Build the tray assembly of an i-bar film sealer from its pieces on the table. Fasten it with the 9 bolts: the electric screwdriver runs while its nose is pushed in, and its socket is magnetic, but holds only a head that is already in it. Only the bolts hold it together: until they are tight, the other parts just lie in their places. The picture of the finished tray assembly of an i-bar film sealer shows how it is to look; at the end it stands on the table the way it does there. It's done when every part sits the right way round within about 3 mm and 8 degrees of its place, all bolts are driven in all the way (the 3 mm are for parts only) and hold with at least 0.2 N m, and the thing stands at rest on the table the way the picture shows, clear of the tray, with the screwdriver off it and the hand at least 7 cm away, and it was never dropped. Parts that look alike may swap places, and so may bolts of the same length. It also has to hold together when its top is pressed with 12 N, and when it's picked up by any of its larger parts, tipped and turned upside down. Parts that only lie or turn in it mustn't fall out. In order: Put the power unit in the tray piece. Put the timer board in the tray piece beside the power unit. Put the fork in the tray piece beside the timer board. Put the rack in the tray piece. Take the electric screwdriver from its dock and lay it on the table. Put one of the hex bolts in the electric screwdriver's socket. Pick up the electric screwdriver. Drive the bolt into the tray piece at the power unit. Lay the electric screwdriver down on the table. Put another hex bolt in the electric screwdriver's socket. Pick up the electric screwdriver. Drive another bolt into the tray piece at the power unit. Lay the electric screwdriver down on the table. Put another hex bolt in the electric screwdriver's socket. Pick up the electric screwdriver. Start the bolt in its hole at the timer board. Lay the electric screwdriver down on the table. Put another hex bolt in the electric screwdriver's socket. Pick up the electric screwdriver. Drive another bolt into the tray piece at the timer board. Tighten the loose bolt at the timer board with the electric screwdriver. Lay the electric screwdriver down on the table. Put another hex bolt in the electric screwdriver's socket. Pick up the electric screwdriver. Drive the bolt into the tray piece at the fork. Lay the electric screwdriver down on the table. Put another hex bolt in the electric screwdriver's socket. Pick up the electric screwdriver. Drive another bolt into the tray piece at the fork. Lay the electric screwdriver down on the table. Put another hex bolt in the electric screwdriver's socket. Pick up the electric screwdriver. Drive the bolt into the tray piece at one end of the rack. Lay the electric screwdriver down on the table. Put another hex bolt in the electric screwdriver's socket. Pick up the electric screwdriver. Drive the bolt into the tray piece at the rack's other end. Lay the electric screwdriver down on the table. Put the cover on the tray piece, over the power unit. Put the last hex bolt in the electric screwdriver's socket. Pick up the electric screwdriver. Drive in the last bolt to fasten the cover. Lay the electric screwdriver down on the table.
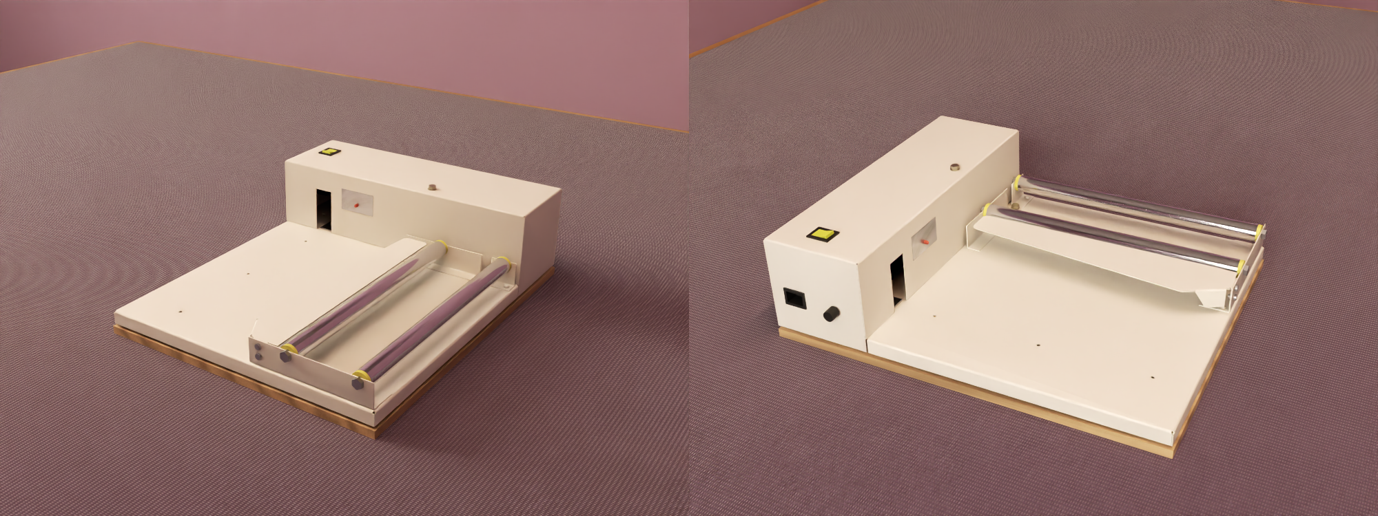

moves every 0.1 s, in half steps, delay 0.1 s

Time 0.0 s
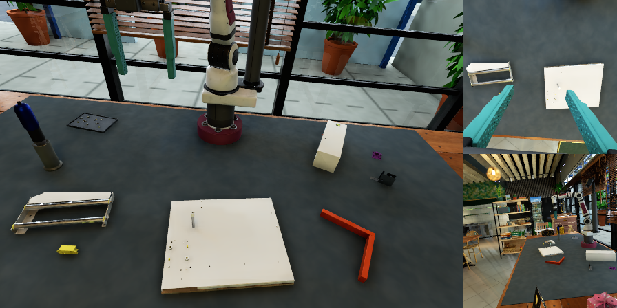C539 R465545359501600500600499492080

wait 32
R498502496
R493508490
R484518479
R475528466498498502500
R466540452496498504496
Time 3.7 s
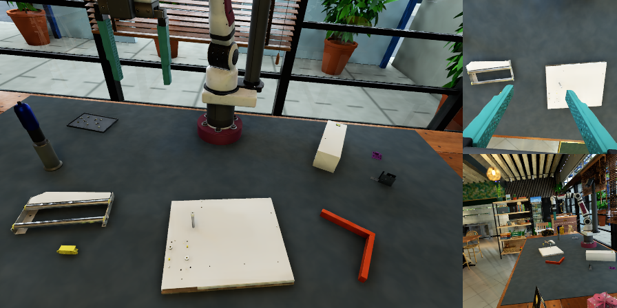C539 R463548356501600500600499493080

R458550445
R454554441494498502495
R451558437494498504500
R450562442494500504500
R452566447492500505500
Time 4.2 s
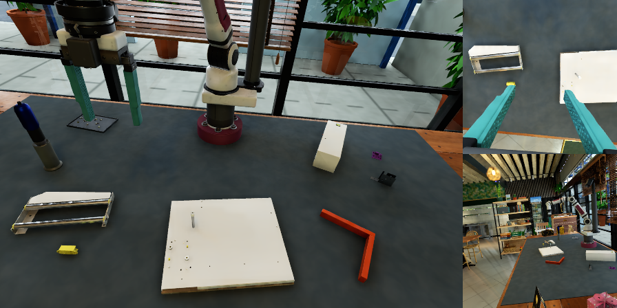C539 R451562341498600498600502494074

R452570453492500505497
R453572455492500505507
R453574457492500505500
R455576457492500505500
R457578459492500505496
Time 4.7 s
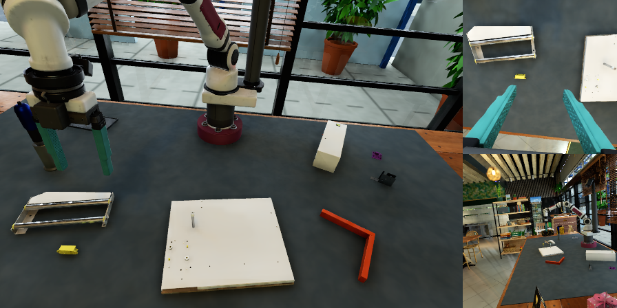C539 R438582329496600493600504494071

R459580463492500505500
R459584467492502505494
R462586469492502505504
R464582471492502505490
R466572478
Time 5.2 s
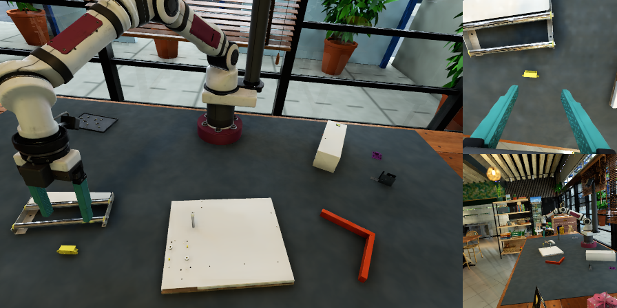C539 R428604320493599489600506493065

R473558486494500502503
R483538491494500502500
R490522495
hold
hold
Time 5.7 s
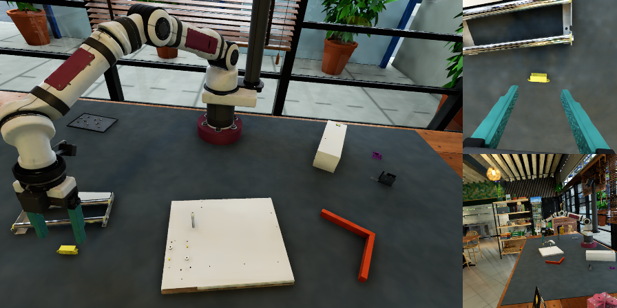C539 R422616317492599486599507492064

R500500500
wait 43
R502502502498498498504
R504508504492494495500
R503514508483490491506
R499516516473488488500
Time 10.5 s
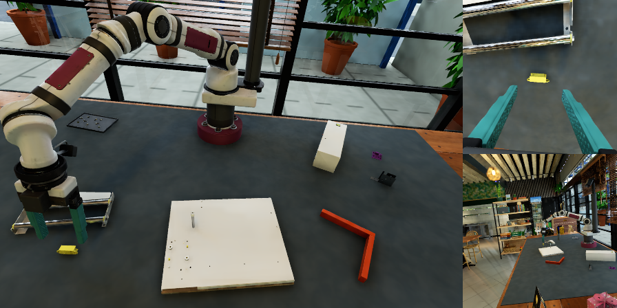C539 R423617317494598482600505494068

R493514521471492490500
R487508521478498498500
R489504517488500501500
R495502508
R498500502500500500505
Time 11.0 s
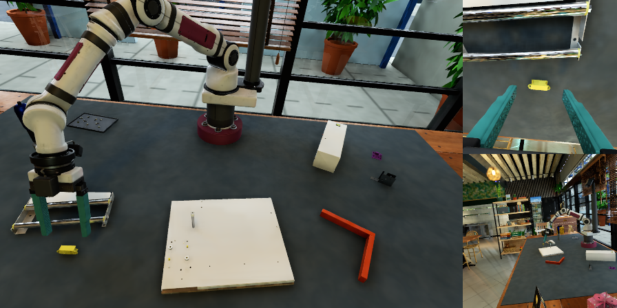C539 R421620322500593463600500499070

hold
hold
hold
R500502500500500500497
hold
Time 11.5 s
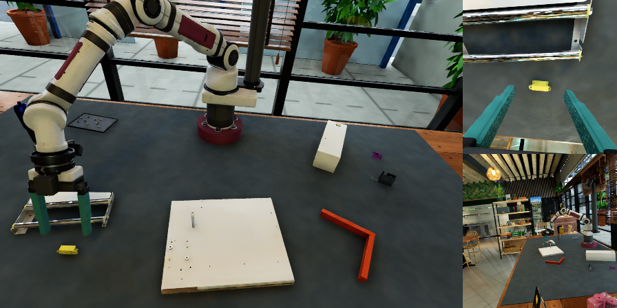C539 R421620322500593463600500499075

hold
hold
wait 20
R500502500500500500487
R502510496
R501520492500500500482
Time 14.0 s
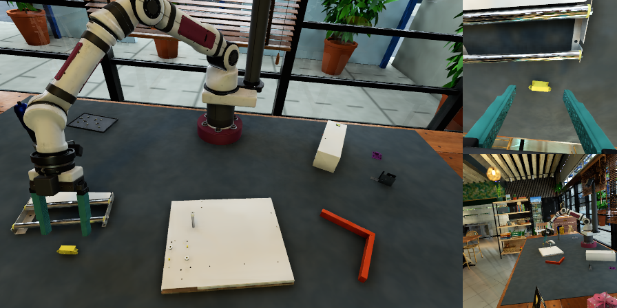C539 R421620322500593463600500499070

R501528490
R501534488
R501532488
R501524492
R502512496
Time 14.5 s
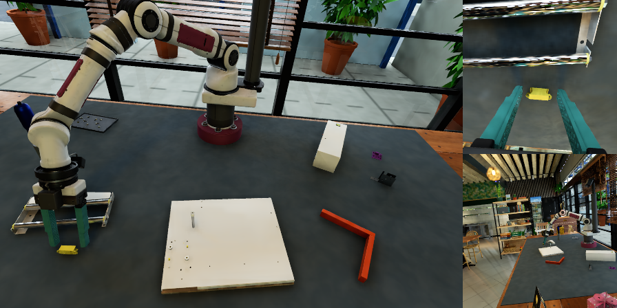C539 R421627319500593463600500499052

hold
hold
R500500500500500500460
R500500500500500500460
R500500500500500500460
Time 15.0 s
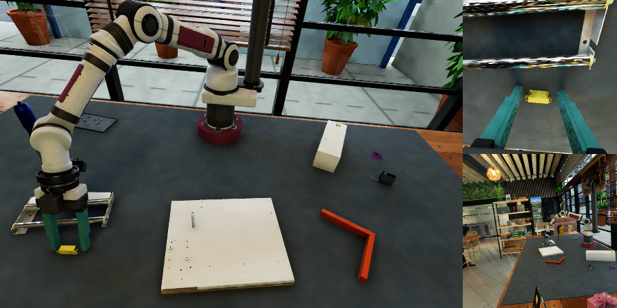C539 R421629319500593463600500499049

R500500500500500500460
R500500500
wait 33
R500496500
R500486500
R500474502500502498500
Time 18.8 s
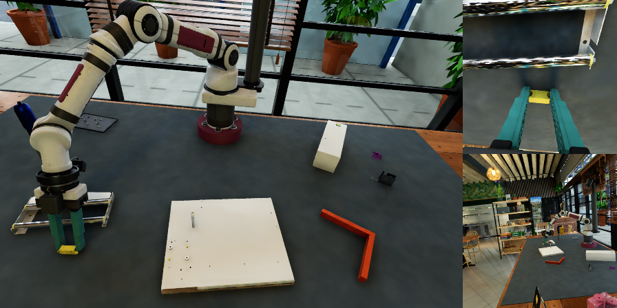C539 R421629319500593463600500499030

R499458508500506494500
R495448518501516488500
R489456535500534476500
R485466547499548464500
R492472553501550460500
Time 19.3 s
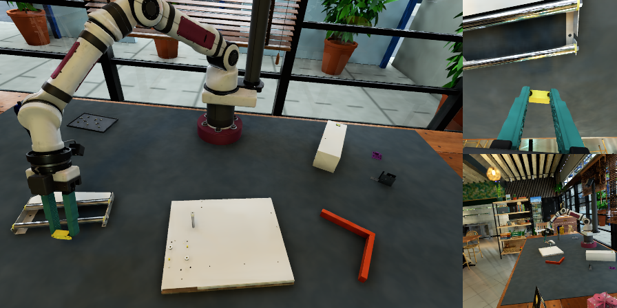C539 R420618323503592462598490485030

R498476552503550458500
R504480554503550456500
R510486553505550456500
R516492553507548453500
R520496555506546451500
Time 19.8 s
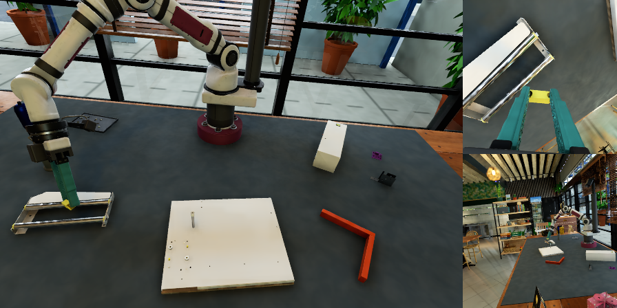C539 R419612337520588457570457443030

R524500554508544451500
R530506554508544451500
R540514551510542449500
R548516549512540447500
R551516544512538445500
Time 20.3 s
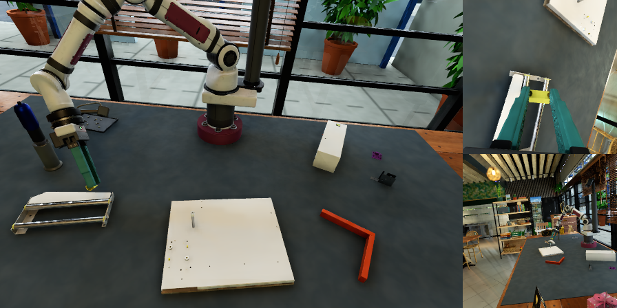C539 R427613351538578451517442420030

R553516542514536445500
R557516538514534445500
R559516534514534445500
R559512534514534445500
R556508532514534445500
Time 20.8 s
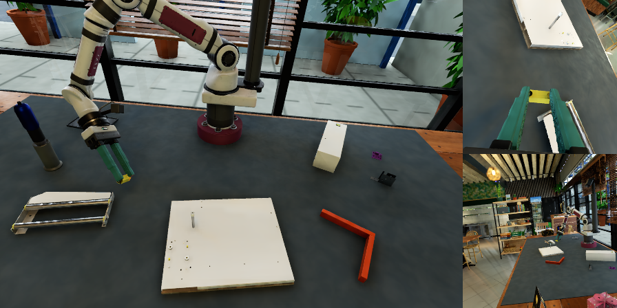C539 R441617362555561443462457418030

R552504528514532447500
R548504523512530451500
R537510515511524459500
R525520510508516469500
R513530507505508484500
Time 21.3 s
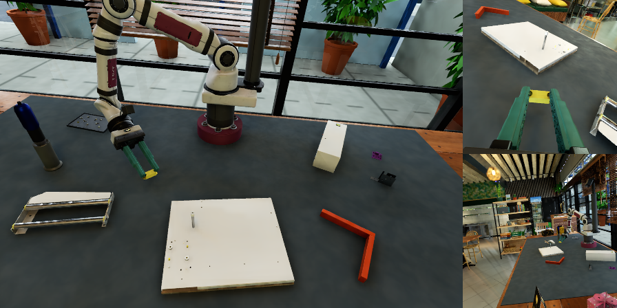C539 R454619369560541432427493432030

R504534506502504494500
R500532504
R498524502
R498512500
hold
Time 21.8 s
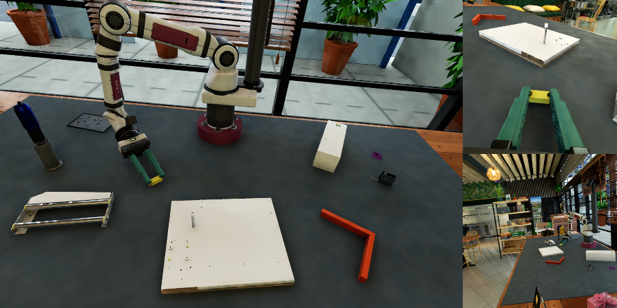C539 R456627370561537430424500435030

hold
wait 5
R500502500
R502504500
R502504500
hold
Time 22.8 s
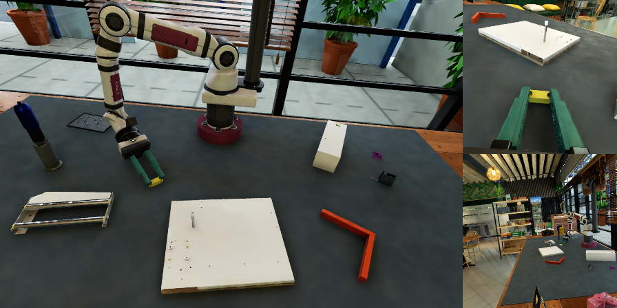C539 R456628370561537430424500435030

R500504502
R500506502
R500500500
hold
hold
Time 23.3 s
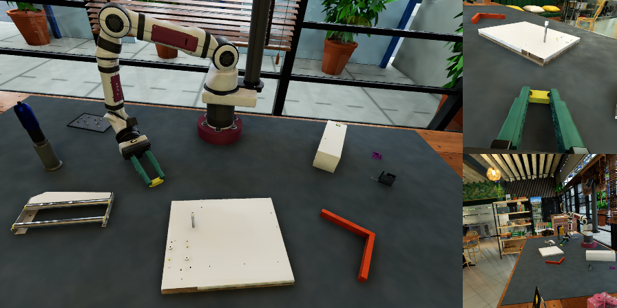C539 R456628370561537429424500435030

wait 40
R500500500500500500522
hold
hold
hold
hold
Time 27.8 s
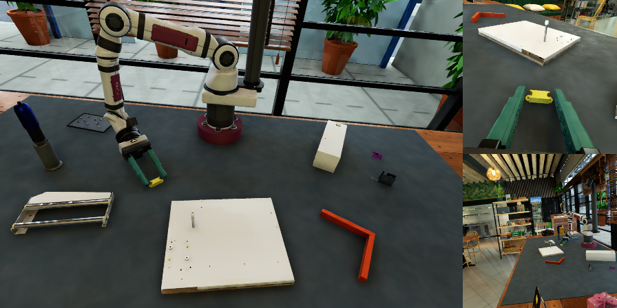C539 R456628370561537430424500435051

hold
R498498502
R493494509
R487484515
R483464519
R493448519500494502504
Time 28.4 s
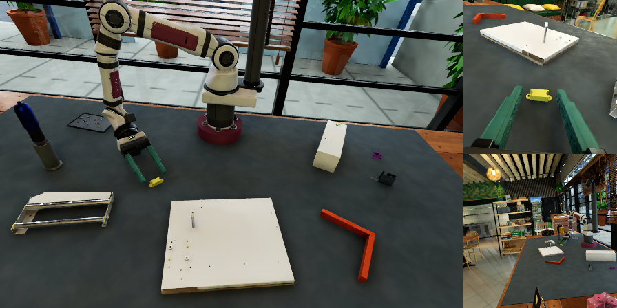C539 R454625373560537430424500435052

R521446514499474512500
R545458515498456522503
R551484518494446529500
R548506523492440529500
R542514527492438529500
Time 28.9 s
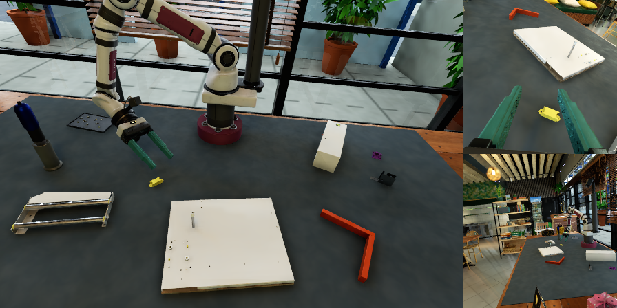C539 R462616378572548450450486414055

R536514529492440529503
R530514532490440529500
R522512528488438527505
R514510525488438525500
R506508522488440525500
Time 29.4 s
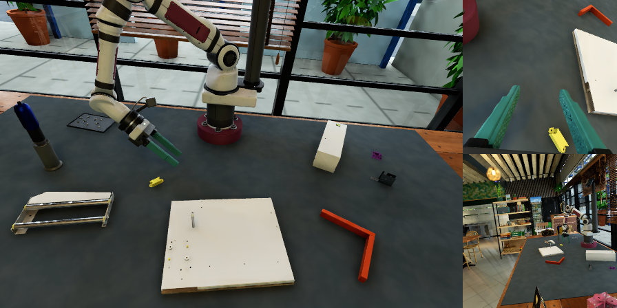C539 R470619385574566488510472405060

R499508518488438523500
R493506515488438523503
R487506511487438521500
R482504505487438521500
R482500499487438519500
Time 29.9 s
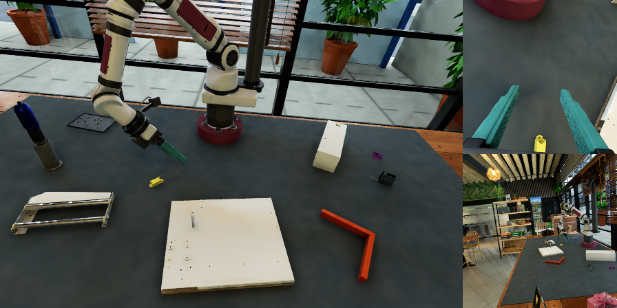C539 R469621389556581518566469432063

R481496493487438519503
R479494487485438517500
R477492482485438517500
R476492474487438517500
R478490468487438515503
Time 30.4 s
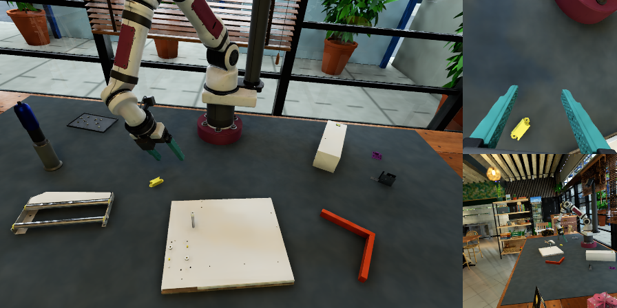C539 R464620386526591531596478485066

R479488461487436515500
R483486457489436515500
R487480453489438515500
R493480452489440513503
R495494456491448511500
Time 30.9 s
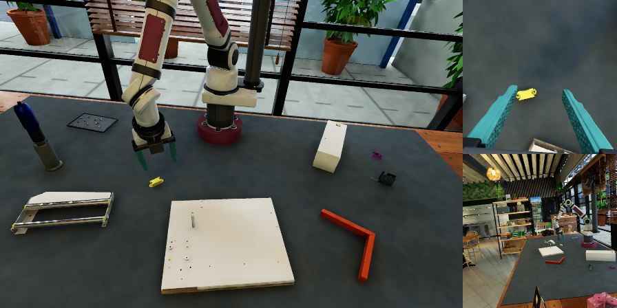C539 R459616375494596527589493545072

R496510466493462509500
R497520484494480504500
R498520496
R500512500
hold
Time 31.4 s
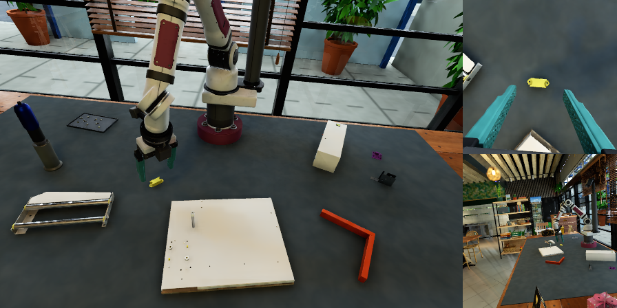C539 R458619369484597520576499565072

R500500502
hold
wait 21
R500502500500500500487
R498510500
R494522502500498502480
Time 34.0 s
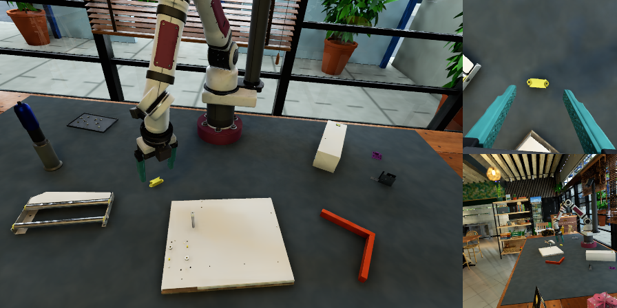C539 R458619370484597520576500565072

R492532505
R490538507
R492534507
R494526504
R496514502
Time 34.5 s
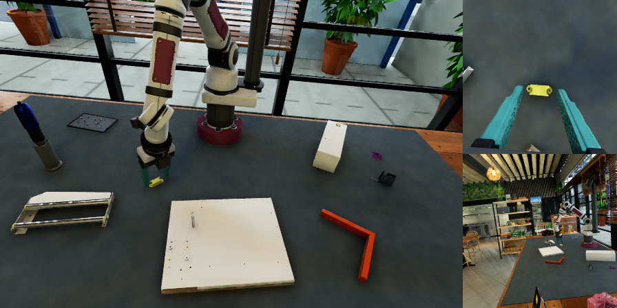C539 R456627371483596520576500565052

hold
hold
hold
R500500500500500500460
R500500500500500500460
R500500500500500500460
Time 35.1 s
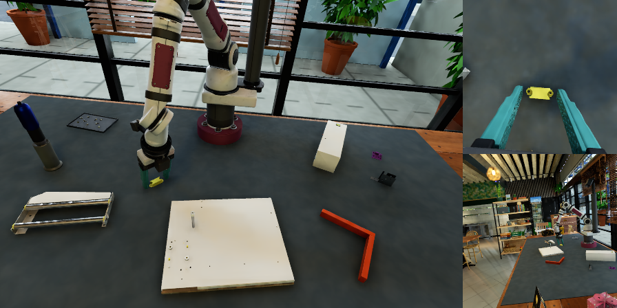C539 R456629371483596520576500565052

R500500500500500500460
R500500500500500500470
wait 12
R500498500
R500490500
R500482498
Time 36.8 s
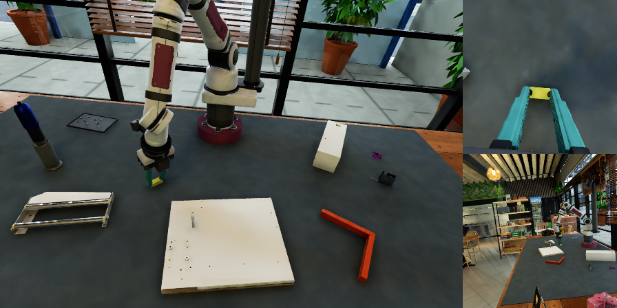C539 R456629371483596520576500565030

R499466492500502500500
R499454482500506500500
R501470456500516502500
R505492429502524506500
R512500415500528506500
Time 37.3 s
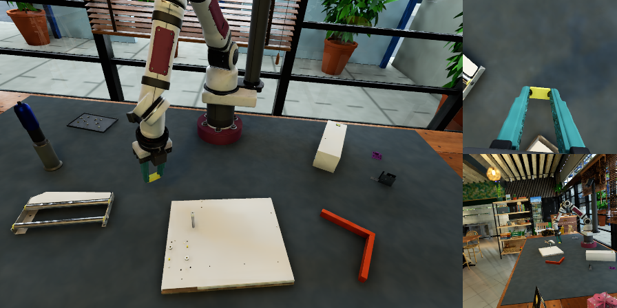C539 R456621366483596521579501561030

R518500414496528504500
R524498416496528502500
R532496417496528500500
R540498421496528498500
R549500426498530498500
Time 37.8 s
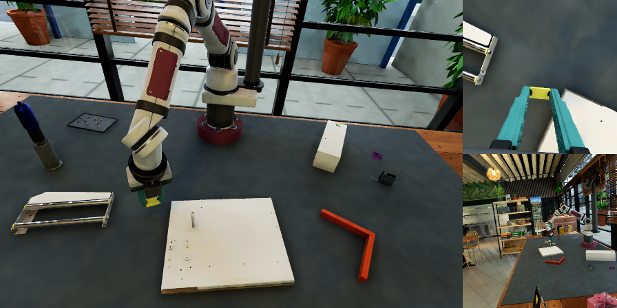C539 R461620343486596525592504538030

R555500432498528496500
R558500438496528496500
R556502446496524494500
R549506456498520494500
R530514474498512496500
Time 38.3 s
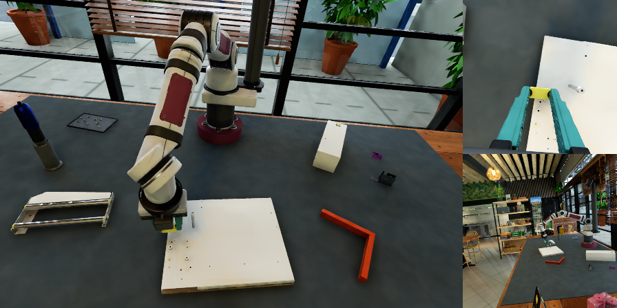C539 R476620326495596527599501513030

R513520489
R504514498
hold
hold
hold
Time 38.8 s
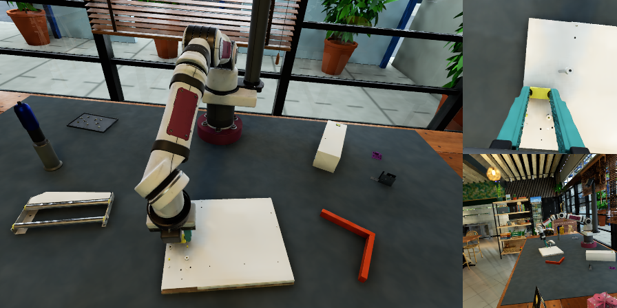C539 R480623322498597526600500508030

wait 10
R502502500
hold
R500504500
R500504500
R500504500
R500504500
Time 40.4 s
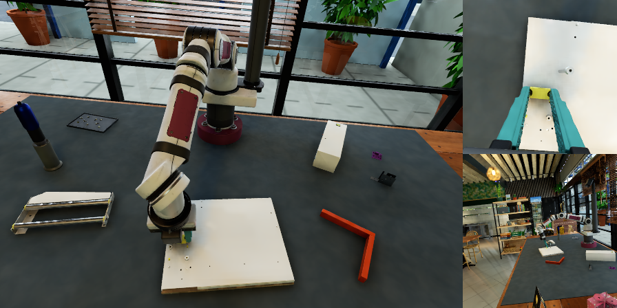C539 R480623322498597526600500508030

R500504500
R502504500
R502504500
R502504500
R500506502498500500500
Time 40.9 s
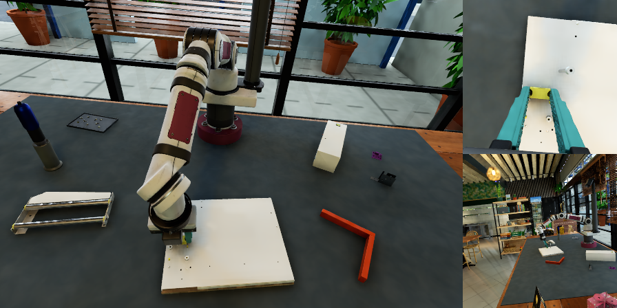C539 R480624323498597526600500508030

R500504502
R498504502
R498504500
R498504498
hold
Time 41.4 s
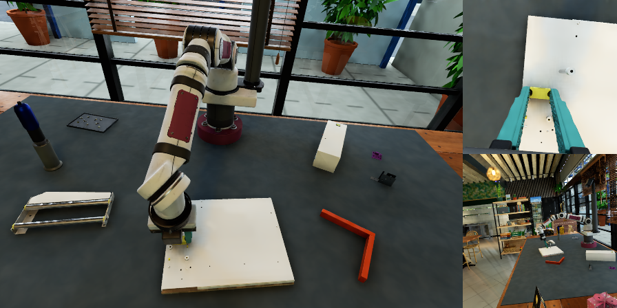C539 R480625323498597525600500508030

R500504496
hold
R502502498
hold
R500504498
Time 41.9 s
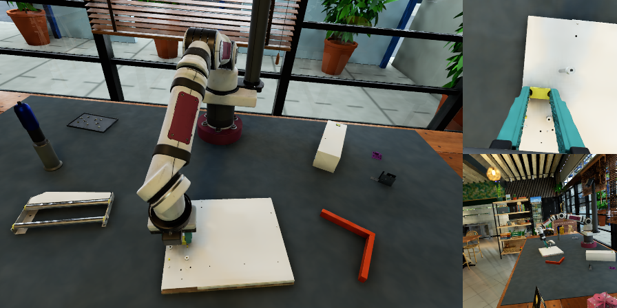C539 R480625322498597526600500508030

R500504500
hold
hold
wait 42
R500504500500500500515
R500504500500500500508
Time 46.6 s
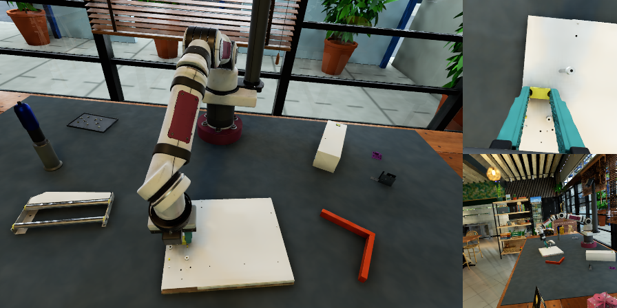C539 R480625322498597525600500508030

hold
hold
R500494498
R504484496
R515478491500504502500
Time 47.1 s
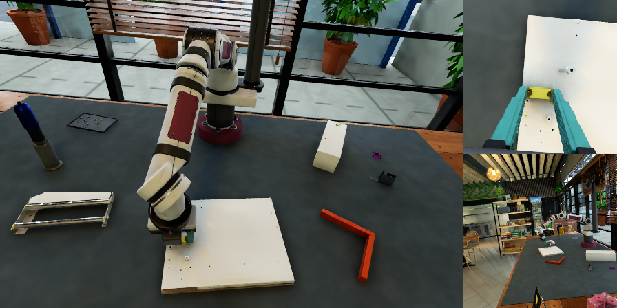C539 R480624322498597525600500508038

R537476483498510504500
R561482480496518506505
R585494480495524510500
R597500483493528511504
R601498487493530511500
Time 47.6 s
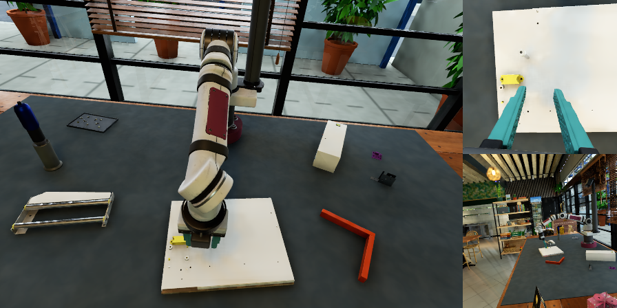C539 R496620318495597523599507493043

R600496491493530509500
R598498497492530507500
R598498501492530507500
R601500507492528507500
R601502511490528507504
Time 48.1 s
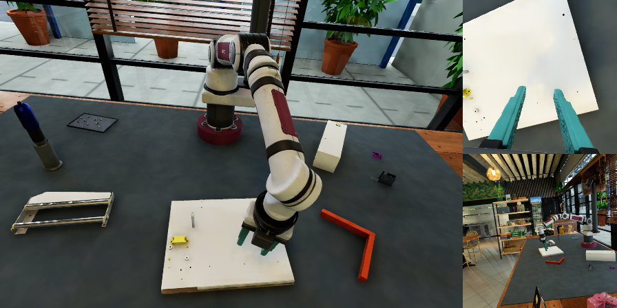C539 R523619317491598519592515465042

R599502513490530505500
R599500517492530503505
R602498519492528503500
R602498523492528503500
R599498531492528503500
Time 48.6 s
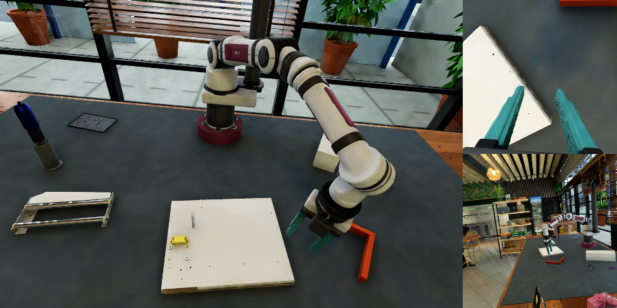C539 R550619322490599513579516440047

R593496537492528503503
R591496539492528501500
R591496543492528501500
R592496549494528500500
R590498552494528498503
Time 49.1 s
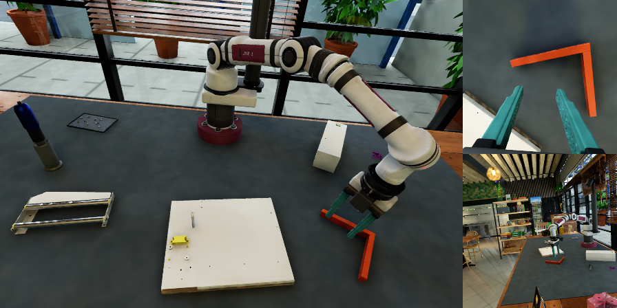C539 R576618333490599509559513420050

R588500556494528498500
R587500560494530498500
R585498562494528498500
R581498564494528498503
R575496567494528496500
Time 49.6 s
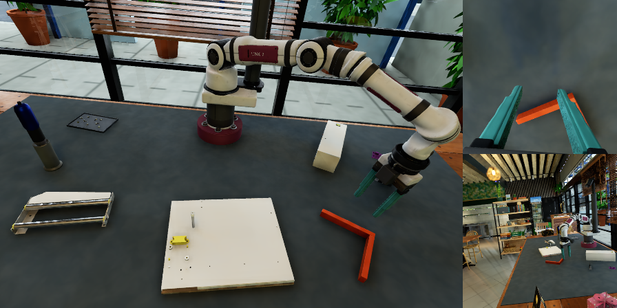C539 R599618349491600505536508407056

R569498569496528496500
R568500573496528496500
R566500577496528496500
R566496579498528496500
R564494580498526496504
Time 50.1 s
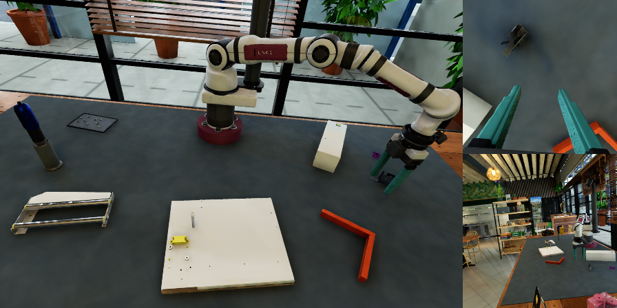C539 R617617369494600502510502401056

R558496584498526496500
R555500588498528496504
R551504591500528496500
R549504593500526496500
R543500593500526496500
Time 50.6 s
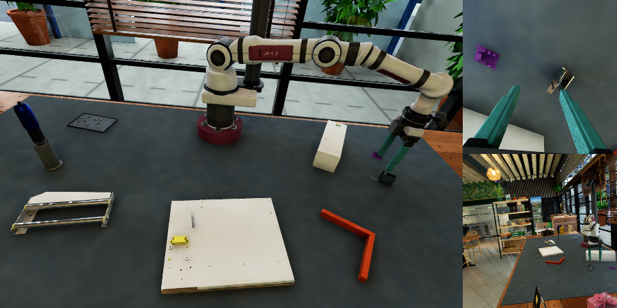C539 R632617393497600501484500401061

R534498588500526494503
R528498578500524496500
R521496565500518498500
R513498545502512498500
R506500526502506498500
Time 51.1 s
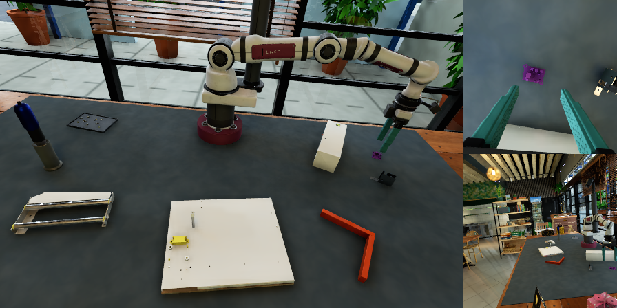C539 R640617415499600500464500407064

R503500510
hold
hold
hold
hold
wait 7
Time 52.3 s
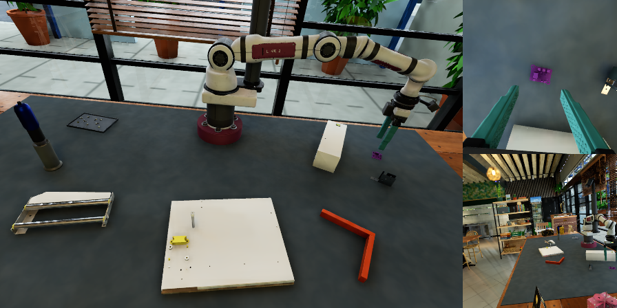C539 R641617417500600500462500407064

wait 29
R500500500500498500500
R500500500500490500500
R500500500500476498500
R502502500500462498500
R500502500498450500504
R500502498498440500500
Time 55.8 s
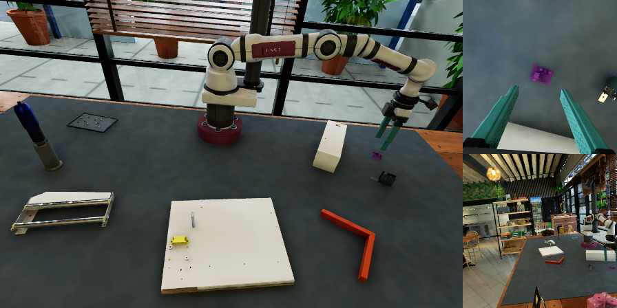C539 R641617417501600500479501402064

R502502498498434498500
R502504498498434498500
R502502498498434500500
R502502498498434500500
R502504500498434500500
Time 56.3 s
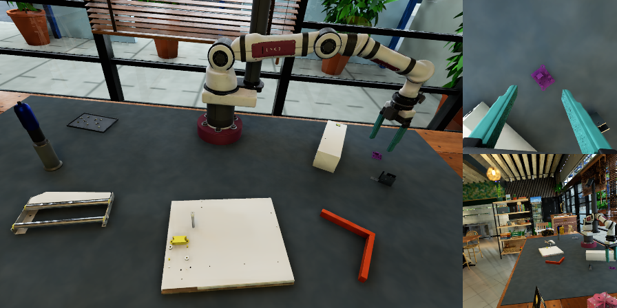C539 R641617416502600499538498407068

R502502500498434500500
R502502500498434498500
R502502500498434498500
R502502500498434500500
R502502500496434500500
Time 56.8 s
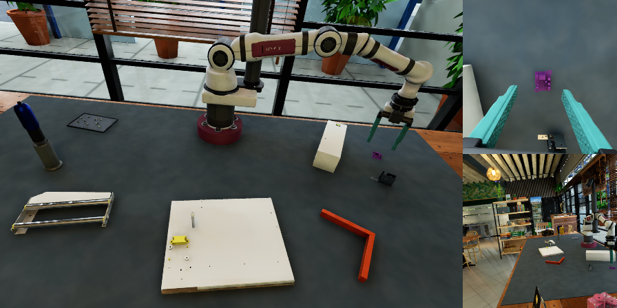C539 R642618416504600499585496448068

R502502500496434500504
R502502500496434500500
R502502500496434500500
R502504500496434500500
R502504500496434500500
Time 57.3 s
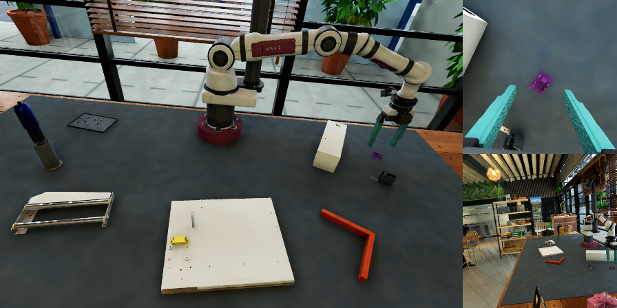C539 R643619416505600498600495508072

R502504500494434500500
R502502500494436500500
R502502500496436500500
R502502500496438500500
R500502500494444502500
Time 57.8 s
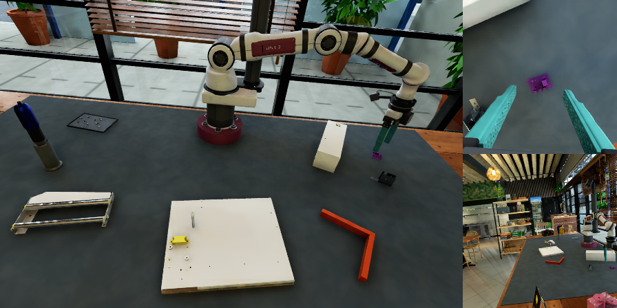C539 R644620416507600497576497565072

R500502500496456502500
R500502500498470500500
R500500500498484500500
hold
hold
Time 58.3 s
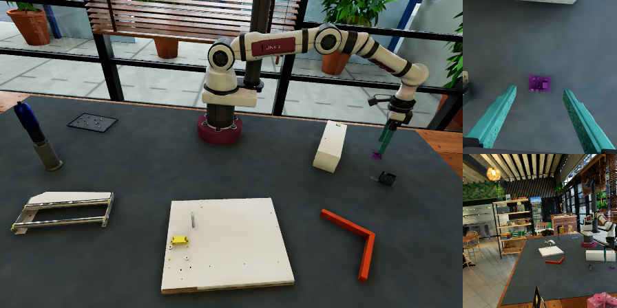C539 R644620416507600496548500588072

hold
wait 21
R500502500500500500489
R500510500
R500520498500498500480
R502528498
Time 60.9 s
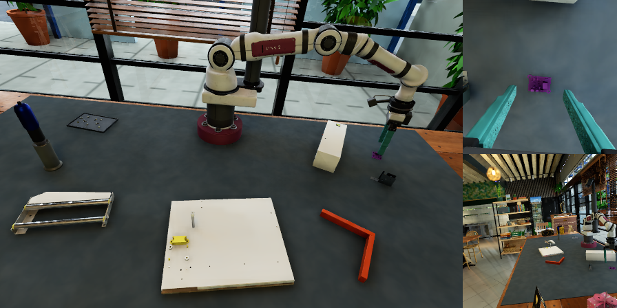C539 R644622416507600496548500588072

R504532498
R504530498
R504524498
R504512498500500498500
R502504500
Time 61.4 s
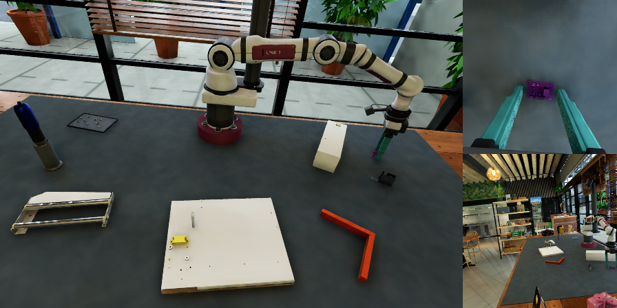C539 R645629415507600496547500588052

hold
R500500500
hold
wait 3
R498502500
R496504502
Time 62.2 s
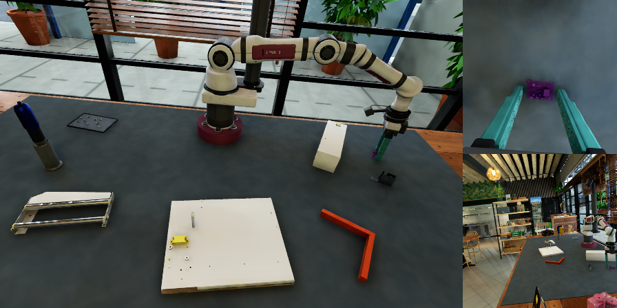C539 R645629415508600496547500588052

R498504502
R500504500
R500506498
hold
R500506500
R500500500
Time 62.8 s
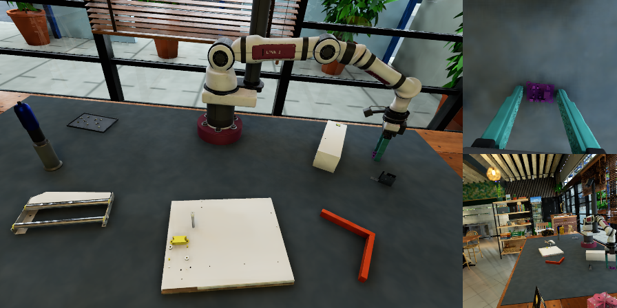C539 R645630415507600496547500588052

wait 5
R500500500500500500492
hold
hold
hold
R500500500500500500492
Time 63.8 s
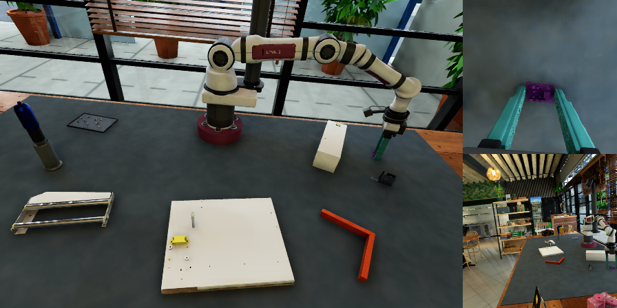C539 R645630415508600496547500588044

hold
R500500500500500500492
hold
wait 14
R500492498
R498478498
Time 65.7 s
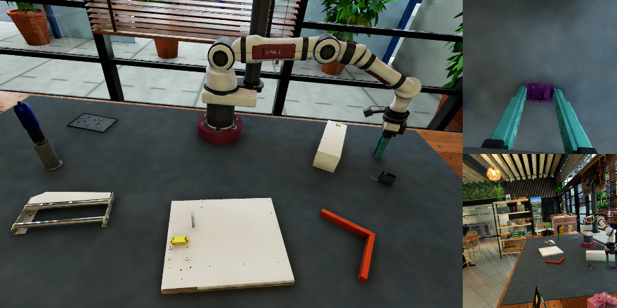C539 R644630415508600496547500588040

R498454496
R497432488
R489440461500506502500
R477460430500510502500
R468482414500512500500
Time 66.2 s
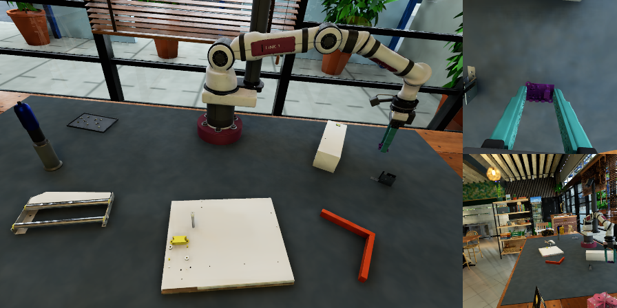C539 R643618411508600496548500588040

R463496410500512500500
R461500407500512502500
R457502405500514502500
R453504405498514502500
R449504407498514500500
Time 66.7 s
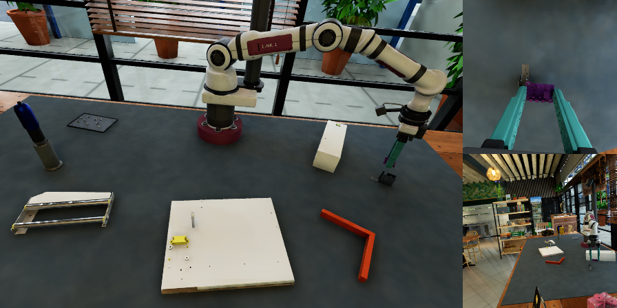C539 R634615386507600497558499581040

R445504412498514500500
R444504416498512502500
R440506418498512502500
R436506418500514500500
R430504421500514500500
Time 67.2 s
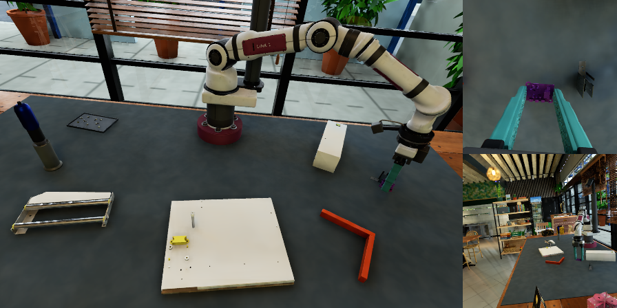C539 R619617362506600495568499574040

R428502423498514502500
R426498427498514502500
R425496433500514502500
R421496438500514502500
R417498438498514502500
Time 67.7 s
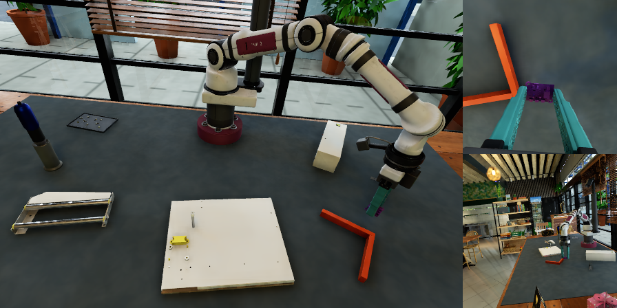C539 R599617342506600495577499564040

R415498438498514500500
R415498438500514500500
R414500444500514502500
R410504452498514502500
R405502461498514502500
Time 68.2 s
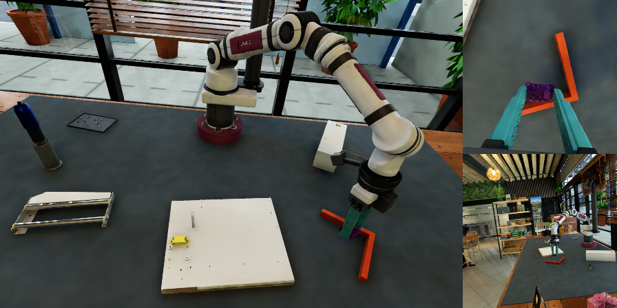C539 R576617325505600494585499553040

R401500465500514502500
R399500469500514502500
R400498473500514502500
R398498475500514502500
R396500478500514502500
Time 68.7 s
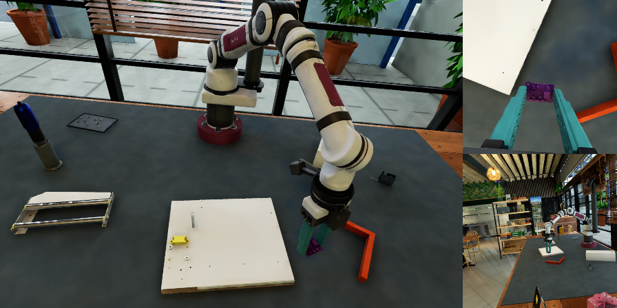C539 R549617316504600493591499541040

R397502484500516502500
R395504490500516502500
R397502495500514502500
R398500499500514502500
R396500502500516502500
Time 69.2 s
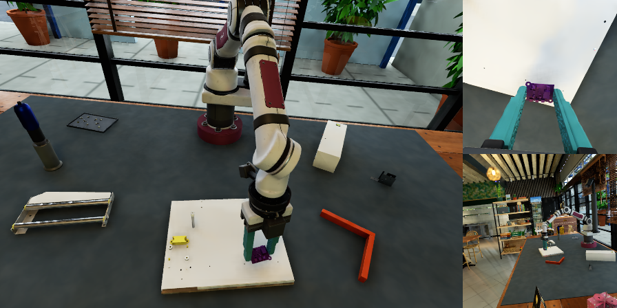C539 R521617311503600493596499528040

R394504506500516502500
R395506512500516502500
R399508515500516502500
R411508519500514502500
R425510520500512502500
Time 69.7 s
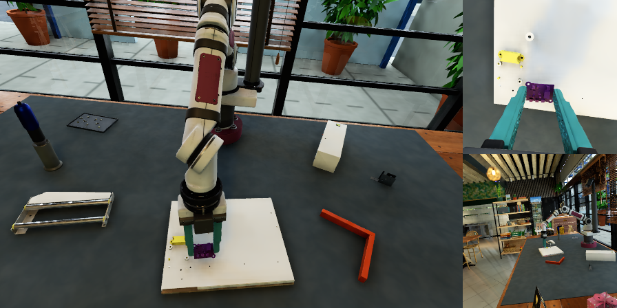C539 R492618313502600492599499514040

R453516513
R480520505
R494514502
hold
hold
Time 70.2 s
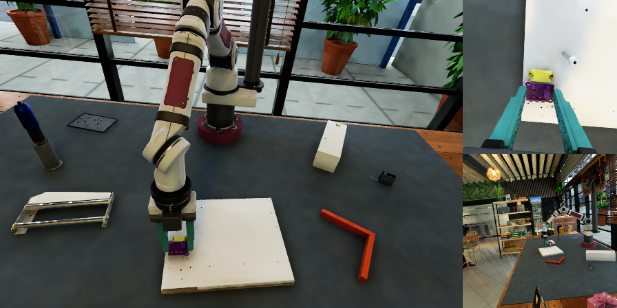C539 R481622316501600492600500508040

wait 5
R500502500
hold
hold
hold
hold
R500500500500502498500
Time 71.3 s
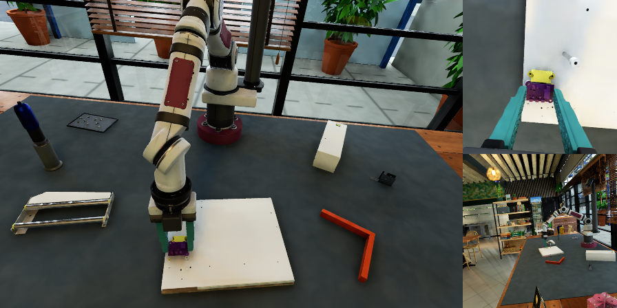C539 R481622316501600492600500509040

R500502496
R500504494498500496500
R500504496498500496500
R500504498498500496500
R500504498
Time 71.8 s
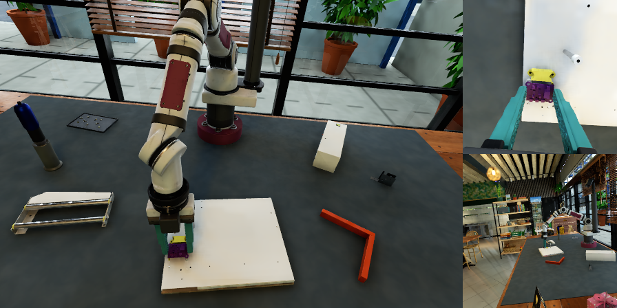C539 R481623315504600491600497508040

R500504498
R500504500
R500504500
R500504500
hold
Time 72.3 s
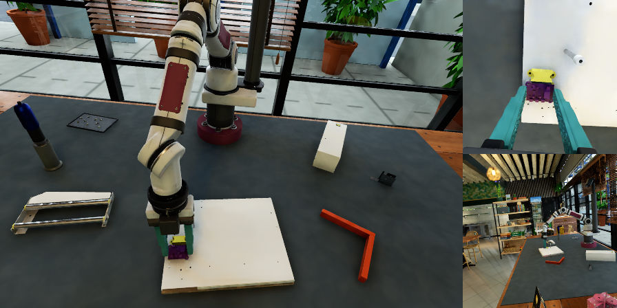C539 R481624315504599490600496508040

R500502500
R500502500
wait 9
R500502502
hold
hold
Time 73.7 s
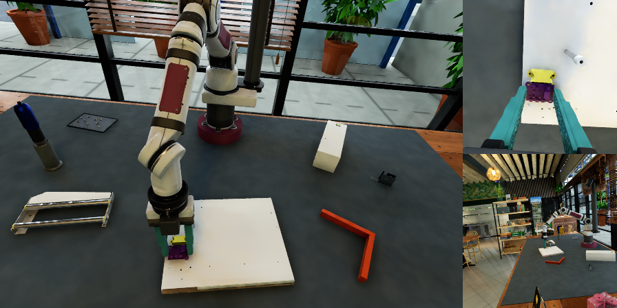C539 R481624315504599490600497508040

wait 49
R500502500500500500514
R500502500500500500508
hold
hold
R500494500
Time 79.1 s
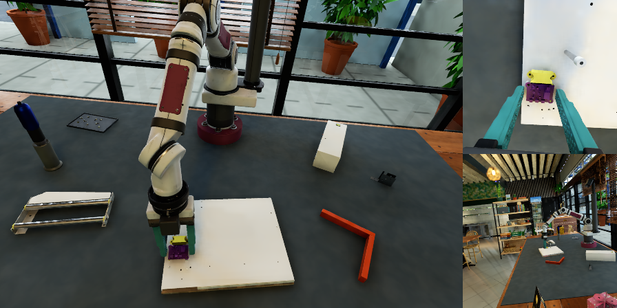C539 R481625315504599490600497508048

R498486500
R504474500
R520464499500496500500
R544464493500492500500
R573480487498488500500
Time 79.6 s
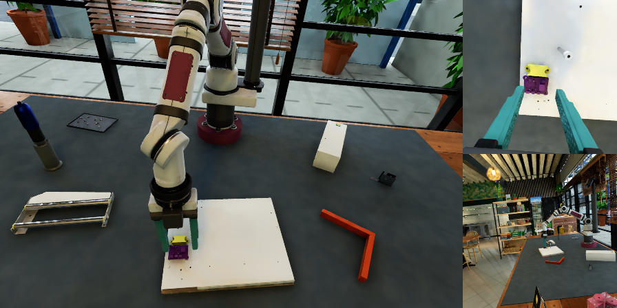C539 R484618315504599490599497510048

R595492483498486500500
R603496482498484500500
R603496486498482500500
R602496495496484500500
R602496501496484498500
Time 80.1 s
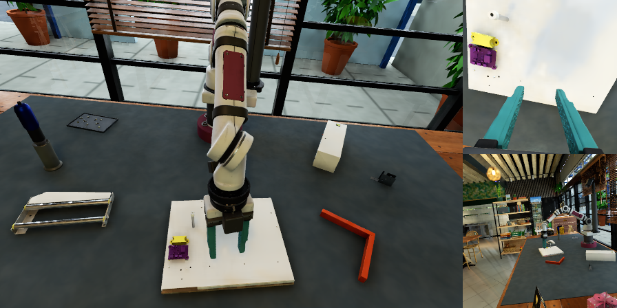C539 R510616311504599489597499524048

R603498505498484498500
R601500509498484498504
R597498513496484498500
R597500517498484498500
R600502521498484498500
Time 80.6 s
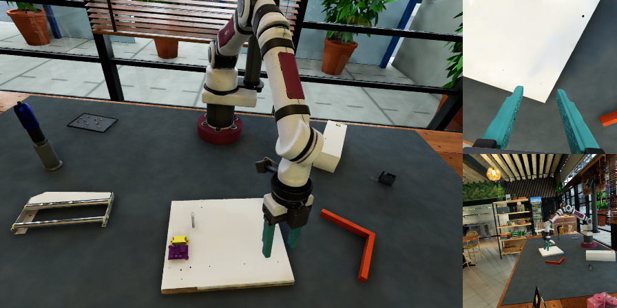C539 R537615314506599487593500538052

R598504523498484498500
R596502529498484496500
R595498533498484496500
R595496533498484498500
R593496533498484498503
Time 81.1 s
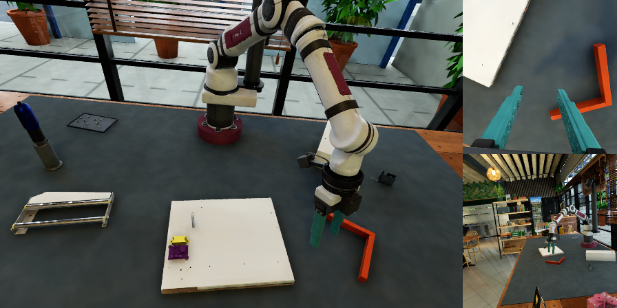C539 R563616322508599486586500551052

R589494538498484496500
R585494542498484496500
R584494548498486496496
R584498556498486496496
R581500560498484496500
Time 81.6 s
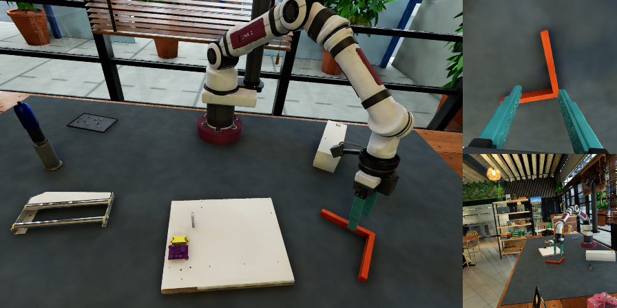C539 R587614334512598485578501563050

R579500560500484498500
R576498559500484498500
R575498563500486496500
R574498573500486496500
R572498577498484496500
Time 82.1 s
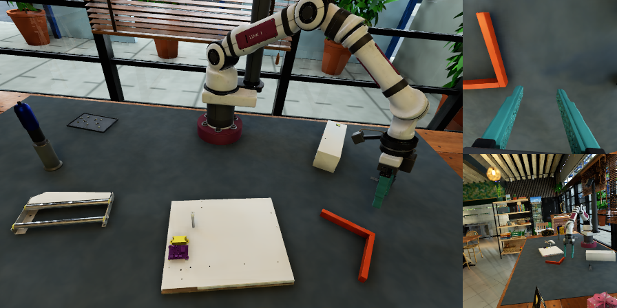C539 R608614351515598485568500573051

R570498577498484496500
R566498577500486496500
R564498578502486496500
R558500576500486496500
R545500569500486496500
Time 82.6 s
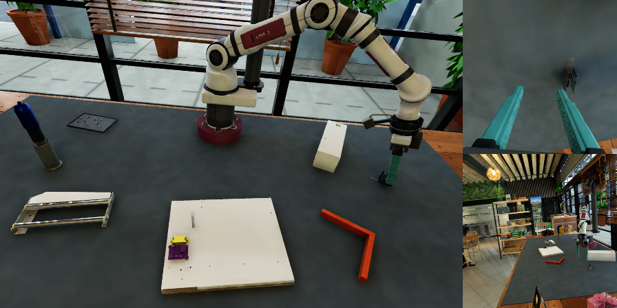C539 R626613372520597486557500582051

R532504552502490498500
R518512527502494498500
R509516509
hold
hold
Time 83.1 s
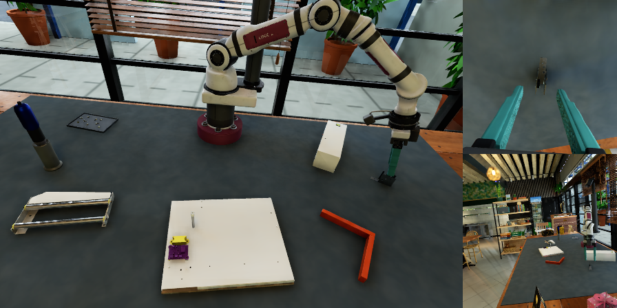C539 R632616382522597487552499585051

hold
hold
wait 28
R500504500500500500488
R502514500
R506526500500502500481
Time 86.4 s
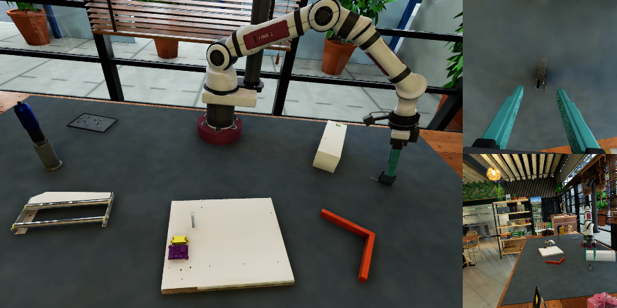C539 R632616381522597487552499585047

R508534499
R506536498
R506530496
R504518496
R502508498
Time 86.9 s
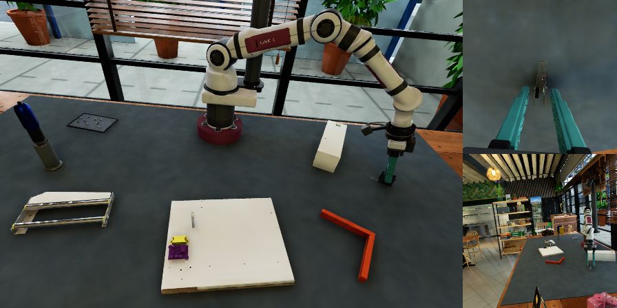C539 R634625381522597487553499585032

R500502500
hold
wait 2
R500500500500500500468
hold
hold
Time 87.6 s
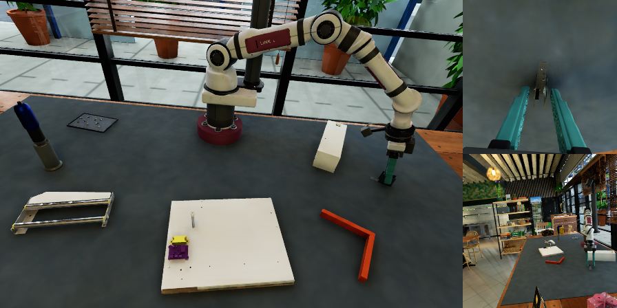C539 R634625381522597487553499585032

hold
hold
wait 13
R500494500
R500484498
R492478478500508500500
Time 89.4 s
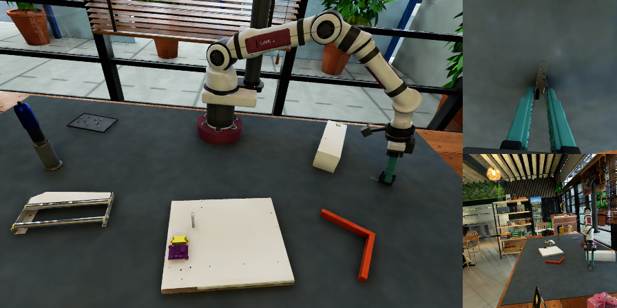C539 R634625381522597487553499585018

R478476449500520500500
R465478428500528500500
R456482415502536500500
R449482411502538498500
R448482416500538498500
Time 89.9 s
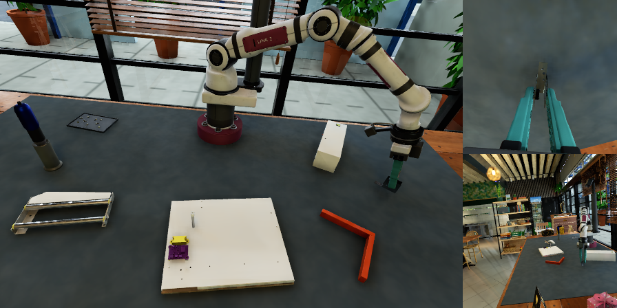C539 R627619366520597484569498573018

R446482420498540500500
R442482422500540500500
R438482422500538498500
R432484427500538498500
R427486429500540498500
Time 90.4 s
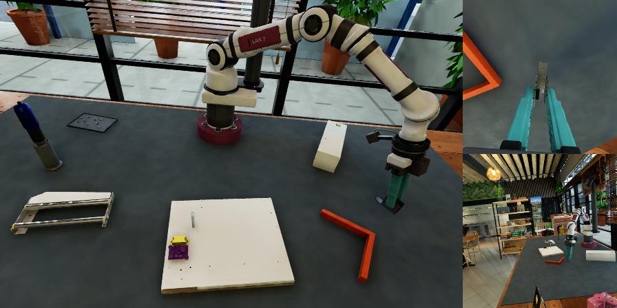C539 R612614344515597479590495543018

R425486429500540500500
R421486430500540500500
R419486434498540500500
R415488438500538500500
R410492442500538500500
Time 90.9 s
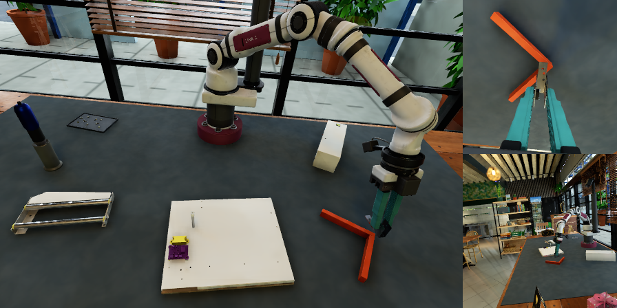C539 R591610325508596475600494507018

R406492447500540500500
R404492453500540502500
R405494457500540502500
R403498459500540502500
R403504463502540502500
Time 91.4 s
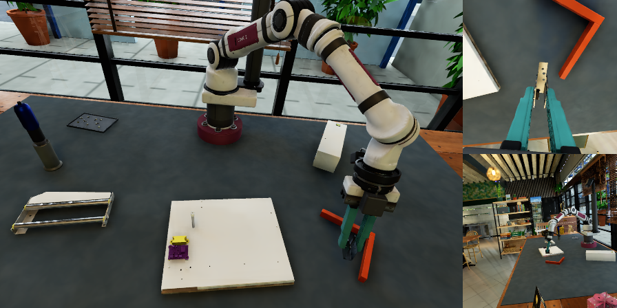C539 R565608310499597475595493471018

R405508467502540502500
R404506473500540502500
R400502481500540502500
R399504487502540502500
R397510491502540502500
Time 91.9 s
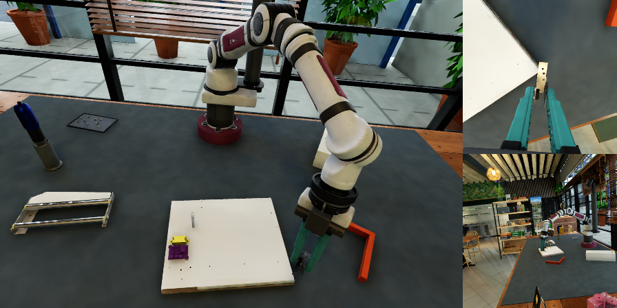C539 R538609302490597478578494437018

R396514498502540504500
R396512504502540504500
R396510508502542504500
R397506512502542504500
R397506518502542504500
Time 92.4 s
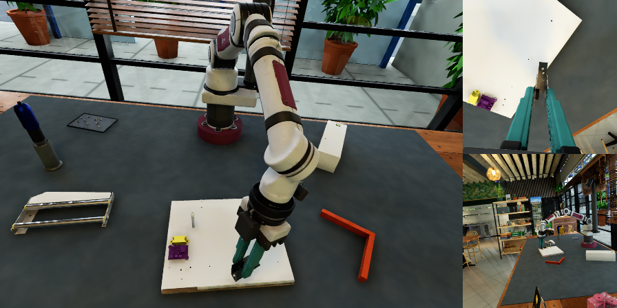C539 R509612302481597486548497412018

R401510521502540504500
R409514523502538504500
R421514522502534504500
R445516514502524504500
R472520506
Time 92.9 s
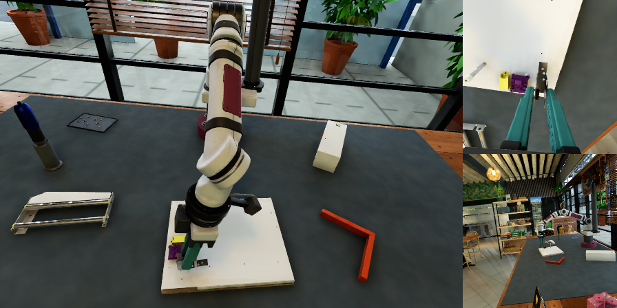C539 R484615307476597496513499401018

R490516501500502502500
hold
hold
hold
hold
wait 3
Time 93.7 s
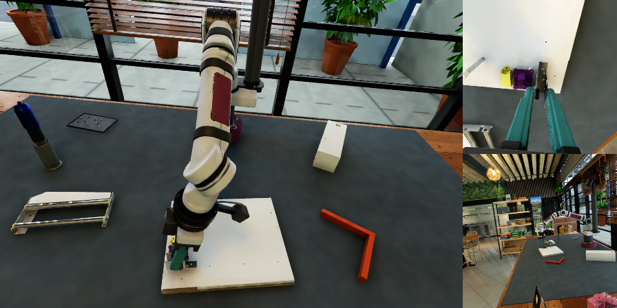C539 R480618308474597498509500400018

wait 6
R498502500
R498504498502500500500
R498504498
R498506498502500500500
R500506500
R500504500
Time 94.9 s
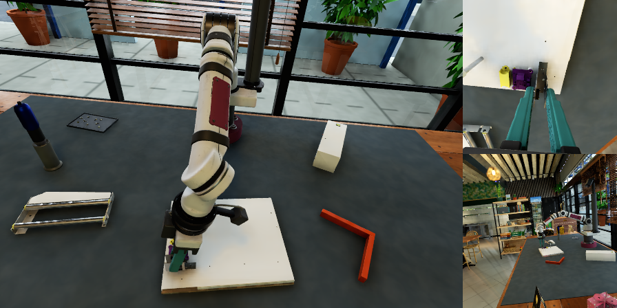C539 R480619308475597499509502400018

R500504500
R500506500
R500506500
R500504500
R502504500
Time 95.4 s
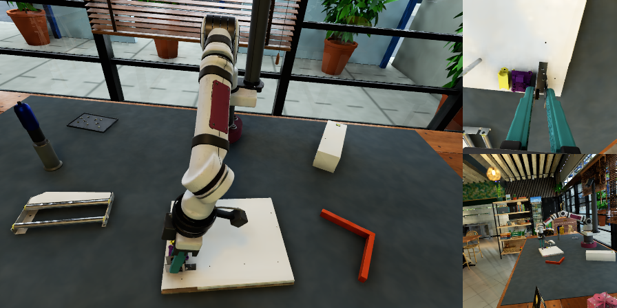C539 R480620308475597499509502400018

R502504502
hold
R500504502
hold
R498504502
R498506500
hold
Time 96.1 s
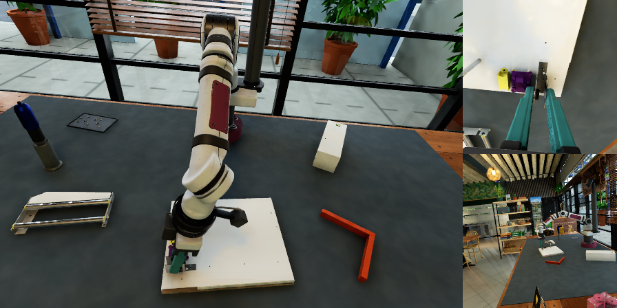C539 R480621308475597499509501400018

R498506498
R500504498
R500506498
R502506498
hold
R500504500
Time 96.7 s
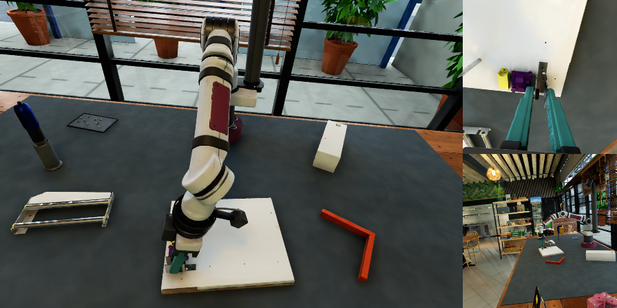C539 R480621308474597500509502400018

hold
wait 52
R500504500500500500515
R500504500500500500506
hold
hold
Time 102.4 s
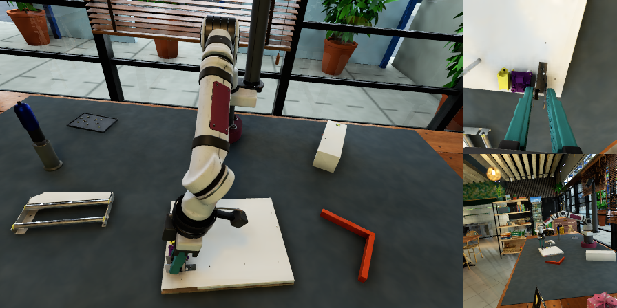C539 R480621308474597499509502400027

hold
hold
R502494500
R504484502
R502466502
R498446500
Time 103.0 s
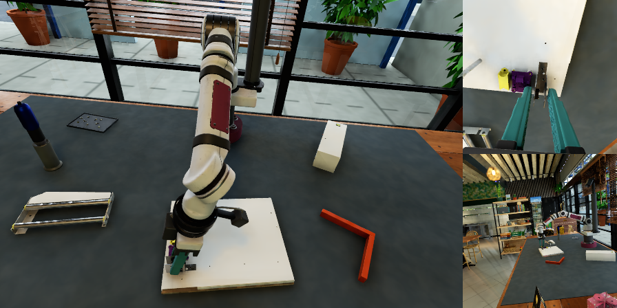C539 R480620308474597499509502400024

R474452506502500496508
R437476519506500494500
R414496526507500491513
R408504531507498491500
R406506533505498492507
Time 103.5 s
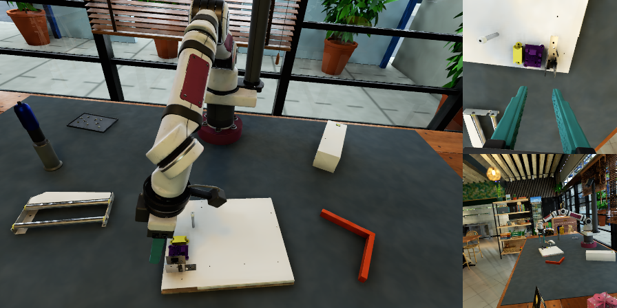C539 R469611311479598502509504400039

R406504535503500492500
R407502541503500492507
R407502549503498492500
R414504552501498492507
R419506550499500492500
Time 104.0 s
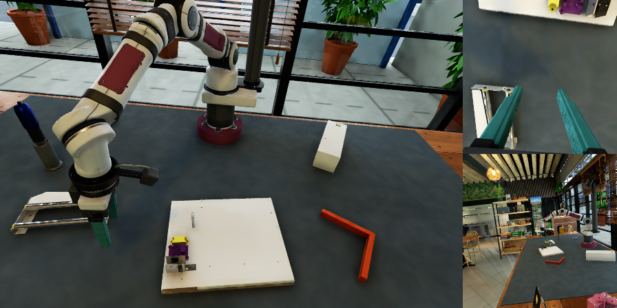C539 R443612322488599505511506401053

R419508550499500492507
R420508556499498492500
R420506562497498492507
R423502566498500494500
R426500564498500494505
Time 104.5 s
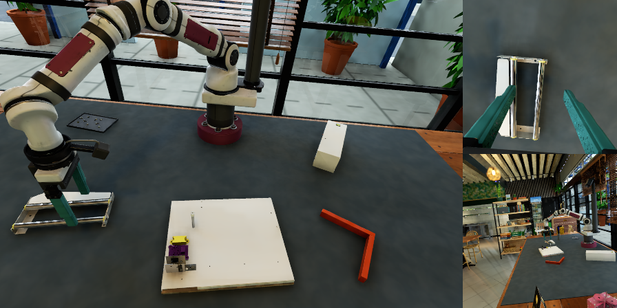C539 R421614336497600503513503401074

R434500559496500496500
R453506546498500498500
R478516524
R495518508500500500500
hold
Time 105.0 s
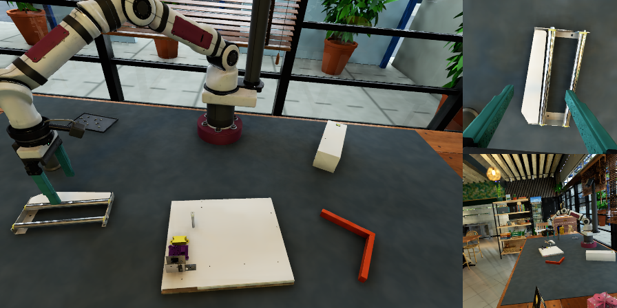C539 R406616350501600500513500401079

hold
R500500500
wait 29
R500502500500500500495
R500508502
R502518504500500500484
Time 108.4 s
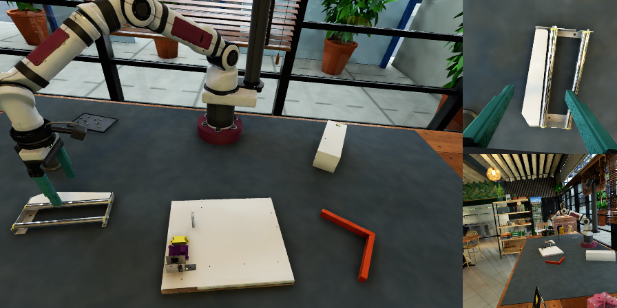C539 R406617350501600500513500401079

R502528504
R500534502500498500500
R500534500
R500530500
R500524500
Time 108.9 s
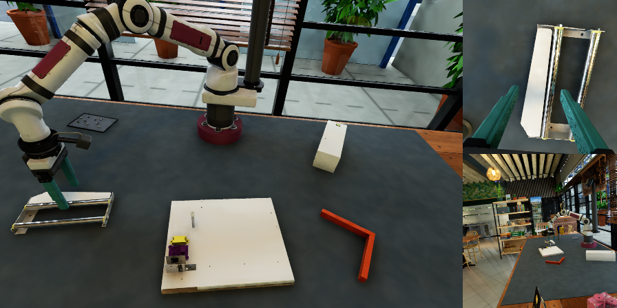C539 R407625351501600500514500401063

R500518500500500500503
R500510500
hold
R500500500500500502497
R500498500500500502460
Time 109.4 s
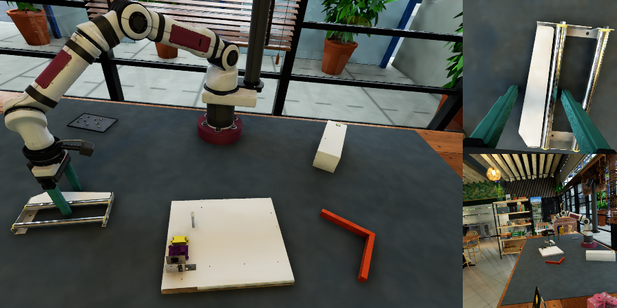C539 R407629351501600500514500401066

R500500500500500500460
R500500500500500500460
R500500500500500500460
R500500500500500500490
R500500500500500500490
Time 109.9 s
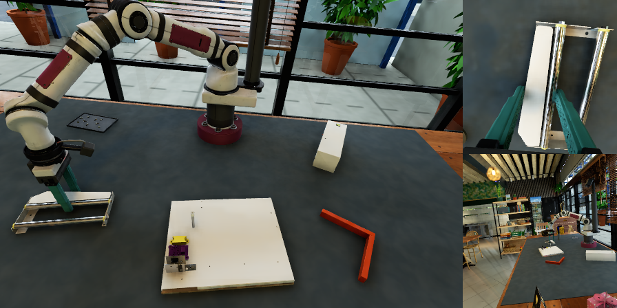C539 R407629351500600500514500401046

R500500500500500500490
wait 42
R500496500
R502486498500498500500
R509476489500492500500
R528468474498476500500
R547464460496458502500
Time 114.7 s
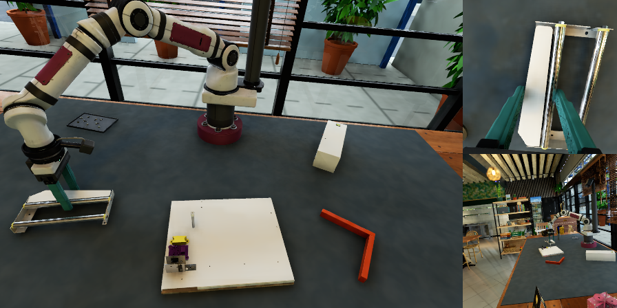C539 R408626350500600500516500401046

R564462445496444504500
R574464438498436504500
R578464442498432502500
R580466448496432502500
R587464450496434502500
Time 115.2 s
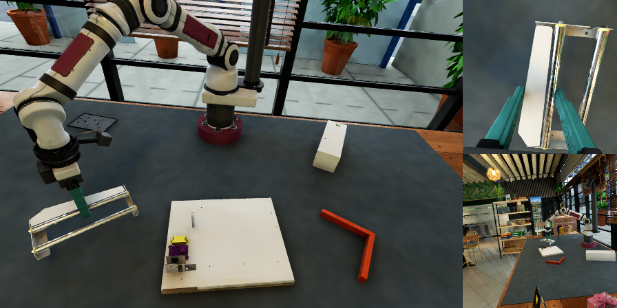C539 R425616336497600498564500423046

R589466453496434502500
R587470462498434502500
R588474468498434502500
R590478475498432502500
R591480481500432502500
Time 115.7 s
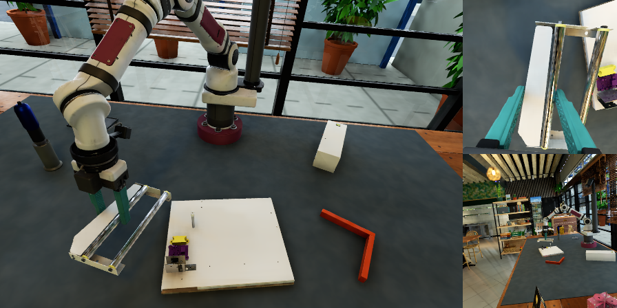C539 R449608324497600493597502476046

R591482485500434502500
R591484489502434502500
R594486493502432502500
R596490501502432502500
R597494511504434500500
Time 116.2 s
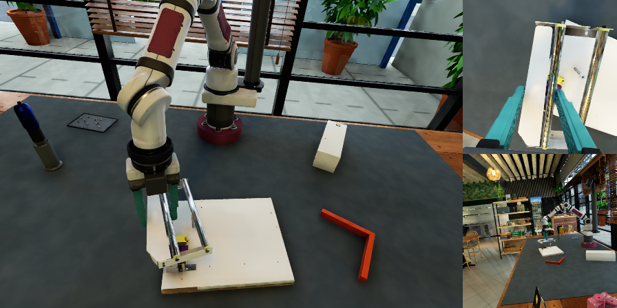C539 R475604321497600492592505540046

R596496519506434500500
R592500523506434500500
R588502528506432500500
R587500534506432500500
R585502536506434500500
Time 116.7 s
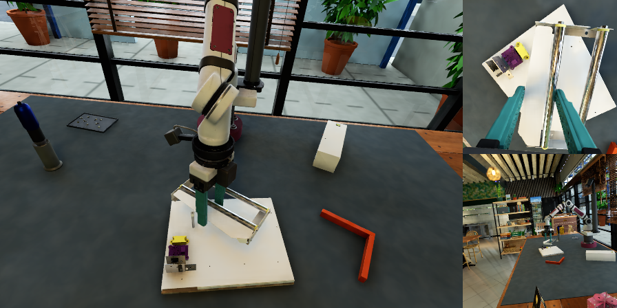C539 R500603326499600495550504587046

R575514533506438500500
R558528528506446500500
R536540521504460500500
R513548515502474498500
R497554510502486498500
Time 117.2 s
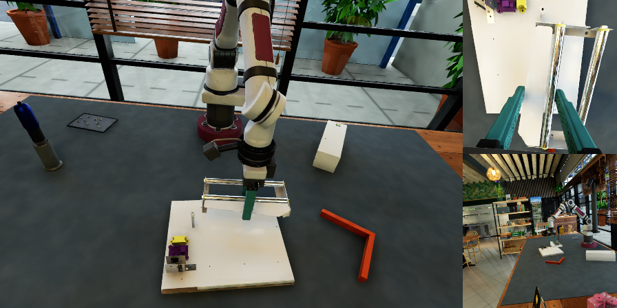C539 R517609335499600499499501600046

R488552507502494500500
R488540503
R492524501
R496510500
hold
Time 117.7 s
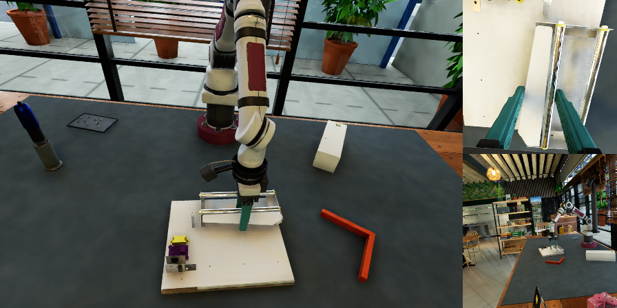C539 R516621336500600500492500600046

hold
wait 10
R498500498
hold
R496502496
R494502494
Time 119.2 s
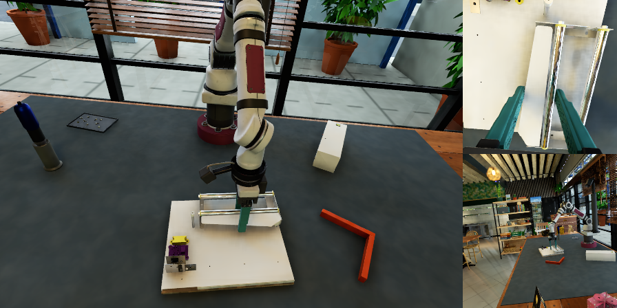C539 R515621336500600500492500600046

R496502496502502500500
hold
hold
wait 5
R500500500
R502504500
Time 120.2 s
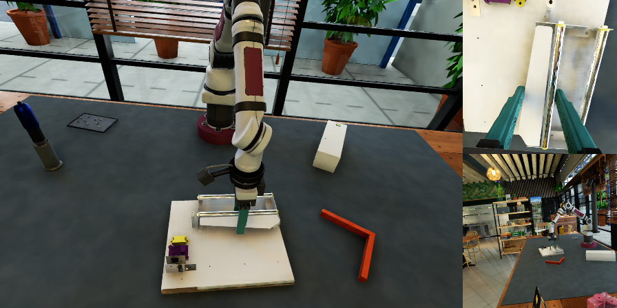C539 R514622335500600501493499600046

R502506500
R500504500
R500504500
R500506500
R500506500
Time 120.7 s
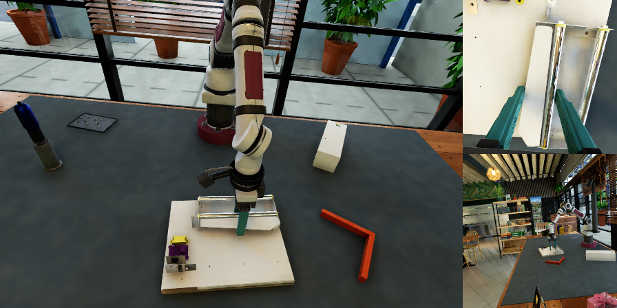C539 R515624335500600501493499600046

hold
R502506500
R502504502
hold
R500504504
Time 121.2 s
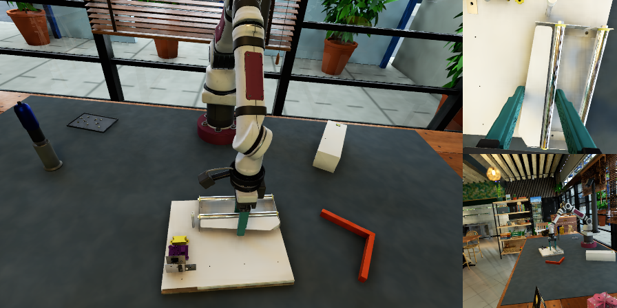C539 R515624335500600501493499600046

R498504504
R496504502
R496504500
R496506498
R496506496
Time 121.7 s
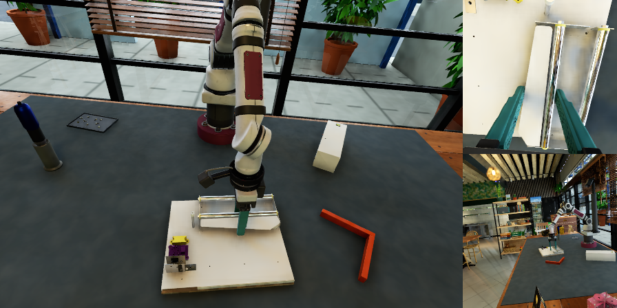C539 R515624335501600501493499600046

R498506496
R498504496
R500504496
R500504498
R498504498
hold
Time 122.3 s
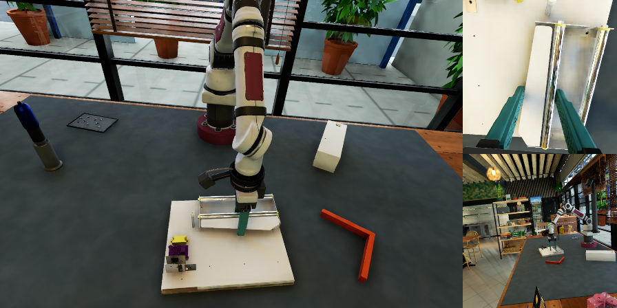C539 R515624335500600501492499600046

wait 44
R498506500498500502515
R498506500498500502512
hold
hold
R500498500
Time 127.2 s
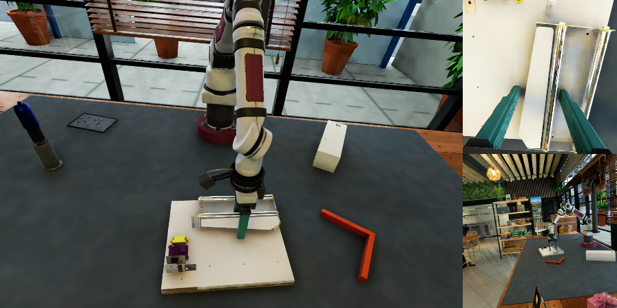C539 R515625335500600501492499600058

R498488498
R498476498
R500456498
R498438500
R478430502500502504500
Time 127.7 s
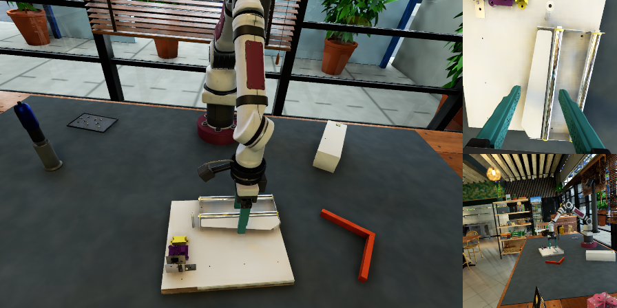C539 R514617335500600500492500600058

R452436504503504510500
R424460508503508516500
R403486513504510522504
R395498516504510524500
R393500518504510524500
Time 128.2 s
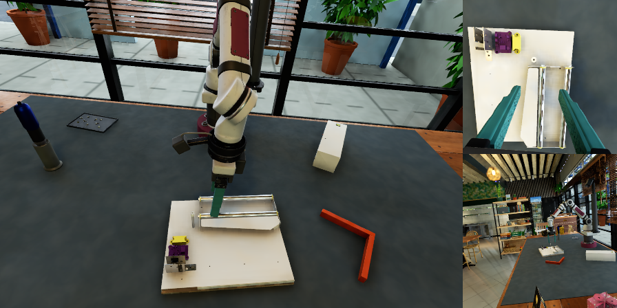C539 R496606337487599502499498600062

R393500520502510526500
R393500522502510526500
R395496524504508526500
R398490526504508526500
R398486530504510526503
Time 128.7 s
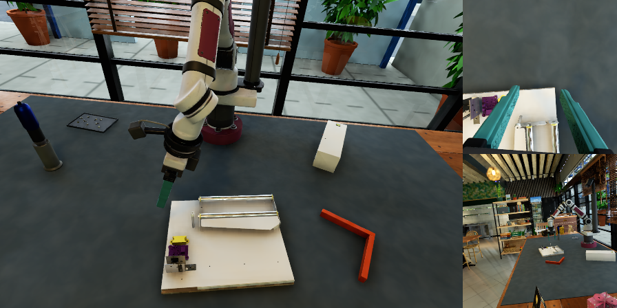C539 R468606342467594506508496600062

R400486533504510524500
R400486537504508524500
R402484537502506526496
R404480537502506526500
R406478537504508526500
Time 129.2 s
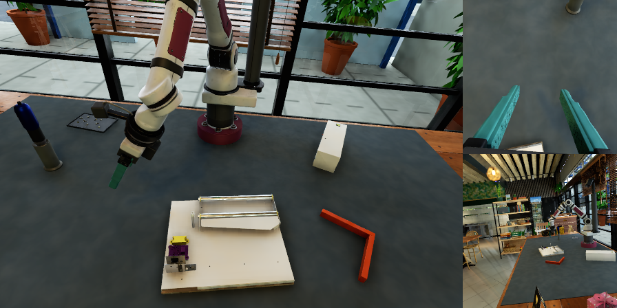C539 R441602352449585511516497599061

R405478541504508526500
R405476543504506526500
R409474545504504526500
R411472545504504526505
R413474548504504526500
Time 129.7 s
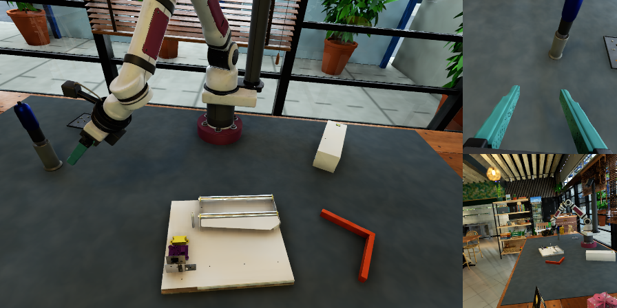C539 R416595363433572517522498597061

R416476554504504526500
R416472558504502524500
R418468560506502524500
R428470553506500522500
R439476545503500518500
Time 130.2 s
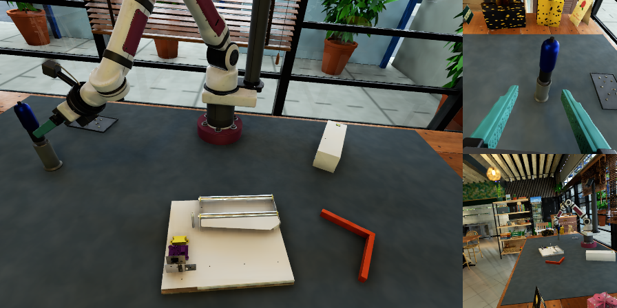C539 R393588378420556521525500597066

R456488529501500512500
R473500514501500508503
R486504505
hold
R500500500500500500496
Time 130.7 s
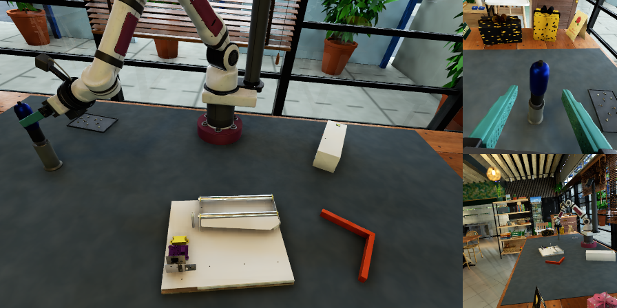C539 R385586383416550521525501597069

hold
hold
hold
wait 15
R500500500500500500496
R494506502
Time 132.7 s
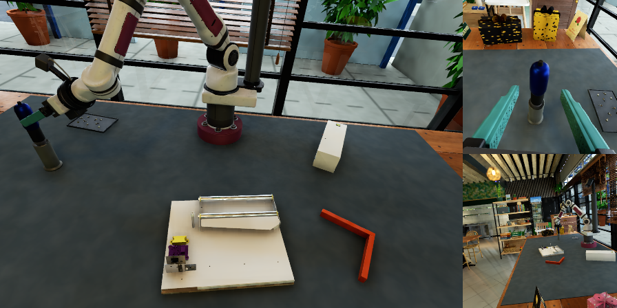C539 R385586383416550521525501597064

R484512505500500500488
R468520506
R457530509502500500496
R459530509
R468520506
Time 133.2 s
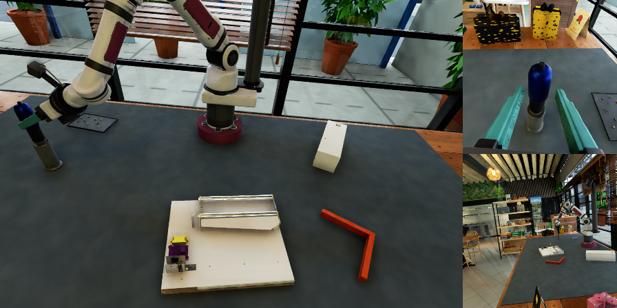C539 R377591385416550522525500597048

R482510503
R494504500
hold
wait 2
R500500500500500500460
R500500500500500500460
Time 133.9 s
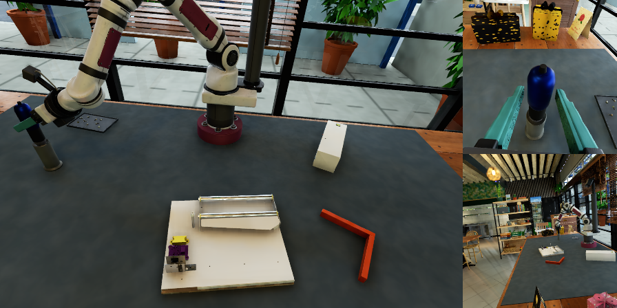C539 R374593385416550522525500597048

R500500500500500500460
R500500500500500500460
hold
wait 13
R500492500
R502480500
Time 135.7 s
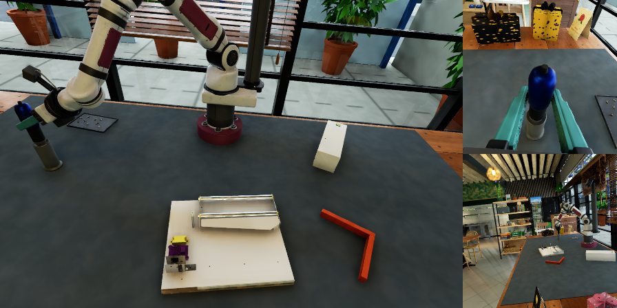C539 R374593385416550521525500597034

R502458498
R500438498
R498424498
R498418498
R500418498496502502500
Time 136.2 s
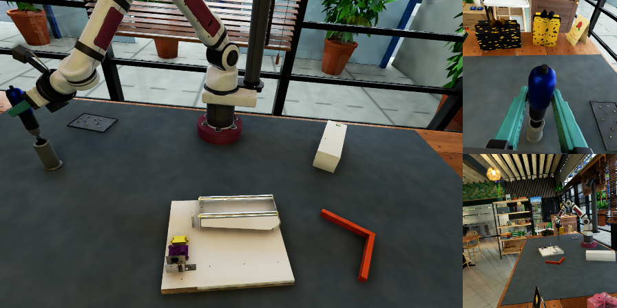C539 R374581385416550521525500597034

R502422498490506503500
R507456491476516502500
R515504483458528503500
R519534481450536504500
R521540482448538504500
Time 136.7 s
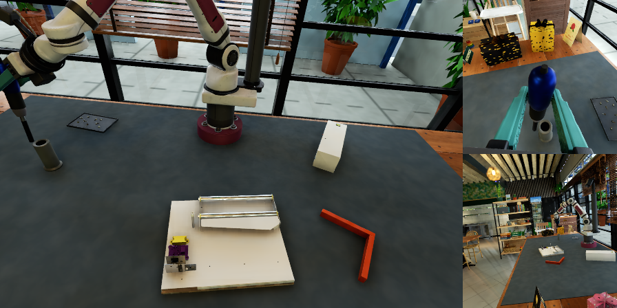C539 R376568383418553522536518591034

R523540482448540504500
R527538482450540504500
R529538480450542502500
R530536478450544502500
R528534478452544504500
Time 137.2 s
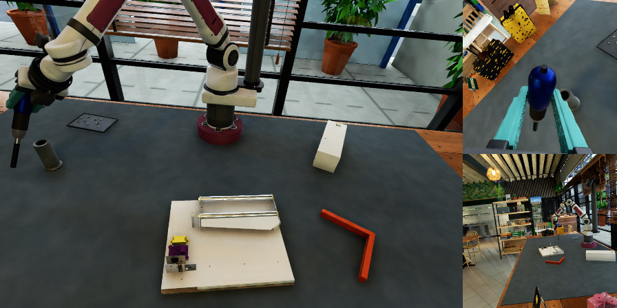C539 R382579377425562524563557553034

R527536480454544503500
R528538478454546503500
R532540478456548503500
R534538477456548505500
R537538479456548505500
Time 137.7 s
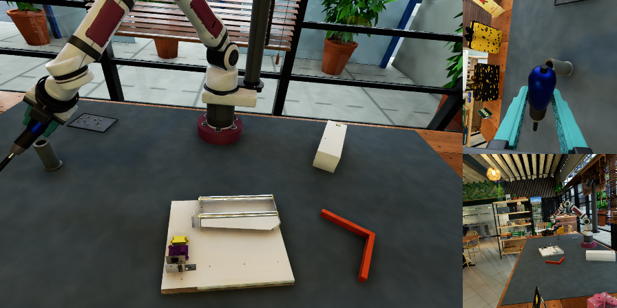C539 R390589371433570526571570494034

R537540479458550505500
R535538481460550505500
R537536483460552505500
R539536485462552505500
R539536485464554505500
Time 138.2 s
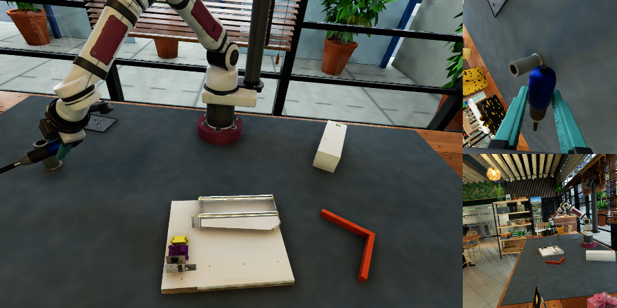C539 R400599366442577528550560437034

R541534485464554507500
R541536483466554506500
R541536481468556506500
R543536483469558508500
R545534485471558508500
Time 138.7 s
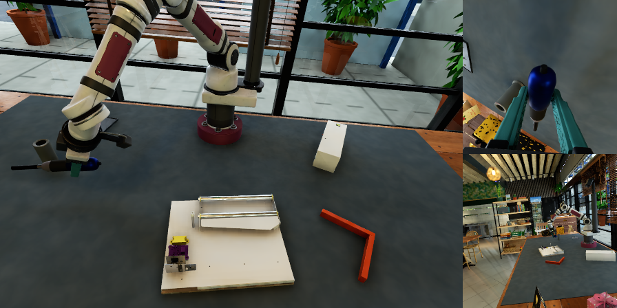C539 R411610362453583531504537407034

R545532485473558508500
R545532487475558508500
R545534489475558508500
R545532487477558510500
R539530489483550509500
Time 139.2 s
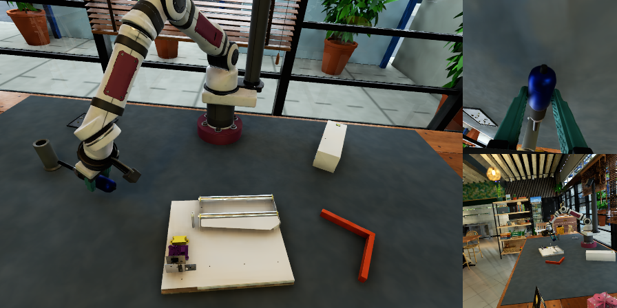C539 R423619358464588532450511414034

R531528492486538507500
R520526495492524503500
R508520497496510500500
R502512500
R500504500500500502500
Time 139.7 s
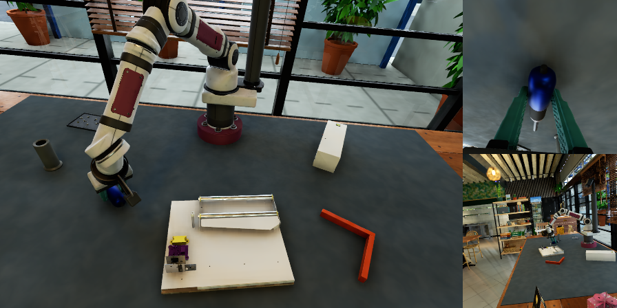C539 R431627357471590533425500433034

hold
hold
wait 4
R498500500
R498502500
R498502500
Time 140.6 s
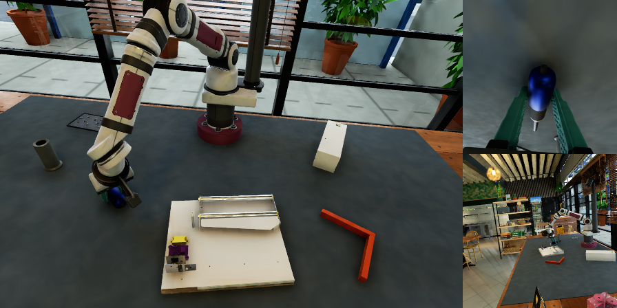C539 R430628357470589533425500433034

R498502500
R498502500
R498502500
hold
R500498500
hold
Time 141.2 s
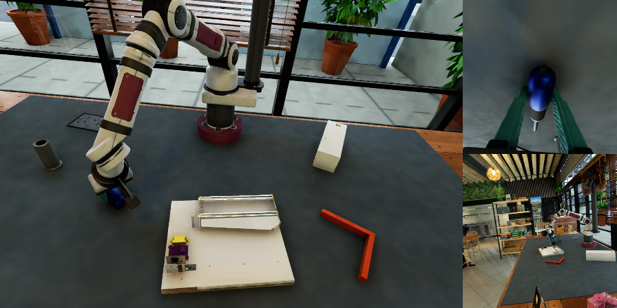C539 R430628357470589534425500434034

hold
hold
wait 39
R500500500500500500516
hold
hold
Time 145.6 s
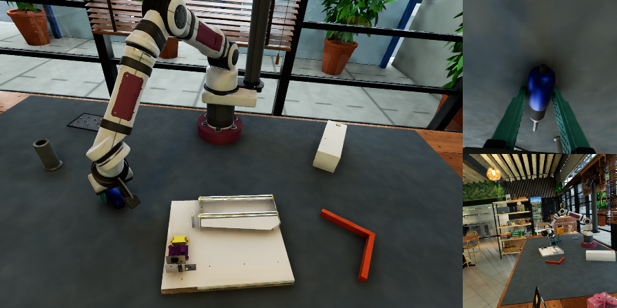C539 R430628357470589533425500433045

hold
R502498500
R506488498
R508472493
R507448489
R502436496500502498505
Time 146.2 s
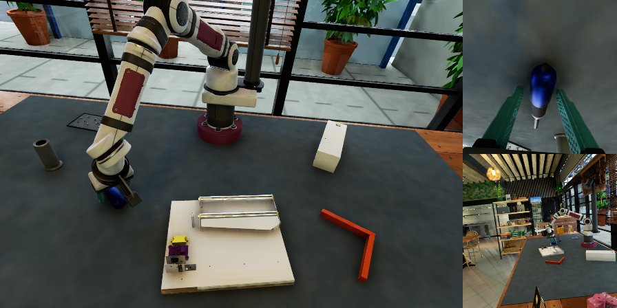C539 R431625356470589533425500433050

R480442522498510494500
R457460547497518490500
R442484562495524488500
R435504571493526490503
R434512579491526491500
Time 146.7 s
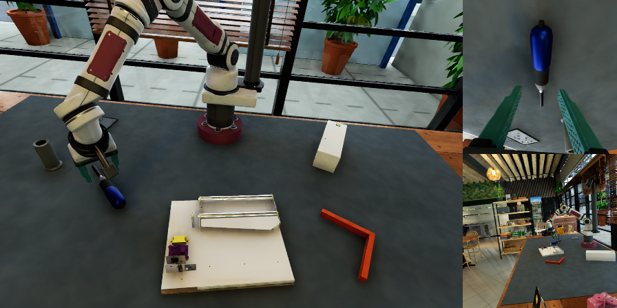C539 R424613364480592533418503443055

R436512583491526491503
R440510585489526493500
R444510586490526495504
R450508590490526495500
R456506589490526497503
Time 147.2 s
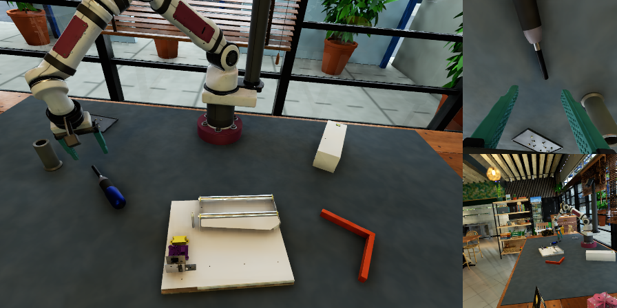C539 R407616386496596526407506464065

R458506589488526499500
R461508591488526499503
R467508595490528499500
R471506600490528501503
R473500602490528503500
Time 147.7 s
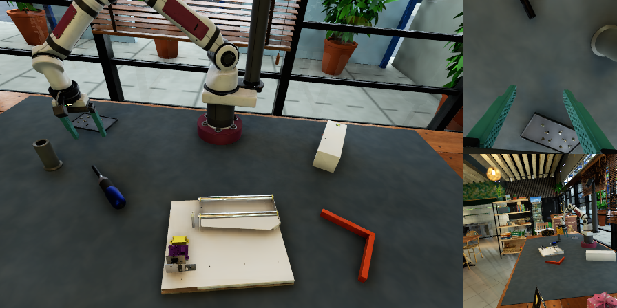C539 R396618411504599515401506488071

R477498600490528505503
R481498600490526505500
R485498597492526505500
R485500591494524504500
R480502578494522506503
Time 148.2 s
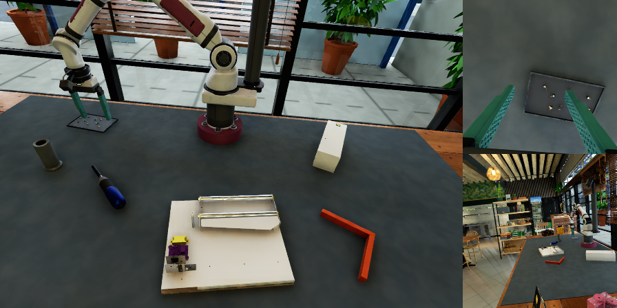C539 R390618438503600503401503513077

R468506554496514504500
R460510533500508502500
R463510515
R472508504
R484504501
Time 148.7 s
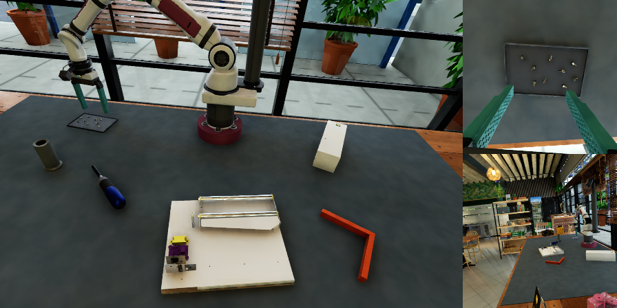C539 R382620451501600499403501525080

hold
hold
R500500498
hold
hold
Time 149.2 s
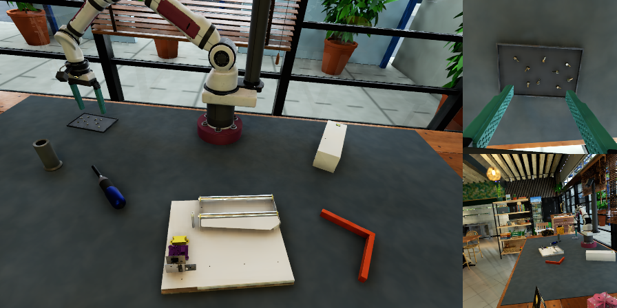C539 R380620451500600500403500525080

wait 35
R500500500500504500500
R498500498500510500500
R496502496500522500493
R494504494500538500500
R493504492500552500487
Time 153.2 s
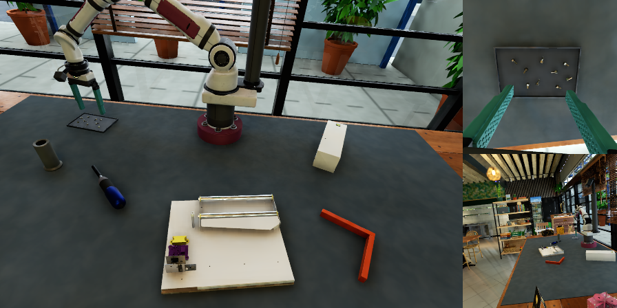C539 R380620451500600500406500533080

R491504493500562500500
R491504493500566502494
R489504491500566502500
R489504491500568500494
R489506493500568500500
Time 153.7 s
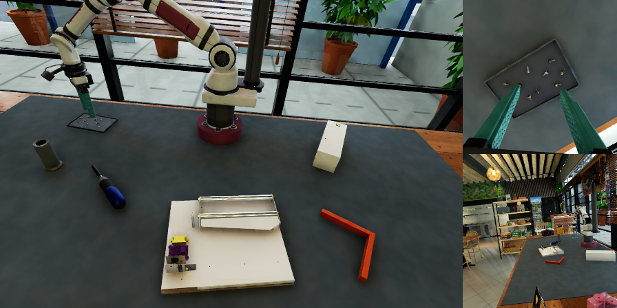C539 R378621449500600500439500579061

R492506495500564502495
R491504493500558502500
R493504492500548500500
R496502494500532500500
R498502498500518500500
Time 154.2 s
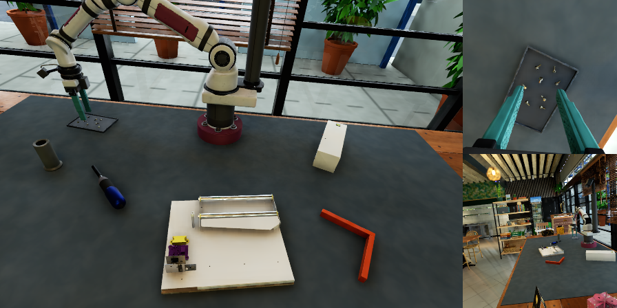C539 R376623446500600500491500600050

hold
R500500500500502500503
hold
hold
R500500500500498500495
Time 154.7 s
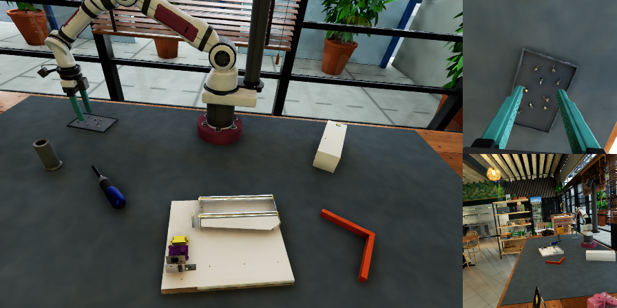C539 R375623446500600500500500600053

hold
hold
R500500500500500500505
hold
hold
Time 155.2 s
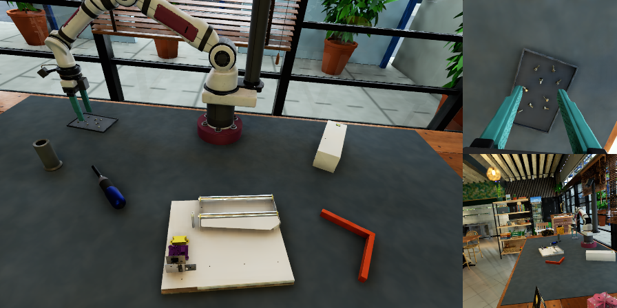C539 R375623446500600500499500600050

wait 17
R500500500500500500491
R500502502
R498506502500502502475
R498508502
R498510500500502500481
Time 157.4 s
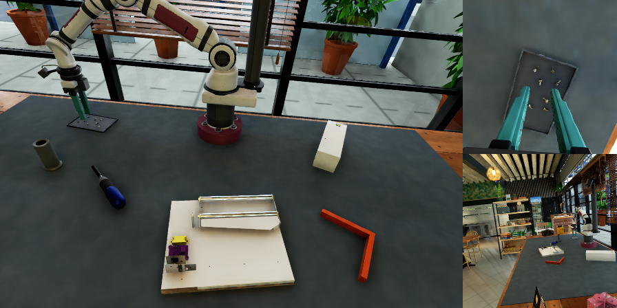C539 R375624446499600500499500600024

R498516500
R498520500
R498520502
R500516502
R500508500
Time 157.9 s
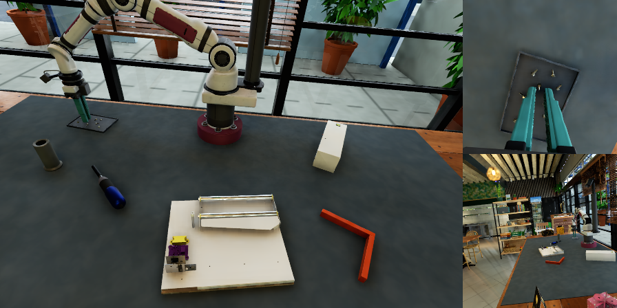C539 R375628447500600500500500600012

hold
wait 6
R500500498
hold
hold
R502502500
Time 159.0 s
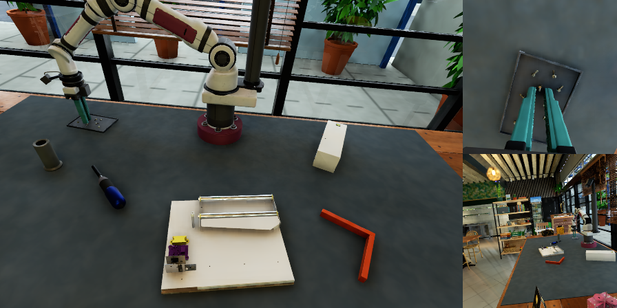C539 R375629446500600500500500600012

R502504498
R502504498
hold
R500500500
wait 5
R500500500500500500488
hold
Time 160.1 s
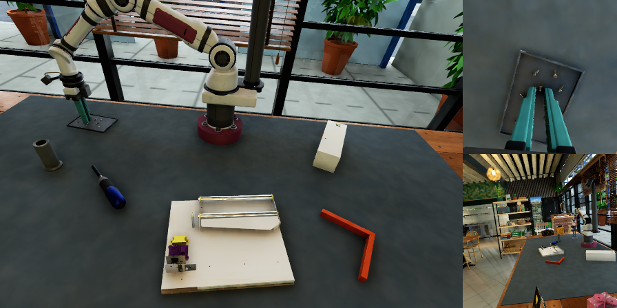C539 R375629446500600500500500600012

hold
hold
hold
hold
hold
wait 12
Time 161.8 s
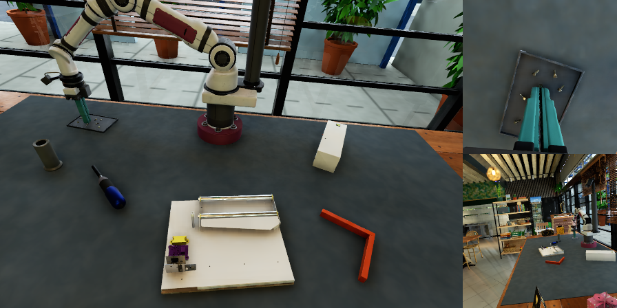C539 R375629446500600500500500600002

hold
R500498500
R500490500
R500478498
R500458496500496498500
R501448490502488498500
R508468467504468494500
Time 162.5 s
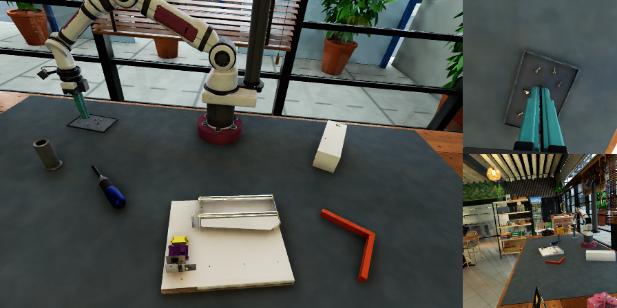C539 R375623445500600500498500600002

R516494445507446489500
R521506432509436487500
R525508432509434487500
R529508434509434487500
R531508436507434487500
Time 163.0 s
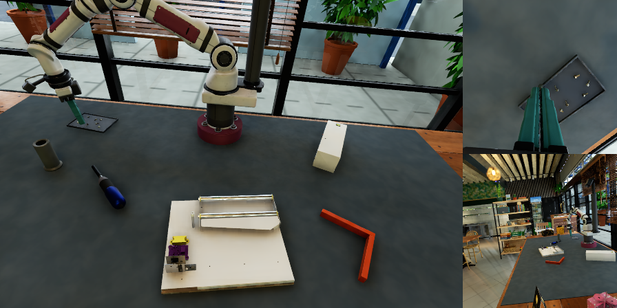C539 R380621430507599510447495585002

R528508438507434485500
R528506440509434485500
R528504442509436485500
R528504446509436485500
R526502446511436483500
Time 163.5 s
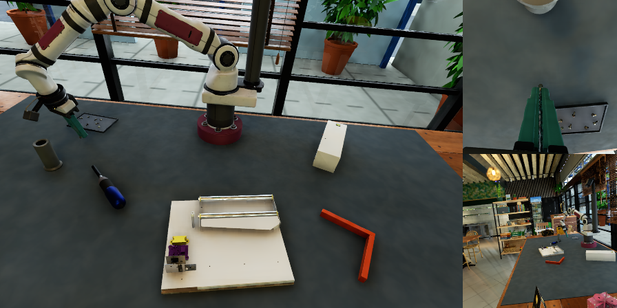C539 R388623414509597524407499537002

R526502446511436483500
R528504446511436483500
R530504446513436483500
R530500446513436481500
R530496448513438481500
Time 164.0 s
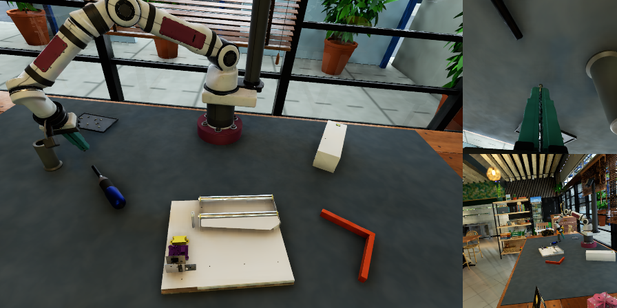C539 R395624399504592540404514477002

R531496454513442483500
R527498460513450485500
R518508475509468489500
R507516487504486496500
R502512494
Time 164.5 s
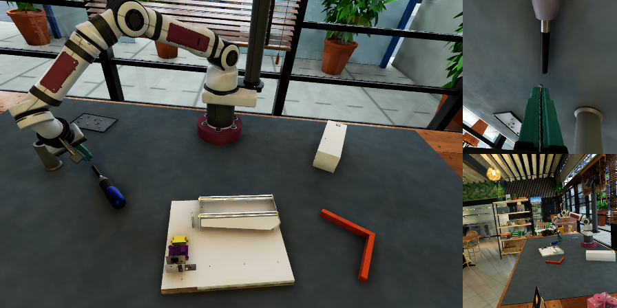C539 R401624389496587549425530441002

R500504498
hold
R500500500500500500500
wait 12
R502504500
R504508498
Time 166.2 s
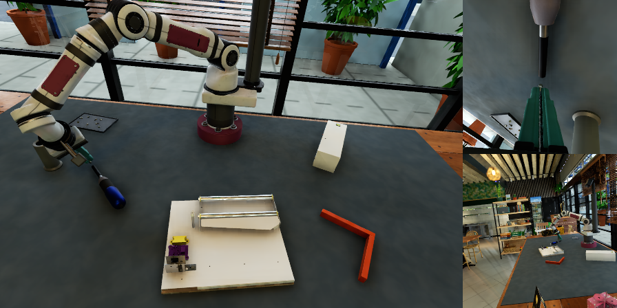C539 R401625388495587549425529440002

R504510496
R504510496
R506508496
R506502496
R504500496
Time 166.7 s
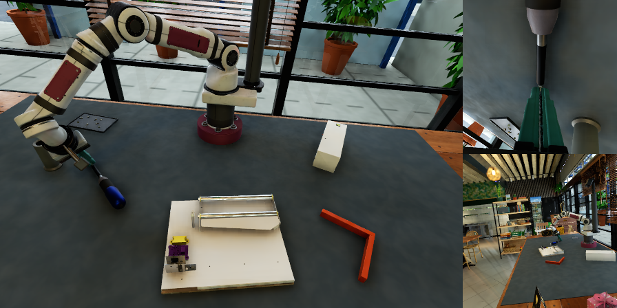C539 R403628387495587549425530440002

R504500494
R504498496
R504498498
R502498498498500498500
R502498496498500496500
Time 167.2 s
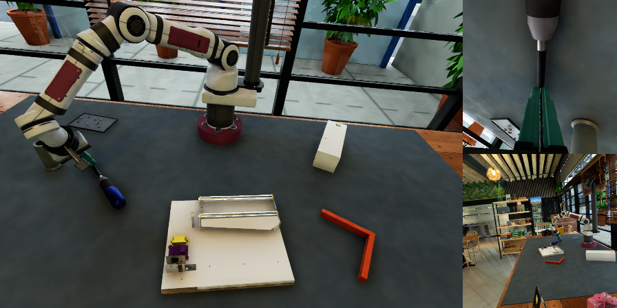C539 R404627386495587549425529440002

R502498496491500493500
R502500498485500489500
R502502498485500487500
R502504498487500487500
R502502498489500489500
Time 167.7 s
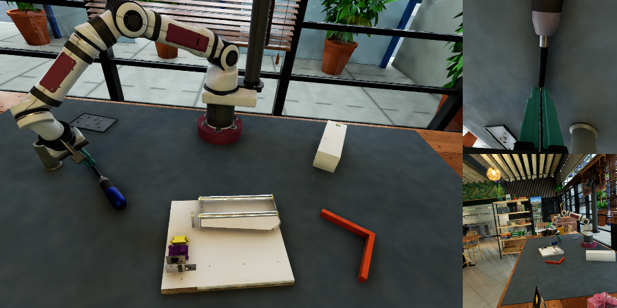C539 R404627385503592540428530437002

R502500496491500493500
R502500496494500494500
R502500498494500494500
R502502498494500494500
R504502498494500494500
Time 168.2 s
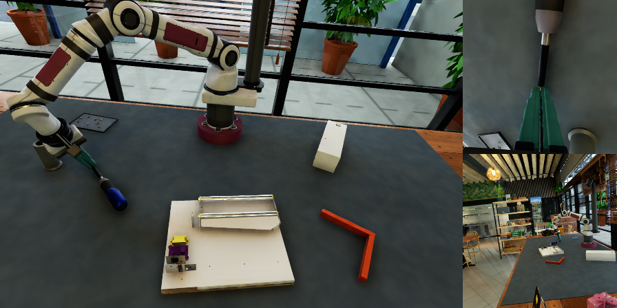C539 R404628385510594533430530435002

R504502498494500494500
R502500498491500493500
R498500502498500498500
R496502504504500506500
R494502506507500508500
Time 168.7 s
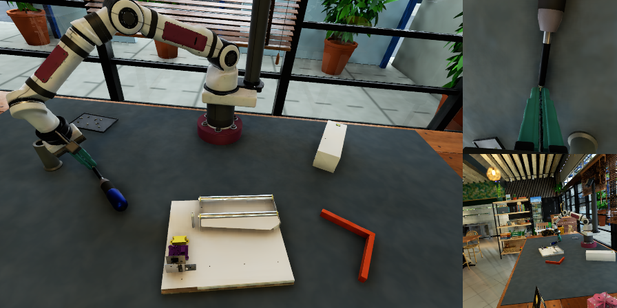C539 R405628385513595529431530434002

R494502506506500504500
R496502504504500502500
hold
hold
hold
hold
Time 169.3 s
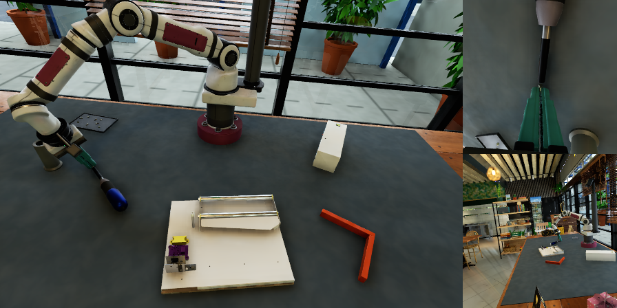C539 R404629386510594533430530435002

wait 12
R500500500498500506500
R500498500497500514500
R500498502496498522500
R498500502494498531500
R496498500492498533500
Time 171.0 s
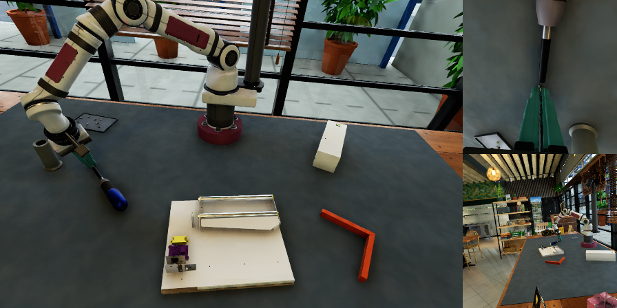C539 R404628386497595530428519434002

R498496500492498533500
R498498502492498533500
R500498500492498531500
R500496500494500523500
R500498500495500516500
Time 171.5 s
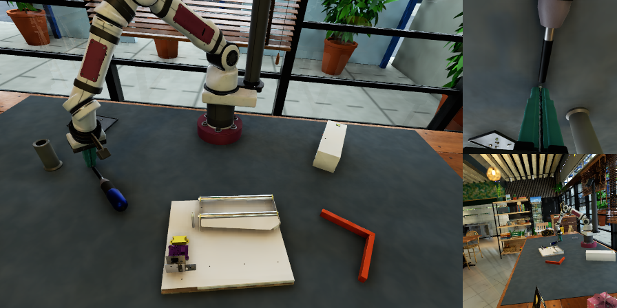C539 R403628386468592523427492432002

R502498500
R504498498
R504498496
R504500496
R504500498
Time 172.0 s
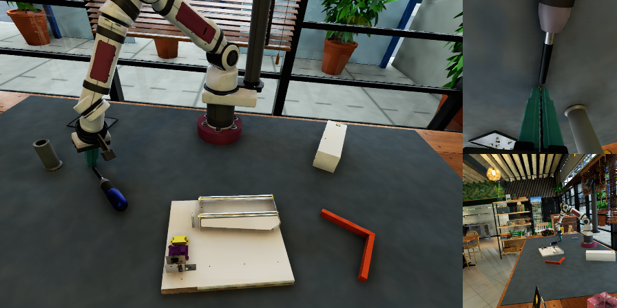C539 R404627386464591522428487432002

R504498498
R502498496498500500500
R502498498496500496500
R502498500491500491500
R502500498487500487500
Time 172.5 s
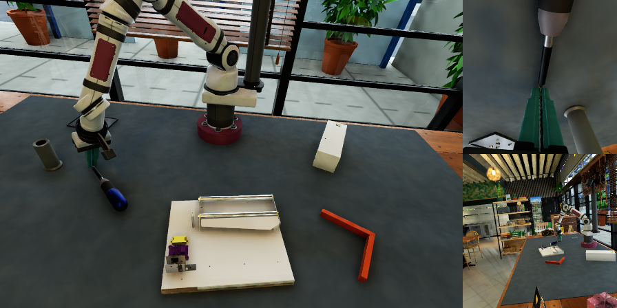C539 R404627385465592519428487432002

R502502498485500485500
R500502498485500487500
R500502498487500491500
R500502498492500495500
R502500498494500494500
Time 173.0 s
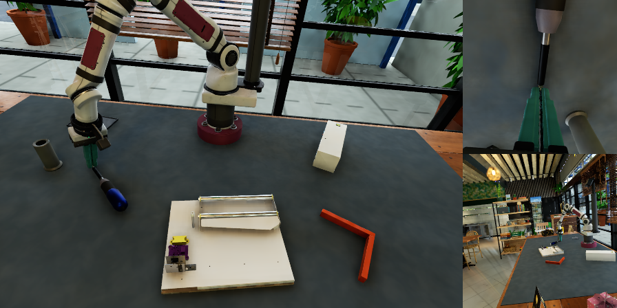C539 R405627384476597508426487434002

R502500498494500494500
R502500498494500494500
R504502498496500494500
R504502498493500492500
R504502498493500492500
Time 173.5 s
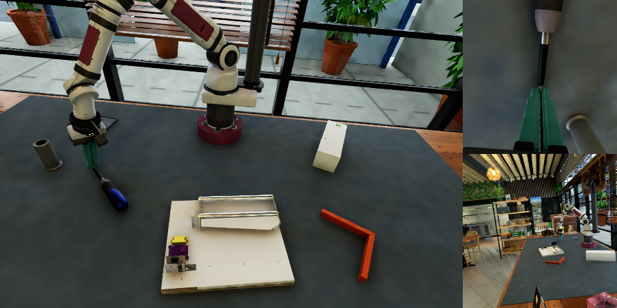C539 R405628384481598502426487434002

R500502502500500500500
R496502504506500506500
R494500504506500506500
R496500506504500504500
R498500504502500504500
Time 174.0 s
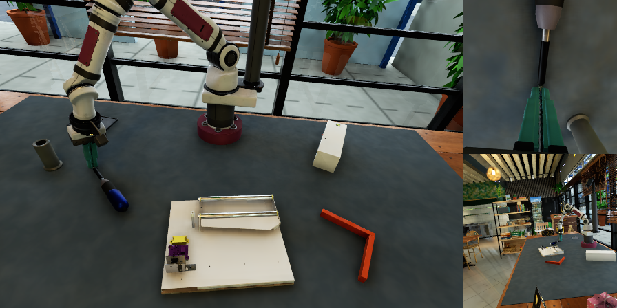C539 R405628385480598504426487434002

hold
hold
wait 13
R500500500504500498500
R500500500510500495500
R500500500516500495500
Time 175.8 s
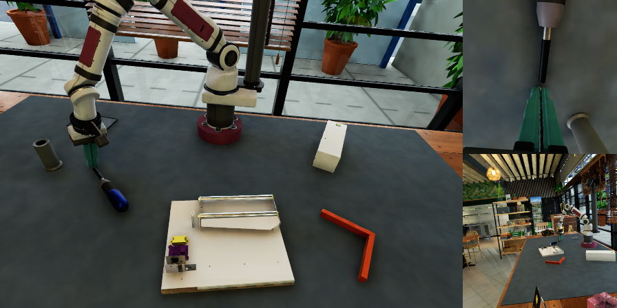C539 R405628385479598506426488434002

R500502500525500492500
R500500500531502490500
R500498500531502490500
R500498500531500490500
R500500500531500490500
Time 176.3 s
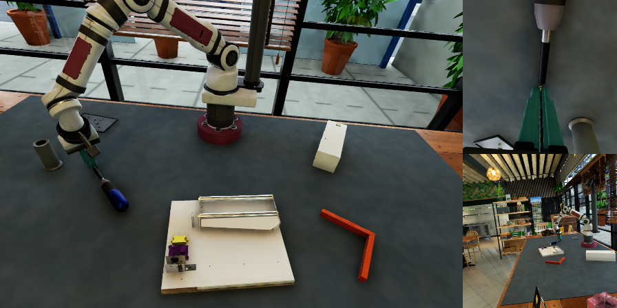C539 R405628385488595528425510435002

R500500500527500492500
R500498500522500494500
R500498498514500497500
R504500496
R506502496
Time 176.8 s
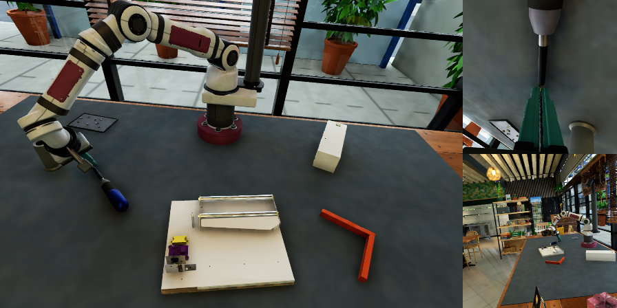C539 R405627385494587549426529439002

R504500496
R502500496
R502500496
R502498498500500498500
R504496498498500496500
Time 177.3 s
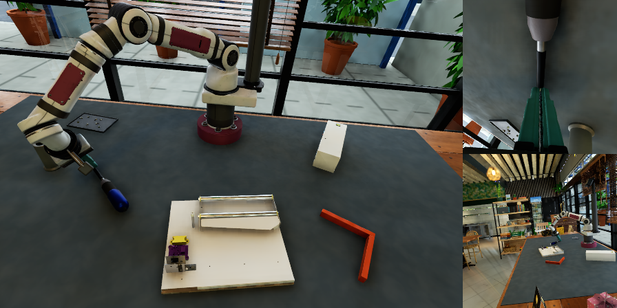C539 R406628384494587549427529439002

R502498498494500494500
R502500498487500489500
R502500498485500487500
R502502498485500487500
R502502498487500489500
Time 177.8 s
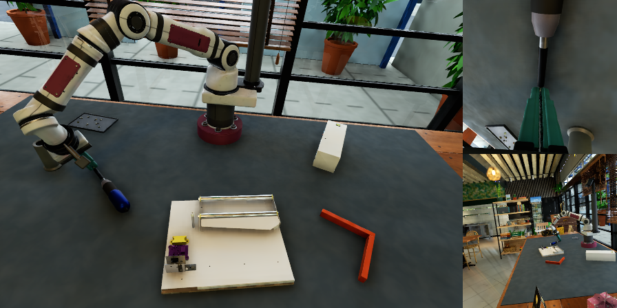C539 R406627383501591542429530436002

R502500498491500491500
R502500496493500492500
R504500496494500494500
R504500498494500496500
R504500498494500494500
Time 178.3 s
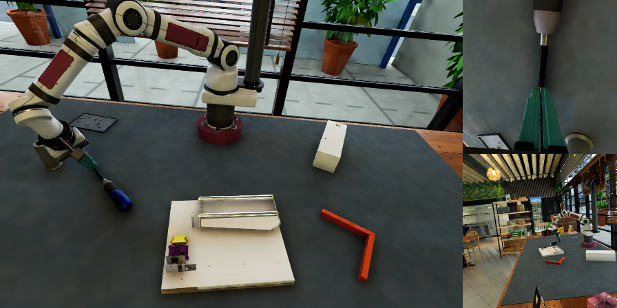C539 R407628382508594534431530434002

R502500498493500492500
R502500498493502492500
R500502500
R498502502502500504500
R494500504507500508500
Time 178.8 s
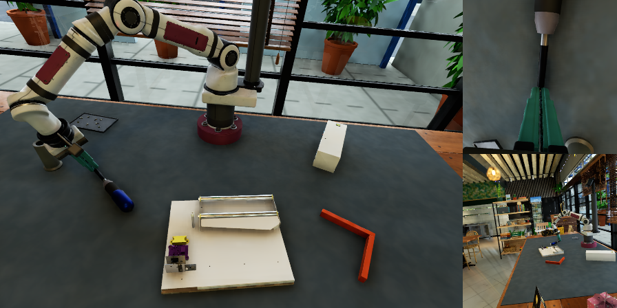C539 R407628382513595529433530433002

R494500506506500506500
R496500506
hold
hold
hold
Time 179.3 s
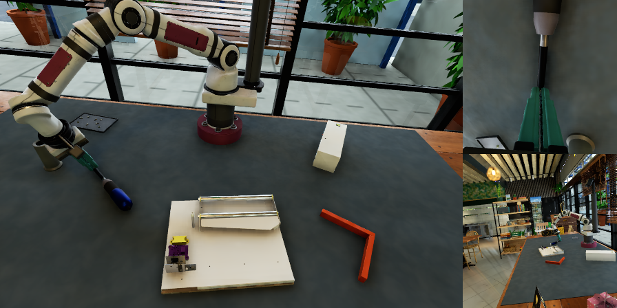C539 R406628383510594532431530434002

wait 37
R498500500500500500514
R498500500500500500510
R500500500
hold
hold
R500494502
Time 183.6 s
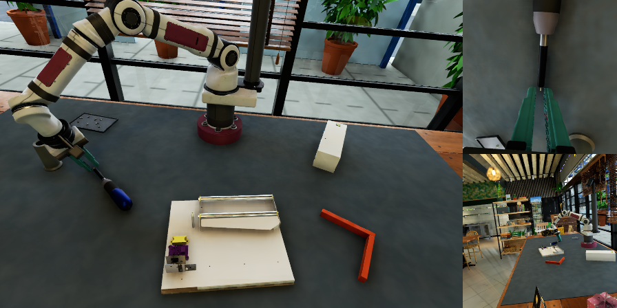C539 R406628383510594532431530434012

R498482504
R498464504
R498448502502500502508
R513450485504498506500
R535464455507498514516
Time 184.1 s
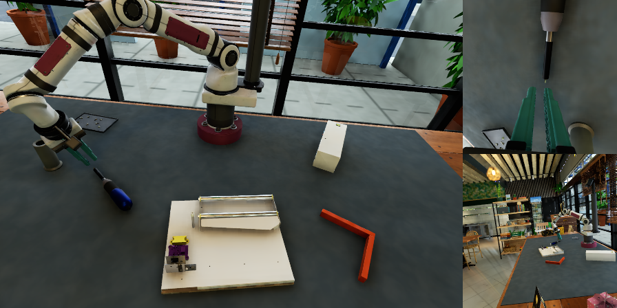C539 R406621384509594532431529434012

R549476436507498520500
R553482428506498522508
R557486428503498520500
R563486429499496520508
R569484431498496522500
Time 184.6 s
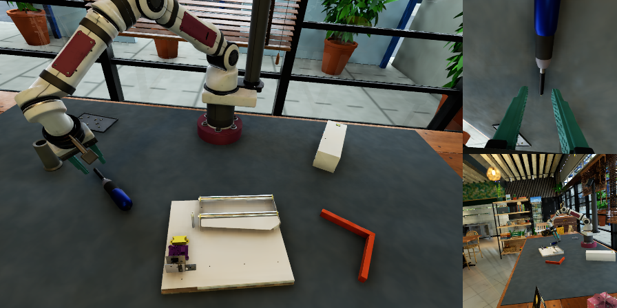C539 R418613367492592538428521433036

R569484435496496522507
R568490443495496520500
R567496453493498517500
R546514471493498513500
R518538493496498506500
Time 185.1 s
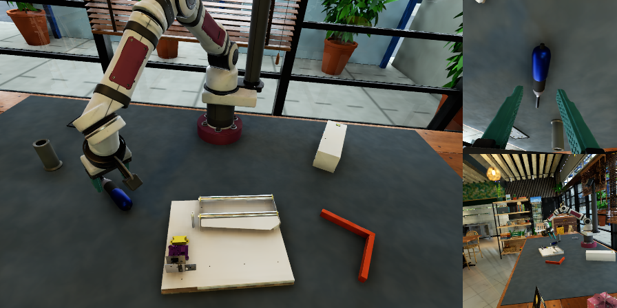C539 R437610351472590534428504430051

R495550508
R483550513498500500500
R481546515
R483542515498500500503
R487536515
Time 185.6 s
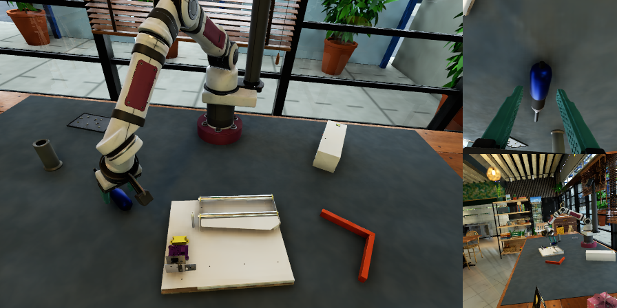C539 R437622352469589532429500430051

R491526511
R494516506500498500496
hold
R500500500500500500500
R500500500500500500460
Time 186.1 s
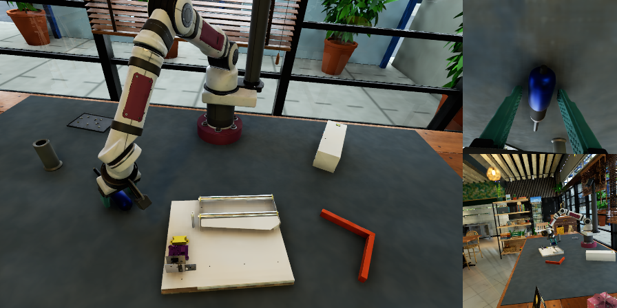C539 R434628355468589532429500430050

R500500500500500500460
R500500500500500500464
hold
hold
hold
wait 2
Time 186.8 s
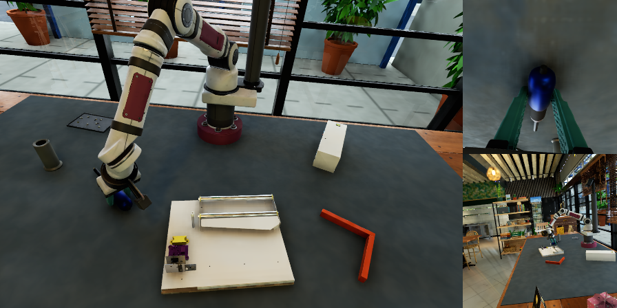C539 R434628355468589532429500430034

hold
hold
hold
hold
hold
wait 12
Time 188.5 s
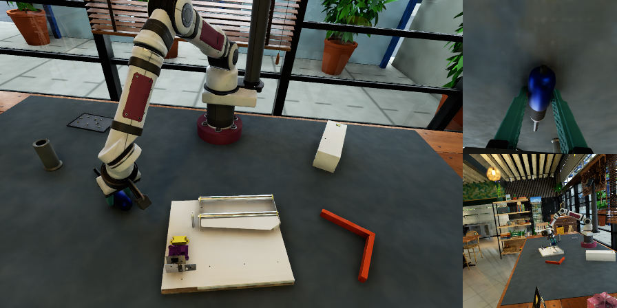C539 R434628355468589532429500430034

hold
hold
hold
hold
hold
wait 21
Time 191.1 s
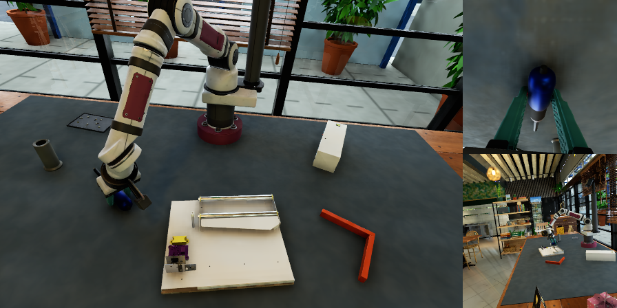C539 R434628355468589532429500430034

hold
R500492500
R500482500
R498464502
R500444504
R529442506501504482500
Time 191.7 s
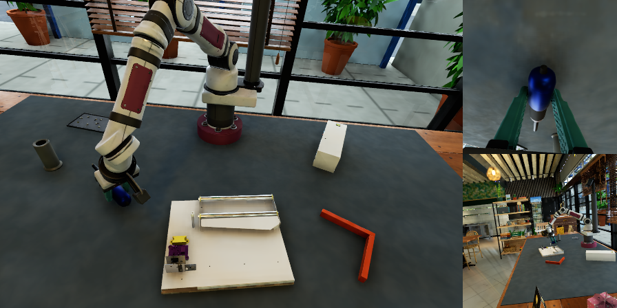C539 R434623355469590531429500430034

R567452509501508458500
R592460501498508442500
R601462487491506436500
R598456471484502439500
R589448459476500442500
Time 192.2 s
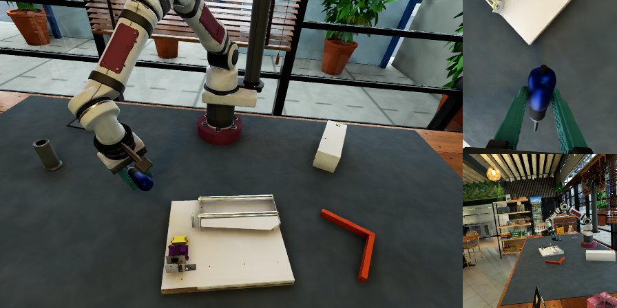C539 R455611354512596527432527432034

R577440452470498446500
R566434447468496450500
R560424445465496454500
R556416446463496459500
R548412444459496463500
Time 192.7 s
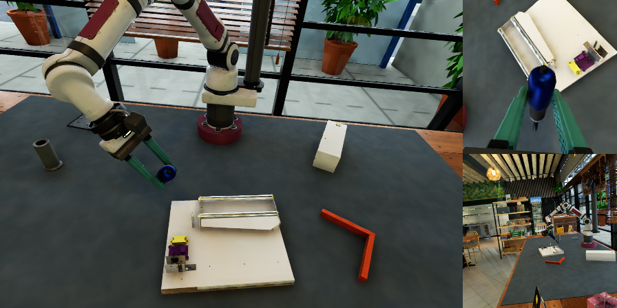C539 R474593341554584500449533421034

R538412443457496465500
R530410444455498467500
R526410448454498469500
R521436456456498473500
R515478465462500479500
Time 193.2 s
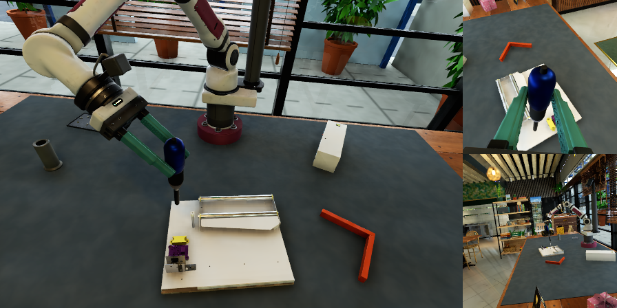C539 R484570326576558472459511410034

R508516477477500488500
R501540492490500495500
R500542498
R502530498
R502516500
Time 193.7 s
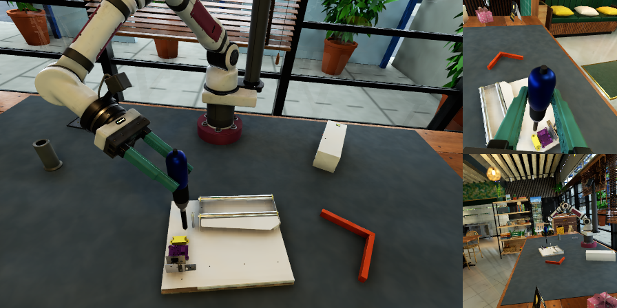C539 R485576322581547464459501409034

hold
hold
hold
hold
hold
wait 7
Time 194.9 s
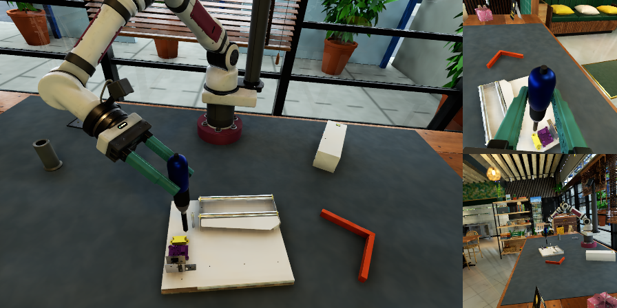C539 R485577322580548464459501409034

hold
hold
hold
hold
hold
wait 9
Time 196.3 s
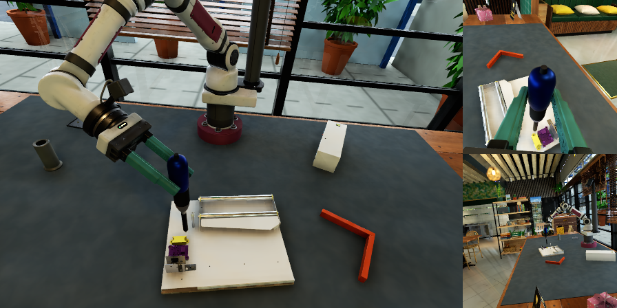C539 R485577322580548464459501409034

hold
hold
hold
hold
hold
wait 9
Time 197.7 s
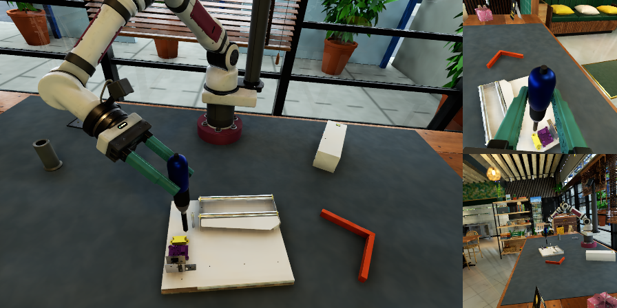C539 R485577322580548464459501409034

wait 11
R500500500
R502504502
R504508502
R504508504
R502508504
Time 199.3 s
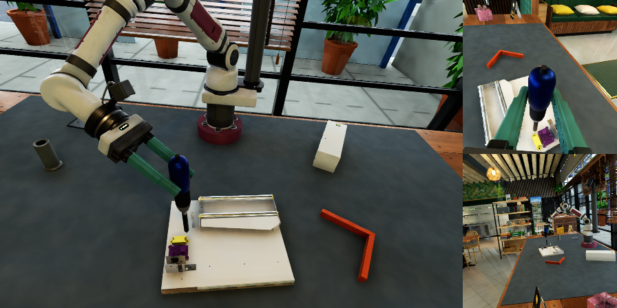C539 R486578322580547464459501409034

R500510502
R500512500
R500510500
R500508500
R500510500
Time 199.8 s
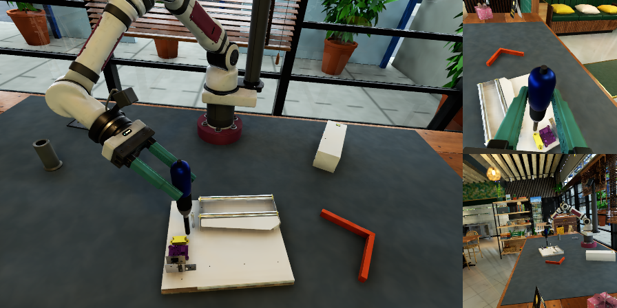C539 R486581322580547464459501409034

R500510500
R500510500
R500510502
R500510502
R498510500
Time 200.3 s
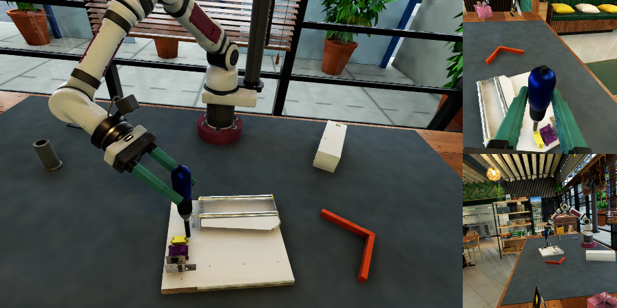C539 R486584323580547464459501409034

R498508498
R498504498
R500504500
R500504500
R500504500
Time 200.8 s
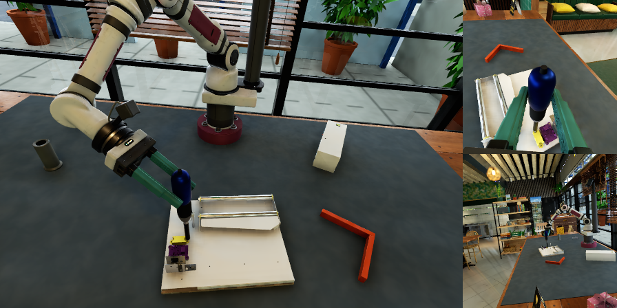C539 R486587322580548464459501409034

R500504502
R500504502
hold
R500498500500500500500
hold
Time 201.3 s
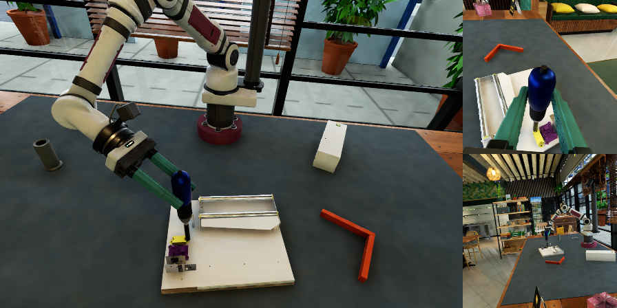C539 R486587322580547464459500409034

hold
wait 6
R500500500
R498502500
R496502502
R494502502
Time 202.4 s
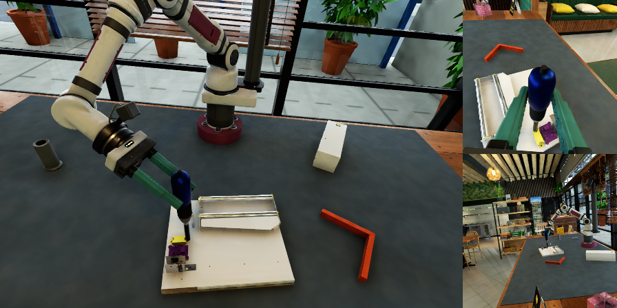C539 R486587322581547464459500409034

R494502502
hold
hold
R502500500
hold
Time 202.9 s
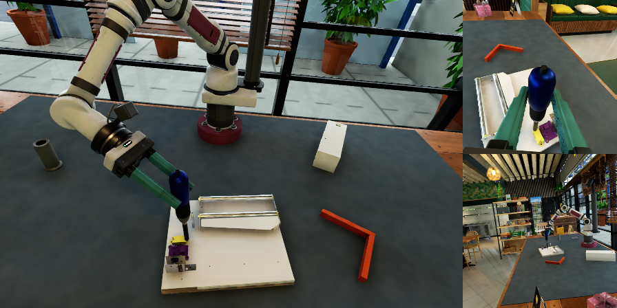C539 R485587323581547464459500409034

R502500502
hold
hold
hold
hold
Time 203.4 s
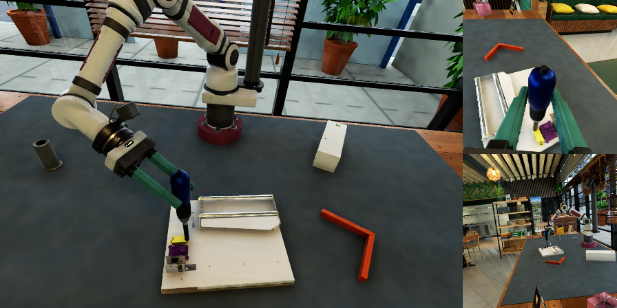C539 R486588323580547464459500409034

hold
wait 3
R500500500
R500502500
R500504500
R500504502
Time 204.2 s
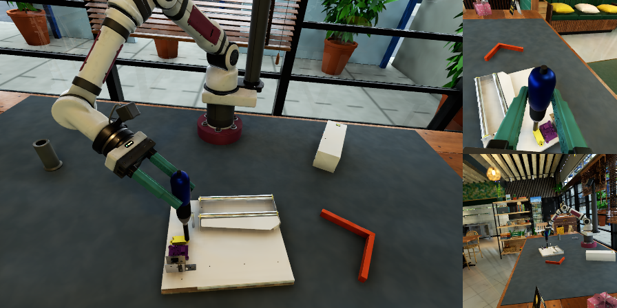C539 R486588323580547464459500409034

R500502502
R500504500
R500500500
hold
hold
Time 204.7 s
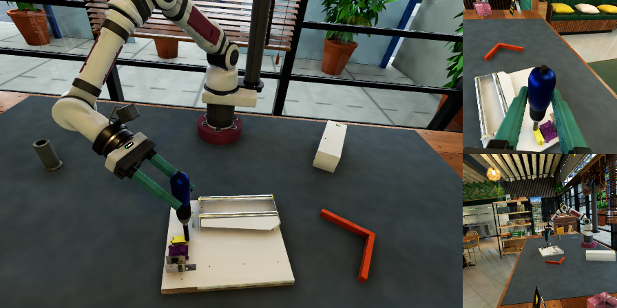C539 R486588323580547464459500409034

hold
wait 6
R498502502
hold
R500502498502500500500
R502502496
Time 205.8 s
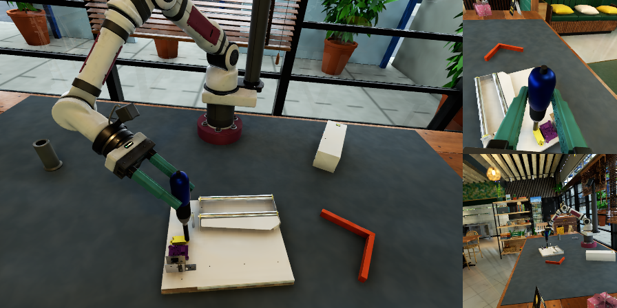C539 R485588323581547463459500409034

hold
R502502500
R502502504
R505502508
hold
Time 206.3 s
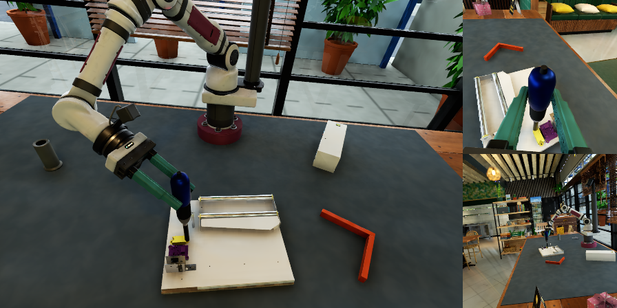C539 R486588323580547463459499409034

R500500504
R498500500
R496500498
R496500498
R500500498
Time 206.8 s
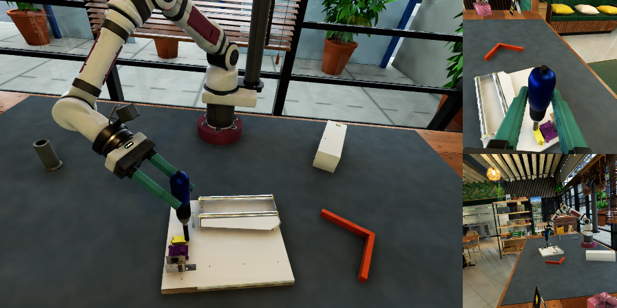C539 R485588323581547464459500409034

R504500500
R506500502
R506500502
R504500502
R498498504
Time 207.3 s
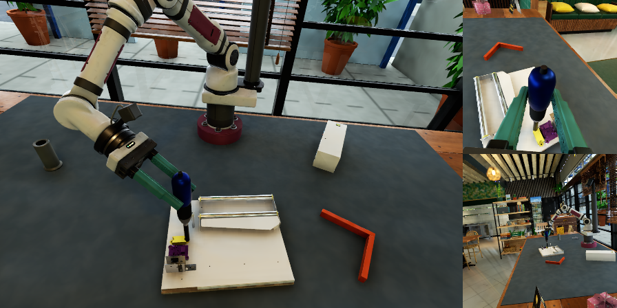C539 R486588323580548463459499409034

R494498504
hold
hold
R502500500
hold
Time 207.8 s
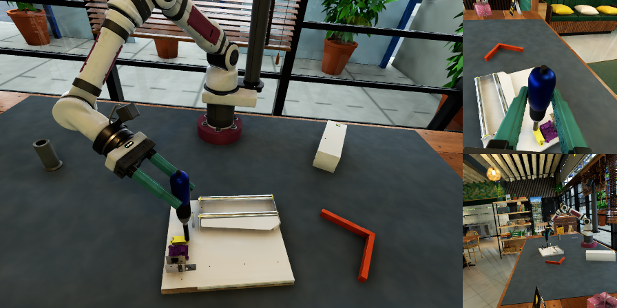C539 R485588323581546463459499409034

R502500500
hold
hold
hold
hold
hold
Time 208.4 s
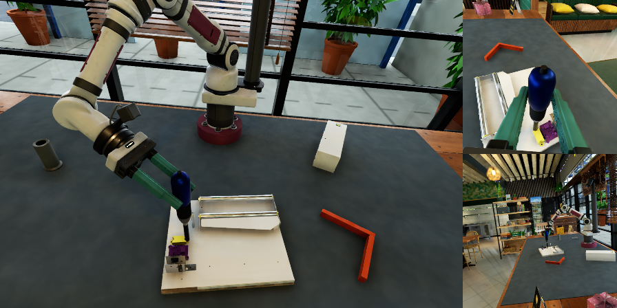C539 R486588323580547464459500409034

hold
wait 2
R498500500
R498500498
R500500496
hold
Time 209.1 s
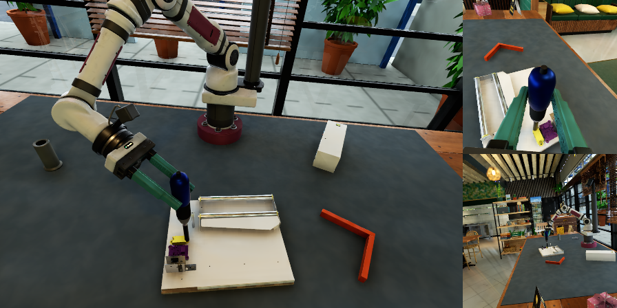C539 R485588323581547464459500409034

R500500502
R502502506
R505502508
R504500506
R500500502
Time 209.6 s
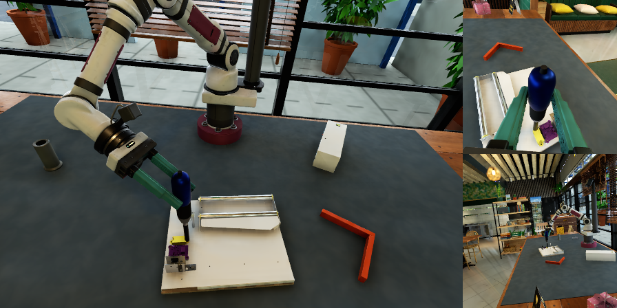C539 R486588323580547463459499409034

R496500500
R494500498
hold
R500500498
R504500498
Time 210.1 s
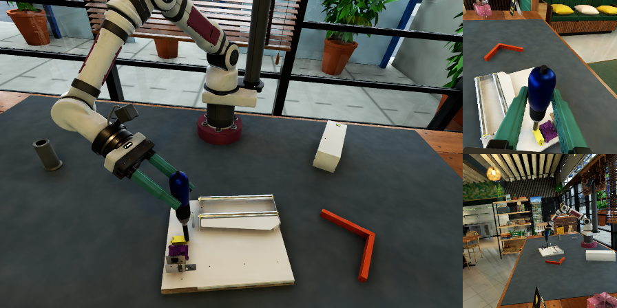C539 R485588323581546464459500409034

R506500500
R506500500
R502500502
R498500506
R496500506
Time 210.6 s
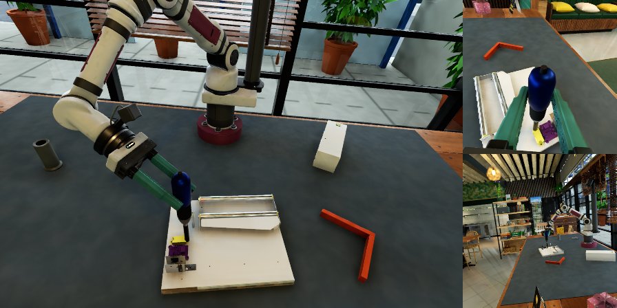C539 R486588323580547463459499409034

R496500504
hold
R500502498
R502502498
hold
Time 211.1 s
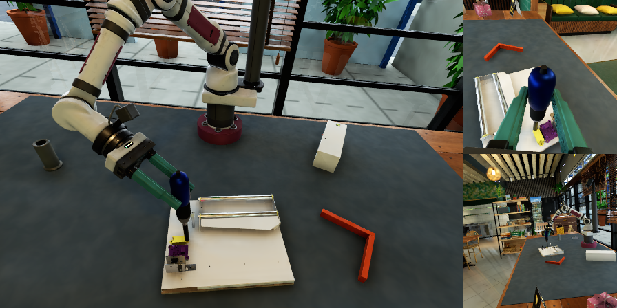C539 R485588323581547464459500409034

hold
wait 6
R502502498
hold
hold
hold
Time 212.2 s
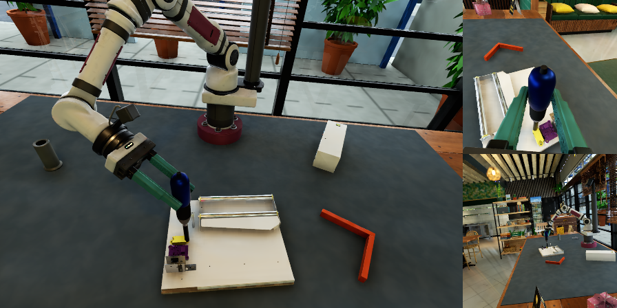C539 R485588323580547464459500409034

hold
hold
hold
hold
hold
R500500500
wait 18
R500502500
hold
R502502502
hold
hold
hold
hold
hold
hold
hold
R500504500
R500506500
R500506500
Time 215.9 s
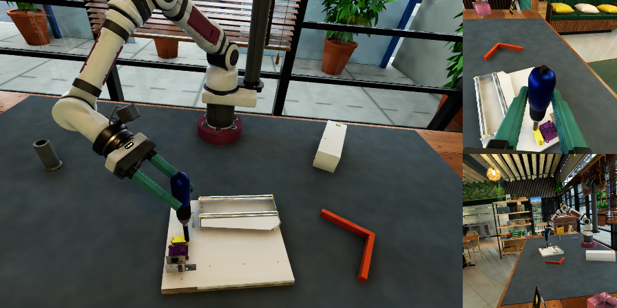C539 R486589323580547464459500409034

R502506500
hold
R502506502
hold
hold
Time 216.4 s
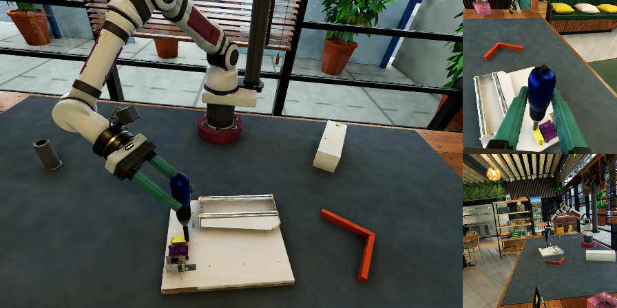C539 R485589323580547464459500409034

hold
R500506500
hold
R502506500
hold
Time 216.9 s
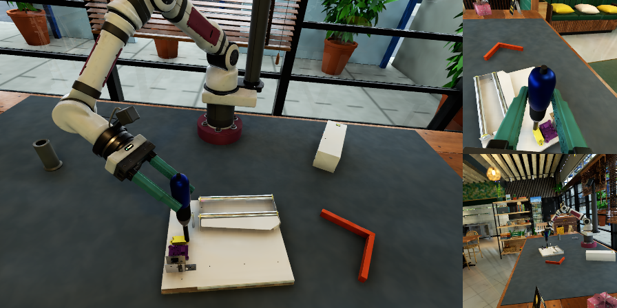C539 R485589323581547464459500409034

R502506502
hold
R500506500
hold
R502508500
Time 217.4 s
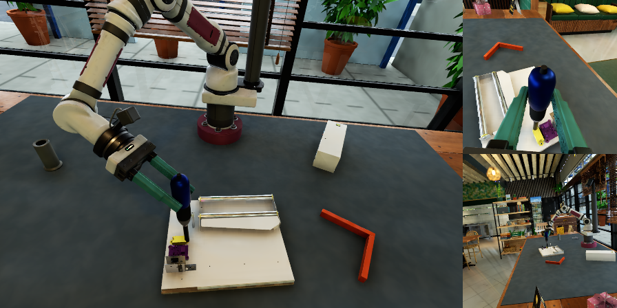C539 R485590323581547464459500409034

hold
hold
hold
hold
hold
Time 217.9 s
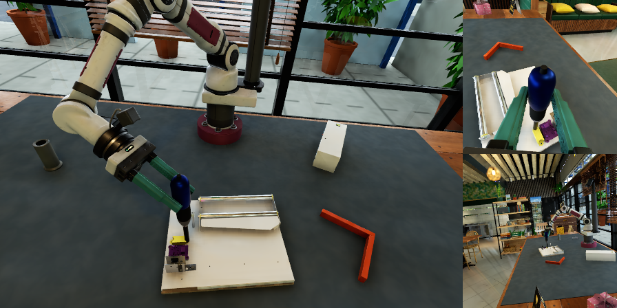C539 R485590322581547464459500409034

R500508502
hold
hold
R502506500
hold
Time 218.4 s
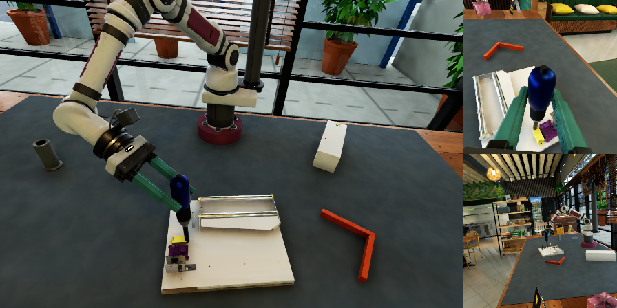C539 R485590323581546464459500409034

R502508500
hold
hold
hold
hold
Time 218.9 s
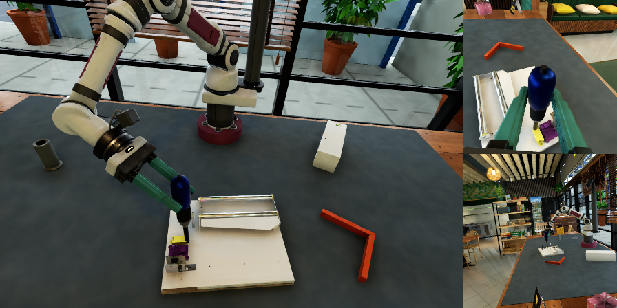C539 R486590323581547464460500408034

hold
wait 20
R500504502
R500496502
R500486502
R502476500
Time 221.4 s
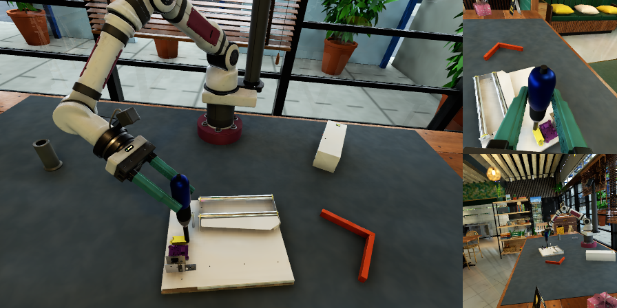C539 R485589323581546464459500409034

R500456500
R496434502502500502500
R489442511511500509500
R478484528530498522500
R463526539543500533500
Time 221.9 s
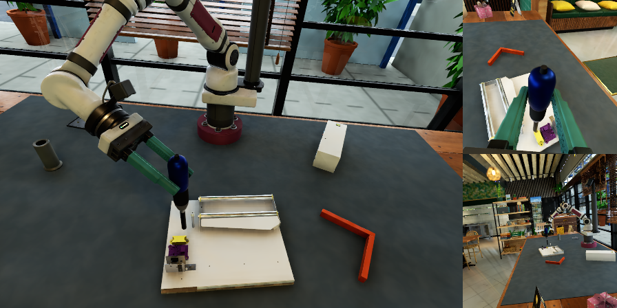C539 R485578324579552466459503409034

R445550542545504541500
R433560541543508545500
R427564537542512549500
R421566538538514549500
R419564538536514550500
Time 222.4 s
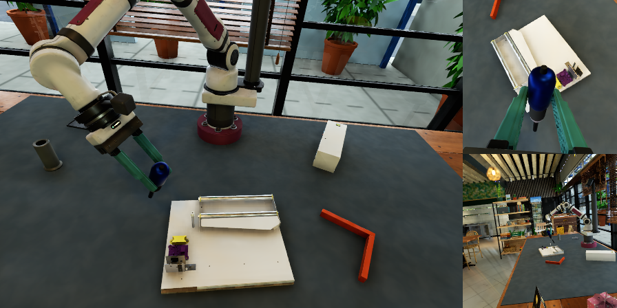C539 R470591335551586491449522417034

R421562540534512550500
R423564542530512548500
R427564543527510546500
R429562547527508544500
R431560547525506544500
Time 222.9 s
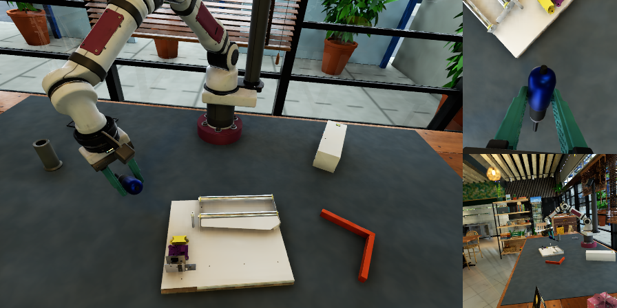C539 R448608346510598516431518430034

R431562541521502545500
R438558531517500541500
R453552519510498533500
R471540510506496522500
R486528503503498512500
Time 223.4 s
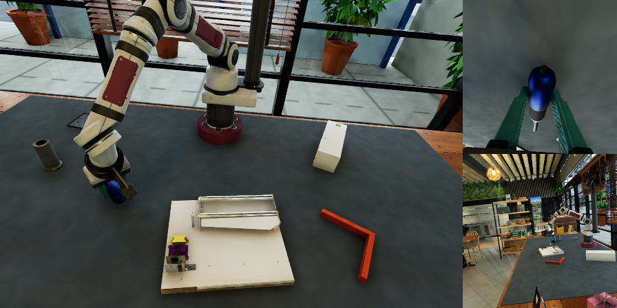C539 R432624356475591533424503435034

R498518500
R500508500
hold
hold
R500500500
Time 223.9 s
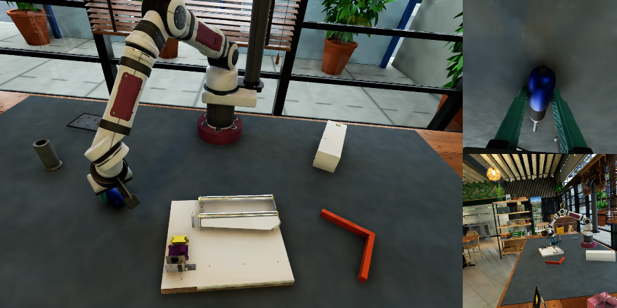C539 R430628357471589534425500434034

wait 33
R500502500500500500516
hold
hold
hold
hold
hold
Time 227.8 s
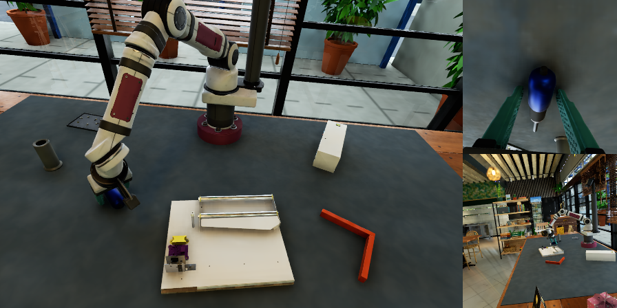C539 R430629357470589534425500434050

R502494498
R506486496
R510470493
R509448491
R508426493
R504410498
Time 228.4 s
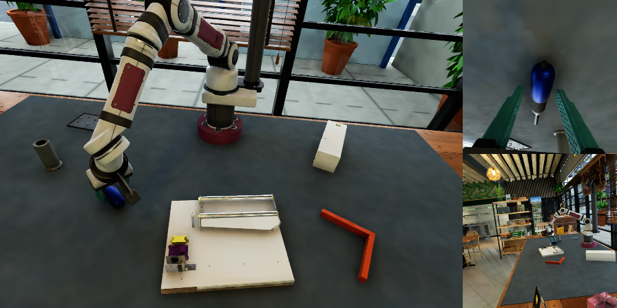C539 R432622355470589533425500434050

R494406502
R484410507500504498500
R470430522498512494500
R451458544497518490500
R440488561495522490500
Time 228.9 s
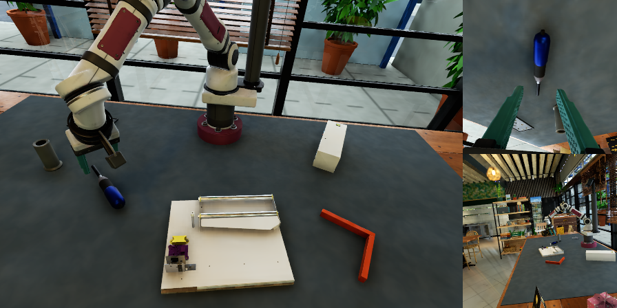C539 R429599357473591533423500436050

R437512569493522490500
R435524571493522492500
R439526571493524492500
R443526572491524493503
R445524576490524495500
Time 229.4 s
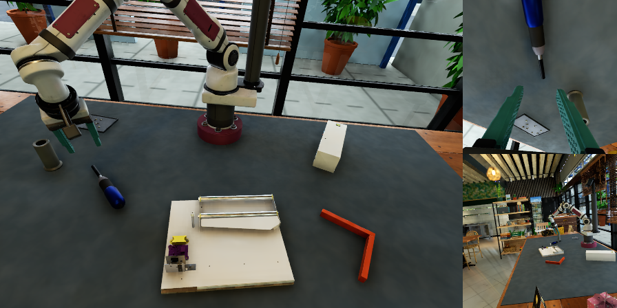C539 R412601375489595530411505454050

R450522578490524497500
R454522582490524497496
R458522585490524497500
R460520587490524499500
R462520587490526501500
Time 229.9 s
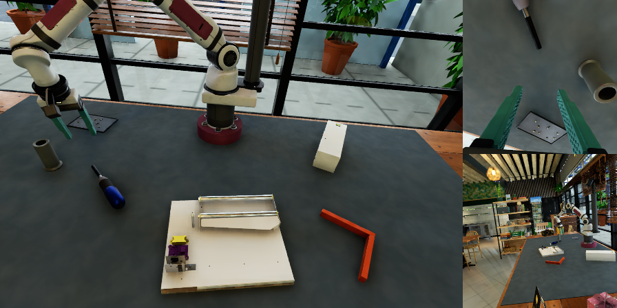C539 R399607397500598521403506475050

R466522583490526501500
R470524582490526501500
R473526590490526503500
R477524594492526505500
R479522592492526505500
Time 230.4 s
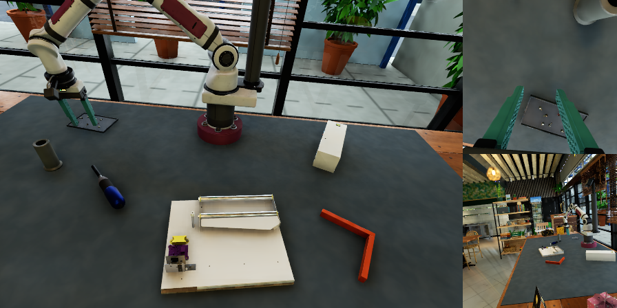C539 R390614420504599510400505499049

R483520592492526505503
R491518591492528505500
R498518586494526506496
R498518578496522506500
R498520558498514504500
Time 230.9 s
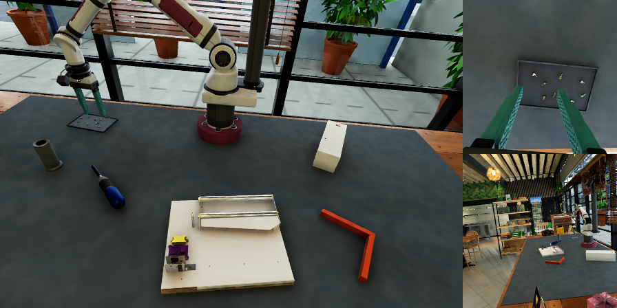C539 R386619445502600501403501523052

R498522528498506502500
R498516506500502500500
R500508500
hold
hold
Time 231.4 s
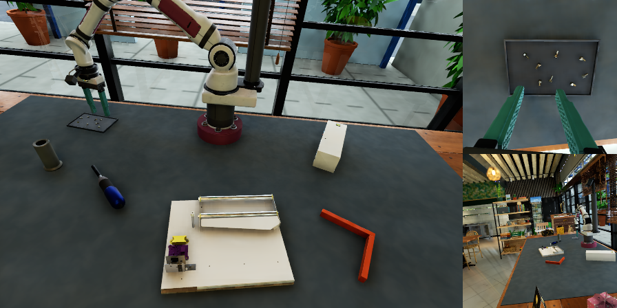C539 R386624453500600499405501530048

hold
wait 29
R500500500500500500491
hold
R500502500500498500476
R500504500
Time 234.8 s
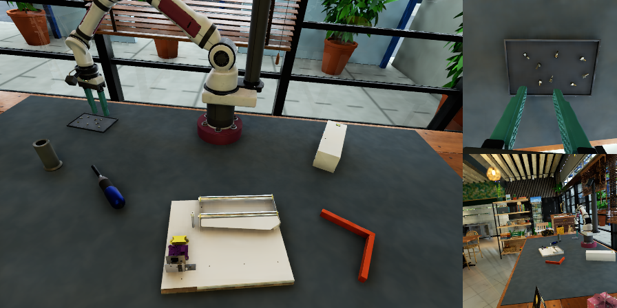C539 R386624453500600499405500530039

R500508500500498500486
R500512500500496500500
R500516500
R500518500
R502516500
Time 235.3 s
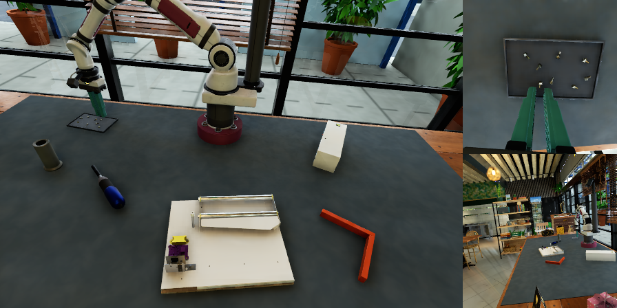C539 R386626453500600499404500528011

R502510500
R500506500
hold
hold
hold
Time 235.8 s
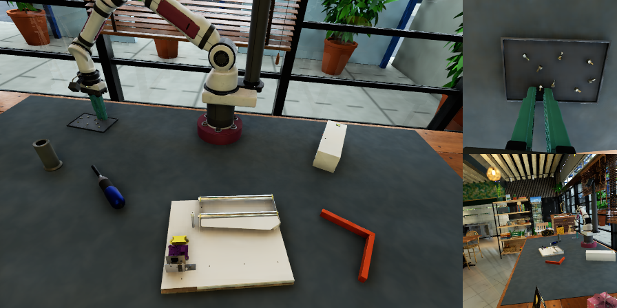C539 R386629453500600499404500528011

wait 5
R500502500
hold
R500504500
hold
R500504500
R498504500500500500488
R500500500
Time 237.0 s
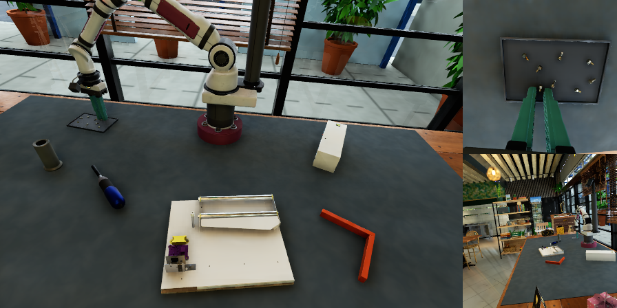C539 R386629453500600499404500528011

hold
hold
hold
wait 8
R500500500
R500492500
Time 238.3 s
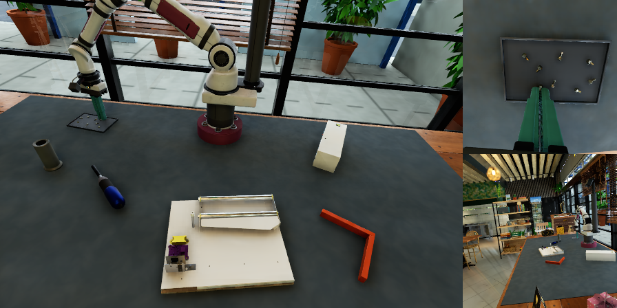C539 R386629453500600499404500528002

R500482500
R500468498
R502454496500498500500
R504464470504486494500
R506488439509472489500
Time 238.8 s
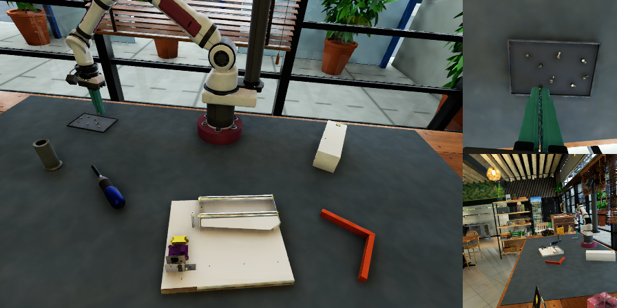C539 R386622451500600500403500526002

R510504419511464487500
R511510409513460487500
R513510409513458487500
R516508413515458489500
R518504412515460491500
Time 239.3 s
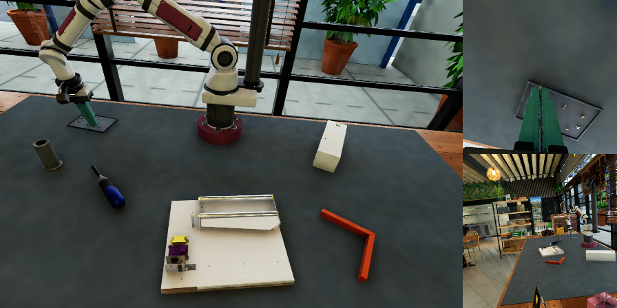C539 R389623429510598515401511491002

R522504412517460491500
R524502412518460493500
R524500412518460495500
R526500414520462497500
R528500416520462499500
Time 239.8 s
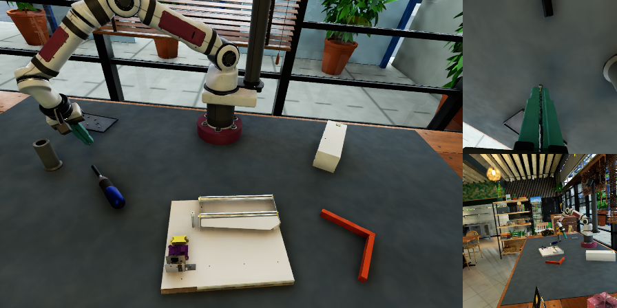C539 R395623405506593536412522458002

R529500424518466499500
R527500436514472501500
R519508459510482501500
R509514479504492500500
R504512494
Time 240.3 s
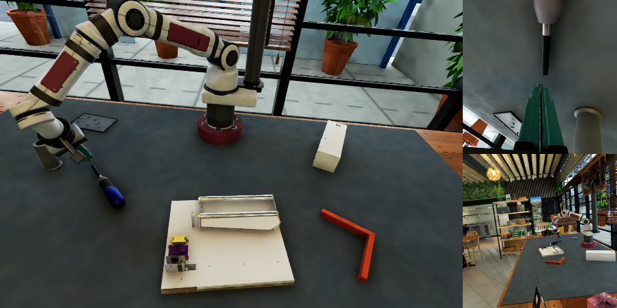C539 R402624388496587549425530441002

R500504498
hold
hold
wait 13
R502506500
R504512498
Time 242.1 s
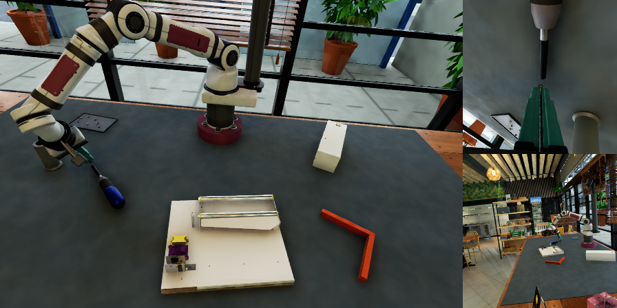C539 R402625388496587549425530441002

R504514498
R502512496
R504506494
R504502494
R504500496
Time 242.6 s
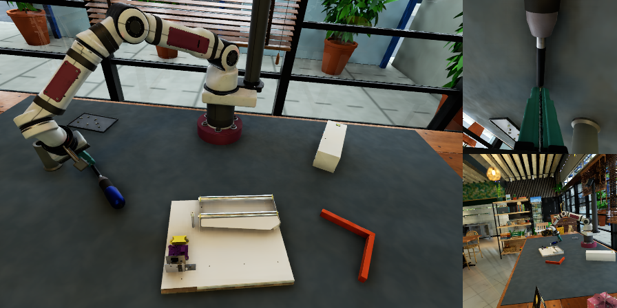C539 R403628387496587549425530441002

R504500498
R504500498
R504498498
R504498498498500498500
R502498498496500496500
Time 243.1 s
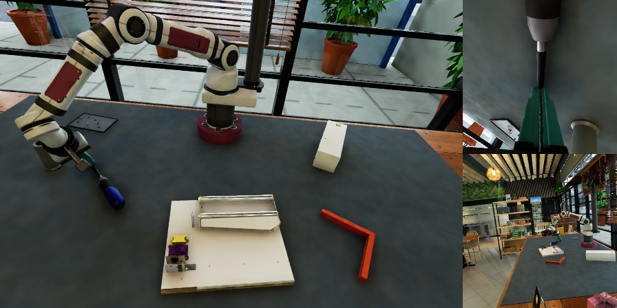C539 R404628386495587549425530441002

R502500498489500491500
R502500500485500487500
R502502500485500487500
R502502498487500487500
R502502498489500491500
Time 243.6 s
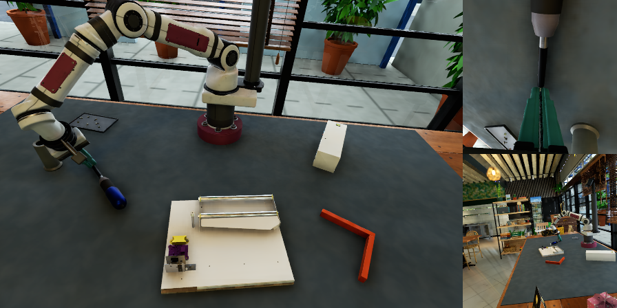C539 R404628386503591540428530438002

R502502498491500493500
R502500496496500494500
R502500496496500496500
R502502496494500494500
R502502496492500495500
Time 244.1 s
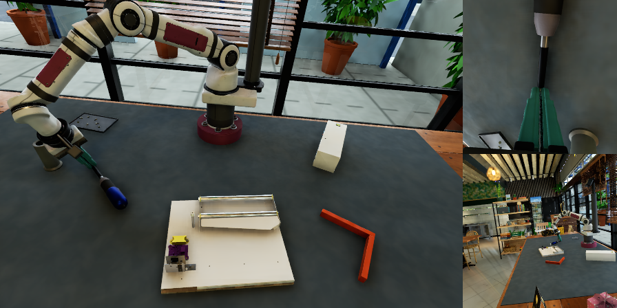C539 R405628385509594534430530435002

R502502496492502495500
R502500498494500494500
R500500502500500500500
R496500504506500506500
R494500506506500506500
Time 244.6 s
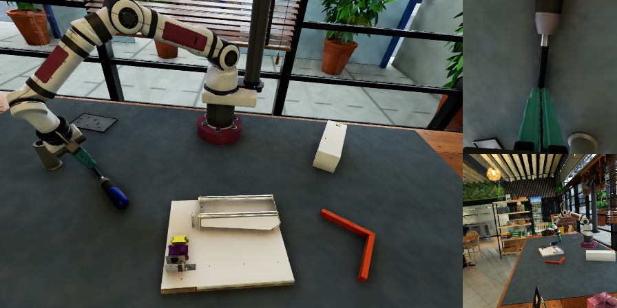C539 R405628384513595529431529434002

R494500506504500504500
hold
hold
hold
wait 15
R500502500500500506500
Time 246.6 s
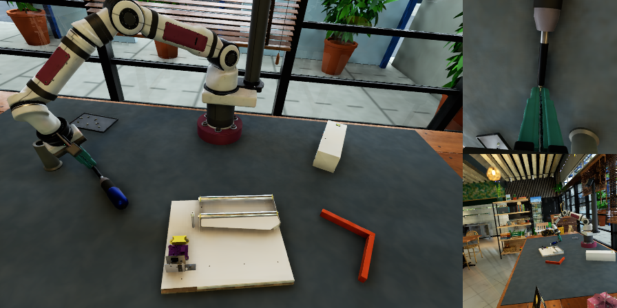C539 R404628386510594532430530435002

R498504500497500512500
R498504500496498522500
R500502500494498529500
R502498500492496533500
R502496500492496533500
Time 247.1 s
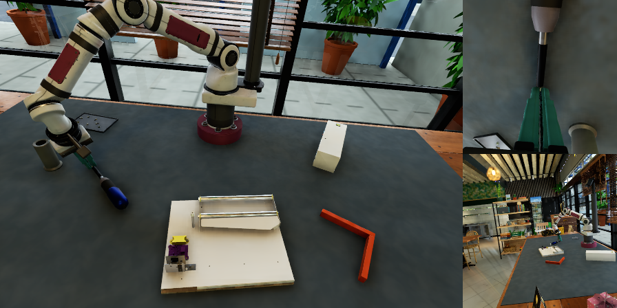C539 R404629386495595530427517434002

R502496500492498533500
R502498498492498531500
R502498498494498525500
R502498500495498516500
R502498498497500508500
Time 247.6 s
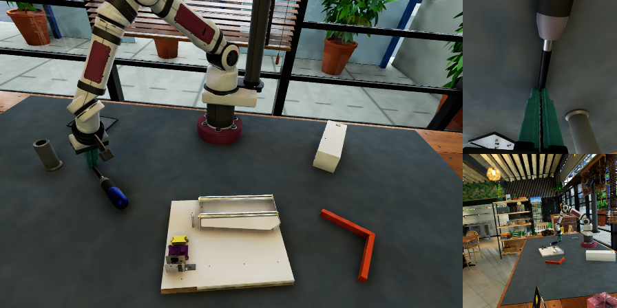C539 R404628386467592522428491431002

R504498496
R504498496
R504500496
R504500496
R504498498
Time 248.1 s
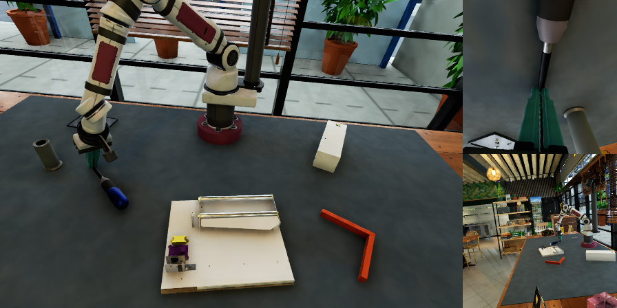C539 R405628385463591521428487431002

R504498498
R502498498496500496500
R502500498491500491500
R502500498487500487500
R500502498485500487500
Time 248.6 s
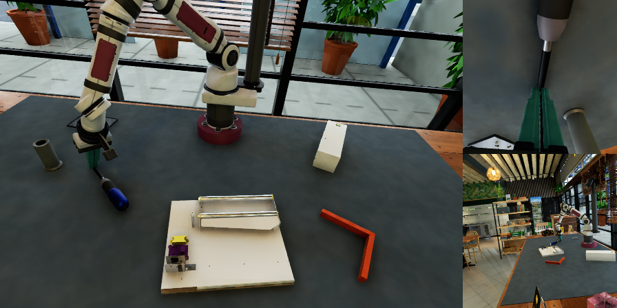C539 R405627384466592518428487432002

R500502498487500487500
R500500498489500489500
R502500498491500493500
R502500498494500494500
R502500496494500496500
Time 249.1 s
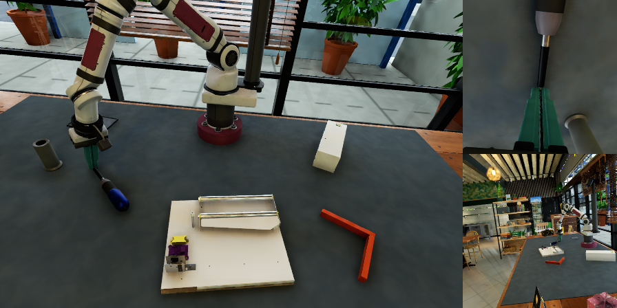C539 R406628384476597507427487433002

R502500498494500494500
R502500500493500492500
R502502500493500492500
R502502498494500494500
R500502500500500500500
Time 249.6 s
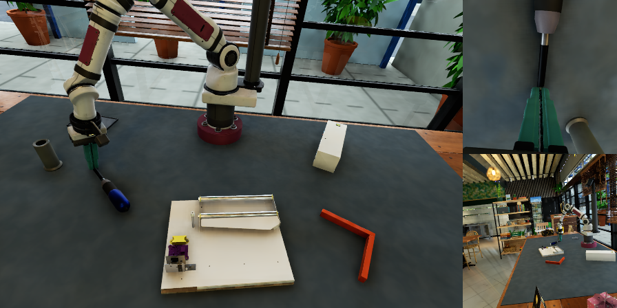C539 R406628383482598501426487434002

R496502504506500506500
R494502506506500506500
R494500506504500504500
hold
hold
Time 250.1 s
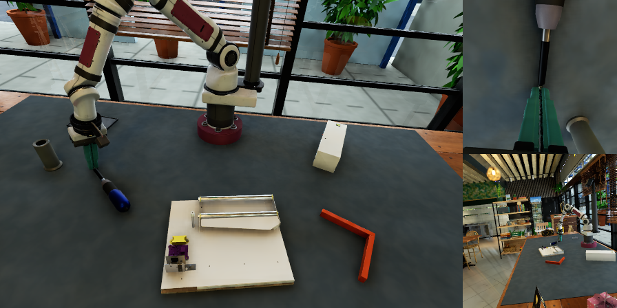C539 R405628384480598504426487433002

hold
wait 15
R500500500504500500500
R498502502510500497500
R498502500518500495500
R500500498525500492500
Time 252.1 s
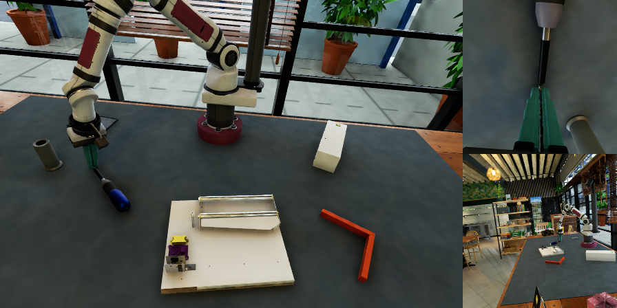C539 R405629384480598508426490433002

R500498498529500492500
R502498500531500492500
R502498500531500492500
R502500498531500490500
R502500498527500492500
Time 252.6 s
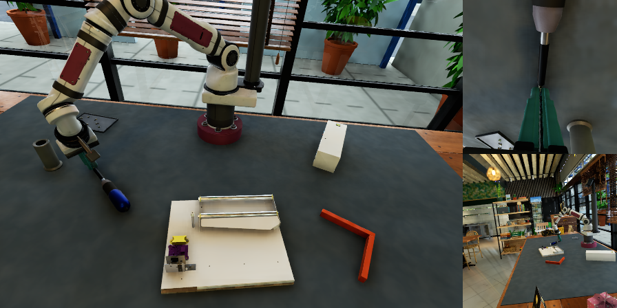C539 R405628384488593534426515434002

R500500500522500494500
R502498498514500497500
R504498498
R504498498
R504500496
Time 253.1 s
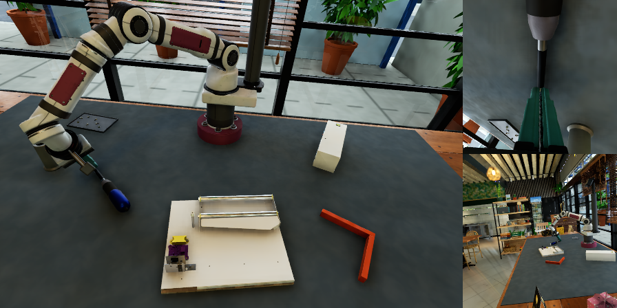C539 R406628383493587549428529438002

hold
R502500496500500498500
R504498496
R504498498498500498500
R502500498494500494500
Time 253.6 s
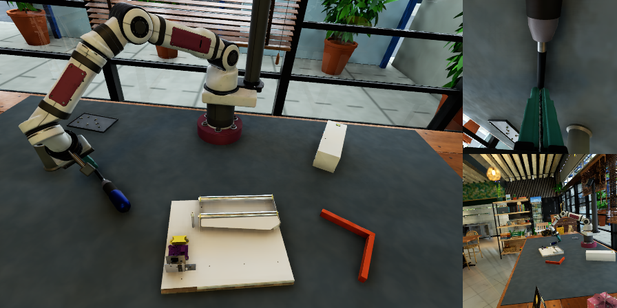C539 R407628383493587549428530438002

R500502498487500489500
R500502498485500485500
R502502500485500485500
R502500500487500489500
R502500498491500493500
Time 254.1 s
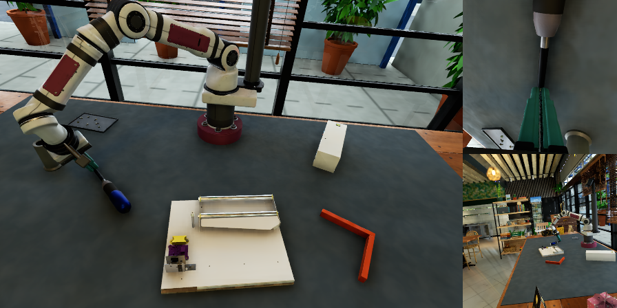C539 R407628382503592539431530434002

R502502498493502492500
R504502498496502494500
R504500498496500494500
R502500498494498494500
R502502498492500495500
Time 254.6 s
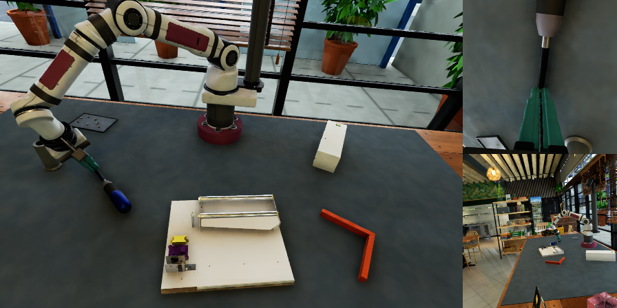C539 R408628382509594533432530433002

R502502498491500493500
hold
R498500502504500504500
R494500504509500507500
R492500507506500506500
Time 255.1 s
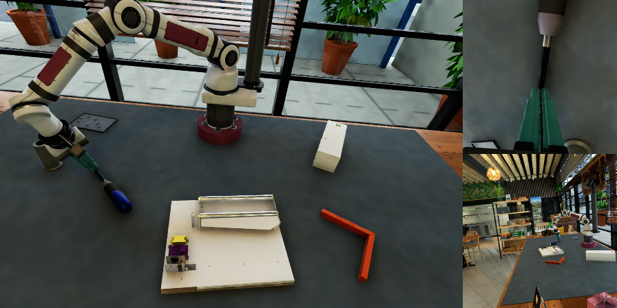C539 R408628381511595530433530431002

R494500506
hold
hold
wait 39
R500502502500500502514
R500502502500500502510
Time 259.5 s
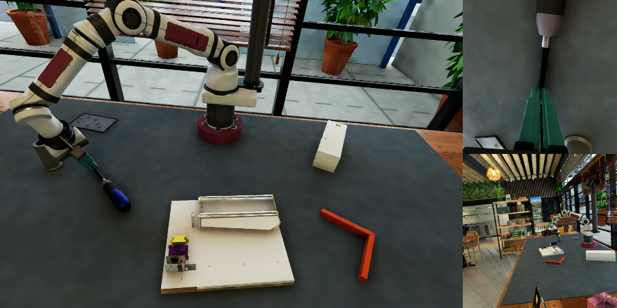C539 R407628382509594532433530432002

hold
hold
R498496500
R498486500
R500474494
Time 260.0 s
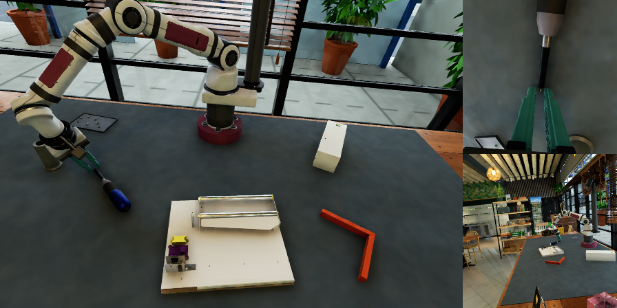C539 R407628383508594532433529432012

R504460478500500506500
R511450457501500514500
R521448436499500518500
R529450424497500520505
R534452419498500522500
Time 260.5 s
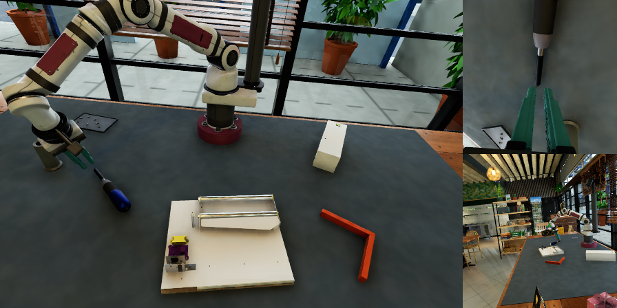C539 R409617374500595532430523432012

R540458423498500522510
R555468434497500520500
R570480443499500518515
R578494448501500516500
R579506456501500514514
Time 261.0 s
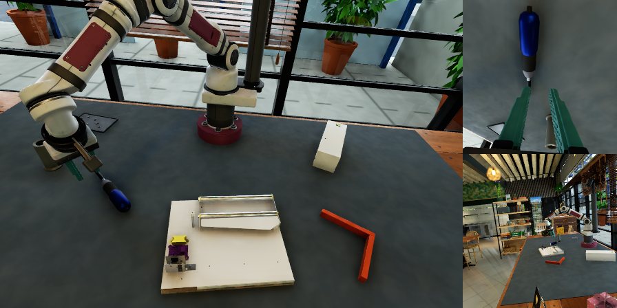C539 R423607355481593531427508432036

R572518471503498514500
R555530486503498512500
R526542502500500506500
R503550516
R490548523
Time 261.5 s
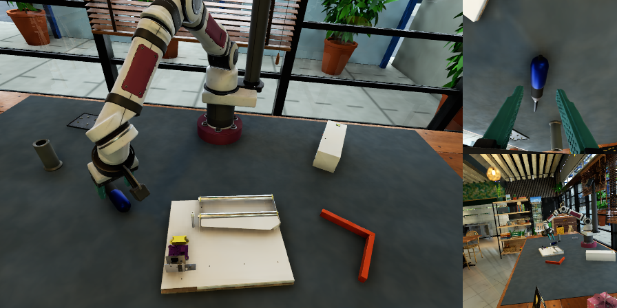C539 R438613348469589533427500431050

R484544521500500500504
R483544517
R487540515
R491530511498500500496
R494520506
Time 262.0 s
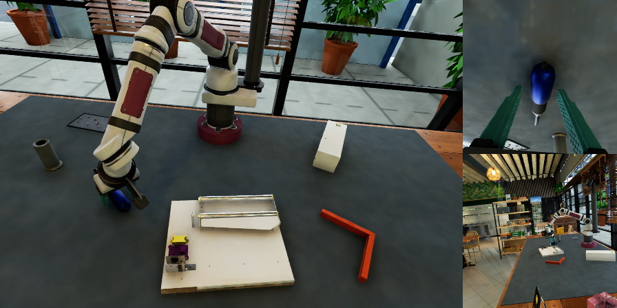C539 R435625354469589533427500432054

R498510502
hold
hold
R500500500500500500460
R500500500500500500460
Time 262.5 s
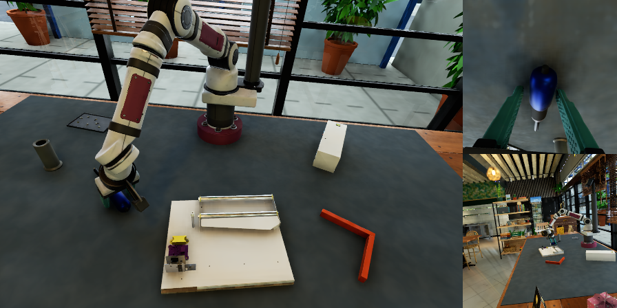C539 R434628354469589533427500432050

R502500502500500500464
hold
hold
R500500500
hold
hold
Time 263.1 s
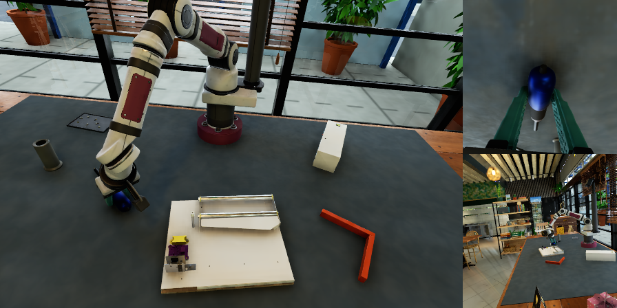C539 R434628354469589532427499431035

hold
hold
hold
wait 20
R500498500
R500490500
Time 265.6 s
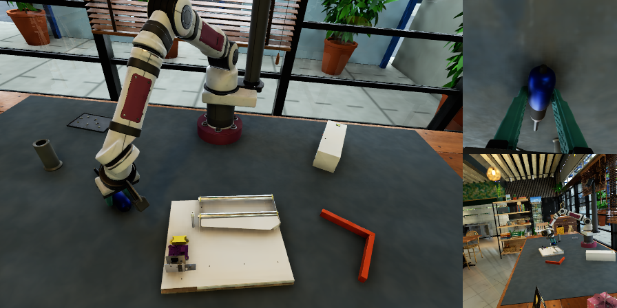C539 R434628354469589532427500431035

R504476498500500496500
R520456495497502486500
R535440489492504475500
R555434478485504459500
R567432463478502447500
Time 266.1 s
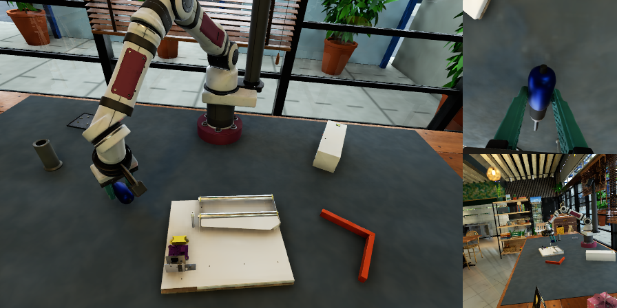C539 R440618352483594528426507433035

R571426453470498446500
R570420449466496448500
R572424449464494448500
R575430450460492447500
R573434455458492447500
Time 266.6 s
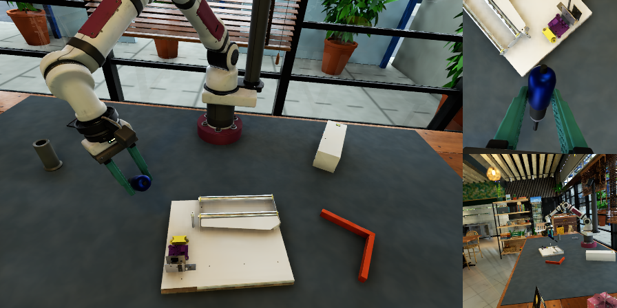C539 R460599339531595499436520426034

R567434457456492447500
R557432456452496451500
R547430452450500453500
R529434454451504461500
R513444459456508471500
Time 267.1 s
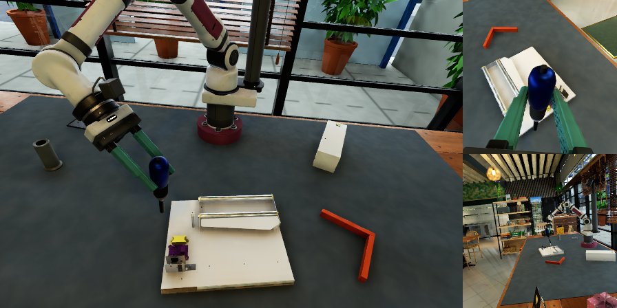C539 R475581327569563464447510416034

R504474474471508482500
R499504488487504491500
hold
hold
hold
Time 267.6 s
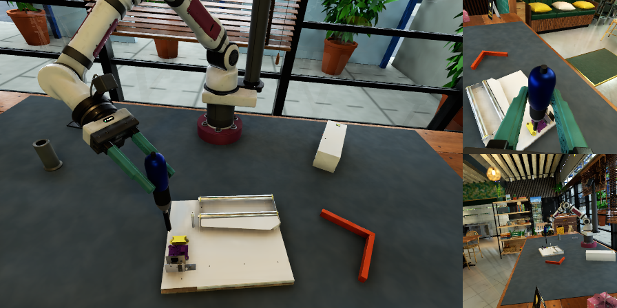C539 R476577322573547451444501417034

R500500500498500500500
hold
hold
hold
hold
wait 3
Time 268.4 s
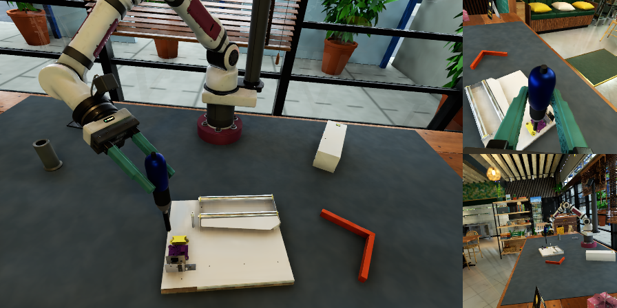C539 R476577322573547450444500417034

hold
hold
hold
hold
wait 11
R500502502
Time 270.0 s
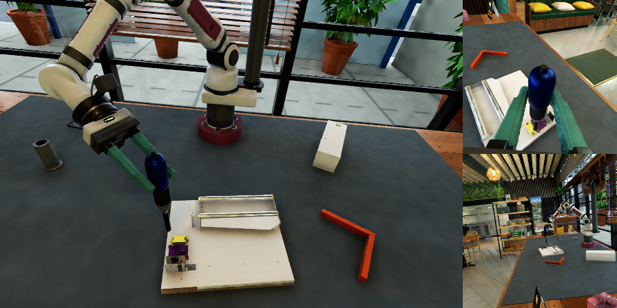C539 R476577322573547450444500417034

R498508502
R498510500
R498510500
R500510500
R500510500
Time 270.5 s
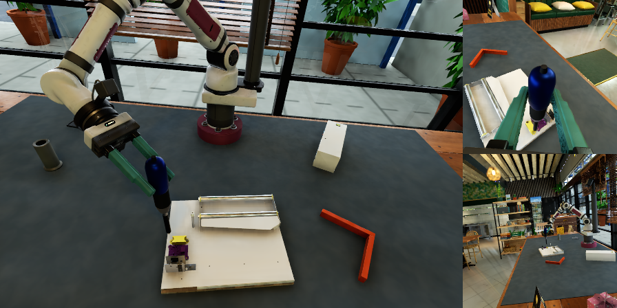C539 R476580322573547450444500417034

R500510500
R500510500
R500510500
R500510500
R500510500
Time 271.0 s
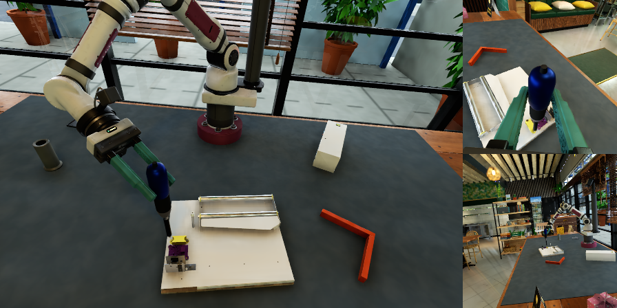C539 R476583322573547450444500417034

R500510500
R500510500
R502510500
R502508500
R500506500
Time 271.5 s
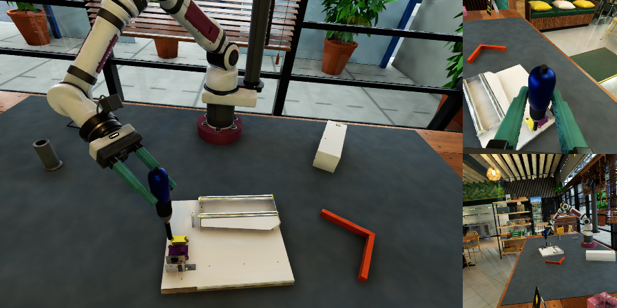C539 R476586322573547450444500417034

R500504500
R500504498
R500504500
hold
R498504502
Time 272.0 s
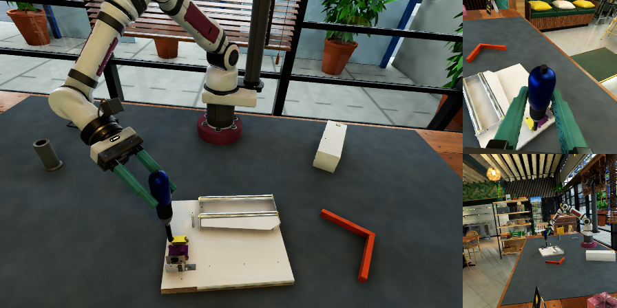C539 R476587322573547450444500417034

R500506502
R500498500500500500500
R500498500
hold
hold
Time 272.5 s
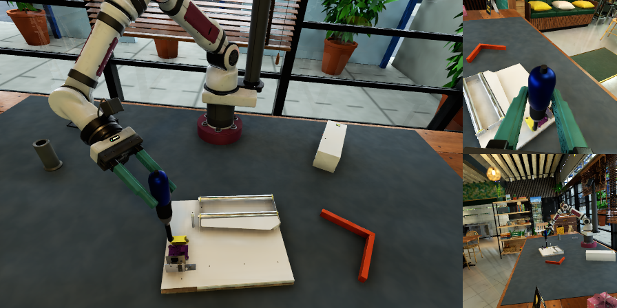C539 R476587322573547450444500417034

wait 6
R502502502502500500500
R502504502
R504504502
R504500502
R504498504
R504498502
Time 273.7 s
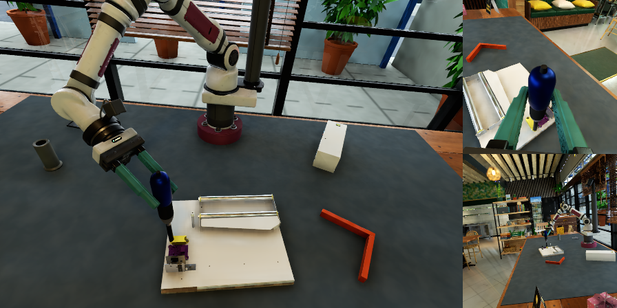C539 R477588322573547450443500418034

hold
R500500500
R498500500
hold
hold
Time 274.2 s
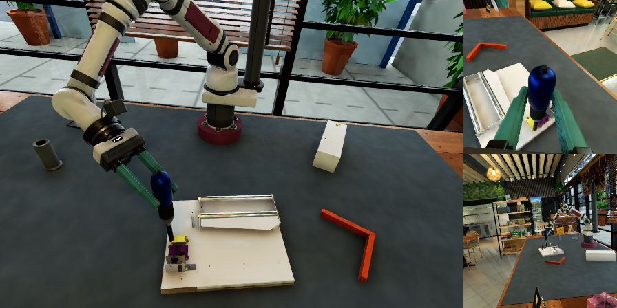C539 R477588322573547450444500417034

hold
hold
hold
hold
hold
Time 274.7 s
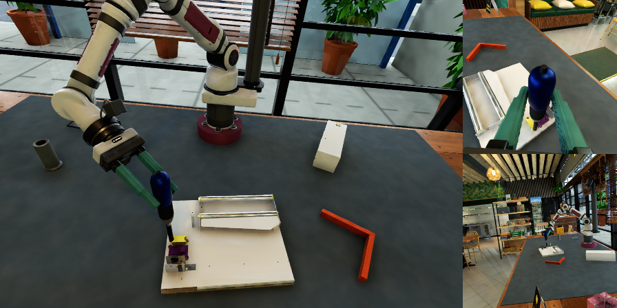C539 R477588322573547450443500418034

R500498500
hold
R500500500
R500502500
R500502500
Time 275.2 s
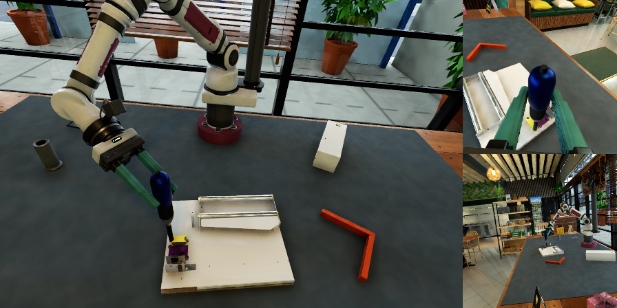C539 R477588322573547450443500417034

R500504500
hold
R500498500500500500500
hold
hold
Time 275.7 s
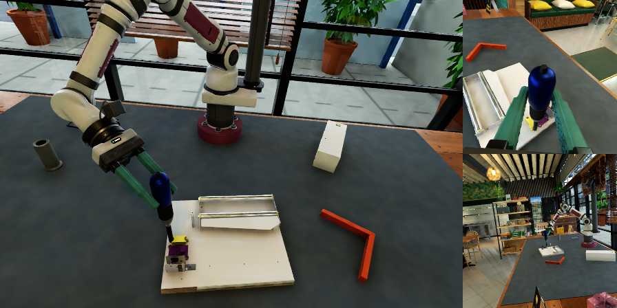C539 R476588322573547450443500418034

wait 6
R500502502
R500506500
hold
R502506500
hold
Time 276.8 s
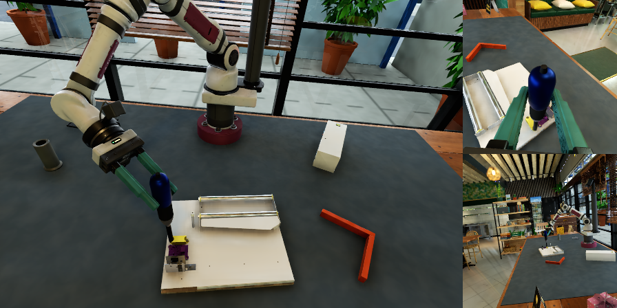C539 R476589322573547450443500418034

hold
R500506500
hold
hold
hold
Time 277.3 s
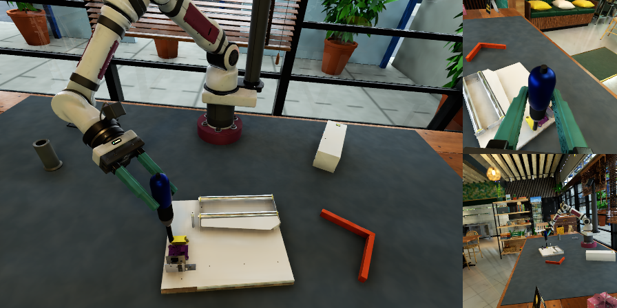C539 R476589322573547450443500418034

R502506500
hold
hold
hold
R500506500
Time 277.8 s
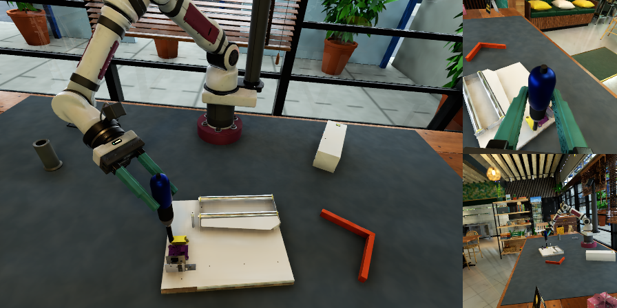C539 R476589322573547450443500418034

hold
hold
R502506500
hold
R500506500
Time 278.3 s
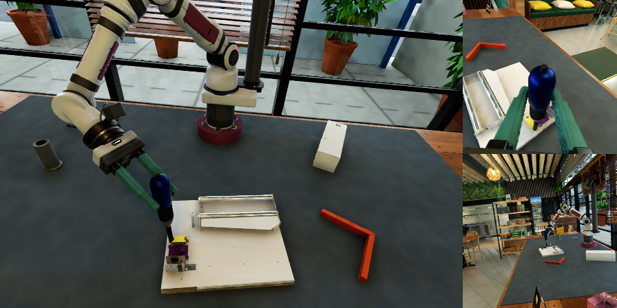C539 R476590322573547450443500418034

hold
hold
hold
R502506500
hold
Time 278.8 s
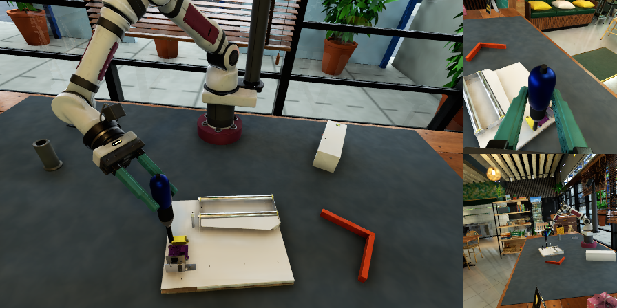C539 R476590322573547450443500418034

hold
R500506500
hold
hold
R502506500
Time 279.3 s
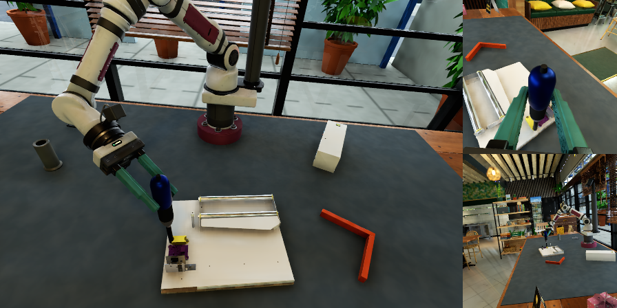C539 R476590322573547450443500418034

hold
R500506500
hold
hold
R500508500
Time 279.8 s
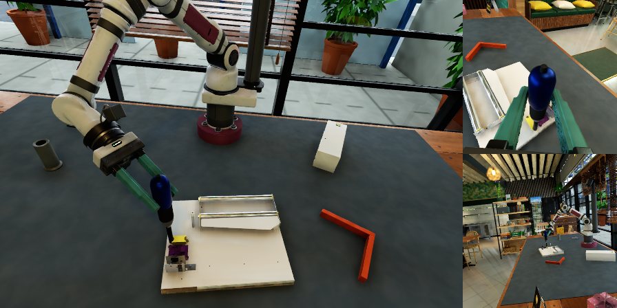C539 R476590322573547450444500417034

hold
hold
hold
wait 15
R502502500
R500496500
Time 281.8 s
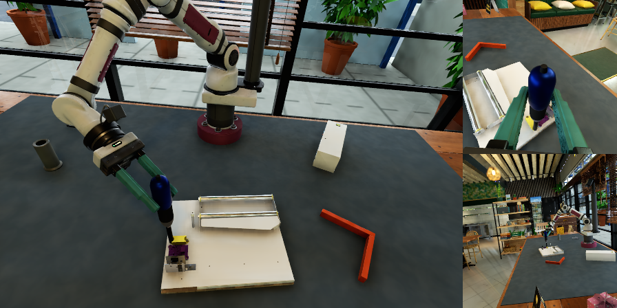C539 R476590322573546450443501418034

R500486500
R500474500
R502456504502500502500
R503442510508498503500
R497462520521494509500
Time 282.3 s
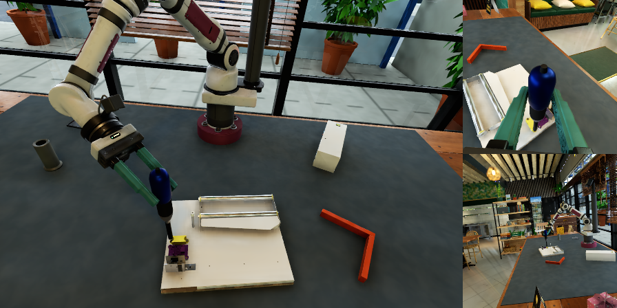C539 R477585322572548451443501418034

R489516537538492521500
R475558548549494533500
R458566551551498540500
R442564550547502545500
R430562551546506549500
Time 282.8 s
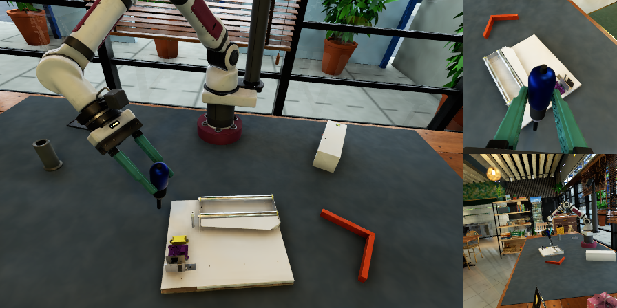C539 R472590332560577476445517418034

R423560550544508551500
R419562548542510551500
R421564548538508551500
R425566546536506550500
R427568545534506550500
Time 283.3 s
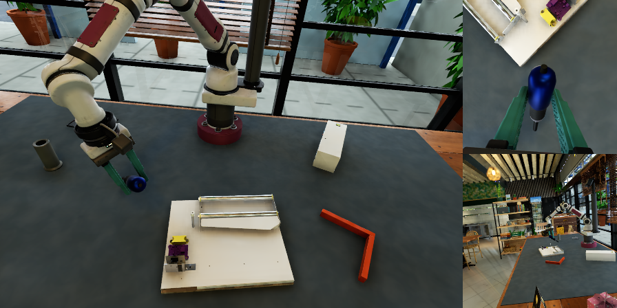C539 R451607346518598509431519431034

R423568546530502552500
R427562537522498549500
R446550524515496539500
R467536510510496527500
R482528503
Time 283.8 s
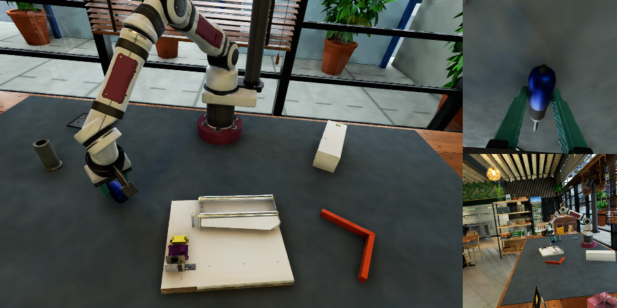C539 R433623357477592532424504435034

R492520501500498506500
hold
hold
hold
hold
hold
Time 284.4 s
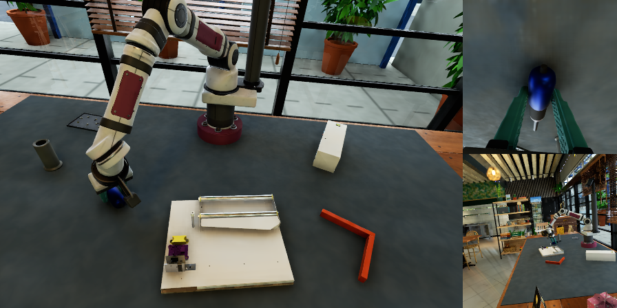C539 R430628357470590533425500434034

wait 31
R500498500502500502516
R500500500500500500500
R500502500500500500500
R500500500
hold
R504494498
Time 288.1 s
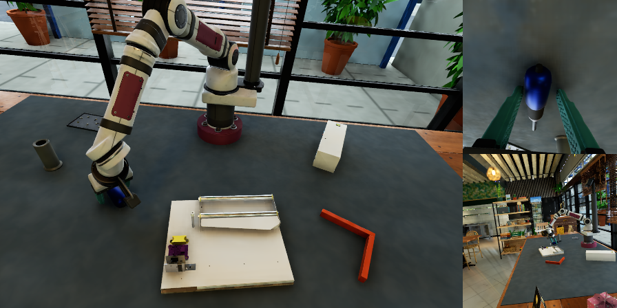C539 R430628357470589534425500434050

R506484496
R507466491
R509446489
R496440502500502496500
R472446526499504490500
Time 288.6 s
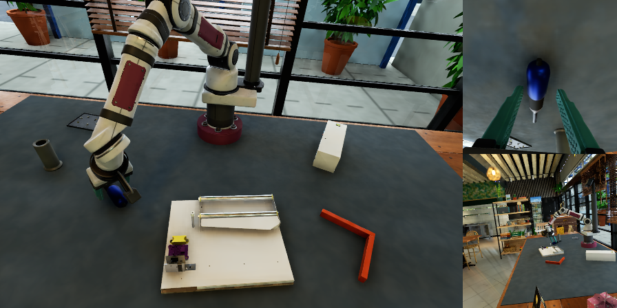C539 R432621355470589533425500434050

R449468548499504486500
R436496563499504482503
R433512569497506482500
R435512569495506482500
R439508571493504484496
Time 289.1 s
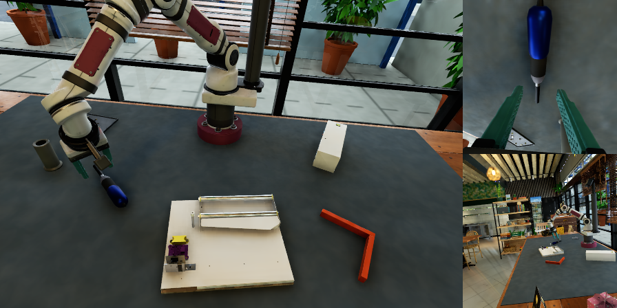C539 R419614368484593532423508437053

R443508574491504487500
R448508580491506489500
R452508584489506491500
R456506583489506493500
R458504583489506493500
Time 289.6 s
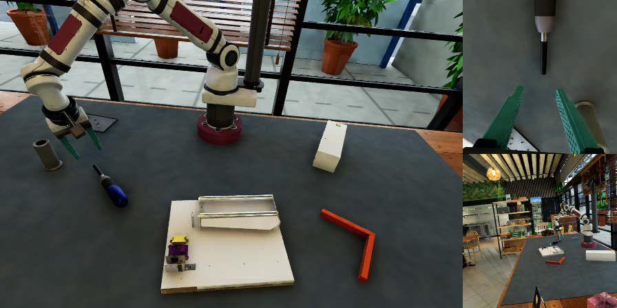C539 R403617389498597523421513439049

R462506585488506495500
R464508589488506497503
R469508591488506499500
R473506592488506501500
R477502594490506503496
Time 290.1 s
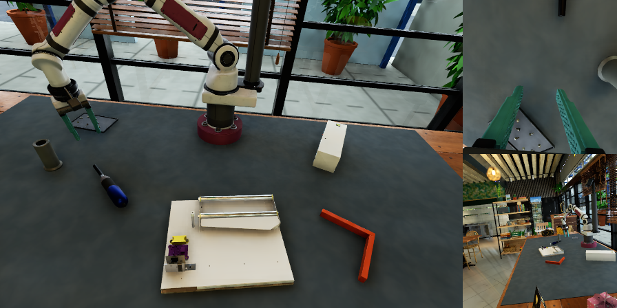C539 R393619412504599510419509443053

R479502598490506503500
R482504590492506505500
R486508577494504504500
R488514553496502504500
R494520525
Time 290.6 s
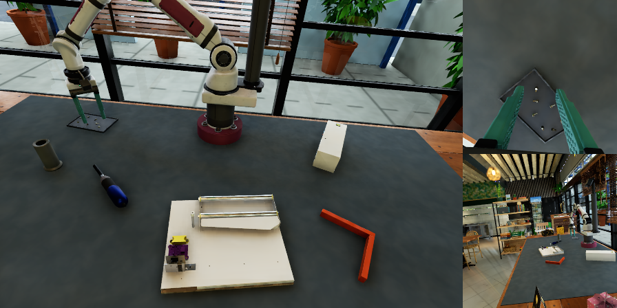C539 R388620437501600500416501446049

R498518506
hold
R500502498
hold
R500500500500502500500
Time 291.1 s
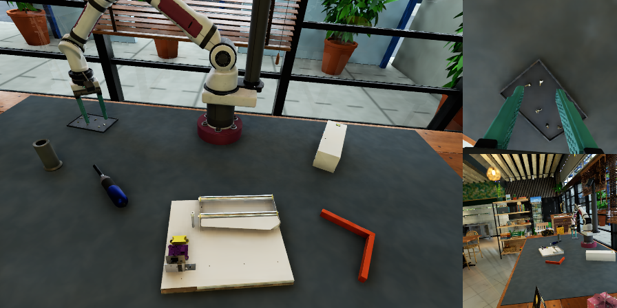C539 R387623440500600500415500447049

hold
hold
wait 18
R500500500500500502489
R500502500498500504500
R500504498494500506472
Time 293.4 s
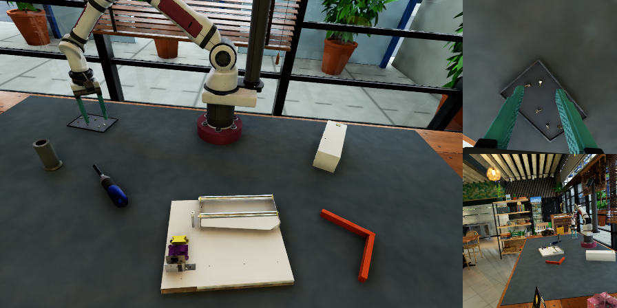C539 R387623440500600500415500447049

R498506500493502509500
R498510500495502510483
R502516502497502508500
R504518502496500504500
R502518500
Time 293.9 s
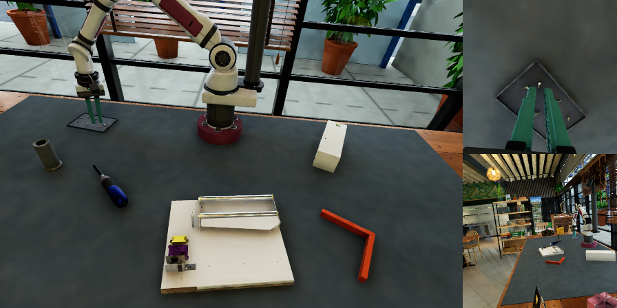C539 R387626440492600495415491449012

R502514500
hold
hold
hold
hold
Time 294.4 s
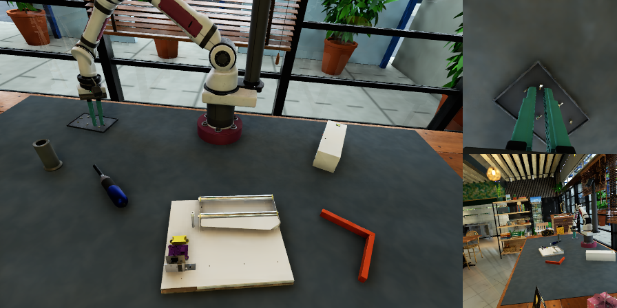C539 R387628440491599494415490448011

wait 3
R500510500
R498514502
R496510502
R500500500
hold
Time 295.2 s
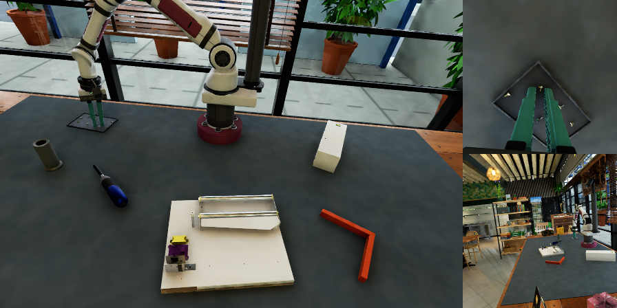C539 R387629440492599494415490449012

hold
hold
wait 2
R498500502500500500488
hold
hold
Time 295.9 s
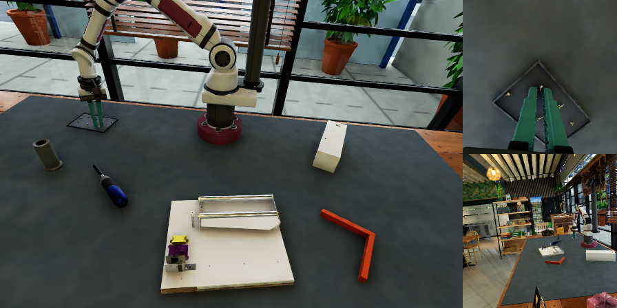C539 R387629440492599494415490448002

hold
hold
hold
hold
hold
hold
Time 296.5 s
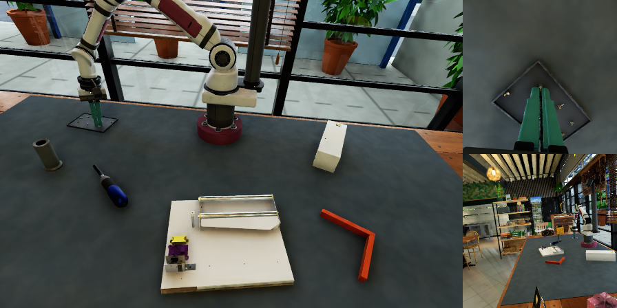C539 R387629440492599494415490448002

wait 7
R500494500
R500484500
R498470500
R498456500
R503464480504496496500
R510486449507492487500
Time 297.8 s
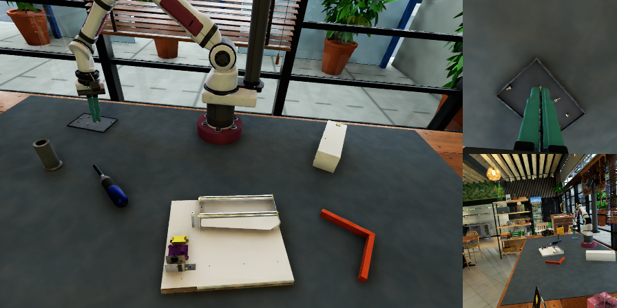C539 R386623440491599494415490448002

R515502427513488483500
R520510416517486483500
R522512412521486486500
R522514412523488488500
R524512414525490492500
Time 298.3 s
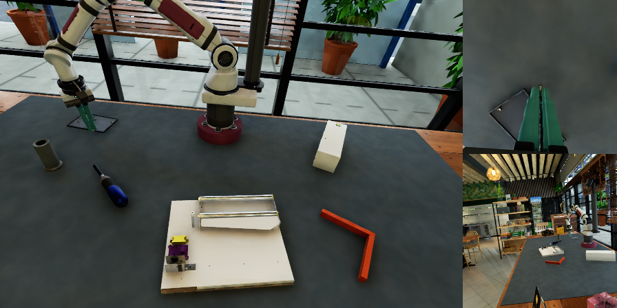C539 R391622421505600508421509440002

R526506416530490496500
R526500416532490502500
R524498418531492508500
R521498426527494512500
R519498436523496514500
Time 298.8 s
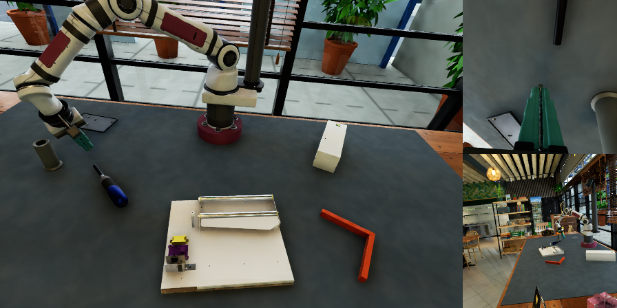C539 R398623398504593537426528438002

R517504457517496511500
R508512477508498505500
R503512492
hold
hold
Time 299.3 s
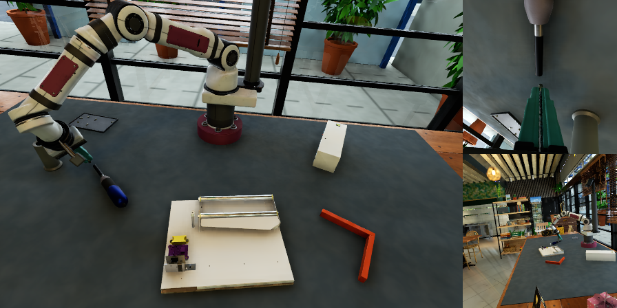C539 R401625388496587549425530441002

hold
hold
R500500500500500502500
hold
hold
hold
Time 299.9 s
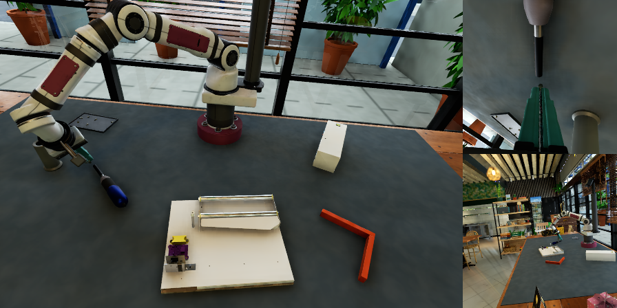C539 R401625388495587549425529441002

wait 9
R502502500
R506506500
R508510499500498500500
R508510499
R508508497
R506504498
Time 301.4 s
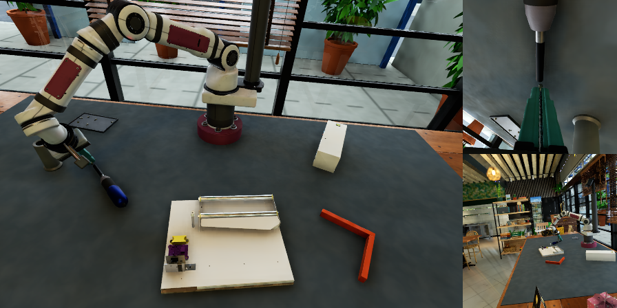C539 R403627388495587549426529440002

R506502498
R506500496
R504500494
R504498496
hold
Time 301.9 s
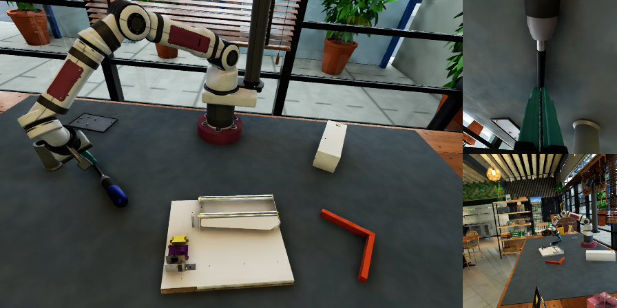C539 R404627387495587549426529440002

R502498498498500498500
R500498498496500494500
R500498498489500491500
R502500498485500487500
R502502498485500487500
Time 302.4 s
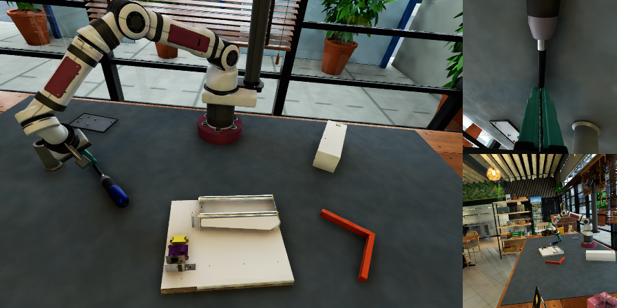C539 R404627386498589545427530439002

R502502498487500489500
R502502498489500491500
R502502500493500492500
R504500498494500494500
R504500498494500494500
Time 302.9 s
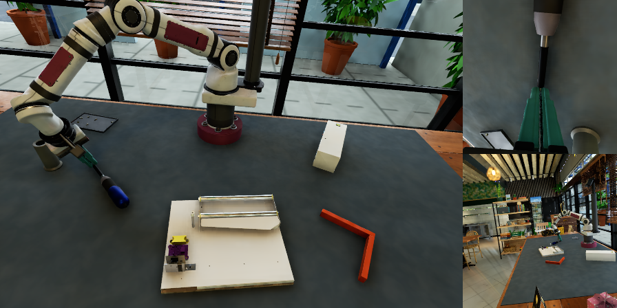C539 R405627386507593535430530435002

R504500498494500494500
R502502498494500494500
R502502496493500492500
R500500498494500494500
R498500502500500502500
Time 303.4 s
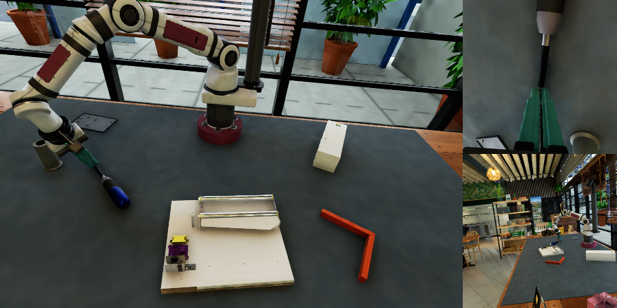C539 R406628385512595530432530433002

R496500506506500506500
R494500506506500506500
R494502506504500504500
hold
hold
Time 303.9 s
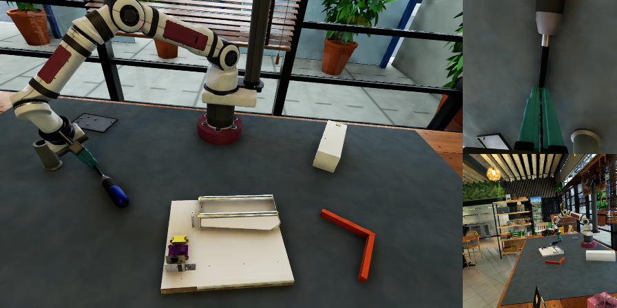C539 R405628386510594532431530434002

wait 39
R500500500500500500514
R500500500500500500510
hold
hold
R500496500
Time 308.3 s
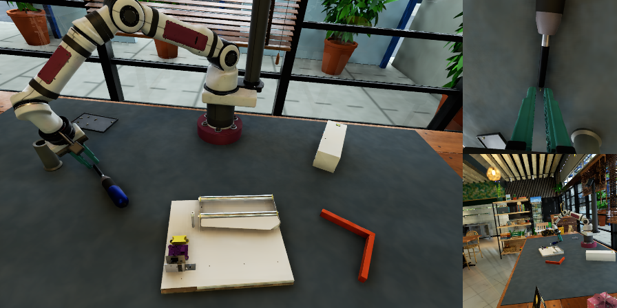C539 R405628387510594532431530434012

R500486502
R500474498500500502500
R503460482500500506500
R511452459501500512500
R517450435501500518500
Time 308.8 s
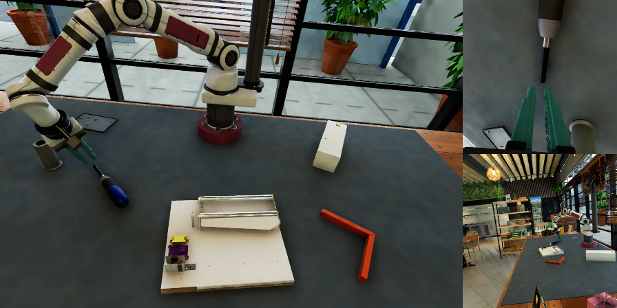C539 R405621384506594532430527434012

R524450420500500522505
R532454421498500522500
R541462427498500522510
R553472434497500520500
R566482443499498518515
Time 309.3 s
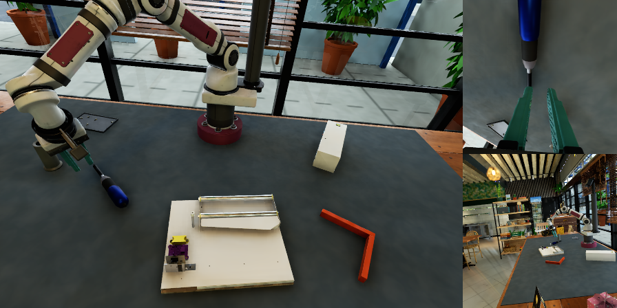C539 R414609364487594532426512434022

R579492450501498516500
R585504458503500514514
R578514468503500514500
R559526480501498512500
R528540496500498506500
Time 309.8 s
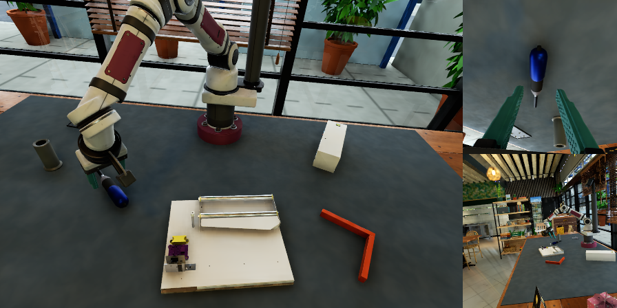C539 R435609352471590533426501433050

R503548510
R489550517
R483546519500500500504
R483546517
R485542515
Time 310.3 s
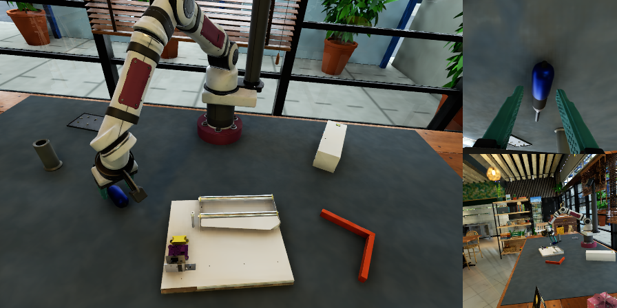C539 R434622355470589534426500433051

R489532513498500500496
R493522509
hold
R498502500500500500507
hold
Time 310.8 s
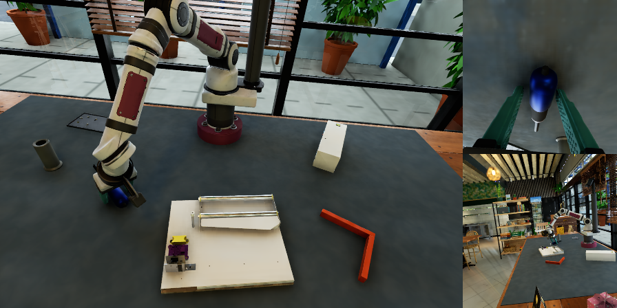C539 R432628358470589533426500433050

R500500500
R500500500500500500460
R500500500500500500460
R500500500500500500460
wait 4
R502500500500500500465
hold
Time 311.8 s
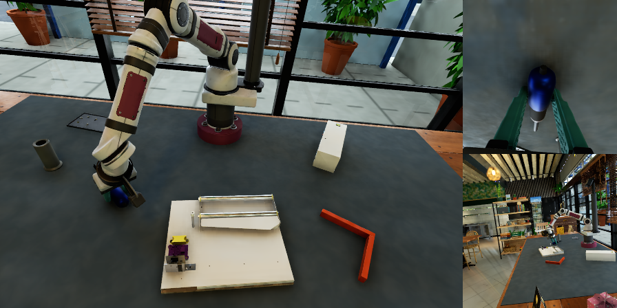C539 R432628358469589533426500433035

hold
hold
hold
hold
hold
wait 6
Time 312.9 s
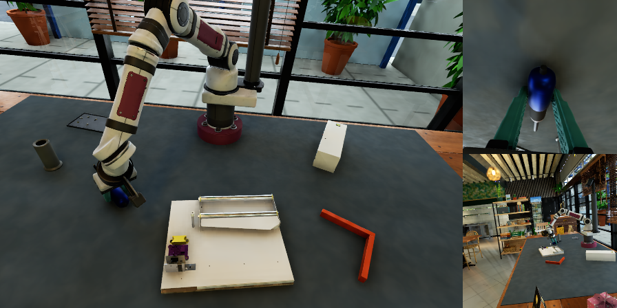C539 R432628358469589533426500433035

hold
hold
hold
hold
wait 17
R500492500
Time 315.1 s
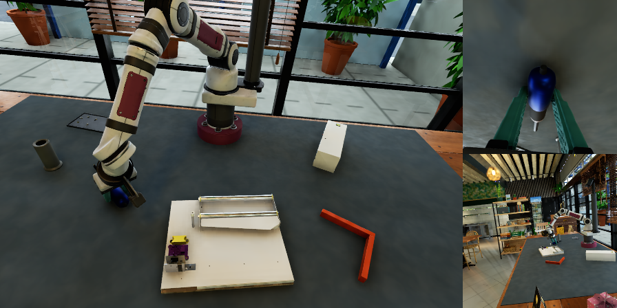C539 R432628358469589533426500433035

R502482500500500498500
R512464493497502492500
R525446484495502484500
R542438467490502473500
R556438446483502463500
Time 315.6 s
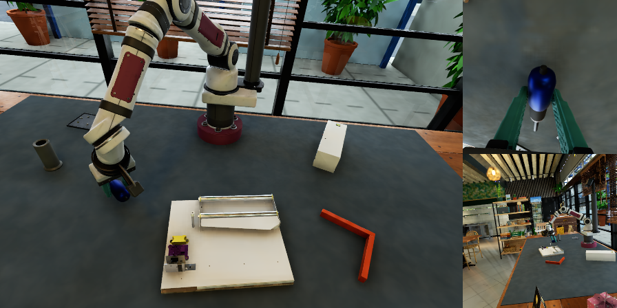C539 R436620355478593530426504433035

R561438435479500459500
R561436433475496460500
R564438437473492460500
R566442441471490458500
R572444445469488456500
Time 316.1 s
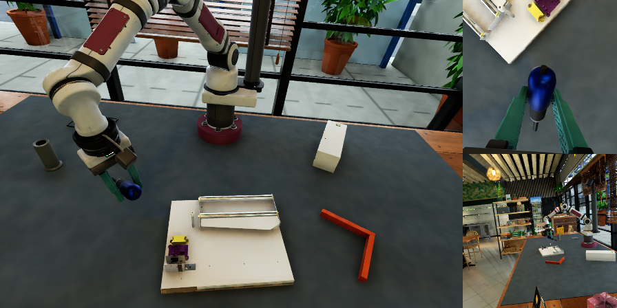C539 R453603338514599509432516428034

R578442444468486452500
R584442446466484450500
R586440448462484449500
R581436452460486449500
R573432455458488451500
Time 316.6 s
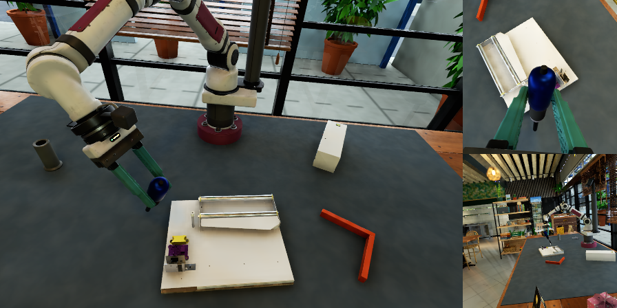C539 R475588324556581483451516415034

R559434456457492457500
R543442459459496463500
R524466468470498474500
R511498483485498487500
R504510494496500494500
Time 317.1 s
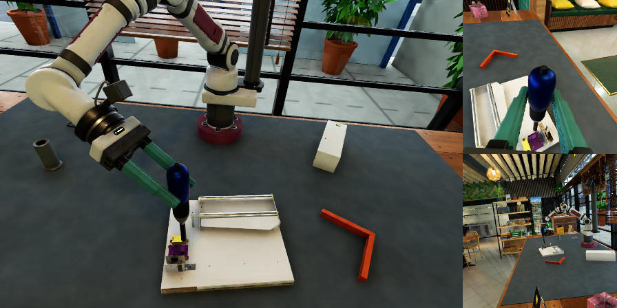C539 R487575313579550465459501409034

hold
hold
hold
hold
hold
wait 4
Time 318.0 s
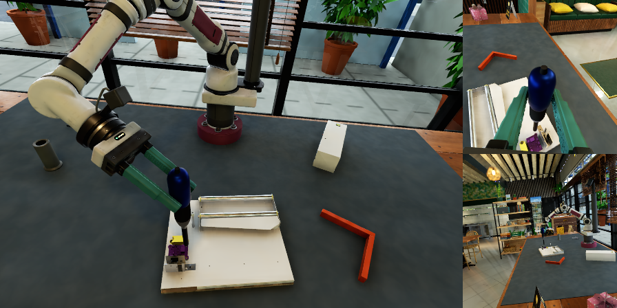C539 R487577313580549464459501409034

hold
hold
hold
hold
hold
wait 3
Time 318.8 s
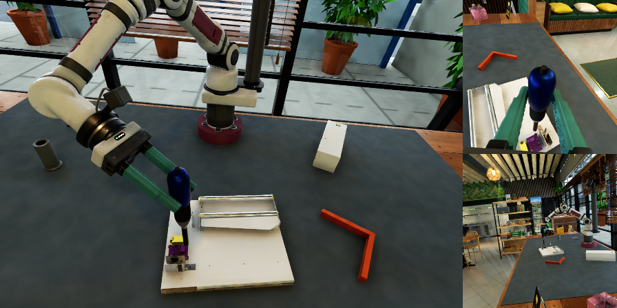C539 R487577313580549464459501409034

hold
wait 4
R496502498
R494506498
R492506499
R494506498
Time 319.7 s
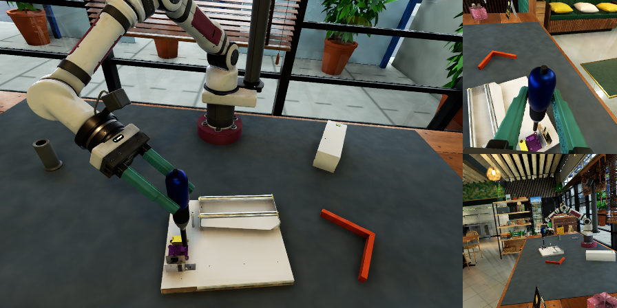C539 R487578313580549465459501409034

R498508500
R500510500
R500510500
R500510500
R500510500
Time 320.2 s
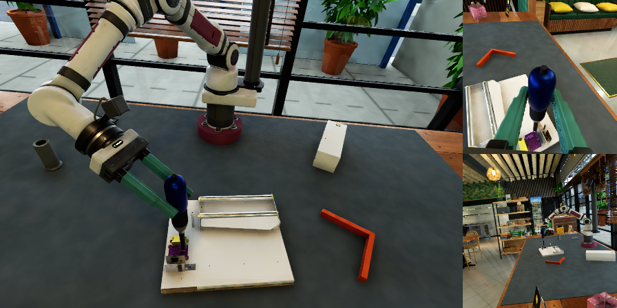C539 R486580312580549464459501409034

R498510500
R498510500
R500508498
R500508498
R502508500
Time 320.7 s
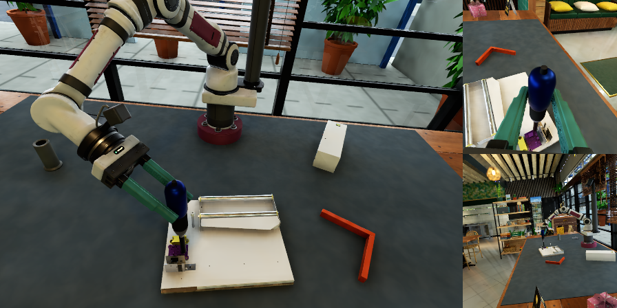C539 R486583312580549464459501409034

R502508500
R502506500
R502504500
R502502500
R500502500
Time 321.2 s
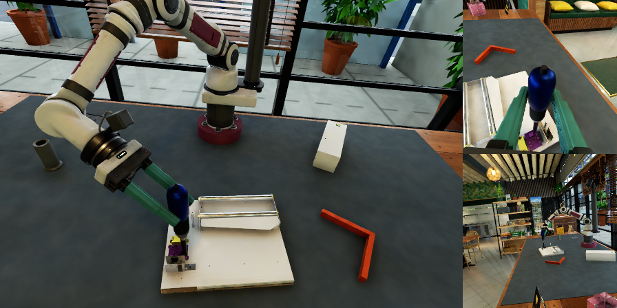C539 R486585312580549464459501409034

R500504498
hold
R500502500
R498504500
R498504500
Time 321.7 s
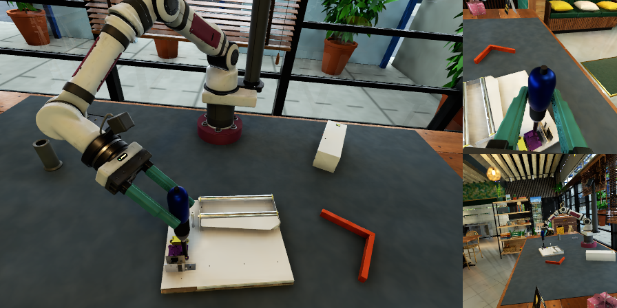C539 R487586312580549464459501409034

R500498500
hold
hold
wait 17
R500502502
hold
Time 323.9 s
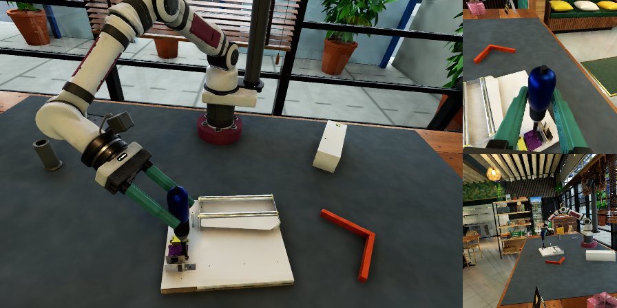C539 R487586312580549464459501409034

R504502500
R506502498500500500500
R506502498
R504502500
R500498500
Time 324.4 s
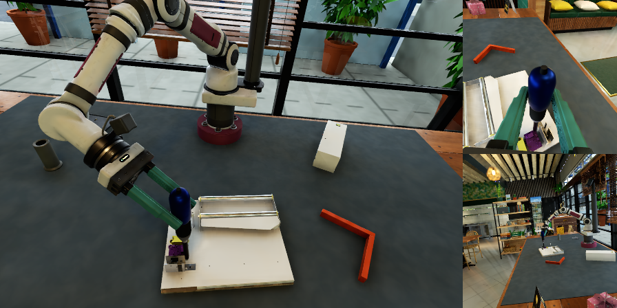C539 R487587312580549464459501409034

R498496502
R498496502
R498498500
hold
hold
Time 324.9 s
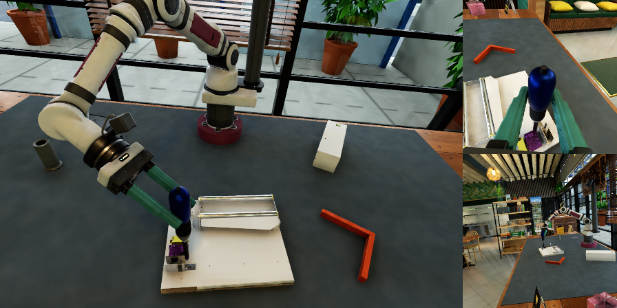C539 R487586312580549464459501409034

R500498500
hold
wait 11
R498500502
hold
R498500502
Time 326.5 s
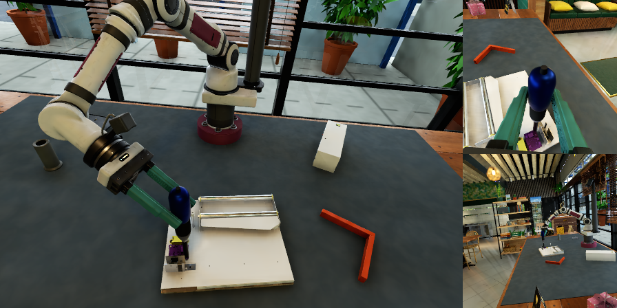C539 R487587312580549464459500409034

hold
hold
hold
R500498498
R502500498
R502500498
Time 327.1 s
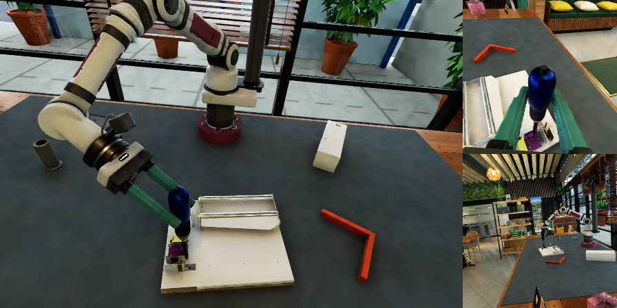C539 R487587312580549464459501409034

hold
hold
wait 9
R498500500
R498502500
R498504500
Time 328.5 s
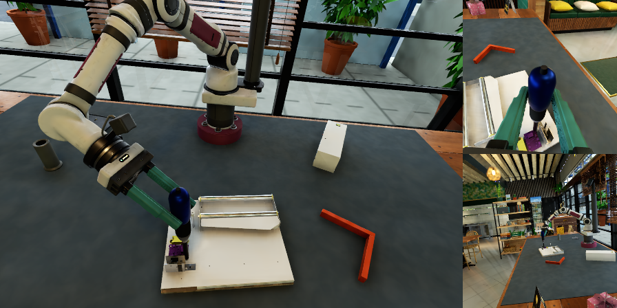C539 R487587312580549464459501409034

R500506500
hold
R500498500
hold
hold
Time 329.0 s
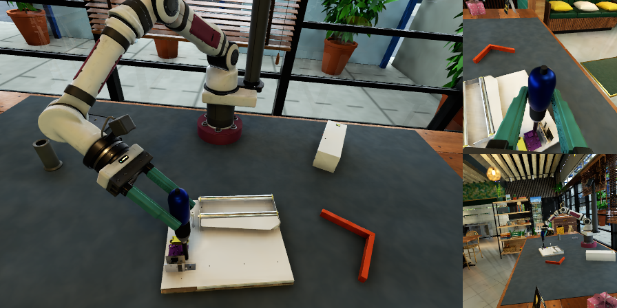C539 R487587312580549464459501409034

hold
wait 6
R502500498
R502500500
R502500504
R502502506
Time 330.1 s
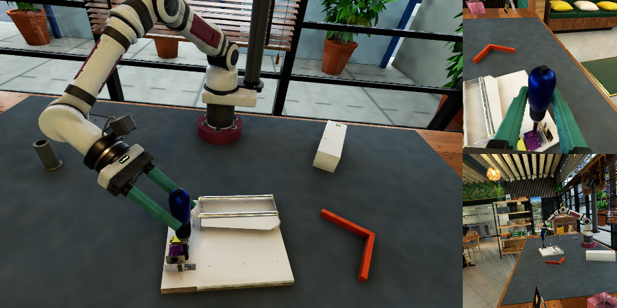C539 R487587312580549464459500409034

R502502504
R500502502
R496500500
R494500498
hold
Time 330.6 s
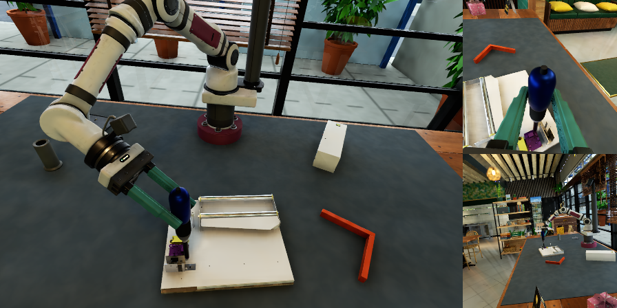C539 R487587312580548464459501409034

R500500498
R504498498
R506498498
R506498498
R502498500
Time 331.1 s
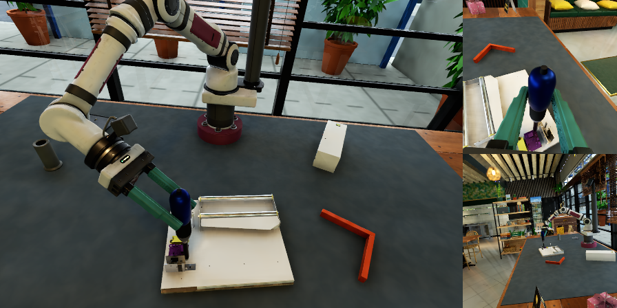C539 R487587312579549464459501409034

R498500502
R496500504
R496500504
hold
R500500496
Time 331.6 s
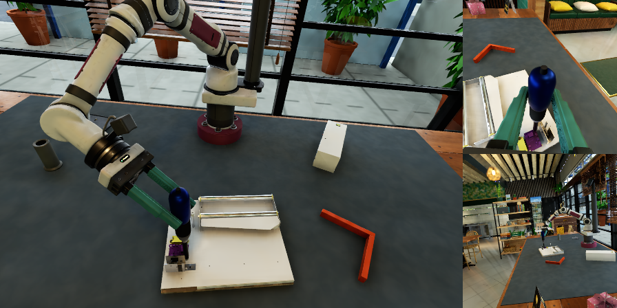C539 R487587312580548464459500409034

R502500494
hold
hold
R500500502
R500500504
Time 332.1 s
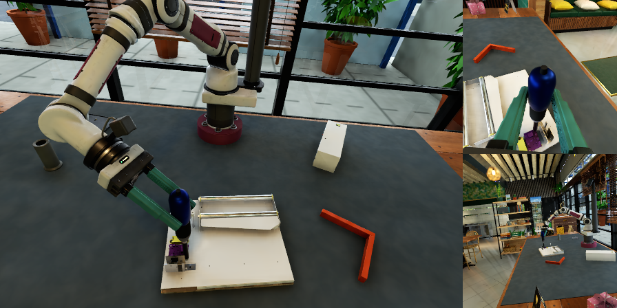C539 R487587312580549464459501409034

hold
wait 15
R500504502
R500506502
R500506500
R500506500
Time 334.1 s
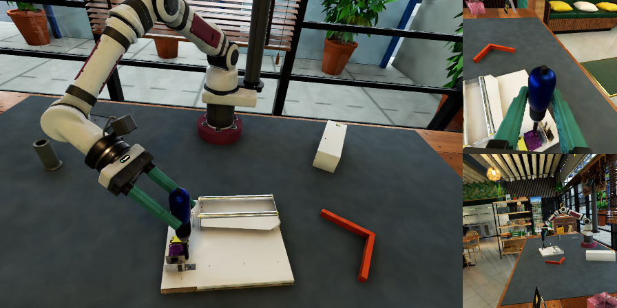C539 R487588312580548464459500409034

hold
hold
hold
hold
hold
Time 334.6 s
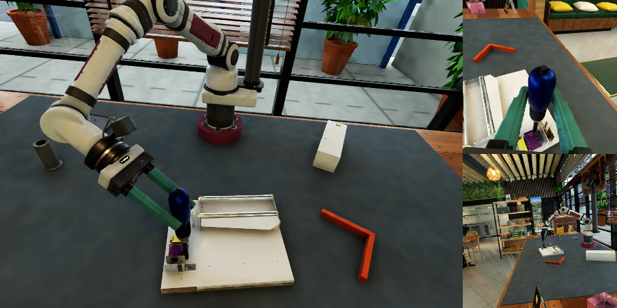C539 R487588312580548464459500409034

hold
hold
hold
hold
hold
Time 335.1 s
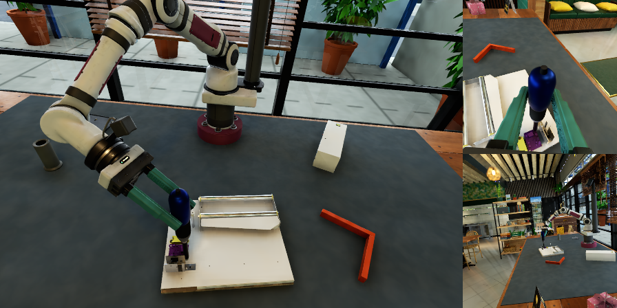C539 R487588312580548464459500409034

hold
hold
R500500500
R502494500
R502486500
R500478498
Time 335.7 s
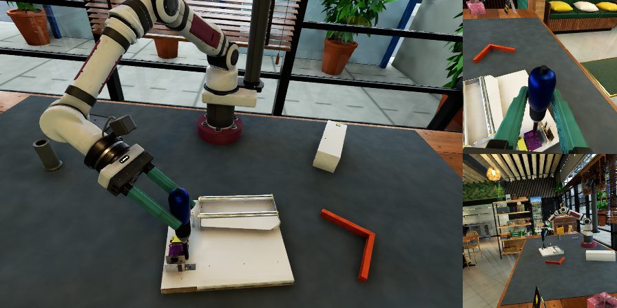C539 R487588312580548464459500409034

R498466498
R498458500
R498460500
R500468500
R500480500
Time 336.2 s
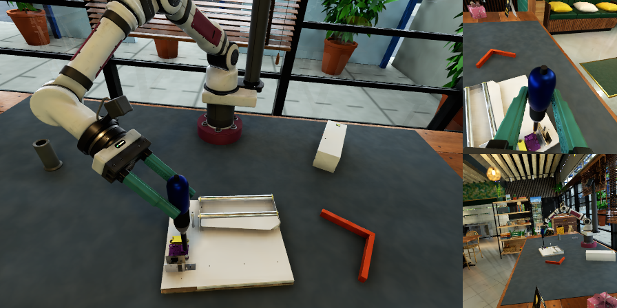C539 R487579312580549464459501409034

hold
hold
hold
hold
hold
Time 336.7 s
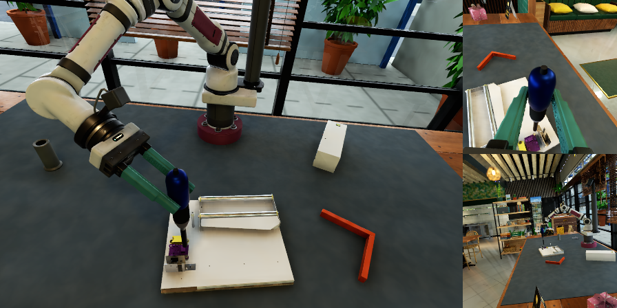C539 R487577312580549464459501409034

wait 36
R500492502502500500500
R498484504504500504500
R487500517515500513500
R472528534530502526500
R453552546541506537500
R440566551545508543500
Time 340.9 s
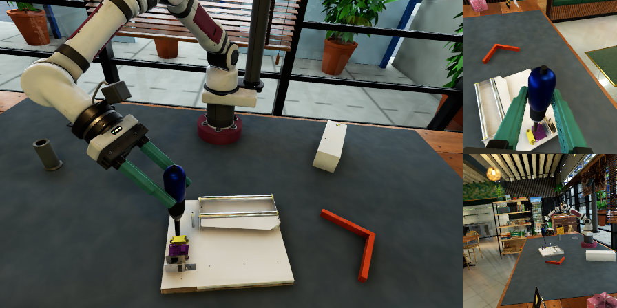C539 R484578316574561470458508410034

R426568554544512547500
R418568554540514551500
R416566554538514551500
R418564552536516550500
R420562554532514548500
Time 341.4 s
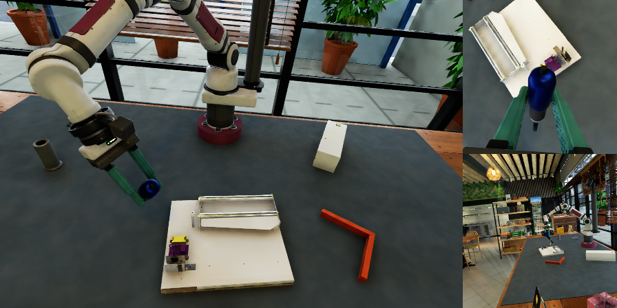C539 R464596331538593495441519421034

R420560558529512546500
R424562562529510542500
R430566563529508540500
R432564561525504542500
R430560555523500542500
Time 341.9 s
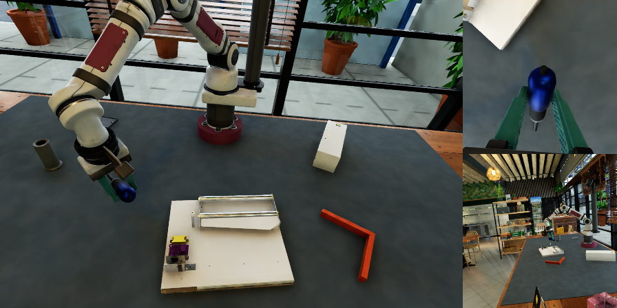C539 R443613347499598520426513433034

R441550542519498537500
R460540529512498529500
R479530516507498518500
R492524507503498508500
R500516502
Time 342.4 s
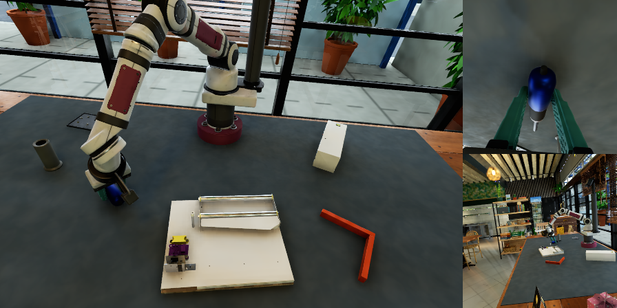C539 R430626357472590533425501434034

hold
hold
hold
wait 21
R500500500502500500516
hold
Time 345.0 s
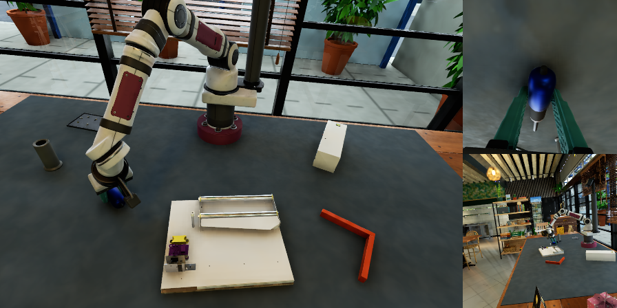C539 R430628357471590533425500434034

hold
hold
hold
R502490498
R506478494
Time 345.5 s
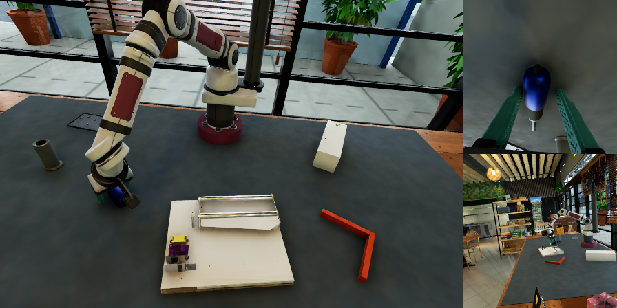C539 R430628357471589534425501434050

R509456489
R511434487
R509418491
R502408498
R488408507504492494500
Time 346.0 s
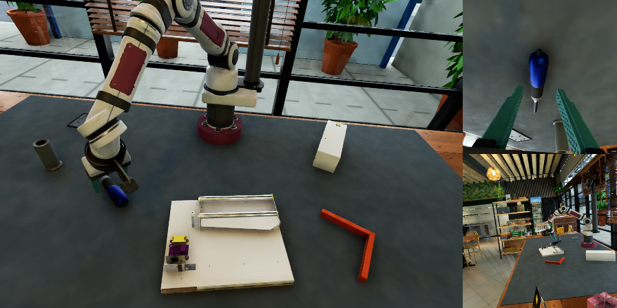C539 R432612354471590533425500433050

R473414518507484485500
R452442536508472477500
R434476553510462469503
R427506566509458465500
R429522569506456468500
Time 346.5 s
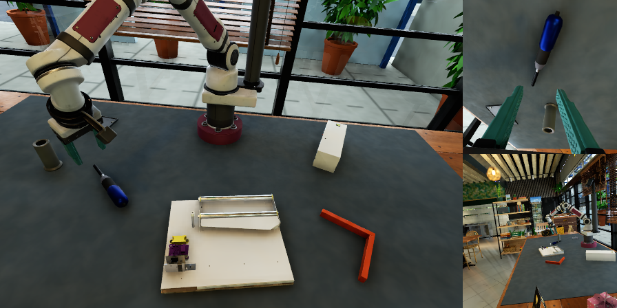C539 R421597363481593532445517418050

R433528571502454470496
R435530575500454470500
R438530579496456474500
R440526583494456476500
R444526582492454478500
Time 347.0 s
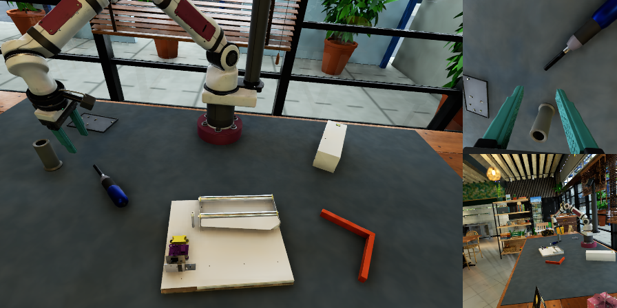C539 R403605383495597526490525404049

R446526582491454481500
R452524584489454485500
R456524585489456487500
R461522591489456489500
R463518593487456493503
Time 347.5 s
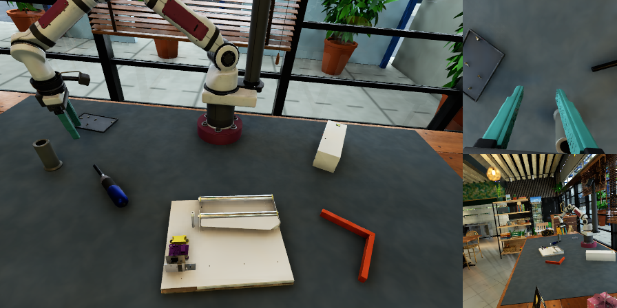C539 R390611406503599515535513407049

R467520595488458495500
R469522597488458497500
R471522598490458501500
R471518596490458503496
R476516590492462503500
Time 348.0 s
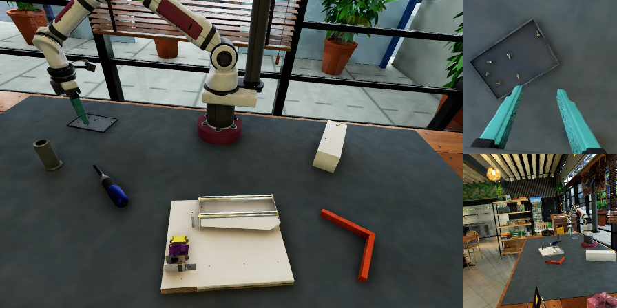C539 R381617432503600504569501428052

R484518579494468504500
R492522555496480504500
R500524524500490502500
R503518508
hold
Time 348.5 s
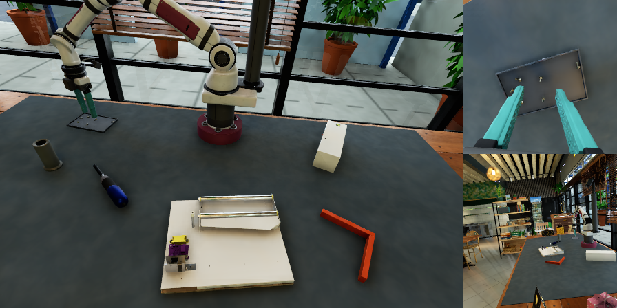C539 R378622446501600499583499444048

hold
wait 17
R500500500500500500491
R500502500
R502504500500502500475
R502506500
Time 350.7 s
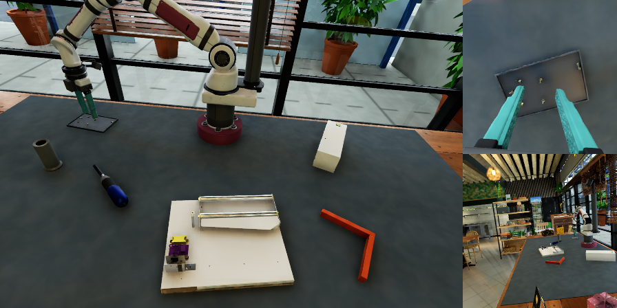C539 R379623446500600500583500444041

R502508500500502500485
R502512500500504500500
R502518502
R500520502
R500518502
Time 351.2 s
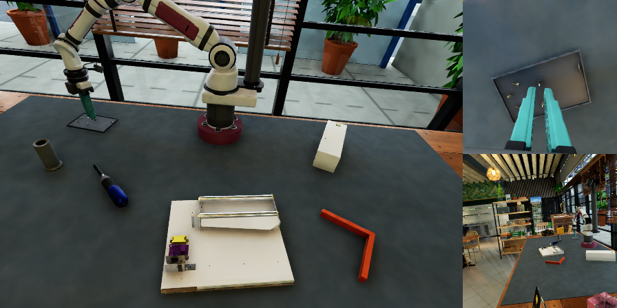C539 R379626447500600500581500441012

R500512500
R502506500
hold
hold
hold
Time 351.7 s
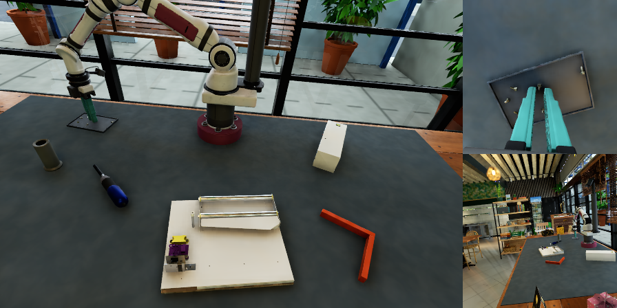C539 R379629447500600500581500441012

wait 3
R498502500
R498504502
R500504502
R500504502
R500504502
R500504502
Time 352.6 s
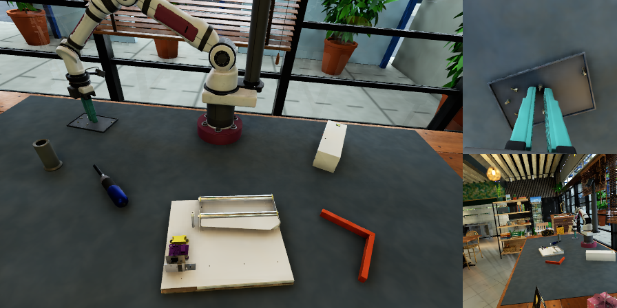C539 R379629447500600500581500441012

R500500500
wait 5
R500500500500500500488
hold
hold
hold
hold
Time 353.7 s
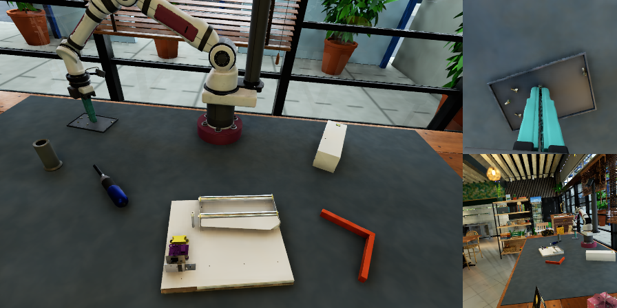C539 R379629447500600500581500441002

hold
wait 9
R500498500
R500490500
R502478500
R502460498500502500500
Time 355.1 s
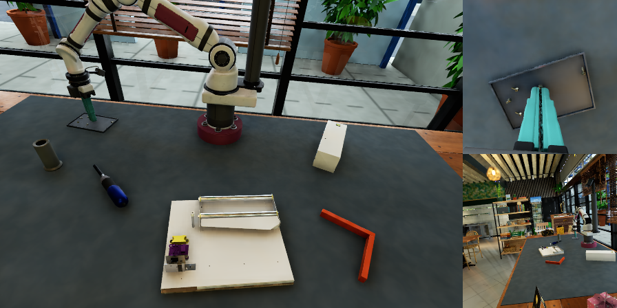C539 R379628447500600500581500441002

R501452490500508498500
R507472461506526494500
R511496433511546491500
R516508423516556493500
R520510422518556497500
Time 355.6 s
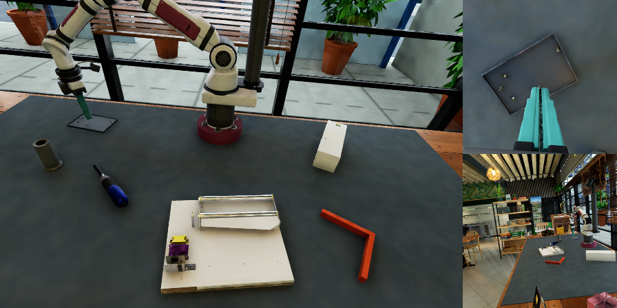C539 R381621437505600506564501423002

R523508424518556501500
R525508424520558503500
R525506426521558507500
R525502430523556512500
R529502434523556516500
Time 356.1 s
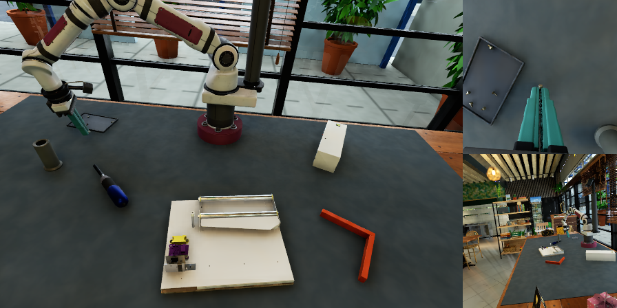C539 R387623417509597522516520403002

R531504434521556518500
R529502434522556522500
R529500436520556529500
R530500438518554533500
R530498438519550535500
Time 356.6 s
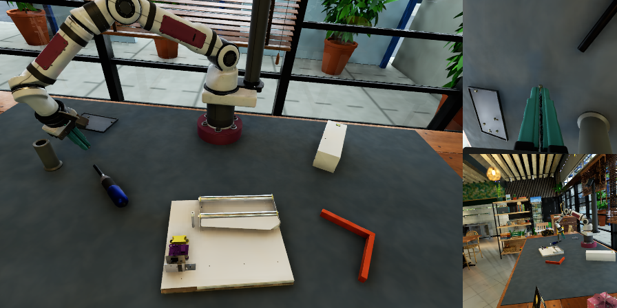C539 R395623399504592539460537416002

R528498444515546535500
R523498454510538531500
R516508473505524520500
R509518489503512510500
hold
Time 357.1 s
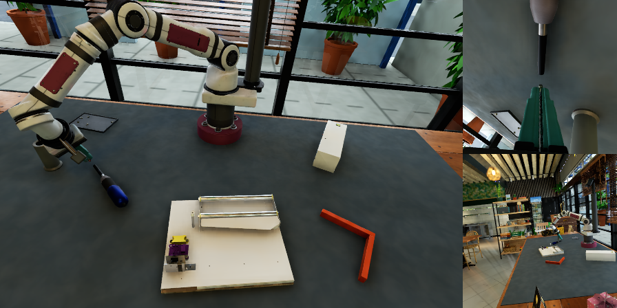C539 R402624388495587549426530440002

R500504498
hold
hold
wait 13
R502504502
R504508504
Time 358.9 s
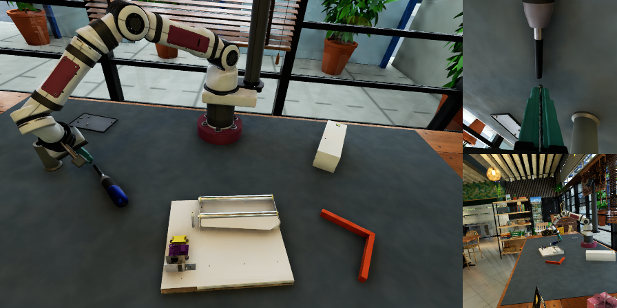C539 R402625388495587549426530440002

R506510504500498500500
R506510502
R506506498
R506502496
R506500496
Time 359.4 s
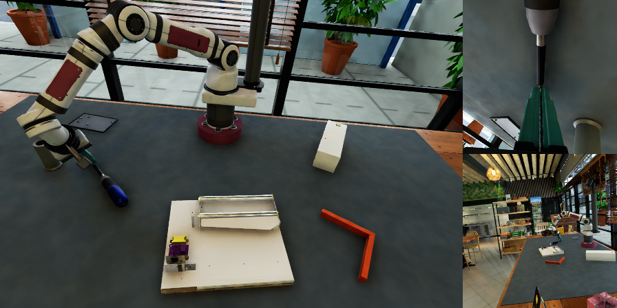C539 R403627388495587550426530440002

R504500498
R504500498
R504498496
R502498498498500498500
R502498498496500496500
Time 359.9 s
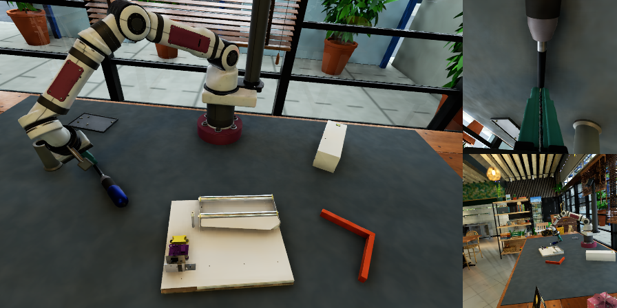C539 R404627387495587549426530440002

R502498498489500493500
R502498498485500487500
R500500498485500485500
R500502498487500487500
R502502498489500491500
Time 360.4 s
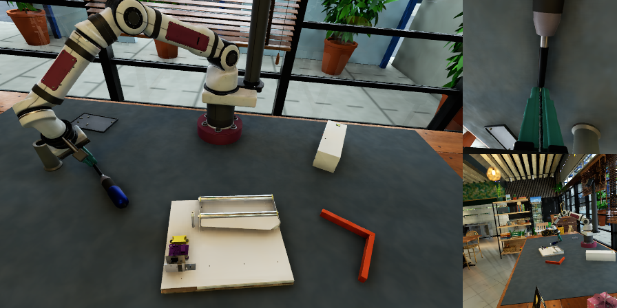C539 R405627387504592539429530436002

R502500498491500493500
R504500498494500494500
R504500498496500496500
R504500498496500494500
R504500498493500492500
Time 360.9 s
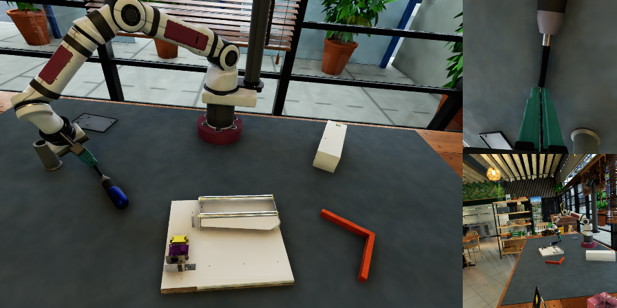C539 R405627386509594533431530434002

R502502498491500493500
R502502498494500494500
R498502500500500500500
R496500504506500506500
R494500506506500506500
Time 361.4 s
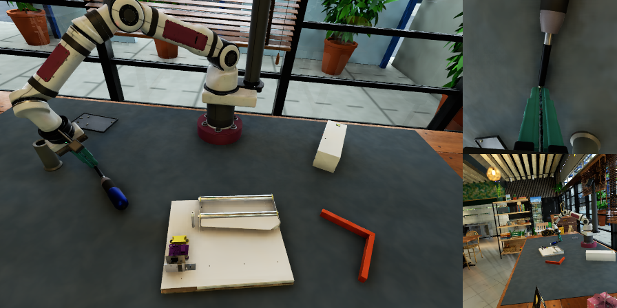C539 R405628386512595530432530433002

R492500507504500506500
hold
hold
hold
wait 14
R500502500500500504500
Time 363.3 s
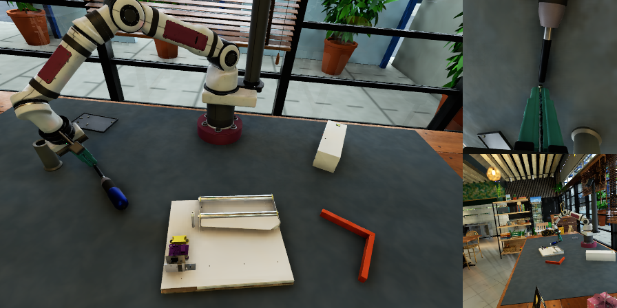C539 R404628387509594533431530434002

R500502500499500510500
R500500500495500518500
R500500500492500527500
R502498500492500533500
R502498500492500533500
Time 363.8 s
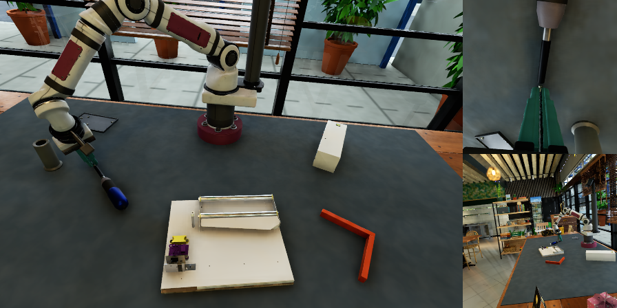C539 R404628387493595529427515433002

R502498500492500533500
R502498500492500531500
R502498498494502527500
R502498498495502518500
R502498498497500510500
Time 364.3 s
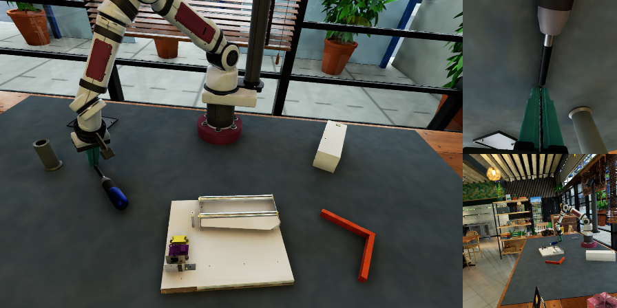C539 R405628387467591523426490433002

R504498496498500504500
R504500496
R504500496
R504500496
R504500496
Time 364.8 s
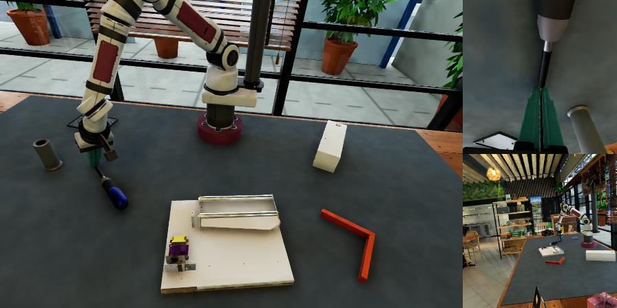C539 R406627386464591522427487433002

hold
R502498498498500498500
R502498498491500493500
R500500498487500489500
R500502498485500487500
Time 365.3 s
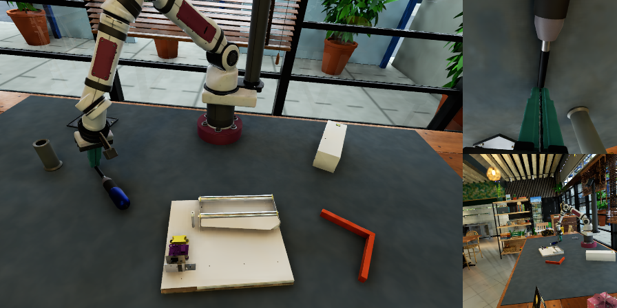C539 R406627385467593519426487434002

R500502498485500487500
R500500498487500489500
R500500496491500493500
R502500498494500494500
R504500498496500496500
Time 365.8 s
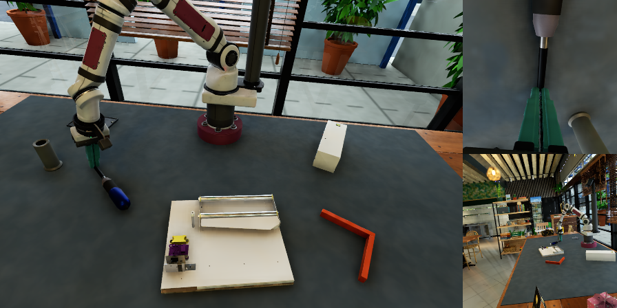C539 R406628384477597508425487435002

R504500500496500494500
R504502500493500492500
R502502500491500493500
R502502498492500495500
R500502500498500498500
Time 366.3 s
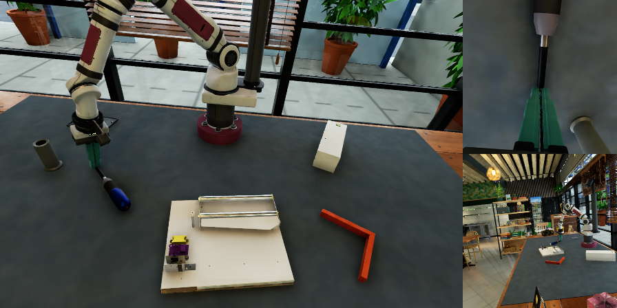C539 R407628384482598501424487436002

R498500504504500504500
R494500506506500506500
R494500506506500506500
R496500504
R498500502
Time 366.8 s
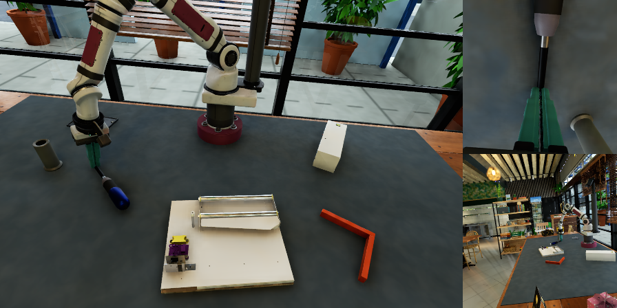C539 R406628385479598505425487435002

hold
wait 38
R500500500500500500515
R500500500500500500510
hold
hold
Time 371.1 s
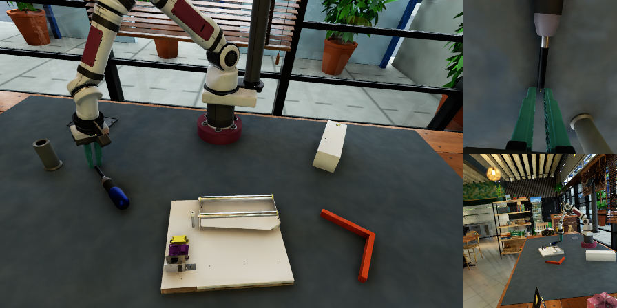C539 R406628385479598505425487436017

hold
R498492500
R498482500
R501468486502500502500
R503456464504498502500
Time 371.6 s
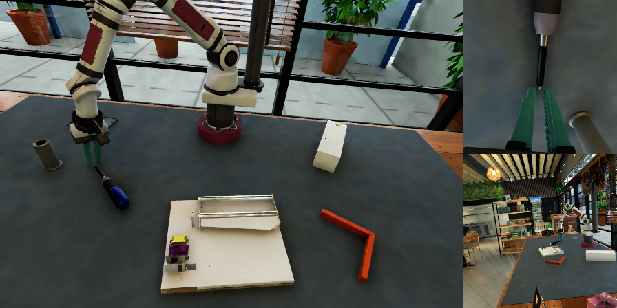C539 R406626385479598504425487435012

R510452441506498504500
R517452427506498506505
R524454422508498505500
R531460424508498505511
R545468429510498503500
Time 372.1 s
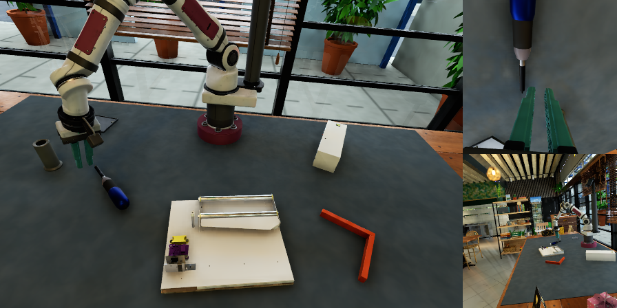C539 R410614370475596510426488434017

R561478435512500503514
R576490444516500503500
R585498452518500503513
R582506464518502503500
R573514479518502503503
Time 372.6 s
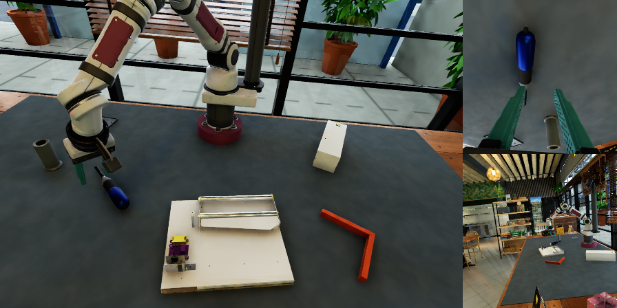C539 R428608353471593523427495432049

R548528495514502503500
R519542507
R497550512502500500500
R485550515
R483548517
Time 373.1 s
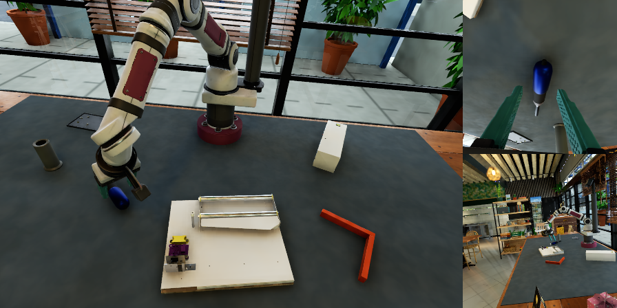C539 R438617352469589533426500433052

R483546519500500500503
R487538517
R491528511
R492516505498500500495
hold
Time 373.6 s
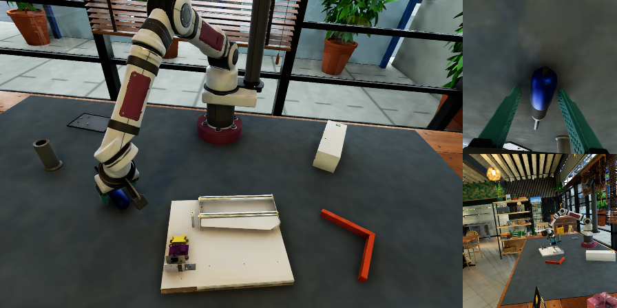C539 R434628356470589534426500433055

R500500502
hold
hold
R500500500500500500460
R500500500500500500460
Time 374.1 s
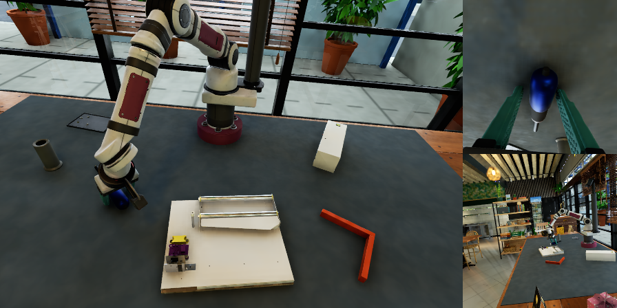C539 R433628356470589533426500433050

R500500500500500498463
hold
R500500500500500500500
hold
hold
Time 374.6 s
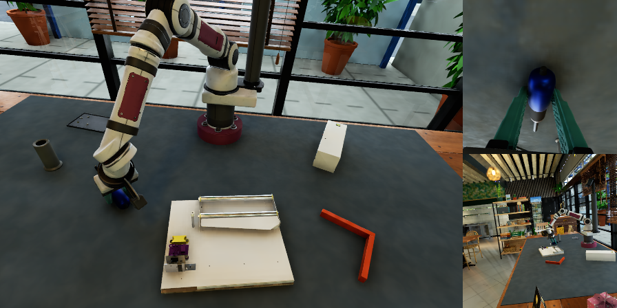C539 R433628356470589533426500433034

hold
hold
hold
hold
hold
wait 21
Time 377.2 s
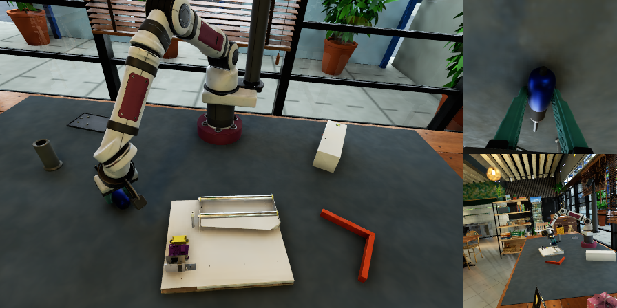C539 R433628356470589533426500433034

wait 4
R500496500
R500488500
R504474500500502496500
R514456495497504490500
R527446486492504478500
R548442474485504465500
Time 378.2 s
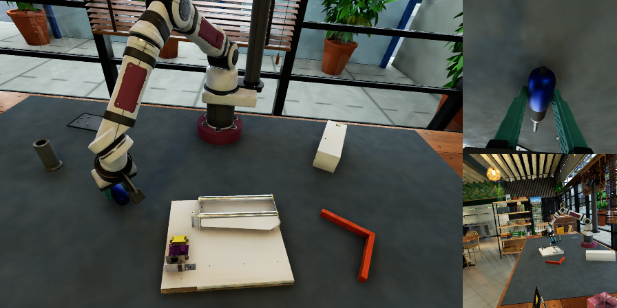C539 R435623356474591532425502434034

R561440461479502455500
R565436453475500456500
R564432447471498456500
R568432445467494456500
R570434447465492456500
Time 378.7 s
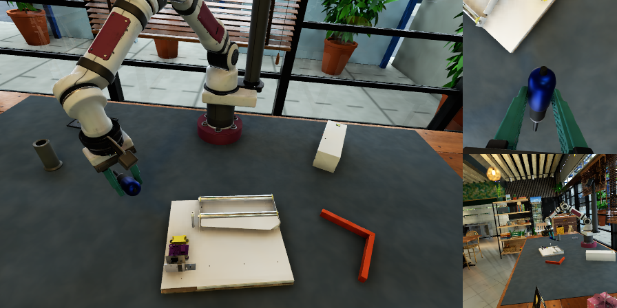C539 R450607345510599512428516432034

R570434449464490452500
R569436451462490453500
R563438453458492453500
R557438452457494455500
R545436451455498457500
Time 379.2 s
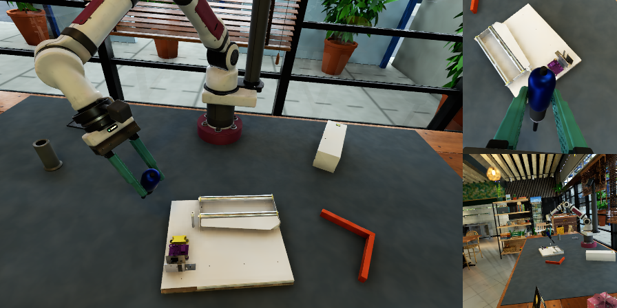C539 R469590331551584481442517421034

R533438451453502461500
R517442455456504469500
R507458465466504478500
R503488480481504487500
R501508492
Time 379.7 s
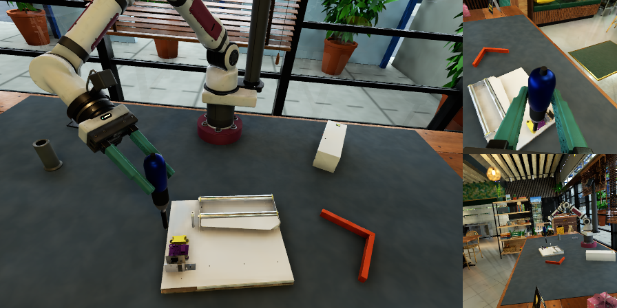C539 R476575319572551453445502417034

R502508498
R502502500498500500500
R500500500
hold
hold
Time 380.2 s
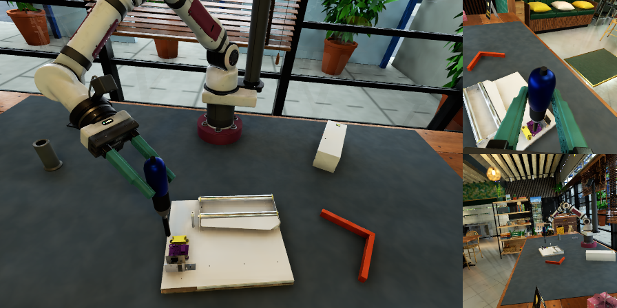C539 R477577318573548451444500417034

hold
hold
hold
hold
hold
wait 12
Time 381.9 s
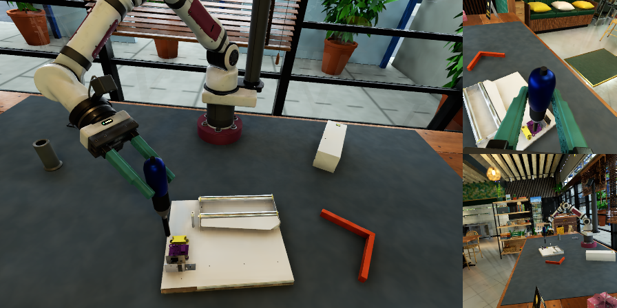C539 R477577318573548451444500417034

hold
R504502500
R506506498
R506508496
R502508498
R500508500
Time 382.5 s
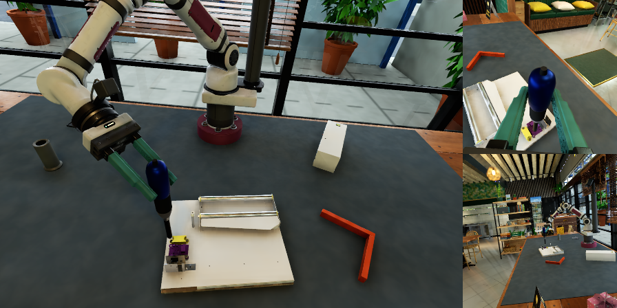C539 R478578318573547451444500417034

R500510500
R500510500
R500510500
R498510500
R500510500
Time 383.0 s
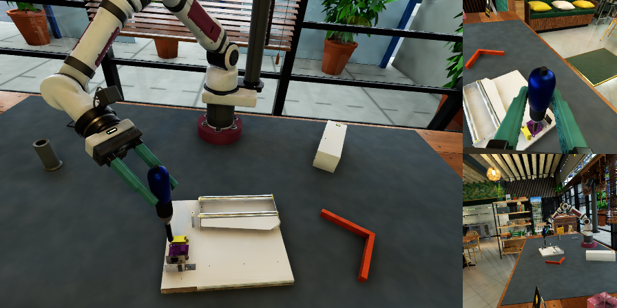C539 R478581317573548451444500417034

R500510500
R500510500
R498508502
R498508502
R498506502
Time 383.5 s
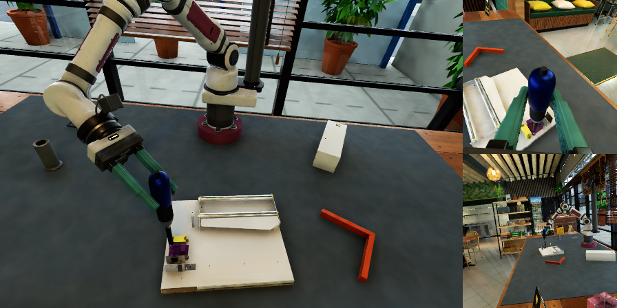C539 R478584318573548451444500417034

R498504502
R498504502
R500504500
hold
R500502500
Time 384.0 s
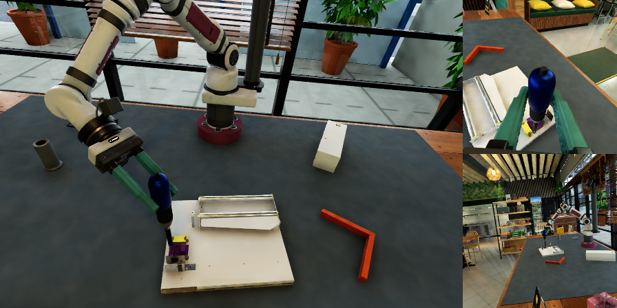C539 R477585318573548451444500417034

R500504500
R502504500
R500498500
R500498500
hold
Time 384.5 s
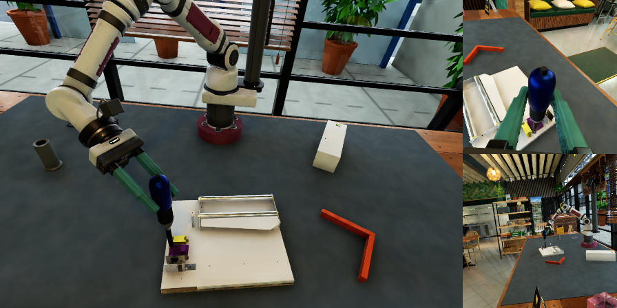C539 R477586318573548451444500417034

hold
hold
hold
hold
hold
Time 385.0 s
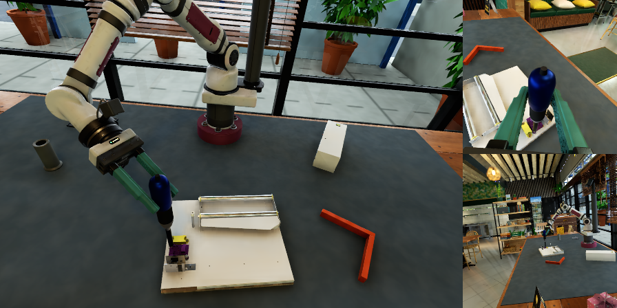C539 R478586318573548451444500417034

hold
hold
hold
hold
hold
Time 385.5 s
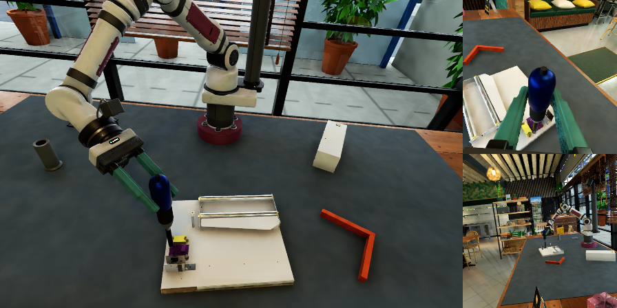C539 R478586318573548451444500417034

hold
hold
hold
hold
hold
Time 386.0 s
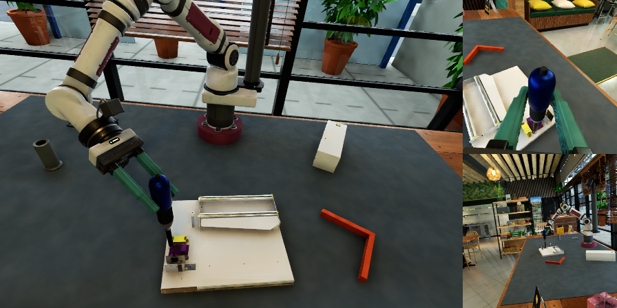C539 R478586318573548451444500417034

hold
R500502502
R500502504
R498502506
R498502506
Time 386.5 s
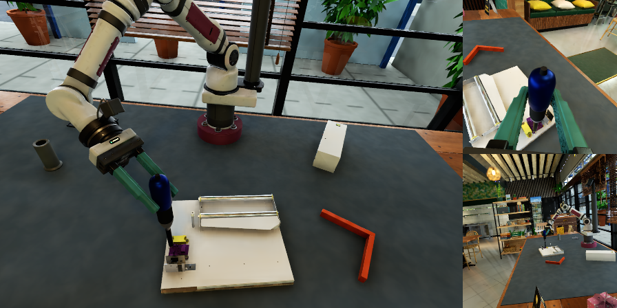C539 R478586318573547450444500417034

R498502506
R500502502
R502502496
hold
hold
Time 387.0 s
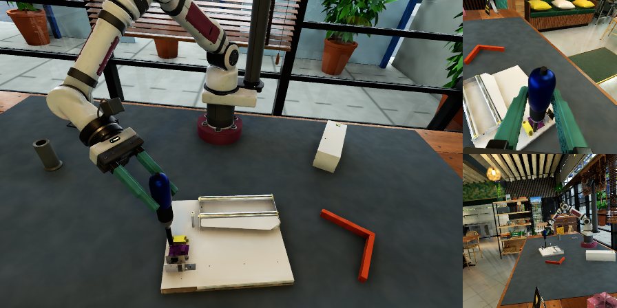C539 R477586319573548451444500417034

hold
hold
hold
hold
hold
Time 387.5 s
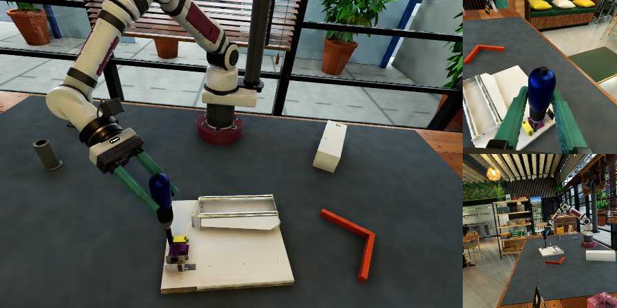C539 R477586319573548451444500417034

hold
hold
hold
hold
hold
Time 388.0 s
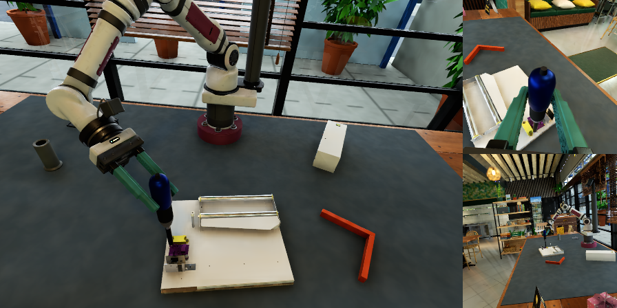C539 R477586319573548451444500417034

hold
hold
hold
hold
hold
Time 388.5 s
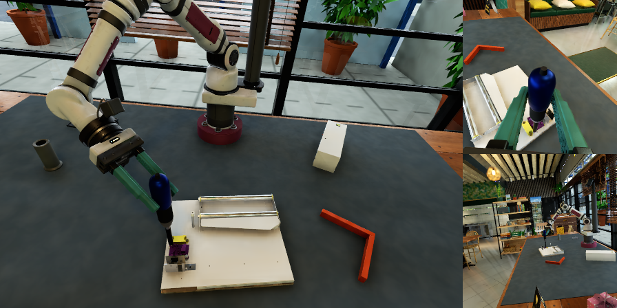C539 R477586319573548451444500417034

hold
hold
hold
R500502498
R500500494
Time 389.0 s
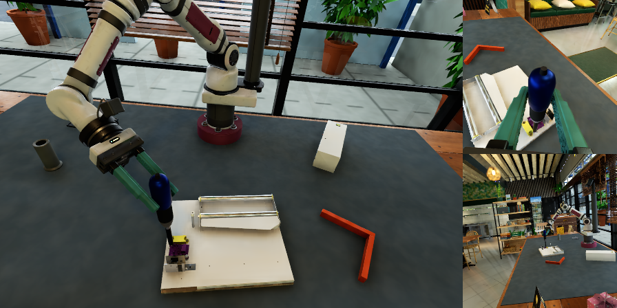C539 R477586319573548451444500417034

R498500494
R498500494
hold
R500498502
R502496504
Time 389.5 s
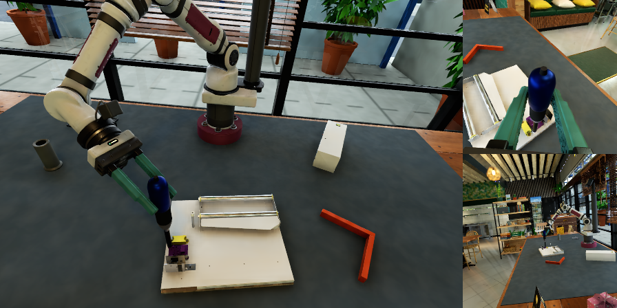C539 R477586317573548451444500417034

R502496504
R502498504
R498498502
R494498498
R494500498
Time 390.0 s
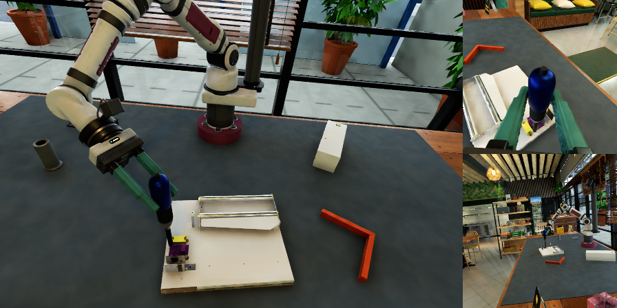C539 R477586318573548451444500417034

R498500498
R504498498
R508498497
R506498498
R504500500
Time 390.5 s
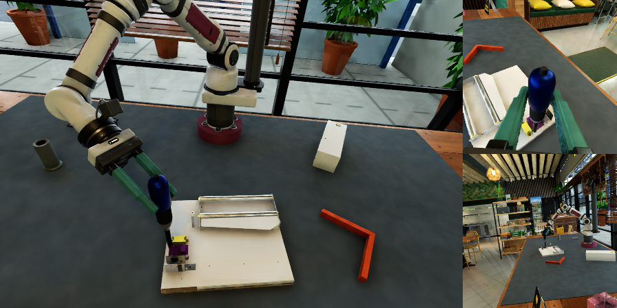C539 R477586318573548451444500417034

R500500502
R496500504
hold
R498500502
R500498498
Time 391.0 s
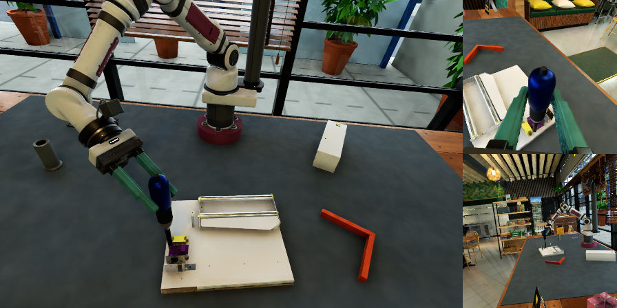C539 R477586318573548451444500417034

hold
hold
hold
hold
hold
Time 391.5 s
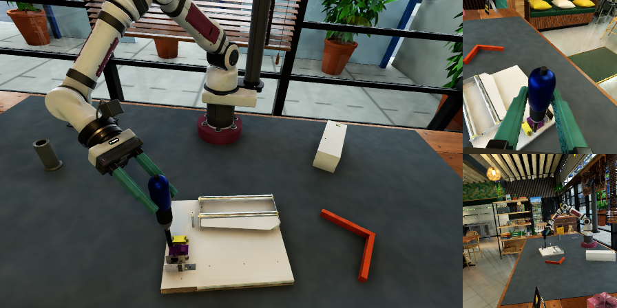C539 R477586318573548451444500417034

hold
hold
hold
hold
hold
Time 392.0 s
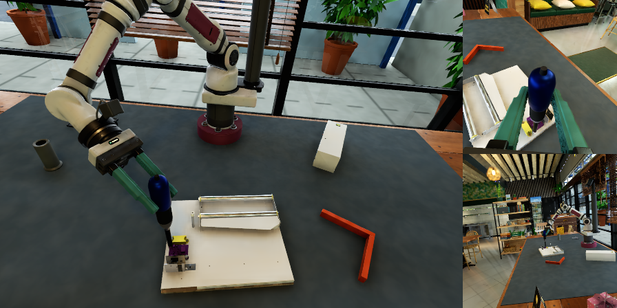C539 R477586318573548451444500417034

hold
hold
hold
hold
hold
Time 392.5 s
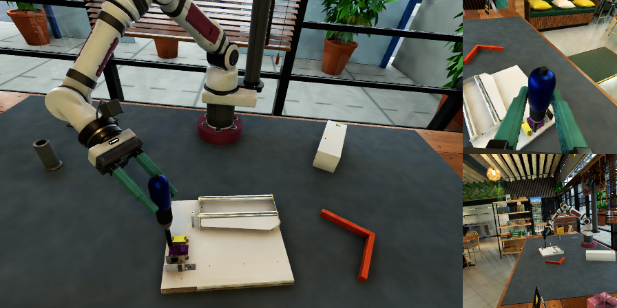C539 R477586318573548451444500417034

R498500498
hold
R500502500
hold
R500502502
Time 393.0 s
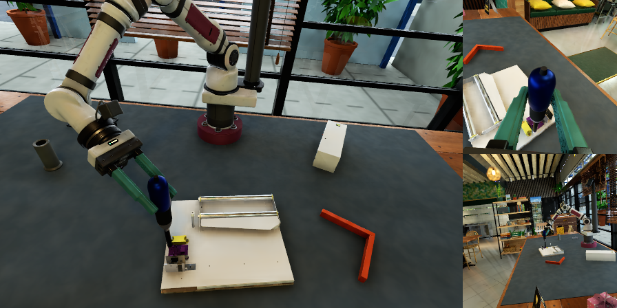C539 R477587318573548451444500417034

R500502502
hold
R500498500
hold
hold
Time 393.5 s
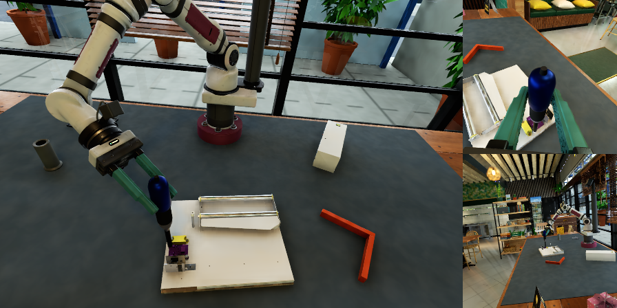C539 R477587318573548450444500417034

hold
hold
hold
hold
R500500500
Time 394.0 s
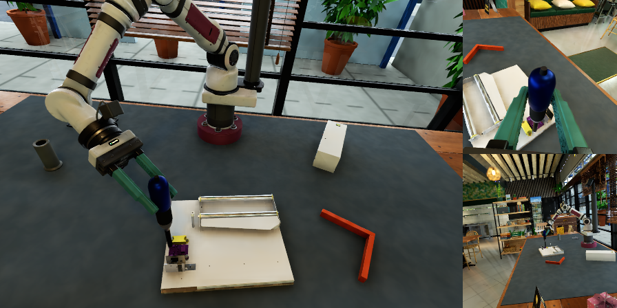C539 R477587318573548451444500417034

hold
hold
hold
R502500500
R504500500
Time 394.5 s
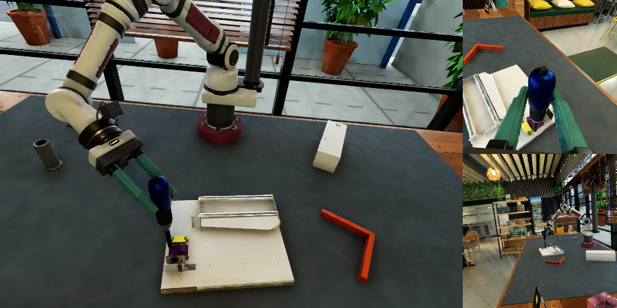C539 R477587318573548451444500417034

R504500500
R504500500
hold
R498498502
R496500504
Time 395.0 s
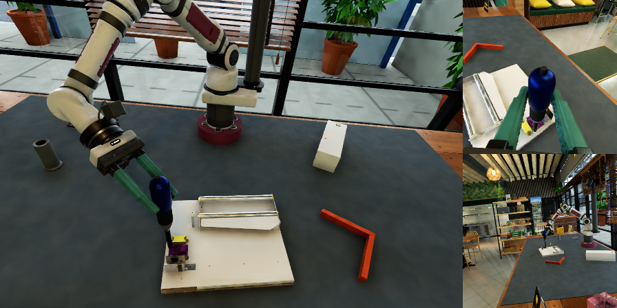C539 R477587318572549450444500417034

R498500504
R500500502
R502500498
R502500494
R502500494
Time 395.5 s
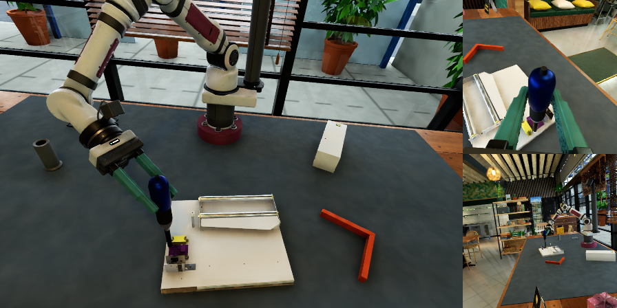C539 R477587318573548450444500417034

R502500498500500498500
R504500502
R504500504
R504500506
R502500504
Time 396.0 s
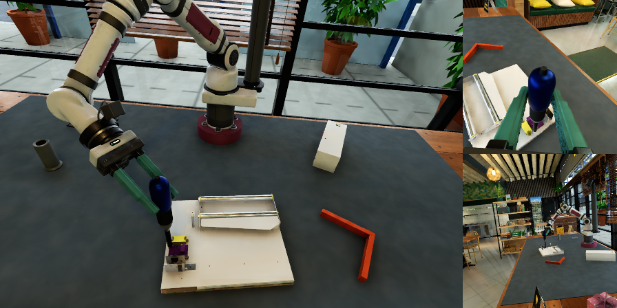C539 R477587318572548450444500417034

R498502500
R496502498
R496500498
hold
R500500500
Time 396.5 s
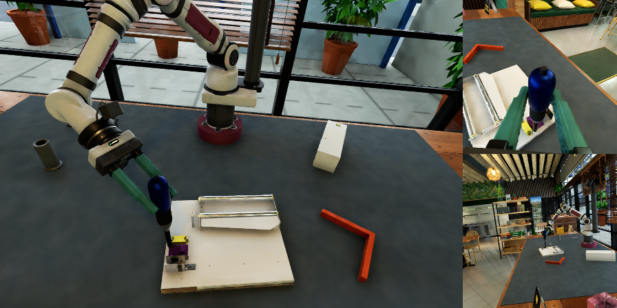C539 R477587318573547450444500417034

R504500500
hold
hold
hold
hold
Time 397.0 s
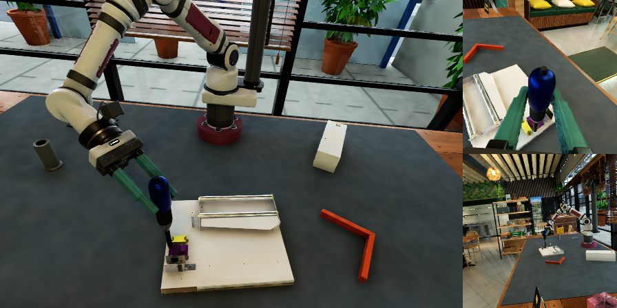C539 R477587318572548450444500417034

hold
hold
hold
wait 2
R500502500
hold
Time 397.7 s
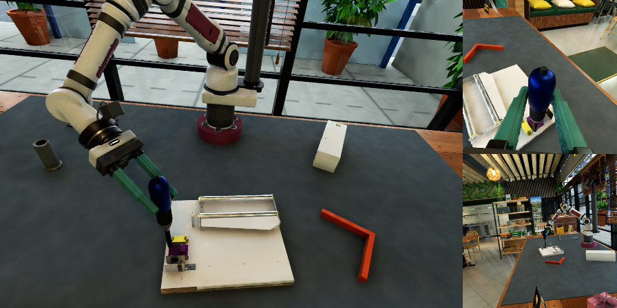C539 R477587318573548450444500417034

hold
hold
hold
hold
hold
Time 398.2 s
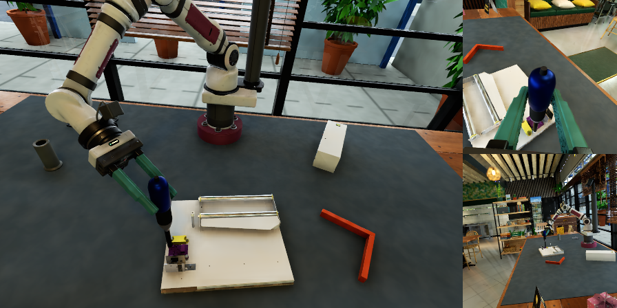C539 R477587318573548450444500417034

hold
hold
hold
hold
hold
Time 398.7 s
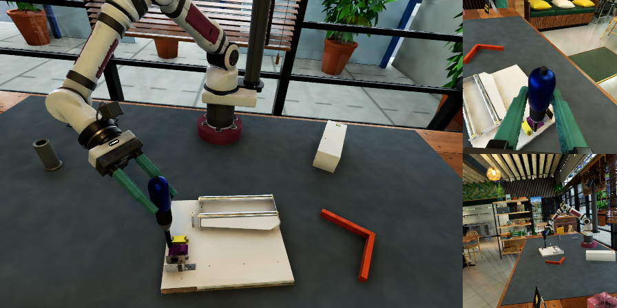C539 R477587318573548450444500417034

hold
hold
R502506500
R500508500
hold
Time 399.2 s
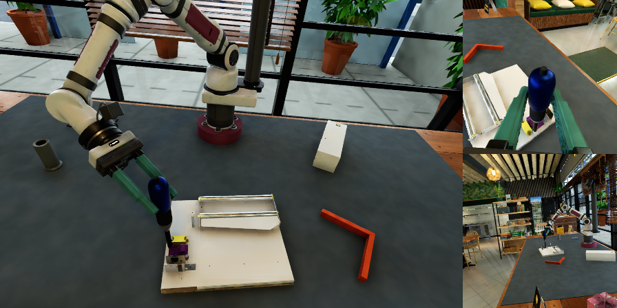C539 R477587318573548450444500417034

hold
hold
R502506500
hold
hold
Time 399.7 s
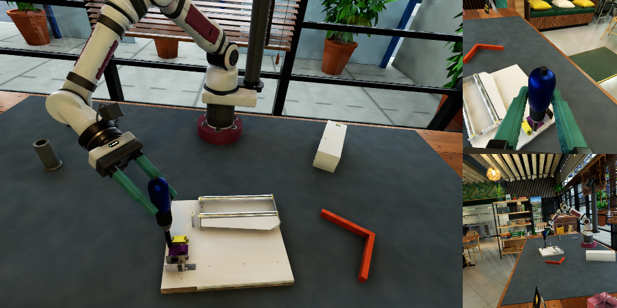C539 R477588318573547450444500417034

R500506500
hold
hold
R502506500
hold
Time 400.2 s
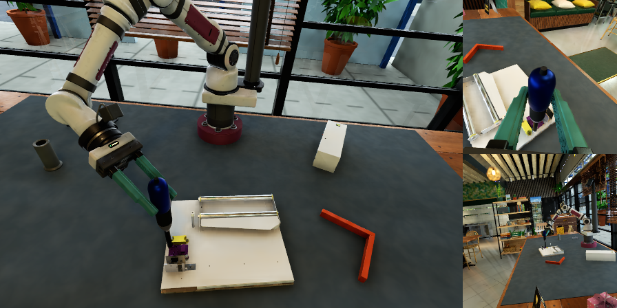C539 R477588318573547451444500417034

hold
R500506500
hold
hold
R502506500
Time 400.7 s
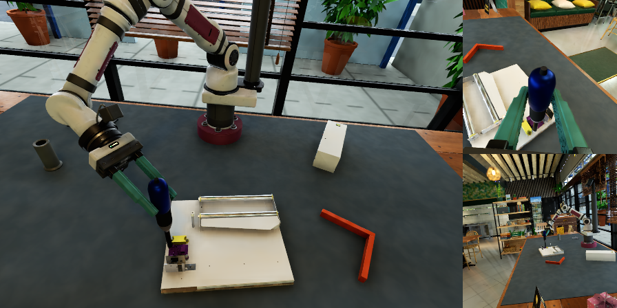C539 R477588318573547451444500417034

hold
hold
R500506500
hold
hold
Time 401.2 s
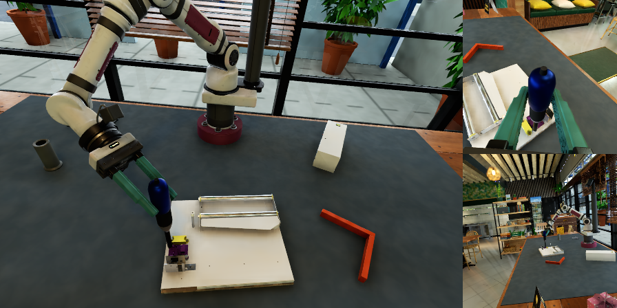C539 R477588318573547451444500417034

R502506500
hold
hold
hold
hold
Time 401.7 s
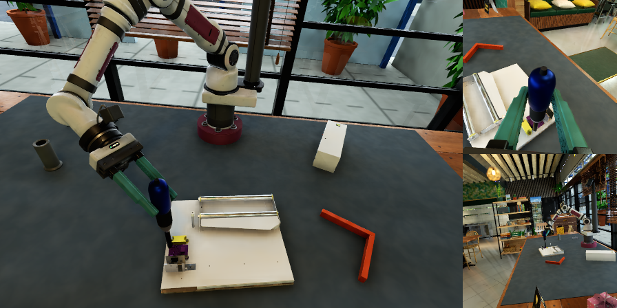C539 R477588318573547451444500417034

R500506500
hold
R500506500
hold
hold
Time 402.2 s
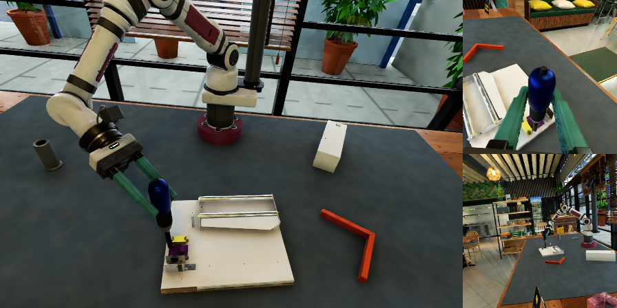C539 R477589318573547450444500417034

hold
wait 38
R500500500
R500490500
R500480500
R504470496
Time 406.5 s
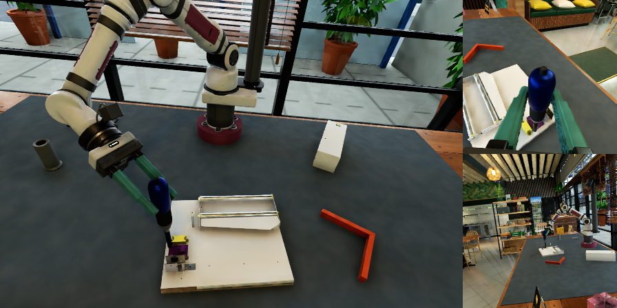C539 R477587318573547451444500417034

R517472485500500500500
R534480475500500502500
R544492473500500502500
R544504475
R529512484502500500500
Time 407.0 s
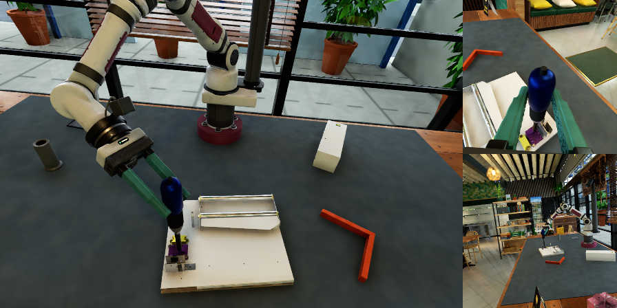C539 R485583313572549451444500417034

R512514493
R502510498
hold
hold
hold
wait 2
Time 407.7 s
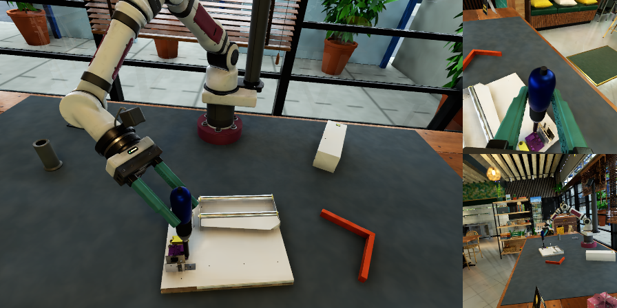C539 R487585311572549452444501417034

hold
R500502500
R498514498
R498522498
R498518500
hold
R502510502500500502500
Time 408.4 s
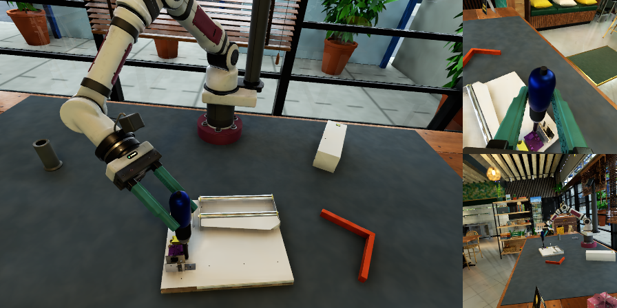C539 R487588311572549451444501417034

R504508500
hold
hold
R500508500
hold
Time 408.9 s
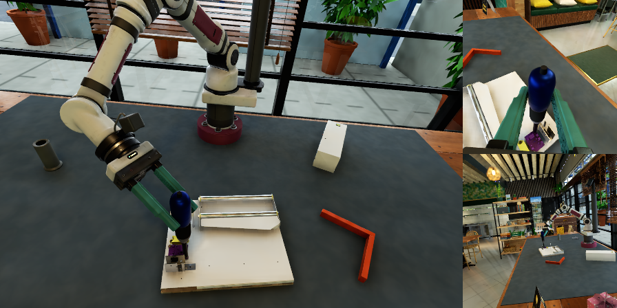C539 R487588311572549452444502417034

hold
hold
hold
R500508500
hold
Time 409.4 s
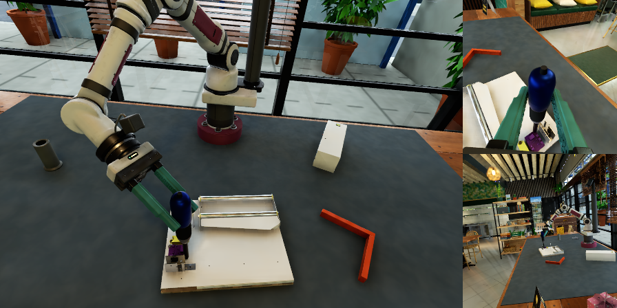C539 R487588311573549452444502417034

hold
R498508500
hold
R500508500
R500508500
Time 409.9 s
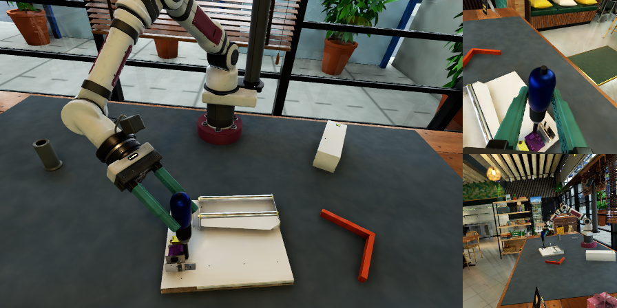C539 R487588311573549452444502417034

R500508500
hold
R498508500
hold
R500508500
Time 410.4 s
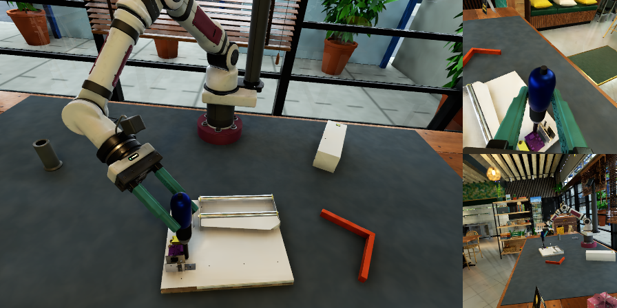C539 R487589311573549452444502417034

R500510500
hold
hold
hold
R500508500
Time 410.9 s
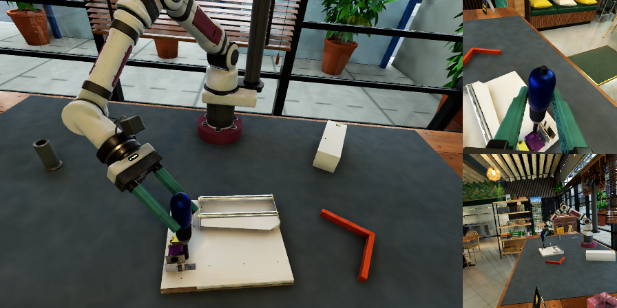C539 R487589311573549452444502417034

hold
hold
hold
hold
hold
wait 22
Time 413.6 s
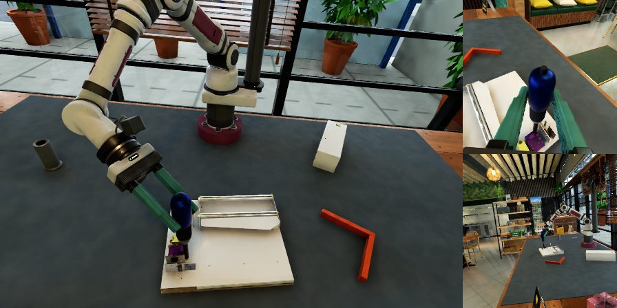C539 R487589311573549452444502417034

hold
hold
hold
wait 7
R498504500
R498498500
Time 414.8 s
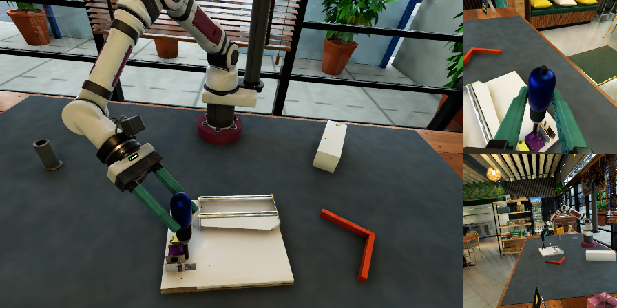C539 R487589311573549452444502417034

R498488498
R498474498
R498454500
R500436502
R497446510506500506500
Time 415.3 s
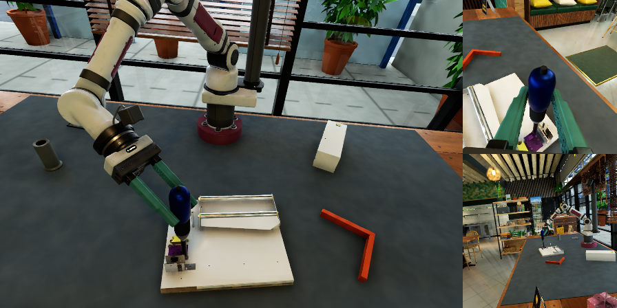C539 R487583311572550451444501417034

R482492531527496518500
R463540549542496529500
R442566556547500539500
R428572557545504543500
R422568554543508545500
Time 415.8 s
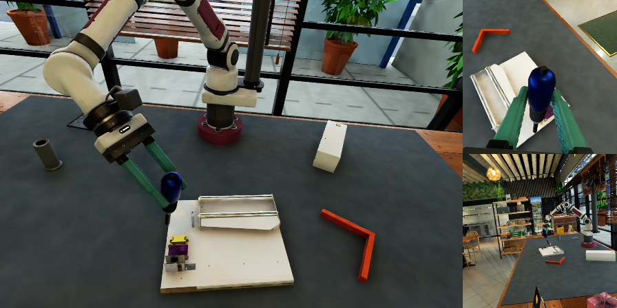C539 R479585321560574469443511418034

R421564550541510545500
R417562550537510545500
R418562552533508544500
R422562554533508542500
R426562556533508540500
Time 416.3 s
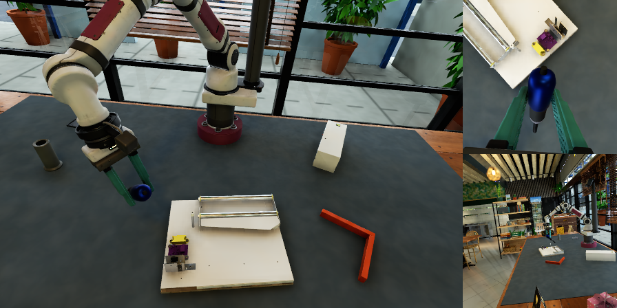C539 R458602335522597498432514428034

R434564559531506538500
R438562561529502538500
R434558557529500540500
R435552547525498538500
R448546534516496533500
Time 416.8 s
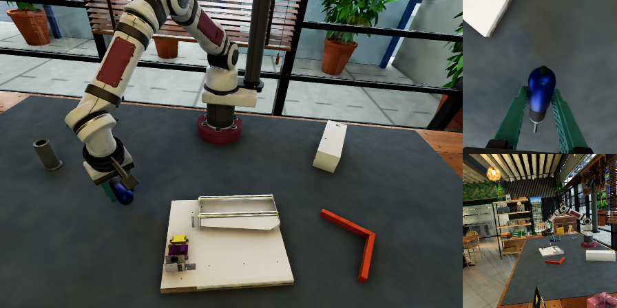C539 R439619351488596525424507435034

R466538523512496523500
R483530513507498514500
R494522506
R498510502
hold
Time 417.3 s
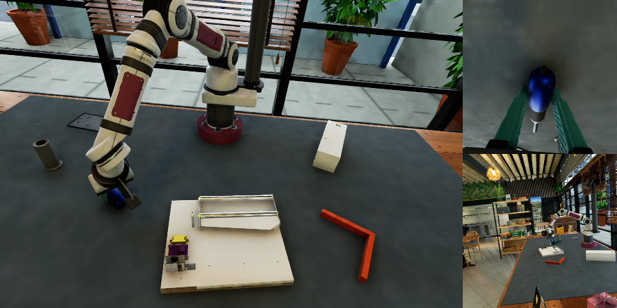C539 R431628356470590533425500434034

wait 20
R500504502500500500516
hold
hold
hold
hold
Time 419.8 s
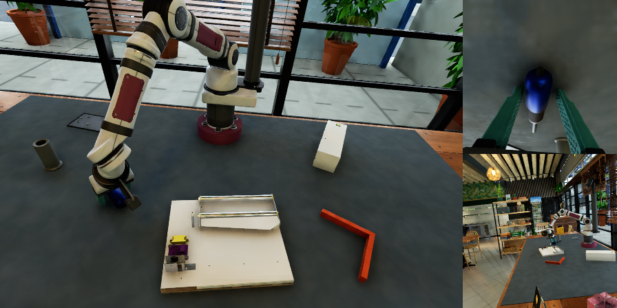C539 R431629356470590533425500434050

hold
R500496498
R502488496
R505476492
R507454491
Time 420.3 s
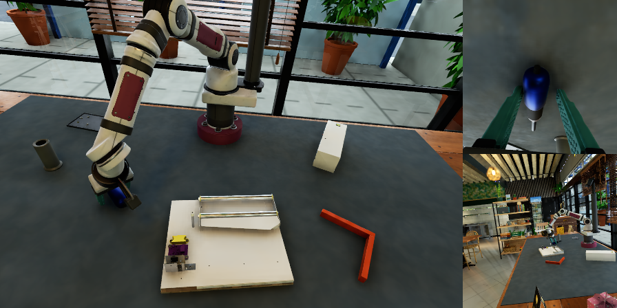C539 R431627356470590533425500434050

R508430493
R502412498
R494404502502498498500
R481408513505490490500
R470422526509482479500
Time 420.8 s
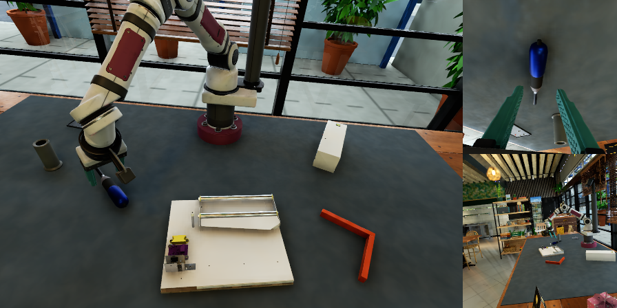C539 R431606355471590533426501432050

R459454539508470469500
R451486548505460462503
R446510556501456460500
R442524562497454460500
R443530564491452463496
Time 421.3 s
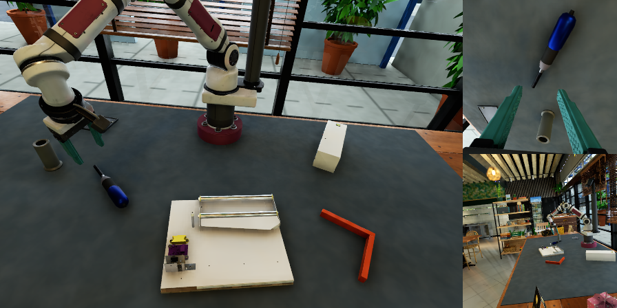C539 R419599367491595529457522412053

R442530562486450467500
R442528562482450471500
R445528564478450478500
R445526568477450484500
R445524572475452488500
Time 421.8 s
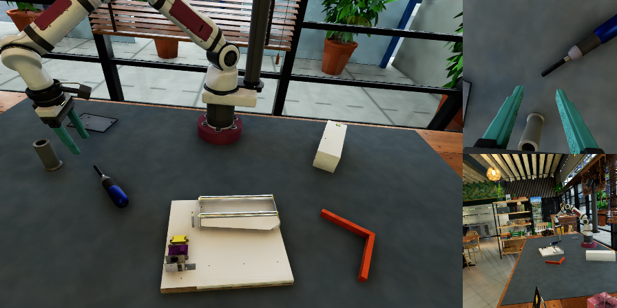C539 R403608384509599512507511401049

R447524572473452492500
R449522572472452498500
R449520576472452504500
R448518584473454510503
R448514588475456516500
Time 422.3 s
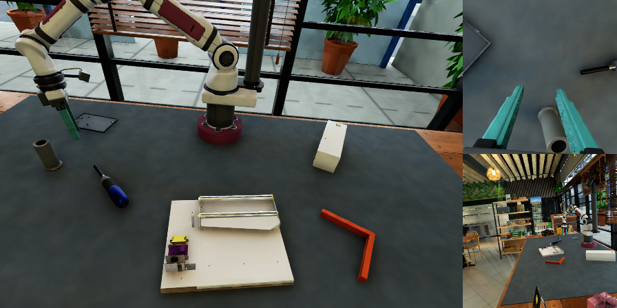C539 R389614404512599490550485415049

R451512592479458520500
R457512593484460521496
R465514591486464523500
R472516584490468523500
R479518574494474523500
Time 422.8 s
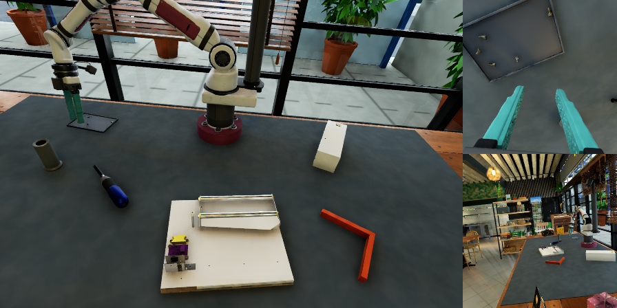C539 R377617429500596473580484442048

R489522545497484514500
R497524518
R498516504500498502500
hold
hold
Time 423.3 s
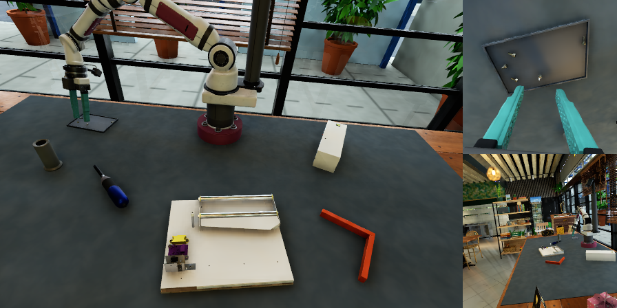C539 R375622437495595470587489451048

hold
hold
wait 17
R500500500500500500491
R500502500
R500504500500502500478
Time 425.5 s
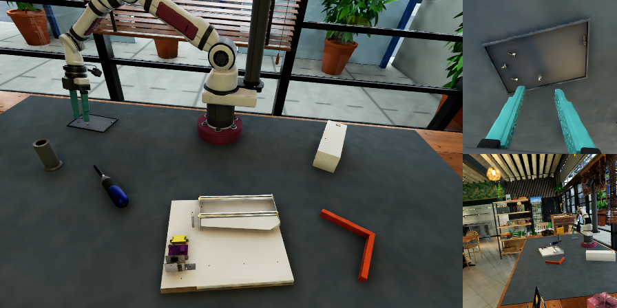C539 R375622437495595471586489451039

R500506500500504500500
R500508498500504500486
R500512498
R500516500502502500500
R500518500
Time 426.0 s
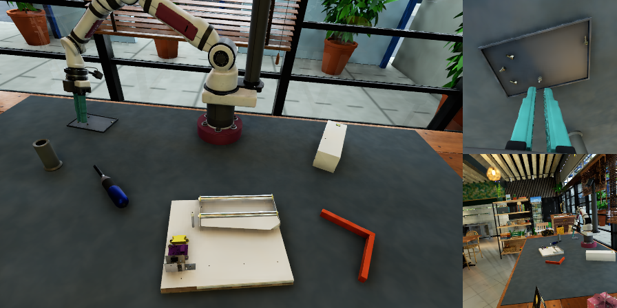C539 R375624437494595471585490449012

R500518500500502500500
R498512500
hold
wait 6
R502502500
hold
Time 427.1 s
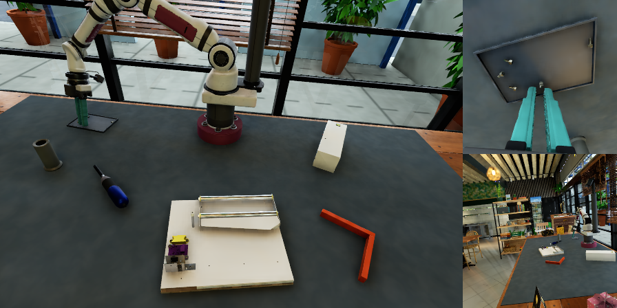C539 R375628437494596471585490448012

R502504502
R500504502
hold
R498504500
R500506500
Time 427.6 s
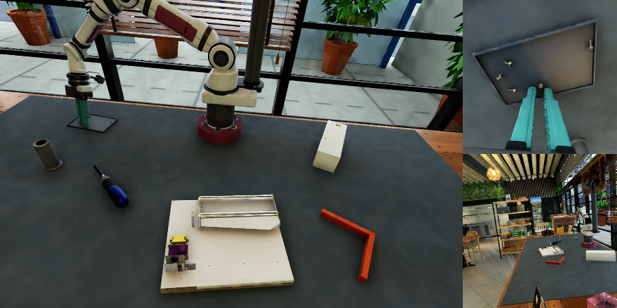C539 R375628437494596471585490448012

R500500500
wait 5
R500500500500500500488
hold
hold
hold
hold
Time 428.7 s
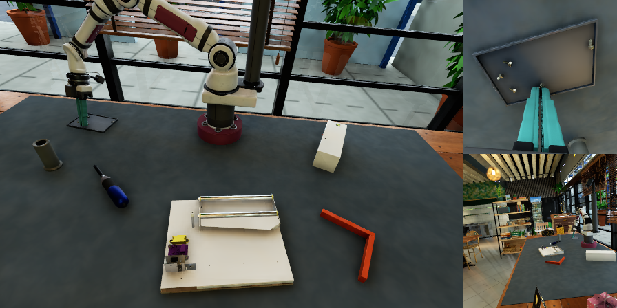C539 R375628437494596471585490448000

hold
R500500500
hold
hold
hold
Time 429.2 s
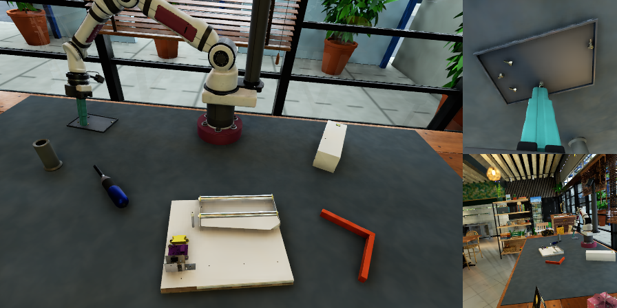C539 R375628437494596471585490448000

hold
hold
hold
hold
hold
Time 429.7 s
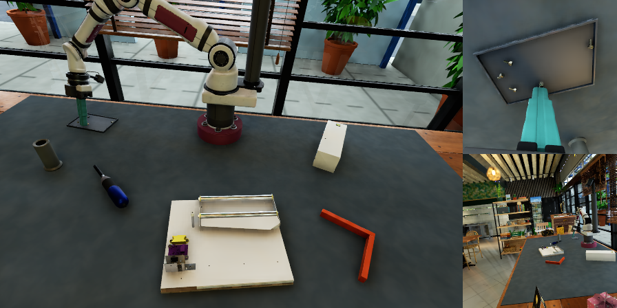C539 R375628437494596471585490448000

hold
hold
hold
hold
hold
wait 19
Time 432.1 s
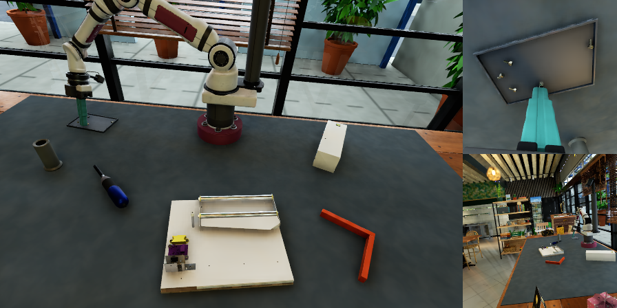C539 R375628437494596471585490448000

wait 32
R500500500500500500514
R500500500500500500512
hold
hold
hold
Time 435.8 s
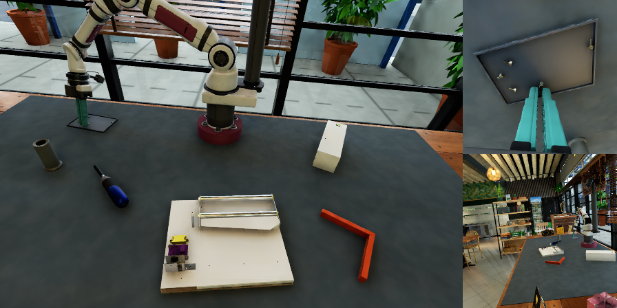C539 R375628437494596471585490448012

hold
R500496500500500500504
R500488500
R498480500500500500523
R498478500
R498482500500500500518
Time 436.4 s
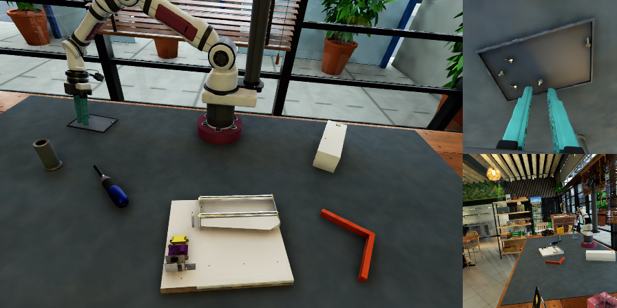C539 R375626437494596471585490448030

R498486500
R498490500
hold
R500498500
hold
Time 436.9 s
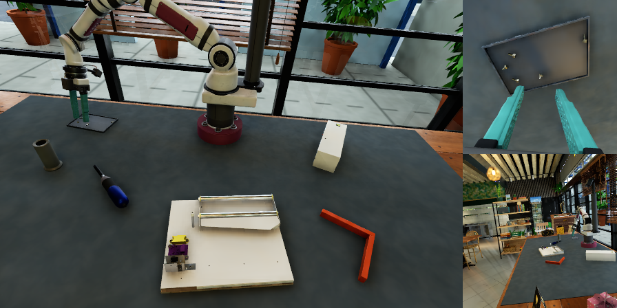C539 R374622437494596471585490448048

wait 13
R500500500500500500491
R500502500498502504500
R500502500497504508473
R500502500495508512500
R502504502493510517487
R502510502493510517500
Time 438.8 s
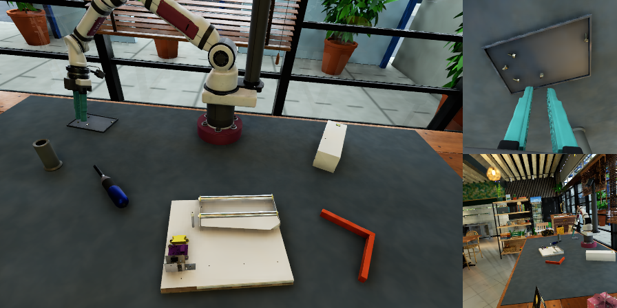C539 R374623437488594469583493445021

R502516500495508514500
R502518502
R502518502500502504500
R502514500
R500506500
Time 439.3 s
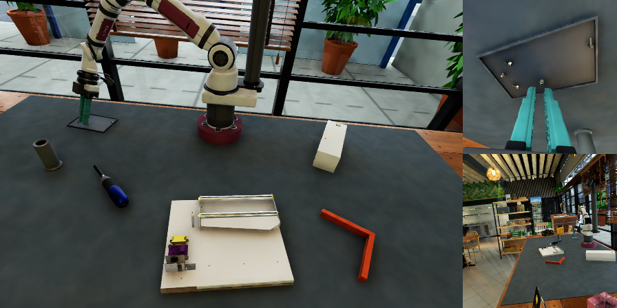C539 R375626438476591467580500440012

hold
R500500500
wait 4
R500502500
hold
R500504500
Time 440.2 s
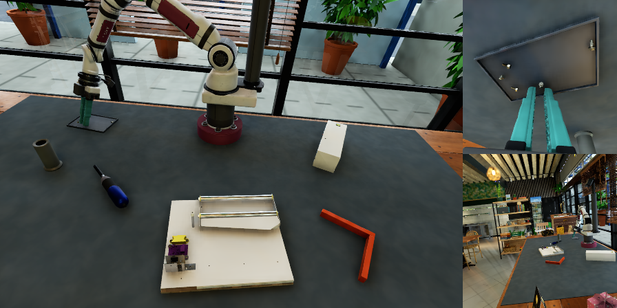C539 R375627438476591467580500440012

R500504502
R500504502
R500504500
R500504500
R500504500
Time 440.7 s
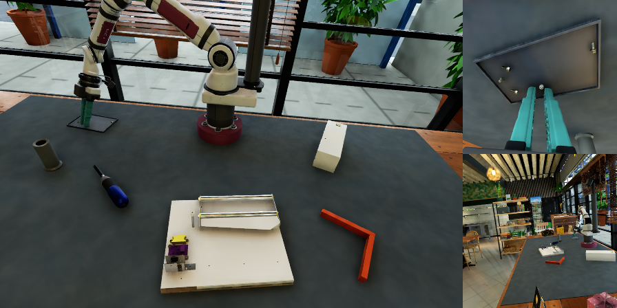C539 R375628438476591467580500440012

R502506500
R500500500
hold
hold
hold
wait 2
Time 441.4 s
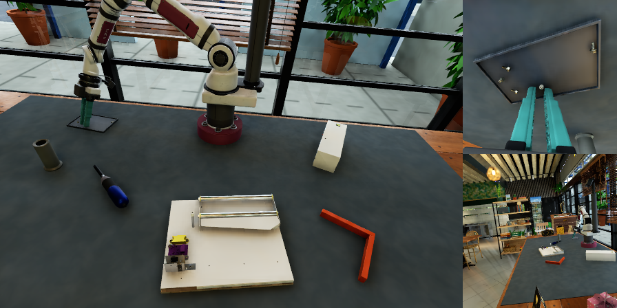C539 R375628438476591467580500440012

hold
hold
R500500498500500500488
hold
hold
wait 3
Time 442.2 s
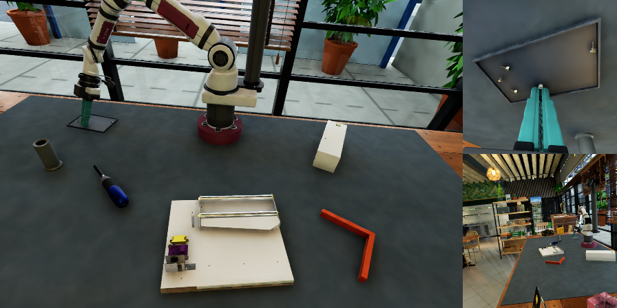C539 R375628438476591467580500440002

hold
hold
hold
hold
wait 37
R498492500
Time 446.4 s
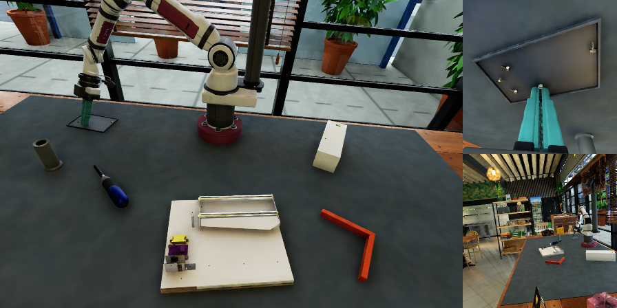C539 R375628438476591467580500440002

R498482500
R500464498500500498500
R503450492500500496500
R517464465499506484500
R537492433498514468500
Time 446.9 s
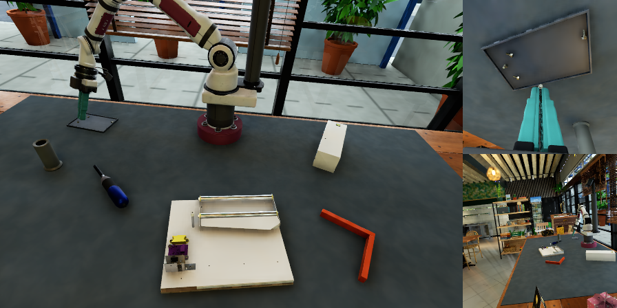C539 R375620436477592468580498440002

R550512418501520460500
R554518420509524457500
R555520430517528457500
R556520440523530460500
R555516452532532468500
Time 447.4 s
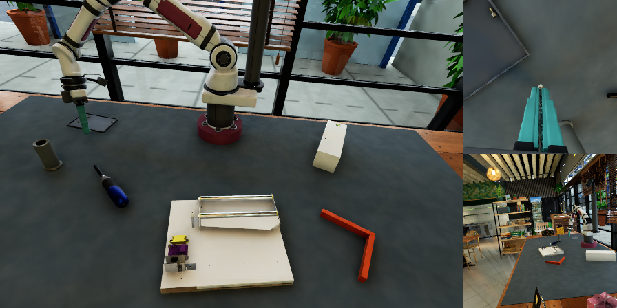C539 R389623416506597478559479422002

R552510464538534473500
R546504471543536483500
R542500475547538491500
R534496477550538500500
R524492478551538510500
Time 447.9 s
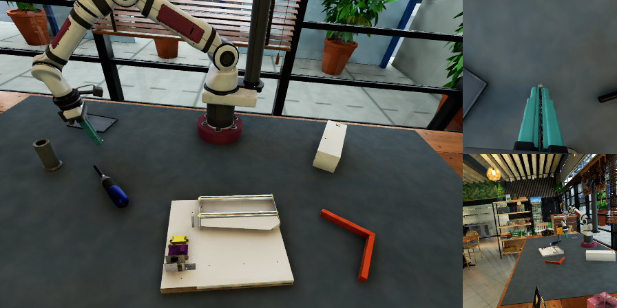C539 R402625408521597512527506404002

R515490481549538518500
R507484483546538527500
R501480482541534535500
R498476478539532541500
R494472472534530548500
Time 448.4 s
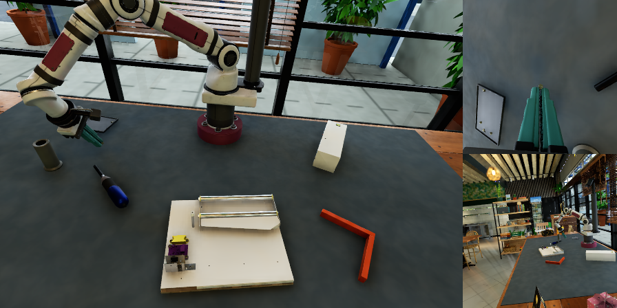C539 R404621403509588547487548413002

R492470469528528552500
R491470465522526557500
R491468461518524559500
R491476459512520557500
R493492460508516552500
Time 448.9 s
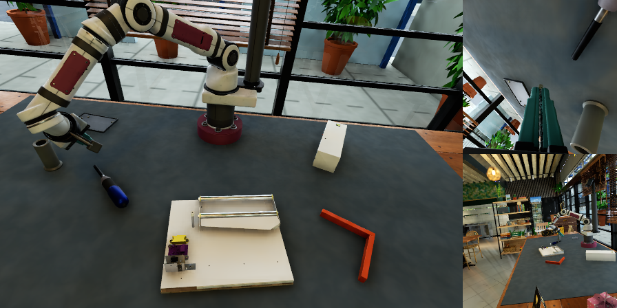C539 R402612393482572567441547434002

R494512470505510540500
R495532480502506526500
R497544492499502514500
R498548498498500506500
R500542500498500502500
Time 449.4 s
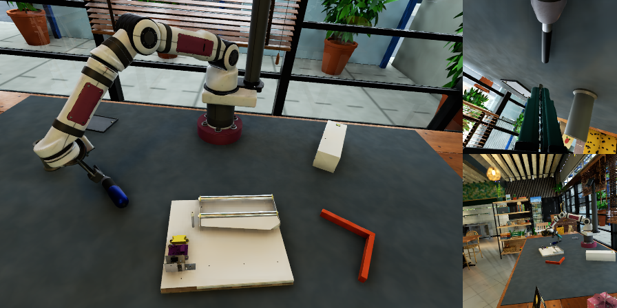C539 R401619388469563571426531440002

R500530498
R500516498
hold
hold
hold
hold
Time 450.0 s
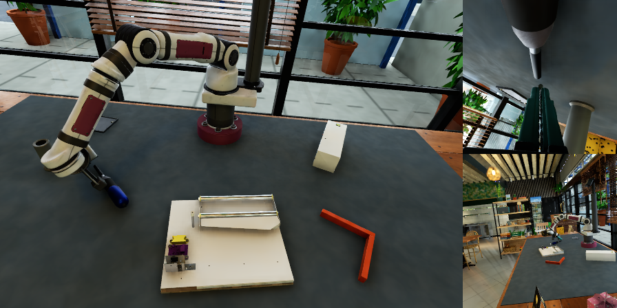C539 R401624387469563571426530440002

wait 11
R502502500
R506506500
R510510497500498500500
R512512495
R510510495500498500500
R508504497
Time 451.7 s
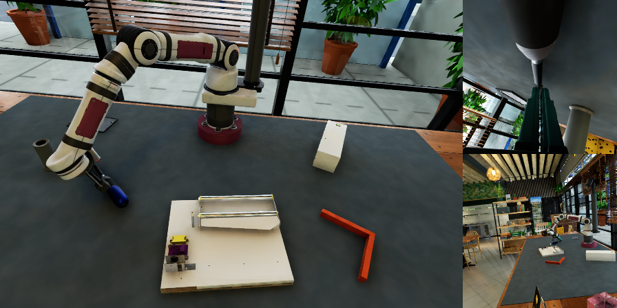C539 R403626387468563570426530439002

R506500496
R504500496
R504500496
hold
R502498496
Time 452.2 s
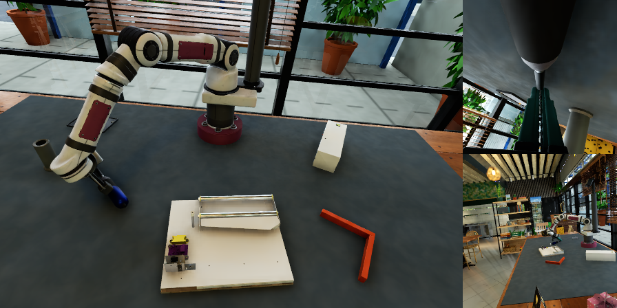C539 R404627386467563570426530439002

R502498498498500498500
R502498500496500496500
R502500500489500491500
R500502500485500487500
R500502500485500487500
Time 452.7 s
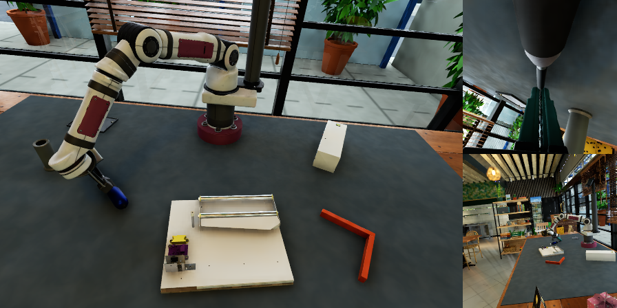C539 R405626386469567568428530438002

R498502500487500487500
R500502500489500491500
R500500498493500492500
R502500498496500494500
R504502498496500496500
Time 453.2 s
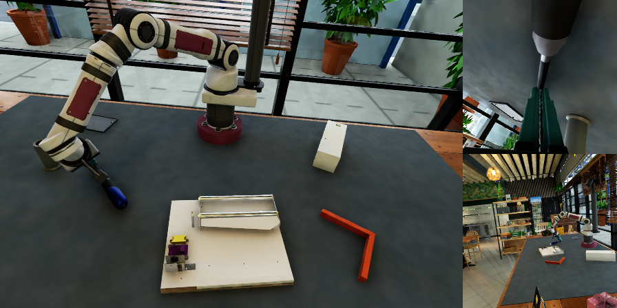C539 R404627385477577560431530434002

R504502496494500494500
R504500496491500493500
R502500498491500493500
R502502498494500494500
R498502500500500500500
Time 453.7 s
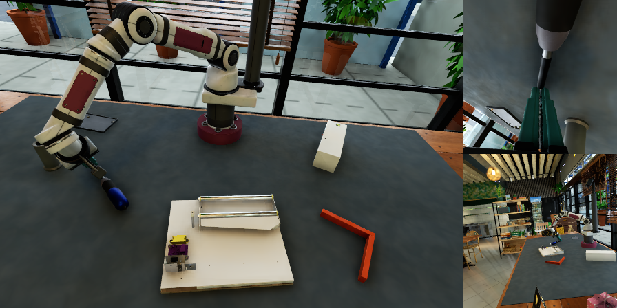C539 R405627385481582555432530433002

R496500504506500506500
R494500506507500508500
R496500506504500504500
R498500502502500502500
hold
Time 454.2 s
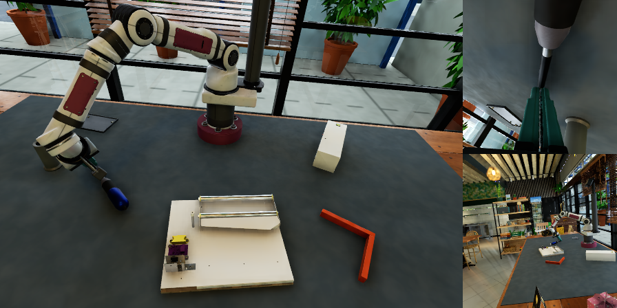C539 R405627386479580557432530433002

hold
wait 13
R500500502500500502500
R500500502499500508500
R500500500497500514500
R500498498494500523500
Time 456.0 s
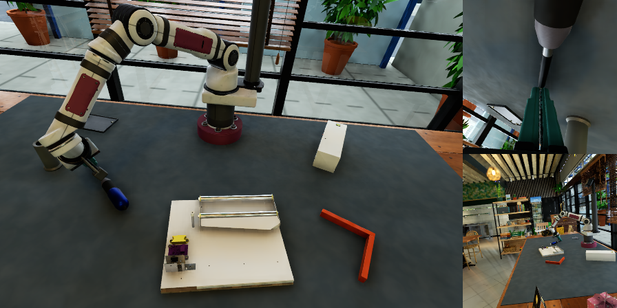C539 R404627386477579557431527433002

R500498498492500529500
R502498498492500533500
R502498500492500533500
R500498500492500533500
R500498500492500531500
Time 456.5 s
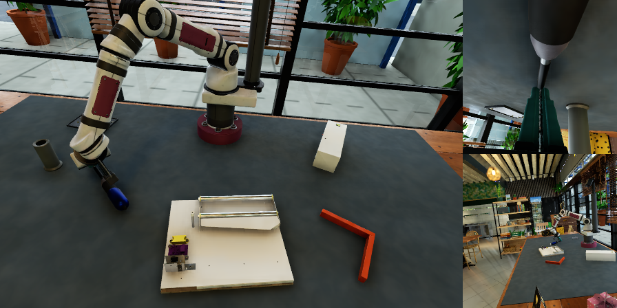C539 R404627386456573552427504432002

R502500498494498523500
R502500498497498514500
R504500498499500508500
R504500496
R504500496
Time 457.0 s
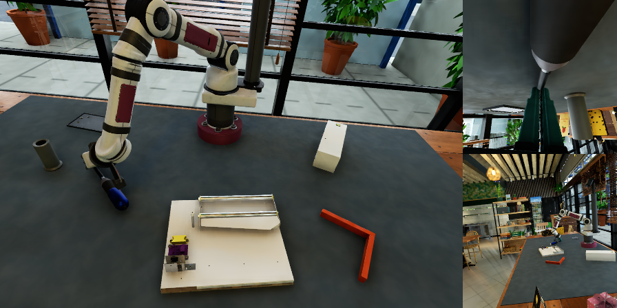C539 R405627385442566548428487432002

R504500498
R502498498
R504498496
R504498496498500498500
R502498498496500494500
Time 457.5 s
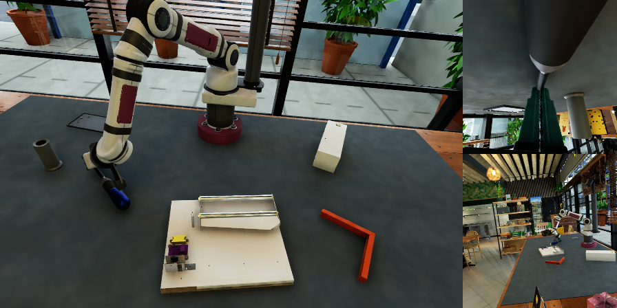C539 R406626385442566548428487432002

R502498498489500489500
R500500498485500487500
R500502500485500487500
R500502498487500487500
R502502498491500491500
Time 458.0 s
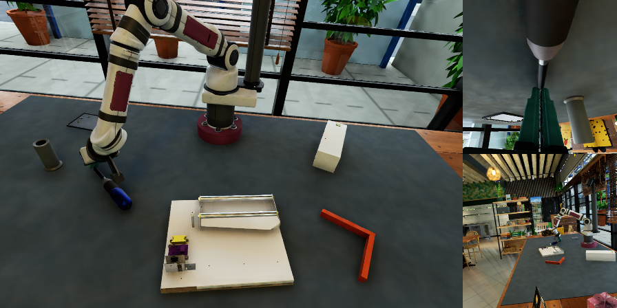C539 R406626384449575541427486433002

R502502498493500492500
R502500500494500494500
R502500498494500494500
R502500498494502494500
R502500498494500494500
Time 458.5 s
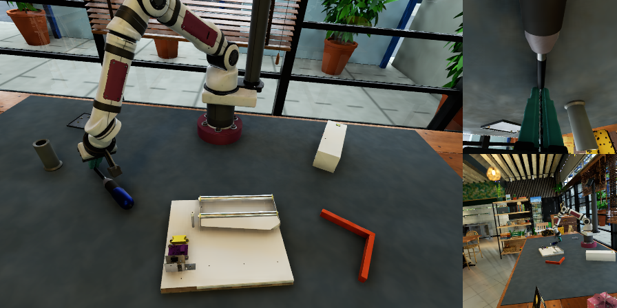C539 R406627384454582535426487434002

R504500498491500493500
R502502498
R498502502502500500500
R496500504506500506500
R494500506507500508500
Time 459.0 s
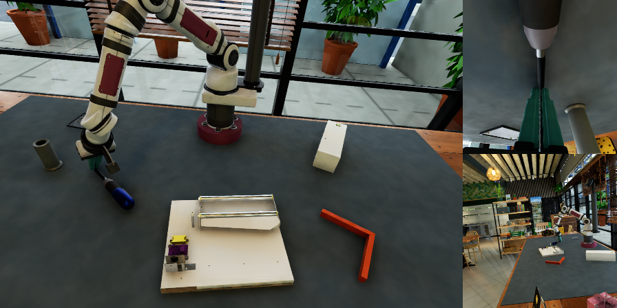C539 R407627383458585532425487435002

R494500506
R496500502502500502500
hold
hold
hold
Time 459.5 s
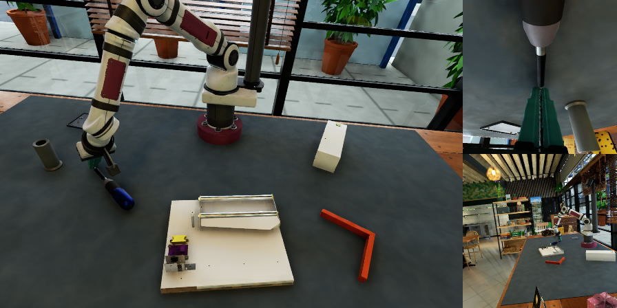C539 R406627384455582535426487434002

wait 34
R500500500502500500500
R500502500508500497500
R500502500514498495500
R500500498524496494500
R498498498529496492500
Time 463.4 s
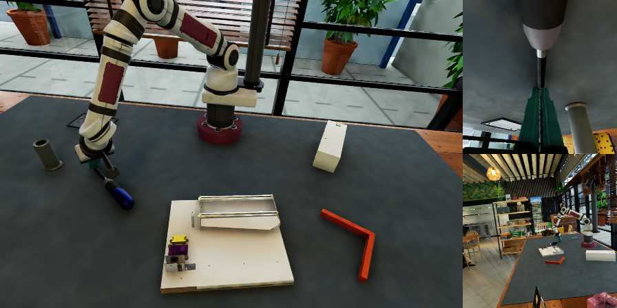C539 R405627384457580541426494433002

R496498498531498490500
R496498498531498490500
R498498498531496492500
R500498498529496492500
R500498498524498494500
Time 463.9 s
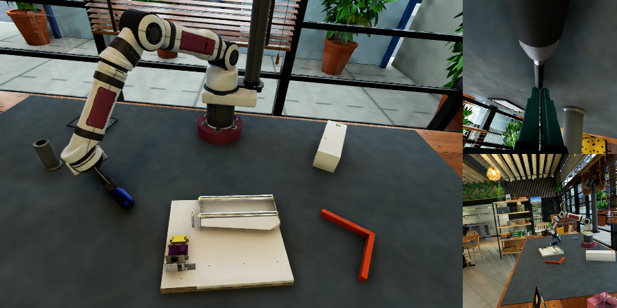C539 R405627384462569562429521433002

R500498498516498497500
R502500498
R504500498
R504500498
R504500498
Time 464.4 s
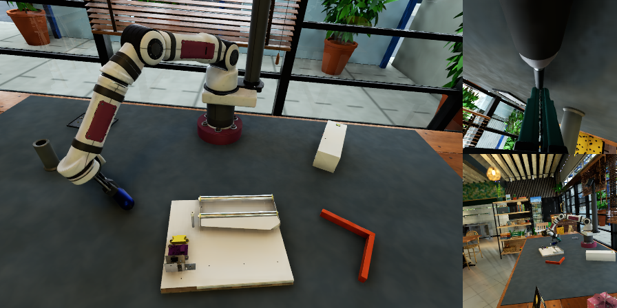C539 R406626383463563568430529435002

R504498498
R504498498
R502498498500500498500
R502498498496500494500
R502500498489500489500
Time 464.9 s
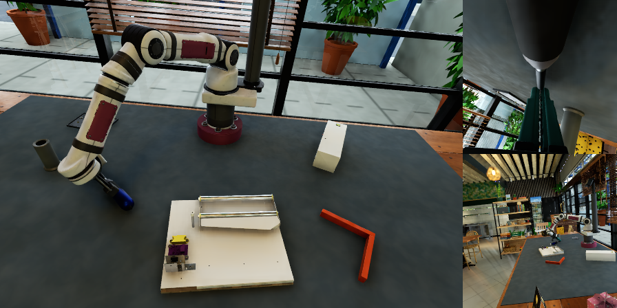C539 R406626383464564568430529435002

R502500498487500485500
R502502498487500485500
R500502498487500487500
R502500498489500491500
R504500498493500492500
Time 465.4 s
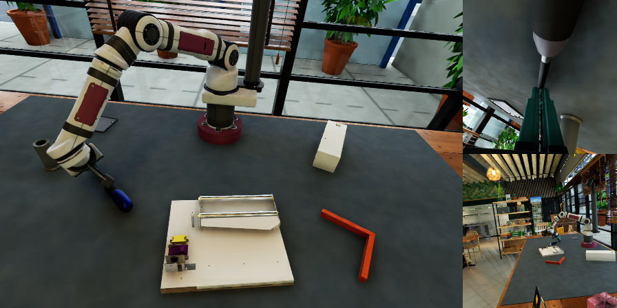C539 R406626382472575559434530431002

R502500500496500494500
R502500498494502494500
R502500498494500494500
R502502498493500492500
R500502498493500492500
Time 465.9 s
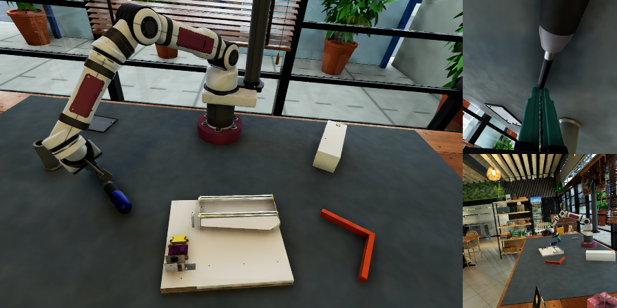C539 R407627382476580555436530429002

R500500498496500494500
R498500502500500502500
R496500504506500506500
R494500504506500506500
R494500504504500504500
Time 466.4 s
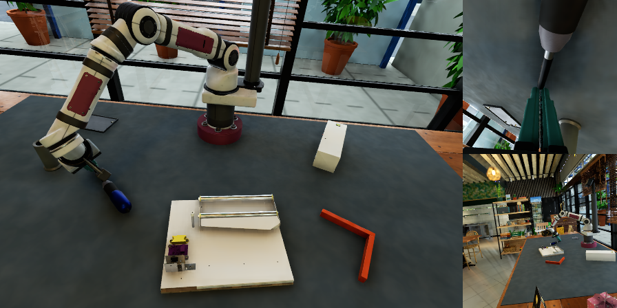C539 R407627382477580555436530430002

hold
hold
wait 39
R498500502500500502515
R498500502500500502510
R500500500
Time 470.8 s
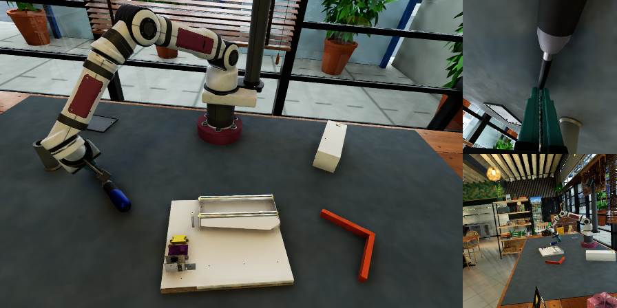C539 R406627382476579556435529430002

hold
R500498500
R500490500
R500478500
R502458498
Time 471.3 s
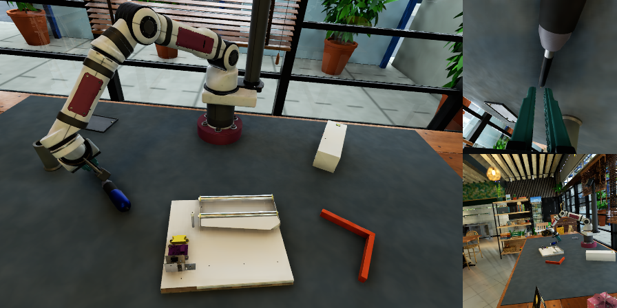C539 R406625382476579556435529430012

R507442491498500500511
R527452464492502505500
R551472434487504509520
R562482421483504509500
R566484421480506507509
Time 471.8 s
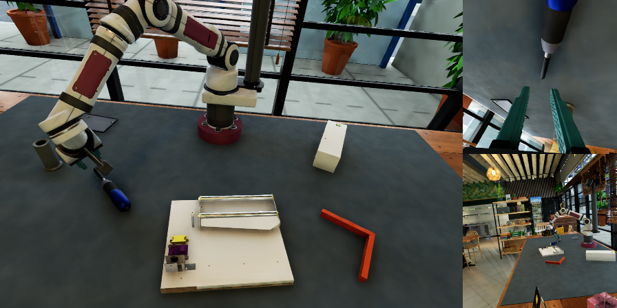C539 R414614373472582550433521429032

R569484423480506507500
R571486425482506505509
R575486430482504503500
R576490438482504503503
R555510462486504501500
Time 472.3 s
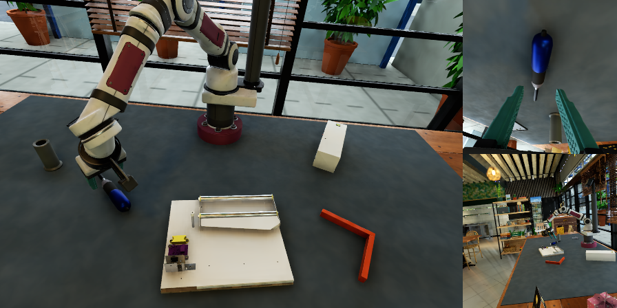C539 R433610353469587537429505430052

R529534486490504501500
R502548504
R487552513
R481552515
R483548513498500498503
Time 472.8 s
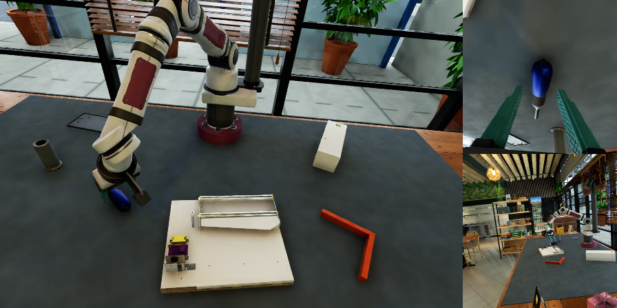C539 R436620352469589533427500431052

R487540509
R491530509500498500497
R494516504
hold
R500500500498500500500
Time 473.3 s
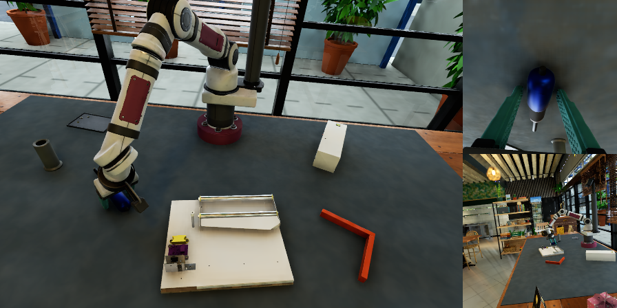C539 R434629354469589533428501431050

R500500500498500500460
R500500500500500500460
R500500500500500500464
hold
hold
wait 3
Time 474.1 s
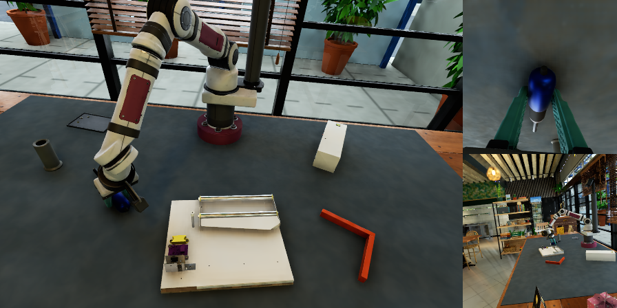C539 R434629354469590532428500431034

hold
hold
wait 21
R500496500
R500486500
R500470498
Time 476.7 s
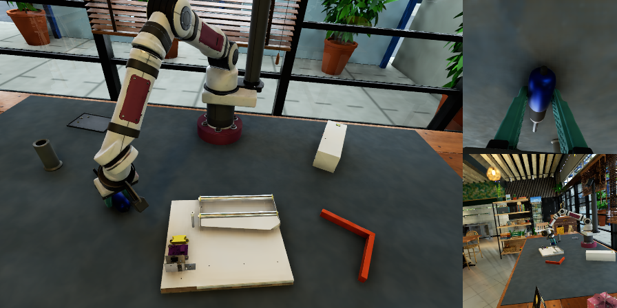C539 R434628354469590532428500431034

R500450498
R515440491499502492500
R552446476492506471500
R581454460483506455500
R587456450478504449500
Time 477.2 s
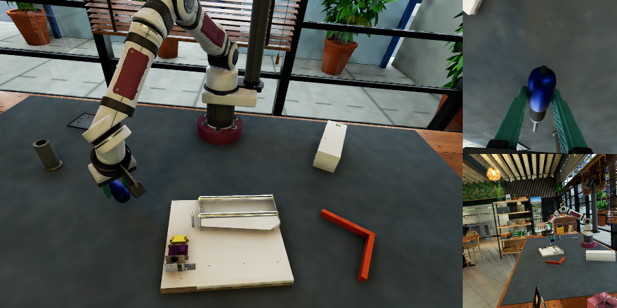C539 R439617351479593530427505432034

R582454442474502450500
R580452440470500452500
R578448440469498454500
R576444438467496454500
R572440439465494456500
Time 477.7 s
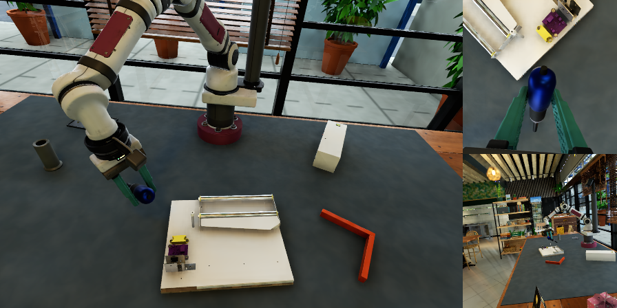C539 R461604336523597505432520429034

R566438439463494459500
R559432435459496459500
R555422432457498459500
R547416432455500463500
R534416437453502465500
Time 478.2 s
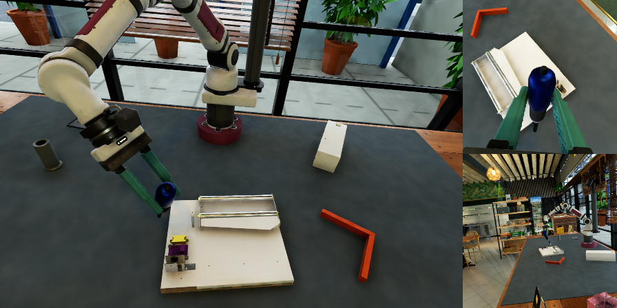C539 R479587319558577475443517419034

R520432446456502471500
R511472461466502478500
R506506475477504488500
R503522488
R502520496498500498500
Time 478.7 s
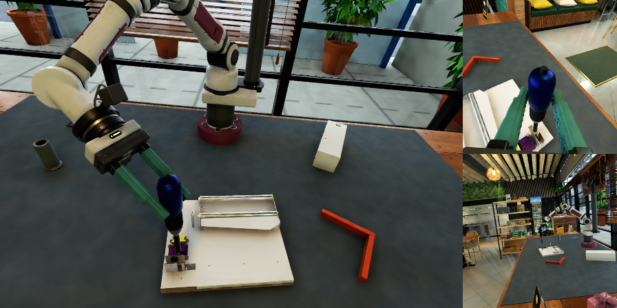C539 R485575306572549452444501417034

R500512500
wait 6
R500498500
hold
hold
hold
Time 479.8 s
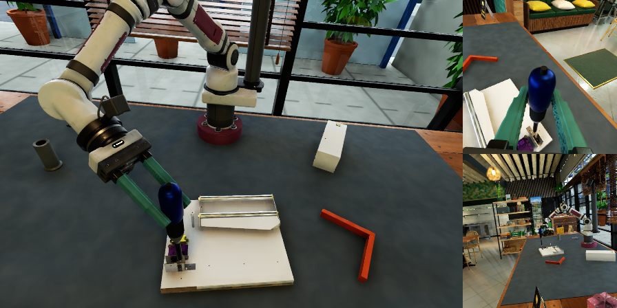C539 R485578306573548451444501417034

hold
hold
hold
hold
hold
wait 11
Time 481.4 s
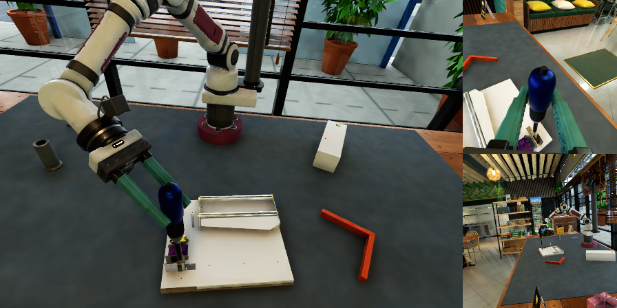C539 R485578306573548451444501417034

hold
hold
hold
hold
hold
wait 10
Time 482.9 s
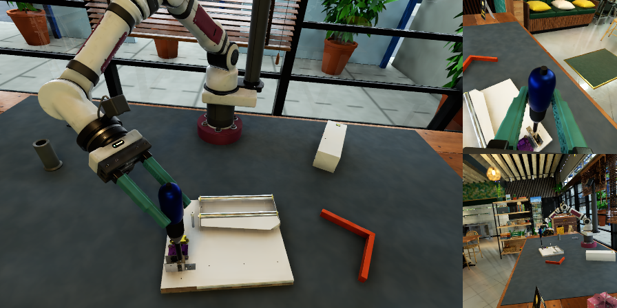C539 R485578306573548451444501417034

hold
hold
hold
hold
hold
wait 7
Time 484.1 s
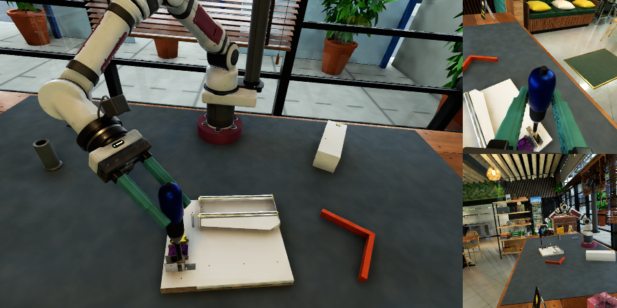C539 R485578306573548451444501417034

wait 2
R500502500
R500504502
R500506504
R498508502
R498510500
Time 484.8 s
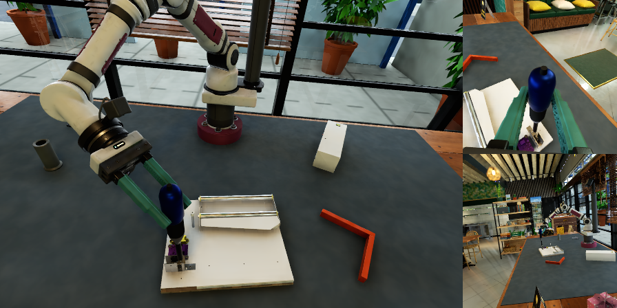C539 R485579306573548451444500417034

R500510500
R500510500
R500510500
R500510500
R500510500
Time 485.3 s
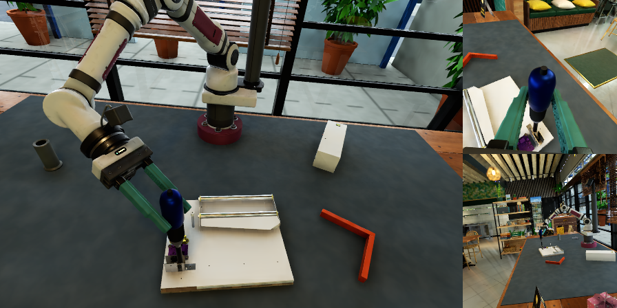C539 R485582306573548451444501417034

R500510500
R498510500
R498510500
R500508500
R500506500
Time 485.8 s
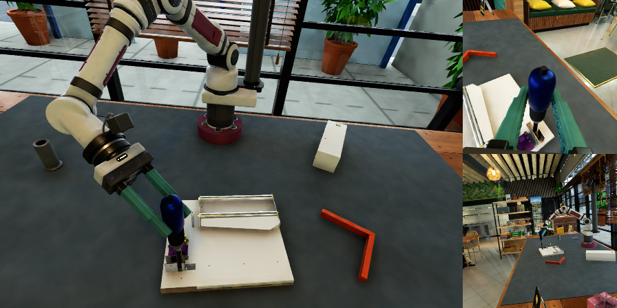C539 R485585306573548451444500417034

R498504500
R498504498
hold
R500502500
R500504502
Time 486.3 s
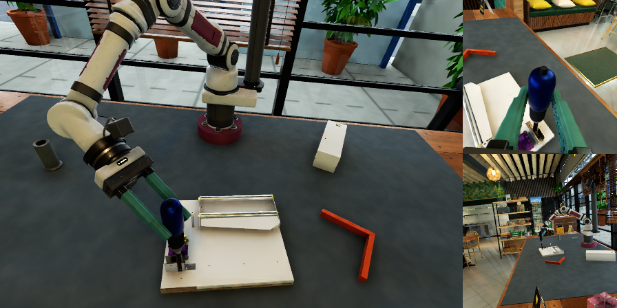C539 R485587306573548451444501417034

R500504500
R500504500
R500498500
hold
hold
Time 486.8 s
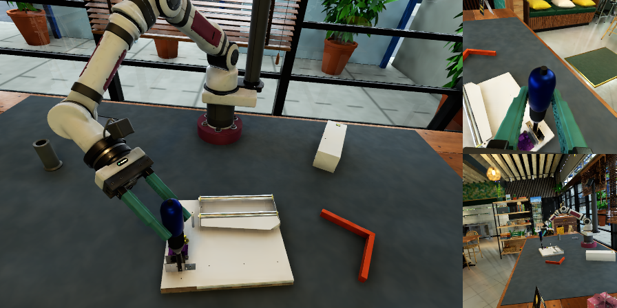C539 R485587306573548451444501417034

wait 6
R500500500
R498502498
R496502496
R496500496
R498500496
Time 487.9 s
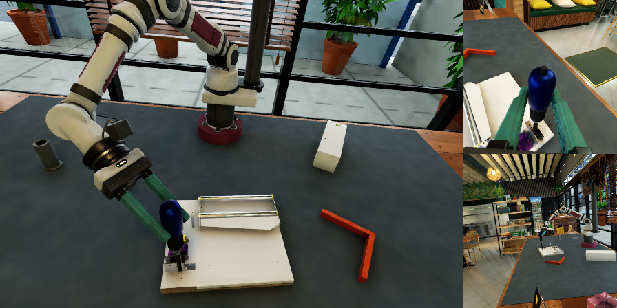C539 R484588306573548451444501417034

R498500496498502500500
R498500500
R500498502
R502498504
hold
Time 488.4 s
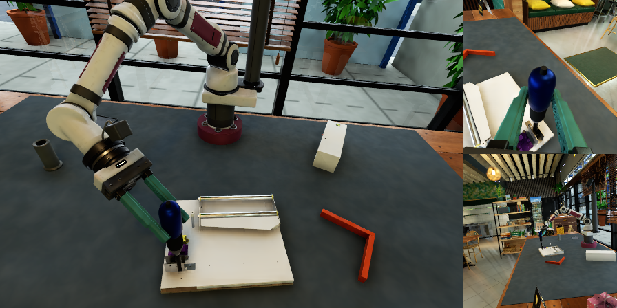C539 R484588306573548451443501418034

hold
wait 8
R500500500
R500502500
R500504500
R498504500
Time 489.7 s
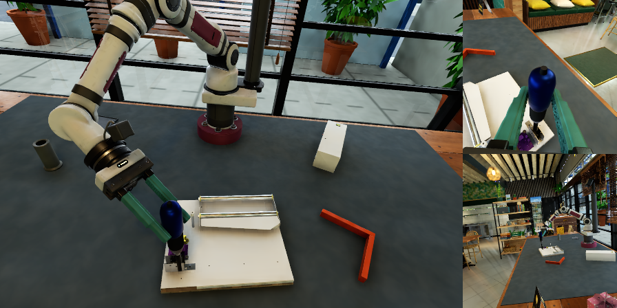C539 R484588306572548451443500418034

R498504500
R500498500
hold
hold
hold
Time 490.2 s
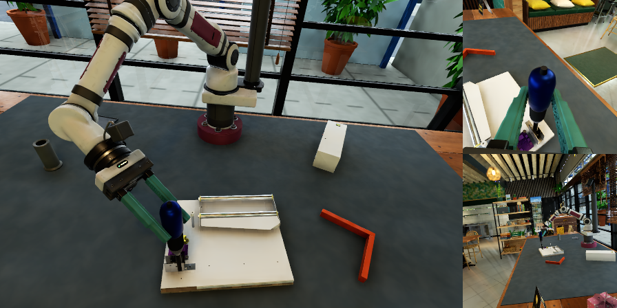C539 R484588306573548451443501418034

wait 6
R498500500
R498502500
R498502500
R498502502
hold
hold
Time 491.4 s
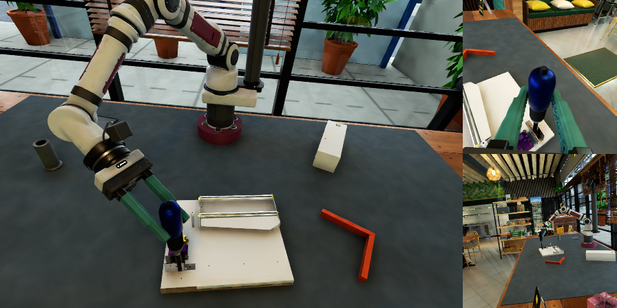C539 R484588306573547450443501418034

R498502498
R498502494
R498502494
R500502496
R502502500
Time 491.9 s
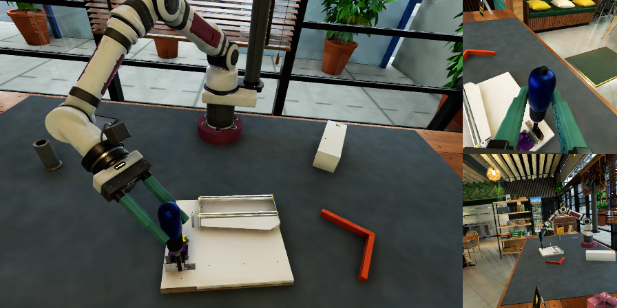C539 R484588305573548451444502417034

R506500502
R506500502
R502502502
R498502500
R494502498
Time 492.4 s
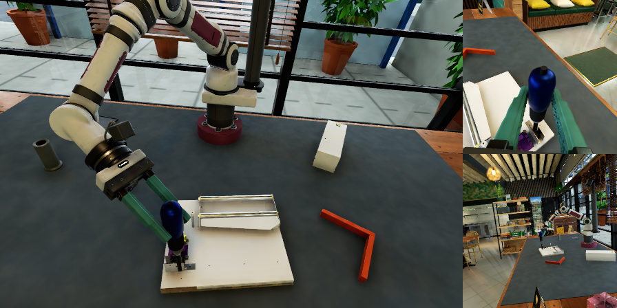C539 R484588306572548450443500418034

R494502500
R494502500
R500504498
R504504498
R506502498
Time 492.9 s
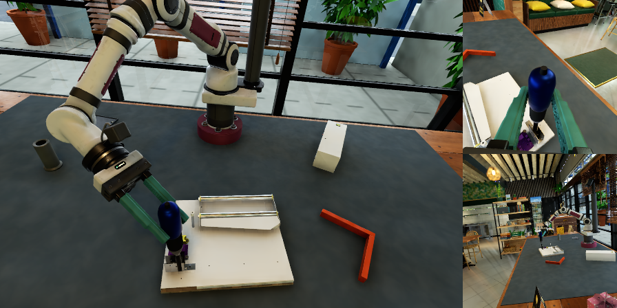C539 R484589306573547451443502418034

hold
R500500500
R498500500
R498502500
hold
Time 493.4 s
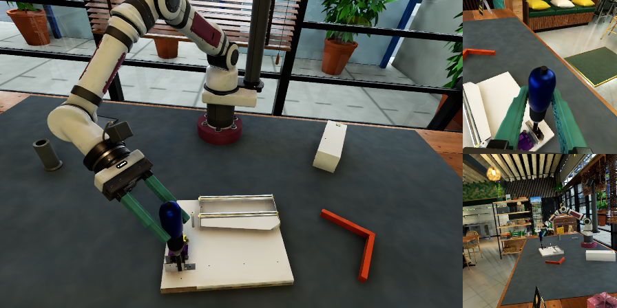C539 R484588306573548451443501418034

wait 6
R500500500
hold
R500498500
hold
hold
hold
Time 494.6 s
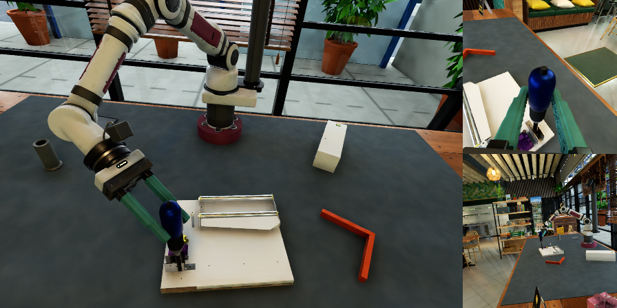C539 R484588306573548451443501418034

hold
hold
hold
hold
R498500500
R498502498
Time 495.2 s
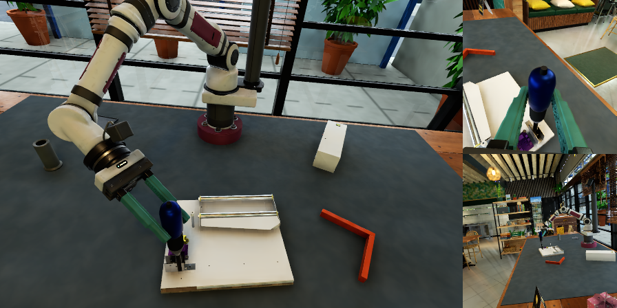C539 R484588306573548451443501418034

hold
hold
hold
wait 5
R498506500
hold
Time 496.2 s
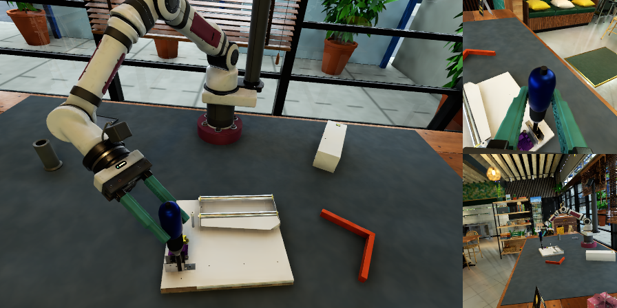C539 R484588306573548451443501418034

R498506498
hold
hold
hold
hold
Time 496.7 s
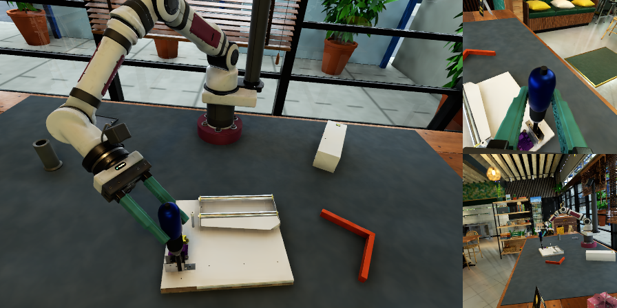C539 R484589306573547451444502418034

R500506500
hold
hold
hold
R498506498
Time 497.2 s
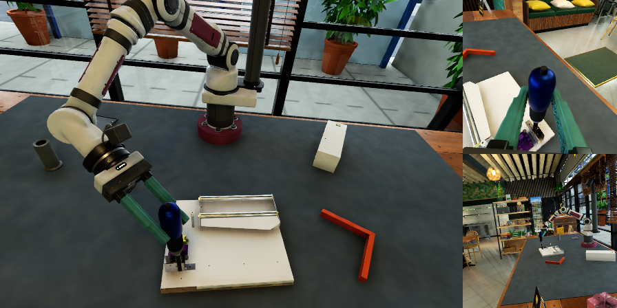C539 R484589306573547451443502418034

hold
hold
R500504498498500504500
hold
R498506500
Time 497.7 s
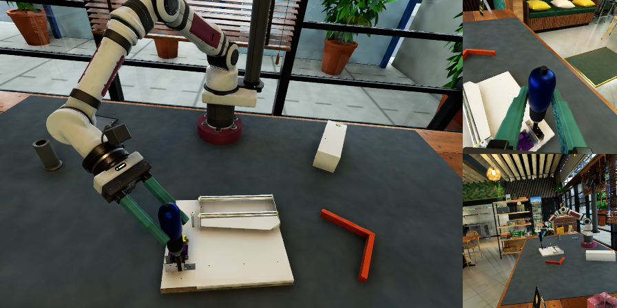C539 R484589306573547451444502417034

R498506500
hold
hold
R500506498
hold
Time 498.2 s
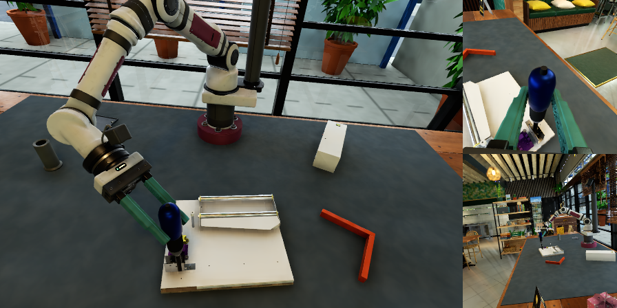C539 R484589306573547451444502417034

hold
hold
hold
R498506500
hold
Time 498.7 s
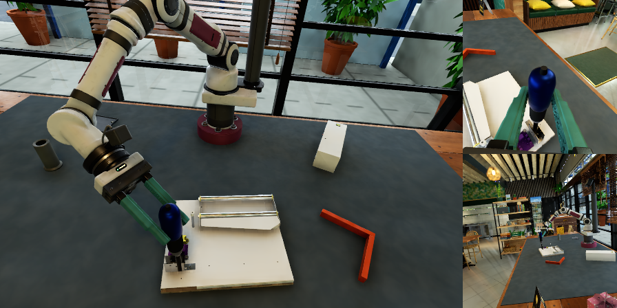C539 R484590306573547451444502417034

hold
R498506498
hold
hold
hold
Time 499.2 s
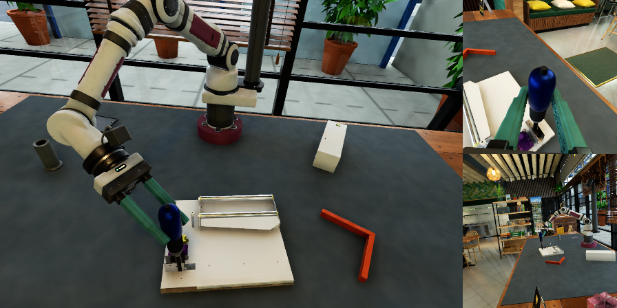C539 R484590306573547451444502417034

R500506498
R498508498
hold
hold
hold
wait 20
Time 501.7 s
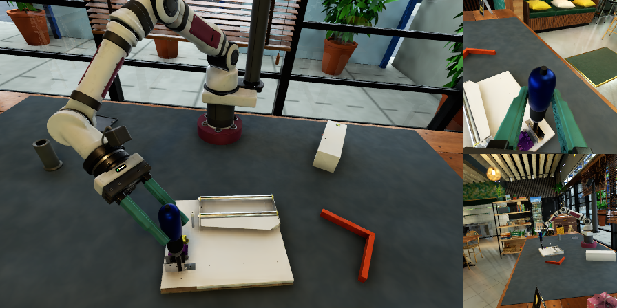C539 R484590306573547451444502417034

hold
hold
hold
hold
hold
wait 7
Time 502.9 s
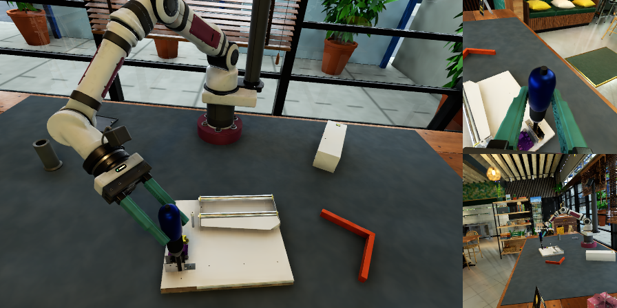C539 R484590306573547451444502417034

hold
hold
R500500498
R500492498
R500480498
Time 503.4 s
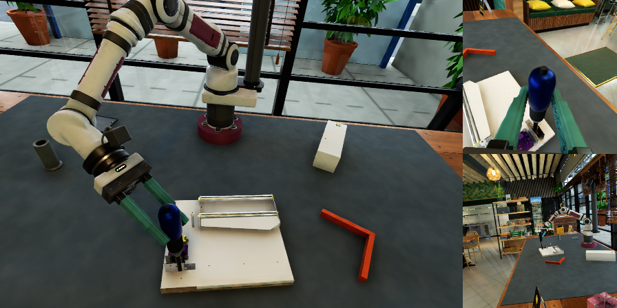C539 R484590306573547451444502417034

R498466496
R496446498
R498430500
R493452513509500509500
R483498535530498522500
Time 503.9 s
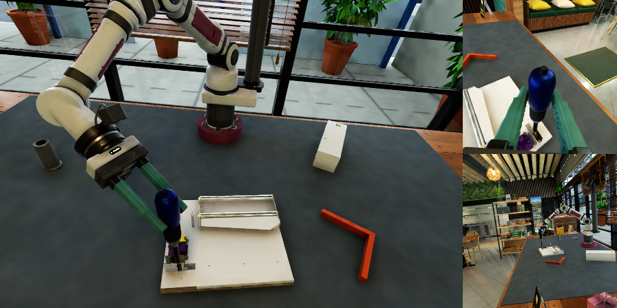C539 R483579306572549451444501417034

R466540553543500533500
R446564560547504539500
R430572563547506543500
R422568564545508545500
R422564562541510545500
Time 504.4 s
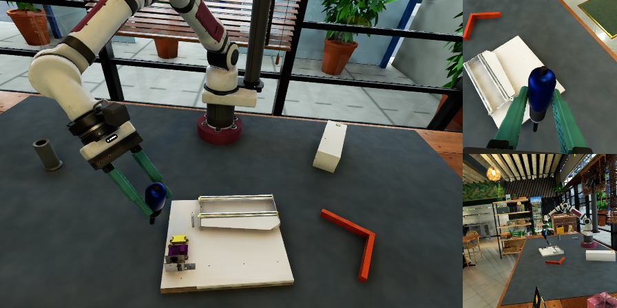C539 R472589319552582474440513421034

R424562558537510545500
R424562560535510544500
R422562564535510542500
R426562564533508540500
R435564565533504538500
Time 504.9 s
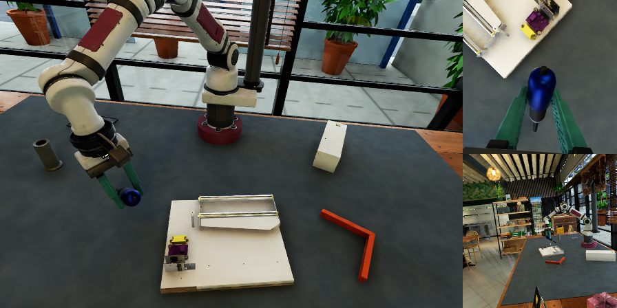C539 R451606336514599503427512432034

R437560565531502540500
R437554567529498540500
R442546556525496536500
R453542542518496531500
R472536524510496521500
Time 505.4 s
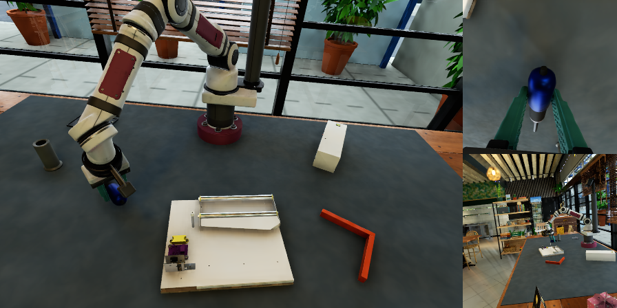C539 R434622353480593529424504435034

R489530509
R498520502502500504500
R500508502502500502500
hold
hold
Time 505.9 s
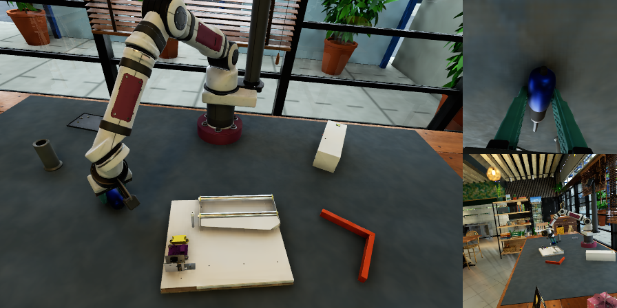C539 R430628356470589533425499434034

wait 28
R500500500
R500502500500500498516
hold
hold
hold
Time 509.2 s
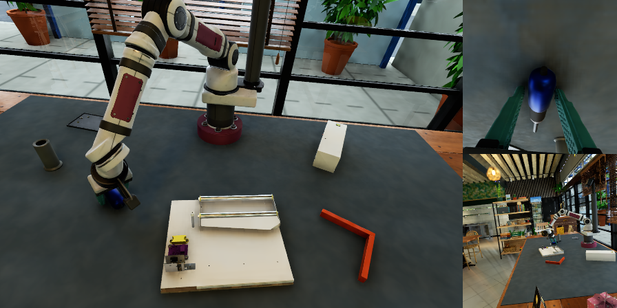C539 R430629356470590533425500434050

R500498500
R504490496
R507476491
R507454489
R507432489
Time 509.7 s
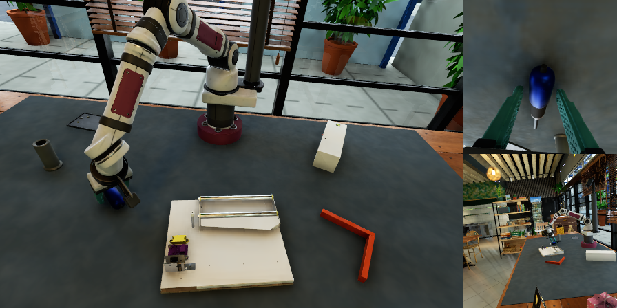C539 R431625355470590533425500434050

R504412494
R500398498
R494394500
R490394505
R481400511
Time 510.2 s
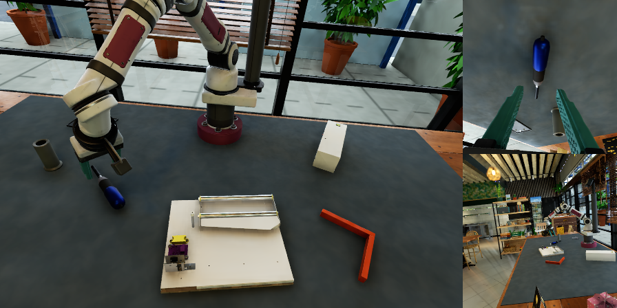C539 R431599354470590532425499433050

R467414518504500500500
R446446530504498500500
R427482539502496500500
R419510548502496498500
R420524552
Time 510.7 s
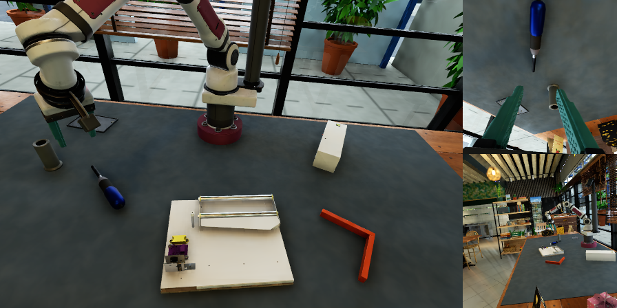C539 R417585362471590532427501432050

R422532556502496500500
R422534558
R424536562500496500500
R427536566500496500500
R431534569500496500500
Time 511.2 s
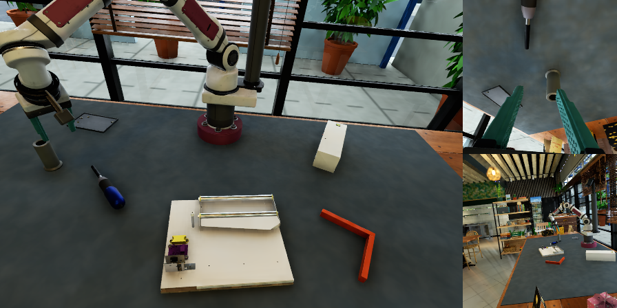C539 R397593377472590532429503430050

R433534573500496500500
R438534579500496500500
R442532582500496500503
R448534584498496500500
R454534586498496500500
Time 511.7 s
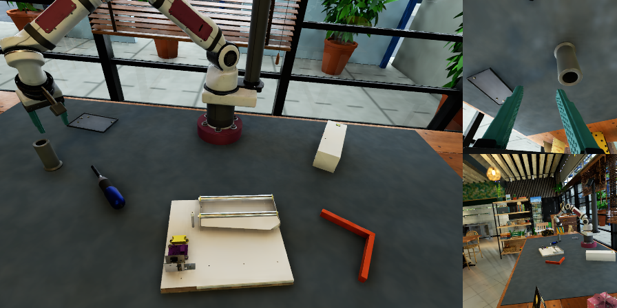C539 R380602398472591531431503428050

R458532589500496500496
R459532593
R463532593498498502500
R469530593498498502500
R473528594498496502500
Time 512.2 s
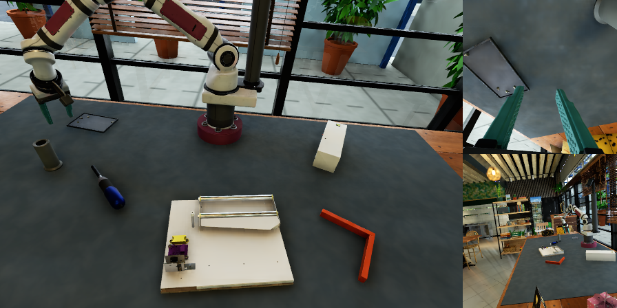C539 R369611422471592528433502426049

R475528594
R480532586
R487536573500500502500
R493534545
R499528516
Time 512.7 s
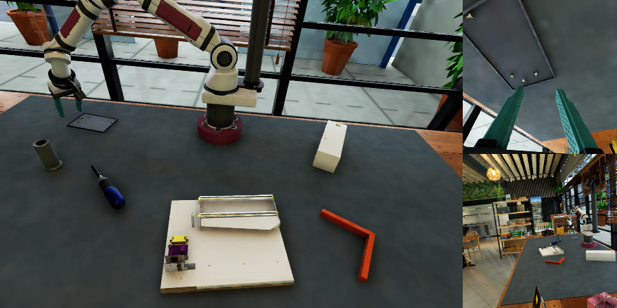C539 R364620444470592526434500425049

R500516504
hold
hold
hold
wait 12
R500502500498498500489
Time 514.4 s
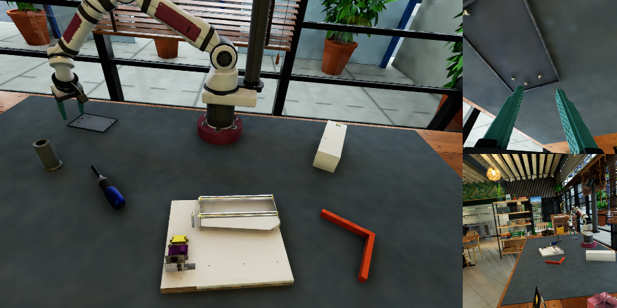C539 R363622445470592527434500425049

R502504500494498498500
R502504502488498497472
R502504500484498497500
R502506500482498495488
R502514500484498495500
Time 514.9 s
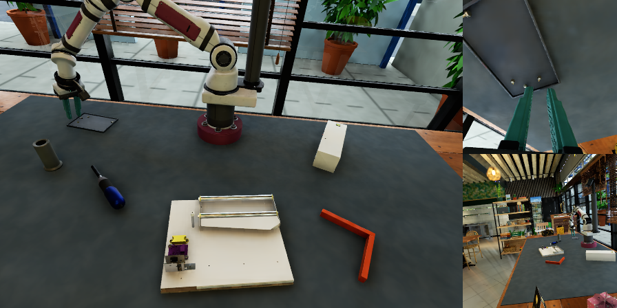C539 R364624445471594517436494424014

R500520500488500497500
R500520498
R502516498498500500500
R502508500
hold
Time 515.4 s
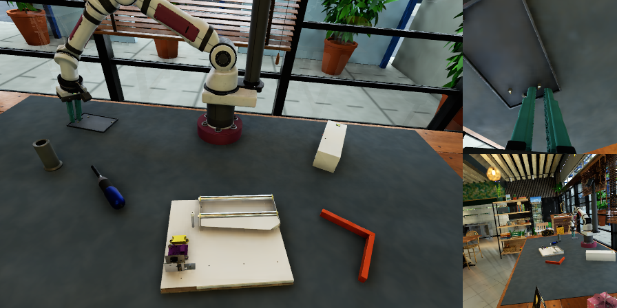C539 R364628445473596510436490424012

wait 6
R500500502
hold
R500502502
R500504500
R500504500
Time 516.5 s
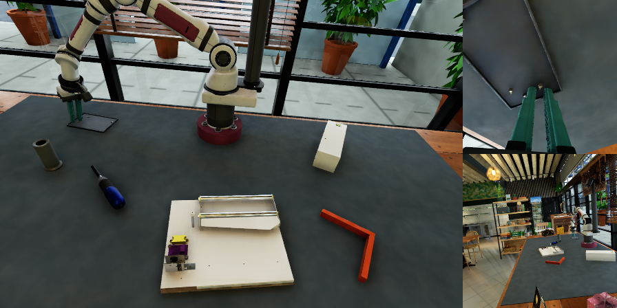C539 R364628445473596510436490424012

R500504500
R502504500
R502506502
hold
R500500500
hold
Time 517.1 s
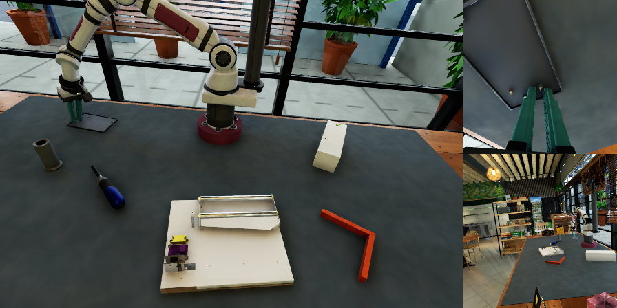C539 R364628445473596510436490424011

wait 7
R500500500500500500488
hold
hold
hold
hold
hold
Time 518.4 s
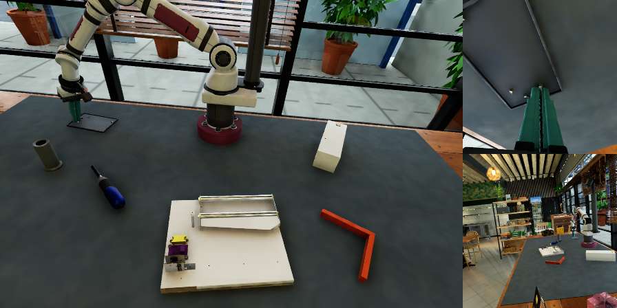C539 R364628445473596510436490424002

hold
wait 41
R500494500
R500484500
R502468500
R504456500
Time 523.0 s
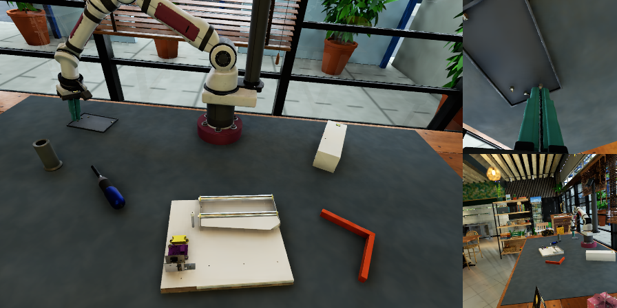C539 R364626445473596510436490424002

R512466477504500494500
R524490444507498485500
R533508423511498483500
R540516415513500483500
R546514414515502485500
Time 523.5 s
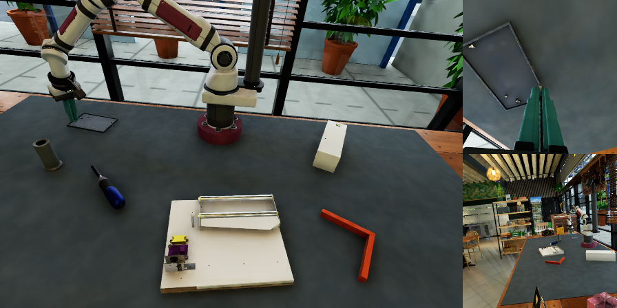C539 R370622433482597516436501423002

R550512416519502487500
R550506422521502490500
R553500426524502494500
R553492428528504498500
R553488428530506502500
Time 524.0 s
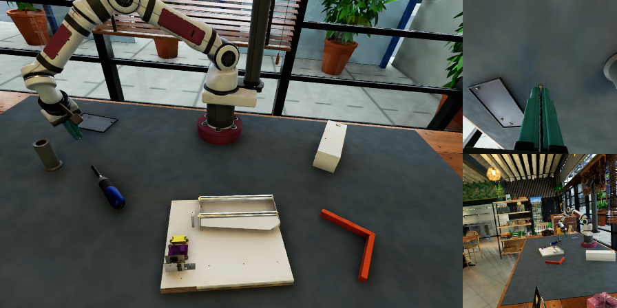C539 R384623411490593536435522427002

R553482430529506510500
R553476432527504516500
R549478436525504518500
R544486441523504518500
R531506458515502515500
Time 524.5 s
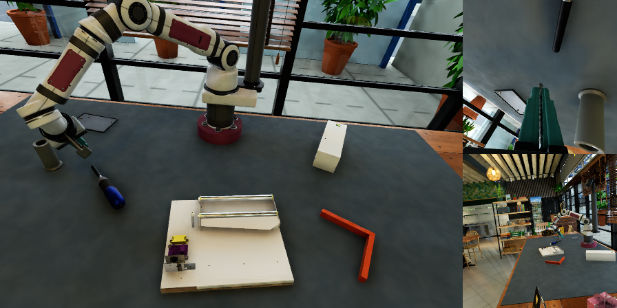C539 R398617393482578560428531437002

R516526477509502509500
R505534490
R502530496500500502500
R500518500
hold
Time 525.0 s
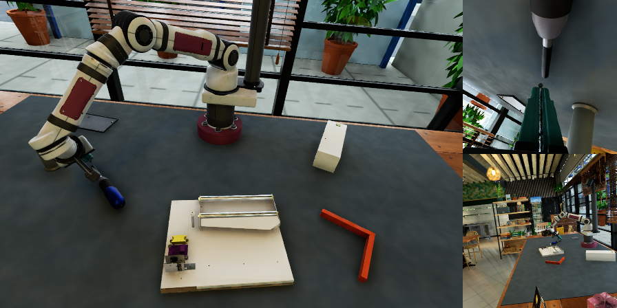C539 R402624388477573565425530441002

R500502500
hold
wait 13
R500502498
R502506496
R504510494
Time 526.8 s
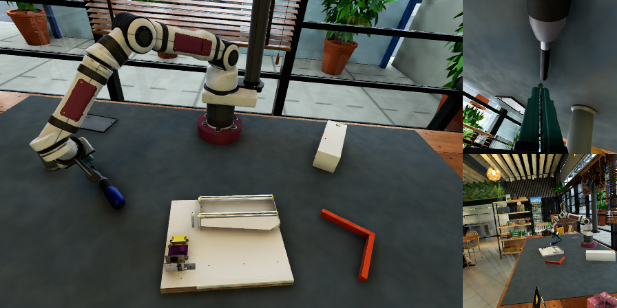C539 R402624388477573565425530440002

R504512494
R504510494
R504506494
R502502494
R502500496
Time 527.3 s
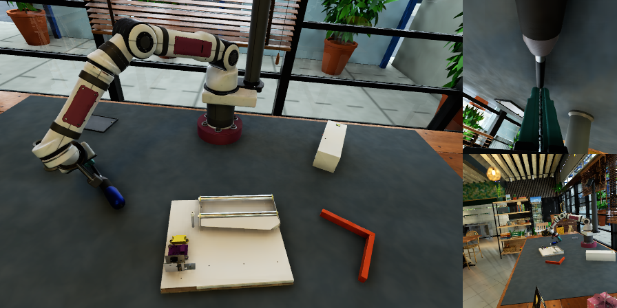C539 R403627386477573565425530440002

R504500498
R506500496
R504498496
R502498498498498498500
R502498500494500494500
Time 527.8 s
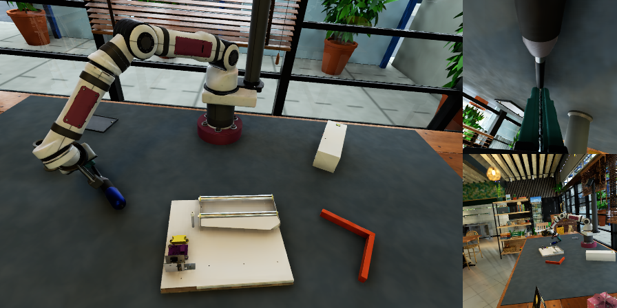C539 R403626385477573564426530440002

R502498500487500489500
R500500498485500487500
R500502498485500487500
R502500498487500489500
R504500498491500491500
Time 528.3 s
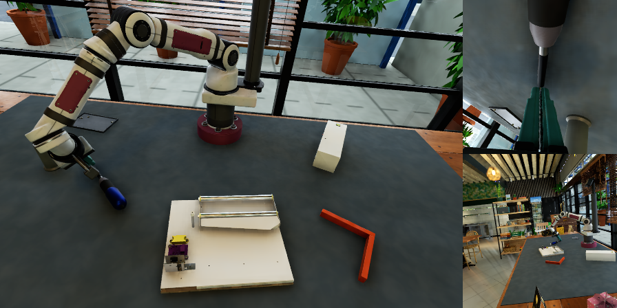C539 R404627385485582555429530436002

R502500498493500492500
R502500496494500494500
R502502496494500496500
R502502498494500494500
R502500498493500492500
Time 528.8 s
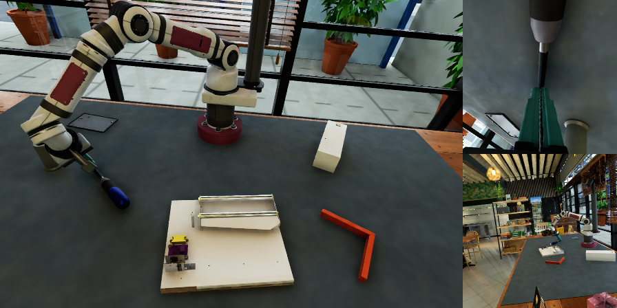C539 R404627384490586550431530434002

R502502500493500492500
R502502500496500496500
R498502502502500504500
R496502504507500508500
R494502506506500506500
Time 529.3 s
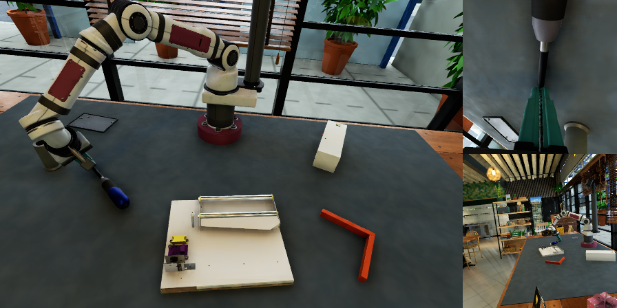C539 R404627384491587548431530434002

R496502506
hold
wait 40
R498500500500500502514
R498500500500500502510
R500500502502500500500
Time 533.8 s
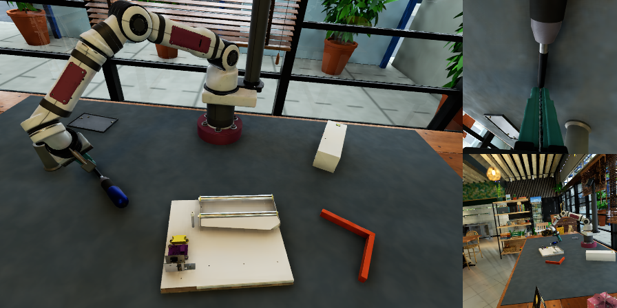C539 R404627385490586549431529434002

hold
hold
hold
R498496500
R498486502
R490476499
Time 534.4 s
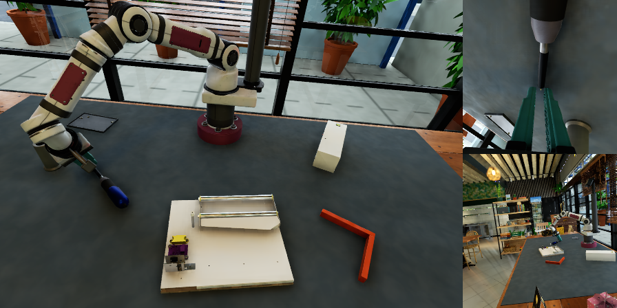C539 R404627385490586550431530434012

R473472488
R464476471498500502503
R469484454498500504500
R494486442496498506510
R532482438495498510500
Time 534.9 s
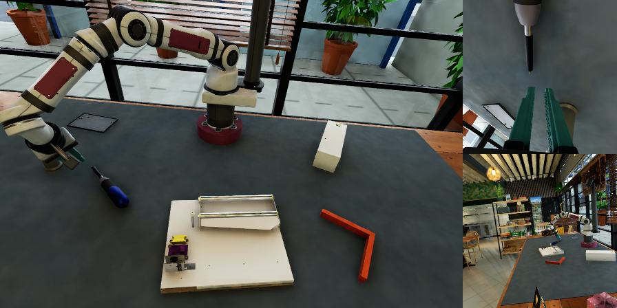C539 R397621379489586549430529435015

R557478436493498515508
R570478437491498513500
R576478438491498511507
R578478444491500511500
R581480452489500511507
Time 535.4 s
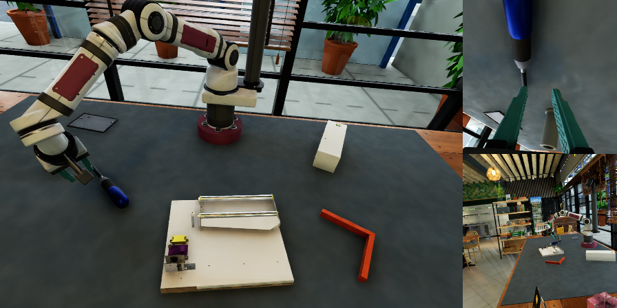C539 R412615363478587544429517432037

R583480458489500509500
R580486466488500507507
R574496475488500507500
R553512488492500505500
R522532504496502502500
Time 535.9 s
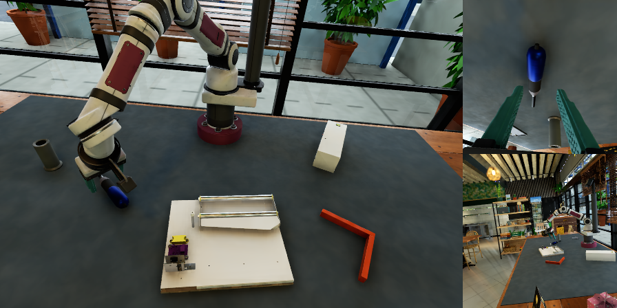C539 R433611352469589534429502430051

R497544514498502500500
R487548517498500498500
R485546517
R487542517
R491536515
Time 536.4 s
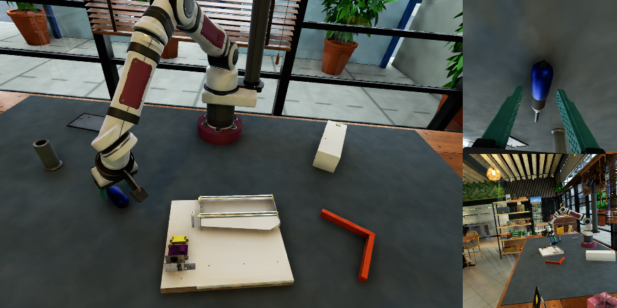C539 R434622355469589532428500430051

R493528509
R496518504
hold
R500500500
hold
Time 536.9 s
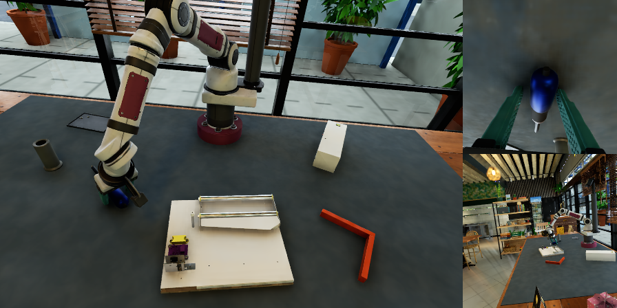C539 R432629357469589532428500430051

R500500500500500500460
R500500500500500500460
R500500500500500500460
R500500500500500500460
R500500502500500500465
hold
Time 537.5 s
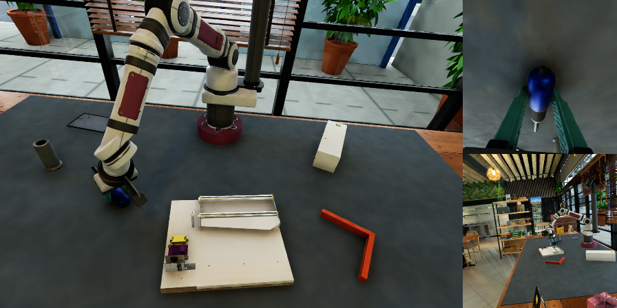C539 R432629357469589532428500430034

hold
R500502500
hold
hold
hold
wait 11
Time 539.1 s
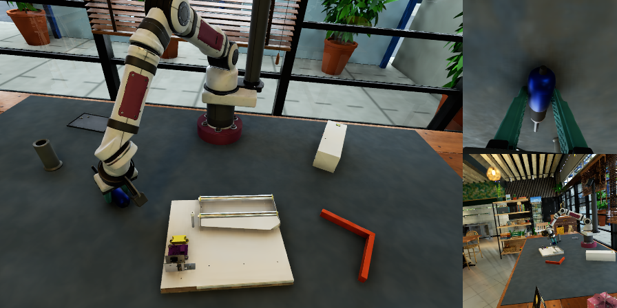C539 R432629357469589532428500430034

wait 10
R500500500
R500494500
R500484500
R512468493497502492500
R529452486495506482500
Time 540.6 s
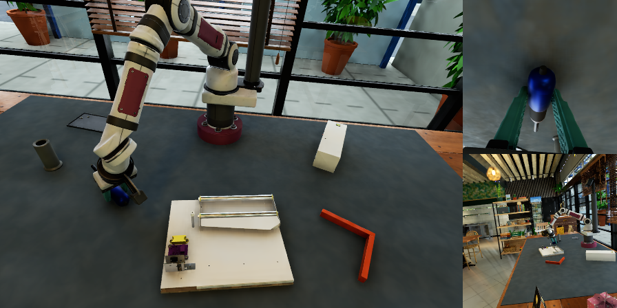C539 R432626357470590532428500430034

R552446472490508473500
R571446457483508463500
R578446444477506458500
R578446440475504456500
R574442438473500458500
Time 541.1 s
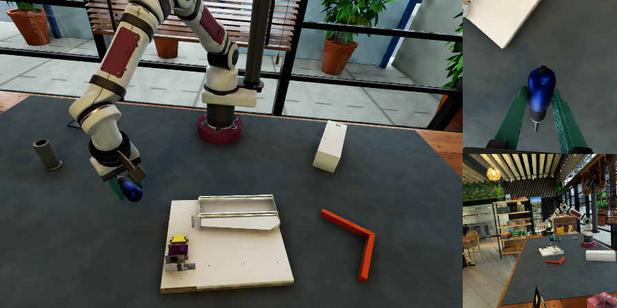C539 R449613347501598518426513434034

R574438436471498460500
R574434438469498462500
R574432442469496462500
R572430445467494462500
R568426443465494462500
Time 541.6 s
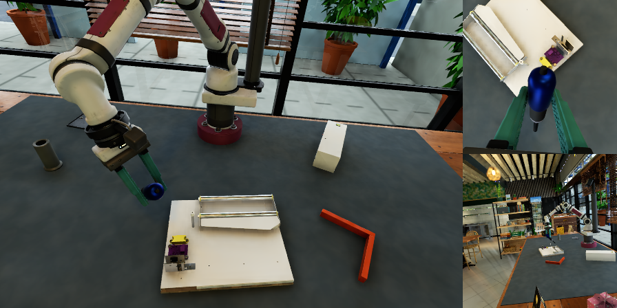C539 R469596330536593491434519427034

R560420443465496464500
R552414446463496465500
R548410446459496467500
R544408445457496467500
R535434451460498471500
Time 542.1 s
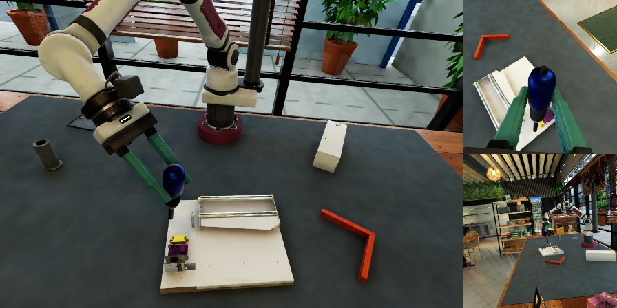C539 R485574315563569465443511419034

R523472460462500477500
R514510473475500484500
R505538486489500493500
R500544496
R500536500
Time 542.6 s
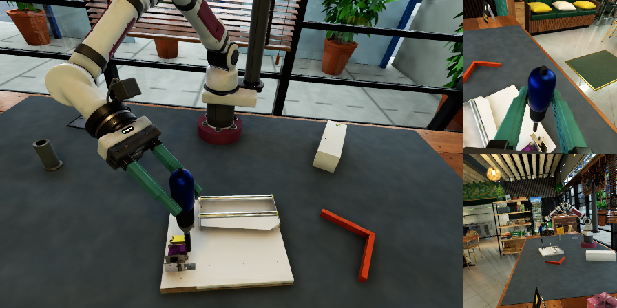C539 R489574307573548451444501417034

R500520502
R500508500
hold
hold
hold
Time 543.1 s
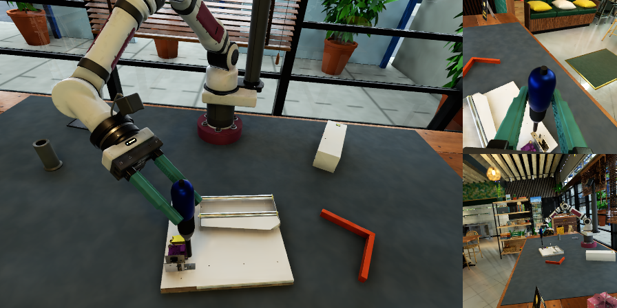C539 R489578307573549451444501417034

hold
hold
hold
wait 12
R500500500
R502504500
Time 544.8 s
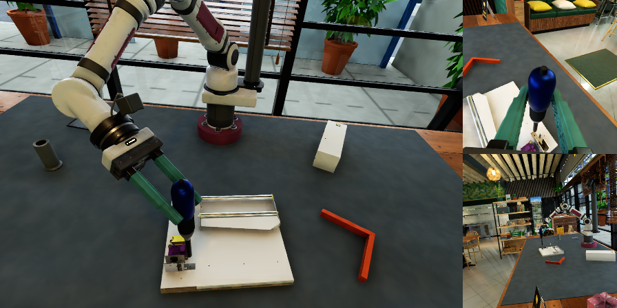C539 R489578307573549451444501417034

R504508500
R504510500
R502510500
R500508500
R498508500
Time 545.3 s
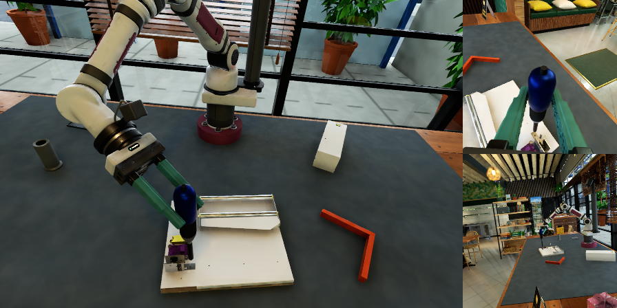C539 R490580307573548451444501417034

R498510500
R500510500
R500510502
R500510502
R500510500
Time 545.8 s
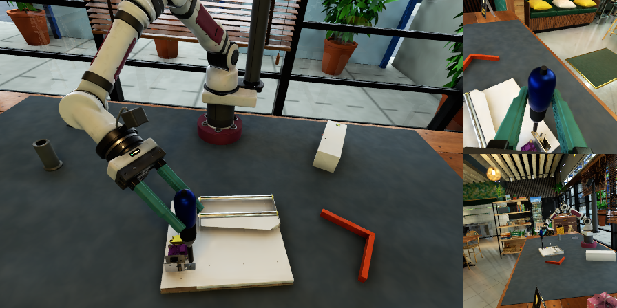C539 R490583307573548451444501417034

R500510500
R498510498
R496510498
R498508500
R498504500
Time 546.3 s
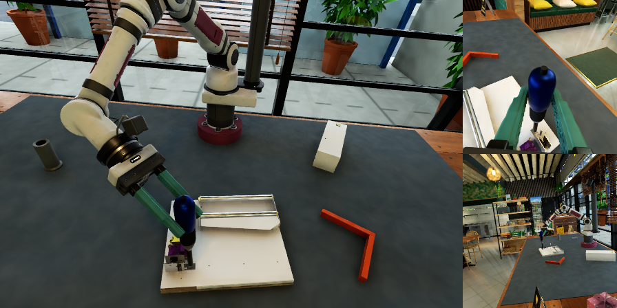C539 R490586307573548451444501417034

R500502500
R500502500
R500504500
R500504500
R500504500
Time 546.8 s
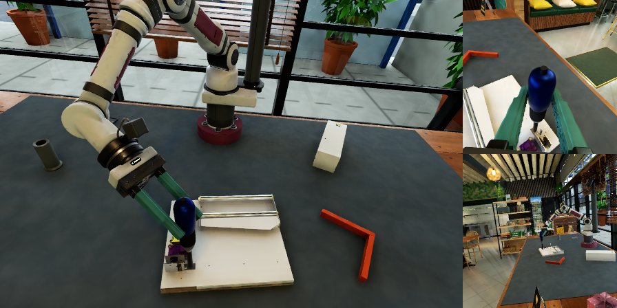C539 R490587307573548451444501417034

R500498500
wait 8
R500500500
R498502500
R496502500
R494504502
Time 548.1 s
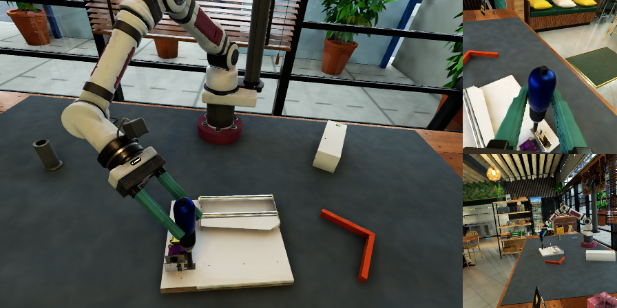C539 R490587307573548451444501417034

hold
R496504500
R498500498
R502500498
hold
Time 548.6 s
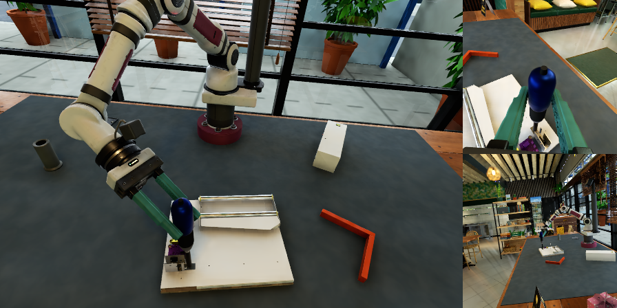C539 R489588307573548452444501417034

hold
hold
R500498498498502500500
hold
R500498500498500500500
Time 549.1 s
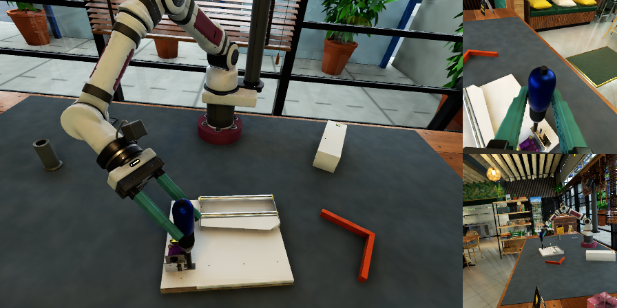C539 R489588307573549451444501417034

hold
hold
hold
hold
hold
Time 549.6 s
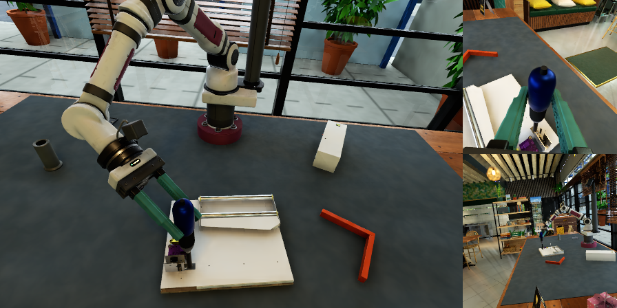C539 R489588307572548451444501417034

R498498498
hold
hold
R500500500
R500502500
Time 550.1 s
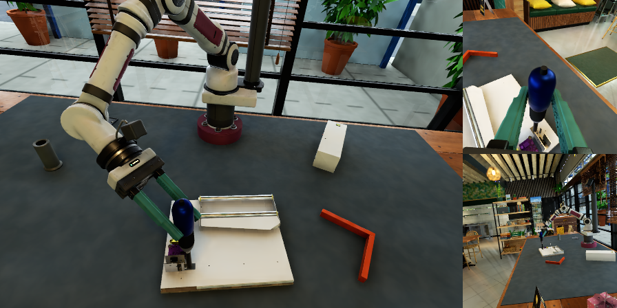C539 R489588307573548451444501417034

R500504498
R500504498
R500504500
R500498500500500500500
R500498498498500500500
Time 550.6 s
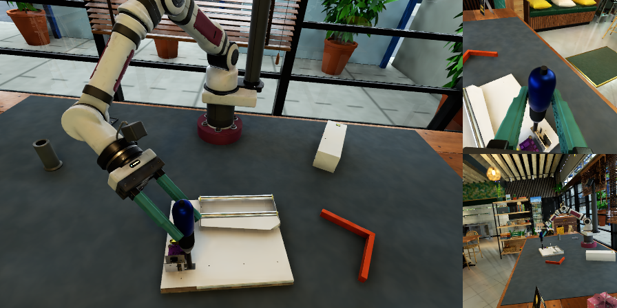C539 R489589307573548451444501417034

hold
hold
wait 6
R500504498
R498510498
R500512498
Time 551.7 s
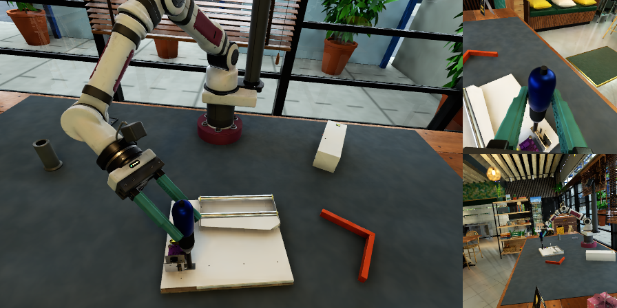C539 R489589307573548451444502417034

R500510498
R500506498496500502500
R500506498
hold
hold
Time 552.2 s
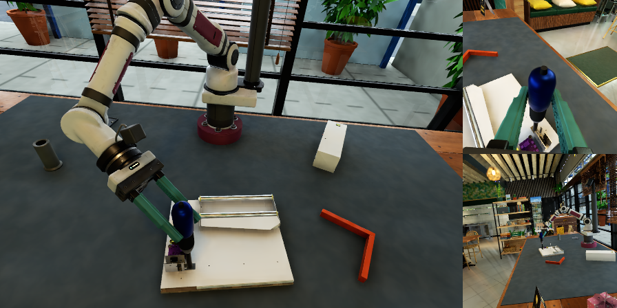C539 R489590307573548451444502417034

R500508498
hold
R500506498
hold
hold
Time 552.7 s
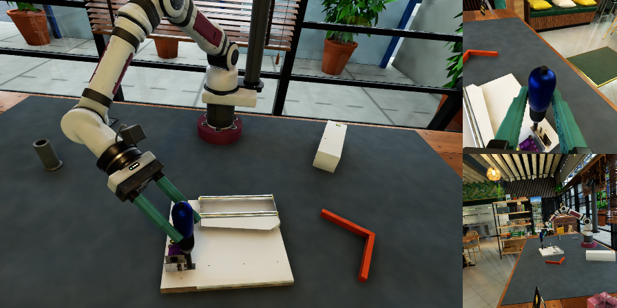C539 R489590307573548451444502417034

hold
hold
R500508498
hold
hold
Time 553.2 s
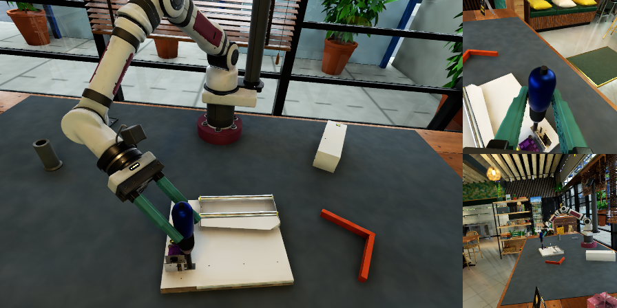C539 R489590307573548451444502417034

hold
hold
hold
R500508498
hold
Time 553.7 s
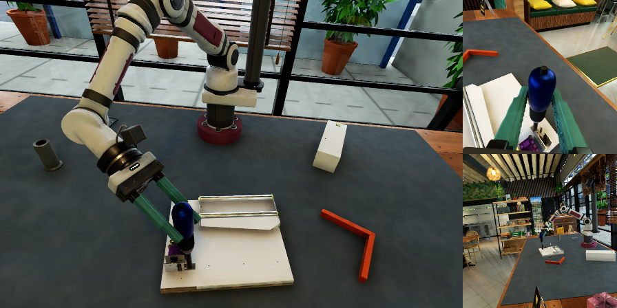C539 R489590307573548451444502417034

hold
hold
hold
hold
R500508498
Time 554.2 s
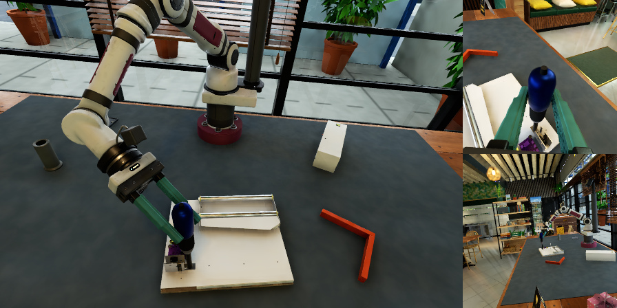C539 R489590307573548451444502417034

hold
R500506498
hold
hold
hold
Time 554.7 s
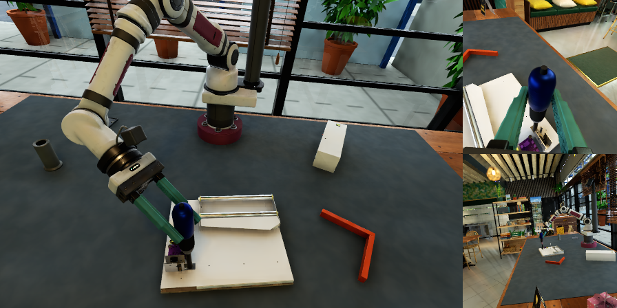C539 R489590307573548452444502417034

R500508498
hold
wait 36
R500506498
R500500498
R500490498
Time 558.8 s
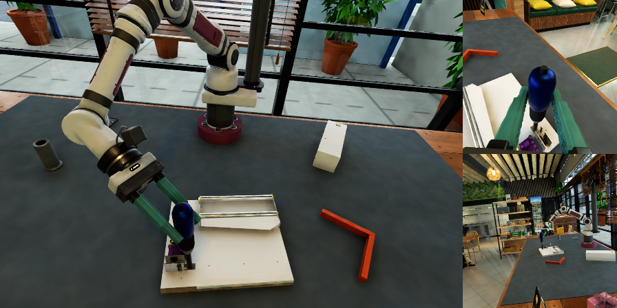C539 R489590307573548451444502417034

R500478498
R500464496
R500444498
R500432502502500500500
R495438514512498505500
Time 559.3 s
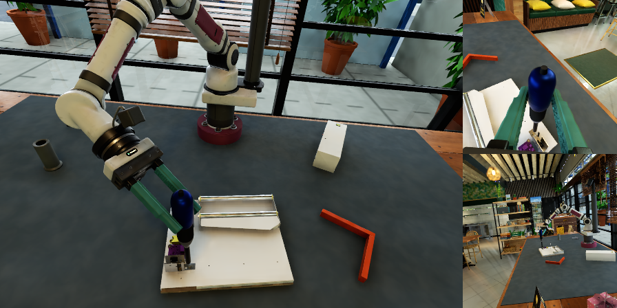C539 R489581307572549451444500417034

R488460529523498514500
R475510542534498522500
R464556551542500527500
R454580556545502533500
R446582556543502537500
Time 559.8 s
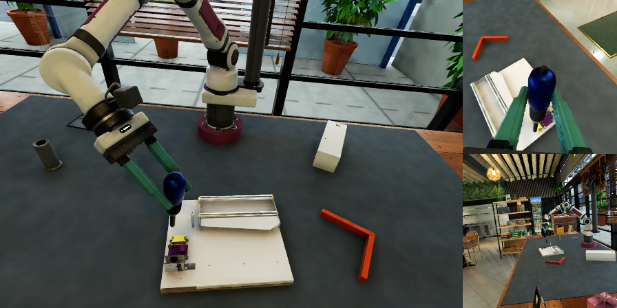C539 R483582317561572469443514419034

R440576559541504537500
R432570561539506537500
R424566562537506539500
R418562558535506540500
R418556558533506540500
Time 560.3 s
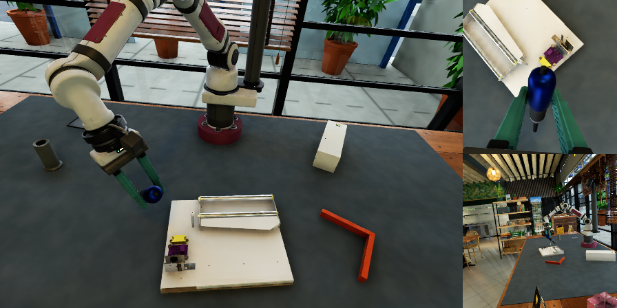C539 R464601333531595497433520428034

R418554560531504542500
R416550562531502544500
R416548564529502544500
R416544556525498544500
R419538546521496543500
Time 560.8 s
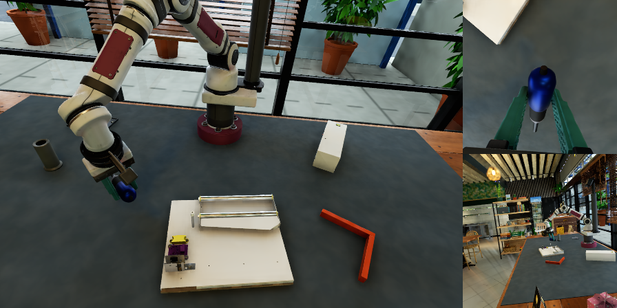C539 R442615349493597524424511436034

R438534531514496533500
R461534519510496523500
R479536510505498514500
R490536505503498508500
R498530504
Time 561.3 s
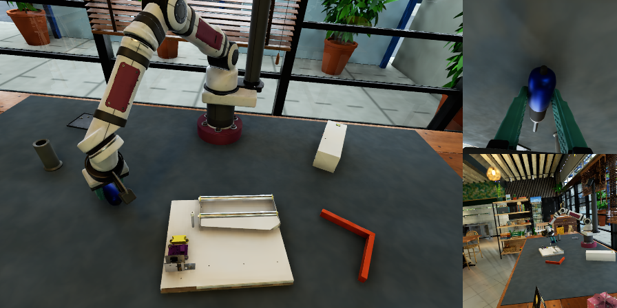C539 R429625356472590533425500434034

R502522502
R502510500
R502502500
hold
hold
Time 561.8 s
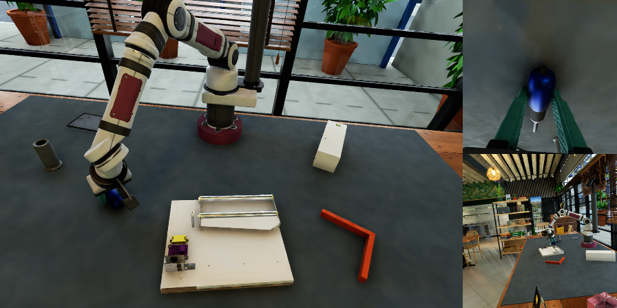C539 R430629356470589533425499434034

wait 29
R500502500500500500516
hold
hold
hold
hold
hold
R502498500
R504488496
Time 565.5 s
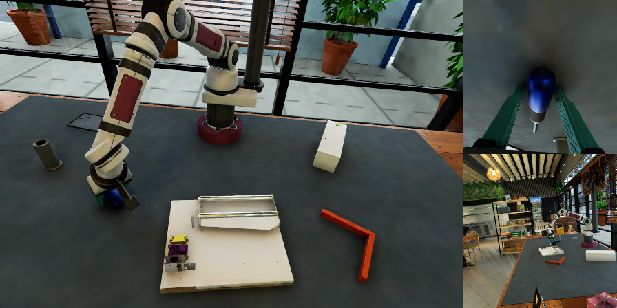C539 R430629356470589533425500434050

R507474491
R509454491
R500448500502496496500
R468468524503488486500
R439492549502480478500
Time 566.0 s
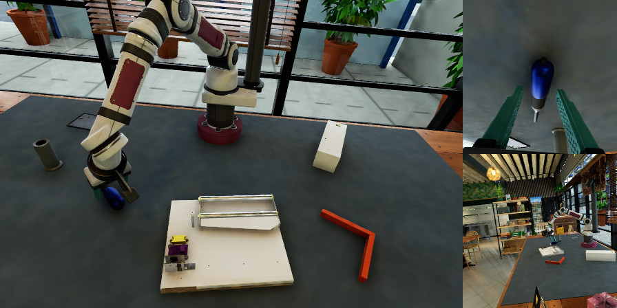C539 R431620355471590533426500433050

R426504558498476476500
R424508560497474480500
R429508565497474482500
R435508571497474484500
R439506571495474488500
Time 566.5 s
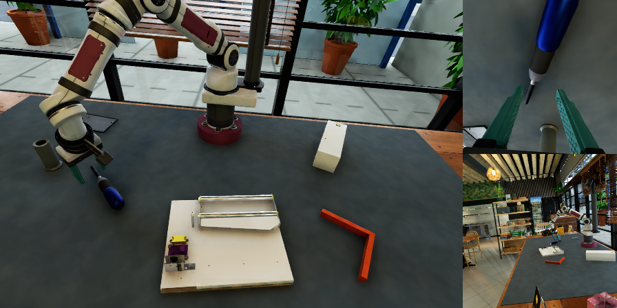C539 R412620370483595526444512418050

R441504572493474490500
R439502575493474492500
R438502579494476494503
R442500580494476496500
R446498582494476500500
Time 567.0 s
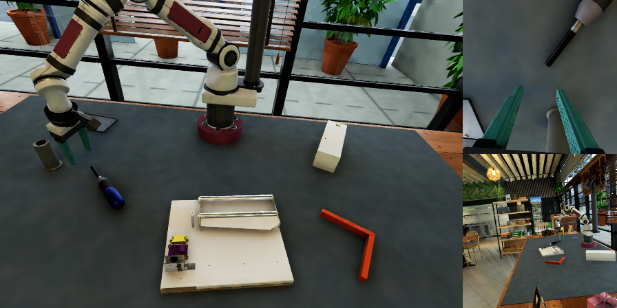C539 R395622390487598516467511406050

R450498586496476502496
R454498588498478502500
R460498589498478504500
R465498591498478506500
R469498593501480508500
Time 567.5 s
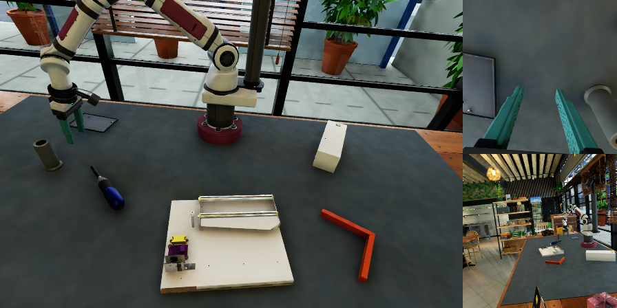C539 R382621413484598507488505401049

R471496594503480510500
R473492598505480510500
R473492596507482510500
R472496586507486508500
R469500568506490506500
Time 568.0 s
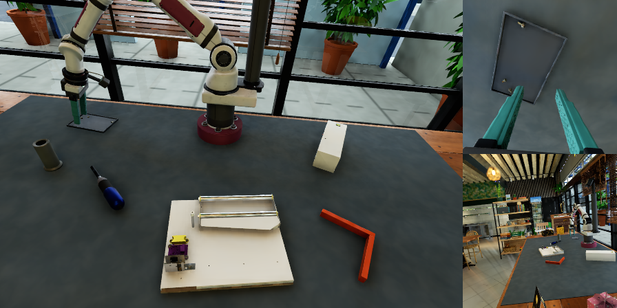C539 R374620439475597504507506400049

R461508543504494504500
R458516523502496504500
R465514511
R476508502502500502500
R488504499
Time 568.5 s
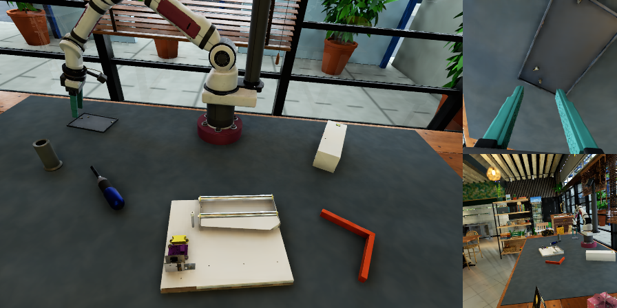C539 R365622450472596505513509401049

hold
hold
hold
hold
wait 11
R500500500500502500490
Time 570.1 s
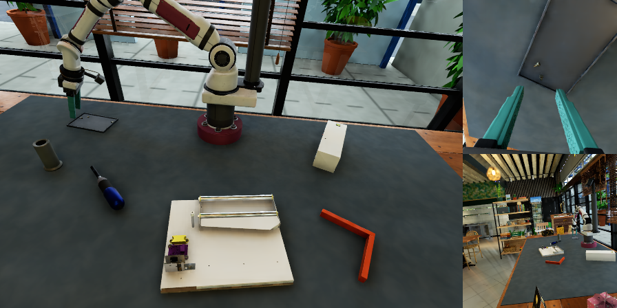C539 R363623450471596506513510401049

R500502502500506504500
R500504502499510510473
R500504502499514514500
R500506502499516516487
R500510500499512514500
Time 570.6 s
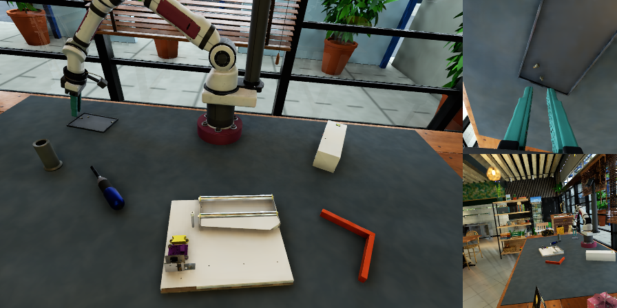C539 R363623450465593508503510401014

R500516500499508508500
R500520500498504504500
R500518500
hold
hold
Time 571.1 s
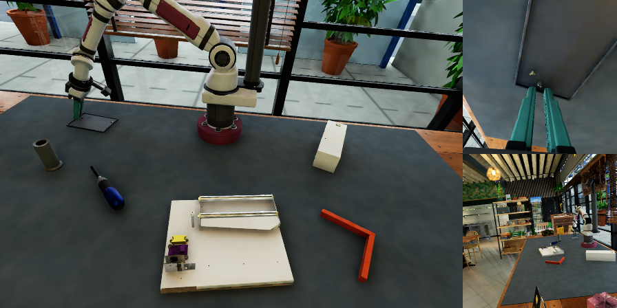C539 R363628450460591509498509400012

hold
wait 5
R502502500
hold
R502502500
R502504500
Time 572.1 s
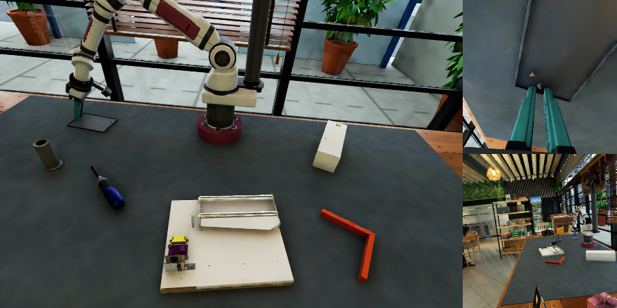C539 R363628450459591509498509400012

hold
R500502500
R500504500
R500506500
R500500500
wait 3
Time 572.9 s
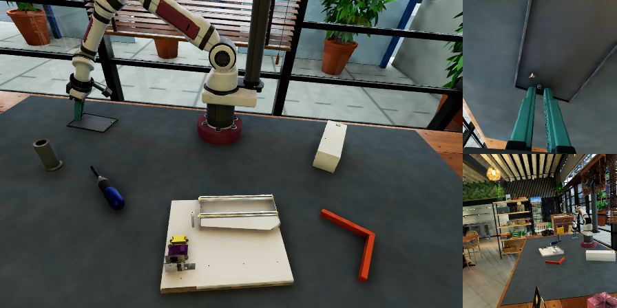C539 R363628450460591509498509400012

hold
hold
hold
hold
hold
R500500500500500500488
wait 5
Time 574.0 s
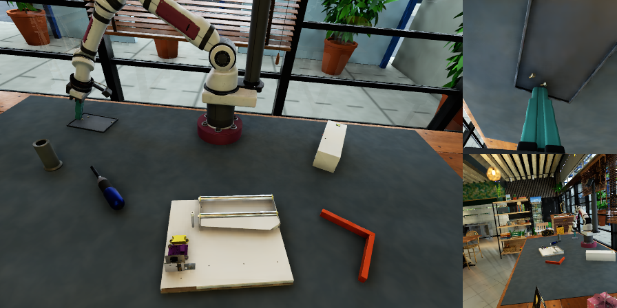C539 R363628450460591509498509400000

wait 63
R500500500500500500514
R500500500500500500512
hold
hold
R500496500
R500486500
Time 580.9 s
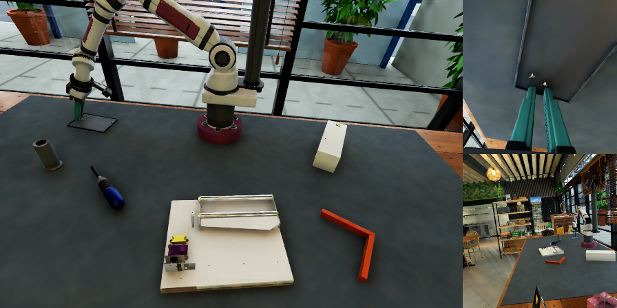C539 R363628450460591509498509400012

R502474500500504498503
R506462502498510496500
R510466503498524496514
R517490507497544492500
R519508509497558492512
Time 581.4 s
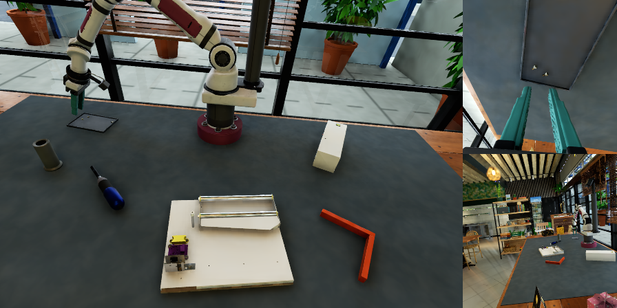C539 R365621451463592513484508402026

R517510513500562496500
R513504515504558500507
R509500515506552504500
R507498514506540506503
R503496508504526506500
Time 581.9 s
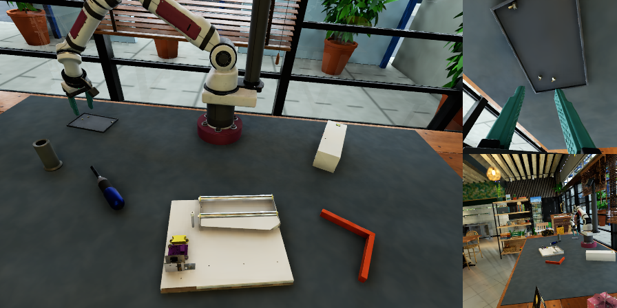C539 R369622455476592531437509423048

R500498504502514504500
hold
hold
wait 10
R500500500500500500491
hold
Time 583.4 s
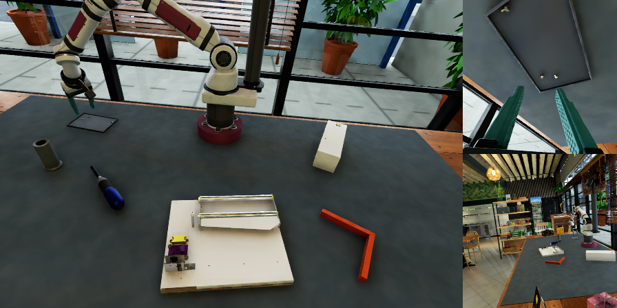C539 R369622456477591534430509429048

R500502498500500500475
R500506498
R498508498500500500486
R498512500
R498518500500498500500
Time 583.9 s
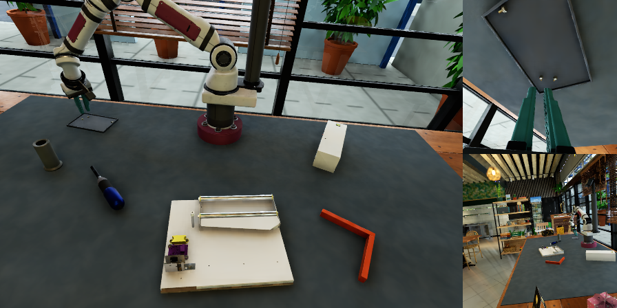C539 R369623455477591534430509429011

R500520498
R502518498
R502512498
R500504500
hold
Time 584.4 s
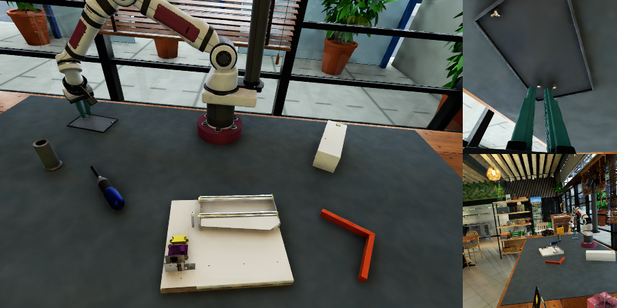C539 R369628455477591534431509428011

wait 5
R500500502
R500502504
hold
R502502502
R502502502
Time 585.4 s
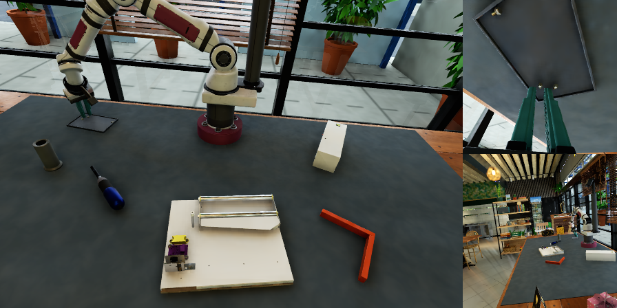C539 R369628456477591534431509428011

R500502502
R500504502
R500504500
R500500500
hold
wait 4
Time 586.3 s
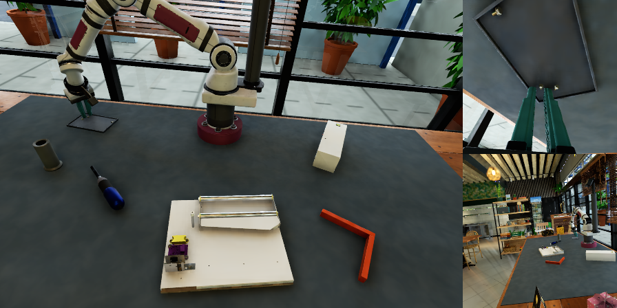C539 R369628456477591534431509428011

hold
hold
hold
R500500500500500500488
hold
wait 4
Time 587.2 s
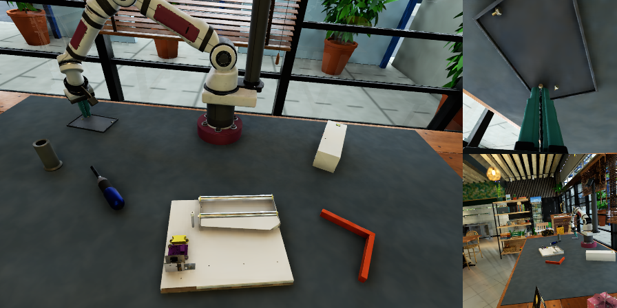C539 R369628456477591534431509428002

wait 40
R500496500
R500484500
R502470498
R504454496502500498500
R506458477504500496500
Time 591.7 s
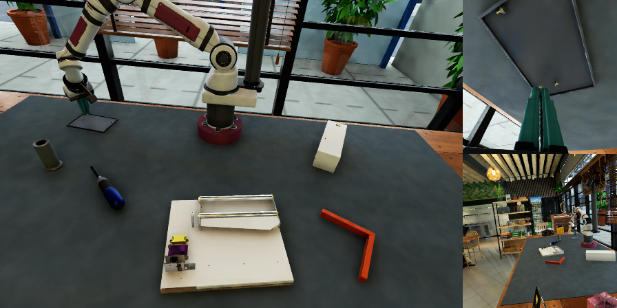C539 R369625456476591534431509428002

R514482441508500493500
R518502414514500493500
R521508408516500493500
R525506408516500495500
R529500408516500499500
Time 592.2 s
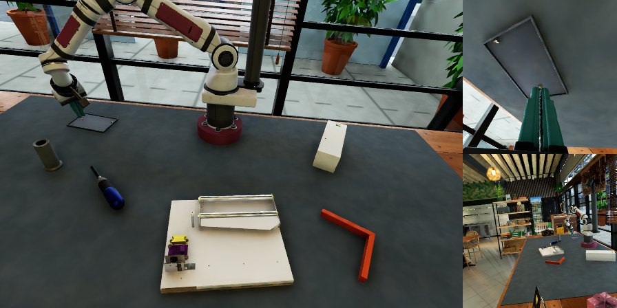C539 R373620439481588543432519430002

R535496407518500501500
R539494409518502503500
R542494411518502505500
R544494413517500507500
R548496414517500509500
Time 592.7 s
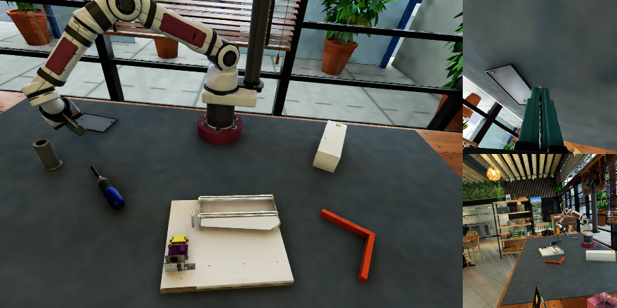C539 R383619414480579558431530435002

R550494418517500513500
R551492424515500515500
R553494432513502513500
R546506446509502511500
R528526468505500508500
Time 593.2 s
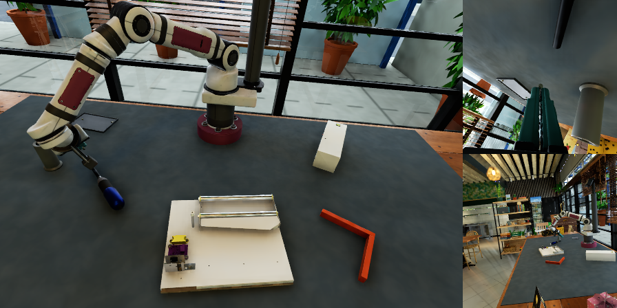C539 R397617393471567569427531439002

R513538483502500504500
R505534492
R502522496
hold
hold
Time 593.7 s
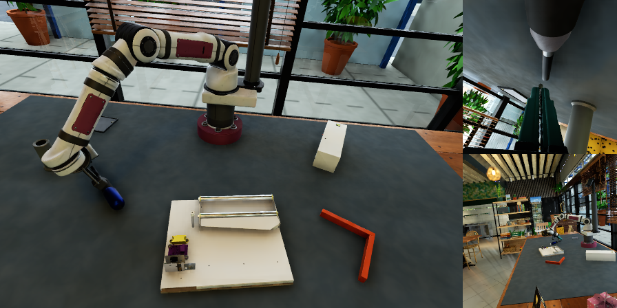C539 R402624388469563571425530441002

hold
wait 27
R500502500
R502506498
R502508496
R502510494
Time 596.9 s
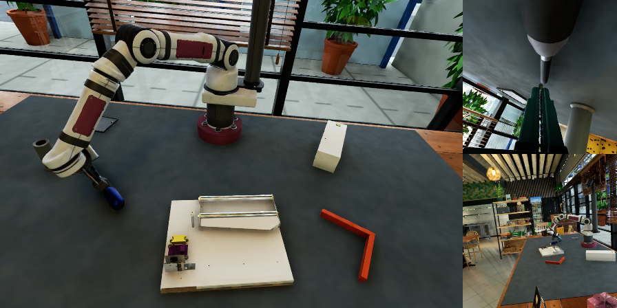C539 R402625388469564571425530440002

R502510494
R502506494
R504502494
R506500496
R504500498
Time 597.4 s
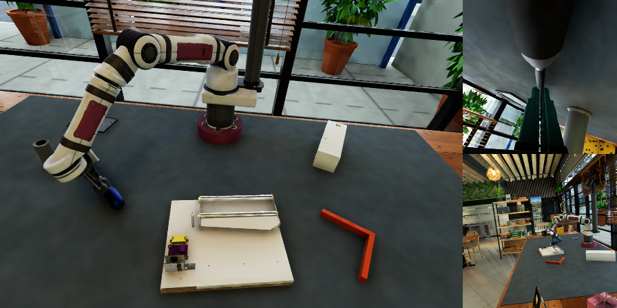C539 R402627386469564571425530440002

R504500498
R504498498
R502496498
R502496498496500496500
R502498498489500491500
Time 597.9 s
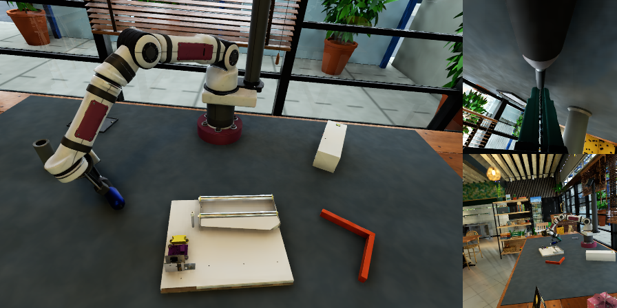C539 R403626385469564570426530440002

R500500498485500487500
R500502498485500487500
R500500498487500489500
R500500498489500491500
R500502498491500493500
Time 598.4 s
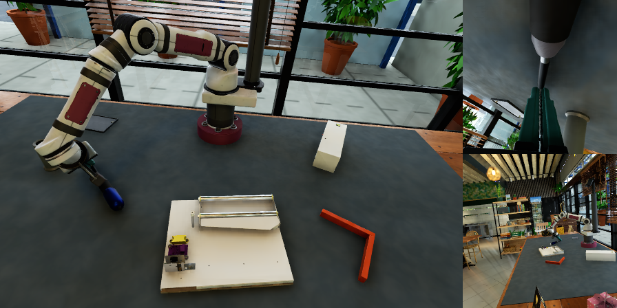C539 R403626385476575562429530436002

R502502498494500494500
R502500496496500494500
R502500496494500494500
R504500498494502494500
R502500498491502493500
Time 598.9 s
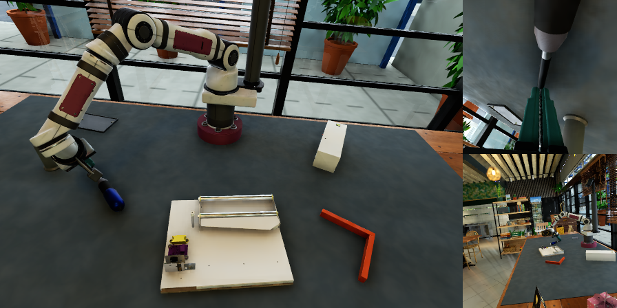C539 R404627384481580557430530435002

R502502498491500493500
R500502500500500500500
R496500504506500506500
R496500506506500506500
R496500506504500504500
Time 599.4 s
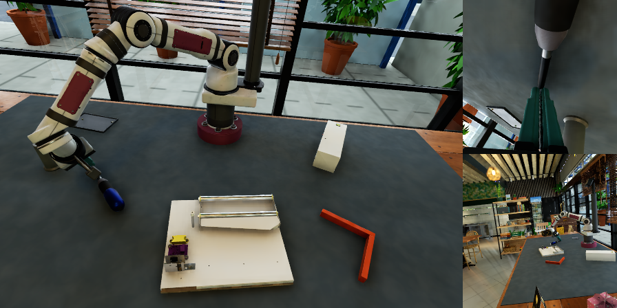C539 R403627385482581556430530435002

hold
R498502502502500502500
hold
hold
hold
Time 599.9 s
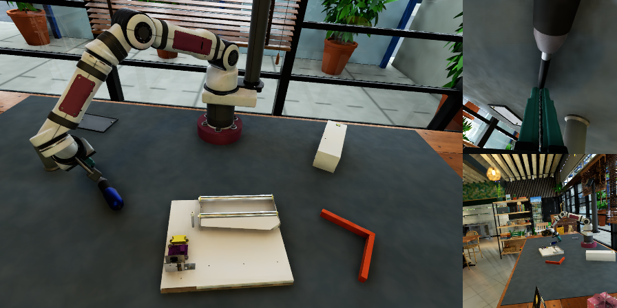C539 R403627385481579558430530435002

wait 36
R500500502500498500515
R500500502500498500510
R498500500500500500500
hold
R500498500
R500488500
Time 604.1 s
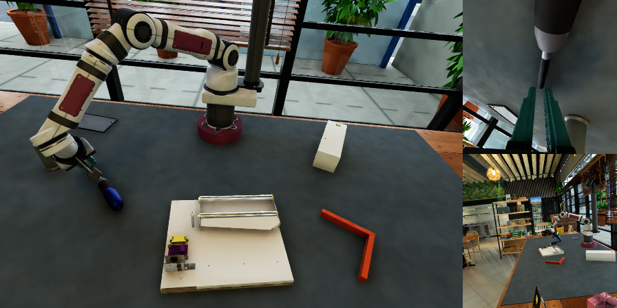C539 R403627385481579557430530435012

R496478500
R481468493
R470462480500500500505
R475464460498500502500
R490472441494500506513
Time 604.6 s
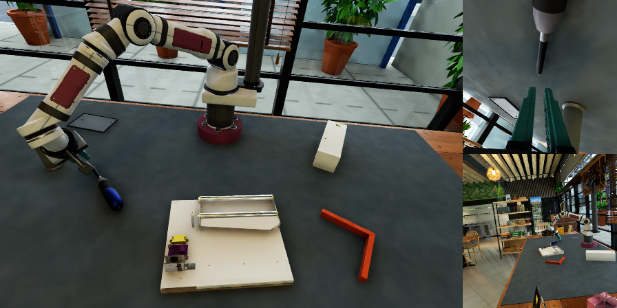C539 R400620383481580557430530435012

R521484428489500509500
R549494426485500511509
R567500431483500511500
R574504438483502509508
R578504444482504505500
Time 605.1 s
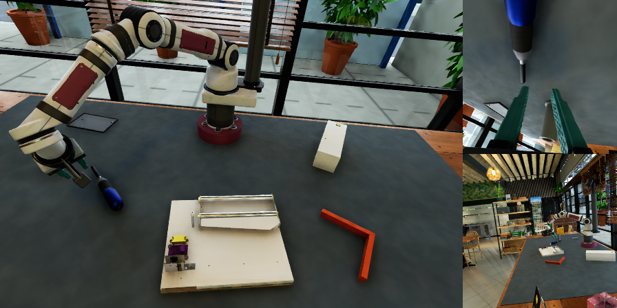C539 R407616365474583549428517432034

R580504448482504505508
R583504454482504503500
R580506464482504503500
R553520484488504501500
R522536502494504498500
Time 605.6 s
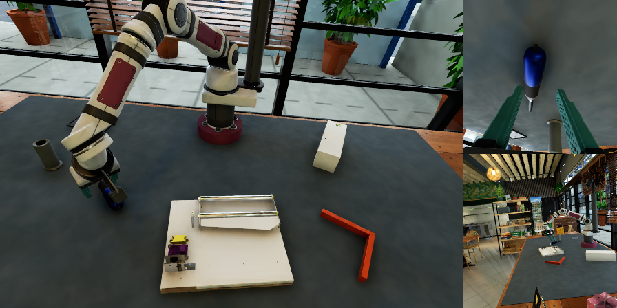C539 R429618352470588536426502433050

R503544510
R493540511
R491532511
R491524511
R494512506
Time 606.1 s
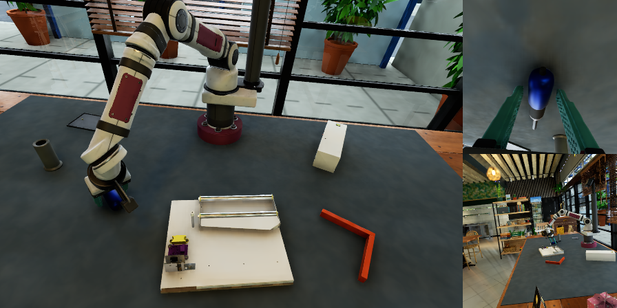C539 R430627354471589534424501435050

hold
hold
hold
R500500500500500500460
R500500500500500500460
R500500500500500500460
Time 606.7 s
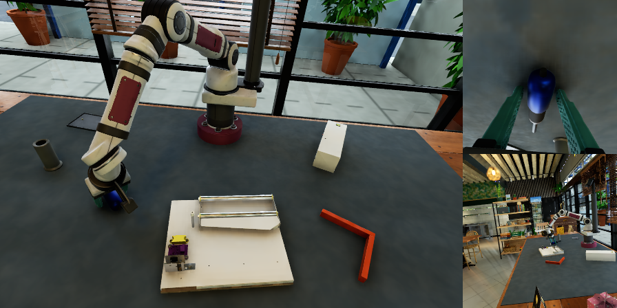C539 R430629355471589534424500435048

R500500500500500500460
hold
hold
hold
hold
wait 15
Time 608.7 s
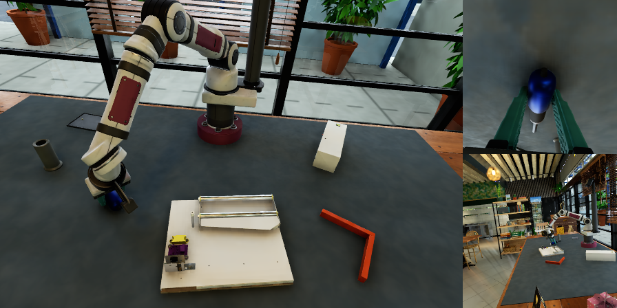C539 R430629355471589534424500435034

hold
hold
hold
hold
hold
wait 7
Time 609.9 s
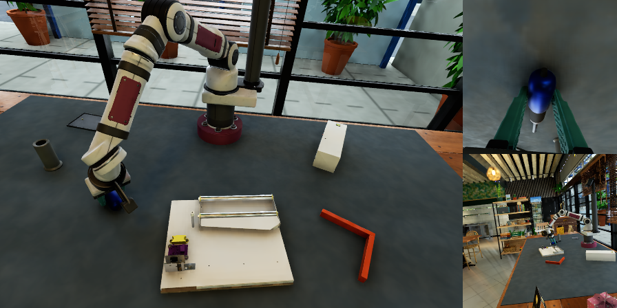C539 R430629355471589534424500435034

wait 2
R500496500
R500486502
R509474509502498496500
R523458516505498486500
R546454525510496471500
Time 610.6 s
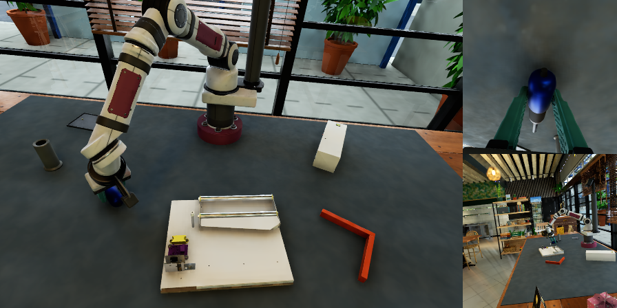C539 R431625356473590534425503434034

R569460533511494455500
R587464534510492443500
R596460523504490440500
R597452511495488438500
R592444499489486439500
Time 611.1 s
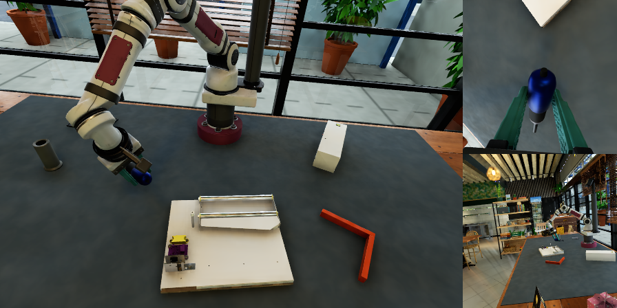C539 R452614363512592537440537429034

R590438491484486439500
R585432486478488441500
R579428480472488444500
R572424473468488448500
R568418465464490450500
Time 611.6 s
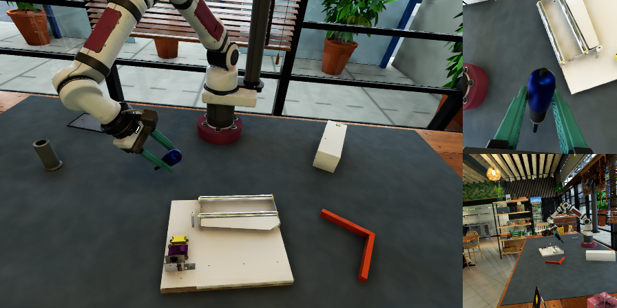C539 R475597359555580522473543414034

R563412461460492453500
R557412460457492455500
R551416458455494459500
R542438465457496467500
R528478476468498476500
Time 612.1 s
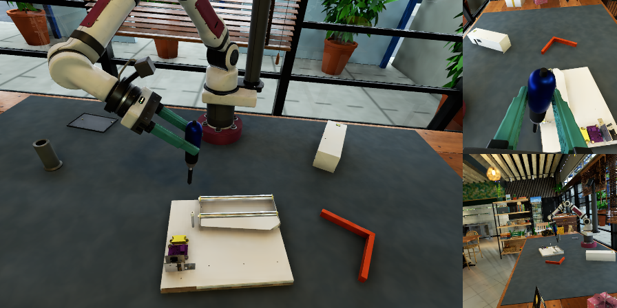C539 R490575349582557500492512401034

R515510487481500485500
R506522496
R502518500498500498500
hold
hold
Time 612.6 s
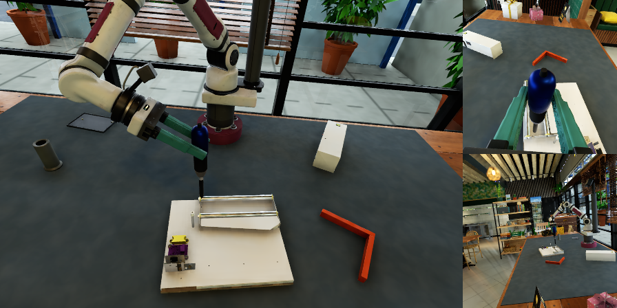C539 R493578346587549494493500400034

hold
hold
hold
hold
hold
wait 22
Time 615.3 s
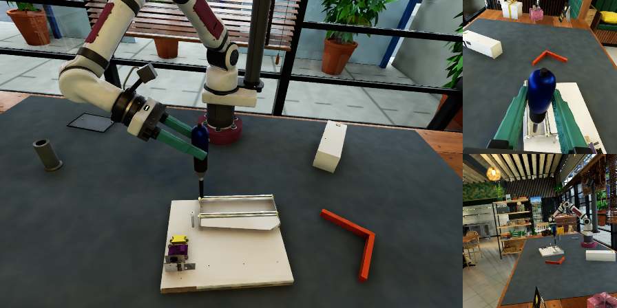C539 R493578346587549494493500400034

hold
hold
hold
hold
hold
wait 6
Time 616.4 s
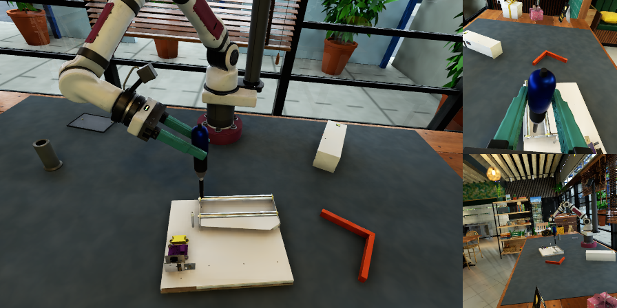C539 R493578346587549494493500400034

hold
hold
hold
hold
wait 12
R500502502
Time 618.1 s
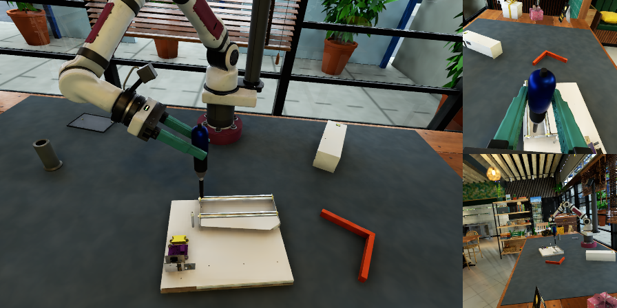C539 R493578346587549494493500400034

R500506504
R502508504
R502510502
R500510502
R500508500
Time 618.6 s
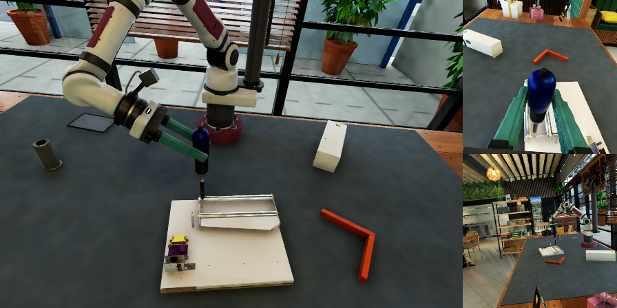C539 R494580347587549494493500400034

R500508500
R500510500
R500510500
R500510500
R500510502
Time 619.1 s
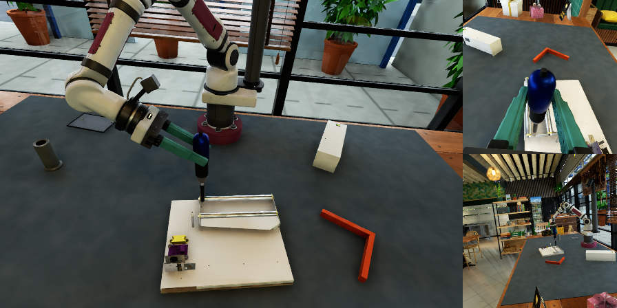C539 R494583347587549494493500400034

R500508502
R500508500
R498508500
R496508502
R496506500
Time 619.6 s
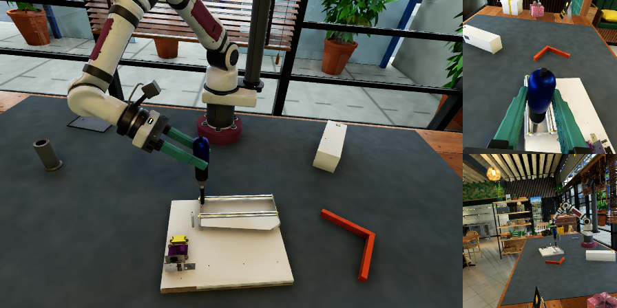C539 R494586347587549494493500400034

R498504500
R500504500
R500504500
R500504502
R498504502
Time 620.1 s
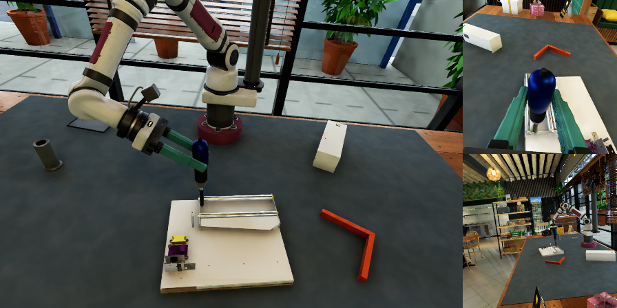C539 R493587347587549494493500400034

R500498500
R500498500
hold
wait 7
R500500502
R498502502
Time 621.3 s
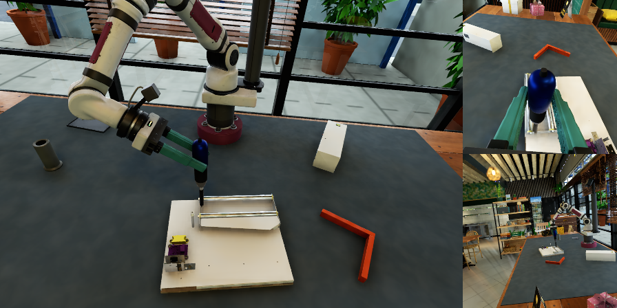C539 R493587348587549494493500400034

R496504498
R496504496
R496502496
hold
R500500500
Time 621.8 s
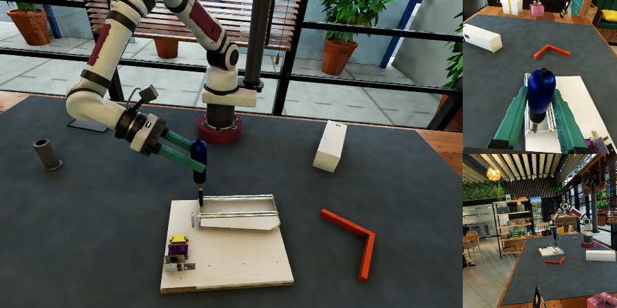C539 R492587347587548494493500400034

R502500502
hold
hold
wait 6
R500500502
hold
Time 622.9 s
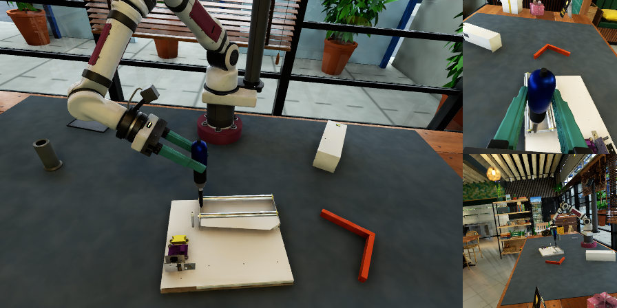C539 R493588347587549494493500400034

R498500502
R498502502
R500502500
R502502500
R500498500
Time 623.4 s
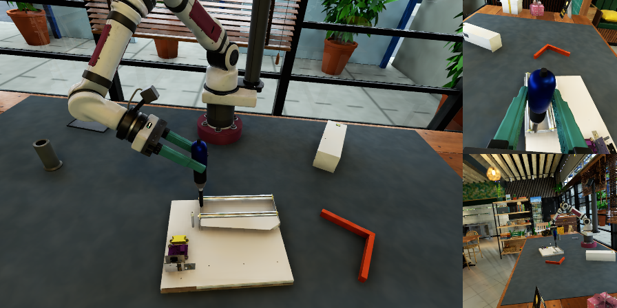C539 R493588348587548493493500400034

hold
hold
R500500500
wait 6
R500500502
hold
hold
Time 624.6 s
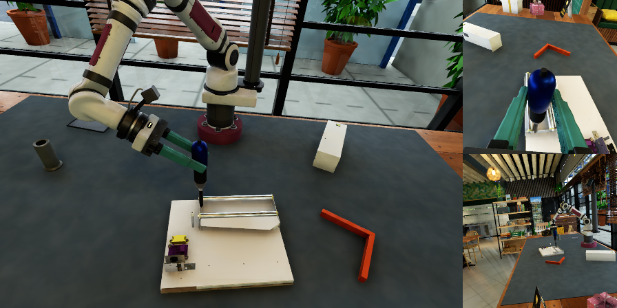C539 R493588348587549493493500400034

R498500498
hold
R500500500
R502500504
R504500506
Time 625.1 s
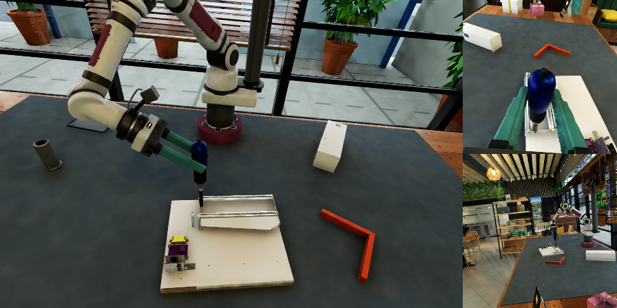C539 R493588348587549493493500400034

R504500506
R500500504
R496500500
R494500498
R494500498
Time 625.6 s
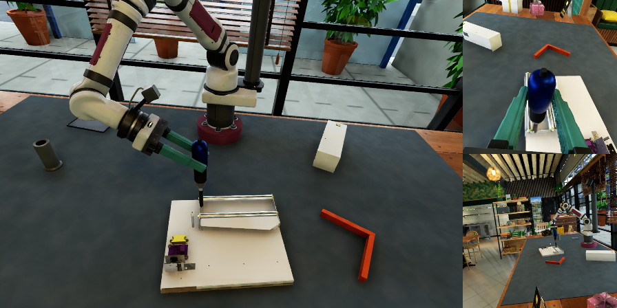C539 R493588348587548493493499400034

hold
R502500498
R504500498
R504502500
hold
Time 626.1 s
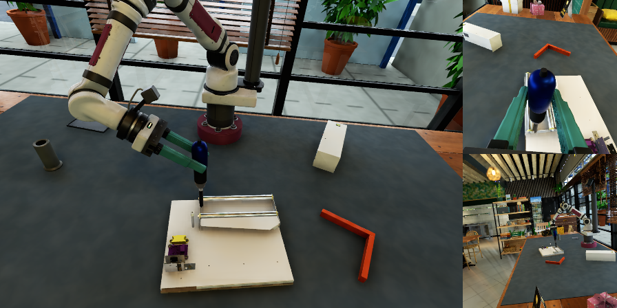C539 R493588348587549494493500400034

R498502504
R496502504
hold
hold
R500502500
R500502498
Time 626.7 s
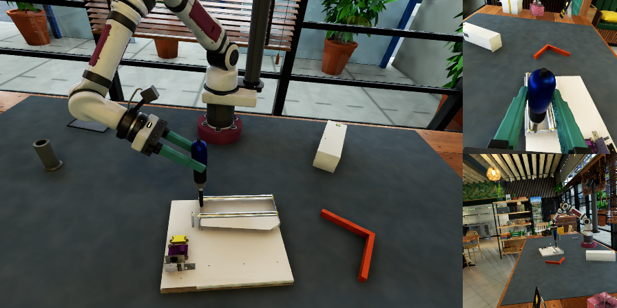C539 R493588348587548493493499400034

hold
hold
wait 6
R500502502
R500502500
R498502498
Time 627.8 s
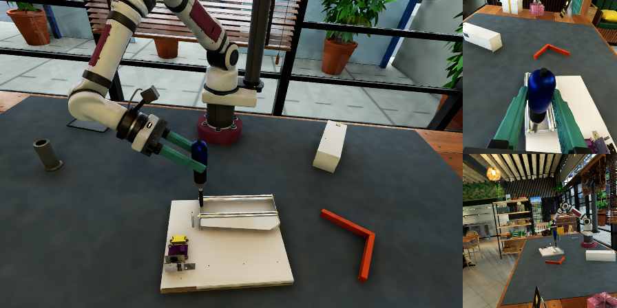C539 R493588348587548493493500400034

R498504496
hold
R502502500
R502502506
R503500508
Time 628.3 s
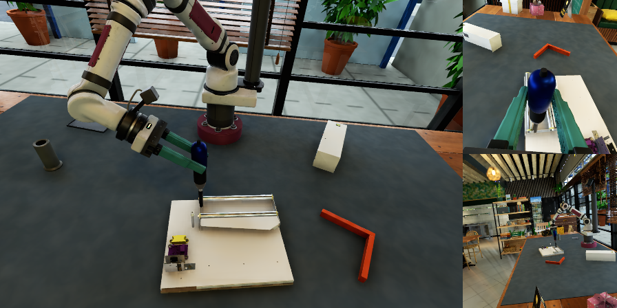C539 R493588348587549493493500400034

R502500506
R500500502
R496500500
R494500498
R494502498
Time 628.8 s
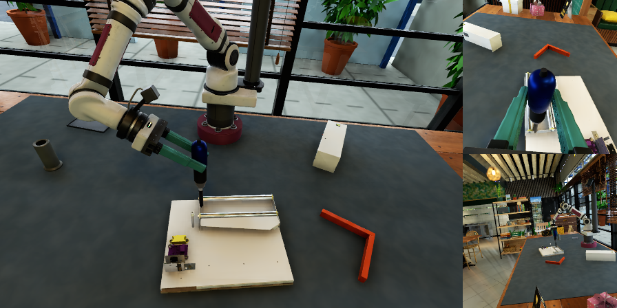C539 R493588348587548493493499400034

R498502498
R504502498
R506502500
R506502500
R502502502
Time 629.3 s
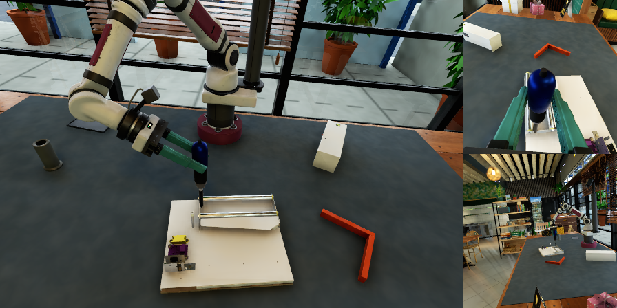C539 R493588348587549494493500400034

R496500506
R492500507
R494500506
R496500502
R500500498
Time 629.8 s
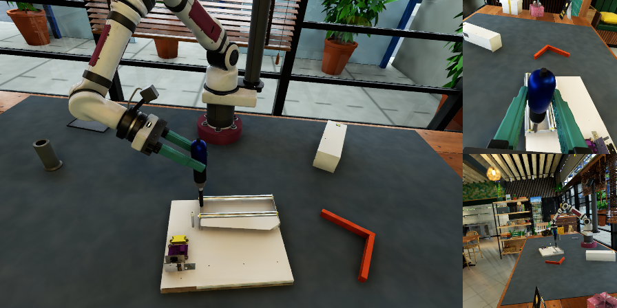C539 R493588348588548492492498400034

hold
R500500498
hold
hold
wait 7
R498500498
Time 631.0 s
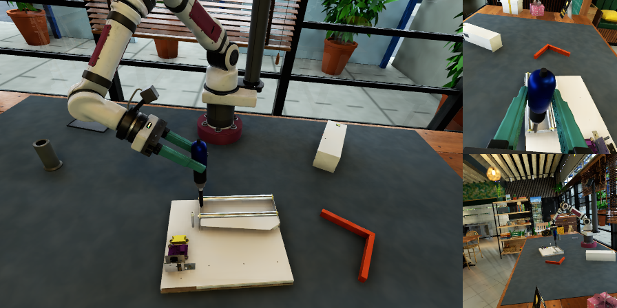C539 R493588348587548493493500400034

R498500496
hold
R500500502
R503500508
R503500508
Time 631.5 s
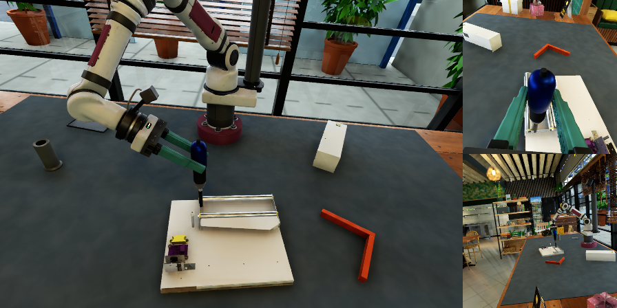C539 R493588348587548493493500400034

R502500506
R500500502
R496500500
R494500500
R494500498
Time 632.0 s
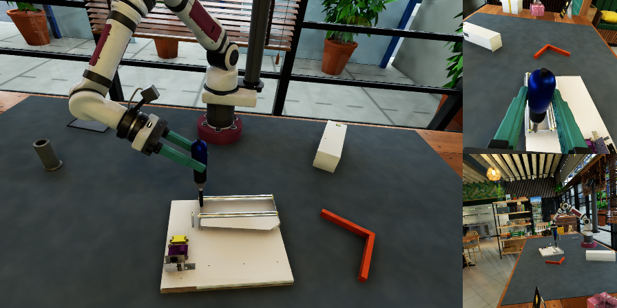C539 R493588348587548493493499400034

R498502500
R504502500
R506502500
R506500500
R502500502
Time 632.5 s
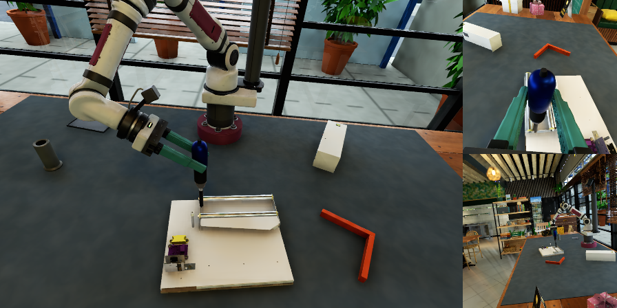C539 R493588348587549493493500400034

R496502504
R494502506
R496502506
R498502504
R500502500
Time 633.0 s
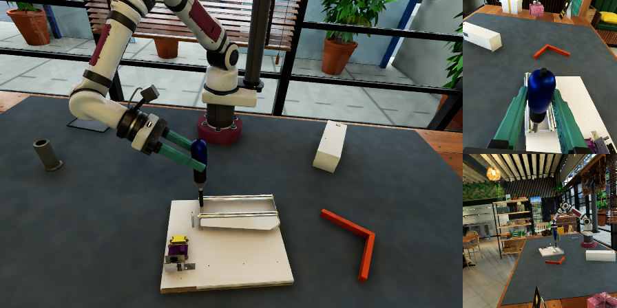C539 R493588348588548492492498400034

R502502498
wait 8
R500502502
hold
R500504498
R498504496
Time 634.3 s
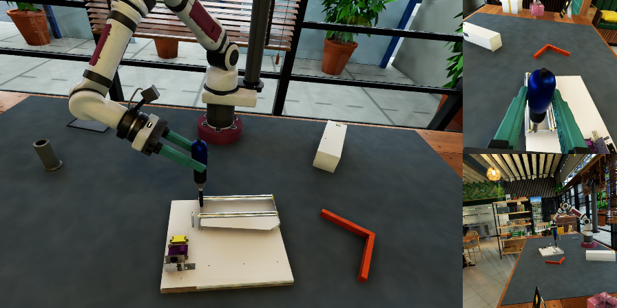C539 R493588348587548493492499400034

hold
R502502502
R504502506
R507502508
R505502508
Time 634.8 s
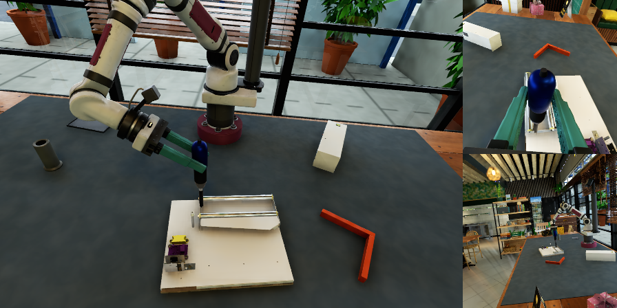C539 R493588348587549493492499400034

R500500504
R494500502
R492502501
R494502500
R498502500
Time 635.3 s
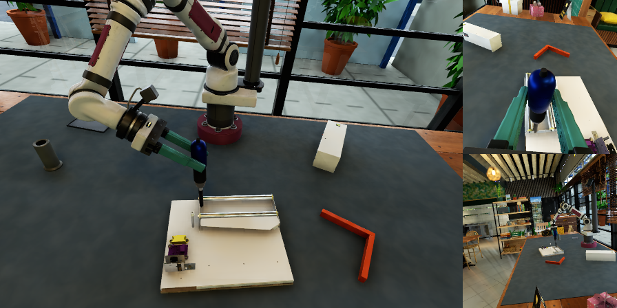C539 R492588348588547493493498400034

R504502500
R506502498
R506502498
R502502502
R497502508
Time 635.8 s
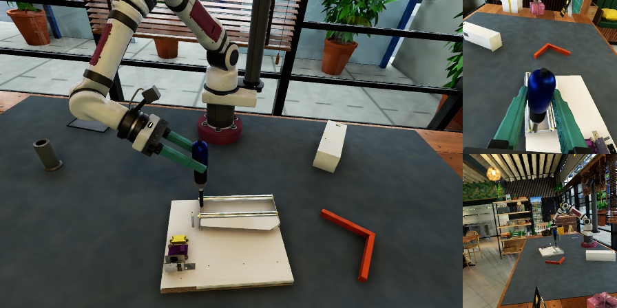C539 R493588348587549493493500400034

R495502508
R496502506
hold
R500502500
R500502498
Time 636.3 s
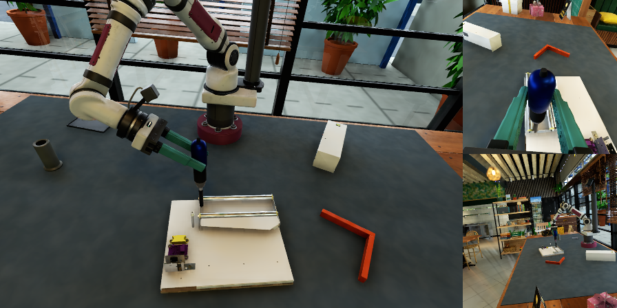C539 R493588349588548492492498400034

hold
hold
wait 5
R500502500
R502502500
R502502502502494502500
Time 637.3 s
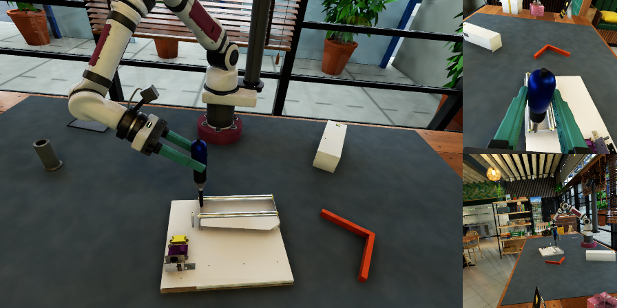C539 R493588348587548493493499400034

R500502502502488500500
R498502502504484500500
R500502502502484500500
R500502502502484502500
R500502502502484502500
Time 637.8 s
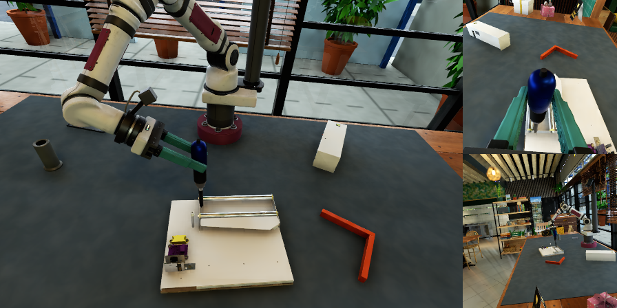C539 R493588348588548502503499400034

R500502502502484500500
R500502504502484500500
R500502504502484500500
R500502504502484500500
R500502504502484500500
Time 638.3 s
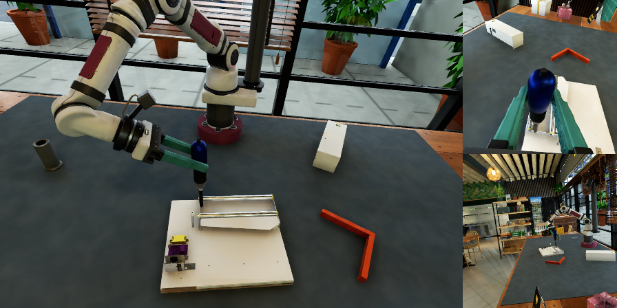C539 R493588349586549516518499402034

R500502502502484500500
hold
R502502502
hold
R502502502502498500500
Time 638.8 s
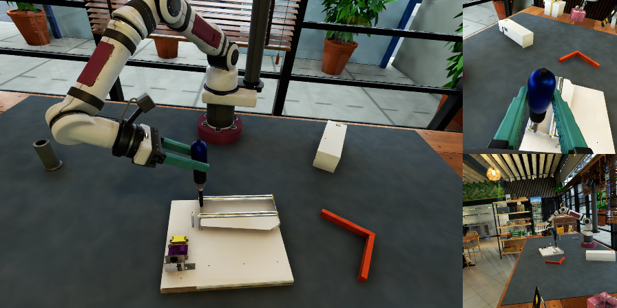C539 R493588349584549524528499404034

hold
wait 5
R500500502
R498498502
R498496502
R500494502
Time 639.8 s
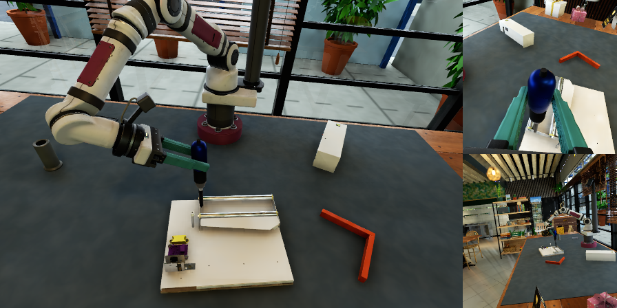C539 R493588349584549525529499404034

R500492502
R500488502
R500472502
R500458502
R500460502
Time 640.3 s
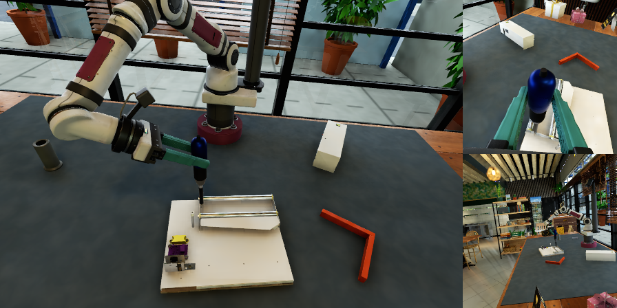C539 R493585349584549525529499404034

R500468500
R500482500
hold
hold
hold
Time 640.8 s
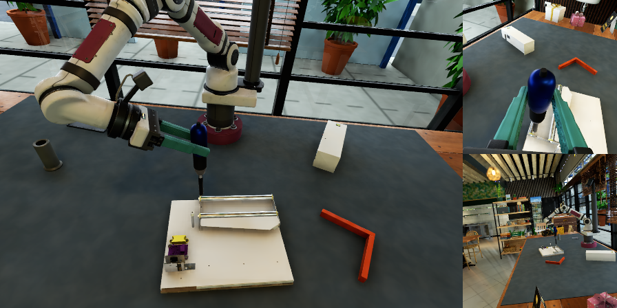C539 R493578350584549525529500404034

hold
hold
hold
hold
hold
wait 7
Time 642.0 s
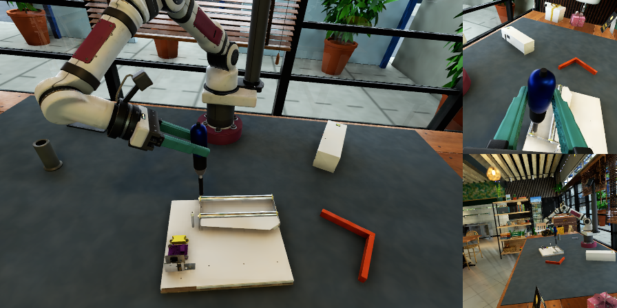C539 R493578350584549525529500404034

hold
hold
hold
hold
hold
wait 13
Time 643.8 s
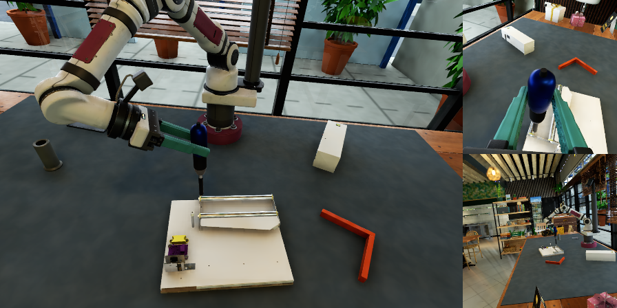C539 R493578350584549525529500404034

hold
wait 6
R500498500
R500494498500506500500
R500488496500512500500
R502486494500522502500
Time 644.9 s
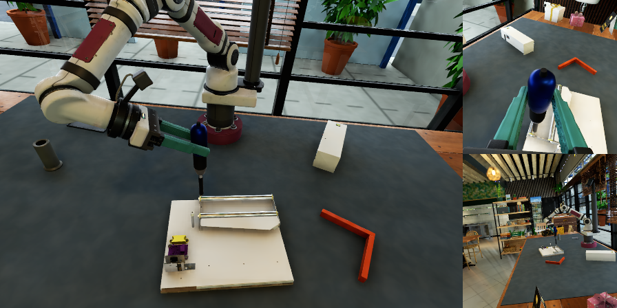C539 R493578350584549524527500404034

R504488494500528502500
R502500496500520500500
R500510498500508500500
R500510500
hold
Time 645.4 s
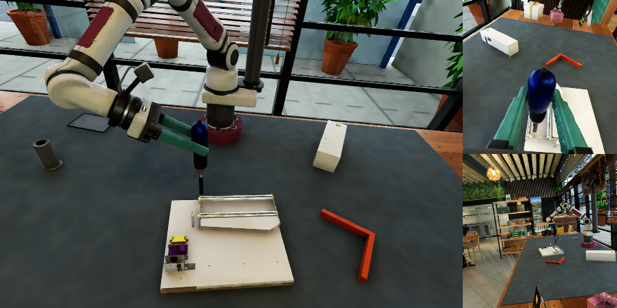C539 R493577348587549509510500401034

hold
hold
R498498500500502500500
hold
R500498500
hold
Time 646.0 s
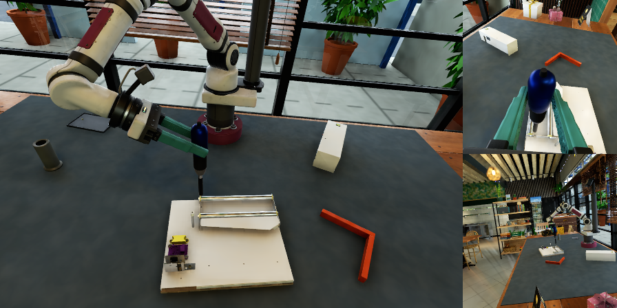C539 R493577348586550508509500400034

hold
hold
hold
hold
hold
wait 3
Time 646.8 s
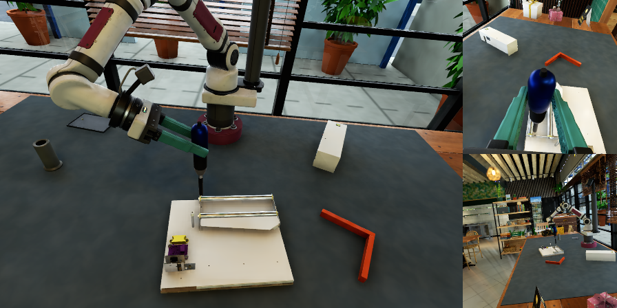C539 R493577348586550508510500400034

hold
hold
hold
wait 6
R500500498
R502504496
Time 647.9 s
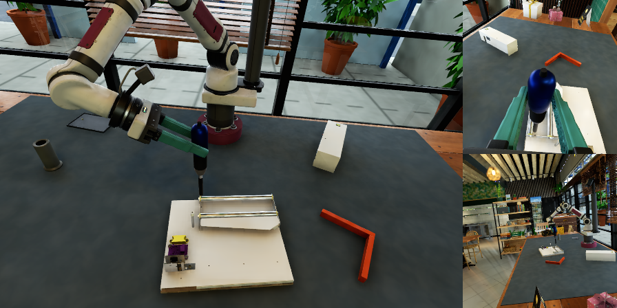C539 R493577348586550508510500400034

R506506494
R506508494
R504508496
R502508500
R500510500
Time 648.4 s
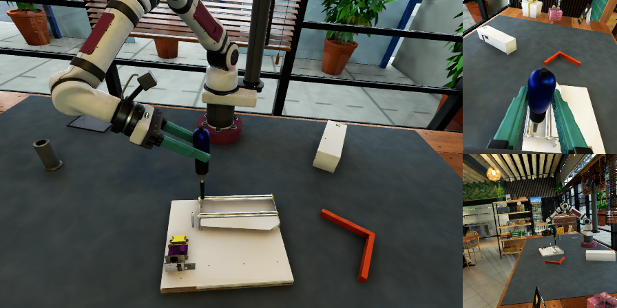C539 R494580347586550508510500400034

R500510500
R500510500
R500510500
R500510500
R500508500
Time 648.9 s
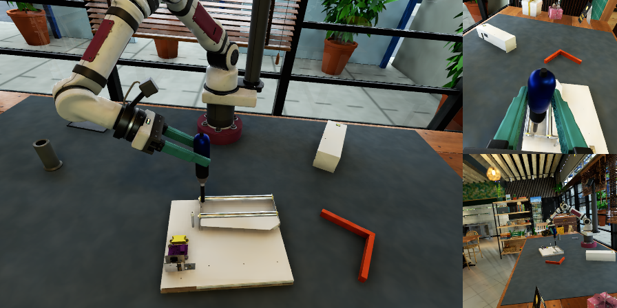C539 R494583347586550508510500400034

R500508500
R500510500
R498508502
R498504502
R498504500
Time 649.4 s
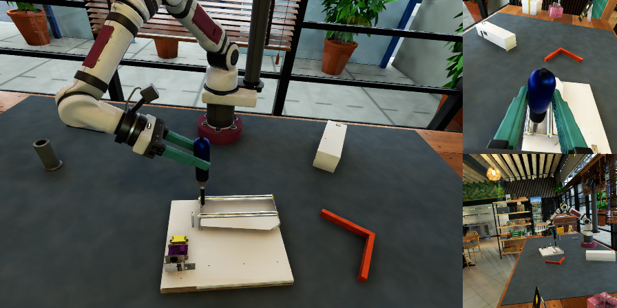C539 R494585347586550508509500400034

R498504500
R500504500
R500504500
R500504500
R498504500
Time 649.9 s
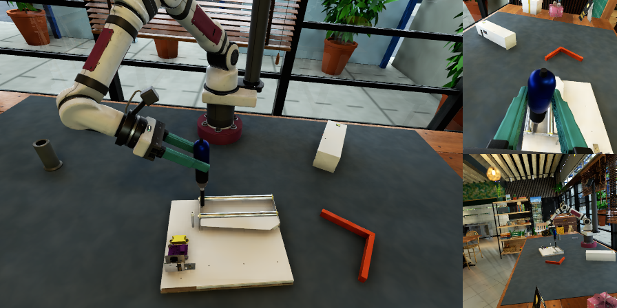C539 R494587347586550508510500400034

R500504500
R500504498
R500498500
hold
hold
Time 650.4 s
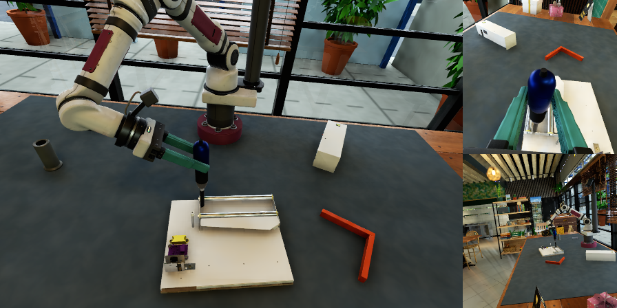C539 R494587347586550508509500400034

hold
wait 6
R498500500
R496502502
R494502504
R494502504
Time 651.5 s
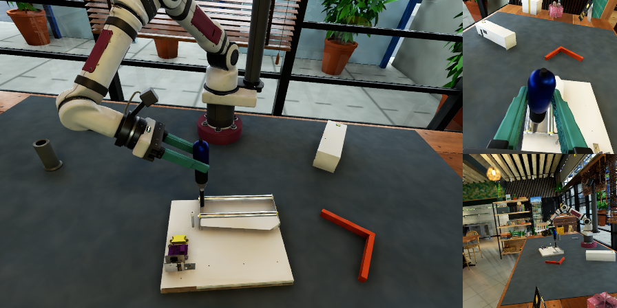C539 R494587347587549508509500400034

hold
R496502502
R500500500
R502500498
hold
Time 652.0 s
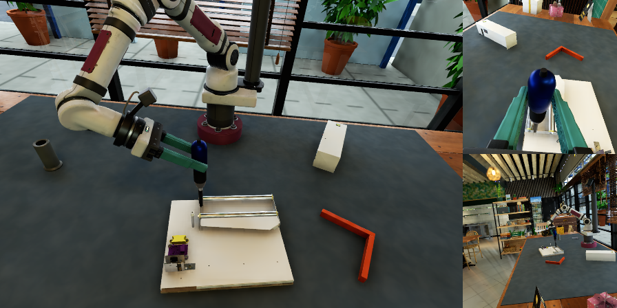C539 R493588348587549508509500400034

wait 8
R500500500
R500502502
R500502502
R500502500
R500504498
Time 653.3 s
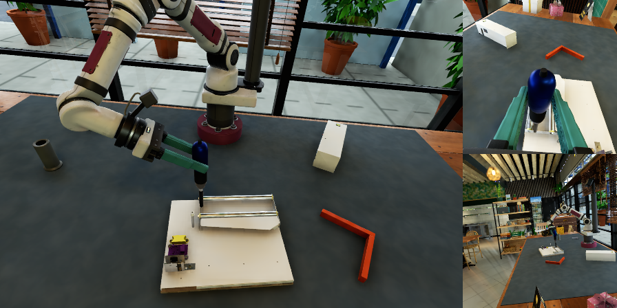C539 R493588348586550508509500400034

R500506500
R500498500
hold
hold
hold
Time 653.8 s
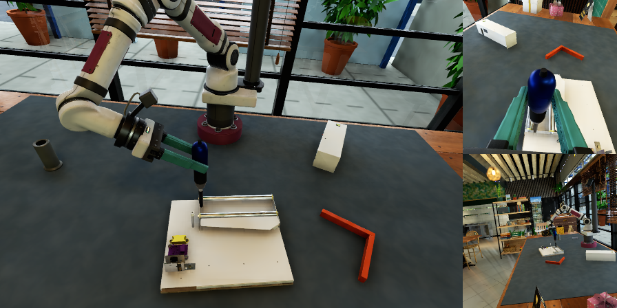C539 R493588348586550508509500400034

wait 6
R500500500
R500502500
R500502498
R502502496
hold
hold
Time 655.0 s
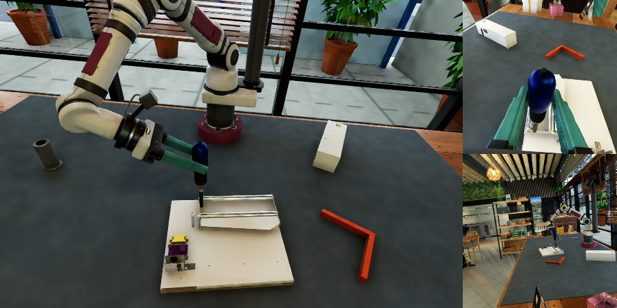C539 R493588347586550509510501400034

R500502504
R500502506
R500502506
R500500504
R498500500
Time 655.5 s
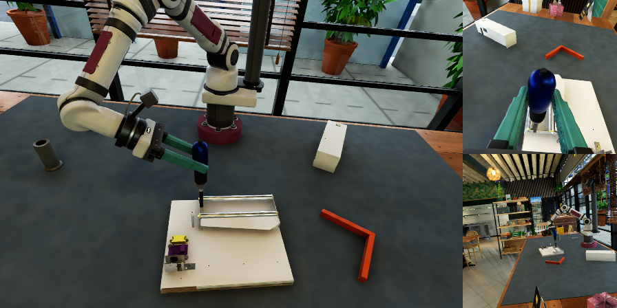C539 R493588348586550508509499400034

R496500496
R496500496
hold
R502500500
R506500500
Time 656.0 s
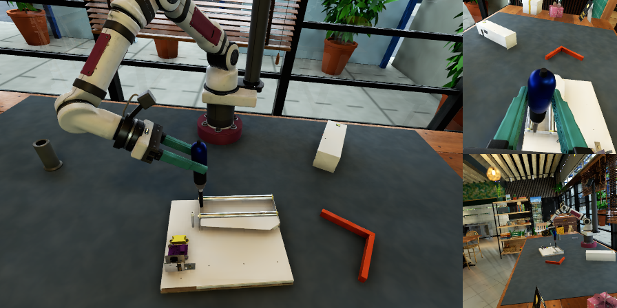C539 R493588348587549508509500400034

R506500500
R502500502
R498500502
R494502502
R494502502
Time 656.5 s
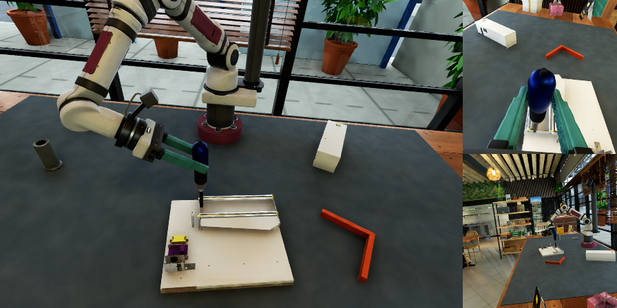C539 R493588348586550508509500400034

hold
R500500500
R502500498
hold
hold
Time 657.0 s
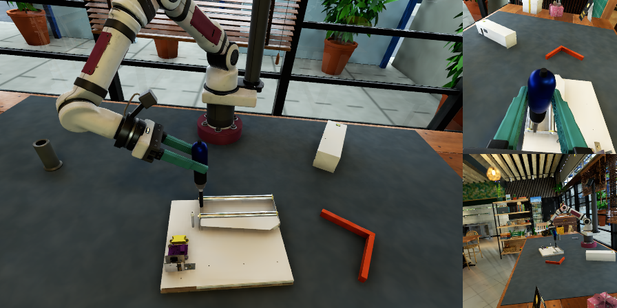C539 R493588348587549508510500400034

hold
hold
hold
hold
hold
hold
hold
hold
hold
hold
hold
hold
hold
hold
hold
hold
hold
R500502500
hold
hold
hold
hold
hold
hold
hold
hold
R500500502
hold
hold
hold
hold
hold
hold
hold
hold
hold
R500502500
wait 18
R500500500
hold
hold
R500500502
hold
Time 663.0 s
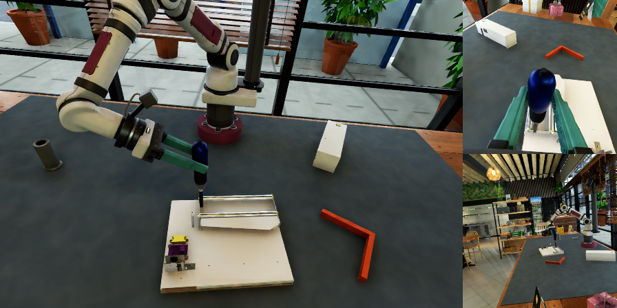C539 R493588348587549508509500400034

hold
hold
R500500500
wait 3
R500500502
R502500502
R504500502
hold
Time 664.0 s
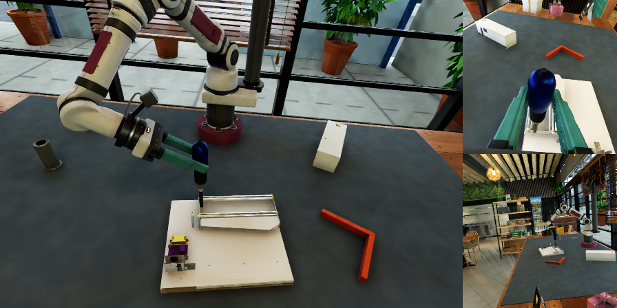C539 R493588348586550508509499400034

R500500502
R496500502
R494500500
R494500498
hold
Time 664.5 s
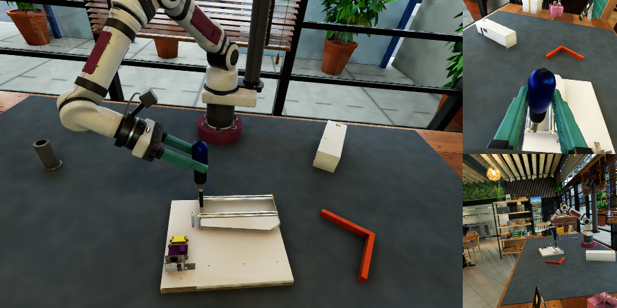C539 R493588348587549508509499400034

R502500500
R506500500
R506500500
hold
R498498504
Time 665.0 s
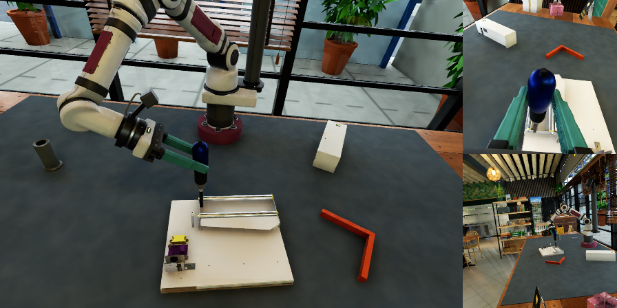C539 R493588348586550508509500400034

R496498506
R496500506
hold
R500500498
R500502494
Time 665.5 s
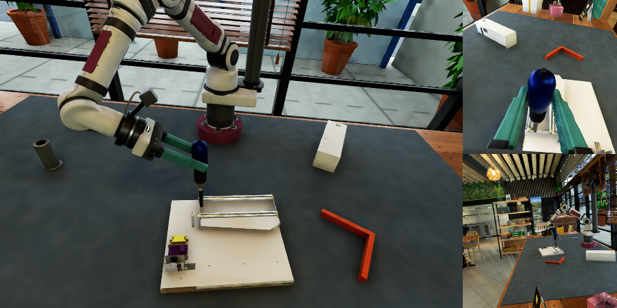C539 R493588349587549507509499400034

R499502492
hold
R500500502
R500500504
hold
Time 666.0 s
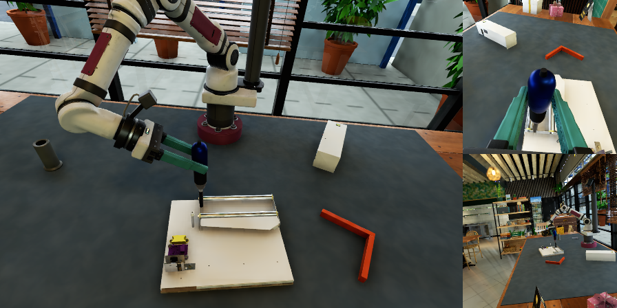C539 R493588348587549508509500400034

R500500502
hold
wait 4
R500500500
R500500498
hold
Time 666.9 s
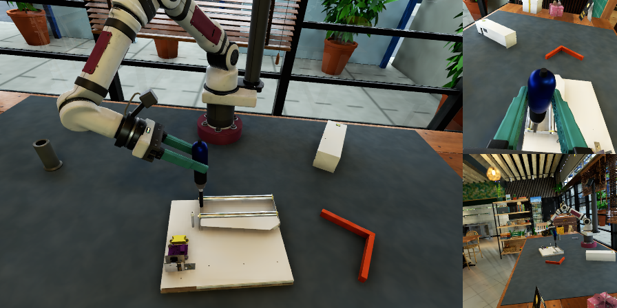C539 R493588348587549508509500400034

hold
hold
hold
hold
hold
hold
hold
hold
hold
R500502500
hold
hold
hold
hold
hold
hold
hold
R500500500
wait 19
R502500502
hold
hold
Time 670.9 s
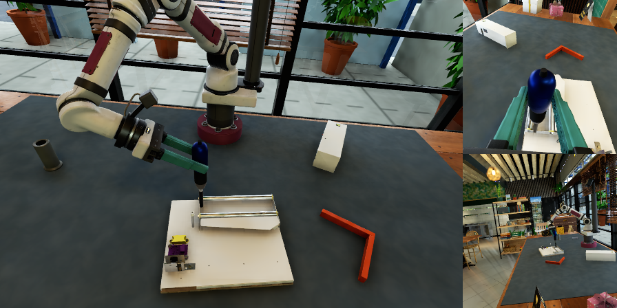C539 R493588348586550508509500400034

R500502500
hold
hold
hold
hold
hold
hold
R500500500
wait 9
R500500502
hold
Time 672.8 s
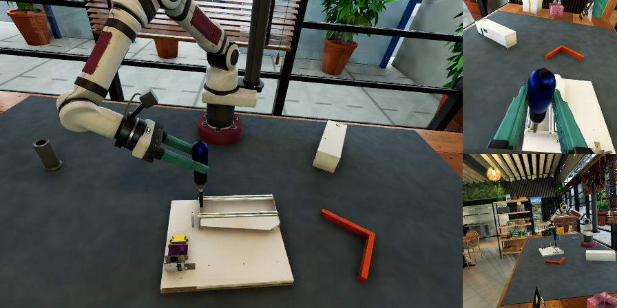C539 R493588348586550508509500400034

R502500502
R506500502
hold
hold
R498500502
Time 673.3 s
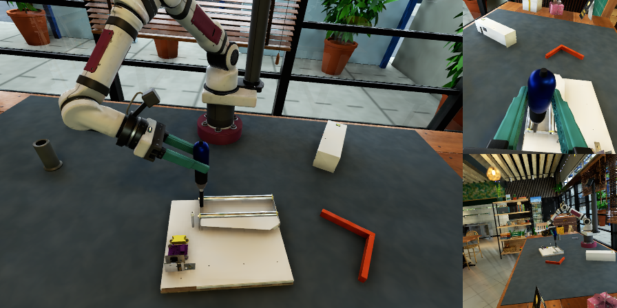C539 R494588348586551508509500400034

R492500501
R492500501
R496500498
R500500498
R504502498
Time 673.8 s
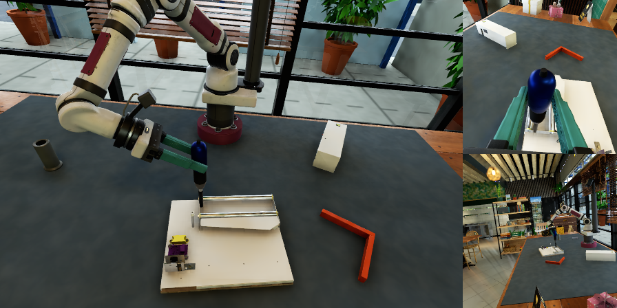C539 R493588348587549508509500400034

R506502498
R504502500
R500502504
R498502506
R498502506
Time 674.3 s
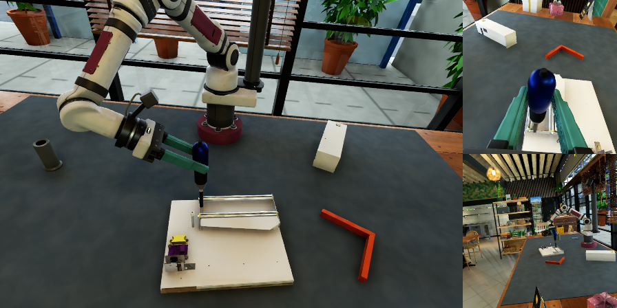C539 R493588348586550508509500400034

hold
R498502498
R498502494
R500502494
hold
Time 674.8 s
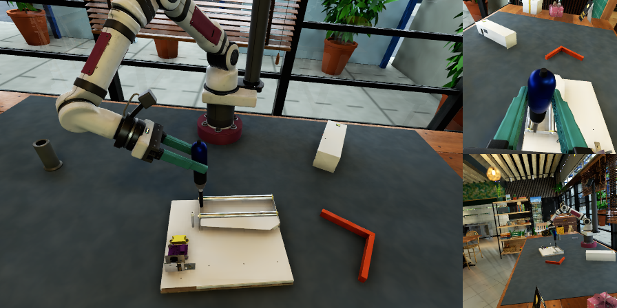C539 R493588348587549508510500400034

R502502502
R502502504
R502502504
hold
hold
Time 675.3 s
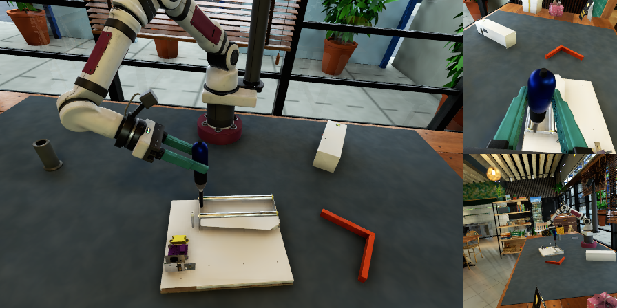C539 R493588348586550508509500400034

hold
hold
hold
hold
hold
R500500500
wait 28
R500500500
hold
hold
hold
hold
hold
hold
hold
hold
hold
hold
hold
R500500502
hold
hold
hold
hold
hold
hold
hold
hold
R500502502
hold
hold
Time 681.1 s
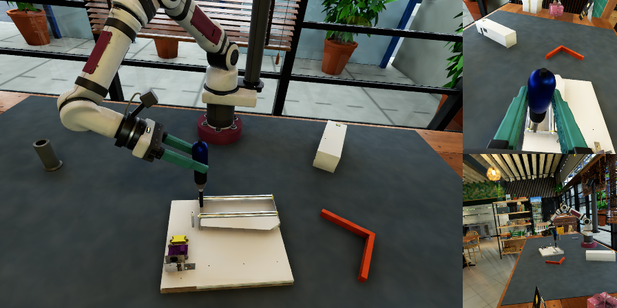C539 R493588348587550508509499400034

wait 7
R502500502
R504500504
R504502504
R504502504
R502500504
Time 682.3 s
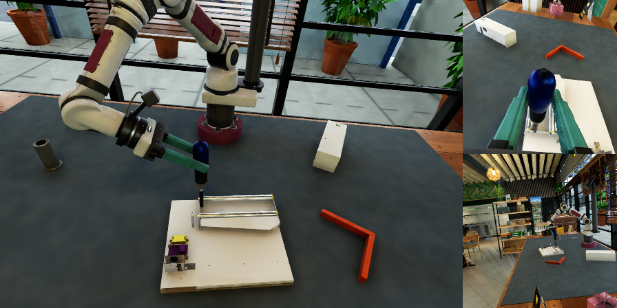C539 R493588348586550507509499400034

R496500500
R492500501
R494500500
hold
R504500498
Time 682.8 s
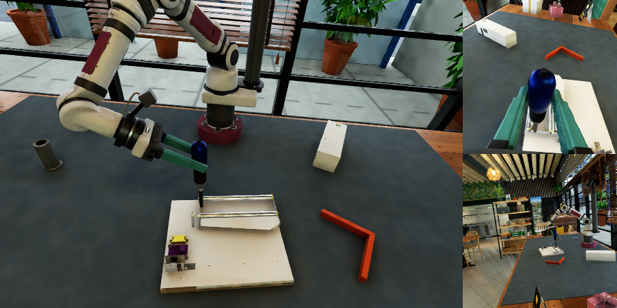C539 R493588348587549508509499400034

R506500498
R506500498
R504500500
R500500504
R499500508
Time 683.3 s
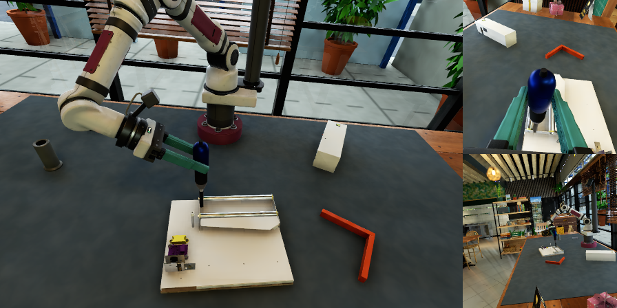C539 R494588348586550508510500400034

R497500508
R496500504
R498500496
R497500490
R497502492
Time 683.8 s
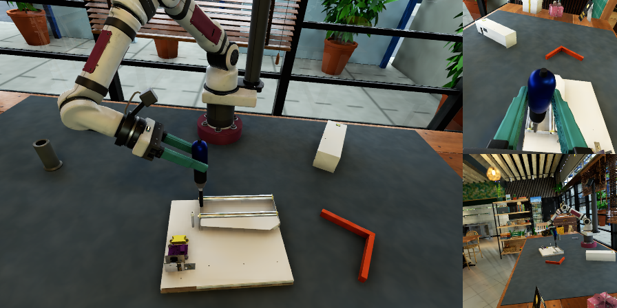C539 R493588348587549508509499400034

R498502496
R500502502
hold
R500500502
R500502502
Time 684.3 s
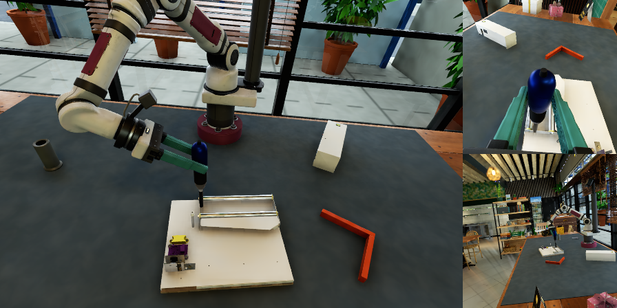C539 R493588348587549508509500400034

hold
hold
hold
hold
hold
hold
R500500500
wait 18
R500502502
hold
hold
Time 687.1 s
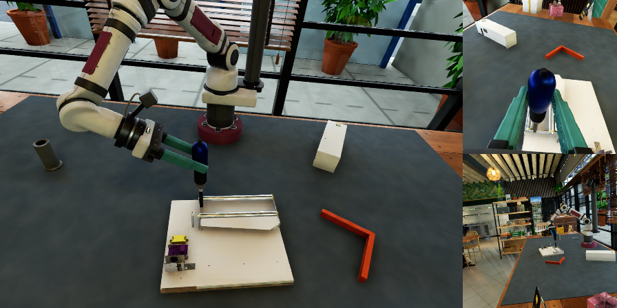C539 R493588348587549508509500400034

hold
hold
hold
hold
hold
hold
hold
R500500500
R500498500
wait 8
R500500500
R500502500
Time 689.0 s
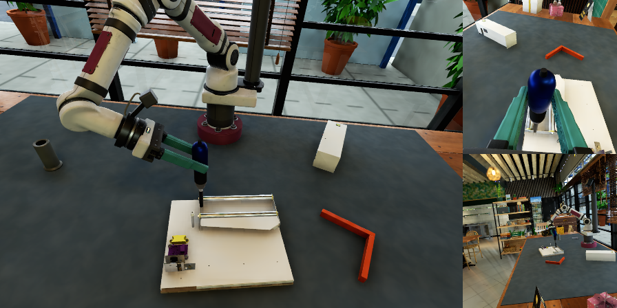C539 R493588348586550508509500400034

hold
hold
R500502502
hold
hold
hold
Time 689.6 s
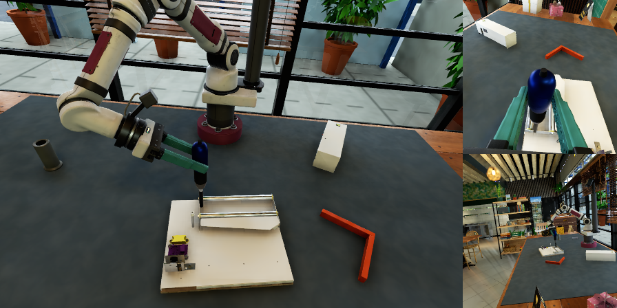C539 R493588348587549508509500400034

hold
hold
hold
R500500502
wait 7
R500500500
hold
R500500500502496500500
R500502500502490500500
R500502500502486502500
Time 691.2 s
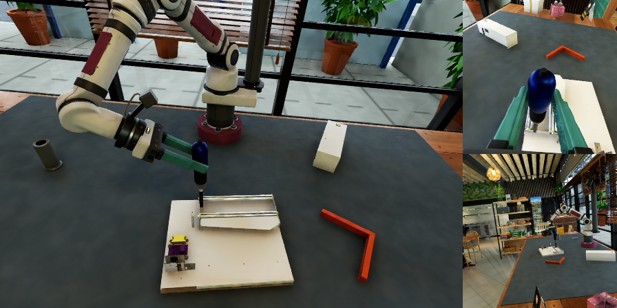C539 R493588348586549510512500401034

R500502502502484502500
R498502504500484500500
R498502504500484500500
R500502504502484502500
R500502504502484502500
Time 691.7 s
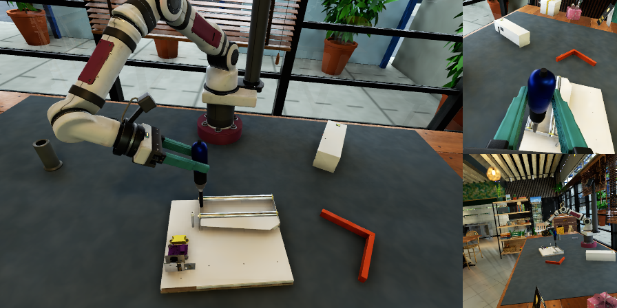C539 R493588348584549523526500403034

R500502504502484500500
R500502502502484500500
R500502502502484502500
R500502502502484502500
R500502502502486500500
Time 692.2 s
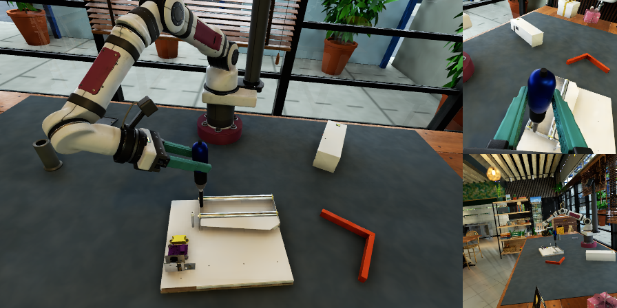C539 R493588349579550535540500408034

R500502502
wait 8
R500500502
R500498502
hold
R500496502
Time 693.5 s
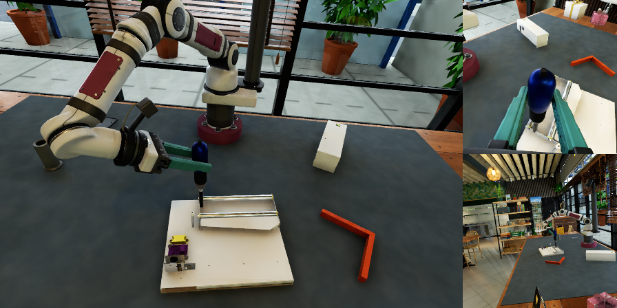C539 R493588349578549539544500410034

R500492502
R500490502
R500480500
R500466500
R500460500
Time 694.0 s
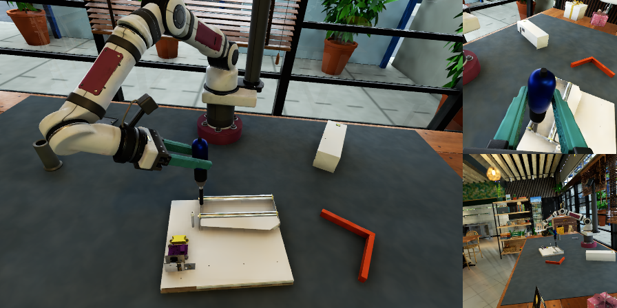C539 R493586349578549539544501410034

R500462500
R500474500
R500488500
hold
hold
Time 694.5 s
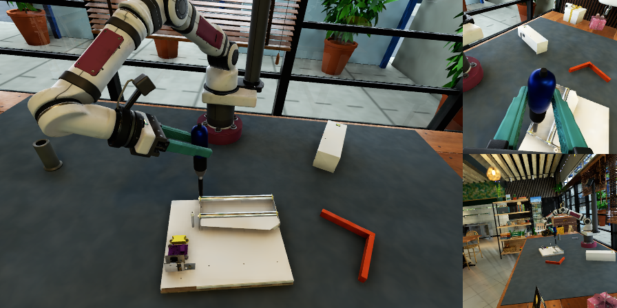C539 R493578349578550539545501410034

hold
hold
R500498500498500500500
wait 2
R500500500
hold
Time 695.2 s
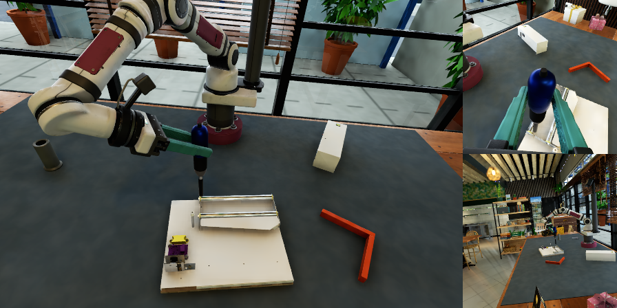C539 R493578349578550539545500410034

hold
hold
hold
hold
hold
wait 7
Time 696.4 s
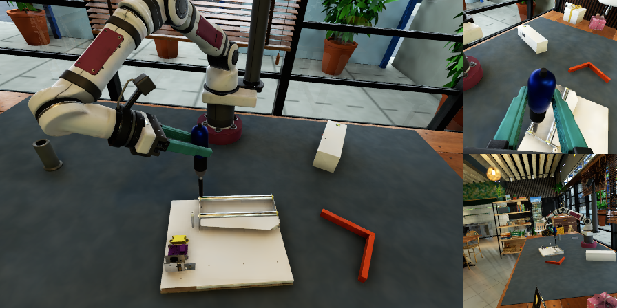C539 R493578349578550539545500410034

hold
hold
hold
hold
hold
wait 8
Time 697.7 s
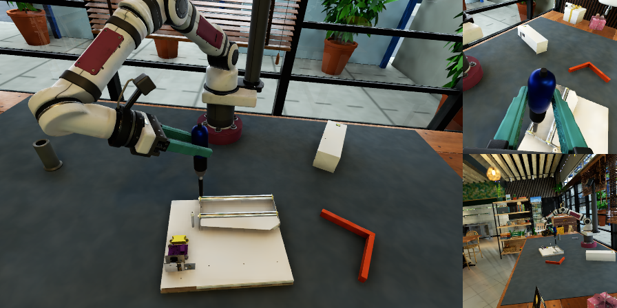C539 R493578349578550539545500410034

hold
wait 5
R500496500500504500500
R500492502500510500500
R500488502500520498500
R500482500500532500500
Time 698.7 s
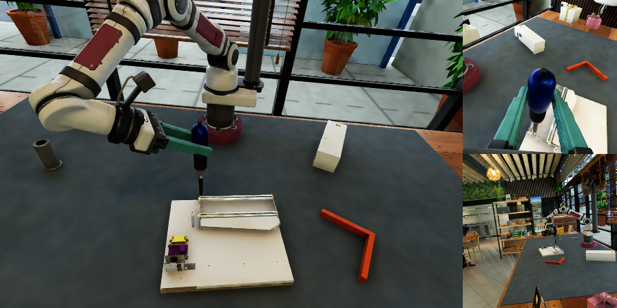C539 R493577349580550534540500408034

R502486496500540500500
R501494492500540500500
R499504492502528502500
R498512494502512502500
R500512498
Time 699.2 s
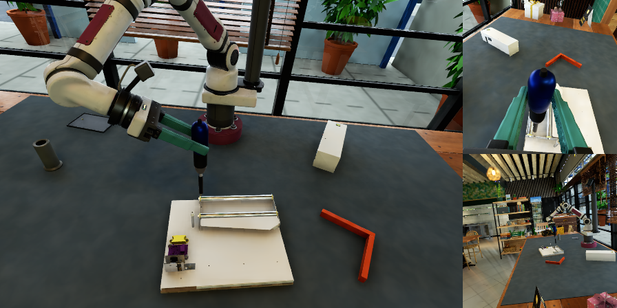C539 R493576348586550509510500401034

hold
hold
hold
hold
hold
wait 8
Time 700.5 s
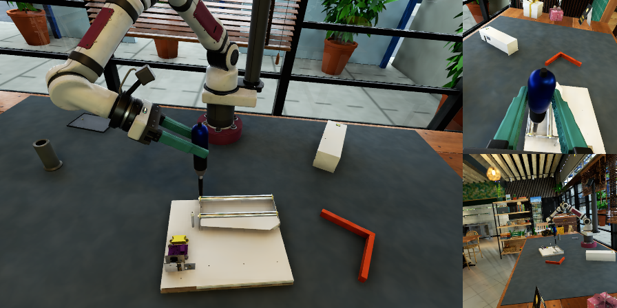C539 R493578348586550509510501401034

hold
hold
hold
hold
hold
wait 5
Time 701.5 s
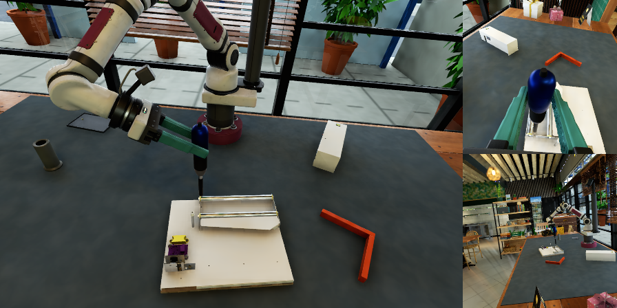C539 R493577348586550509510501401034

hold
R502502498
R504504494
R504506494
R502508496
R502510498
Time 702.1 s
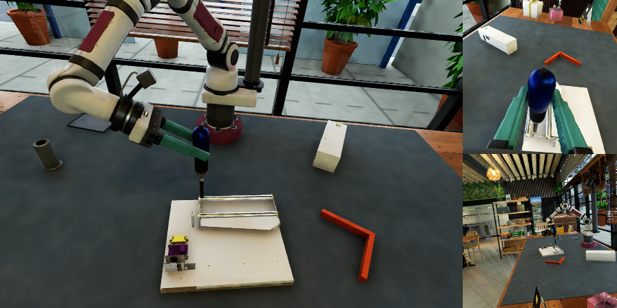C539 R494579347586550509510501401034

R500510500
R500510500
R500510500
R500510500
R500510500
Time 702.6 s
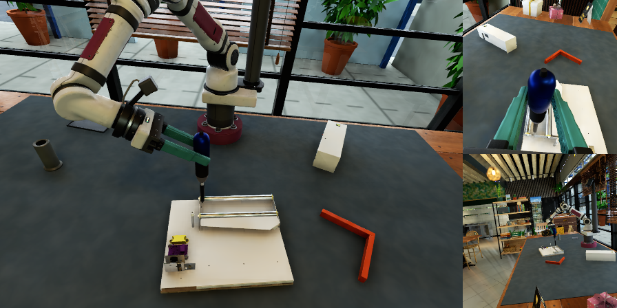C539 R494582347586550509510501401034

R500510500
R500510500
R498510500
R498508500
R498504502
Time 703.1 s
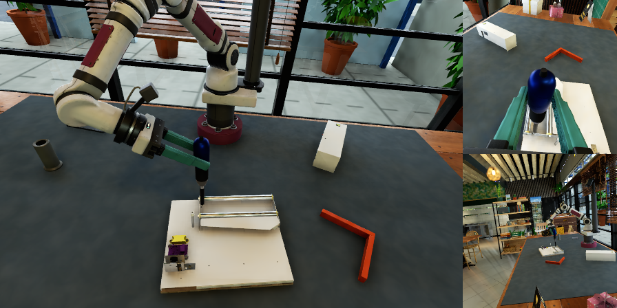C539 R494585347586550509510501401034

R498504502
R498504500
R500504500
R502504502
R502504500
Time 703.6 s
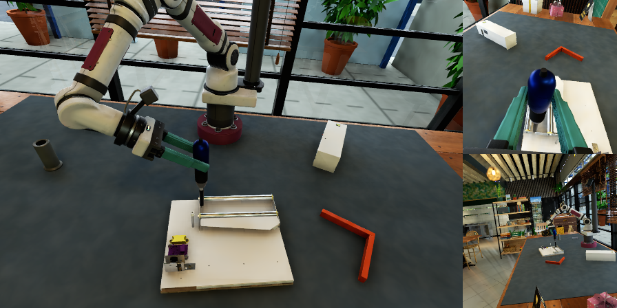C539 R494586347586550509510501401034

R500504498
R500502500
R500502502
R500504500
R500498500
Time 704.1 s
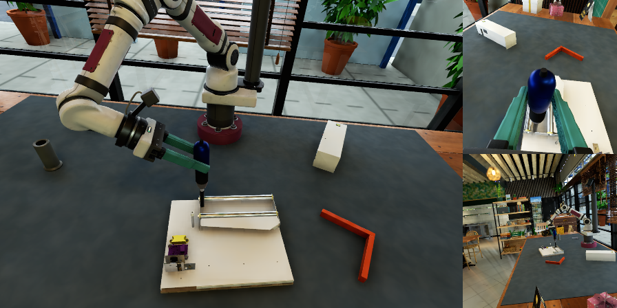C539 R494587347586550509510500400034

hold
hold
R500500500
hold
hold
hold
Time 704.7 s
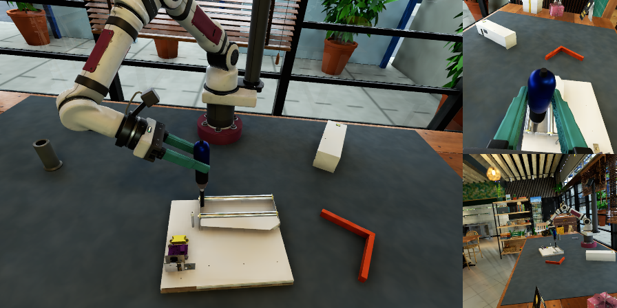C539 R494587347586550509510501401034

hold
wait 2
R498500500
R498502502
R496502504
R494504504
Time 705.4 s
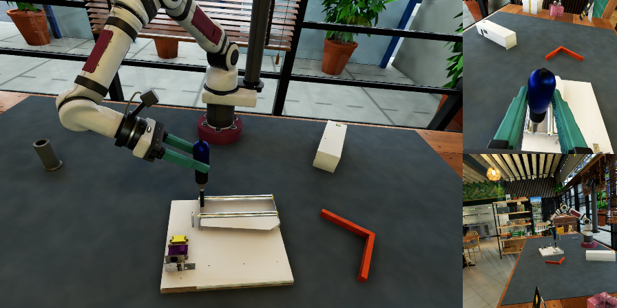C539 R494587347586550509510500400034

R494504504
R496504504
R498504502
R500504498
hold
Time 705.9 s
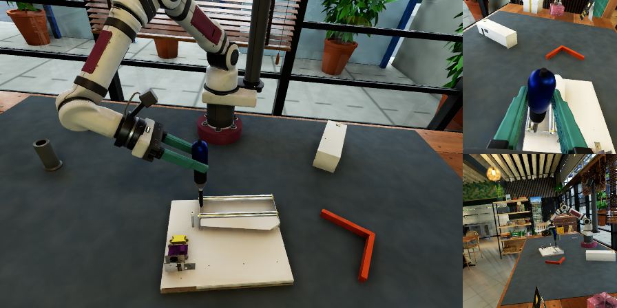C539 R493588348586550509510501401034

R500498498
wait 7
R500500500
hold
R500500500
R500502500
R500504500
R500498500
R500498500
hold
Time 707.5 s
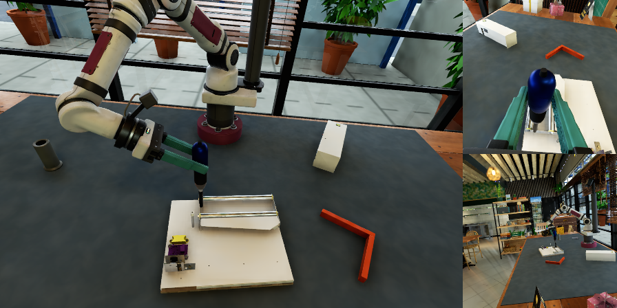C539 R493588348586550509510501401034

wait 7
R500500500
hold
R502500502
R504500504
hold
hold
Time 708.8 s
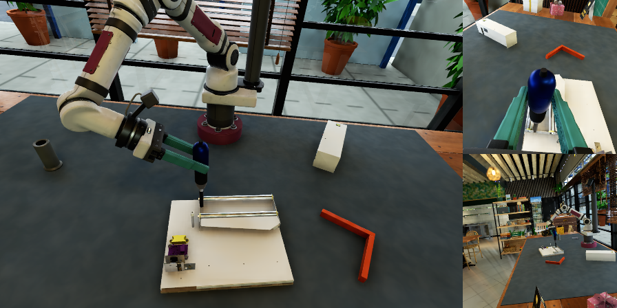C539 R494588348586550509510500400034

R496500500
R494500498
R494500498
R496500498
R500502498
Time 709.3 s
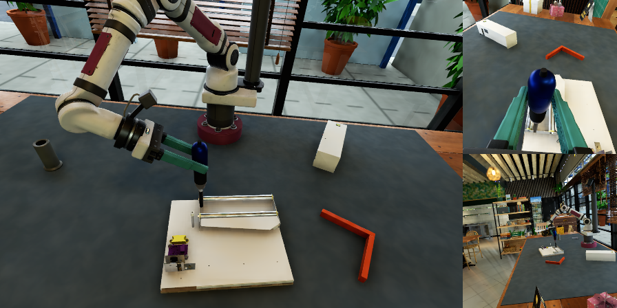C539 R493588348587549509510500401034

R504502498
R504502498
hold
R500500502
R498500506
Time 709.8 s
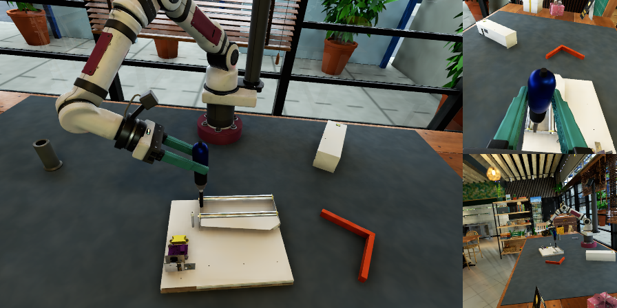C539 R493588347586550509510501401034

R498500506
hold
R498500498
R498500494
R498502494
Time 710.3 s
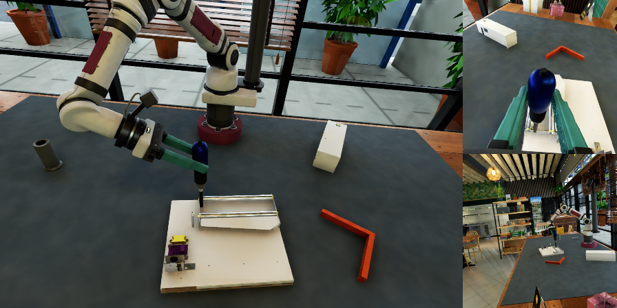C539 R493588348586549509510500400034

hold
R500500500
R500500504
hold
hold
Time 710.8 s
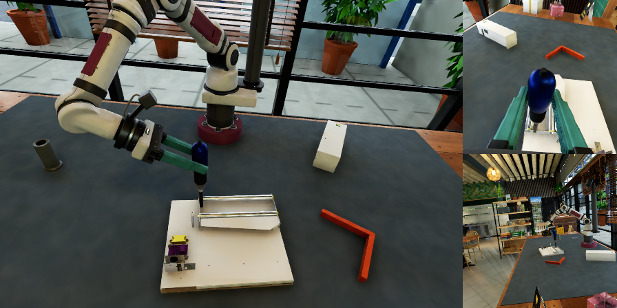C539 R493588348586549509510501400034

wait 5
R500502500
R498504500
R498506502
R498506502
hold
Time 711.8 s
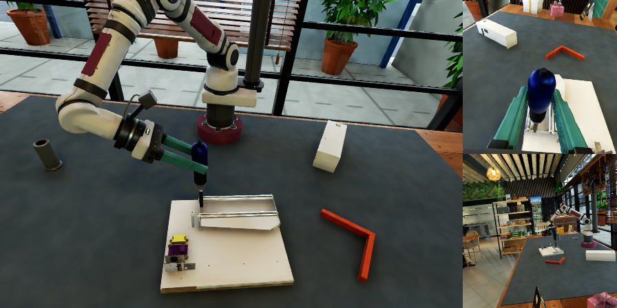C539 R493589348587549509510500400034

hold
R500506500
hold
hold
hold
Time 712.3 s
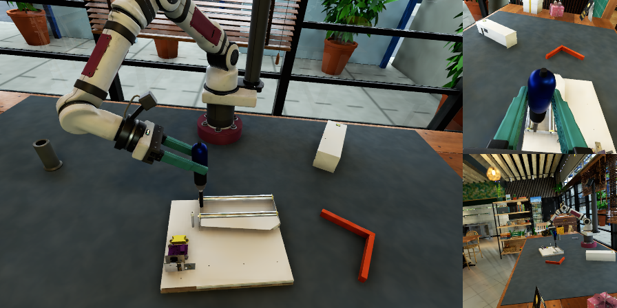C539 R493589348587549509510500400034

hold
R498506500
hold
hold
R500506502
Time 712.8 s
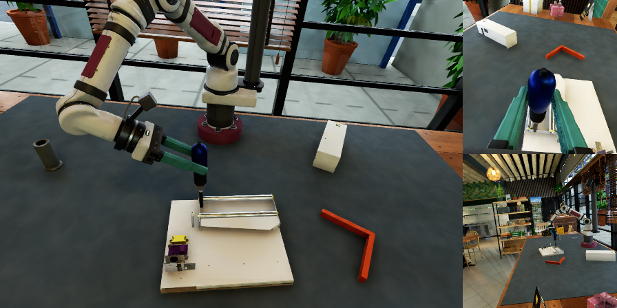C539 R493589348587549509510500400034

hold
hold
hold
R500506500
hold
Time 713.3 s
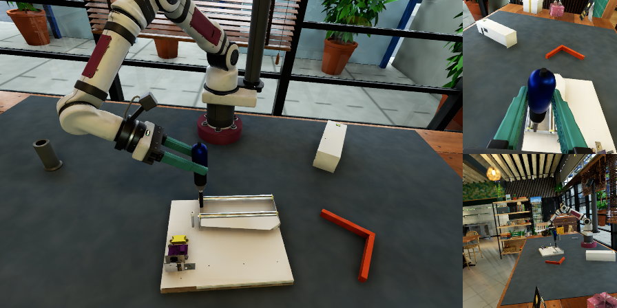C539 R493589348587549509510500400034

hold
R498506502
hold
hold
R500506500
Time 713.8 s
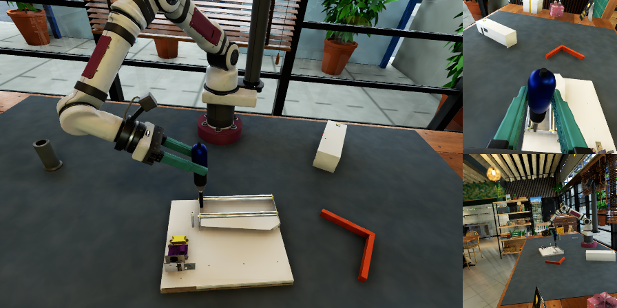C539 R493590348587549509510500400034

R500508500
hold
hold
hold
hold
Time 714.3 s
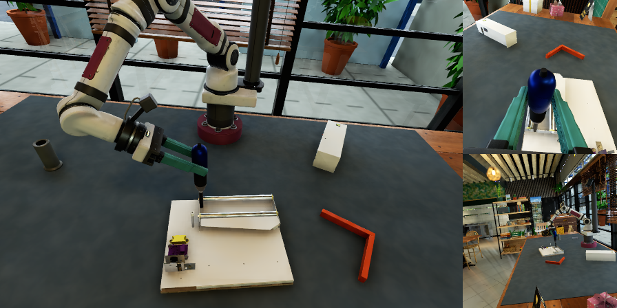C539 R493590348587549509510500400034

hold
hold
hold
hold
hold
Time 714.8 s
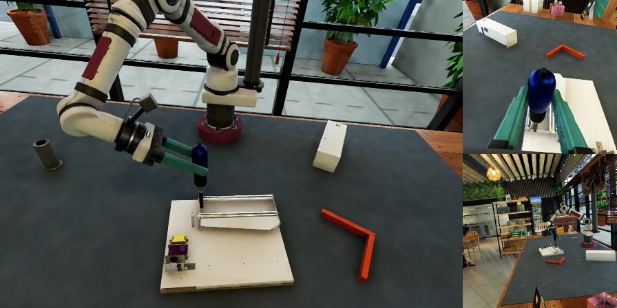C539 R493590348587549509510500401034

hold
hold
hold
hold
hold
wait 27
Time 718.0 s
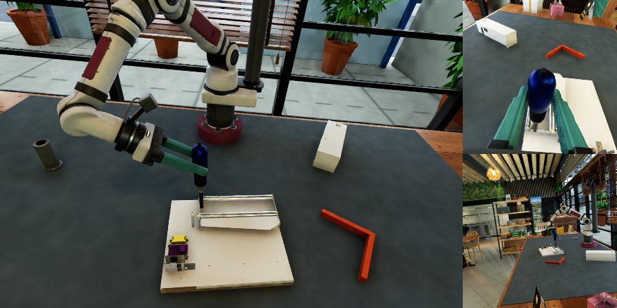C539 R493590348587549509510500400034

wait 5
R498502502
R498494502
R498484502
R500472502
R500450500
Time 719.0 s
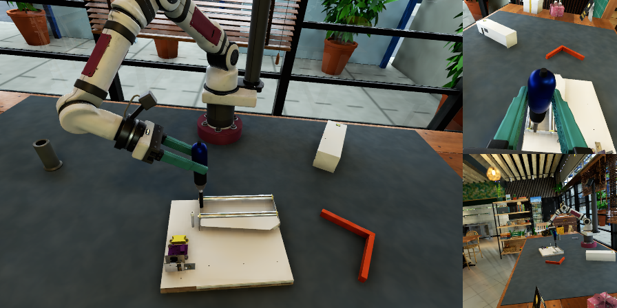C539 R493588348587549509510500400034

R498430500
R488442507511502509500
R473482520528504524500
R460528529541508535500
R448566534545510543500
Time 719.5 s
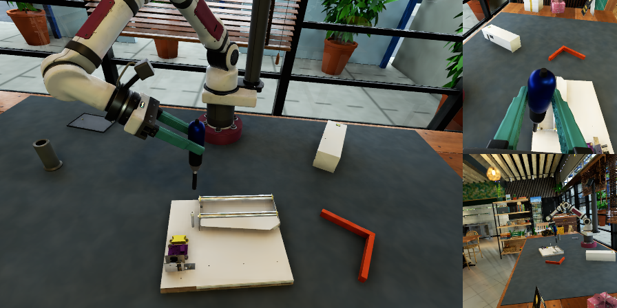C539 R490577350581557513508511401034

R440586534544510549500
R434588535540512553500
R430582533536514556500
R424580532532516558500
R418576528526516560500
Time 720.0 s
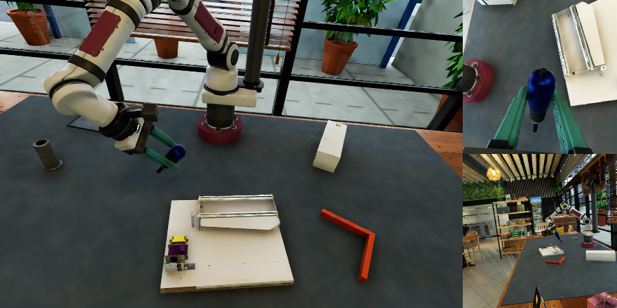C539 R473597360552579532483547413034

R409570521521516563500
R406564509513518565500
R410560497507518566500
R411554486499516566500
R410550478491514565500
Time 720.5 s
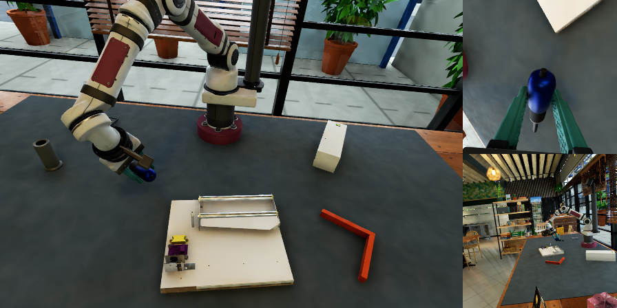C539 R449616364509590542443540428034

R420544472486512557500
R438536468485510545500
R462532475488506529500
R483528485493502513500
R494520494496498504500
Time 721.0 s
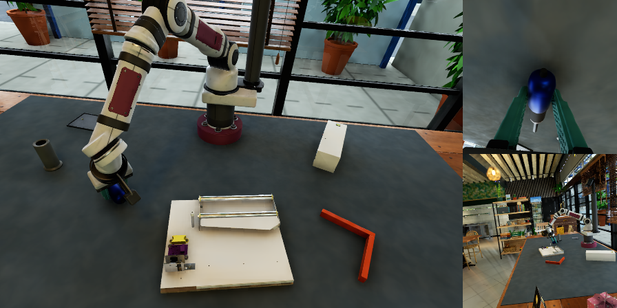C539 R431627357472589535425503434034

hold
hold
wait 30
R500504500498500500516
R500506500
hold
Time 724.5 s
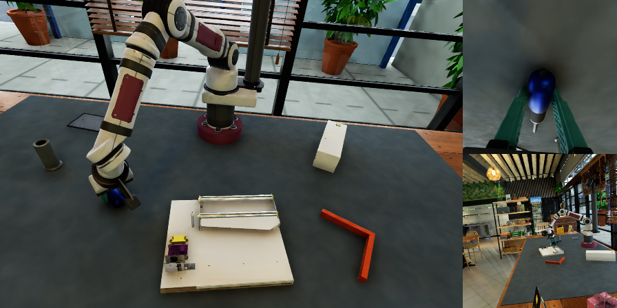C539 R430629357470589534425500434034

hold
hold
R504500502
R506492498
R507470491
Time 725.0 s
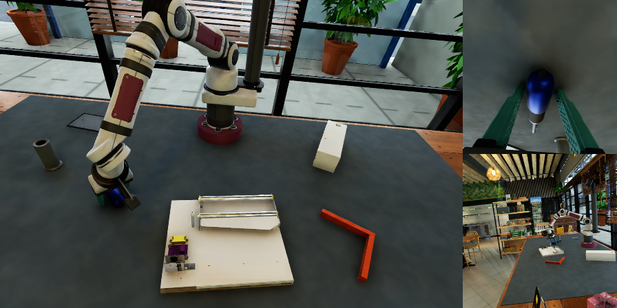C539 R430629356470589533425499434050

R507448491
R500428496
R486414501500500498500
R463420511498502496500
R437440523496502496500
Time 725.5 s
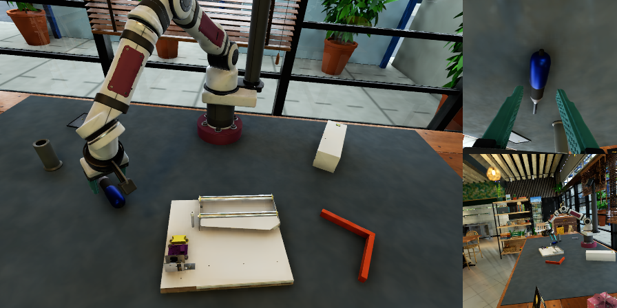C539 R430613355470590532425499434050

R424462534494502496500
R419482542492504497500
R419496550492504499500
R418500554492502501500
R422498558492502501500
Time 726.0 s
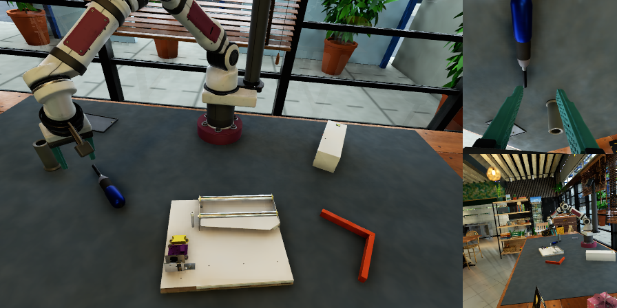C539 R410604364475593526423498436050

R428498559494502500500
R430500563494502500500
R429504569494504502500
R433508575496504502500
R438510581496502502500
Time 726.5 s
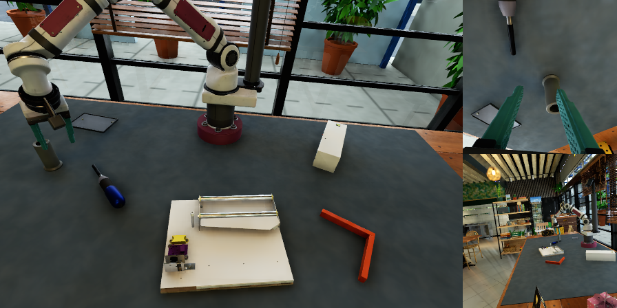C539 R390604381476595520422494438050

R444512586496502502500
R450516586498504502500
R454520586498504502500
R458520589498504502503
R465522593500504500500
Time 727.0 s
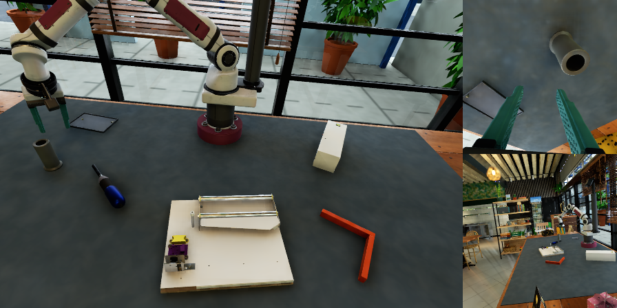C539 R375608404476595518420491441050

R471526594500504500500
R477526596500504500496
R483524597500504500495
R489522595500504500500
R493520593500504502506
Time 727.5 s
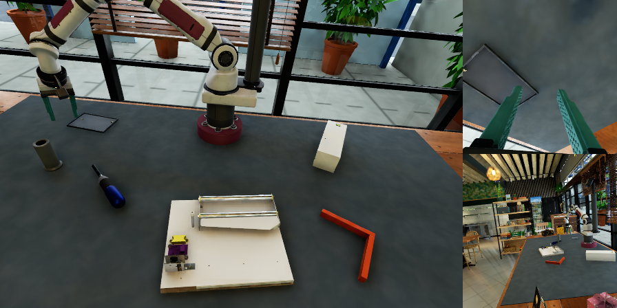C539 R368614430477596517418490444052

R494522587500504502500
R495526575500504500500
R496528552
R500526524502502500500
R502518506
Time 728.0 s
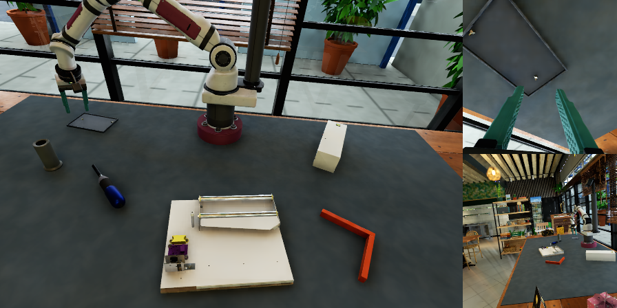C539 R366621451477596516416489446048

hold
R500502500
hold
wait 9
R500500500500500500491
hold
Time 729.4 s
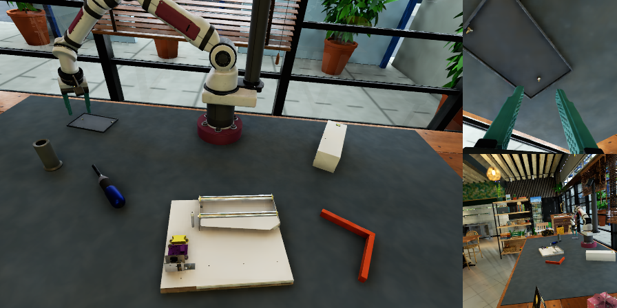C539 R366623451477596518416490447048

R500502500500500500474
R500504500500498500500
R500506500500498500486
R500512500
R500516500
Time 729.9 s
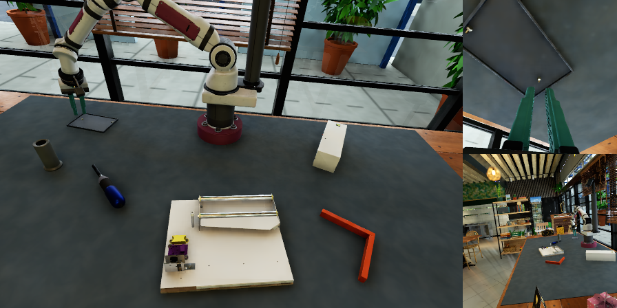C539 R366624451477596517416490446011

R500518500
R500516500500498502500
R500508500
R500502500500500500500
hold
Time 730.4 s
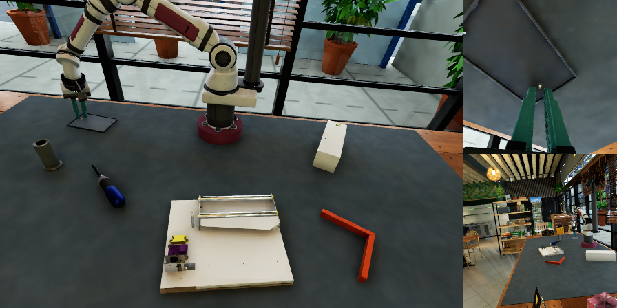C539 R366628451477596517417489446012

hold
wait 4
R500502500
R502502502
R502502502
R500504502
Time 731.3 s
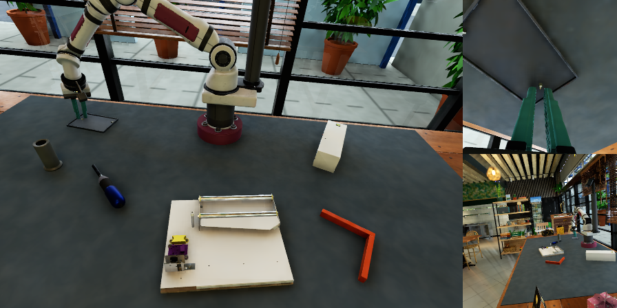C539 R367628452477596517417490446012

R500504502
R500504502
R500506500
R500506500
R500500500
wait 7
R500500500500500500488
hold
hold
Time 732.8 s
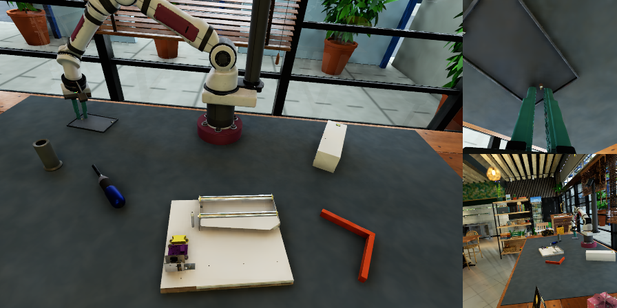C539 R367628452477596517417490446011

hold
hold
hold
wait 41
R500492500
R502480500
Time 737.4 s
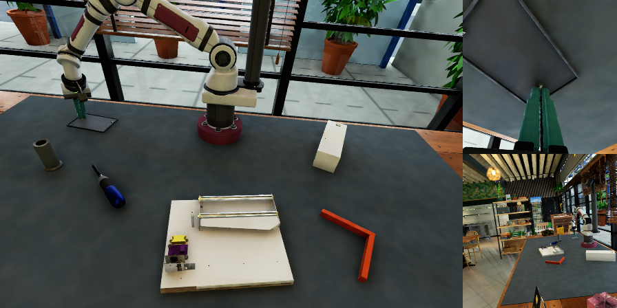C539 R367628452477596517417490446002

R502464498
R502452496
R510466469504496494500
R519492434509492485500
R526508414515492483500
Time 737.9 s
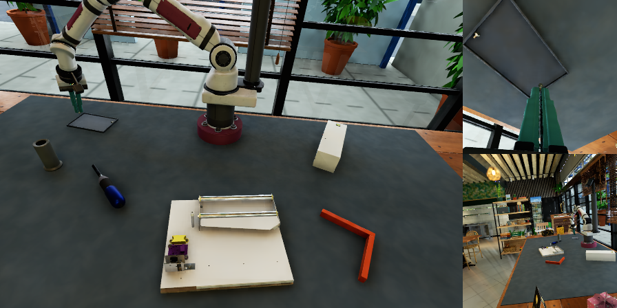C539 R368620447479596519418493444002

R531512409515492485500
R537510407517492487500
R539504407519492489500
R541502409521492490500
R546500414522494492500
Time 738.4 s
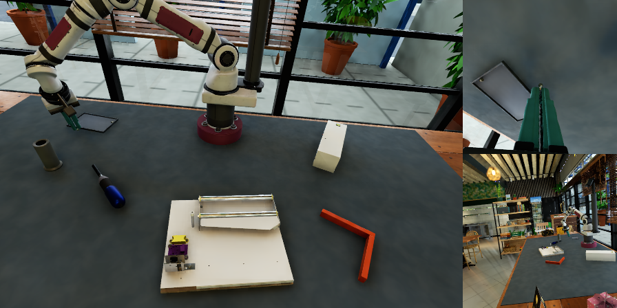C539 R378622422489593534423514438002

R550494418524494498500
R552488418524492502500
R552486420524494504500
R553486424525496506500
R549486432523496510500
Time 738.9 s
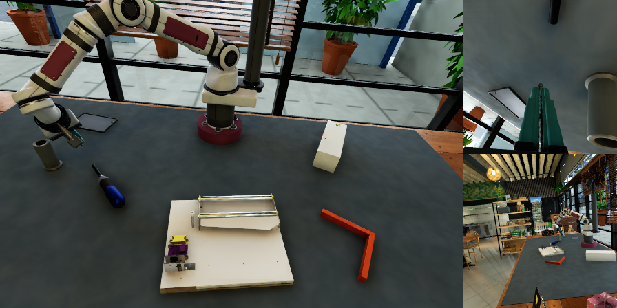C539 R392619399485583554426527439002

R546492441519496511500
R535508457513496509500
R520528476508498505500
R509536491
R504530500
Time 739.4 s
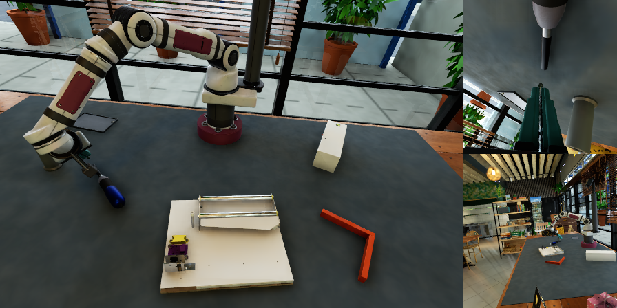C539 R401621388477573565425530441002

R502518502
hold
hold
hold
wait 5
R500500500500500502500
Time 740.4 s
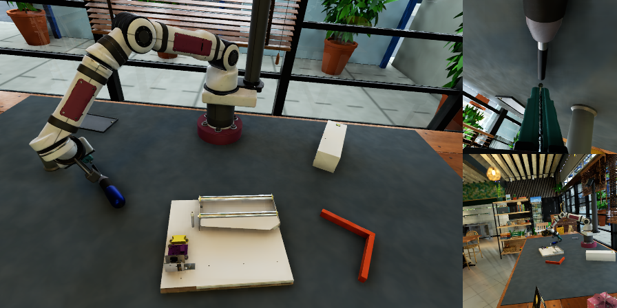C539 R402624388478573565426530440002

hold
hold
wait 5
R500504500
R502510500
R504512500
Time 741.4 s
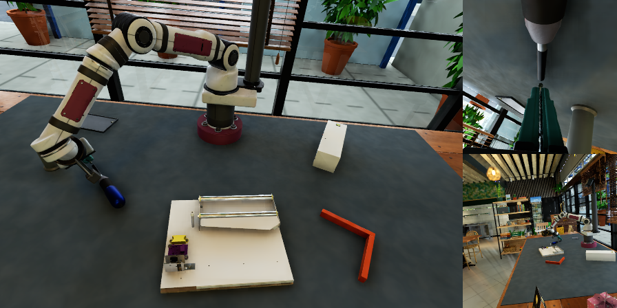C539 R402625388477573565425529440002

R504510500
R504506500
R504502498
R504500496
R506500496
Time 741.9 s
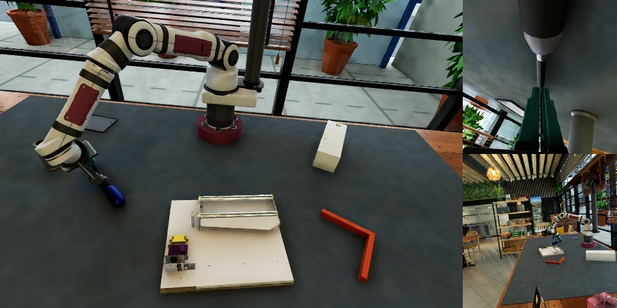C539 R403627388477573565425529440002

R504500496
R502500496
R502500496498500498500
R500498498496500496500
R500498498491500493500
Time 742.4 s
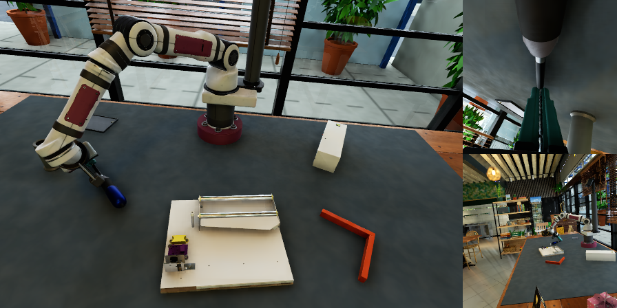C539 R403627387477573564426529440002

R502500498487500487500
R502502498485502485500
R502502498485502487500
R502502498487500491500
R502502498491500493500
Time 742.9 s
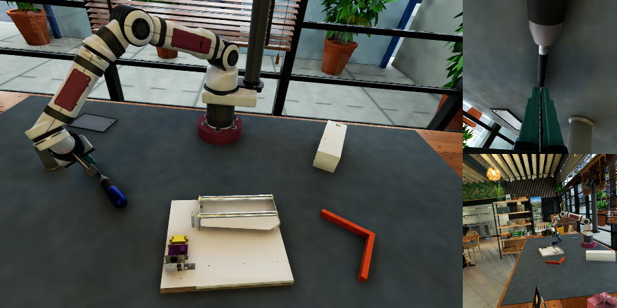C539 R404627386486583555428530437002

R502500498494500494500
R502500498494500494500
R502500500494500494500
R502500500494500494500
R502500498494500494500
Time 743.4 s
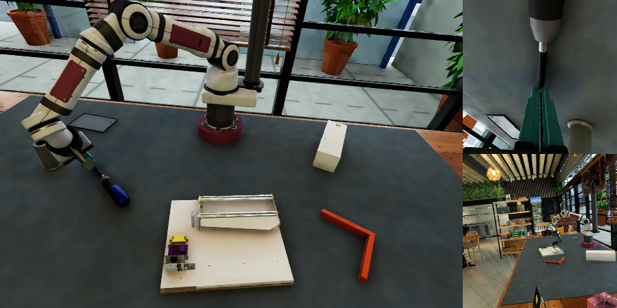C539 R404627386491587549430529435002

R502500498494500494500
R500500500500500498500
R496500504506500506500
R494500506507500508500
R496500506504500504500
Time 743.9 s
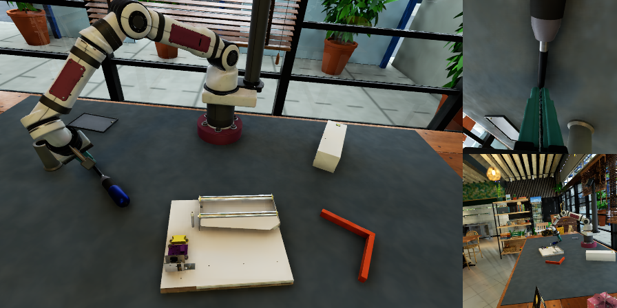C539 R404627386491587549430529435002

hold
R498502502
hold
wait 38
R498500500500500500514
R498500500500500500510
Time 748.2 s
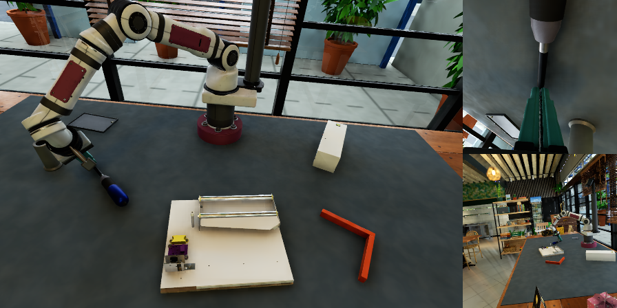C539 R404627387491586550430530435002

hold
hold
R500498500
R500490500
R498478500
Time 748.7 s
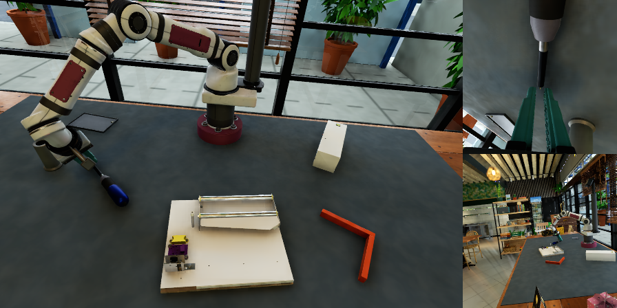C539 R403627387491586550430530435012

R500456498500500502504
R505442490500500504511
R529458458497498508500
R551482430493498513509
R562498419491498515500
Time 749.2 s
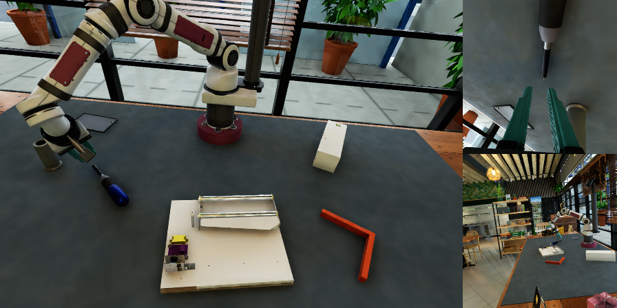C539 R407616380485587548429525434029

R566504421489498515509
R569502427487500515500
R571502431485500513509
R572504437485500511500
R566506445487500509500
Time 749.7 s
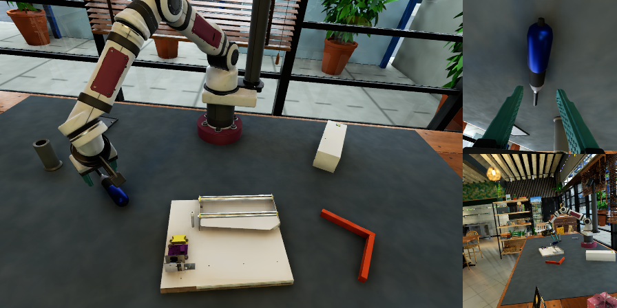C539 R426617361472588538428507431050

R544520469490500505500
R518536495494500502500
R499544510496500500500
R491544515
R491536513
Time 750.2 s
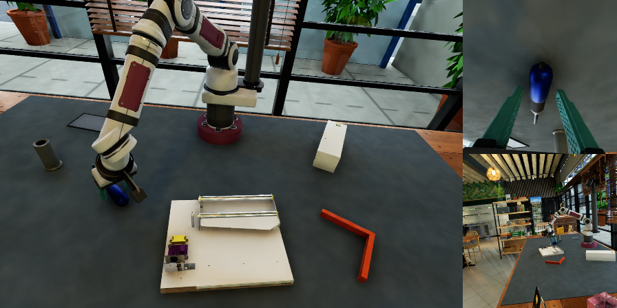C539 R433624357469589533428500431050

R493526509
R496514504
hold
hold
R500500500500500500460
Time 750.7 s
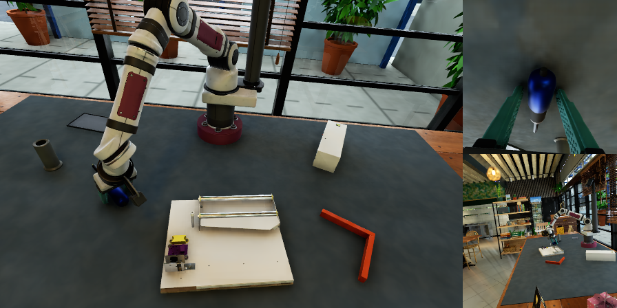C539 R431629358469589532428500431050

R500500500500500500460
R500500500500500500460
R500500500500500500465
hold
hold
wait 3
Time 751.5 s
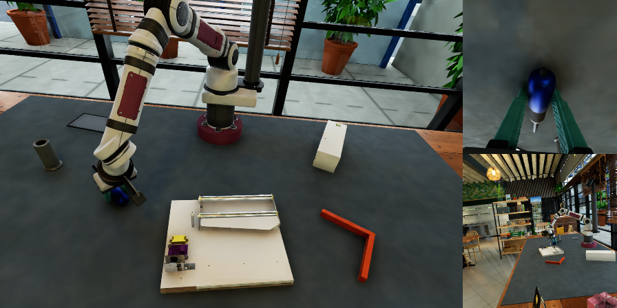C539 R431629358469589532428500431034

hold
hold
hold
hold
hold
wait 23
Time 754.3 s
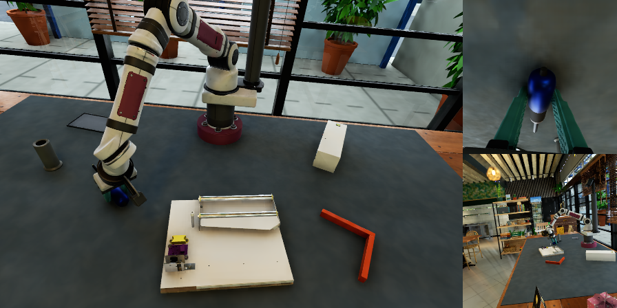C539 R431629358469589532428500431034

R500490500
R502476500500500498500
R524460500501498492500
R550450502505496484500
R576458502506494471500
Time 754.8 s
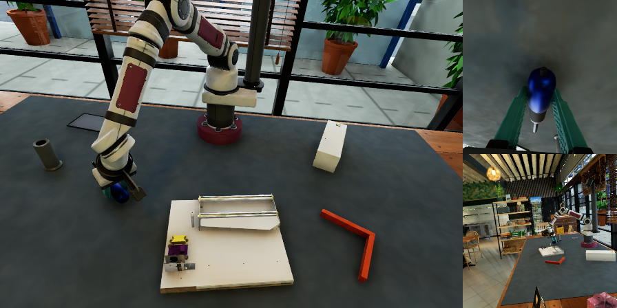C539 R433624358471590532428502430034

R596468499505492462500
R604470496503490458500
R606468494501488458500
R606466490499488458500
R605462486497486458500
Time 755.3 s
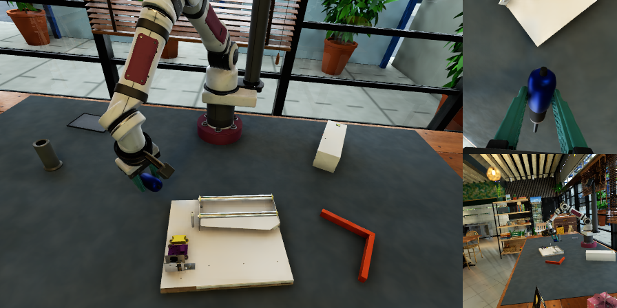C539 R458615358499595533439525425034

R605458484495486456500
R605454484493486456500
R601452485489486459500
R599448485487486459500
R601442485485486457500
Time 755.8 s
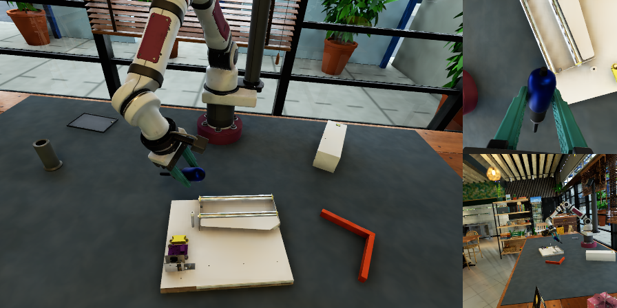C539 R486604354531591528463538416034

R599436487483486457500
R595430489481484459500
R591426489479484459500
R587422488479486459500
R583420486477488460500
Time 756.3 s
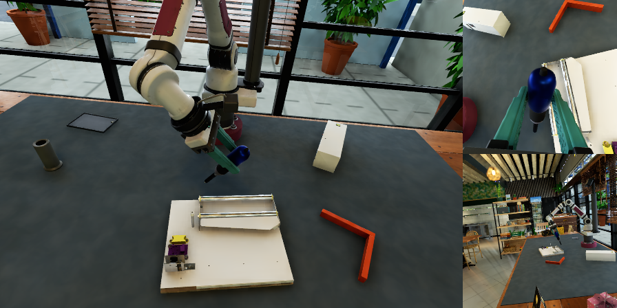C539 R513587350560578519489531406034

R579422484475488460500
R575426484473488460500
R567454487473490464500
R553490490478492470500
R532524496487496481500
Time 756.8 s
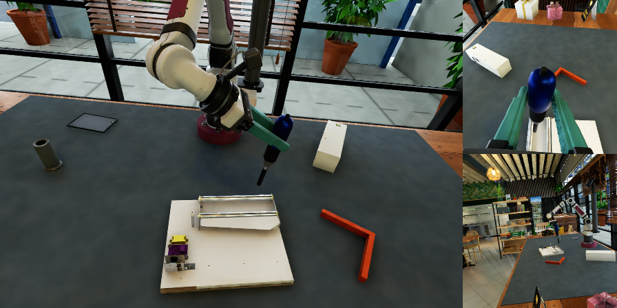C539 R534569346582556510507508401034

R514544497493498490500
R504542500
R502530500
R500514500
R500504500
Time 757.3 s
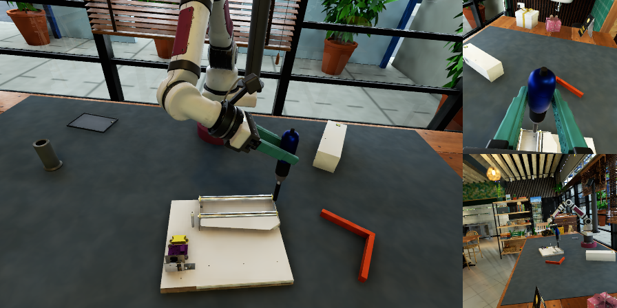C539 R538577345587548509510500401034

hold
hold
hold
hold
hold
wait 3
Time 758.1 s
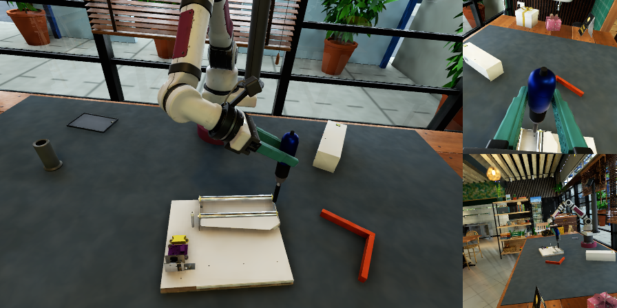C539 R538578345587549509510500400034

hold
hold
hold
hold
hold
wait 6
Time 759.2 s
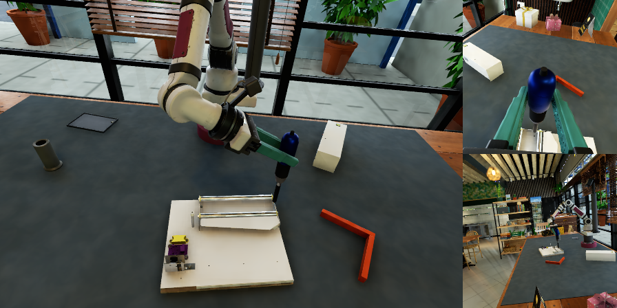C539 R538578345587548509510500400034

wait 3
R498504502
R494508504
R494508504
R496508502
R498510500
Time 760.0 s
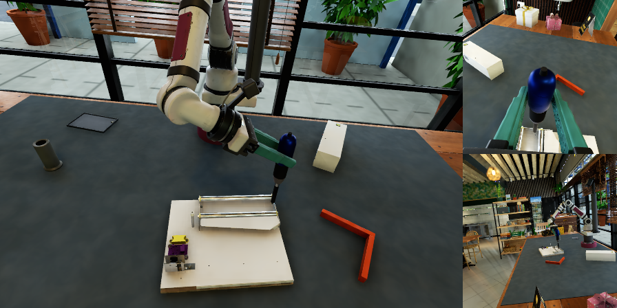C539 R537580346587548509510500400034

R500510500
R500510502
R500512502
R500512500
R500510500
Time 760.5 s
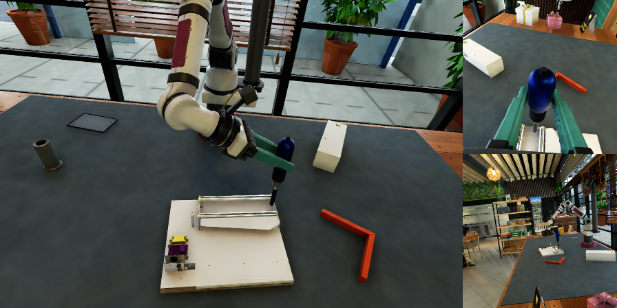C539 R537583346587548509510500400034

R498510500
R498510500
R500508500
R502506498
hold
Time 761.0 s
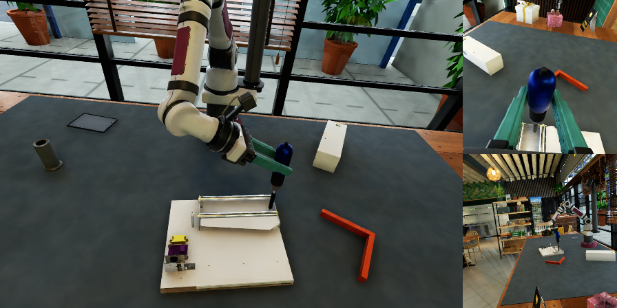C539 R537586346587548509510500400034

R500502498
R500504498
hold
R500502500
R500502502
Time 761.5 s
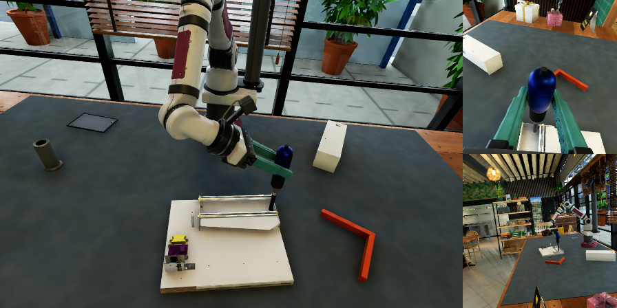C539 R537587345587548509510500400034

R500502502
R500502500
R498504500
R500506500
R500498500
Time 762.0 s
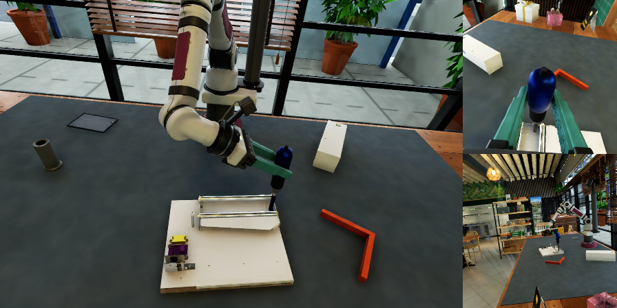C539 R537588346587548509510500400034

hold
hold
hold
hold
hold
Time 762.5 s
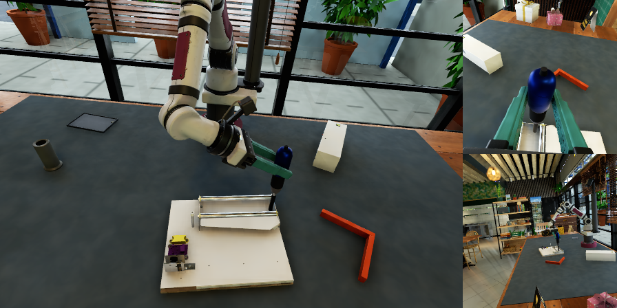C539 R537587346587549509510500400034

hold
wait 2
R500500500
R500502498
R502502498
R504502496
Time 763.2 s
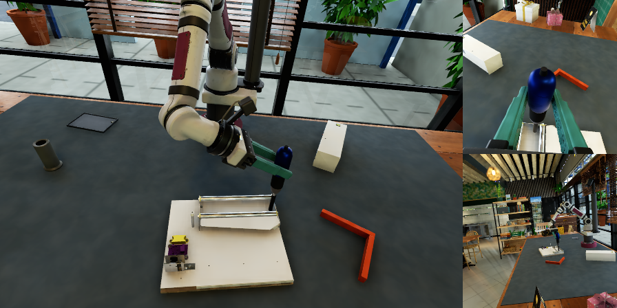C539 R537587345587548509510501400034

R506502494
R506504496
hold
R498500500
R496498502
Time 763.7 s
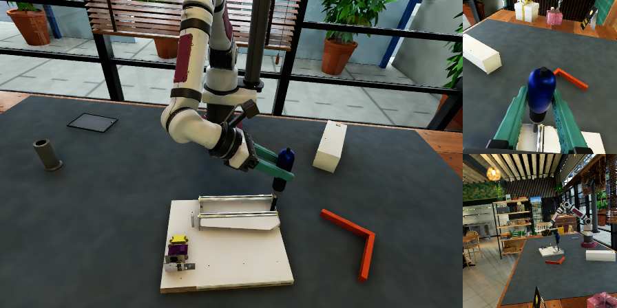C539 R538588345587549509510501401034

hold
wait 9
R500500500
R500502500
hold
R500502500
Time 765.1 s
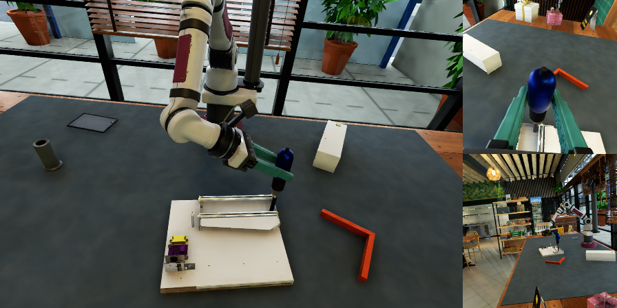C539 R538588345587549509510500400034

hold
R500498500
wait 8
R498500500
R498502500
hold
R498502498
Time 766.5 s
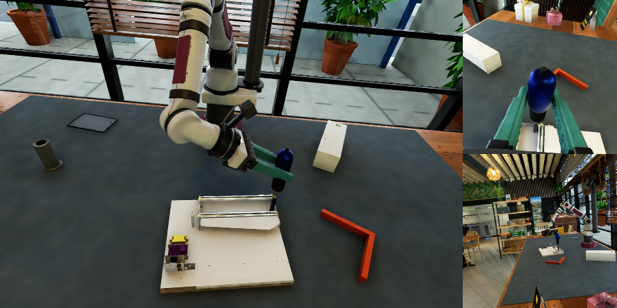C539 R538589345587548509510500400034

R498502496
hold
hold
R502502502
R504502504
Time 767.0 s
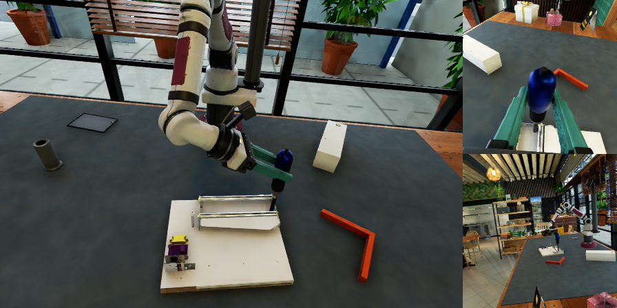C539 R538589344587548509510501400034

R506502504
R504502504
R500502502
R494500500
R494500500
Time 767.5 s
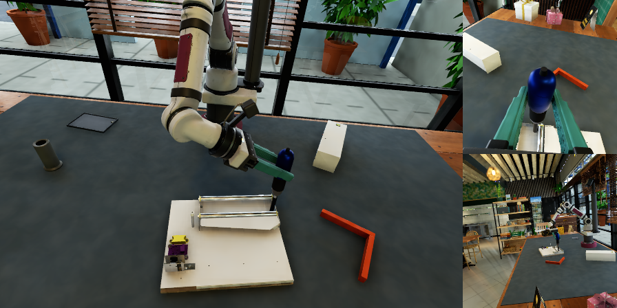C539 R538589345587549508510500400034

R496502500
R502502498
R506504498
R506502498
hold
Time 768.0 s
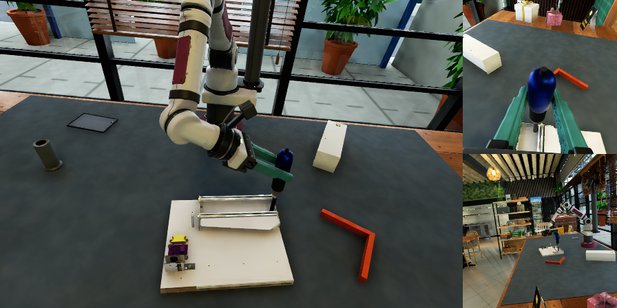C539 R538589345587548509510501401034

R500502502
R496502506
hold
R498502504
R500502502
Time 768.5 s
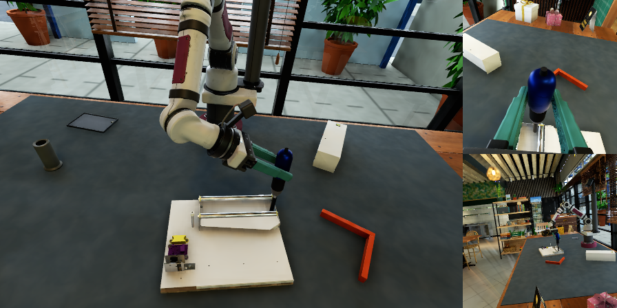C539 R538589345587548508510499400034

R500502498
hold
hold
hold
R500502500
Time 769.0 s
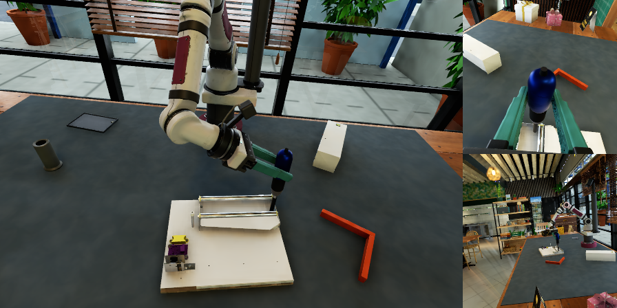C539 R538589345587548509510500400034

hold
hold
hold
hold
hold
R500500500
R502500500
R502500500
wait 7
R500504500
R500508500
hold
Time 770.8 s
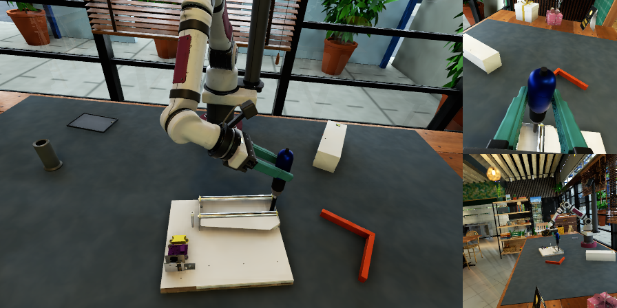C539 R538589345587548509510500400034

hold
R500504500
R500506500
hold
hold
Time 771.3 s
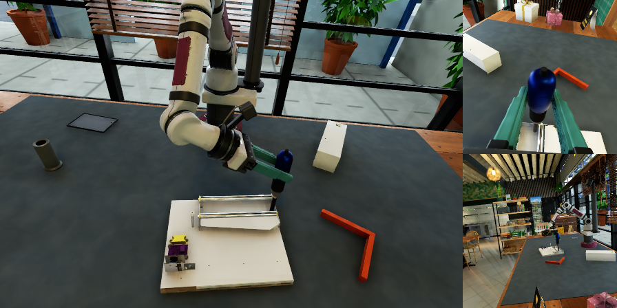C539 R538589345587548509510501400034

hold
hold
hold
hold
hold
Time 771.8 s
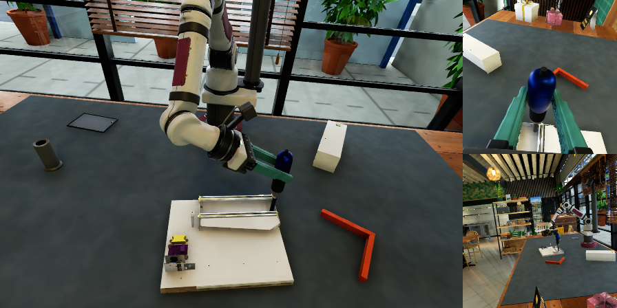C539 R538589345587548509510501400034

R500506500
hold
hold
hold
hold
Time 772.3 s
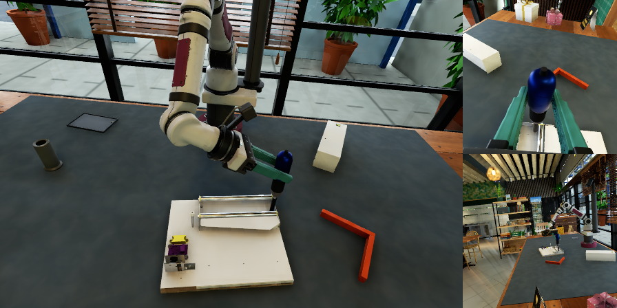C539 R538590345587548509510501400034

hold
hold
hold
hold
R500506502
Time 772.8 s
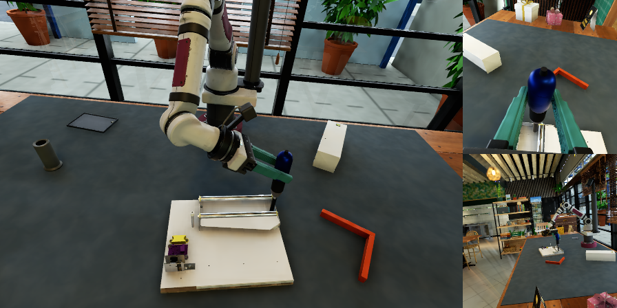C539 R538590345587548509510501400034

hold
R500504500
hold
hold
R500506500
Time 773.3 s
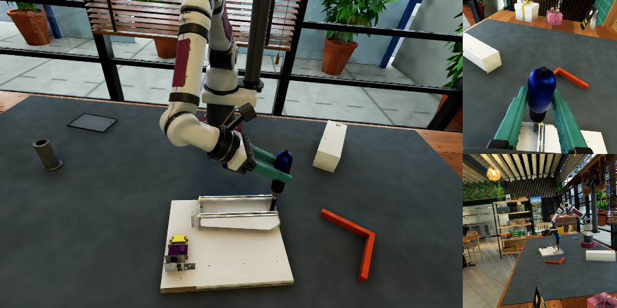C539 R538590345587548509510500400034

hold
hold
hold
hold
hold
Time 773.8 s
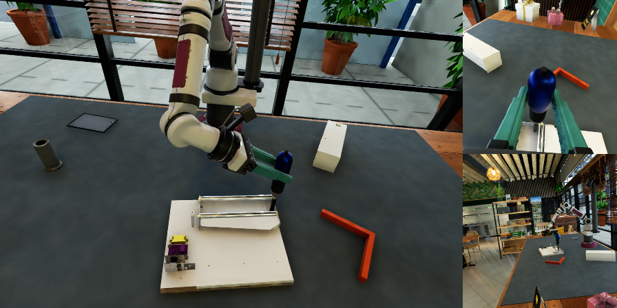C539 R538590345587548509510501401034

hold
hold
hold
hold
hold
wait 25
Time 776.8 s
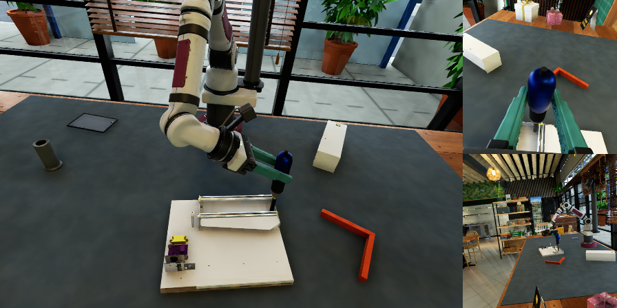C539 R538590345587548509510501400034

hold
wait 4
R500506502
hold
R500506500
R500508500
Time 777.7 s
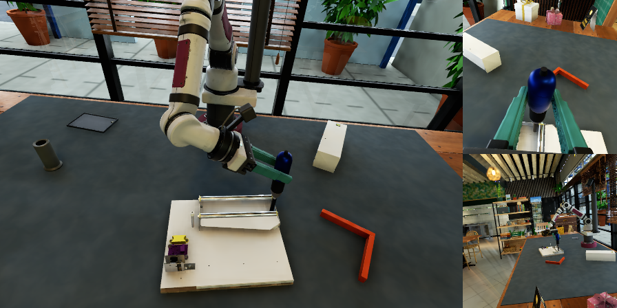C539 R538590345587548509510500400034

hold
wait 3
R502508500
hold
hold
R500508502
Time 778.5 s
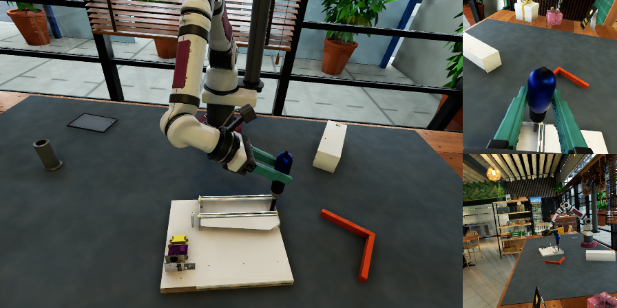C539 R538590345587548509510501400034

hold
hold
hold
hold
hold
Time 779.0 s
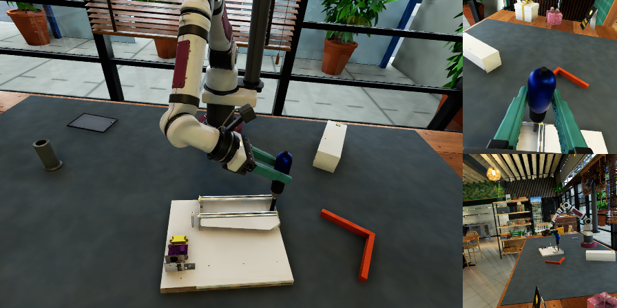C539 R538590345587548509510500400034

hold
hold
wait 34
R502500500
R502490500
R500476500
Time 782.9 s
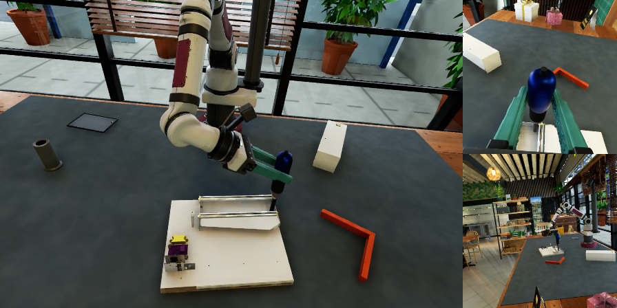C539 R538590345587548509510501400034

R498460500
R498436498
R496418496502500502500
R480422497509502511500
R460444503520506521500
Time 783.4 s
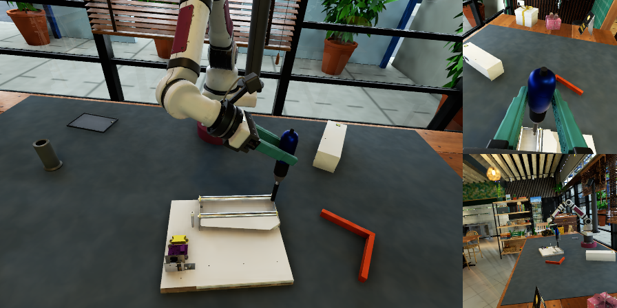C539 R537575344586551509510502400034

R440498508526510530500
R427548513529512538500
R419572516529512540500
R415576516527514540500
R411574515525514542500
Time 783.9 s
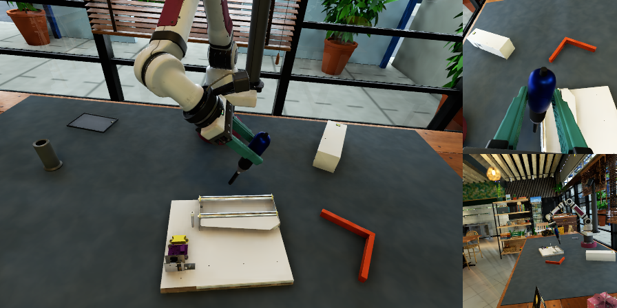C539 R519581348567572517495528404034

R407570513523514542500
R403566511521514541500
R400562509519516541500
R399558513517516543500
R395554516515516543500
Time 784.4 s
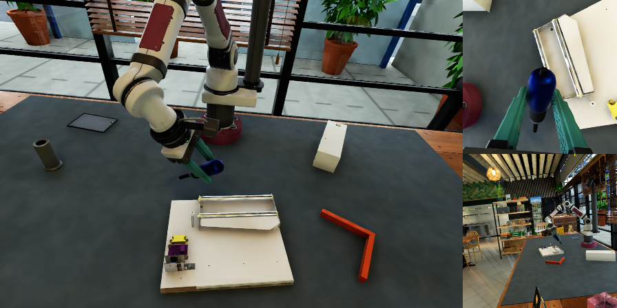C539 R493599351540588526469540414034

R393552516513516543500
R393548514511514543500
R393540514509514543500
R391536512507514544500
R390534510503514546500
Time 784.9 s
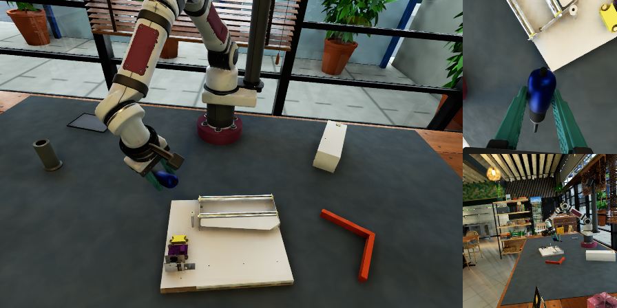C539 R464611355509594533442532425034

R390530506501514546500
R392524504499512542500
R398522503499510540500
R422526502498506532500
R450532500498504522500
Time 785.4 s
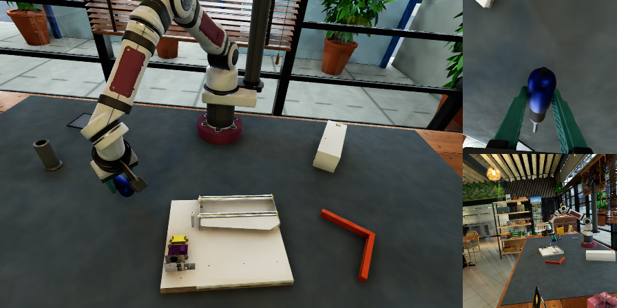C539 R436619357478591534426507433034

R472536500499502514500
R488536503
R496532500
R498526500498500502500
R500514500
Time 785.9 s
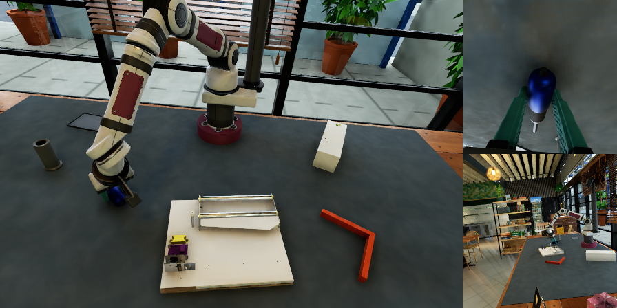C539 R431628357471589534425500434034

hold
hold
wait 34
R502504500502500500516
hold
hold
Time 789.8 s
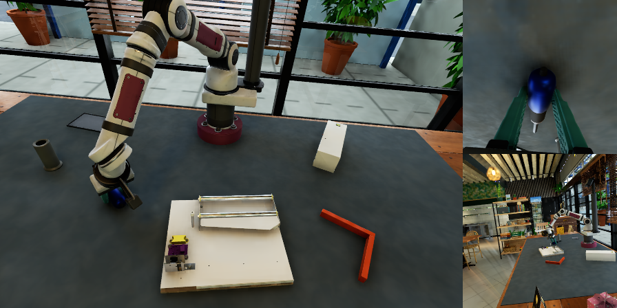C539 R430629357470589534425500433037

R502504504
R502502504
R506492500
R507478491
R507458485
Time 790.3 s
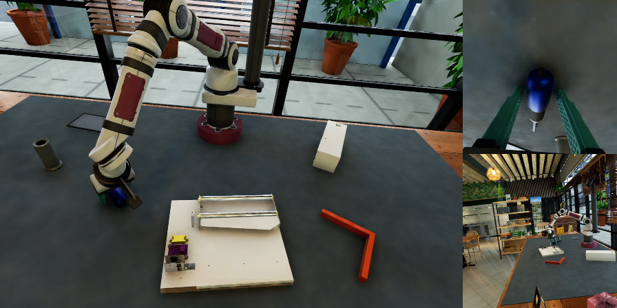C539 R431628357470589534425500434050

R509438483500498500500
R515420481502492496500
R524412476504482494504
R548428472507464489500
R572454467509448485500
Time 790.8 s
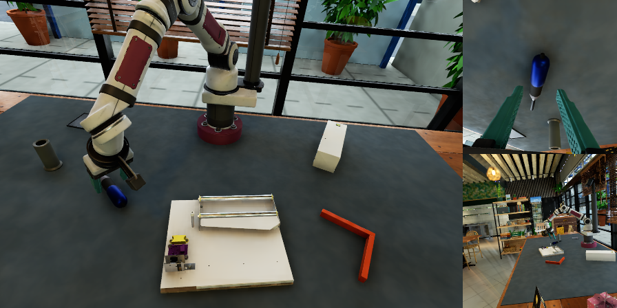C539 R436608351469590531433503426054

R583478462511440481500
R587496460513438481500
R592504463513438483500
R594504471511436483500
R597502477511436481505
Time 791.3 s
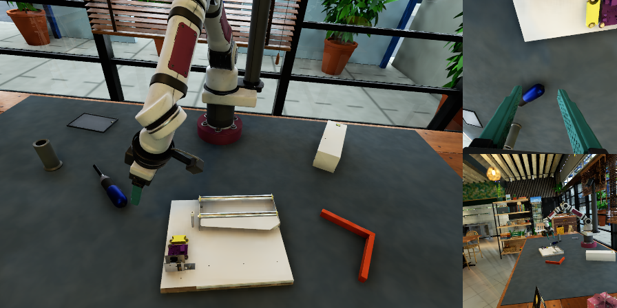C539 R459605341467592523484518403054

R597500481513436483503
R599502487513436485500
R602504491513434485500
R600504491513434485500
R598502493511436485503
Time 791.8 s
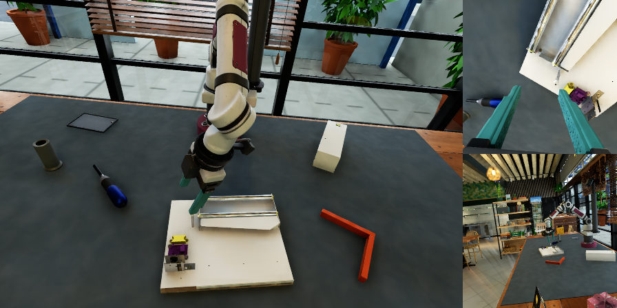C539 R486605337469594514545527415057

R598502497511436487500
R596502501513434487505
R597504507513434487500
R599504515511434489500
R596504521511434489500
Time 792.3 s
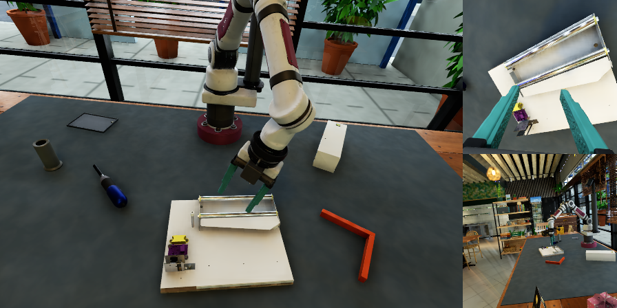C539 R513605337473596506588527460062

R592504525511434489503
R592502529511434491500
R595500533511436491500
R593500537511434491500
R589500542511434491503
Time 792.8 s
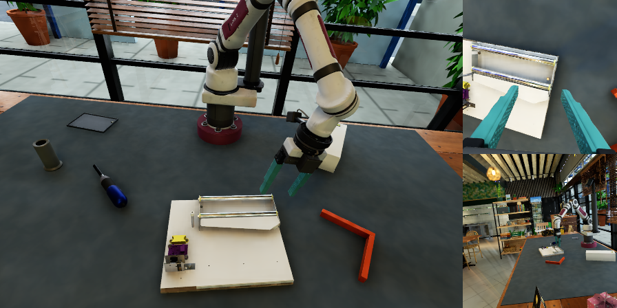C539 R538606345478597500595522521065

R585500544512434493500
R584500548512434493500
R578498550510434493500
R574498555510432493503
R572500559510432493500
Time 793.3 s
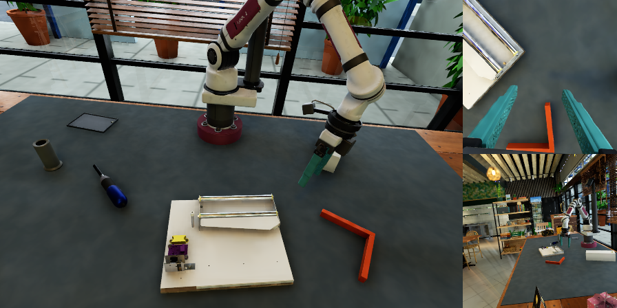C539 R560605358483599497566513574071

R571500565510434493500
R565500569510434495500
R559502570510434495503
R555504572510434495500
R556502574508432495500
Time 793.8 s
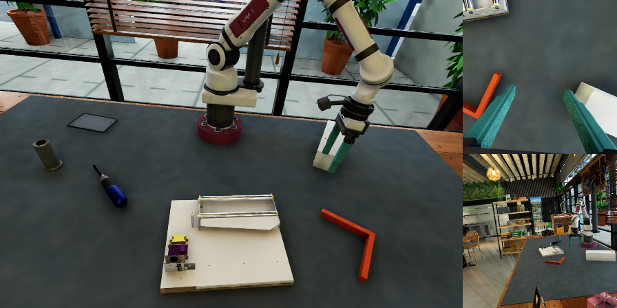C539 R578605376489599496510505599074

R552500576508432495500
R548500579508432495503
R546500585508434493500
R543498591508434495500
R537498594508432495500
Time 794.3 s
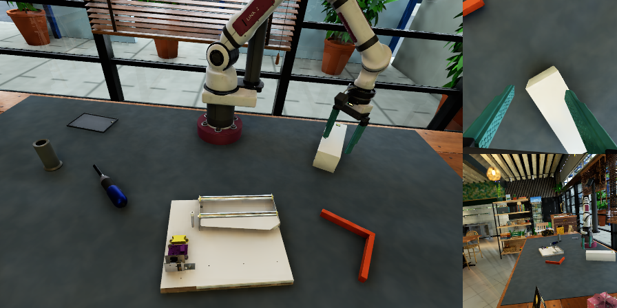C539 R591605398495600497450500586077

R533498592508434495500
R528500584506440496500
R521504569506450496500
R511514539504470498500
R503520516502486498500
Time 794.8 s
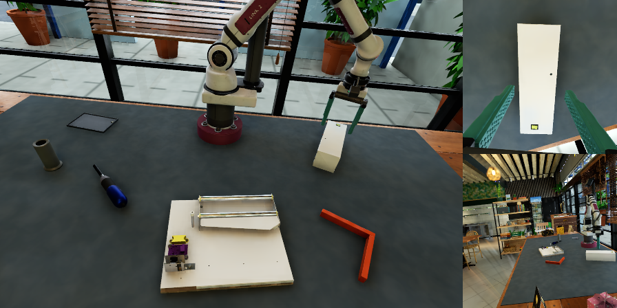C539 R598605419500600499413500549077

hold
R500504502502500500500
hold
hold
hold
hold
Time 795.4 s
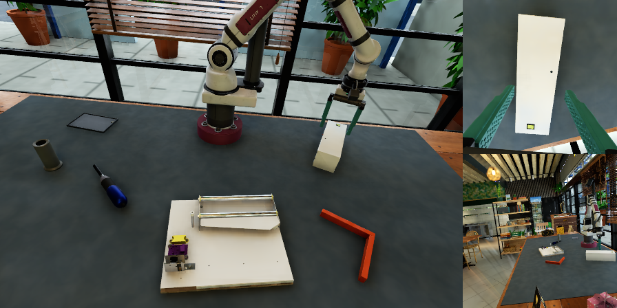C539 R598607420500600500411500546077

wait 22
R502508498
R504518496
R504530496
R504538496
R504540496
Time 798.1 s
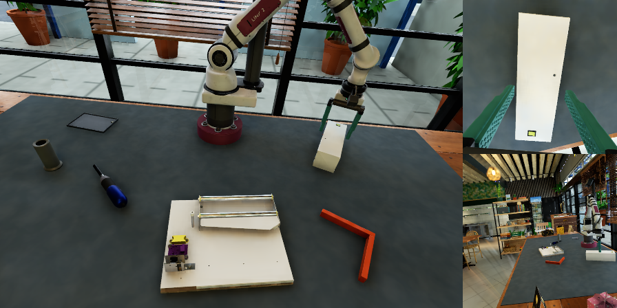C539 R599612419500600500411500546077

R502536498
R502528498
R502520498
R500510500
R500504500
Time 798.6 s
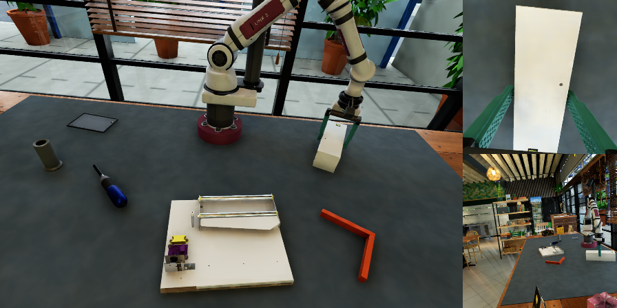C539 R599620419500600500411500546077

R500500500500498500500
hold
hold
R500500500500500500460
R500500500500500500460
R500500500500500500460
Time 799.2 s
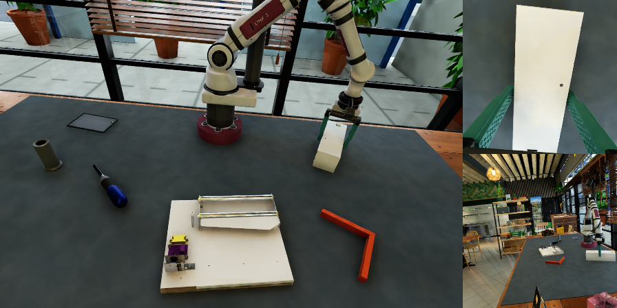C539 R599620419500600500411500545077

R500500500500500500460
R500500500500500500490
R500500500500500500490
R500500500500500500490
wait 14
R500496500
R500486498500502500500
R497478484500508500500
R493476456500522500500
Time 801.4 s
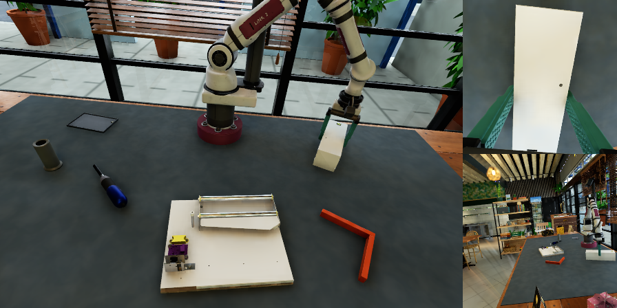C539 R599619418500600500411500546070

R487480431500534500500
R484482413500542500500
R477484405498544500500
R469484404498546500500
R463484406498546500500
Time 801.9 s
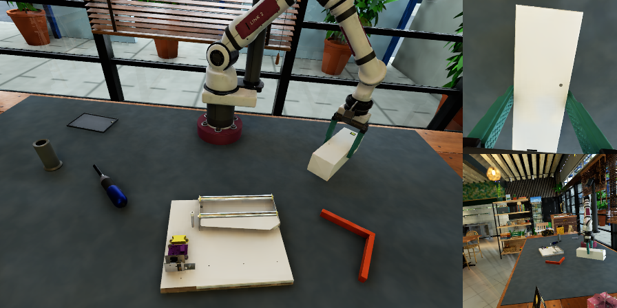C539 R594614397500600501433499574070

R459484409498546502500
R453484409498546502500
R447484410498546500500
R443484410498546500500
R438484414498546502500
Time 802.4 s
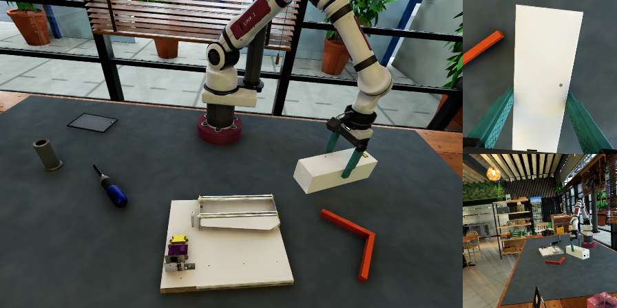C539 R582610373501600501471499596070

R432486421498546502500
R428486427498546500500
R425486431498546500500
R423484433498544502500
R423482437500544502500
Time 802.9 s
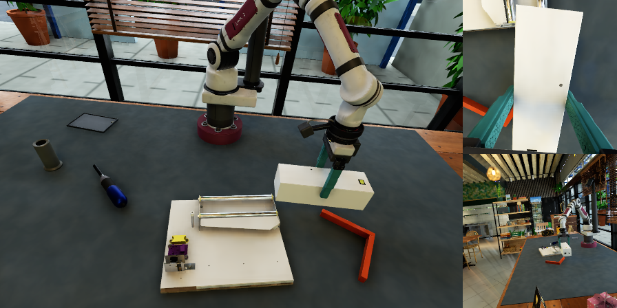C539 R563606352501600501514499599070

R422478444500546502500
R418478448498544502500
R412482450498544502500
R408488455498544500500
R409488459498544502500
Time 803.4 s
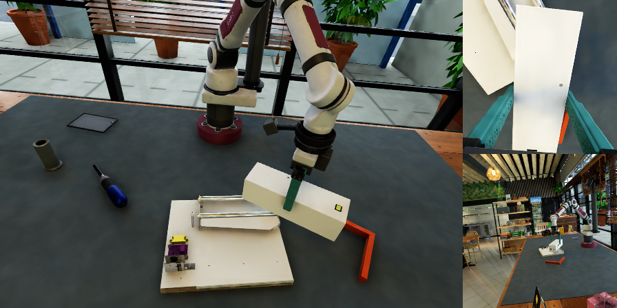C539 R541601337501600501553499585070

R407486463500544502500
R405486465500544502500
R402486471498544502500
R398482479498544502500
R397482485500544500500
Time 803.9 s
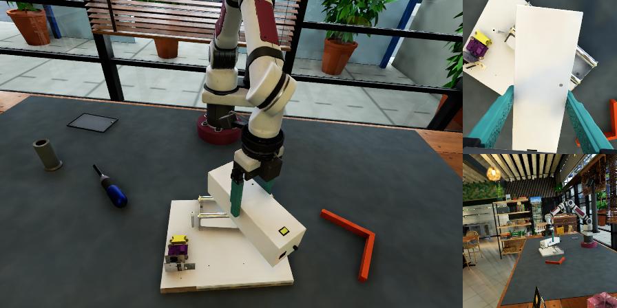C539 R515598328501600500583499556070

R399484491500544500500
R401486495500544502500
R404486499500542502500
R414496502500536502500
R434514503500528502500
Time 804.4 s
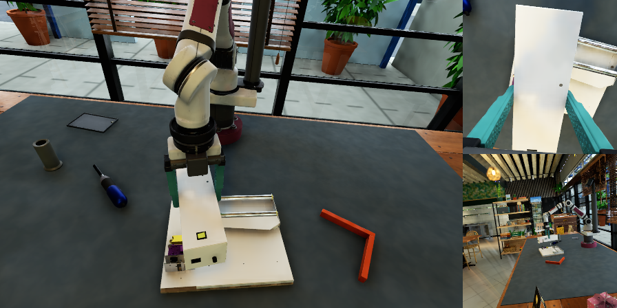C539 R488594326501600500598498519070

R456526503500518502500
R480528503
R494520502
R500508500
hold
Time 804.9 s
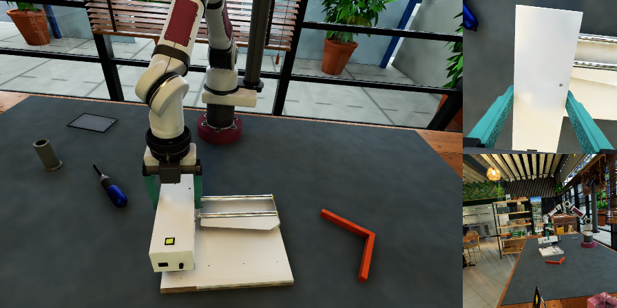C539 R480600327501600501600499508070

hold
hold
hold
R500500500
hold
hold
hold
hold
hold
hold
hold
hold
hold
hold
hold
hold
hold
R500498500
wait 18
R500502500498502500500
R500508500
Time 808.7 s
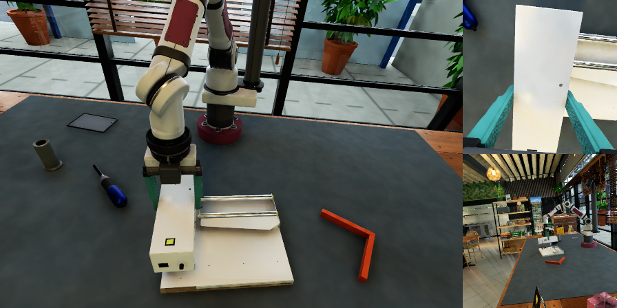C539 R480600327501600500600499508070

R498518502498500500500
R496532502496498500500
R496540504494500500500
R498540504494502498500
R498536502496500498500
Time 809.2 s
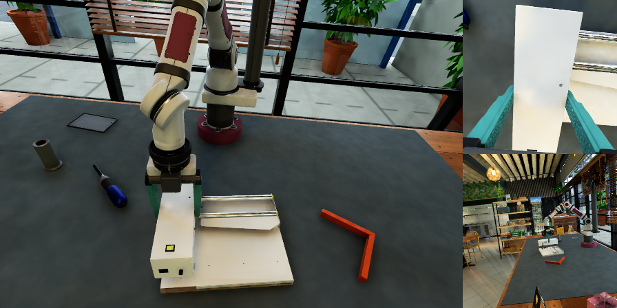C539 R480608327500600497600500507070

R498530502496500500500
R500522502
R502516502
R502512502
hold
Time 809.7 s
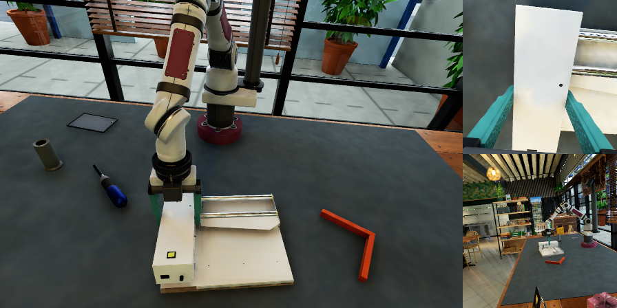C539 R480615328501600494600500507070

hold
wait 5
R500498498
R500498496
R500498496
R500498496
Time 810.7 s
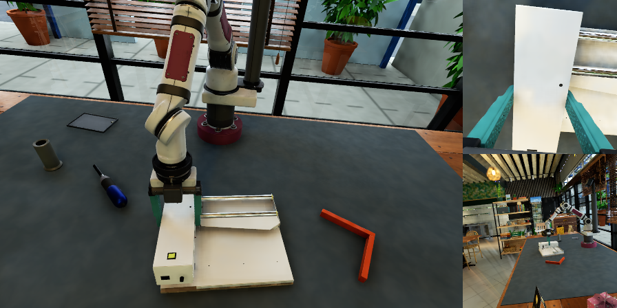C539 R480616327501600495600500507070

R500498496
R500498496
R500498496
R500498496
R502498496
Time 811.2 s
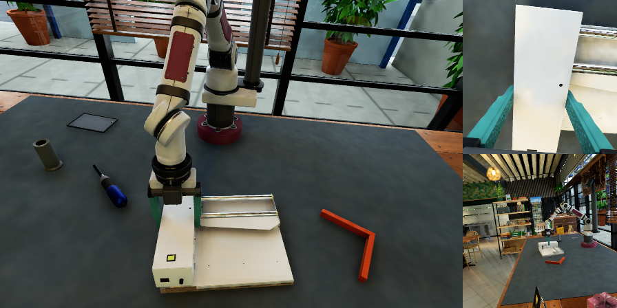C539 R480616326501600494600500507070

R500498496
hold
hold
R500498496
R500498494
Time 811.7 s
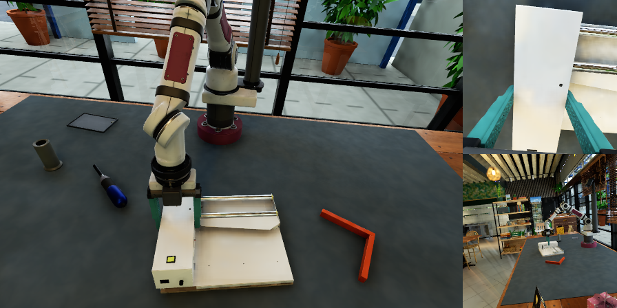C539 R480616326501600495600499507070

R500498500500500500500
R498498500498500500500
hold
R500498500
hold
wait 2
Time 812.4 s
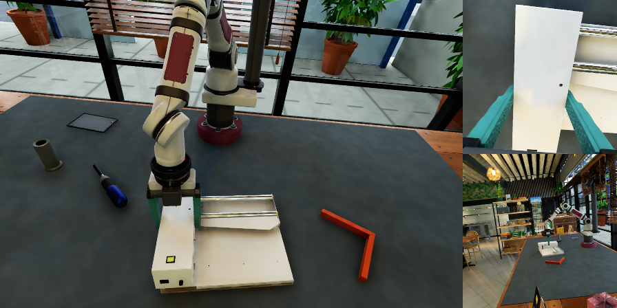C539 R480616326501600495600500507070

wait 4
R500502498502500500500
R502504498504500500500
R502504498504500502500
R500504496504500502500
R500504496504500500500
R500504496
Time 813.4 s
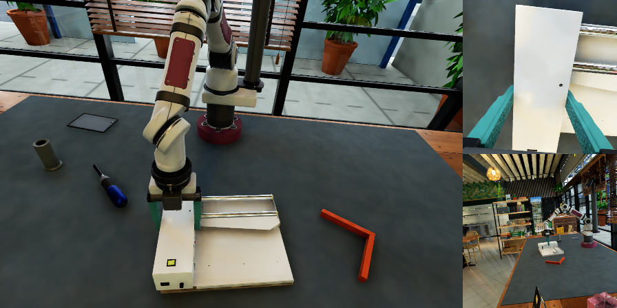C539 R480617325500600499600500507070

R500506498
R500506498
R502506498
R500498500
hold
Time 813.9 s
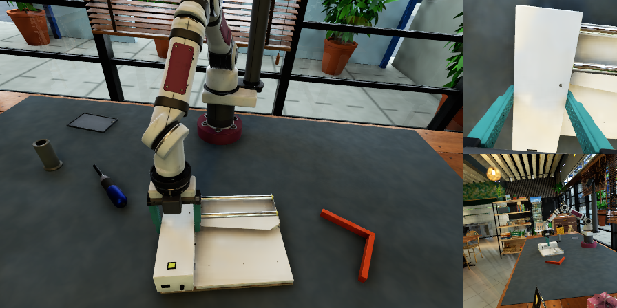C539 R480618325501600501600499508070

R500498498
hold
hold
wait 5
R502498498
R504496498
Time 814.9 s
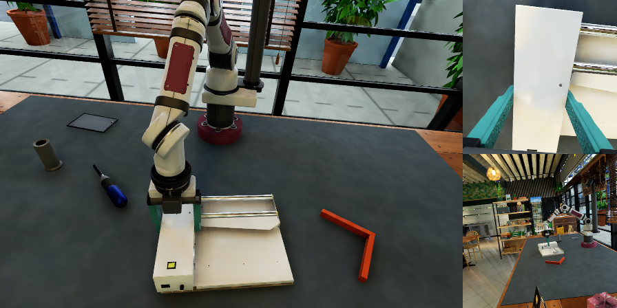C539 R480618325500600500600500508070

R506496498
hold
R504498498
R506498498
hold
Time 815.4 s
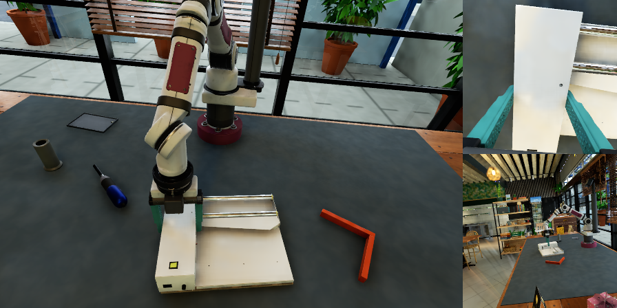C539 R481618325500600500600500508070

R504498496
R506498496
R506498496
R500498500500500500500
hold
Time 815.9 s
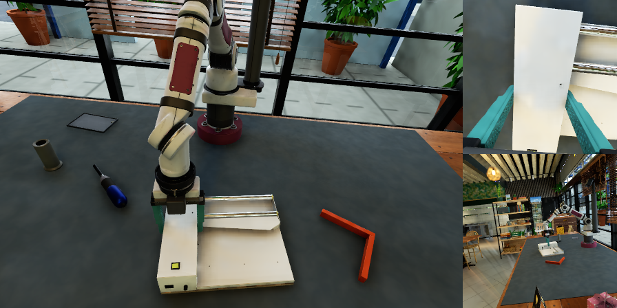C539 R481618325499600501600501508070

hold
hold
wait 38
R500500500500500500509
hold
R500500500500500500514
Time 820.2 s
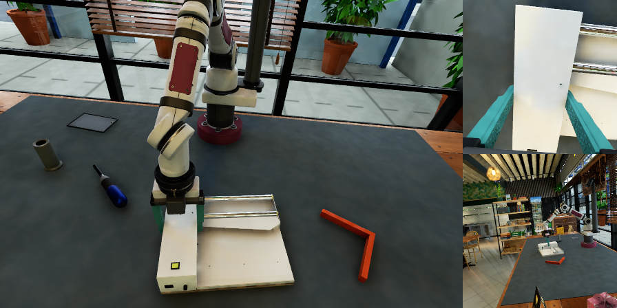C539 R481618325500600501600500508070

hold
R500500502500500500492
hold
hold
hold
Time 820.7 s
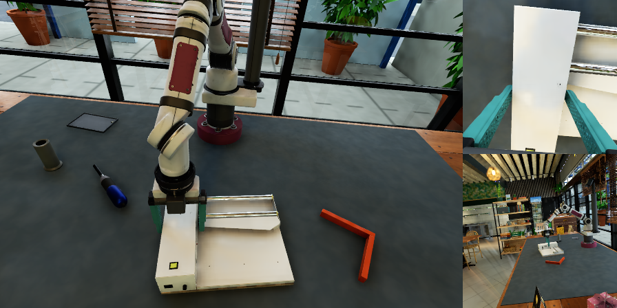C539 R481618325500600500600500508072

R500500500500500500503
hold
R500500500500500500508
hold
hold
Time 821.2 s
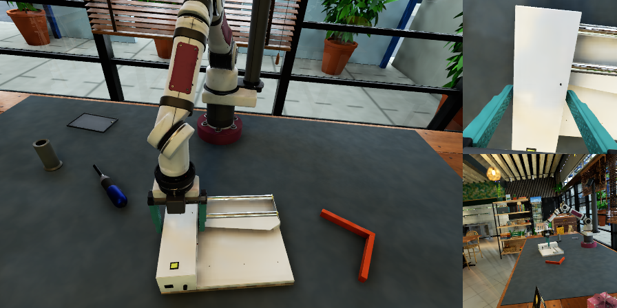C539 R481618325500600500600500508080

R500494500
R500482502
R500464500
R498442496
R476444502502502500500
R445460510502504500500
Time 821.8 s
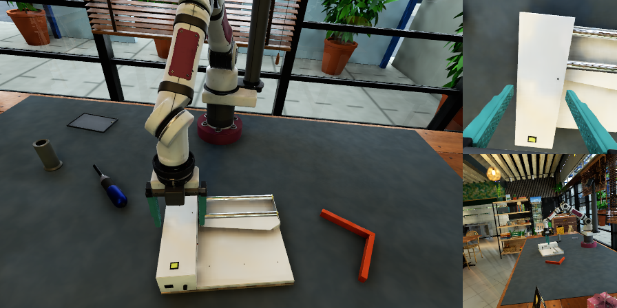C539 R481610325500600500600500508080

R419480518500504500500
R405492523500504500500
R404496529500506500500
R406496533500506500500
R407496539500506502500
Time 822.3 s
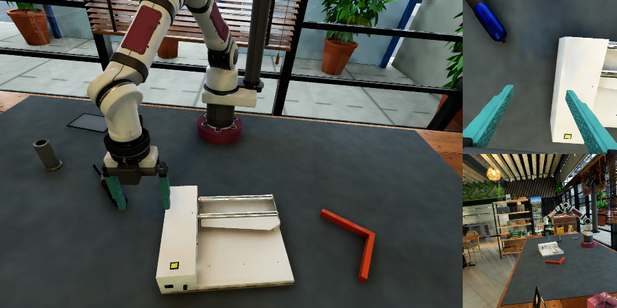C539 R460604330501600500600499504080

R409498545502506502500
R409500549502506502500
R410500553500506502500
R414500554500506502500
R420498556502506502500
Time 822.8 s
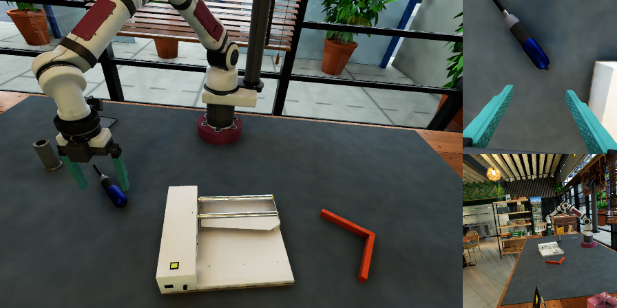C539 R435604342501600500600499499080

R420498560502506502500
R421500566500506502500
R421502572500506502500
R421502576502506502500
R427502577502506502500
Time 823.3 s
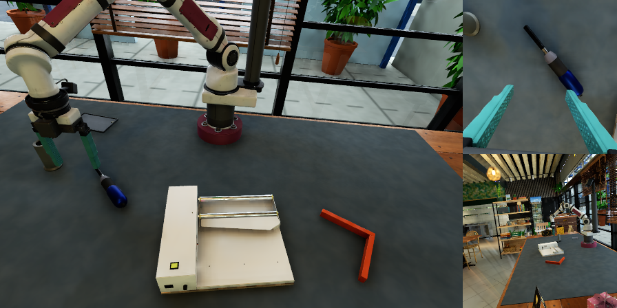C539 R414603359501600500600499493080

R436502581502506502500
R444502584502506502500
R446498586500506502500
R448498588500506502500
R452502590502506502500
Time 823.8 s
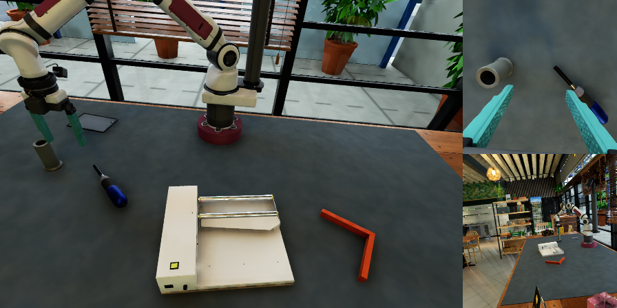C539 R396603381501600500599499488080

R456502589502506502500
R459500591502506502500
R465498593
R469496599502504500500
R473496600502506500500
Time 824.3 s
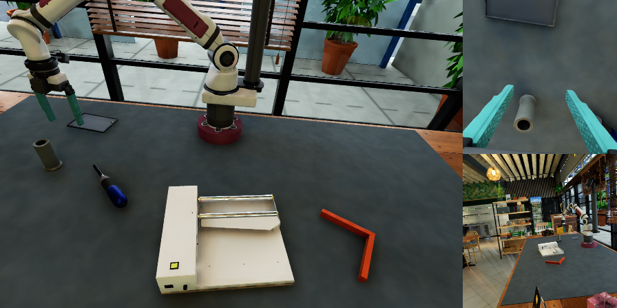C539 R385603406500600500598500483080

R475500600502506502500
R479508594502506502500
R482520586502506500500
R489532569502504500500
R497540546
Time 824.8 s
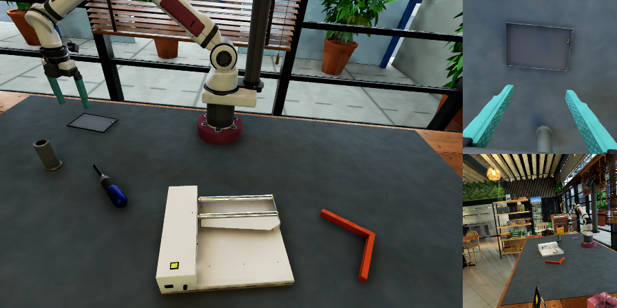C539 R379604432500600499597500477080

R500548526
R501554514502502502500
R502548506
R502536502
R500522502500500500500
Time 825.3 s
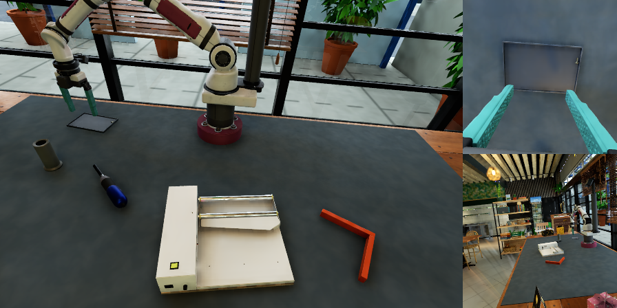C539 R378617439500600500597500476080

R500508500
hold
R500500500
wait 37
R500500500500500500495
R504500502500504500500
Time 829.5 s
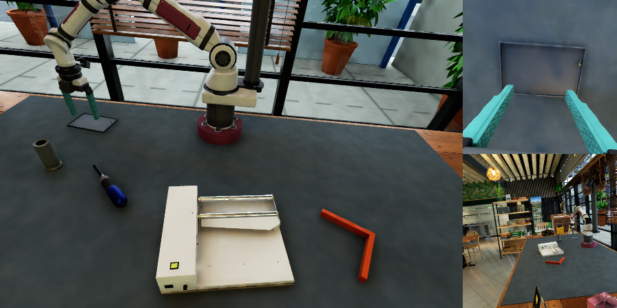C539 R378620439500600500597500476080

R510502505500512500483
R519504511500522500500
R529506514500534500482
R537506517500542500500
R542506521500548498479
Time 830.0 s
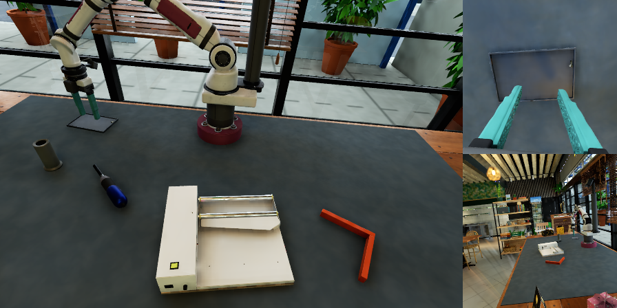C539 R382621441499600500592501460047

R542506521500550498500
R543508517500550500480
R543508513500548500500
R543506513500548498488
R537510509500540498500
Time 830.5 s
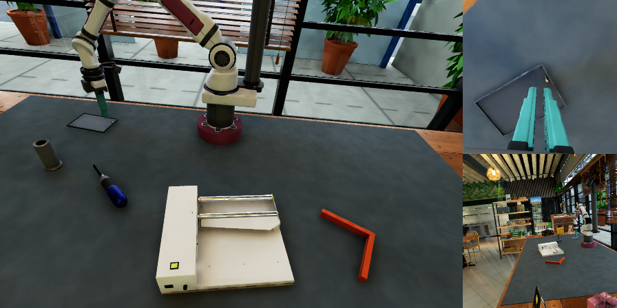C539 R394623446499600500564501423009

R529516506500530498500
R516516505500518498500
R508516503
R502510502
R500504502
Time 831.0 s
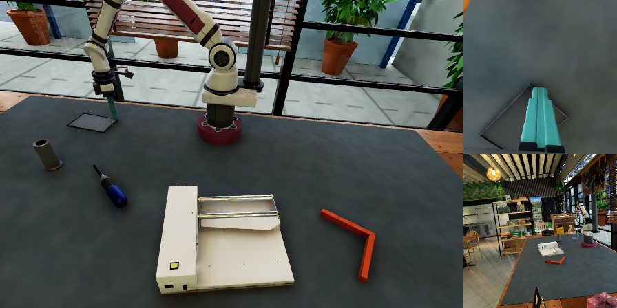C539 R400626448500600500544500410000

hold
hold
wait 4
R500502498
R502504496
R502504498
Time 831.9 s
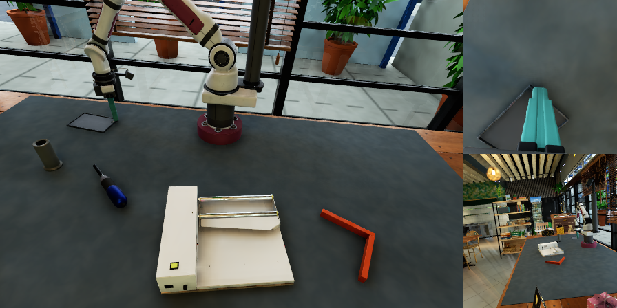C539 R400627448501600500544500410000

R500504498
R496504498500502500500
R494502496
R492500497
R490500497
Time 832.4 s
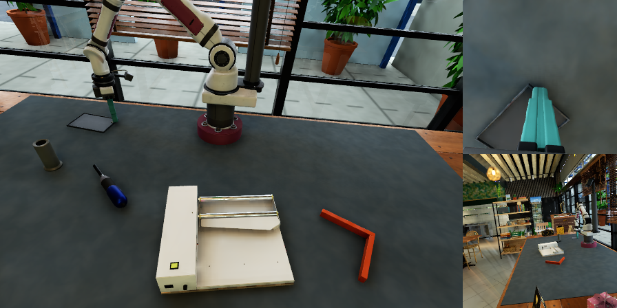C539 R399628447501600500543500410000

R490500497
R490500495
R490498495
R492498497
R490500497
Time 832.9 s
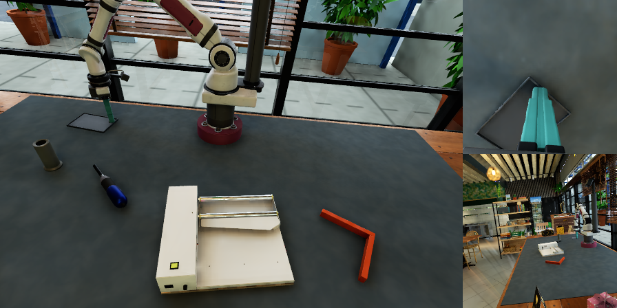C539 R396628446501600500543500410000

R490500497
R492500497
R492500495
R496494496
R502486500500500500514
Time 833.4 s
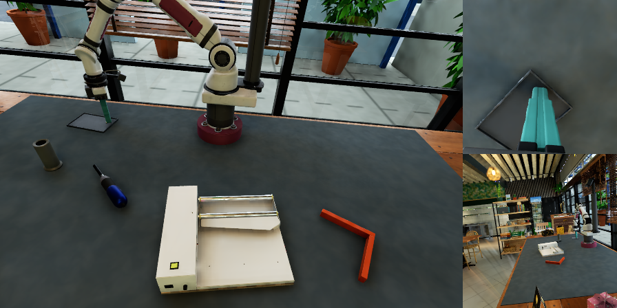C539 R394628445501600500544500410000

R502482500500500500512
R500480500500500500528
R498478498
R498480496500500500531
R500478496
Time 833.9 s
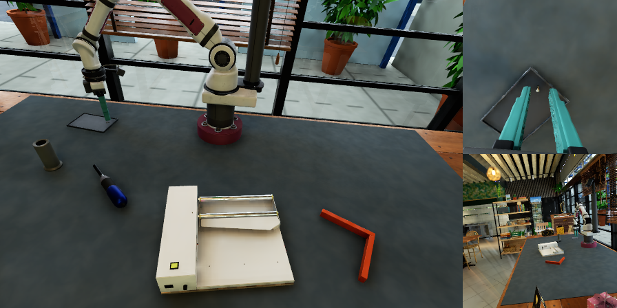C539 R394622445500600500543500410034

R500478500500500500515
R500482500
R498484500
R498490500
hold
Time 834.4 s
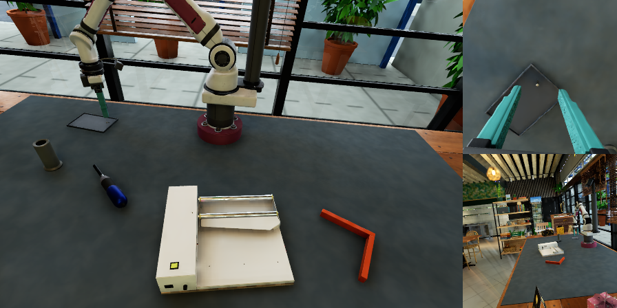C539 R394617444500600500544500410056

hold
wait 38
R500498500
R500488500
R500480500500506498503
R498480502502526496500
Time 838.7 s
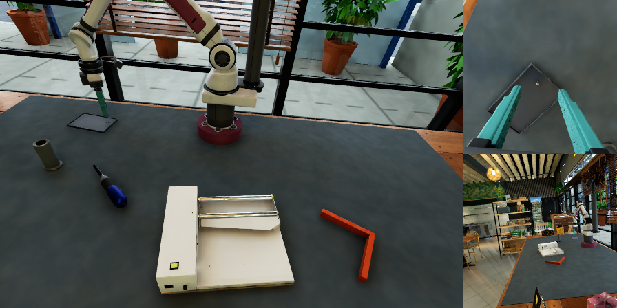C539 R394616444500600500543500410056

R498486502502544496495
R500496502504556494500
R500506502505564492500
R500508500505568492500
R502508500506568494500
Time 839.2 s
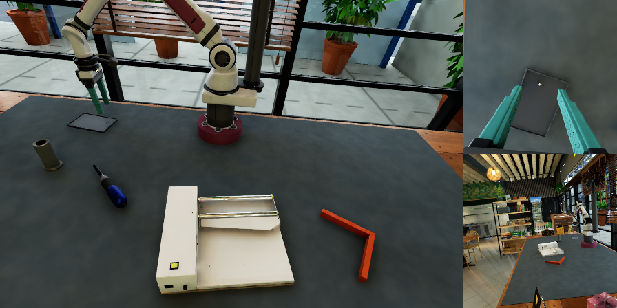C539 R394614445507600502496502400054

R502508502508568493500
R500510502510568493500
R500510502510566495503
R500508504510566495500
R500506504512568495496
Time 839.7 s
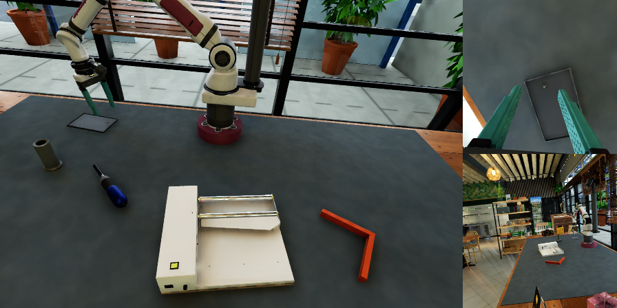C539 R394617446515599503438511423057

R502508502514566495494
R502508502514566495500
R500506502514566497500
R502506502516566497500
R502506502518566497500
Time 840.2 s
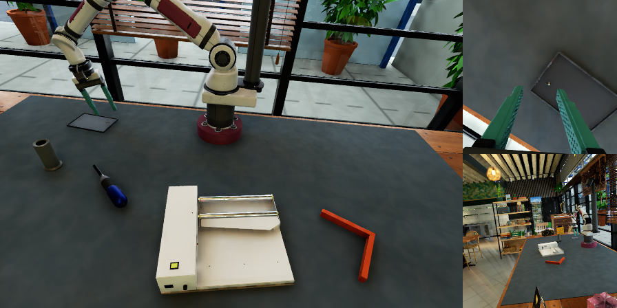C539 R394618447521598504405522477051

R502508500518566497500
R500506500518564497503
R502506500520564497500
R502506500520564497500
R502506502522564498494
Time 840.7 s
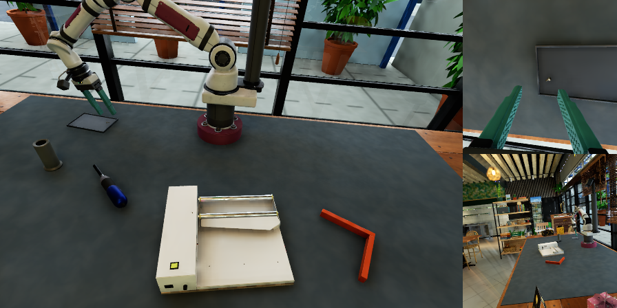C539 R395620447528596506411524540054

R500506504522564498500
R500506502522558498500
R502506502520550499500
R502504500514536501500
R500504500508522501500
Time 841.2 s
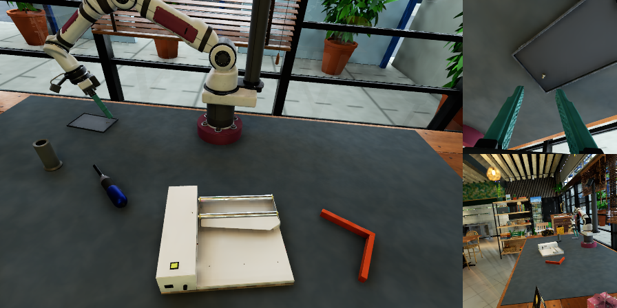C539 R396621448534594508446513583048

R500502500504510500500
hold
hold
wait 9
R500500500500500500490
R500500500500502502500
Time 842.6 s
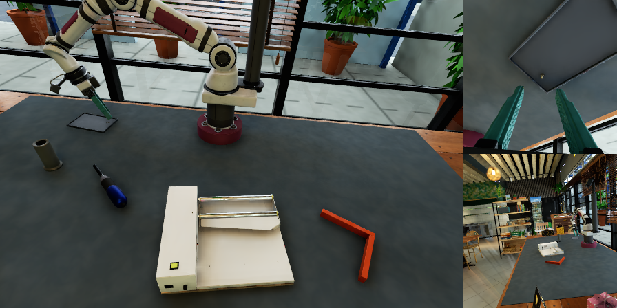C539 R396622448534594508452511587048

R500502498498504504473
R500506498496504504500
R500508498496506506488
R500512498496506506500
R500516498496506506500
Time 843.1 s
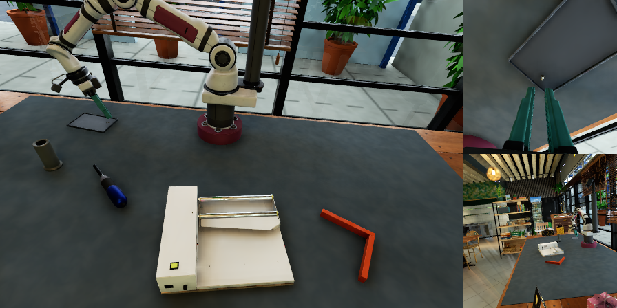C539 R396623447531595505454511588012

R500520498
R500518500
R500512500
R500506500
hold
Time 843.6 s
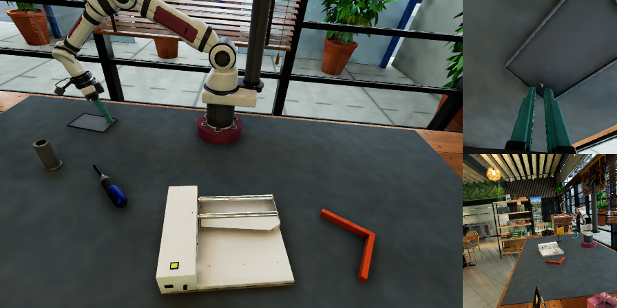C539 R396627447529596503456511589012

hold
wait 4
R498502502
R498504502
R498504502
R498502502
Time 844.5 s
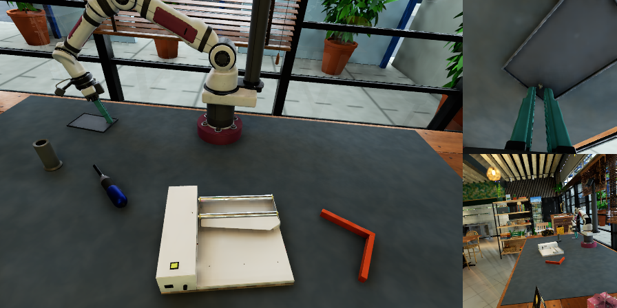C539 R396628447529596503456511589012

R498502500
R500504500
R500506500
R502506500
R500500500
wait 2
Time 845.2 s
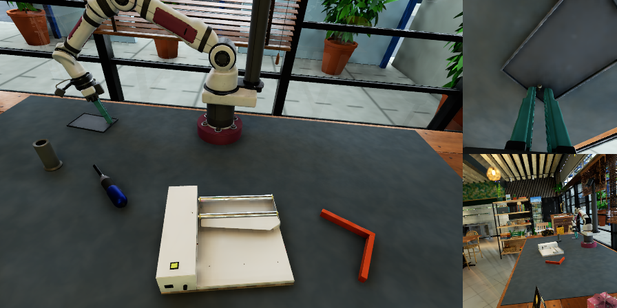C539 R396628447529596503456511589012

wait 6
R500500500500500500488
hold
hold
hold
hold
hold
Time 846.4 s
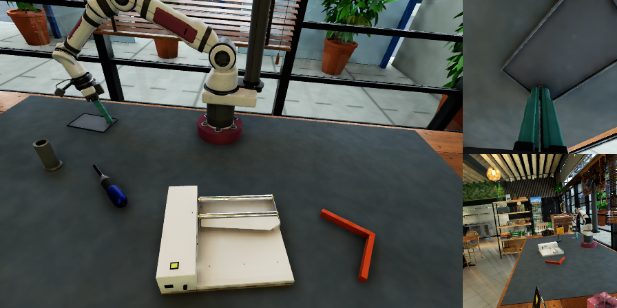C539 R396628447529596503456511589002

hold
hold
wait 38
R500494500
R500482498500498500500
R497474484502486500500
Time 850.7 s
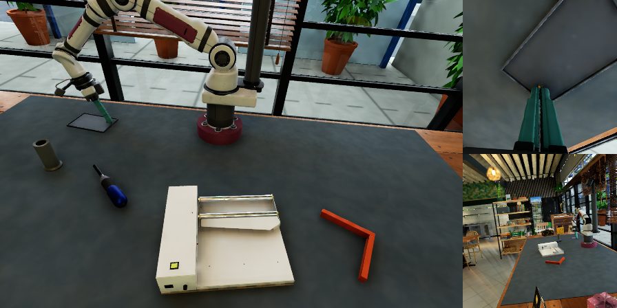C539 R396628447529596503456511589002

R492472467504470500500
R486476451508454497500
R484484439510442497500
R483486431510436497500
R485484427510434497500
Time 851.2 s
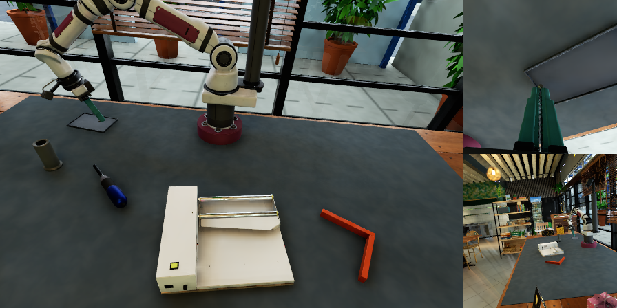C539 R393622437526595517430507571002

R490486424512432497500
R498492424514434495500
R505496425516436493500
R511500427515436491500
R517504427517438489500
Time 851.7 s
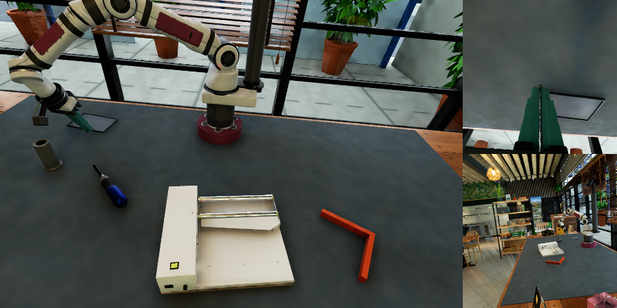C539 R391618417512590542401505516002

R523508426519438487500
R529510428521438486500
R531512430523438486500
R530512438523444488500
R524510446521450490500
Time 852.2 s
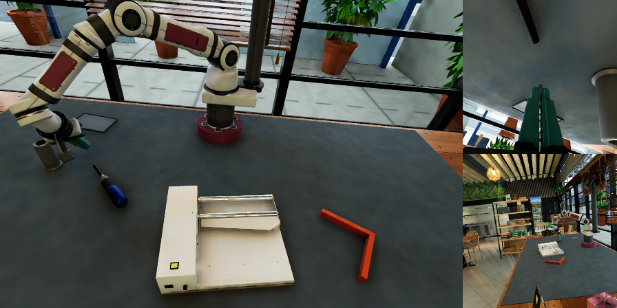C539 R397620397491580560410520460002

R517514463514464493500
R513520481506482496500
R507516491502494498500
R502508498
hold
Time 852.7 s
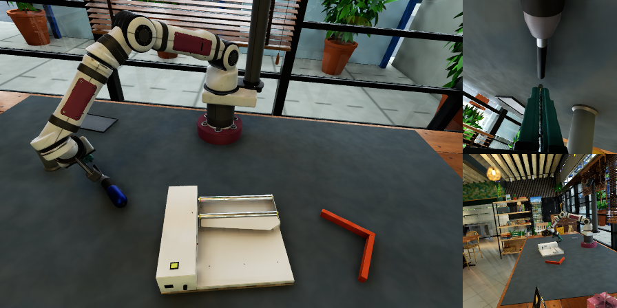C539 R402624388477573564426530440002

hold
hold
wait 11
R502502498
R506506498
R508508497
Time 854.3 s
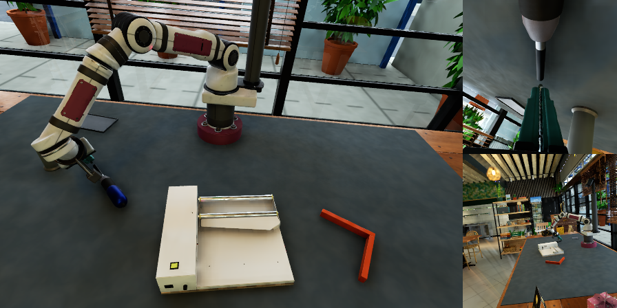C539 R402625388478573564426530440002

R508510497500498500500
R508506497
R508502495
R506500494
R504500494
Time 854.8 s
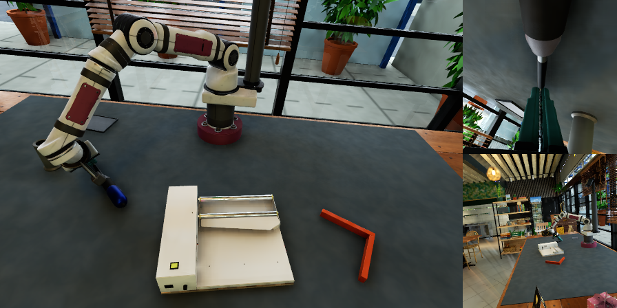C539 R404627387477573564426530439002

R502498496
R504500496
R504500496
R502498498498500496500
R500498498491500493500
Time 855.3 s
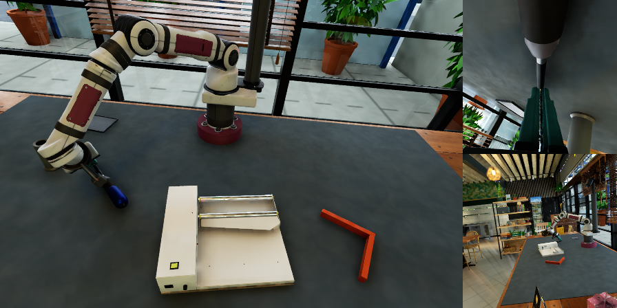C539 R405626386477573564426530439002

R500498498485502489500
R502500500485500487500
R502502500487500485500
R502502498489500489500
R502500496489500493500
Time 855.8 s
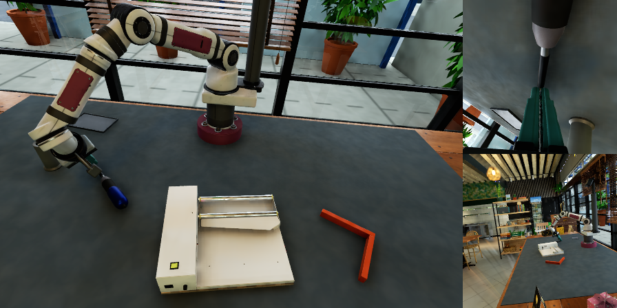C539 R405627386486582555430531436002

R502500498492500495500
R502500498496500494500
R504500498496500494500
R504500498494502494500
R502502498491500493500
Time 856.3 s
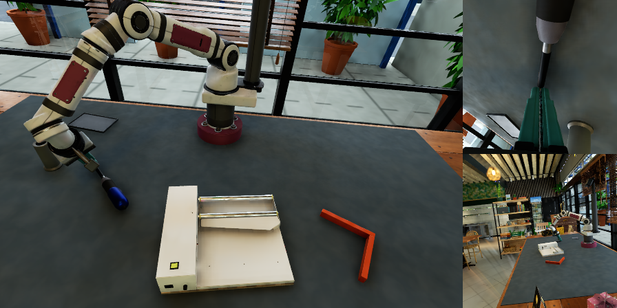C539 R406627385490586550431530434002

R502502498491500493500
R500502500498500498500
R496500502504500504500
R494500504506500506500
R494500506506500506500
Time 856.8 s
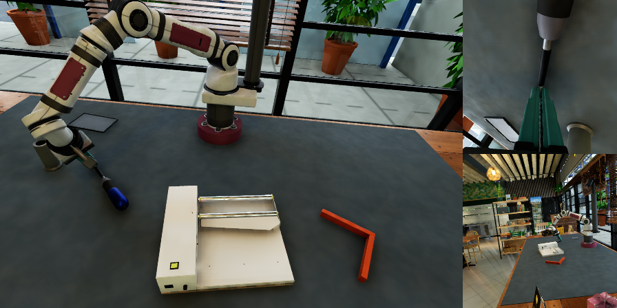C539 R405627385492588548432530434002

hold
hold
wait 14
R500500500500500502500
R500500500499500508500
R502500500497500516500
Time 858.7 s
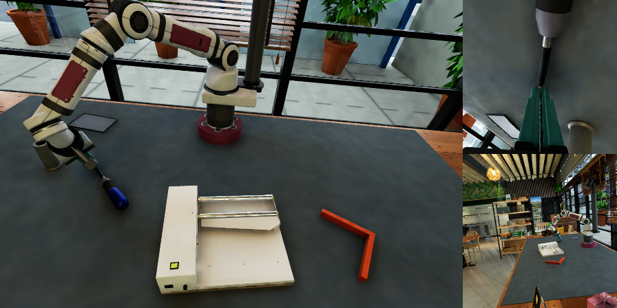C539 R405627386490586550431530434002

R502500500496500524500
R502500502494500529500
R502500502492500531500
R500498500492500533500
R502498498492500533500
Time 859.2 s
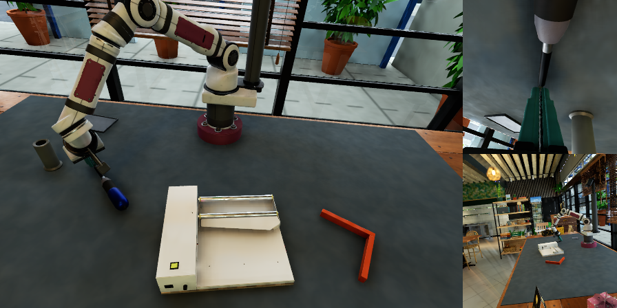C539 R405627387470584546426510433002

R502498500492500531500
R502498500494500525500
R502500498497500516500
R504500498
R504498496
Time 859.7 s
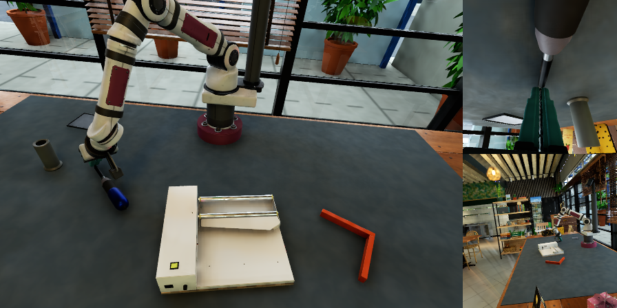C539 R405627386450576541427488433002

R504500496
R504500496
R504500496
R502498498498500500500
R502498500498500498500
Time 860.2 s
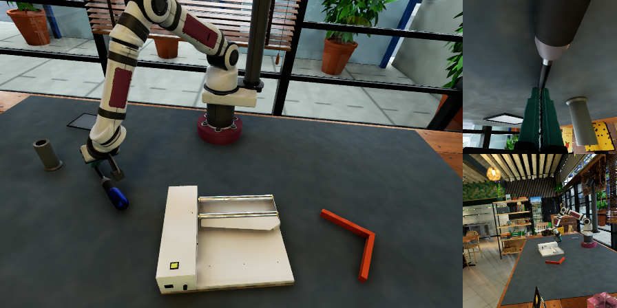C539 R406626385450576541427488433002

R502498500496500494500
R500498498489500491500
R500498498485500487500
R502500498485500487500
R500502498487500489500
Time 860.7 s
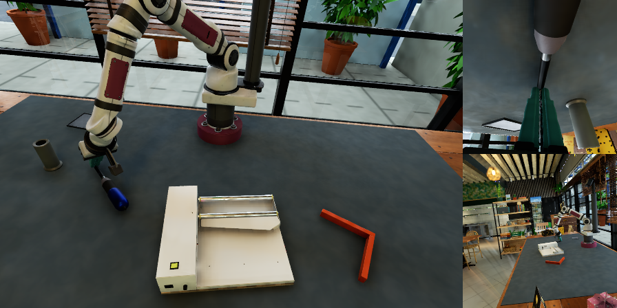C539 R407626385455582535426487434002

R500502498489500491500
R500500498491500493500
R502500498496500494500
R502500498496500496500
R502502498494500496500
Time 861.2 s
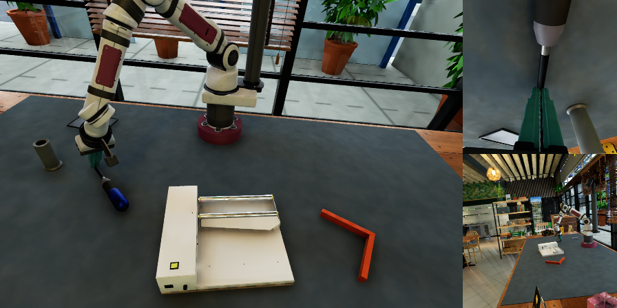C539 R407626384462588527425487435002

R502502498494500494500
R504502498493500492500
R502500498494500494500
R498500502500500500500
R496500506506500506500
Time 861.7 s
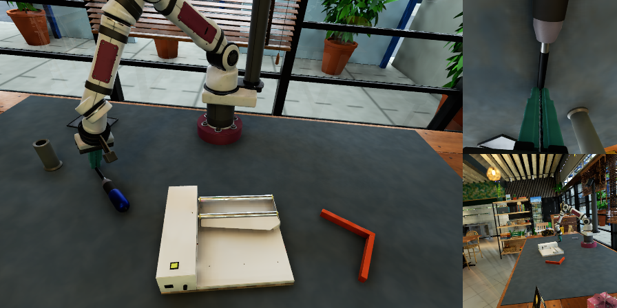C539 R407627384466592522424487436002

R495500508506500506500
R496500506504500504500
hold
hold
hold
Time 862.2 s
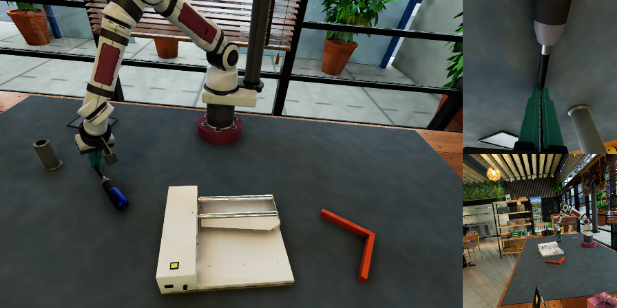C539 R407627385463589525425487435002

hold
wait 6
R498500500
hold
hold
hold
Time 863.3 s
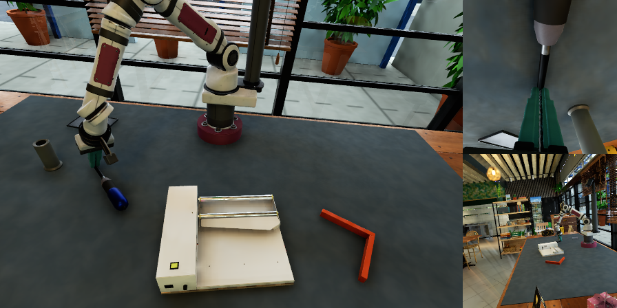C539 R406627385463590525425487435002

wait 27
R500500502500500500514
R500500502500500500510
hold
hold
R500496500
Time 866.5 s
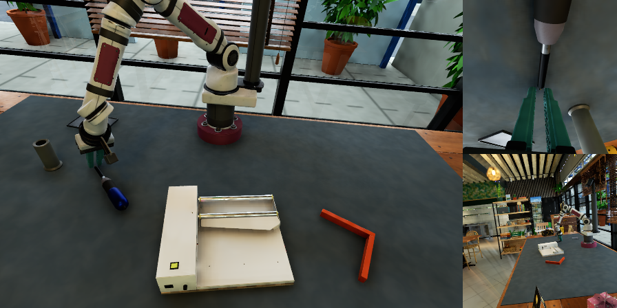C539 R406627385463590525425487435012

R498486500
R498470500
R500450496
R510450477504500500512
R528468442506500500500
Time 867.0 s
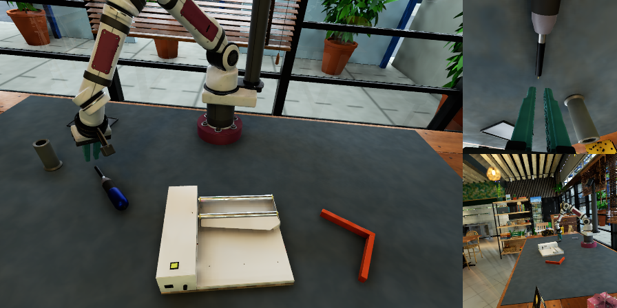C539 R406619384463589525425487435012

R542486419508500497522
R556496416508500495500
R564500419506500496508
R569498425504500494500
R571498431503500492508
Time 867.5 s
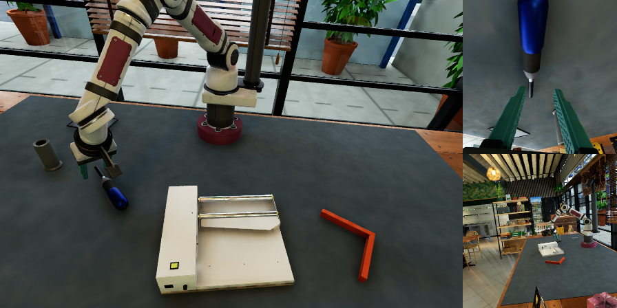C539 R420616364465589531425494435042

R572502439503498492500
R561514455504498494500
R533532482502500494500
R508544503
R493548513
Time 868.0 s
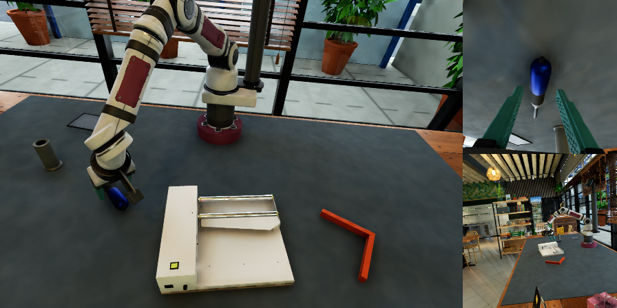C539 R435620353470589534425500434050

R489544515
R491534513
R495520508
hold
hold
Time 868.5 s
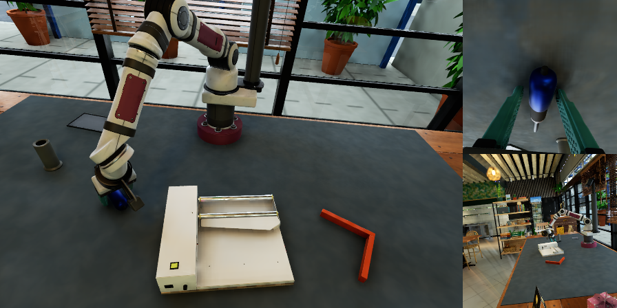C539 R433629356471590534425500434050

hold
R500500500500500500460
R500500500500500500460
R500500500500500500460
R500500500500500500464
hold
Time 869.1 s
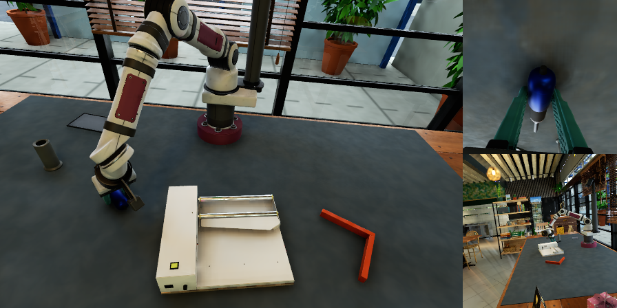C539 R433629356471590534425500434034

hold
hold
hold
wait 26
R500490500
R502478500502500498500
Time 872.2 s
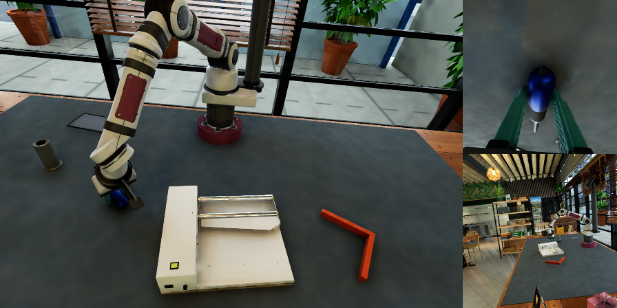C539 R433629356471590533425500434034

R516462503503502490500
R535446507502504478500
R557438506501504462500
R578434500500504448500
R589432489494500442500
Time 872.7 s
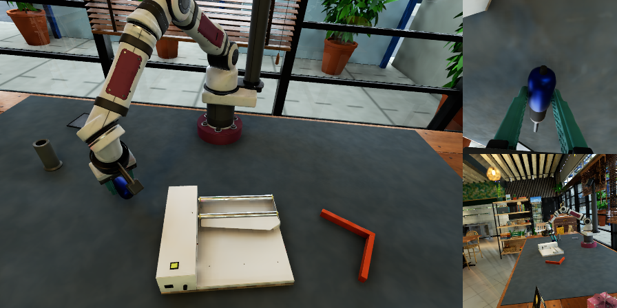C539 R440618357487593534425513436034

R591432481488496443500
R586428474482494445500
R580424466476494448500
R573420461472492450500
R567416459471492454500
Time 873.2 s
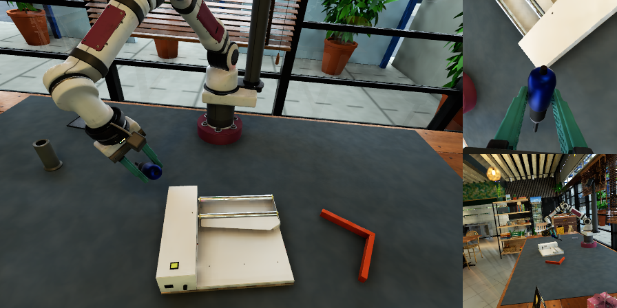C539 R463599351534592522441538429034

R559414462467490456500
R554410464465490460500
R548404464463490463500
R544398465461490465500
R538398465457492467500
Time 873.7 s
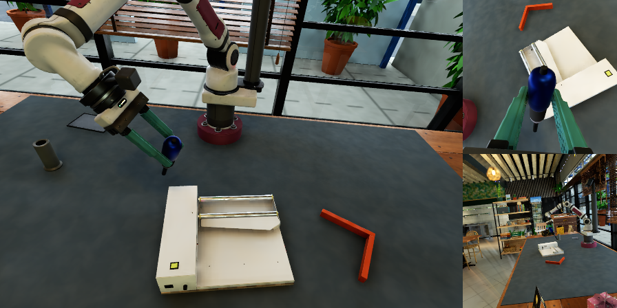C539 R479576341566575499463532413034

R534404467457492467500
R528432472460492471500
R520468476462494477500
R511508487475496484500
R504538496
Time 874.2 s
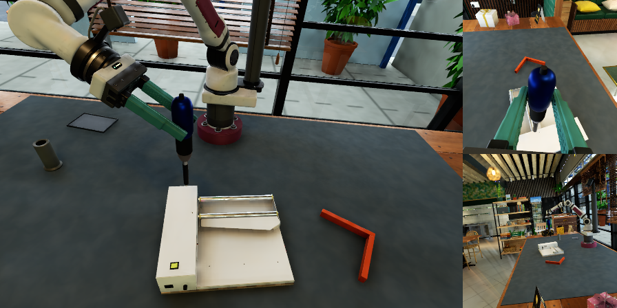C539 R488556332584550480475504403034

R500542500498500498500
R502530500
R500516500
hold
hold
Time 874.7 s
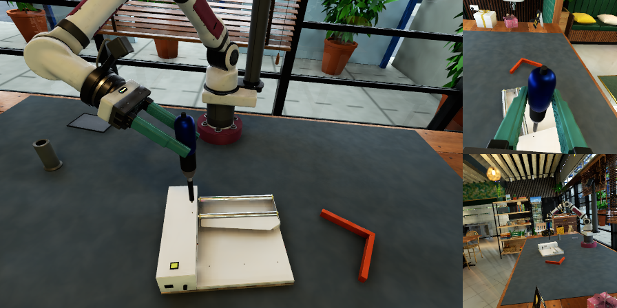C539 R488564332586547478476500403034

hold
hold
hold
hold
hold
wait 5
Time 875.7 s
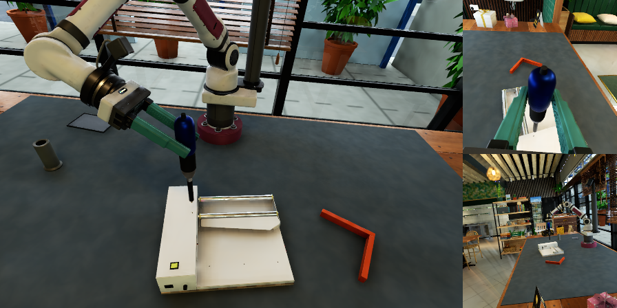C539 R488564332586547478475500403034

hold
hold
hold
hold
hold
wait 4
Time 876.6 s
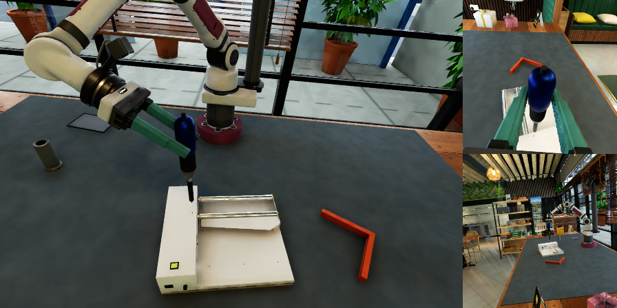C539 R488564332586547478475500403034

hold
hold
hold
hold
hold
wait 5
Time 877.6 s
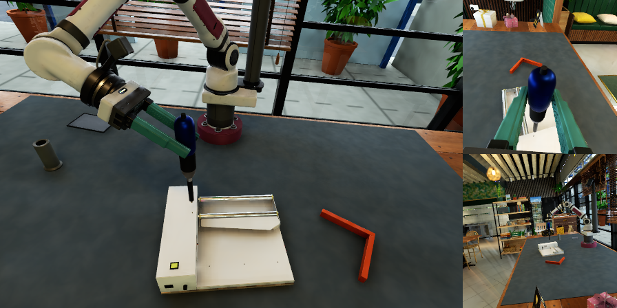C539 R488564332586547478475500403034

hold
hold
hold
hold
hold
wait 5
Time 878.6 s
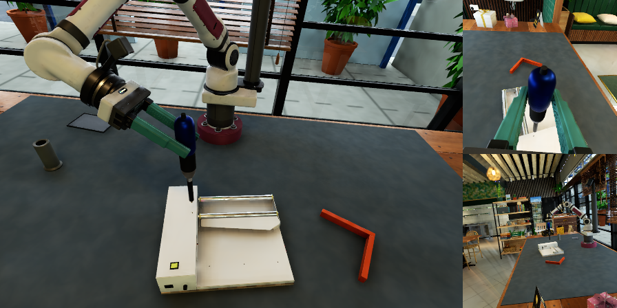C539 R488564332586547478475500403034

hold
hold
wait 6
R498500502
R496504504
R494506506
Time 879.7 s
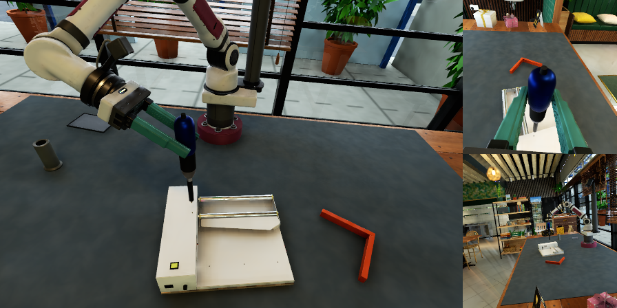C539 R488564332586547478475500403034

R495504508
R496506506
R498508502
R500510500
R500510500
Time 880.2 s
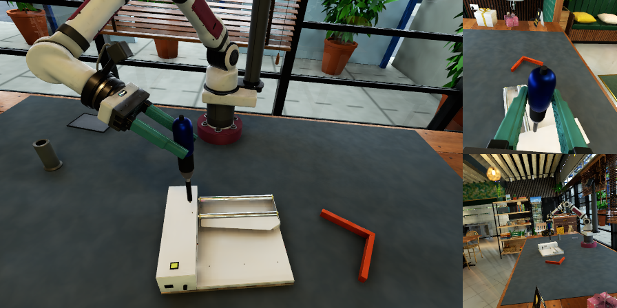C539 R487567333586547478475500403034

R500508500
R502508500
R502510500
R500510500
R500510500
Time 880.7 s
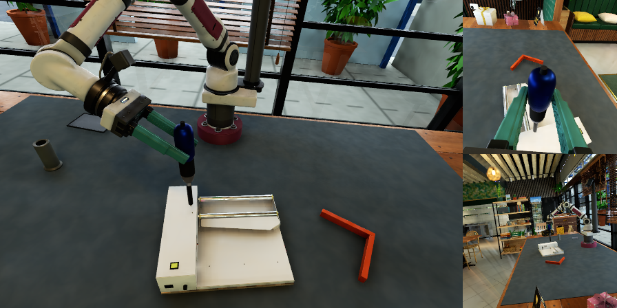C539 R487569333586547478475500403034

R500510500
R500508498
R500506496
R502504496
R502504498
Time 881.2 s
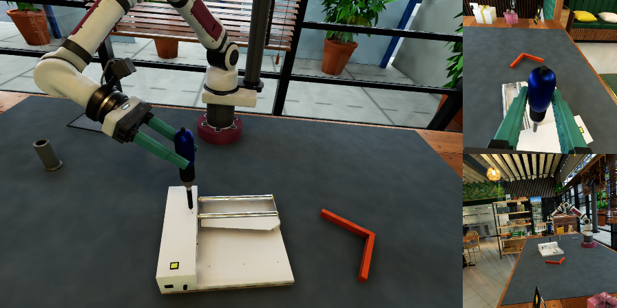C539 R487572333586547478476500403034

R500504500
R498504500
hold
R500502500
R500504500
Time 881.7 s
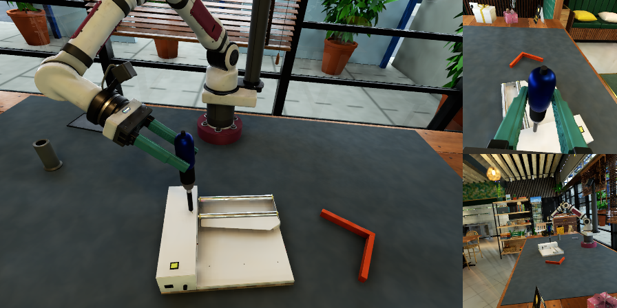C539 R487573332586547478475500403034

hold
R500498500
hold
R500500500
hold
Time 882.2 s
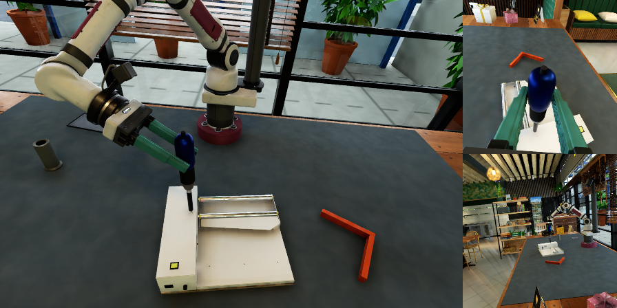C539 R488574332586547478475500403034

hold
hold
hold
hold
hold
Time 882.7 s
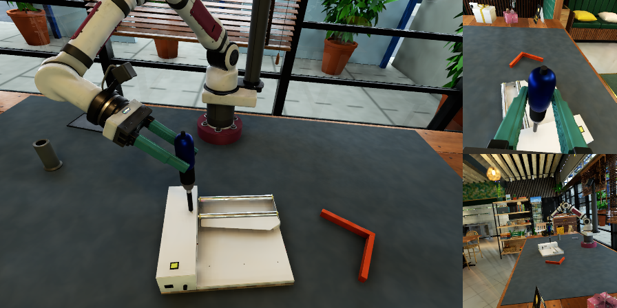C539 R487574332586547478475500403034

hold
R500500498
R502502498
R502502498
R502502496
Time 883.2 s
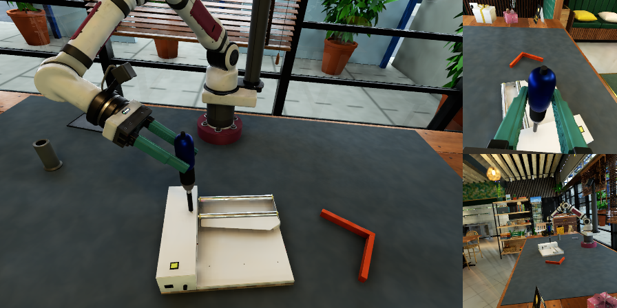C539 R488574332586547479475501403034

R504502496
hold
R502498498
R502496496
R504498496
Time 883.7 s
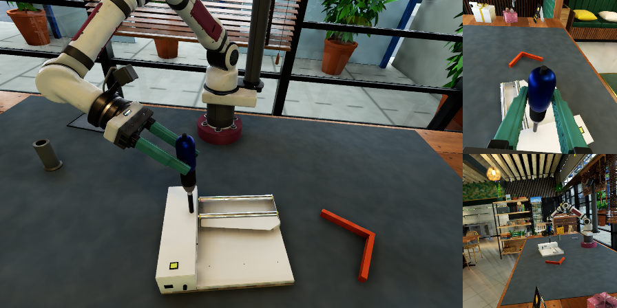C539 R488574332586547479475500403034

R504498496
R504498496
R504498496
R504498496
hold
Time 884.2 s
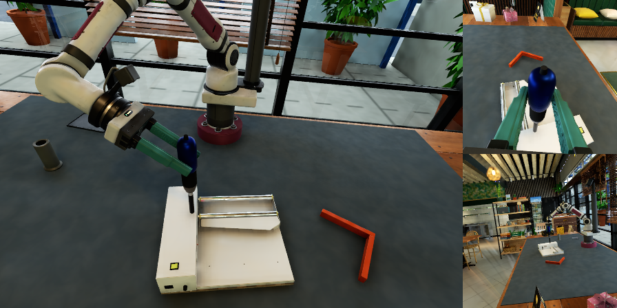C539 R489574331585548479476501403034

hold
hold
hold
hold
hold
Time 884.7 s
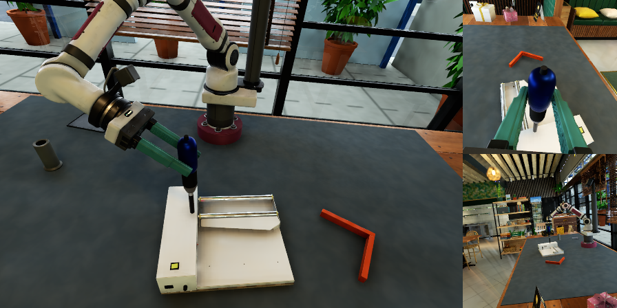C539 R489574331585548479476502403034

hold
hold
hold
R500500500
R498500502
R498500502
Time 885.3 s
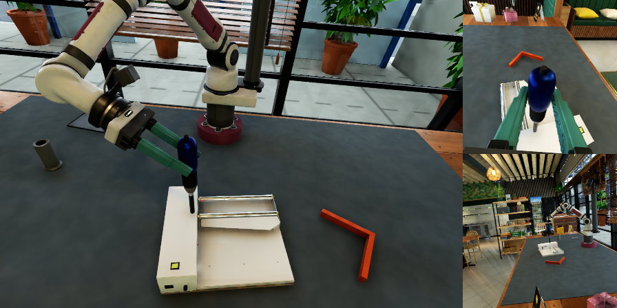C539 R489574331585548479476501403034

R498498502
R498498500
hold
R500500500
hold
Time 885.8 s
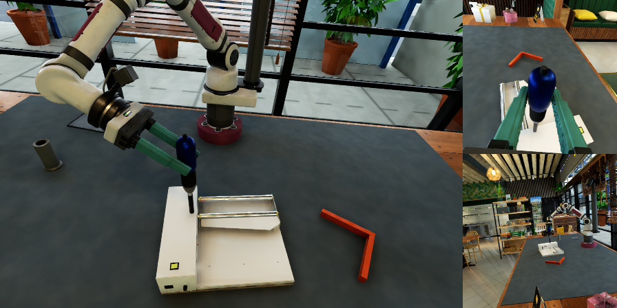C539 R488574331586547479476501403034

hold
hold
hold
hold
R500500500
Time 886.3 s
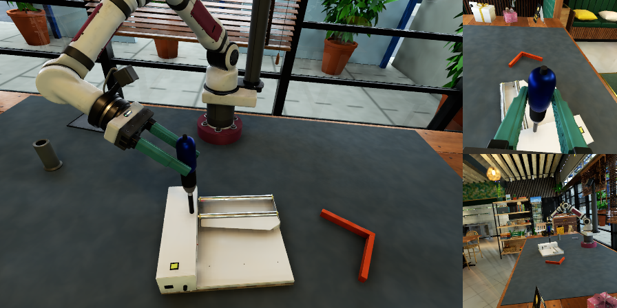C539 R488574331586547479475501403034

R500502500
hold
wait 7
R500502500
R500502502
R498500504
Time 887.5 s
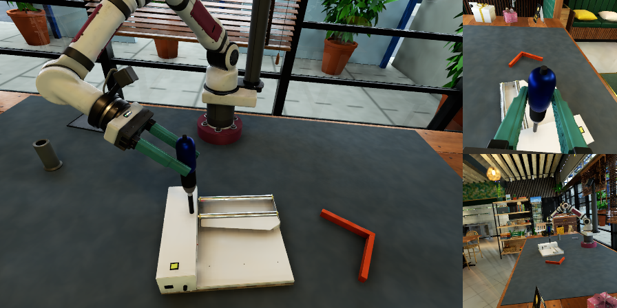C539 R488575331586547478475500403034

R500500504
hold
R504500502
hold
R504500500
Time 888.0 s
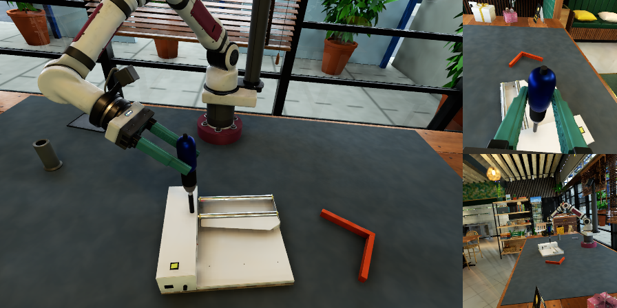C539 R488575332586547478475500403034

R504500500
hold
R502502500
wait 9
R502500500
hold
hold
hold
hold
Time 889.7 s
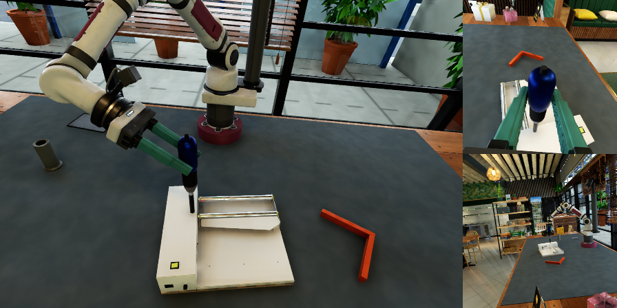C539 R489575332585548478475500403034

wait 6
R502498500
hold
hold
hold
hold
hold
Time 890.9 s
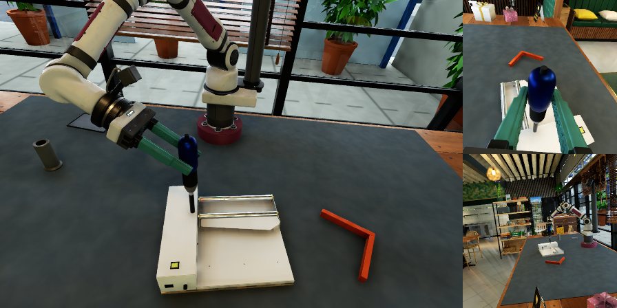C539 R489575332585548478475500403034

hold
hold
R502500502
R500502502
hold
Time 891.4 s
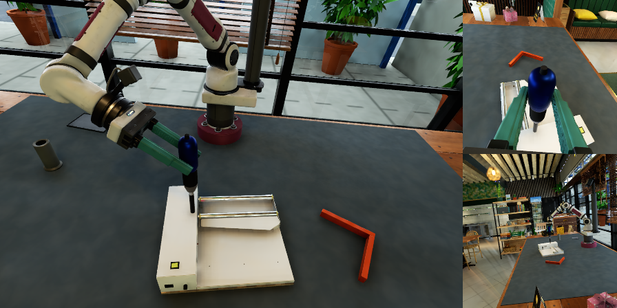C539 R489575332585547478475500403034

hold
R502502500
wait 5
R502506500
R502508500
hold
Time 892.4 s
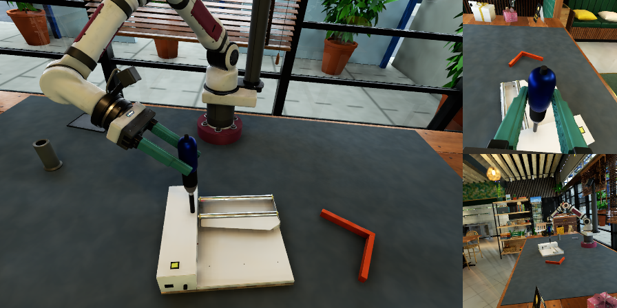C539 R489575332585547478475500403034

R502506500
hold
R502506500
hold
hold
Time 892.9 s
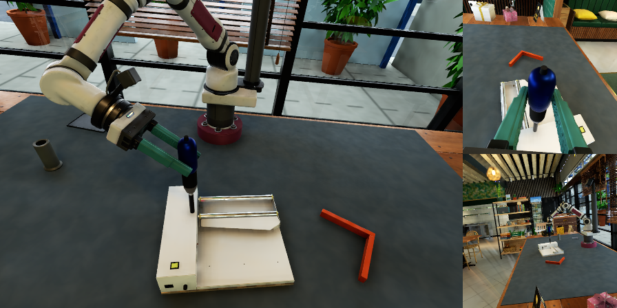C539 R489576332585547478475500403034

R502506502
hold
R502506500
R502508500
hold
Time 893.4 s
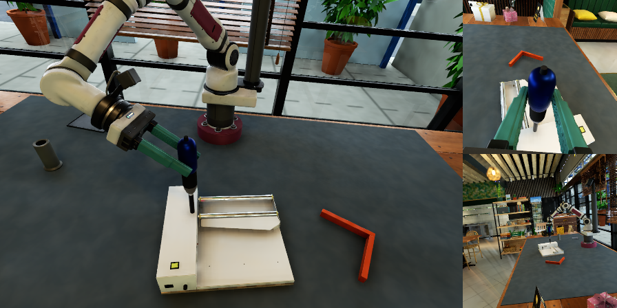C539 R489576332586547478475500403034

hold
hold
hold
R504508500
hold
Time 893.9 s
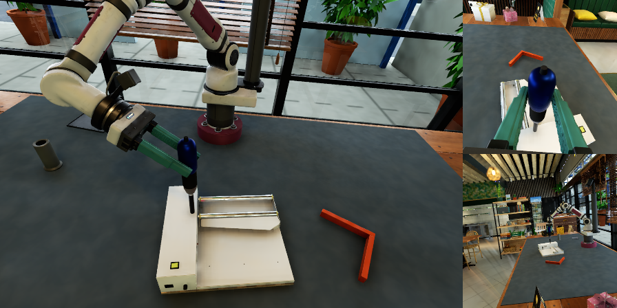C539 R489576332586547478475500403034

hold
hold
hold
hold
hold
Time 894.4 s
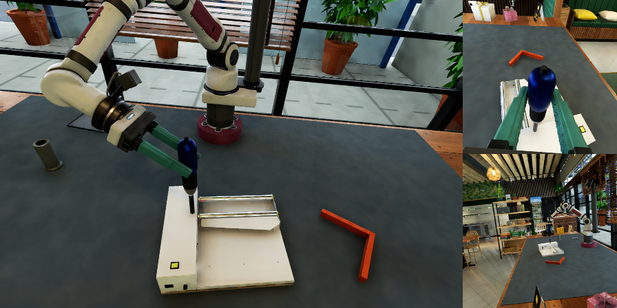C539 R489576332585547478475500403034

R502506500
hold
hold
R502508502
hold
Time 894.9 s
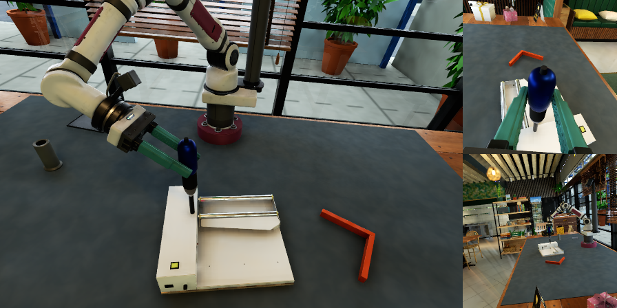C539 R489577332586547478475500403034

hold
R504506500
hold
R502508500
hold
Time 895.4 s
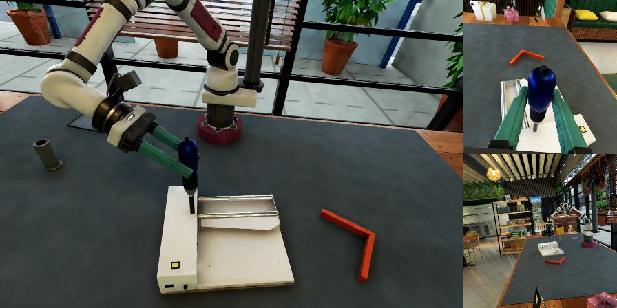C539 R489577332586547479476500403034

hold
hold
hold
hold
hold
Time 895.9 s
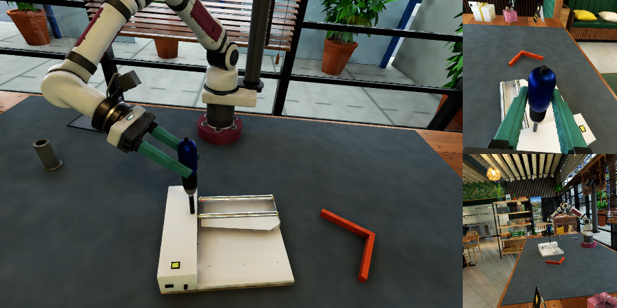C539 R489577332586547478475500403034

hold
hold
hold
hold
hold
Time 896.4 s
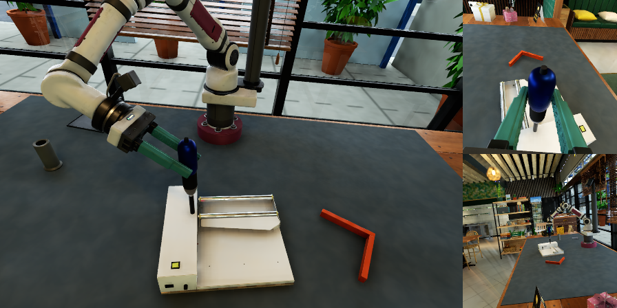C539 R489577332586547478475500403034

hold
hold
hold
hold
hold
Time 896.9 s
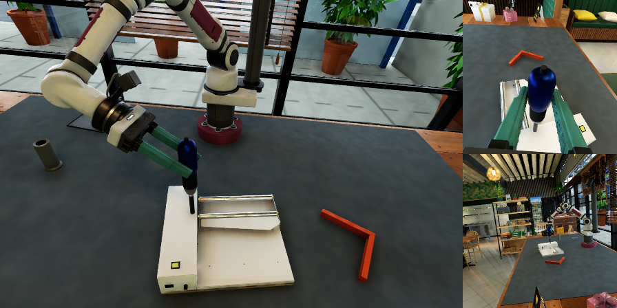C539 R489577332586547478475500403034

hold
hold
hold
hold
hold
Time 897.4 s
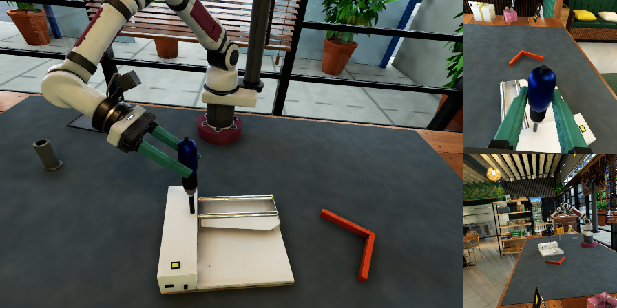C539 R489577332586547478475500403034

hold
hold
hold
hold
hold
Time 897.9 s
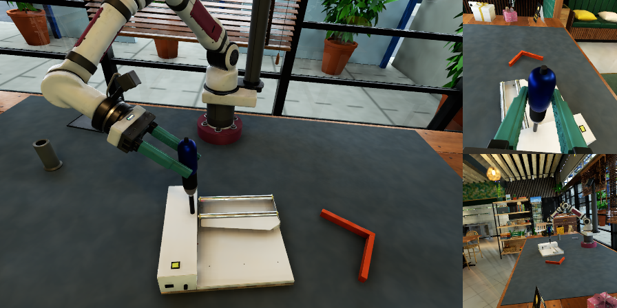C539 R489577332586547478475500403034

hold
hold
hold
hold
hold
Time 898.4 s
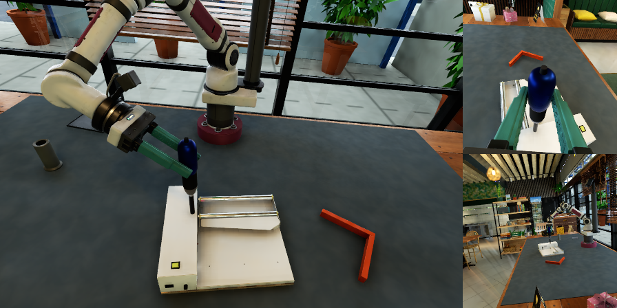C539 R489577332586547478475500403034

hold
hold
hold
hold
hold
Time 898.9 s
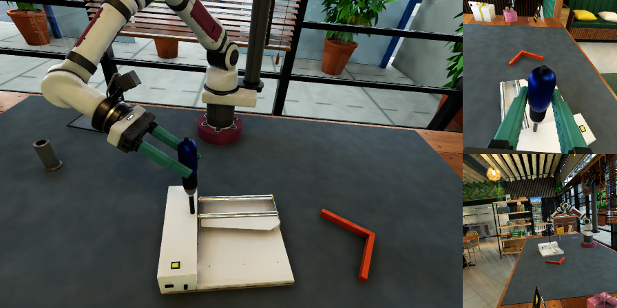C539 R489577332586547478475500403034

R502506500
R502500500
R502492500
R502484500
R500476500
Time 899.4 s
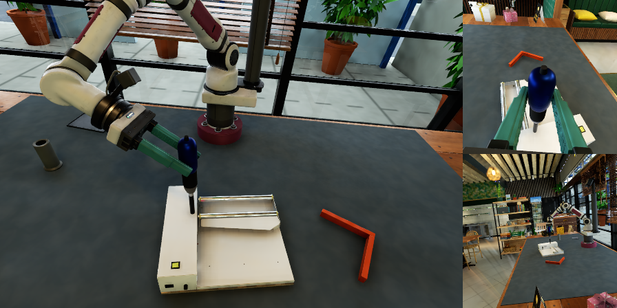C539 R489576332586547478475500403034

R498462502
R498456502
R502464500
R504476500
R502488500
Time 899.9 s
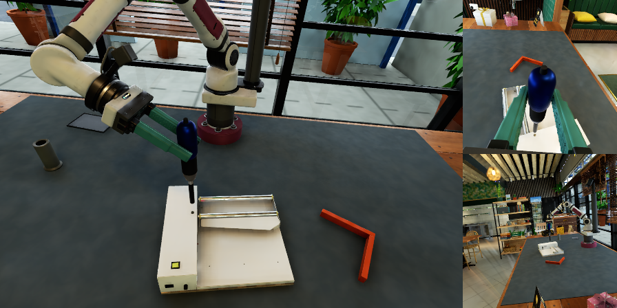C539 R489566332586547478475500403034

hold
hold
hold
hold
hold
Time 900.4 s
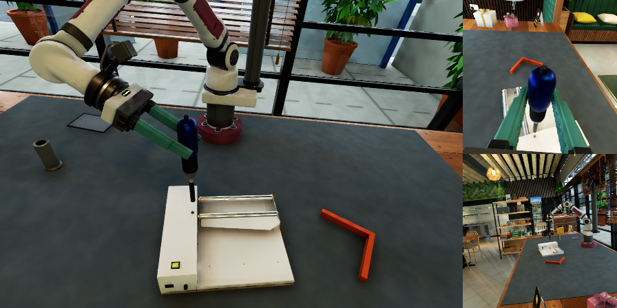C539 R489566332586547478475500403034

hold
hold
hold
hold
hold
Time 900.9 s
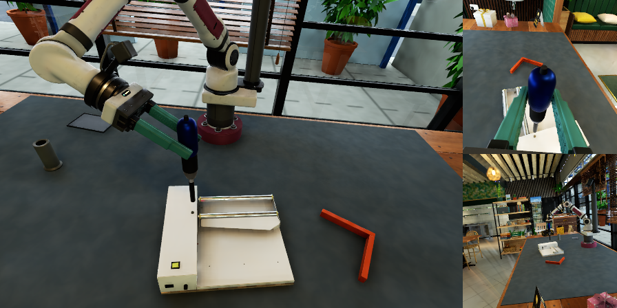C539 R489566332586547478475500403034

hold
hold
hold
hold
hold
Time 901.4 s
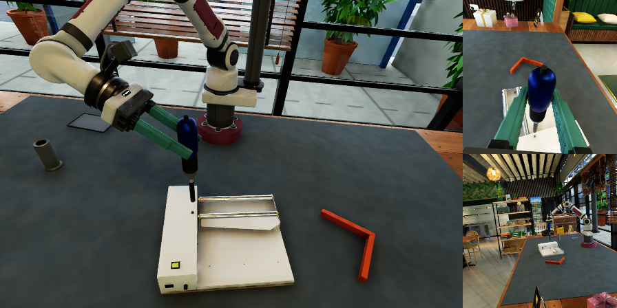C539 R489566332586547478475500403034

hold
hold
hold
hold
hold
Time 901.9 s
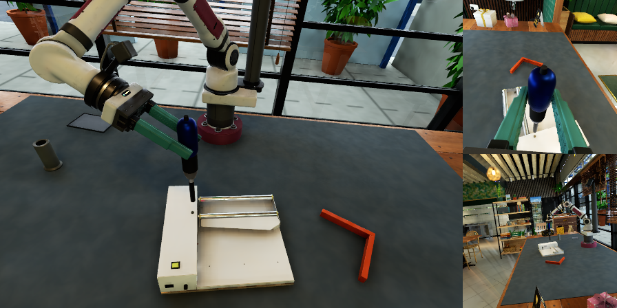C539 R489566332586547478475500403034

hold
hold
hold
hold
hold
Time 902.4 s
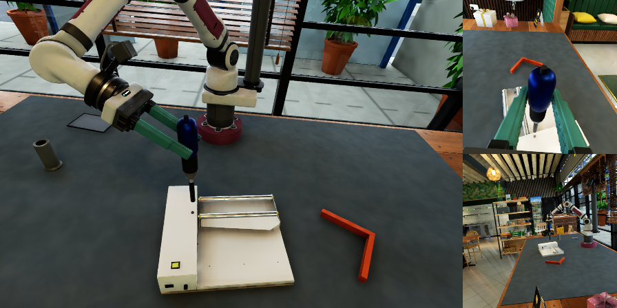C539 R489566332586547478475500403034

hold
hold
hold
hold
hold
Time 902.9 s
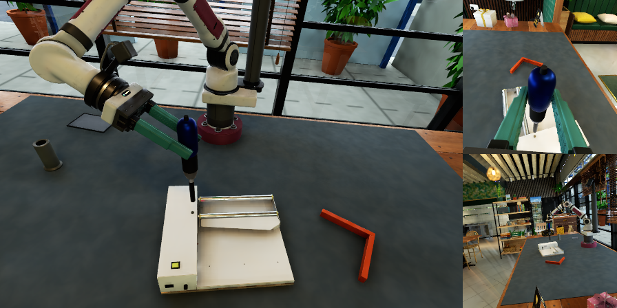C539 R489566332586547478475500403034

hold
hold
hold
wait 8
R500492500
R500482500
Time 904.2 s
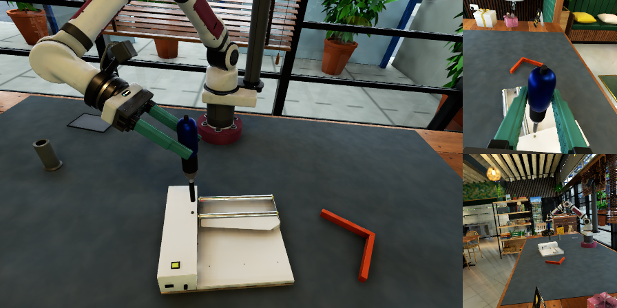C539 R489566332586547478475500403034

R500464500502500502500
R498442502506500504500
R489462509519502511500
R475514518536506521500
R468562528544510527500
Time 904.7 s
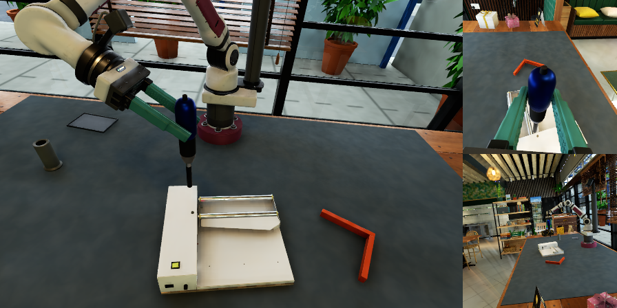C539 R488557333583552482475506403034

R464588535542510529500
R460596535540508531500
R458596533539508533500
R452592536537508535500
R445586538535510536500
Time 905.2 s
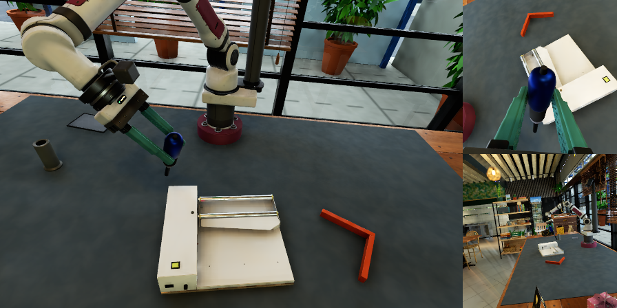C539 R478579342564577501461534414034

R439582537533510538500
R434576535531508542500
R432572533527506546500
R430572535526506548500
R426572535522506549500
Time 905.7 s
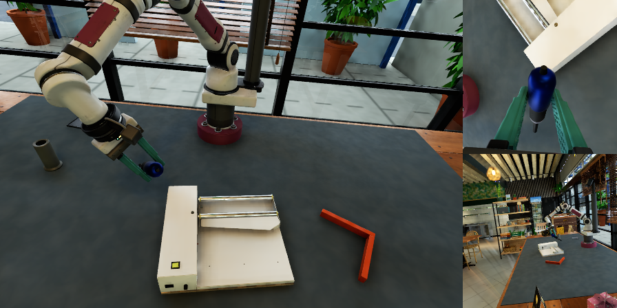C539 R461601352534591523441539430034

R418568532516504551500
R415564522512500555500
R416560506506496556500
R425554491502494548500
R445544486497494536500
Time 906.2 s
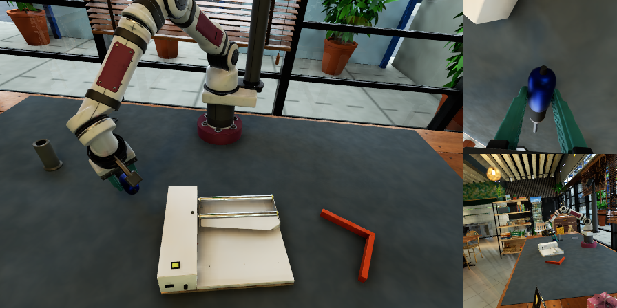C539 R439619359489593536425516436034

R467534488496496524500
R486528495499498512500
R496516498500498504500
hold
R500500500
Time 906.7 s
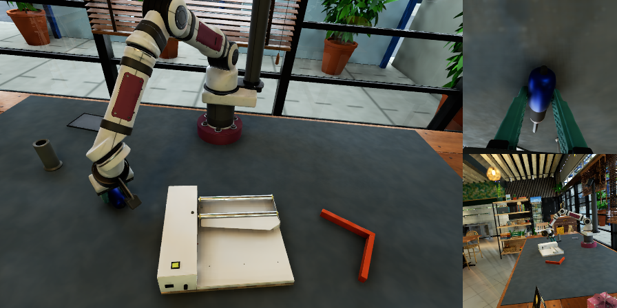C539 R431628357471590534425500434034

hold
hold
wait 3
R500500500500500502516
hold
hold
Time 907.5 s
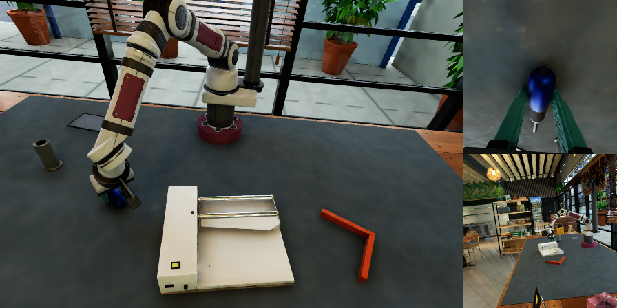C539 R431629356470589533425500434034

hold
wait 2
R502498500
R504492498
R505478492
R509460485
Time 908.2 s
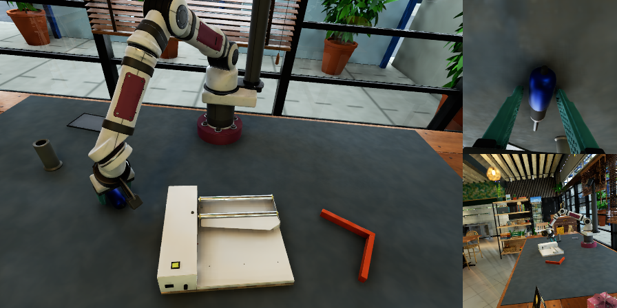C539 R431628356470589534425500434050

R507442487
R500426494
R496422498
R496430500
R498446502
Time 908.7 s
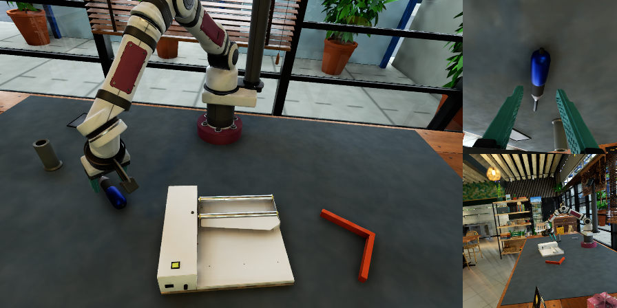C539 R432611354470590533426499433050

R500466502
R502482500
hold
hold
hold
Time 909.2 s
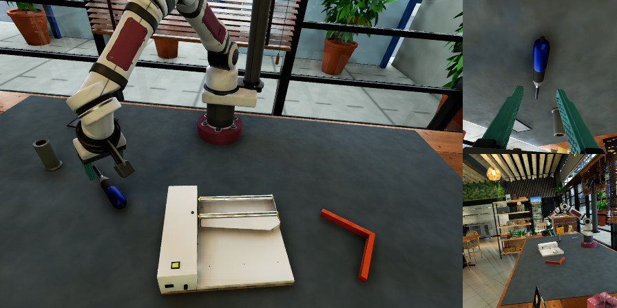C539 R432603354470589533425500433050

hold
hold
hold
hold
hold
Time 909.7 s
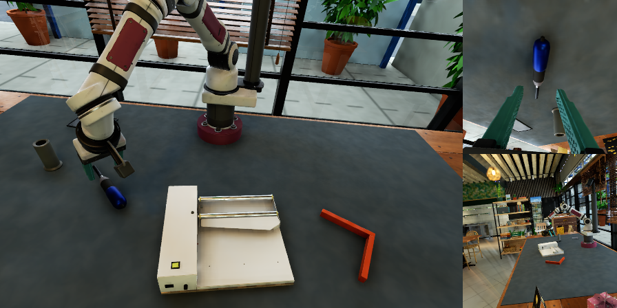C539 R432603354470589533425500433050

hold
hold
hold
hold
hold
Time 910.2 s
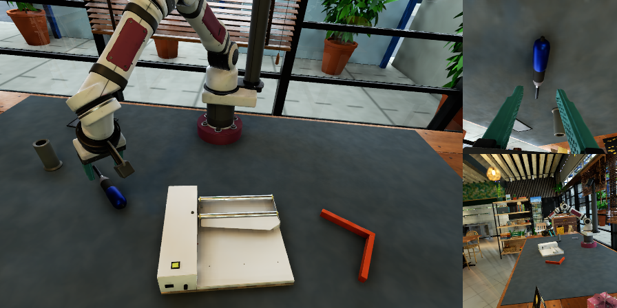C539 R432603354470589533425500433050

done
